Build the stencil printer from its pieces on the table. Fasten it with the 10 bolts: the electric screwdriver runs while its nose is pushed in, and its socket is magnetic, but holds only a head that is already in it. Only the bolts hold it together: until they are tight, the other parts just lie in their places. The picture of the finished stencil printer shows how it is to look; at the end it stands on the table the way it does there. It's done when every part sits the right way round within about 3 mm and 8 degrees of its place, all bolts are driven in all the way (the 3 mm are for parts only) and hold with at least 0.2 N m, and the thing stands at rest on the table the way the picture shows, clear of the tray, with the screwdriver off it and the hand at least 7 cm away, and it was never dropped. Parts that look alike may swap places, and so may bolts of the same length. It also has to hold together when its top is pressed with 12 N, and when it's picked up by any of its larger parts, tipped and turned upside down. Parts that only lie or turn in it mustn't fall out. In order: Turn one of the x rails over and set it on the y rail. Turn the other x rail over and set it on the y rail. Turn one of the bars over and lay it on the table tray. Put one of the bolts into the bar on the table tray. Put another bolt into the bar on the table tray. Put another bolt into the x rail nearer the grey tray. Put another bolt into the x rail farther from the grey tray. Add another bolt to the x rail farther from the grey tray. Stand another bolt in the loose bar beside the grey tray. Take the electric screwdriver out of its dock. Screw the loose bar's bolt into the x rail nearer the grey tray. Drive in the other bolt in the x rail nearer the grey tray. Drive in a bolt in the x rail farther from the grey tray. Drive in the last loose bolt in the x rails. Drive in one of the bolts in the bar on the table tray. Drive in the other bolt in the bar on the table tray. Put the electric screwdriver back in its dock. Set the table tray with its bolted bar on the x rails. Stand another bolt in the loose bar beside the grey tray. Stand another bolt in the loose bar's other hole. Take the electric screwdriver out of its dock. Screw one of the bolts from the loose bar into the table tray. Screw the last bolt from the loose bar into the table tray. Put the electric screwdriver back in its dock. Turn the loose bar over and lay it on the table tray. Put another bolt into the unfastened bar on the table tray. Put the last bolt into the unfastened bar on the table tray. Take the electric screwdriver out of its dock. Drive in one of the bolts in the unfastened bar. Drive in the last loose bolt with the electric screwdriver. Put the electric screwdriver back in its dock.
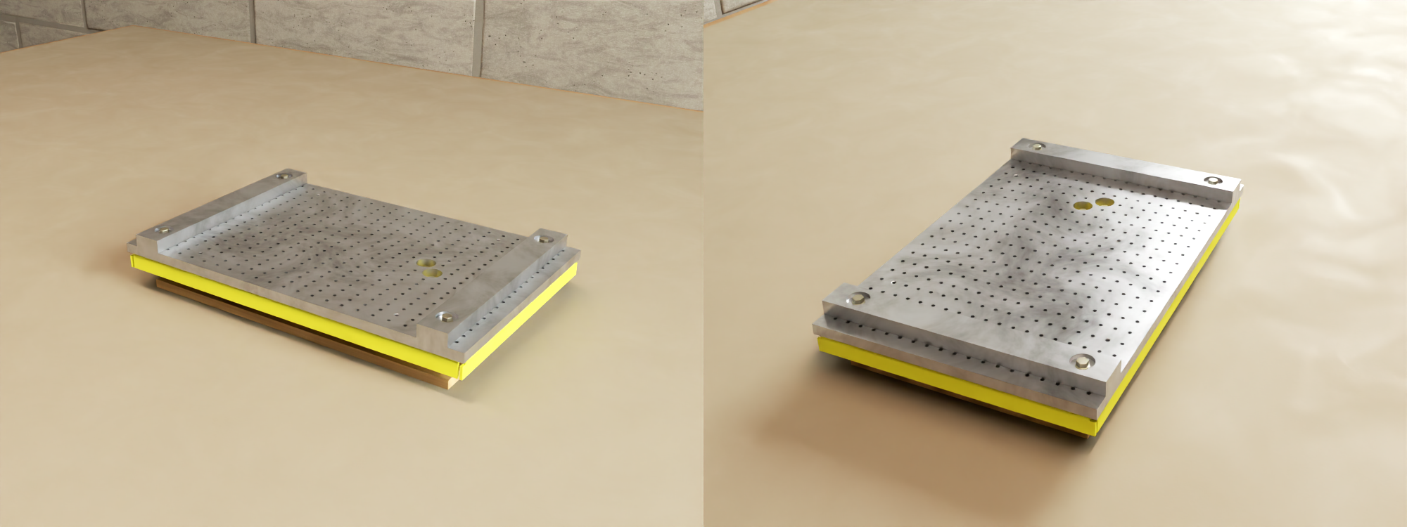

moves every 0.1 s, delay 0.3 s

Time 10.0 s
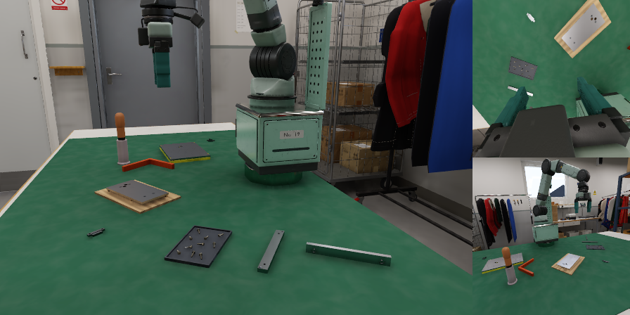C516 R456515456500600500474500596094e502419512

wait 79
R499502499
R497507498500502500500
R493515495500504501500
R488524491500507501500
R483534488500511501500
R480542487500515502500
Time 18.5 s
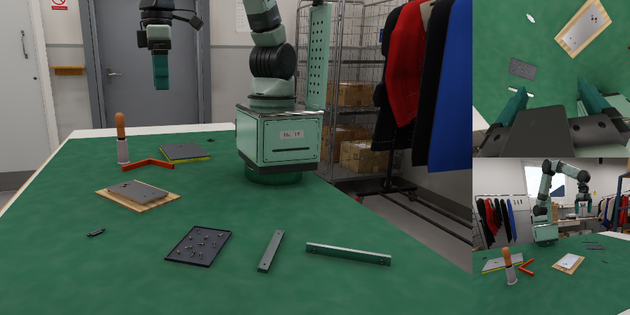C516 R454518455500600500476500597094e501420510

R479545487499517503460
R478547485499518503500
R477547484500519503500
R477548484500520504500
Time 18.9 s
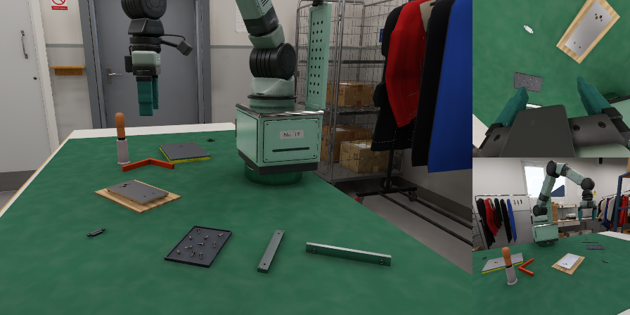C516 R446534450497600500496499600094e493428499

R478547484500521504500
R478545485500521503500
R477544485501520503500
R477545484501519503500
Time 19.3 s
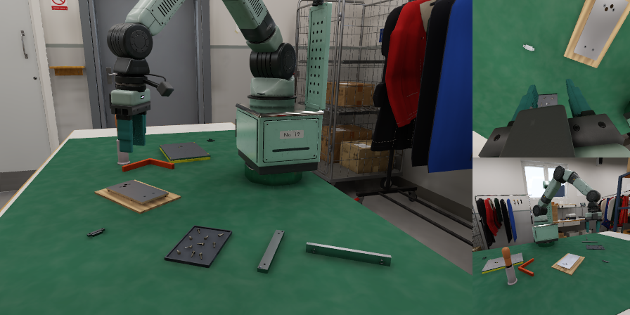C516 R438552444494600502521499598054e487439488

R479543484501517503500
R481541485501515503500
R483536486501513502500
R485527488500510501500
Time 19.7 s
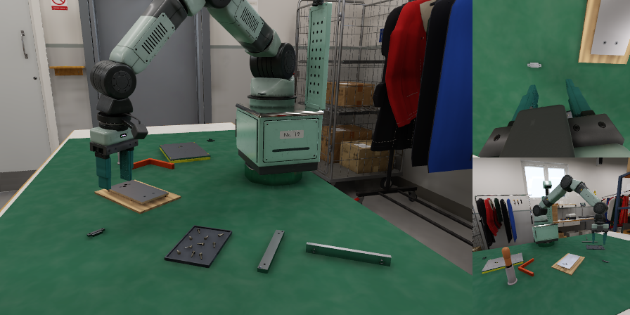C516 R427573436491599507551499586054e481462474

R487521491500506501500
R493514494
R498511497
hold
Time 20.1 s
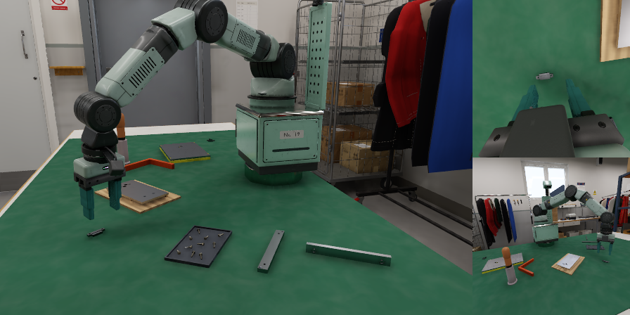C516 R422584432490599509563499578054e478476469

hold
hold
hold
hold
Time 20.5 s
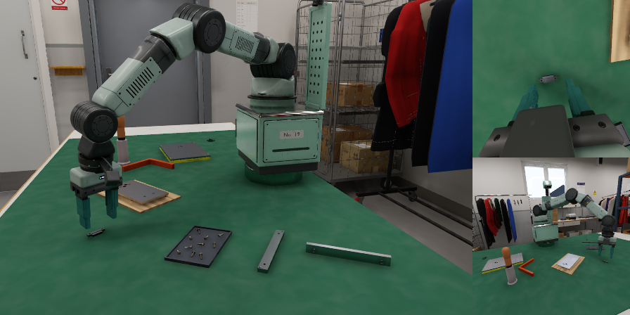C516 R420588431490599509563499578054e476482468

R500500500500501500500
hold
hold
hold
hold
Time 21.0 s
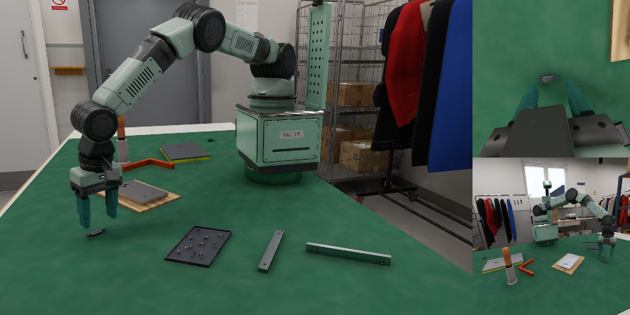C516 R420588431490599509564499577054e477482468

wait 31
R500503499
R499507497
R499511497
R499513498500501500500
R499511499
R500508499
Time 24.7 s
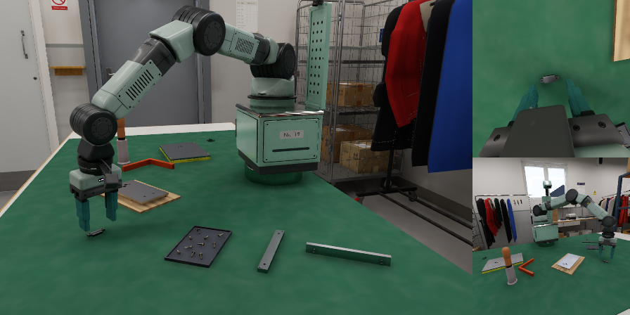C516 R420591430490599509564499577054e476485468

R500504499
hold
R500500500
hold
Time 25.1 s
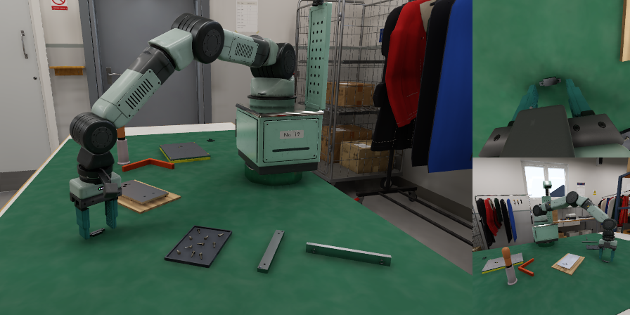C516 R420594429490599509564499577054e476488467

hold
R500501500
R500503500500500501500
R500505500
R500505500
R500503500
R500502500
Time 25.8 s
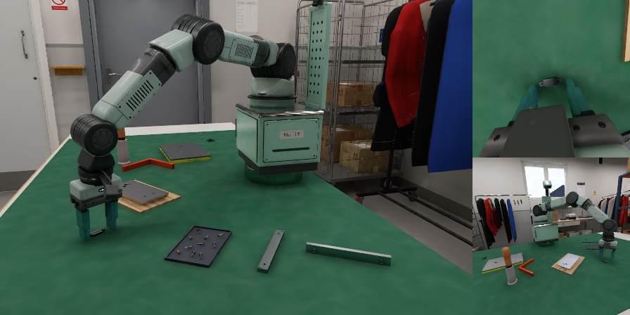C516 R420595429489599509564500577054e476488467

R500503499
R500503499
R500500500
hold
hold
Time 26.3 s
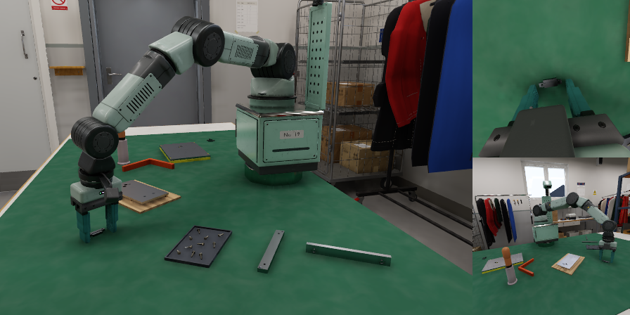C516 R420596429489599509564500577054e476489467

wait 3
R500500500500500500460
R500500500500500500460
R500500500500500500460
hold
R500500500500500500490
R500500500500500500490
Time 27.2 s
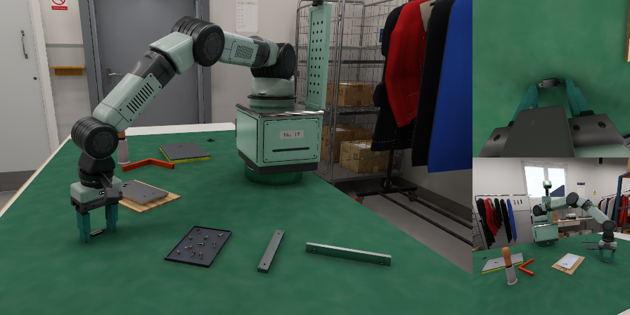C516 R420596429489599509564500577040e476489467

R500500500500500500490
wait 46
R500499500
R501493500499500499500
R503487501497501497500
R508484503493503492500
R513484505488504486500
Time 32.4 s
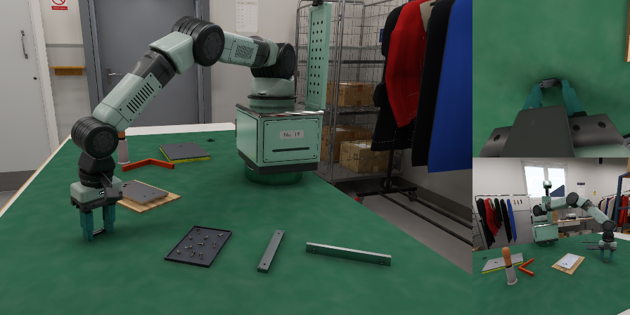C516 R420595429489599509564500577039e476488467

R515484506483505481500
R516486507481506479500
R517490507479506479500
R519493506479506479500
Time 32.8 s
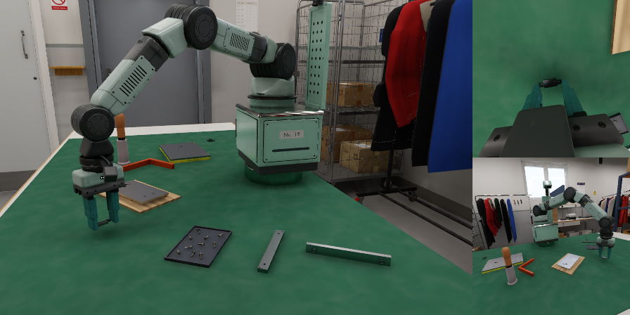C516 R425589431507600493568500573039e468478476

R519495507478506479500
R519496507478506480500
R519499507478506481500
R520500507477506481500
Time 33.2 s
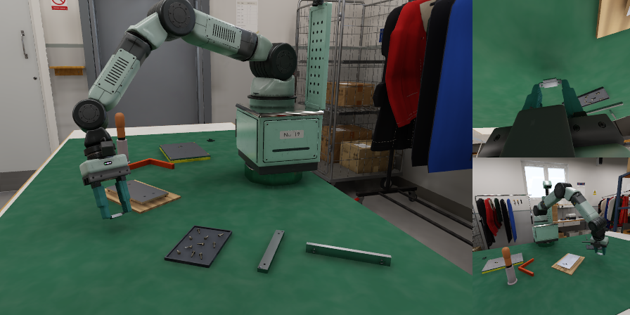C516 R433585434533587463575500566039e452475496

R520502508477506482500
R519504507479506485500
R517507506482505487500
R513510504486504490500
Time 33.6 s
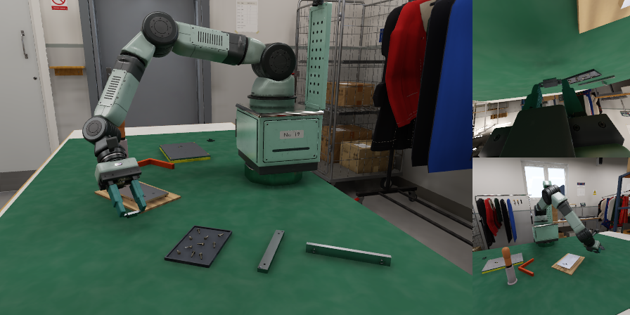C516 R441585437548559435580500560039e441487518

R507511503492502495500
R504510502497501498500
R502505501
R501502500
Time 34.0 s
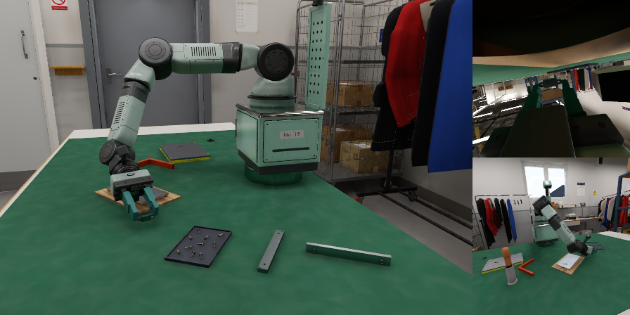C516 R446589439551538423584500555039e437502529

hold
hold
hold
R500501500
R500503500
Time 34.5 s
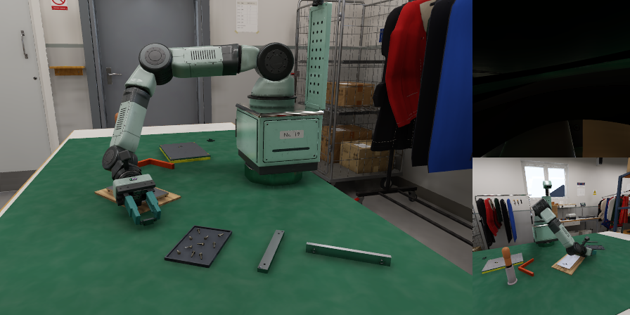C516 R447590439551537422584500555039e437503530

R500504500
R500504499
R500504499
R500504500
R500503501
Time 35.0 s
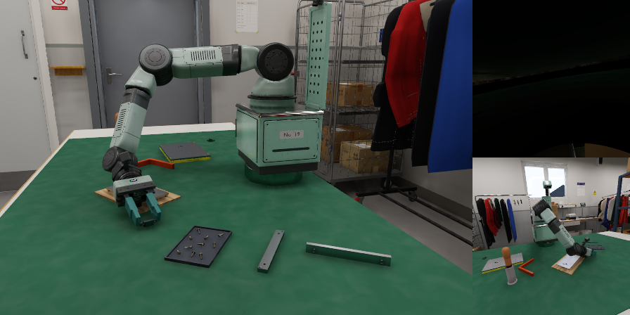C516 R447591439551537422584500555039e437505529

R500500500
hold
hold
hold
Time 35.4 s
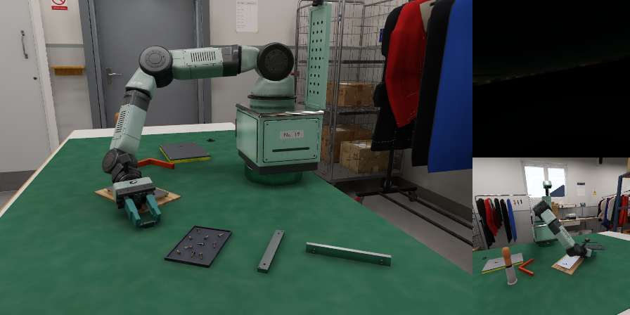C516 R447592439551536422584500555039e437505529

hold
hold
R500500501500500500515
hold
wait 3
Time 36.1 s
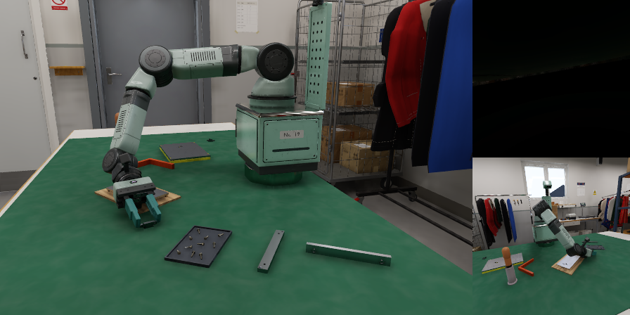C516 R447592439551537422584500555043e437505529

R500499500505500503500
R500498499511500507500
R500497499516500511500
R501498499518500512500
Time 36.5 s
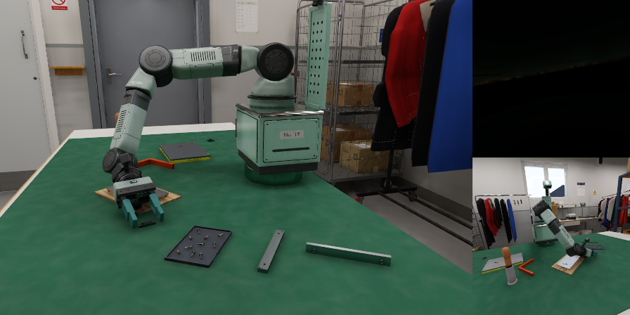C516 R447592439550540423584500555054e437503529

R501498499520500513500
R501500500521500514500
R500500500522499514500
R500499500523499515500
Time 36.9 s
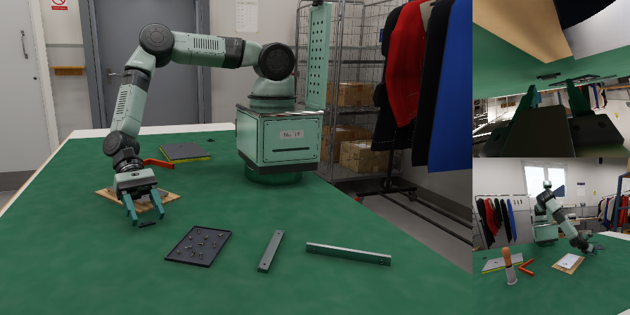C516 R447591438541565437584500555054e441485518

R501500500524500515500
R501501500524500516500
R500502500523500515500
R499502499522500515500
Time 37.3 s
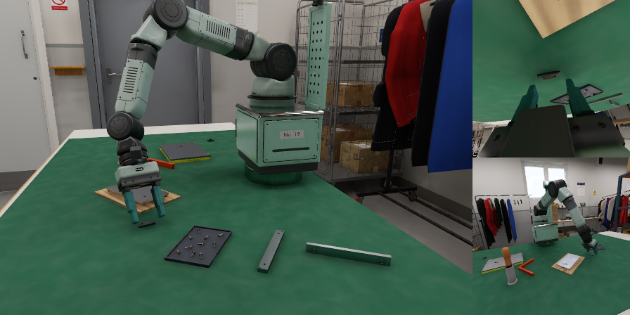C516 R447591438527587459583500555054e451472502

R499503500521500514500
R500504500520500513500
R500503501518500512500
R501502500515500510500
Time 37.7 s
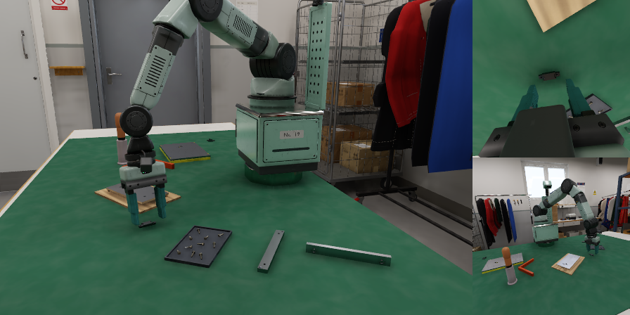C516 R447592438505600493584500555054e481466471

R501502500510500506500
hold
R500500501501500501500
R500500500
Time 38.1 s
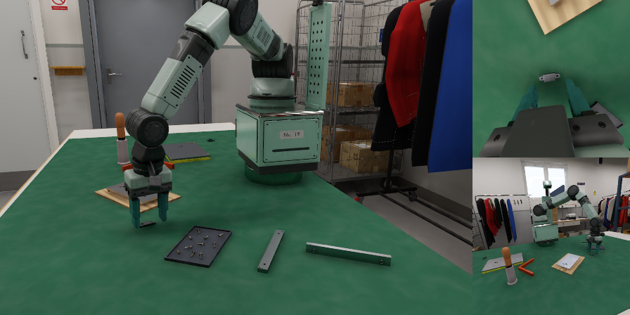C516 R447593438491599514584500555054e497473460

hold
hold
hold
hold
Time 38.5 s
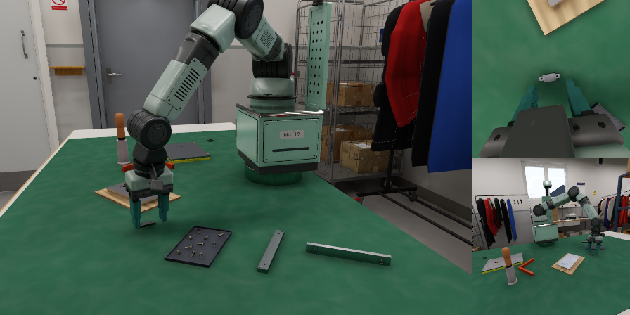C516 R447593438490598515584500555054e498474459

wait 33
R499500502499500499500
R497500504498500498500
R495500506495500497500
R494501508493500496500
R495505507492501495500
R497509503493501495500
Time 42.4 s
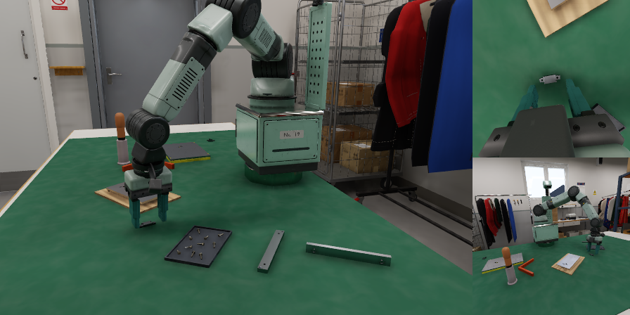C516 R446593439492599513584500555054e495472461

R499508500495501497500
R500505500497500498500
R500502500
hold
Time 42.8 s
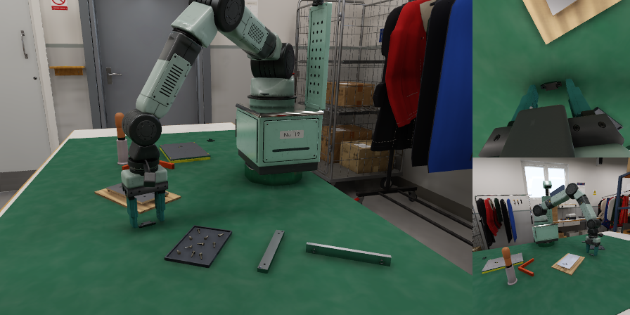C516 R445595442499600502584500554054e485471467

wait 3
R500500500500500500460
R500500500500500500460
R500500500500500500460
R500500500500500500460
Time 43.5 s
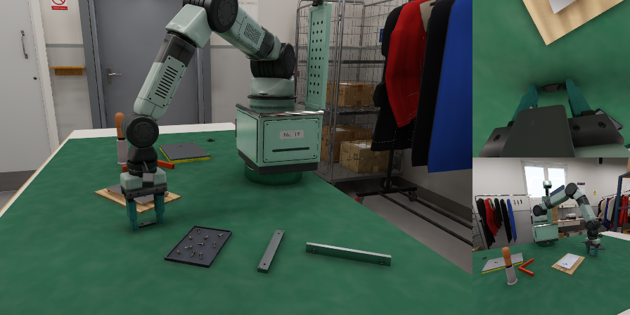C516 R445596442500600500584500554054e484471467

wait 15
R500499500
R500494501
R500488503
R498482511500498500500
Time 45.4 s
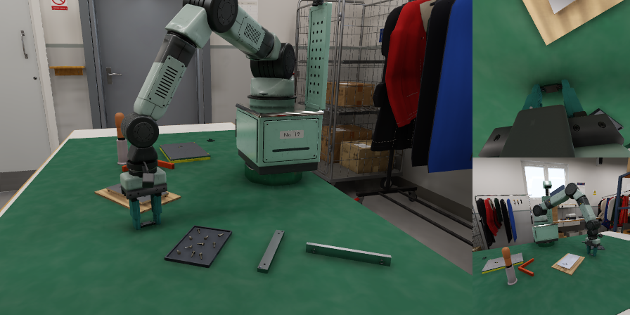C516 R445596442500600500584500554039e484471467

R495478521500495500500
R492479533500492500500
R491484542500490499500
R490491547500489499500
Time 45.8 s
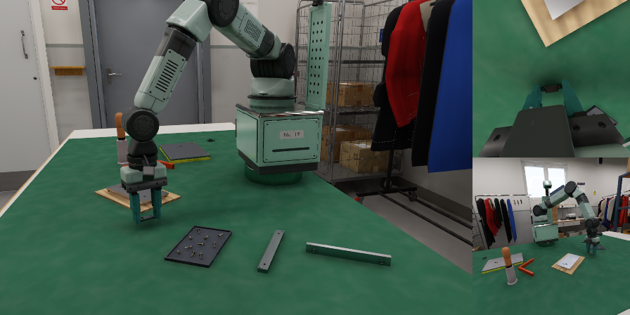C516 R444590445500600500583500556039e483463471

R491497546500489499500
R492500543500490500500
R493501539500491500500
R494506530500493500500
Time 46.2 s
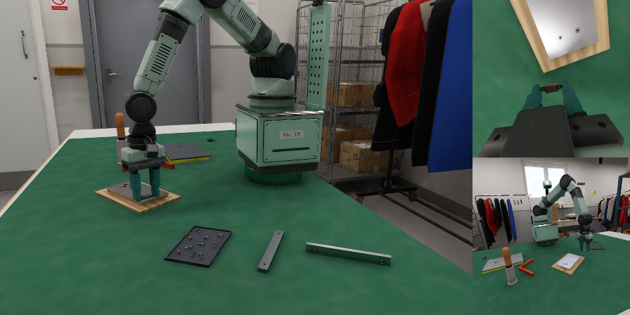C516 R440585462500600500574500567039e475455483

R494511522500496500500
R496513514501498500500
R498511508500499500500
R500506503
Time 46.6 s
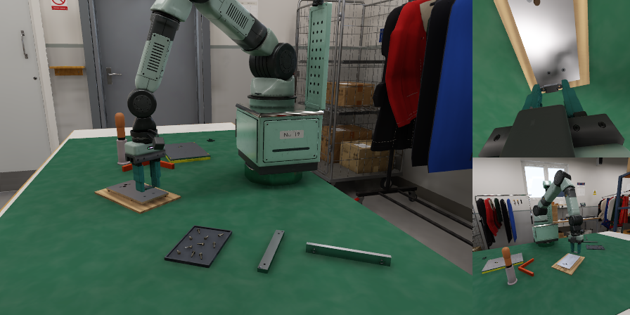C516 R437586477500600499565500576039e468454491

R500502501500500500500
R500500500
hold
hold
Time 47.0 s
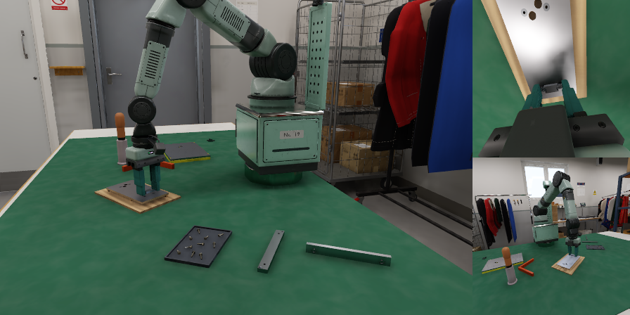C516 R437590480500600499564500577039e466456492

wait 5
R500501500
R501503500
R500504500
R500504500
R500503500
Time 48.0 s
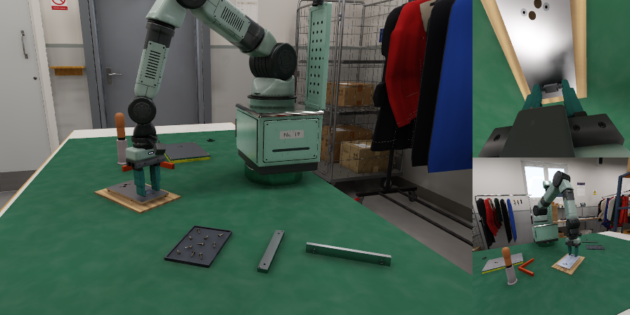C516 R437590480500600500564500577039e465456492

R500503500
R500500500
hold
hold
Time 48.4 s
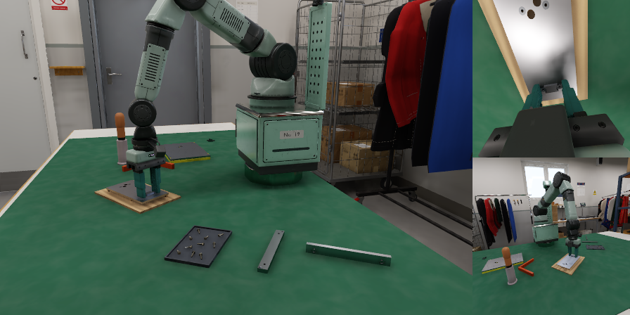C516 R437592480500600500564500576039e465457492

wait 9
R500500500500500500514
R500500500500499500511
hold
hold
hold
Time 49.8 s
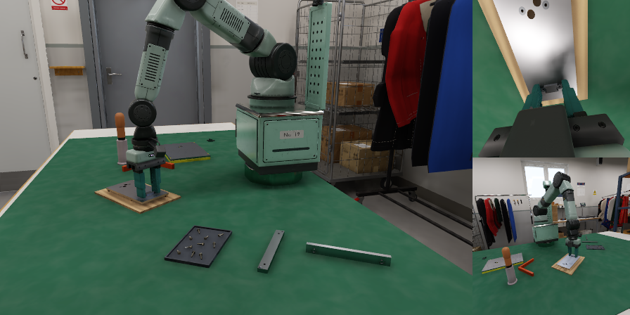C516 R437592480500600500564500577042e465457492

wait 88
R500496501
R500490502
R501485510500502501500
R503482524500504501500
R503485538501505500500
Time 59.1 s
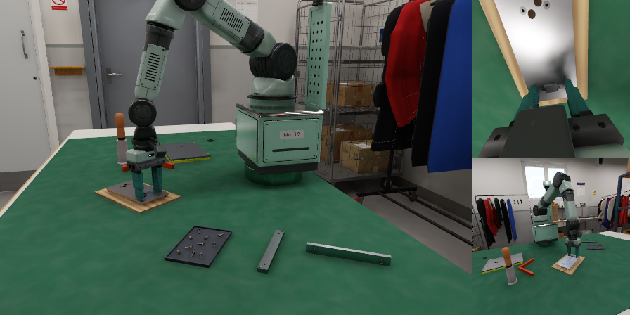C516 R437591480500600500564500577050e466456492

R502490547501506500500
R498495551501507501500
R494498550501507501500
R490500549501508500500
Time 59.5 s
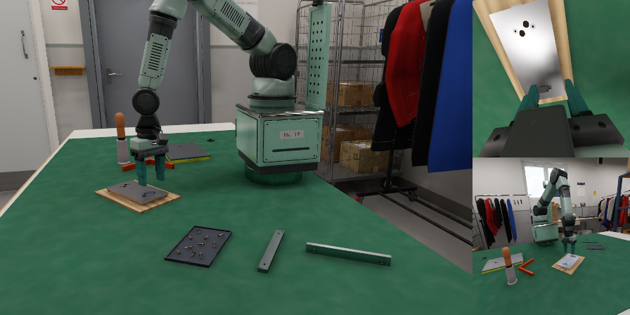C516 R438584492500600500568500573050e465448502

R487501550501509500500
R488500549501509501500
R490500552501509501500
R493500553501509501504
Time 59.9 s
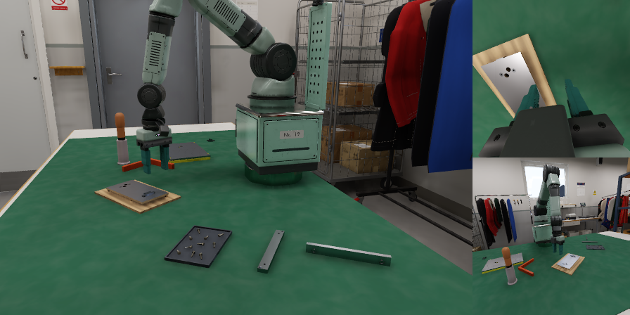C516 R435583513499600501576500565050e459447516

R496501552501509501500
R500501552501510501500
R503500553501510500500
R505500552502510500500
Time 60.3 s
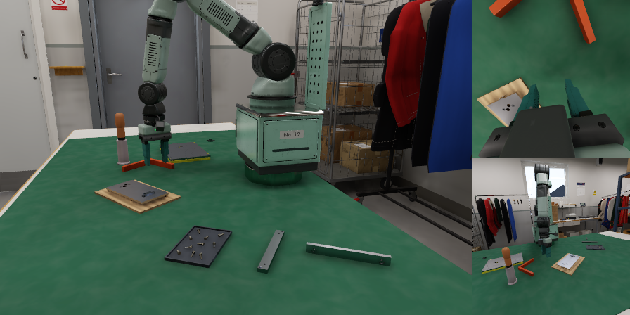C516 R431583535498600503584500554052e455447532

R508502552502511501500
R511502550501511501500
R513500549501510500500
R516499549502510500500
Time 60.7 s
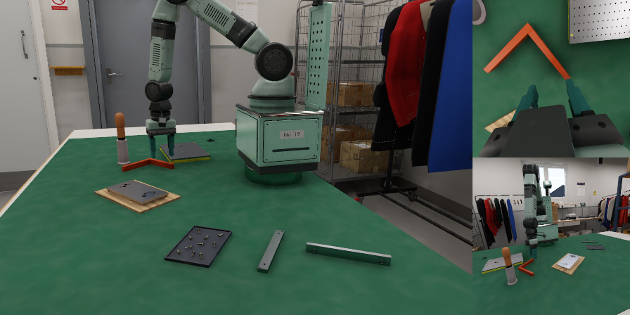C516 R432584558498600505591500541054e454447547

R519500549502511500500
R522501547502511500500
R523501547501510500500
R525501547501510500500
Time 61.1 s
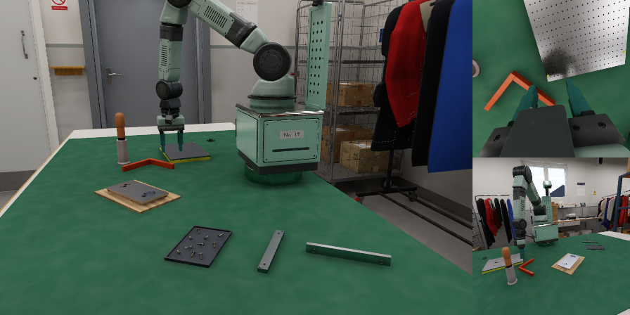C516 R439584579498600507596500527054e457447563

R526500545502511500500
R525500542502510500500
R524500546502510500500
R520502548501510500500
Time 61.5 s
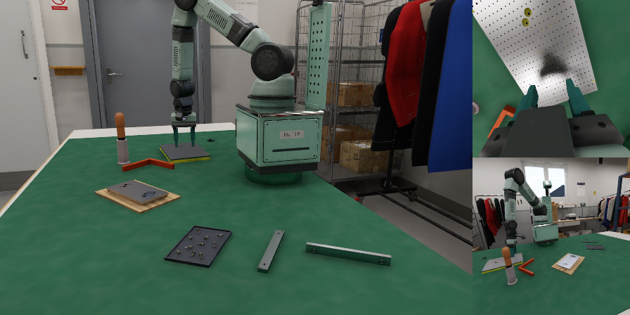C516 R448584598499600509599500512054e463447577

R515503550501509500500
R512502551501508500500
R510502551501508500500
R508500550502508500500
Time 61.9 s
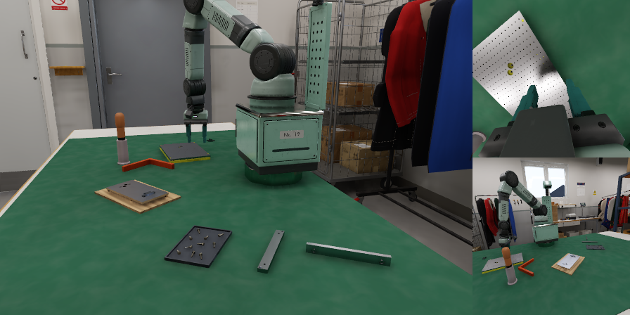C516 R458585618501599511600500497054e470449590

R509499552502508500500
R509498550501507500500
R509499548501506500500
R507501541501505500500
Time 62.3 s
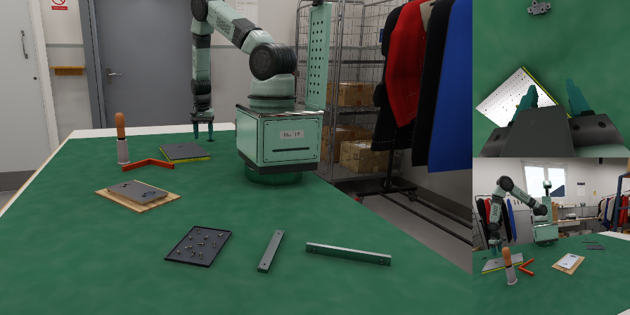C516 R462585640502599513599500485054e473455599

R506504531501504500500
R504507521501503500500
R502509511
R501508503
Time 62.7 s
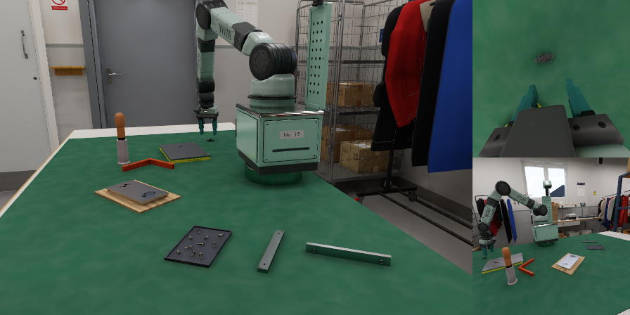C516 R466585658503599513597500477054e476461606

R500504500
hold
hold
hold
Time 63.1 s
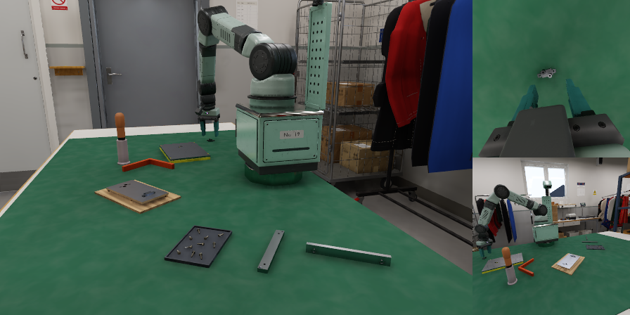C516 R467588663504599514597500475054e476464608

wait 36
R500501501
R500503503500498500500
R499505506500496500500
R498509508499493500500
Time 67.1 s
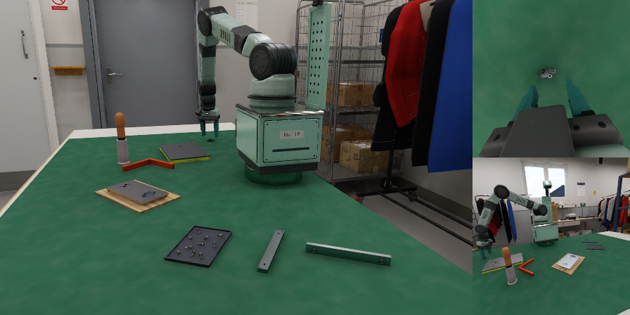C516 R466589663503599514597500475054e476464608

R498512507499492500500
R499512505500494500500
R500508502500496500500
hold
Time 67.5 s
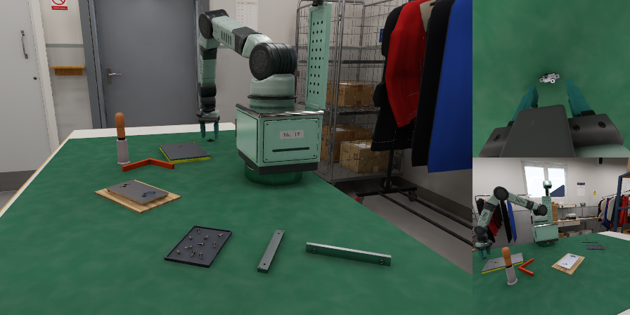C516 R466592665503599513598500482054e477467610

hold
R500500500
hold
hold
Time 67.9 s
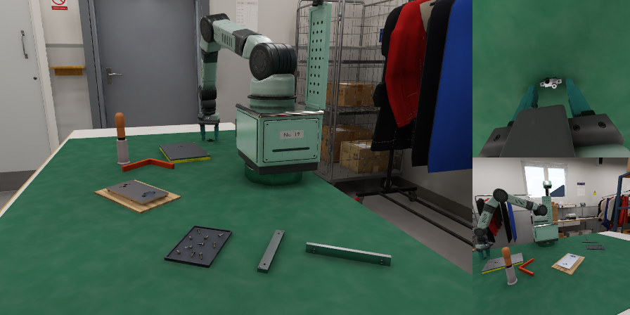C516 R466594666502599513599500487054e478470612

R500501500
R500503500
R500504499501500500500
R500504500
R500503500
hold
R500501500
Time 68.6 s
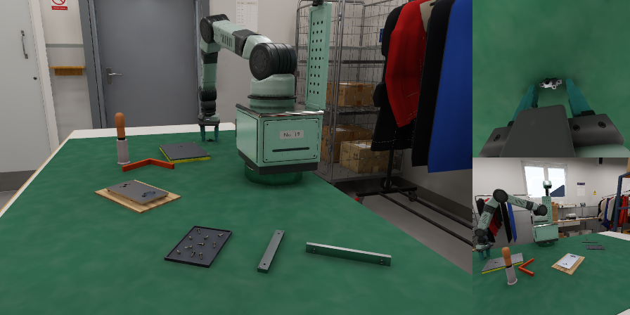C516 R466596666502599514599500487054e478471612

R500500500
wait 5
R500500500500500500460
R500500500500500500460
R500500500500500500460
R500500500500500500460
R500500500500500500490
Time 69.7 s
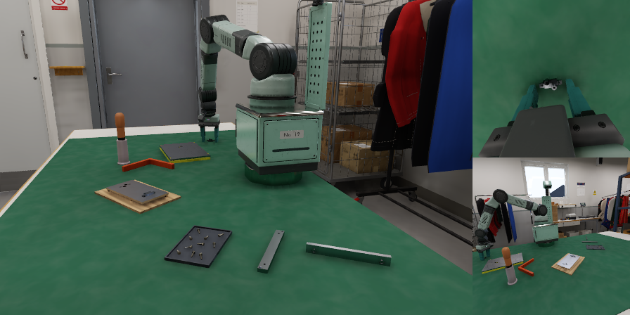C516 R466596666502599514599500487049e478471613

R500500500500500500490
R500500500500500500490
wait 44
R500499500
R500494499
R500488496499500500500
R498480487497499501500
R495476476494499501500
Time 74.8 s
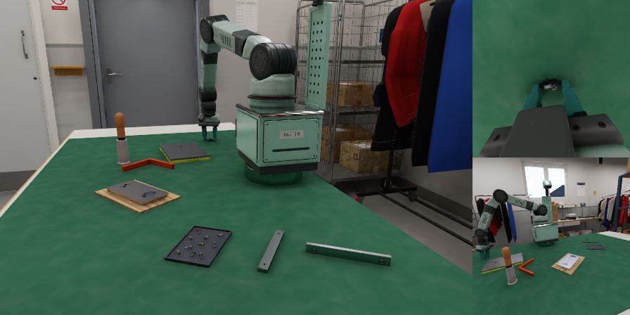C516 R466595666502599514599500487040e478470612

R491478464491498501500
R489484453489498501500
R488492449488497501500
R488497447487497501500
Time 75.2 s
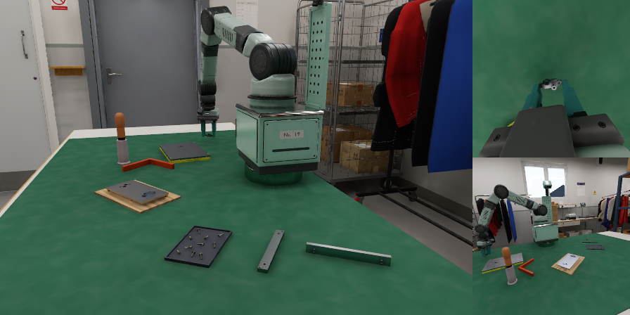C516 R464586656500600506599501488040e479461608

R487501448486497501500
R487503447485497501500
R486502448484497501500
R486501448484497501500
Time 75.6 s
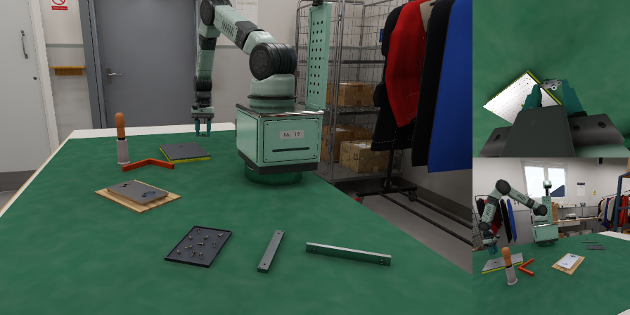C516 R459584634499599488600500493040e479456605

R485501447484496500500
R484501447483496500500
R481501447483496500500
R480500449483497500500
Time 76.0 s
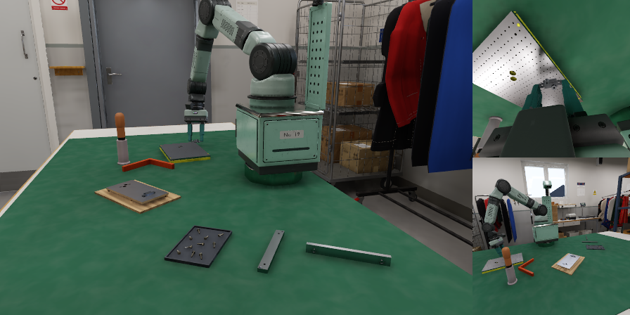C516 R453585612499594466600500498040e477457604

R479500452483497500500
R477499452483496500500
R479499452484496500500
R481499450484497499500e488521501
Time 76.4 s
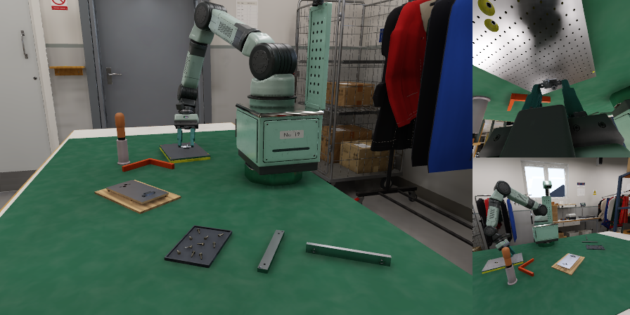C516 R444585590502583444600500503040e473463604

R484499450485497499500
R485498448485497499500
R489498449486497499500
R492498449486497499500
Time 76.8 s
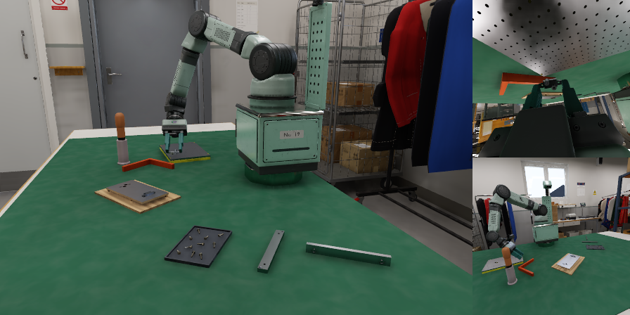C516 R436585569506568427600500508040e467472604

R494500447487497498500
R496501447488498498500
R498502451489498499500
R500503458491498499500
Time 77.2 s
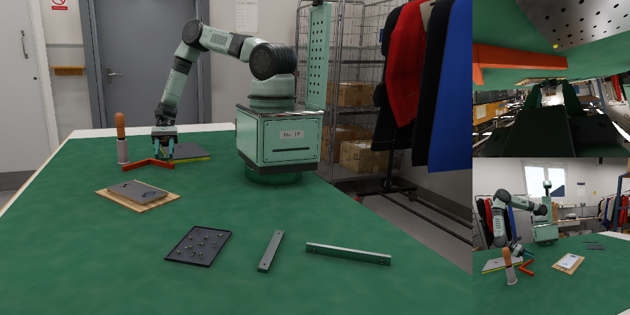C516 R432584550510554416599500512040e463478602

R500507465493499499500
R500510473495499499500
R500511485
R500511494499500500500
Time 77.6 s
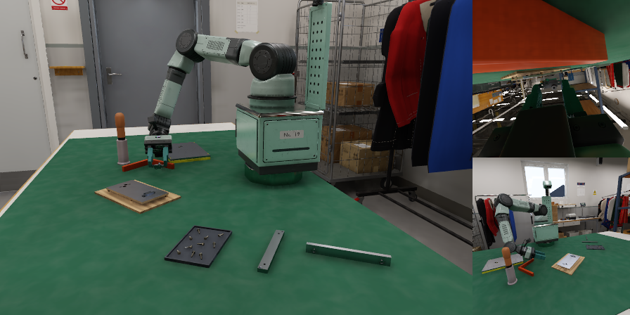C516 R432585530515541410599500516040e457487598

R499508499
hold
hold
hold
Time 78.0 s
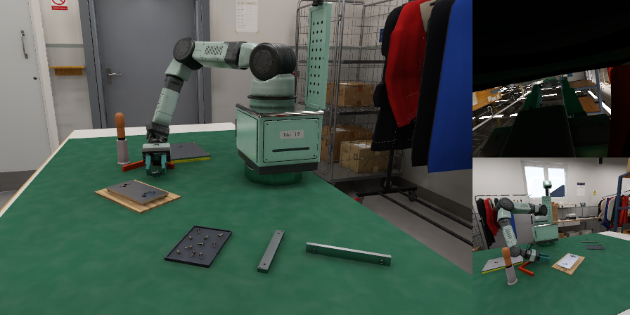C516 R431590524515537408599500516040e454495596

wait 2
R500501501
R500502501
R500503501
hold
R499503501
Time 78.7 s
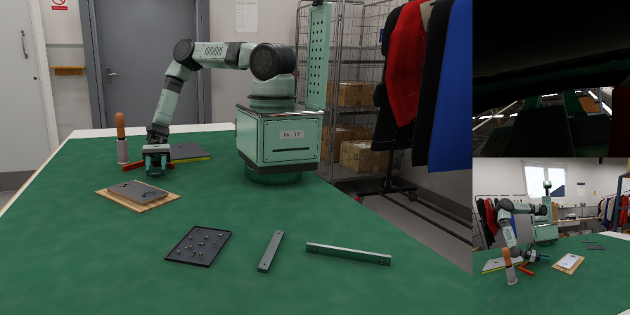C516 R431591525515537408599500516040e454496596

R499503501
R500504501
R500503500
R500500500
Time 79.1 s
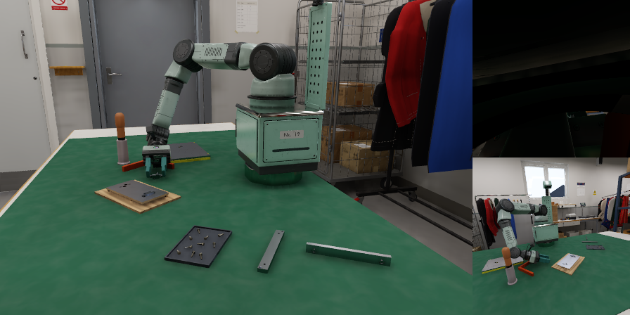C516 R431592525515537408599500516040e454497596

hold
hold
hold
hold
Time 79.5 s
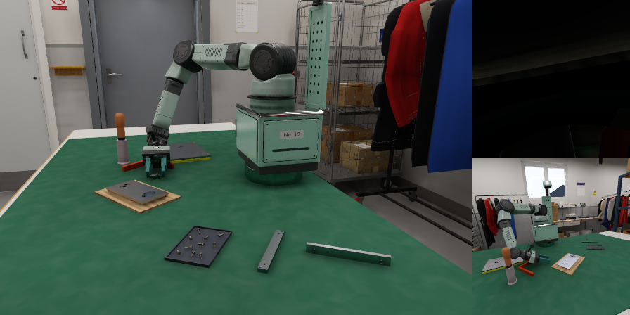C516 R431592525515537408599500516040e454497596

hold
R500500499500500500514
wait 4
R500499500505500501500
R500498500512500502500
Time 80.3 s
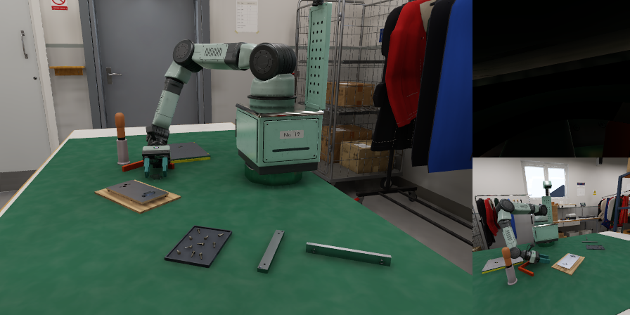C516 R431592525515537408599500516054e454497596

R500497500518500503500
R501498500521500503500
R501498498523500504500
R500499498525500504500
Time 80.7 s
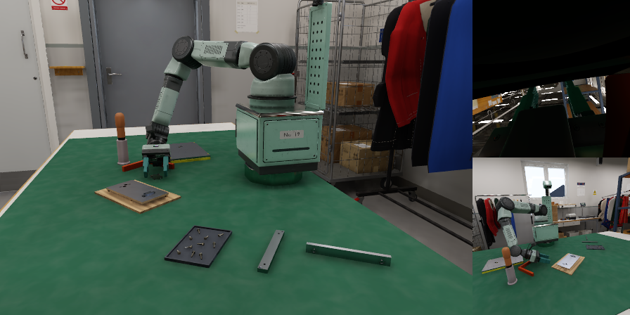C516 R431591525514547413599500516054e453488593

R500500499526500504500
R500500499527500504500
R500501500527500504500
R500501500527499505500
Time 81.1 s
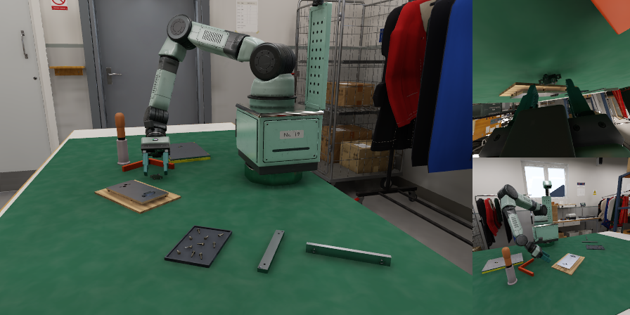C516 R431591524511575435599500516054e450469579

R500502501527499505500
R500503500527500504500
R499504500525500504500
R499503500523500504500
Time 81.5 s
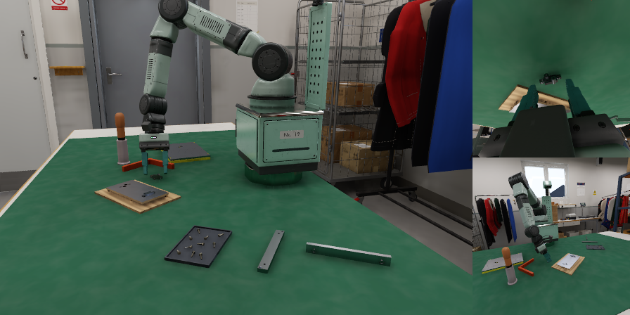C516 R432591524505595468599500516054e448456551

R500503501521500503500
R501503501518500503500
R500502501512500502500
hold
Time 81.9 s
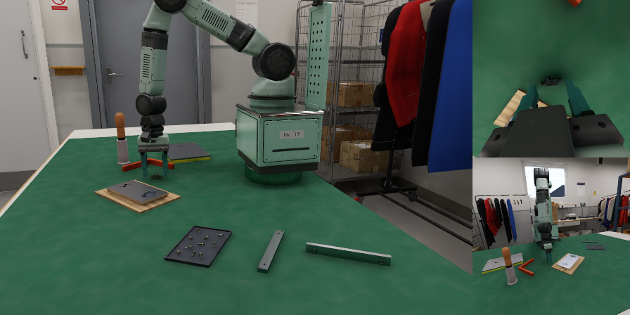C516 R431593524499600502599500516054e453456514

hold
hold
hold
hold
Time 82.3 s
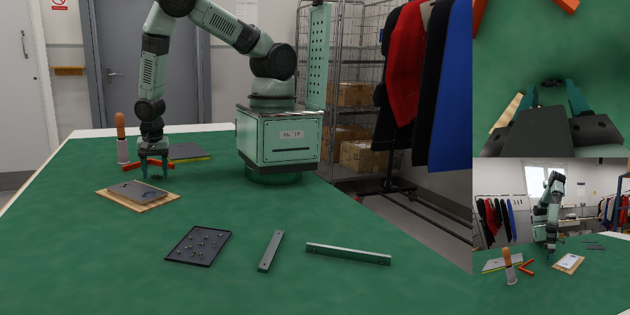C516 R431593525497599516599500516054e458459501

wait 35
R500501499501501500500
R501502499501503500500
R501503499500504500500
R500503499500504500500
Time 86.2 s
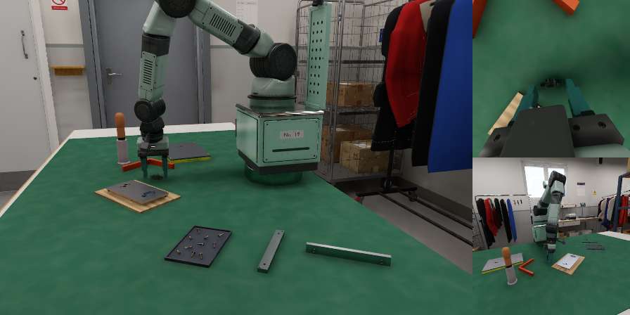C516 R431593525497599517599500516054e458459500

R500504499
R501504500
R501504501
R500503500
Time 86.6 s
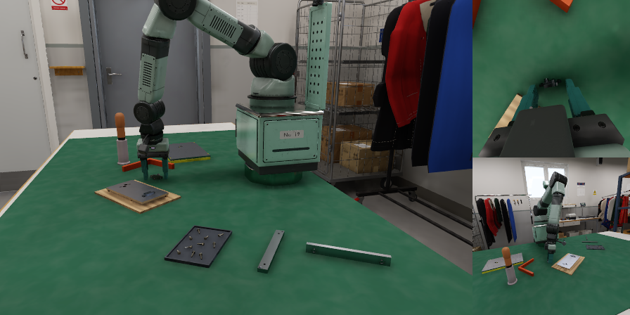C516 R432595524498598517599500511054e458461499

R500503500
R501503500
R500500500
hold
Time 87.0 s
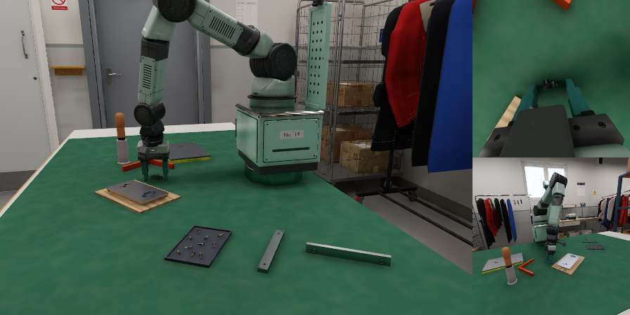C516 R432596524498598517599500511054e457462499

R500500500
hold
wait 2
R501500500500500500460
R501500500500500500460
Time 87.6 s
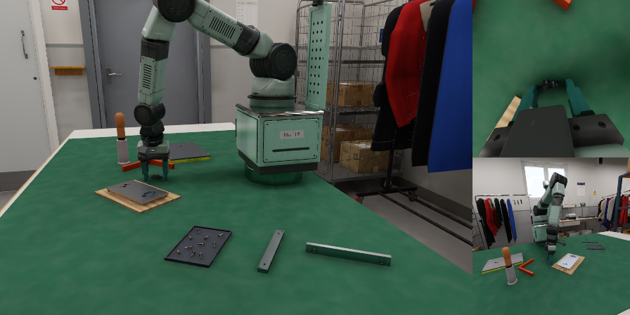C516 R432596524498598517599500511054e457462499

R501500500500500500460
R500500500500500500460
R500500500500500500490
R500500500500500500490
R500500500500500500490
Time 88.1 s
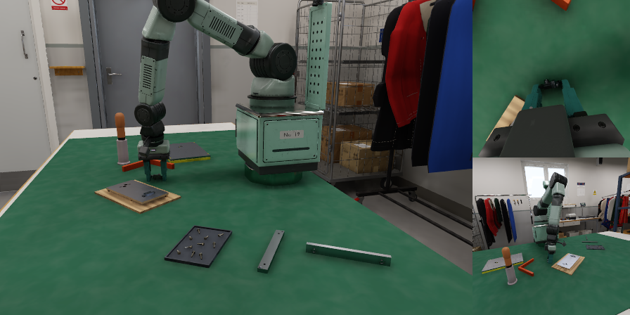C516 R432596524498598517599500511040e457462499

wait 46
R500498500
R500493500
R500489500498500500500
R500489501491500499500
R500491501483500498500
R500492501478499497500e480484587
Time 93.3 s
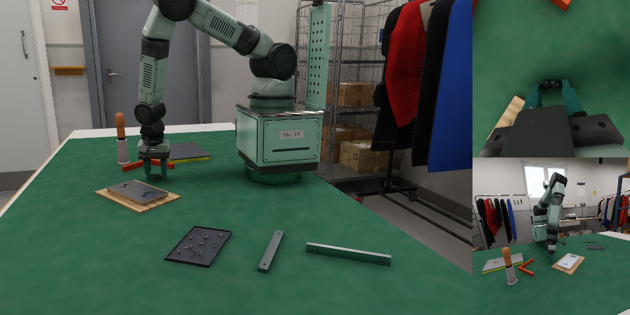C516 R432594524498599517599500511040e458459500

R499492501476499497500
R499493500474499497500
R499492500473499497500
R499493500472499496500
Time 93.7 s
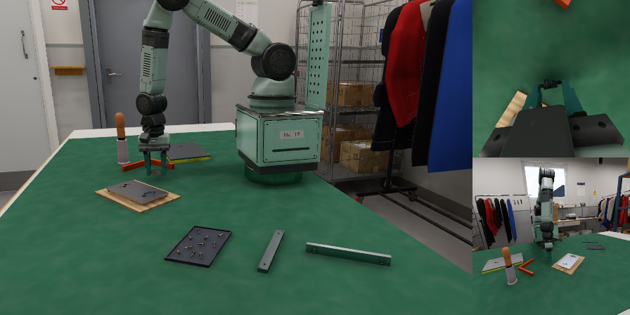C516 R432591525501600493599500512040e451453532

R499494499473499496500
R499495500473499497500
R499495501473499497500
R500497500473499496500
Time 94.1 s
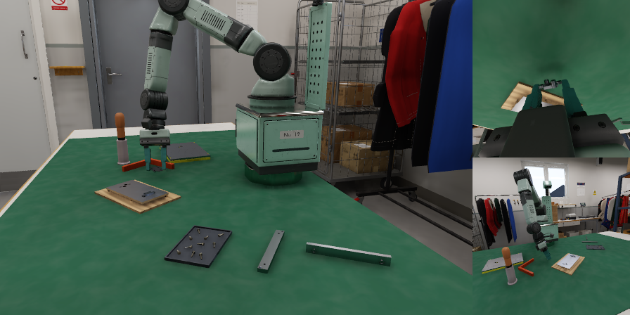C516 R432588524507590456599499513040e450458565

R500499500474499496500
R499502500476499496500
R499504500478499497500
R499505500482500497500
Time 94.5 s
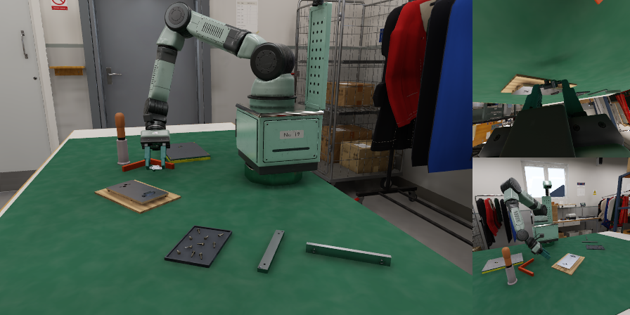C516 R432586525511566426599500515040e451473584

R499506500487500498500
R500508499493500499500
R500509499
R500505500
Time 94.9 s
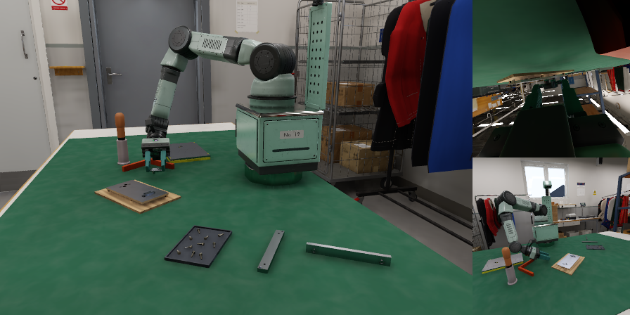C516 R431587525515541410599500516040e452489591

R500502500
hold
R500500500
hold
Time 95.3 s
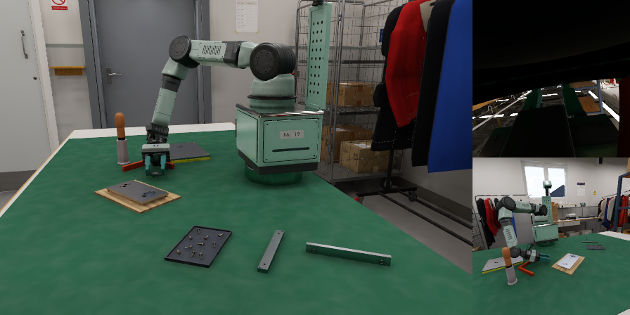C516 R431590525515537408599500516040e451493592

R500501500
R500502500
R500503500
R500503500
R500503500
R500503500
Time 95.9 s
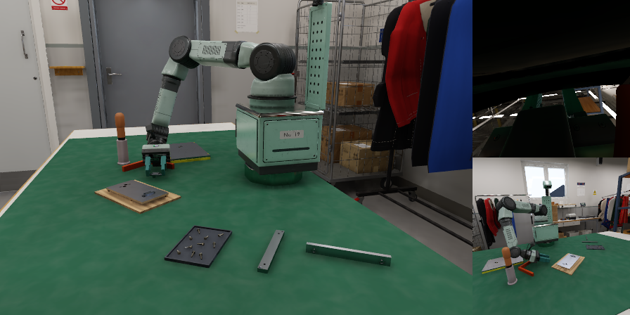C516 R431591525515537408599500516040e451494592

R500504501
R500504501
R499503500
R500500500
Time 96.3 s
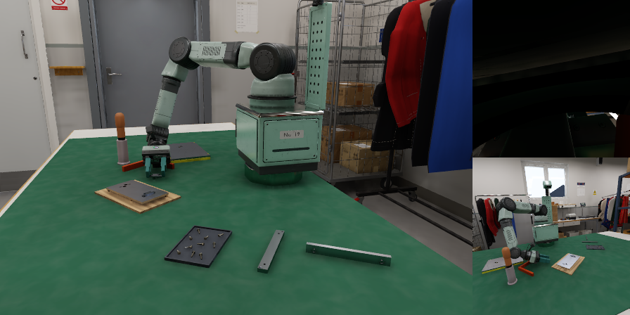C516 R431592525515537408599500516040e451495592

hold
hold
hold
hold
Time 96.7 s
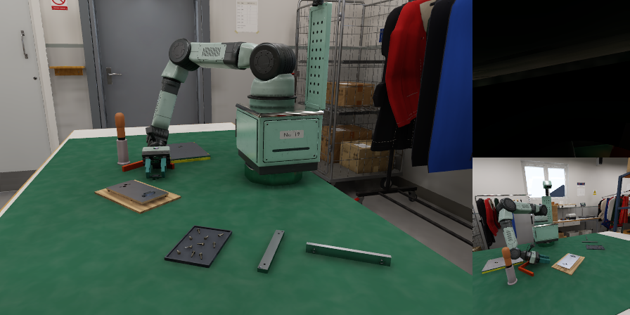C516 R431592525515537408599500516040e451495592

hold
R500500500500500500515
hold
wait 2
R500500500501500500500
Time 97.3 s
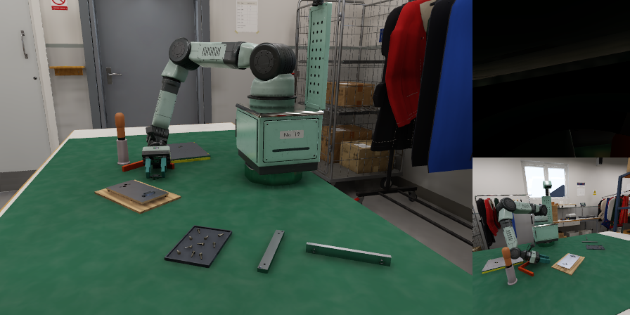C516 R431592525515537408599500516054e451495592

R500499500506500501500
R500499500513500502500
R500498499518500503500
R500498499521500503500
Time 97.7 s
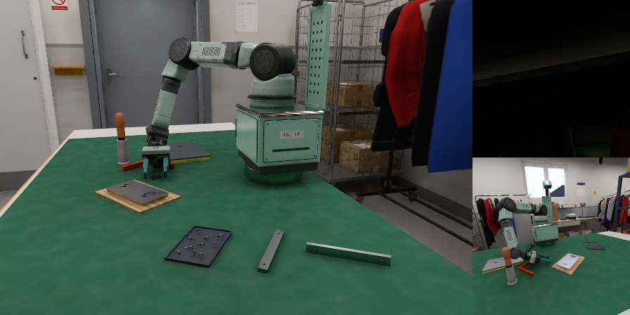C516 R431592525515540410599500516055e451493591

R500498500523500504500
R501499500525500504500
R501500500526499504500
R501500500527499504500
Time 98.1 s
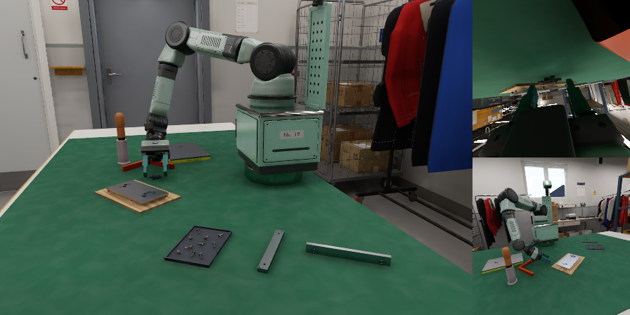C516 R431591524512565425599500516055e449477582

R501500500528500504500
R501500501527500504500
R500501500527500504500
R500502500526500504500
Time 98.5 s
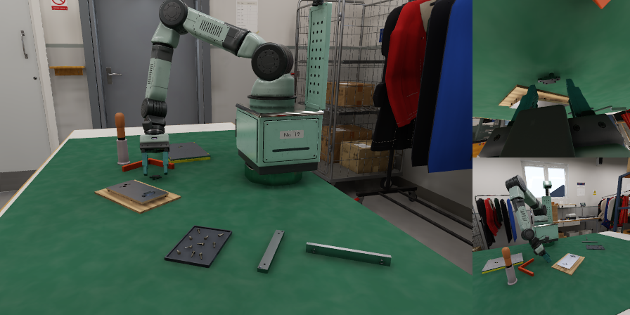C516 R432592524508590456599499516055e448461562

R500502500525500504500
R500503500523500504500
R500503500520500503500
R500503500518499503500
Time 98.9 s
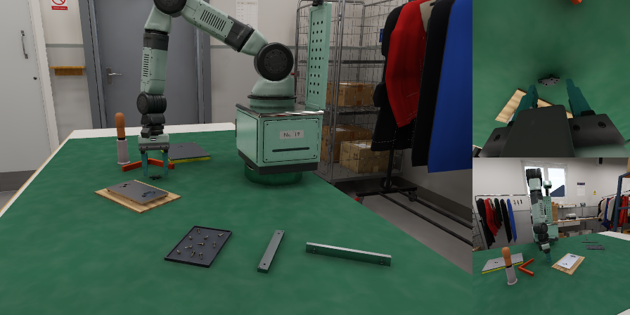C516 R432592525503599488599499516055e449455538

R499501500512499502500
hold
hold
hold
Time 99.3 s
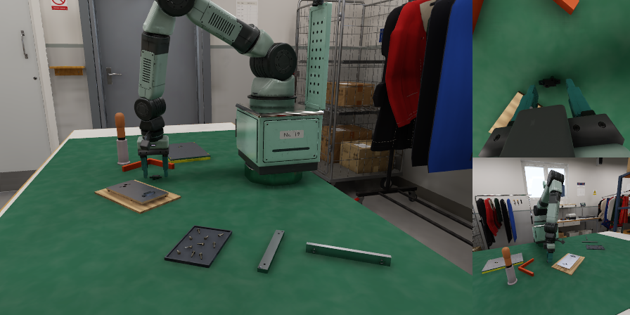C516 R431593525498599516599500516055e458459499

hold
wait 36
R499499502499501500500
R499498503497503500500
R499499505494505499500
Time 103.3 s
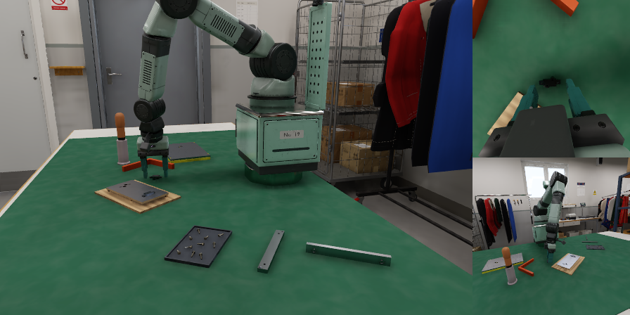C516 R431593525498598517599499516055e459459498

R500500505491506499500
R499503504490507499500
R499505502492506499500
R499506502494504499500
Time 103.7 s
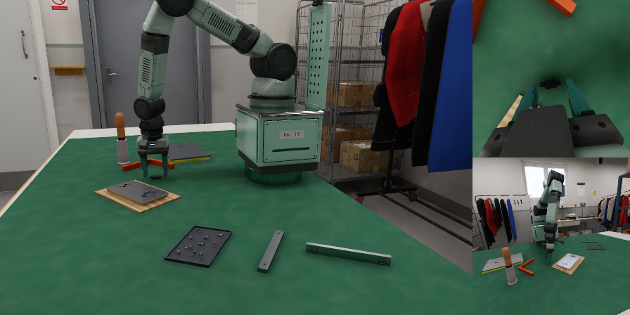C516 R431593527499600509599500510055e455457509

R499504501496502500500
hold
hold
R500500499500501500500
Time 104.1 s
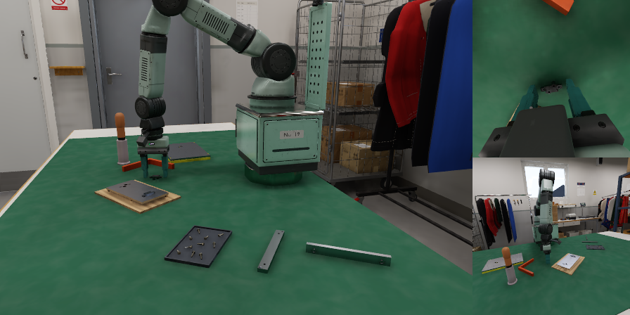C516 R431595527501600500600499504055e450457521

hold
R500500500500500500500
hold
R500500500500500500460
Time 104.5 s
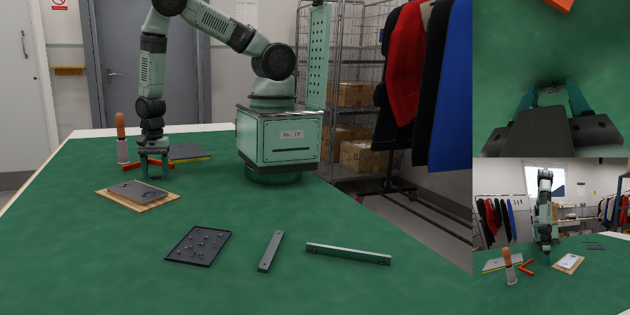C516 R431595527500600500600500503055e450457521

R500500500500500500460
R500500500500500500460
R500500500500500500460
hold
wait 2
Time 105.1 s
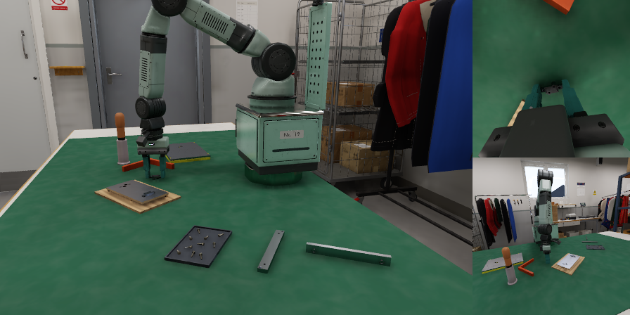C516 R431595527500600500600500503040e450457521

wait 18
R500498500
R500493499
R498486496500497500500
R493481488500490500500
R487480480500482500500
R484485475500476500500
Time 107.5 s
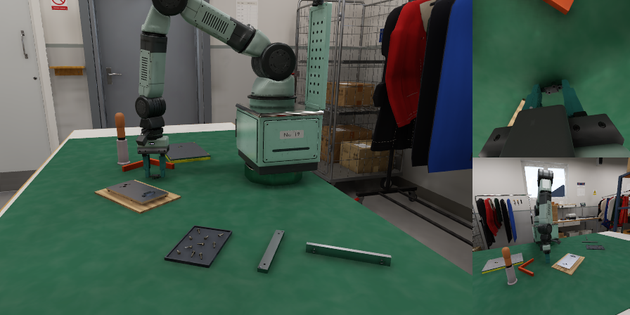C516 R430593527500600500600500503040e452455520

R482491472500473500500
R482496471500472500500
R483498472500473500500
R483500473500475500500
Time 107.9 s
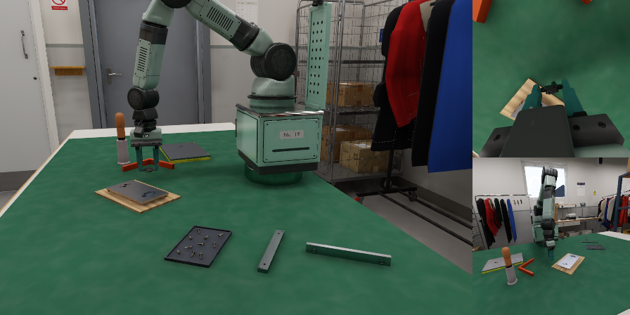C516 R425586518500600500595500531040e457452511

R484502474500478500500
R487504477500481500500
R490506481500486500500
R494509489500492500500
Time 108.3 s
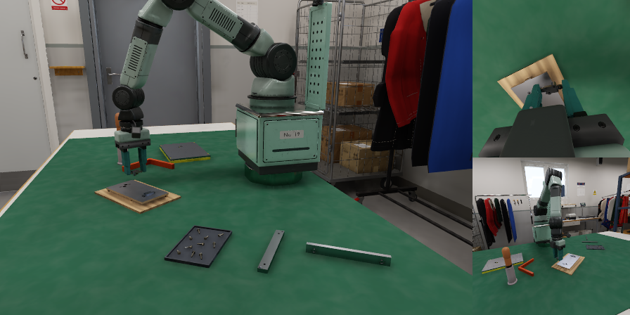C516 R418585507501600500576499564040e457456505

R497508495499496500500
R499505499
hold
R500500500
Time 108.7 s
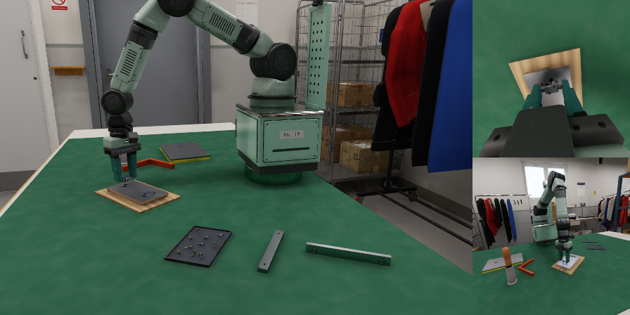C516 R414588500501600500564499577040e456460503

hold
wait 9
R500501500501500500500
R499502499501500501500
R499504499
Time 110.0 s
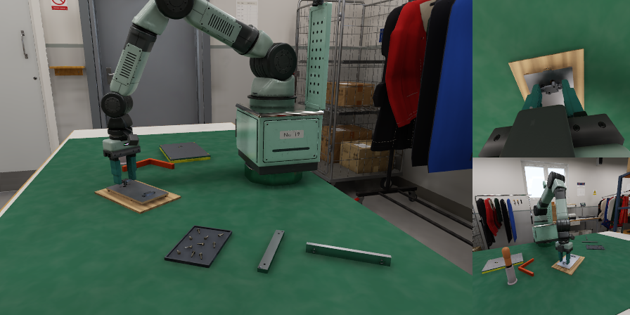C516 R414589500501600500563500577040e456460503

R500504500
R500504500
R500504500
R500500500
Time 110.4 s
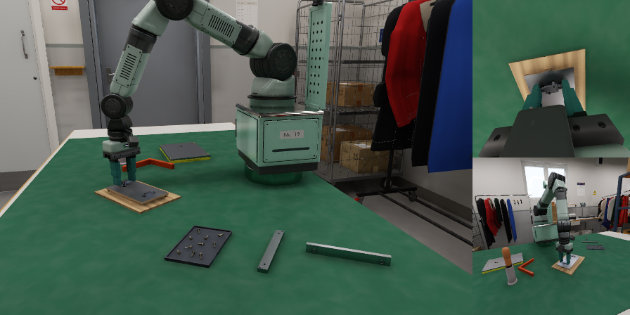C516 R414590500500600501563499577040e455461502

hold
hold
hold
hold
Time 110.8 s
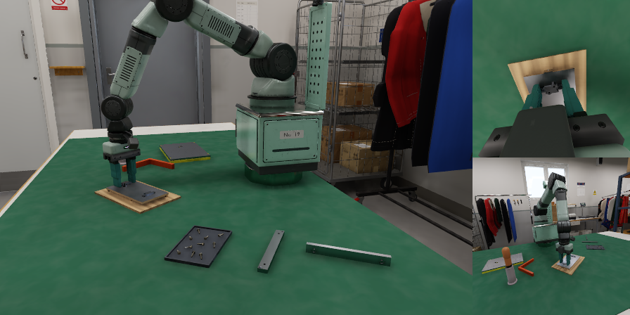C516 R414590500500600501563500577040e455462502

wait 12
R500501500
hold
R500502500
hold
hold
R500502499
R500502500
hold
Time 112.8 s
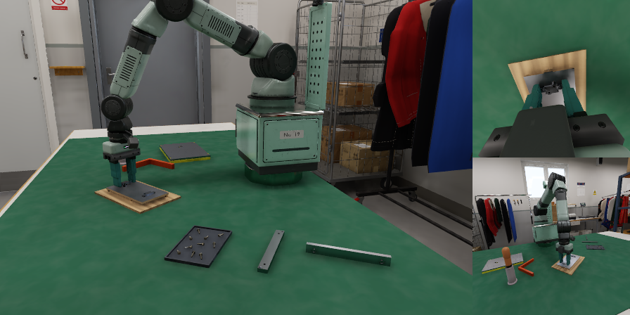C516 R414591500500600501563499577040e455462502

R501502500
hold
hold
hold
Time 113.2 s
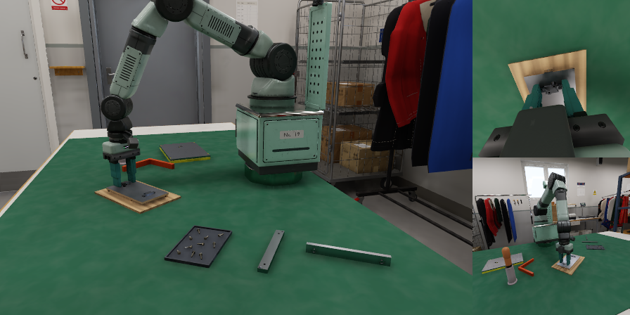C516 R414591500500600500563500577040e455462502

R501501500
hold
R500502500
hold
R500502500500501500500
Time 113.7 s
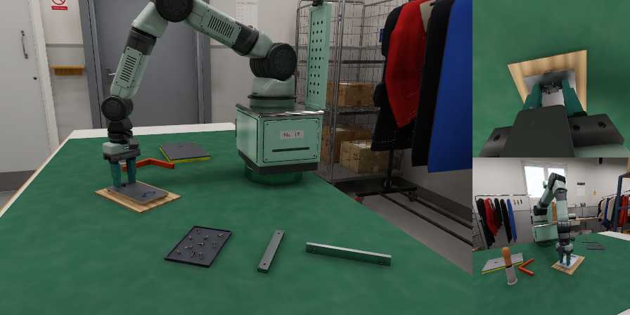C516 R414591500500600501563500577040e455462502

hold
R500502500
hold
hold
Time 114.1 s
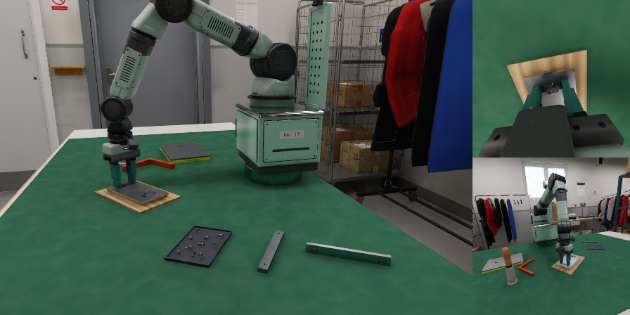C516 R414592500500600501564499577040e455463502

R500502500501500500500
hold
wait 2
R500501500
hold
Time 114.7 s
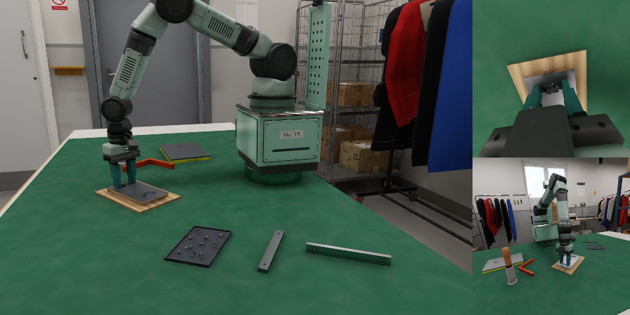C516 R414592500500600502564499577040e455463501

hold
hold
R500502500
R499502501
R500502501
R501501501
R502501500
R501502499
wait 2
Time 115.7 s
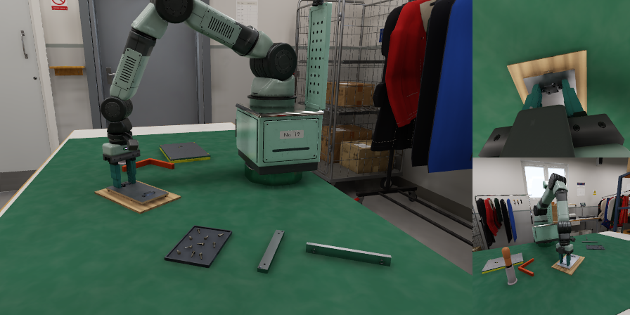C516 R414592500500600502564499577040e455463501

R500501498
R499501498
R499502499
R499502500
R498501500
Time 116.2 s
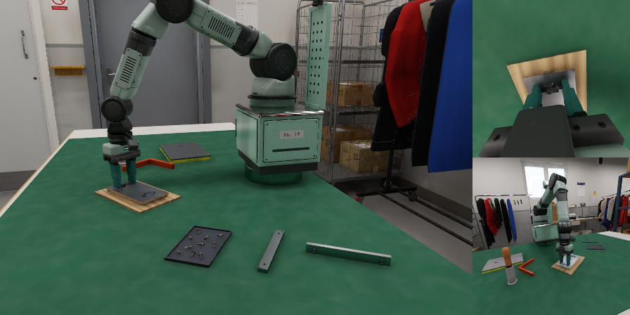C516 R414592500500600502564498577040e455463501

R498501501
R499501502
R499501503
R499501503
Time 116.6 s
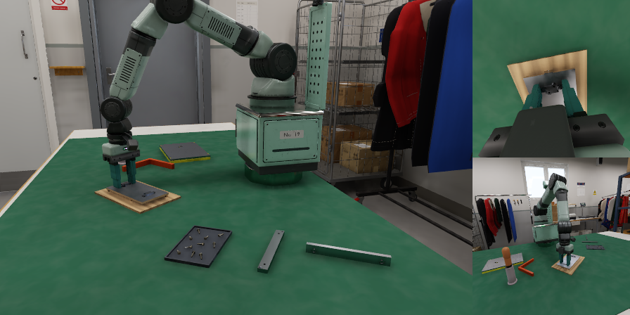C516 R413592499501600502564498577040e455463501

R500501503
R501501504
R502502504
hold
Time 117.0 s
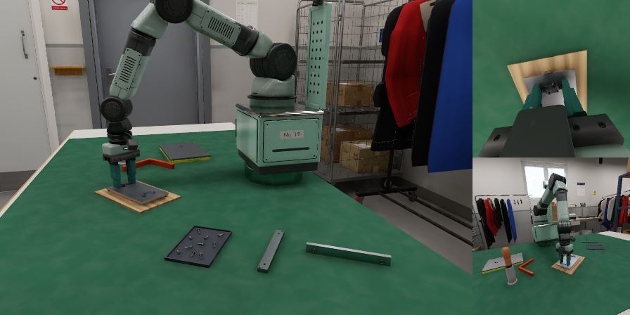C516 R413592500500600501564499577040e455463502

R502502502
R503502501
R503502500
hold
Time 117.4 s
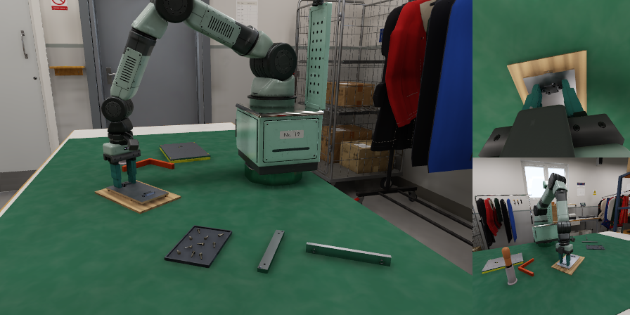C516 R414592500500600501564499577040e455462502

R503502498
hold
R502502497
R501502496
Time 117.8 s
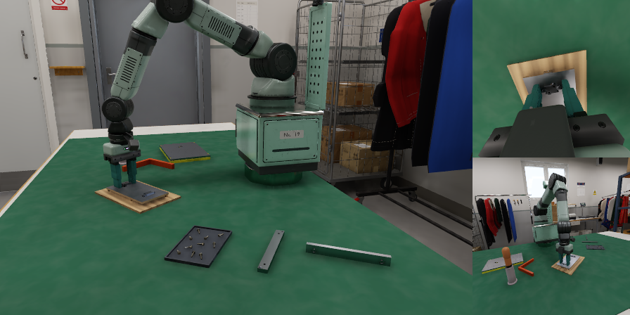C516 R414592500499600502564499577040e455463501

hold
R500502496
R499502496
R498502497
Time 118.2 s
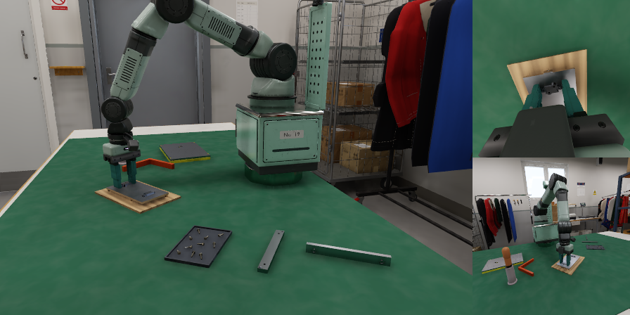C516 R414592500500600502564498577040e456463500

R498501498
R498501499
R499501500
R500501501
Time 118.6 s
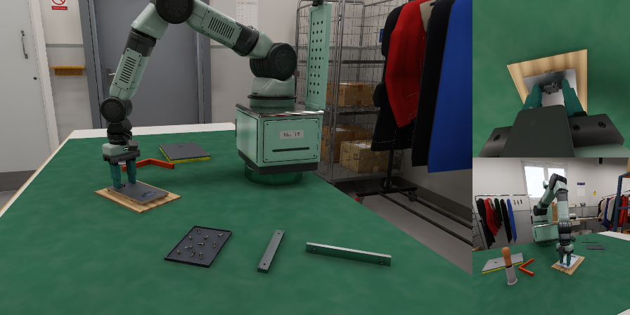C516 R414592500501600502564498577040e455463501

hold
R501501501
hold
hold
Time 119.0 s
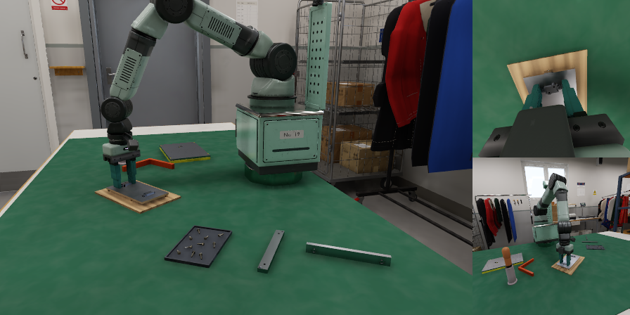C516 R414592500500600502564499577040e455463501

hold
R500502501
R500502502
hold
R501501503
hold
R502502504
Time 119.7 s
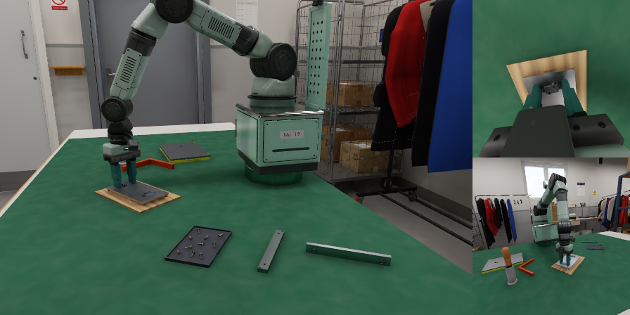C516 R414592500500600502564499577040e455463501

hold
R503502503
hold
R503502501
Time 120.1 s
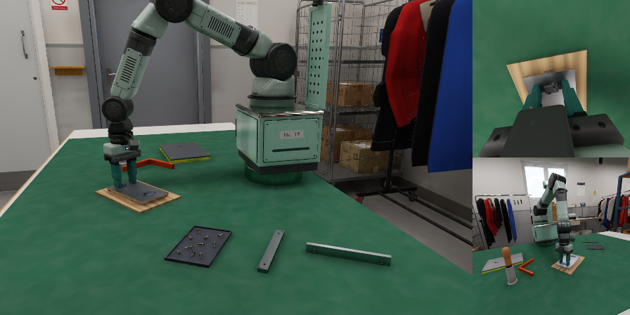C516 R414592500500600501564499577040e455462502

R503502500
R504502499
R503502498
hold
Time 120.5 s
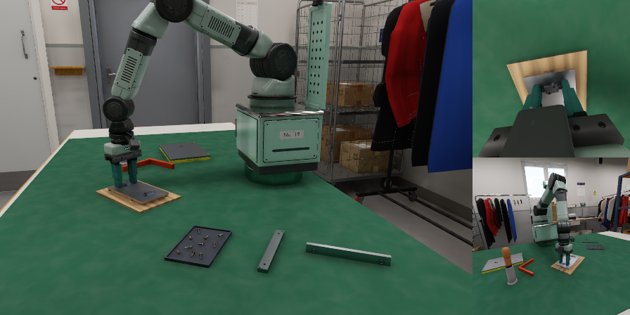C516 R414592500499600502564499577040e455462502

R502502497
R501502497
R501502496
hold
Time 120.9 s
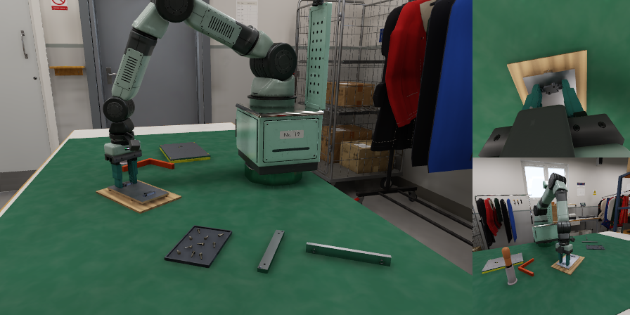C516 R414592500499600502564499577040e455462501

R501502497499501500500
hold
R500502498
R500501498500500499500
R500501499
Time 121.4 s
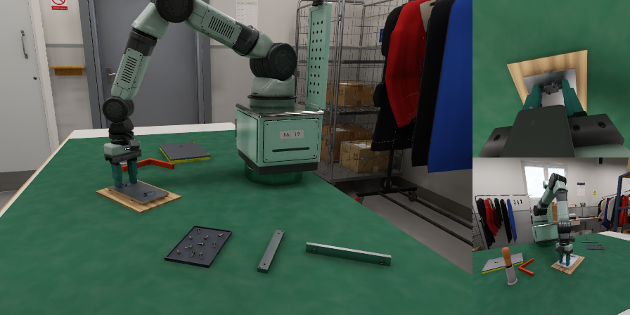C516 R414592500499600502565499576040e455462501

R500501500
R500502501
hold
R500501500500498500500
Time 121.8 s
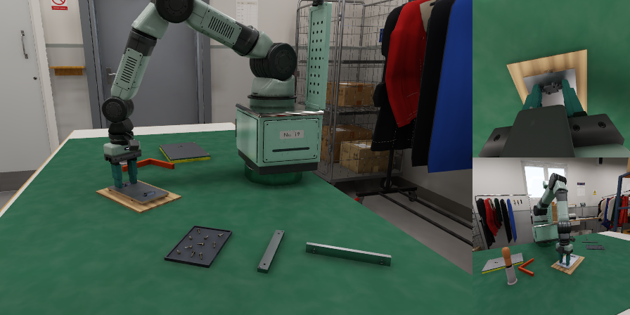C516 R414592500500600502565498576040e455463501

R500501500500497500500
R500501501
R500502501500500500500
R500502500500503500500
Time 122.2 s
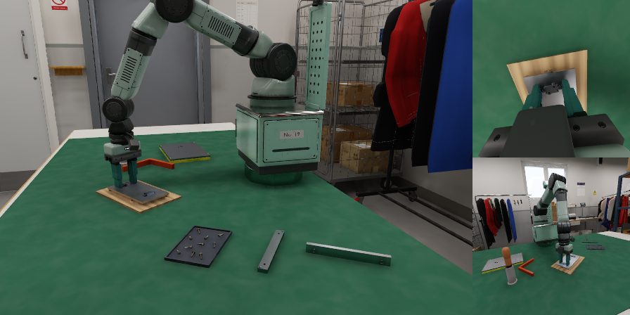C516 R414592500500600502563499577040e455462502

hold
R501501500500500500500
R501501500500497500500
hold
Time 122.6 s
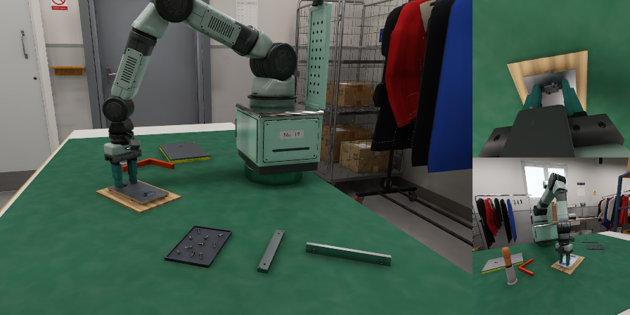C516 R414592500500600502564499576040e455462502

R500502499
R501502499500502499500
R502502499500503500500
R501502499
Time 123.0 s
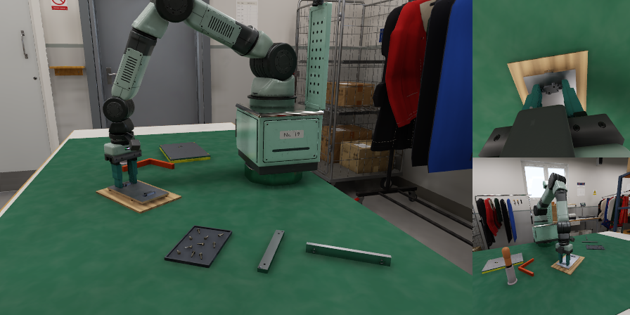C516 R414592500500600502563499578040e455462502

R500501499500498499500
R500502498500496499500
R501502498500498500500
R500502499500502500500
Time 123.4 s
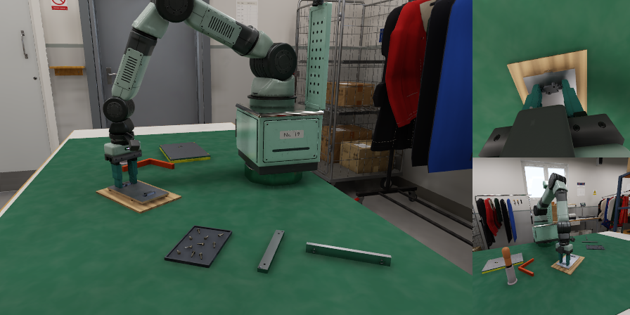C516 R414592500500600502564499577040e455462501

R500501499500504500500
R500501499500502500500
R500502500500498500500
R500502500499496500500
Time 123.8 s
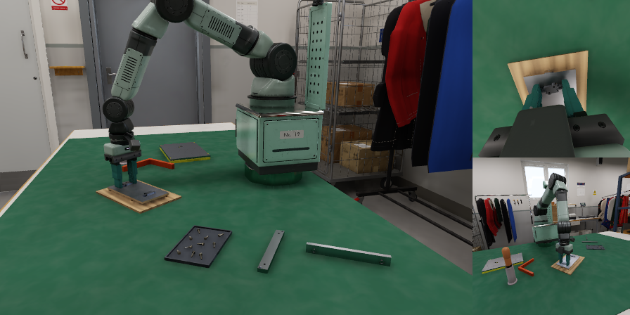C516 R414592500500600502564498577040e455463501

R500501500
R501501501500501499500
R502501501500504500500
R501502500500503500500
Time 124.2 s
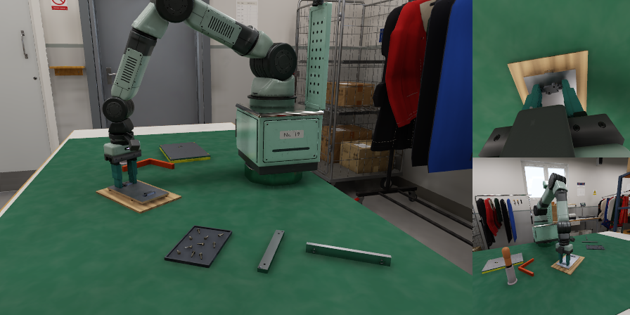C516 R414592500500600501562499578040e455462502

R501502500500499499500
R502502499500497499500
R502501499500497500500
R502502498500500500500
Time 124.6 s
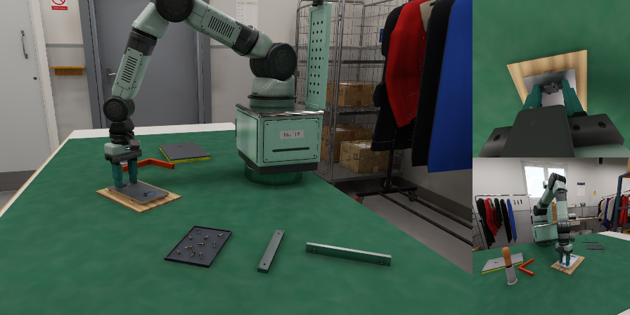C516 R414592500500600502565499576040e455462502

R502502497500503499500
hold
R501502497
R501502497500497499500
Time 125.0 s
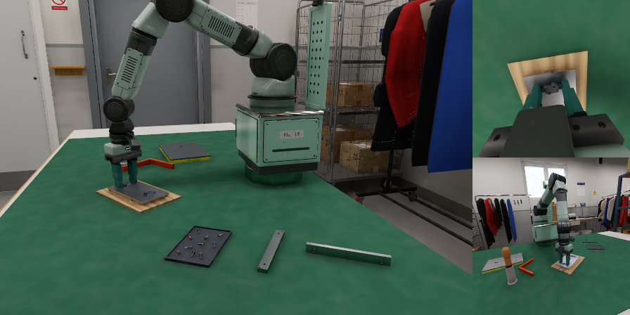C516 R414592500499600502564499577040e455462501

R501501497500496500500
R500502497499499500500
R500502497499502499500
R499501498499503499500
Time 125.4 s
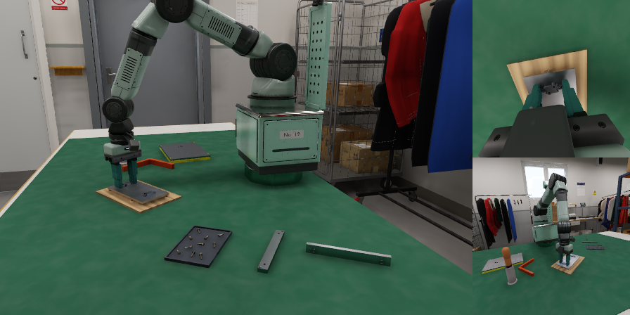C516 R414592500500600503563498578040e456462501

hold
R500501499500498500500
R499501500500496501500
hold
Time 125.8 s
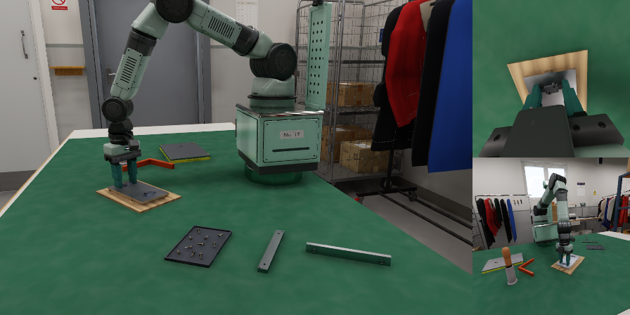C516 R414592500501600502565498576040e455463501

R500501501500502500500
R501501501500504500500
R501501502
R501502502500499500500
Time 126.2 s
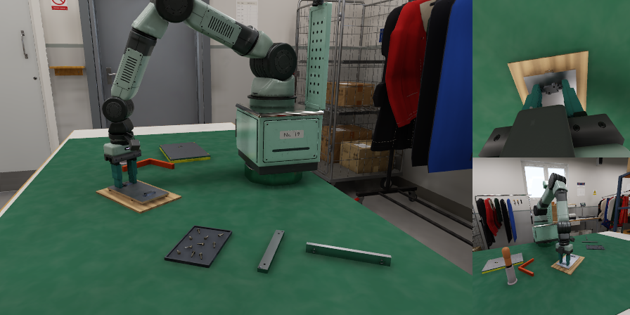C516 R414592500500600502562499578040e455462501

R501502501500497500500
hold
R502501501500500499500
R503501501500503499500
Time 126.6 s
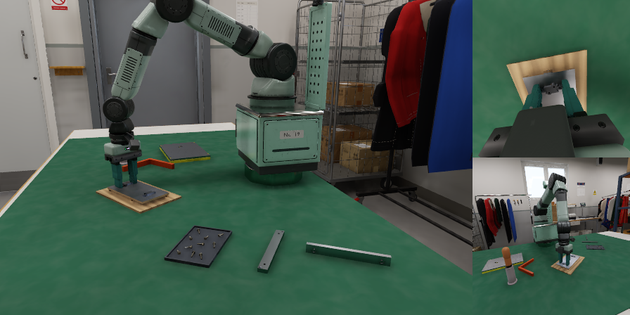C516 R414592500500600502564499577040e455462502

R503502500
R502502499500500500500
R502502498500497499500
R503502497500496499500
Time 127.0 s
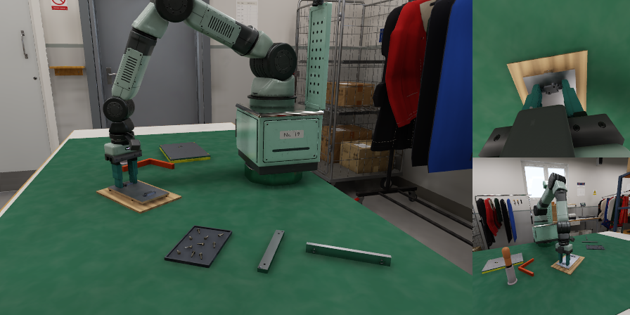C516 R415592500500600502565499576040e455462502

R502502497500499499500
R502502496500502499500
R501502497499503499500
R500502497499502500500
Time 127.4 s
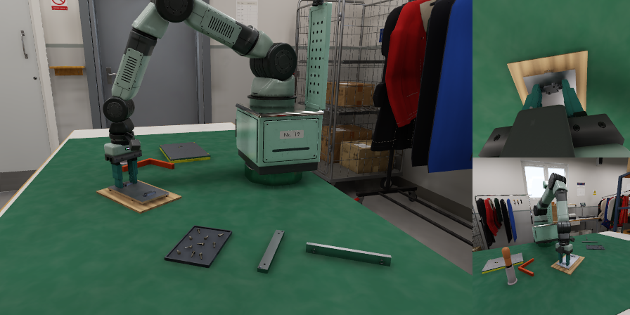C516 R415592500499600502562499578040e456462501

R500502498
R500501499
R500501500
hold
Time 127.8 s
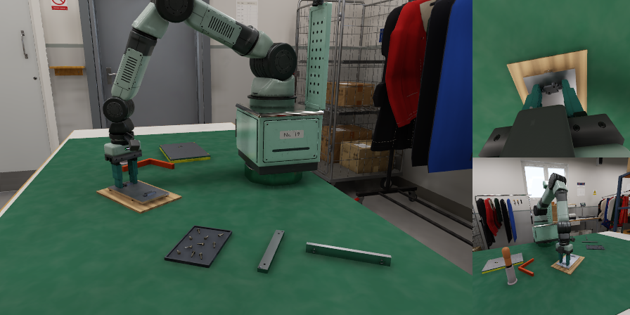C516 R415592500500600502565499576040e456462501

R500501501500499500500
hold
R499502500
R498502500500498500500
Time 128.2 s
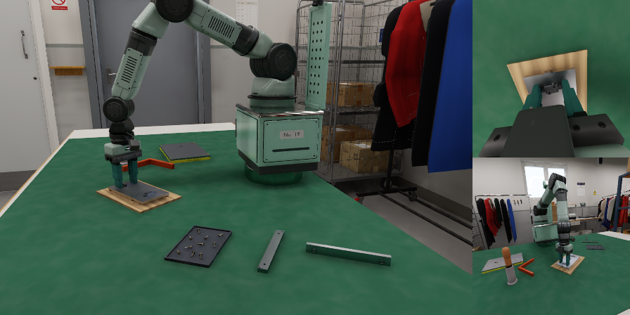C516 R415592500500600502565499576040e455462501

R498501501500496500500
R499501502
hold
hold
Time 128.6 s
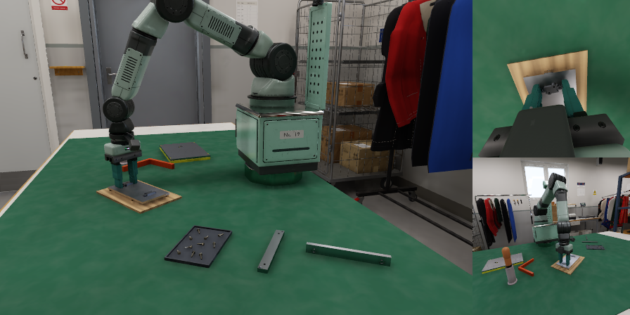C516 R414592500500600502563499578040e455462502

hold
hold
Re497500505
hold
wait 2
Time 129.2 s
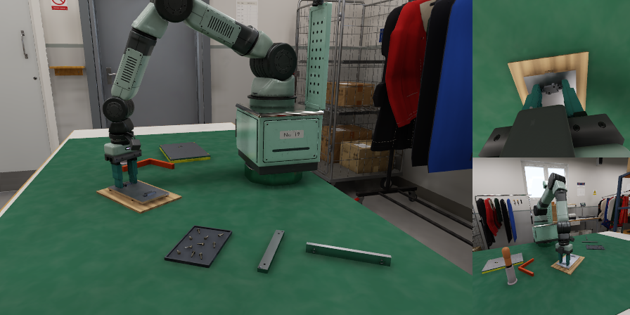C516 R414592500500600501561499579040e455462503

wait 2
R499501501500500500514
R499501501500500500510
hold
R499501501
hold
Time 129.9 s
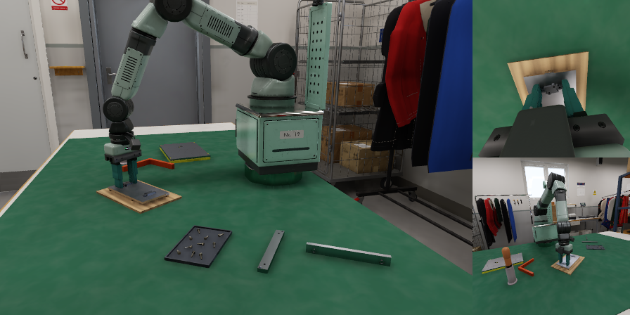C516 R414592500500600501561499579044e454462504

hold
hold
hold
hold
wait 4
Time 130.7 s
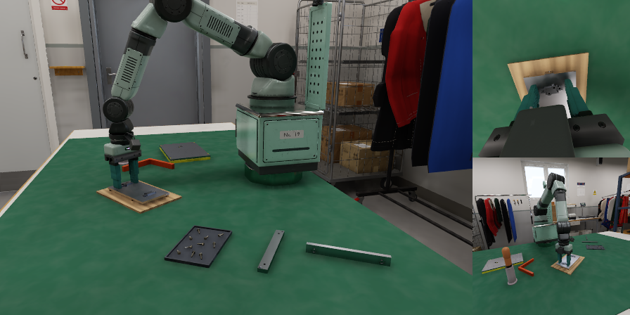C516 R414592501500600501561499579050e454462504

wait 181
R500499500501501500500
R501493499500502500500
R505485497
R515479493
R527477487499499499500
R539483481499498498500
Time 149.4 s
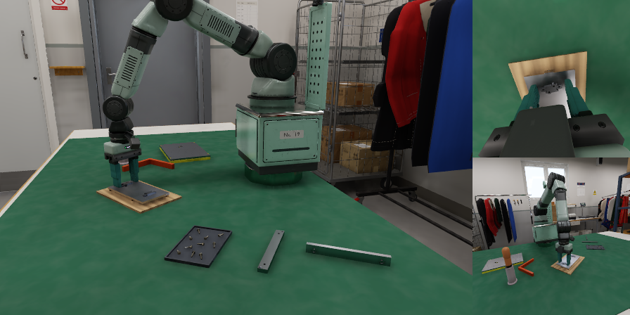C516 R415589500500600501563499578050e456460503

R546492478499497497500
R548497478498497497500
R548499477498497497500
R547501473498497497500
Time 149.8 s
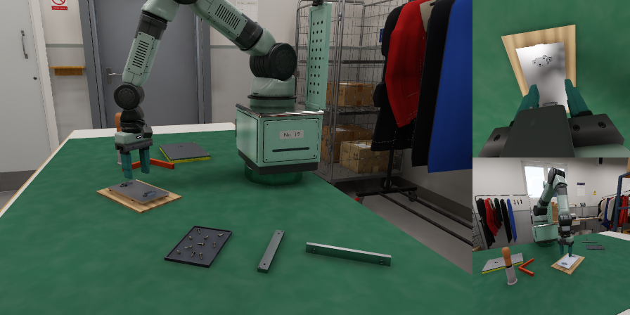C516 R430582493502600500561499580050e464450500

R546501468498497496482
R545501466498497496500
R542501466498497497500
R541500463497496497500
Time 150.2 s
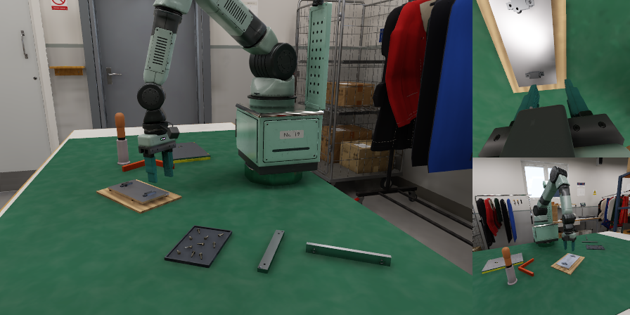C516 R450582481507600497557499582046e471447495

R541499462497496496500
R542498465498497496500
R545498468498497496500
R546498471498496496500
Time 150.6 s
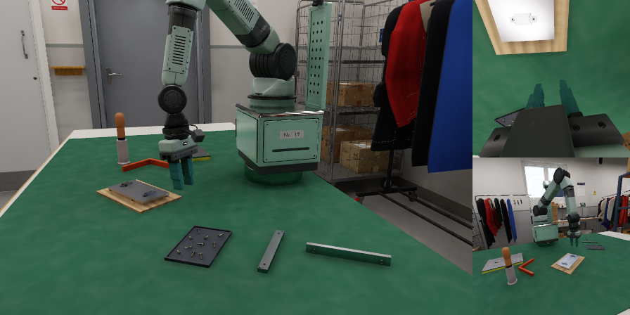C516 R468582466512599494553499585032e479446488

R546498474498496496500
R550498476497496496500
R551499480497497496500
R551500483498497496500
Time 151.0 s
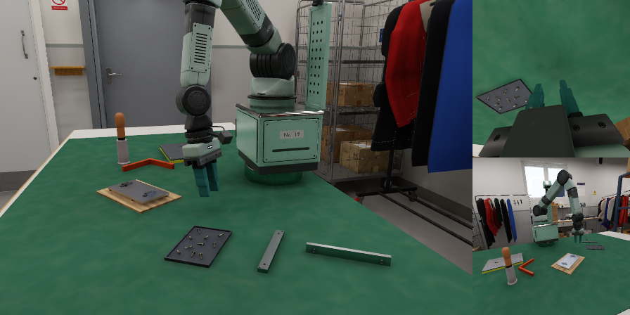C516 R487581453517598493548498588032e487446481

R551500487498497496500
R551500490498496497500
R552501492498496497500
R553502493499497496500
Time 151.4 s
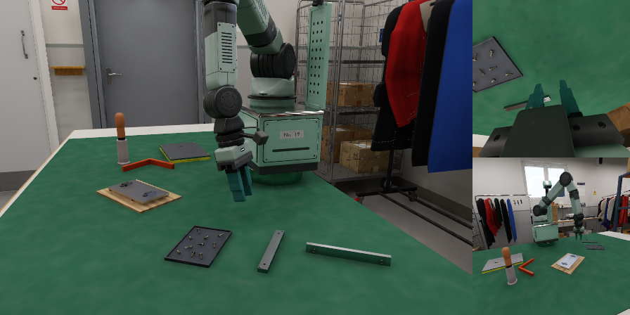C516 R509581446523597490544499590032e494446477

R552502493499497496500
R554501490498497497500
R552500487498497497500
R550500484499498497500
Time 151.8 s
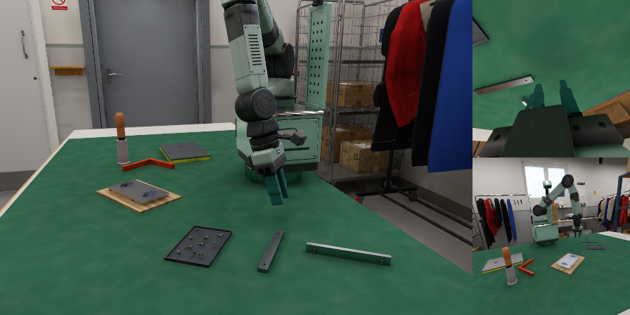C516 R531582443528595490539498592032e501449472

R543499483499498497500
R538498485
R531498488499499499500
R522498491499499499500
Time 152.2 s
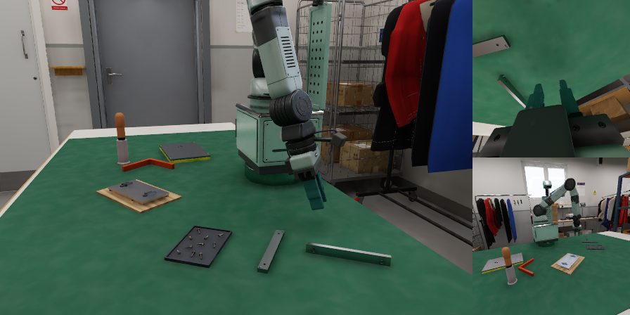C516 R552582437532594489536499593032e513451467

R514499494
R507500497
R502500499
hold
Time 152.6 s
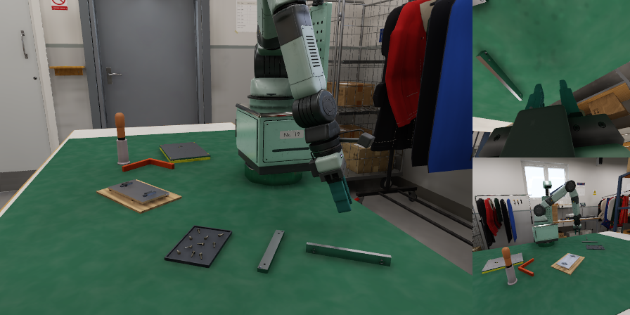C516 R562581432534593489534499594032e522451465

hold
hold
hold
hold
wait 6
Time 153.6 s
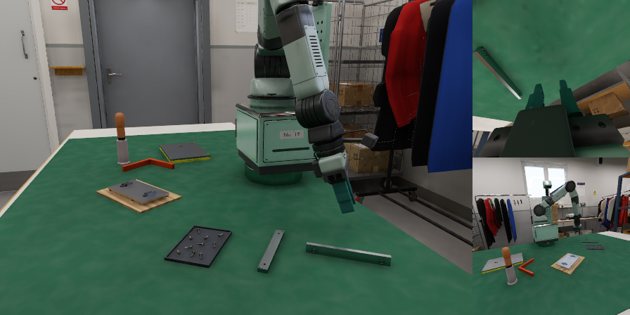C516 R562581432534593489534499594032e522452465

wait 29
R500500498
R499501495500500499500
R498502490499500498500
R496502484499500496500
R496503479498500494500
R495504475497500492500
R495505472497500491500
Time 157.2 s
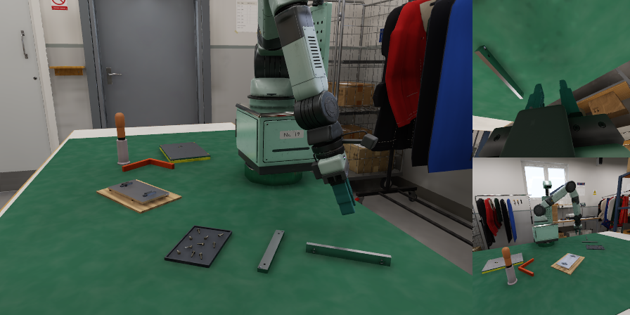C516 R562582429536593488534499594032e520454464

R494505471496500491500
R494505471496499491500
R493506470496499490500
R494509475497500490500
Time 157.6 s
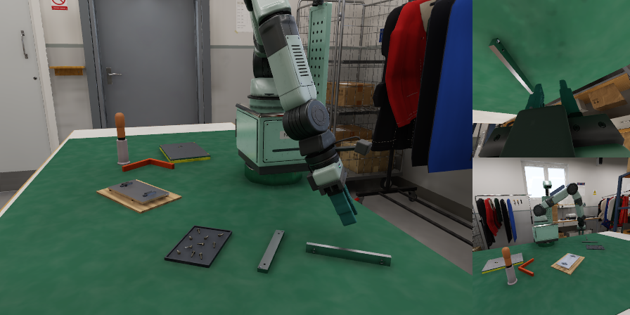C516 R560583418546587485534498594032e509462461

R494513483497500491500
R496516490497500493500
R499516495498500495500
R501513498498500497500
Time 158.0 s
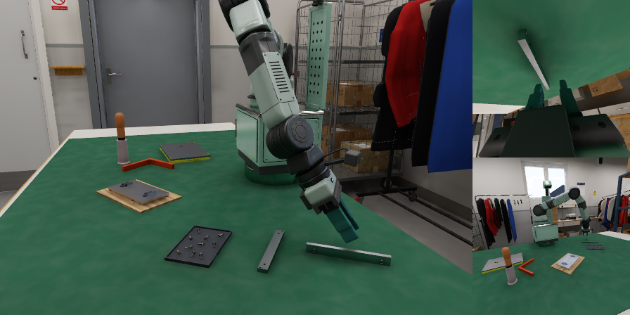C516 R557587407558579481533499594032e499475459

R501509499499500498500
R500505500
hold
R500500500
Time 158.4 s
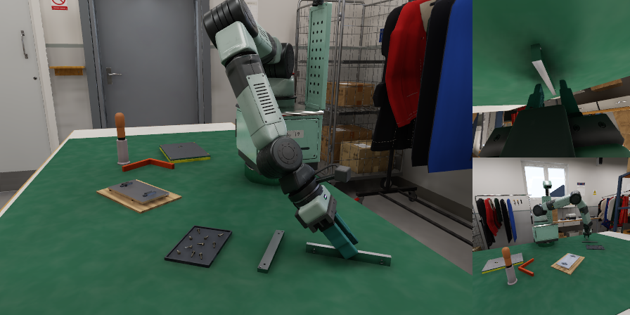C516 R557593405563575479533499595032e494483458

hold
hold
R500500500500500500468
hold
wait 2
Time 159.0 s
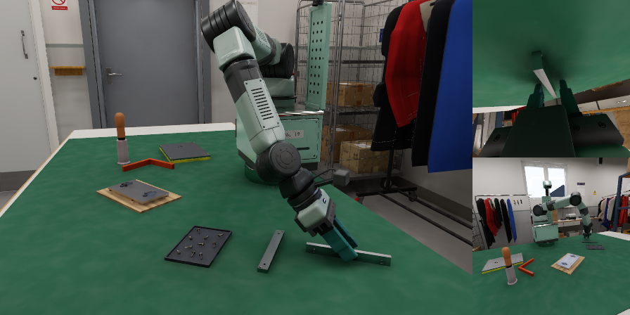C516 R557594405563574479533499595032e494484458

hold
hold
hold
hold
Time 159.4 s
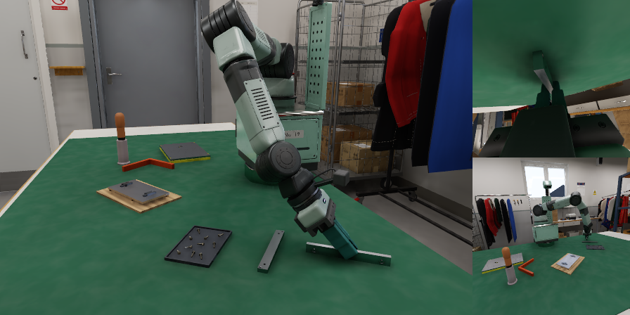C516 R557594405563574479533499595008e494484458

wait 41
Re492505502
Re487508504
Re486509504
Re487509504
Re488509504
Re489509504
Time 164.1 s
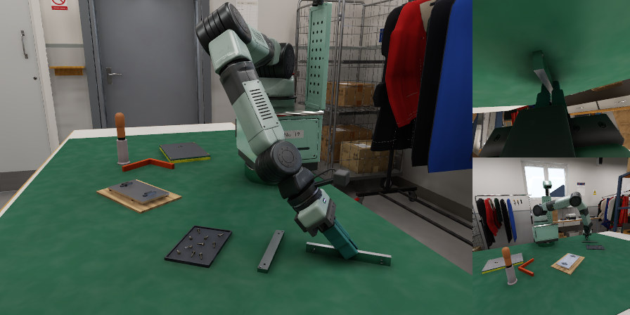C516 R557594405563574479532499595008e490486459

Re489509504
hold
R500496500e493502503
R500490500
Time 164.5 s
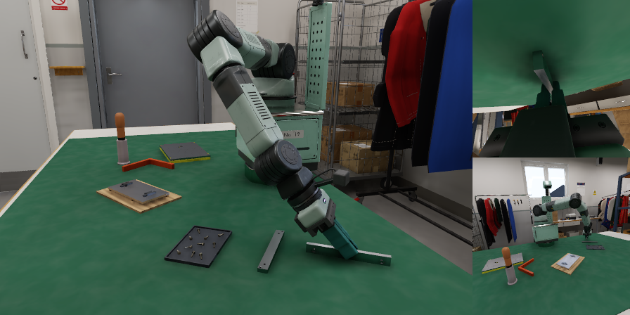C516 R557594405563574479532499595008e485490461

R496481503501500503500
R490472508503500508500
R484466515505499516500
R480464520507498522500
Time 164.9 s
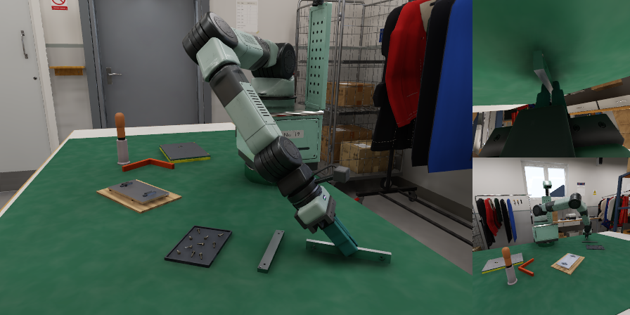C516 R556590406562576479533499595008e484487462

R477463522508498525500
R477467522509498526500
R475473522509498528500
R473481521509499528500
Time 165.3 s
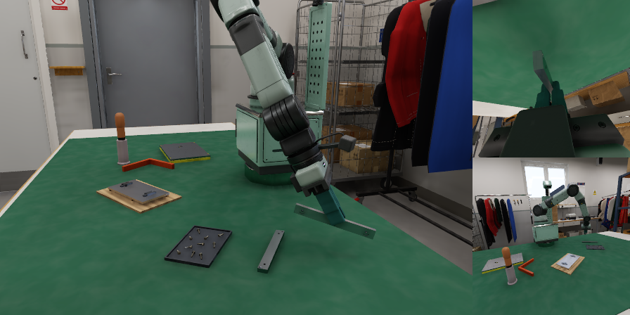C516 R548575413539591488531499595008e503457465

R469489522509499528500
R468496524508498528500
R467499525508498529500
R467500525508499528500
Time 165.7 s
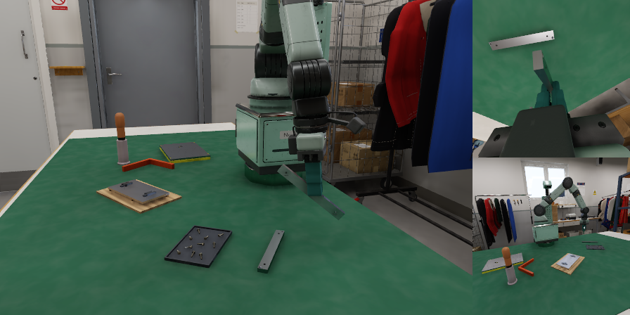C516 R537567423502600500530499596008e530443471

R466501527508499528500
R465501529508498528500
R466507529507498527500
R470513526506498525500e539535494
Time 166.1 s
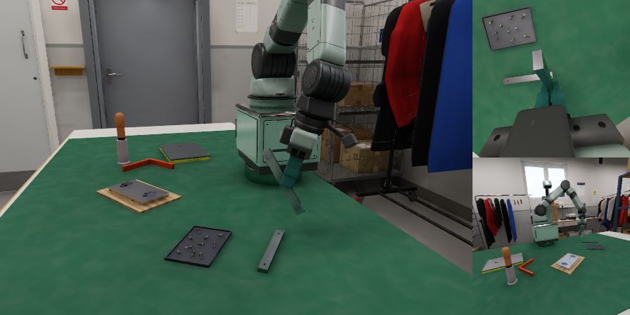C516 R523567433463592511528500596008e551445473

R476517521505499521500e527536490
R482518514504499515500e515531489
R489517508502499508500
R495514504501500503500
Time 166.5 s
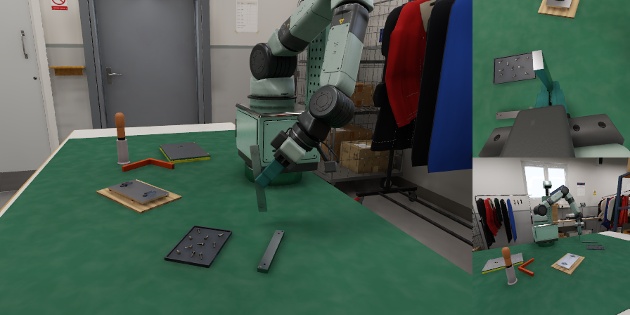C516 R510571444433572518526500597008e567458471

R499509501
hold
hold
hold
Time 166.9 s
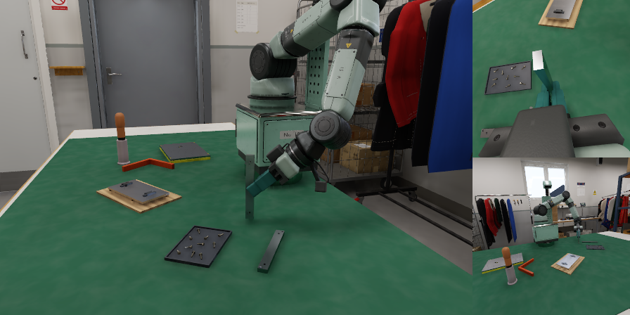C516 R507577446428567519526500597008e569466468

hold
R500500500
R500501500
R500502500
R500503500
R500503500
R500503501
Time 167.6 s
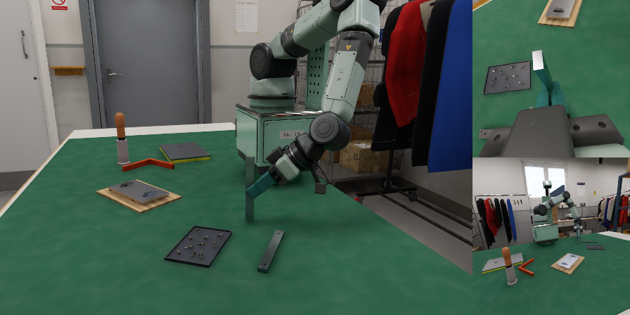C516 R507578446428567519526500597008e569466468

R500503501
R500503500
R500500500
hold
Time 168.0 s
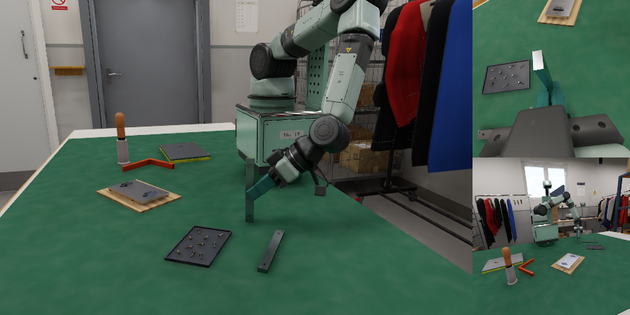C516 R507579447428567519526500597008e569467467

hold
hold
hold
hold
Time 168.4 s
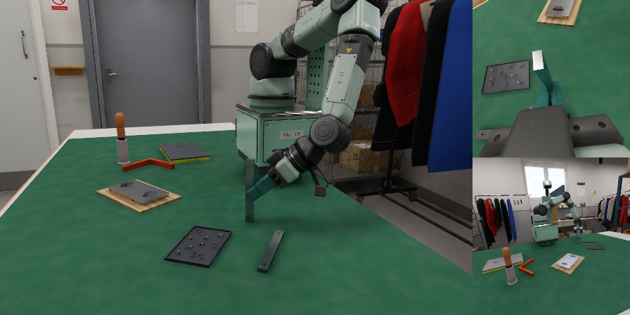C516 R507579447428567519526500597008e569467467

R500500500500500500526
hold
hold
hold
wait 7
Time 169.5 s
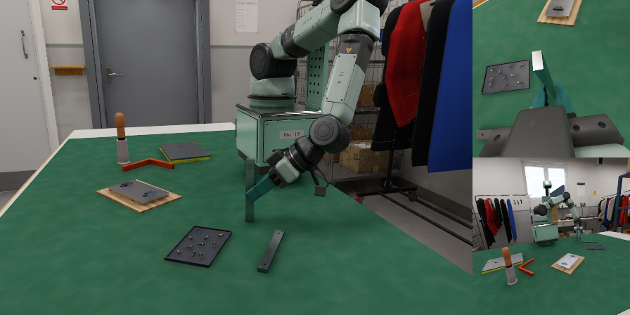C516 R507579447428567519526500597033e569467467

R500500500500502501500
R500500500501506501500
R501500500502511501500
R501500500502516501500
R500500500502521501500
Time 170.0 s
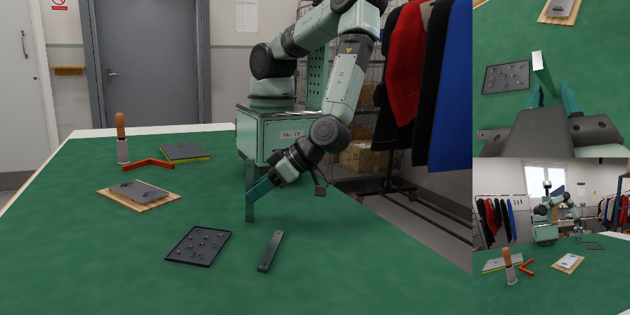C516 R507579447428566520527500596034e568468467

R500501500503525501500
R500501500504527502500
R500501500504528502500
R499500500504528502500
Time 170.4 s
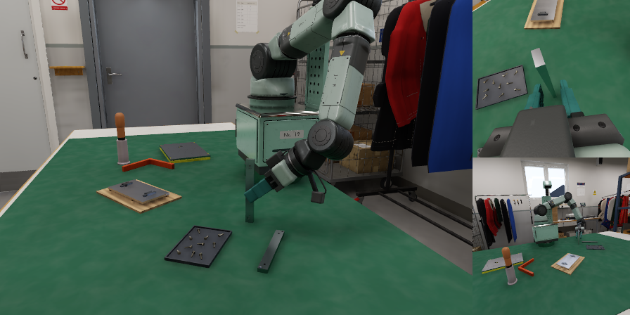C516 R508579447435564540551498586034e560472461

R498500499504528502500
R498500499504528502500
R498500499504528502500
R499501499504527502500
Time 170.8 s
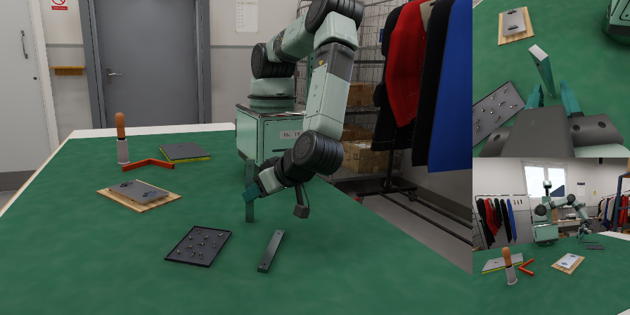C516 R508579447455560567581496558034e548481455

R498501499504528502500
R499500500503526502500
R498500500503525502500
R499500500503521501500
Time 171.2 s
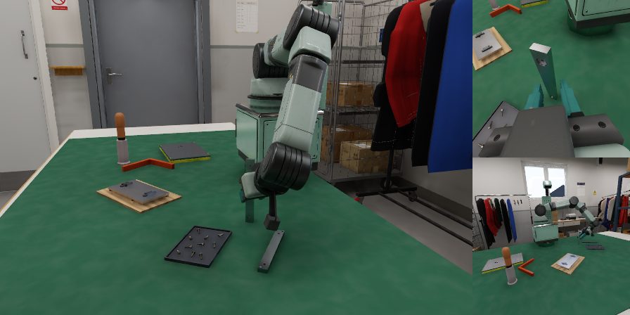C516 R507579446484554583598496521034e534490451

R499501500502517501500
R500501500501513501500
R499501500501509501500
R499501500501506501500
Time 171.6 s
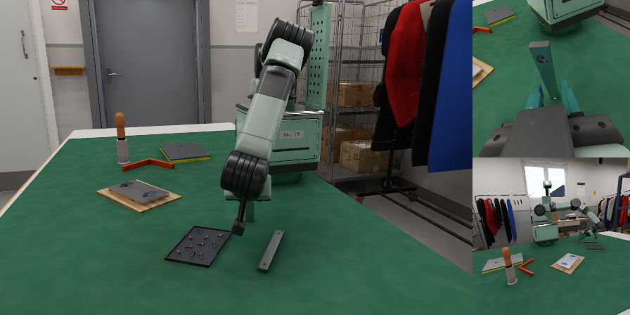C516 R507579446512551585599498487034e524494450

hold
hold
hold
hold
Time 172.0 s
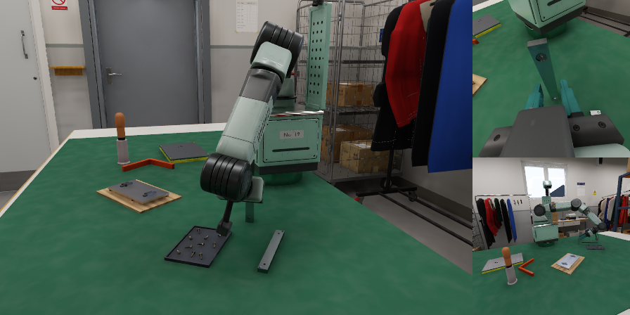C516 R506579446522550584597500475034e521495450

hold
hold
hold
R500500500500500500466
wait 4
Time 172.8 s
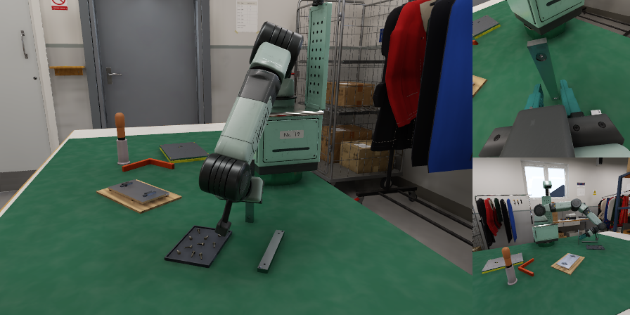C516 R506579446522550584597500475026e521495450

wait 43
R500498500
R500492501
R497484502
R487477506498501500500
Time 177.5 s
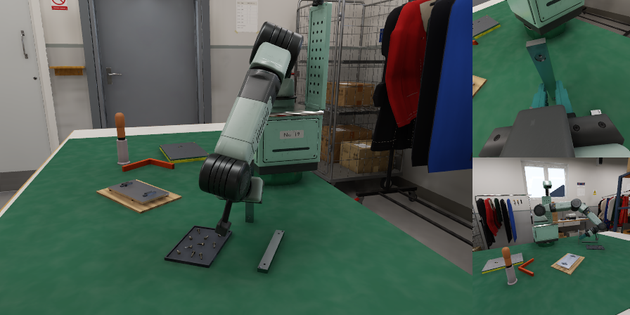C516 R506579446522550584597500475019e521495450

R475475510497502501500
R463479514495504501500
R456486517494504502500
R453493521493504503500
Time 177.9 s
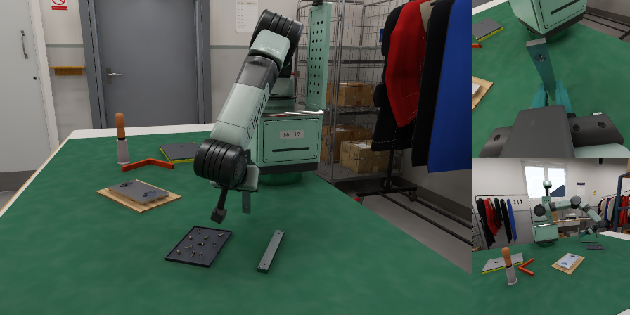C516 R501571448523552582596500473019e519485452

R453499524492505503500
R454502526492505503500
R456503527492505503500
R458502529491505503500
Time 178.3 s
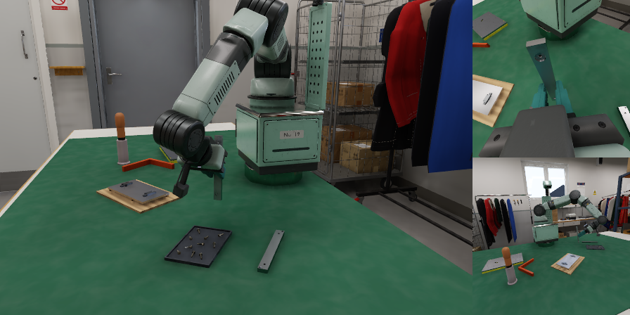C516 R482567457526561575594500467019e509476456

R458501532491506504500
R460499536491506505500
R462498539491506505500e473478521
R466500540490506505500
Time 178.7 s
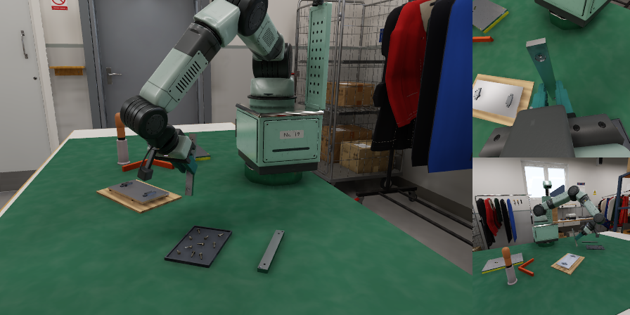C516 R464568469529571564591500459019e498470461

R469501541490506505500
R471500541491506506500
R472499542491507506500
R474499545490507506500
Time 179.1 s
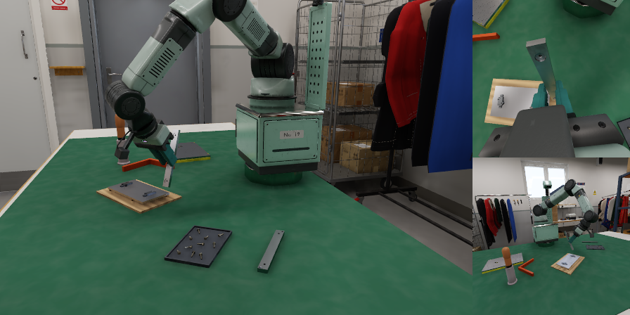C516 R451568484529580553588500452019e489463468

R478499545490507506500
R481497548491507507500
R485496549491507507500
R488497549491506507500
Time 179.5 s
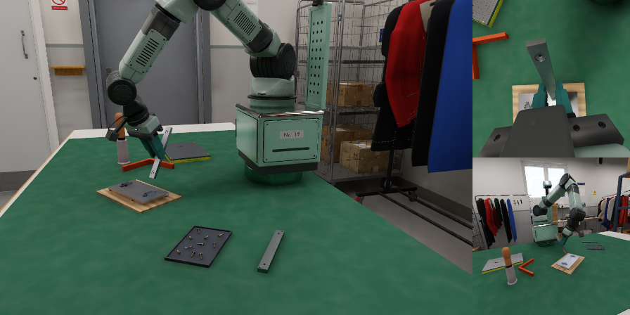C516 R438568505526590536582499442019e477454482

R490498548491507508500
R491499550492507508500
R493499551492507508500
R495499551492507508500
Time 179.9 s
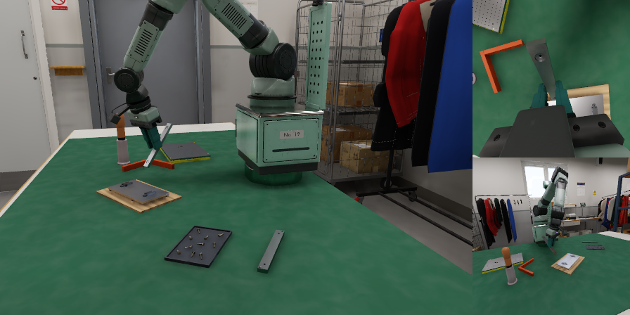C516 R433567525518596521576500434019e469446499

R498499550492507508500
R503501551492507508500
R507502551493507509500
R511501549493507509500
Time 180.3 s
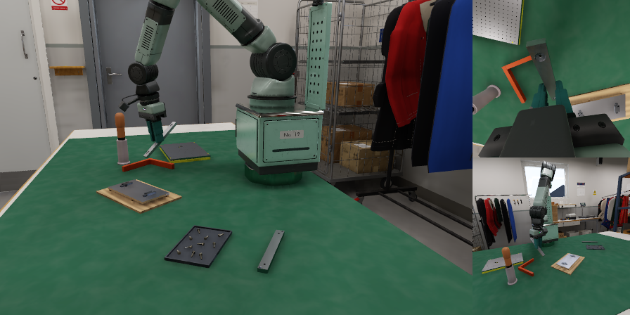C516 R431567547508599508568500427019e463440521

R513500548493506509500
R516500550493506509500e521493579
R518501549494507508500
R518501549494507508500
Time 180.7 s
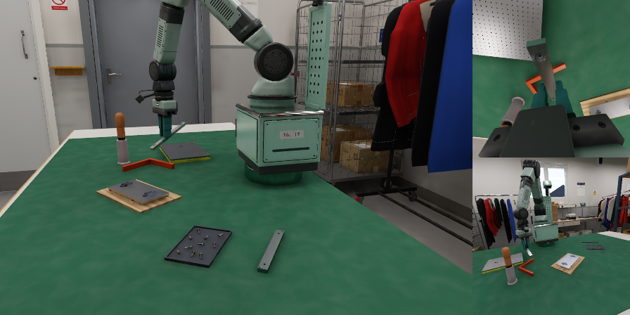C516 R435568569495600497561500421019e465435550

R516501549494506509500
R507500551494506509500
R497499552495507509500
R489498551495506509500
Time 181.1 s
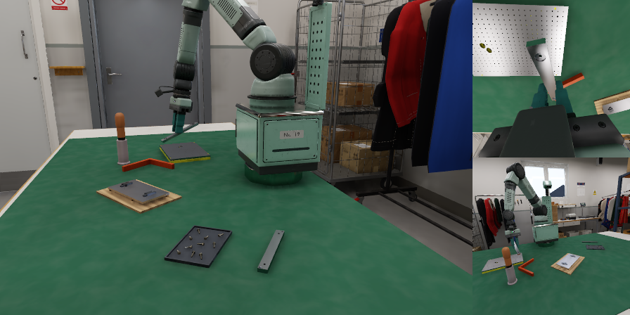C516 R442568589482598489553500415019e478435581

R483499550496506509500
R481507549496506508500e510524533
R483517545496505508500
R486527538497505507500
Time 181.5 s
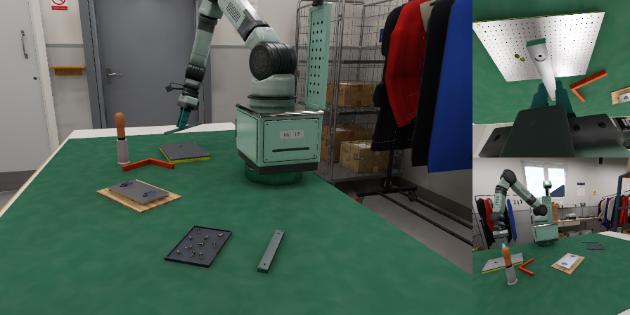C516 R438568611468593484545500411019e486441597

R488533531498505507500
R491531523498504505500
R494526518499503504500
R495520511
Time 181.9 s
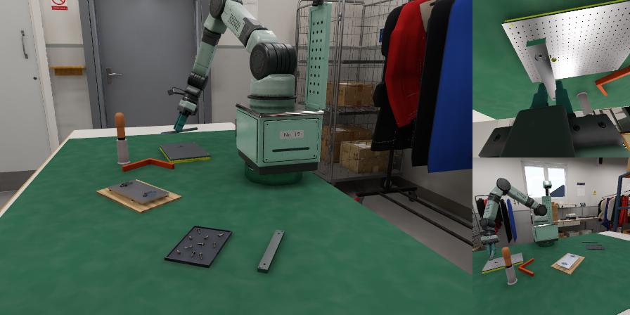C516 R432578627458589482539500408019e489456611

R498514506500501501500
R499507502
hold
hold
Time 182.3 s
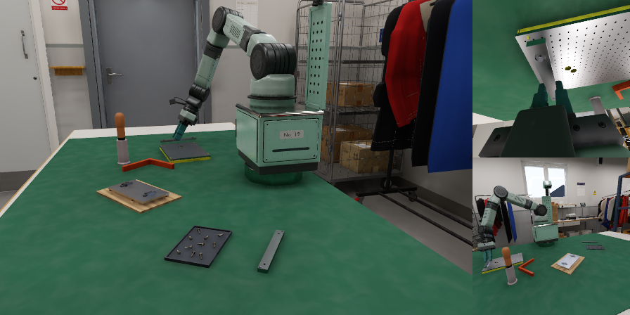C516 R430586633454587482537500407019e490464617

R500500500
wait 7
R499501500
R498502501501500499500
R498503502501500497500
R499503502501500497500
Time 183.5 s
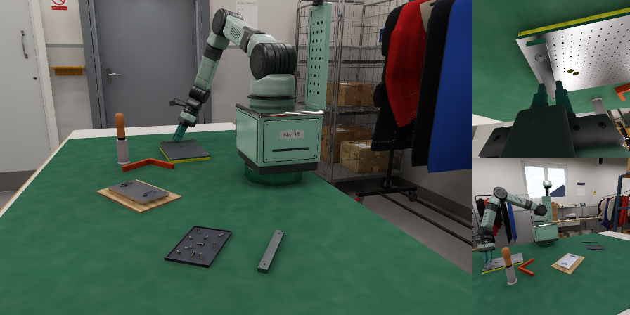C516 R430587633454587482536500407019e490466618

R499503501501500498500
R500504500
R500504500500500499500
R501504500
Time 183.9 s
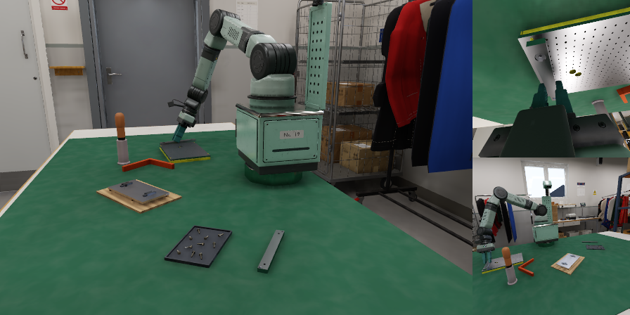C516 R429589634457589483536500407019e486467616

R500504500
R500504500
R500503499
R500500500
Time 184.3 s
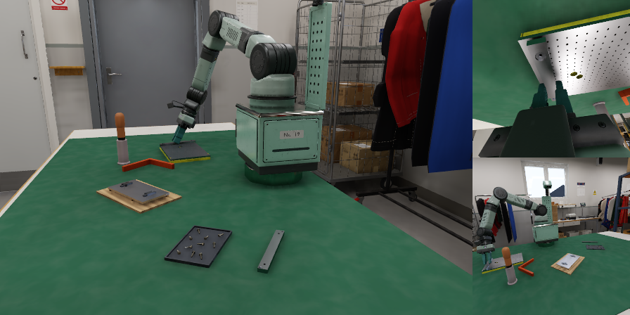C516 R429590634457589483536500407019e486468616

hold
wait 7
R500500500500500500515
R500500500500500500509
hold
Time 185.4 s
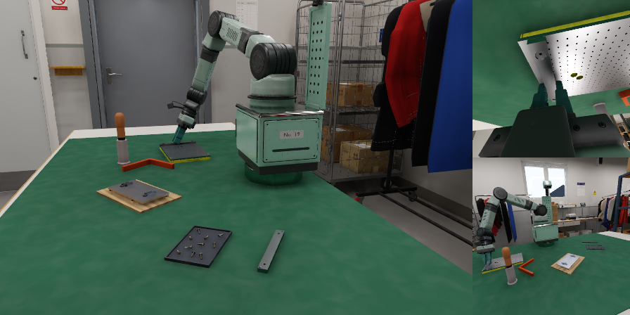C516 R429590634457589483536500407019e485468616

hold
hold
hold
hold
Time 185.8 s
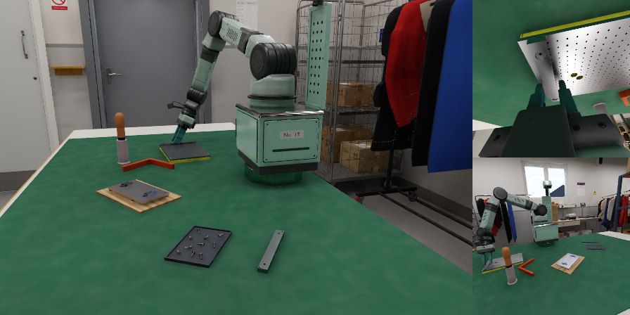C516 R429590634457589483536500407028e485468616

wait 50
R501498499
R501492498
R501484493500498500500
R502477482500494499500
R504474471501490498500
R507478460501486498500
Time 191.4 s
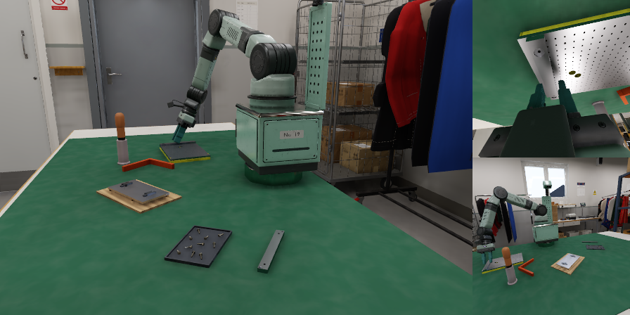C516 R429587632458589483537500407028e486465615

R509485453501484498500
R512493449501483498500
R513497446501482497500
R511499446501482497500
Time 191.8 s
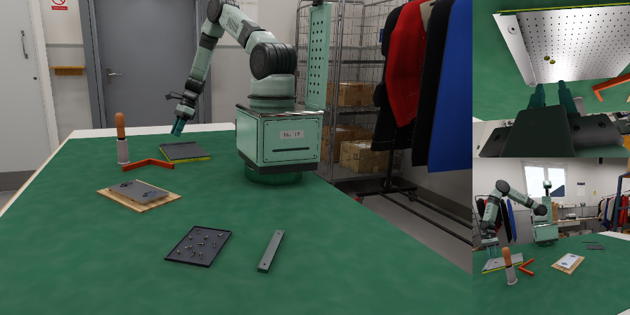C516 R432578617463590477554500416028e486453607

R508500445502481498500
R506500445502480498500
R502500448502480498482
R495499449503480498500
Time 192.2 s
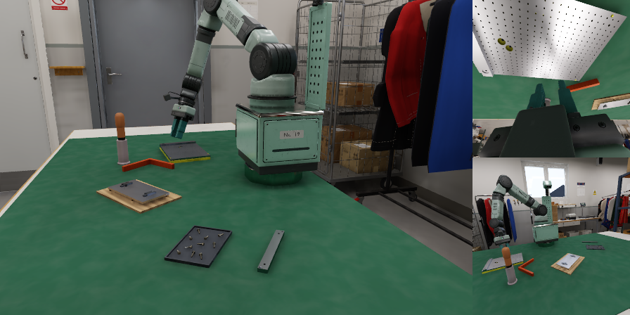C516 R437577594474592471574500433028e482448601

R491499449503479498500
R489499448503478498500
R491500450503479499500
R493501448503478499500
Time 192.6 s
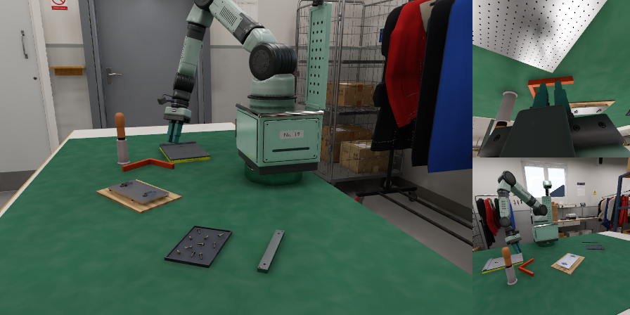C516 R435577571485594469591500458009e472445588

R496501446503477499500
R497500445504477499500
R500499447504478500500
R502499448503478501500
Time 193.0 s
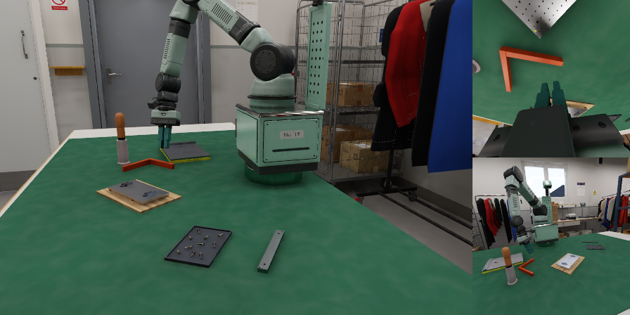C516 R432577549497595470600500490009e462444570

R504499448503477501500
R507499449504477501500
R510500451504477501500
R512500452503477501500e502500458
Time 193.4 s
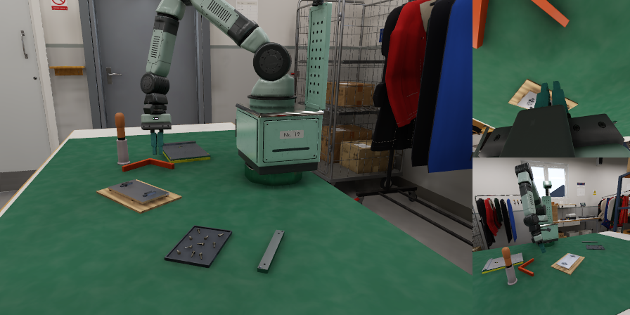C516 R433577527505597476597500523009e457443549

R515500453503477501500
R519498452503477502500
R521497452503478503500
R524497453502478503500
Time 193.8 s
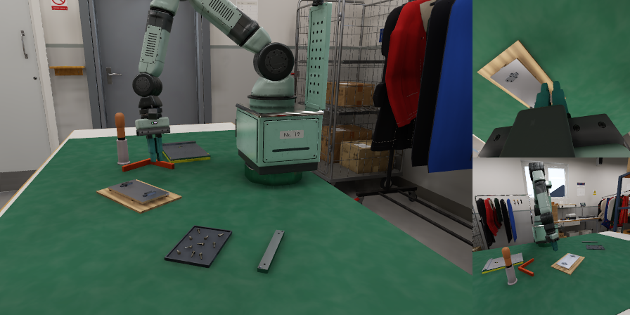C516 R438577506511598484584500554009e458443529

R526498455502478502500
R530499455502478502500
R530500457502479503500
R529501458501479503500
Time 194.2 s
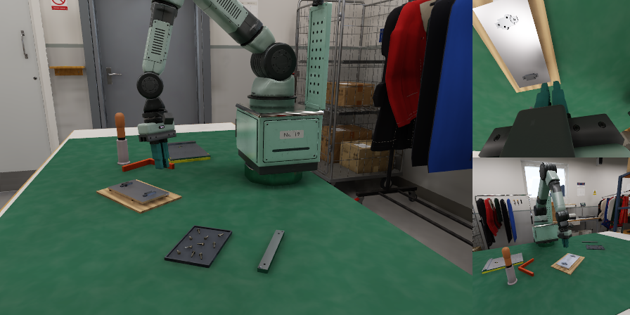C516 R448576486511599492562500579009e466442511

R525502456501480503500
R521503454501481503500
R519503451501481503500
R514500451500481503500
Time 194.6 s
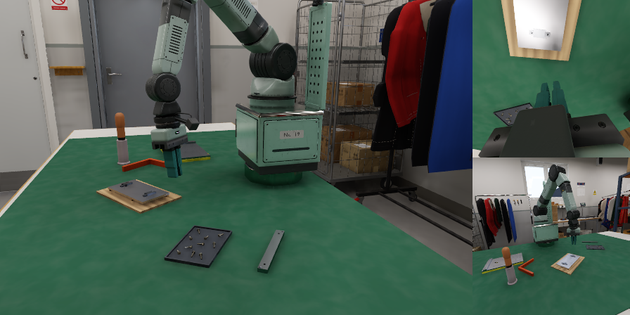C516 R460576468508600497535500594009e476442495

R510497450500482502500
R509497449500484502500
R510499448500484503500
R510500452500486503500
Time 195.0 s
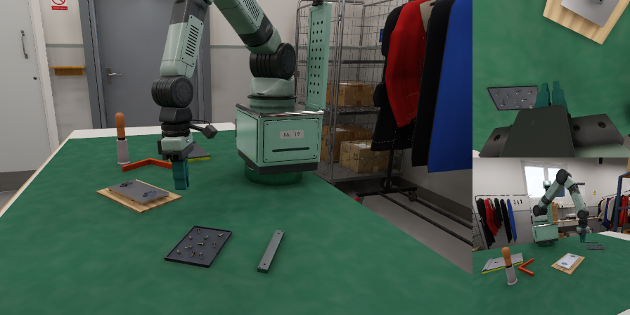C516 R466576447505600500508500600009e485447482

R510499456499488502500
R508498463499490501500
R506498472499493501500
R504499480500495501500
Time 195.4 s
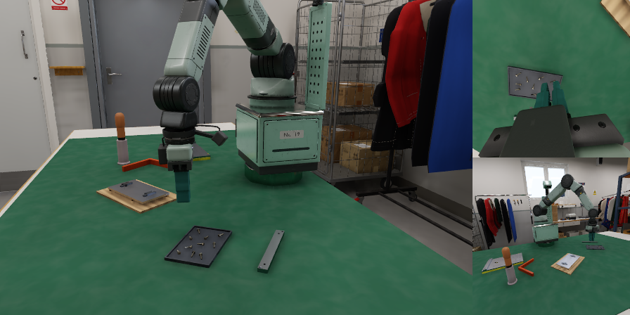C516 R470575426501600501487499599009e492453473

R502498487500497501500
hold
R500500499
hold
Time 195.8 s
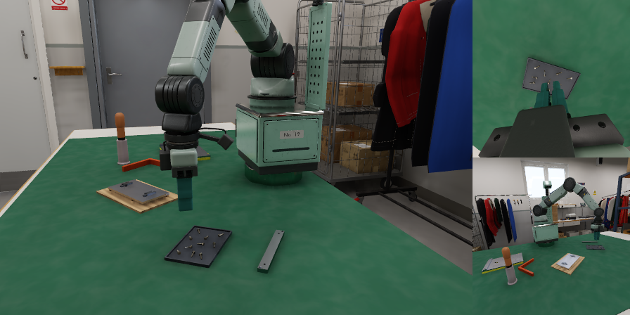C516 R472575417500600501479499598009e494457469

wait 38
R500502499499501501500
R500504498499502504500
R499507496499506508500
R499510495498509512500
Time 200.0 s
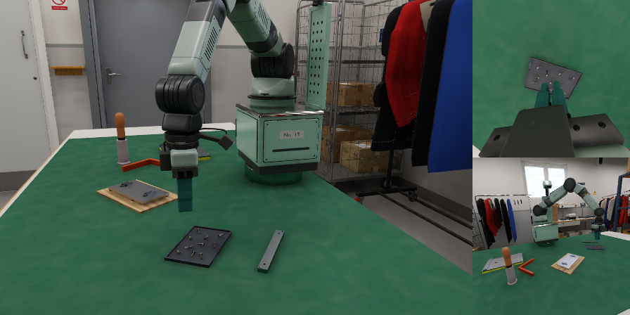C516 R472575417499600500479500598009e494457469

R498512496498511515500
R498513497499512516500
R499513498499510515500
R500513499499508512500
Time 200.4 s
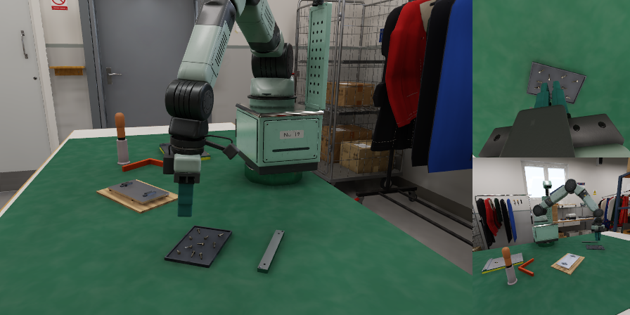C516 R472578415486599499489500599009e506459463

R500511500500505508500
R500510499
R500506499
R500503500
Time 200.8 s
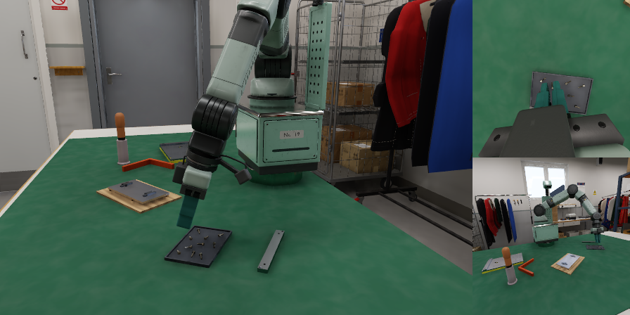C516 R471584415468595501503500600009e520466457

R500501500
hold
hold
hold
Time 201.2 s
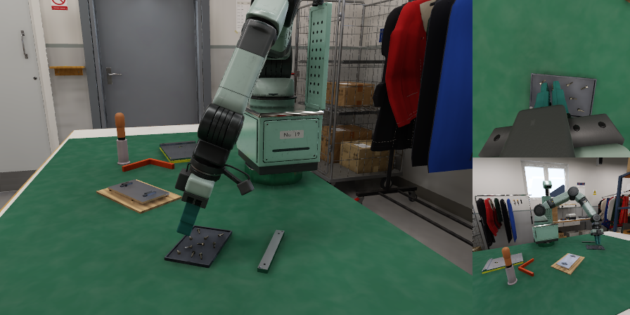C516 R471586414466594501503500600009e521468457

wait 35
R500501500500500502500
R501503500500500506500
R502506500500500513500
R503507500501500519500
R503507499501500523500e564542495
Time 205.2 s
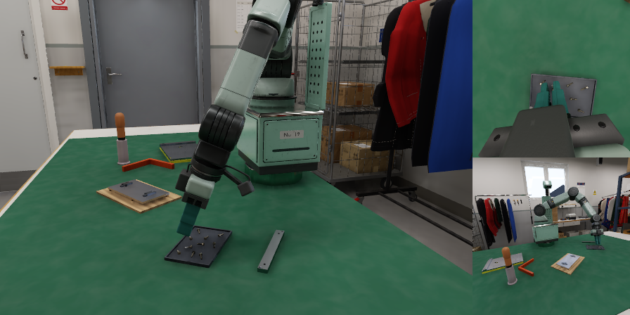C516 R471586414464593501503500600009e522468456

R502507499500500525500
R501507499500499524500
R501505500500499520500
R500504500500500515500
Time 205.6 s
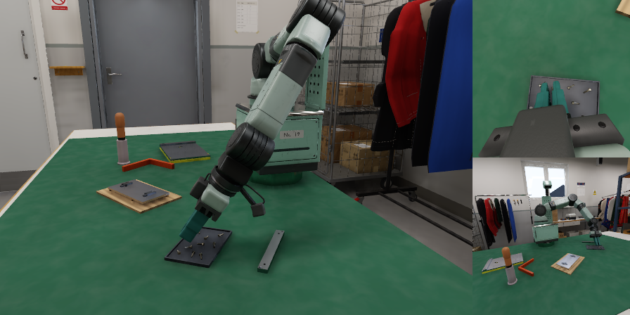C516 R472590414436577502504500600009e549485454

R500504500500500510500
R501503500500500506500
hold
R500500500
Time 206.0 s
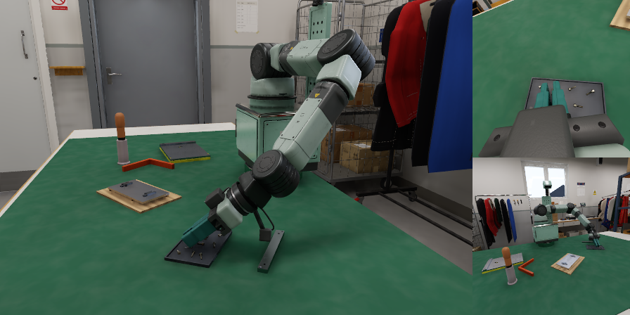C516 R473592414421561502503500600009e561500456

hold
hold
hold
R500502500
R500503500501500500500
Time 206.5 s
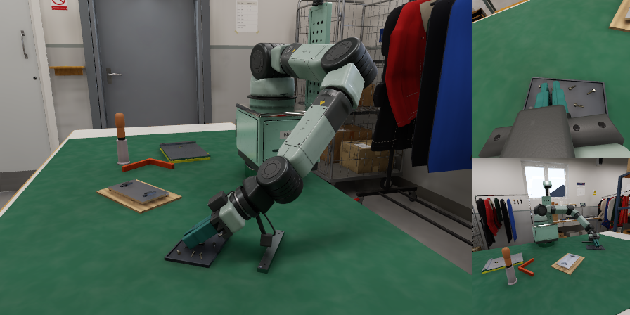C516 R473592414419559502503501600009e563504457

R500503500
R500503500
hold
R500500500
hold
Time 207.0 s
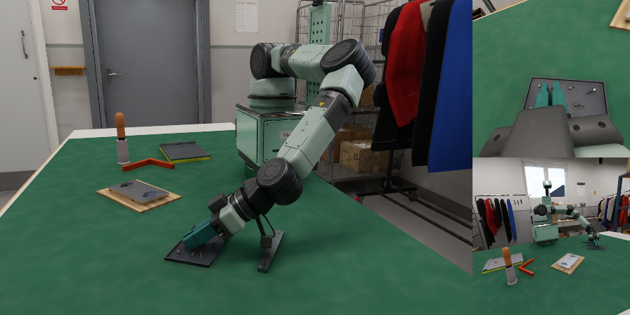C516 R473593414419559503503500600009e563505457

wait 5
R499500500500500500491
hold
hold
hold
hold
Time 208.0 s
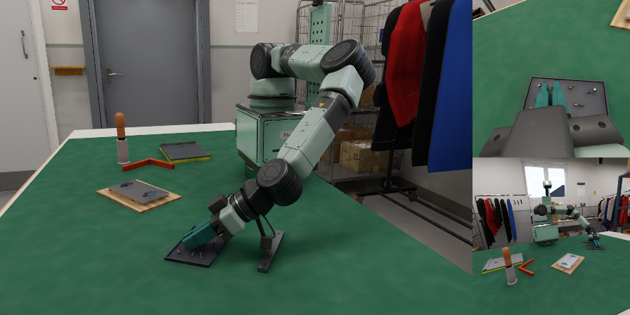C516 R473593414419559503503500600006e563505457

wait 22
R500498500
R500492502
R499484506500500499500
R497476515500502497500
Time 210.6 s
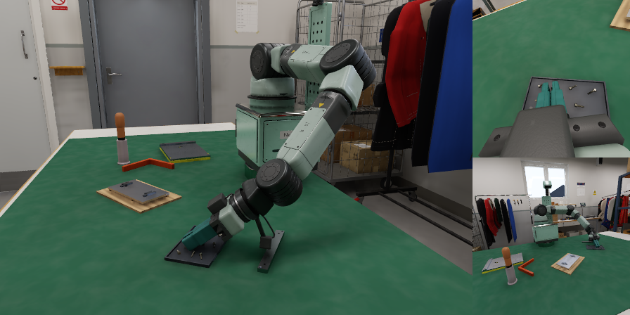C516 R472593414419559503503500600006e563505457

R496472526500504495500
R496474538500505494500
R496481547500506494500
R495491551499506493500
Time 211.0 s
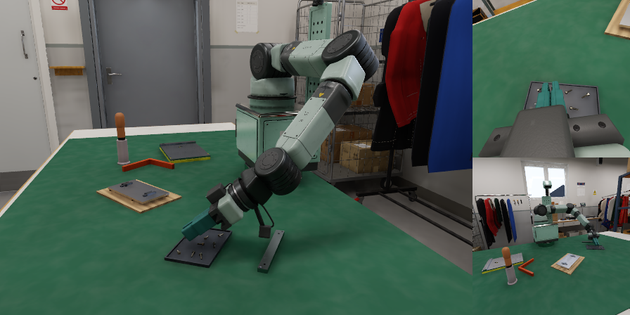C516 R472587417420560503504500600006e564498457

R493497553499506493500
R493498554499507492500
R492498554499507492500
R488500552499507492500
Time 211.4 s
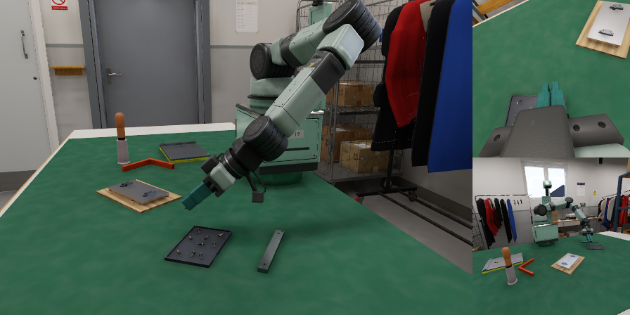C516 R470579438428568509512500599006e562479460

R482501551499508491500
R476498547498508491500
R472496545498508491500
R469497543497508491500
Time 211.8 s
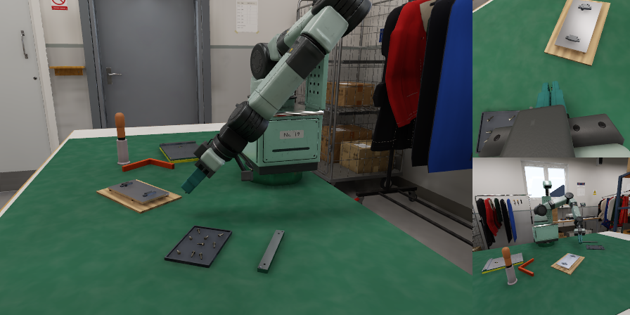C516 R465579461437577514522500598006e550469459

R468499541497508491500
R468501541497508491500
R471502541496507492500
R474501544496508491500
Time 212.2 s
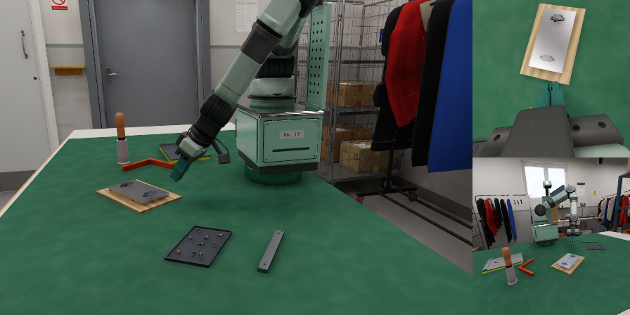C516 R453577480450585518534500594006e522458461

R477500545496508491500
R478499547495508491500
R480499550495508491500
R482499552495509491500
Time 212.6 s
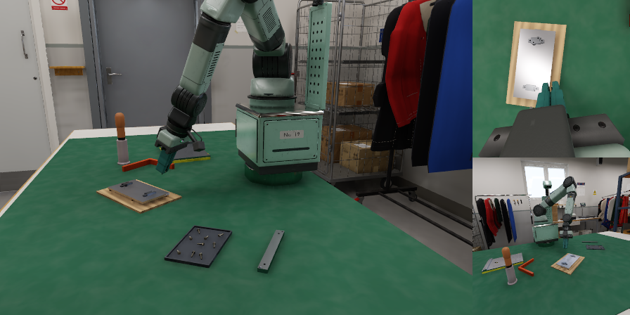C516 R441578498463591518544500590006e492450475

R486501551495509492500
R490502549495508492500
R492502549494508493500
R496501550494508493500
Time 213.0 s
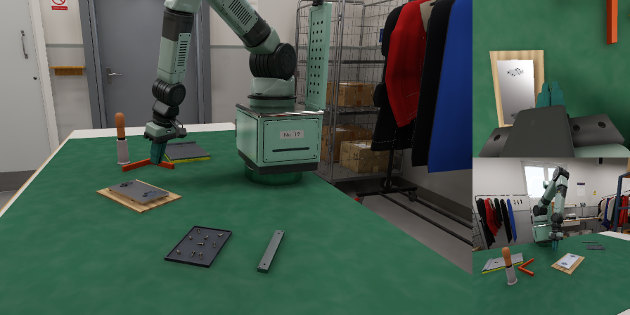C516 R433578519477596515555500584006e468444503

R499500551494508493500
R502500550493508492500e495500589
R504501550493508493500e503504589
R507501553493509493500
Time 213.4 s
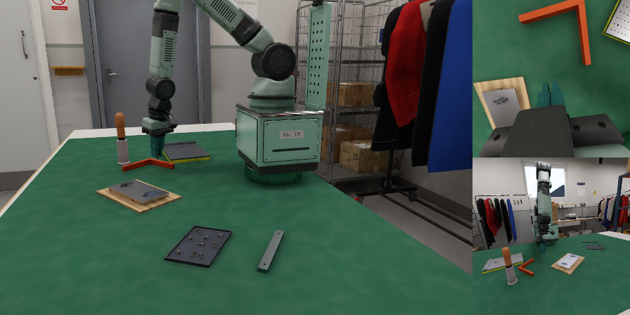C516 R431579540489599509564500577006e459442536

R509500553493509493500
R512499551493508493500
R515499551493508494500
R519501548493508494500
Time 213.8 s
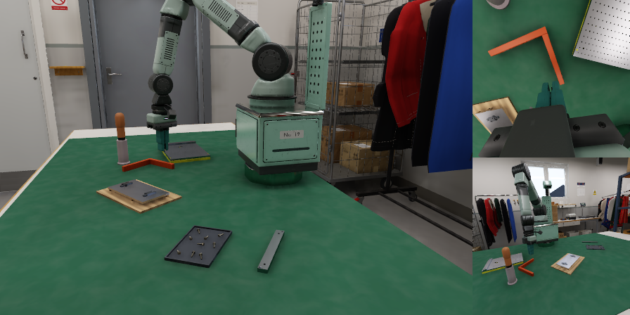C516 R433579561500600499573500569006e463444571

R522502548493508494500
R522501547493508495500
R522500549493507495500
R518501548493507496500e530517537
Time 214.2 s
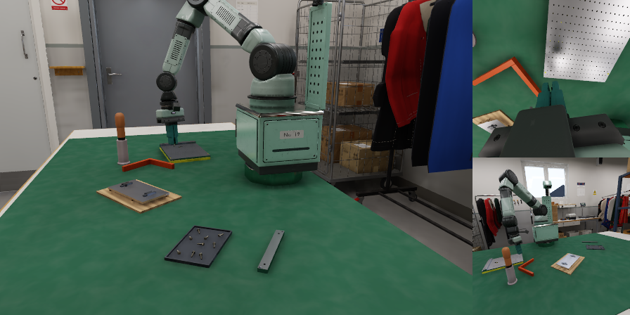C516 R439578580508599490579500561006e471448590

R514502549493507496500
R507500550493506496500
R501499551494506496500
R496499551494506497500
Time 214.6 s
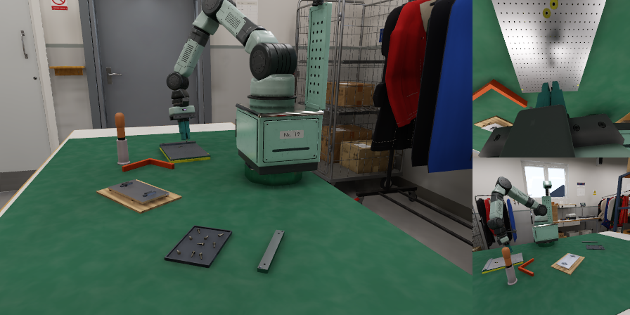C516 R448579603513596476586501551006e487456610

R495499550494506497500e505533518
R494501548495505497500
R494505545496504498500
R494512536496503498500
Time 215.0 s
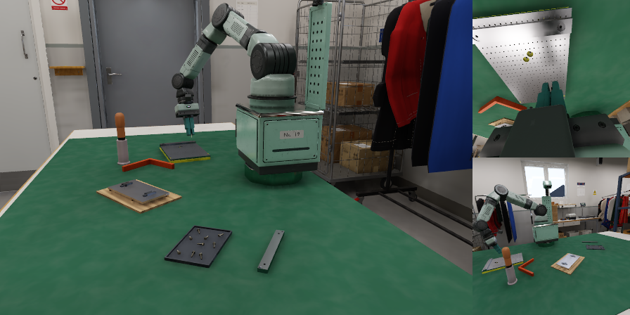C516 R448578624515593466590501543006e491468619

R496518526497503499500
R498518514499502499500
R499514506
R499508501
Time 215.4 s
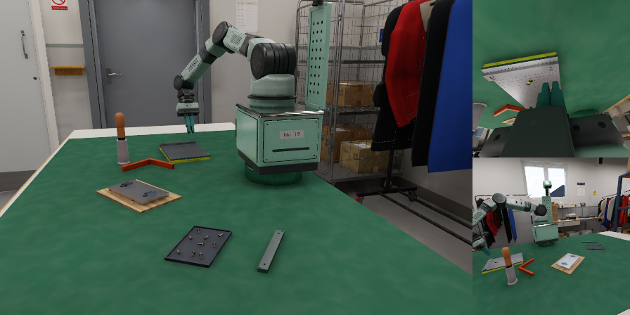C516 R446581641516589458593501537006e488485623

hold
hold
hold
hold
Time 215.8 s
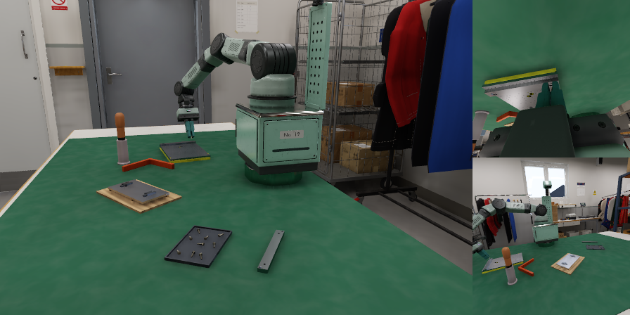C516 R446586644516589458593500536006e487489623

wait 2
R500501499
R500503499
R500504498
R500505498
R500504499
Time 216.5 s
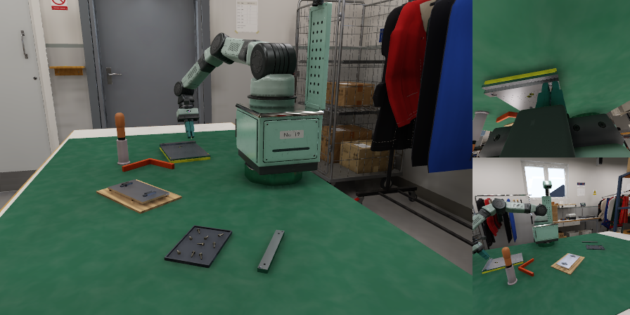C516 R446587643516589458593500536006e487489623

R501504500
R501504501
R501505500
hold
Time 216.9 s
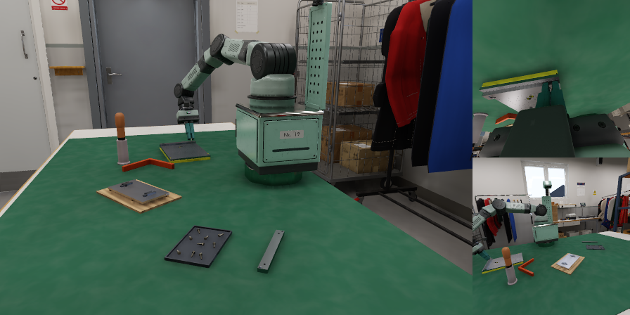C516 R446588643516589458593500536006e487490623

R500500500
hold
hold
hold
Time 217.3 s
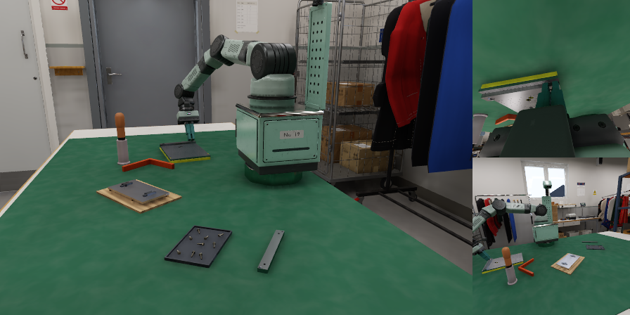C516 R446589643516589457593500536006e487491623

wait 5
R500501500
hold
R500501500
hold
hold
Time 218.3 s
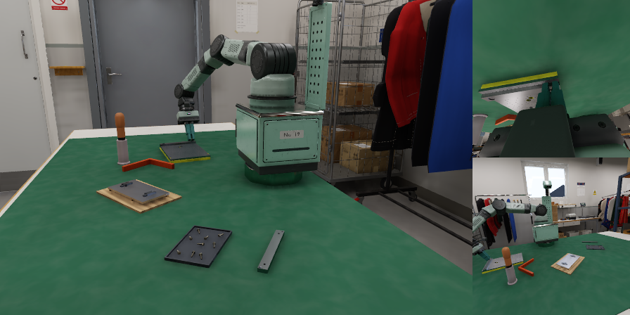C516 R446589643516589458593500536006e487491623

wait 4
R500501500
R499502500
R499502500
hold
hold
hold
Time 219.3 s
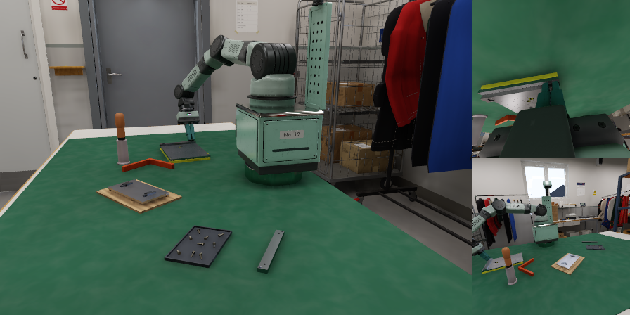C516 R446590643516589458593500536006e486492623

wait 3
R500500500501500500514
R500500500501500500505
R500500500500500500500
hold
hold
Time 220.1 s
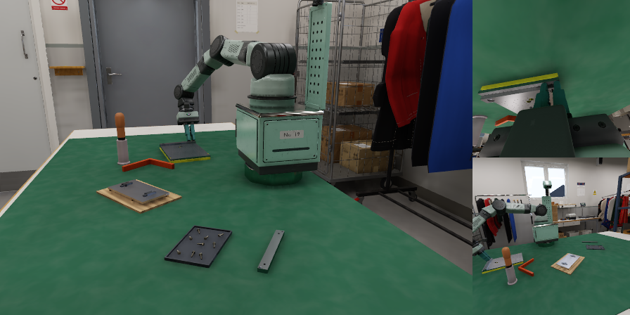C516 R446590643517589458593500537018e486491623

hold
hold
hold
hold
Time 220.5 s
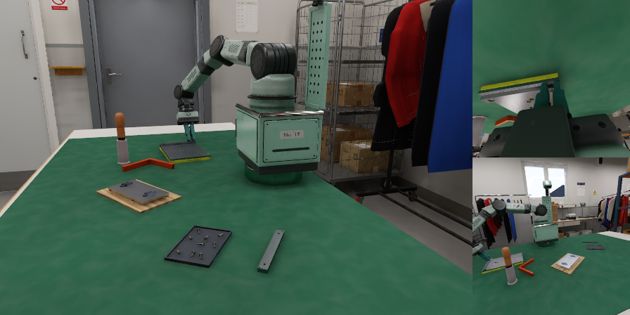C516 R446590643516589458593500536011e486491623

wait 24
R500497499
R500490499
R501482494
R503474484502499501500
R504475470503497501500
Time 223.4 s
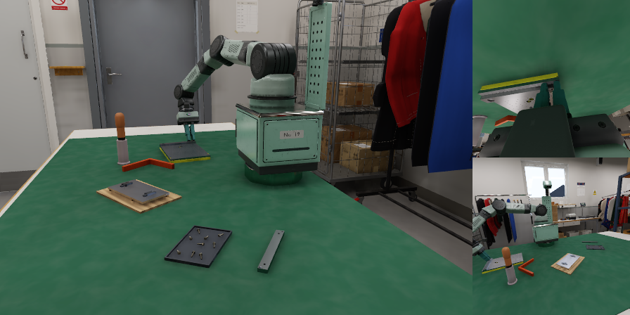C516 R446589643517589458593500536011e487490623

R506481459503496502500
R507489450503496502500e506459487
R508495449503497501500
R505499446503496501500
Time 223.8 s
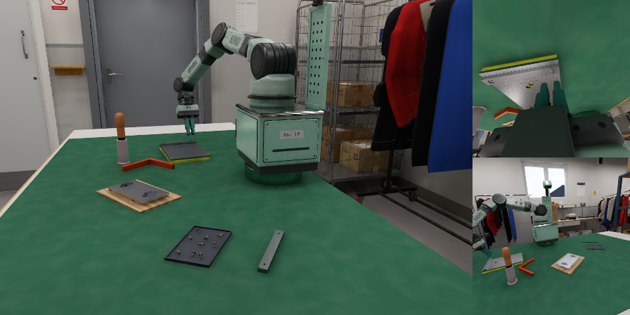C516 R447580634517591461592500539011e489472620

R502501447504496502500
R496501449504496502500
R489499450504496502500e483484479
R483497452504495502500
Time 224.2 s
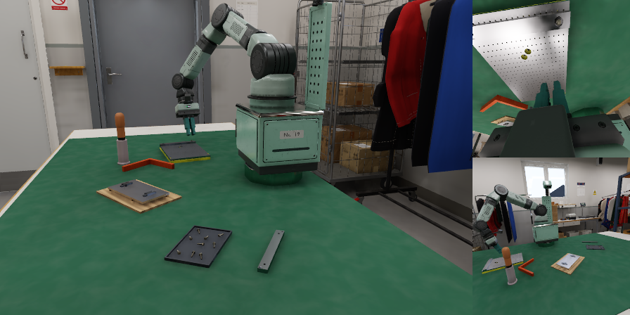C516 R450578612516593467590500544011e488459613

R479497453504495503500
R476498453504495503503
R476501454504495503500
R477502451504495503500
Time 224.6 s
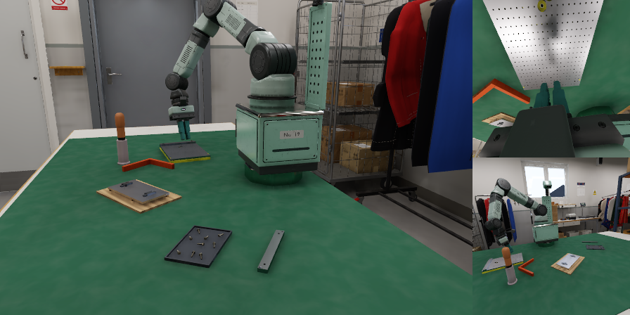C516 R444578591515595474587500550011e479453602

R482499451504495503500
R486498451504495503496
R490500450504495504500
R493502448504495504500e482494456
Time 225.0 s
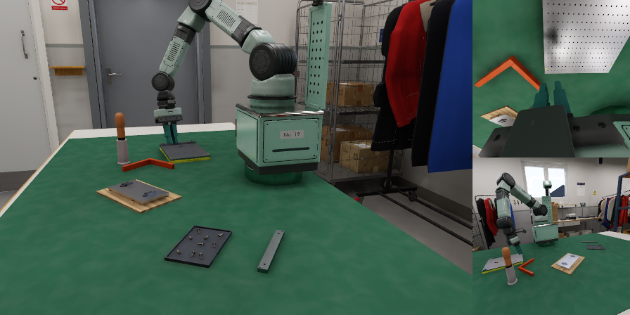C516 R435578571513597481583500556014e467450587

R495501448505495504500
R498500450505495503500
R501499450504494504500
R503498451504494504500
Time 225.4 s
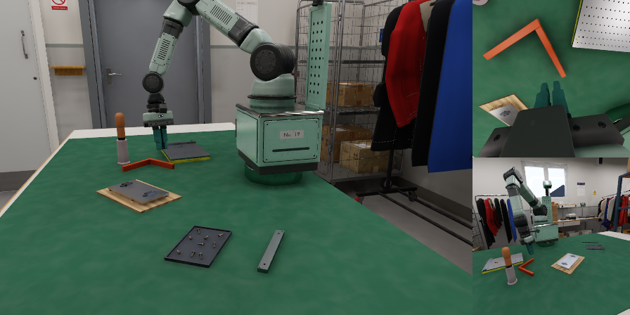C516 R431578552509599488579500562010e461447573

R504498452504495504500
R508500451504495504500
R513501450504494504500
R517500451504494504500
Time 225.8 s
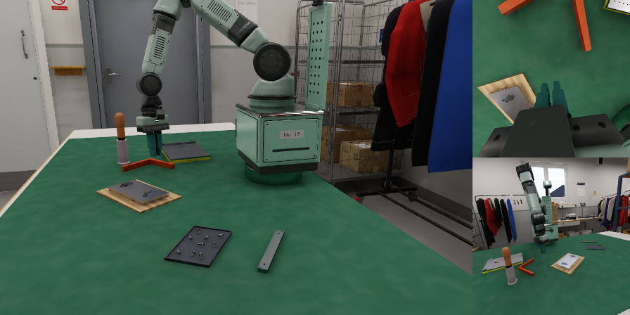C516 R431577528504600496573500568010e457444544

R519499453504495504500e519496444
R521498452504495505500
R522498453504495505500
R526499454504494504500
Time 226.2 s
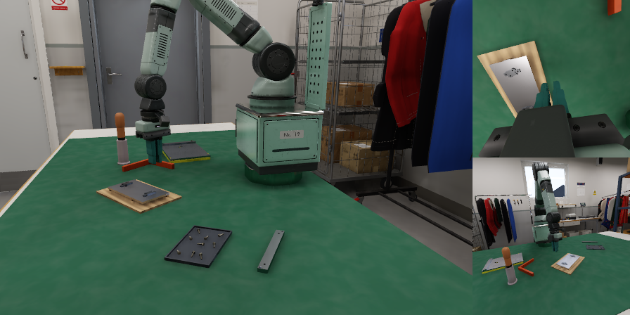C516 R436578510499600501568500574010e460442524

R528501458503495504500
R532503459503495504500
R535503460503495504500
R535502460503495505500
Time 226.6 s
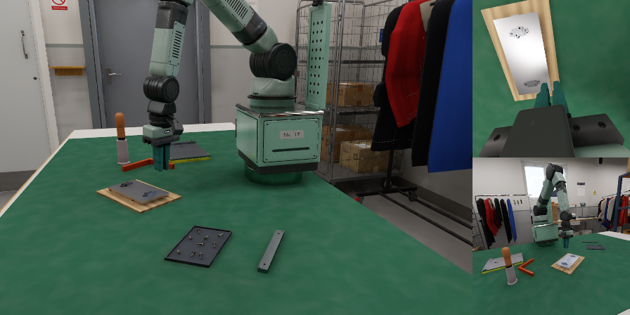C516 R447577488491599507561500579010e476442496

R534501459503495505500e543505468
R531500459503495504500
R528500457502495504500
R523501454502495504500
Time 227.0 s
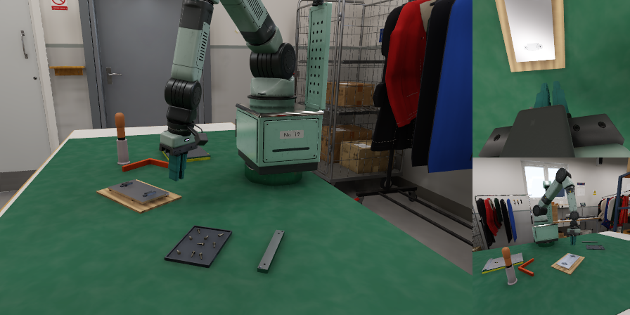C516 R461578470484598511555500583010e494444479

R516500451502496504500
R511500449502496504500
R508500451502496503500
R507501452502496503500
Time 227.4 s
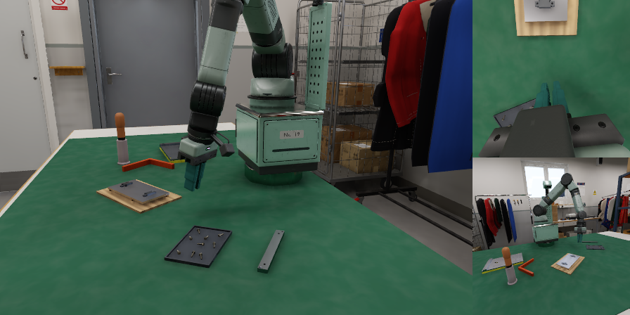C516 R472578452477597513549500587010e507448470

R506504454501497503500
R506510459501497503500
R505516469501498502500
R504518479500498502500
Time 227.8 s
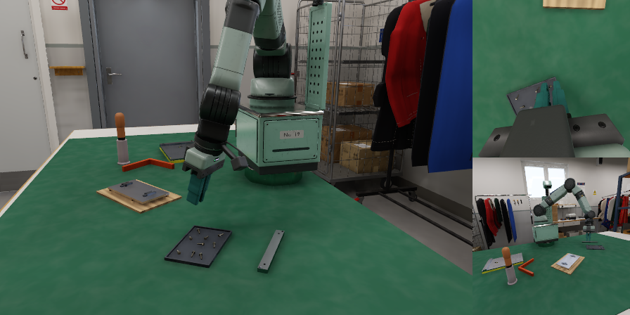C516 R475578431472595515545500589010e512457463

R501516490
R500512497
hold
R500501500
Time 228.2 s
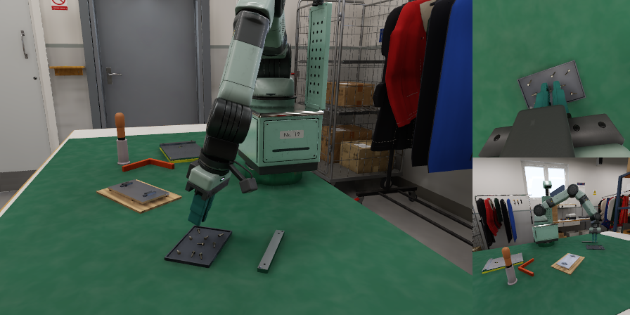C516 R477584420469594515542500591010e514465459

hold
hold
hold
hold
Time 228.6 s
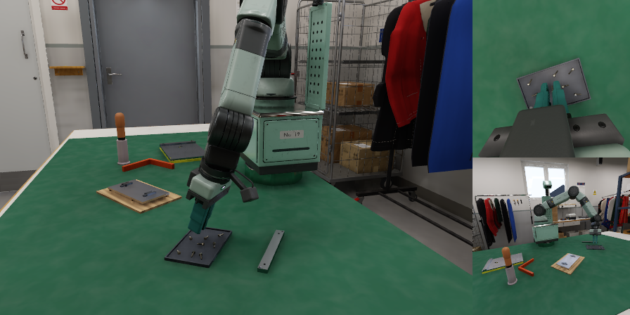C516 R477587419468594514542500591010e514468458

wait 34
R500501500501500501500
R501502499503500505500
R502503499505500510500
R503505498507500516500e533524489
R503506499510500521500
R502506499511500523500
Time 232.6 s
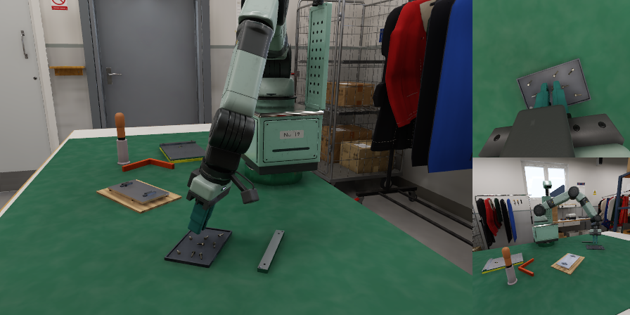C516 R478587418464592517542500591010e519471456

R501505499509500521500
R501506500508499519500
R500505500506499514500
R500505500504500510500
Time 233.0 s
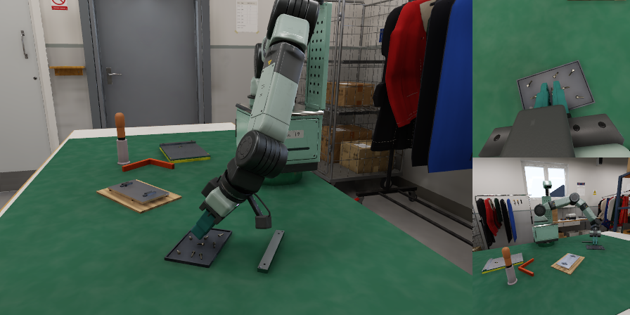C516 R478589418440574529542499591010e534486451

R500502500502500506500
hold
R500500499
hold
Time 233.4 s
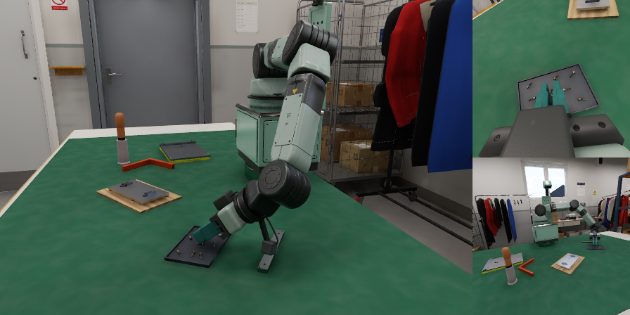C516 R479592418427560534542500591010e540497451

hold
hold
R500502500501500500500
R500504500
R499504500
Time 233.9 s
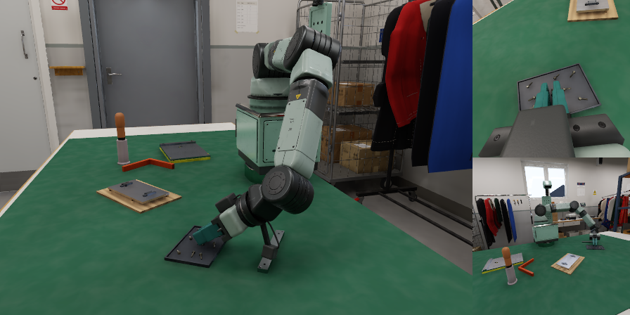C516 R479592418426559534542500591010e540497451

R499503500
R500502500
R500502500
R500500500
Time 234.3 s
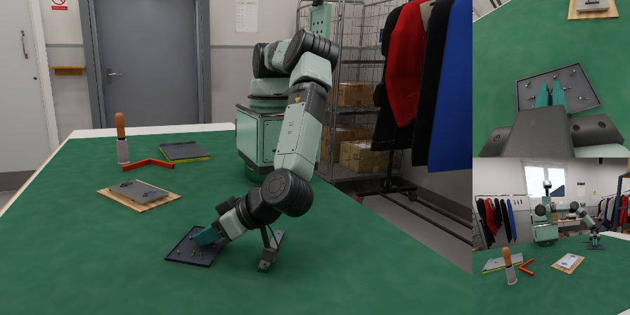C516 R478593418426558534542500591010e540499451

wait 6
R500500500500500500490
hold
hold
hold
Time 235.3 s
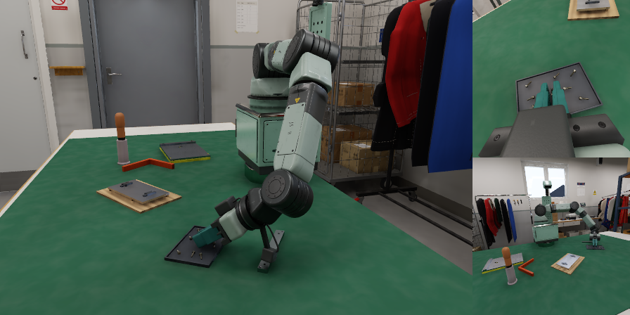C516 R479593418426558534542500591010e540499451

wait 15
R500495501
R499488503500500499500
R496480509499497497500
R493474518497494494500
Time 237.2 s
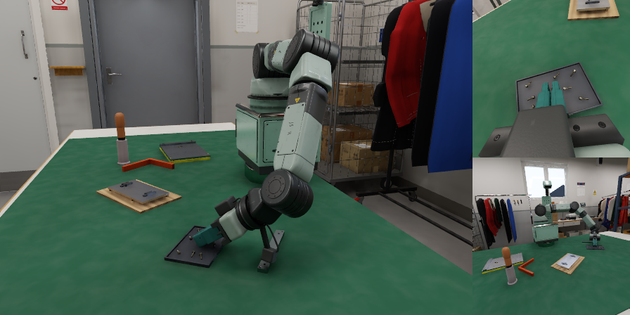C516 R478592418426558534542500591006e540498451

R491472529496492490500
R490474537496490488500
R488482543497489487500
R487493546497488486500
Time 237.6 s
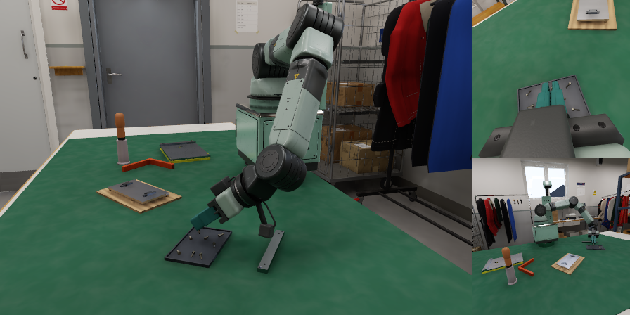C516 R476582425429566526534500594006e541479454

R486500548497488485500
R487501548498487484500
R488500547499486484500
R487500548499485484500
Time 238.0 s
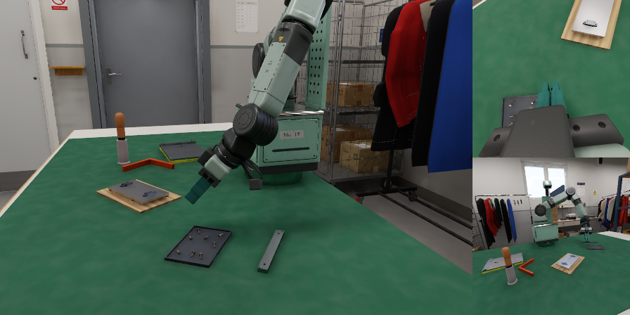C516 R470578444441580511517500599006e539461460

R485500545500486484500e471492503
R480500546501485483500
R476500543502484483500e438490509
R471500541503484483500
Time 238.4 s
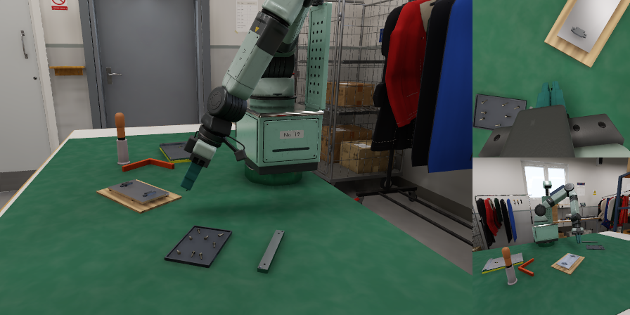C516 R464578464459591499496499600006e532455463

R468501539504483484500e430495519
R466502539504483485500
R470502541506483486500
R473501544507482486500e460517508
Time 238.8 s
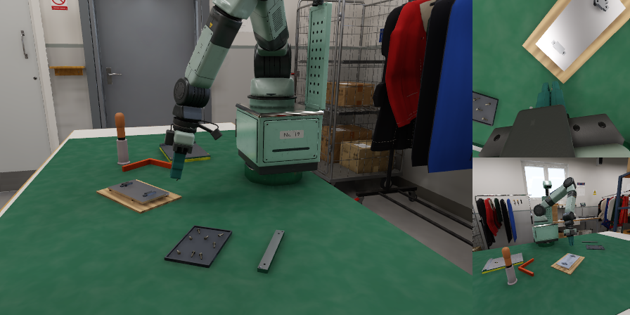C516 R453578482483599496472499596006e504452469

R476499547508481487500
R479499549508482488500
R481499551508481490500
R483500553508480491500
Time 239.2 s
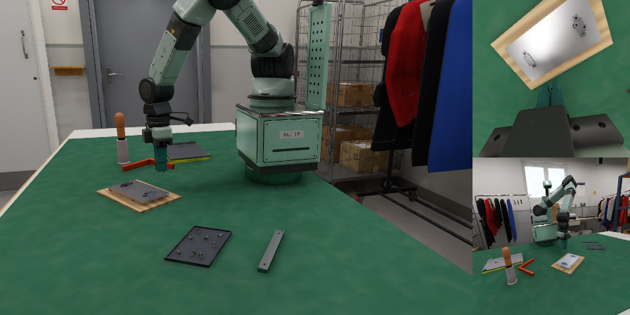C516 R442579498502600502451499587006e489456472

R487500553508480492500
R489500555508480493500
R492500554508481495500
R495500554507481496500
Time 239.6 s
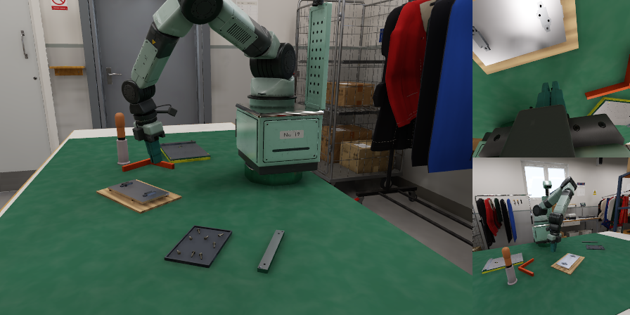C516 R434578520514598516428499569006e476463477

R499501554507481497500
R502501556506481498500e481497523
R505500556505481499500
R506499557504481499500
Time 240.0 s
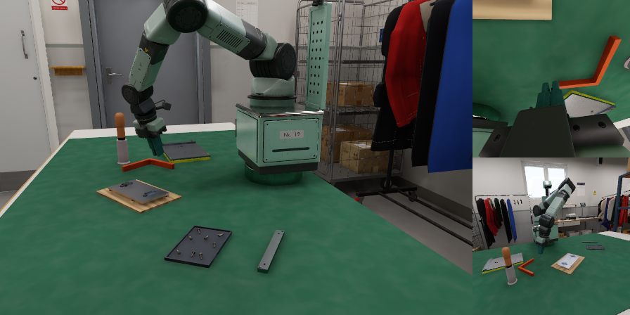C516 R432578546515594532410500543006e465468484

R501500556504482499500
R494501555503483500500
R489500554502484500500
R486499554502484500500
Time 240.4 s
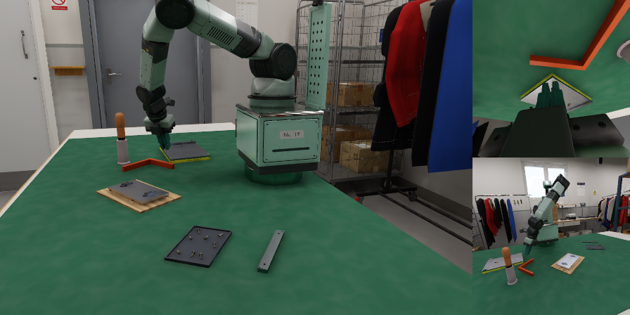C516 R433578570507591541401500517006e456463500

R485499553502484501500
R485500550501485501500
R485500549501486500500
R486500547500487500500
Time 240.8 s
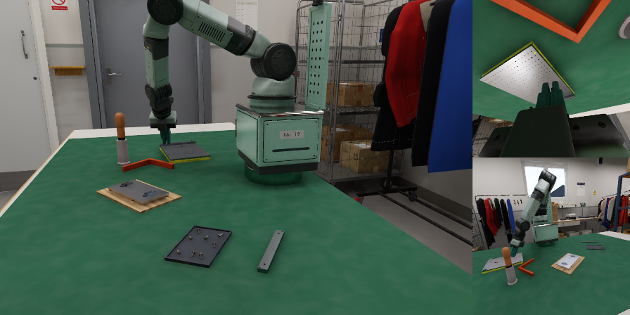C516 R428579593497590544400500493006e449459524

R487503546500488501500
R487507544500489501500
R489512535500491501500
R492515527500493500500
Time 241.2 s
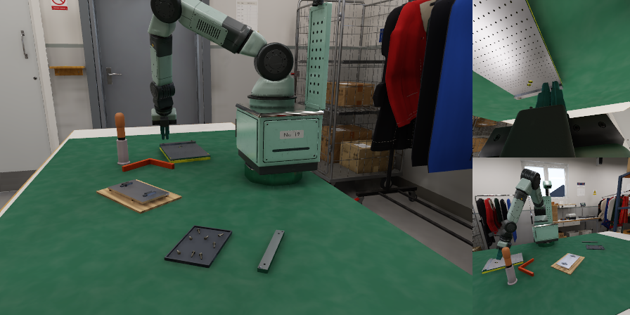C516 R422579614488589543403500474006e448457550

R495516515500496500500
R497514506
R499509501
hold
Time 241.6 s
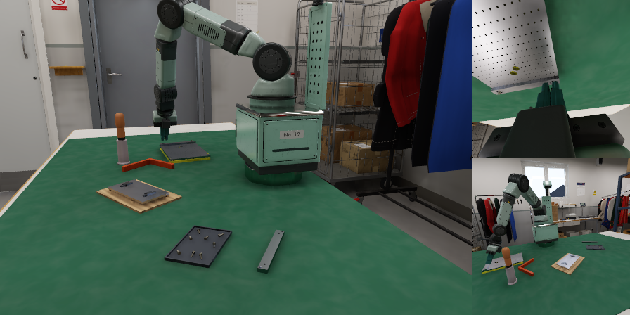C516 R418585625484589542407500464006e448462565

hold
R500500500
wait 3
R500501501500499500500
R499502502
R499503502
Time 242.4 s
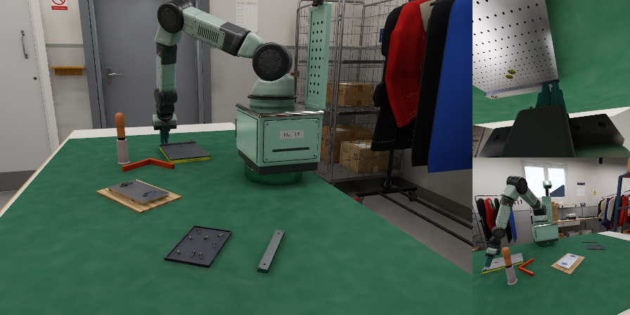C516 R418587626484589542407500464006e448464566

R499504502
R500505501
R500504500
R500504499
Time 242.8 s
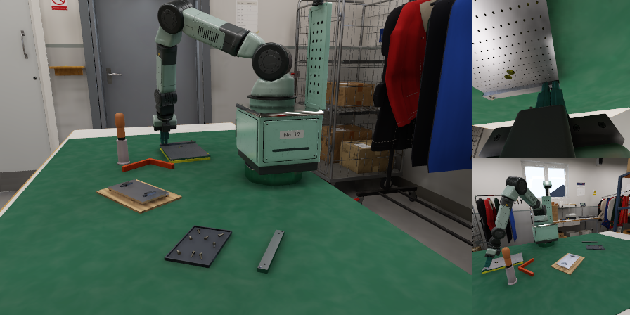C516 R418588626483589542407500463006e448464567

R500504499
R500500500
hold
hold
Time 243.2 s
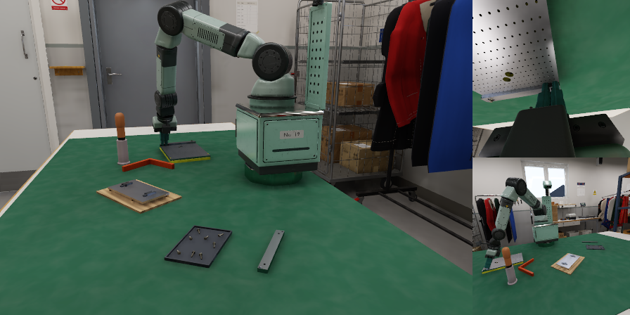C516 R418589627483589542407500463006e447466568

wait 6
R500501500
hold
R500502500
hold
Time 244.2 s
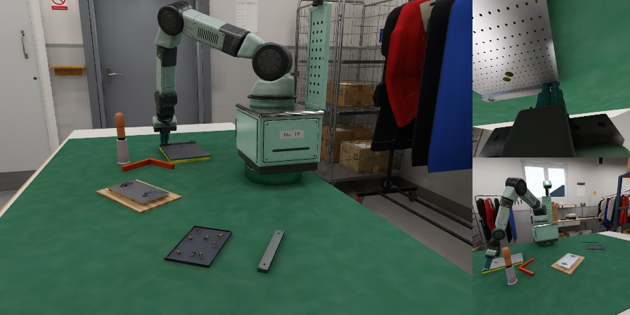C516 R418589627483589542407500463006e448466568

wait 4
R501501501
hold
R500501501
R498501499
hold
R499500499
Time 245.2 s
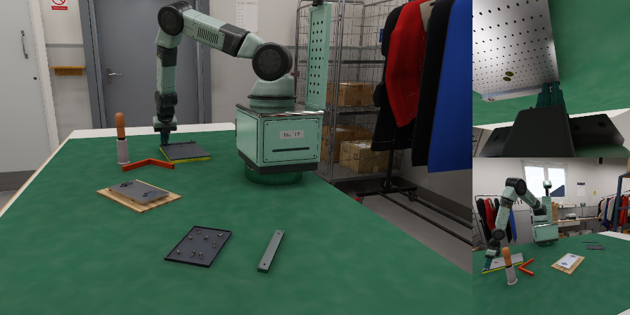C516 R418589627483589542407500463006e448466568

R500500499
hold
R501500499
hold
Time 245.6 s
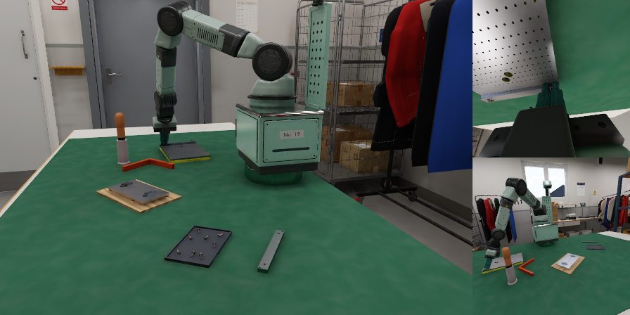C516 R417590627483589542407500463006e447466568

R501500499
hold
R501500500
hold
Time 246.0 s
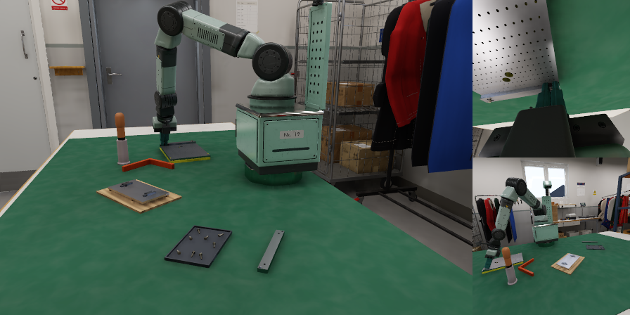C516 R417590627483589542407500463006e447466568

R500500501
hold
hold
hold
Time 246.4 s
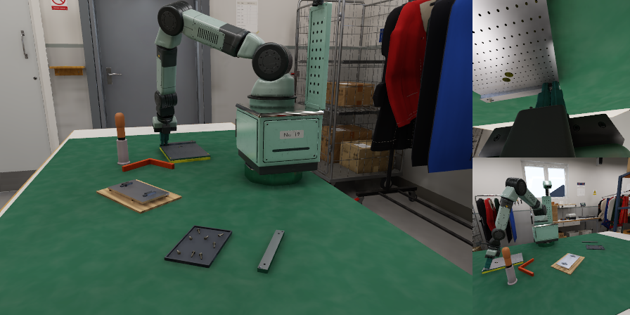C516 R418590627483589542407499463006e448466568

hold
hold
hold
hold
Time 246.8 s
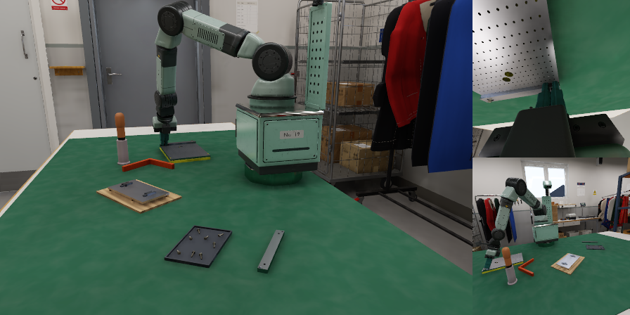C516 R418590627483589542407500463006e448466568

R500501500
hold
R499502499
hold
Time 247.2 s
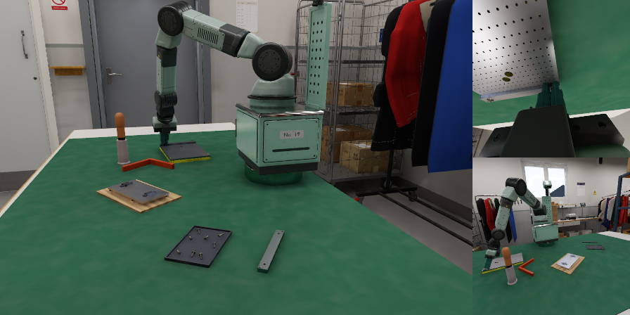C516 R418590627483589542407500463006e447466568

hold
R500500500
hold
hold
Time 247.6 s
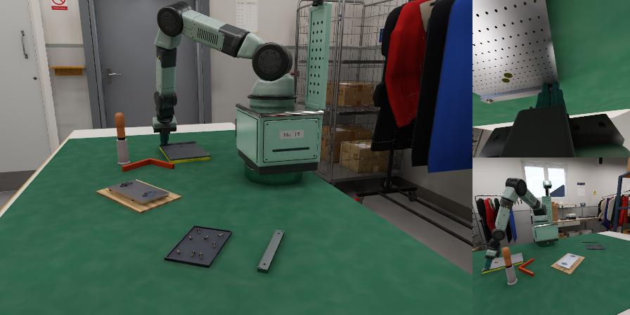C516 R417590627483589542407500463006e447466568

hold
hold
hold
hold
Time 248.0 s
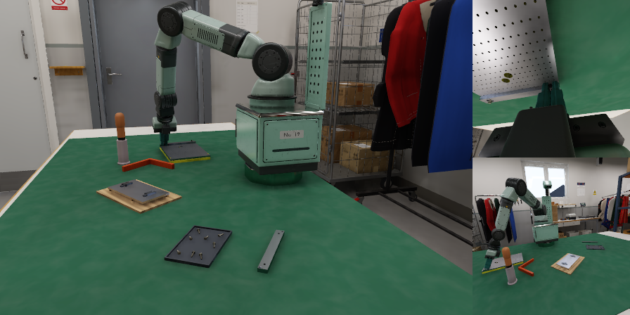C516 R417590627483589542407500463006e447466568

hold
R500500500500500500514
R500500500500500500505
hold
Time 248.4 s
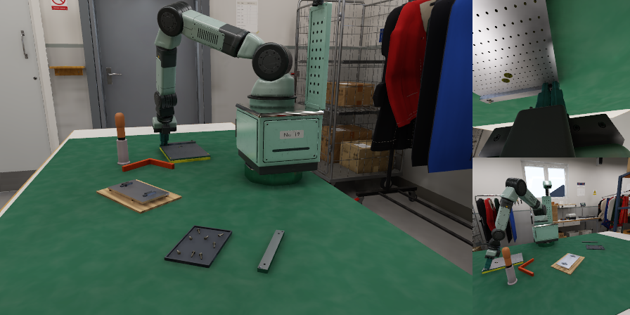C516 R417590627483589542407500463006e447466568

hold
hold
hold
hold
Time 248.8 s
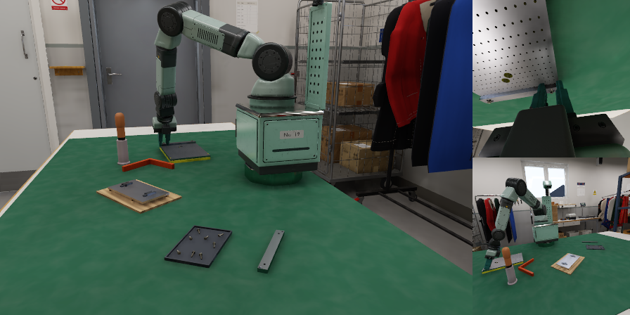C516 R417590627483589542407500463011e447466568

hold
hold
hold
hold
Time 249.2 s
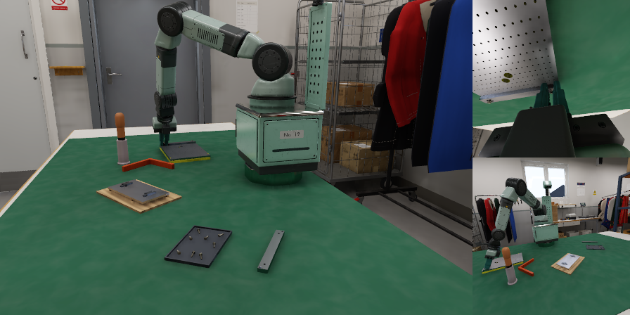C516 R417590627483589542407500463011e447466568

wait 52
R500499500
R501494498
R502486495
R505478486499500499500
R509473474497500499500
R512478462496500499500
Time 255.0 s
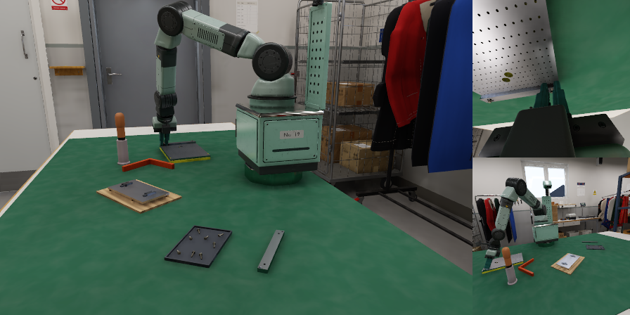C516 R418588626483589542407500463011e448464567

R513486454496500498500
R514494448495500497500
R516499448495501497500
R517501446495501498500
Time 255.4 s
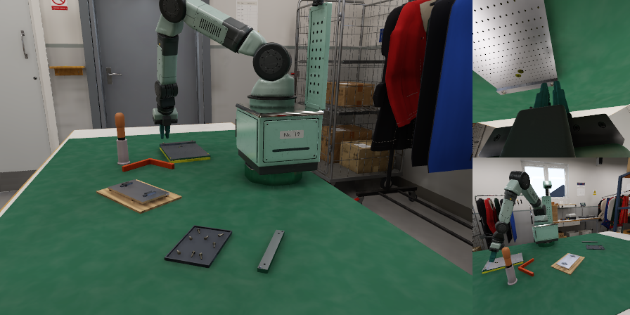C516 R422579614484591538407499463011e452452557

R516500447495501498500
R515502448494500498500
R513503448494500497503
R508502449494501497500
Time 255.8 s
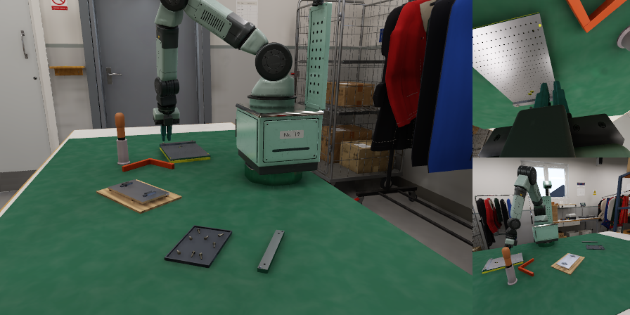C516 R428578591487594532407500464011e454447545

R502501446493501497500
R497500447493501498497
R496500444493500498500
R496499444493500497500
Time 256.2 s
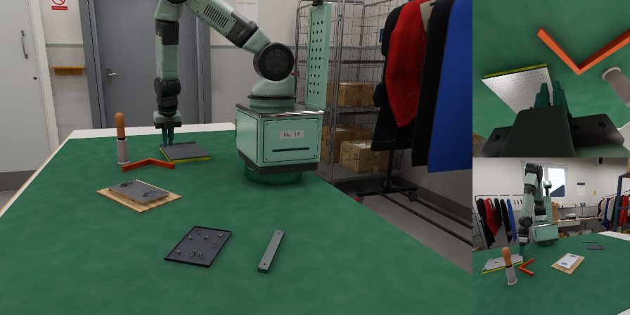C516 R433579569491597524406500465014e456445532

R497499445494500497500
R500499443493501497500
R503499445493501498500
R507498445493501498500
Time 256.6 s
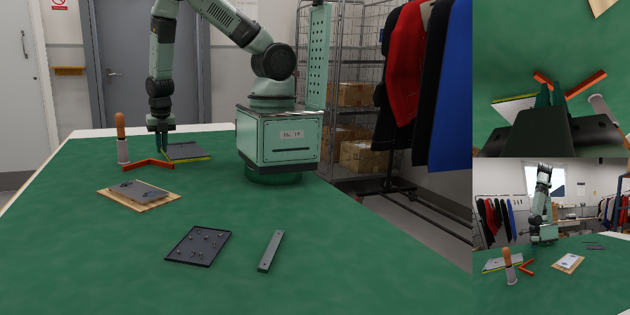C516 R431578546495599514406500465010e460446513

R511497443493500497500
R513498444493500497500e515496482
R516500446493500498500
R520501449493501498500
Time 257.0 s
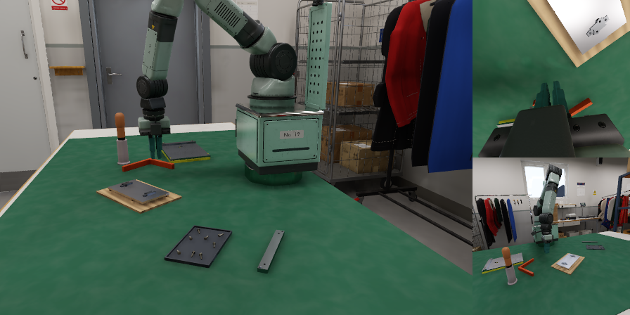C516 R433578522498600504406500466010e467446501

R525501450493501497500
R528500451493500497500
R530500451493500498500
R530500455494501498500
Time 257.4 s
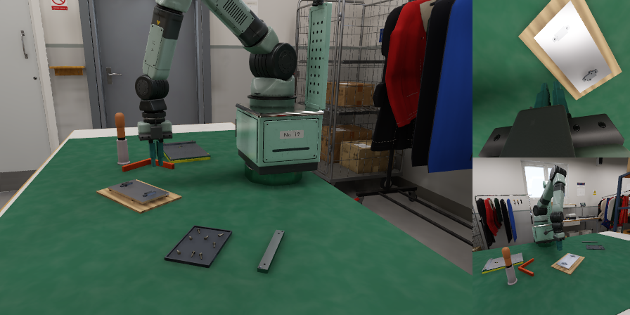C516 R441578499502600494406500467010e473444495

R533500456494501498500
R533501458494500498500e505498498
R534501456494500498500
R532502453494500498500
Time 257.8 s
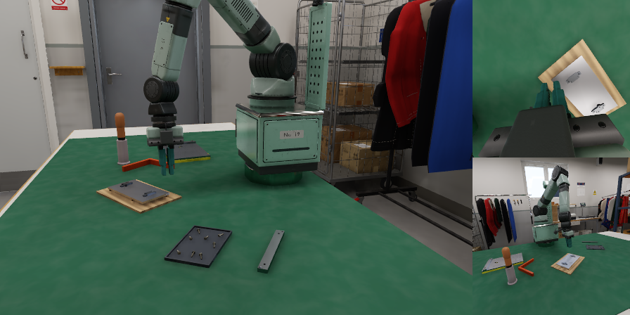C516 R453578479505599485405500468010e478443491

R528502452494500498500
R523499450494501498500
R518496449495501498500
R515499451496500498500
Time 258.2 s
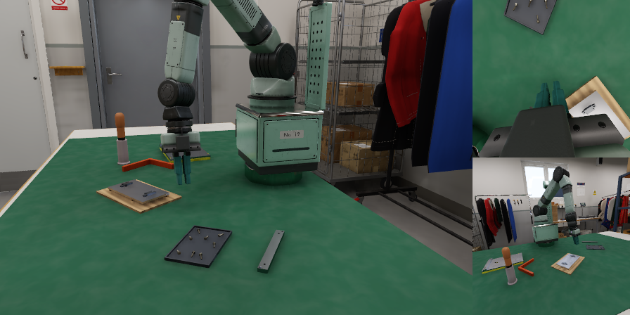C516 R467579459507597477405500468010e481444488

R512505455496500499500
R509512463496500499500
R507516473
R504516485
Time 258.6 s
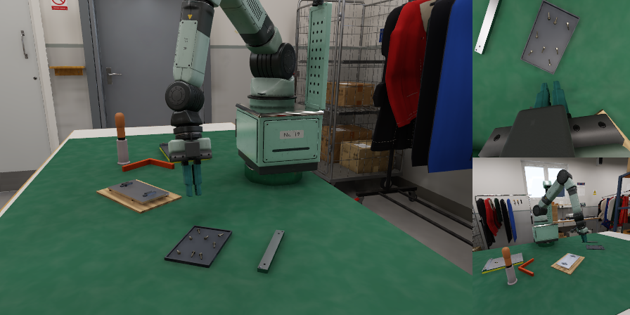C516 R474578441510595471405500469010e487446481

R502514494
R499508500
hold
hold
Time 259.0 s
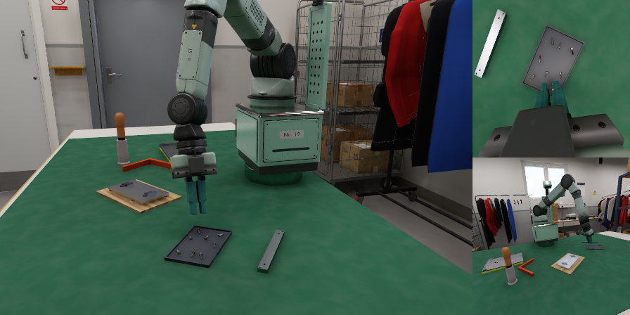C516 R478584429511594468405500469010e488453475

hold
R500500500
hold
hold
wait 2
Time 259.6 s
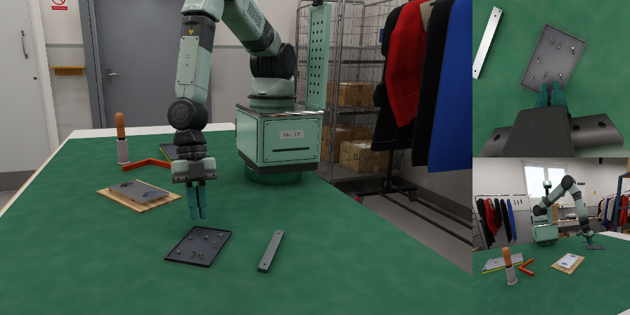C516 R477586429510594468405500469010e486455475

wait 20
R500501500499500500500
R500502501496500499500
R500503503493500497500e476505513
R500504504489501496500
R501506503485501495500
R499507503481501494500
R499506501478501494500
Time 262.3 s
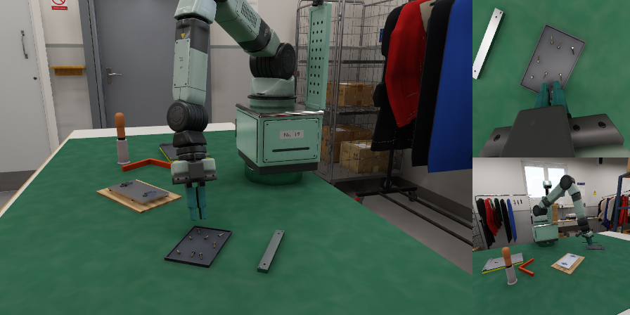C516 R478587430513591461405500469010e478457479

R500505501479501494500
R501505501482501495500
R501505501486500496500
R500504501489500497500
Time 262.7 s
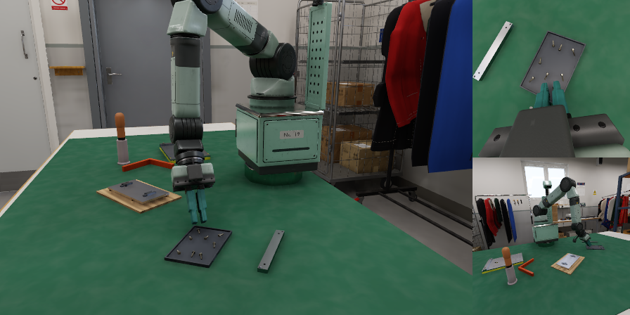C516 R477590431519576438404500471010e471466479

R499503500492500497500
R499502501495500498500
hold
R500500500
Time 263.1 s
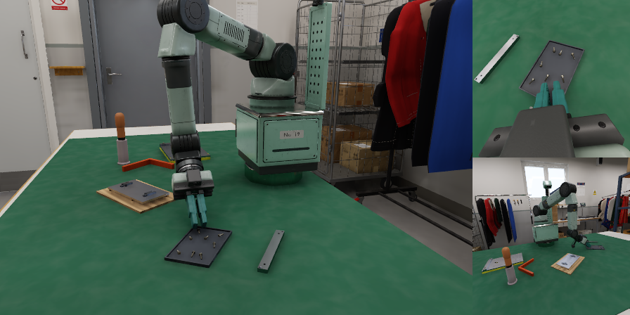C516 R478592431522561424404499471010e464475481

hold
hold
hold
R500502500
R500503500
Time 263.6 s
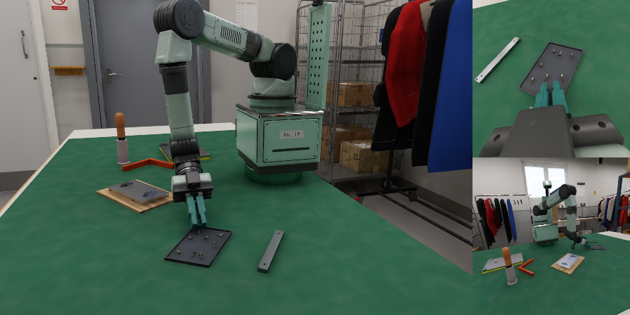C516 R477592431523559422404500471010e463476482

R500503500
R501503500
hold
R500500500
hold
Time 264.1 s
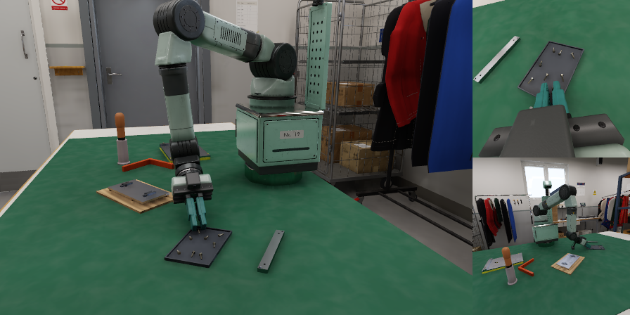C516 R477593431523559422404500471010e463477482

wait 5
R501500500500500500490
hold
hold
hold
hold
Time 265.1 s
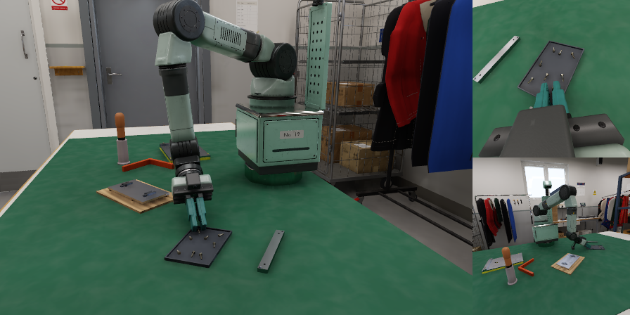C516 R478593431523559423404500471010e463477482

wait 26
R499498500
R499493501
R496485504503502501500
R489477510509507502500
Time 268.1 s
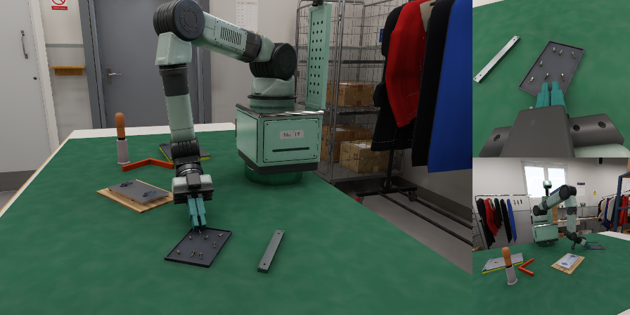C516 R478593431523559422404500471006e463477482

R482474516515511503500
R476477522520514504500
R474484524523516503500
R473491523524517502500
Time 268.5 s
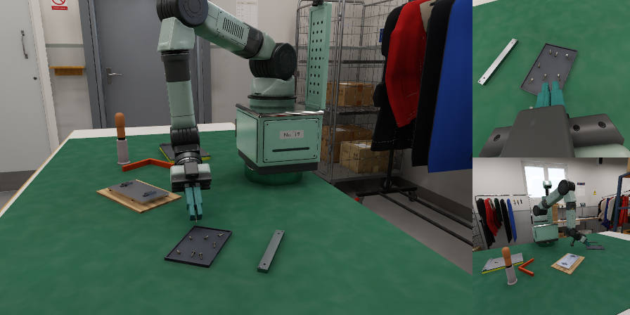C516 R473584435515568428402500480006e468463484

R473496523524517500500
R474499523525517499500
R475500524525517498500
R474499524524517497500
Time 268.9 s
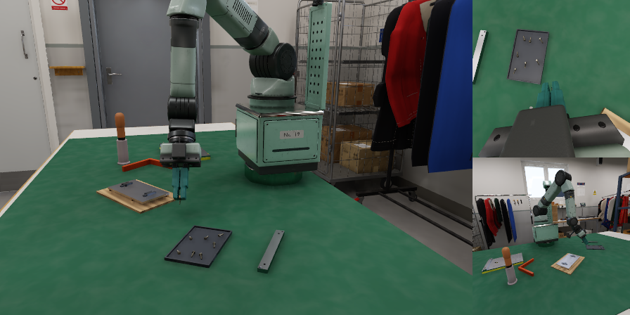C516 R462579445499588453400500504006e475448489

R474499524523517495500
R474499524523517493500
R475501525523517491500
R476502525522516490500
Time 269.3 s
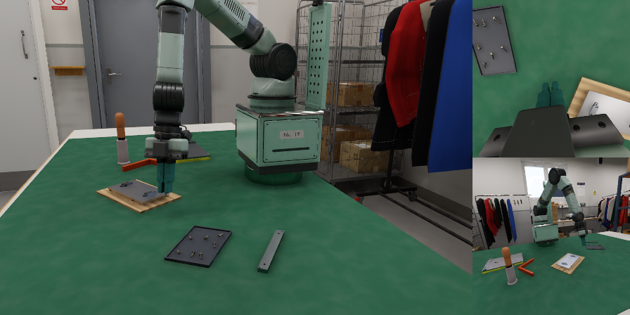C516 R451579455495599487404499528006e463450502

R476502525520516489500
R476504526519516489500
R476507526517514489500
R480512522514511491500
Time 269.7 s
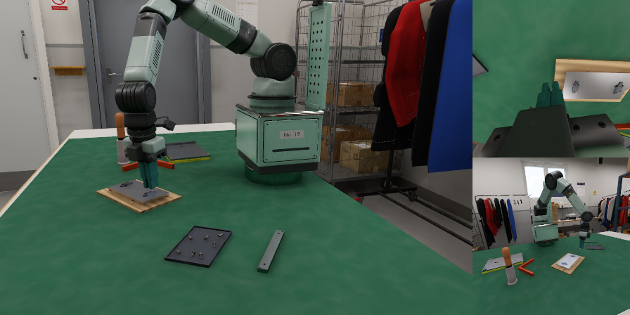C516 R441579465511598518414500551006e454461506

R485515516509508493500
R492515508505504496500
R497512503
hold
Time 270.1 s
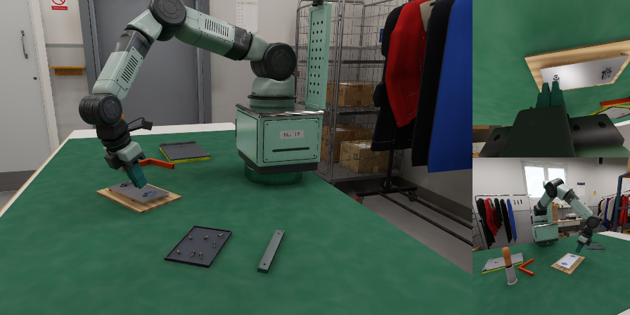C516 R433584474528590533424500565006e448475505

R500502500
hold
hold
hold
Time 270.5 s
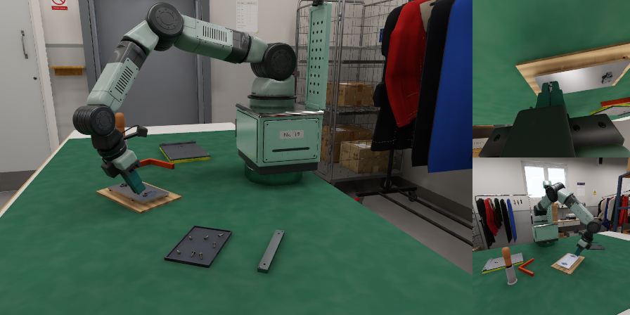C516 R432587475530589534425500566006e447479504

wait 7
R501501502
R501502502
R501503502499500501500
R501504501
R501504502
R501504501
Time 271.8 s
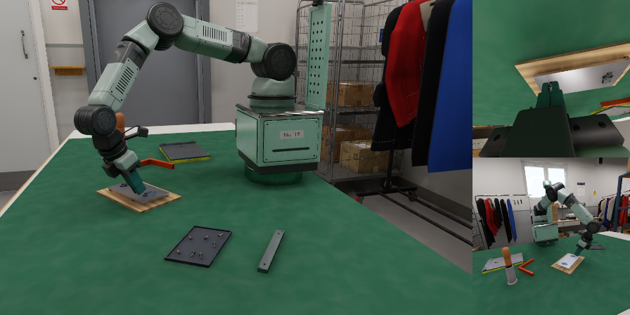C516 R432587475530589534425500566006e447478505

R501503501
R500503500
R500504500
hold
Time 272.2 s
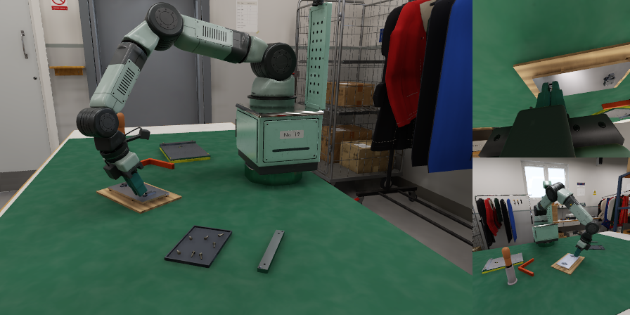C516 R433589476529590534425500566006e447479505

hold
hold
hold
hold
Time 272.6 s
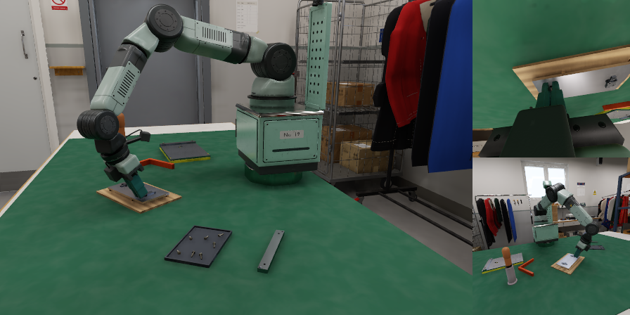C516 R433590476529590534425500566006e447479505

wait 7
R501500500
hold
hold
hold
hold
hold
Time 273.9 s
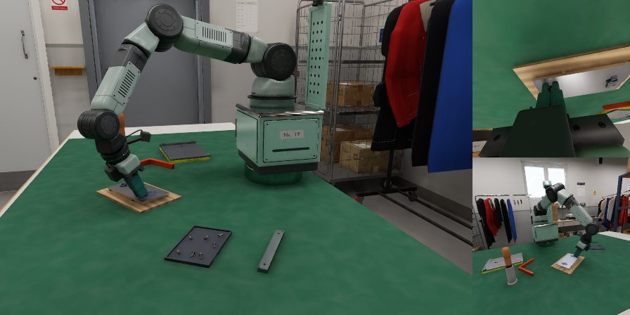C516 R433590476529590534425500566006e447479505

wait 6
R500500500500500500514
R500500500500500500505
hold
hold
hold
hold
hold
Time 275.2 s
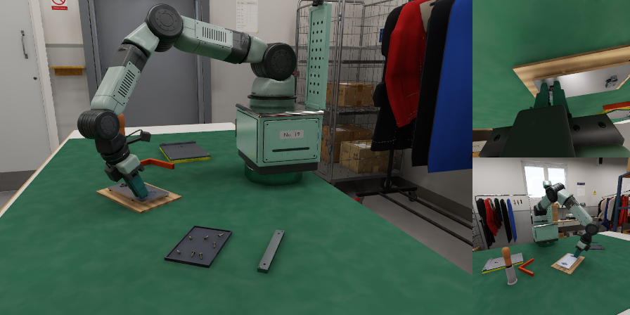C516 R433590476529590534425500566011e447479505

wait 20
R500498500
R500493499
R503486496499499501500
R509480490497497502500
R517478482495494504500
R524479472493490506500
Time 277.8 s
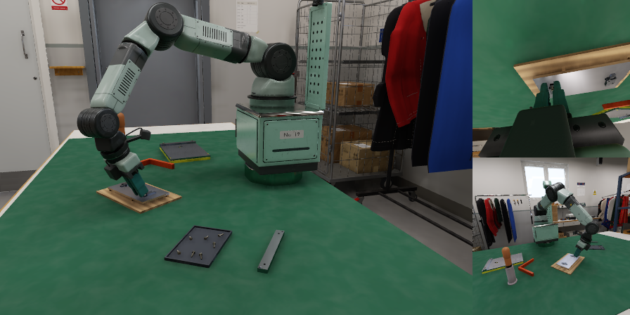C516 R433587475528590533424500565011e448477505

R529484466491488507503e517473491
R532493464489488507500
R535498462487487507500
R533500461486486506500
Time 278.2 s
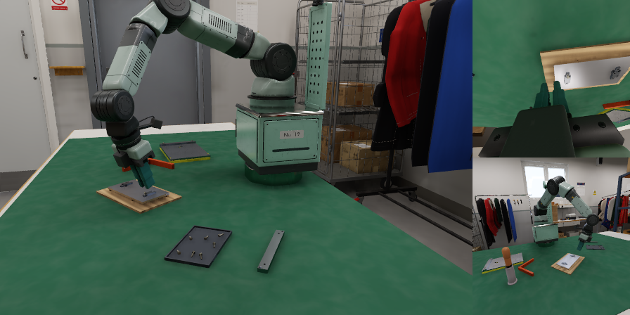C516 R442579465517595527417499555011e454465502

R532499460485485506503
R532498462485485505503
R534498462485485505503
R534498461484485504496
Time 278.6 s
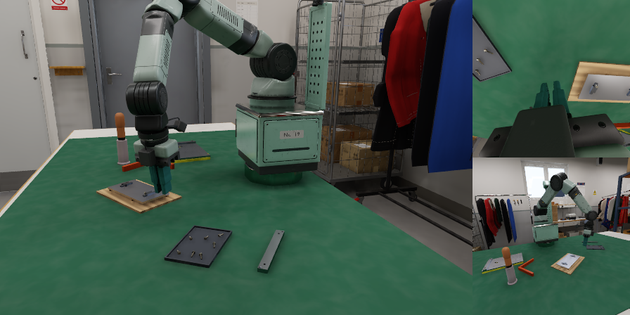C516 R455579450505599512408500540011e460459497

R534499462484485503500
R532501462485486502500
R531503463487488501500
R529505465488489500500
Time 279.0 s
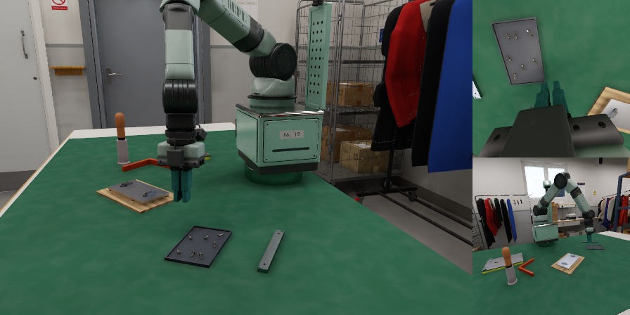C516 R469578434498599490402500518010e469454490

R524508471490491500500
R519513478493494500500
R513515486496496500500
R507514494498498500500
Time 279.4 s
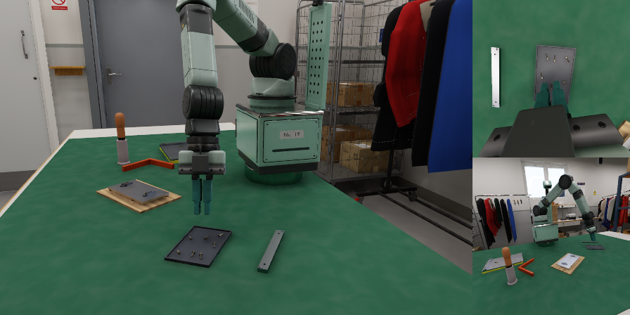C516 R483580417501595470400500499010e480455479

R502509498
hold
R500501500
hold
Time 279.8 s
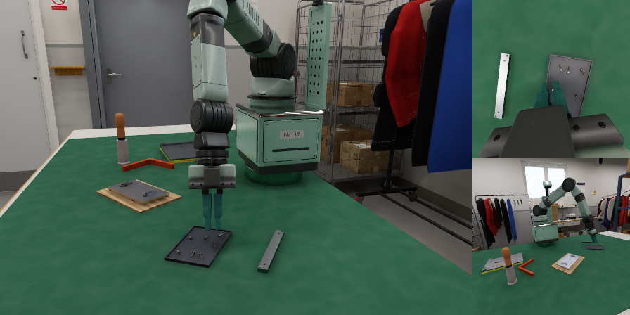C516 R487586414502594466400500495010e486459473

hold
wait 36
R500501500499500500500
R500503501496500500500
R502505502493500499500e538498482
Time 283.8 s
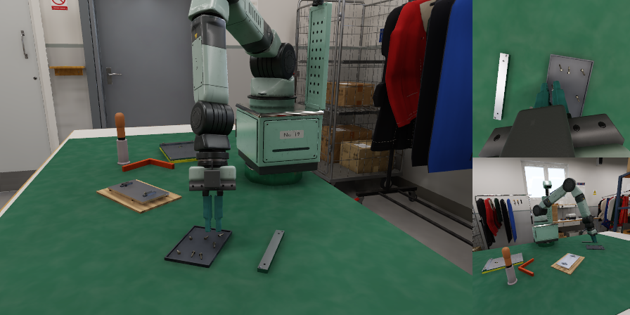C516 R487586414502594466400500496010e486459472

R502504502489500499500
R500503501484500499500
R499504501479501500500
R498505501478501500500
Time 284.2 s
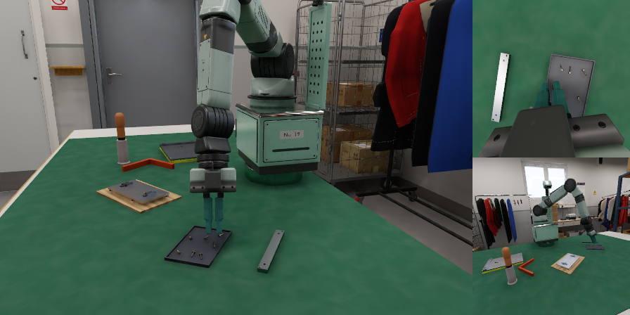C516 R487588414503590457400501495010e500458466

R498505500479500500500
R499505500481500500500
R500505501484500500500
R501505501488500499500
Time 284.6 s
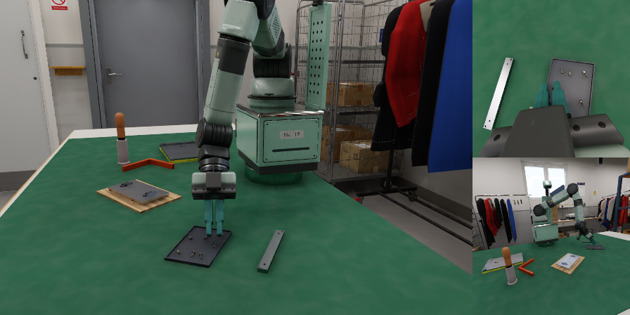C516 R487589415503574433400500496010e506467459

R501504500492500499500
R501503500495500500500
hold
hold
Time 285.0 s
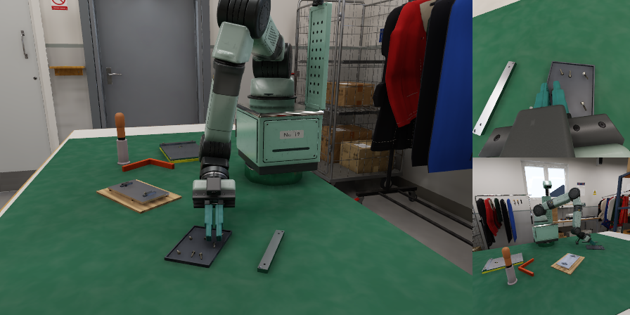C516 R487591415503561421400500496010e503475458

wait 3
R500501500
R500503500500500499500
R500504500
R500503501
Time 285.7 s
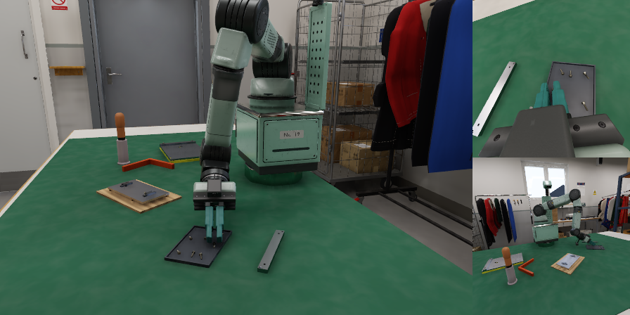C516 R487592415503559419400499496010e502477457

R500502501
R500503500
R500503500
R500500500
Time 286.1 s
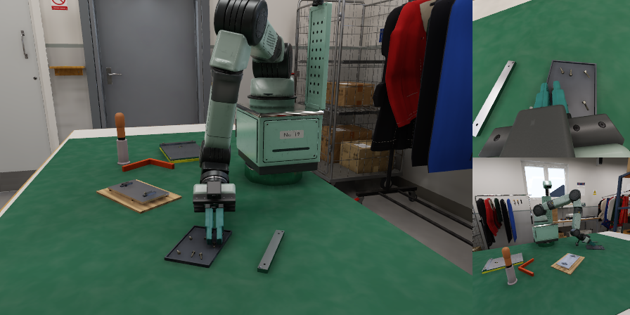C516 R487593415504559419400500496010e501478457

hold
R500500500
hold
hold
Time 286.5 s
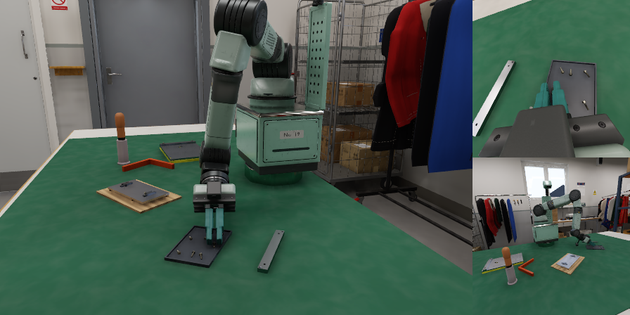C516 R487593415503559419400500496010e501479457

hold
R500500500500500500490
hold
hold
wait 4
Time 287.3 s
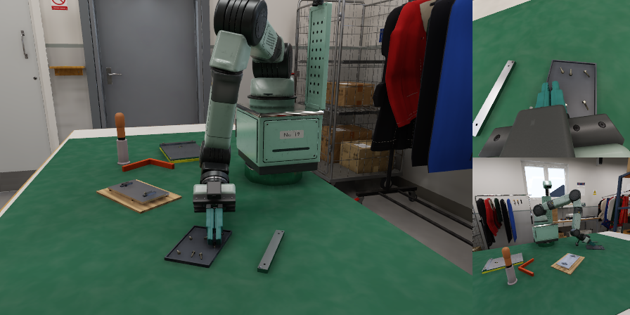C516 R487593415504559419400500496006e501479457

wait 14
R499497500
R498491502
R494482506503503500500
R486475513507506500500
R477473522511510500500
R467478532515514499500e500458519
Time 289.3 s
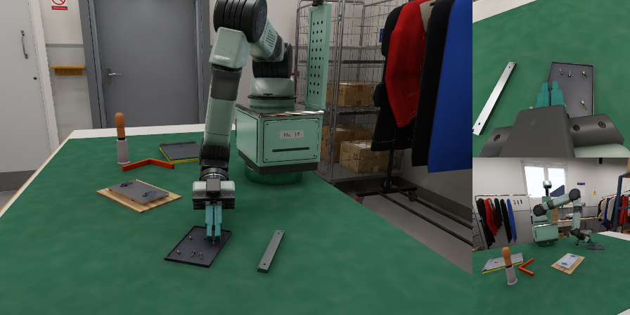C516 R486589416502560420400500497006e501474458

R462486539518517498500
R460493541520518497500
R458497542521519495500
R459500540522519493500
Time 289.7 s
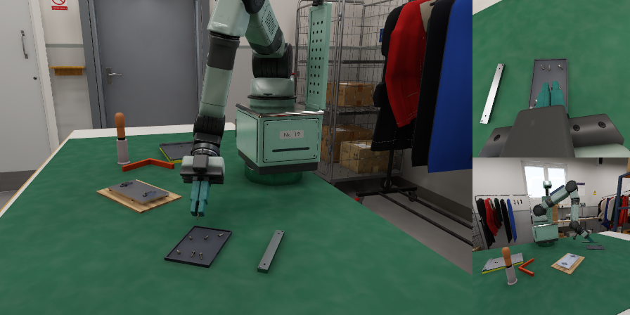C516 R474580429490575434401500516006e501457466

R464501536520518492500
R468501531517516492500
R474502527514514493500
R475501525512513494500
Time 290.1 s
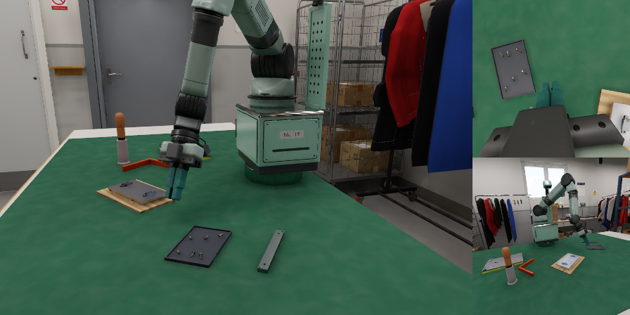C516 R457580445483592464409500542006e490448478

R474499525512513493500
R475499526511513491500
R474499529512514489500
R471501533513516487500
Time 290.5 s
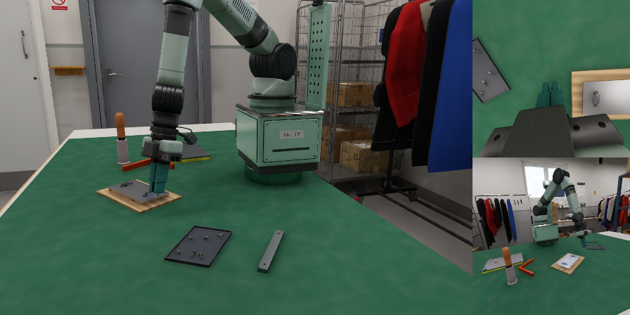C516 R446580457488598485420499560006e468448497

R468500537514518485500
R466499539513518484500
R465499538511517485500
R464500538510516485500
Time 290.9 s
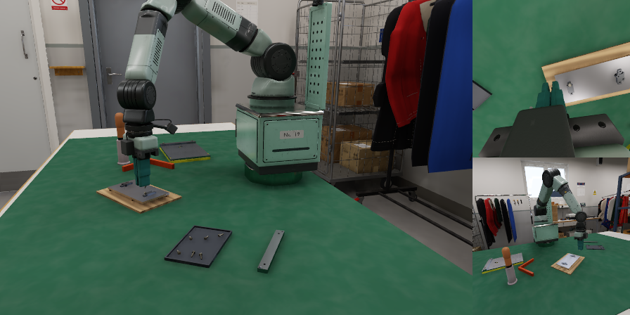C516 R433579470505600504436500577006e453457513

R466502534508514486500
R467505533507513487500
R473510529505510490500
R479515523504507493500
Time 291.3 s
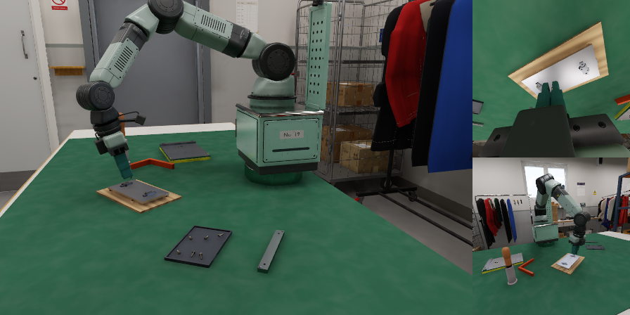C516 R418579486529595514456500590006e444470522

R486516515503504496500
R493515507501502498500
R498510502
hold
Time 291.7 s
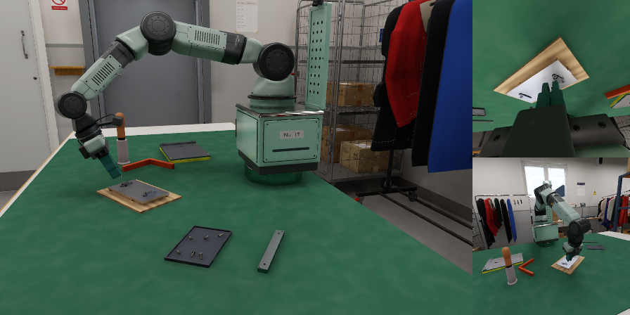C516 R409584496542589515467500594006e439484524

hold
hold
hold
hold
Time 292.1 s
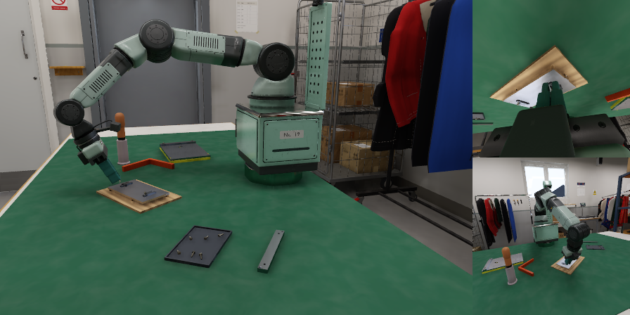C516 R409587496542589515467500594006e439487524

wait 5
R501502500
R502504500
R503506500
R503505500
R502504500
R501504500
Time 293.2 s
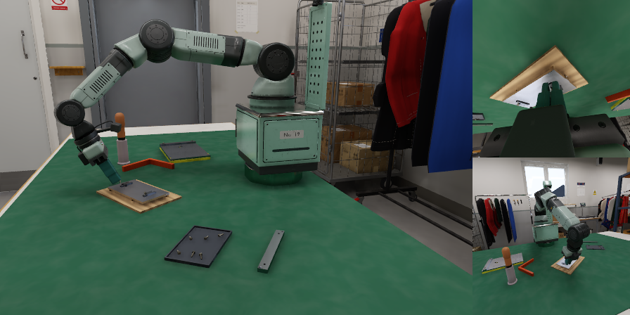C516 R409588496542589515467500594006e439487524

R500503501
R500503501
R500500500
hold
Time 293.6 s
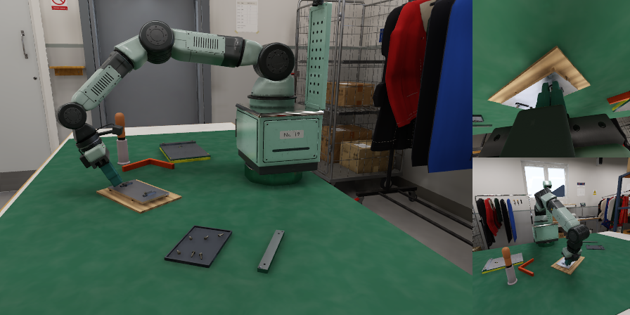C516 R410589496542589515467500594006e439488524

hold
hold
hold
hold
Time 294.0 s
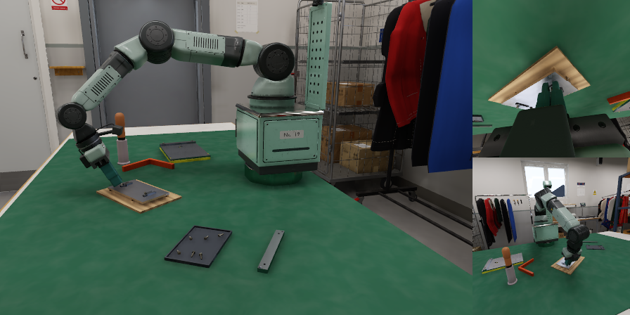C516 R410589496542589515467500594006e439488524

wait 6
R500501501
R499501502
hold
hold
hold
hold
hold
R501501500
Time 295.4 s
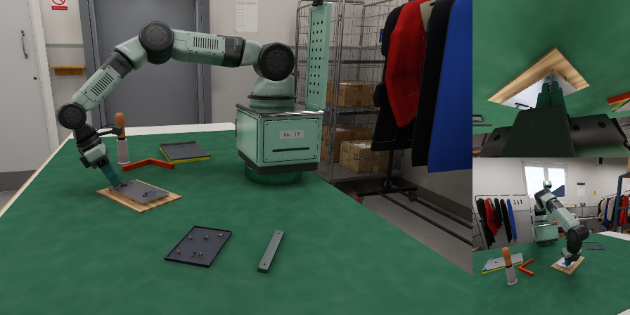C516 R410590497543589515467500594006e439488525

hold
R501501500
R501501501
R500500501
R499499502
R499499501
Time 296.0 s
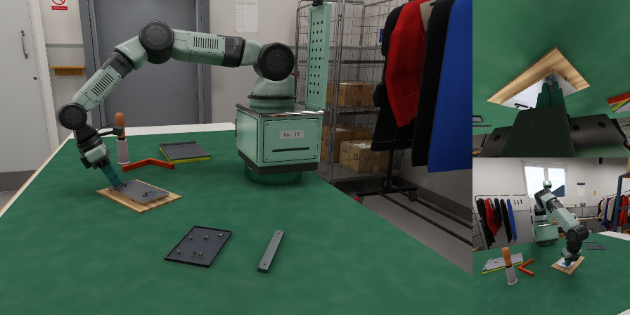C516 R410590497542589515467500594006e439488525

R499500500
R499500499501500500500
hold
hold
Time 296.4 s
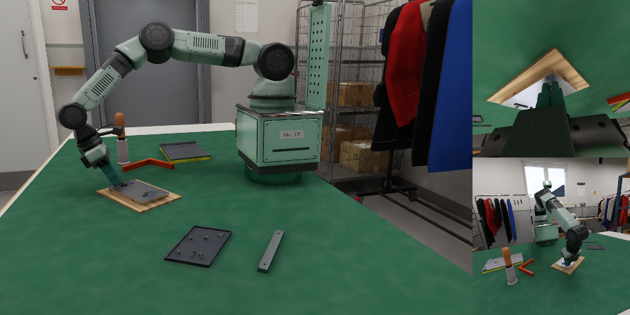C516 R410590497542589515467500594006e439488525

R500500499
R501500499
hold
R501500500
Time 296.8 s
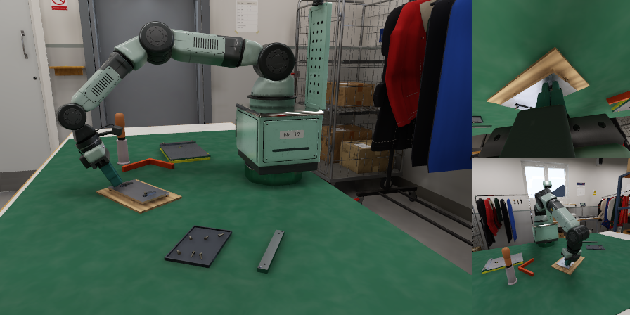C516 R410590497542589515467499594006e439488524

R501500501
hold
hold
hold
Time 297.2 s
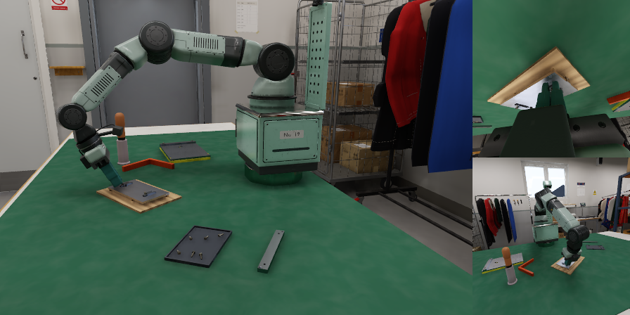C516 R410590497542589515467499594006e439488524

hold
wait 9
R500501501
R500502501
hold
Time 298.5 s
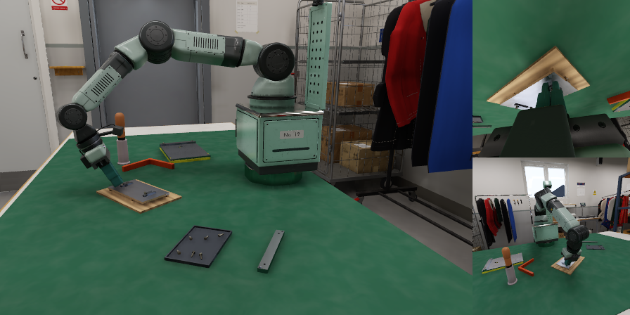C516 R410590497542589515467499594006e439488524

hold
hold
hold
hold
hold
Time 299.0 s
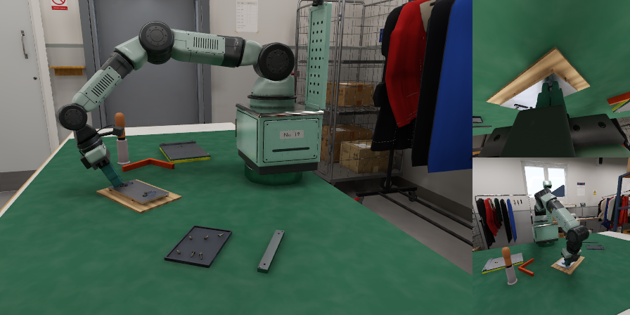C516 R410590497542589515467500595006e439488524

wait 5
R501500500500500500514
R501500500500500500505
hold
hold
hold
hold
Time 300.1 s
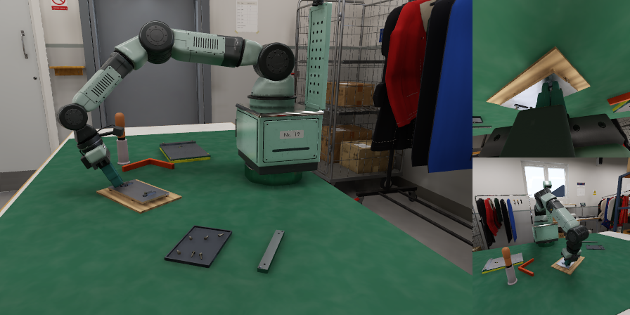C516 R410590497542589515467500595018e439488525

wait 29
R500496500
R501490499
R506482492499498501500
R512474482499495504500
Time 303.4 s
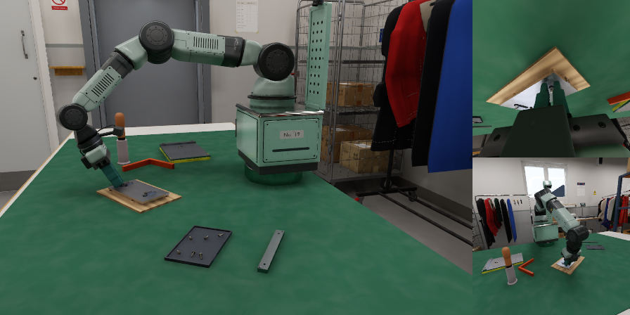C516 R410590497542589515467499595011e439487525

R519474472498492506500
R525480464496489508500
R530488461496488508500
R530494460495488508503
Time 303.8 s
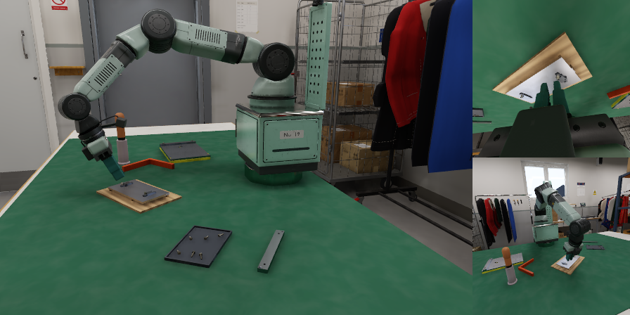C516 R415580490537592516461499592011e442476522

R530499460494487509500e515481480
R533500457493486509500
R533500456493486509496
R530500458492486509500
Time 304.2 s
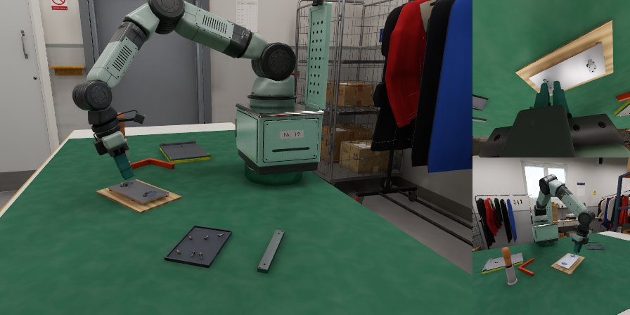C516 R427578473522597515445500584014e449465513

R528500457491485509500
R529501456491484509500
R531501455490484508500e520493475
R533500455489485508500
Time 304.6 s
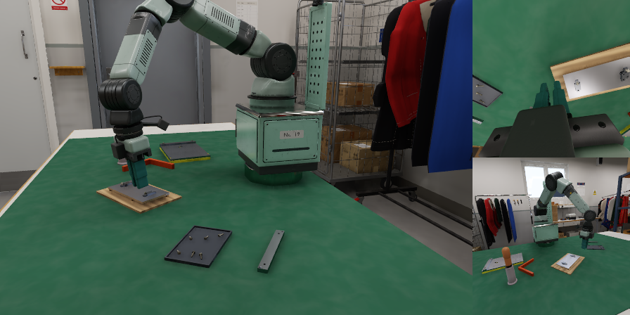C516 R440578455506600506429500570010e457459502

R534499455489485507500
R534499457490485506500
R533499457490486505500
R533499456490487504500
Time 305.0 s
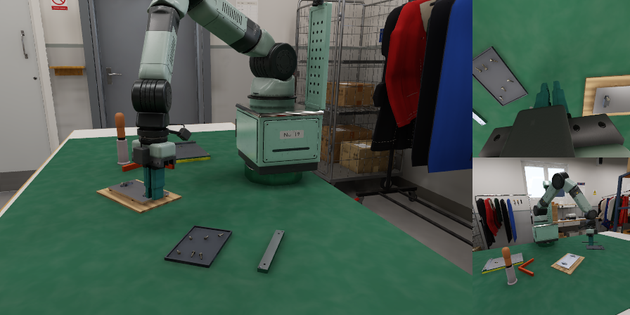C516 R454578436495599491414500552010e467456491

R532501456490488504500
R528504460491489503500e521507477
R524509465493491502500
R517515475495494502500
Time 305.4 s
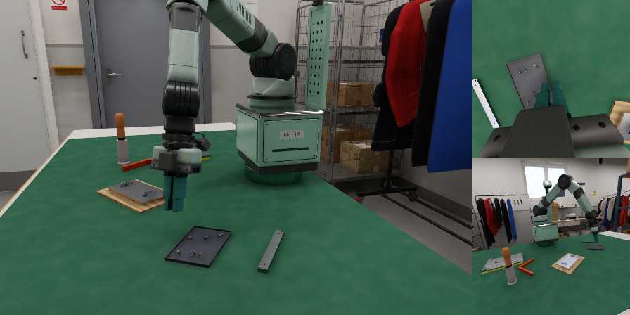C516 R468578417491597476406500534010e478456480

R510517485497496501500
R505515493498498500500
R500509498
hold
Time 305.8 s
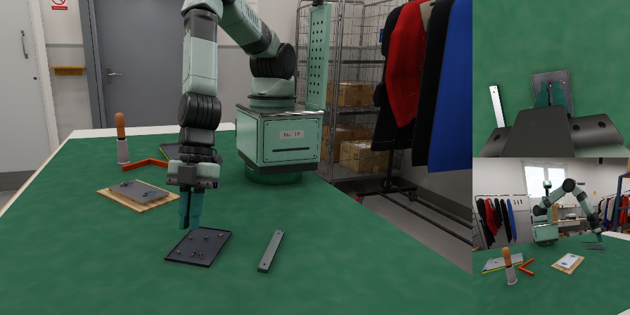C516 R476582406491594468403500525010e483460473

hold
hold
hold
hold
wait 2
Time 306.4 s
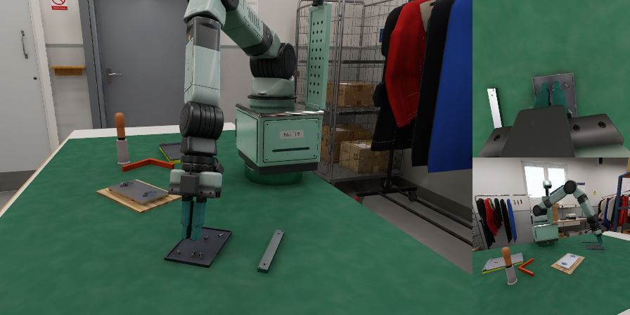C516 R476586405492594467403500524010e485463470

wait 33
R500502501499500501500
R501503502496500501500
R503505504493500501500
R502505505491500502500
R501503503488500503500
R500503503484501504500
R500505504480501505500
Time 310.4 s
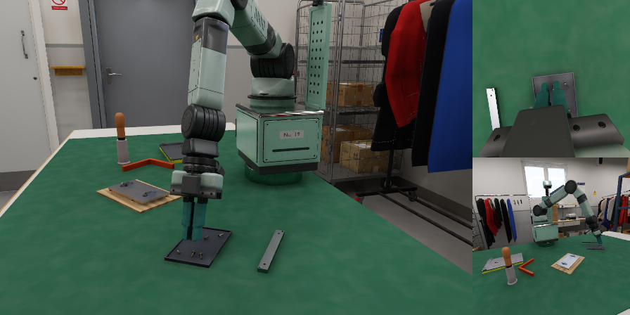C516 R477587406491592462403500524010e493461467

R499505503479500506500
R498505502480500506500
R499505502484501505500
R500505501488501504500
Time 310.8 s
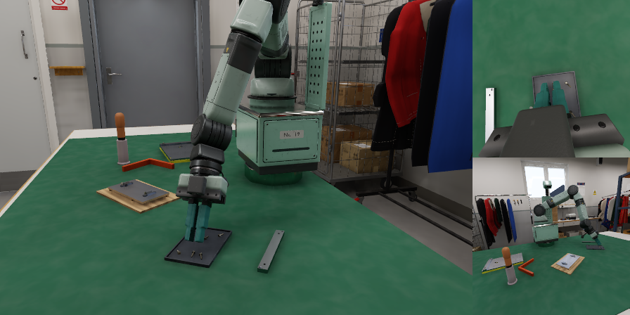C516 R477589408485578440403501524010e520471456

R501505500491500502500e505520495
R500504500493500501500
R500502500
hold
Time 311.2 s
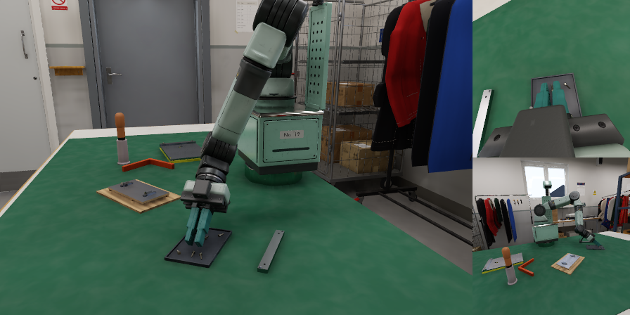C516 R477591408480562424403499525010e524481452

hold
hold
hold
R500501500
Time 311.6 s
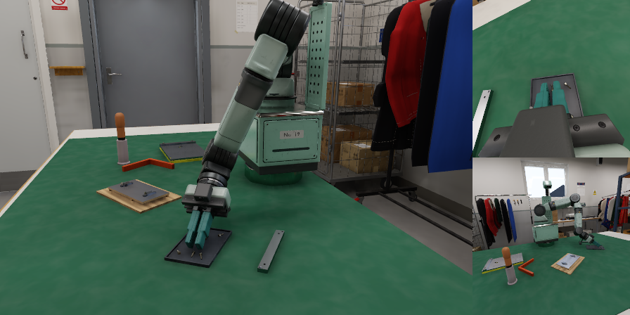C516 R477592408480559422403500525010e524483452

R500503500
R500505500500499500500
R500504500
R500503499
R500503499
R500500500
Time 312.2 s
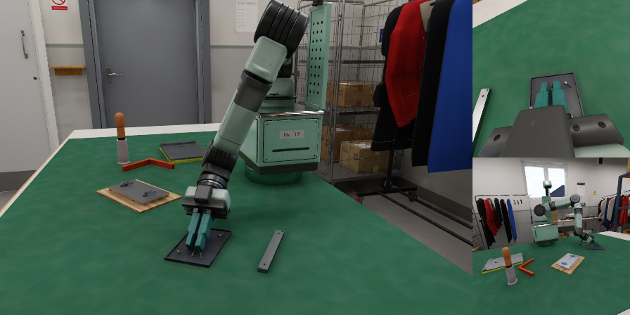C516 R477593408481559422403500524010e523485452

hold
hold
hold
hold
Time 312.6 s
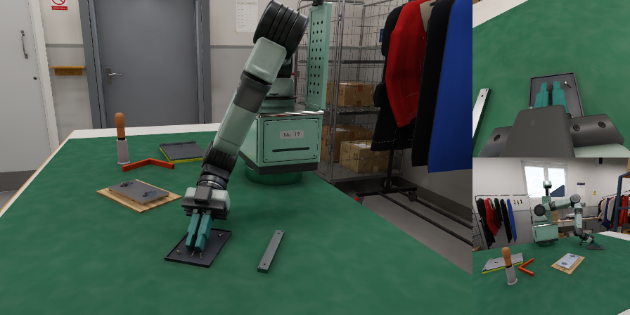C516 R477593408481559421403500524010e523485452

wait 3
R500499500500501501500
R500499499
R499499497
R498500496
R498500495
R499500496
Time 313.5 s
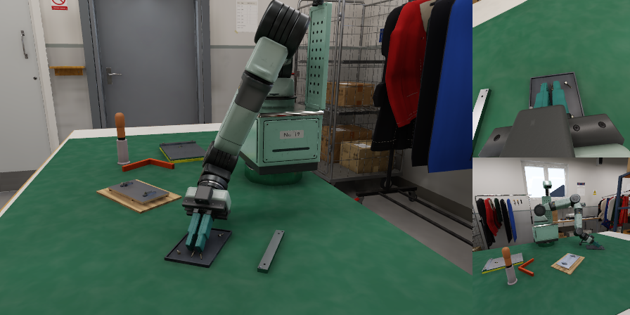C516 R477593408480559422403499525010e524484452

hold
hold
hold
hold
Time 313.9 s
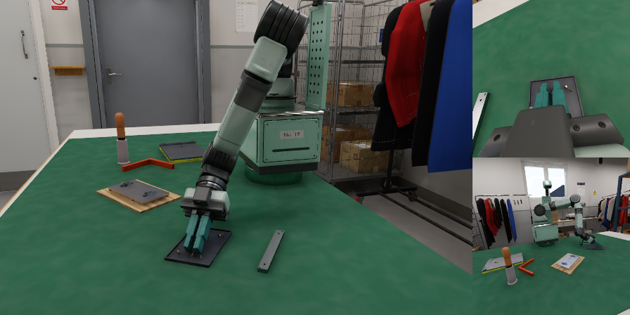C516 R476593406479559422403499525010e523484452

hold
R500501500
R500502500
R500503500
R501504500
R500500500
R500500501
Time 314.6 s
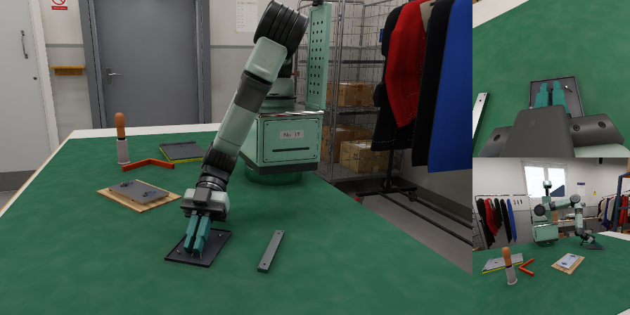C516 R476593406479558422403499525010e523485452

hold
hold
hold
hold
R500500500500500500490
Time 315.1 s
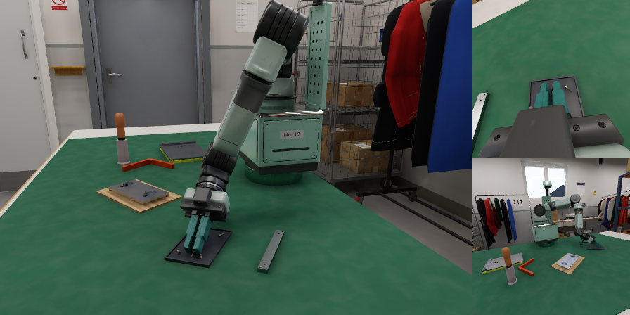C516 R476593406479559422403499525010e523485452

hold
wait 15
R500498500
R499493501
R497485504501502499500
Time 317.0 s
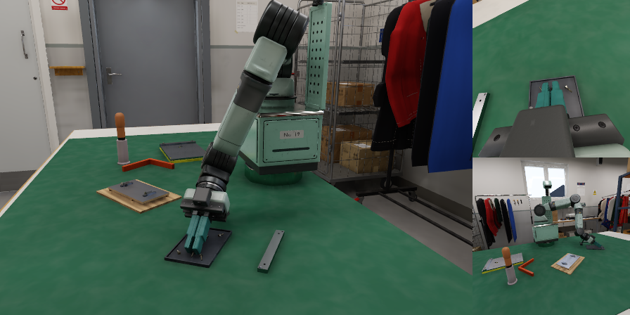C516 R476593406479559422403499525006e523485452

R491478512505507498500
R486474522509513497500
R480477533512518495500e502457514
R476484539514522493500
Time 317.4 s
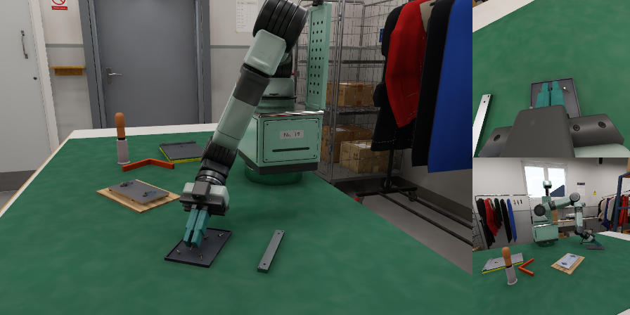C516 R475587408477561424404500529006e523478453

R474491540514524492500
R474496540514524491500
R473499540513524489500
R473500539512524488500
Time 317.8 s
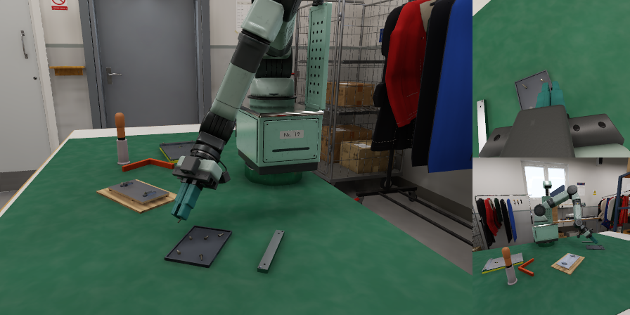C516 R465580424464576446417500556006e521461460

R476499538511524487500
R478498538510524486500
R478498538509523485500
R477499538507523485500
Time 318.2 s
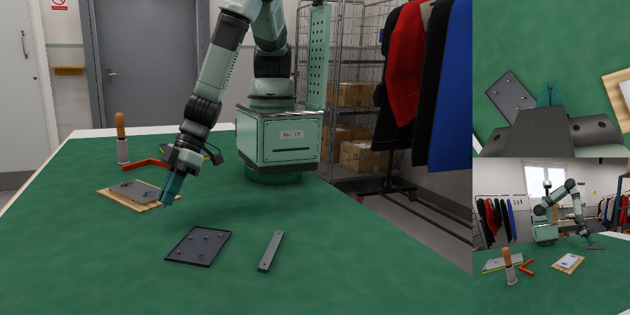C516 R454580440464589474442500581006e506452467

R477499537506524484500
R478499535504523484500
R477500535503524484500
R477502535501524483500
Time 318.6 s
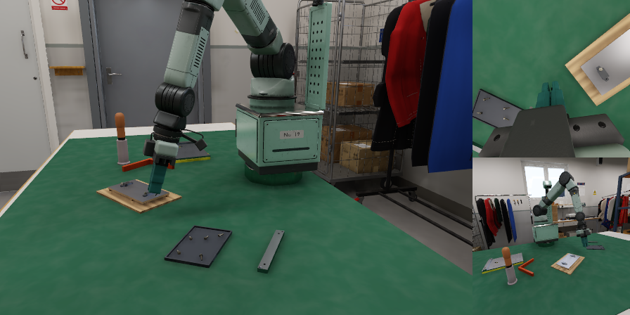C516 R445579456479598494473500596006e484448482

R478502536500523483500
R477501539498524483500
R477500540497524484500
R475500541495524484500
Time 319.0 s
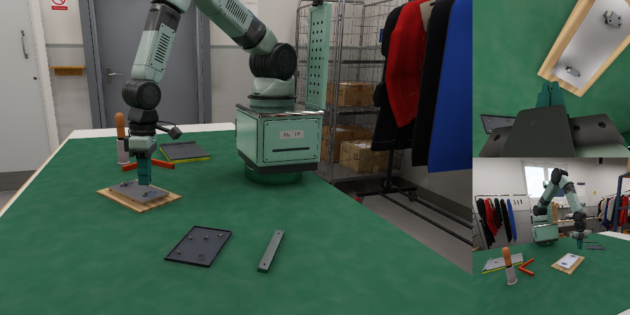C516 R436579471502600500508500600006e465450499

R475501541494522485500
R474502542494521487500
R476503539494519489500
R479506535494517490500e483521544
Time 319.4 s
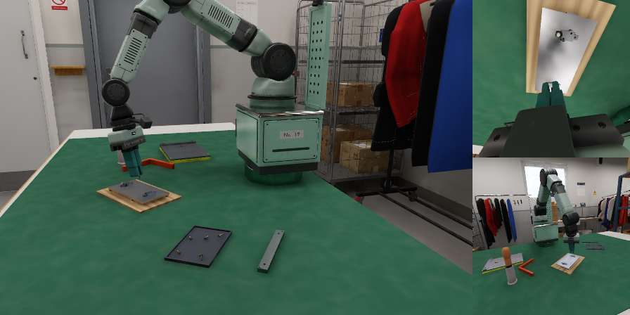C516 R425579489524596489542500591006e451456520

R485511526494513493500
R489515518496509495500
R494516509
R497513504
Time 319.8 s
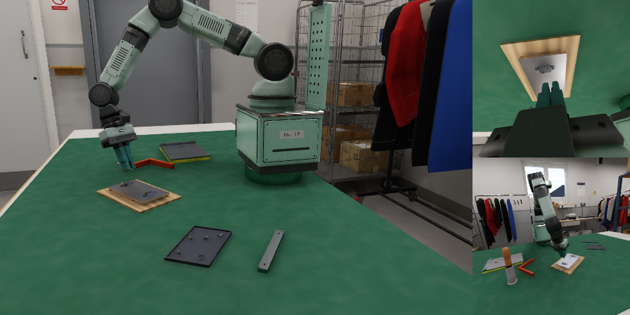C516 R417582503533591473563500578006e444464538

hold
hold
hold
hold
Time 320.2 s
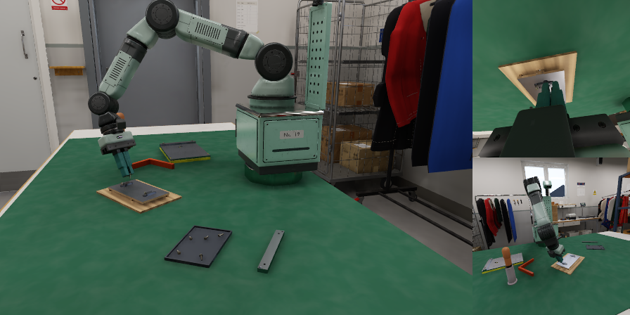C516 R415587506534589471565500576006e442470541

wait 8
R500501499
R501503498
R501505498
R502505498500501500500
R501504498
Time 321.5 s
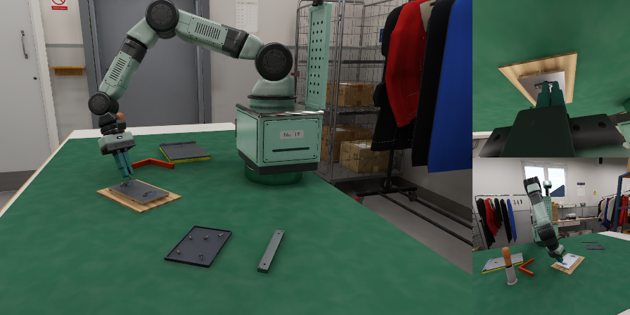C516 R415587506534589471565500576006e442470540

R501503498
R500503499
R499504500
R499503501
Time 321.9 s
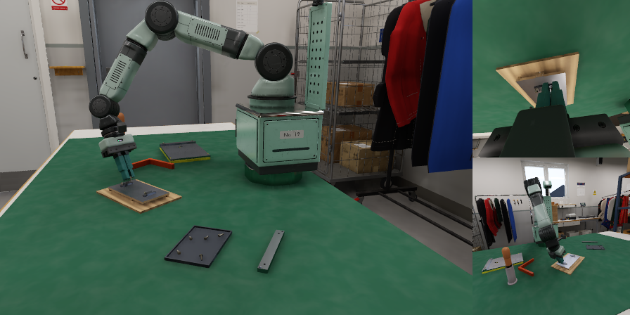C516 R416589505534589471566500575006e441471540

R500500500
hold
hold
hold
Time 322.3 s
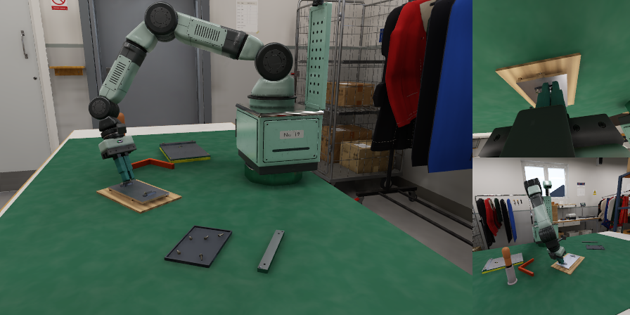C516 R415590505534589470566500575006e441472540

hold
hold
hold
hold
hold
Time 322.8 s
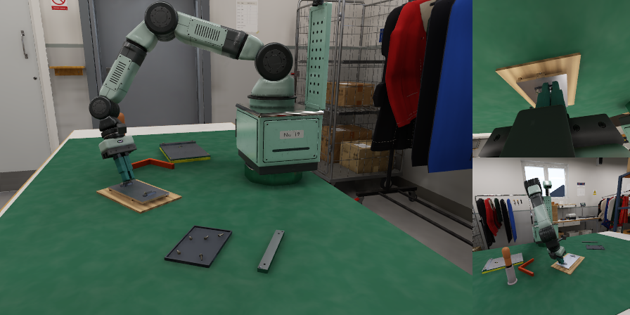C516 R415589504534589471566500575006e441472540

hold
hold
hold
hold
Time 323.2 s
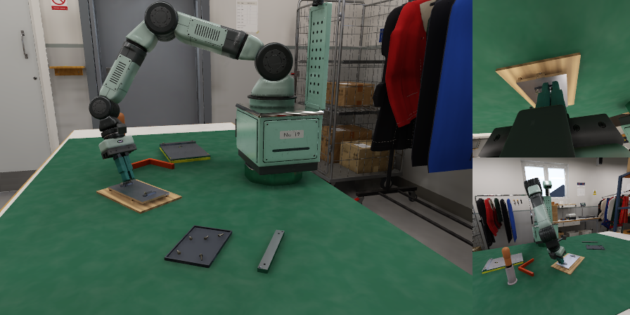C516 R415589504534589471566500575006e441472540

hold
R500501501
hold
hold
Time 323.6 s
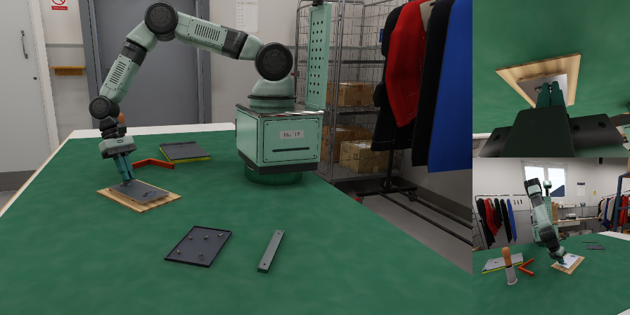C516 R415589504534589471566500575006e441472540

hold
hold
hold
hold
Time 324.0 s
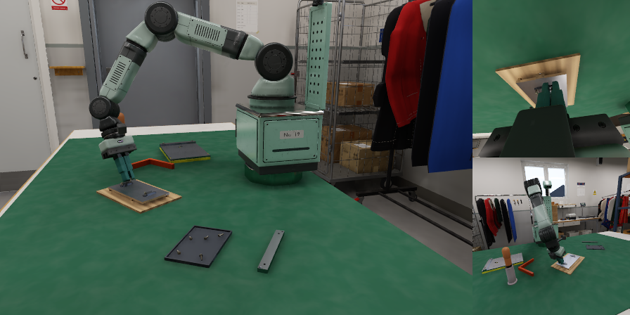C516 R415590505534589470566500575006e441472540

hold
R501502500
hold
R500500500
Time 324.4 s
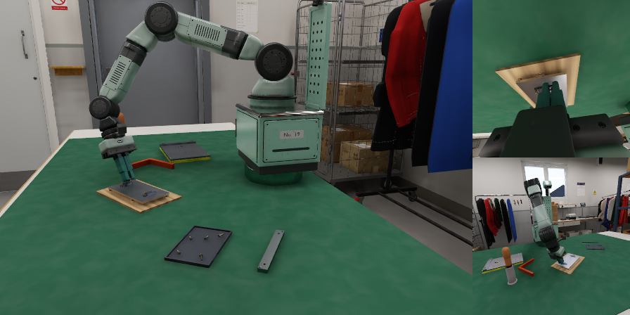C516 R415590505534589470566500575006e441472540

R501501500
hold
hold
hold
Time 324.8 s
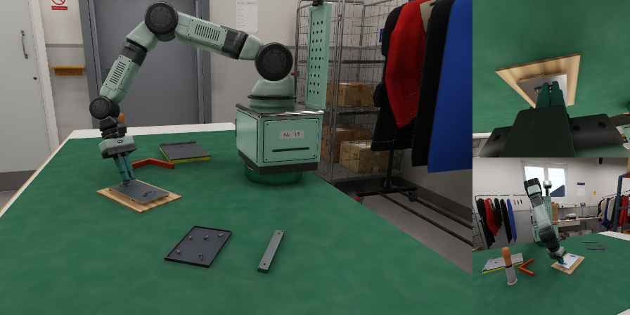C516 R415590505534589470566500575006e441472540

hold
hold
hold
hold
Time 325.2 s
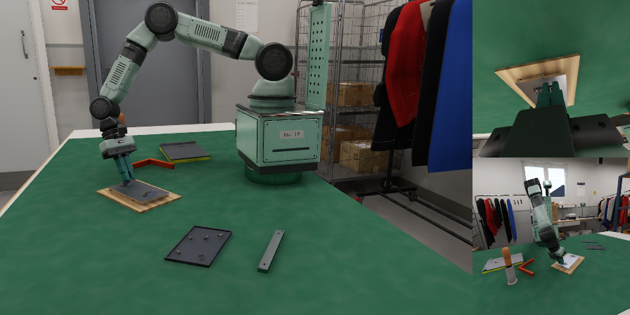C516 R416590505534589471566500575006e441472540

hold
hold
hold
hold
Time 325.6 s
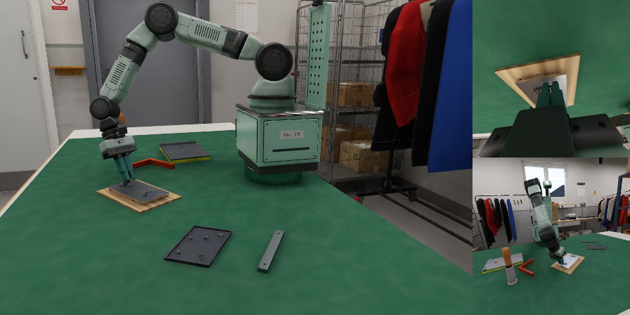C516 R416590505534589471566500575006e441472540

hold
R500501500500500500514
R500501500500500500505
hold
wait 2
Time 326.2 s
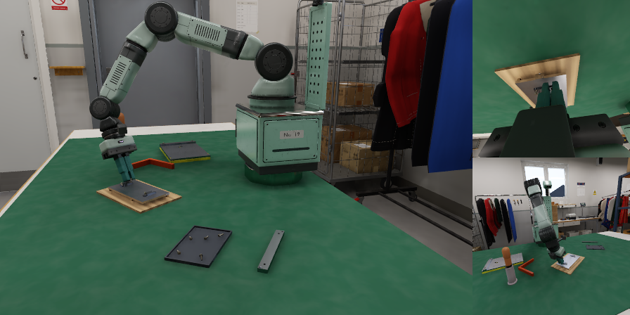C516 R416590505534589471566500575007e441472540

hold
hold
hold
hold
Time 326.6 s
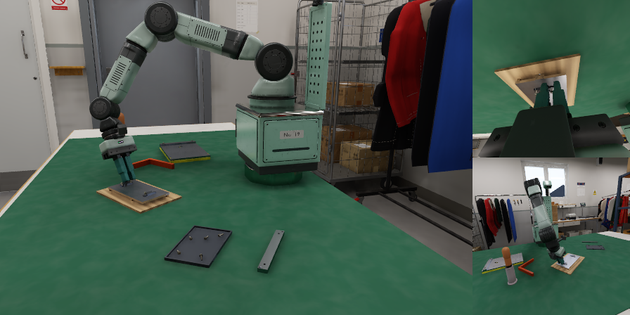C516 R416590505534589471566500575011e441472540

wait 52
R501495499
R501489498500499500500
R505482491501494501500
R511477482502489503500
R519478472503482505500
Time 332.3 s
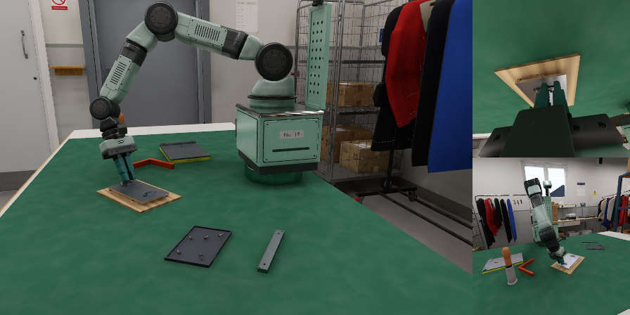C516 R416589504534589471566500575011e442470540

R524482465504478506500
R526489462504475507500
R526495461503474508503
R526499462502473508500
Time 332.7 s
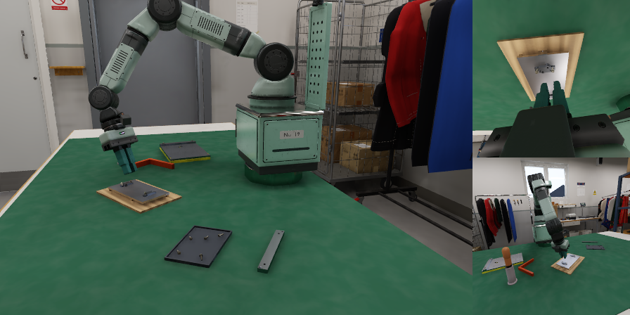C516 R422580496534592480550500587011e447460529

R524499464502473508500
R522499465501473509496
R522500465500473509500
R522500465499473508500
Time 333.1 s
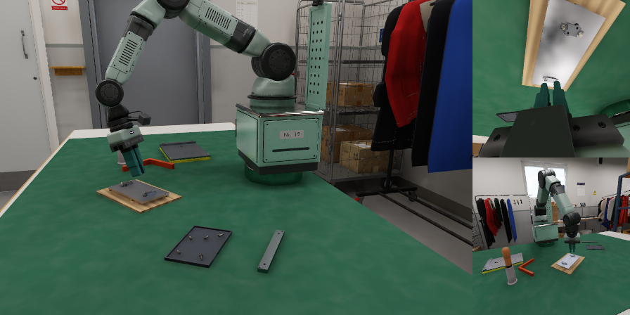C516 R432578480527596496514500599014e454456512

R521500467498474508500
R521500466497473508500
R520500467496474508500
R521500466495474507500
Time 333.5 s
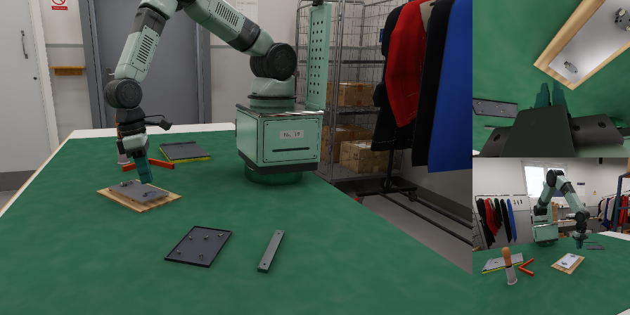C516 R442578465515599504474500597010e463453499

R522501465495473507500
R523501465495473507500
R523500465494473506500
R522498465493473505500
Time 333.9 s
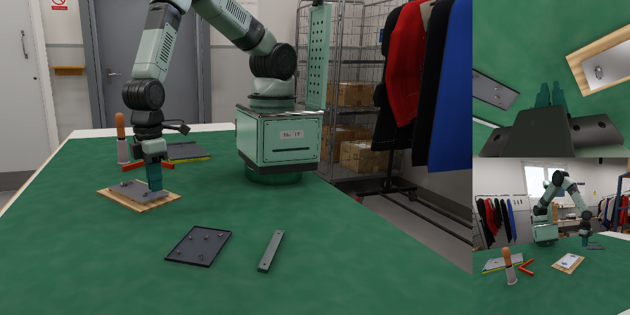C516 R450578450502600501439500579010e471452490

R522498467492474504500
R524498466492474504500
R524500464491473503500
R525500461491473502500
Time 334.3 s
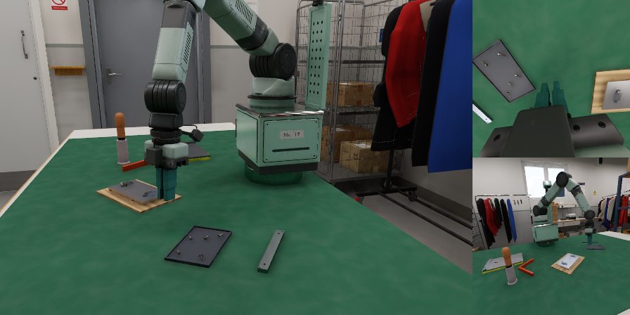C516 R460578436495600492413500549010e477452484

R525499457491473501500
R526502458492475500500
R525506462492478500500e488524493
R521512471494482500500
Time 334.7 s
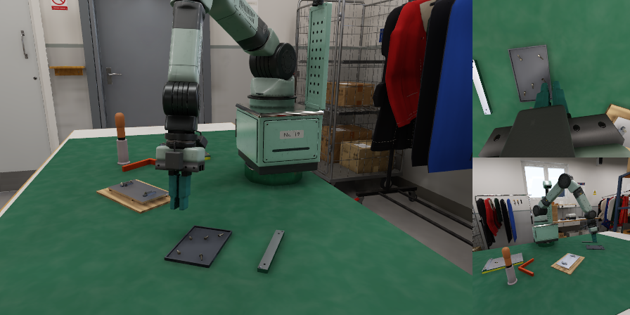C516 R471578420497597477401500512010e478455480

R515516479496487499500
R509517487497492499500
R503513494
R500507498
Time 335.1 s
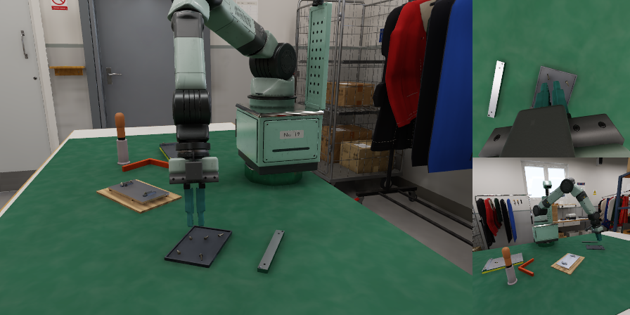C516 R479580406505595469401500484010e474463478

R500503500
hold
hold
hold
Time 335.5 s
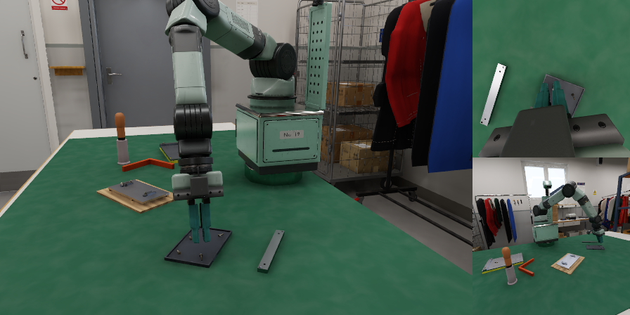C516 R482586403508594467403500477010e473469476

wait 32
R500501500498500500500
R500502500495500499500
R499505501489500497500
R499507501483500496500
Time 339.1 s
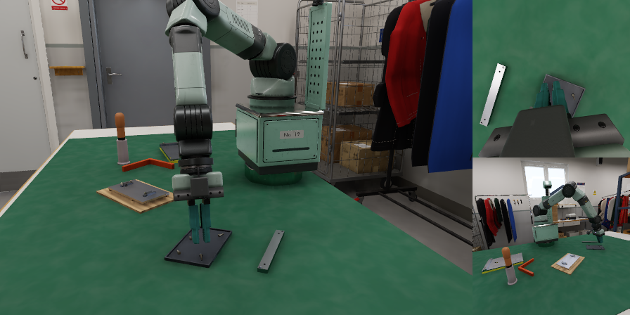C516 R482586402508594466403500477010e473469476

R500507502478500495500
R500506501476500494500
R499507501477501494500
R499506501480501495500
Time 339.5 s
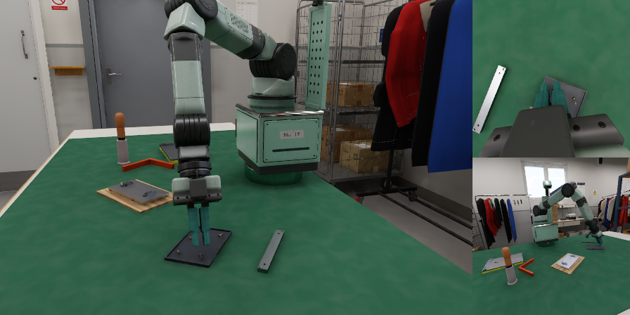C516 R482589403513583446403500477010e472470477

R500505501485500497500
R500503501490500498500
R500502500494500498500
R499501500497500499500
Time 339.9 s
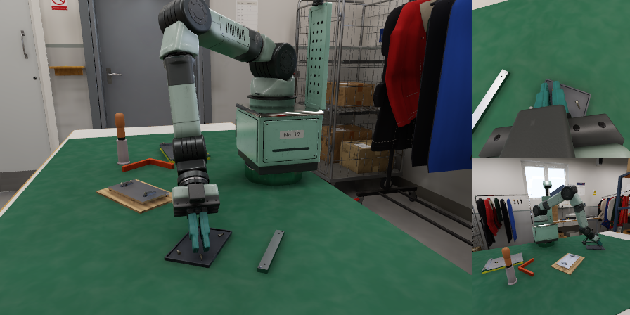C516 R481591403517564425403500478010e466478478

hold
hold
hold
hold
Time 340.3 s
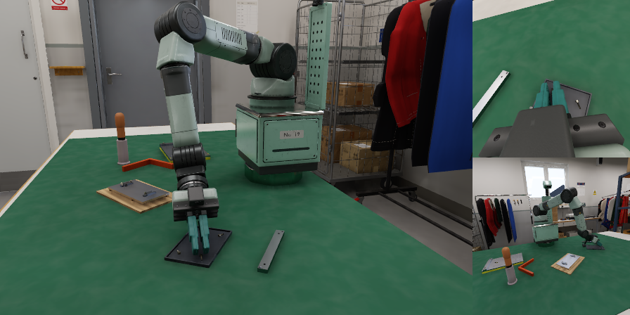C516 R481592403518559421403500478010e464481479

R501502500
R501504500
R500504499
hold
R500501500
R500502501
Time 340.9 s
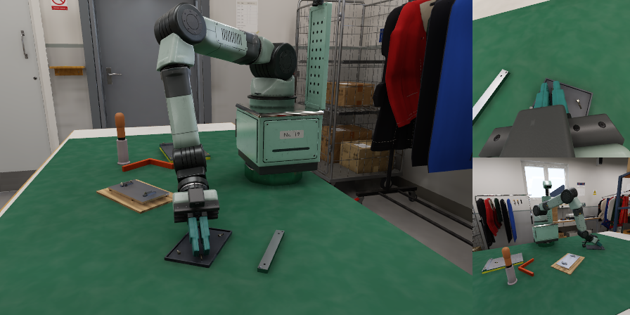C516 R481593403518559421403500478010e464482479

R500503501
R500500500
hold
hold
hold
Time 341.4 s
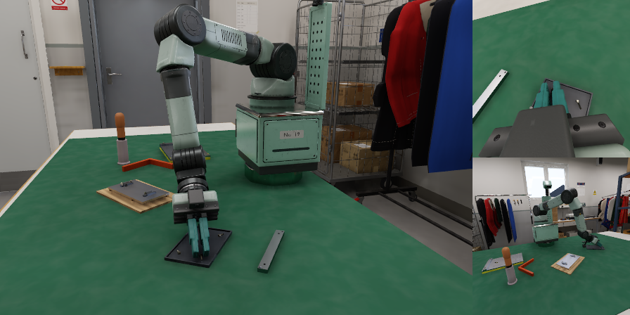C516 R481593403518559421403500478010e464483479

hold
hold
hold
R500500500500500500490
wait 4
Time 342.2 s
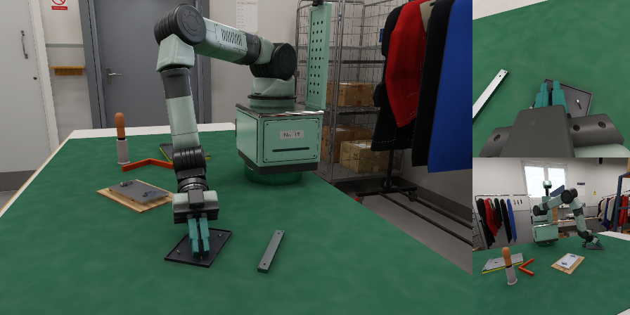C516 R481593403518559421403500478010e464482479

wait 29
R500497501
R501491501
R506483503504497501500
R513477507511491503500
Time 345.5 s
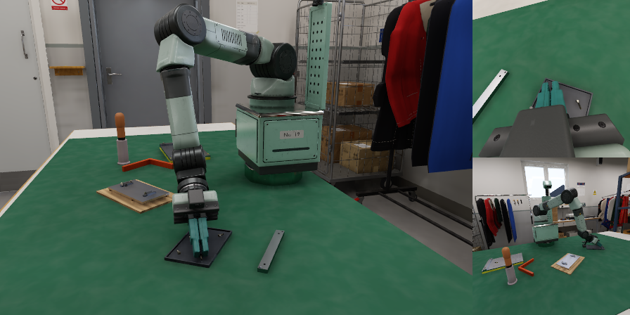C516 R481593403518559421403500478006e464482479

R518477510516488505500
R518482510517487506500
R519486509517487506500
R517488509517487509500e470510529
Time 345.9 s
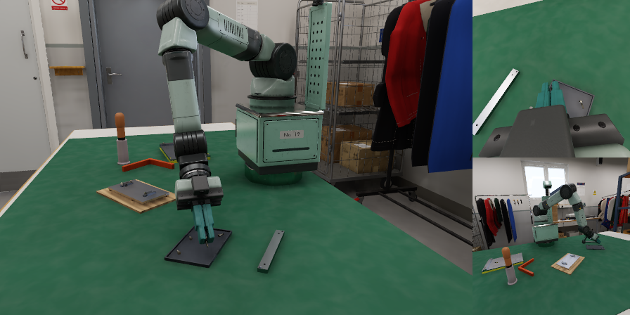C516 R486584406523570432405500468006e467470481

R517490510517486510500e474517522
R520492512518485511500
R526496514519484512500
R527499514519483514500e524497474
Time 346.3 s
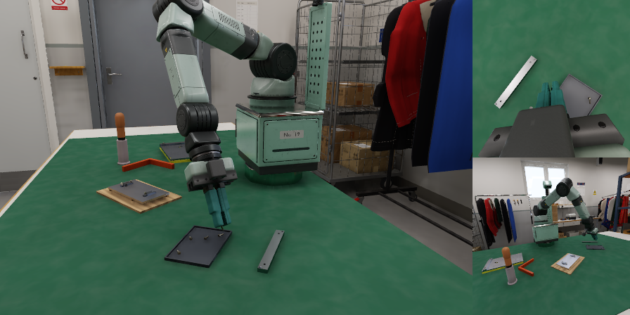C516 R493579410524586456413499450006e459470489

R526501514518483515500
R526502515517483517500
R526502515516483518500
R524502514515484519500
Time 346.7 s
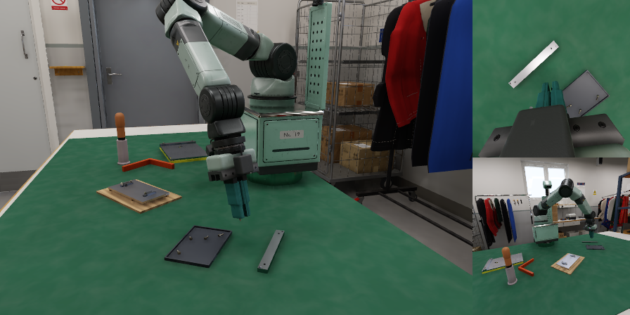C516 R504578416513598486428500431006e468469481

R526503515514484520500
R526507514512484520500
R525513513510484519500e549514472
R521518510508487517500
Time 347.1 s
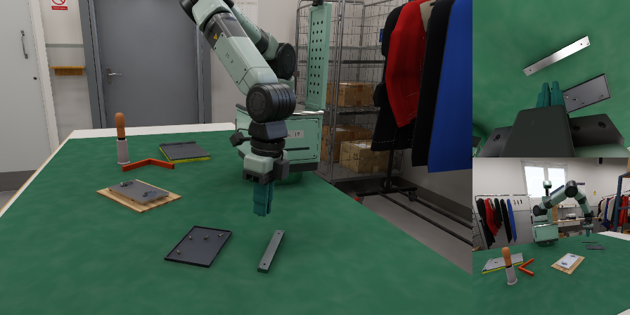C516 R515579422487599508447500415006e487467467

R518520508506490514500
R511519506503493509500
R505515503
R502510501
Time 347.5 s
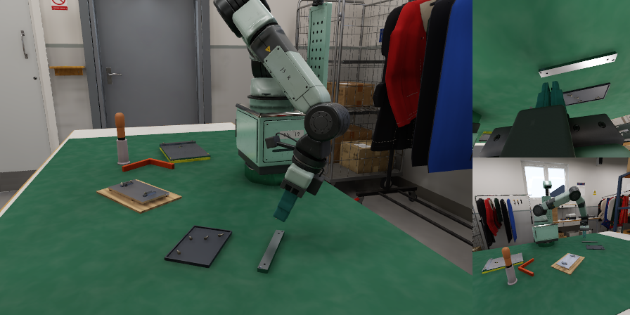C516 R524586427461591515465500406006e506474457

R501505500500500500500
R500501500
hold
hold
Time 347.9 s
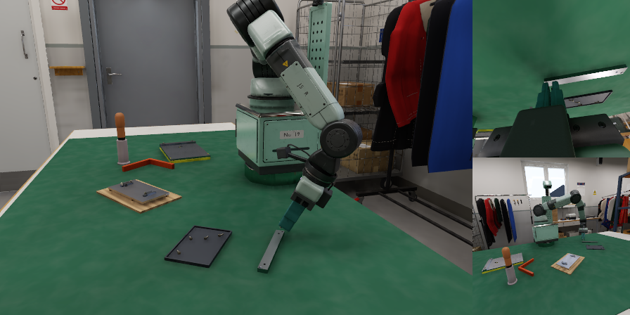C516 R526590427457589514468500405006e509478455

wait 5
R499501500
R498504500
R498506500
R498506500
R499505499
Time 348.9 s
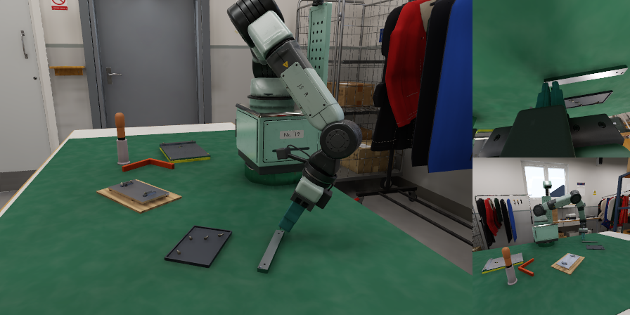C516 R525591427457589514468500405006e509478455

R499504499
R500504500
R500504500
R500504500
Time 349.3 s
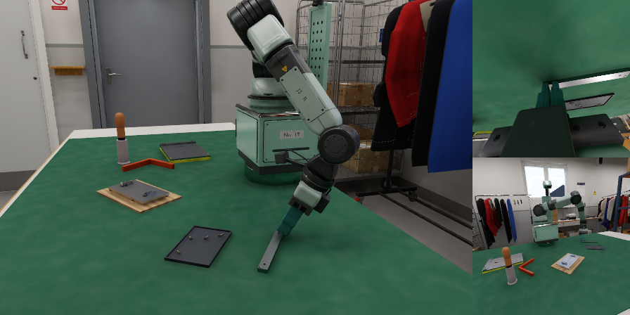C516 R525593427457589514468500405006e509480455

R500504500
R500500500
R500498500
hold
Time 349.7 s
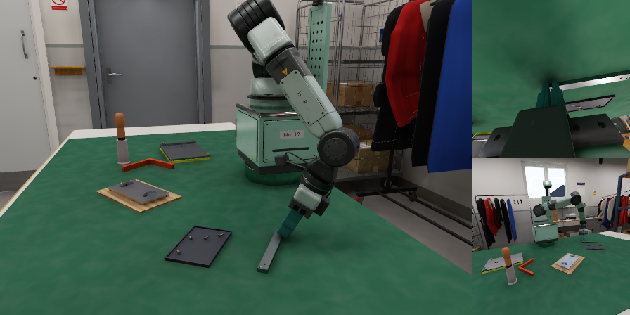C516 R525594427457589515468500405006e510481454

hold
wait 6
R500501500
R500502500
hold
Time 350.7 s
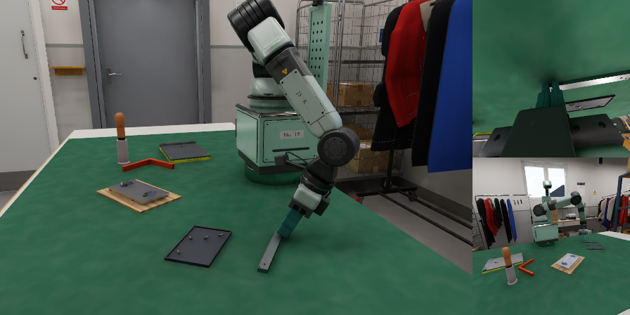C516 R525594427457589514468500405006e510480454

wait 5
R500500500500500500515
R500500500500500500505
hold
hold
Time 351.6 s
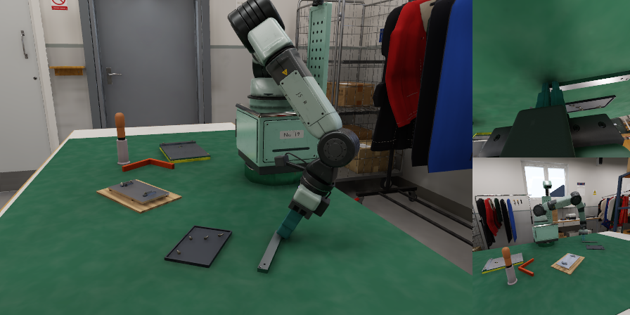C516 R525594427457589514468500405006e510481454

hold
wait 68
R500496501
R499489501
R495480503500503499500
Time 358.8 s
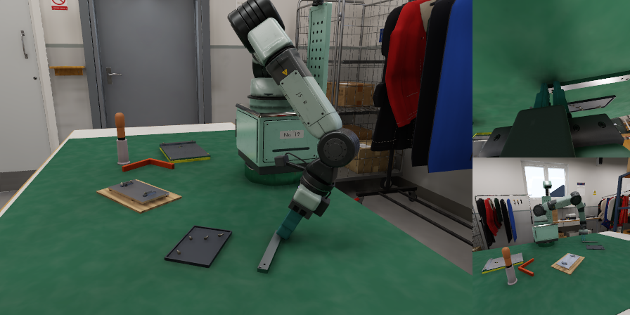C516 R525594427457589514468500405011e510481454

R488472507500507499500
R480465513500511499500
R475460518500515498500
R474458519499518498500
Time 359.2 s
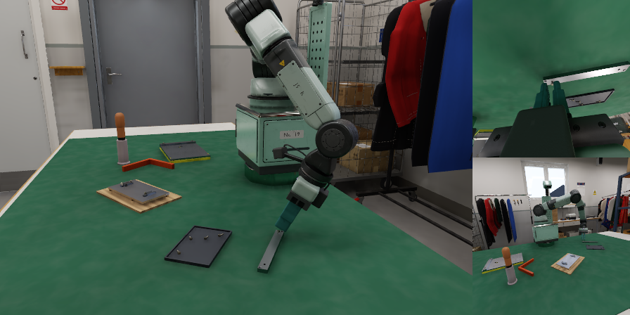C516 R522587429458590516463500407011e507474457

R475457519499519498500e472465529
R475456519499520498500
R476456519499522498500
R477458519499522498500
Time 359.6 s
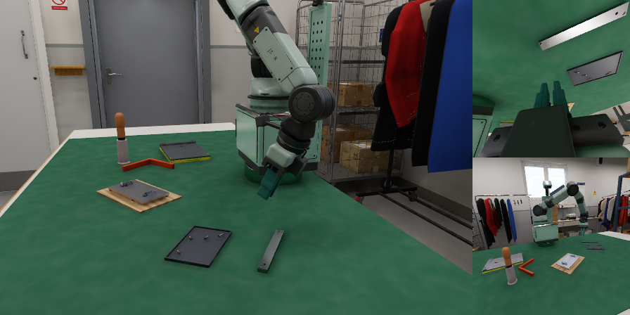C516 R512569436466591524442500418011e496458468

R476459520498523498500
R473461521498524498500
R468467520498525498500
R463476520497527498540
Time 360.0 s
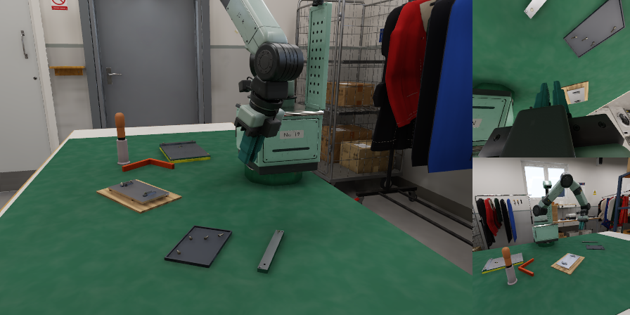C516 R502551445478593530419500441011e488443483

R459489521497527499540
R457498523497527499540e481494529
R458501525497526499536
R456501529497527500500
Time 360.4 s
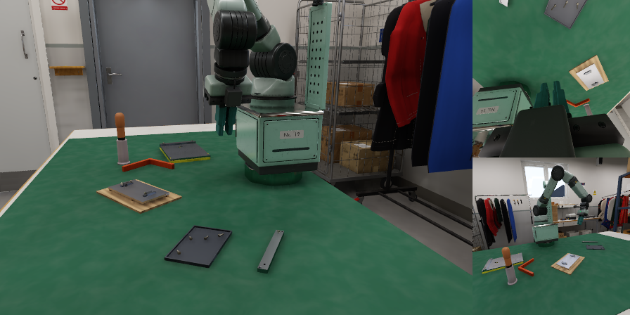C516 R486541454492594532403500476024e482435498

R458501530497527501500
R458501532497527501500
R461501534496527501500
R463500536496527501500
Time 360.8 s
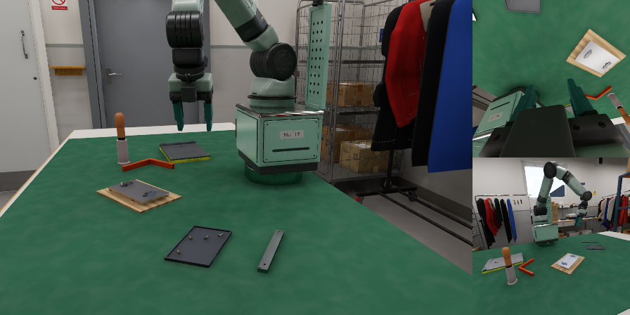C516 R469541465504596528401500515060e476433511

R465499537497527502500
R467499540498528502500e497495530
R472499541498527502500
R474500545497528503500
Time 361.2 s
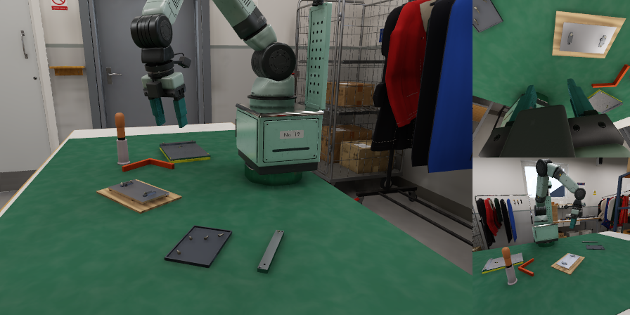C516 R454541478512597520413501548060e474431520

R475499547498527503500
R476500549498527503500
R479501548498527503500
R481501548499527503500
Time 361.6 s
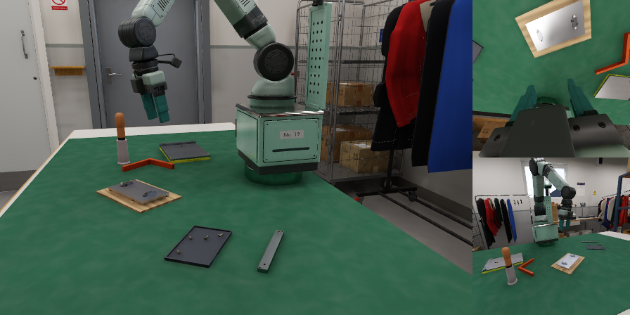C516 R441541499515598510443500582060e474427535

R482500550500527504500
R481499548500526504500
R477498545500526504500
R472498542500525503500e495505519
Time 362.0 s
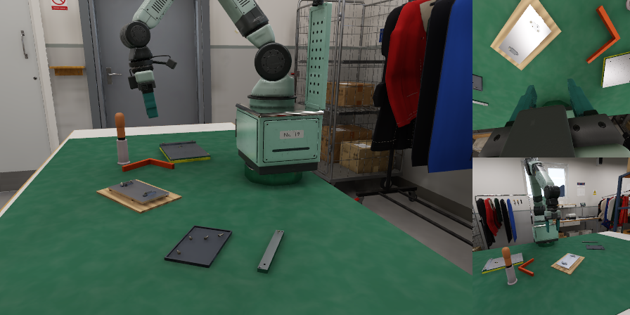C516 R433541520513599502480500598060e477425545

R467500541500524503500
R464501541501524503500
R463501541501523503500
R464500539501521503500
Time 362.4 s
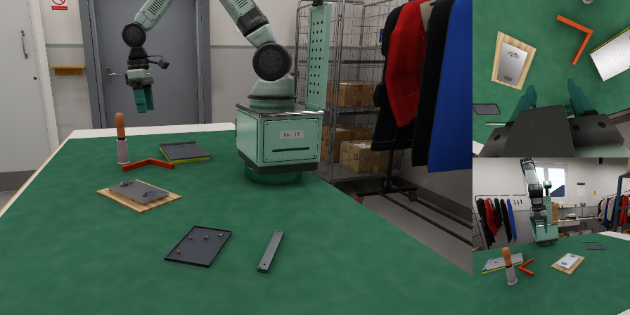C516 R421540538508600498517500599060e475427552

R466500539501521503500
R467499539502519503500
R467499537502517502500
R470500531501514502500
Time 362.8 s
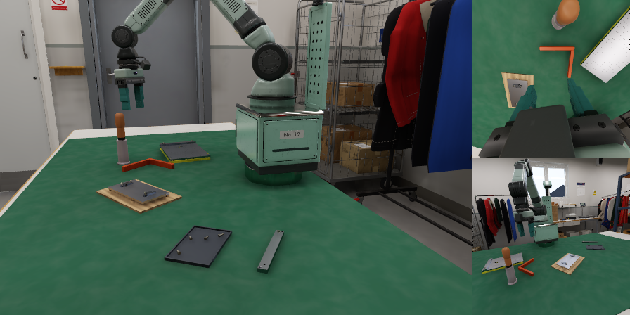C516 R406541555503600498548501588060e469433557

R475500527501512502500
R482501521501509501500
R487502514501506501500
R493503509
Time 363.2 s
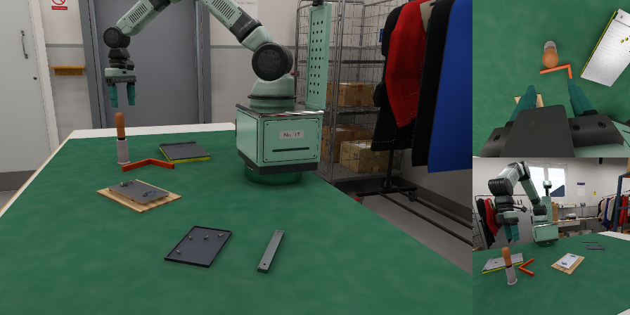C516 R394540569501600499566500575060e463440561

R497502504
hold
hold
hold
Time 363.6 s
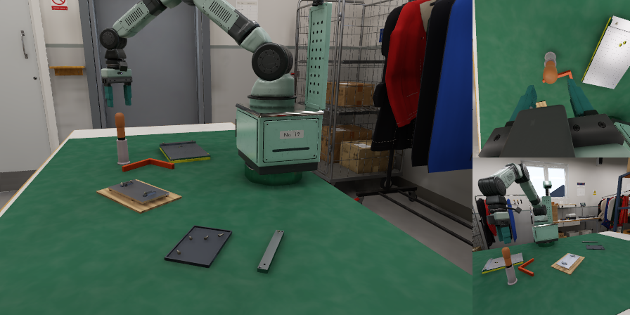C516 R390541574500600500570500571060e460443562

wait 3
R499504500
R497510500
R497520500
R498527501
R500534500
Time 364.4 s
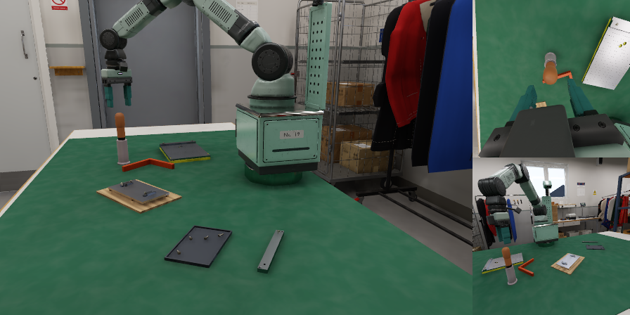C516 R390543574500600500570500571060e459444563

R501535499500501500500e489517505
R501530500
R500524502
R499517502
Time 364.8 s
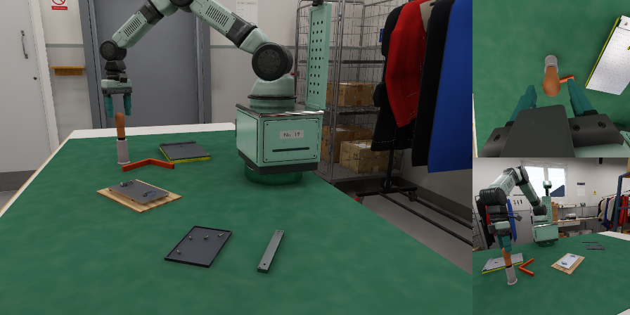C516 R389555574500600500570500571060e455450564

R499511500
R500505500
R500502500
hold
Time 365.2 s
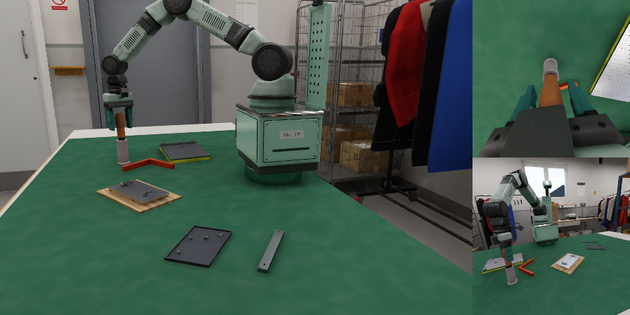C516 R389563574500600500571500571060e453454565

hold
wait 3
R500500500500500500460
R500500500500500500460
R500500500500500500460
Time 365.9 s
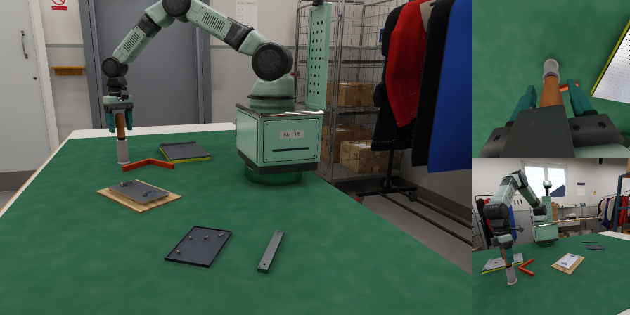C516 R389565574500600500571500571060e452455565

R500500500500500500460
hold
hold
hold
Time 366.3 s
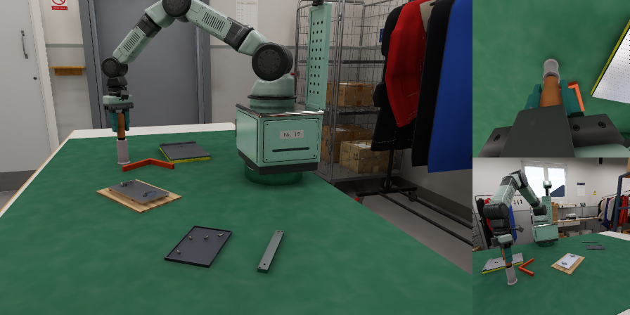C516 R389565574500600500571500571034e452455565

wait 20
R500498500
R501491500
R501480500
R500467500
R499458500
R498453500
R501452497
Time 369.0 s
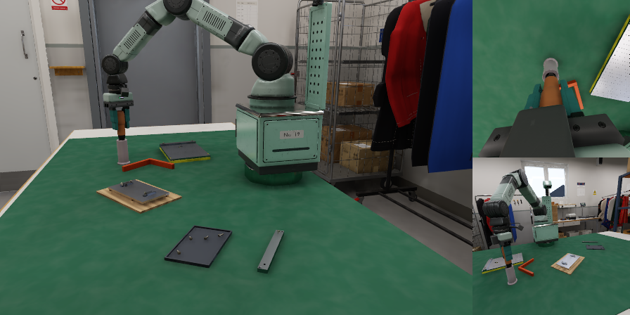C516 R389561574500600500571500571034e453453565

R510458488
R521469478
R530485470
R536496464
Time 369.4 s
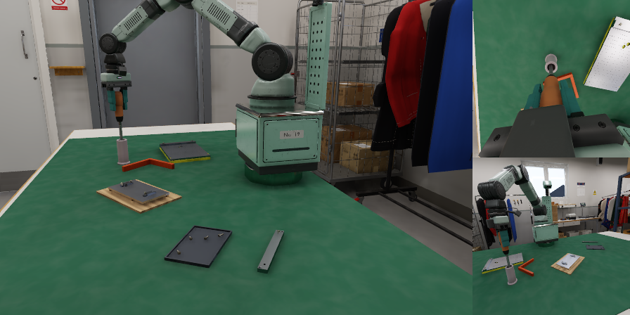C516 R390540573500600500571500571034e462441561

R537503463e522479485
R536503462
R536504461
R534504461
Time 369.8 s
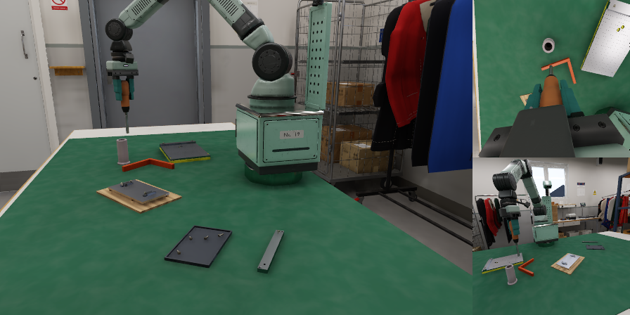C516 R403535560500600500571500571034e472430554

R535505458
R535504457
R532502458
R529502457
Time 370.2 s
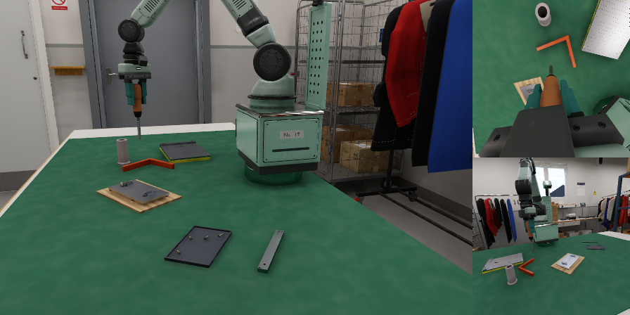C516 R418537543500600500571500571034e480424547

R524504453
R520506451
R519506450
R519505453
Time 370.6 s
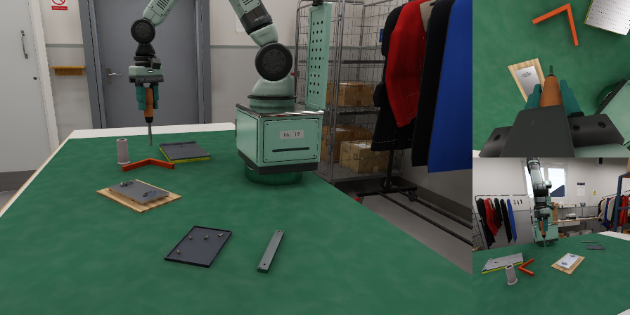C516 R431539525500600500571500571034e485420538

R519503452e501502482
R520503453
R522504456
R525505456
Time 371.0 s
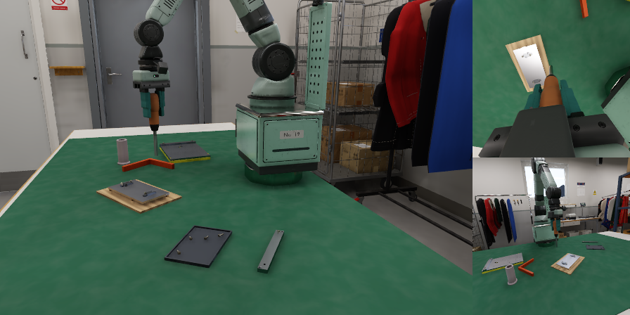C516 R439541504500600500571500571034e486421529

R529505458
R532505458
R534504460
R536503462
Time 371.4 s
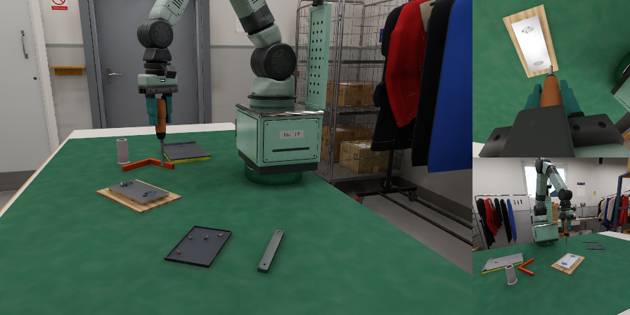C516 R449543485500600500571500571034e488422519

R540504464
R543505468500500499500
R545505471
R546504474
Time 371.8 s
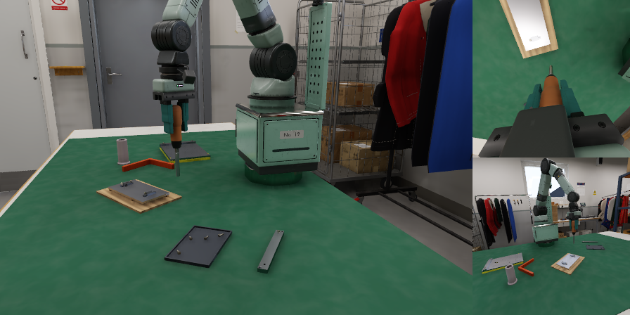C516 R463545468500600500571500571034e493423509

R547503475
R547503476
R546503477
R546503477
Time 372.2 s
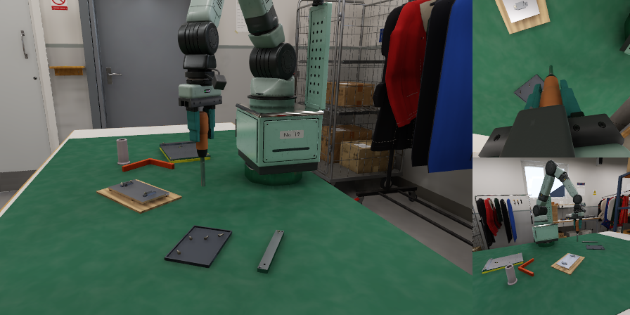C516 R483548456500600500571500571034e501424501

R545503473e517507482
R542504471
R538504468
R532506470
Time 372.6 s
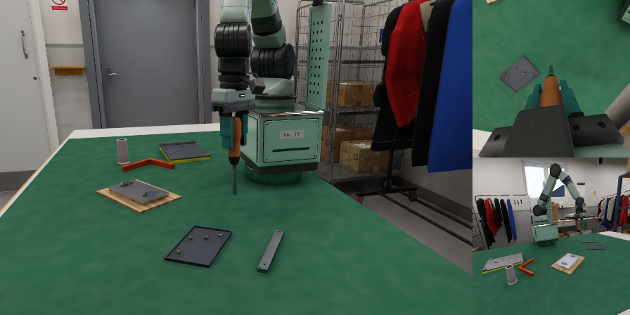C516 R500549447500600500571500571034e507425496

R524510475
R518513480
R510513488
R505510495
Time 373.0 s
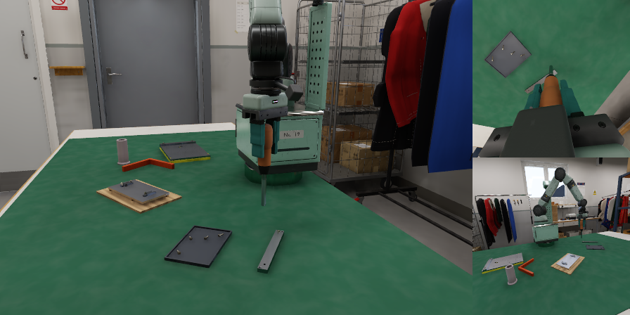C516 R517552433500600501571499571034e515431484

hold
hold
hold
hold
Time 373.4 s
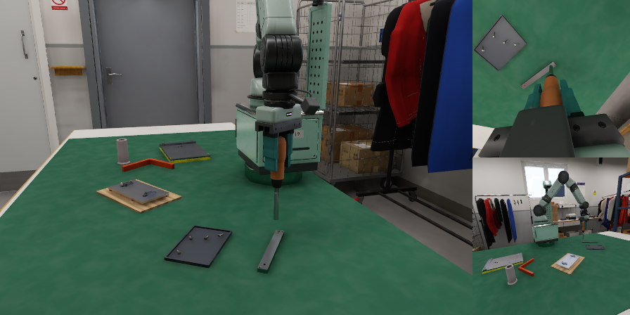C516 R521557429500600500571499571034e517435480

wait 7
R501501499
R502503497
R503505496
R503506496
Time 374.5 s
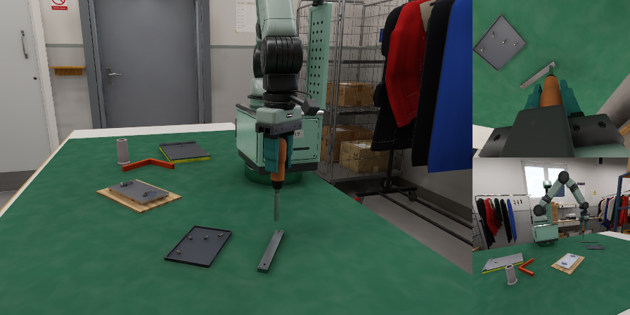C516 R521557429500600500571500571034e517435480

R502506498
R501505499
R500502500499500500500
hold
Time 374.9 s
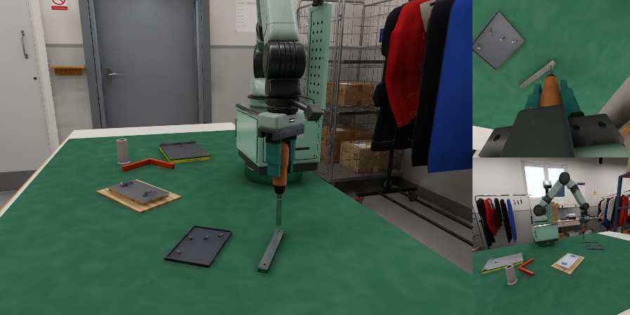C516 R522560428500600500571499571034e517437478

hold
hold
hold
R500500500
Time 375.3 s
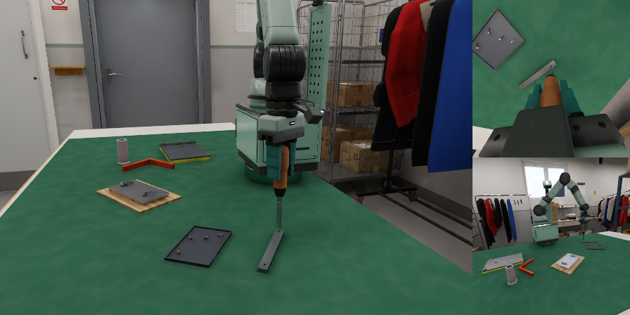C516 R522561428500600499571500571034e518437477

R500502500
R500503500
R500503500
R500503500
R500503500
hold
R500499500
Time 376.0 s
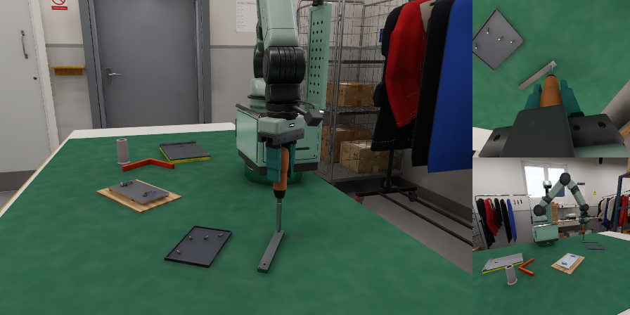C516 R522562428500600500571500571034e518438476

hold
hold
hold
hold
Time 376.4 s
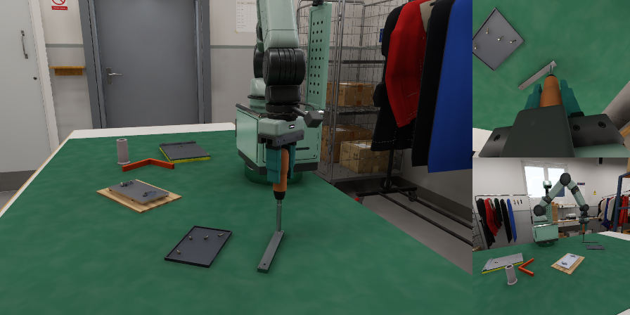C516 R522562428500600500571500571034e518438476

hold
hold
R500501500
R501503501
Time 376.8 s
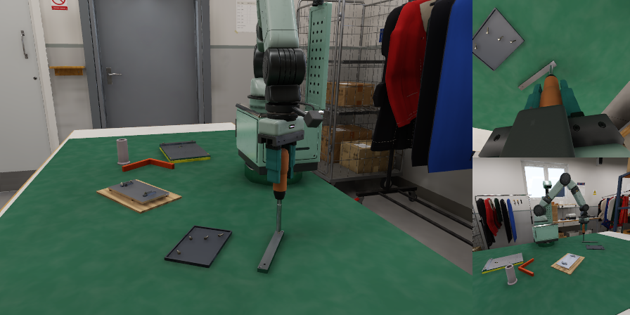C516 R522562428500600500571500571034e518438476

R501504501501500500500
R500504500
R496503496503500497500
R492503492506500494500
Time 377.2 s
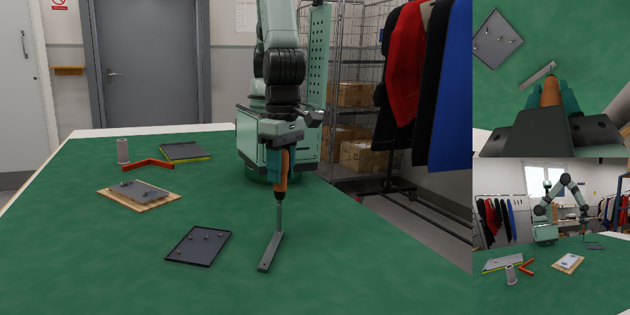C516 R523563428501600500571499571034e518438476

R490504490508500493500
R492505490508500494500
R501503491507500502500
R512502493505499512500
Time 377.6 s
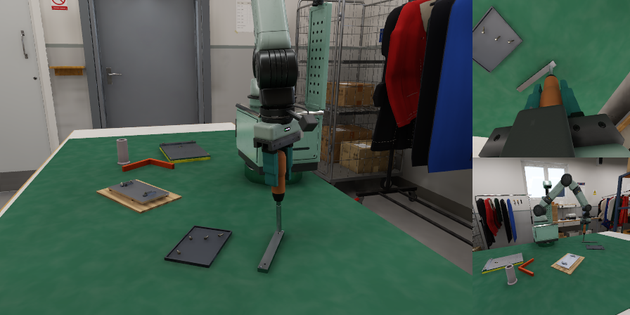C516 R521563425507600507570490570034e513441474

R520501500499498518500
R521501507493498518500
R515502514487499512500
R509503520483499506500e536478521
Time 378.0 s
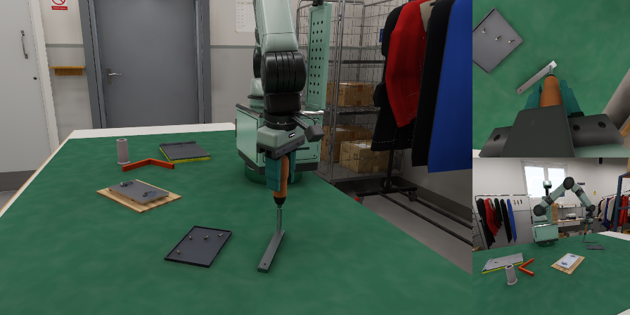C516 R524564423496599516571492570034e521446469

R499503522483499498500e518478522
R490503521484499492500
R483503515489499486500
R480503507496499484500e435498505
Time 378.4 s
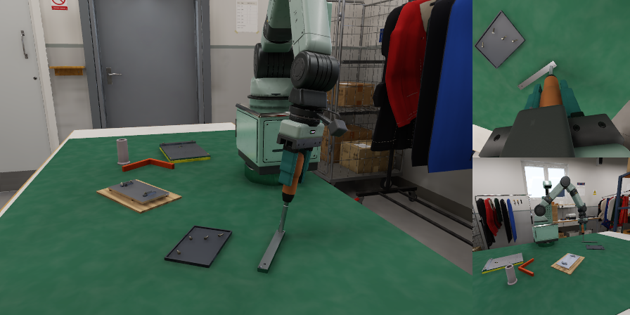C516 R528564430485599494569515571034e535437477

R479503499503499483500e429509501
R480503491510499484500
R486503484515499489500
R495503480518499496500
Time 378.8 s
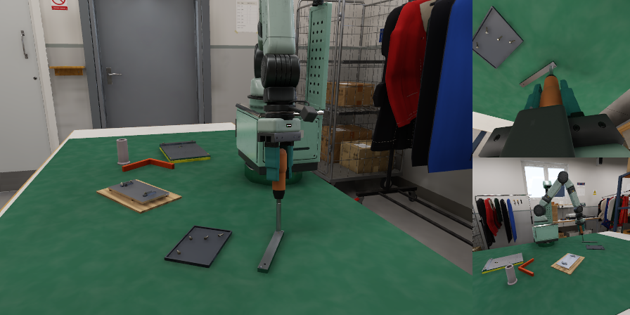C516 R520564433506599484570507571034e513435481

R505502480518499504500
R512502483515499511500
R514501492507499512500
R509500504497500508500
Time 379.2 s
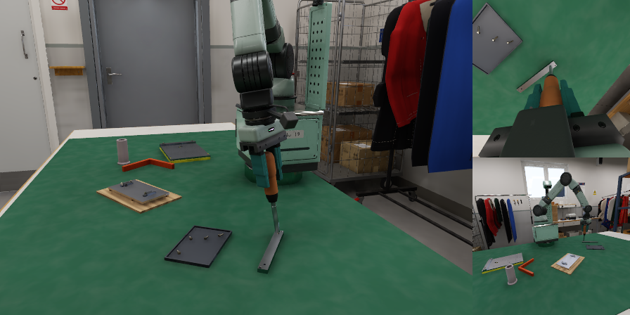C516 R517564426517598505569485571034e504442476

R505499512490500504500
R504498514488500503500
R504499511491500503500
R502500505
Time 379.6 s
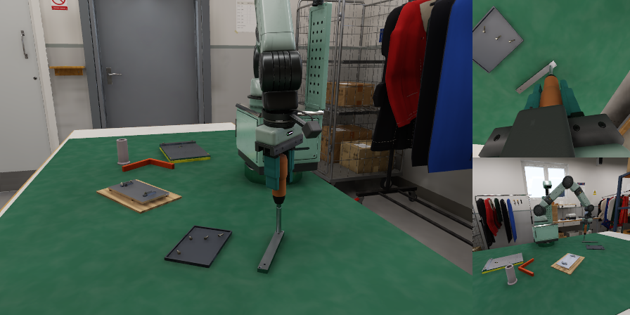C516 R522563425503600508570492571034e517442473

hold
hold
hold
R500499500
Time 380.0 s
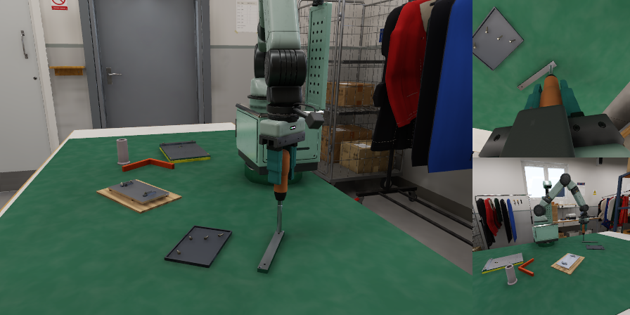C516 R523563428500600500570500571034e520438476

R500497500
R500494500
R499491500
R499489500
R499487500
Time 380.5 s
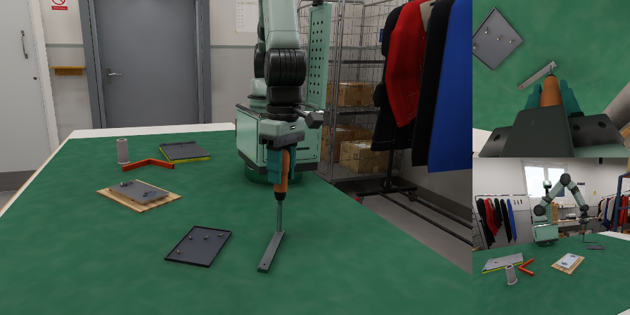C516 R523562428500600500570500571034e520438476

R500487500
R499489501
R498491502
R497495503
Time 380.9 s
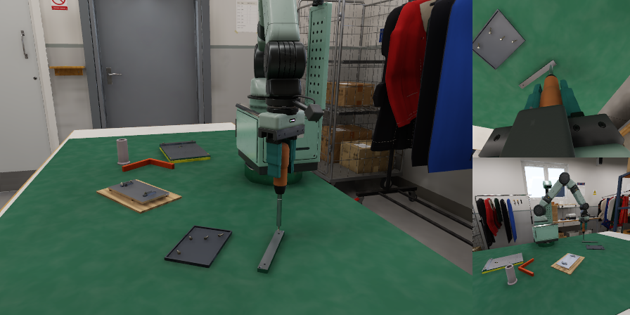C516 R522558428500600500570500571034e520435479

R497497503
hold
R499499500
hold
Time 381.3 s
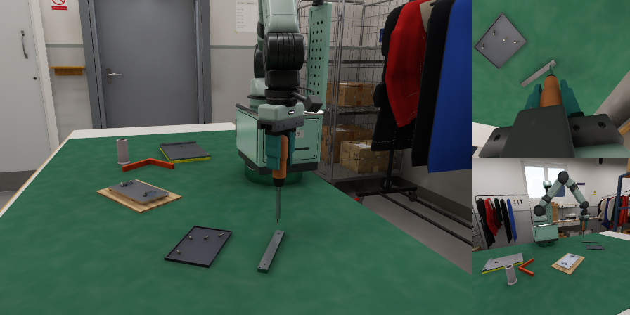C516 R522555429500600500570500571034e519433481

hold
R500499500
hold
hold
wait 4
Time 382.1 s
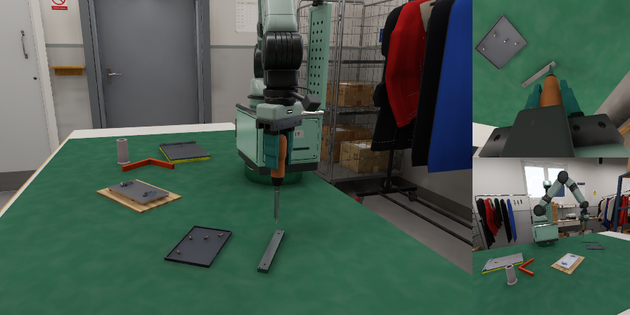C516 R521555429500600500570500571034e519433481

hold
hold
hold
hold
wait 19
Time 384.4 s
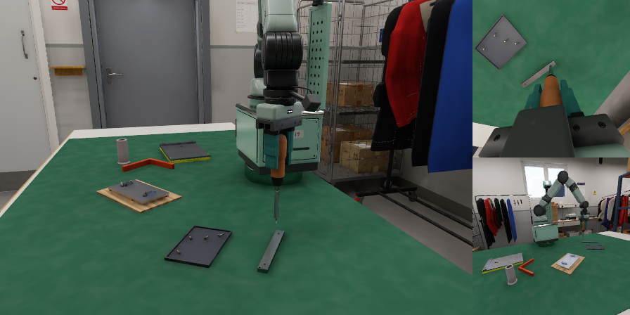C516 R521555429500600500570500571034e519433481

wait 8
R498496501
R496491503
R488490509
R477494516
R466498523
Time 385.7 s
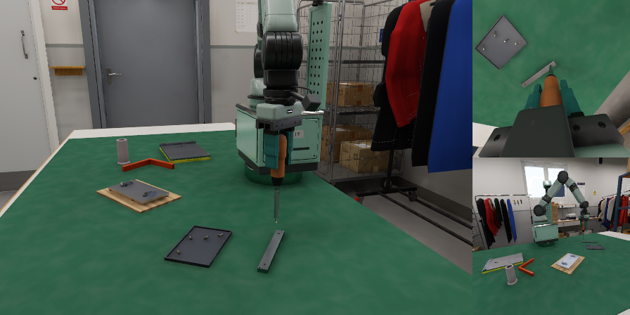C516 R521554429500600500570500571034e519432482

R460499527e475493516
R458500528
R459500527
R460500527
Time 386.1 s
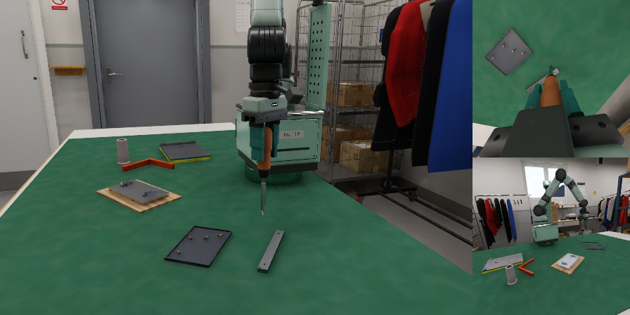C516 R510552437500600500570500571034e512429488

R459499527
R459499528
R457499529
R458499528
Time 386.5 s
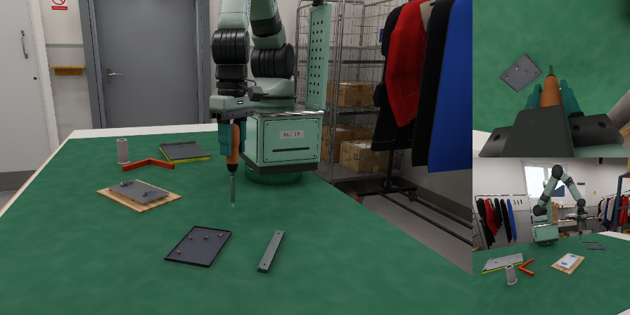C516 R494552447501600500570500571034e504427493

R458499526
R459499526501500501500
R458500527
R458500528
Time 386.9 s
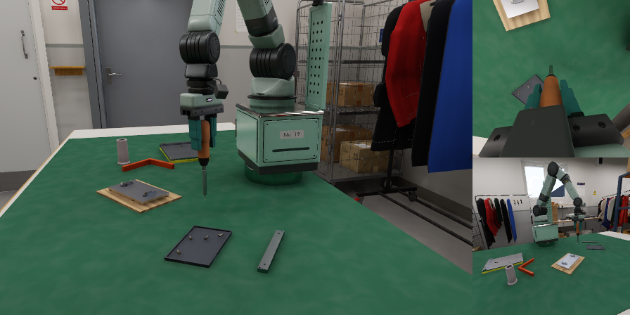C516 R474552461501600500570500571034e493426503

R458500530
R459500529
R462499525
R468499520
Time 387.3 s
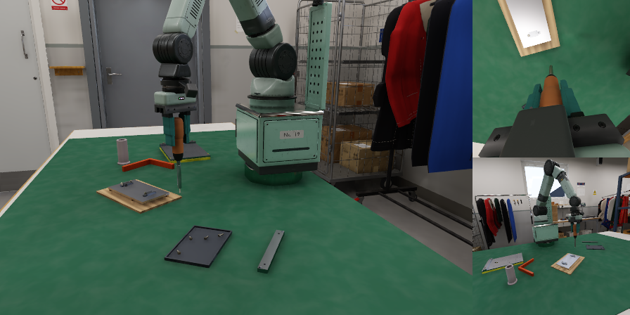C516 R456552472500600501570500571034e485427509

R475500515e486505513
R484503510
R491505507
R497504503
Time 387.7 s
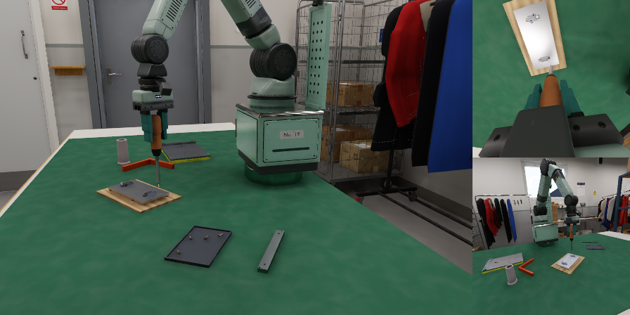C516 R441553482500600501570499571034e478429515

hold
hold
hold
hold
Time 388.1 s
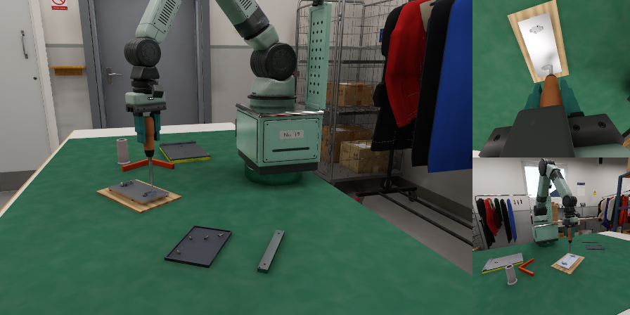C516 R438554485500600501570500571034e476431516

hold
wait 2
R501501499
R502503498
R502503498499500500500
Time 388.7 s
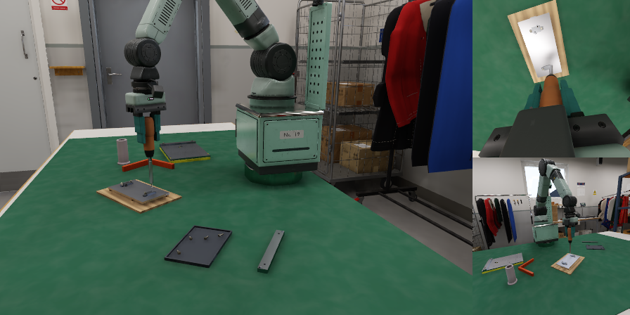C516 R438554485500600501570500571034e476430516

R502502498
R502501498
R503502498
R502502499
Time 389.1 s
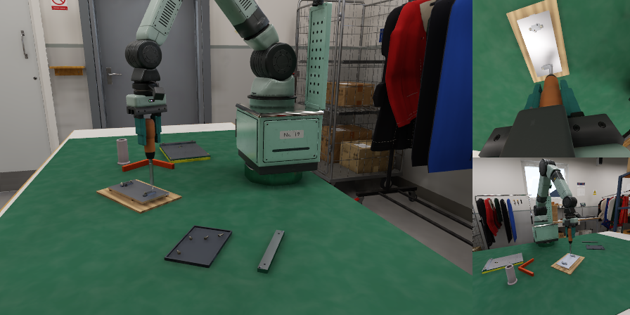C516 R439556484500600500570500571034e475431516

R501503500500500499500
R500503500
R500503500
R500503501
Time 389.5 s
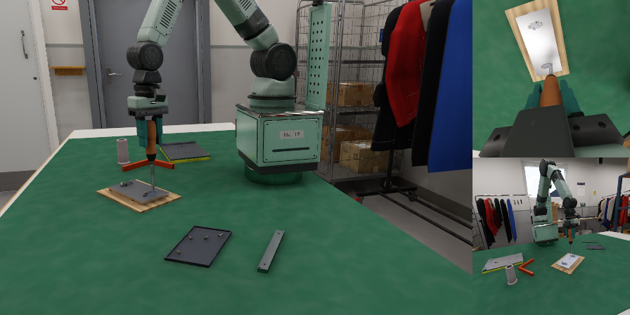C516 R440557483500600500570500571034e475432515

R500499500
hold
R500500500
hold
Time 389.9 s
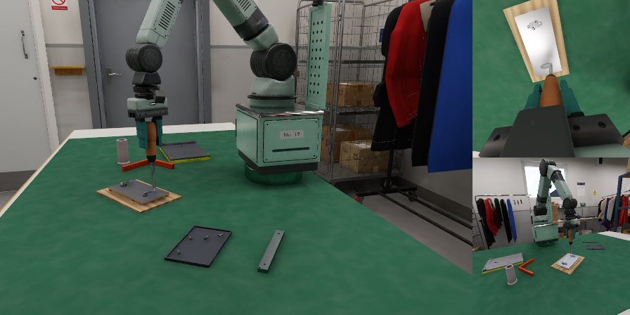C516 R440557483501600500570500571034e474432515

hold
hold
hold
R499500501
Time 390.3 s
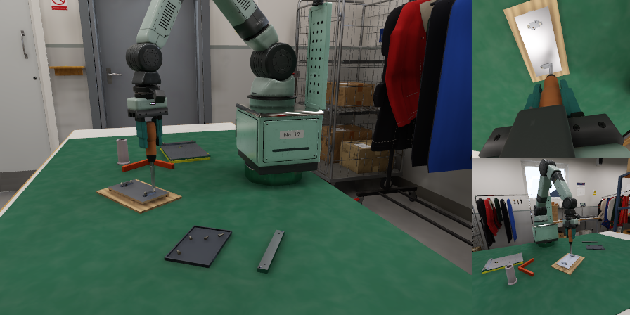C516 R440557483501600500570500571034e474432515

R498500501
R499500500
R500499498
R501499498
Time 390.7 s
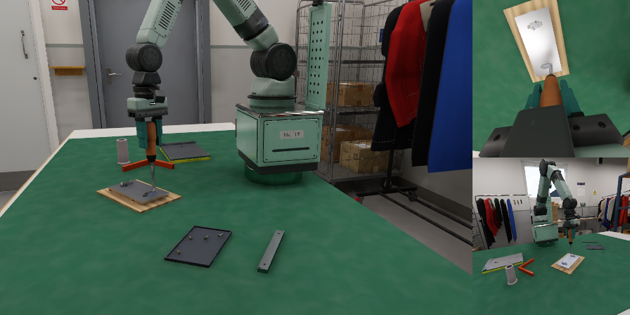C516 R439558484501600500570500571034e474432515

R502499499
R502499501
hold
R500500502
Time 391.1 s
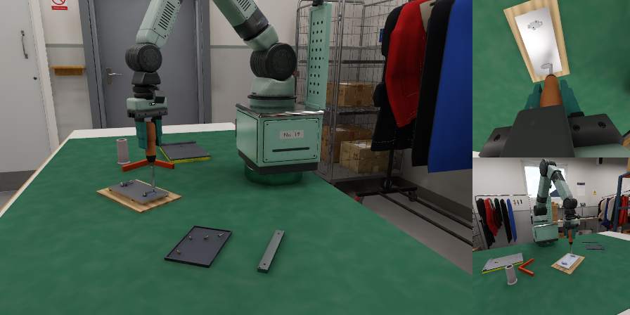C516 R440558483501600500570500571034e474432515

hold
hold
R499499501
R498499500
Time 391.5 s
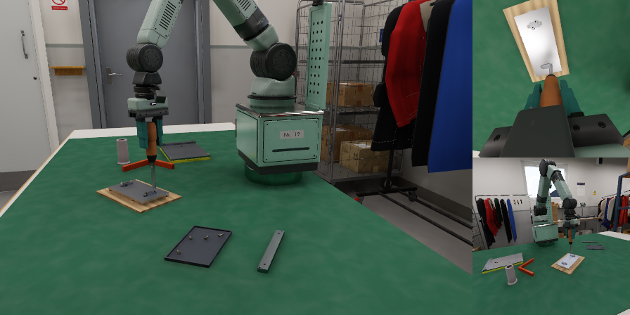C516 R440558484501600500570500571034e474432515

R498499499
R499499498
hold
hold
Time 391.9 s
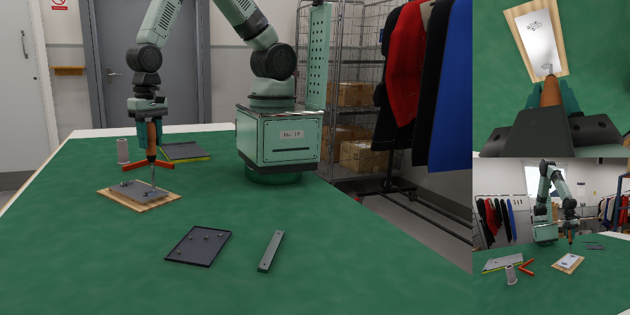C516 R439558484501600500570500571034e474432515

R501499500
hold
hold
hold
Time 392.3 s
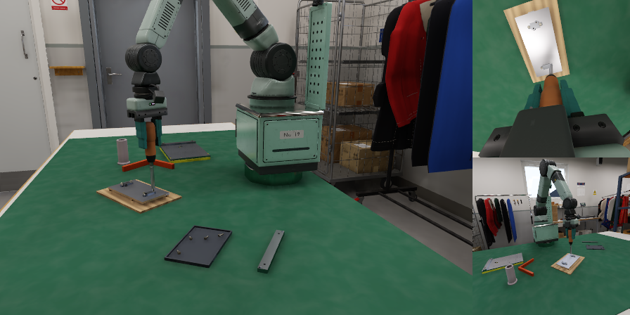C516 R439558483501600500570500571034e474432515

hold
hold
R500500500
R501501500
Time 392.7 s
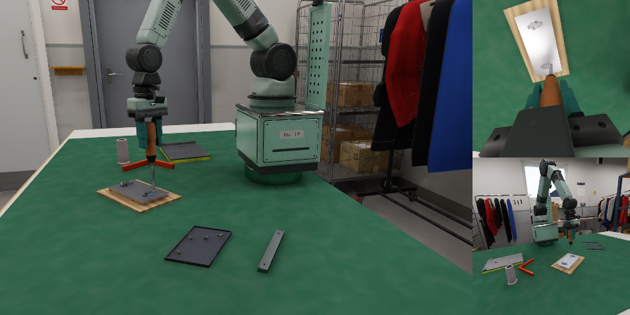C516 R439558483501600500570500571034e474432515

R501502500
R501503500
R501503500
R500503500
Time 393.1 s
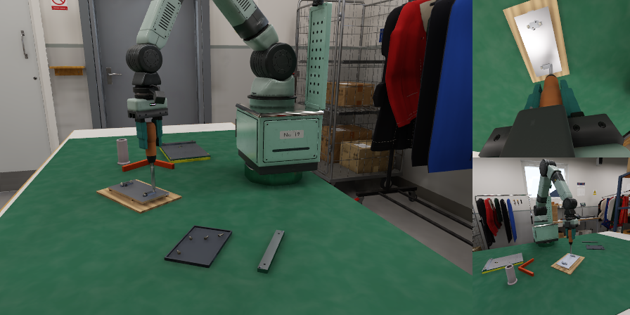C516 R440558483501600500570500571034e474432515

hold
R500499500
hold
hold
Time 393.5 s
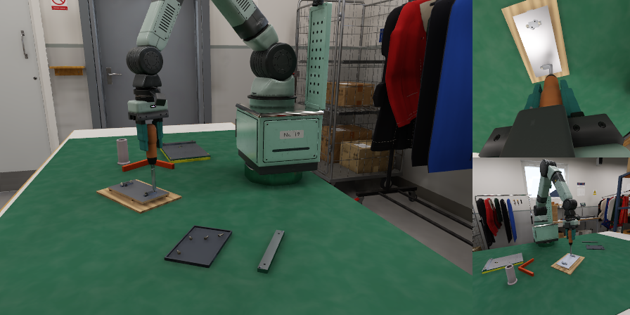C516 R440559483501600500570499571034e473433514

hold
hold
hold
hold
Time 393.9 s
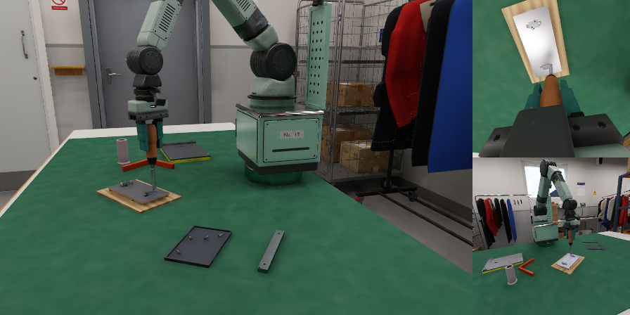C516 R440559483501600500570500571034e474433514

R499501500
R498503500
R498505500
R500505499
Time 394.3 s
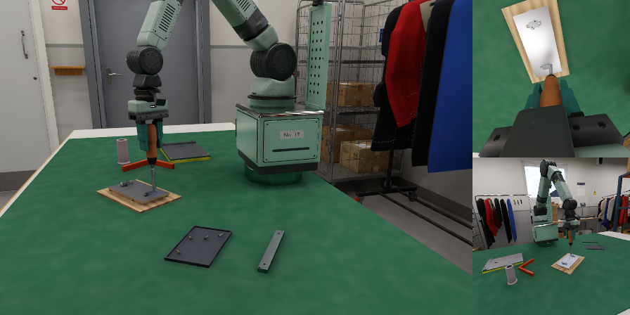C516 R440559483501600500570500571034e474433514

R501503499
R501503500
R501503501
R501504502
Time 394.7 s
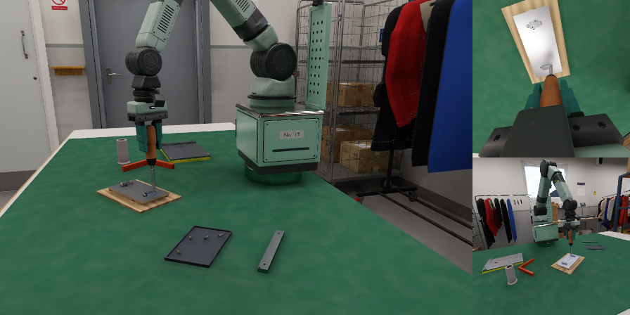C516 R439560483501600500570499571034e473434514

hold
R500504502
R499504502
hold
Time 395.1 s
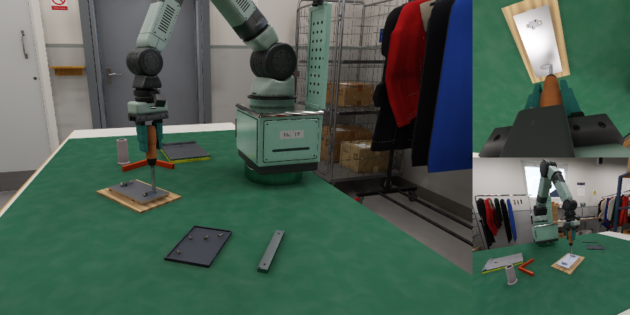C516 R440560483501600499570500571034e473433514

R500504501
R500504500
R501504500
hold
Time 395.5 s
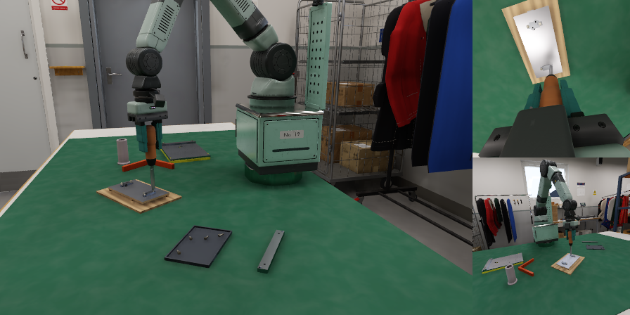C516 R439560484500600499570500571034e473434514

hold
hold
hold
hold
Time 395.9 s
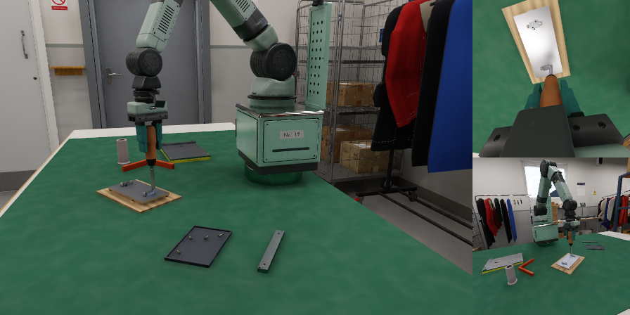C516 R439560483500600499570500571034e473434514

hold
hold
Re510501480
R501503500
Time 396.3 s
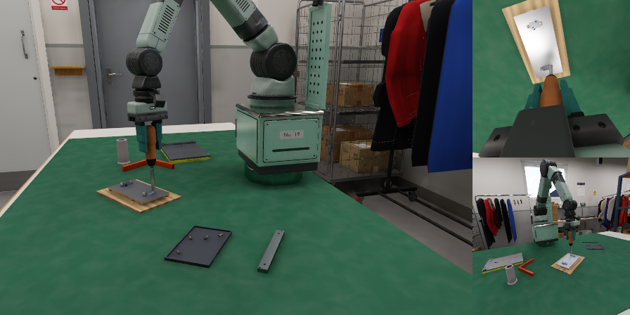C516 R439560483500600500570500571034e473434514

R501500500
R500499500
R501500499
R502501499
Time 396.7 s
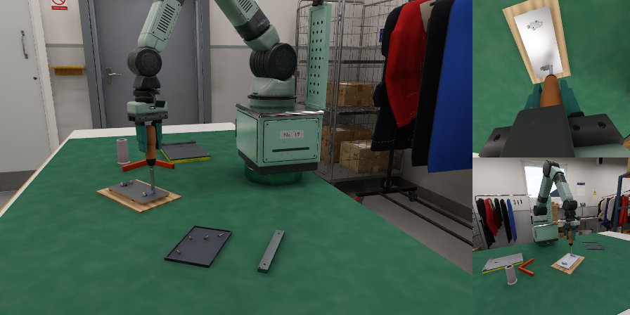C516 R439560483500600500570500571034e476433509

R503501499
hold
R502501501
R502501502
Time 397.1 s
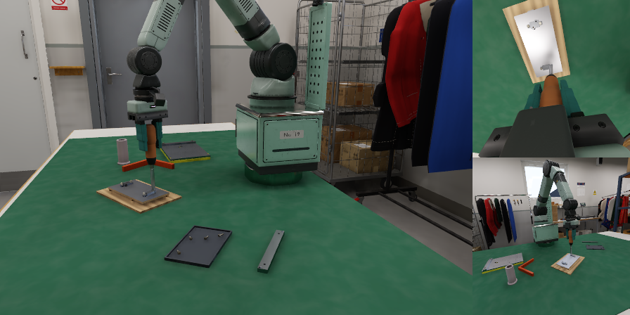C516 R440559483500600500570500571034e477433509

R501501503
R500501503
R499501502
R498501500
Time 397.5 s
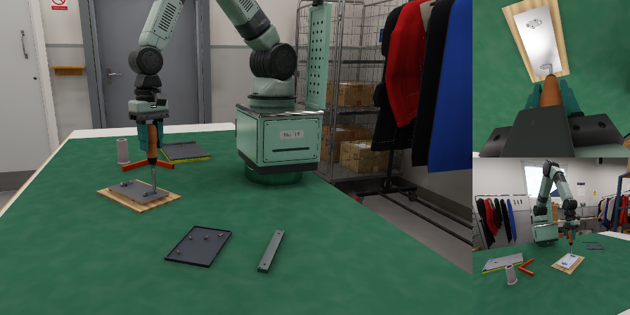C516 R440559483500600499570500571034e477432509

R497501499
R497502499
R498501498
hold
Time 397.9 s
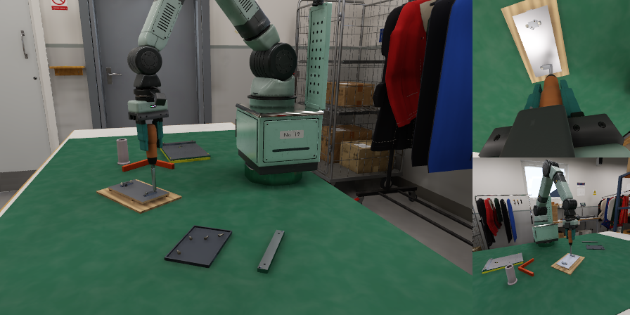C516 R440559483501600500570499571034e476433509

R500500500
hold
hold
hold
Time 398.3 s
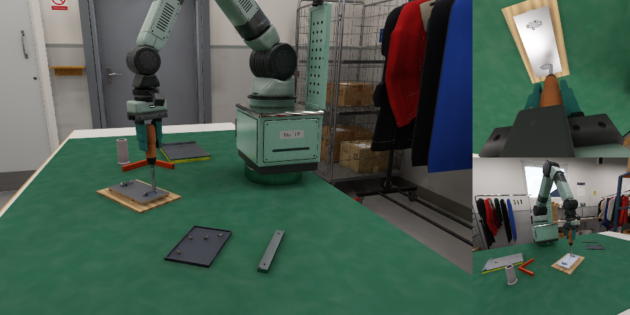C516 R439559483501600500570499571034e477433509

hold
hold
hold
R500502500
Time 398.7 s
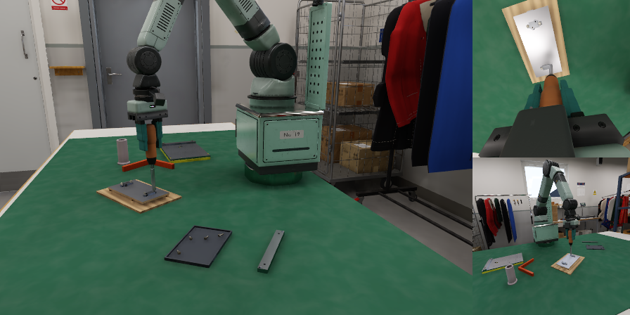C516 R439559483501600500570499571034e477433509

R500503501
hold
R499503500
R500503500
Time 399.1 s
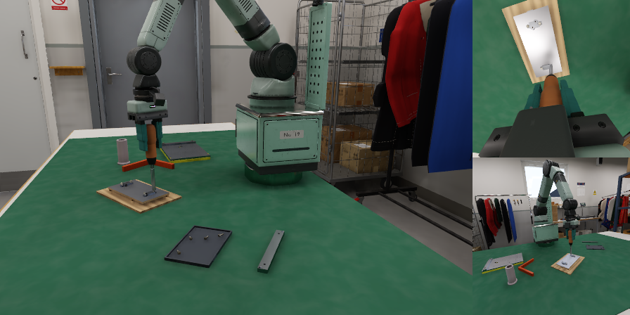C516 R439559483501600500570500571034e476433509

R500503500
R500503501
hold
R500504501
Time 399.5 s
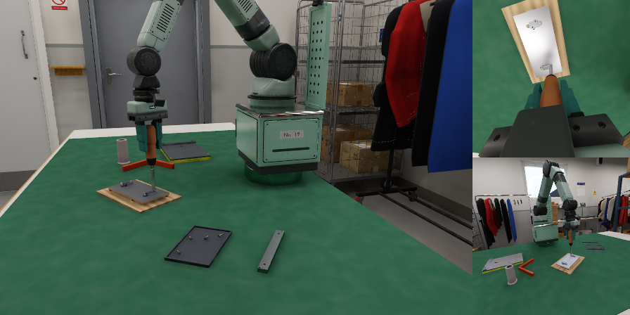C516 R439560483501600499570500571034e476433509

hold
hold
hold
hold
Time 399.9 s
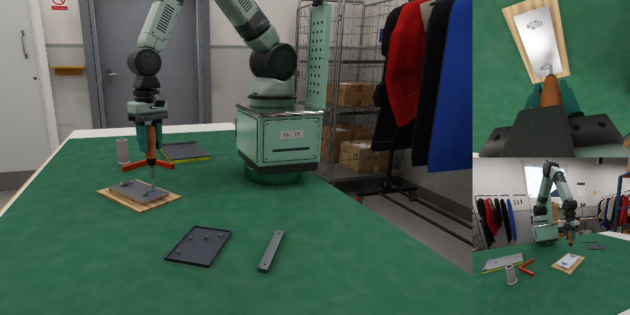C516 R439560483501600499570500571034e476433509

hold
R501504500
hold
hold
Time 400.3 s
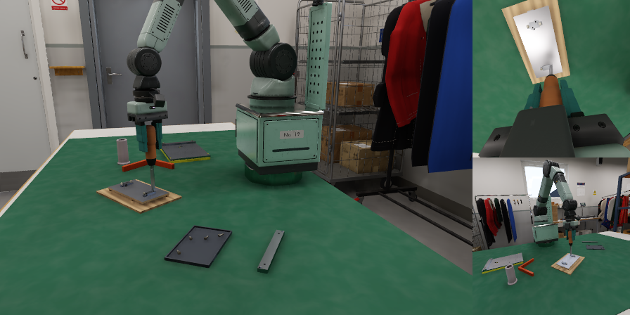C516 R439560483501600500570500571034e476433509

hold
hold
hold
hold
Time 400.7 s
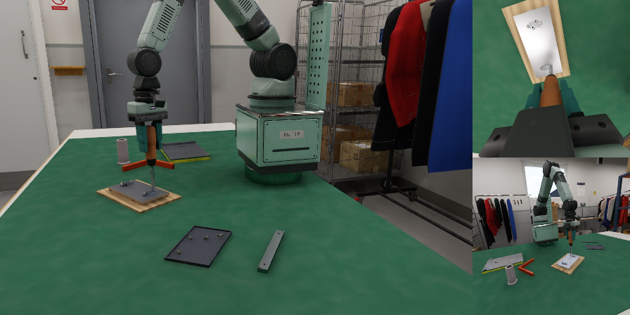C516 R439560483501600500570500571034e476433509

hold
Re506502487
R500503500
R499500499
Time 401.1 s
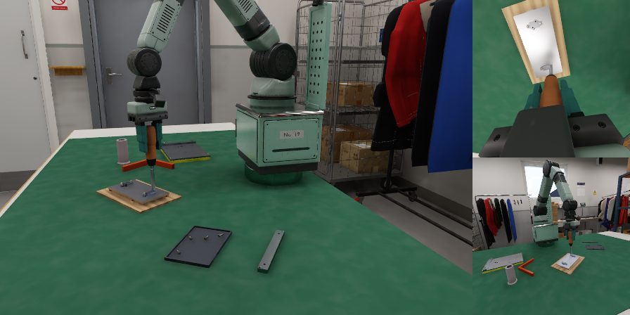C516 R439560483501600500570500571034e476433509

R499498499
R500498499
R501500499
hold
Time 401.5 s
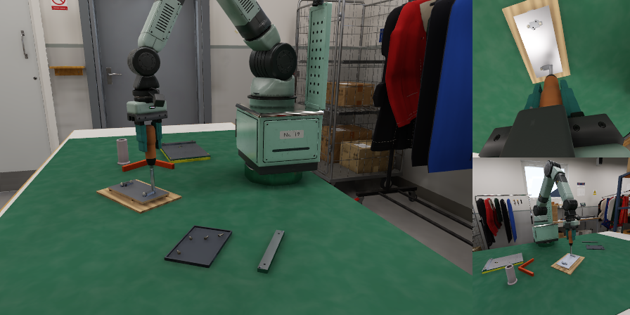C516 R439559483501600500570499571034e478433506

R502501500
R502501501
R503501502
R502501502
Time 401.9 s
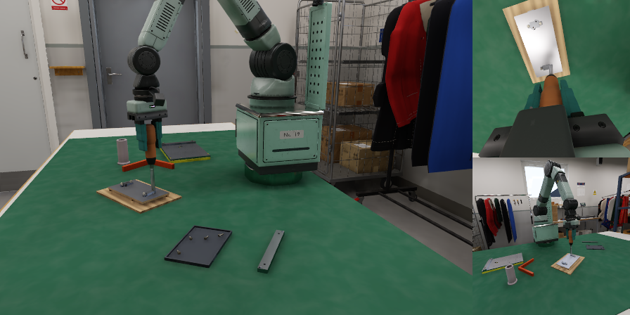C516 R439559483500600500570500571034e479433506

R500501502
R498501502
R498501502
R498501500
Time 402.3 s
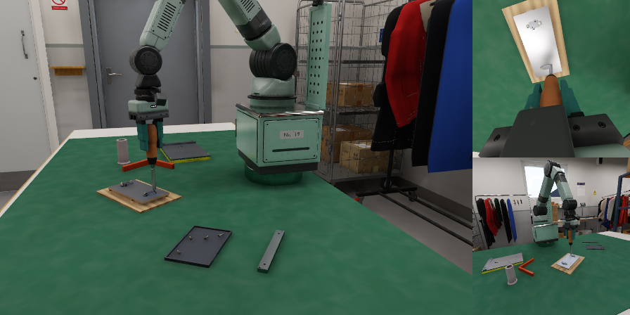C516 R440559484500600499570500571034e479432506

R498501499
R499501498
hold
R500500499
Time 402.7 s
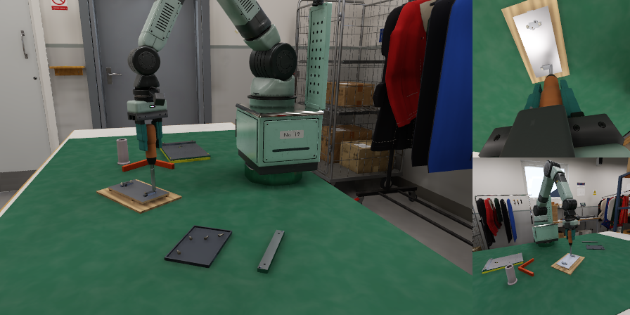C516 R439559484502600499570499571034e478433507

R501500500
hold
hold
hold
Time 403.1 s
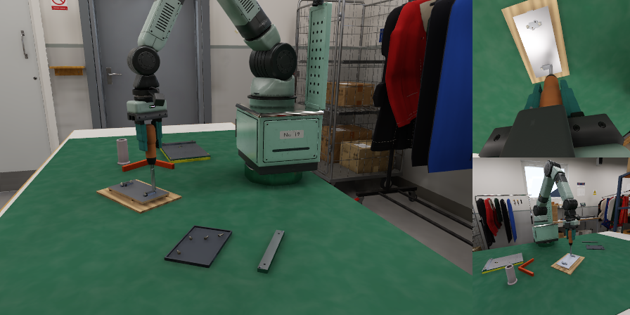C516 R439559484501600500570499571034e478433506

hold
hold
R500501500
R500503500
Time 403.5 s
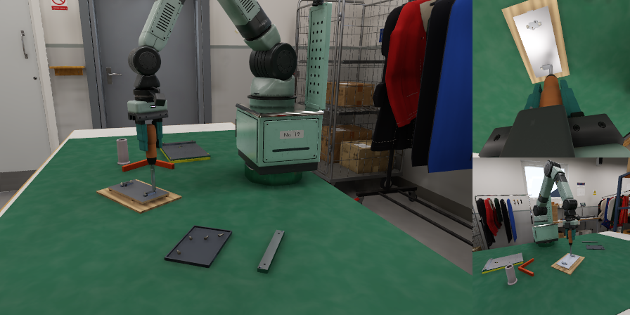C516 R439559484501600500570500571034e479433506

hold
R500503500
R500503500
hold
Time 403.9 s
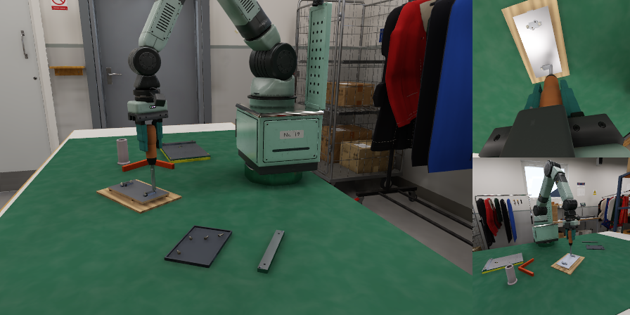C516 R439560484501600500570499571034e478433506

R500503500
hold
R500504500
hold
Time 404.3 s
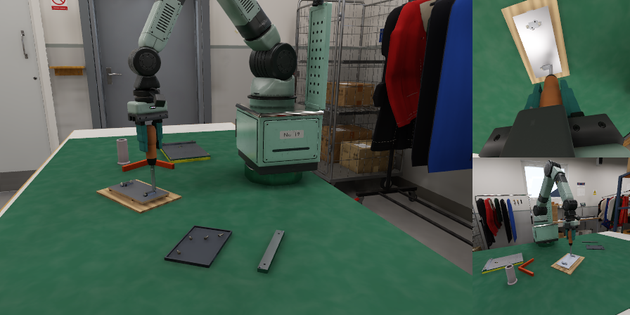C516 R439560484501600500570499571034e478433506

hold
hold
R500503500
R500504500
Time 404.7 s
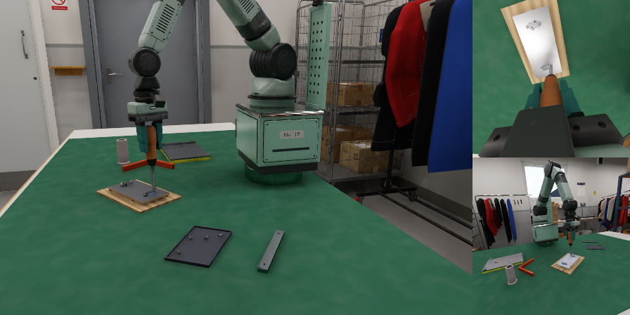C516 R439560484501600500570499571034e478433506

hold
hold
hold
hold
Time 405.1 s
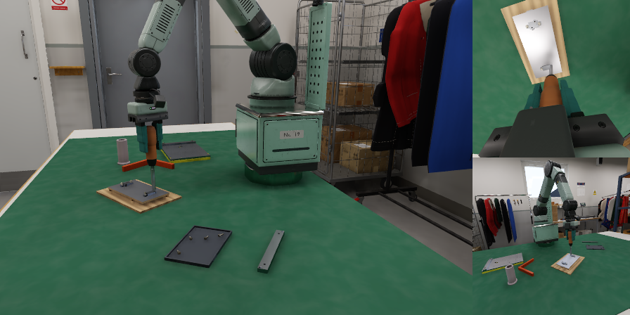C516 R439561484501600500570499571034e478434506

hold
hold
hold
hold
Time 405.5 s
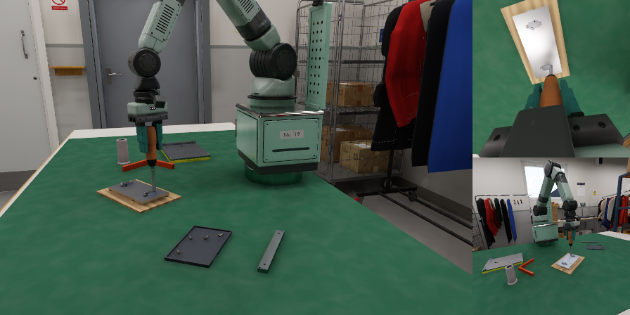C516 R439561484501600500570499571034e478434506

R500503500
hold
hold
R500504500
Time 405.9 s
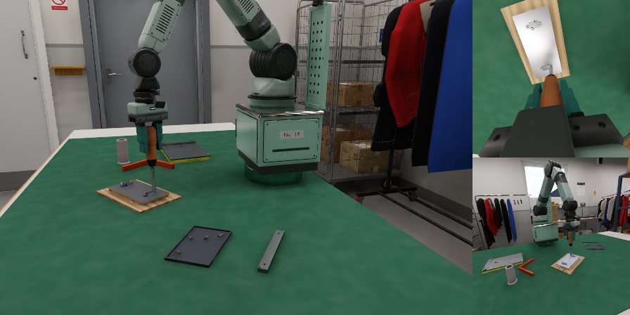C516 R439561484501600500570499571034e478434506

hold
hold
hold
R500504500
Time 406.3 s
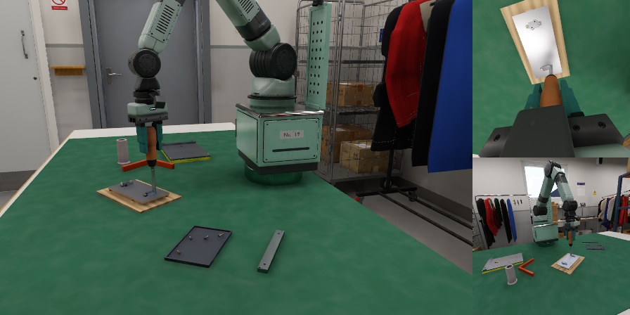C516 R439561484501600500570499571034e478434506

hold
hold
hold
hold
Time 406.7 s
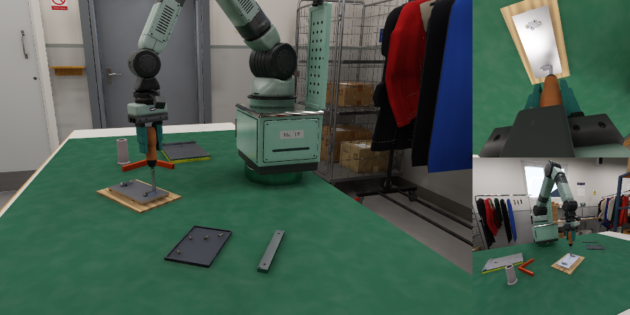C516 R439561484501600500570499571034e477434506

R500504500
hold
hold
hold
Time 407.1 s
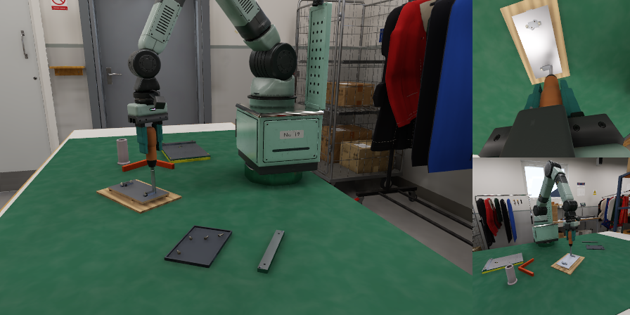C516 R439561484501600500570499571034e477434505

R500504500
hold
hold
hold
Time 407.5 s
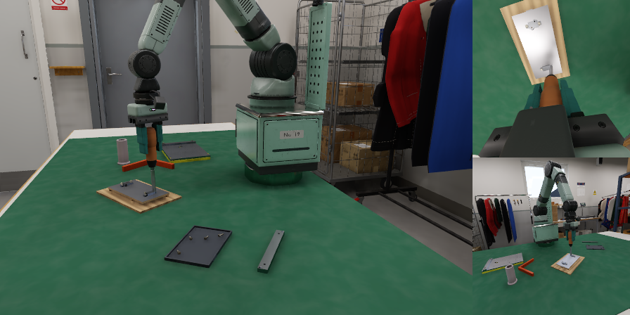C516 R439561484501600500570499571034e477434505

hold
hold
hold
hold
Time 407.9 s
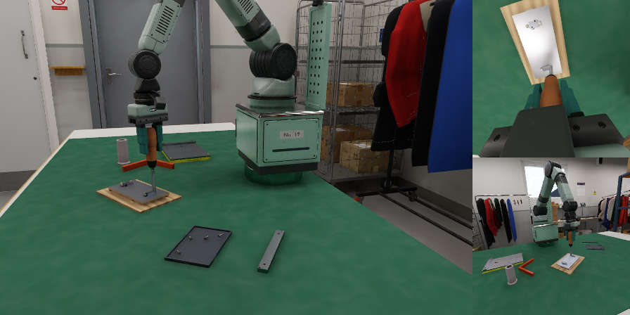C516 R439562484501600500570499571034e477434505

hold
Re508503485
hold
R501500500
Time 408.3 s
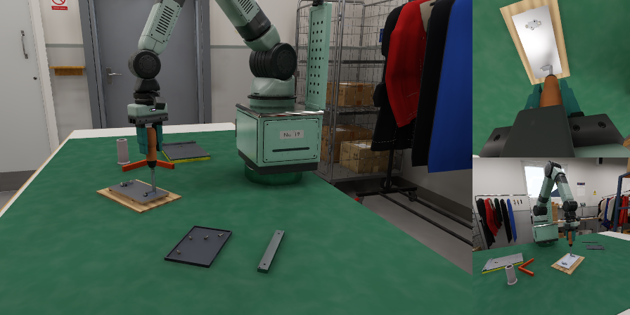C516 R439562484501600500570499571034e477434505

R500497502499500500500
R495498506496500496500
R489501510492500491500
R485502513490500487500
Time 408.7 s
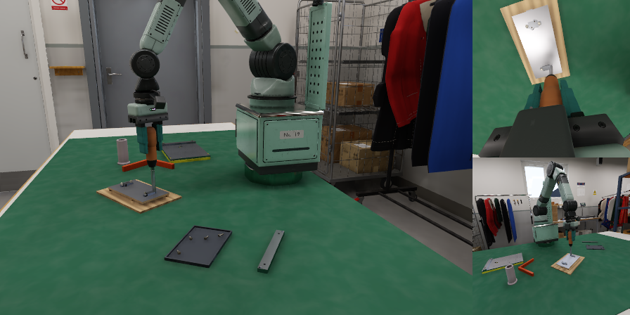C516 R439561484501600499570500571034e480434503

R484503514489500487500
R485504514489500488500
R486503513491500490500
R490500509494500493500
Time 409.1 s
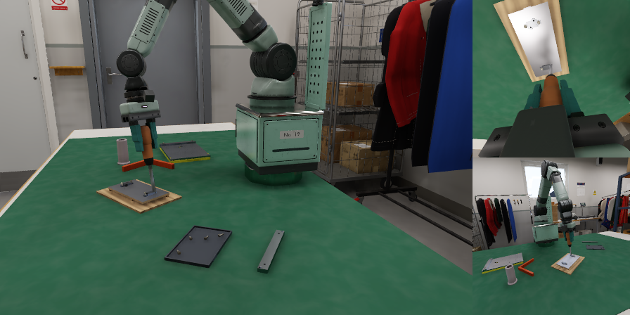C516 R434561488519597484570498571034e467438517

R494497505498500497500
R498497501
hold
hold
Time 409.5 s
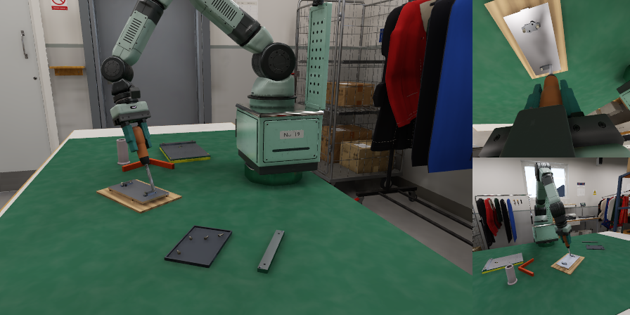C516 R430562492530592474570497572034e459443524

R500499500
hold
hold
hold
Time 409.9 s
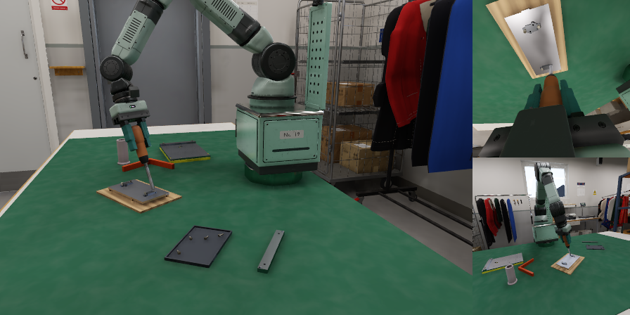C516 R430561492530592474570497572034e460443524

R500498499
R501494498501500501500
R502489495503500504500
R505486491506500508500
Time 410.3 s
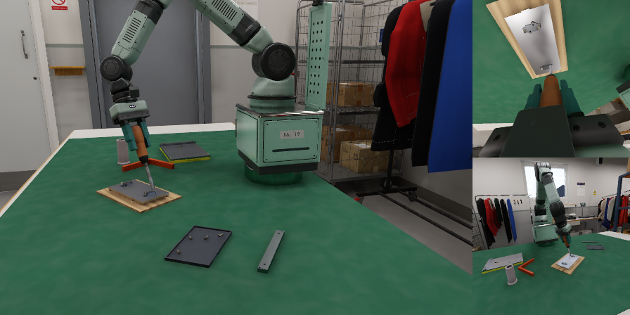C516 R430561492530592474570497572034e460443524

R507485486509500511500
R507488482511500513500
R506492481511500513500
R503495482510500511500
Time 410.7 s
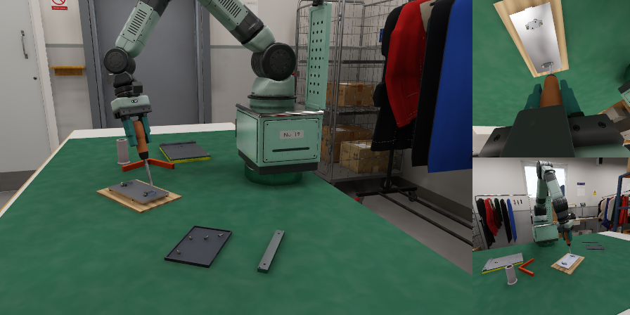C516 R432556488520596482570499571034e468436518

R501497485507500509500
R500498488505500506500
R500499493503500504500
hold
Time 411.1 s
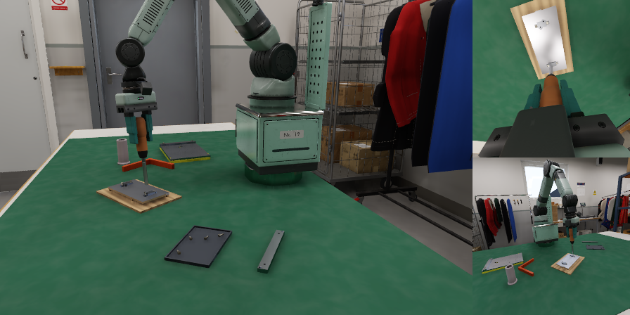C516 R434554481504600496570500571034e479433506

hold
hold
hold
hold
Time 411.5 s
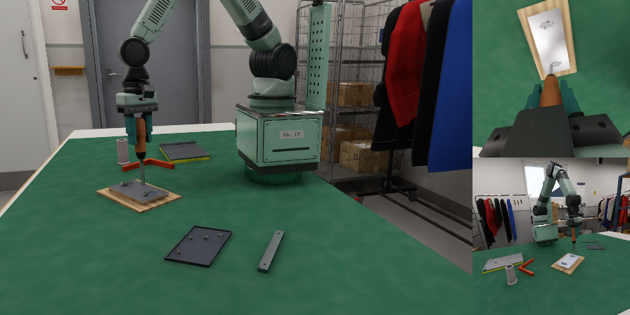C516 R434554479500600499570501571034e481433503

hold
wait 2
R500501499
R501503499
R501504499501500500500
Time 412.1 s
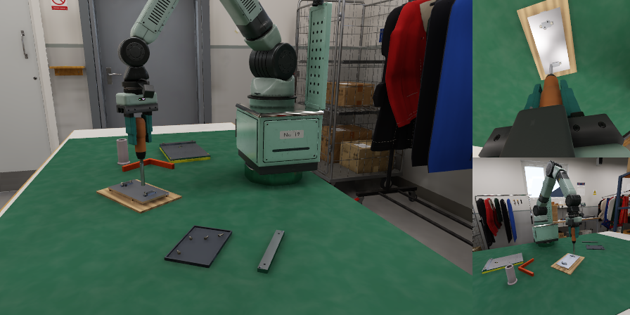C516 R434554479500600499570501571034e481433503

R502504499
R502504498
R501505499
R501504499
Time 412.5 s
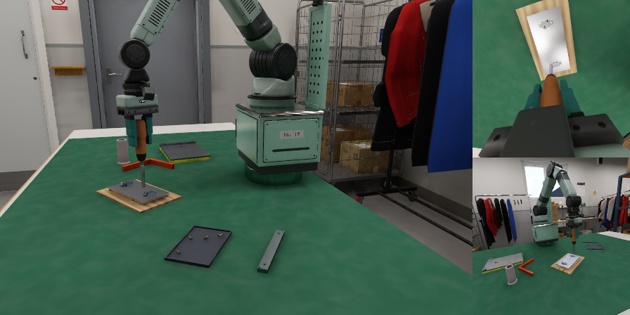C516 R434556479500600500570500571034e480434502

R501503499
hold
R500501500
R500501500
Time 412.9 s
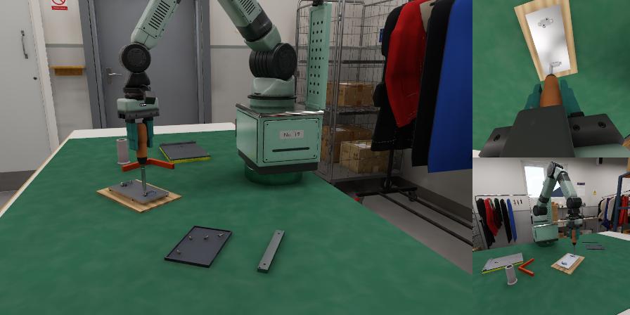C516 R435558478500600500570500571034e480435501

R500501500
R500501499
R500502499
R500503499
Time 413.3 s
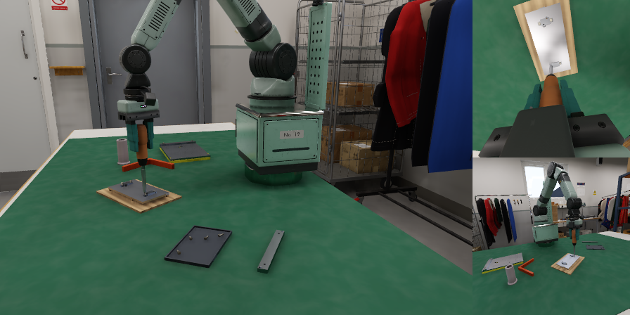C516 R435559478500600500570500571034e479435501

R500499500500500500500
hold
hold
hold
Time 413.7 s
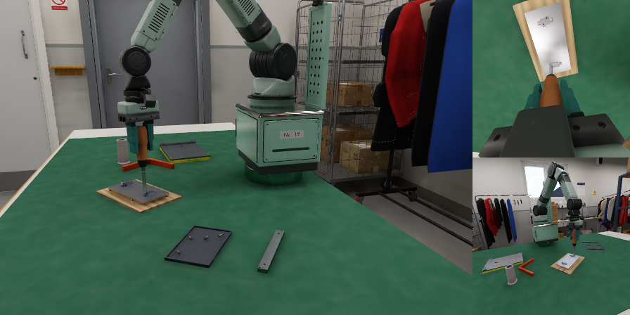C516 R435559478501600500570499571034e479436500

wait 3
R500500500
R500502500
R499504500
R499505500
hold
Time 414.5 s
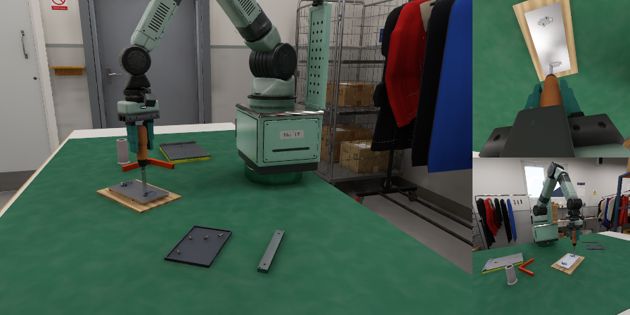C516 R435559478501600500570500571034e479436500

hold
R500503500
hold
R500504500
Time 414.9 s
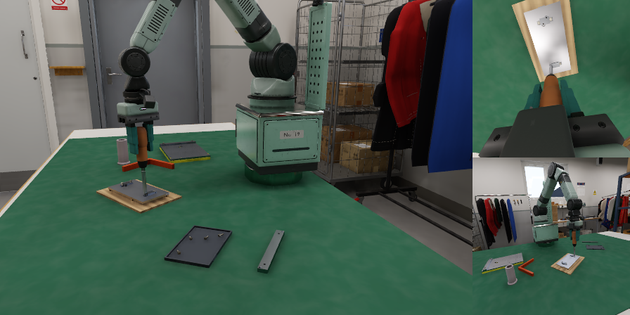C516 R435560478501600500570499571034e478436500

hold
hold
hold
R500504500
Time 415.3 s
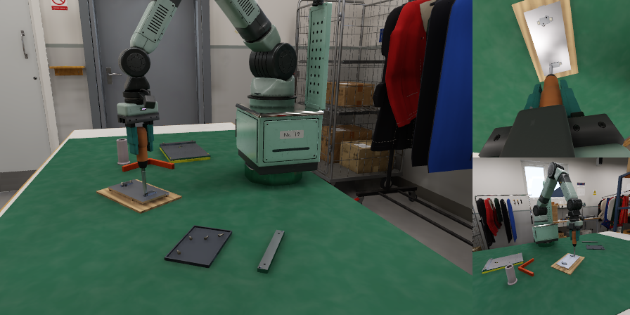C516 R435560478501600500570499571034e478437500

R500504500
hold
hold
hold
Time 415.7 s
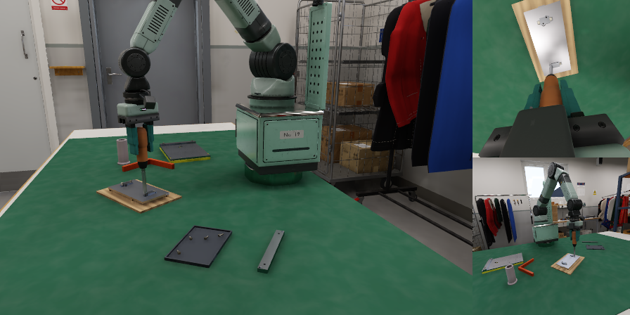C516 R435561478501600500570499571034e478437500

hold
R499504500
hold
hold
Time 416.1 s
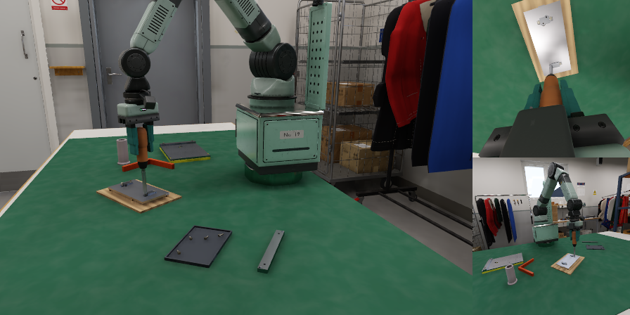C516 R435561478501600500570499571034e478437500

R500503500
hold
hold
hold
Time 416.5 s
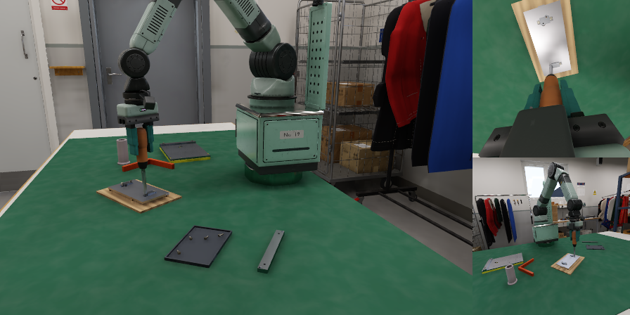C516 R435561478501600500570499571034e478437500

hold
R500504500
hold
hold
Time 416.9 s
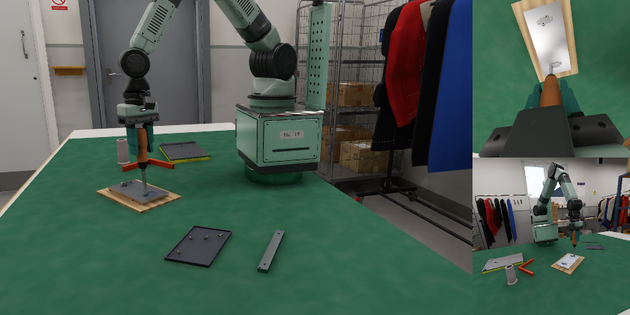C516 R435561478501600500570499571034e478437500

hold
hold
R500504500
hold
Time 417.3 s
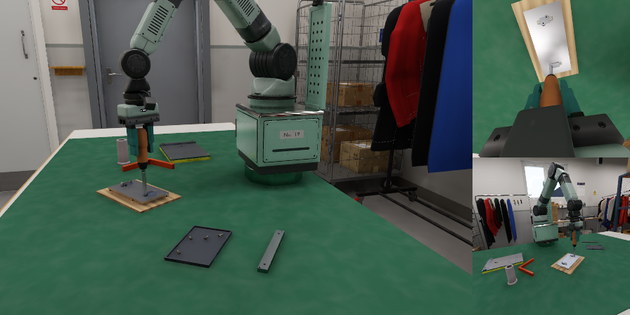C516 R435561478501600500570499571034e478437500

hold
hold
hold
R500504500
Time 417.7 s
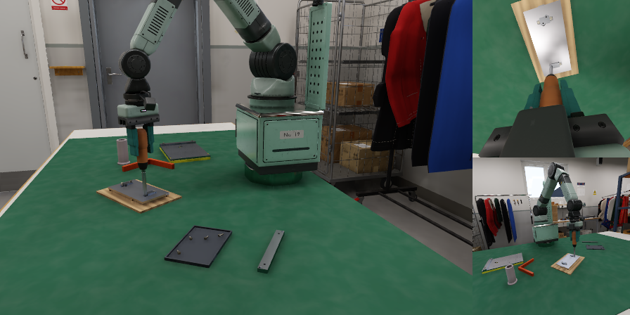C516 R435561478501600500570499571034e478437500

hold
hold
hold
hold
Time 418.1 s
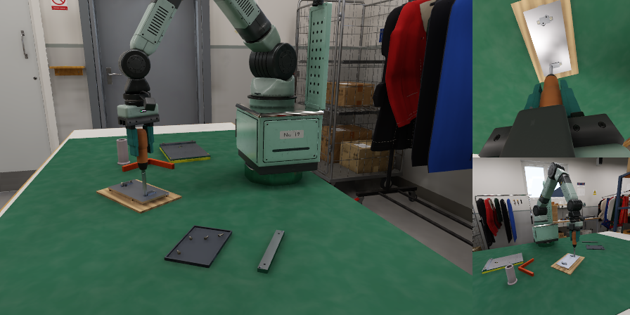C516 R435561478501600500570499571034e478437500

hold
hold
hold
Re504503491
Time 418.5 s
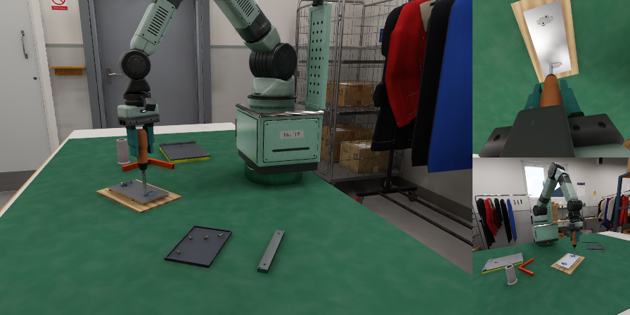C516 R435562478501600500569499572034e478437500

hold
hold
R500504500
hold
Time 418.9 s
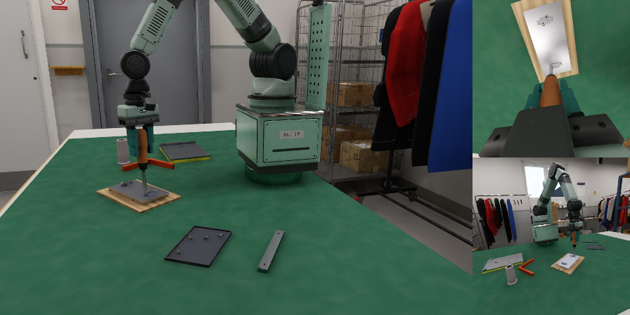C516 R435561478501600500570499571034e478437499

hold
hold
R500504500
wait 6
R500502500
R500499499
R497498501498500498500
R492500506494500493500
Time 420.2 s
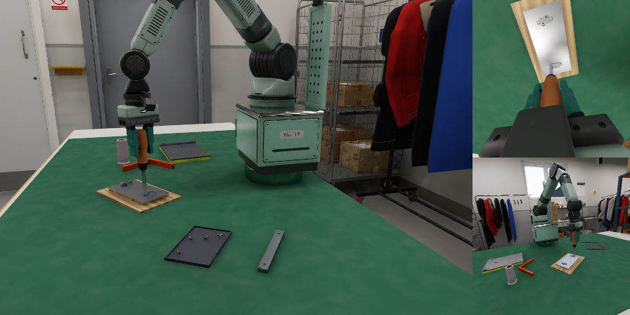C516 R435561478501600500570499571034e479438498

R488502510490500489500
R487503512488500488500
R486503513488500488500
R487503513489500488500
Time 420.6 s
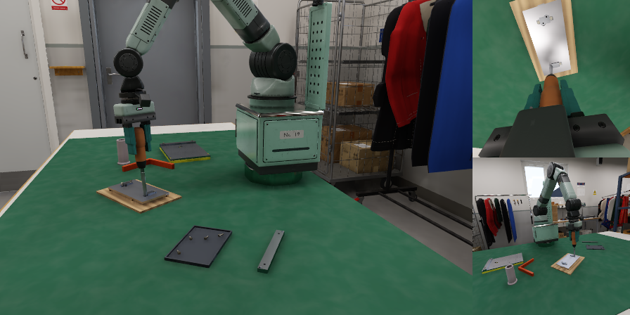C516 R432561479508599494570498571034e475438502

R489501511491500490500
R492498507495500494500
R496496503498500498500
R498496501
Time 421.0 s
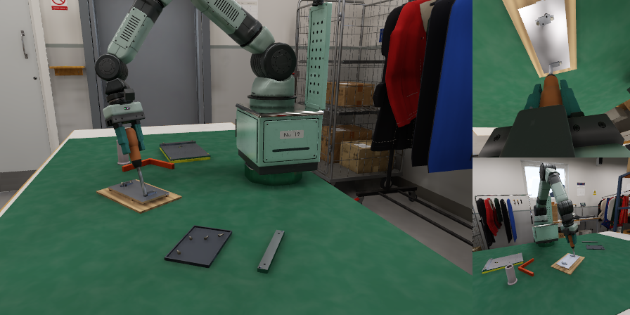C516 R427562485528593476570498572034e459445518

hold
R500499500
hold
hold
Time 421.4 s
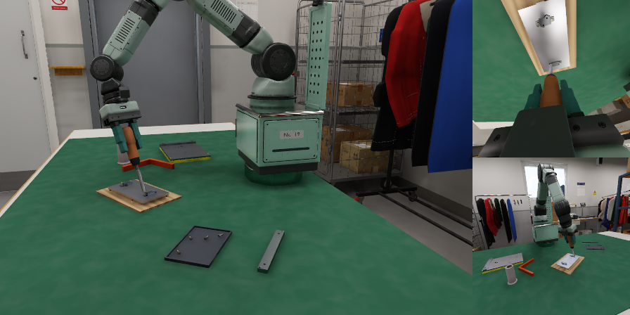C516 R426561486530592474570498572034e459446519

hold
R499498500
R498494501501500501500
R496490504502500502500
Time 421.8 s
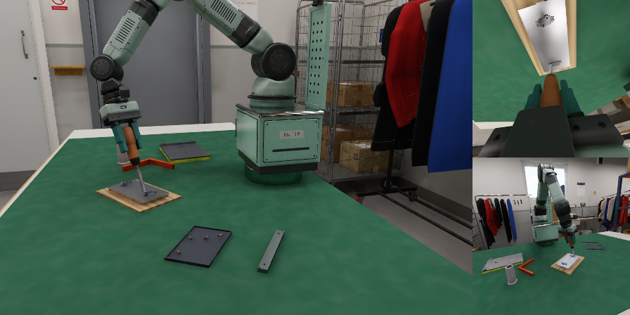C516 R426561486530592474570498572034e459446519

R490487510505500506500
R484486516509500510500
R480488518512500514500
R479493517512500514500
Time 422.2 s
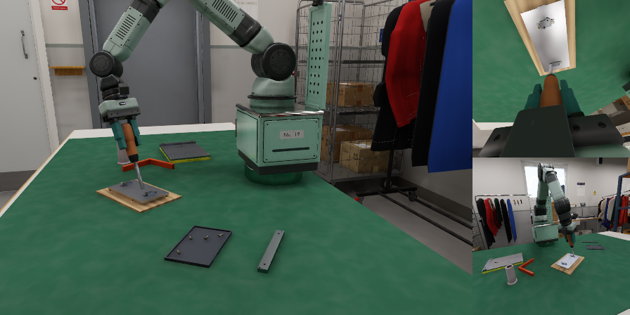C516 R423558488526594477570498572034e461443519

R480497516511499512500
R483498515509499510500
R488499511506500507500
R492499508503500504500
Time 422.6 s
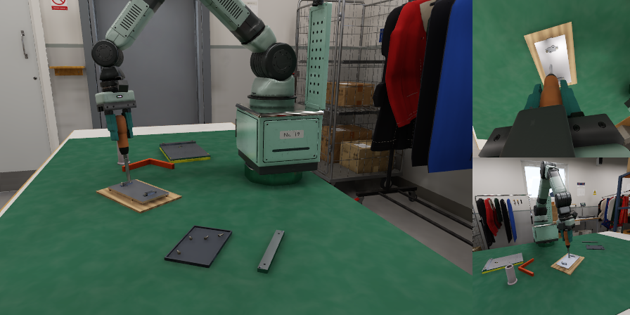C516 R415555495508600494570499572034e467439514

R496499504
R498499502
hold
hold
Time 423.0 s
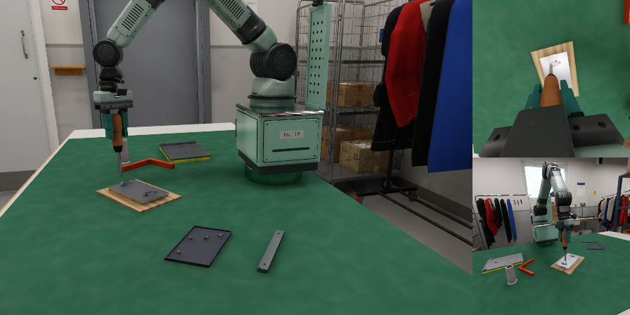C516 R411554499501600499569500572034e468439512

hold
hold
hold
hold
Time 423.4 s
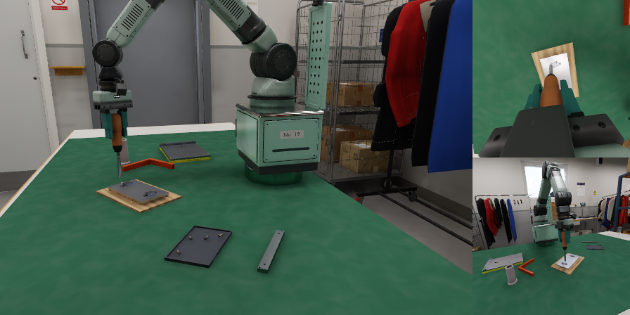C516 R411554499501600499569500572034e468439512

hold
R501500499
R501502498
R502504497
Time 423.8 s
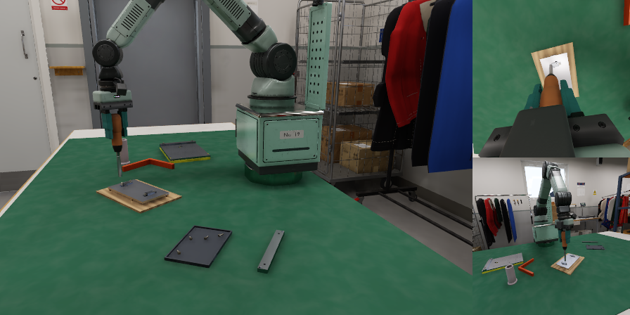C516 R411554499501600499569500572034e468439512

R501504497
R501503497
R501503498
R502503498
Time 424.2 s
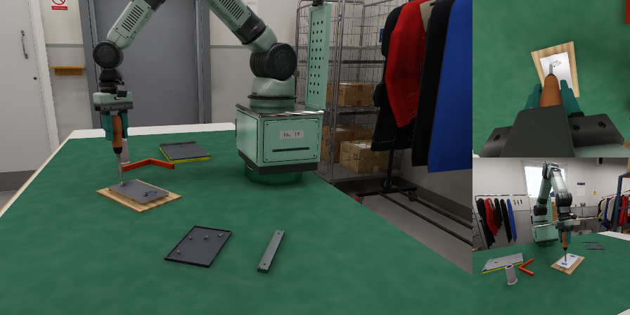C516 R412556498501600499569500572034e468440511

R502503498
R500502498
R499502499
R499501500
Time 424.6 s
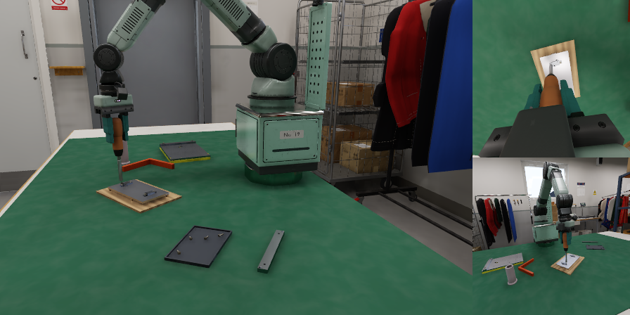C516 R412557497501600499569500572034e467440511

R500501501
R499501501
R499502501
R500499500
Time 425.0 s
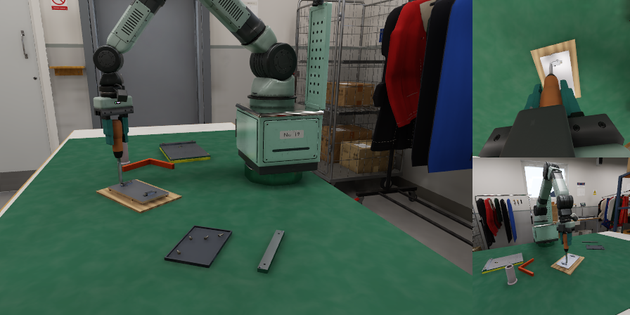C516 R412558497501600499569500572034e467441510

hold
R500499500
hold
hold
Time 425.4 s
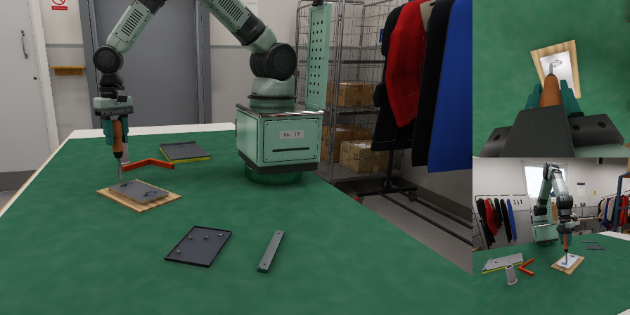C516 R412559497501600499569500572034e467441510

hold
hold
R500500501
R501503501
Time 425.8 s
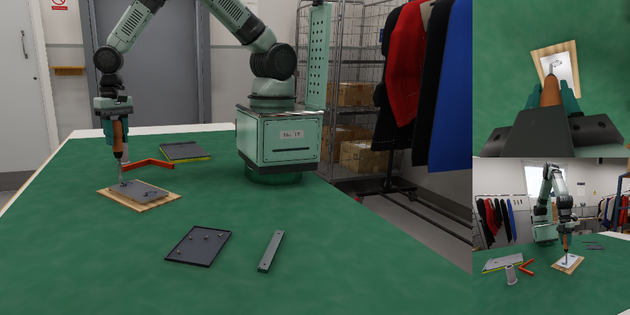C516 R412559497501600499569500572034e467441510

R501505501
R501506501
hold
hold
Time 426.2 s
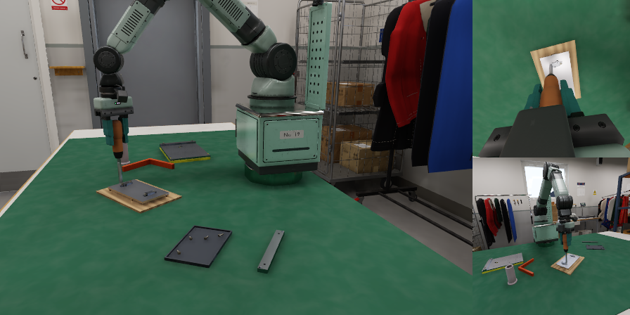C516 R412559497501600499569500572034e466441510

R501503499499500499500
R500504500
hold
R501504499
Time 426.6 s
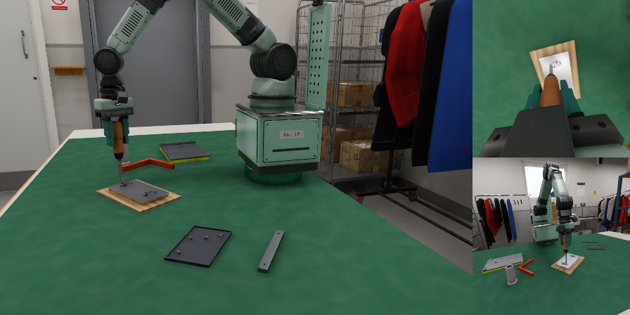C516 R412559497502600499569500572034e466442510

hold
R501504499
hold
R500504500
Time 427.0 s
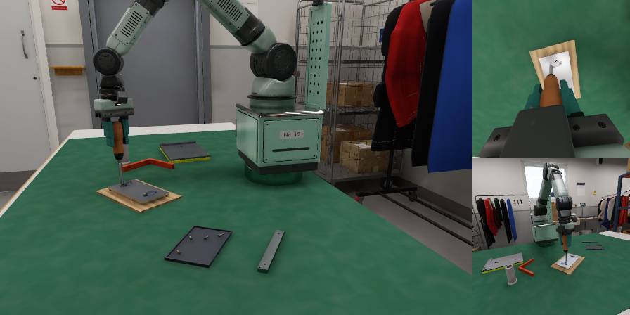C516 R412560497502600499569500572034e466442510

hold
R501504500
R501505499
hold
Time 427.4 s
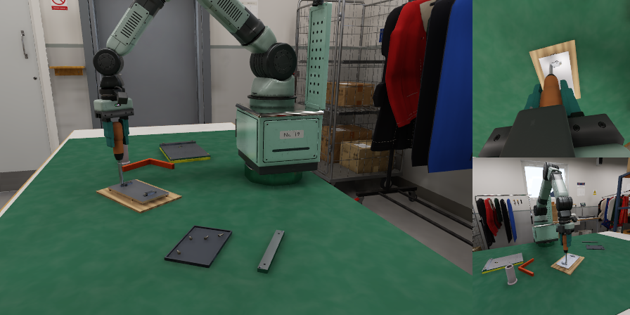C516 R412560498502600499569500572034e465442511

hold
hold
hold
hold
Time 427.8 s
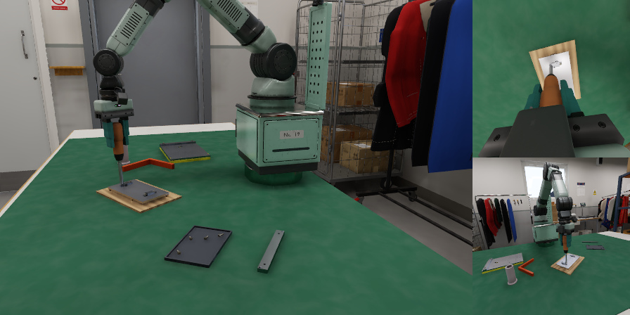C516 R412560497502600499569499572034e465442510

hold
hold
hold
R501504500
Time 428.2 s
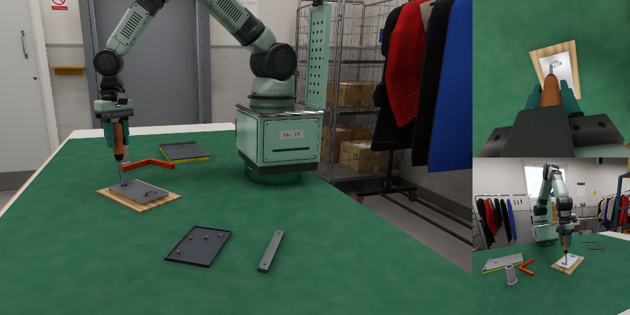C516 R412561497502600499569499572034e465442510

hold
R500505500
hold
hold
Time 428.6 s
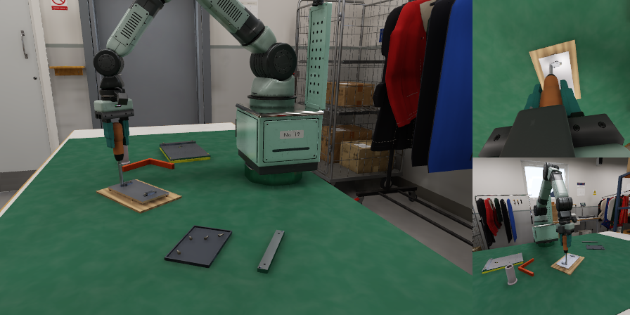C516 R412561498502600499569500572034e465442510

hold
R501504499
hold
R501505499
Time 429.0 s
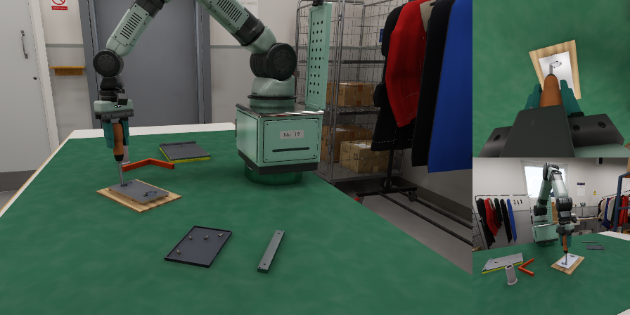C516 R412561498502600499569500572034e465442511

hold
hold
hold
hold
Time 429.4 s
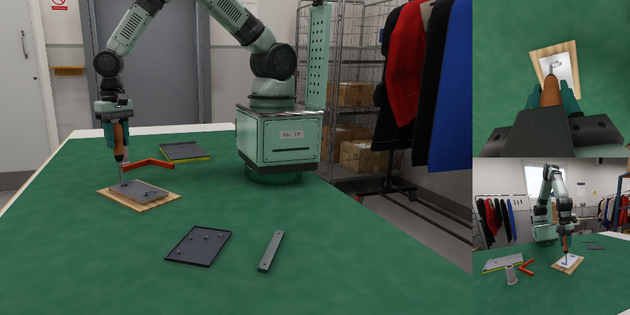C516 R412561497502600499569499572034e465443510

hold
R501505500
hold
hold
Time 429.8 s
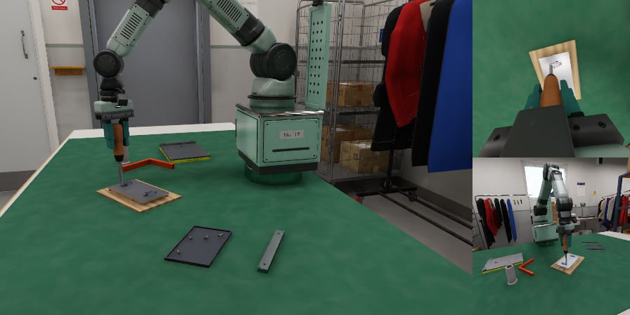C516 R412561497502600499569499572034e465443510

hold
hold
R500505499
hold
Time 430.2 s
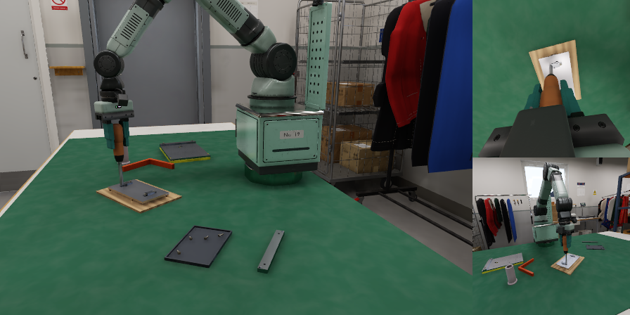C516 R412561498502600499569500572034e465443510

hold
hold
hold
hold
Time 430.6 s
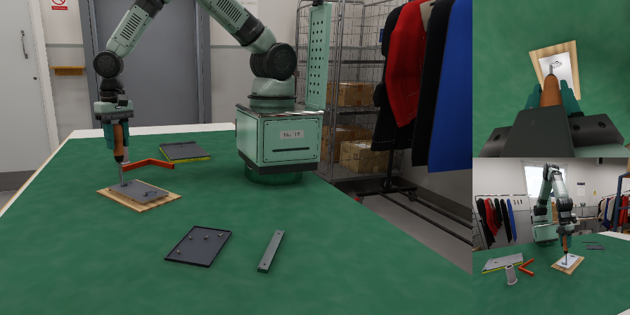C516 R412562497502600499569499572034e465443510

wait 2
Re501503494
hold
R501503500
R501500500
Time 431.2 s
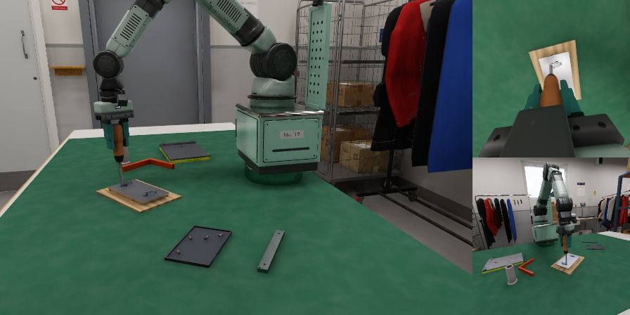C516 R412562497502600499569499572034e465443509

R500498502499501499500
R495499506495501494500
R489500511491500489500
R486500512489500487500
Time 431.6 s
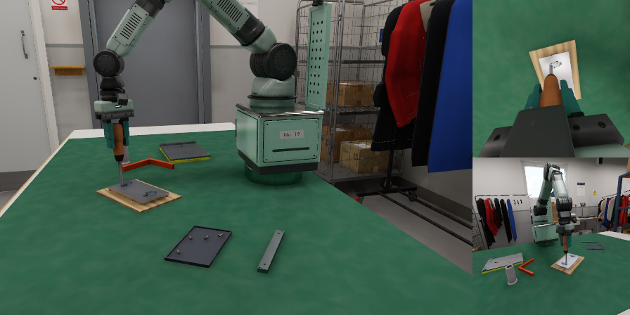C516 R412561498502600498570500572034e466442509

R485501512489500487500
R485501511489500488500
R487501511490500489500
R492498508493500493500
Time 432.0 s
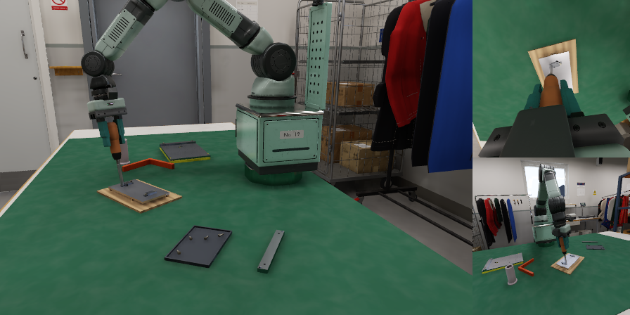C516 R407561502520597483570498572034e455450521

R496496504496500497500
hold
hold
hold
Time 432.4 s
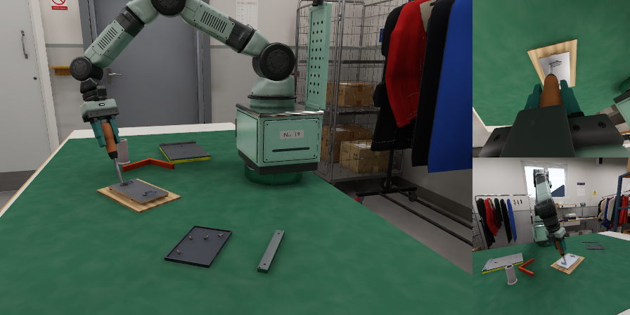C516 R403561505530592474569498572034e449457528

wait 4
R500498500
R502495500501500501500
R504492500502500503500
R509488498506500506500
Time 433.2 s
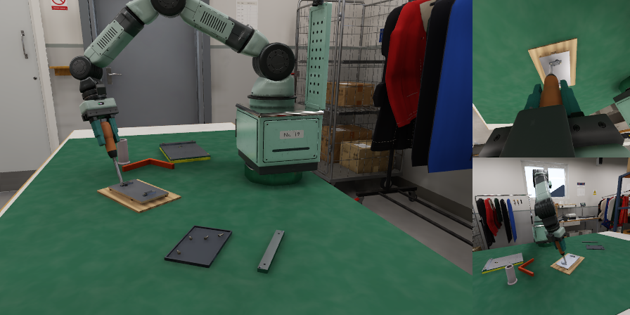C516 R403561506531591473569498572034e449457528

R513485498509500510500
R517487497511500512500
R519491497511500513500
R518495499510500511500
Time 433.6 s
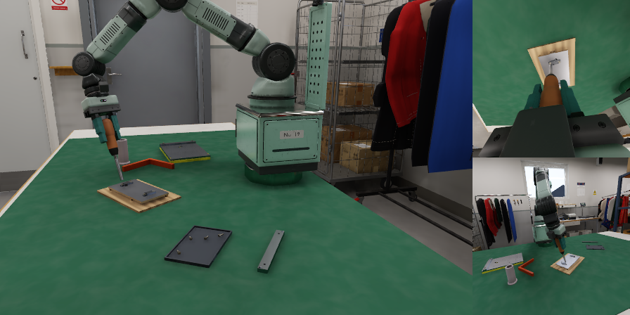C516 R406557505525595479569498572034e455448524

R514497501508500509500
R511499500506500507500
R507500500504500504500
R503499500502500502500
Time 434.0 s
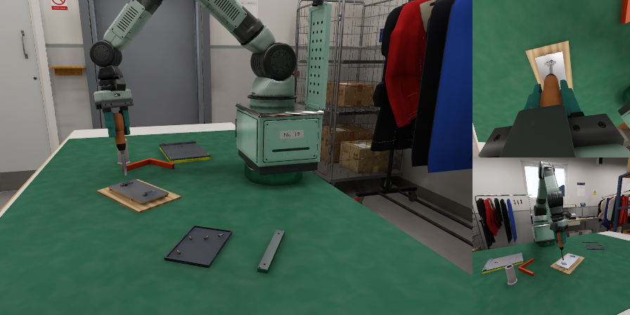C516 R413554505507600494570500572034e467438517

R501499500
hold
hold
hold
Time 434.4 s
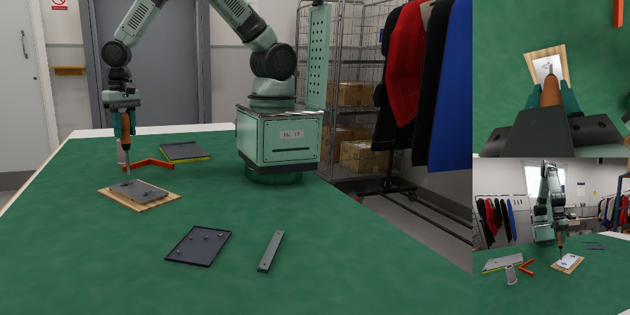C516 R416554504501600498569500572034e470436514

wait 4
R500500500
R501501499
R502502498
R503503498
R502504498
R502504499
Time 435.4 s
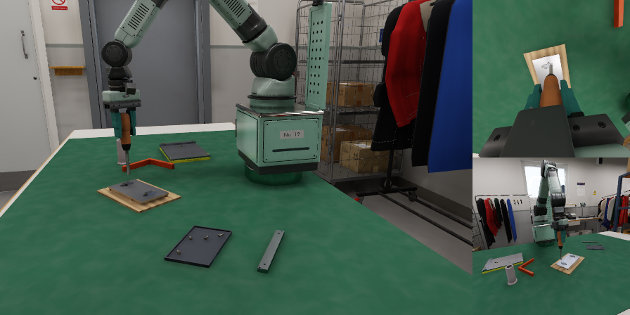C516 R416555504502600498570500572034e470436514

R502503499
R502503498
R502503498
R501502499
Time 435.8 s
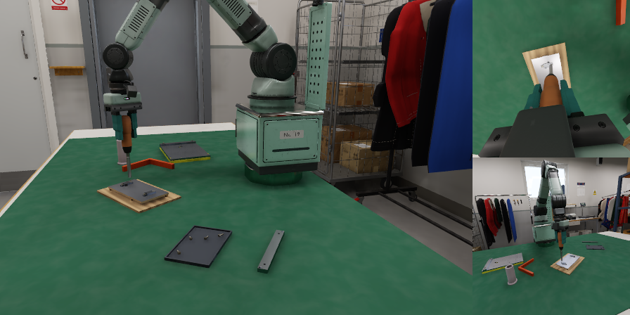C516 R417557504502600498570500572034e469437514

R500501501
R499501501
R499501501
R499501501
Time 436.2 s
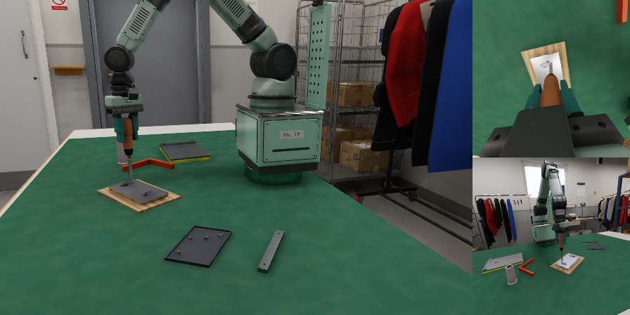C516 R418558503502600498570500572034e469437513

R499501501
R500501501
R500499500
hold
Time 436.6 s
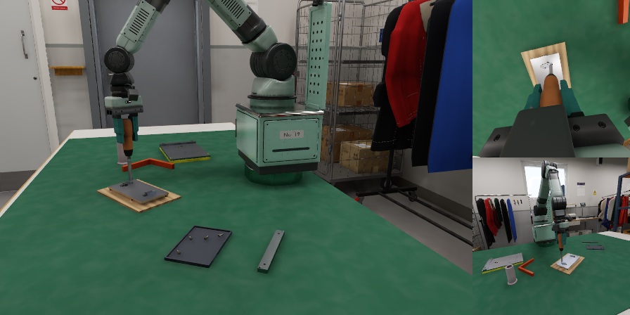C516 R417559504501600498570500572034e468438513

hold
hold
hold
hold
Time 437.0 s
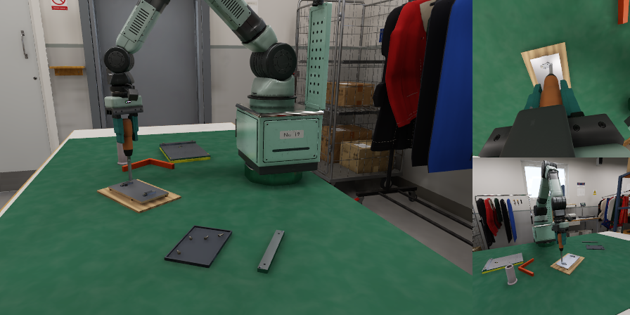C516 R417559504502600498570500572034e468438513

R500500500
R500502501
R501504501
R501505501
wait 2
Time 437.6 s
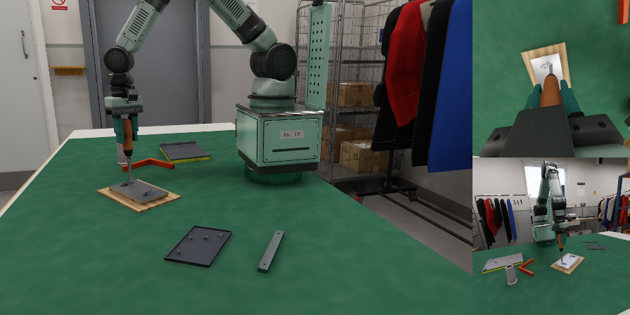C516 R417559504502600498570500572034e468438513

R501503500
R501504500
R500504500500500500500
R500504501
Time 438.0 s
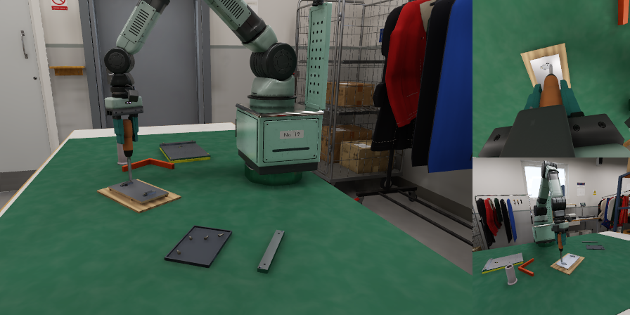C516 R417559504502600499570500572034e468438513

hold
R501504500
hold
hold
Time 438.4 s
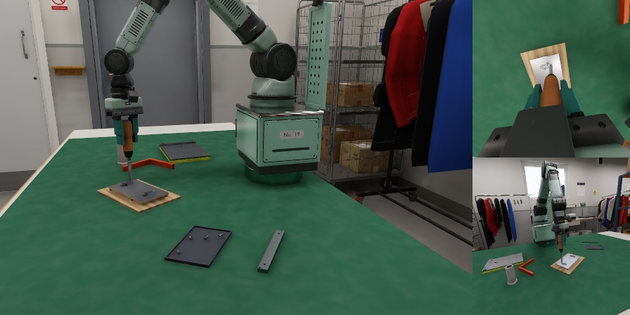C516 R417560504502600499569500572034e468438513

R500503501
R500504501
hold
R501504500
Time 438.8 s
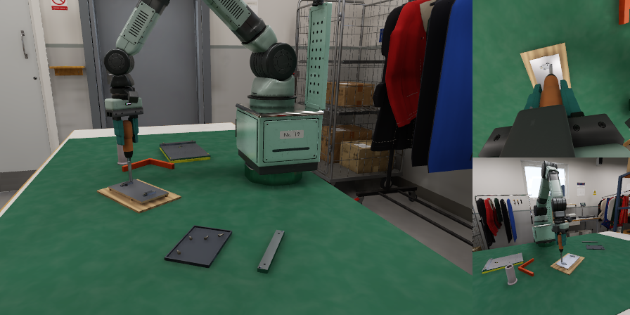C516 R417560504502600499569500572034e468439513

hold
hold
hold
hold
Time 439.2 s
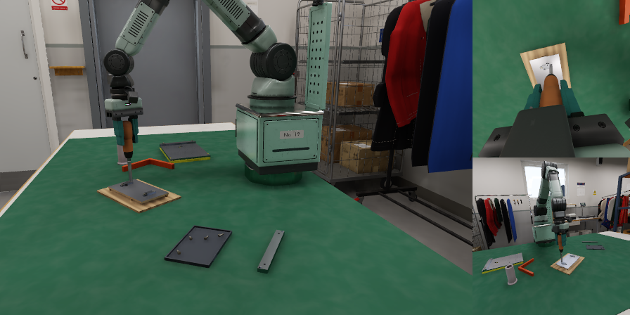C516 R417561504502600499569500572034e467439513

hold
hold
hold
hold
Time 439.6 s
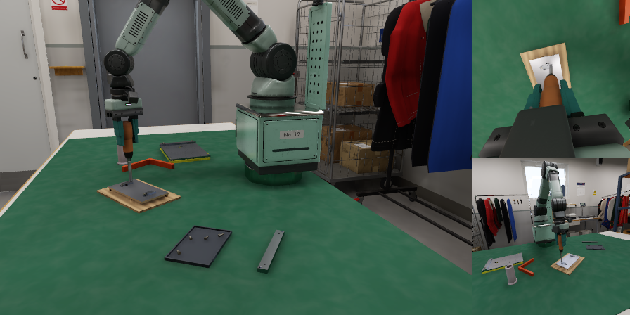C516 R417561504502600499569500572034e467439513

R500504501
hold
hold
R501504500
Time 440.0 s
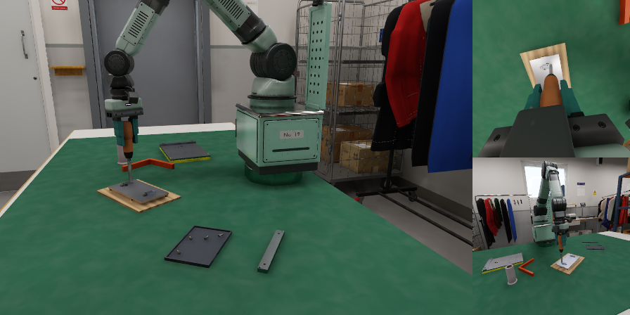C516 R417561504502600499569500572034e467439513

hold
hold
hold
hold
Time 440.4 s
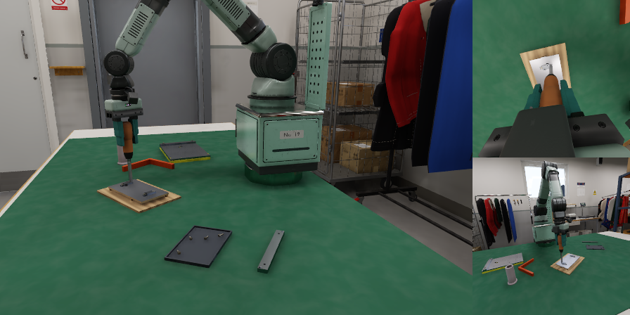C516 R417561504502600499569500572034e467439513

R501504501
hold
hold
R500504500
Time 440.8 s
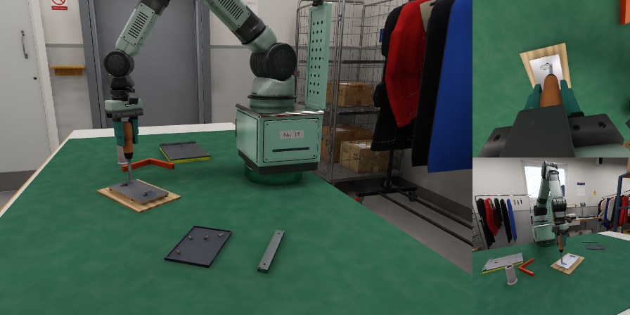C516 R417561504502600499569500572034e467439513

hold
hold
hold
hold
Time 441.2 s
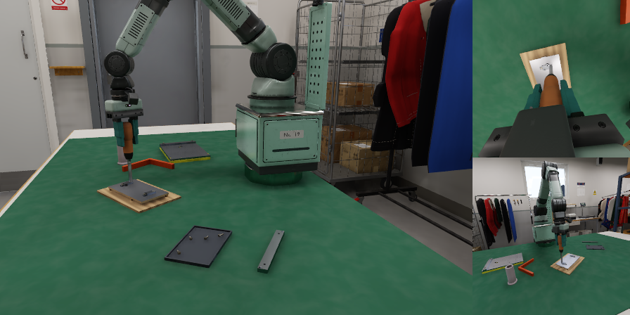C516 R417561504502600499569500572034e467439513

R501504501
hold
hold
hold
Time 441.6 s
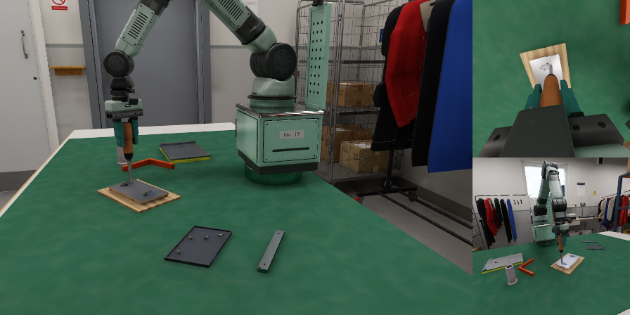C516 R417561504502600499569499573034e467439513

R500504500
hold
hold
R501504501
hold
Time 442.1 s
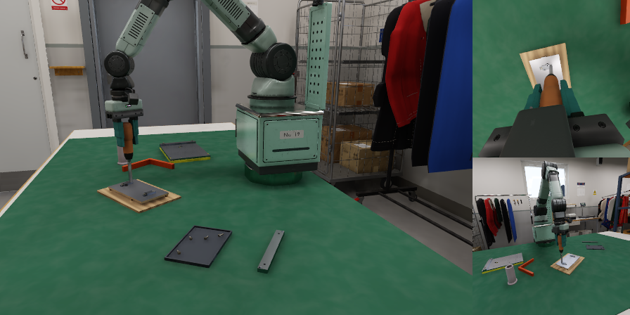C516 R417562504502600499569500572034e467440513

hold
hold
Re499503495
hold
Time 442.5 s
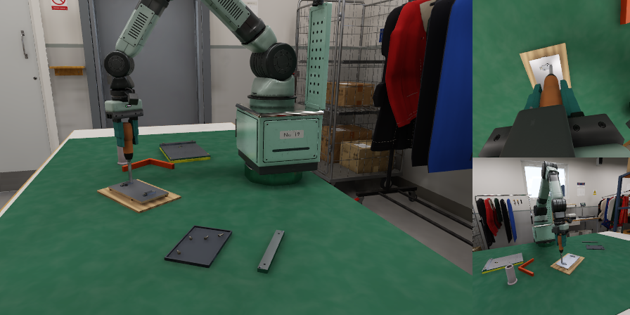C516 R417562504502600499569500572034e467439513

R501502500
R501499500
R498498502498500497500
R493499507493500492500
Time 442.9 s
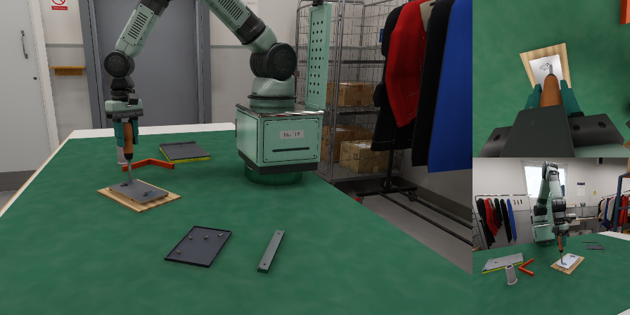C516 R417562504502600498569500572034e467439512

R488500511490500489500
R486502513488500487500
R486502513488500487500
R485502513489500488500
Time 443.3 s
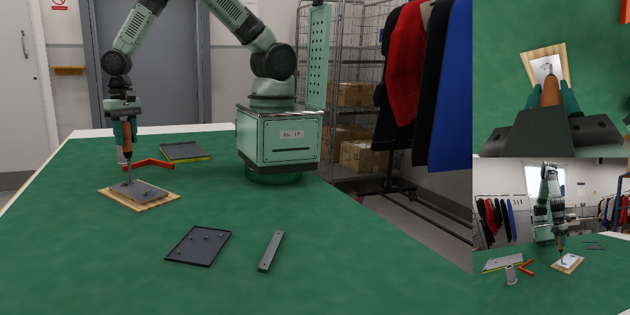C516 R415561506509599492569499572034e462442519

R487500510491500491500
R492497506495500495500
R497496503498501498500
hold
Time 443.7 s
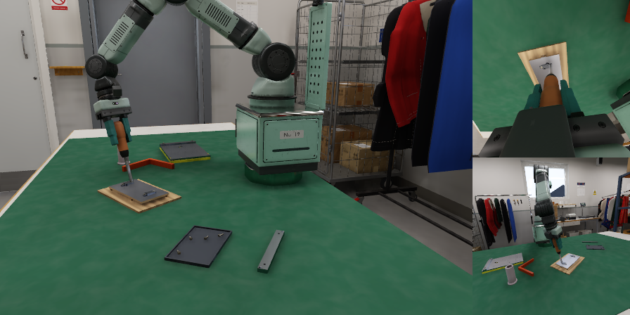C516 R410562510526594477569498572034e453450528

hold
hold
hold
hold
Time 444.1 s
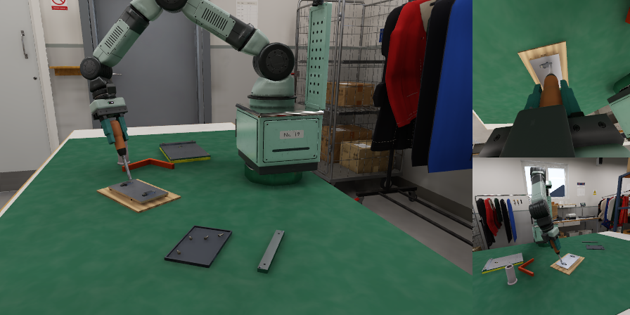C516 R408561512531591473569498572034e451453532

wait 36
R501496501
R502491502
R504488512500498501500
R507491527501496501500
R508493542502495502500
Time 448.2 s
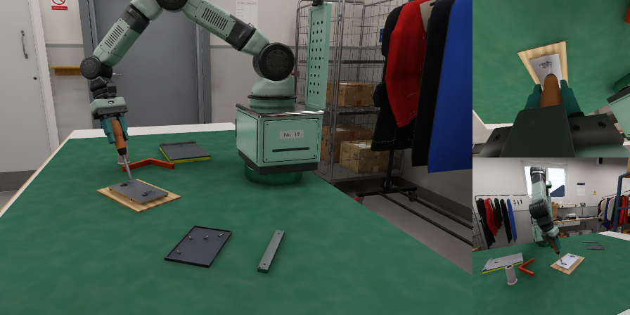C516 R408559512530591473569498572034e452452532

R509496552502494502500
R510497554502493503500
R513499554503492504500
R514498553503491504500
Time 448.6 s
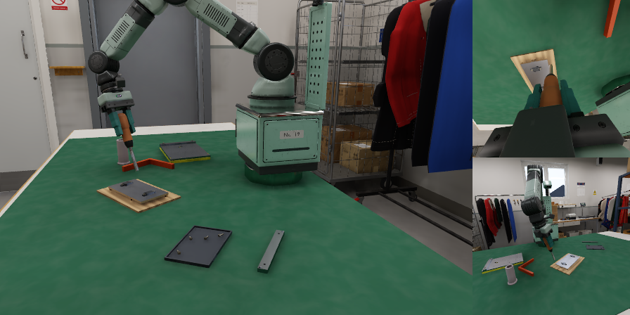C516 R412557528530593477564499577034e454447538

R515496551503490504500
R515495552503490505500
R516497553503490505500
R517499554503490505500
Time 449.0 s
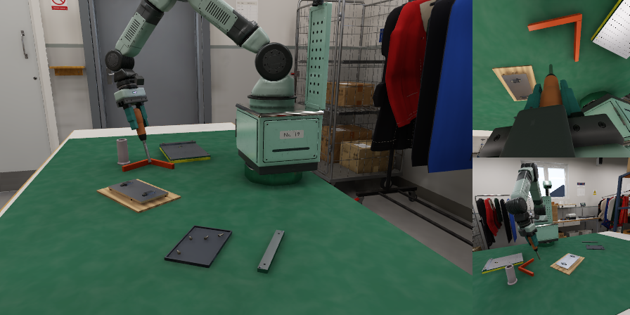C516 R417556548527595483556499583034e457443545

R517500553503490505500
R515500551502491505500
R514499553502491505500
R515498554502490505500
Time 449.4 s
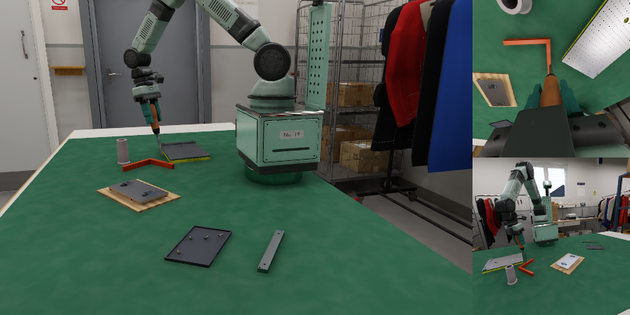C516 R425556573521597491541500591034e463438556

R515497553502490505500
R515497553502491505500
R515497554501492505500
R516498553501492505500
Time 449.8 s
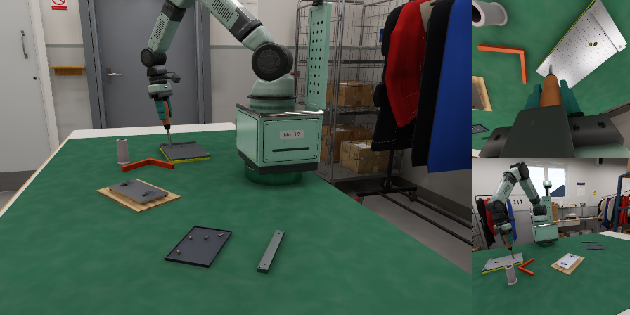C516 R431555595514599496528500596034e468437567

R516499552501492504500
R516500550501493504500
R514500548501494504500
R512500542501495503500
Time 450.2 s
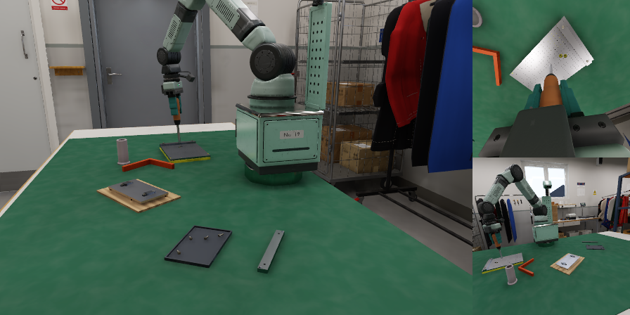C516 R438555618508600499516500599034e474437580

R509500533500496502500
R507500525
R504499517500499501500
R502498511
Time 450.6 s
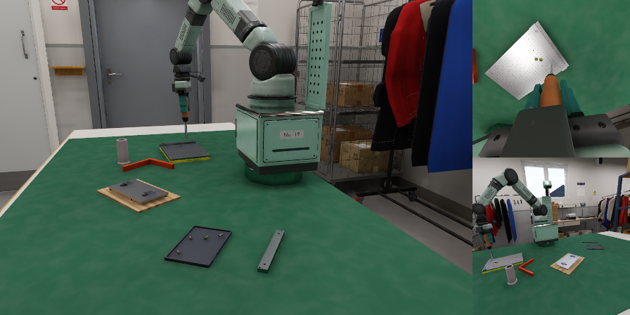C516 R442555634503600500509500600034e478440588

R502499505
hold
hold
hold
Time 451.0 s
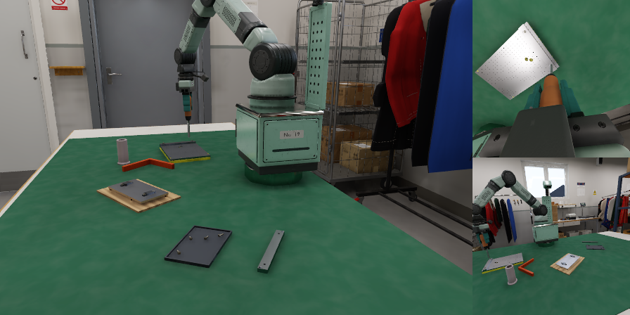C516 R444555641502600499507500600034e480442593

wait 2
R500499500500499500500
hold
R501500500
R502502500
R504502500
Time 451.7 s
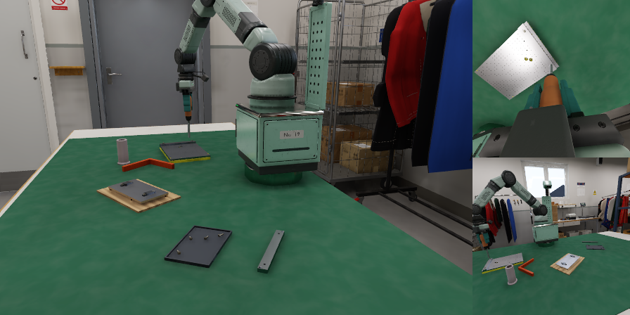C516 R444555641502600500506500600034e481442593

R504502500
R504502499
R504502499
R504502500
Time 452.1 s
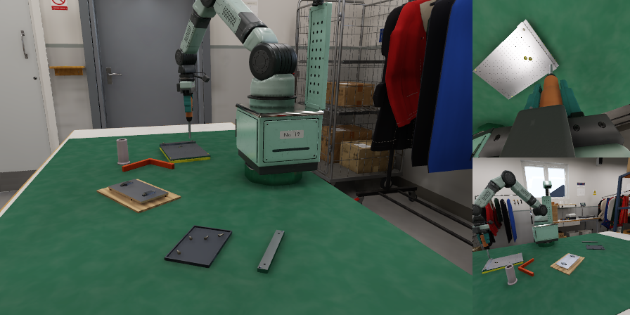C516 R446556641502600500506500600034e481442594

R503502500
R502503500
R501503501
R500502501
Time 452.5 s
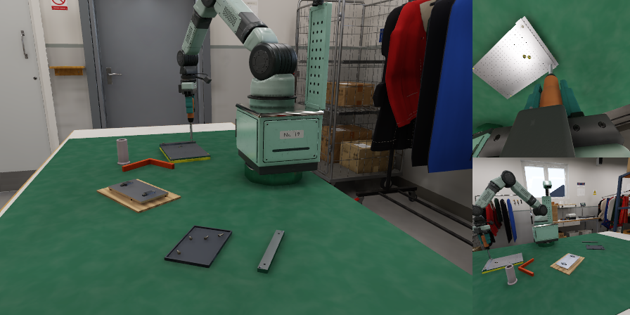C516 R447557641502600499506500600034e481442594

R499501501
R500499500
hold
hold
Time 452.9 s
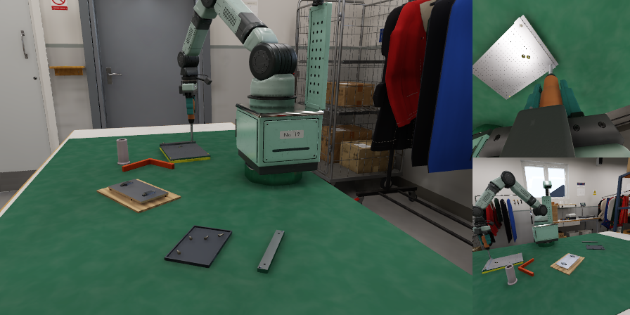C516 R447558641502600499506500600034e481443594

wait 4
R499501500
R499503500
R499505500
hold
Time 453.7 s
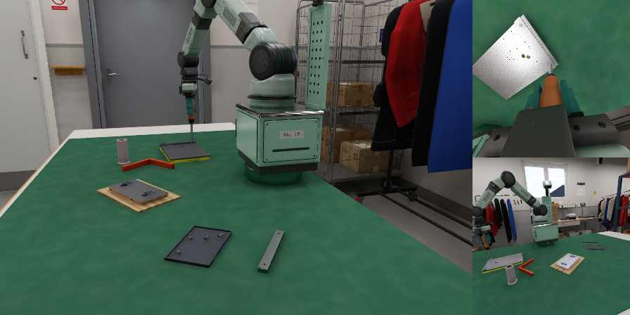C516 R447558641502600500506500600034e481443594

R500504500501500500500
hold
R500504499
hold
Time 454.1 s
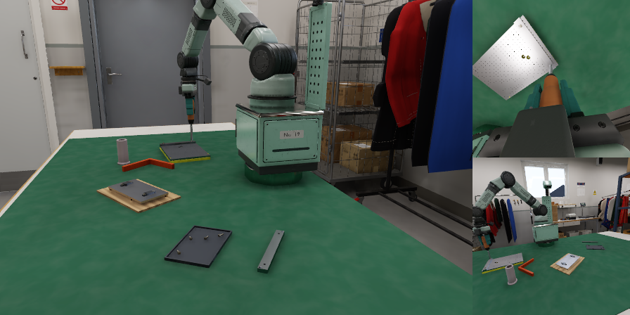C516 R447559641502600499506500600034e481443595

R500503500
hold
R500504500
hold
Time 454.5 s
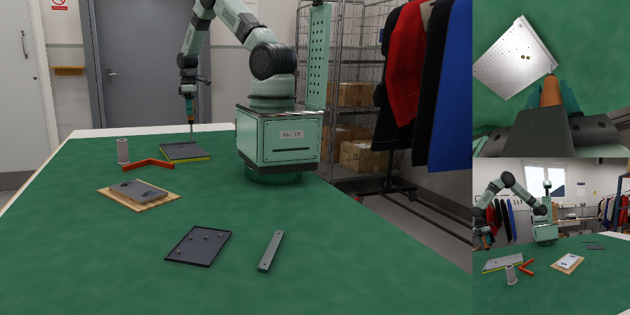C516 R447559641503600500506500600034e480443594

R500504500
hold
hold
R500504500
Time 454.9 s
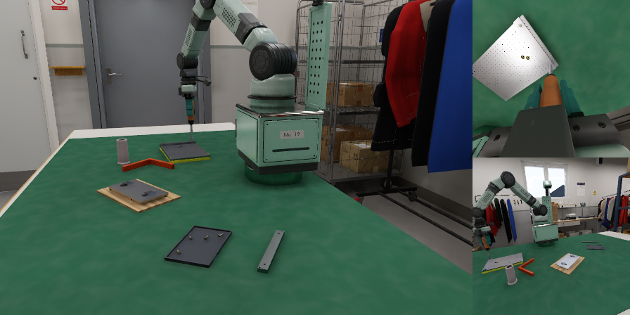C516 R447560641503600500506500600034e480444595

hold
hold
hold
hold
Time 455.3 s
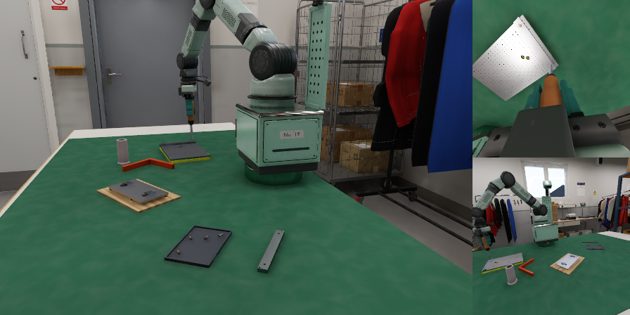C516 R447560641503600500506500600034e480444595

hold
hold
hold
R500504500
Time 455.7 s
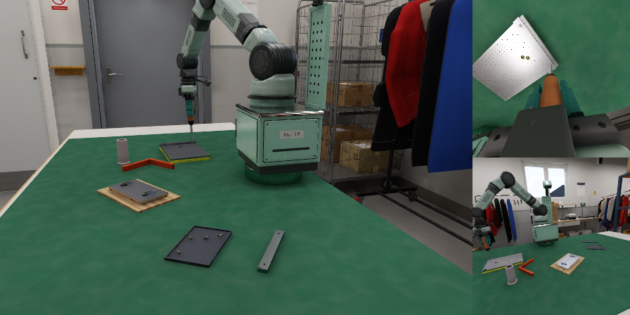C516 R447560641503600500506500600034e480444595

hold
hold
R500504500
hold
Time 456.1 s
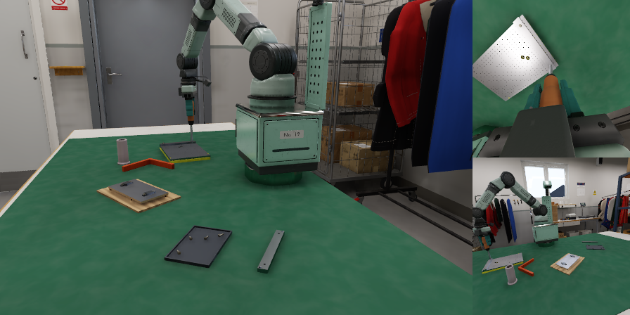C516 R447560641503600500506500600034e480444595

hold
R500504500
hold
hold
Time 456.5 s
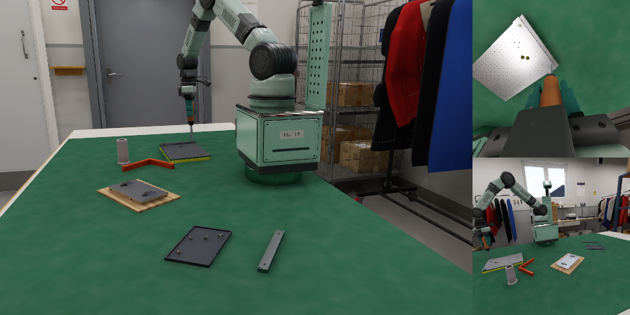C516 R447561641503600500506500600034e480444595

R500504500
hold
hold
R500504500
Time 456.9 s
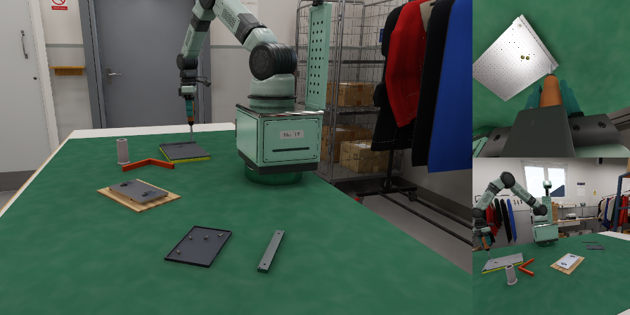C516 R447561641503600500506500600034e480444595

hold
hold
R501504500
hold
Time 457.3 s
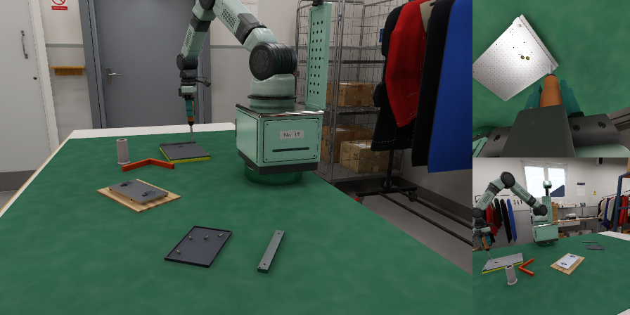C516 R447561641503600500506500600034e480444595

R500505500
R500504500
R500504500
hold
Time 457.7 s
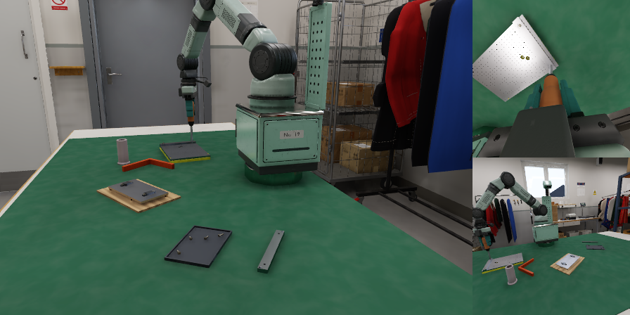C516 R447561641503600500506500600034e480444595

hold
hold
R500505500
hold
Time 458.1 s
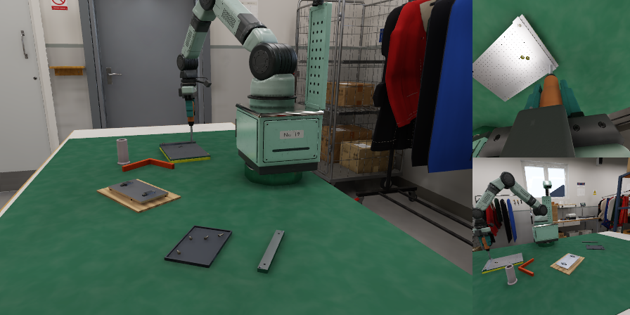C516 R447561641503600500506500600034e480444595

hold
hold
R500504500
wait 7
R500502500
R500499500
R495499498502500496500
R489501497504500490500
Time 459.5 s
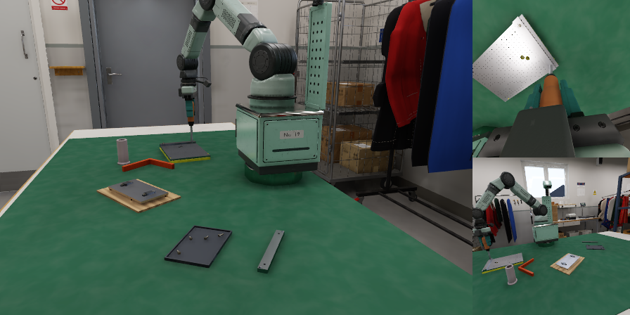C516 R447561641503600500506500600034e480444595

R483503495506500485500
R482504494507500484500
R482504494508500485500
R483504494507500486500
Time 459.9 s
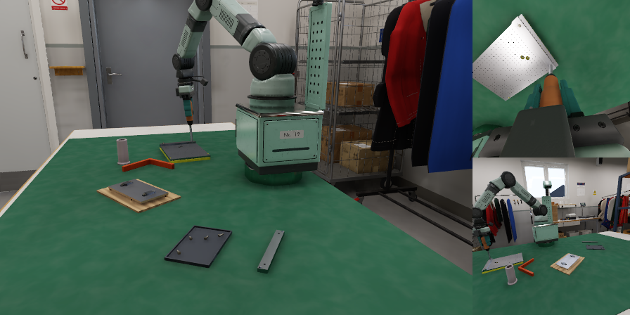C516 R444560640513599503506496600034e471448589

R486501495505500489500
R492497497503499495500
R497496499502500499500
hold
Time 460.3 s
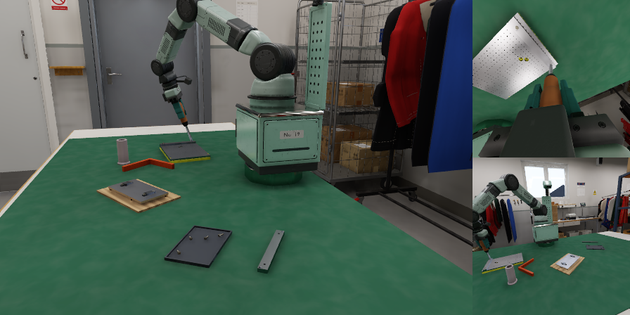C516 R437562637537592512504485599034e458458582

R500499500500500500500
hold
hold
hold
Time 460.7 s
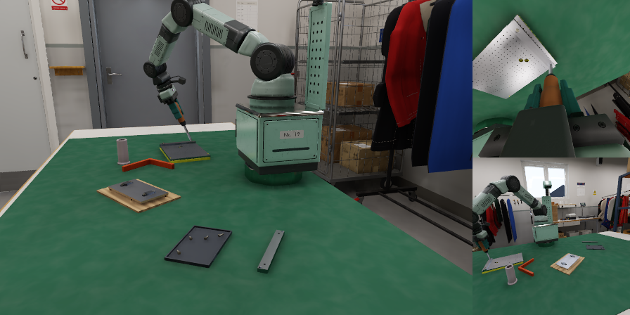C516 R435561637538591514504483598034e457458581

hold
R499496500
R498491499
R490487496498499504500
R478487490496498509500
R470490488494498515500
R467492489492499518500
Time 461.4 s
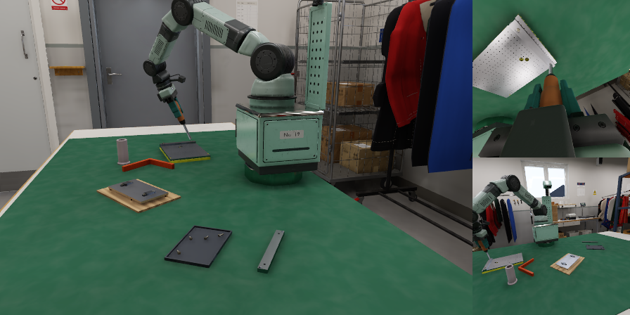C516 R434558636536592514503484599034e458456580

R470494491492499518500
R474496492494499515500
R480499493496500511500
R485500495497500506500
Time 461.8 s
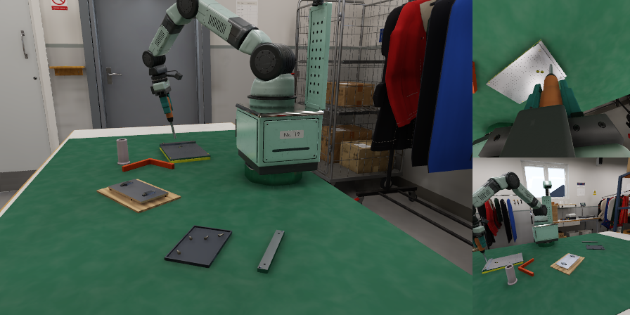C516 R421555631514599505504495600034e463451583

R491500497
R496500499500500501500
R499500499500500501500
R500499500
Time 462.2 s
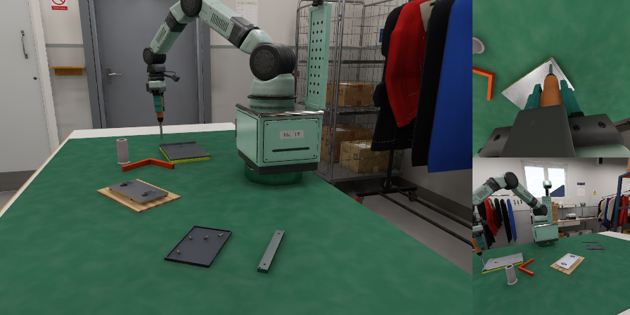C516 R414555629503600500503500600034e465451585

hold
hold
hold
hold
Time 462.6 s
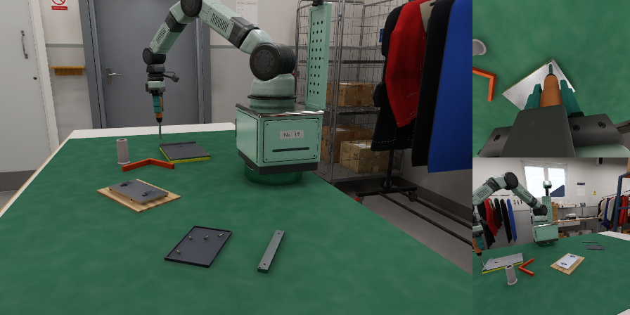C516 R414555629502600500503500600034e465451586

hold
R501500500
R502501500
R504502500
R504502500
R504503501
R503503500
R503503500
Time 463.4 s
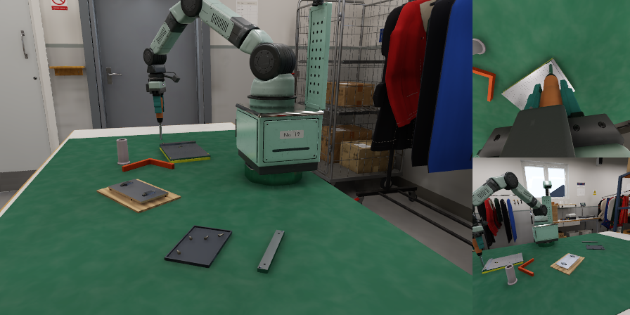C516 R415556629502600500503500600034e465451586

R503502500
R503502500
R502502500
hold
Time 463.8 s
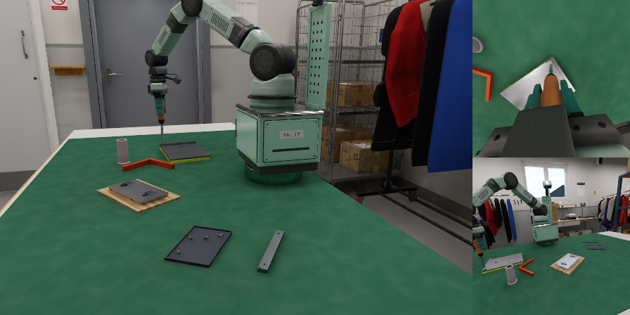C516 R416557629502600500503500600034e466451586

R500501500
R499501499
R499501499
R500499500
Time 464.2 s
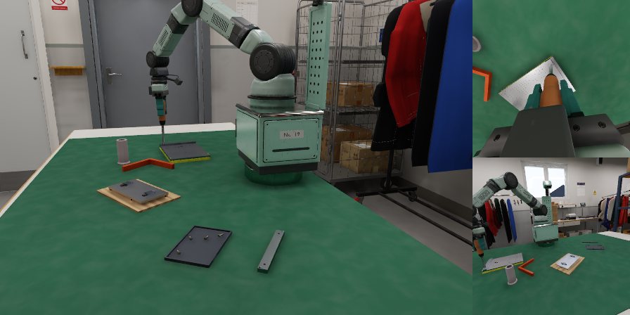C516 R417558629502600500503500600034e466451586

hold
hold
hold
hold
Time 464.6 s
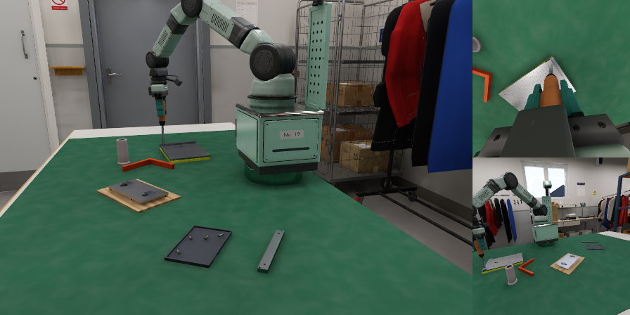C516 R417558629502600500503500600034e465451586

hold
R499499499
R499501499
R499504499
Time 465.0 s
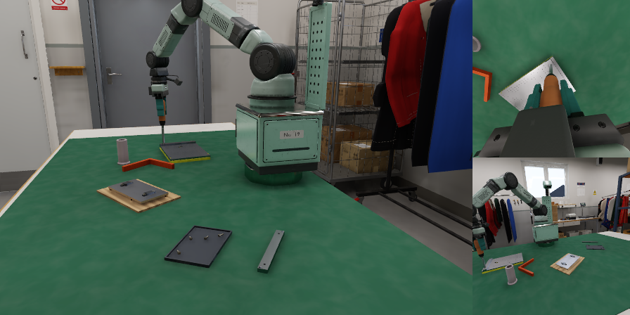C516 R417558629502600500503500600034e465451586

R500506499
R500505499500500500500
R500504499
R500504499
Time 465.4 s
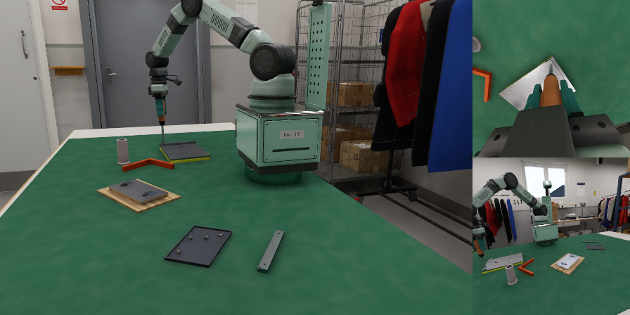C516 R417559629503600500503500600034e465451586

R500504500
R500505500
hold
hold
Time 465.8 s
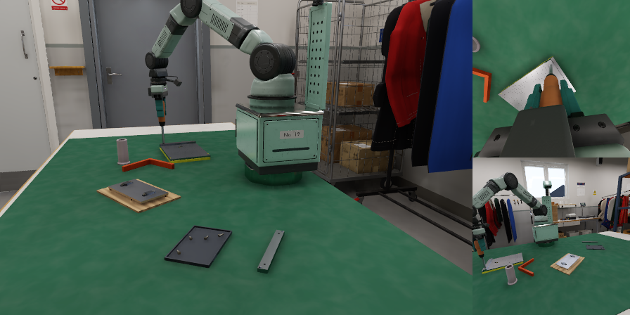C516 R417559629503600500503500600034e465452586

R500504499
R500505499
hold
hold
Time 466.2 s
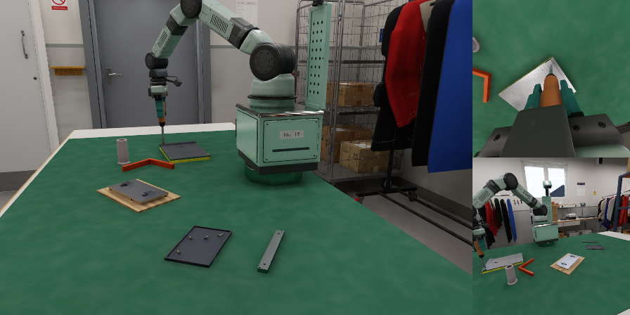C516 R417560629503600500503500600034e465452586

hold
R500505500
hold
hold
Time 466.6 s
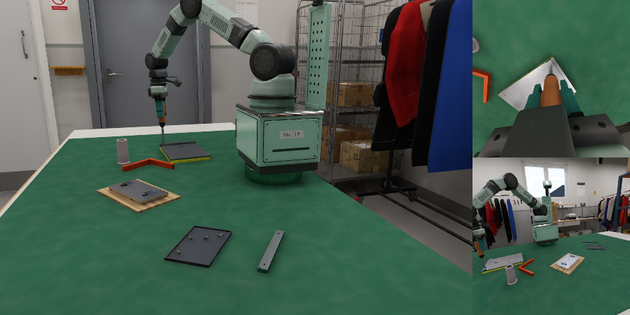C516 R417560629503600500503500600034e464452586

hold
hold
hold
hold
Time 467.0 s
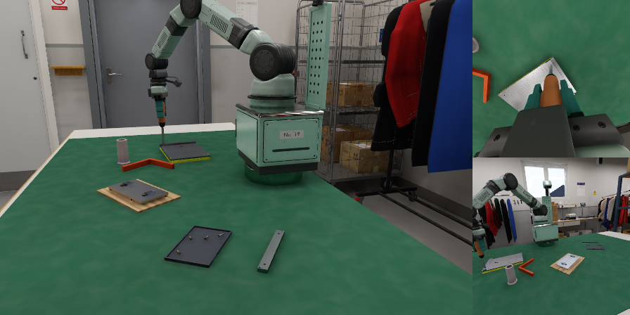C516 R417560629503600500503500600034e464453586

hold
R500504499
hold
R500505499
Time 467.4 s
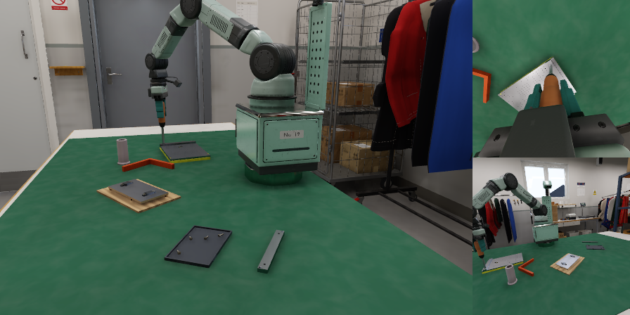C516 R417560629503600500503500600034e464453586

hold
hold
hold
R500505500
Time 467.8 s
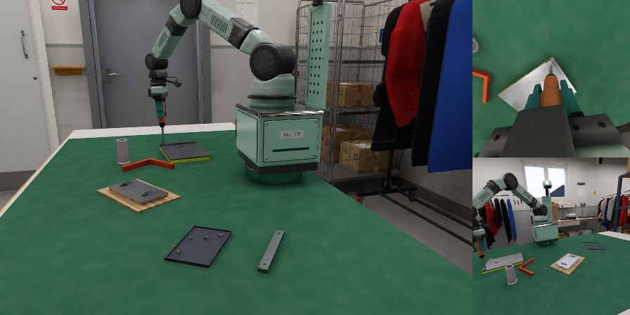C516 R417560629503600500503499600034e464453586

hold
hold
hold
hold
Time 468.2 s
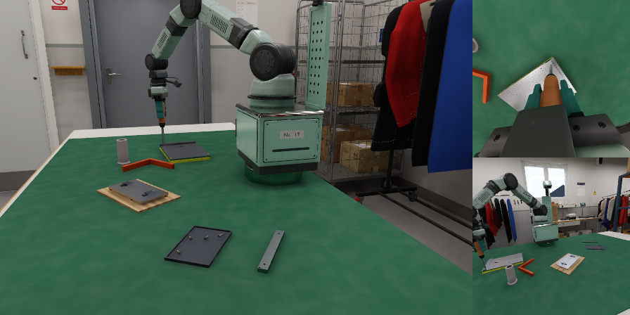C516 R417561629503600500503500600034e464453587

R500505499
hold
hold
hold
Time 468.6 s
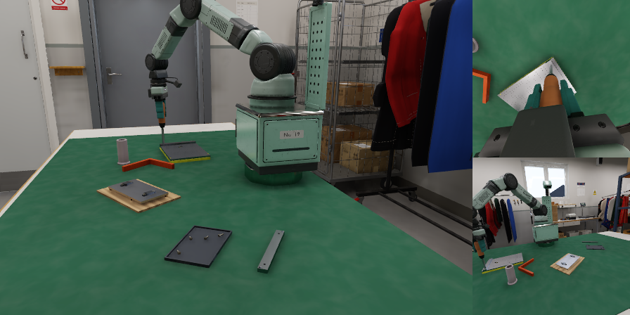C516 R417561629503600500503500600034e464453587

R500505500
hold
hold
hold
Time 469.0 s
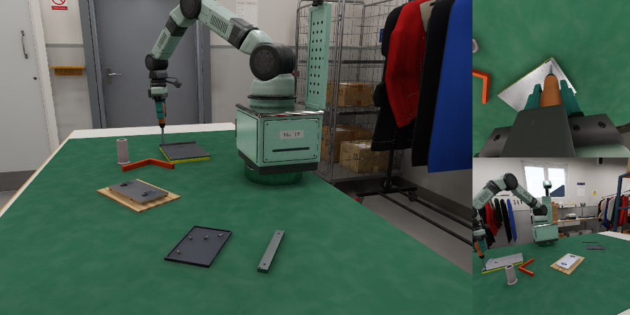C516 R417561629503600500503500600034e464453586

R500505499
hold
hold
hold
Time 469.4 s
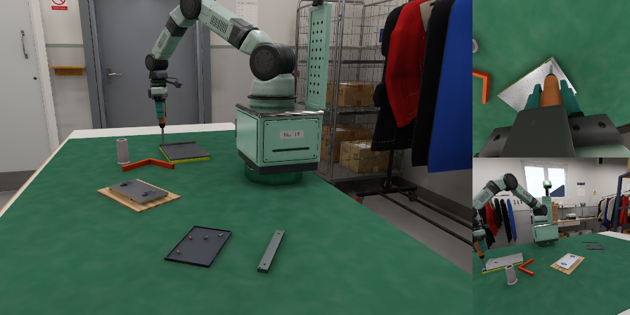C516 R417561629503600500503500600034e464453587

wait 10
R500503499
R500500499
R495500497501500496500
R488501494504500490500
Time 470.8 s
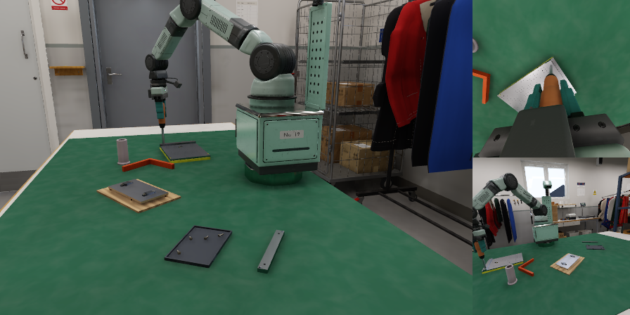C516 R417561629503600500503500600034e464453586

R483504491506500486500
R480505490506500484500
R480505491505500484500
R482505491505500486500
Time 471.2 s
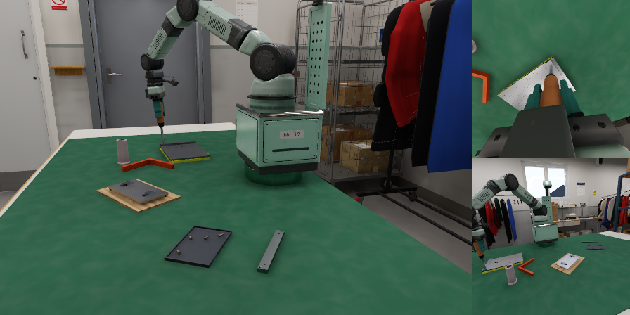C516 R414560627514599505503494600034e457459581

R487502494503500491500
R493499497501500496500
hold
hold
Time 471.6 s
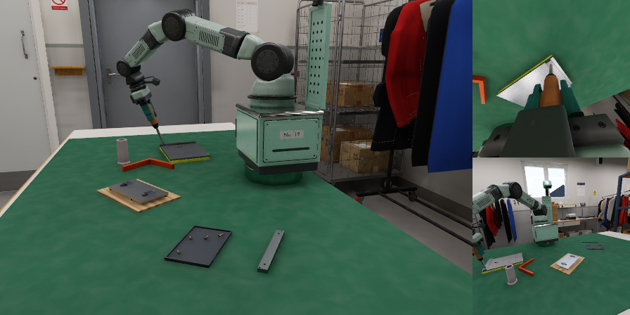C516 R406562624537592515500484599034e447475575

R500499500
hold
hold
hold
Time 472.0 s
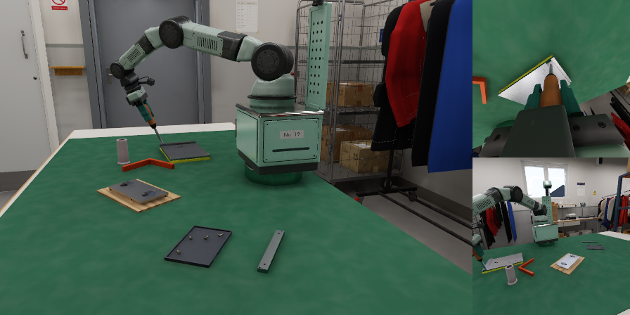C516 R405561624539591514500484599034e446476576

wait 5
R500495500
R500488501
R498479496500499500500
R495472488499496501500
R493464478498492504500
R494460472497488506500
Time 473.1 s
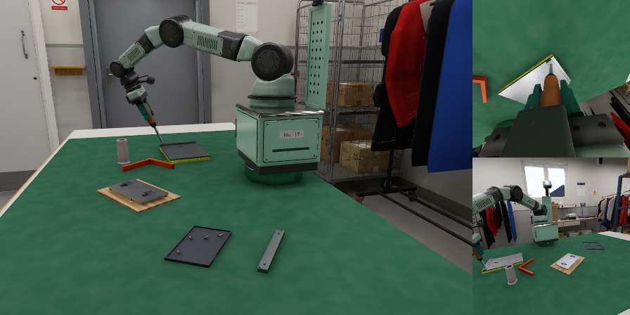C516 R405559624538591515500484599034e447475575

R493462463495485508500
R491473457494482509500
R488485452493480509500
R484493449491479509500
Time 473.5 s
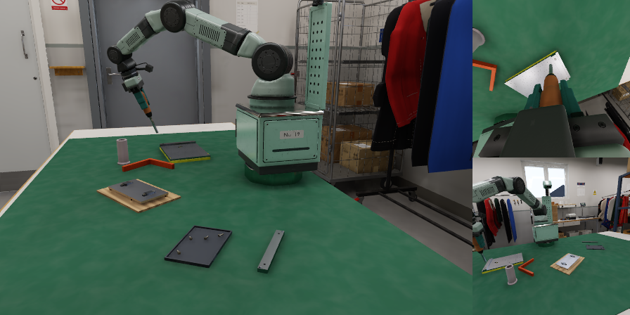C516 R402543614530594516488487598034e453455567

R483497451491481508500
R483497454492483507500
R484498459493486506500
R487499467494490504500
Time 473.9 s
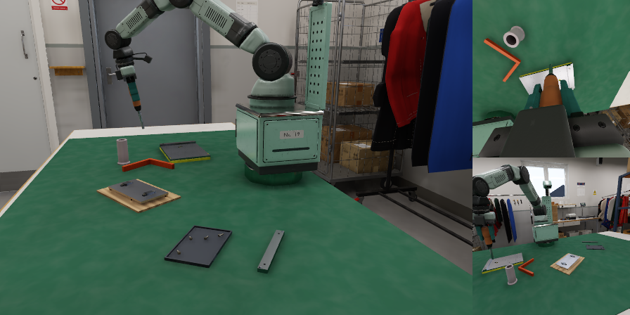C516 R397538593513599511461495592034e459444561

R490500476496493503500
R494502484498495502500
R497502492
R499501497499500500500
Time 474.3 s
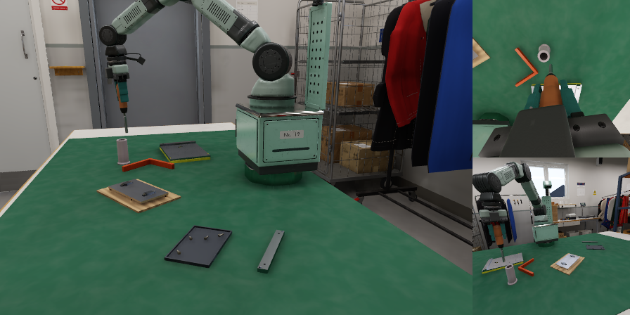C516 R390538577504600504445499583034e459443558

hold
hold
hold
hold
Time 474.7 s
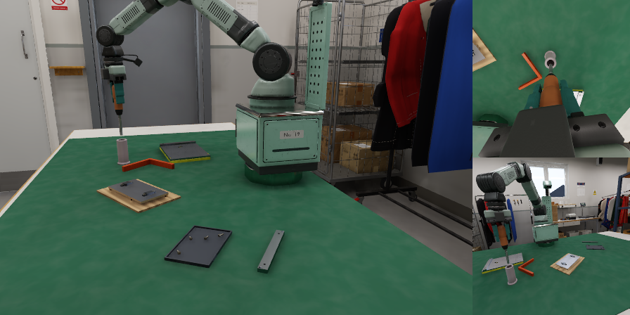C516 R389538574503600502442500582034e459443558

hold
R500501500
R500504500
R499510499
R499516499
R499523499
R499529500
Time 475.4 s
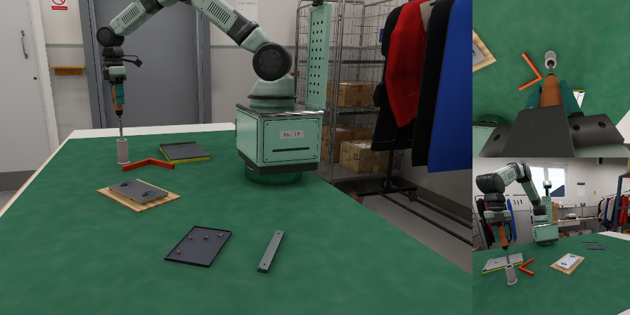C516 R389540574503600502443500582034e458444558

R500530500500499500500
R501527501
R500522501
R500518501
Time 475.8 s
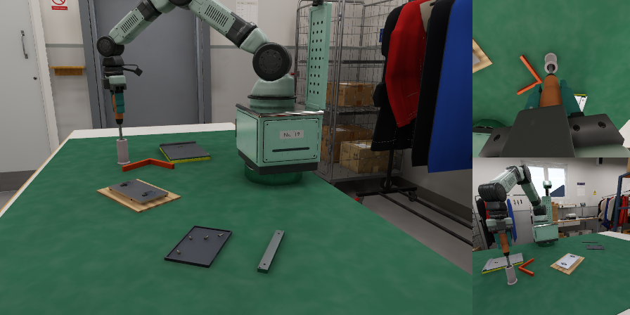C516 R389551574503600502442500582034e454449559

R500514501
R500510501
R500505500
hold
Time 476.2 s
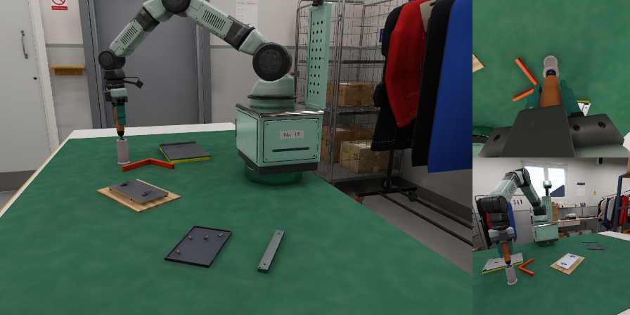C516 R389560574503600502442500581034e452454560

hold
hold
hold
hold
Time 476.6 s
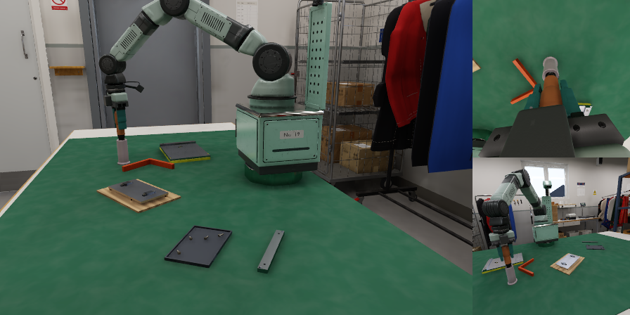C516 R389562574503600502442500581034e451454560

R500500500
R500501500
R500503500
R500504500
R500504500
R499503500
R499502499
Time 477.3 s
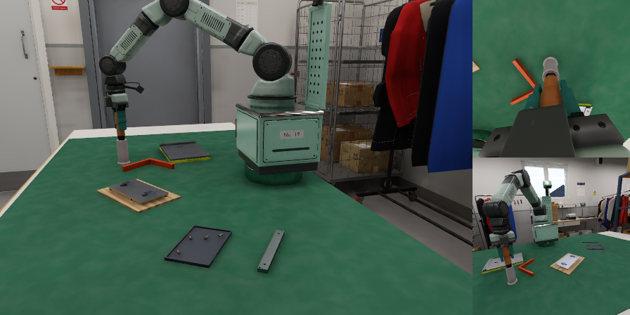C516 R389563574503600502442500581034e451455560

R500499500
hold
hold
hold
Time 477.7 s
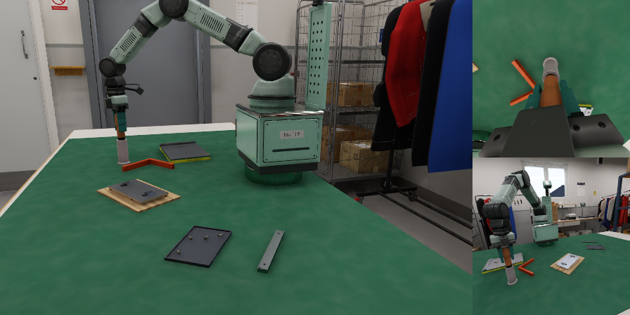C516 R389565574503600502442500581034e450456560

hold
hold
hold
R499500500500500500520
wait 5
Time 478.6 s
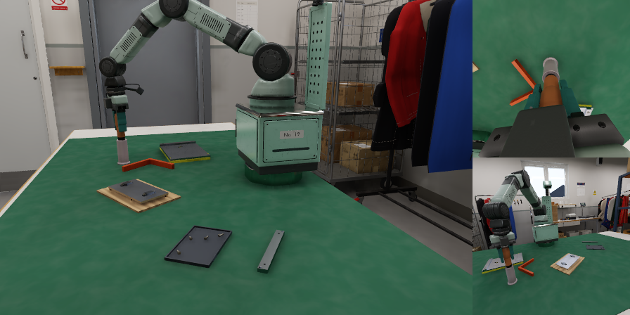C516 R389564574503600502442500581043e450456560

hold
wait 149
R500495500
R500489500
R500479499
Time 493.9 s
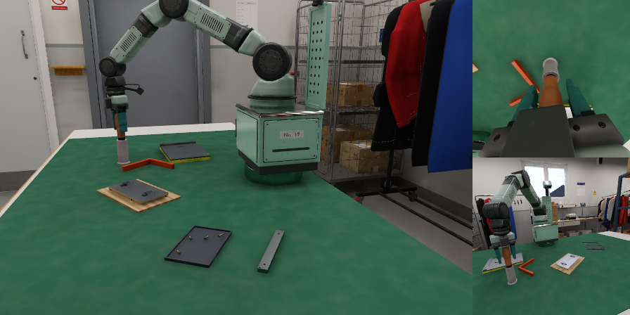C516 R389564574503600502442500581054e450456560

R501470499
R504462503501501499500
R508458510501502498478
R517475521502503496500
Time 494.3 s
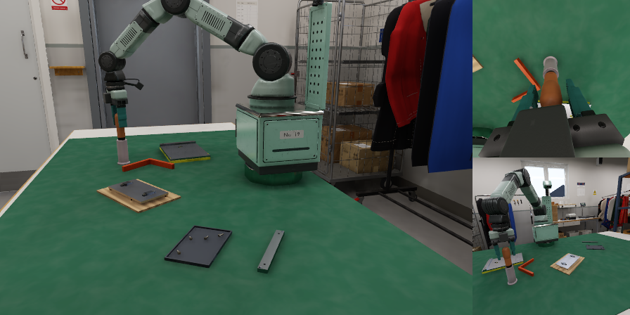C516 R389556574503600502442500581054e453451559

R526501532504503493500
R529519539505504492500
R527525540505505492500
R525525538505505492500
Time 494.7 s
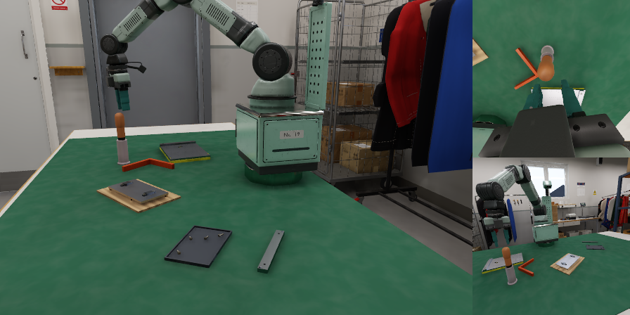C516 R394545580506600504444500583032e458445560

R526523538505505491500
R526522536505505491500
R527524536505505491500
R528524537505504491500
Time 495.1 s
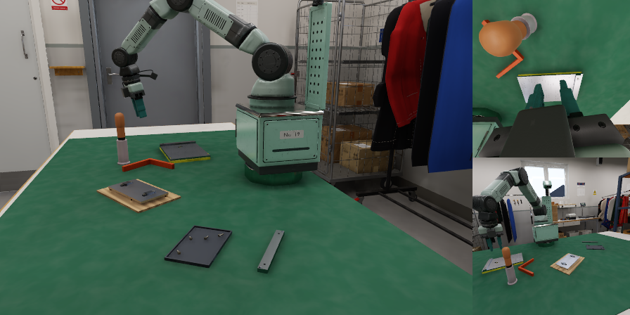C516 R406555597519598511450500587032e456449565

R528523536504504492500
R529524536504504492500
R529524537504505492500
R526521535503504493500
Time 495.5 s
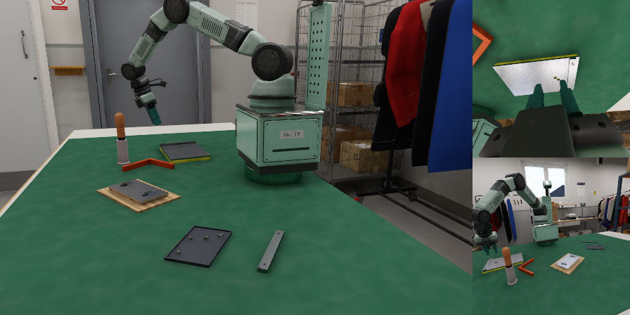C516 R419566614534593516457501590032e452460572

R523517534503503495500
R519514528502502496500
R514510521501501497500
R511509515501501498500
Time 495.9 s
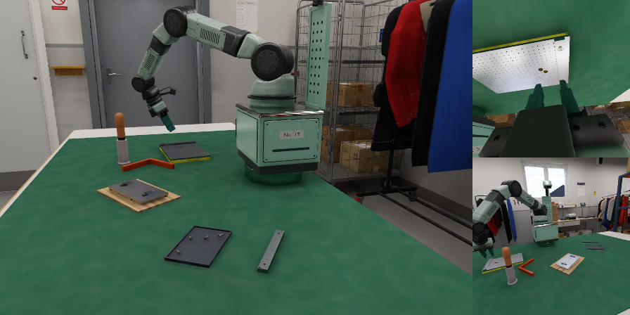C516 R430576629544588517463500593032e450470579

R507507509
R502504503
hold
R500501500
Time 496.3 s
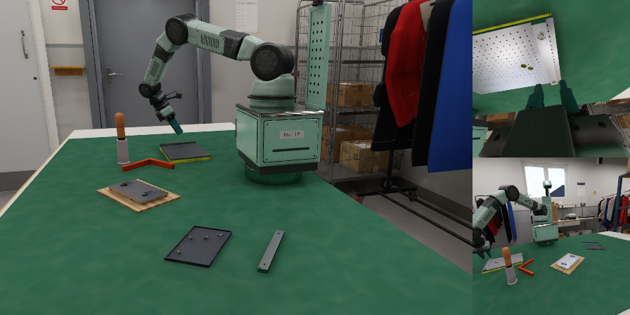C516 R435579636547586518464500593032e451474583

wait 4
R500501500
R500504500
R500509500
R500514500
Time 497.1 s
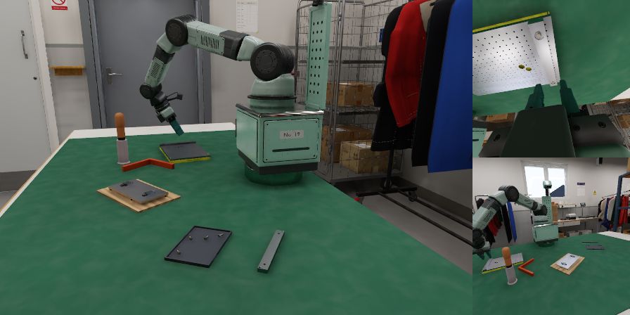C516 R435580636547587518464500593032e451474583

R500516501
R500515501
R501512500
R500508500
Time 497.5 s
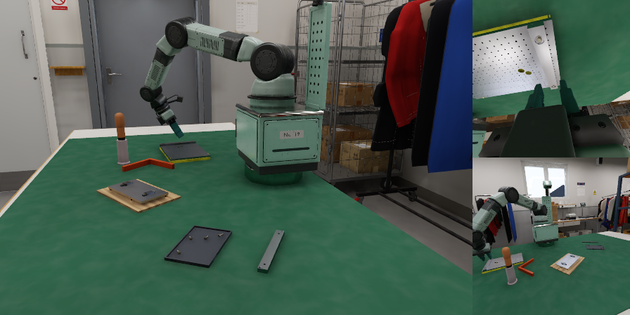C516 R435584636547587518464500593032e450478584

R499506500
hold
hold
hold
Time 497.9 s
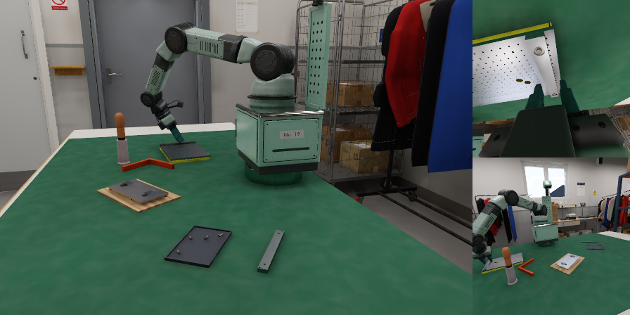C516 R435589636547586518464500593032e449482585

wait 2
R500500500500499500500
R500501500
R500502499
R500503500500500501500
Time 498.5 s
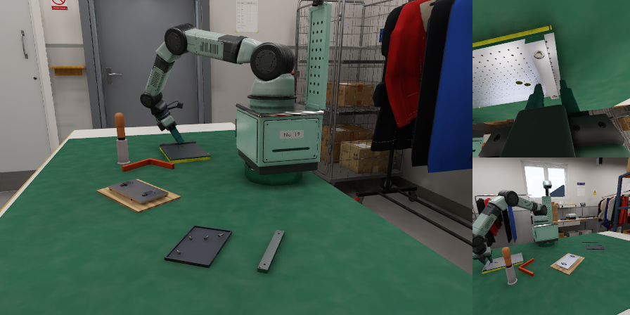C516 R435589636547587518464500593032e449482585

R500503500
hold
R500502500
R499503500
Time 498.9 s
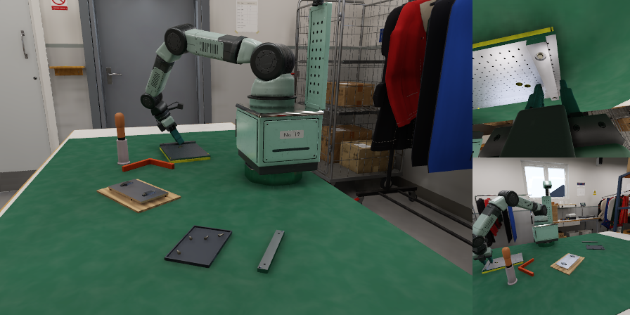C516 R435590636546587518463500593032e449482585

R500500500
hold
hold
hold
hold
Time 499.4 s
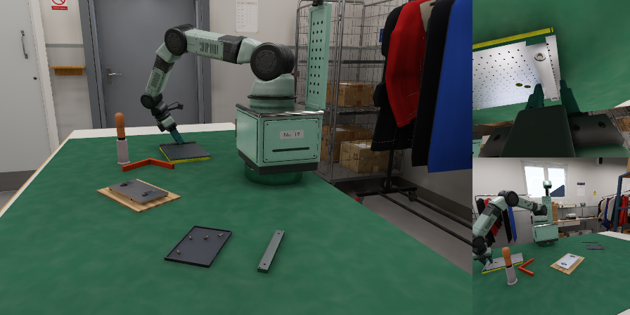C516 R435591636546587518463500593032e449482585

hold
hold
R500500500500500500468
hold
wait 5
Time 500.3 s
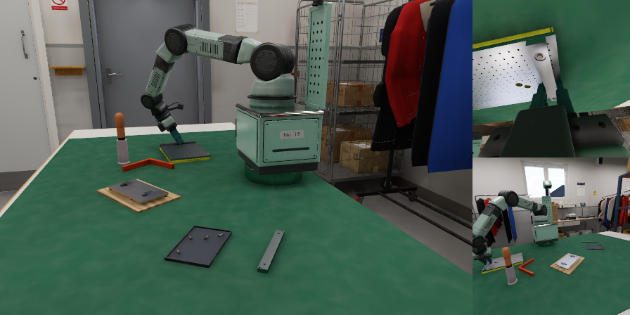C516 R435591636546587518463500593019e449482585

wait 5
R500496499502500500500
R500491498504500501500
R501482496508500503500
R501475495511500504500
R502468492513500505500
R502464489515500506500
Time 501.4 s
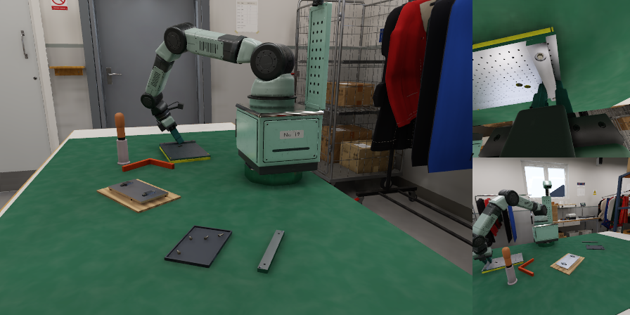C516 R435589636545587522463496593019e449478581

R503464486516500506500
R504464484516500505500
R506465482516501505500
R507466480516501506500
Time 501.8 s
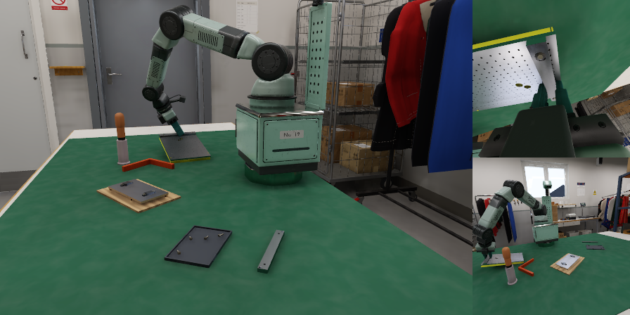C516 R436576633537584540464473590019e447464565

R508467479516501506500
R509468478516500506500
R509470476516500506500
R509472474516501506500
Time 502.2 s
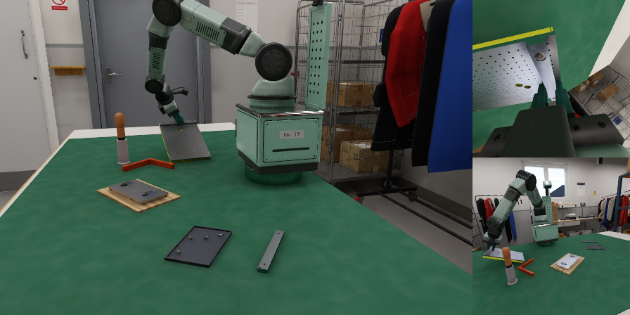C516 R439562626530575559468449580019e448457541

R510474473516501506500
R512475471517500506500
R512477470516500506500
R512478469516500506500
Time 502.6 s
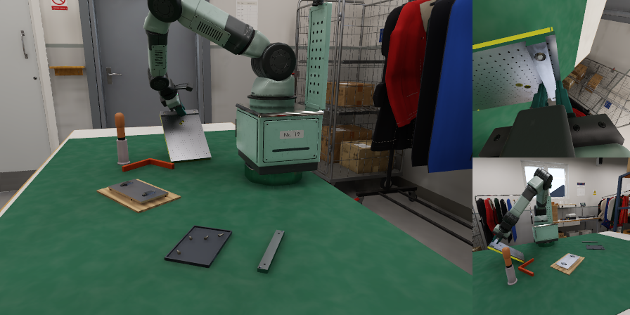C516 R442551616524561575474429566019e451460513

R512481468517500506500
R512484468517501506500
R513488468517501506500
R514491468517500506500
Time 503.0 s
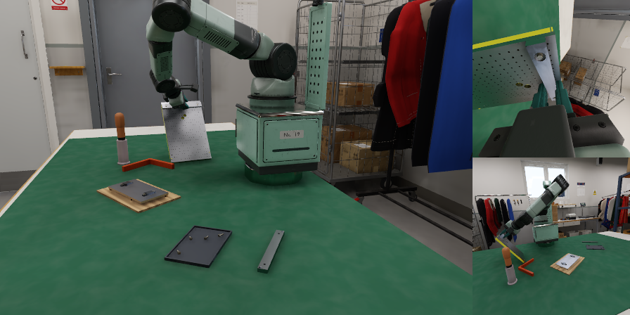C516 R447543605519546587481415549019e458467493

R514493467517500506500
R514495468517500506500
R511486474513500505500
R506473483507500502500
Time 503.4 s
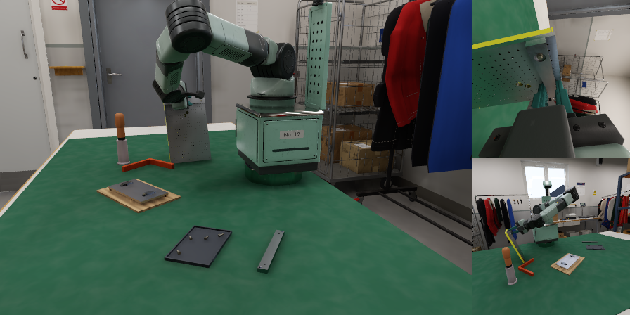C516 R453538590515522596491403524019e476487467

R499469480504499501500
R491474471503497501500
R486484462502495501500
R486491458501494501500
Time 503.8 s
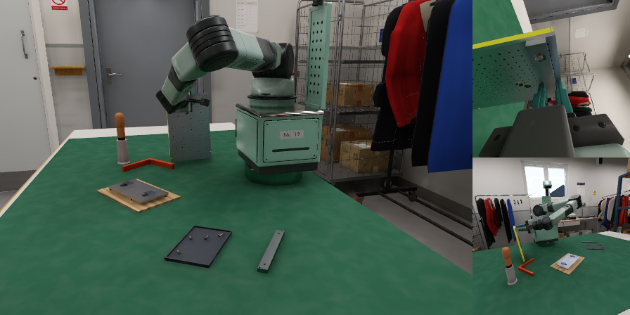C516 R456531580514509599496401510019e489488460

R486495456501494500500
R488496458502494500500
R489496458502494501500e527502492
R491495458502495501500
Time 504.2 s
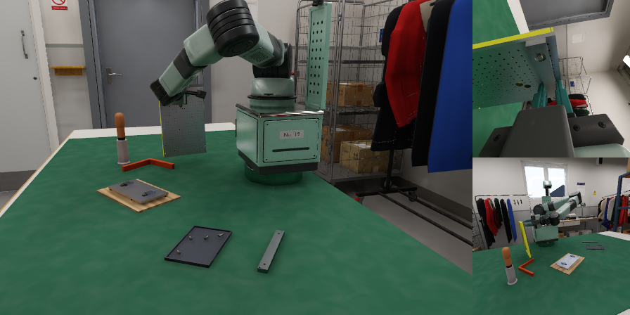C516 R451526563507509599496401509019e501481456

R492495457502495501500
R493496456502494500500
R494497457501494500500
R495497457501495501500
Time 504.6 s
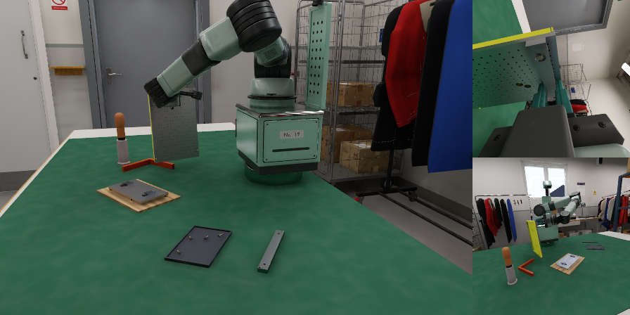C516 R447525545500509600495400508019e512480454

R496497456502495501500
R497498456502495501500
R498498455502494501500
R499498456501494501500
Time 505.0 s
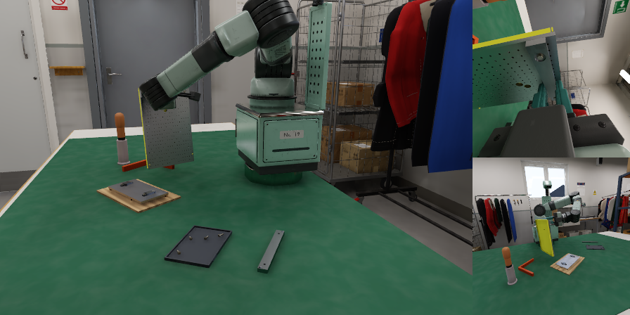C516 R445525526492509599495401509019e520478453

R501497457501495501500
R504496455502495501500e514508498
R505496454502495501500
R505496453502494501500
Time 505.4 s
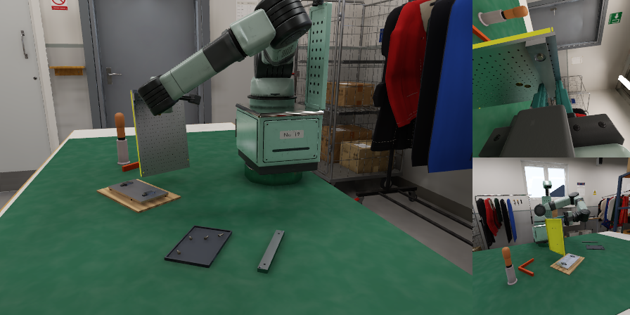C516 R445525508484509598494401508019e526479453

R505496454501494501500
R507497457501495501500
R507501463501496501500
R506508469502496501500
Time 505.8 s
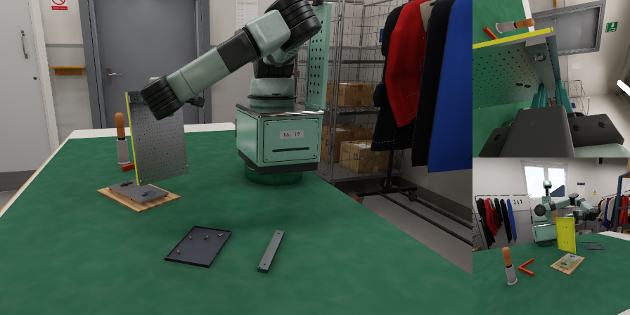C516 R447524490478508597493400507019e530480452

R503515479502497501500
R500519490
R498517498
R497512500
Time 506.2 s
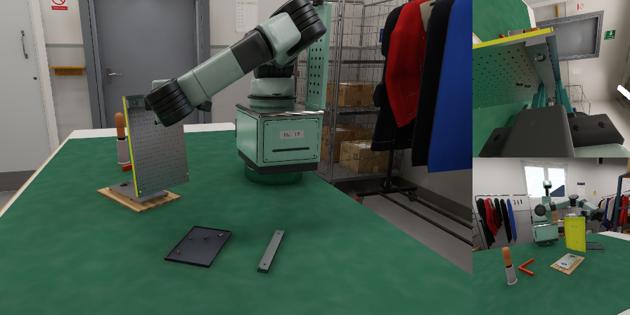C516 R451527473471508595493400507019e532485451

R498505501e500510499
hold
R500500500
hold
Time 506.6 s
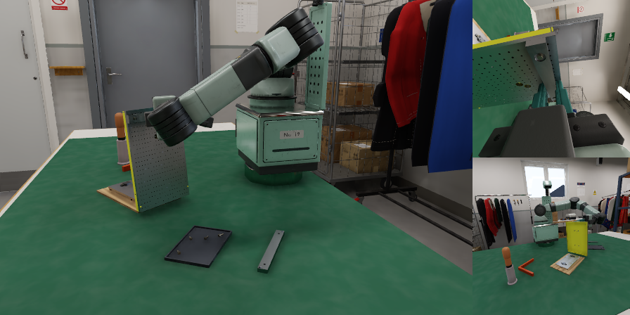C516 R450535472470508595493400506019e530490451

hold
hold
hold
hold
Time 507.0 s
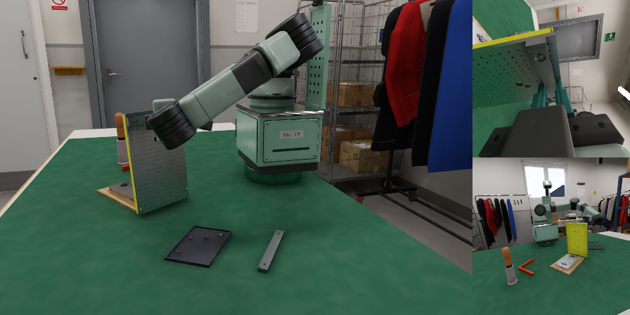C516 R450535472470508595493400506019e530491451

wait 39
R501498500
R502499500501501501500
R503501500
R501502500
R500502500
R500502500
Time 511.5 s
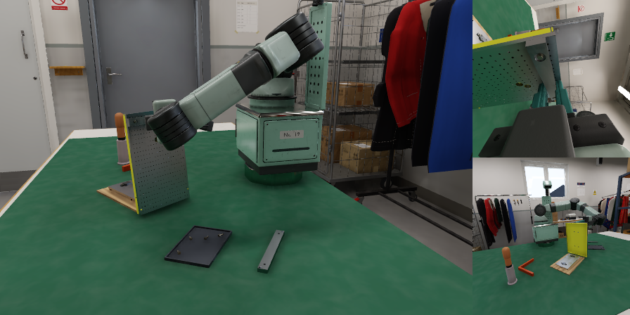C516 R451536472471508595493400506019e530492451

R500502499
R500503499
R500505499500500501500
R500500500500500500500
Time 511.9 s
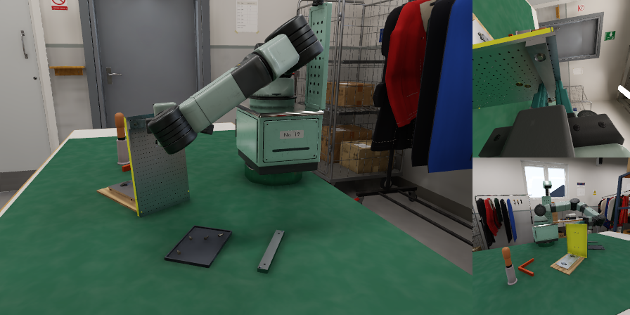C516 R451537472471508595493400506019e530493450

hold
hold
hold
hold
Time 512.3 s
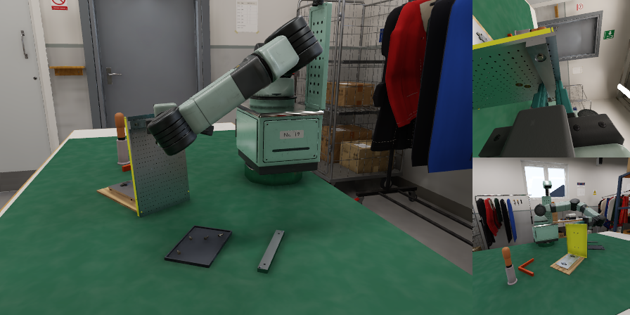C516 R451537472472507596494400506019e530493450

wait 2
R499500499
R495499502498499498500
R490499506495499496500
R484500511493499493500
R480502515491499491500
R477504520489500489500
R475506523488500488500
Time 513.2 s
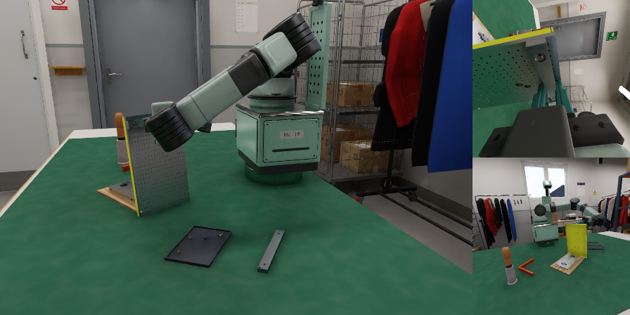C516 R449537474472512595489401510019e527488451

R473510524487500487500
R473512523487500487500
R473514523487500487500
R475514521487500488500
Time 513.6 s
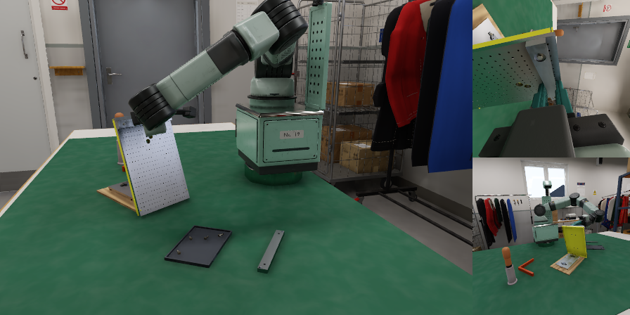C516 R439539483475532592472407525019e517477454

R476516521487501487500
R476517521487501487500
R478520520488501487500
R479522518488500488500
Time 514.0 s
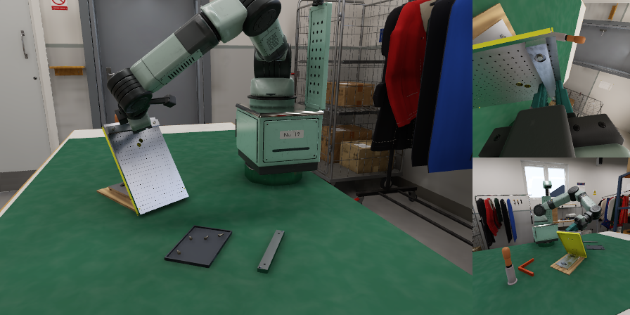C516 R429545492482550585457419539019e505470458

R480525518487500487500e461500522
R482527517488500488500
R484529515488501488500
R487529513489501488500
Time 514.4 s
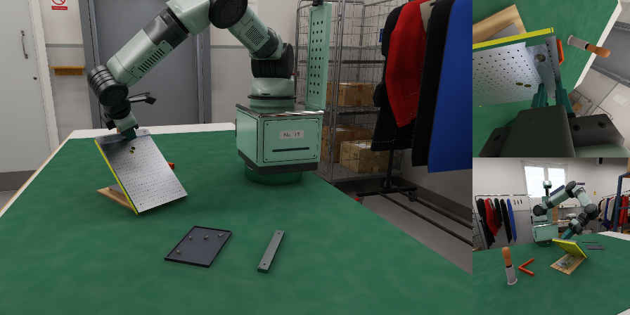C516 R419554501495567574442438553019e487466467

R490525509491500490500
R493521507492500492500
R495516504494500494500
R496514503495501494500
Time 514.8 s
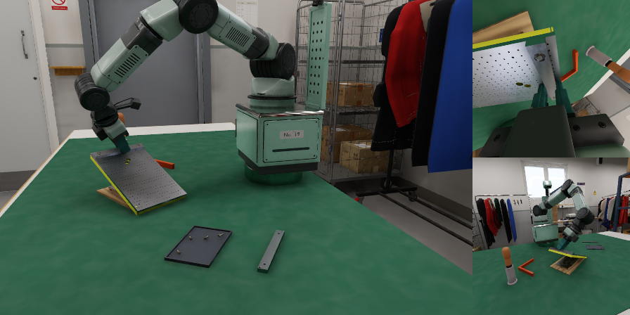C516 R412568508511580559432463563019e467471480

R498511501496501495500
R498510501496500495500
R498508502496500496500
R497507503496500496500
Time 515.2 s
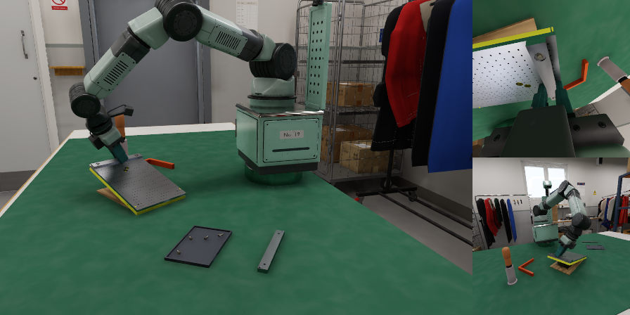C516 R409575510518583552429475565019e461474485

R497507502496500496500
R497507502496500496500
R498507501496500496500
R498507501497500497500
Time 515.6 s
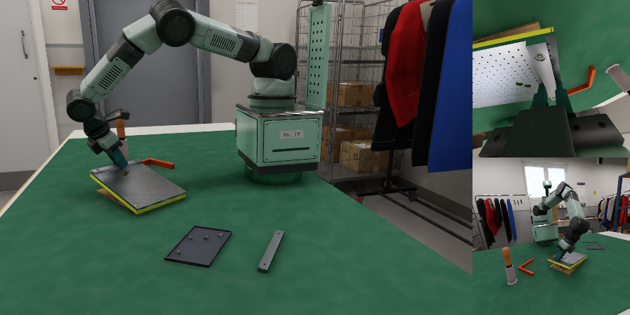C516 R409580511526585545427486567019e455478491

R498506501497500497500
R499506500498500498500
R499504500498500498500
R499500500
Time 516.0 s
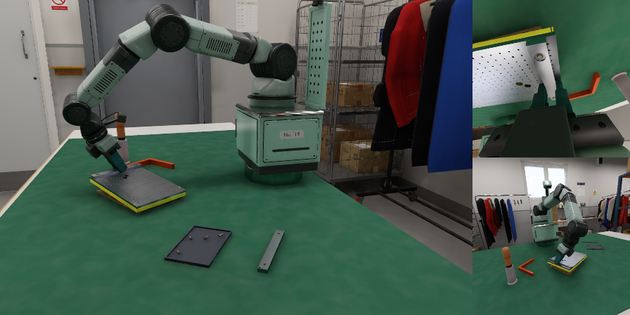C516 R408583512530586541427493568019e453480494

R499498500499500499500
hold
hold
hold
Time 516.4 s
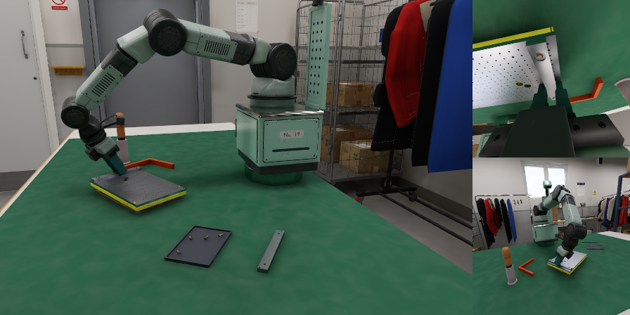C516 R407585512533586539426498567019e451482496

hold
R500499499
R500501499
R500503500
R500505500
R500505500
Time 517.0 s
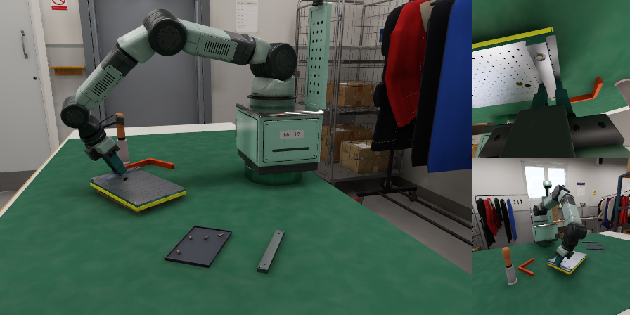C516 R407585512533586538426499567019e450483496

R499496499500500500500
R500496500
R500497500
R500499500500501500500
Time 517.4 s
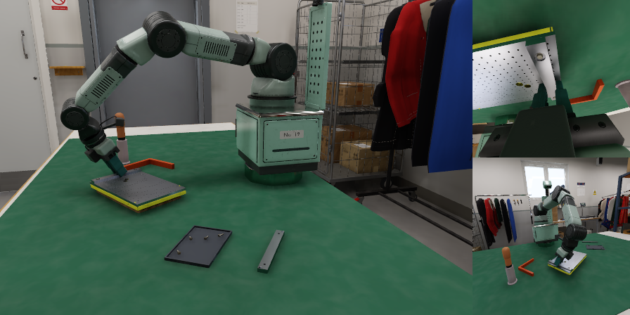C516 R407586512534586538426499567019e450483497

hold
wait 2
R500502501501500500514
R501502501501501500511
hold
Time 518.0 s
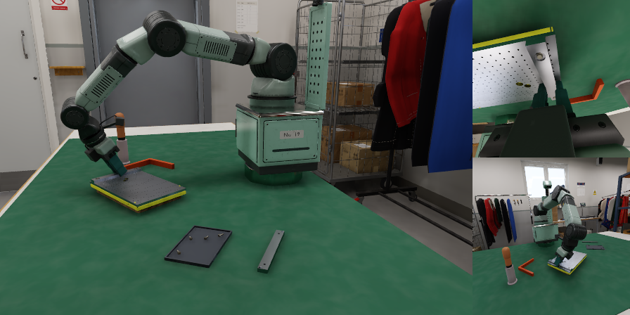C516 R407586512534586538426499568019e450483497

R500500499500500501500
hold
R500500500500500500500
hold
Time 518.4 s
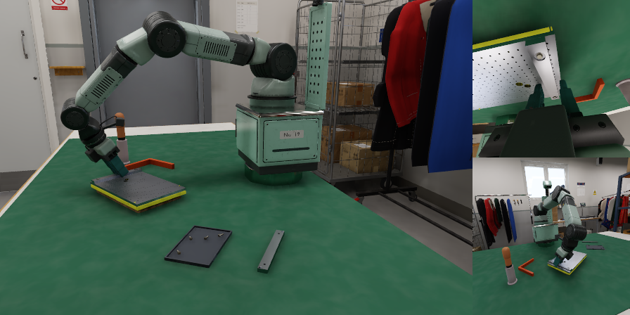C516 R408586512534586538427499568030e450483496

hold
hold
hold
hold
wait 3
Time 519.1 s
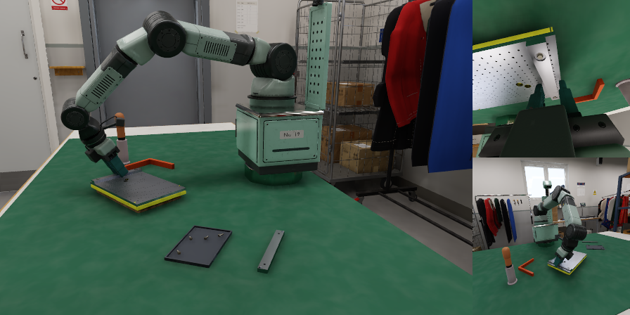C516 R408586512534586538427499568030e450483496

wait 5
R500498500
R501493499
R505490494498500502540
R513490485493500506540
R521492476488500511540
R525495471484500514527
R526497469482499515500
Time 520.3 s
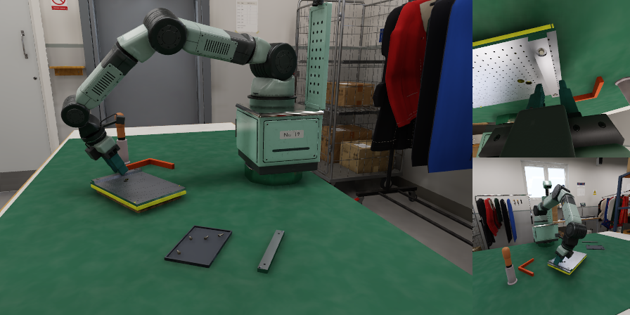C516 R409583510532588536427499568039e453476495

R524499472483500515500
R521500475486500513500
R518502479489500510500
R512505486493500506500
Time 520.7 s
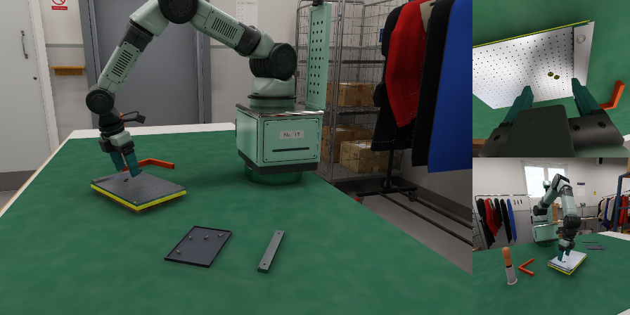C516 R419582498513598515426499568074e461457497

R507509493
R502508499499500500500
R500505501
hold
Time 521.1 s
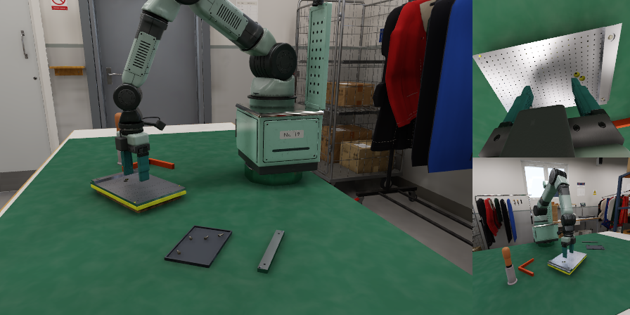C516 R426583490500600501427499568074e463453499

hold
hold
hold
hold
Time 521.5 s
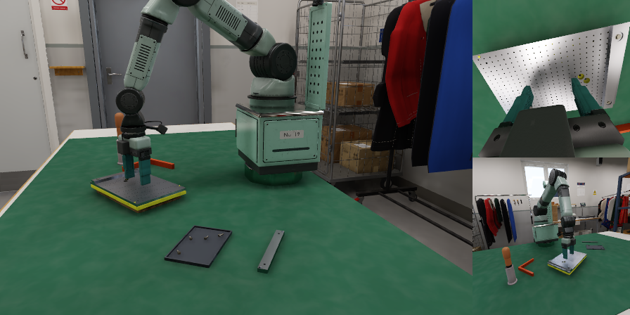C516 R426585491500600500427500568074e462454499

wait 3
R500502500
R500503500
R500504500
R500504500
R500504500
R500503500
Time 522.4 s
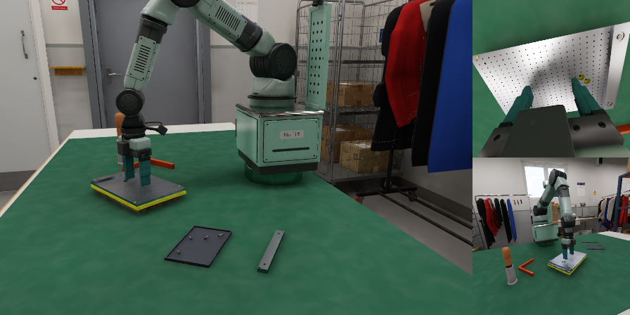C516 R426586491500600500427500568074e462454499

R500502499
R500502499
R500502500
R500502500
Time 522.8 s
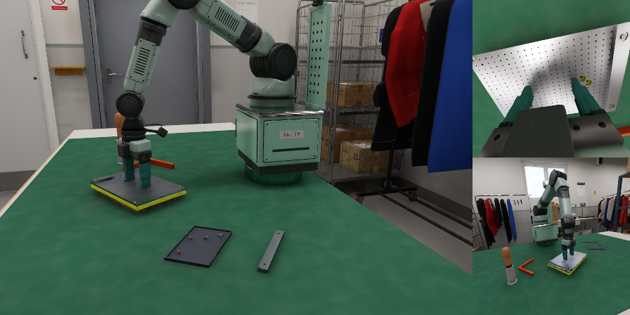C516 R426588491500600500427500568074e461455499

R500502500
R500503500
R500503501
R500500500
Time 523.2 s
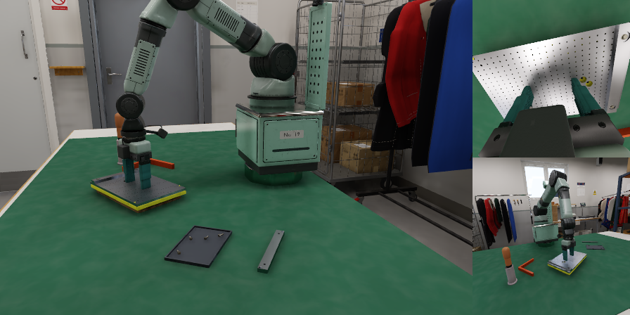C516 R426588491500600500427500568074e461456499

hold
hold
hold
hold
hold
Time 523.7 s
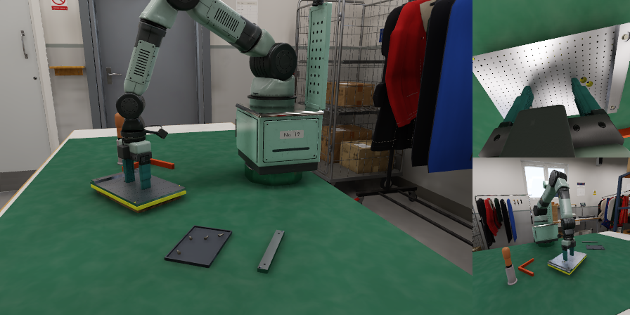C516 R426588490500600500427500568074e460456499

hold
R500502500
R500504501
R500505502
R500505503
R500505504
R500505505
R501505505
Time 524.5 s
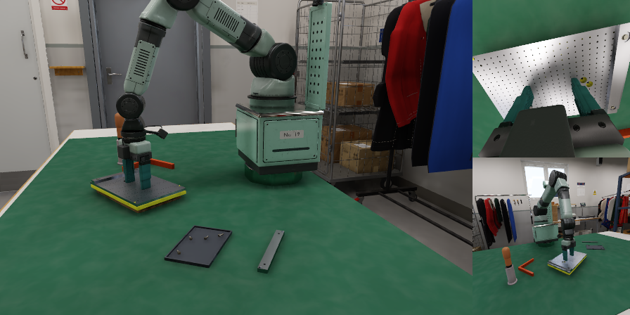C516 R426588491500600500427500568073e460456499

hold
hold
hold
hold
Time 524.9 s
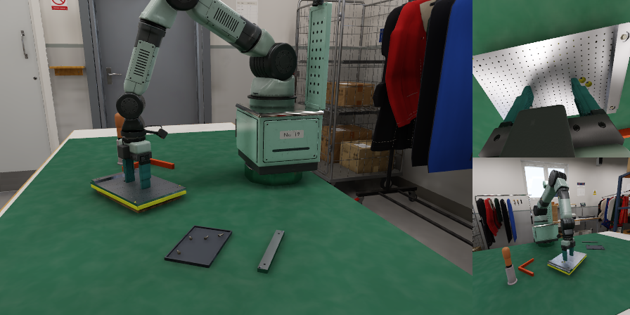C516 R426588491500600500427500568073e460456500

hold
hold
R501505502
R500505502
R500505501
R500505500
R501505499
R501505498
R502505497
R503505497
R503505496
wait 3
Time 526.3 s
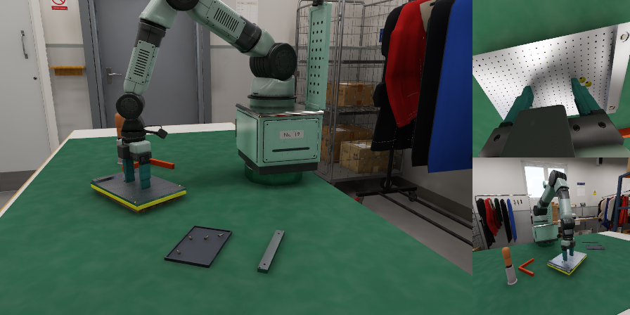C516 R426588491500600500427500568072e460456500

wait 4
R502505499
R503505500
R503505501
R502505502
R501505502
R500505502500501500500
R499505501
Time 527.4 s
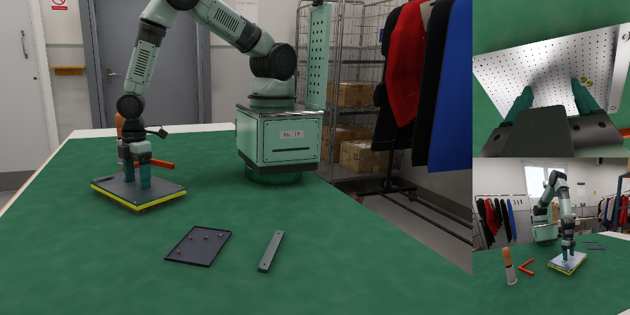C516 R426588491500600500427500568073e460456500

R498505500
R499505499500499500500
R500505499
R502505498
R503506498
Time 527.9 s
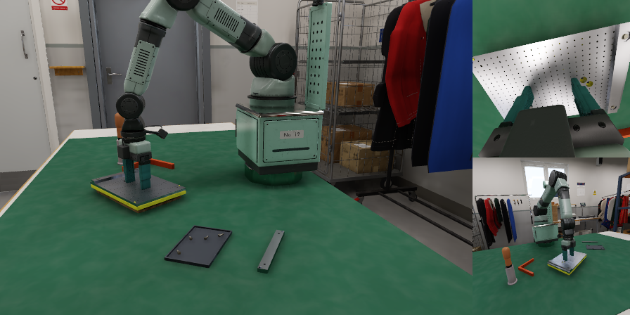C516 R426588491500600500427500568073e460456500

R503506499500501500500
R504505501
R503505502
R502505503
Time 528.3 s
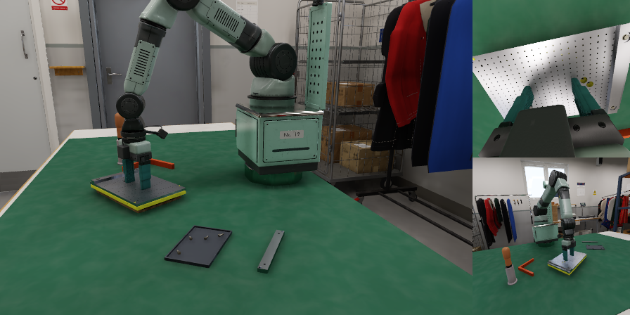C516 R426588490500600500427500568073e460456499

hold
R500505501
R500505500
hold
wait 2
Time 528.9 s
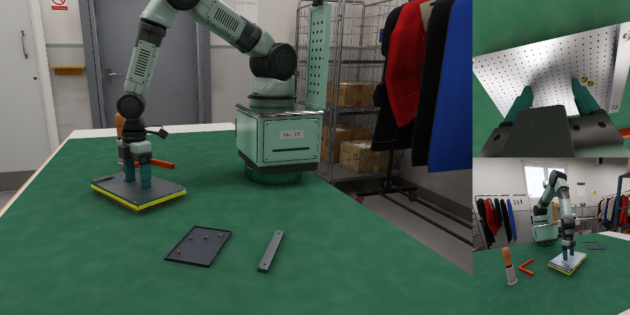C516 R426588490500600500427500568073e460456499

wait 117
R501503500
R501498500
R504491497500502500500
R508481489499510501500
R514476480498518503500
R519480473497523504500
R522486469497527504460
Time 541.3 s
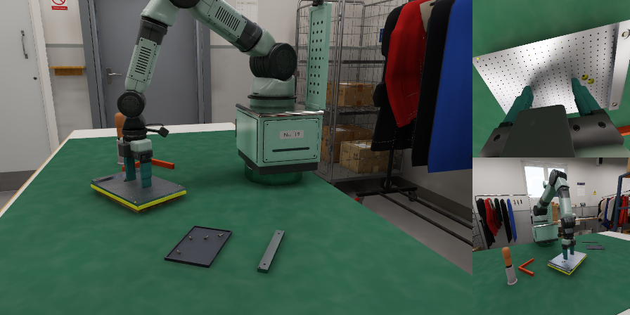C516 R428585488499600499431500573074e463453498

R521492469498528504460
R520495470498528505460
R521498470499528505460
R521500471499528505460
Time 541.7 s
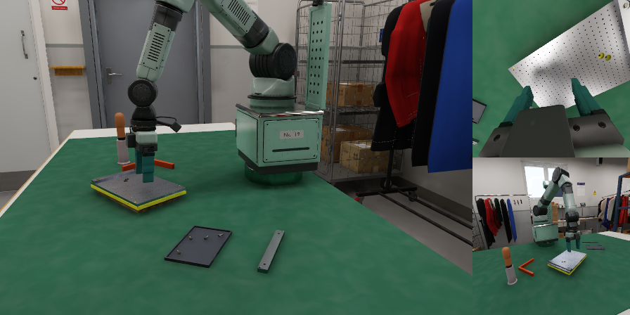C516 R437578476493600497462500593067e476447489

R521500471500528505472
R519499472500528505500
R520500473501528505500
R522500473501529506500
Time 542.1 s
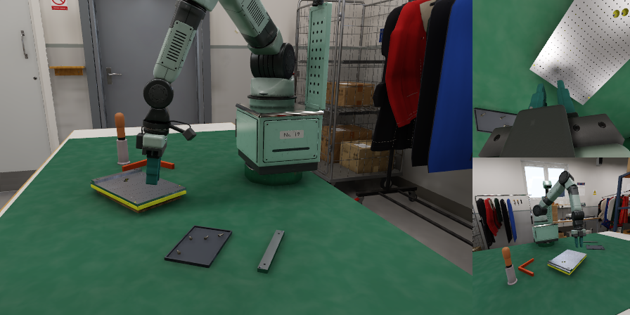C516 R445578464485599501503500600010e494449475

R522500473502529506500
R521499473502528505500
R521499472503528504500
R522500470503528504500
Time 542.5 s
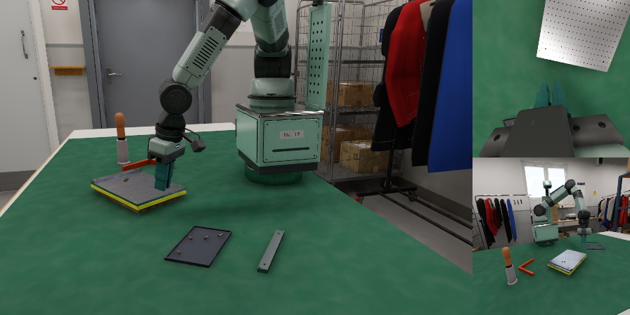C516 R454577452479597510543500590010e519459461

R522502468504528504500e532541487
R522504468504528503500
R522508467504527503500
R519511470504524503500
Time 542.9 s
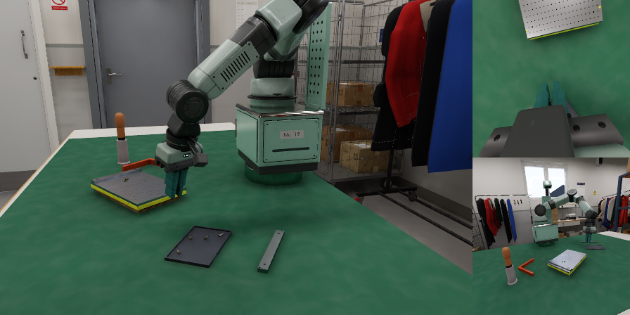C516 R463577440480595523575500566010e536474454

R515515476503519501500
R511517482502514501500
R505517490
R502513496500502500500
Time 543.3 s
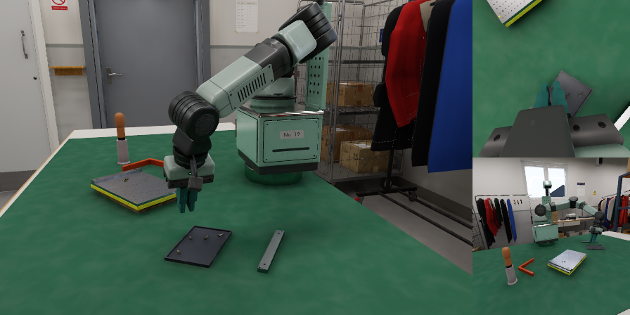C516 R472581427487593535593500536010e537489451

R500507499
hold
hold
hold
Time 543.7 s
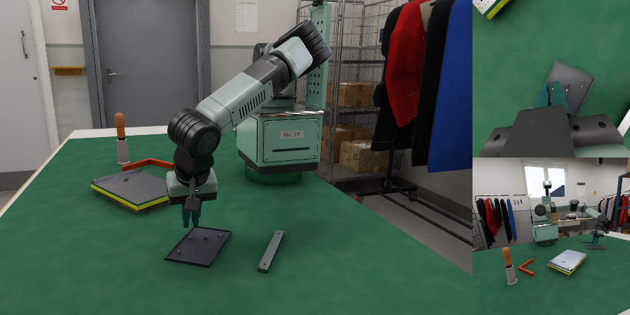C516 R473587425489592537595500530010e535495450

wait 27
R500501501
R499504501
R499508501
R498512501
R498513501499500500500
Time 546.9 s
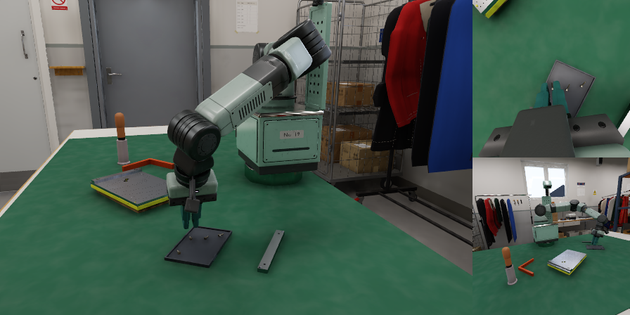C516 R473587425489592536595500530010e534495450

R499511501
R500507501
R500503500500499500500
hold
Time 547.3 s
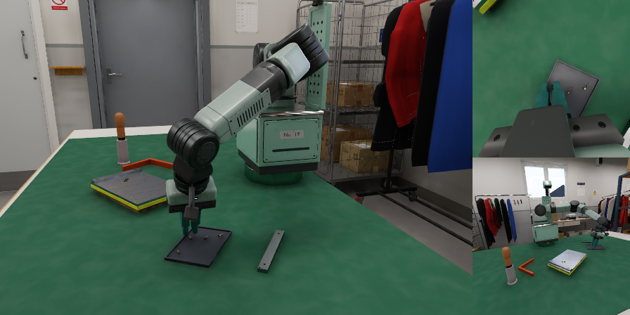C516 R472592425489593536595500530010e533498450

hold
R500500500
hold
R500501500
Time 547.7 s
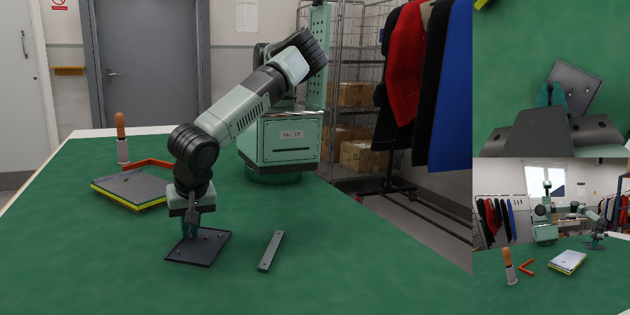C516 R472593425489593536595500531010e533498450

R501503500
R501504500
R501503500
R500502500
R500502500
R500500500
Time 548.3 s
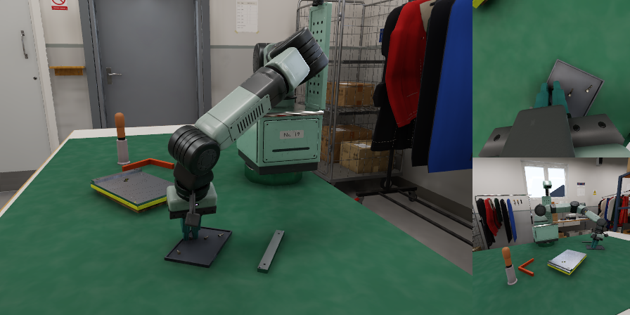C516 R473595425489593536595500531010e533499450

hold
hold
hold
hold
hold
R500500500500500500490
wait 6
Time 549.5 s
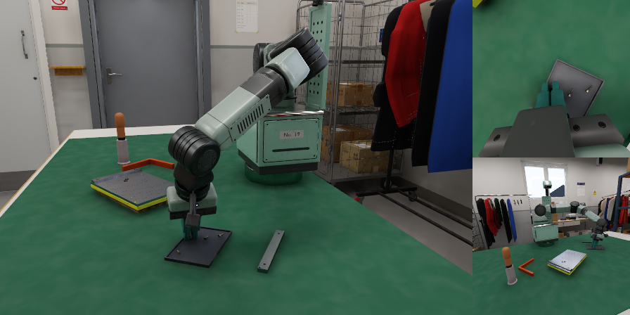C516 R473595425489593536595500531006e533499450

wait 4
R500498500500499500500
R499496499500496500500
R499496499500489500500
R499498499500482500500
R500498499500477500500
R500498499500474500500
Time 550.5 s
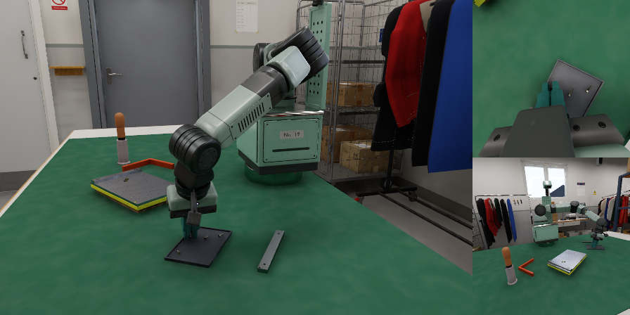C516 R472594425487593535594500535006e534498450

R500498499500472500500
R499500499500472500500
R499499498500473500500
R500499498500472500500e509487503
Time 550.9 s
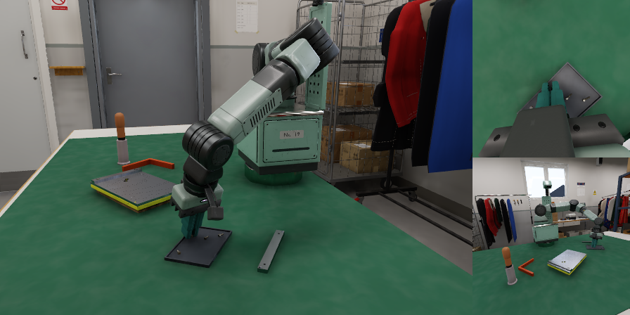C516 R472593425476593528576500565006e539494451

R500499498500472501500
R500500499500473501500
R499500499500472500500
R499500499500472500500
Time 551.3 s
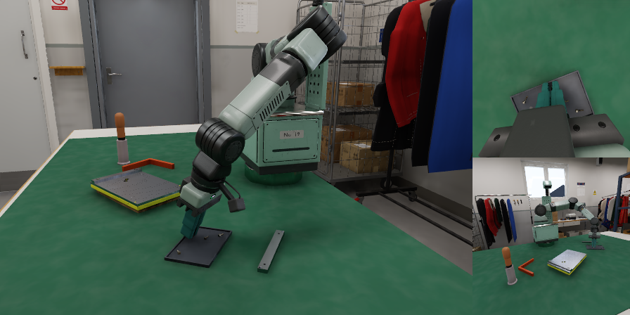C516 R472593424466593515539500592006e544487452

R499500498500472500500
R499500499500473500500
R499500499500472499500
R500501498500472499500
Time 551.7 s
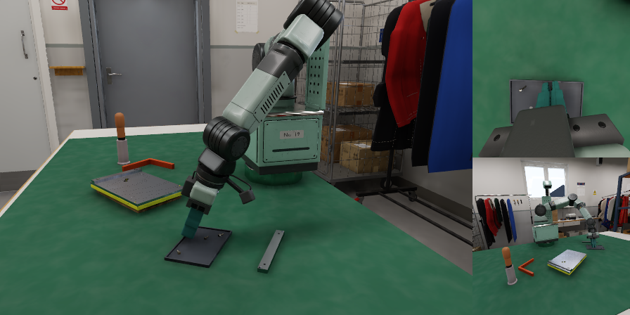C516 R472593423462593500499500600006e538477454

R500501498500474500500
R500502499500477500500
R500502499500480500500
R500501499500484500500
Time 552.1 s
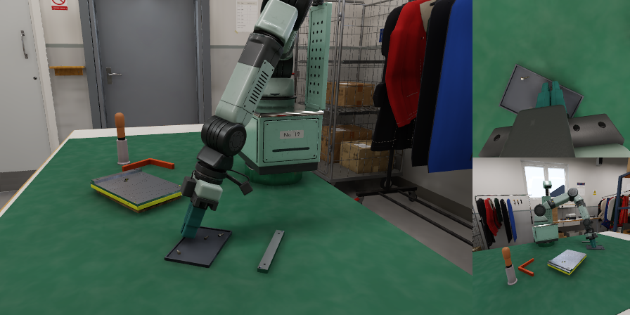C516 R472593423466593485460500592006e523468457

R500502499500491500500
R499504500500496499500
hold
hold
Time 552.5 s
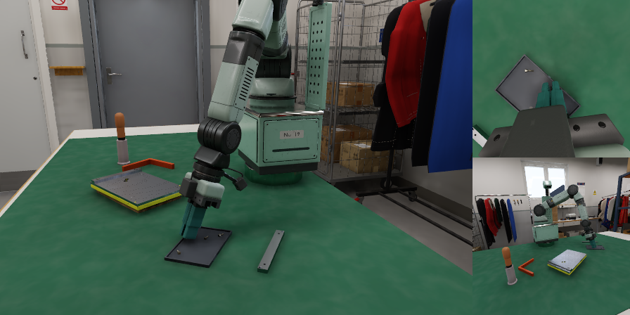C516 R472594422470593478441500580006e514465459

hold
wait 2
R500500500500500501514
R500500500500500501504
hold
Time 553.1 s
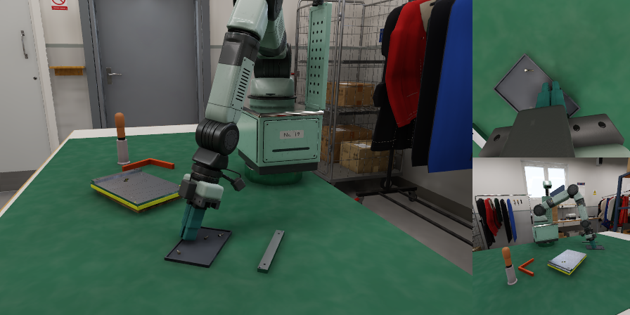C516 R471595422471593477439500579006e512465459

hold
hold
hold
hold
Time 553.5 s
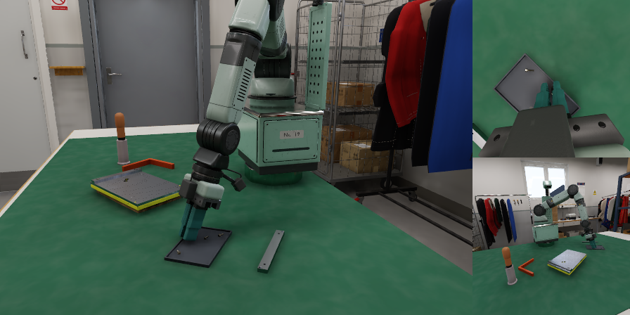C516 R471594422470593477439500579010e512465459

hold
hold
R500501500
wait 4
R500501500499500501500
R500500501497500503500
R500499501494500507500
R500498500490500512500
R500497500487500517500
R500497500486500519500
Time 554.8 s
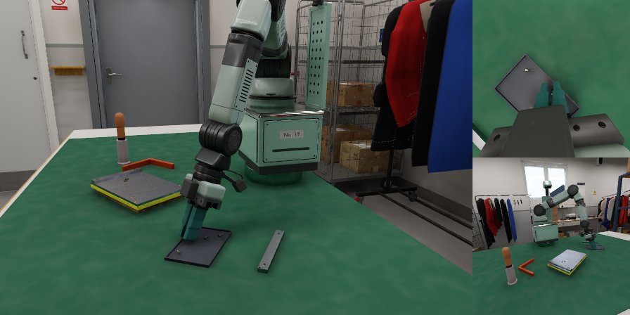C516 R471594422465590473439500579010e515466458

R501496500487500518500
R500497500488500515500
R500497500490500512500
R500498501494500508500
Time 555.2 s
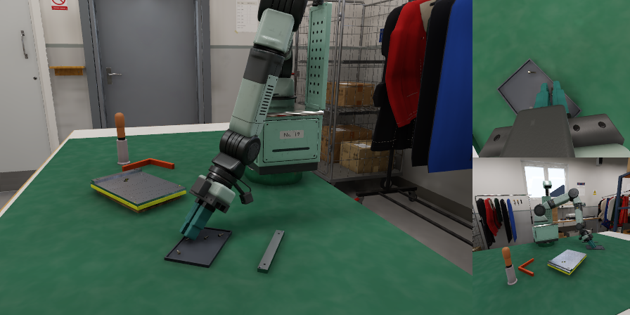C516 R471593422445572458439500579010e528473454

R501499501497500505500
R500499500498500503500
hold
R500500500
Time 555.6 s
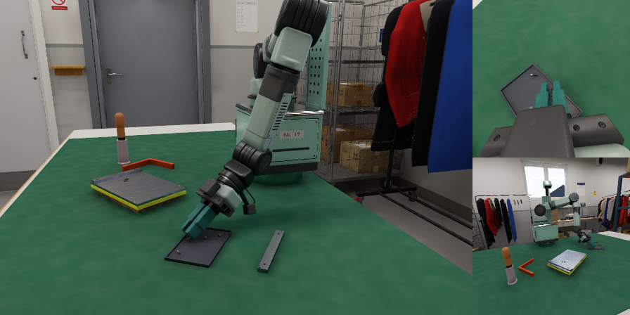C516 R471592423437560451439500579010e535479453

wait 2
R500502500
R500504500
R500504500
hold
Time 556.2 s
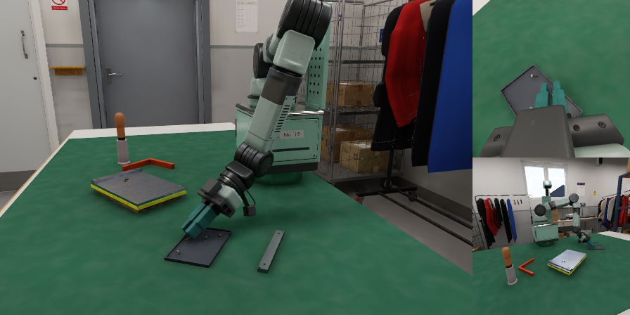C516 R472592423436559450439500579010e535480453

R500502500
R500503500
R500500500
hold
hold
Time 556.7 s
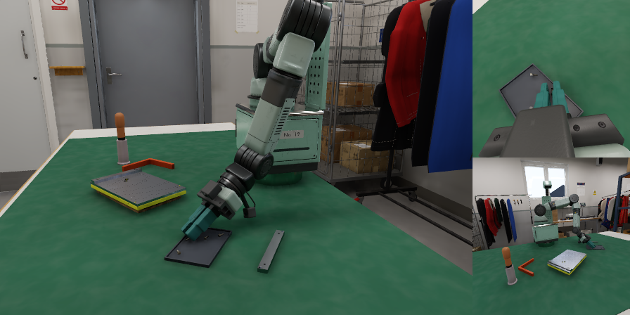C516 R471593422436558450439500579010e535481452

hold
hold
hold
R500500500500500500490
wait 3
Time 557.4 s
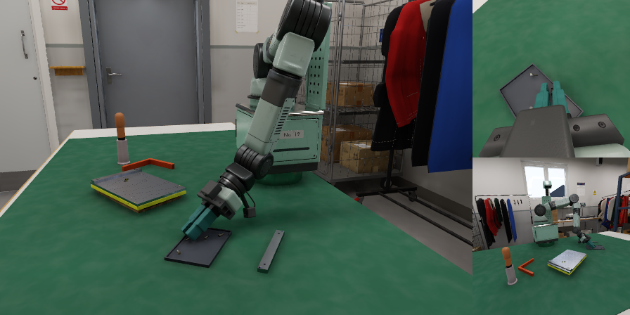C516 R472593423436559451439500579010e535481453

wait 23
R500496500501500499500
R502490500
R506483501503504496500
R513477501507509491500
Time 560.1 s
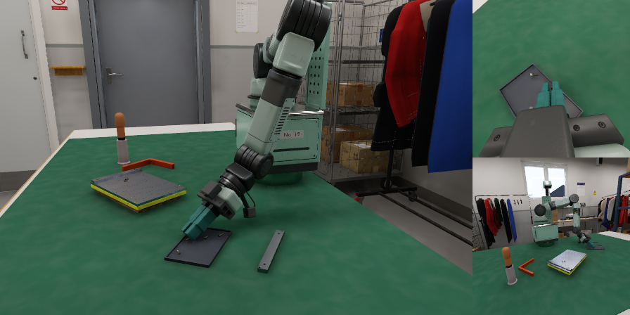C516 R472593423436559451439500579006e535480453

R519476502510513485500
R523479504512516481500
R526483505511517479500
R529487503509516478500e559507513
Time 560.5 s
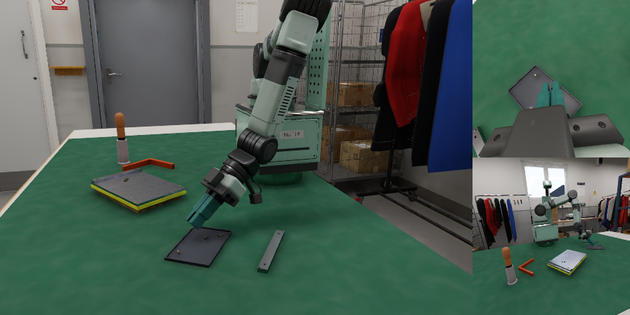C516 R476584423439570463448500585006e538466458

R530490502508516477500
R529494503507516478500
R528498503506517477500
R527501503505517477500
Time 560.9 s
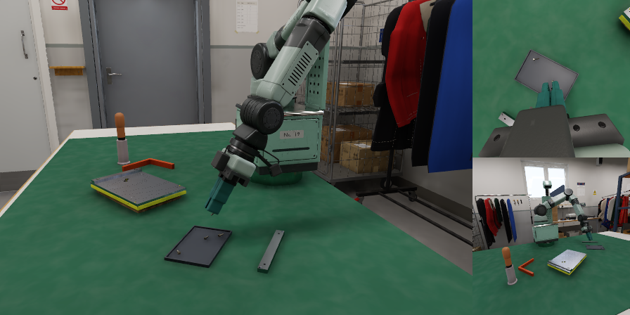C516 R488578425460591487470500595006e558465463

R527502504503516477500
R528502504501516476500e473491496
R528502503500517475500
R527504503499517476500
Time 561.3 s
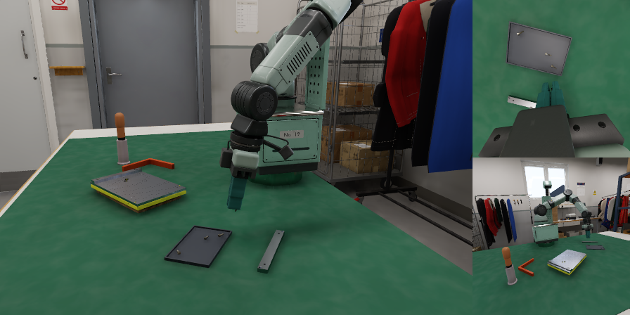C516 R500578426490599500493500600006e553463462

R526508504497516477500
R526513504496515478500
R523517503496513482500e473508493
R518520503496510486500
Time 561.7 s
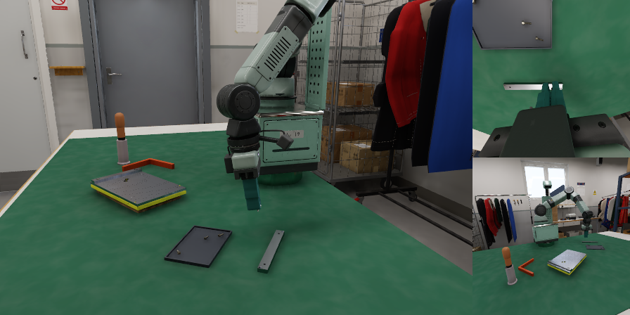C516 R510579427520598498515499599006e544461461

R512518502497507491500
R504514502498503496500
R501509502
hold
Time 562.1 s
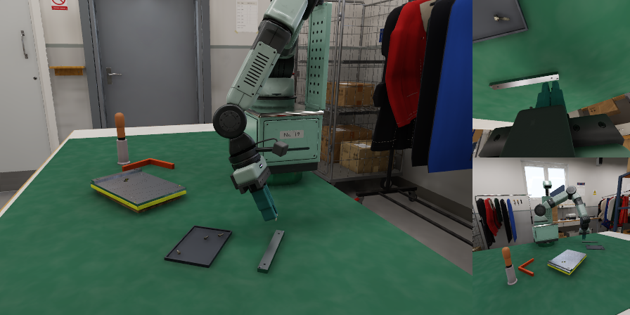C516 R519587429542590486532500595006e531464458

R500501500
hold
hold
hold
hold
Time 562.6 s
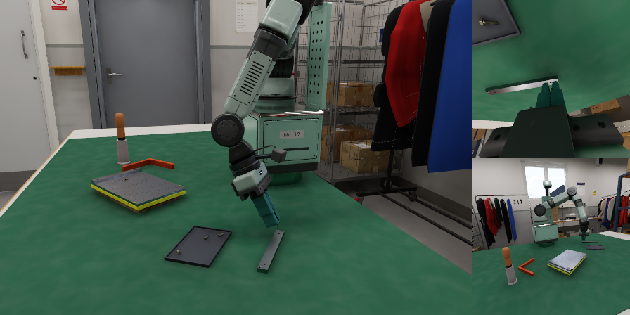C516 R520589429543589485533500595006e530466457

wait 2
R500503500
R501505499
R502506499
R502505499
R501504499500500501500
R501504499
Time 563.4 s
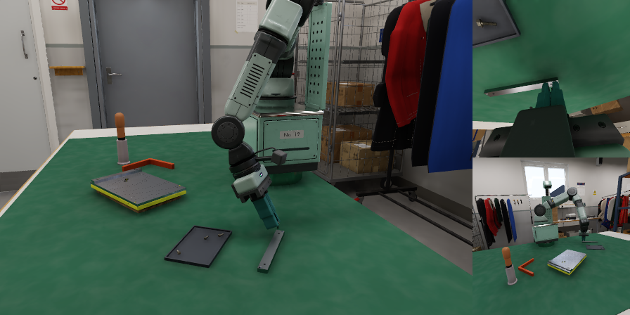C516 R520591429543589485533500595006e530467457

R501504500
R500504500
R499504500e502505498
R500504500
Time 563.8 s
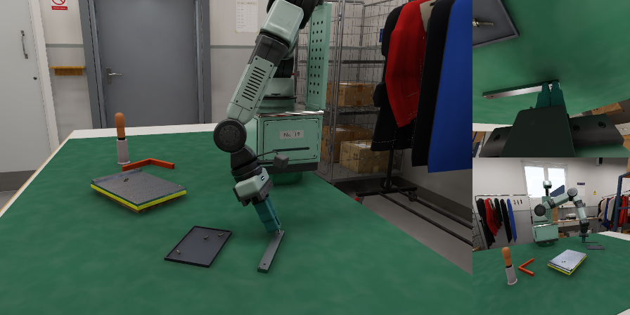C516 R521593429542589485533500595006e530469456

R500504500
R500504500
R500500500
hold
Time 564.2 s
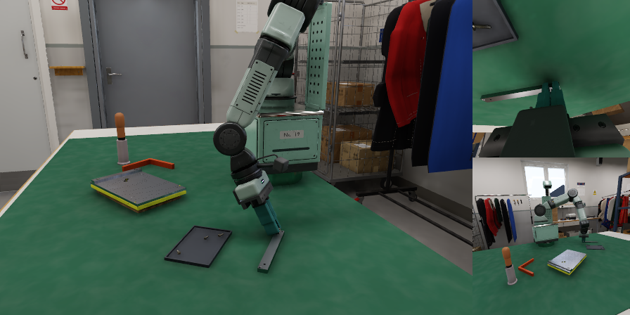C516 R520594428543589485533500595006e531470455

hold
hold
hold
hold
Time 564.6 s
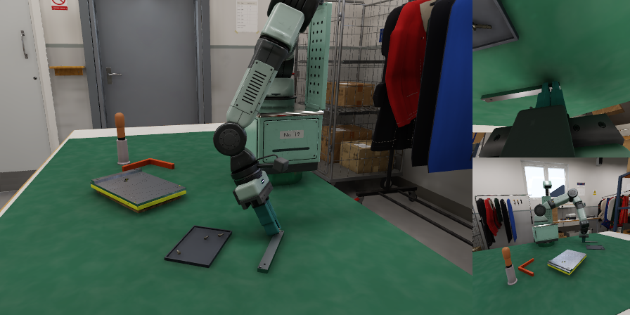C516 R520594428542589485533500595006e531470456

hold
hold
hold
R500501500
hold
R500502501
hold
R500500500
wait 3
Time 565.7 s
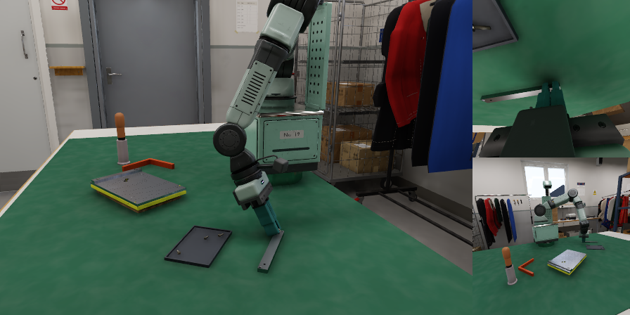C516 R520594429542589485533500595006e530470455

hold
hold
hold
hold
R500500500500500500514
R500500500500500500505
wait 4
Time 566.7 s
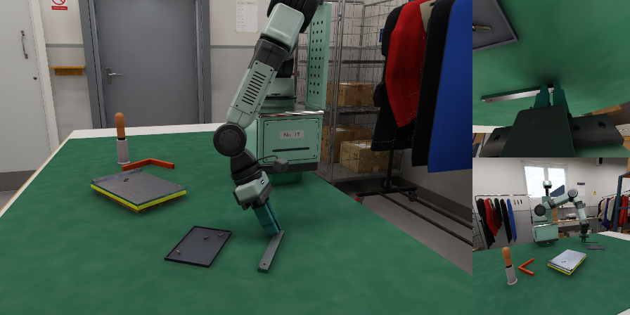C516 R520594428542589485533500595011e531470455

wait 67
R500498500
R499492500
R494484498501502502500
R484475494503506506500
R475471491505511510503
R468472490507515514500e522483510
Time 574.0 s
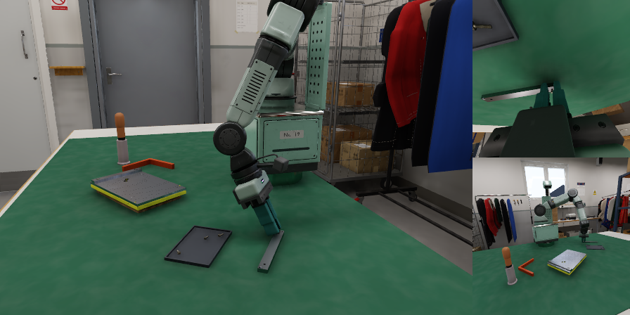C516 R520592428542590485533500594011e531468457

R464477488509518517500
R463485486511519517500
R461492484512520516496
R459497484513520516500e518536488
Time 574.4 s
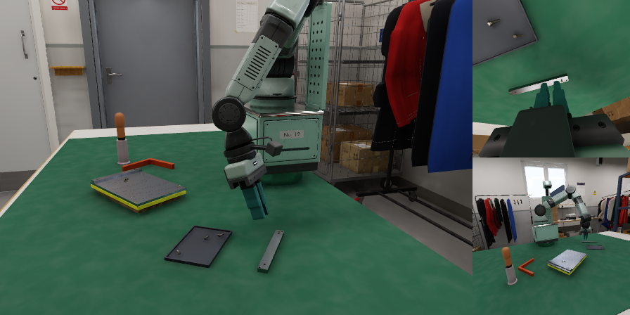C516 R511582425528595487546499589012e536461460

R457499484514520515500
R458501483515519514500
R456503484515519512500
R457508486515518510500
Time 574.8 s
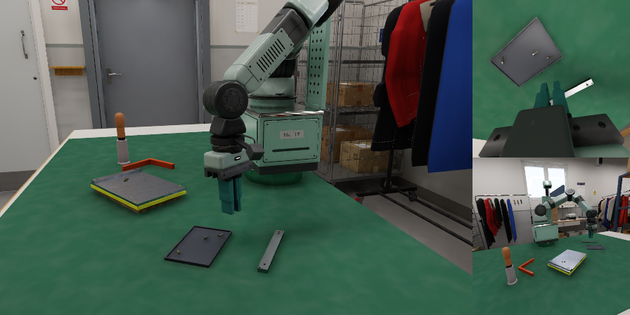C516 R494577419502600500570499572010e545469458

R464512489513515508500
R473518492510510506500
R483519495505506503500
R492516498502503501500
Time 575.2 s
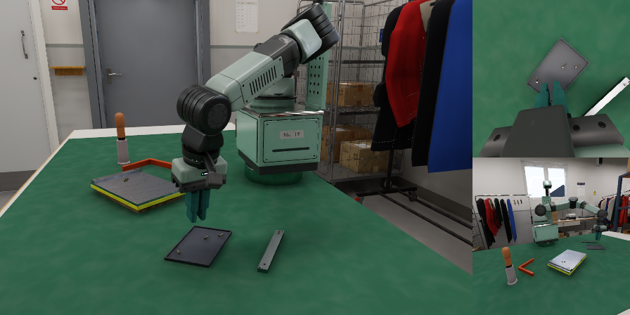C516 R474579412487596527588499548010e532495450

R498510499
R501506499
hold
hold
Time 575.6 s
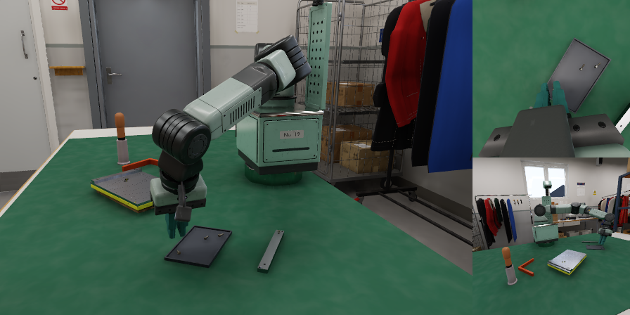C516 R468585410486593535592499540010e524503450

hold
hold
hold
hold
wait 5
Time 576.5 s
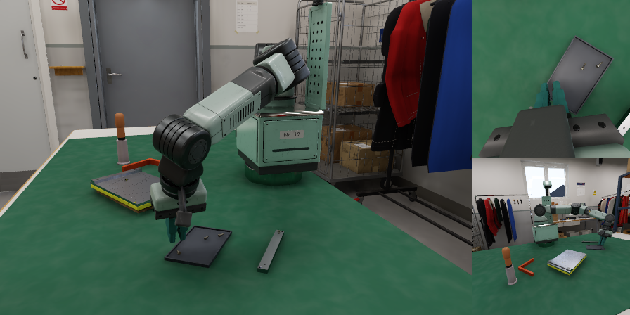C516 R468587410486593535592499540010e524504450

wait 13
R500501500
R500505500
R501509501e502509500
R501513501
R501513501500500501500
R500510500
R500506500
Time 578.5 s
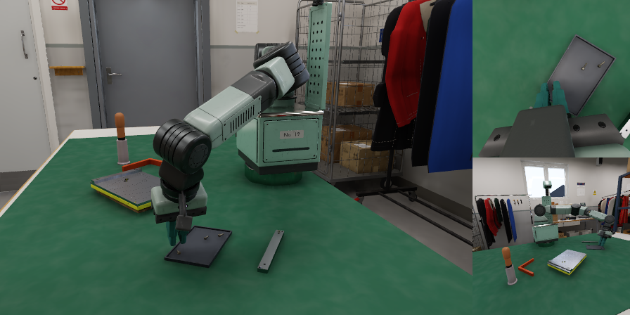C516 R468590410486593535592499540010e524506450

hold
hold
hold
hold
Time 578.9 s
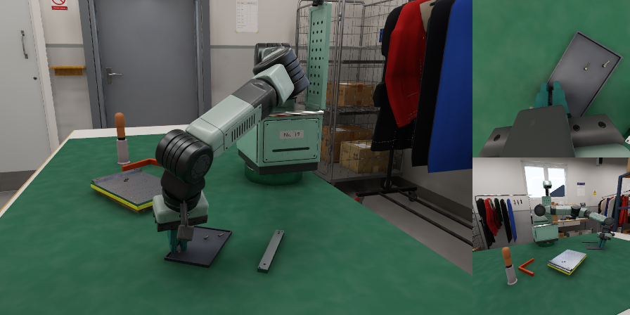C516 R468593411485593535592500540010e524509450

hold
R500501500
R500503500
R500504500
R500503500
R500503500
R500503500
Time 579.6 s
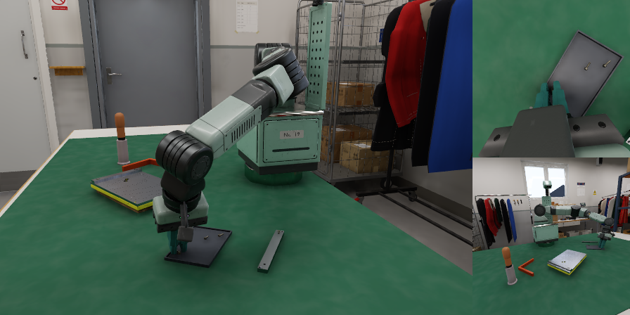C516 R468594411485593535592500540010e523510450

R500500500
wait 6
R500500500500500500490
hold
hold
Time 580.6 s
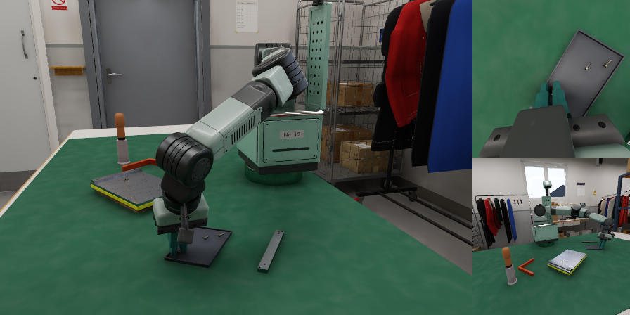C516 R468595411485593535592500540010e523510450

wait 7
R500499500499499500500
R500497500499497500500
R501496499500492500500
R501497499500485500500
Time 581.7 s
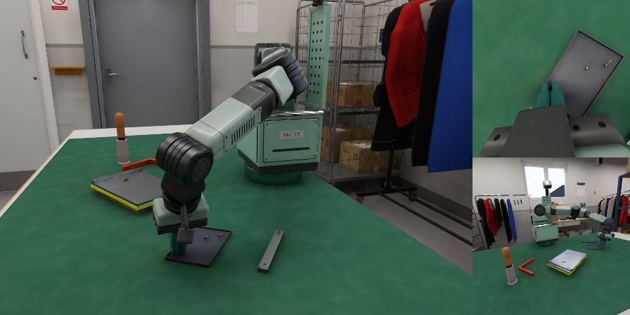C516 R468595411485593535591500540006e524510450

R500498499500478500500
R499499499500474500500
R500499498501473500500
R500499498501472500500
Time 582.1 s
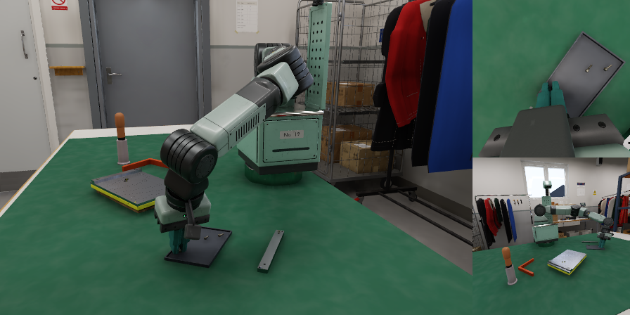C516 R468593410480593531584500555006e529506450

R500498498500472500500e520487502
R500499499500472500500
R500499498500472500500
R500500498500472500500
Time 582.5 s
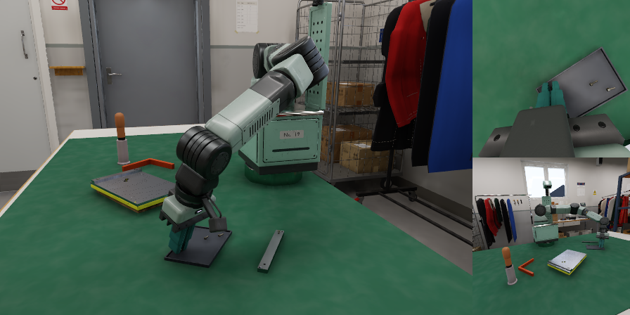C516 R468593409469593521555499583006e537501450

R500500498500472500500
R500500499500472500500
R499500499500472500500
R499500499500472500500
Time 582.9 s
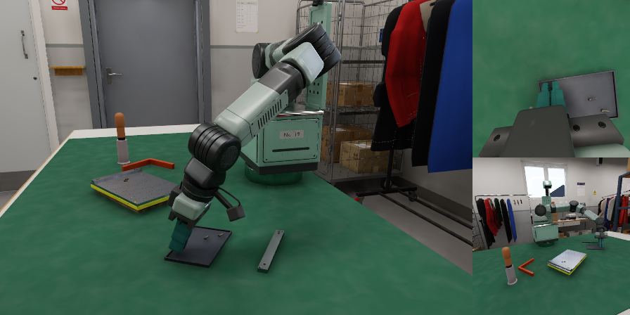C516 R468593409464593507518500598006e540493451

R500501498500472500500
R500501498500472500500
R500501498500473500500
R500501499500475499500
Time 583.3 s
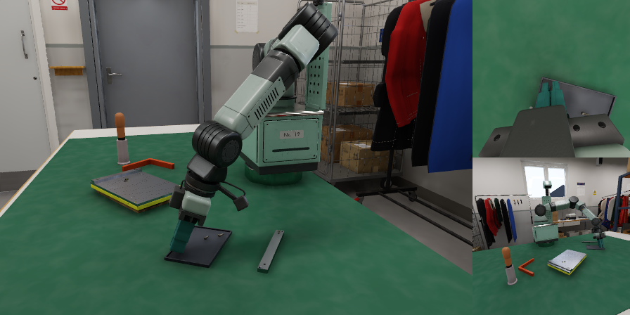C516 R468593408464593492477500597006e534482452

R500501499500478499500
R499501499500482500500
R500501499500488500500
R500503499500494500500
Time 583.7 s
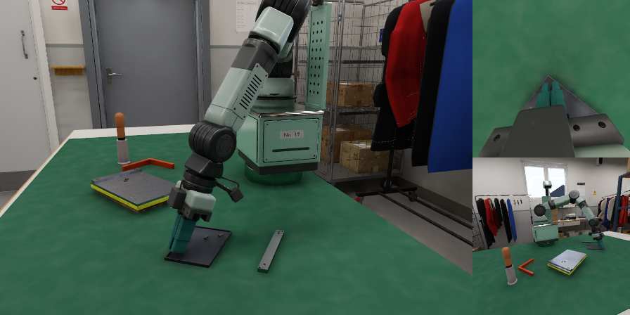C516 R468594408470593479442500582006e518473455

hold
hold
hold
hold
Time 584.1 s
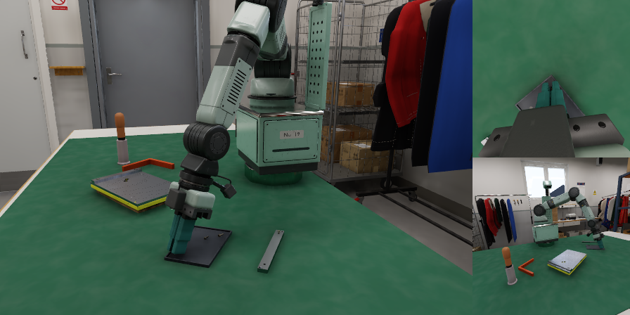C516 R468594407473593474430500572006e512472456

hold
R500501500500500500514
R500501500500500500504
hold
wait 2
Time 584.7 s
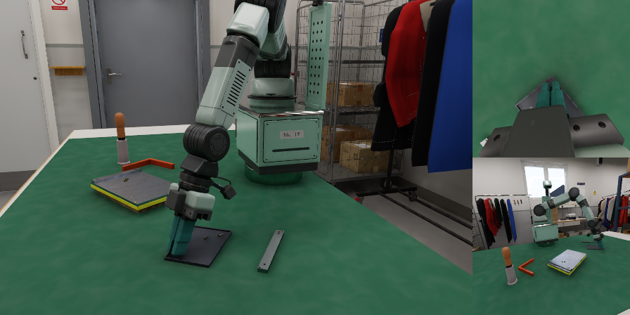C516 R468595407473593474431500572010e512472456

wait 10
R500499500497500502500
R500499500494500505500
R500498500490500510500
R501497500487500514500e499499501
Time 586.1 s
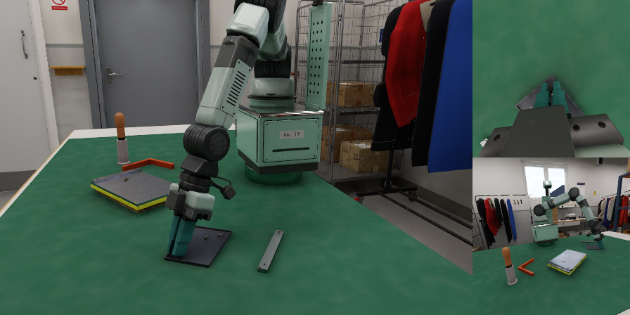C516 R468595407473593474431500572010e512472456

R501496500485500517500
R501496500484500517500
R501497500485500515500
R501497501488500512500
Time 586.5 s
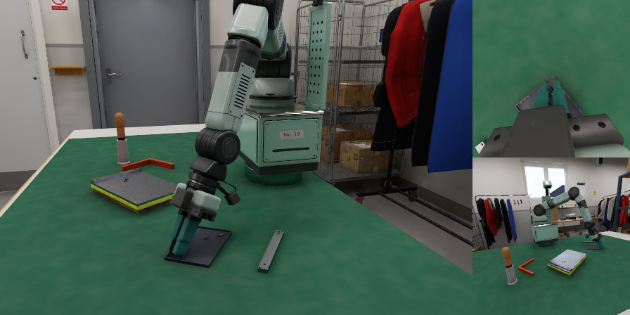C516 R468594407459582460431500572010e511471457

R501498500492500509500
R501498500494500506500
hold
hold
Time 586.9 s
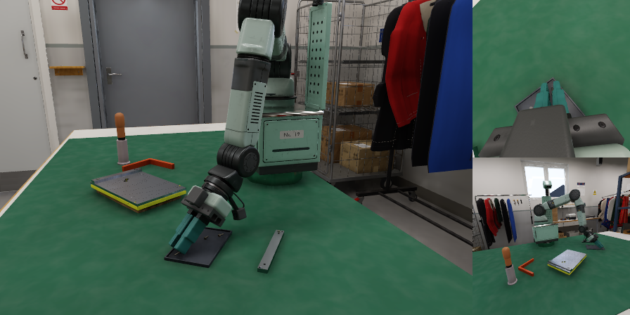C516 R468592407444563446431500572010e515477454

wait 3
R500501500
R499504500
R499505500
R499504500
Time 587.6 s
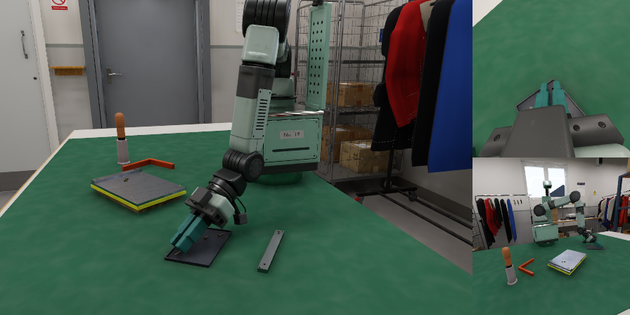C516 R468592407442559444431500572010e515478454

R499503499
R500500500
hold
hold
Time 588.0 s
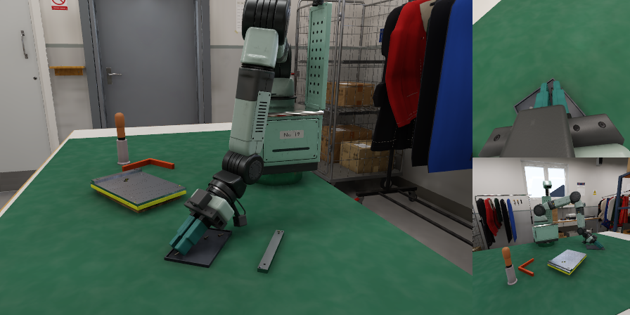C516 R468593407442559444431500572010e515479454

R500500500
hold
hold
R500500500500500500490
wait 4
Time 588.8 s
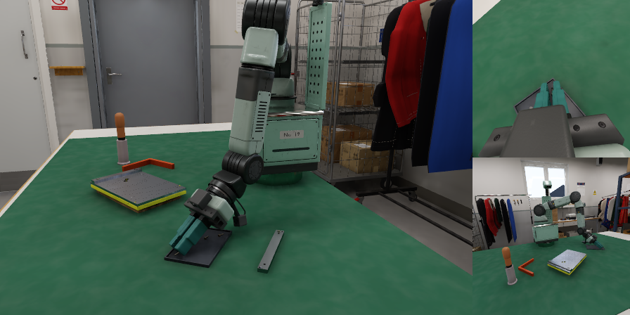C516 R468593407442559444431500572010e515479454

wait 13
R500498500
R501493499
R503487499501497499500
R508483499505491496500
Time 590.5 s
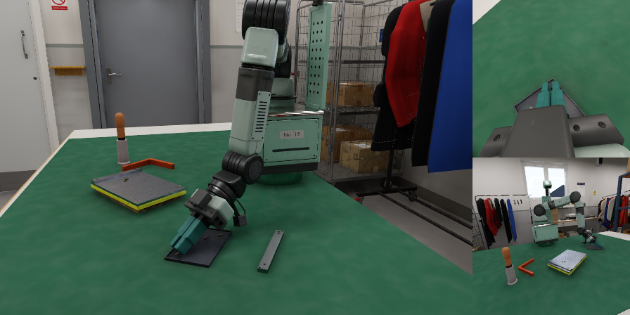C516 R468593407442559444431500572006e515479454

R513482497508485493500
R516482495511480491500
R516484495513478491500
R516485495514477492500
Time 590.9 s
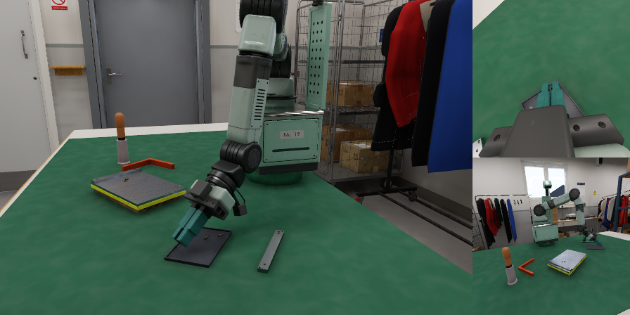C516 R471586406452565441423500563006e512469457

R516488496514477493500
R516490496515476494500
R516493496515476496500
R516495496516476497500
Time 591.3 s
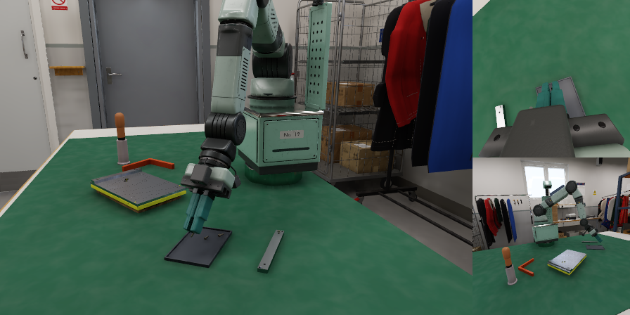C516 R478580405479581445406500535006e501457466

R517497496516477498500
R517499496516478500500
R518500497516477501500
R519500497516477503500
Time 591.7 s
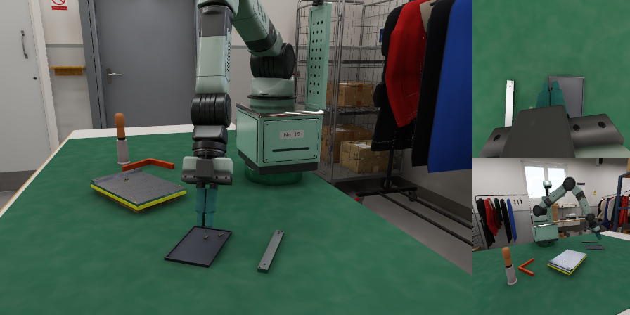C516 R485578403499592461400500501006e491456471

R519499496515478504500
R520500496515478505500
R519501496515477506500
R519501495513477508500
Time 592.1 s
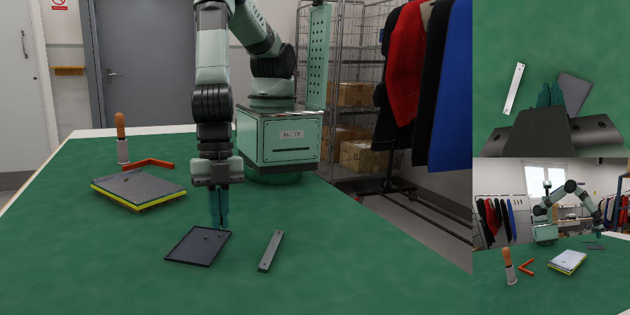C516 R493577402505599484405500468006e491461468

R520501495512478509500
R521502494512477510500
R519503494512477511500
R519506496511478512500
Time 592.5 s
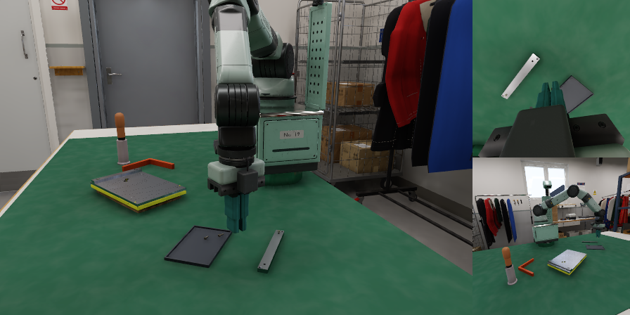C516 R501578400496600505421500438006e500469461

R519509497509478513500
R516512497507479513500
R514513496506481512500
R513515497505485510500
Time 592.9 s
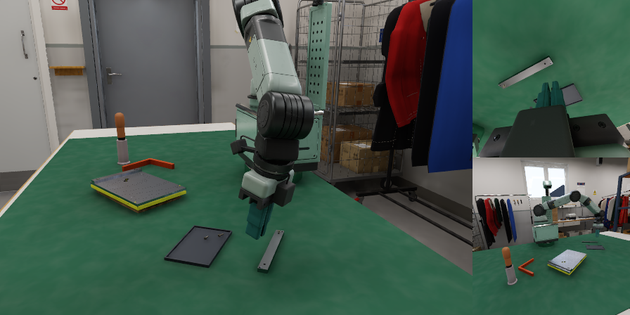C516 R508579398479596516442501418006e511475456

R510514497503489507500
R506513498
R502510499
R500506500499500500500
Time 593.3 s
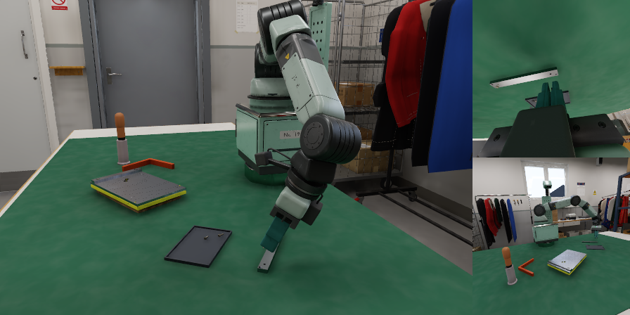C516 R515586396458590516466501406006e526485451

hold
hold
hold
hold
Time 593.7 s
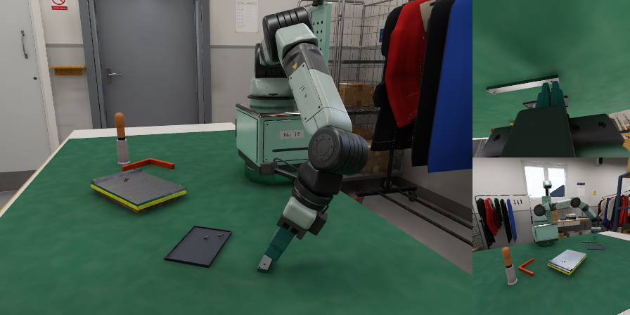C516 R515589396457589515468500405006e527487451

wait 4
R500501500
R499504500
R498505500
R498505500
R498504500
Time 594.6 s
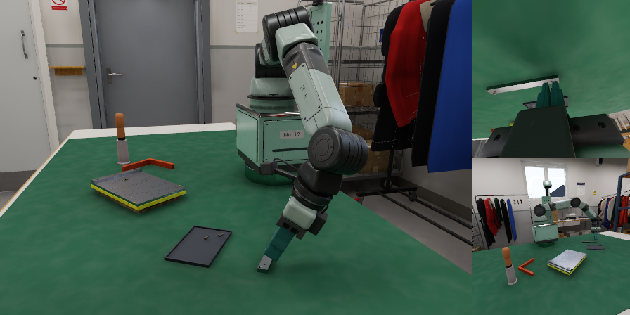C516 R515589396458589515468500405006e527487451

R498505501
R499505501
R500505500
R500505500
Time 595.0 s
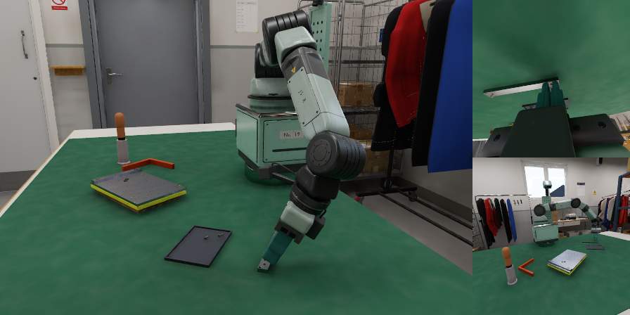C516 R514591396458589515468500405006e526489451

R500505500
R500504500
R500499500
R500497500
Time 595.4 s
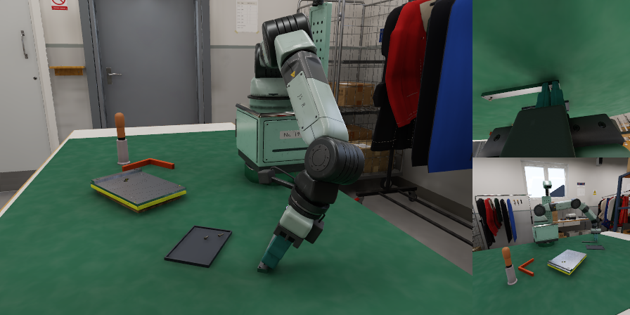C516 R514593396458589515468500405006e526490451

hold
hold
hold
hold
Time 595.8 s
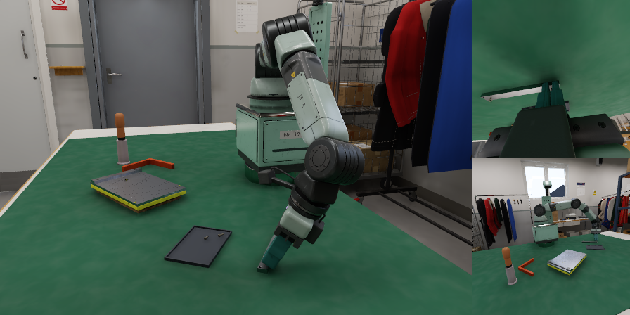C516 R514593396457589515468500405006e526490451

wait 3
R499501500
R499502500
R499502500
R500502500
R500502500
R500502500
R500500500
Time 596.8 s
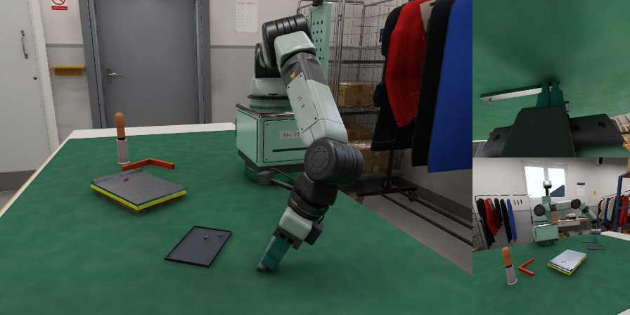C516 R514594396458589515468500405006e526491451

hold
hold
hold
hold
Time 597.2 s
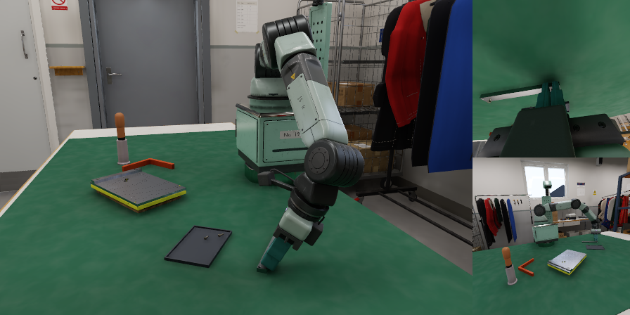C516 R514594396457589515468500405006e526491451

hold
hold
R500500500500500500514
R500500500500500500505
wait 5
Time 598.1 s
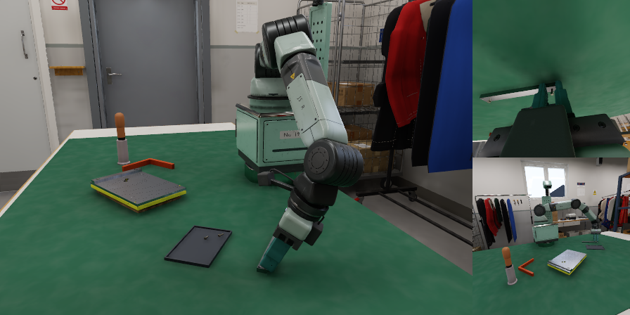C516 R514594396457589515468500405011e526491451

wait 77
R500500500500500500489
hold
hold
hold
hold
hold
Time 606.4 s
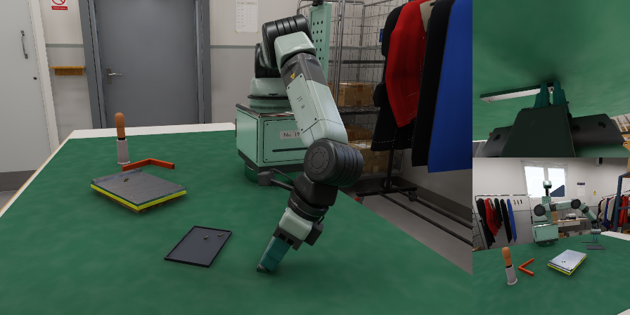C516 R514594396457589515468500405006e526491451

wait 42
R500500500500500499500
R500500500499500496500
R500499500498500492500
R501499500497500490500
R500499500496500488500
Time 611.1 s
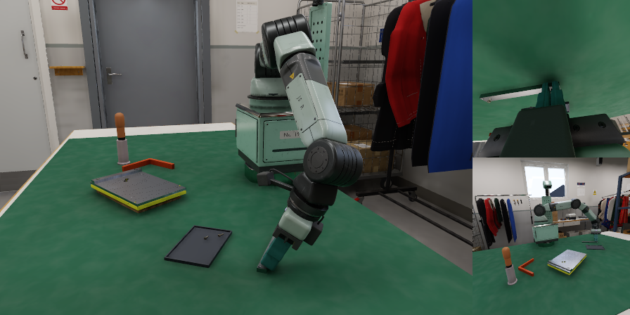C516 R514594396460590514468500405006e525490451

R500499500495500487500
R500499501495500486500
R500499501496500486500
R499499500496500486500
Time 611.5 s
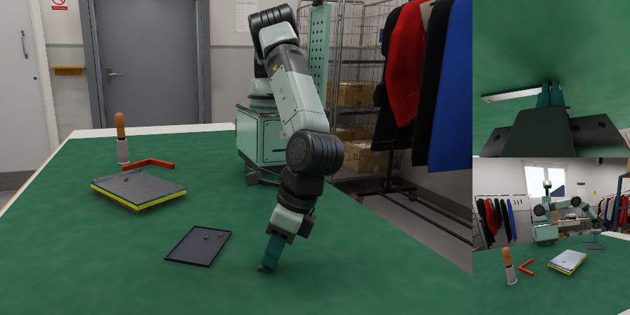C516 R514594396475596509468500405006e516484452

R499499500496500487500
R499499500496500488500
R499498500496500489500
R499499500497500491500
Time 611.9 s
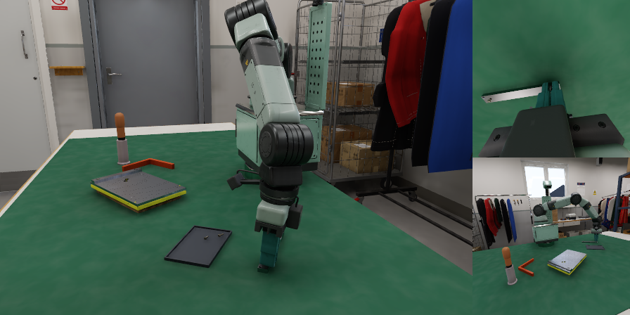C516 R514593397494600503468501405006e504481455

R500500500498500495500
R501502501
R500502500
R500503499
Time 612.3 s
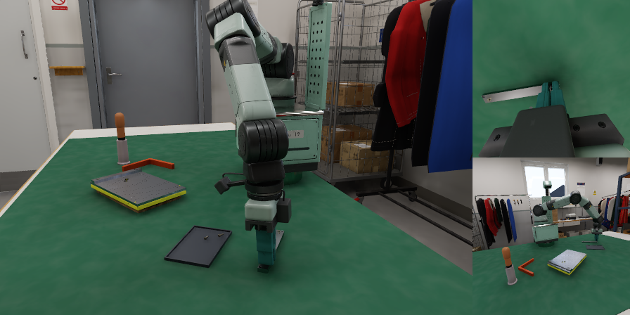C516 R513593396507600498468500405006e497481458

R500500500
hold
hold
hold
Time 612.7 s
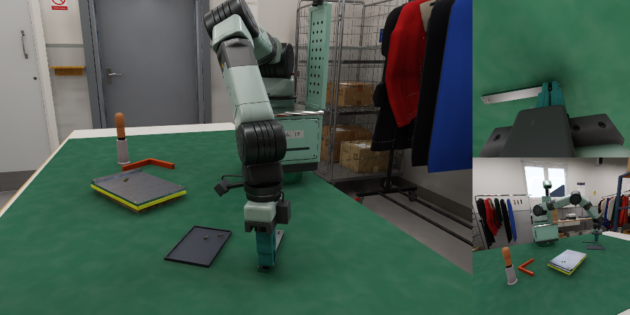C516 R514593397507600498468500405006e496481458

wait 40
R500500499
R500501499
R500502500
hold
R500503500
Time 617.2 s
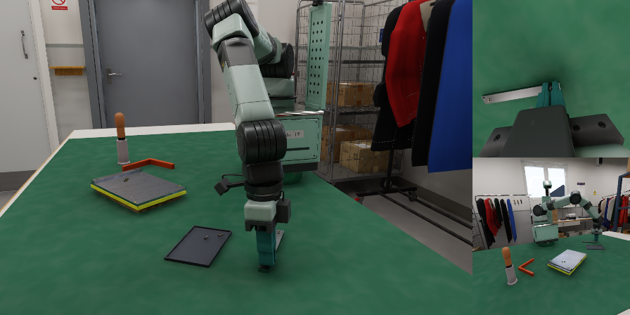C516 R514593396507600498468500405006e496481458

R500503500
R500502501
hold
hold
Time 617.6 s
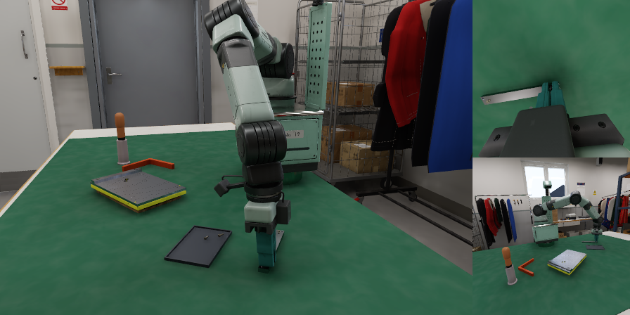C516 R514594396507600498468500405006e496482458

R500501500
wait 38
R500501500500500499514
R500501500500500499505
hold
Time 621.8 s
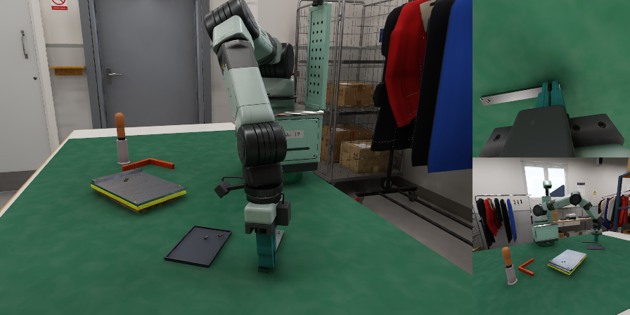C516 R514594397507600498468500405006e496482458

hold
hold
hold
hold
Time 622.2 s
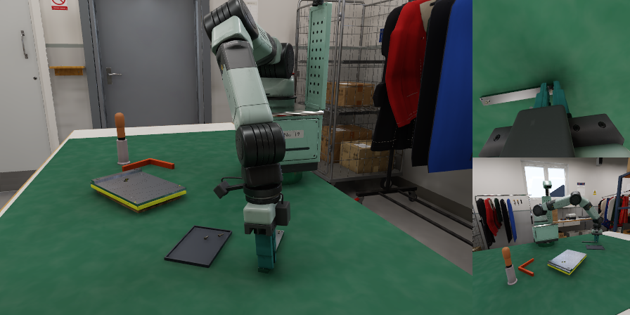C516 R514594396508600498468500405011e496482458

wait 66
R500500500
R500494501
R500486502
R495476506500503500500
R490469513500506501500
R485463520500508501500
R482460525501510500500
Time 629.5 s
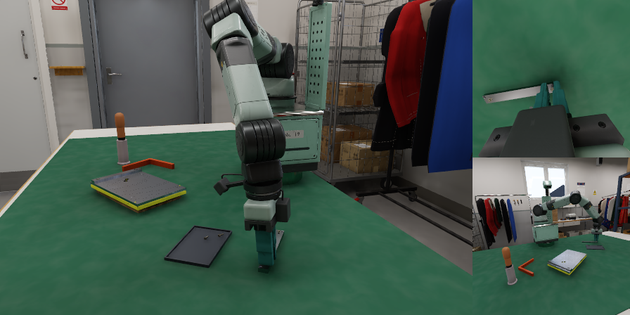C516 R514592397508600498468501405011e496480459

R481458527501512500500
R483459526501513500500
R482458526500514500500
R480457526500514500500
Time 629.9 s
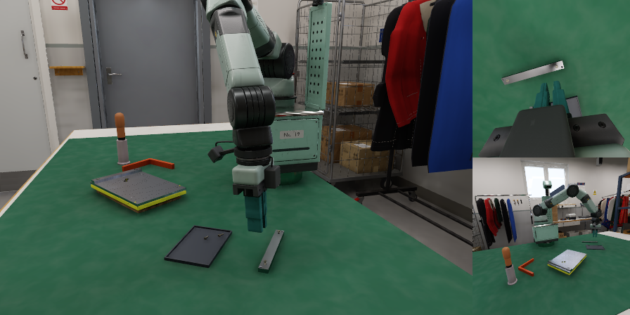C516 R507575406507600497455500410011e491459469

R480459525501514500500
R480461526501516500500
R479465529501517500500
R477468534501517500540
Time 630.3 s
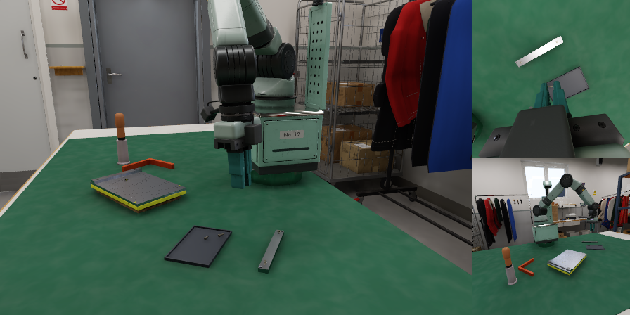C516 R499557417506600495438500421011e490442483

R475478537501517500540
R472489540501518500540
R471497542501519500534
R472500542501518501500
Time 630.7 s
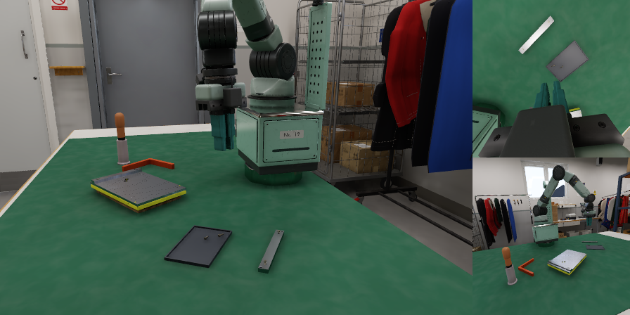C516 R490542430504600495421500439019e491430497

R471500544501518501500
R469500545501519500500
R468500545501519500500
R469500542501519500500
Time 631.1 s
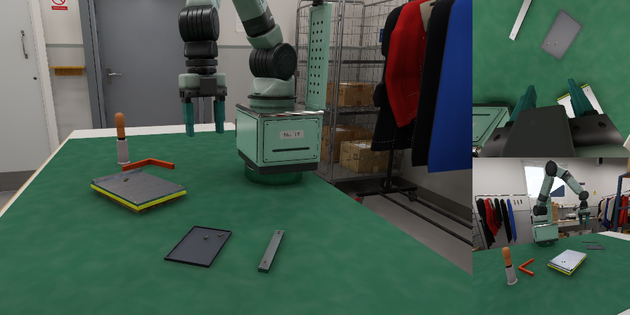C516 R480541446503600495409500459060e491425506

R468500541501519500500
R466500540501519500500
R466499541501519500500
R469499542501519500500
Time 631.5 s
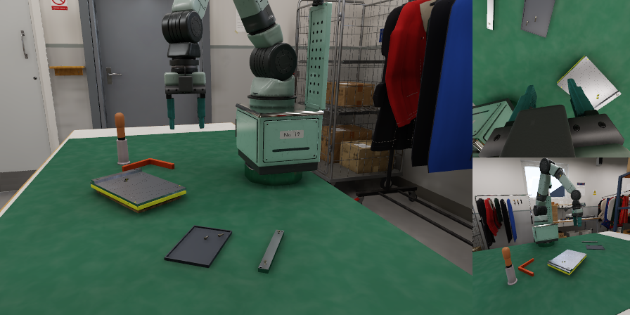C516 R467541464501600495401500486060e491422516

R470500544501520500500
R470501543501519500500
R471502544501519500500
R472502544501518500500
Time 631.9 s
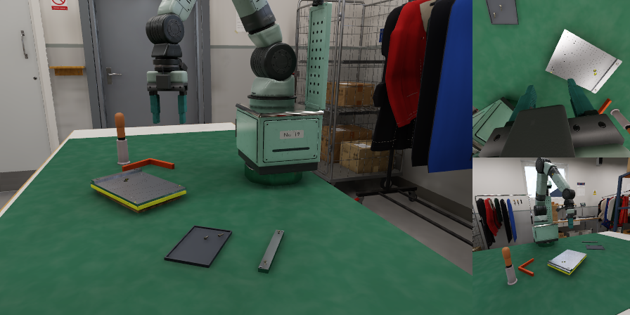C516 R451541484500600496402501518060e489420525

R471501544501518500500
R469500544501518500500
R468500545501518500500
R470500545501518500500
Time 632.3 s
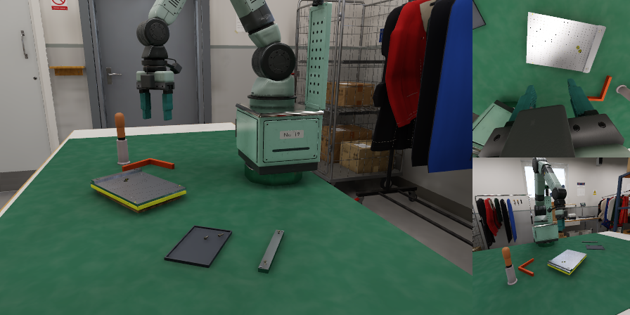C516 R439541503499600497410501544060e485421532

R471501544501517500500
R470502544501517500500
R469501544500516500500
R470500543500516500500
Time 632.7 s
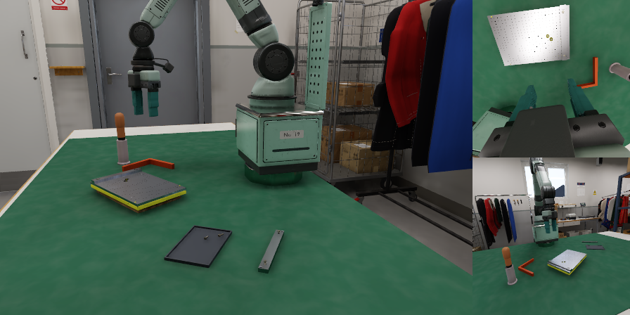C516 R426541522499600498425500566060e480424538

R469499545501515500500
R469499544501514500500
R469499545500514500500
R469500543500514500500
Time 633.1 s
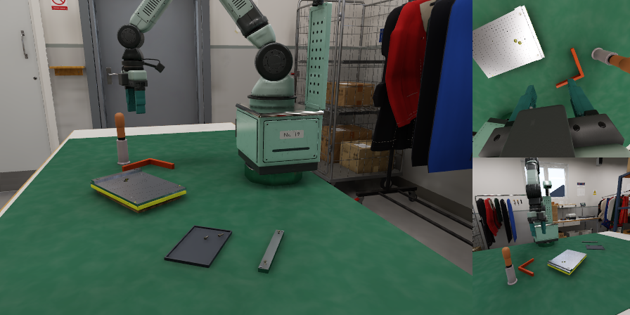C516 R415542538499600499440501580060e474427543

R470499541500513500500
R473498537500511500500
R478498531501508500500
R481499526501506500500
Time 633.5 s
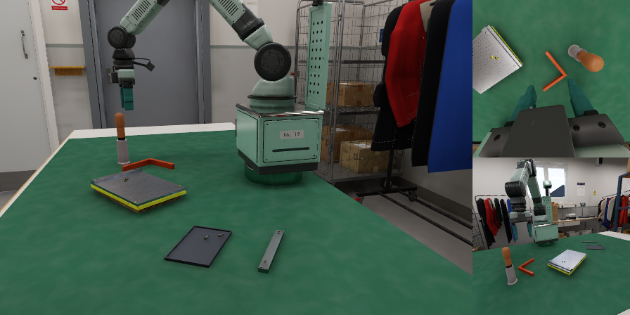C516 R400541559500600499461501592060e465436551

R486502518500505500500
R491504513500504500500
R495503507
hold
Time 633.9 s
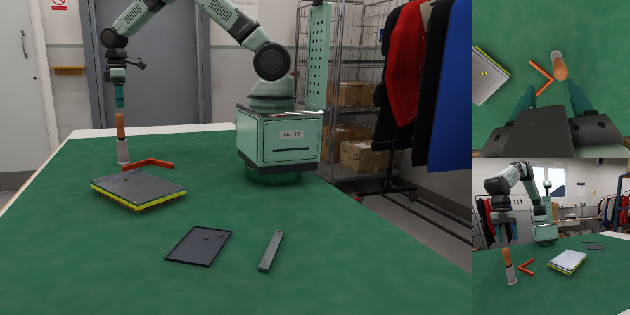C516 R391541572500600500471500596060e459442556

R500500500
hold
hold
hold
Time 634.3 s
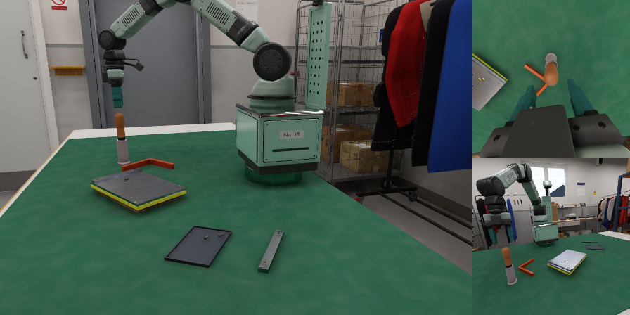C516 R389542574500600500474500597060e458444557

hold
R500502500
R500506500
R499513500
R499522500
R499529500
R499533501
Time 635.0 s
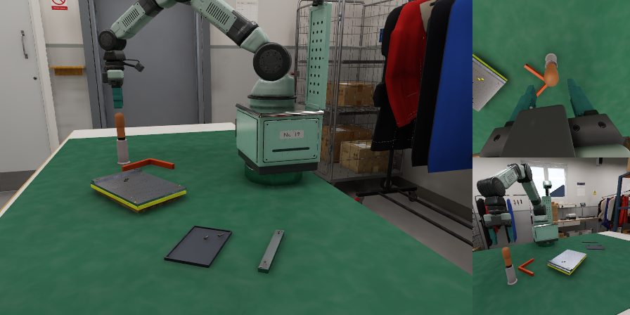C516 R389543574500600500474500597060e458444557

R499532501
R500527501
R500521500
R500514500
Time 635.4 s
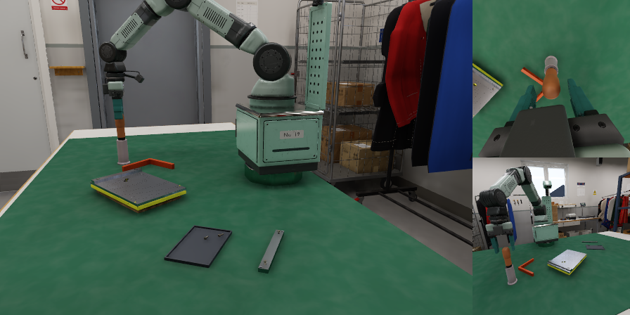C516 R389556574500600500474500597060e453451558

R501509499
hold
R500501500
hold
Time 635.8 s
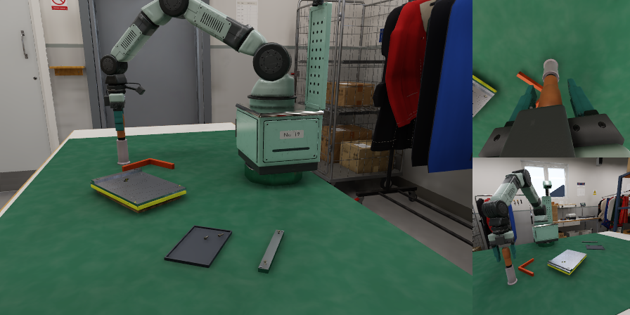C516 R389564574500600500474500597060e451455559

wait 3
R500500500500500500460
R500500500500500500460
R500500500500500500460
R500500500500500500460
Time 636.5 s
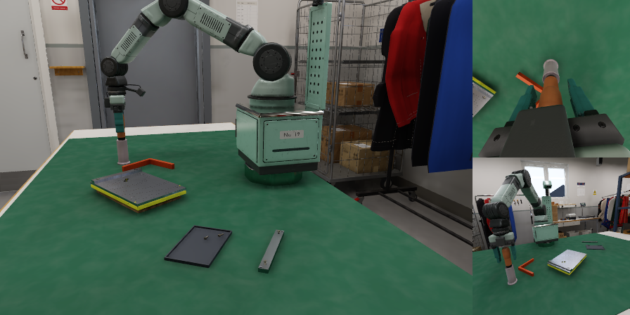C516 R389564574500600500474500597060e451455559

R500500500500500500490
R500500500500500500490
R500500500500500500490
hold
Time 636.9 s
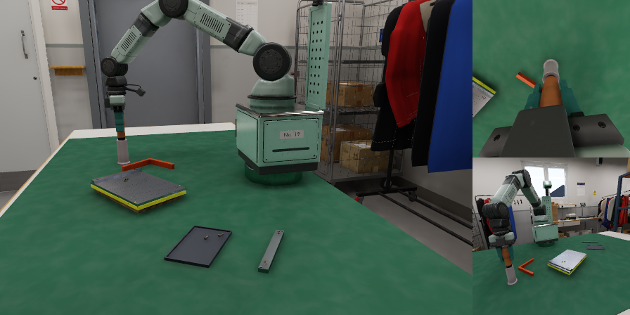C516 R389564574500600500474500597034e451455559

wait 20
R500495500
R500488500
R500475501
R500462500
R501453500
R502451498
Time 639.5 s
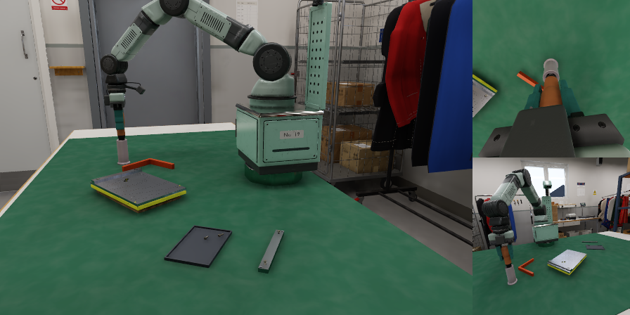C516 R389560574500600500474500597034e452452558

R508456491
R517466481
R526480471
R532492464
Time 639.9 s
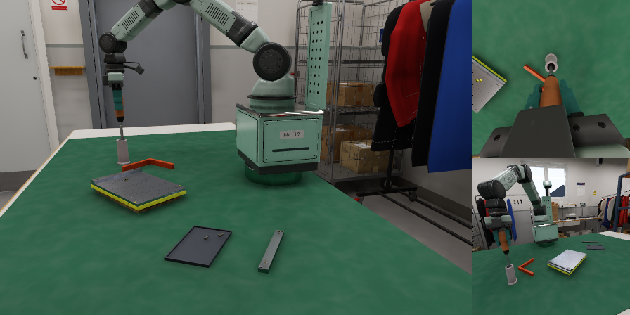C516 R390540573500600500474500597034e460442556

R535500460
R535502461
R534502462
R536501461
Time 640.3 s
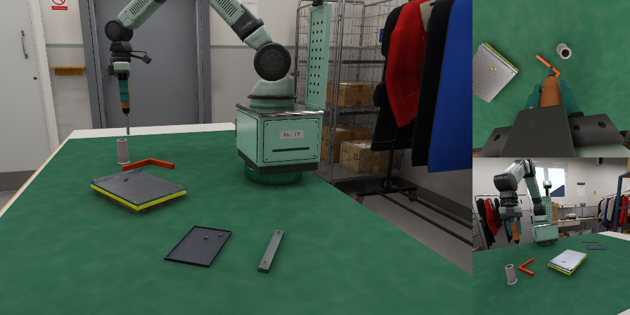C516 R403535559500600500474500597034e470431548

R536501462
R533504464
R532506460
R530507456
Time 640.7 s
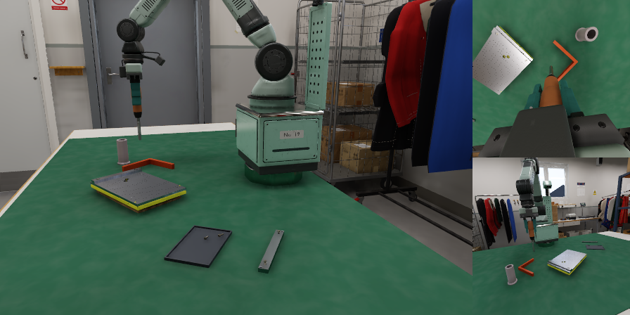C516 R418536542500600500474500597034e479424541

R526506453
R522504453
R520503451
R518504451
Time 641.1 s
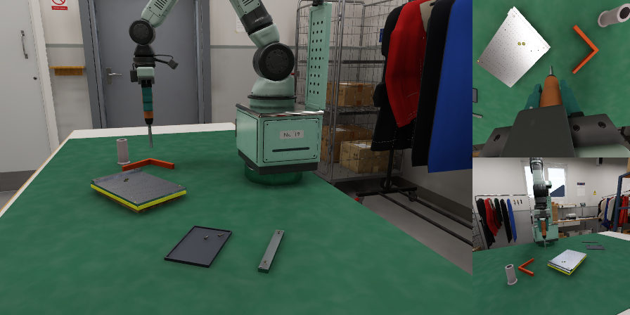C516 R430539524500600500474500597034e485421534

R519504450
R521504452
R525504452
R527504456
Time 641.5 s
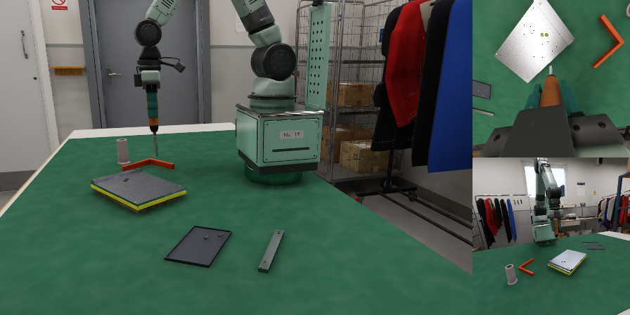C516 R438541504500600500474500597034e487421525

R531504458
R534503459
R537502460
R537502463
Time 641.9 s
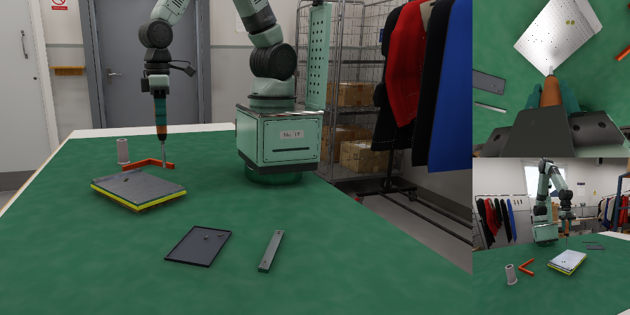C516 R450543484500600500474500597034e491422516

R539503465
R540505467
R541505469
R542504472
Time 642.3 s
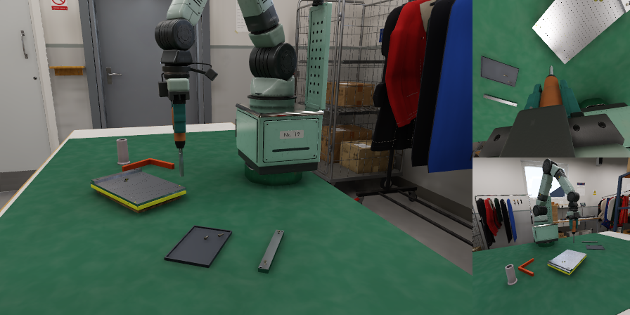C516 R466545468500600500474500597034e498422507

R545503474
R545505477
R547505475
R545505474
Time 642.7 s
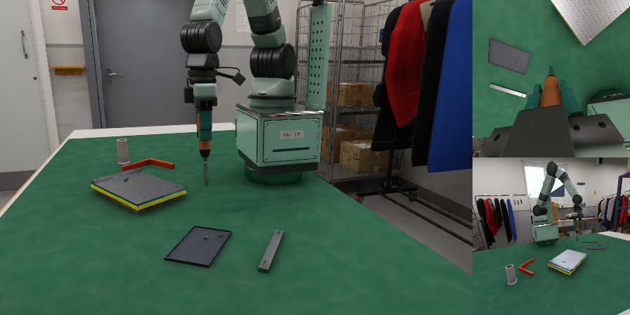C516 R484547456500600500474500597034e505423500

R544504471
R542503468
R539504466
R534504467
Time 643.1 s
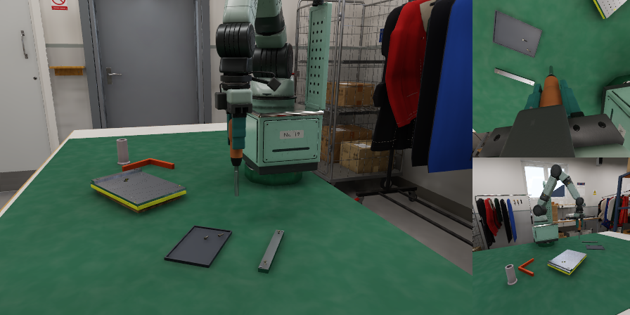C516 R503549445500600500474500597034e514425493

R527506472500500499500
R520509478
R513511485
R507510492
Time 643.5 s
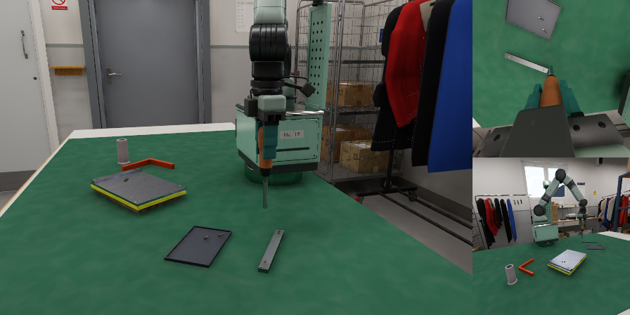C516 R517552431500600500474500597034e521431484

R503507497
R500503499
hold
hold
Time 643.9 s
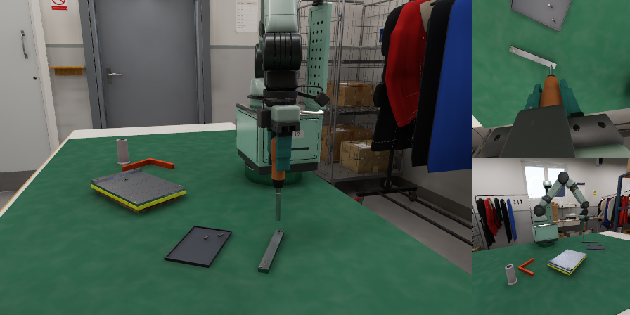C516 R521556427501600500474500597034e523435479

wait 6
R500500500
R502502501
R503504502500500501500
R504506502
R504508502
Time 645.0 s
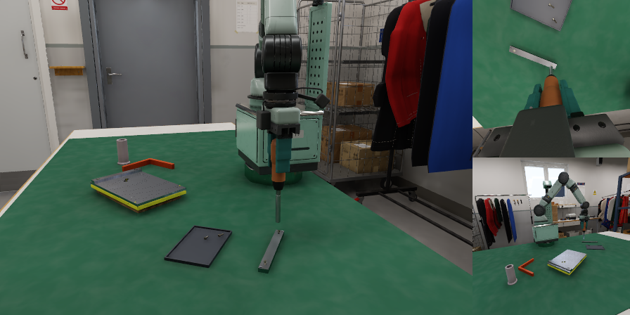C516 R521556427501600500474500597034e523435479

R502507502
R500505501
hold
hold
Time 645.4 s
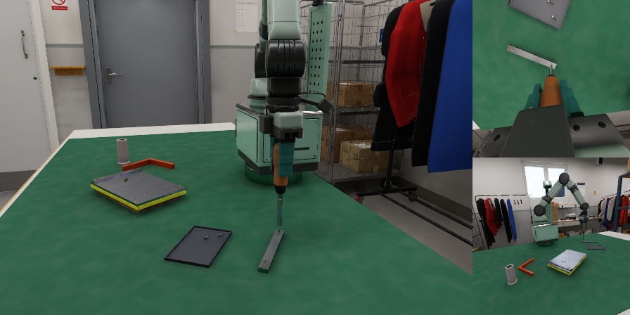C516 R523560428500600500474500597034e524436477

hold
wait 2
R500501499
R500502499500500501500
R500502500
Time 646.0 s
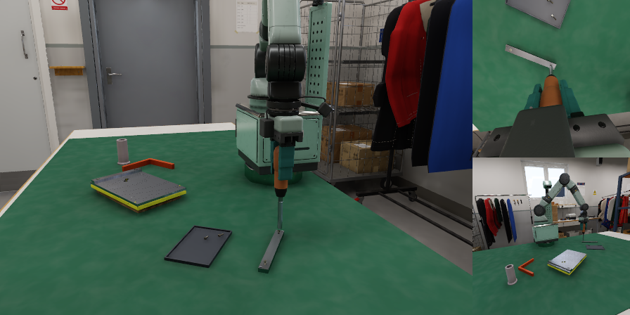C516 R523561428500600500474500597034e524437477

R500502500
R500503500
R500503500
R500502500
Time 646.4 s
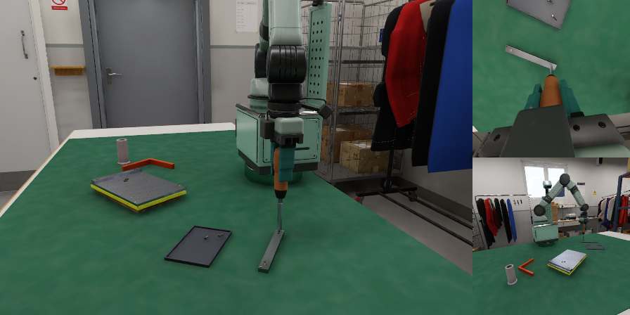C516 R523562428499600500474499597034e524437476

R500499500
hold
hold
hold
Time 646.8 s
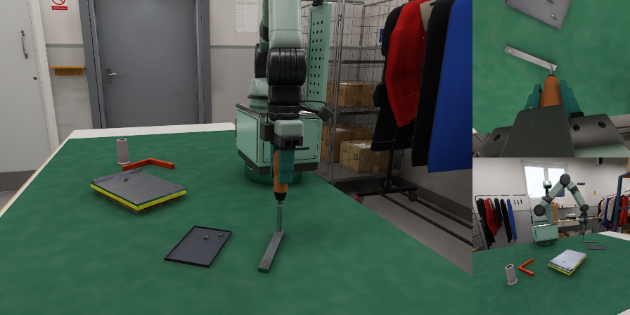C516 R523563428499600500474499597034e524438476

hold
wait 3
R500497500
R500494500
R500491500
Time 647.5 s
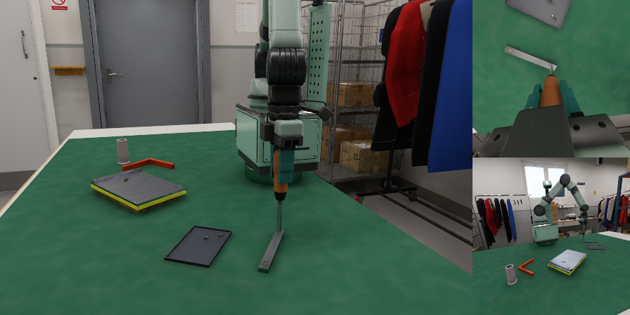C516 R523562428499600500474499597034e524438476

R500490500
R500489500
R499489500
R498489499
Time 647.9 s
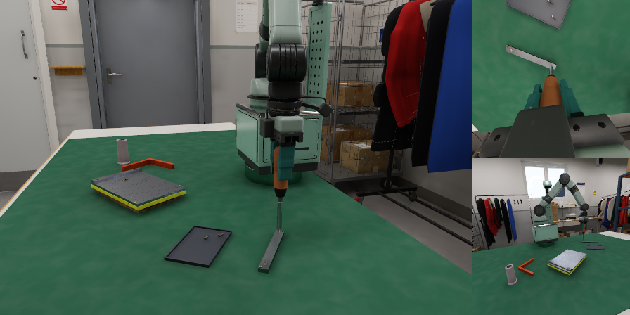C516 R523559428499600500474500597034e525436478

R497491499
R495494499
R495497499
R497498499
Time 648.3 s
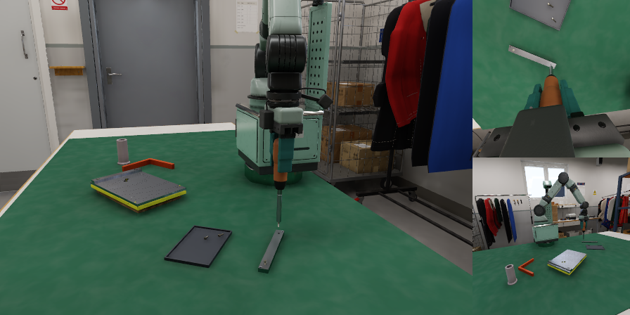C516 R522555428499600500474500597034e524434480

hold
hold
hold
hold
hold
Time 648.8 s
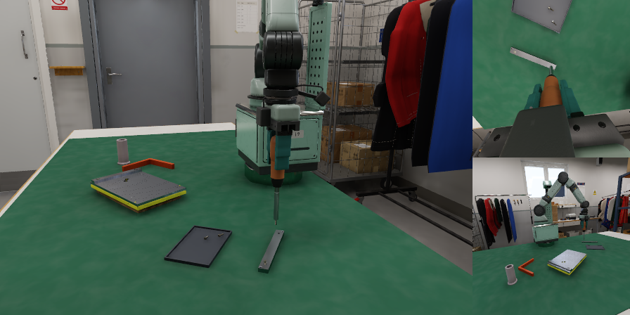C516 R521555427499600500474500597034e523434480

hold
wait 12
R499497501
R496491502
R489488507
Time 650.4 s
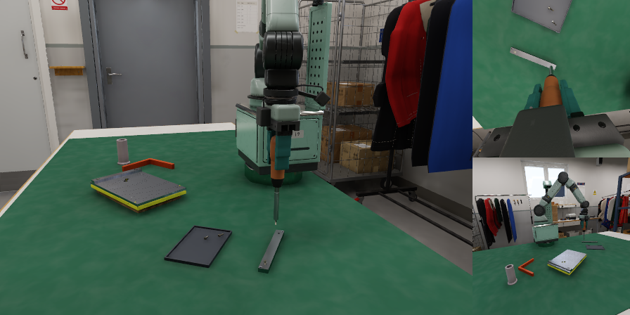C516 R521555427499600500474499597034e523434480

R477488515
R466492523
R460496528
R456499530
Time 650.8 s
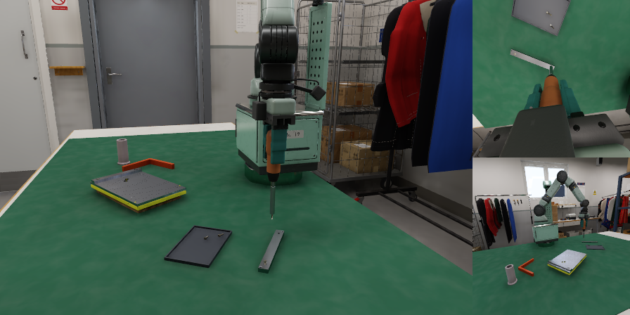C516 R515551431499600500474500597034e521431484

R454500531
R454500530
R456500528
R456500528
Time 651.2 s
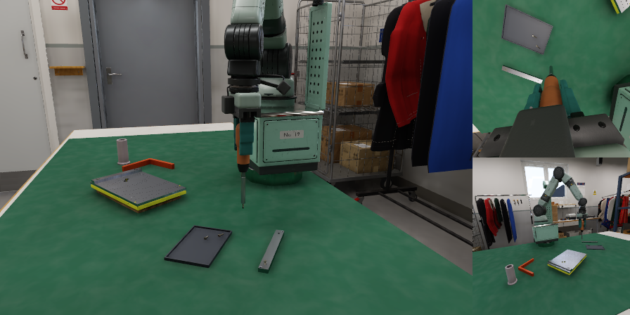C516 R497550443499600500474500597034e511427491

R454499529
R455498528
R456499527
R456499528
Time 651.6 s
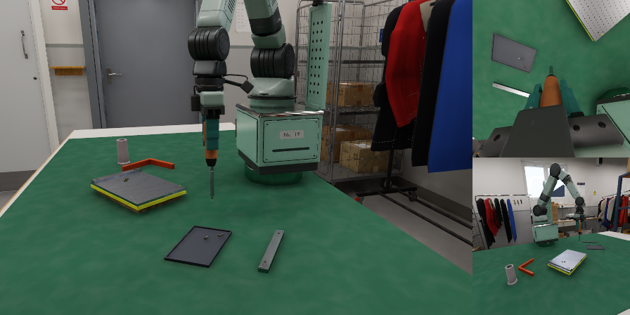C516 R478550455499600500474500597034e502426497

R456497528
R455496530500500500500
R457498530
R458500530
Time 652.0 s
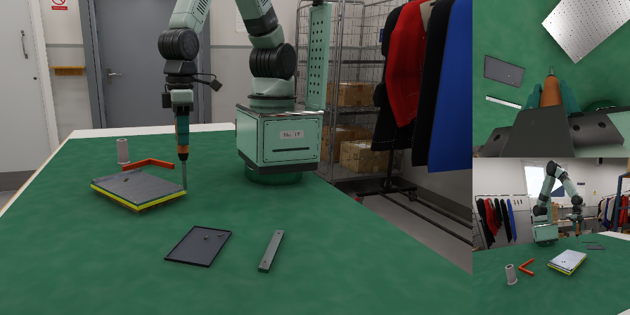C516 R462550465499600500474500597034e494426502

R458501529
R456501530
R456499530
R456498530
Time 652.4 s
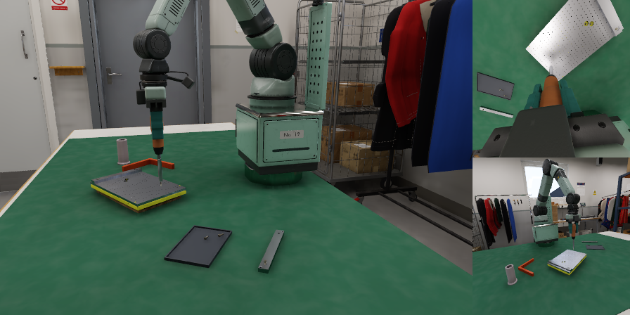C516 R444550478500600500474500596034e485427509

R458497529
R462499528
R470501523
R479504516500500500500
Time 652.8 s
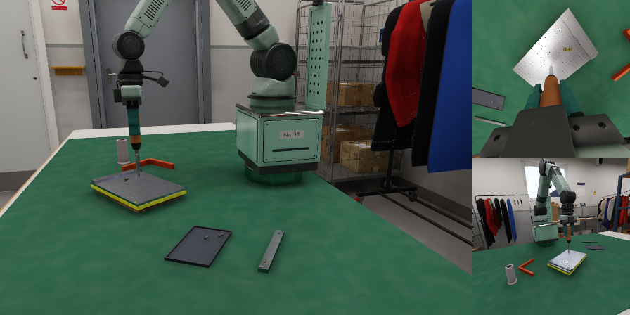C516 R423550492500600500474500596034e473432518

R487506508
R493506503
R498503500
hold
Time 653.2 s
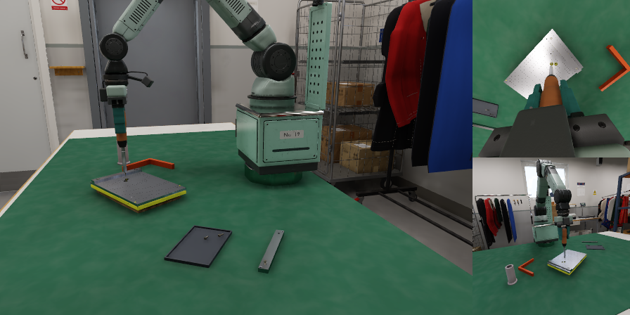C516 R413551500500600500474500596034e467435522

hold
R500499500
hold
hold
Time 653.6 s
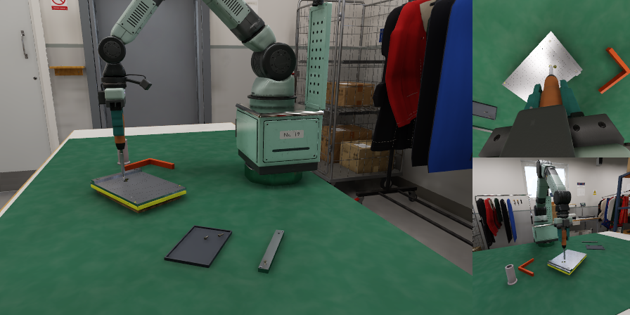C516 R413552500500600500474500596034e467436521

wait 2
R501501500
R502502500
R503503499
R503503499
R502504499
R501504499
R501503499
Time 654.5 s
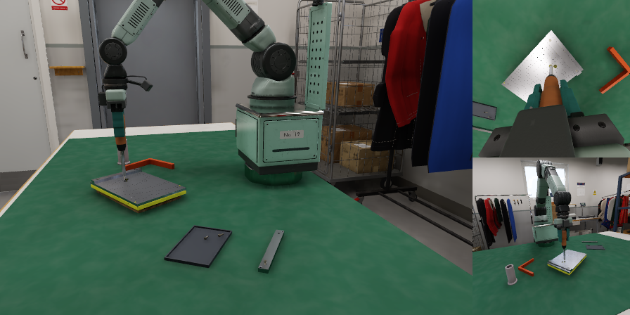C516 R414554500500600500474500597034e467436521

R500503500
R500504500
R500504500
R501503500
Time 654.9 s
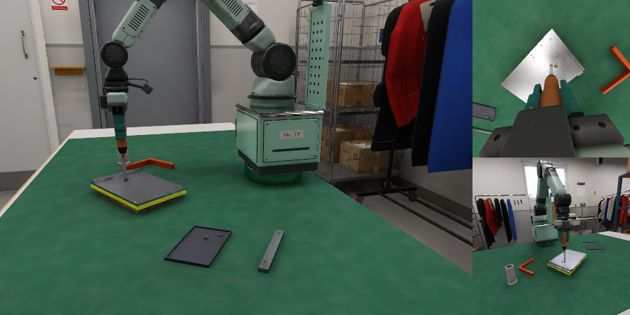C516 R414555499500600500474500597034e466437521

R500503500
R500504500
R500504500
R500499500
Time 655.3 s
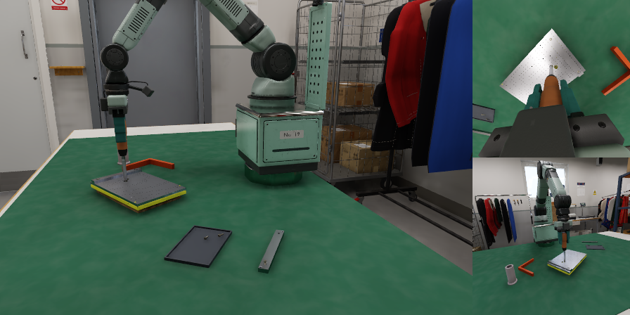C516 R414557499499600500474500596034e465438520

hold
hold
hold
hold
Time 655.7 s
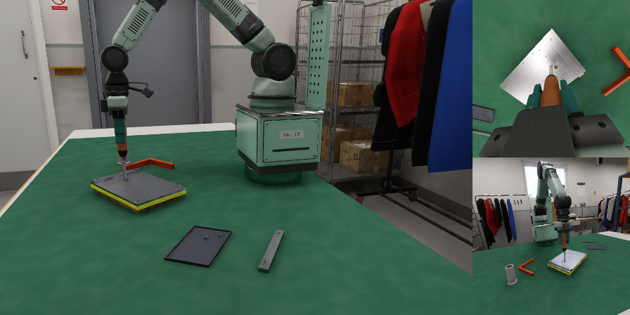C516 R414558499500600500474500596034e465438520

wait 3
R498500499
R497500498
R499501496
R502501495
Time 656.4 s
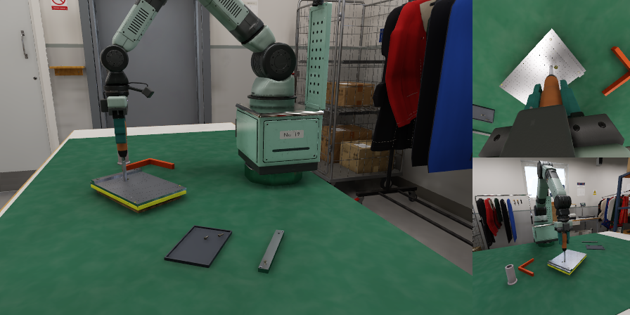C516 R414558499500600500474500596034e465439520

R505501497
R506501500
R507500503
R505501506
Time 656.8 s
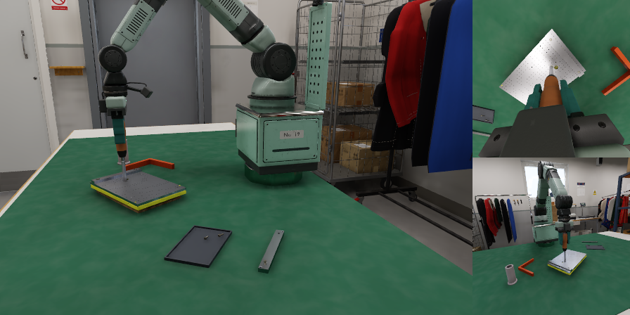C516 R414558499499600502474498596034e465439518

R501501507
R497502506
R495502504
R495501501
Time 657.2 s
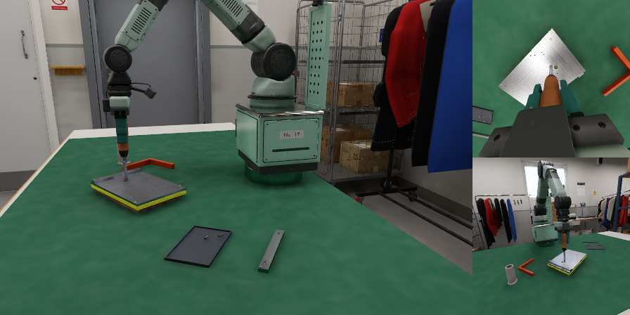C516 R415558500498600500474500596034e466437521

R495501498
R497501495
R500501494
R503501495
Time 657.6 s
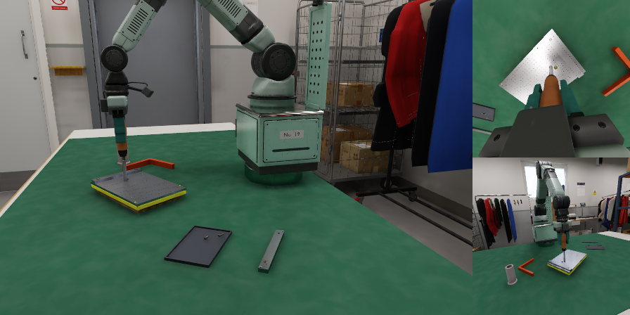C516 R413558500501600499474502596034e464439521

R505502497
R506502500
R505502502
R503502504
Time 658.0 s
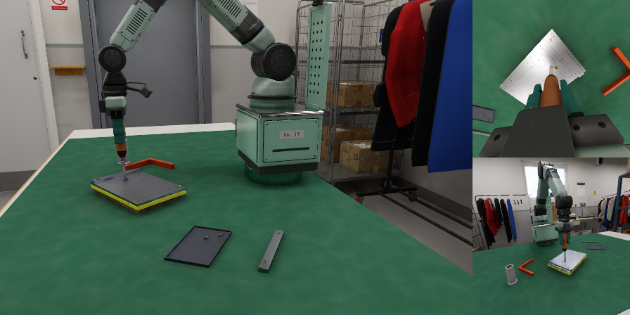C516 R414558499500600502474498596034e465439518

R500503504
R499502503
R499502502
R499502501
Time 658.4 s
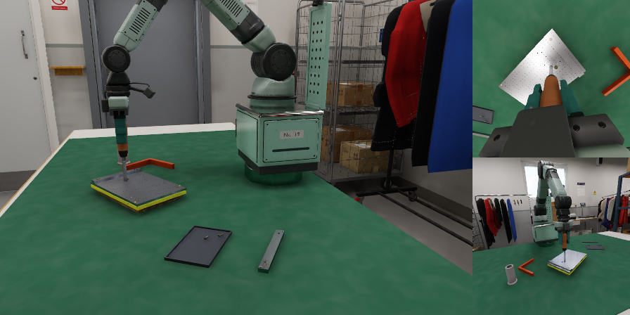C516 R415558499498600500474500596034e465438520

R500502500
R501501499
hold
hold
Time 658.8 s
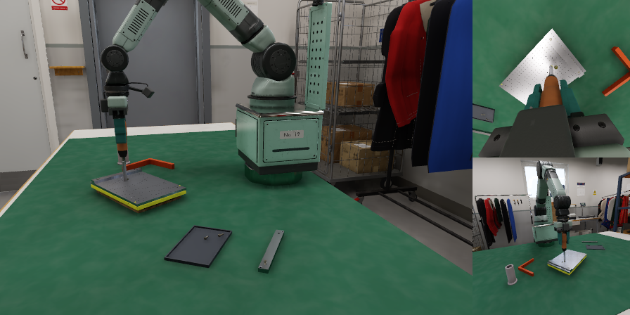C516 R414558500500600499474501596034e465439520

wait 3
R501503500
hold
R501504500
hold
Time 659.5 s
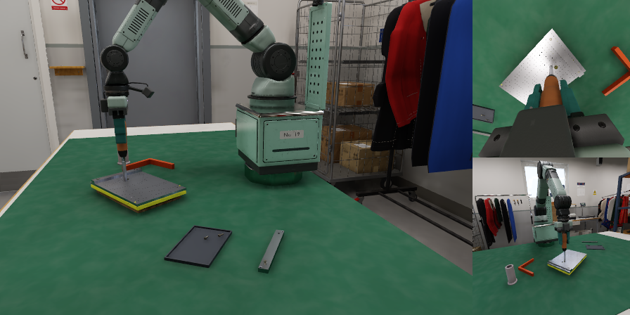C516 R414558499500600500474500596034e465438520

hold
R501504501
hold
hold
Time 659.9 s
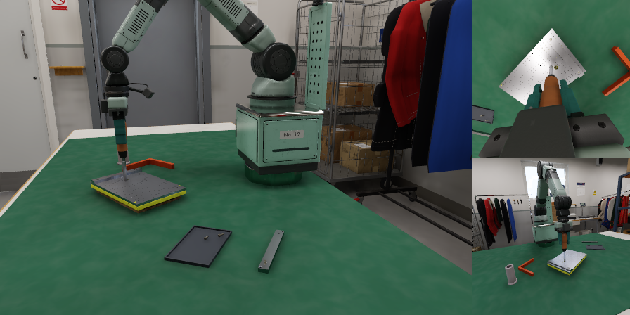C516 R414558499499600500474500596034e465439520

R501504500
hold
hold
R501504500
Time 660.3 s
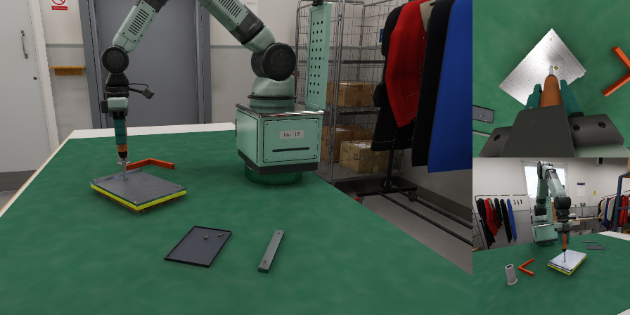C516 R414559499499600500474500596034e465439520

hold
R501504500
hold
R501504500
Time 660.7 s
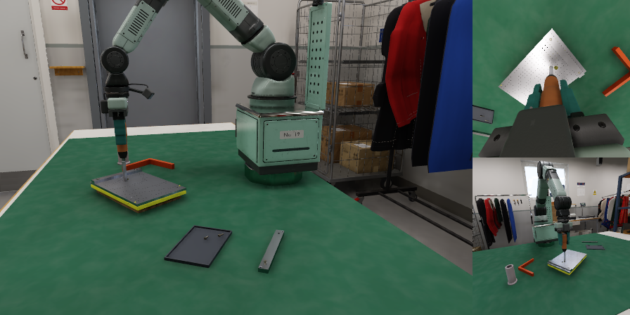C516 R414559499500600500474500597034e464439520

hold
R501504501
R501504500
hold
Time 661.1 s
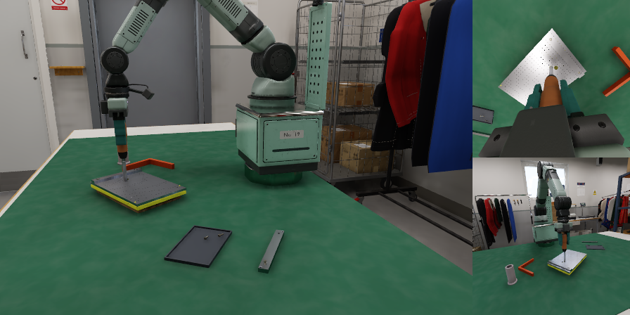C516 R414559499500600500474500596034e464439520

R501504500
R501504500
hold
hold
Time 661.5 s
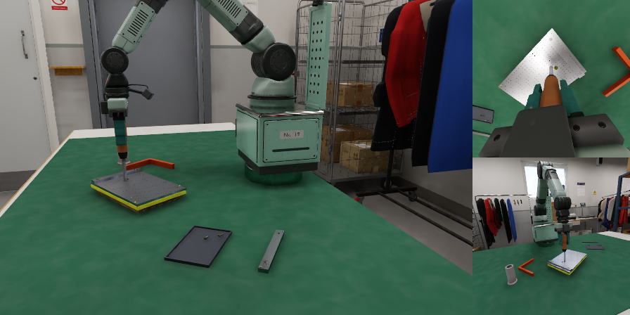C516 R414559499500600500474500596034e464439519

hold
hold
R501504500
hold
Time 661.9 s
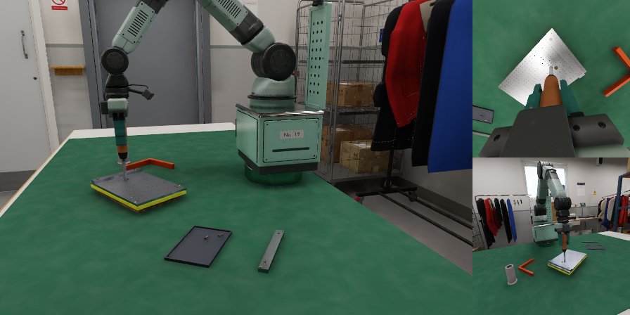C516 R414559500500600500474500596034e464439520

hold
hold
hold
R501504500
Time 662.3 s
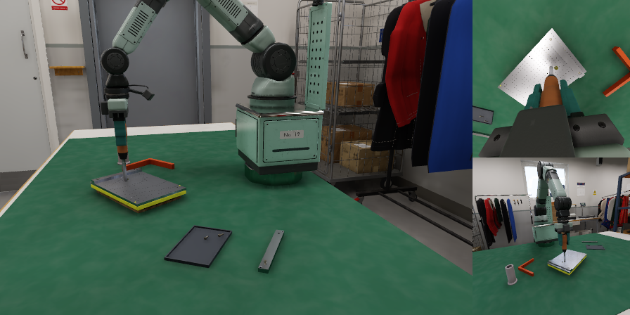C516 R414560499499600500474499596034e464439519

hold
hold
R501504501
hold
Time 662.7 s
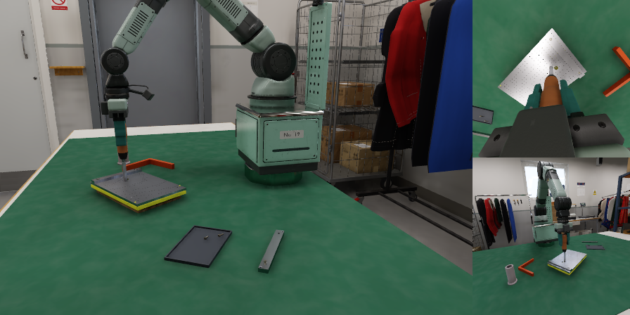C516 R414560499500600500474500596034e464439520

R501504500
hold
R501504500
hold
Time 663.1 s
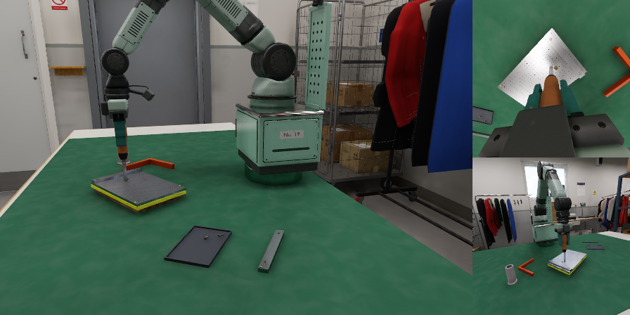C516 R414560499500600500474500596034e464439520

hold
R501505500
hold
hold
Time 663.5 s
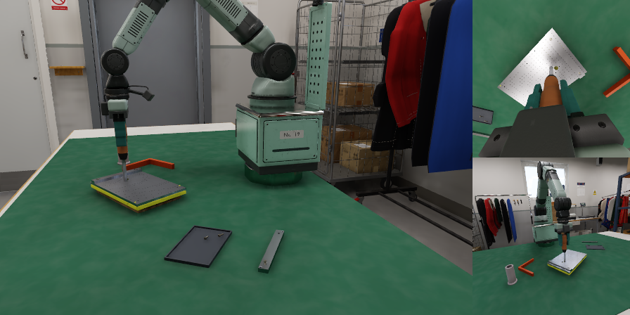C516 R414560499500600500473500596034e464440520

hold
hold
hold
hold
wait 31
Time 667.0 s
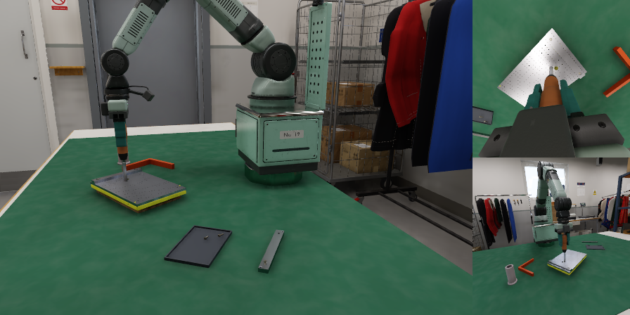C516 R414560499500600500474500596034e464440519

hold
hold
hold
hold
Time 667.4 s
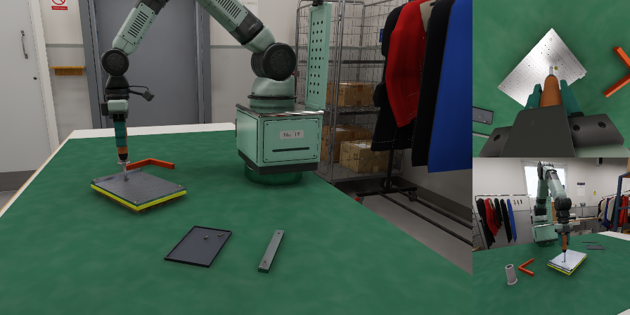C516 R414560499500600500474500596034e464440519

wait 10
R500503501
R501497501
R502491499
R509484492
R518478483
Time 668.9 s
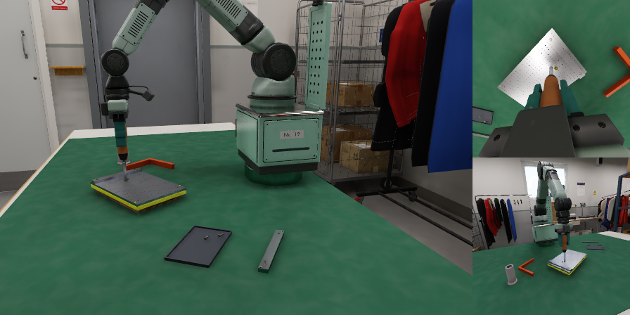C516 R414560499500600500474500596034e464439520

R527482473
R532489466
R534495462
R534498461
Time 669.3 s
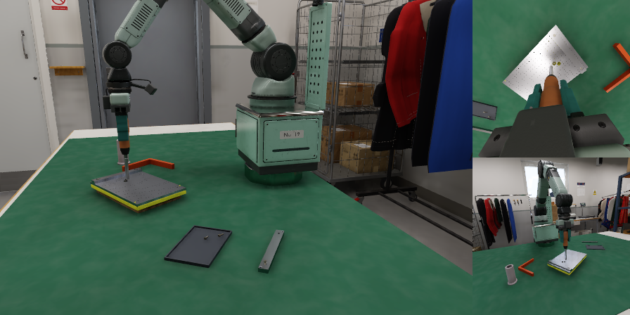C516 R419553495499600500474500596034e471434517

R535500461
R536501462
R535500462
R536499462
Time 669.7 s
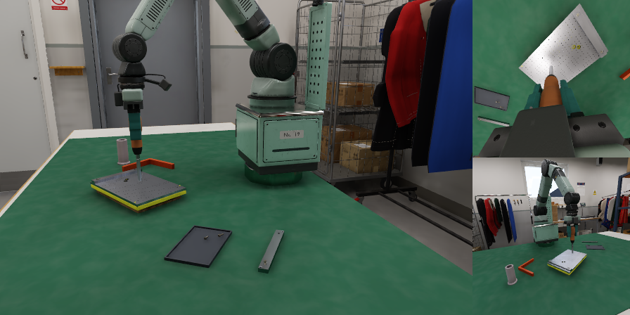C516 R432552481500600500474500596034e477432511

R535499464
R537499463
R536500463
R536500463
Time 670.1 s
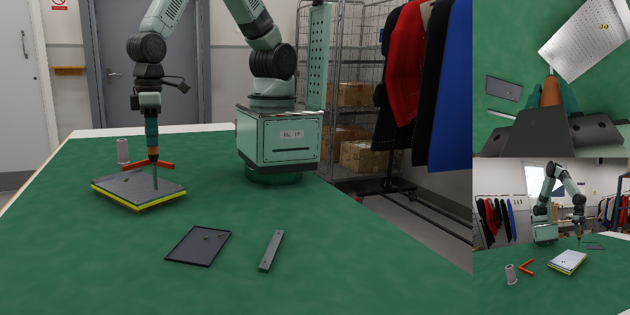C516 R449552462499600500474500597034e487431500

R537500463
R536499464
R535499463
R532499464
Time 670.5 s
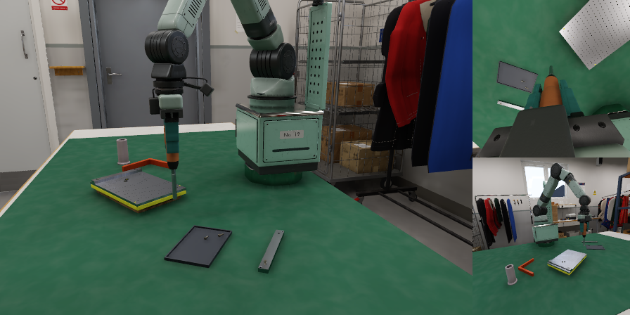C516 R464552447499600500474500597034e495432491

R534499462
R534499463
R535499462
R534500462
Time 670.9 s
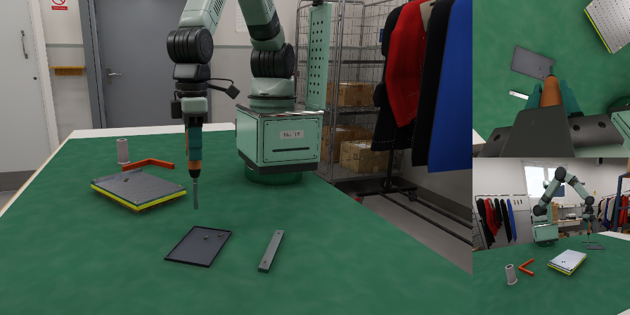C516 R479552431500600500474499597034e503436483

R534500462
R534499462499500500500
R533499463
R529501466
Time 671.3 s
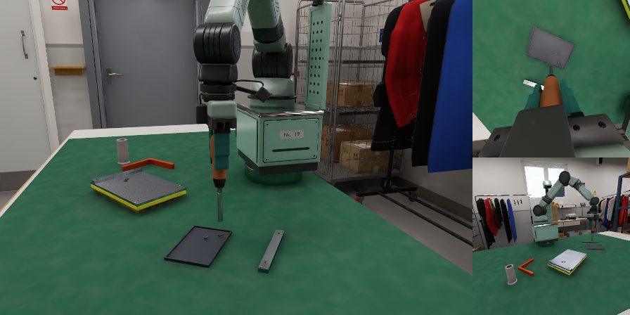C516 R493552415499600500474499597034e511442474

R523506475
R518509483
R510510491
R505509495
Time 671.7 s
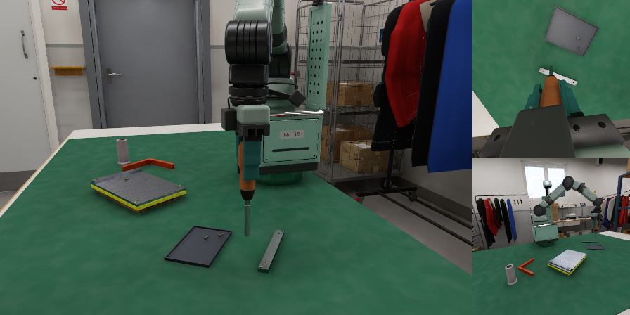C516 R507553400499600500474500597034e517450467

hold
R500501499
hold
hold
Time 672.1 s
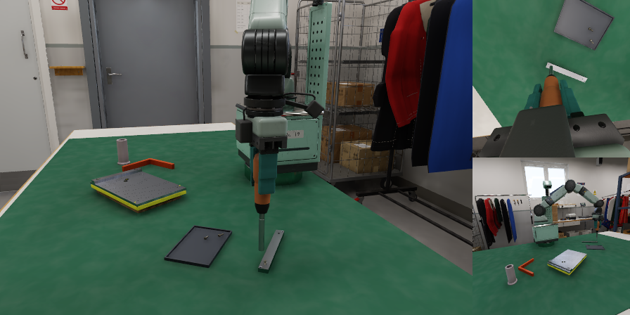C516 R511557397499600500474500597034e519453464

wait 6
R501500500
R503501501
R504503501
R505505500
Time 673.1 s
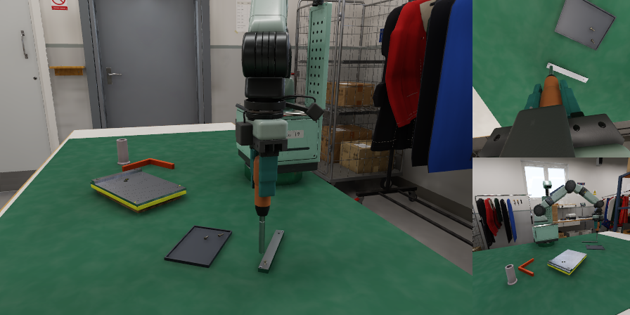C516 R511557396499600500474500597034e519453464

R504507500
R503507501
R500505501
hold
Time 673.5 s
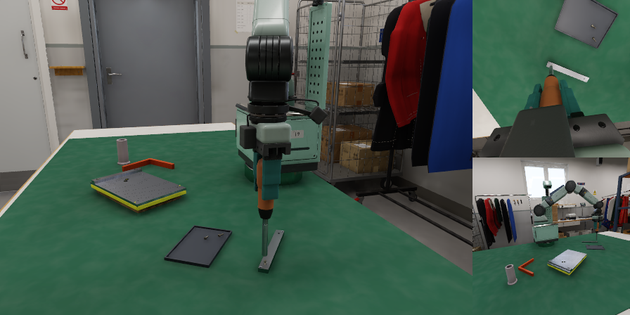C516 R513559397499600500474500596034e520454464

hold
hold
hold
hold
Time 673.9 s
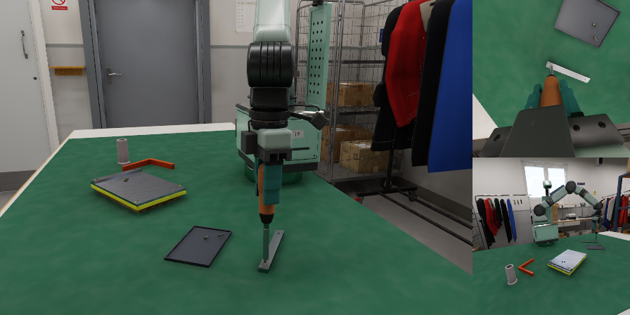C516 R513561397499600500474500597034e520455463

R500500500
R500501501
R500502501
R500502501
R500503500
R500503500
R500499500
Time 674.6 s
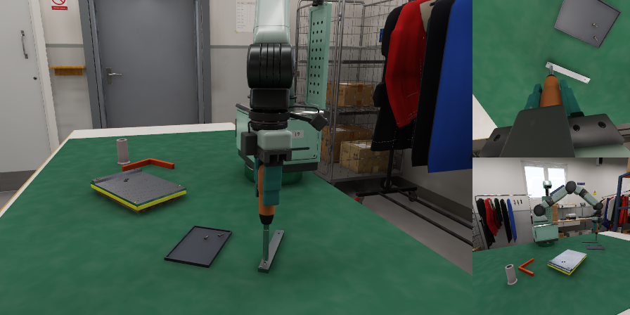C516 R513562397499600500474500597034e520455463

hold
hold
hold
hold
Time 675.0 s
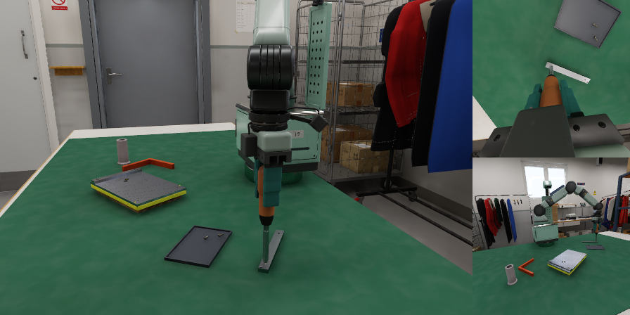C516 R513562397499600500474500597034e520455463

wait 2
R500500500
R499502500501500500500
R499504500
R500504500
R501504498502500501500
R503504493506500503500
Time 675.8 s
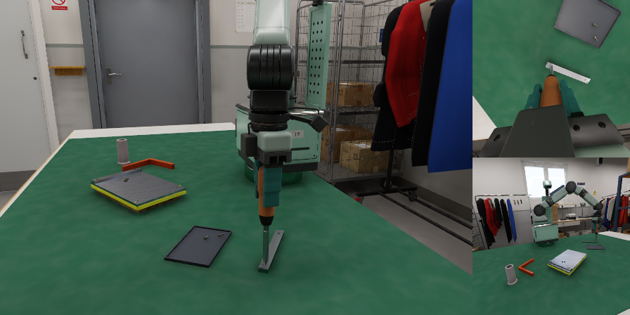C516 R512562397500600500474500596034e519456463

R506505489509500504500
R507505487510500505500
R509505492506500507500
R512505503496499509500
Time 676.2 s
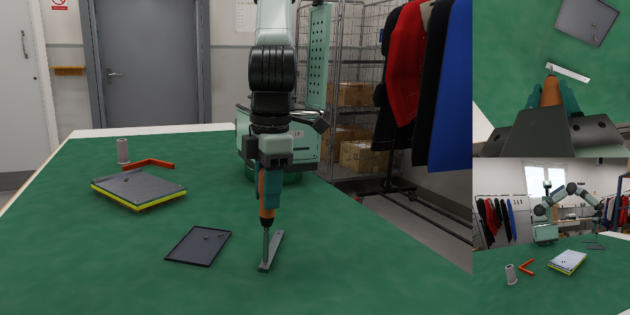C516 R513563395497600507474493596034e522462459

R510504514487498508500
R504502521482499503500
R496501522482499497500
R488503519485499490500
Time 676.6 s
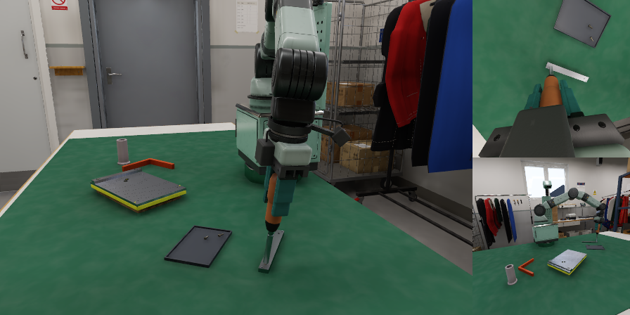C516 R517564394485599509475487596034e531461459

R483503513491499485500
R479502504499499482500
R480502495506499482500
R483502486512499485500
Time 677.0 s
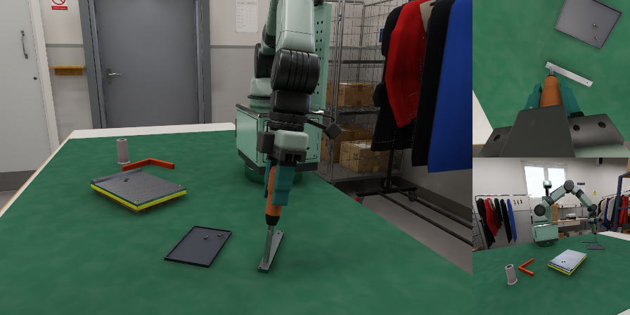C516 R515564402492599485473513595034e522447468

R490502481516499492500
R499503478518498499500
R507503480516498506500
R515502486512499513500
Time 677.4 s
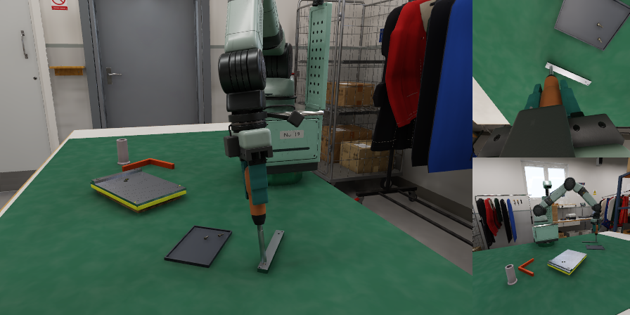C516 R507563398515599495474508596034e505458464

R520502494505499517500
R522503502498499518500
R516502508494499513500
R504500509492499503500
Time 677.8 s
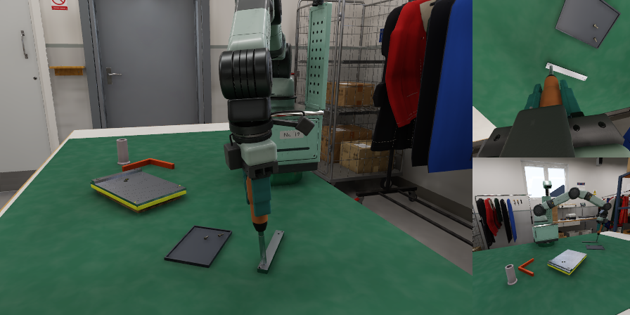C516 R511563391504599516473485595034e518471456

R494499509492500494500
R489499510493501491500
R491499508494500492500
R495499505
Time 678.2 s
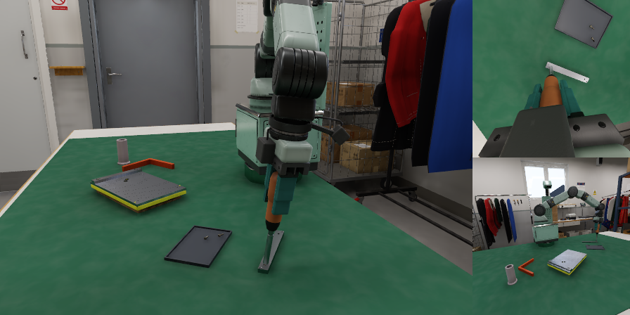C516 R515563394491599507474490596034e523460460

R498499502499500499500
hold
hold
hold
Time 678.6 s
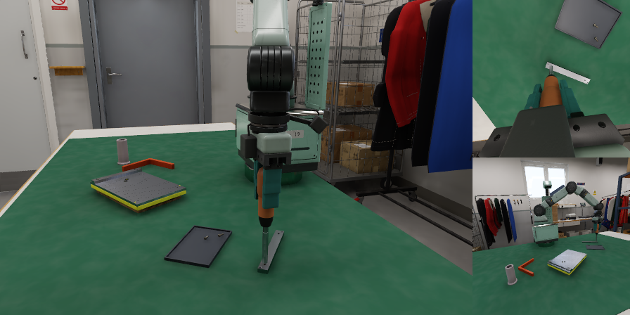C516 R512563397499600500473500596034e517456463

R500498500
R500496500
R500493500
R499491500
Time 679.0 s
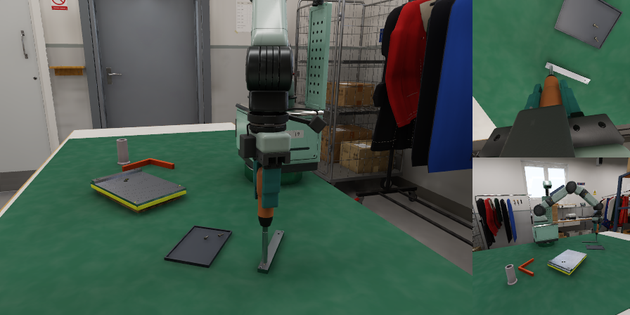C516 R512563397500600500474500596034e517456463

R499488500
R500488500
R499489500
R498491499
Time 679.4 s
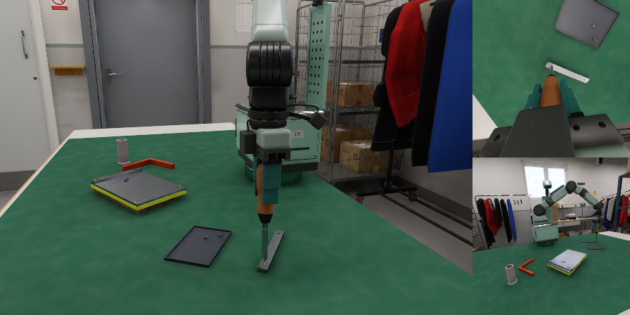C516 R512560397499600500474500596034e517454464

R497493498
R497495499
R497497499
hold
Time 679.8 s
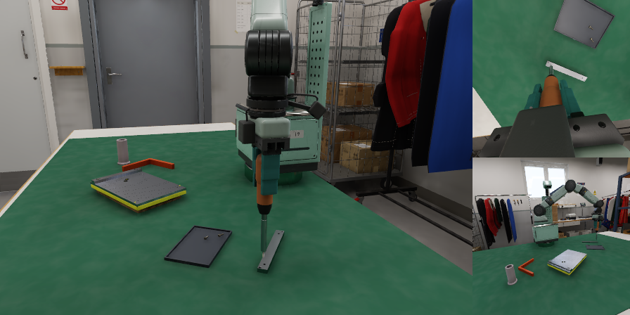C516 R511556397499600500474500596034e517452465

hold
hold
hold
hold
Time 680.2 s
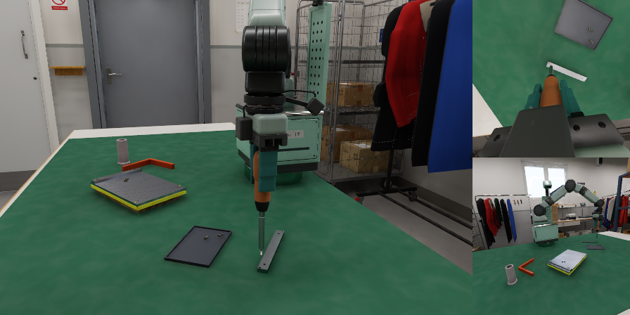C516 R510555396499600500474500596034e517452465

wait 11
R499497501
R498492503
R495488507
R486488516
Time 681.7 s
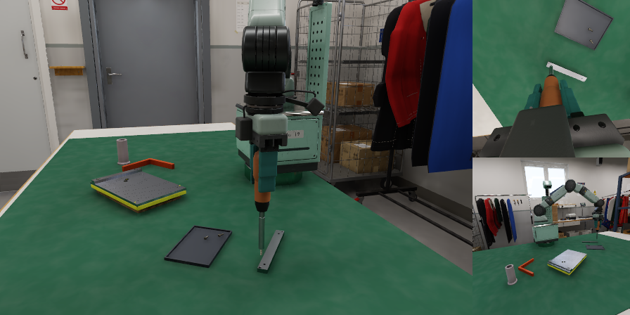C516 R510555396499600500474500596034e517452465

R476490525
R469495533
R465497538
R463499539
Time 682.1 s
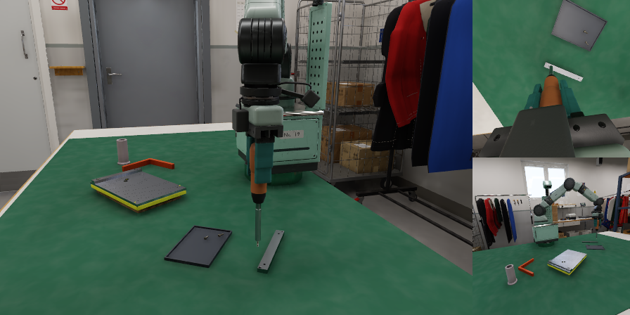C516 R506551401499600500474500596034e514446470

R465500537
R464500537
R464498536
R464498537
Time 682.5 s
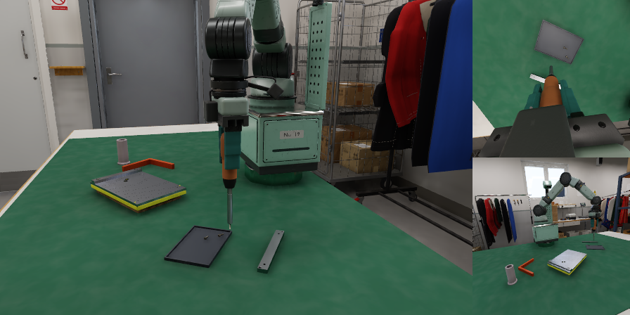C516 R492550417499600500474500596034e506438479

R465498537
R466498537
R467498537
R467499537
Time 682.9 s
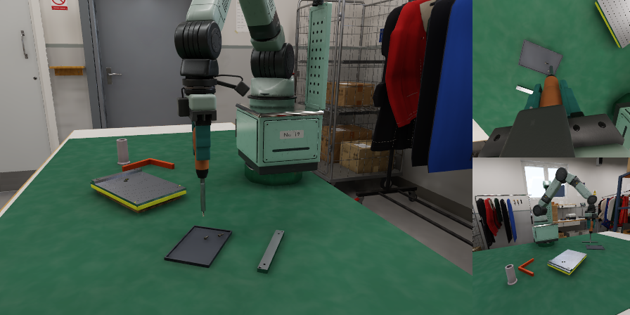C516 R478550430500600500474500596034e500435485

R466500537
R466500538
R467500539
R466501538
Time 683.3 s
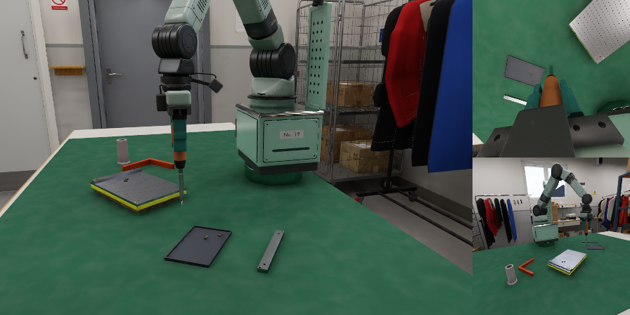C516 R462550448500600500474500596034e491431496

R465501537
R465500536
R464499536
R463500538
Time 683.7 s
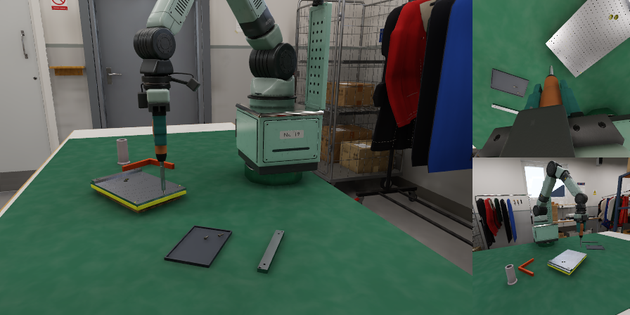C516 R448550465500600500474500596034e484430505

R464500539
R465500538
R465499538
R467499535
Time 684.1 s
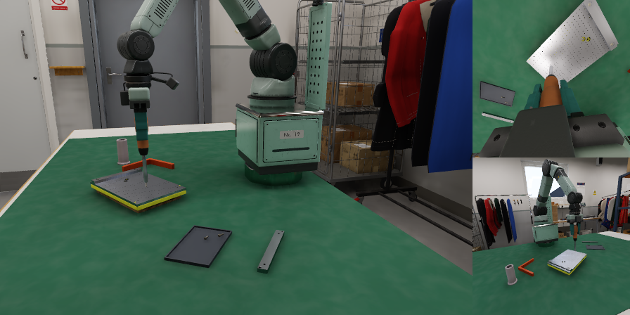C516 R432551480500600500474500596034e476431513

R471499530
R477500525
R483501520
R489504513
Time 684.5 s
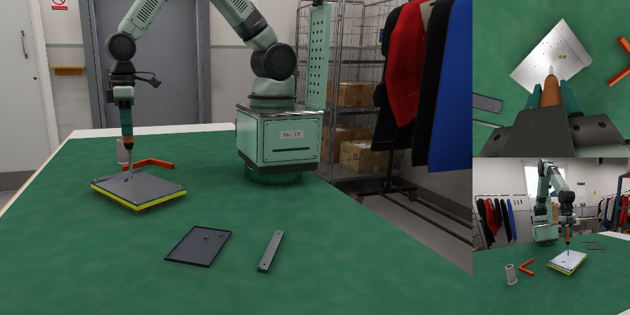C516 R418550496500600500474500596034e469434521

R495505506
R499504502
R500501500
hold
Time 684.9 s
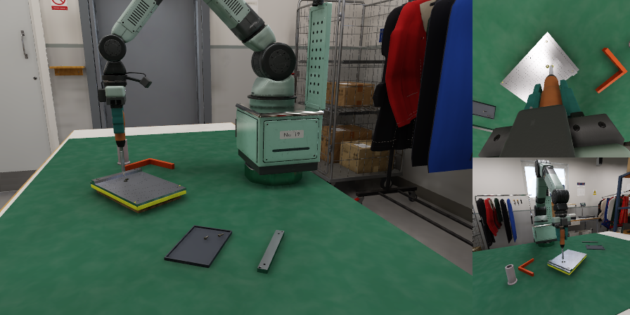C516 R412552503500600500474500596034e466436524

hold
hold
hold
hold
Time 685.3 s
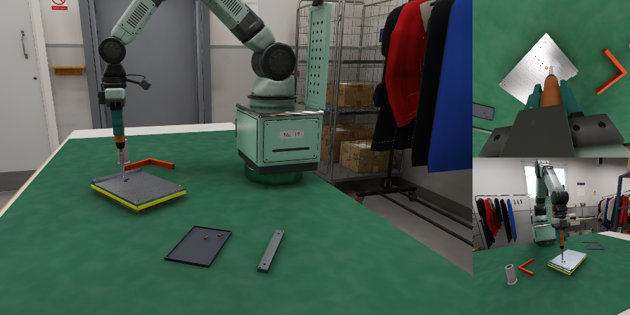C516 R412553503500600500474500596034e466436524

R500500500
R502501501
R504503501
R504503501
R504503500
R503503500
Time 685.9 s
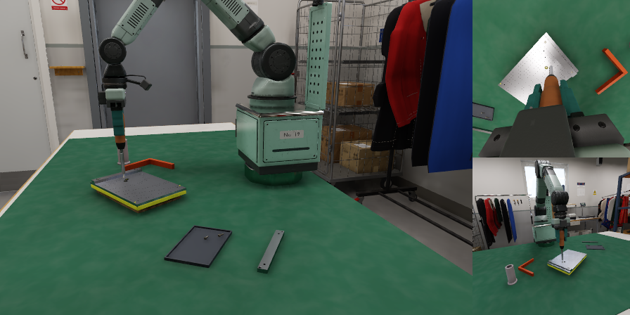C516 R412553503499600500474500596034e466436524

R503503500
R502503500
R501504500
R500504500
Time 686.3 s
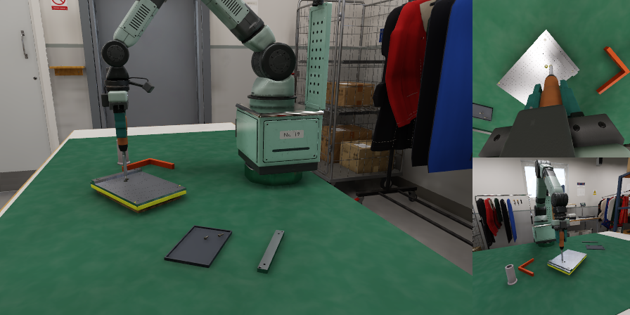C516 R414555503499600500474500596034e466436524

R500504500
R500503500
R501503499
R501503499
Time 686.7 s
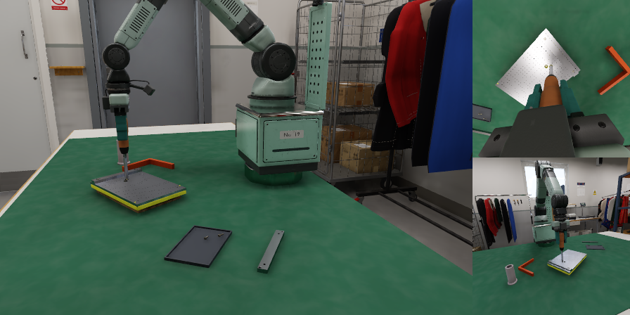C516 R414557503500600500474500596034e465437523

R500503500
R500499500
hold
hold
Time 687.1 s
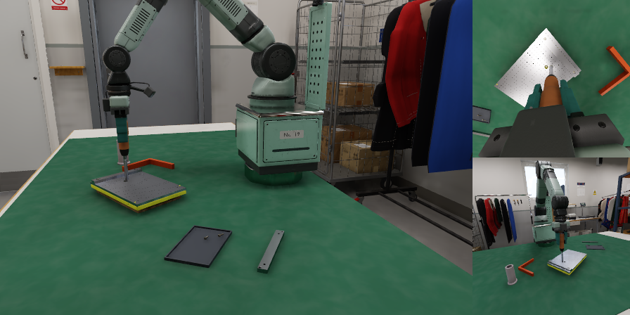C516 R414558503499600500474500596034e465438523

hold
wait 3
R499500500
hold
R499501499
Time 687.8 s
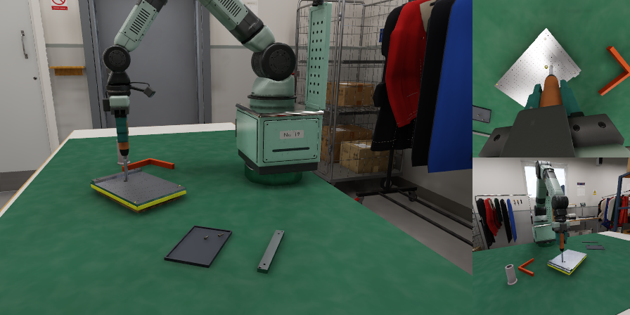C516 R414558503499600500474500596034e465438523

R500501498
R501501498
R503502499
R503502500
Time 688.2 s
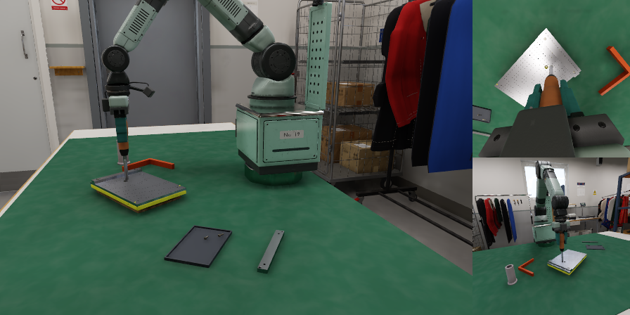C516 R414558503500600501474499597034e464438522

R503501501
R502501502
R500502503
R499502502
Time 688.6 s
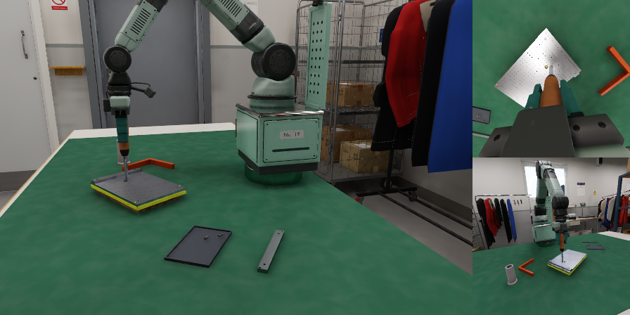C516 R414558503498600500474499596034e465437522

R499502501
R499502500
R499502499
R500502499
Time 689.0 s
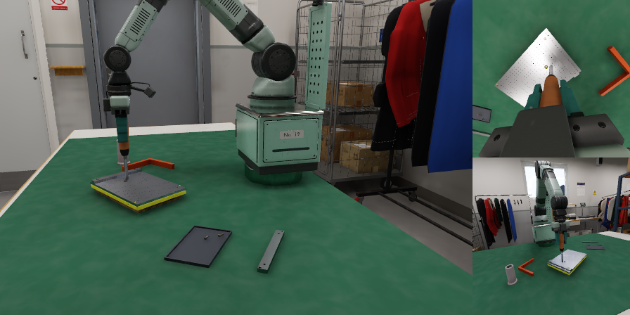C516 R414558503499600499474501596034e464438524

R501501499
R502501500
hold
hold
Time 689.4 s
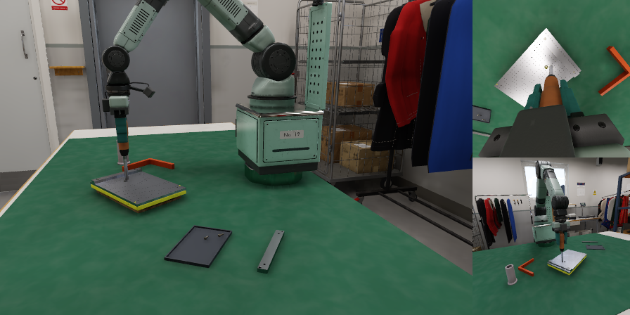C516 R414558503500600500474500596034e465438523

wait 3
R501503500
hold
R501504500
hold
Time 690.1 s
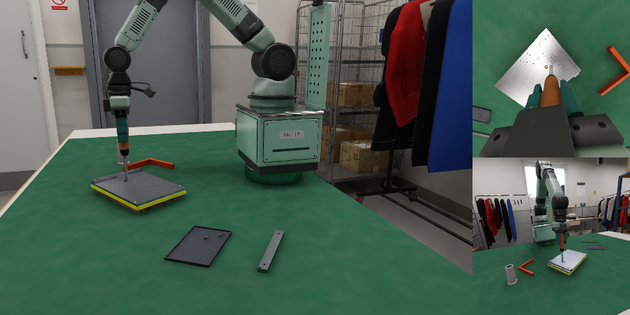C516 R414558503499600500474500596034e465438523

hold
R501504500
hold
hold
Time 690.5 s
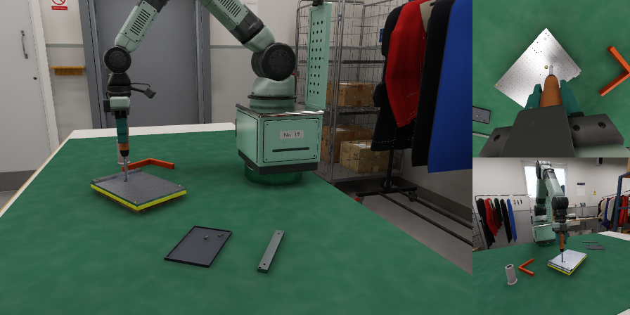C516 R414558503499600500474500596034e465438523

R501504500
hold
R501504500
R501504500
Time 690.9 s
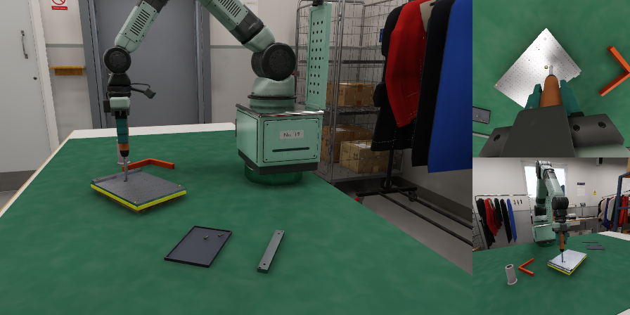C516 R414559503499600500474499596034e464438522

hold
R501504500
R501505500
hold
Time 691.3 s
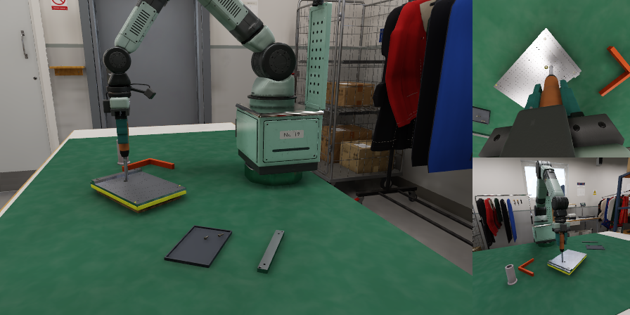C516 R414559503499600500474499596034e464438522

hold
hold
hold
hold
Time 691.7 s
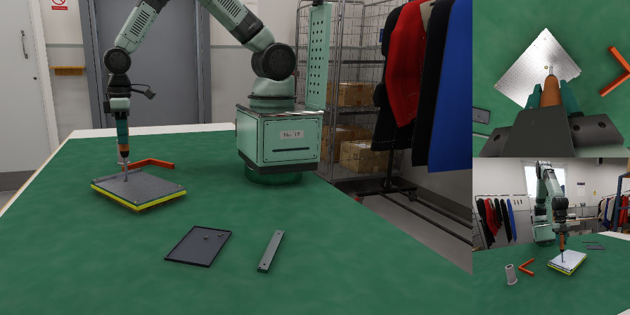C516 R414559503499600500474499596034e464438522

hold
hold
hold
hold
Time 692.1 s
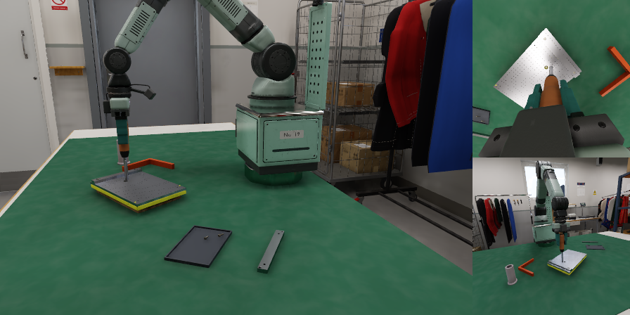C516 R414559503499600500474499596034e464438522

hold
R501504500
hold
R501504500
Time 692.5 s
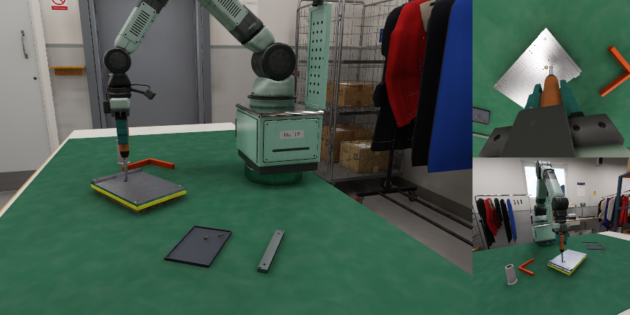C516 R414559503499600500474499596034e464438522

R501504500
hold
R501504500
R501505500
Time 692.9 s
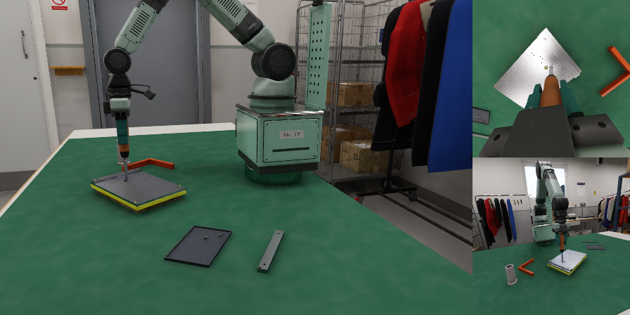C516 R414559503499600500474499596034e464438522

hold
hold
hold
hold
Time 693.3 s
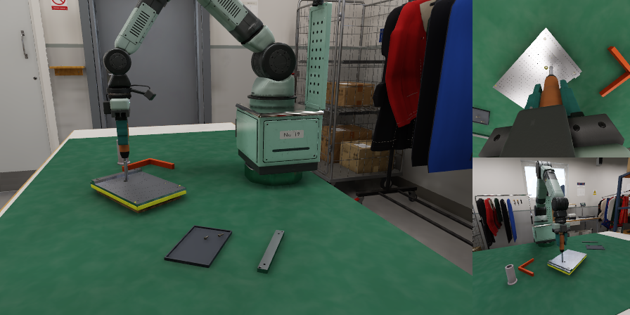C516 R414560503499600500474499596034e464439522

hold
R501504500
hold
R501504500
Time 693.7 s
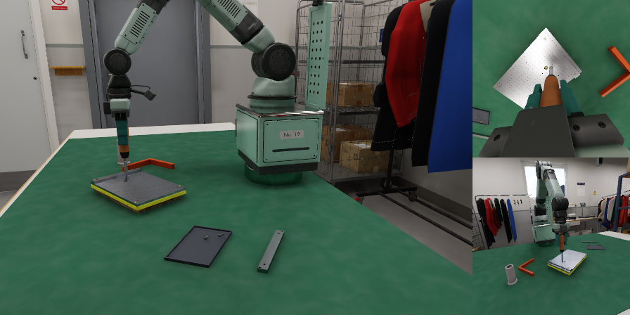C516 R414560503499600500474499596034e464439522

hold
R501505500
hold
R501504500
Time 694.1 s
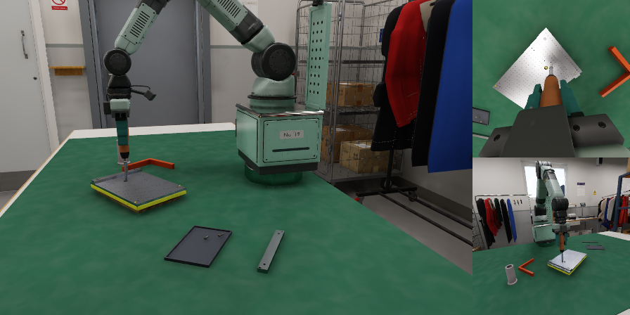C516 R414560503499600500474499596034e464439522

hold
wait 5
Re499503494
hold
hold
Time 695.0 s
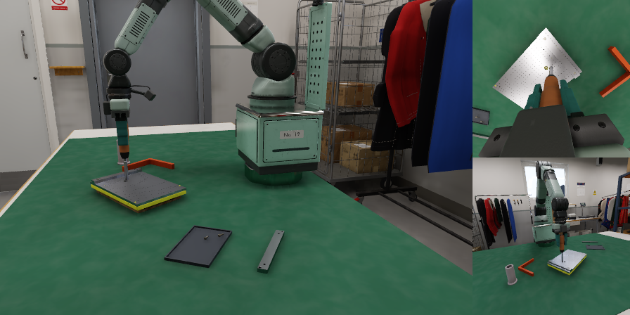C516 R414560503499600500474500596034e464439522

hold
hold
hold
hold
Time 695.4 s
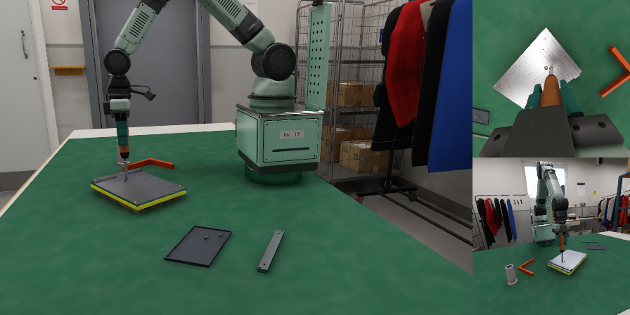C516 R414560503499600500474500596034e464439521

hold
R501499500
R502491500
R500482507500501499500
R496471516500502499500
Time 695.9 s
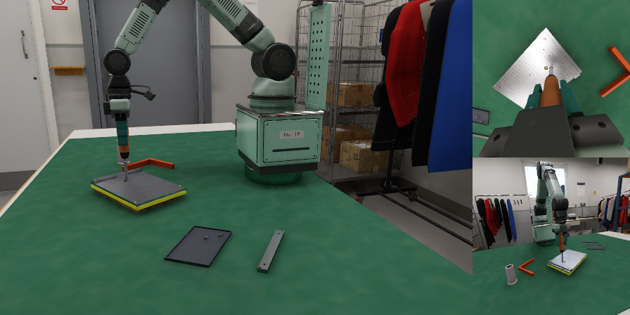C516 R414560503499600500474500596034e465439521

R491464526500504499500
R488460531500505500500
R485464538500506500500
R485473542500507500500
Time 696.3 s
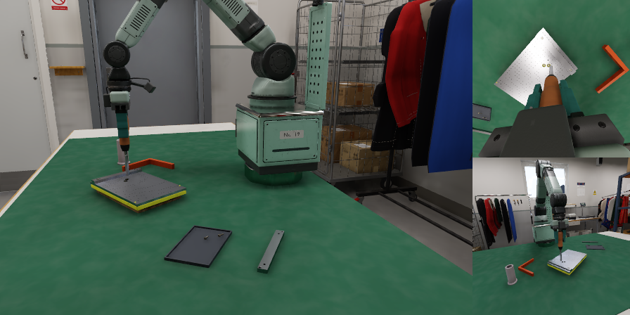C516 R413551508500600500476500597034e469433526

R484484546500508500500
R483493547500508500500
R482498550500507500500
R481500551500507500500
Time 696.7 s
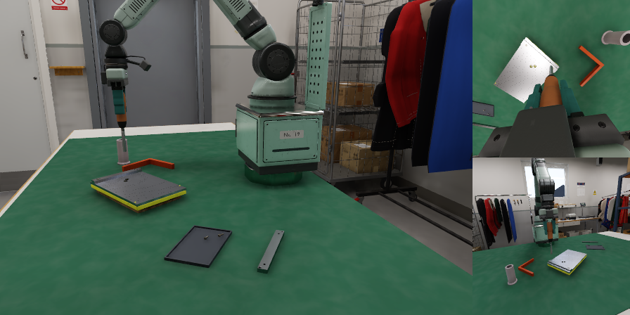C516 R407538524500600500485500599034e471430535

R481499551500507500500
R481498550500507500500
R482498548500507500500
R484499545501506500500
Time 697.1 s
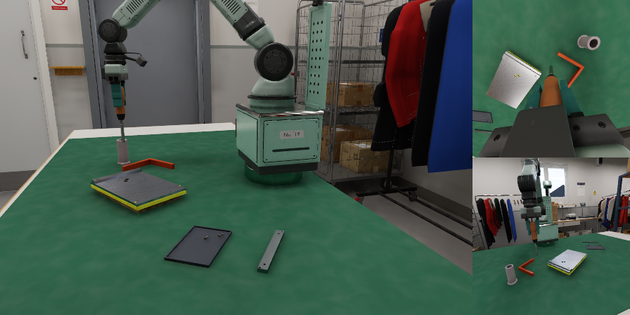C516 R400537545500600499496501600034e466433544

R486499537501504501500
R489500531500503501500
R492502522500502500500
R495503515
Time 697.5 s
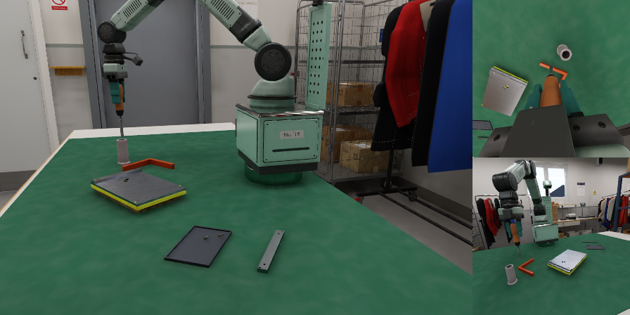C516 R393537565501600500505500600034e462439552

R497503507500501500500
R499500503
hold
hold
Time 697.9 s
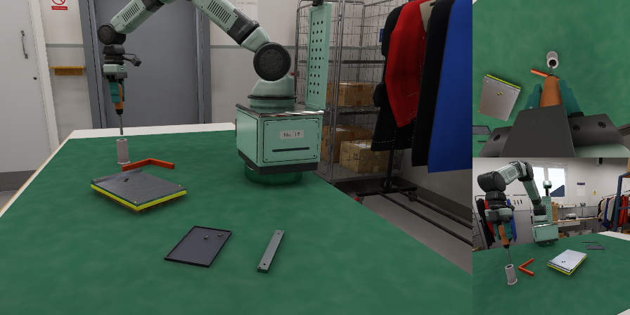C516 R390538574501600500507500600034e459442555

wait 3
R500500500
R499503500
R499507500
R499514501
R500520502
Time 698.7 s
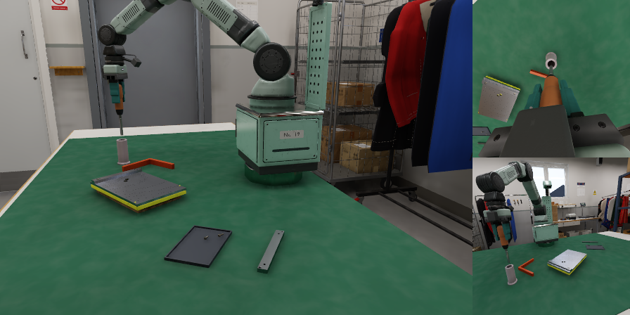C516 R389538574500600500508500600034e459442555

R500526502
R499529500501500501500
R500529500
R501526500
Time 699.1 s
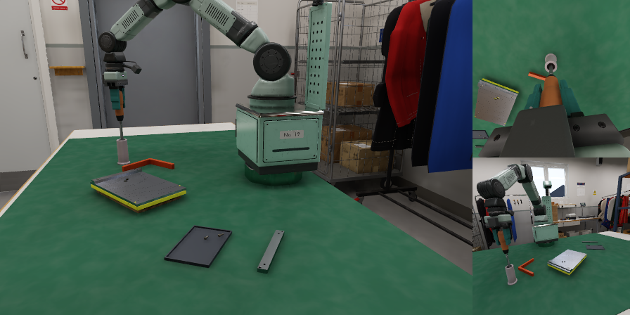C516 R389547575500600500508500600034e456446556

R501521500
R500516500
R500511500
R500509499
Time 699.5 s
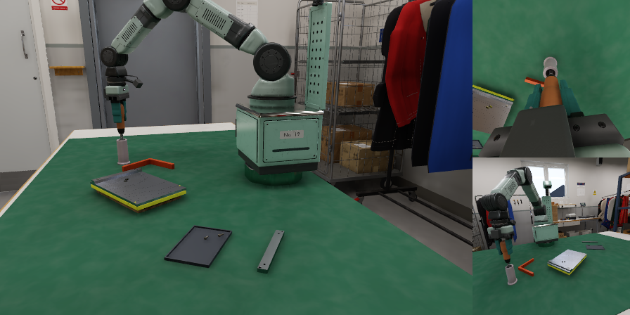C516 R389558574500600500508500600034e453451557

hold
hold
R500499500
hold
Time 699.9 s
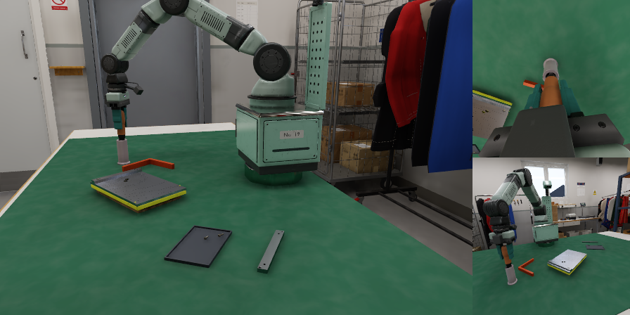C516 R389562574499600500508500600034e451453557

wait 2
R500500500
R500502500
R500503500
R500502501
R500502501
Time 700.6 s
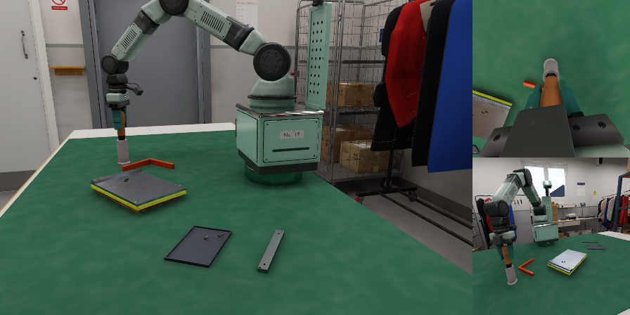C516 R389563574499600500508500600034e451453557

R500502500
R501503500
R500498500
hold
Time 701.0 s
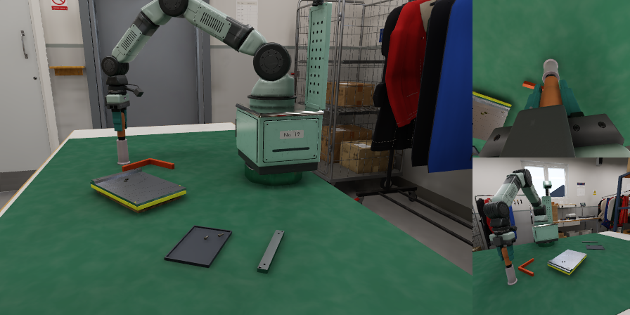C516 R389564574499600500508500600034e451454557

hold
R500500500
hold
hold
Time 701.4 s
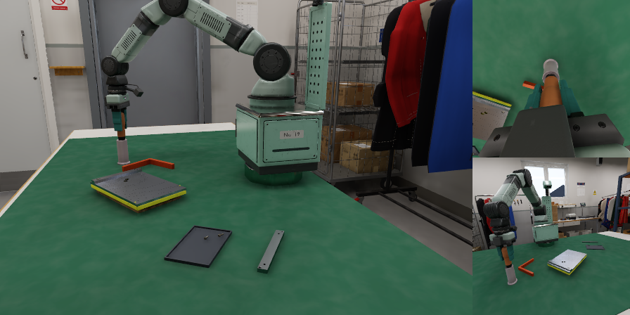C516 R389564574499600500508500600034e451454557

R500500500500500500520
hold
hold
hold
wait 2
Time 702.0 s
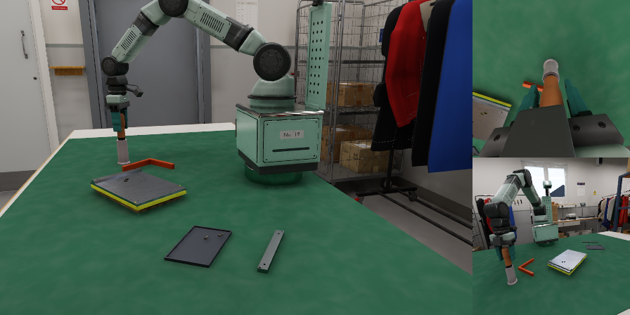C516 R389564574499600500508500600054e451454557

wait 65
R501496500
R501489500
R500479500
R500468499
R502461495500499499500
R508459488500497499500
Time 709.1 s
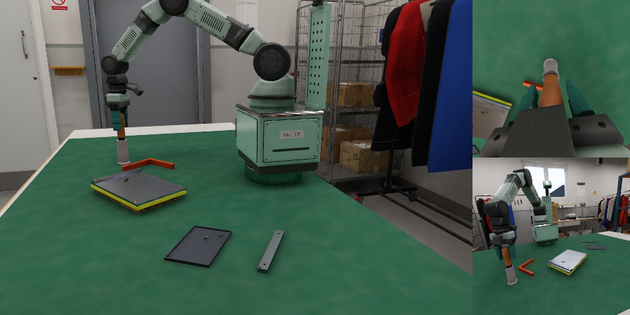C516 R389561574499600500508500600054e452451557

R517470478499495498500
R525488468499494497500
R530504462500493496500
R531511460500492496500
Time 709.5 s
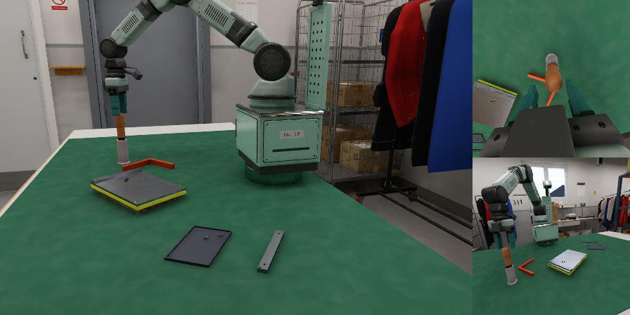C516 R392545571500600500505500600054e460441553

R532511460500492496500
R533511458500492496500
R533510458501491496478
R533510460501491497500
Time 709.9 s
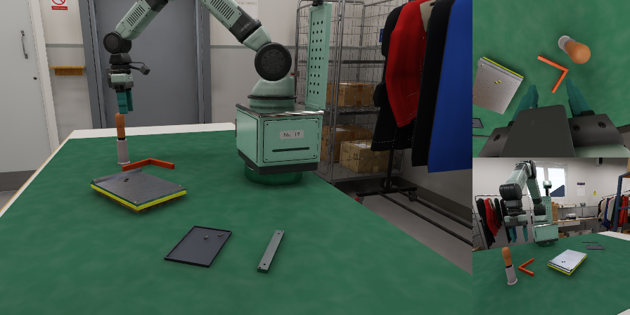C516 R404546555505600500495500600054e464435546

R534510459500491497500
R533511458500491497500
R532511458500490498500
R530509458500489499500
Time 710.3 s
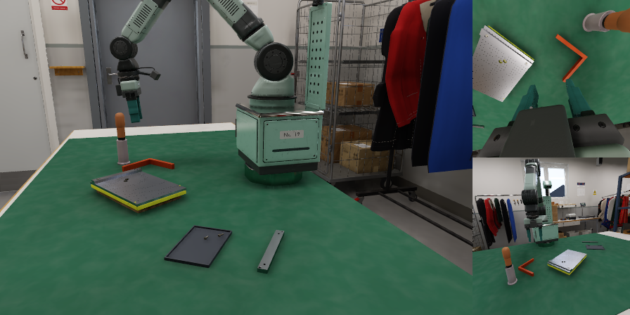C516 R418551538510599502482499598054e468432537

R527508457500489499500
R524508455500490500500
R522509452499490501500
R521510453499489502500
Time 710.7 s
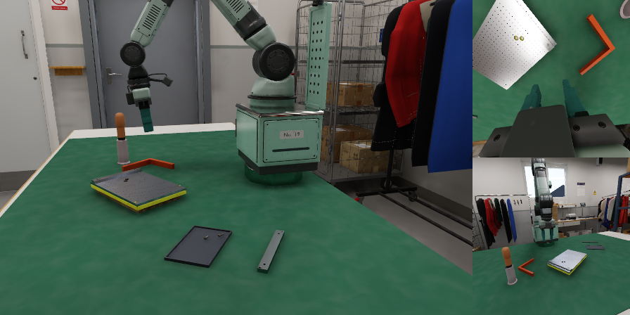C516 R431555520512599504467500594032e471431528

R522510454498489502500
R524509455497489503500
R527509456497489505500
R529511460496489506500
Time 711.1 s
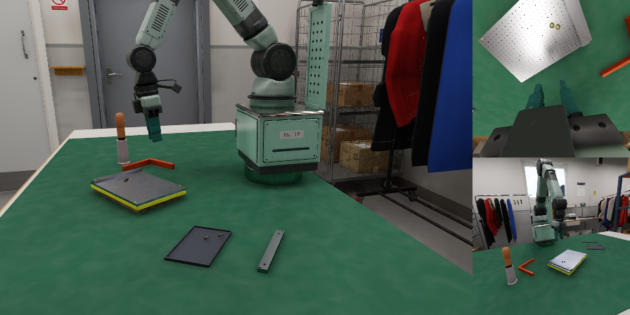C516 R441559500509599505453500588032e474432517

R532512461495489506500
R534512463494489506500
R536511463494489507500
R538510464493490508500
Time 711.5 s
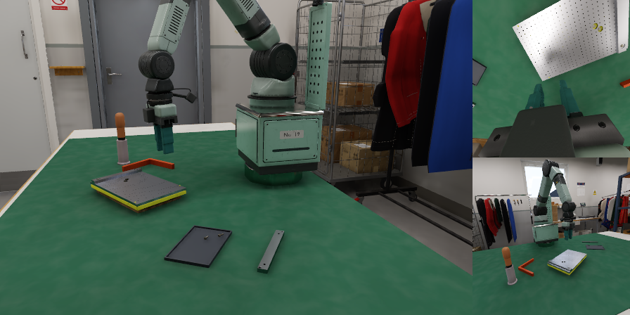C516 R452563482501600501439500579032e480432505

R539509465491490508500
R538508467491490508500
R537509468490490508500
R537510465489489508500
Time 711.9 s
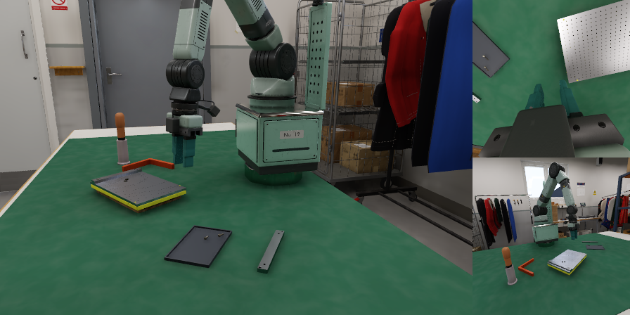C516 R468568466491599491428500569032e492433492

R535511463489490507500
R533510459489491507500
R534510456488491507500
R534511457488491507500
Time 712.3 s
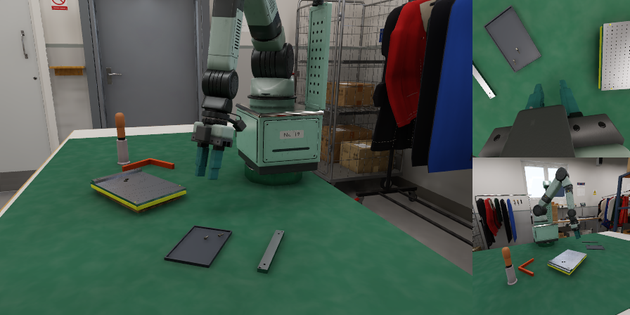C516 R483572452482595475418500557032e508437479

R533512459488491506500
R533512458489491506500
R533510458489492505500
R531508462490493504500
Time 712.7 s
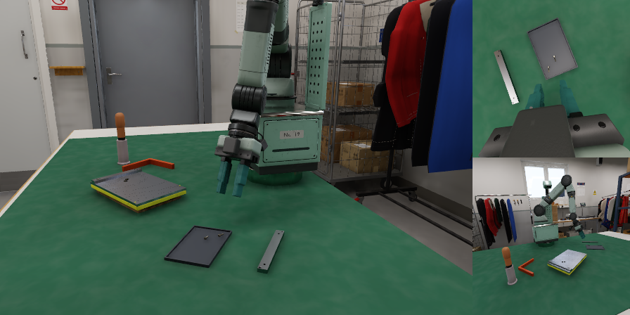C516 R498577434478587457411500546032e525447468

R528507467491495503500
R522509472493496502500
R515511480495497502500
R507512489e510516494
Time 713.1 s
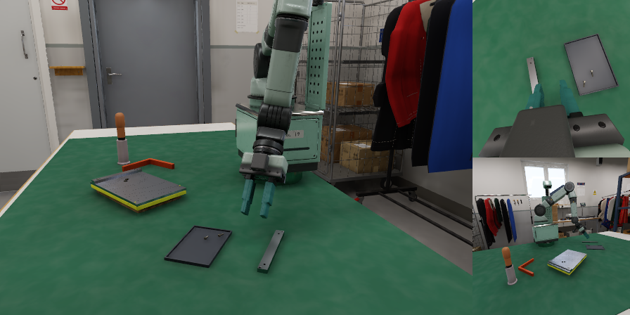C516 R511581417478578442407500536032e537456463

R503509497
R500505499
hold
hold
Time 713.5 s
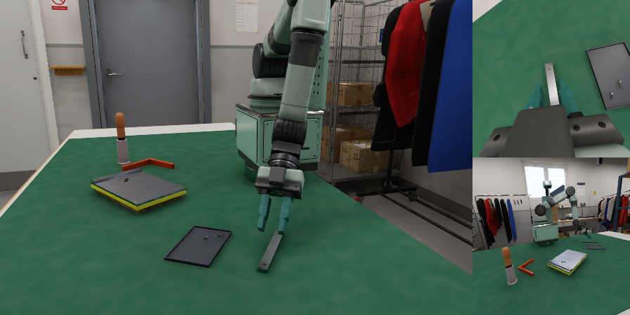C516 R516585410478574437406500533032e542462460

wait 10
R501501500
R501503501
R502507502
R502511503
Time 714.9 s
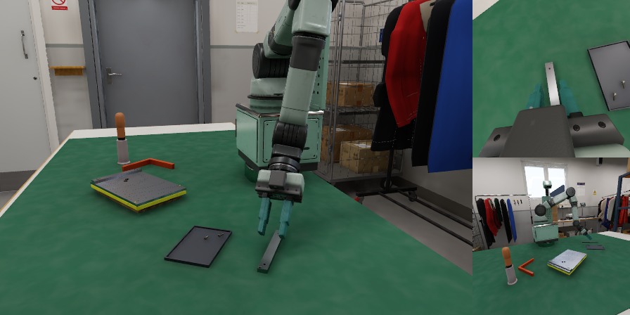C516 R516586410478574437406500533032e542463460

R501513503
R500512502
R499509500500499500500
R500507500
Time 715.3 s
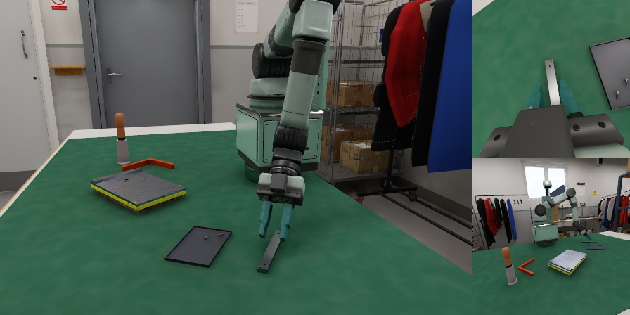C516 R517589410478574437406500533032e542466458

R500504500
R501502500
hold
hold
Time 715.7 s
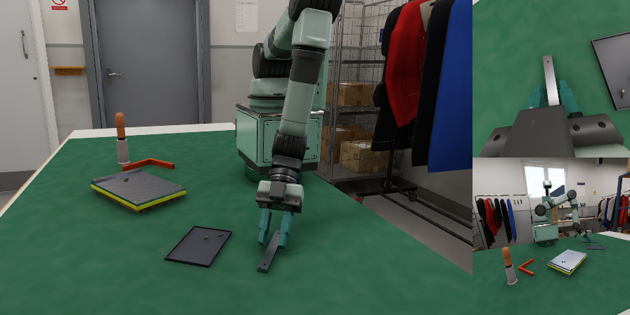C516 R517593411478574437405500532032e542469457

hold
R500500500500500500468
hold
hold
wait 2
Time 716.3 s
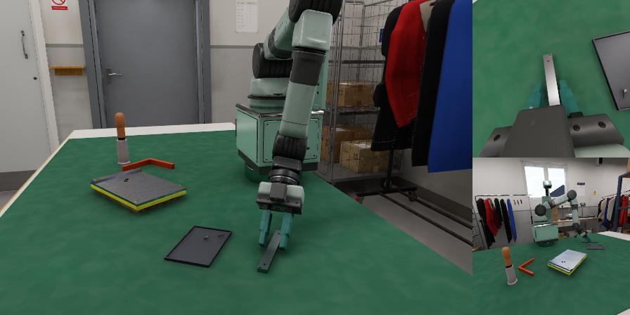C516 R517593411478574437405500532032e542469457

hold
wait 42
R500497500
R499491499
R496481503504498498500
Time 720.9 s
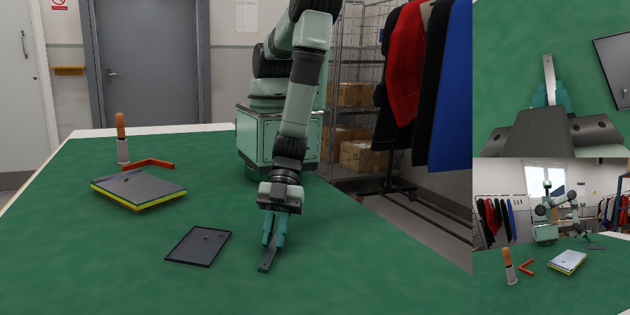C516 R517593411478574437405500532018e542469457

R492471510510496496500
R490466516517493495500
R489466518523490494500
R488468518526488495500
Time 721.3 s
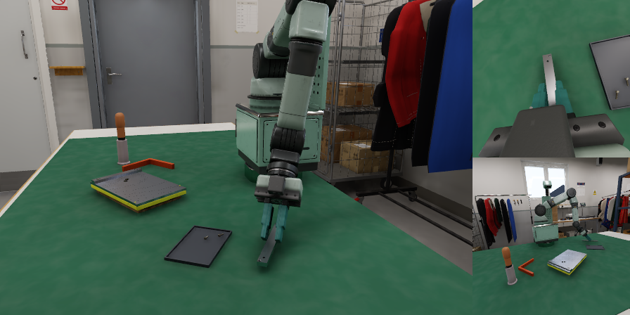C516 R515586412482579441404500529018e537460460

R488470518527488496500
R488474518527488497500
R486479519527488497500
R485487521527488498500
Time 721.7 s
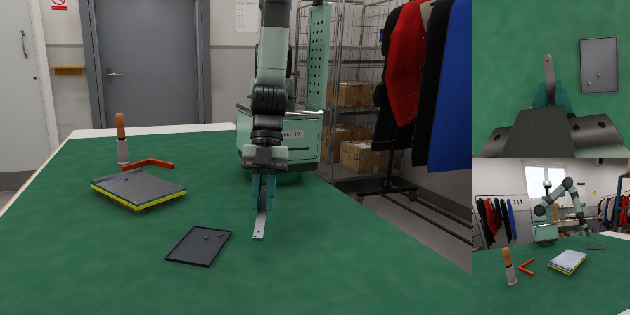C516 R512574419494594466401500516018e523445469

R483493523528488500500
R481497525528488501500
R480499527527488502500
R480501527526488504500
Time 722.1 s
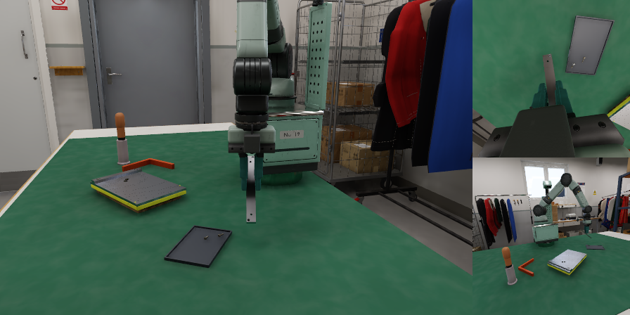C516 R505566429499600509400500496018e508443474

R481503526527488505500
R482508525527489506500
R483512524524489507500
R485516523520490507500
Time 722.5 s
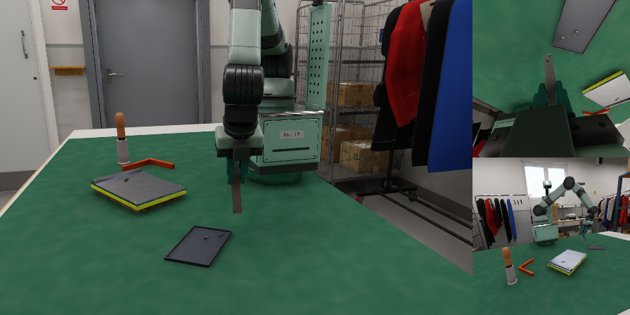C516 R496566440490588546402500479018e507453467

R488519520516492506500
R492518513511495504500
R495515506
R498509500
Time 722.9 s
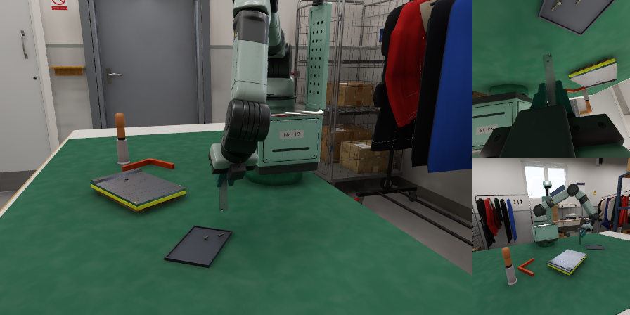C516 R490573450475570567406500466018e510466459

hold
hold
hold
hold
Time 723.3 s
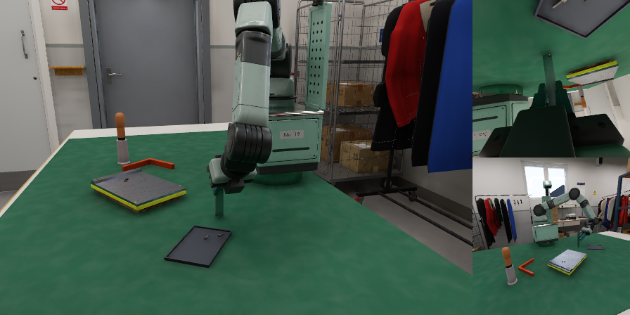C516 R489577451473566570407500464018e510472457

hold
R500501500
R500503500
R499504500
R499503501
R499503500
R500500500
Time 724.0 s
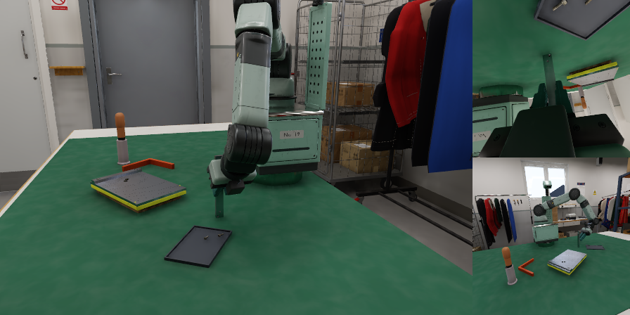C516 R489578451473566570407500464018e510472457

hold
hold
hold
hold
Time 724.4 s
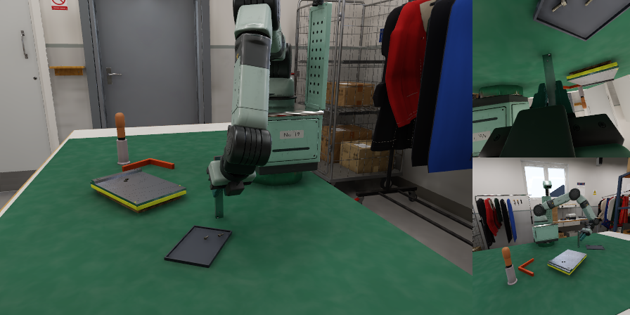C516 R488578451473566570407500464018e510472457

hold
hold
R500501500
R499502500
R499503500
R500500500
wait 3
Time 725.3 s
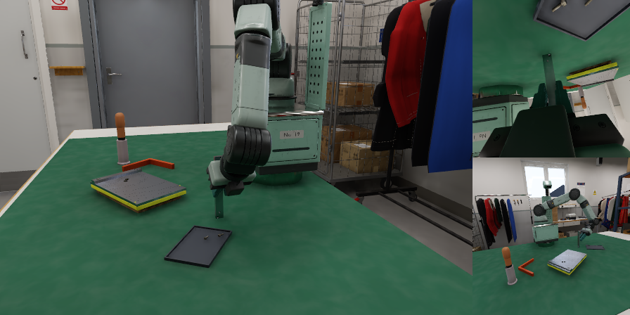C516 R488578451473566570407500464018e510473456

hold
hold
R500500500500500500516
hold
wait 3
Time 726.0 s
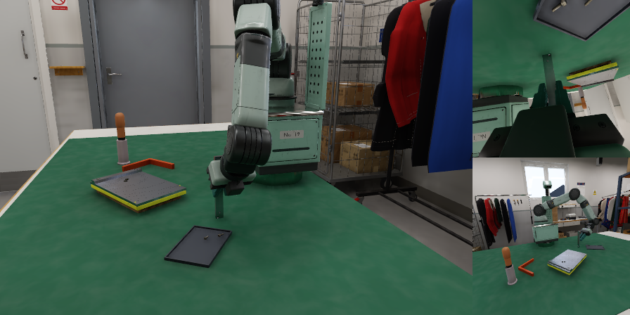C516 R488578451473566570407500464019e510472457

R499499500498500499500
R499497500494500498500
R499496501489500496500
R500495501485500494500
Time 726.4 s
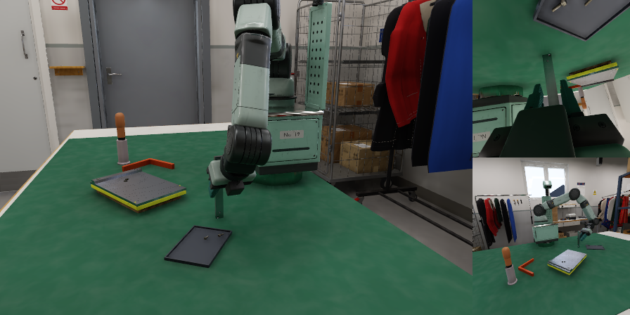C516 R488578451473566570407500464034e510472457

R499494501481500492500
R500493500478500491500
R499493500476500490500
R499493501475500490500
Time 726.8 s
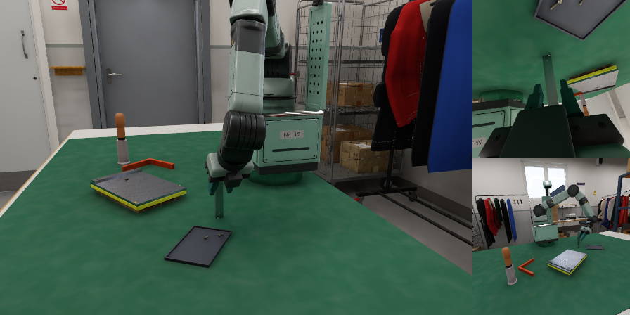C516 R488576451478579557407500464034e506459463

R499495502475500490500
R499497502475500490500
R499498502475500490500
R499499502475500490500
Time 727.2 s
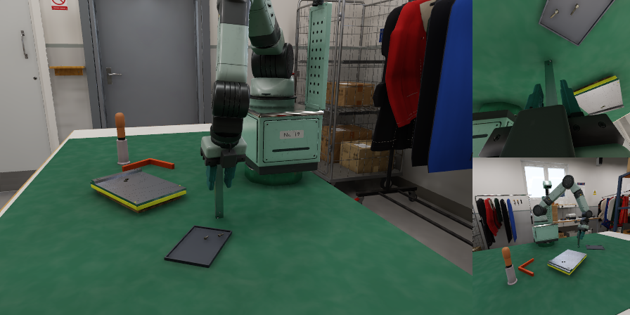C516 R488574452488595530407500464034e500447473

R499501503475500490500
R498502504474500489500
R499504503475500489500
R499506502474500490500
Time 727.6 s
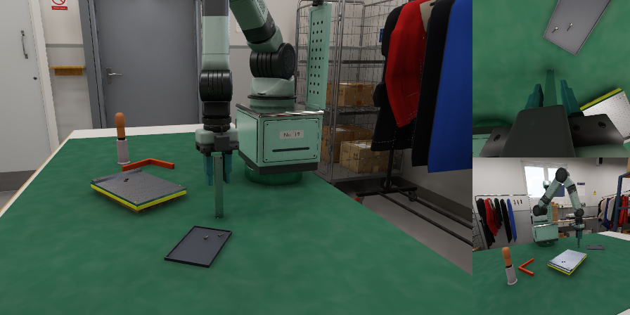C516 R487573453504599489407500464034e484439491

R500507501474500490500
R500506501475500490500
R500506500476500490500
R500507499478500491500
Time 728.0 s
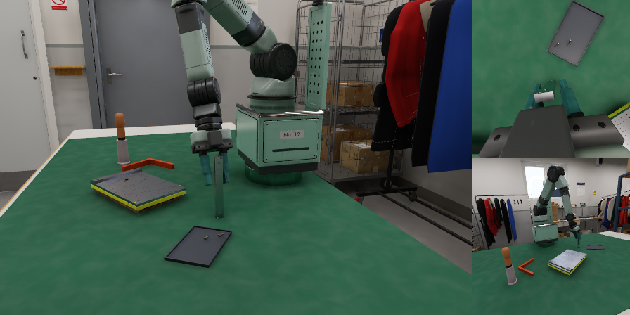C516 R487575454518587454407500463034e461449507

R500507500481500492500
R500507501485500494500
R501505501489500496500
R501504499492500497500
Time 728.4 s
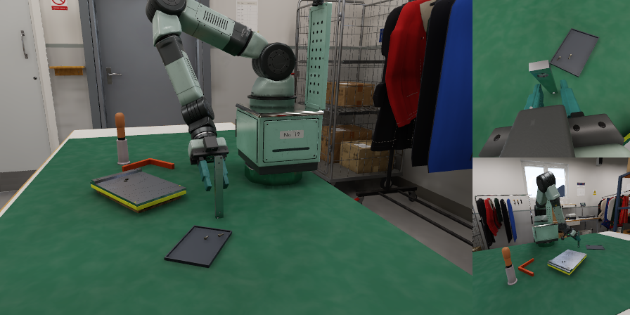C516 R487578454528564429407500463034e443471527

R500502499495500498500
R500501500
hold
hold
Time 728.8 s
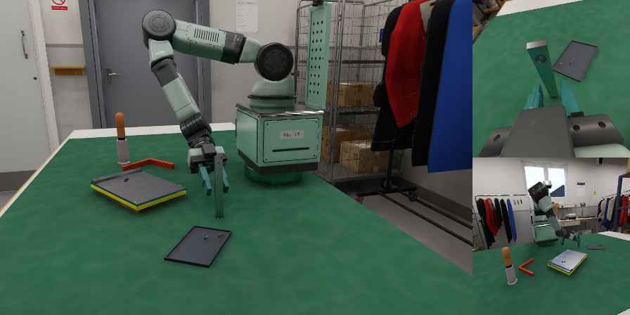C516 R487580454531552420407500463034e439481534

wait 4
R500500500500500500466
hold
hold
hold
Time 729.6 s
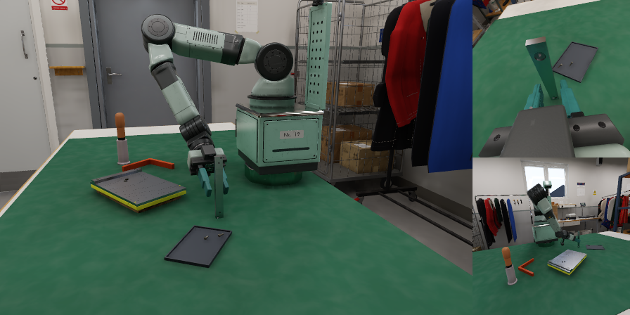C516 R487580454531550420407500463034e438482535

hold
hold
hold
hold
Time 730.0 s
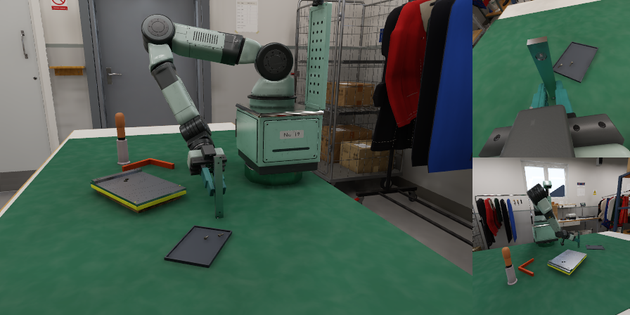C516 R487580454531550420407500463019e438482535

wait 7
R500497500
R500491500
R497484502502502500500
R491479505507505502500
R484479508513509504500
R480484511518513505500
R477490513522516505500
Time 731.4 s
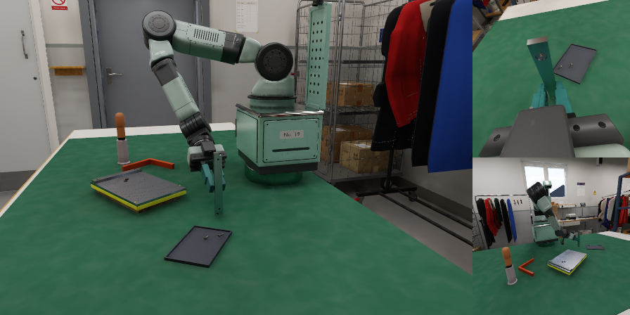C516 R486575455530552420406500466019e441473535

R476494513524517504500
R477496512524517503500
R477498511524517502500
R478499511524517500500
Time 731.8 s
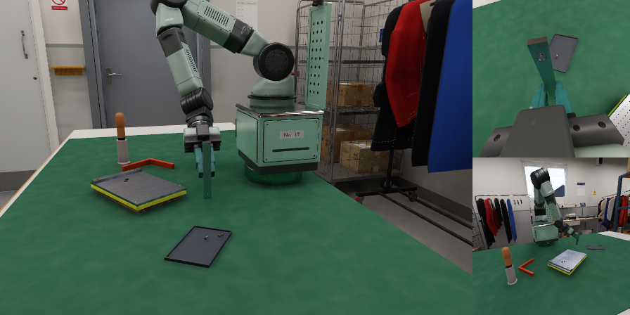C516 R479569459513571431402501481019e451453527

R479499511524517499500
R479500511524517497500
R478501511523517496500
R478503511523516494500
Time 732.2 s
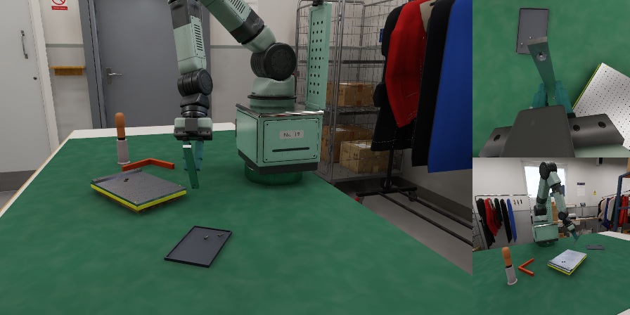C516 R468568464497592462400501509019e473435510

R479506510524516493500
R481510509523517491500
R483513509522517490500
R484515509520516489500
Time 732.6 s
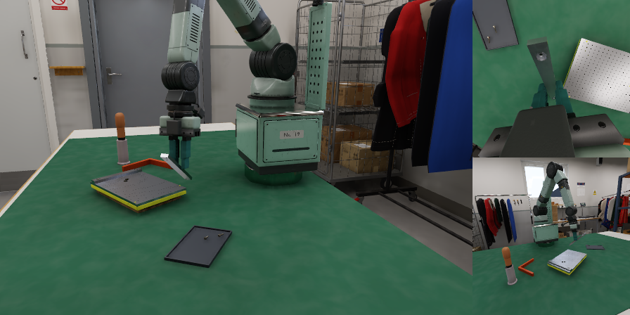C516 R459569469499600496406501534019e480437497

R484518508519515489500
R485520507516513489500
R487519508513511490500
R490517507509508493500
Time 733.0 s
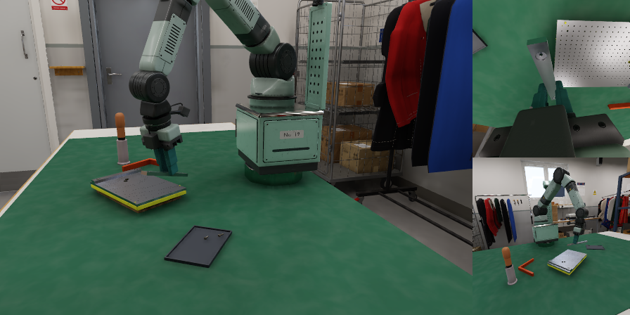C516 R453573472514597522415501553019e476447489

R495513504505505496500
R498508501
R499504500
R500502500500500500500
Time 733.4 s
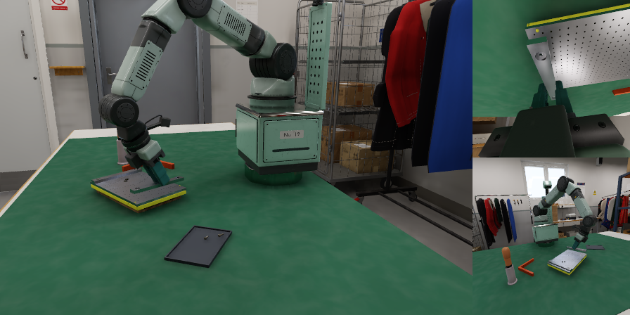C516 R447582475533587537426500567019e466466484

R500500500
hold
hold
hold
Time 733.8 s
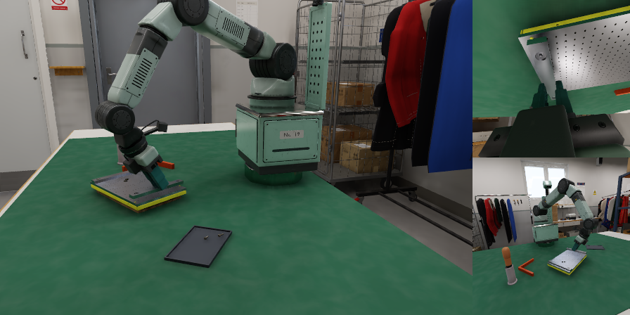C516 R447583475534586537426500568019e466467484

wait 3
R500502500
R499503500501500500500
R499504501
R500503501
R500504500
R500504500
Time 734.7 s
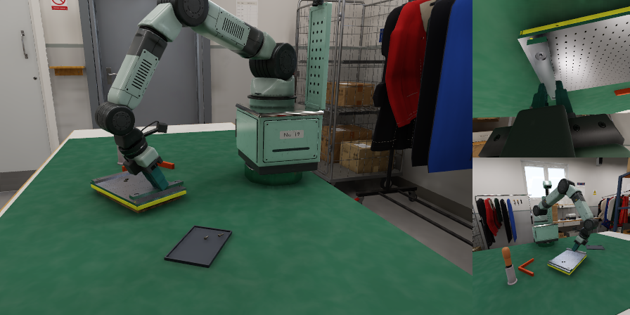C516 R447584475534586538426500568019e465468483

R500504500
R500504500
R500500500
hold
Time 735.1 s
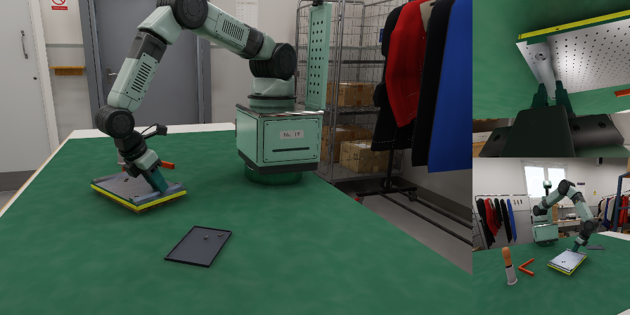C516 R447586476534586538426500568019e465469483

hold
hold
hold
hold
hold
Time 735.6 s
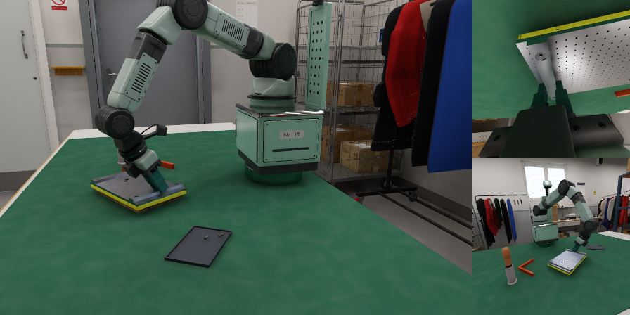C516 R447586476534586538426500568019e465469483

hold
hold
hold
hold
R501499500
hold
R500499500
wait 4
R502500500500499499500
R503500500
R503502500
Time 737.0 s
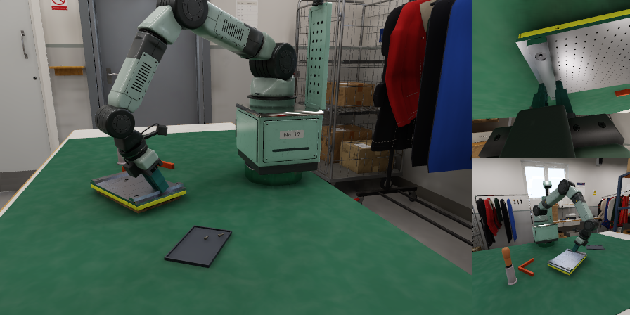C516 R447585476534586538426500568019e465469483

R501503500
R500504501
R501506501
hold
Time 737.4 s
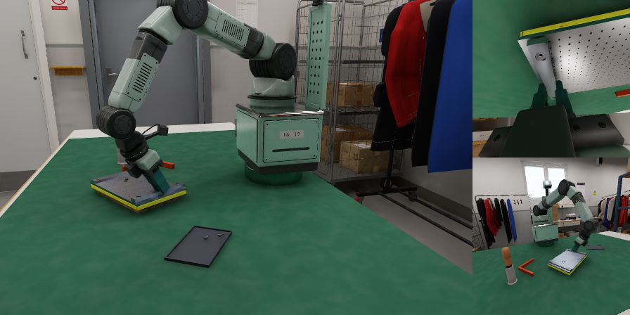C516 R448586476534586538426500567019e465469483

R501500500
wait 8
R501500500500500500514
R501500500500500500509
hold
hold
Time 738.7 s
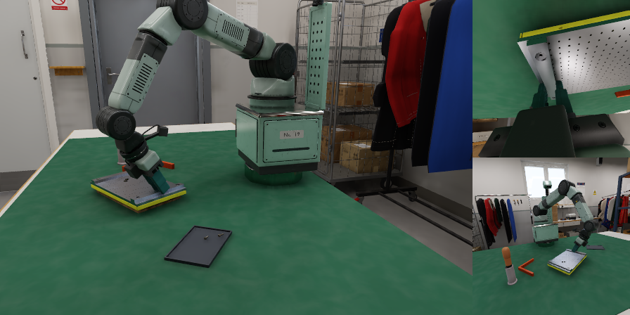C516 R448586476534586538426500567019e465470483

hold
hold
hold
hold
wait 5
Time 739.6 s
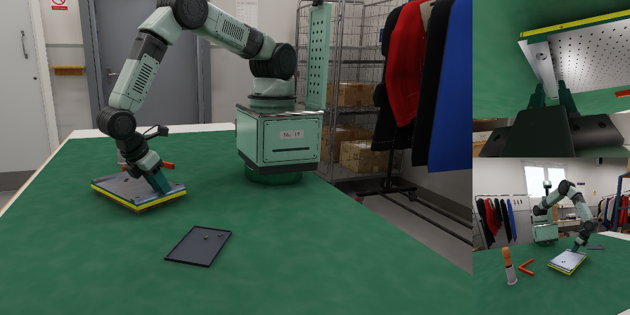C516 R448586476534586538426500567028e465469483

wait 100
R500497500
R501490499
R503485496499505501500
R506484490497513503500
R509487486496520505500
R512491484495524506500
R514494482495526507500
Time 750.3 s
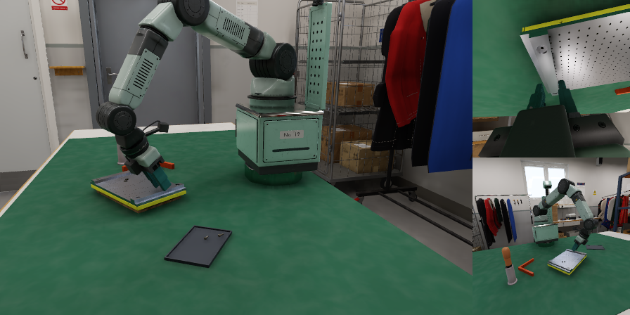C516 R449582475535587535429500571028e467464484

R513496481496527508500
R512497481497527508482
R511498483497526508500
R512499484498527509500
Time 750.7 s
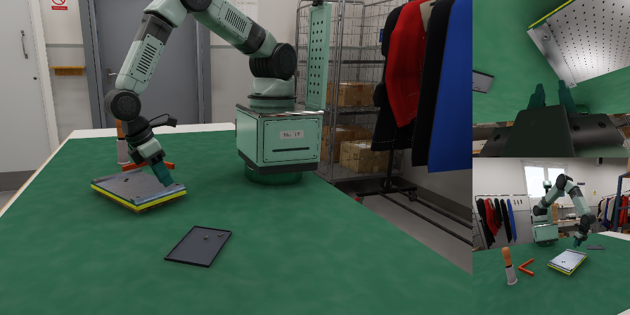C516 R454578467536592517458500591028e470456487

R511500485499527509500
R511500484500526509500
R510500485501526509500
R510500486502526508500
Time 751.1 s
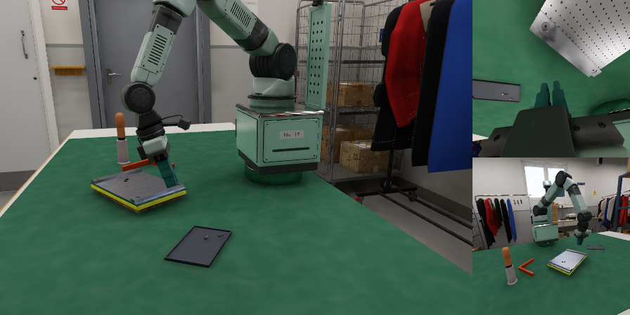C516 R459578460527596501497500600009e476450486

R511500486502527508500
R511499486503526508500
R511499484504526508500
R510499484505526507500
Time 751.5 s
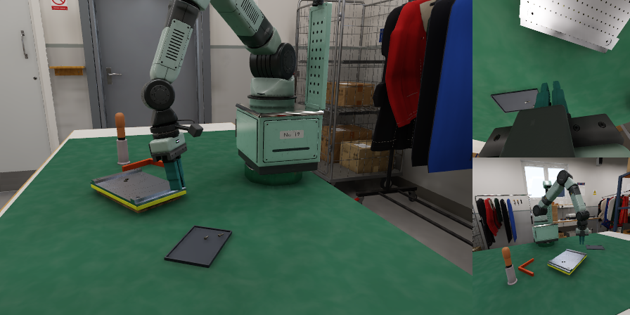C516 R463578454514599495535500594009e486448480

R510500484506526507500
R511500483507527507500
R511500484507526506500
R512500484508526505500
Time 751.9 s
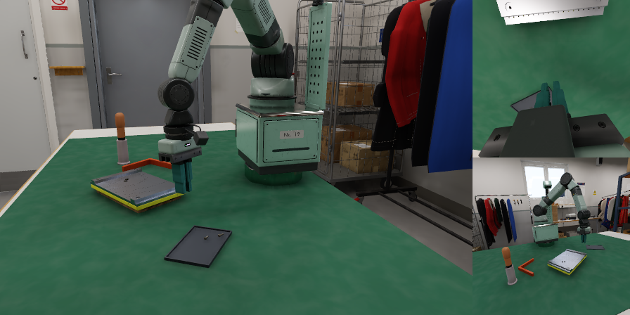C516 R468577447501600499568500573009e504449470

R513500484508527504500
R513501484508527503500
R512502484508527502500
R512503484509527502500
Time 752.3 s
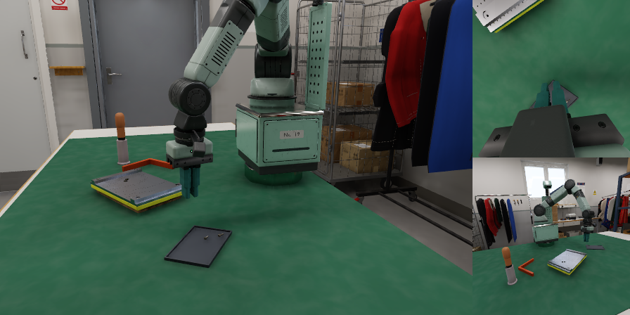C516 R473577440495599511591500542009e522458461

R512505484509526501500
R512507484509526500500
R510510485508524499500
R509513486507521499500
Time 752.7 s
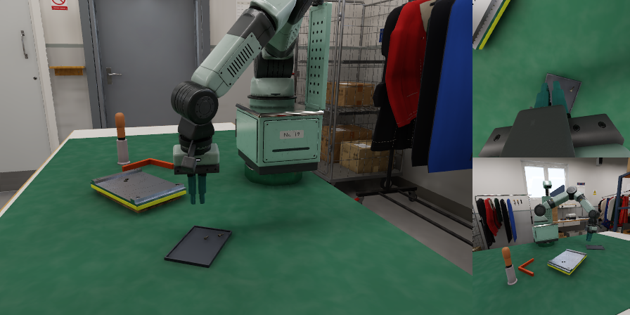C516 R477578434498597523600500509009e528467457

R507514489505516498500
R505513492503511498500
R502512496
R500509499500501500500
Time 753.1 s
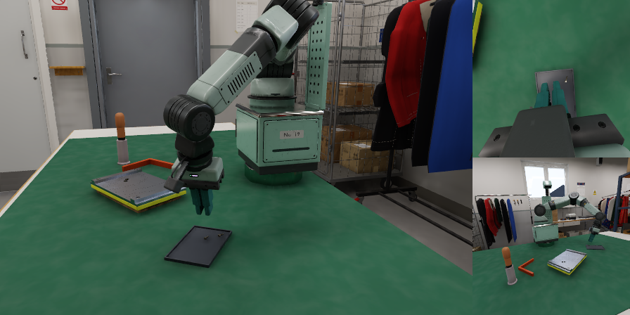C516 R482583427509593534596501472009e526482452

hold
R500501499
hold
hold
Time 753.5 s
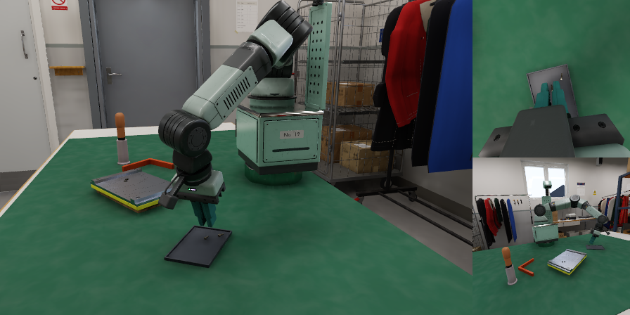C516 R483587426513593535594500465009e524486451

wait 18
R500501500
R499504501
R499507501
R500510501
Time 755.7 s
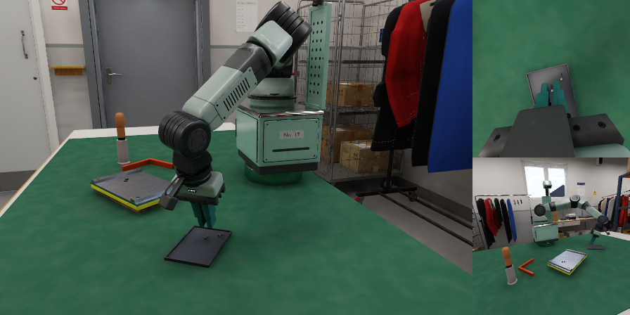C516 R483587426513593535594500465009e524486451

R500512501
R500510501
R500507500
hold
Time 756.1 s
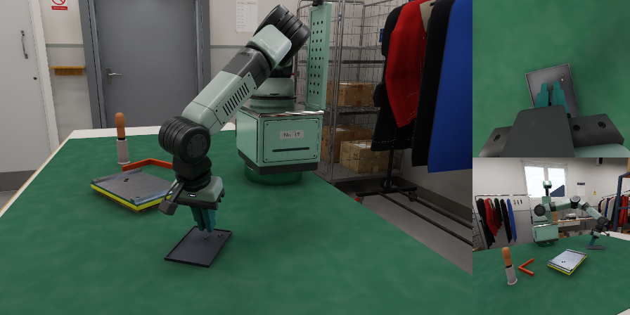C516 R483591426513593535594500465009e523489451

hold
hold
hold
hold
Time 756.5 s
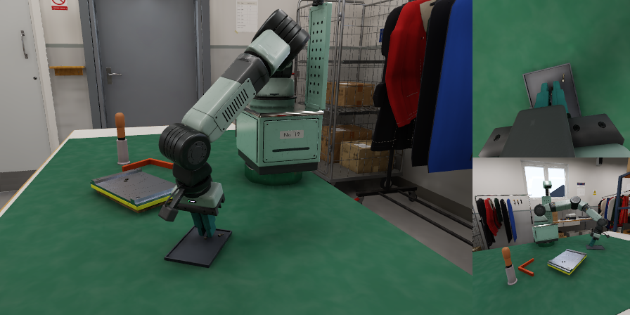C516 R483593426513593535594500465009e523490451

R500502499
R500504499500501500500
R500504500
R499503500
R499503499
R499503499
R500500500
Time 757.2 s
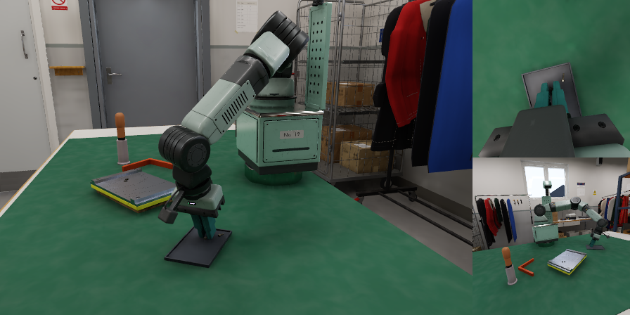C516 R483594426513593535594500465009e522491451

R500500500
hold
hold
hold
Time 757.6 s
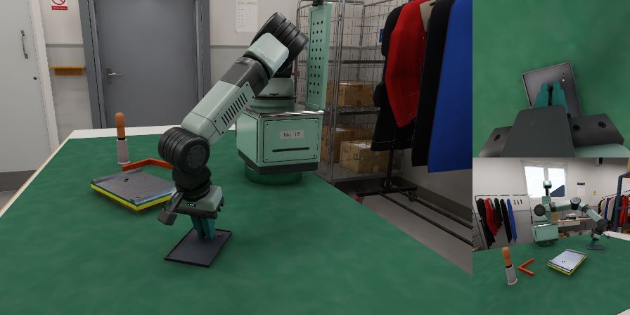C516 R483595426513593535594500465009e522491451

hold
hold
R500500500500500500491
hold
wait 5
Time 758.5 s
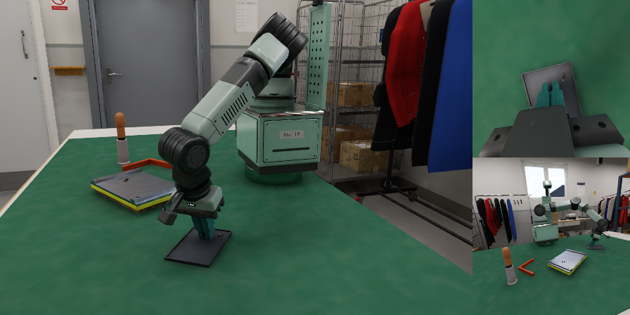C516 R483595426513593535594500465006e522491451

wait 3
R499499499500499500500
R499497499500498500500
R499496500500493500500
R499496500500486500500
R499498499500480500500
R499498500500476500500
R498498500500475500500
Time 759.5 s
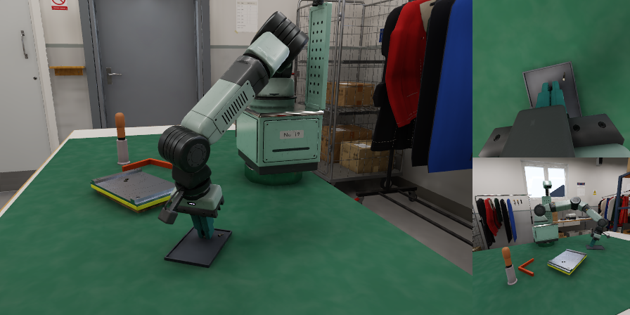C516 R482593426511593536596500472006e523490451

R498499499500474500500
R499500499500473501500
R499499499500473501500
R499499500500474500500
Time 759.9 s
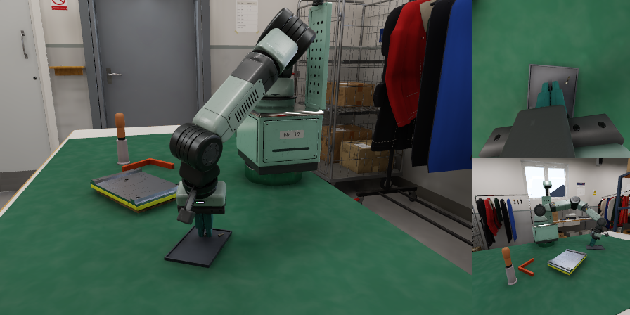C516 R481593426498593537600499506006e528489451

R498500500500474500500
R498501499500474500500
R498501499500474500500
R498502499500476500500
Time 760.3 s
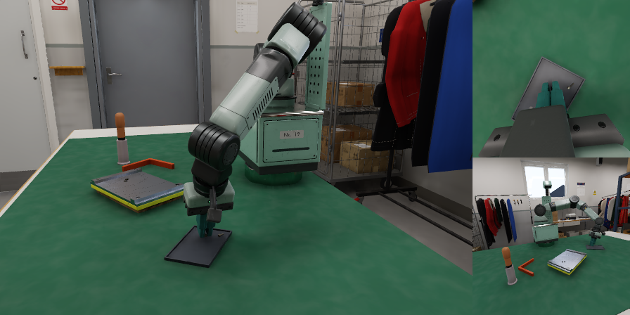C516 R481593425484593533590500544006e533485452

R499501499500477500500
R499501499500481500500
R500501499500484500500
R499502500500489500500
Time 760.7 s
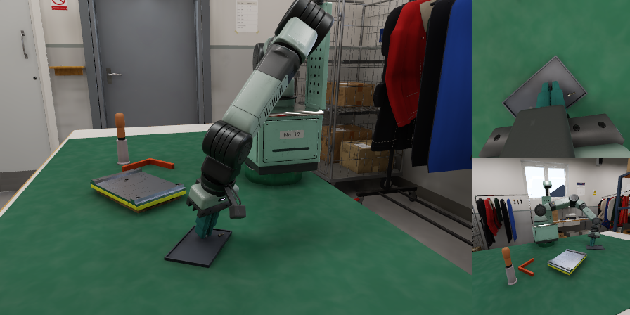C516 R480593425474593526571500571006e536482452

R499504500
R499504500
R500502500
hold
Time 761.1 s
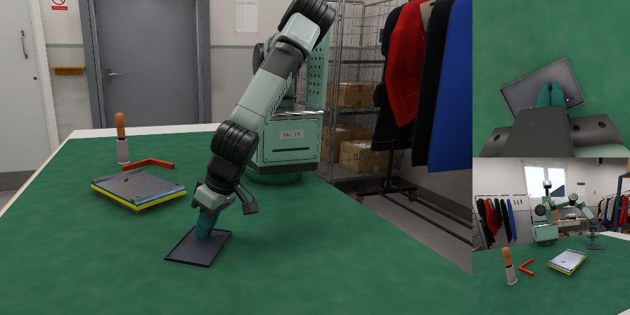C516 R480594425468593519551500586006e537480453

hold
hold
R500500500500500500515
R500500500500500500504
hold
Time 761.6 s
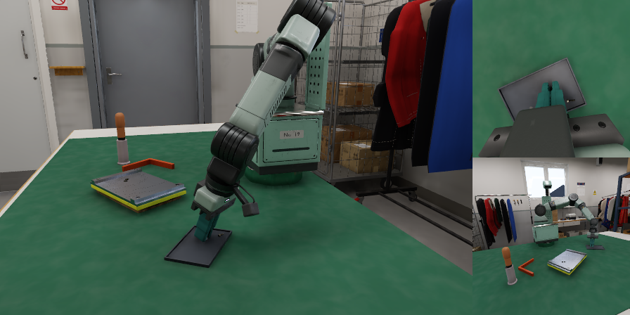C516 R479595425468593519551500586006e537480453

hold
hold
hold
hold
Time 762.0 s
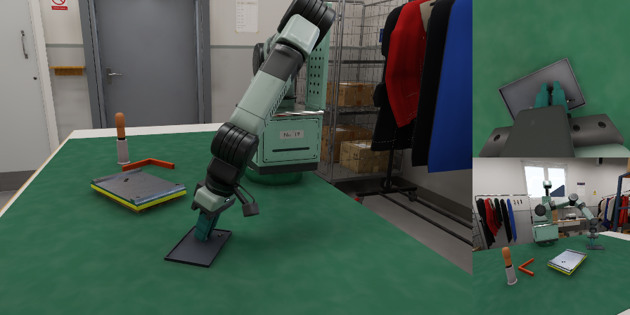C516 R479595425468593519551500586010e537480453

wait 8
R500499500502499503500
R500498500503499506500
R501497499506500511500
R500496499509500516500
R501496499512500519500
R500496499512500521500
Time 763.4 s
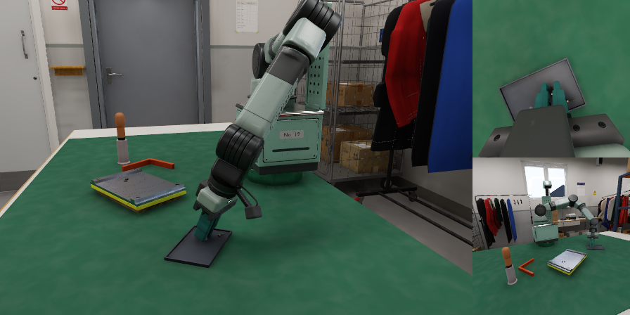C516 R479594424461589523551500586010e543484453

R501497499511500519500
R501498500509499516500
R500498500507500511500
R500499499505500508500
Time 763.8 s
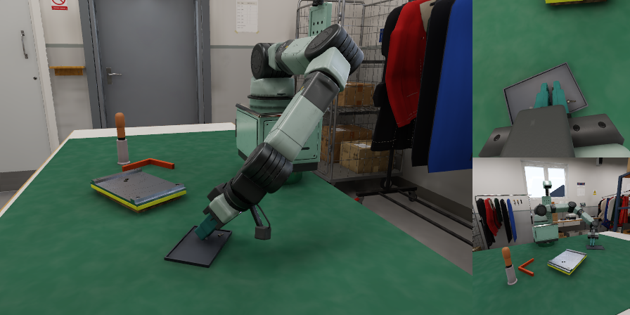C516 R480592424438570537551500586010e555502454

R500499499
hold
hold
hold
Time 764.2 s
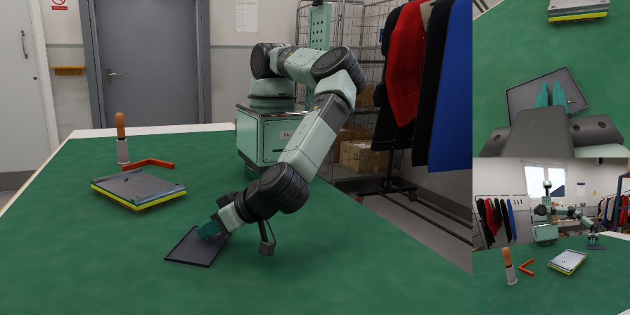C516 R480592424430559541551500586010e557509455

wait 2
R499503501
R499505501
R500505501
R501503500
R500502500
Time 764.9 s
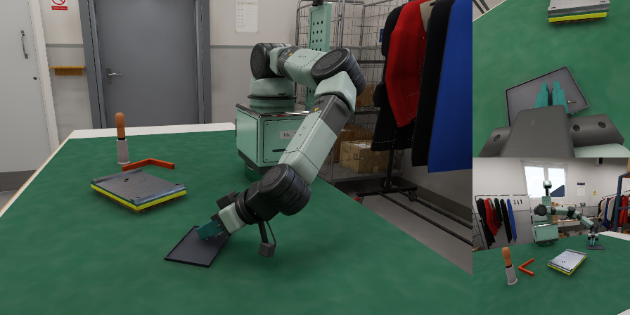C516 R480593424430559541551500586010e557510455

R500500500
hold
hold
hold
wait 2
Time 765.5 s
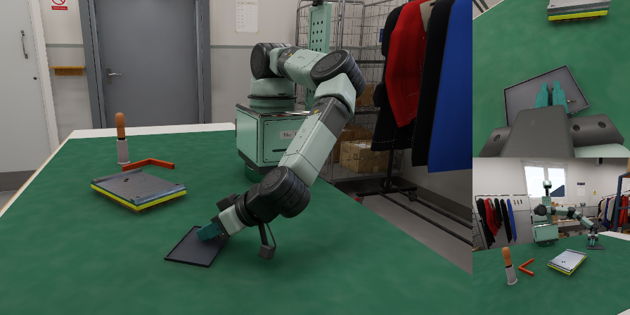C516 R480593424430559541551500586010e557511455

R500500500500500500490
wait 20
R500499500
R500494501
R498487502499500499500
R492480507497501495500
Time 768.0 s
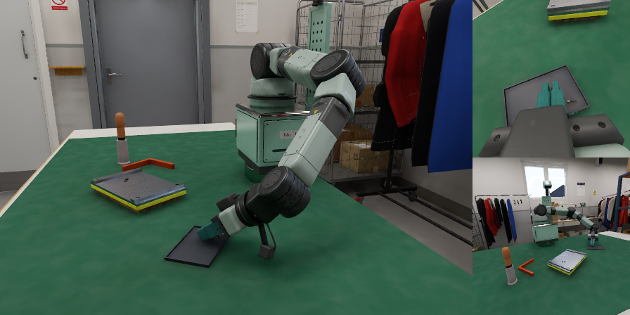C516 R480593424430559541551500586006e557510455

R485475513494502489500
R479473519489503483500
R475475523486504479500
R472483525485505477500
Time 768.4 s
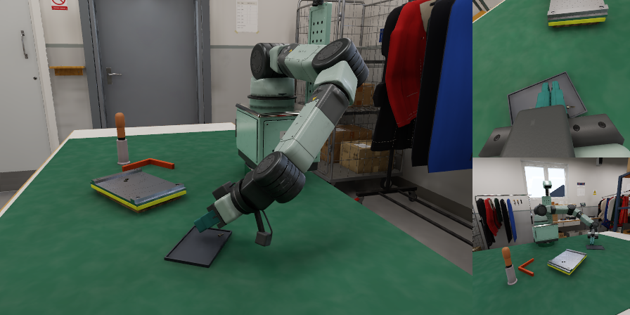C516 R477585427436566539552500586006e556498455

R469491526485505475500
R470497524485504476500
R468499524483504477500
R469499523483504478500
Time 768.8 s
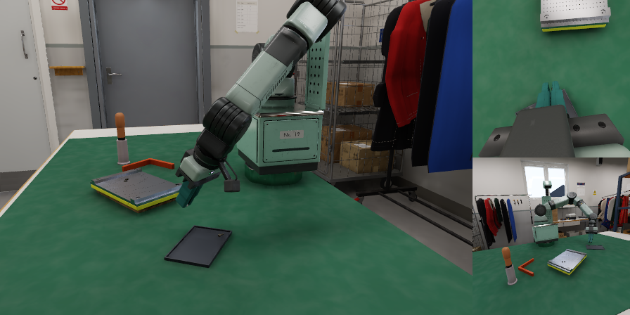C516 R465578437463589526557500582006e534469456

R467498524483505477500e407476546
R469498524483504478500
R467499526482504478500
R467499527483504480500
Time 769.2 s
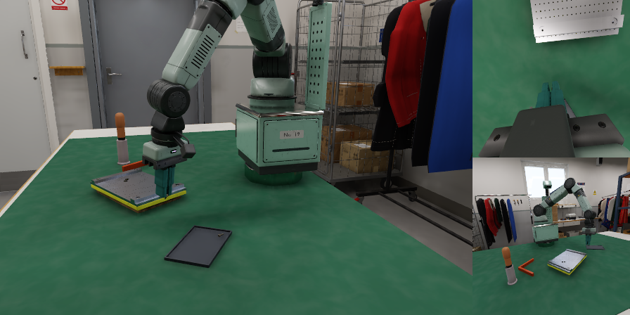C516 R452578447496600504562500579006e496453471

R469501527485504482500
R472504525487503485500
R477508520490502489500
R485510512494501494500
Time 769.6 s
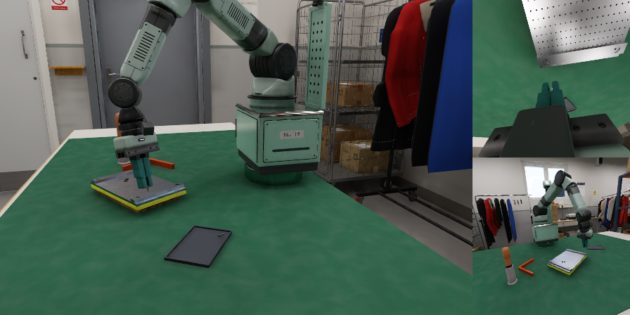C516 R438577458523595479566500575006e465454494

R493512506
R499510502500500499500
hold
hold
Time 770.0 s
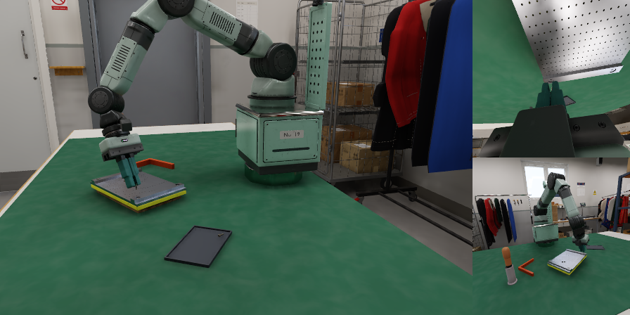C516 R432581464533589469568500574006e455462503

hold
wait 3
R500502499
R501504497
R502505496
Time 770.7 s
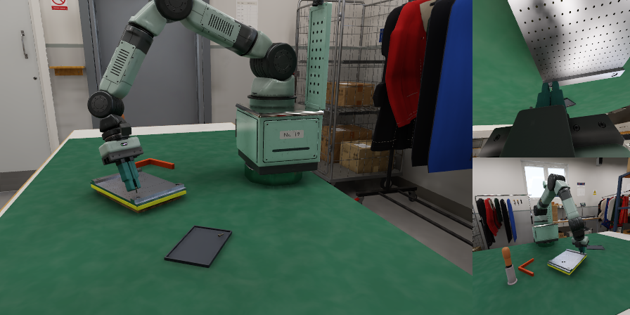C516 R432582464533589470568500574006e454463503

R503505497
R502505498
R502505499
R500505500
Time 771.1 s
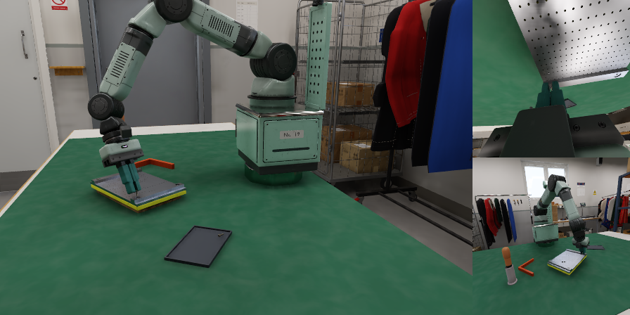C516 R432584463533589470568500574006e454464502

R500505501
R500500500
hold
R500498500
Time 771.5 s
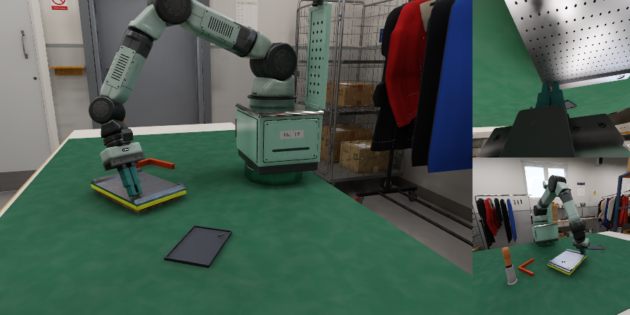C516 R433586463533589470568500574006e453466502

hold
hold
hold
hold
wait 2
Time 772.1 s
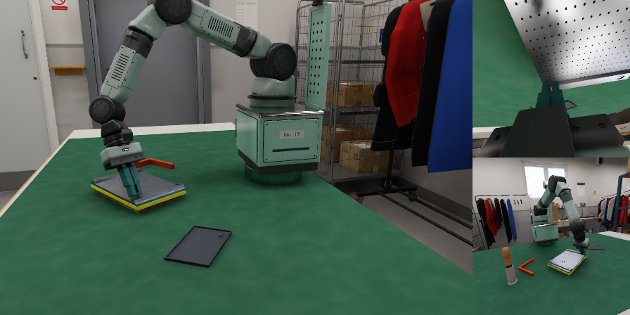C516 R433585463533589470568500574006e454465502

R499501501
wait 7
R501501500
hold
hold
R500500501
hold
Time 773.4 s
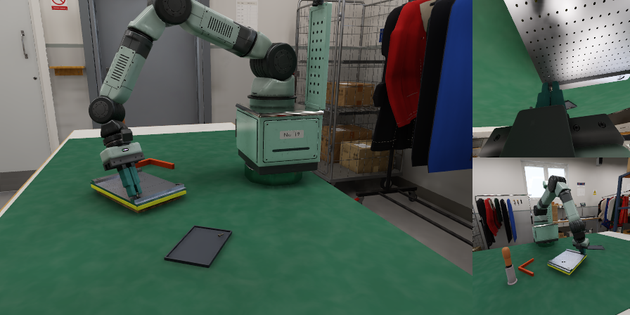C516 R433586463533589470568500574006e454465502

hold
R499500501
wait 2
R499500500
R499500499
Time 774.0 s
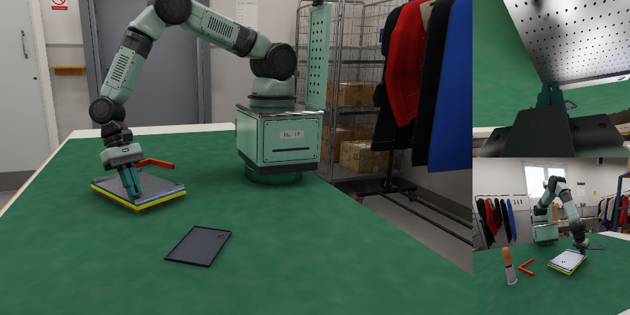C516 R433586463533589470568500574006e453466502

hold
R500500500
R501500500
R502500501
hold
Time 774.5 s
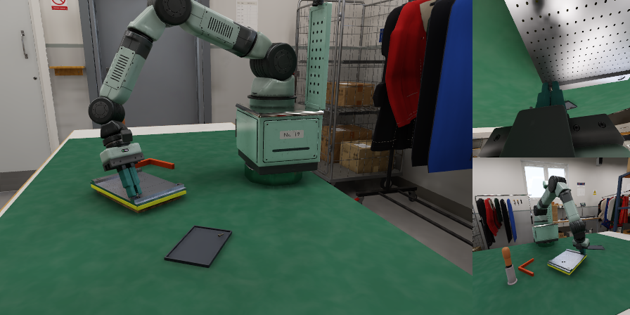C516 R432586463533589470568500574006e454466502

hold
hold
hold
hold
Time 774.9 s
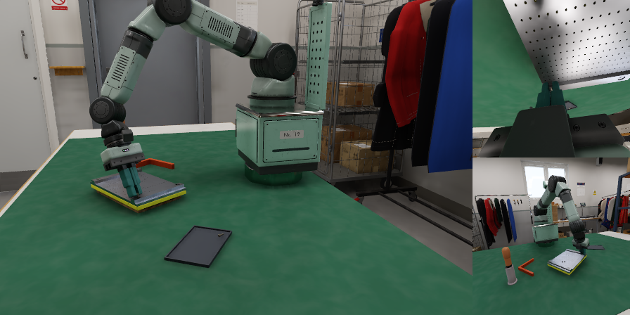C516 R433586463533589470568500573006e454465502

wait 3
R501502500
hold
R500502500
hold
R500500500
hold
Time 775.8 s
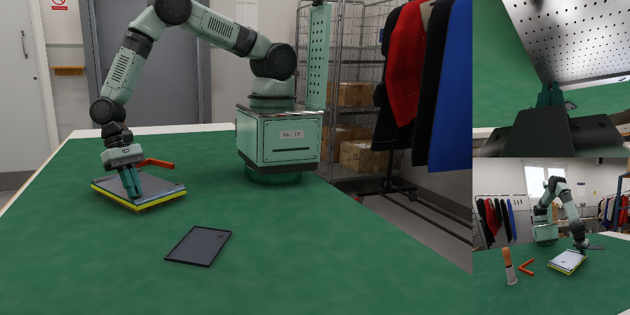C516 R433586463533589470568500574006e453466502

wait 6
R501500500500500500514
R501500500500500500505
hold
hold
hold
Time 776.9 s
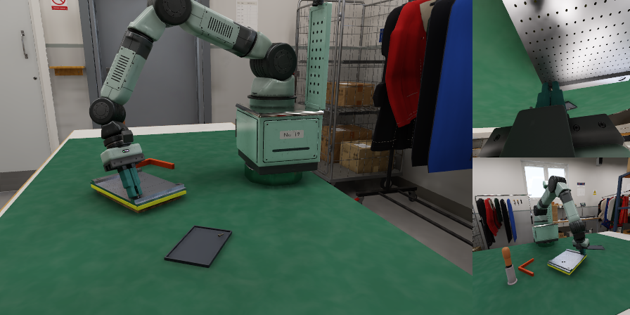C516 R433586463533589470568500574020e453466502

hold
hold
hold
hold
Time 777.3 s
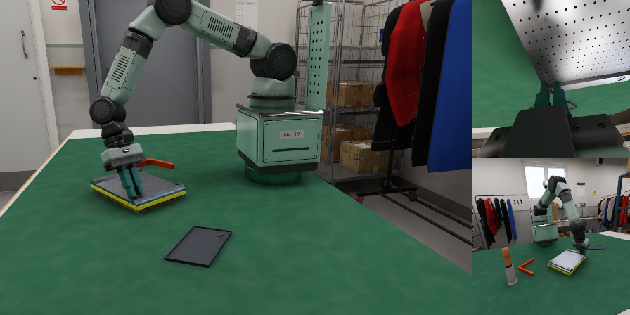C516 R433586463533589470568500574011e453466502

hold
hold
hold
hold
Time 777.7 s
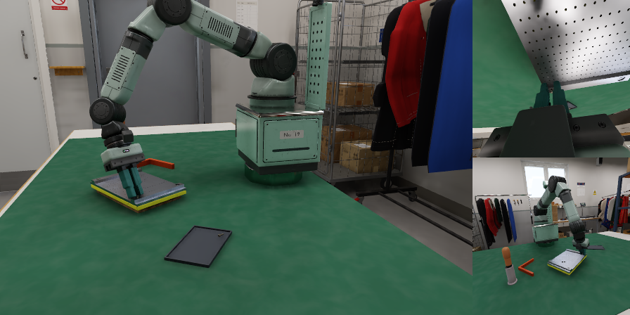C516 R433586463533589470568500574011e453466502

hold
hold
hold
hold
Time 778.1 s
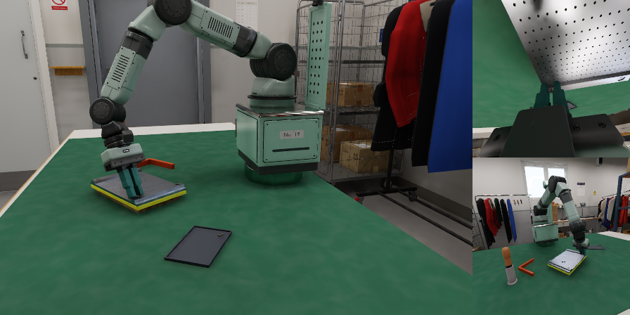C516 R433586463533589470568500574011e453466502

hold
hold
hold
hold
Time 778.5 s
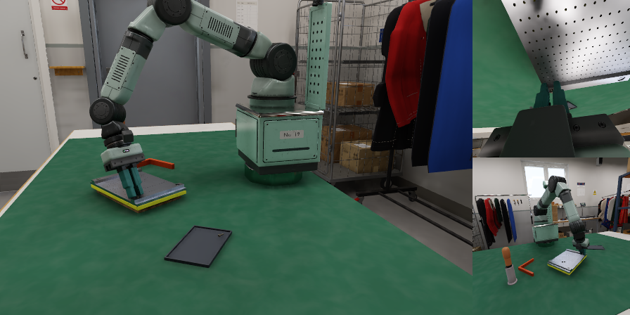C516 R433586463533589470568500574011e453466502

hold
hold
hold
hold
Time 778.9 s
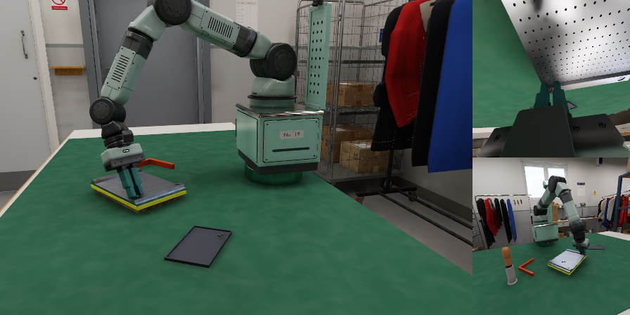C516 R433586463533589470568500574011e453466502

hold
hold
hold
hold
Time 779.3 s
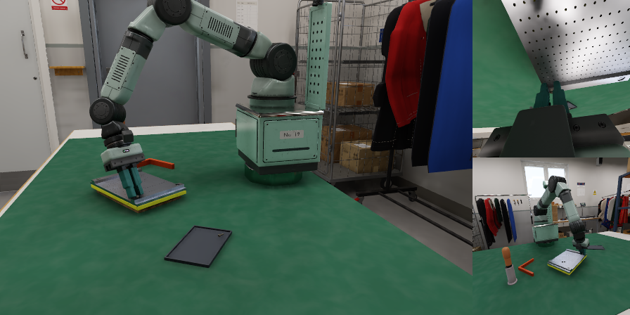C516 R433586463533589470568500574011e453466502

hold
hold
hold
hold
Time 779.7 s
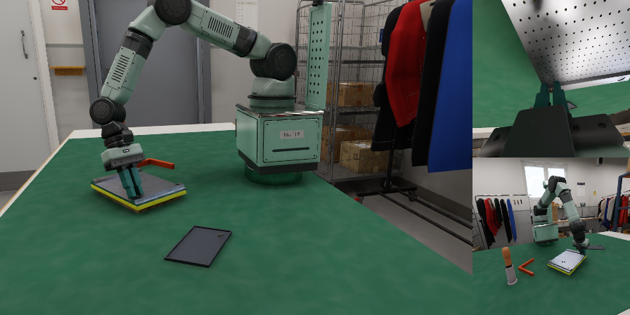C516 R433586463533589470568500574011e453466502

hold
hold
hold
hold
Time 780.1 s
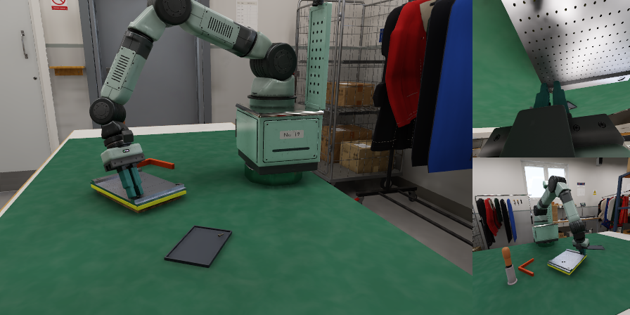C516 R433586463533589470568500574011e453466502

hold
hold
hold
hold
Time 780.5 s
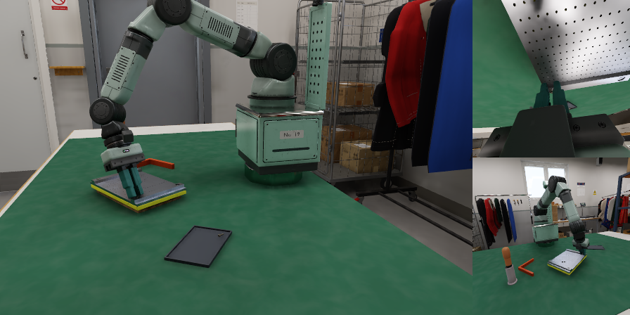C516 R433586463533589470568500574011e453466502

hold
hold
hold
hold
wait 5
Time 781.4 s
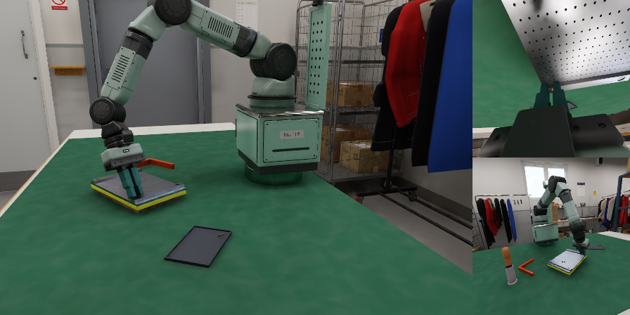C516 R433586463533589470568500574011e453466502

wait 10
R500500500
R500495500
R502489499500501501500
R511483493503507503500
R521481487506513505500
R530486482509519507500
R535493480511523508503
R536497480512524508500
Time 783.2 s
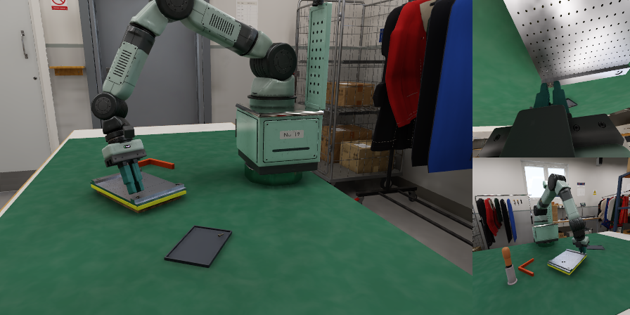C516 R436581461529591470572500569011e460457499

R533499481513524507500
R532499481514524505496
R531499480514524504500
R530499480514525503500
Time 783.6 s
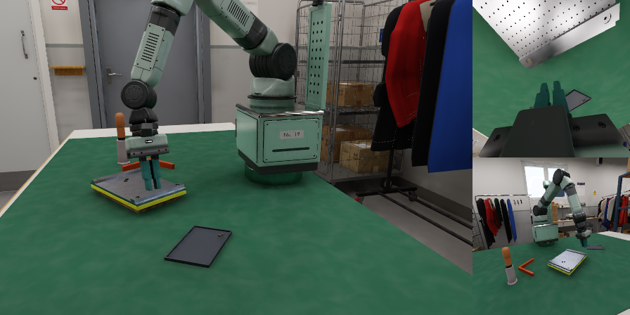C516 R450578453510597479591500542014e480449484

R528500482514525502500
R530500481515525500500
R531501481515524499500
R533503481515524498500
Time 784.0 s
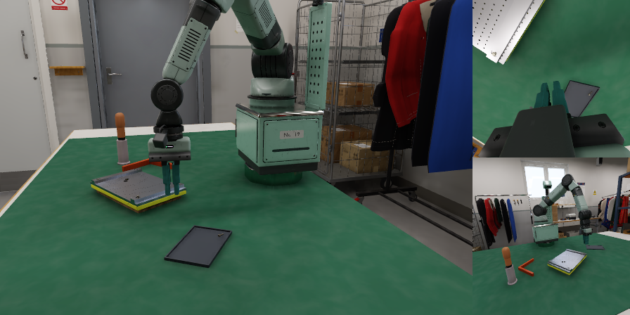C516 R463578445501600498600500507010e508454466

R534504481514524497500
R534506481513523496500
R533509481511521495500
R528515484509518495500
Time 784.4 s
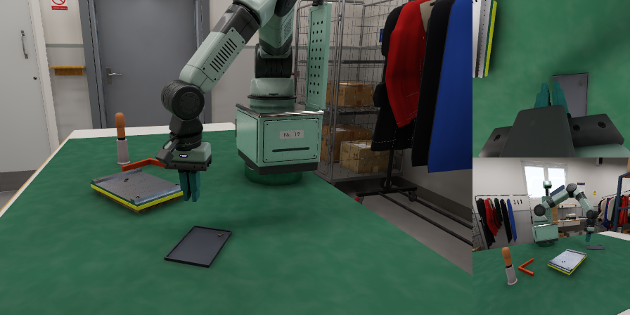C516 R477578437506598519596500472010e524466457

R520519488506513496500
R511517494503507497500
R504512497
R500507499
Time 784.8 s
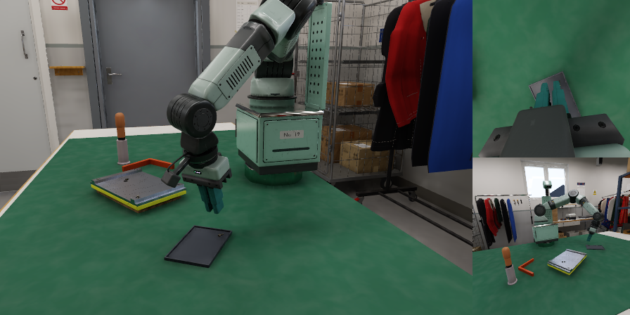C516 R489583429519593530584501446010e526478453

hold
R500500500
hold
hold
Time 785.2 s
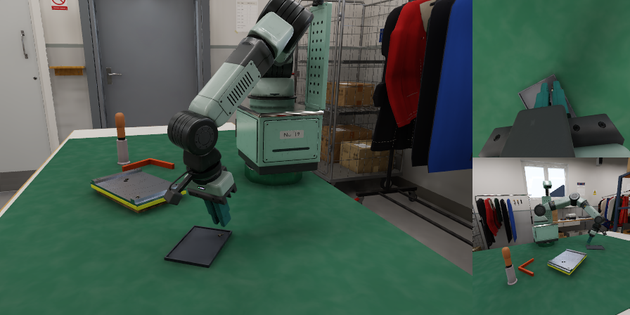C516 R491587428522593531582500443010e524481452

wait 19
R500502500500501500500
R499505500500502500500
R498509501500503500500
R498513501500504500500
R499512501500503500500
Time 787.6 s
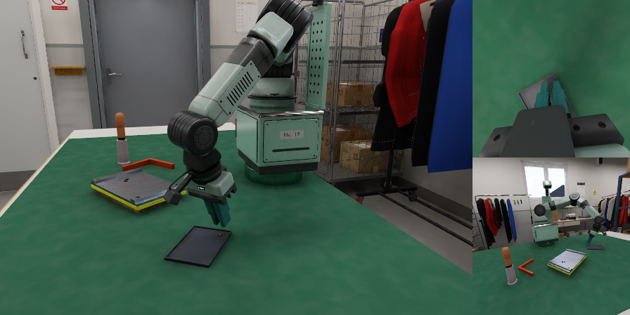C516 R491588428522593531582500442010e524481452

R500509500500502500500
R500505500
hold
hold
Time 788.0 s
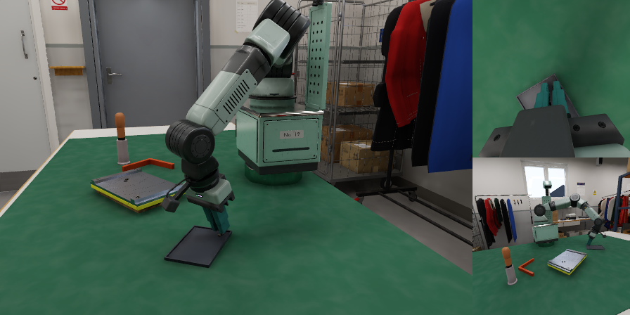C516 R490592429523593530579500439010e523484452

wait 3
R500502500
R501504500
hold
R501502500
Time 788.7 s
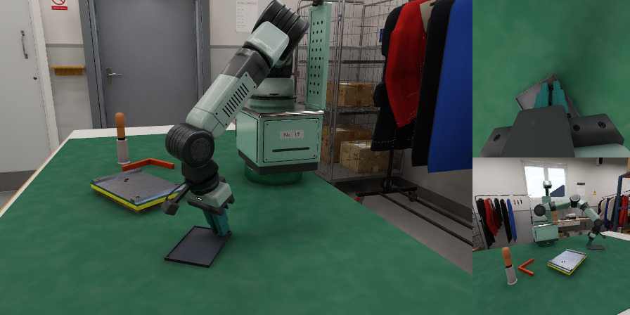C516 R490593428523593530578500438010e522485452

hold
R500502500
R500500500
hold
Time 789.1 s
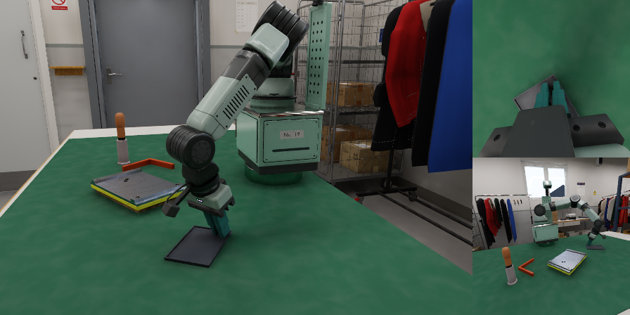C516 R491595429523593530578500438010e523486451

hold
hold
hold
hold
R500500500500500500490
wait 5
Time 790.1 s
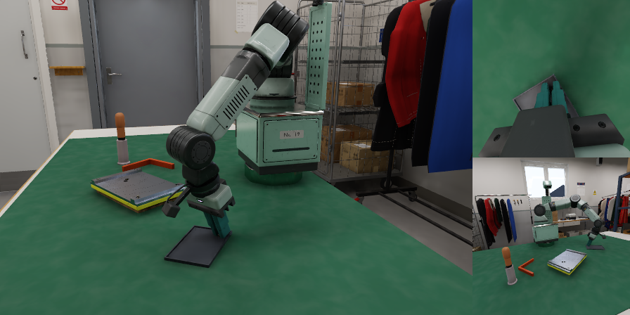C516 R491595429523593530578500438006e522486451

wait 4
R500499500
R500497500500499500500
R500496500500496500500
R499497500500489500500
R499498500500483500500
R499498501500478500500
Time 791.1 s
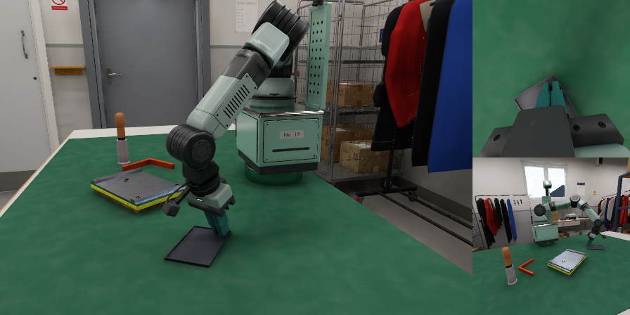C516 R491594429523593530580500440006e523485452

R499498501500475500500
R499499500500473500500
R499500500500474500500
R498500500500474500500
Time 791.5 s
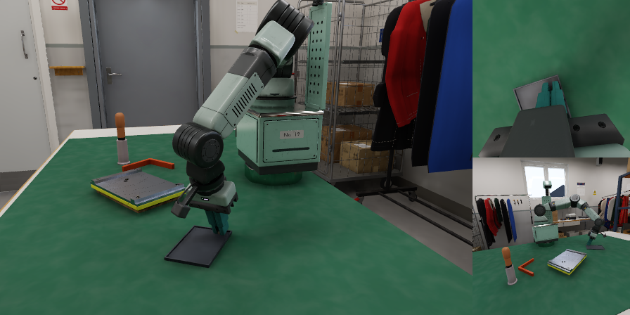C516 R490593429513593535594500467006e526484452

R498500500500473500500
R498500500500473501500
R498500500500474501500
R498501500500474500500
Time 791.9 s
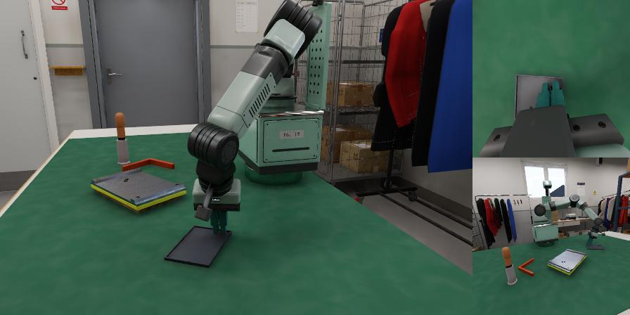C516 R489593429498593537600499506006e531483452

R498501500500475500500
R499502501500476500500
R499502501500479500500
R499501500500483500500
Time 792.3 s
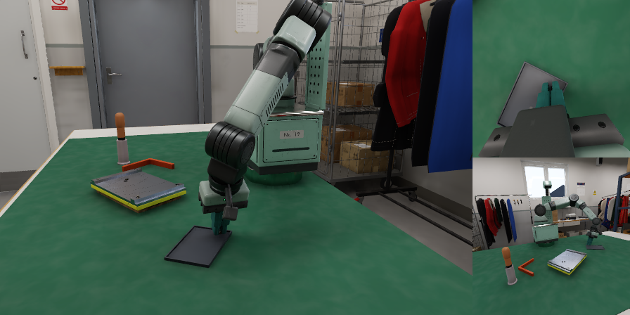C516 R488593429484593534591500542006e535481453

R500501499500487500500
R500503499500493500500
R499504499
hold
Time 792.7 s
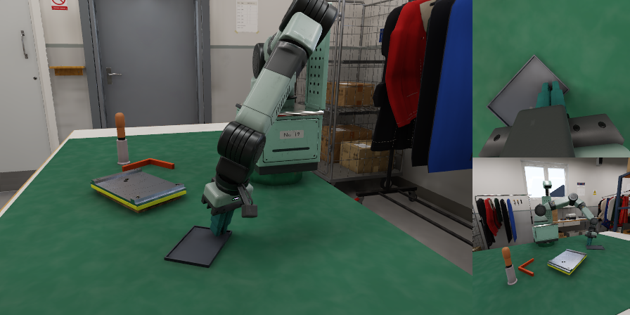C516 R488594429476593529576500564006e538479453

R500501500500500500500
hold
hold
R500500500500500500514
R500500500500500500504
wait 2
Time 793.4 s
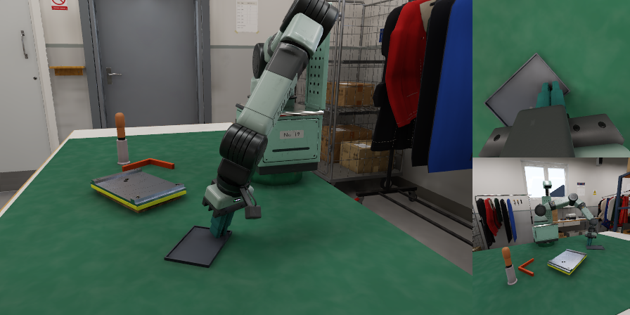C516 R488595429475593528575500566006e538479453

hold
hold
hold
hold
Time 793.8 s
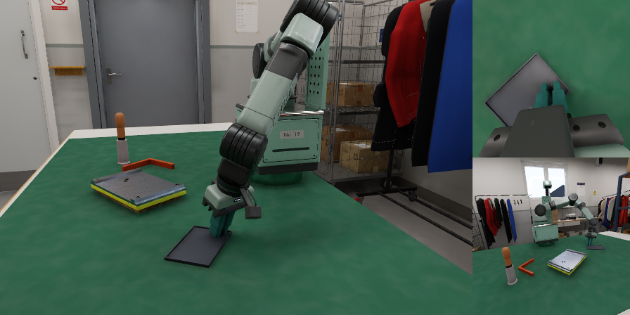C516 R488595429475593528575500566010e538479453

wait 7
R500500500501500501500
R500499500504500503500
R501498500507500506500
R500498500511500510500
R500498500515500514500
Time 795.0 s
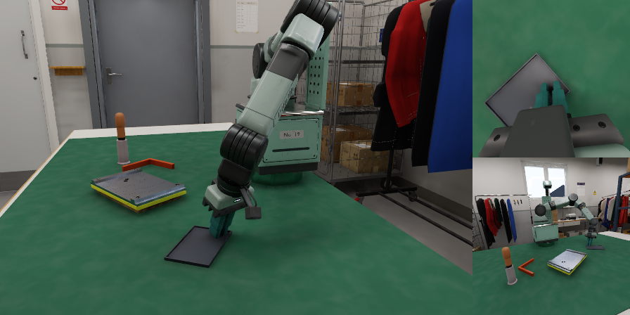C516 R488594429474592530575500566010e539481453

R500497500518500516500
R501496500517500515500
R501496500515500513500
R500497500511500510500
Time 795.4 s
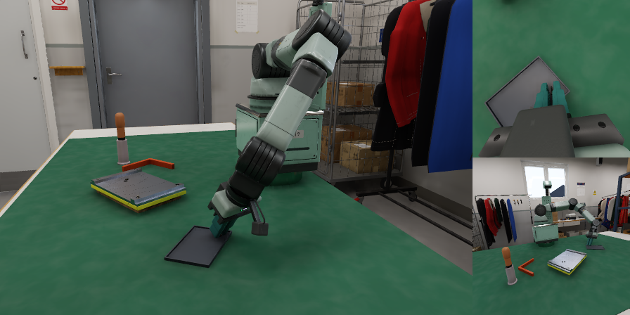C516 R488593429458577548575500566010e547495452

R500498500508499507500
R500498500505499505500
hold
hold
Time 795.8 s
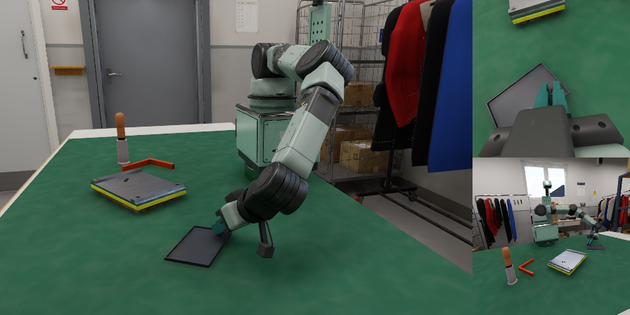C516 R488592428447561559575500566010e548507452

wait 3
R500502500
R500504499
R500504499500501499500
R500503500
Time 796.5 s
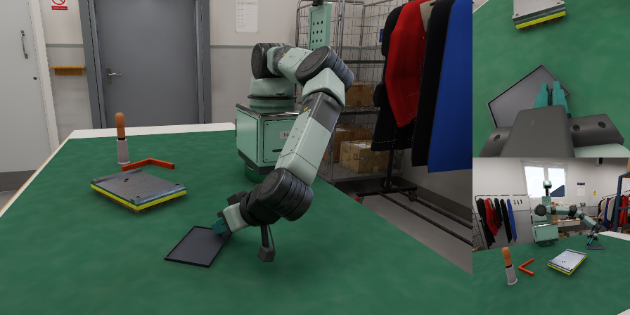C516 R488592428446559560575500567010e548509452

R500503500
R500503500
R500500500
R500500501
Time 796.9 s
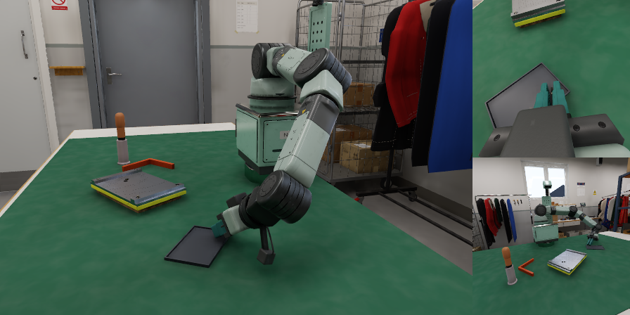C516 R488593428447559561575500566010e547510452

hold
hold
hold
hold
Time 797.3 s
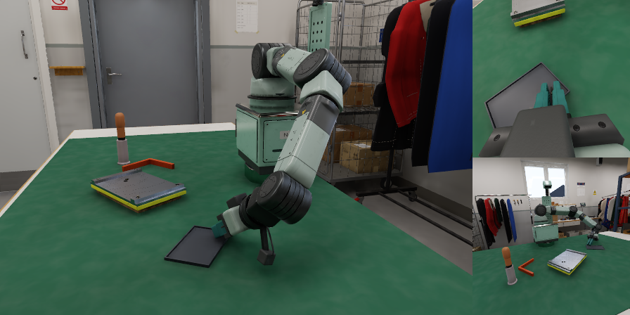C516 R488593428447559561575500566010e547510452

hold
R500500500500500500490
hold
hold
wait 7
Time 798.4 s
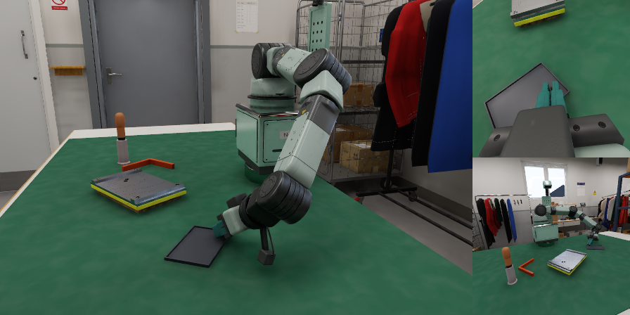C516 R488593428447559561575500566006e547510452

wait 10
R500496500
R499490501
R495483506497499498500
R491478513493499494500
R487475521489499489500
R483474528485499486500
R481479533482499484500
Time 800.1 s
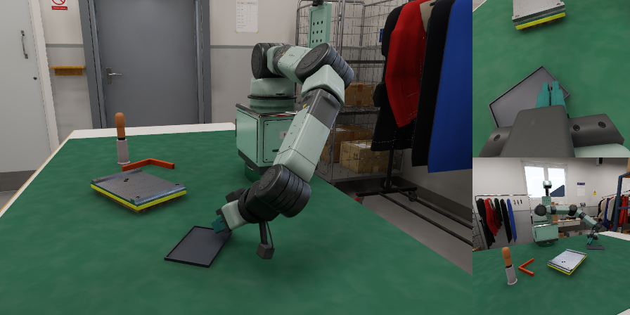C516 R487588430448562558575500567006e550499453

R481487535481498482500
R480494536481498482500
R478498536481498481500
R480500534482499482500
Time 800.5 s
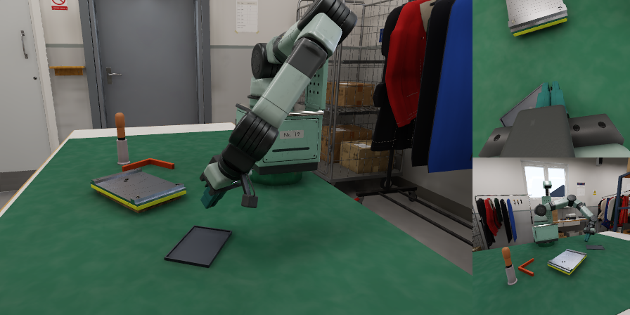C516 R480579442462583541573500568006e543469457

R483502531483499483500e417464535
R485502528485498485500
R484500528485498485500e420481548
R484498527486499485500
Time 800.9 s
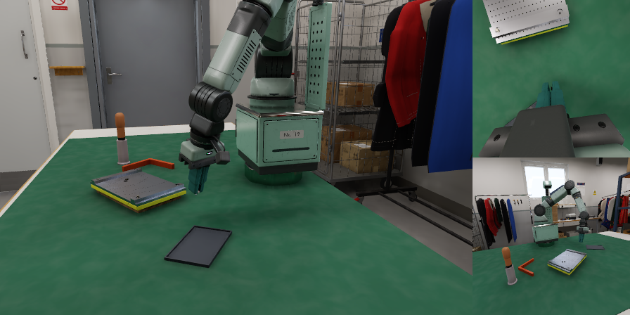C516 R471578457486598515571500570006e511448469

R482499529486499485500e428495560
R481500531485499485500e435502561
R481501532485499485500
R480502533486498486500e454513554
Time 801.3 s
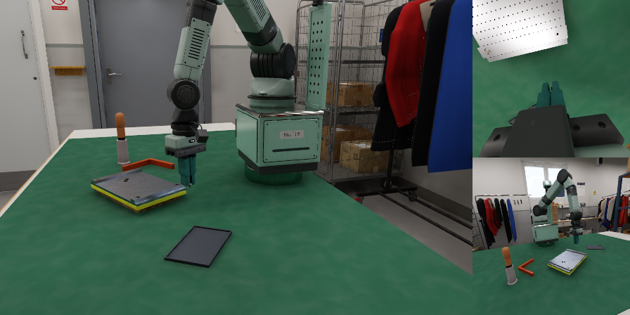C516 R465578468507600494570499572006e479443491

R482504530489498488500
R487507523492499491500
R491509516495500495500
R496509509498500498500
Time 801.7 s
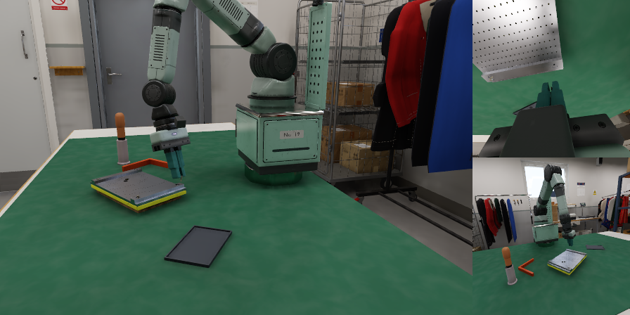C516 R457579481527593475568501573006e460447513

R499508504
R499504501
hold
R500500500
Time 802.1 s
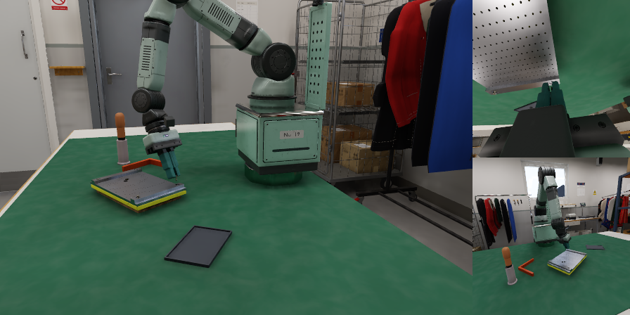C516 R454582487533589469568501574006e454452518

hold
hold
hold
hold
R501501499
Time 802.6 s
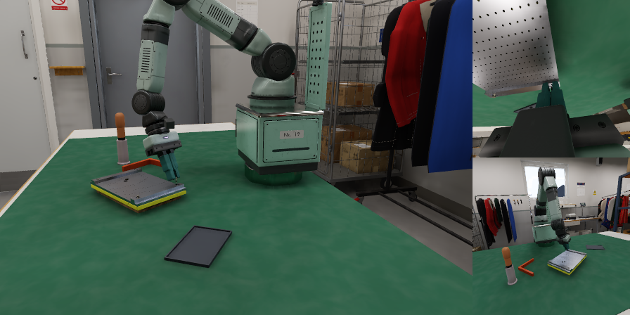C516 R454583487533589469568500573006e454452518

R502502499
R502503499
R501503499500500499500
R501504499
R501504499
R500504500
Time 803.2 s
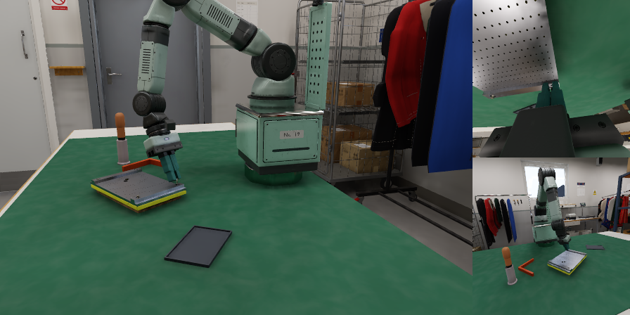C516 R454584487533589469568500573006e454453518

R499504500
hold
hold
hold
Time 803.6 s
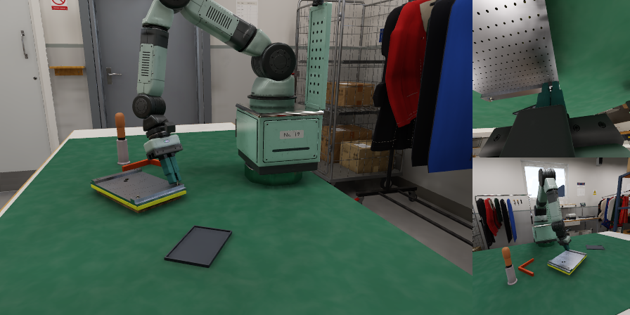C516 R455586487534589469568500573006e453455518

hold
hold
hold
R500500500500500500514
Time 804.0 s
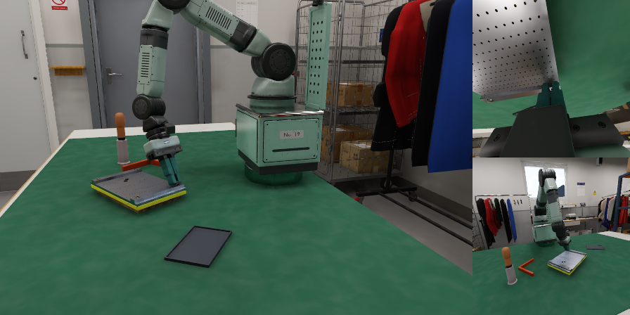C516 R455586487534589469568500574006e453455518

R500500500500500500505
hold
hold
hold
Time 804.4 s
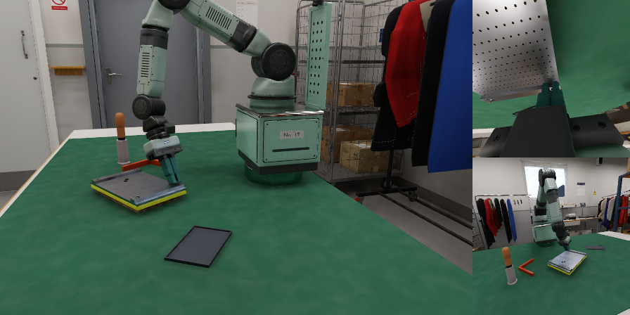C516 R455586487534589469568500574011e453455518

hold
hold
hold
hold
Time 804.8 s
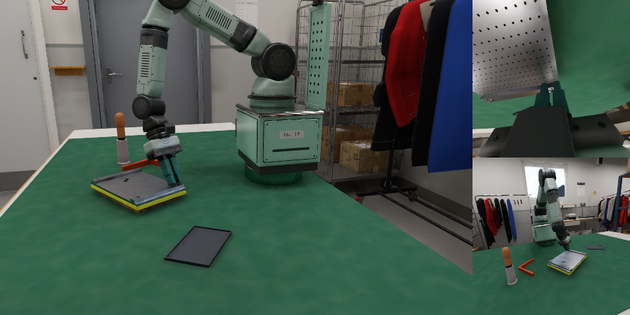C516 R455586487534589469568500574011e453455518

hold
hold
hold
hold
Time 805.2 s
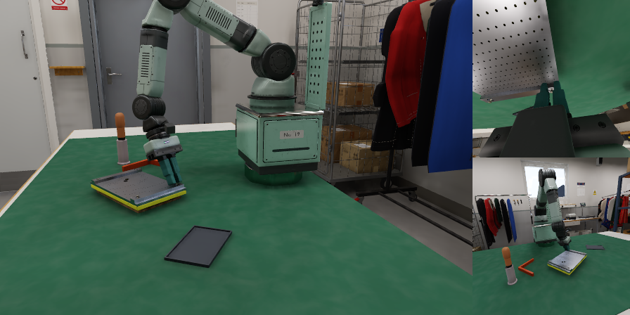C516 R455586487534589469568500574011e453455518

hold
hold
hold
hold
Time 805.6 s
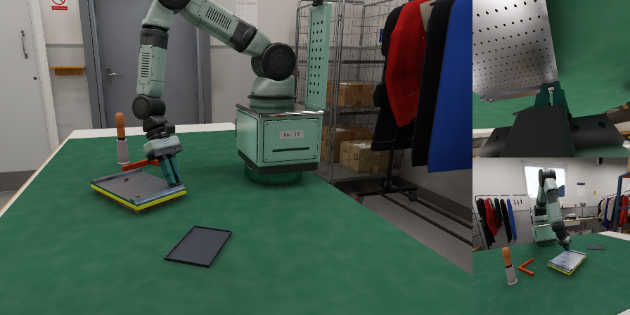C516 R455586487534589469568500574011e453455518

hold
hold
hold
hold
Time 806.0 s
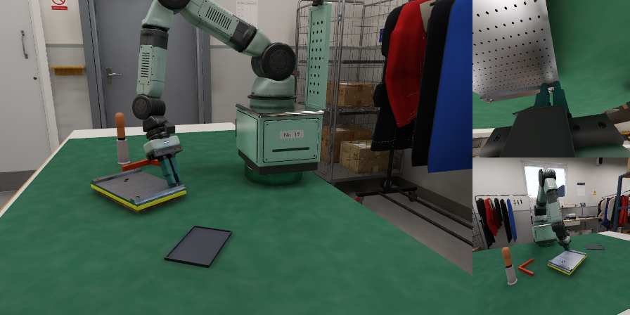C516 R455586487534589469568500574011e453455518

hold
hold
hold
hold
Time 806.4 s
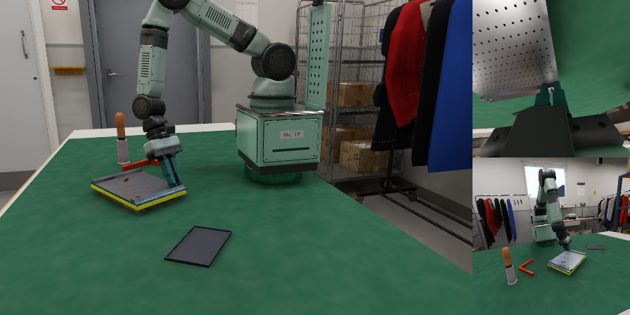C516 R455586487534589469568500574011e453455518

hold
hold
hold
hold
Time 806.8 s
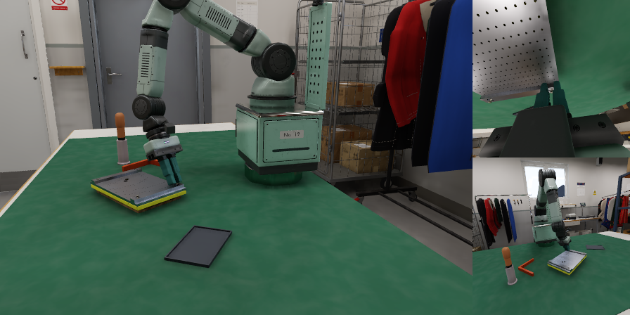C516 R455586487534589469568500574011e453455518

hold
hold
hold
hold
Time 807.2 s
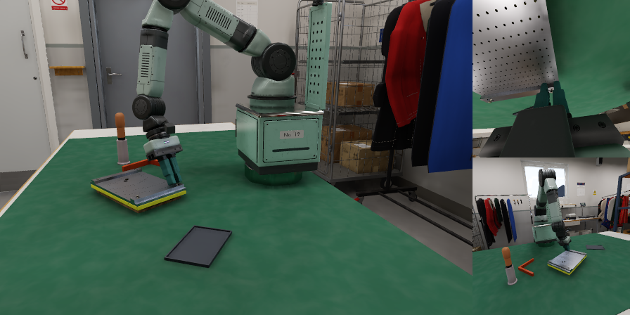C516 R455586487534589469568500574011e453455518

hold
hold
hold
hold
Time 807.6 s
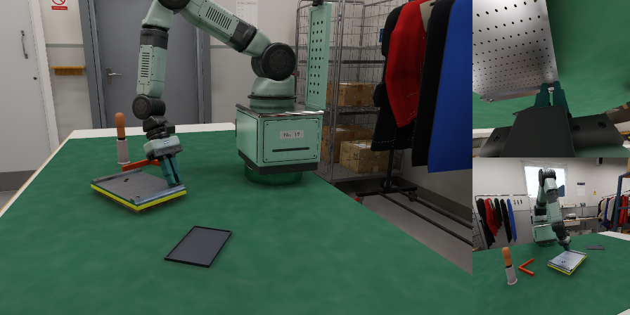C516 R455586487534589469568500574011e453455518

hold
hold
hold
hold
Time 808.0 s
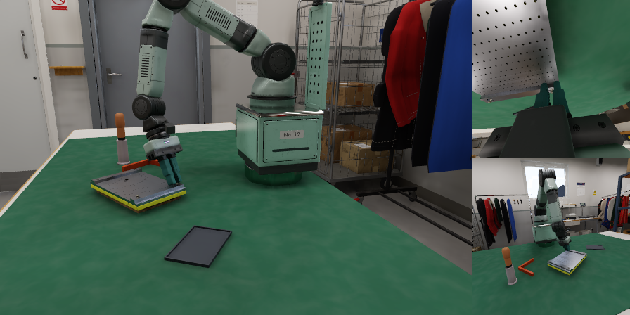C516 R455586487534589469568500574011e453455518

hold
hold
hold
hold
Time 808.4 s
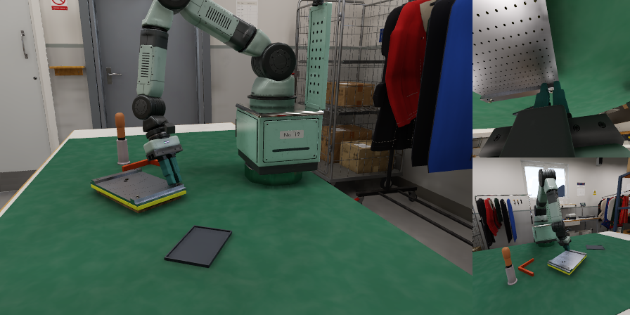C516 R455586487534589469568500574011e453455518

hold
hold
hold
hold
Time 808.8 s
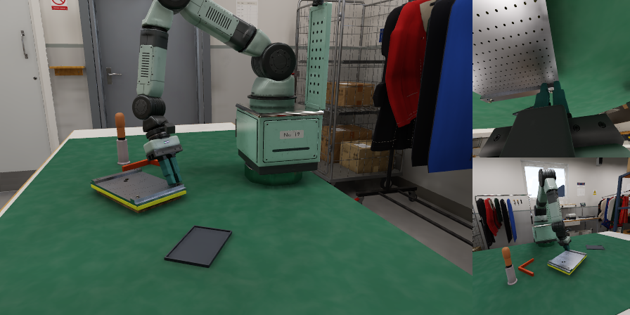C516 R455586487534589469568500574011e453455518

hold
hold
hold
hold
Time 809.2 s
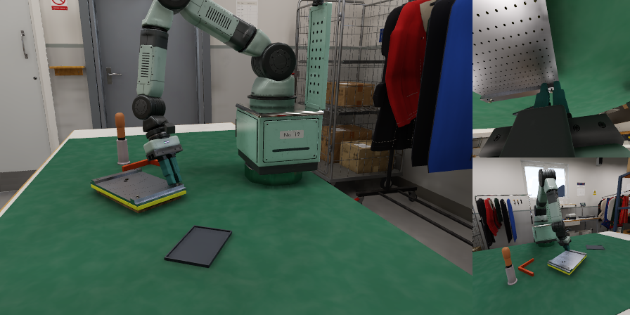C516 R455586487534589469568500574011e453455518

hold
hold
hold
hold
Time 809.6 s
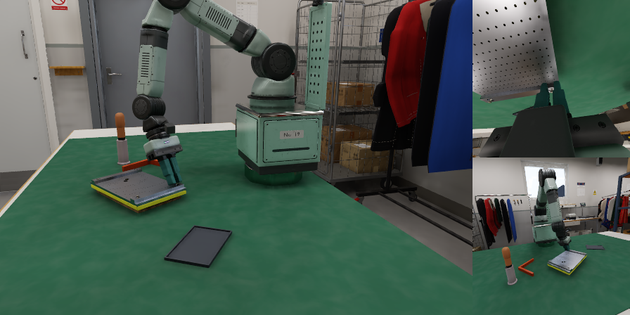C516 R455586487534589469568500574011e453455518

hold
hold
hold
R500495500
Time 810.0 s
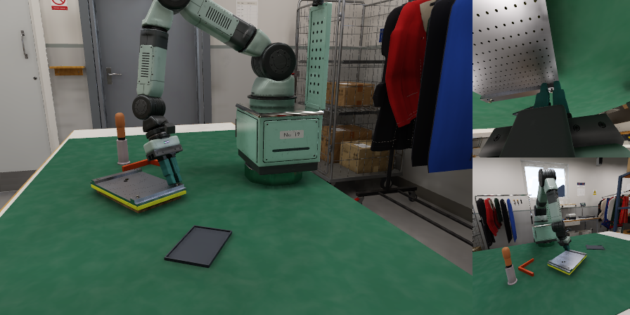C516 R455586487534589469568500574011e453455518

R500488500
R496478505500498501500
R490470512501495502500
R485464518502491502500
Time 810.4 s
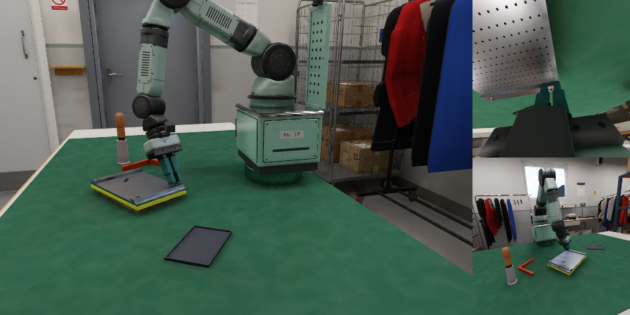C516 R455584487534589469568500574011e454453518

R483460522503489503500
R482459524503487503500
R481457525503485504540
R481459525503484504540
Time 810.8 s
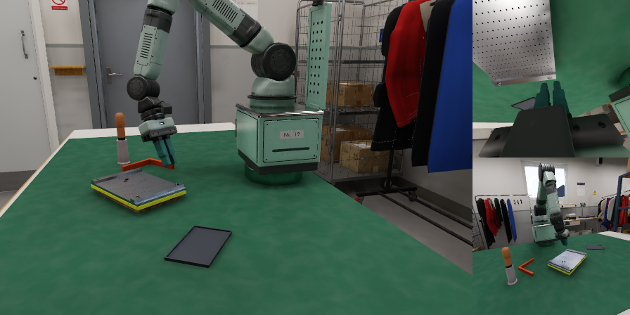C516 R449569494533591475559500581011e462442518

R478459526503483505540
R476462529503481506535
R475465533502480507500
R472475539502480507500
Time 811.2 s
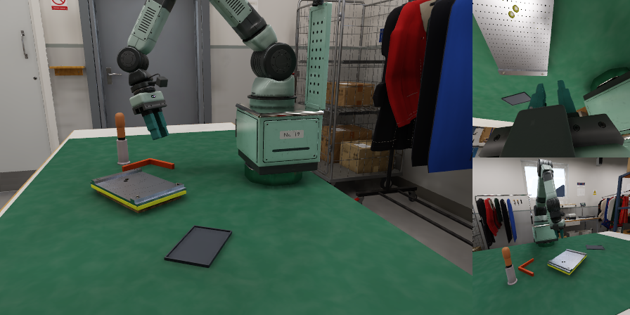C516 R442553503532593485542500591032e470434521

R469488542502480506500
R467496545501479506500
R470501543500480507500
R469502544500481507500
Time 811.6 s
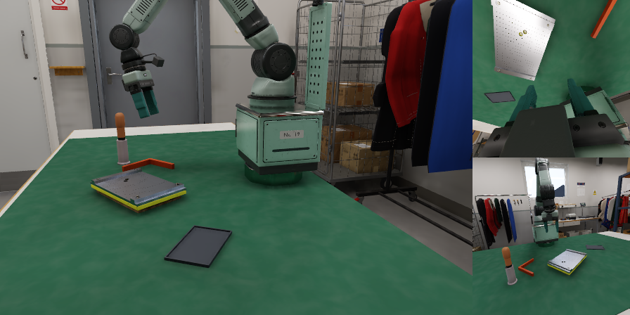C516 R429540521524597497510500599060e474428527

R469501543499481507500
R469500544499482507500
R468499544499483506500
R469499542499484506500
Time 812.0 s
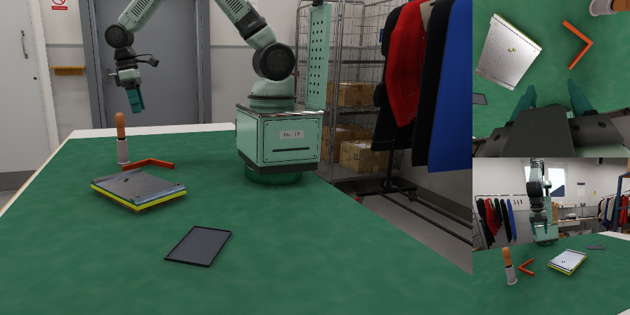C516 R416540539515599502482501598060e470431535

R469501541498484505500
R469501539498485505500
R469501535498488504500
R473501532498490504500
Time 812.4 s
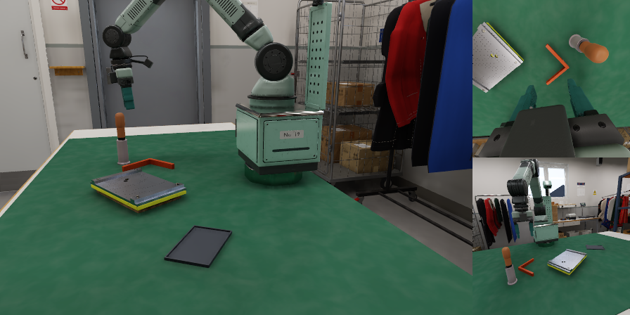C516 R402540557506600502458500591060e465435546

R479501525499493503500
R486502519499495502500
R490504512499497501500
R495504507500498501500
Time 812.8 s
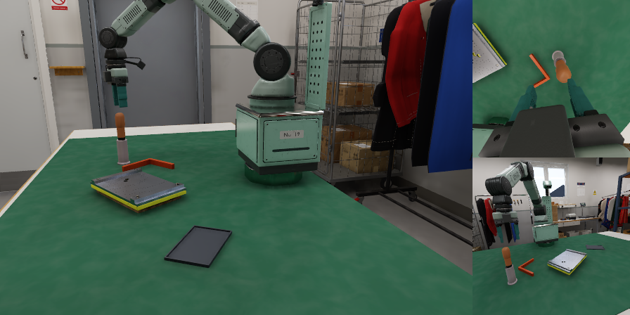C516 R391541571501600500445500583060e460442555

hold
hold
hold
hold
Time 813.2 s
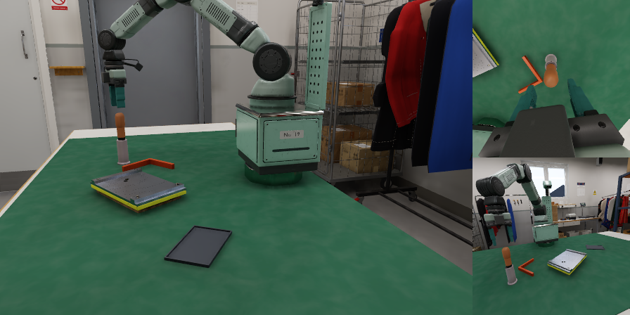C516 R388542574500600500442500581060e458444558

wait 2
R500502500
R501506500
R502514501
R501523502
R501531502
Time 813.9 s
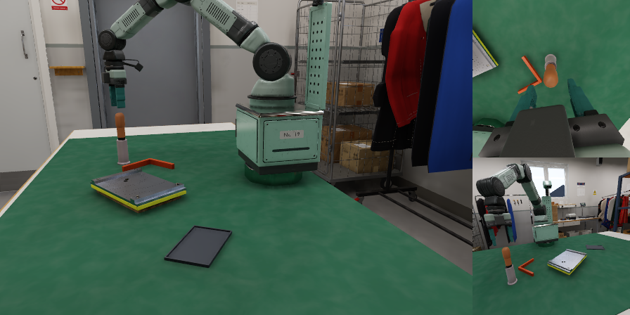C516 R389543574500600500442500581060e458444558

R501533501
R500530501
R500526500500501500500
R499519500
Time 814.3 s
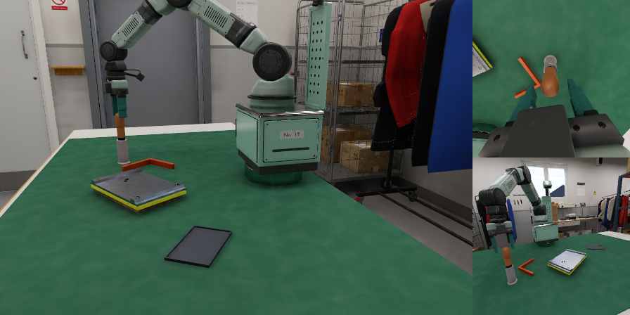C516 R389554575500600500442500581060e454449559

R500513499
R500507499
hold
R500501500
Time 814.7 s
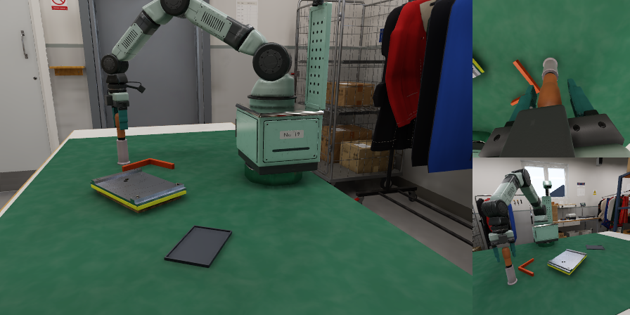C516 R389563575500600500443500582060e451454560

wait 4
R500500500500500500460
R500500500500500500460
R500500500500500500460
R500500500500500500460
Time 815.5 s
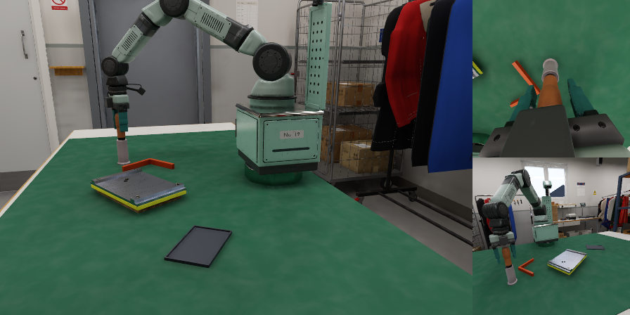C516 R389564575500600500443500582060e451455560

R500500500500500500460
R500500500500500500490
R500500500500500500490
R500500500500500500490
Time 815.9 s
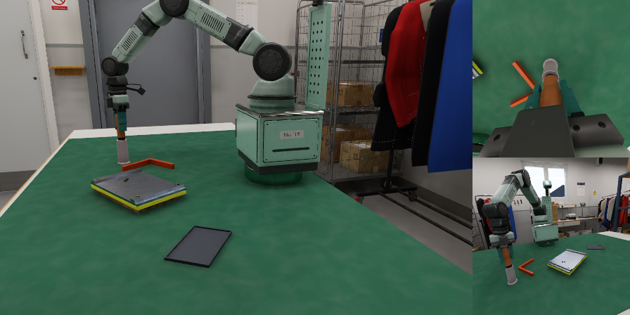C516 R389564575500600500443500582035e451455560

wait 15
R500497501
R500491501
R500480501
R499468499
R498458498
R499452497
R504454493
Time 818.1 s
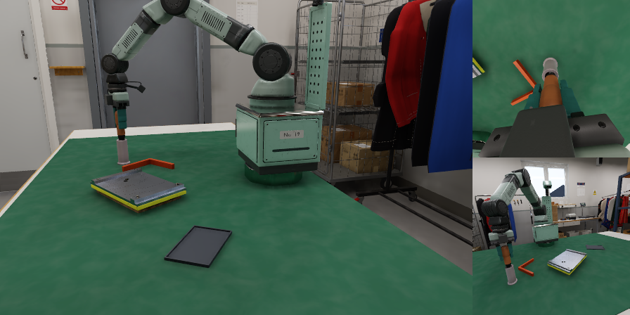C516 R389559575500600500443500582034e454450559

R511461483
R520474473
R527489464
R531501460500500499500
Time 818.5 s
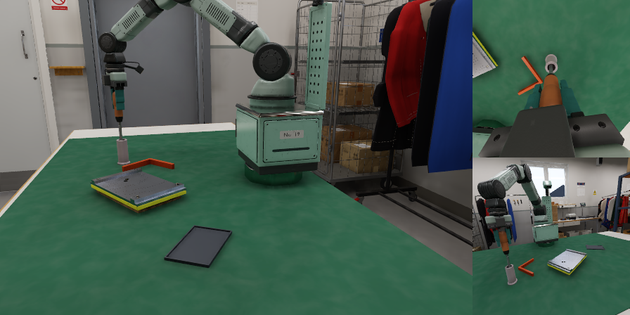C516 R390540573500600500443500582034e461440556

R531506458
R530507458
R530506459
R530505459
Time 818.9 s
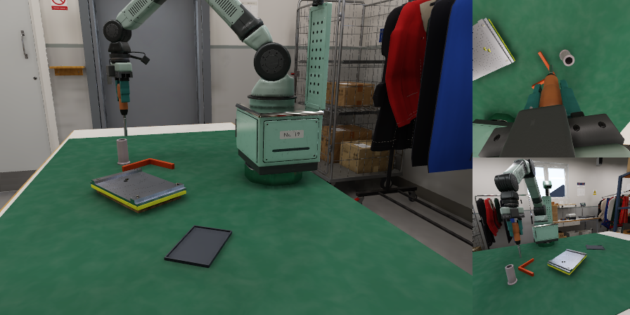C516 R401537557500600500443500582034e469431548

R529505458
R528506458
R529507459
R530507459
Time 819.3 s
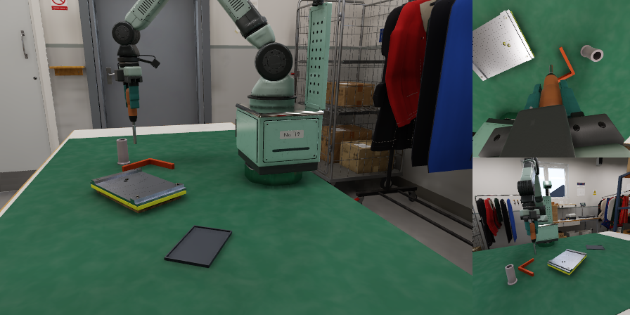C516 R413539542500600500443500582034e474427542

R530506459
R530505458
R531506459
R531507459
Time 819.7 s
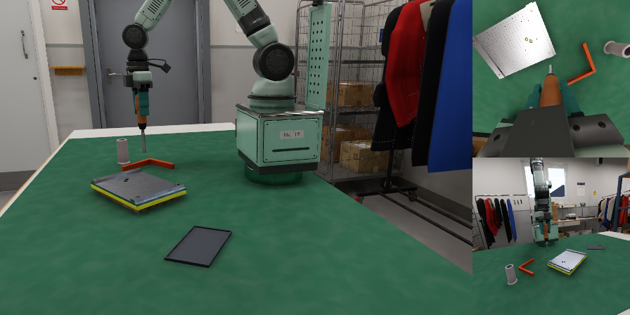C516 R426543522500600500443500582034e481423532

R530505460
R529504460500500499500
R527506463
R524506466
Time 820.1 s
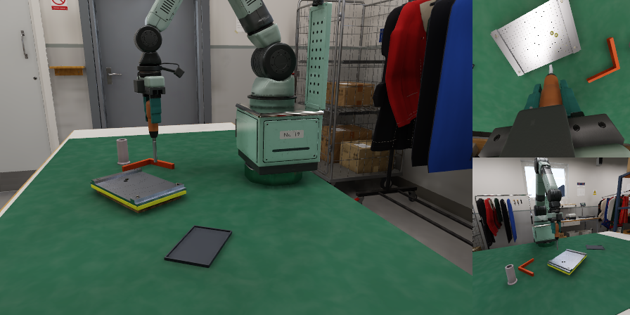C516 R440546504500600500443500582034e486422523

R519504472
R514503478
R511503484
R506502491
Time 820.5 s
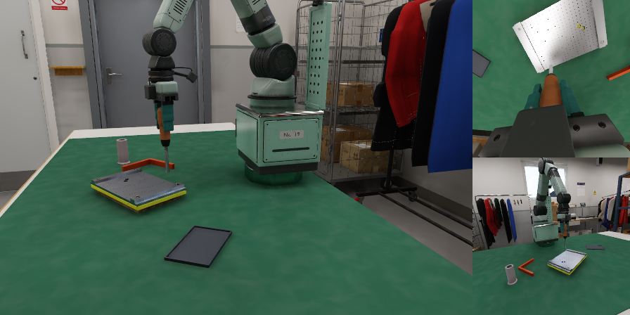C516 R450548489501600500443500582034e489423516

R503500497
hold
R500499500
hold
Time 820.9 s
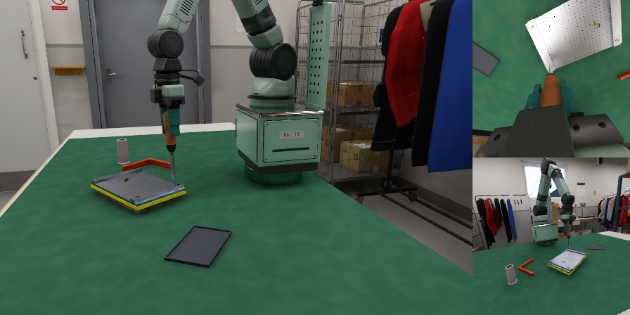C516 R454549484501600500443500582034e489423513

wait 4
R501501501
R502502502
R502503502501500500500
R502503502
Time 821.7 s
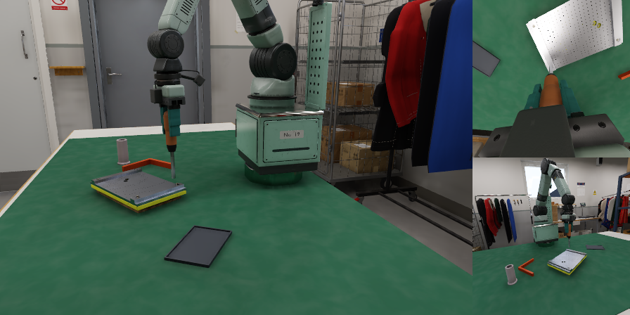C516 R454550483501600500443501582034e489423513

R502503502
R502503502
R502503502
R502503502
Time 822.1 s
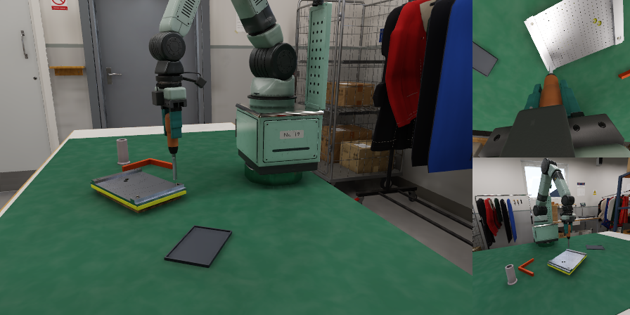C516 R455551484501600501443500582034e489424512

R501502501
R501502500
R501502500
R501502500
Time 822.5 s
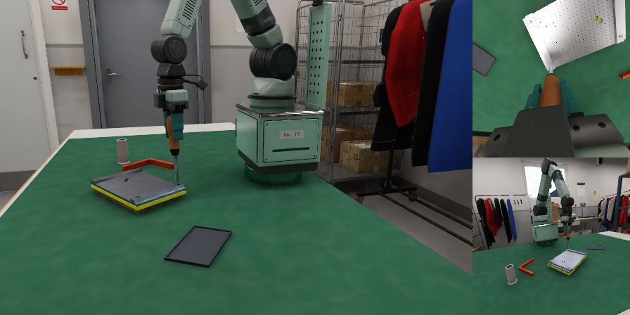C516 R456553485501600501443500582034e488424512

R500501501
R500501501
R500501500
R500499500
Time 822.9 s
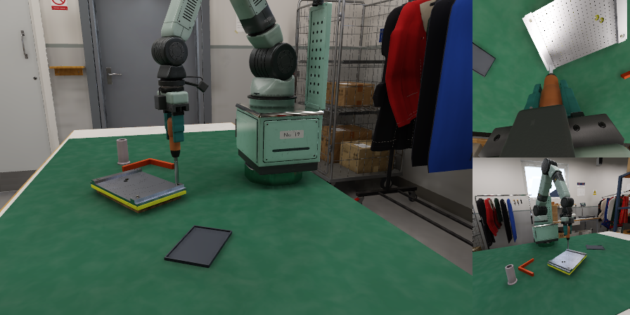C516 R456554485501600501443500582034e488425511

hold
hold
hold
hold
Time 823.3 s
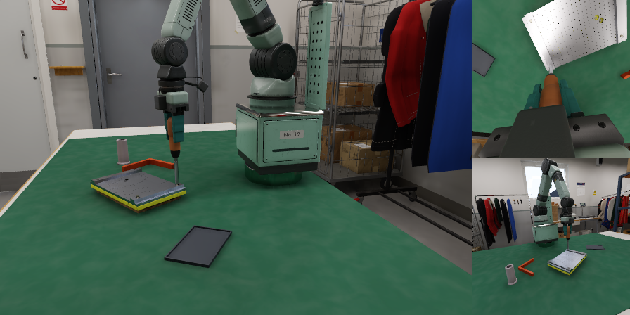C516 R456554485501600501443500582034e488425511

hold
hold
R501500500
R501502500
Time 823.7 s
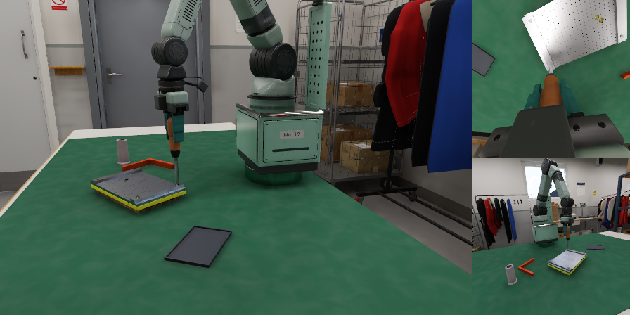C516 R456554485501600501443500582034e488425511

R501504500
R500505500
hold
hold
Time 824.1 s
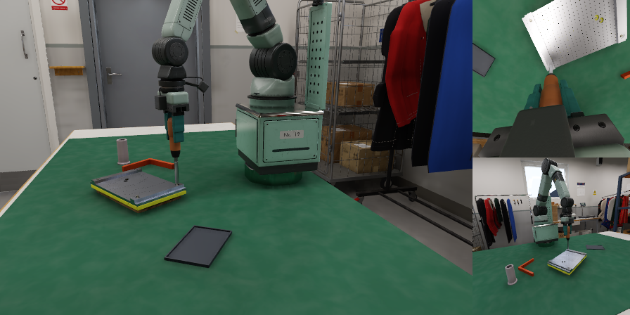C516 R456554485501600501443500582034e488425511

hold
R501503500
hold
R500504500
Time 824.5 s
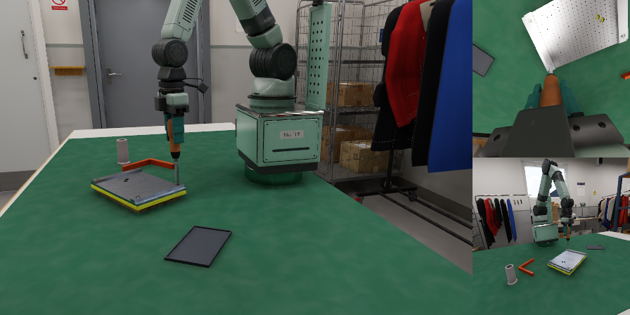C516 R456555485501600501443500582034e487425511

hold
hold
hold
R501504500
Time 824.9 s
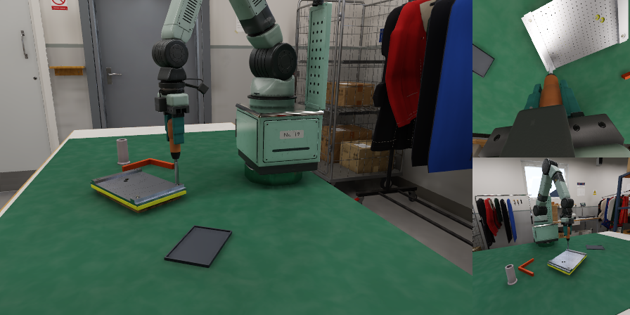C516 R456555485501600501443500582034e487426510

hold
hold
hold
hold
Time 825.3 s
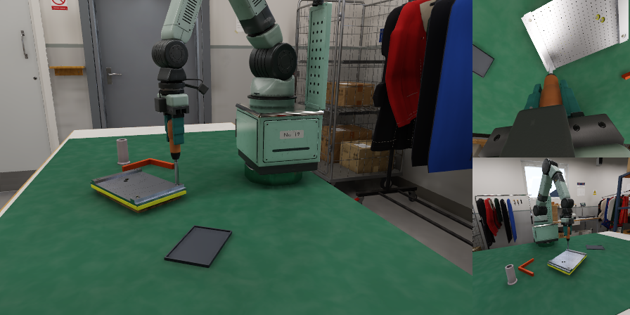C516 R456555485501600501443499582034e487426510

R500504500
hold
hold
hold
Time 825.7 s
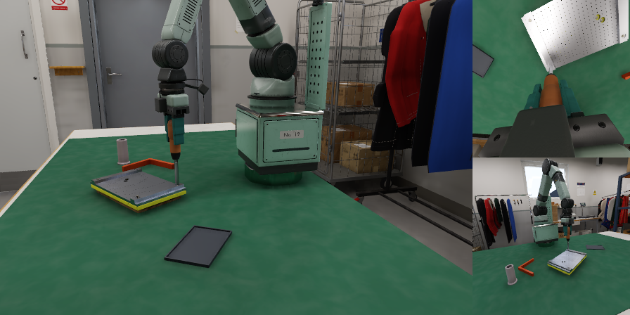C516 R456555485501600501443499582034e487426510

hold
hold
hold
hold
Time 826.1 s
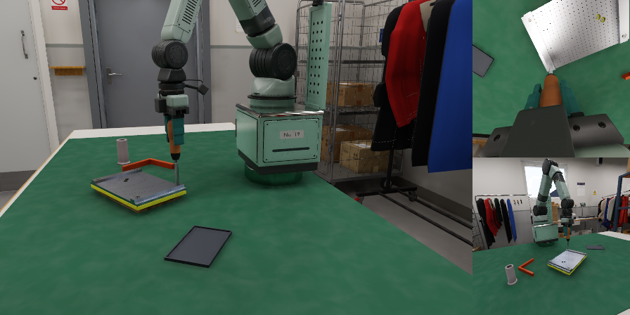C516 R456556485501600501443499582034e487426510

R500504500
hold
hold
hold
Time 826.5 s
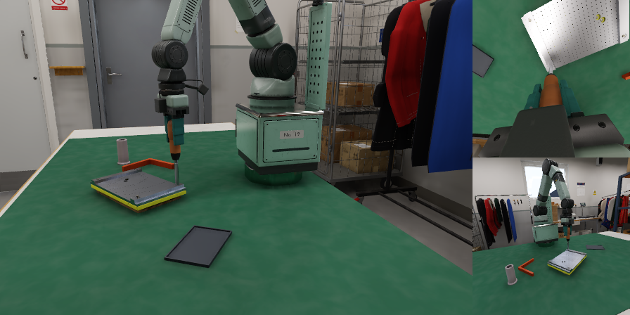C516 R456556485501600501443499582034e487426510

hold
R501504500
hold
hold
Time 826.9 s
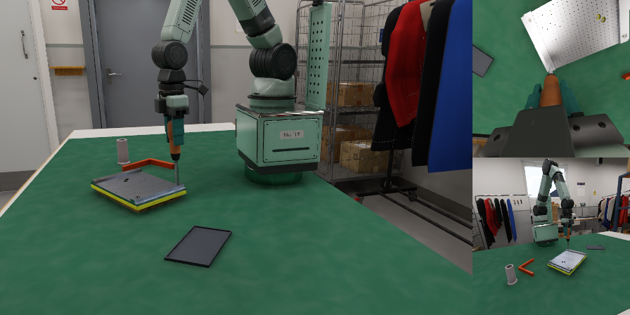C516 R456556485501600501443500582034e487426510

hold
hold
hold
R500504500
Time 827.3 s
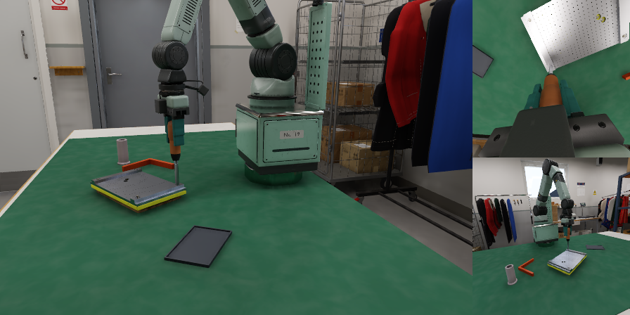C516 R456556485501600501443499582034e487426510

hold
hold
hold
hold
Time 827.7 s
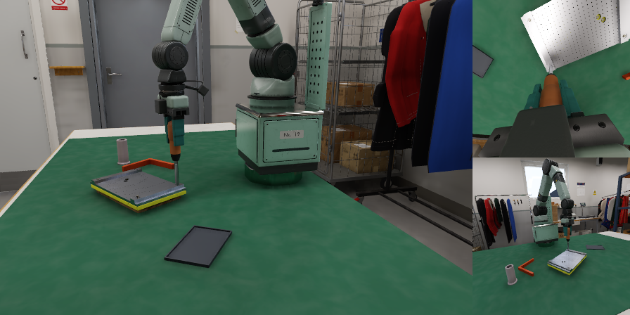C516 R456556485501600501443499582034e486426510

hold
R501504500
hold
hold
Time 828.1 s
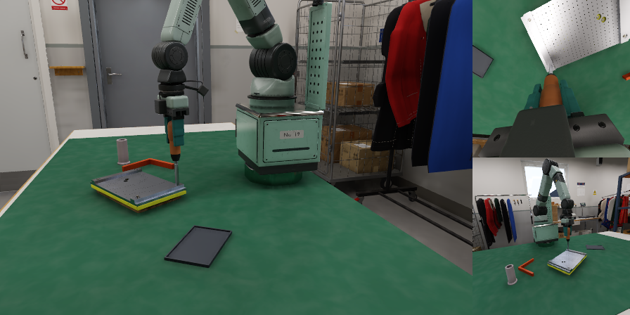C516 R456556485501600501443499582034e486426510

hold
R500504500
hold
hold
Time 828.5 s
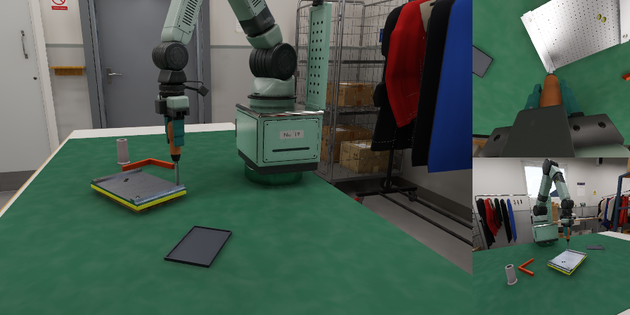C516 R456556485501600501443499582034e486426509

hold
hold
hold
hold
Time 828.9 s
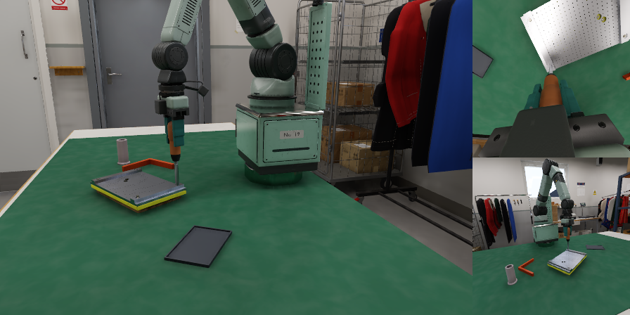C516 R456557485501600501443499582034e486426510

hold
hold
hold
R500499500
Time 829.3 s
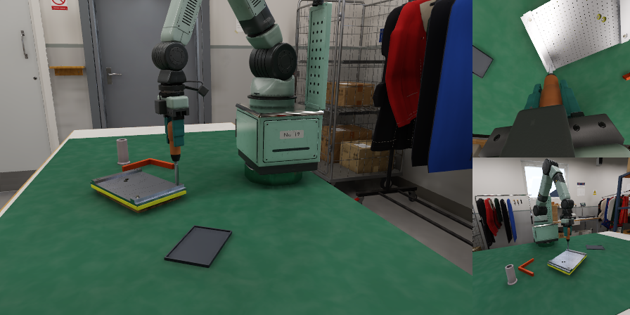C516 R456557485501600501443499582034e486426510

R499493498
R492488491
R483484482
R475486475
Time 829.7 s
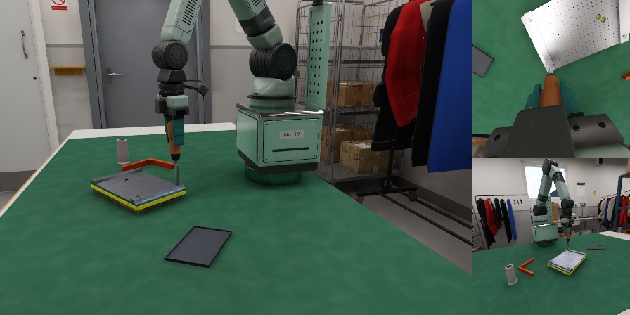C516 R456555485501600502443499582034e487426510

R470492469
R468496467
R469497468
R473498472
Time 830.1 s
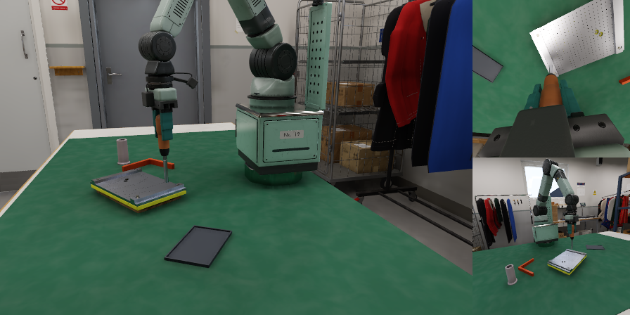C516 R447550475501600501443500582034e485428508

R477498476
R483499482
R489500489
R495500494
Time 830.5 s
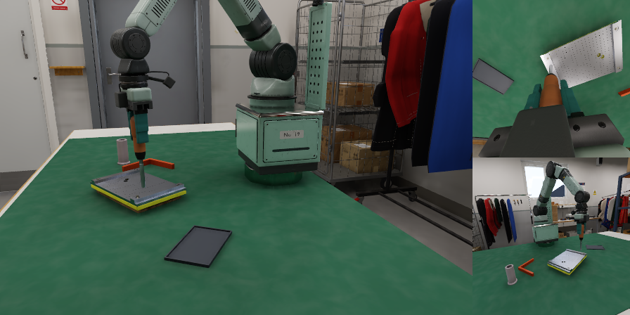C516 R435550463501600501443500582034e479435502

hold
hold
hold
hold
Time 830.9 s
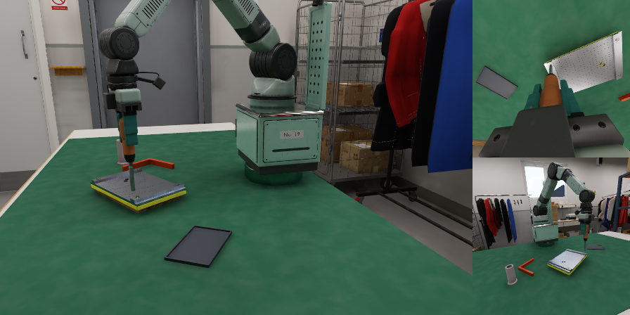C516 R432550460501600501443500582034e477437500

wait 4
R501501501
R502502501
R502503502
R502503502
R502503502
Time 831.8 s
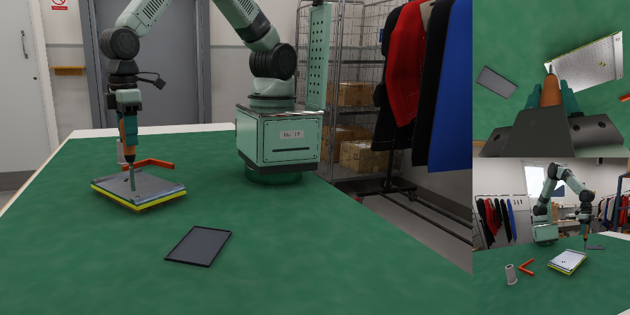C516 R433550460501600501443500582034e477437500

R503503501
R503503501
R502503502
R501502501
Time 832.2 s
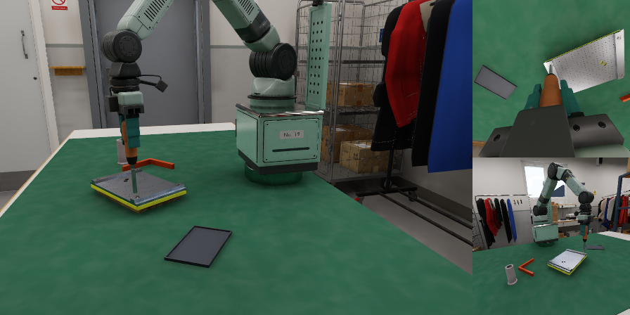C516 R433552461501600501443500582034e477437500

R501502500
R501502499
R501502500
R501501500
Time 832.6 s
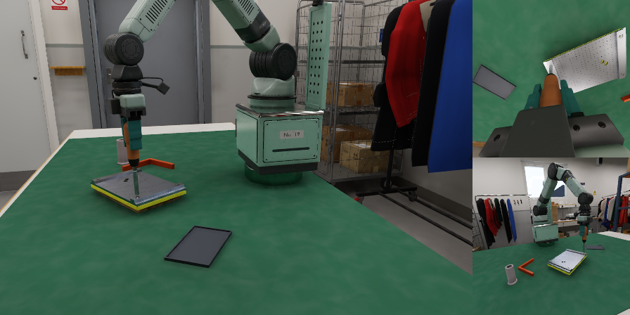C516 R434553461501600501443500582034e477438500

R500499500
hold
hold
hold
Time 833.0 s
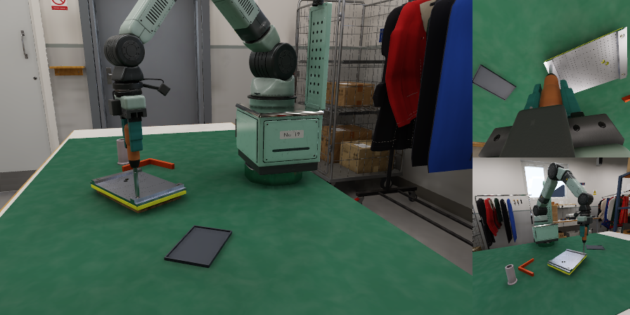C516 R434554461501600501443500582034e477438499

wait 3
R500501500
R500503500
R500505500
R500505500
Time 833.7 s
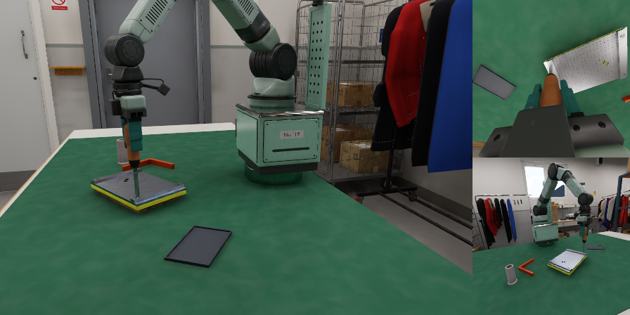C516 R434554461501600501443500582034e477438500

R500504501499500500500
hold
R500503500
R500504499
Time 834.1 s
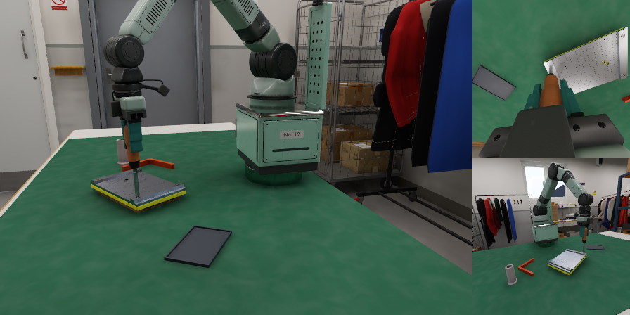C516 R434554461501600501443499582034e477438499

hold
R500504500
hold
R500504500
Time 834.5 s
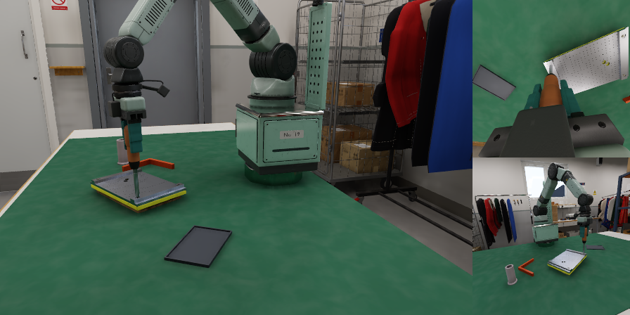C516 R434555461502600501443500582034e476439499

hold
R501504500
hold
hold
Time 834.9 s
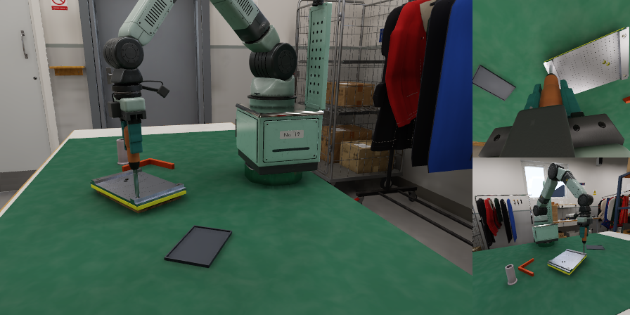C516 R434555461502600501443500582034e476439499

R500504500
hold
hold
hold
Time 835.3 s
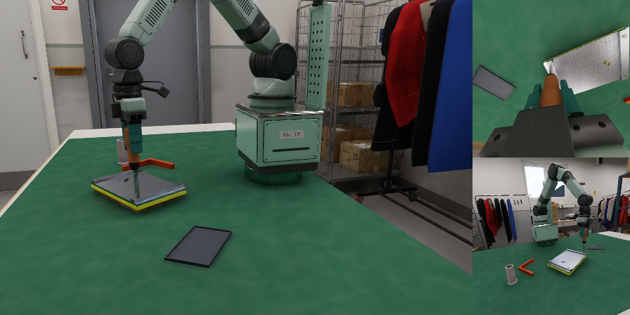C516 R434555461501600501443500582034e476439499

hold
hold
hold
hold
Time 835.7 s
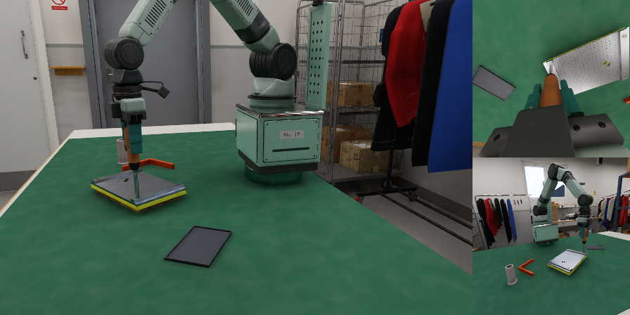C516 R434555461502600501443500582034e476439499

R500504500
hold
R500504500
hold
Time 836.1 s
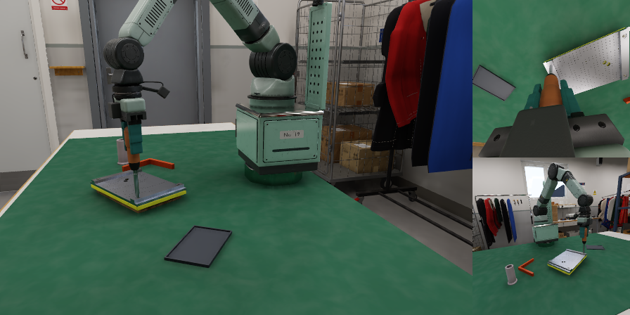C516 R434555461502600501443500582034e476439499

hold
R501504500
hold
R500504500
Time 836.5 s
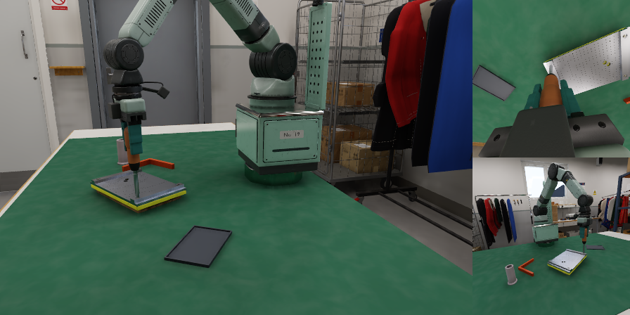C516 R434556461502600501443501582034e476439499

R500504500
hold
hold
R500504500
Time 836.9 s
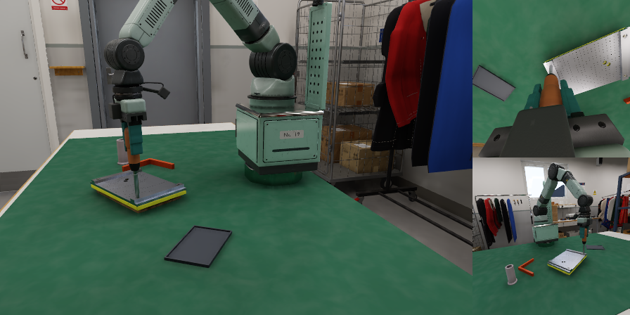C516 R434556461501600501442500582034e476439499

hold
hold
R500504500
hold
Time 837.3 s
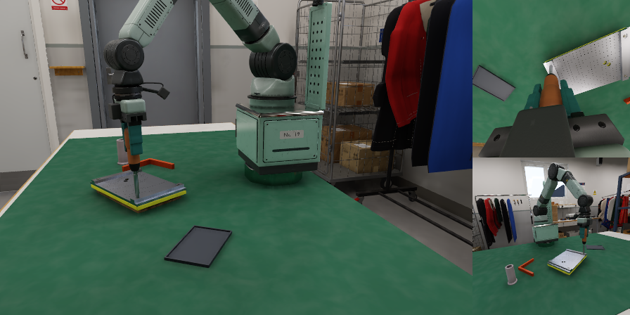C516 R434556461502600501443500582034e476439499

hold
R501504500
hold
R500504499
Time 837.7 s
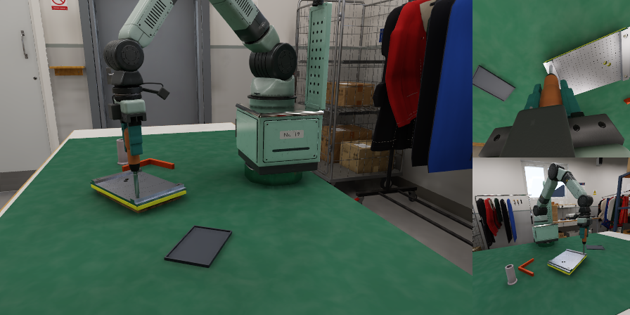C516 R434556461502600501443501582034e476439499

R500504500
hold
R500504500
hold
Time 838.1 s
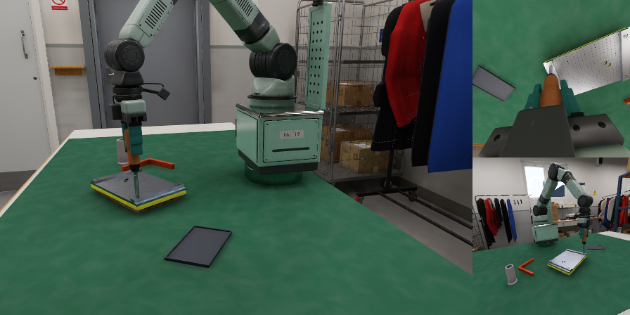C516 R434556461501600501443500582034e476439499

hold
hold
hold
R500505500
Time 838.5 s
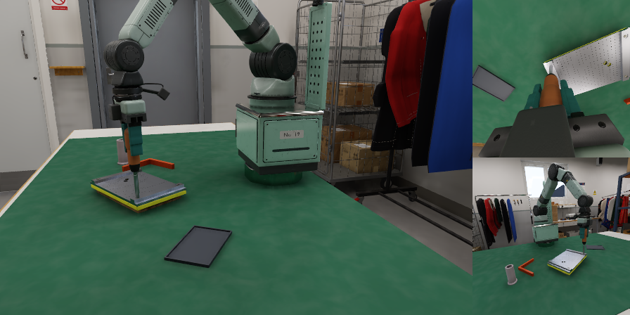C516 R434557461502600501443500582034e476439499

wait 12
R500504500
R500499500
R500491502
R497482508
R493471517
R489465525
R486463533
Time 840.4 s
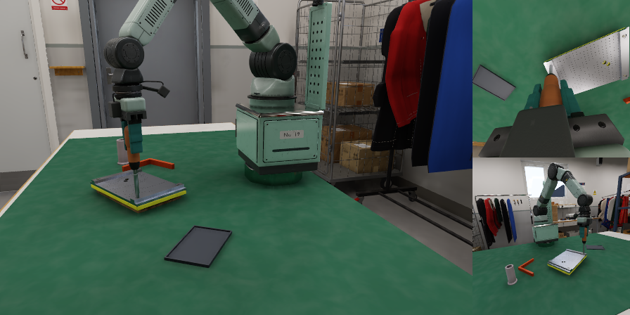C516 R434554462501600500443501582034e476438500

R484471539
R483481545
R483491547
R481495548
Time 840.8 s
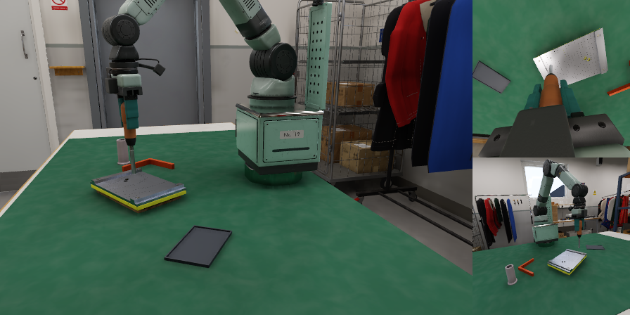C516 R428539476501600500443501582034e480429512

R480497549
R481498548
R481499548
R479501549
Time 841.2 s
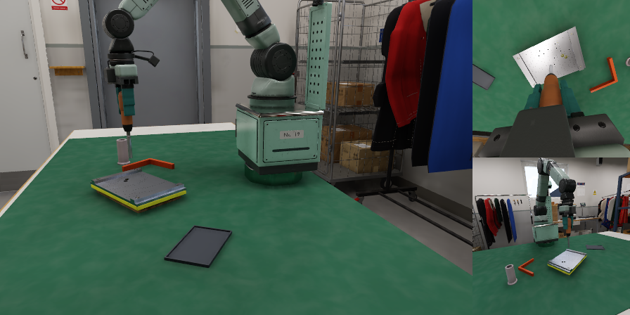C516 R420536496501600500443501582034e478427522

R478502549
R478502547
R478500549
R479499551500499500500
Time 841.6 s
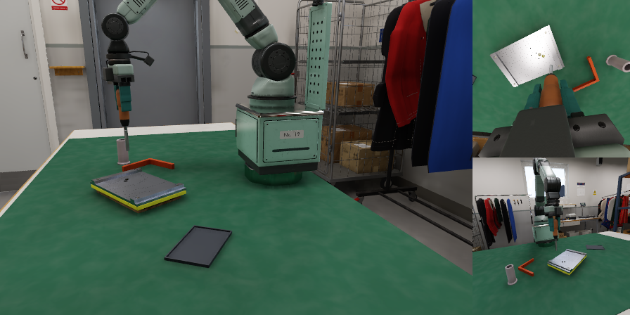C516 R412537517501600500442501582034e474428531

R479498552
R480498550
R480498549
R481498547
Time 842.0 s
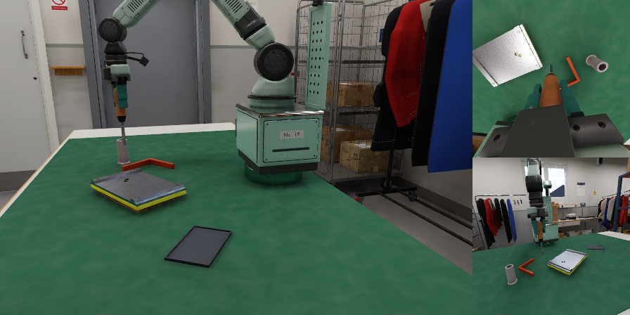C516 R404537536502600500442501581034e470430538

R483498543
R484498542
R487498538
R489498532
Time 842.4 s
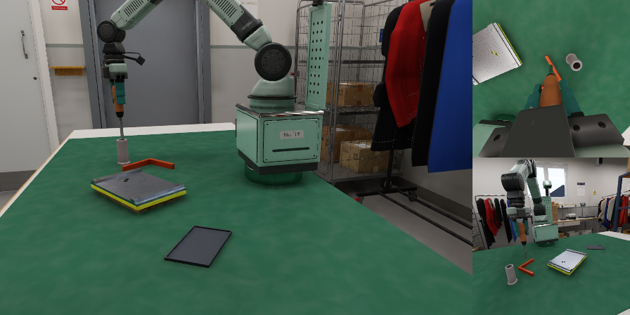C516 R395536558502600500442501581034e464436550

R491501522
R493503515
R497503507
hold
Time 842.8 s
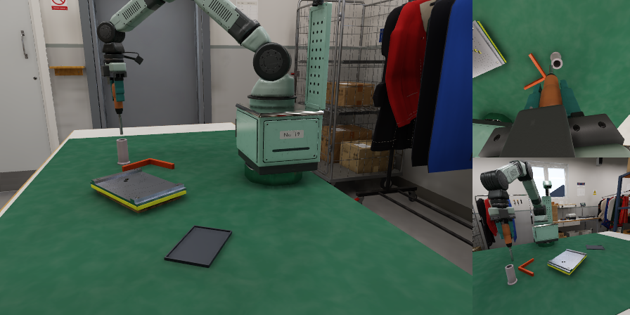C516 R390536572501600500442501581034e460441557

hold
hold
hold
hold
hold
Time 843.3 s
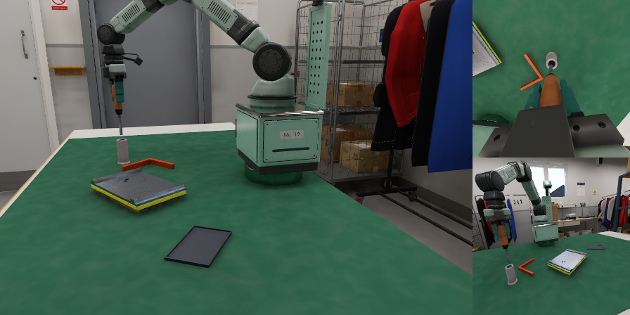C516 R389537574501600500442501581034e460442557

R499501500
R498505501
R499511502
R500517502
R500523501
R499529500
R499530501
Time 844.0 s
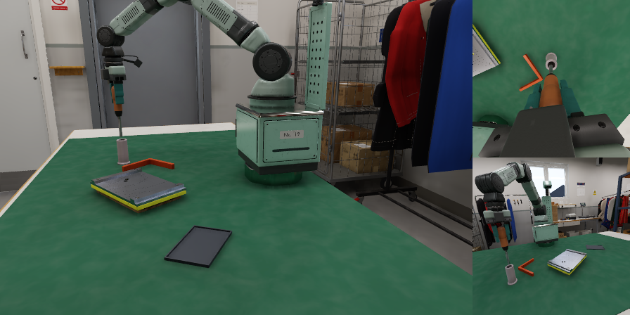C516 R389541574501600500442501581034e458444558

R499528501
R500522501
R500519500
R500514499
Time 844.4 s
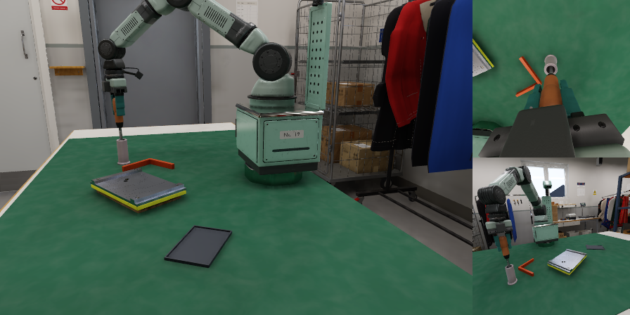C516 R388553575502600500442501581034e454450559

R501509499
R501503499
hold
hold
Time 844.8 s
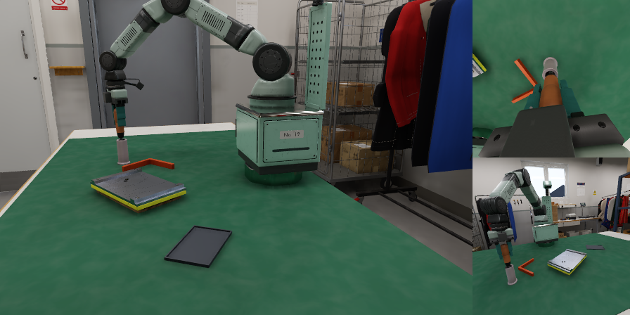C516 R388560575501600500442501581034e452453560

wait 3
R500501501
R500502501
R500503501
R500503500
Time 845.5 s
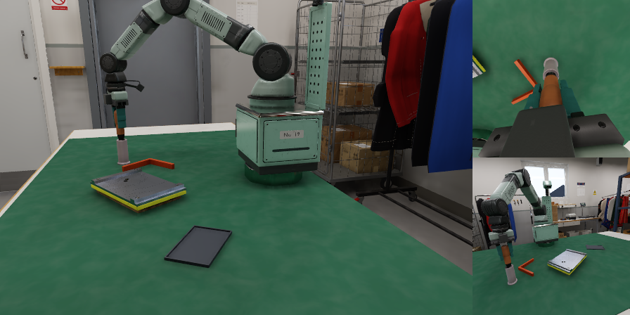C516 R389561574501600500442501581034e452454560

R500504500
R500504499
R500504500
R500499500500500500500
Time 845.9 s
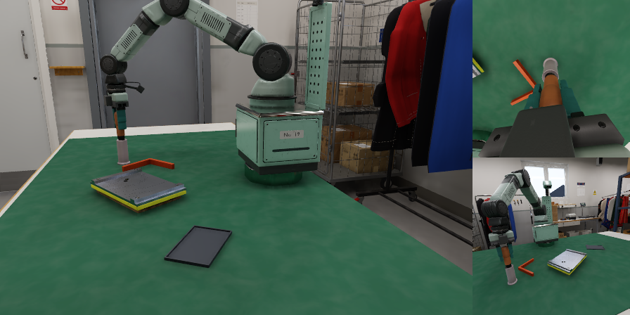C516 R389563575501600500442501581034e451455560

hold
hold
hold
hold
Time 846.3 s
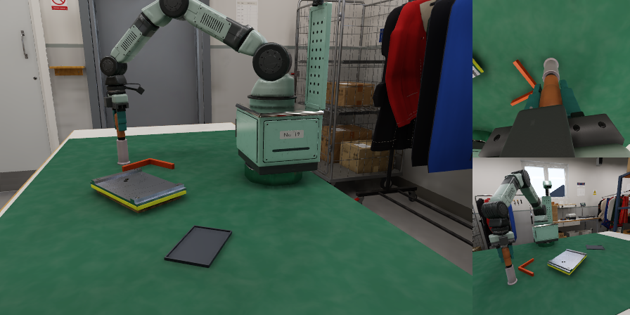C516 R389563574502600500442501581034e451455560

hold
hold
R499500500501500501520
hold
R500500500500500500500
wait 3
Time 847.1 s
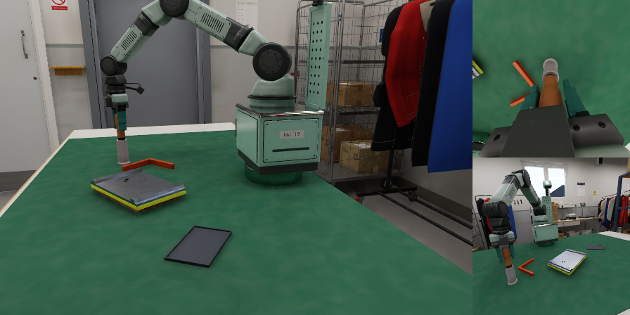C516 R389563574501600501442500581051e451455560

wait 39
R500498500500500500516
R500493500
R500485500
R500474500
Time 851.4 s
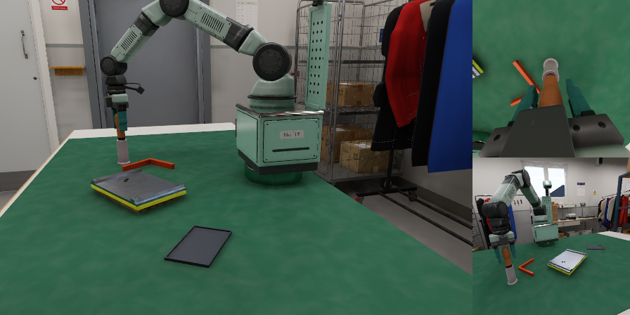C516 R389563574501600500442501581054e451455560

R500464500
R500460500
R500461500
R500466500
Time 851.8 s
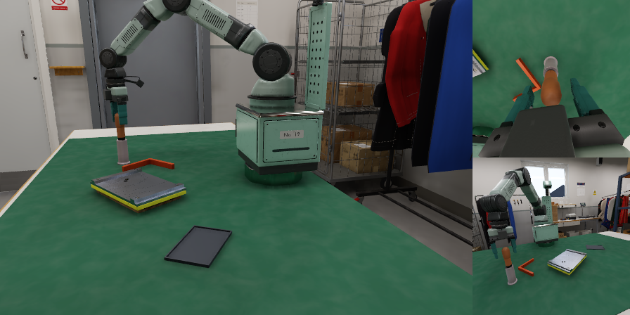C516 R389553574501600500442500581070e455449559

R500474501
R500483501
R500489500
hold
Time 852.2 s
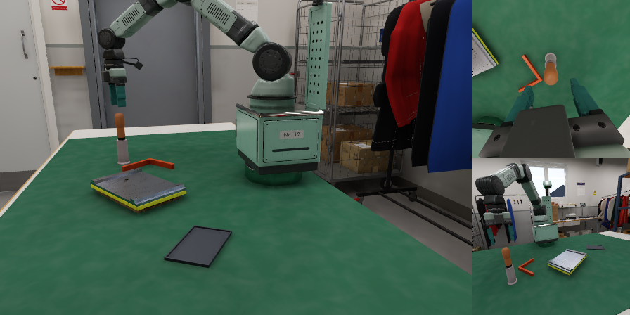C516 R389539575501600500442501581070e459443558

hold
hold
hold
hold
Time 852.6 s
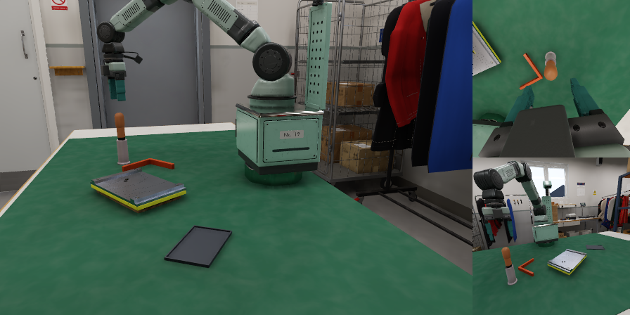C516 R389536575501600500442501581070e460442558

hold
hold
hold
hold
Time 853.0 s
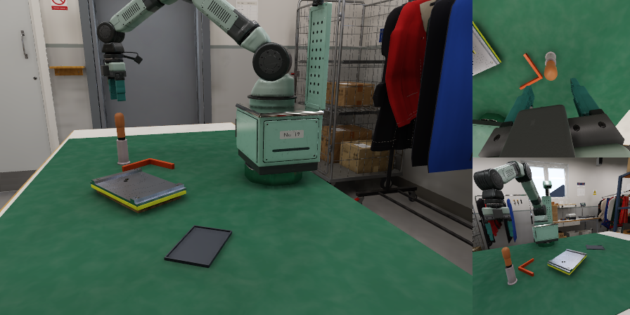C516 R389536575501600500442501581070e460442558

hold
hold
hold
hold
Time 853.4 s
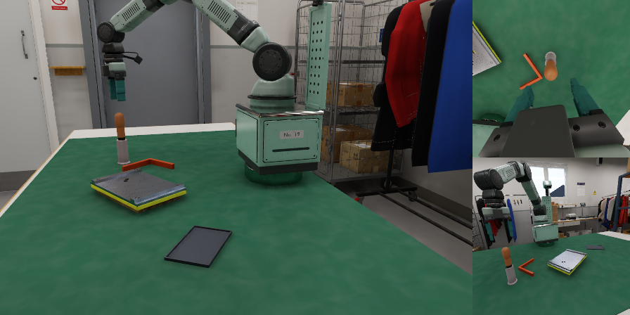C516 R389536575501600500442501581070e460442558

done
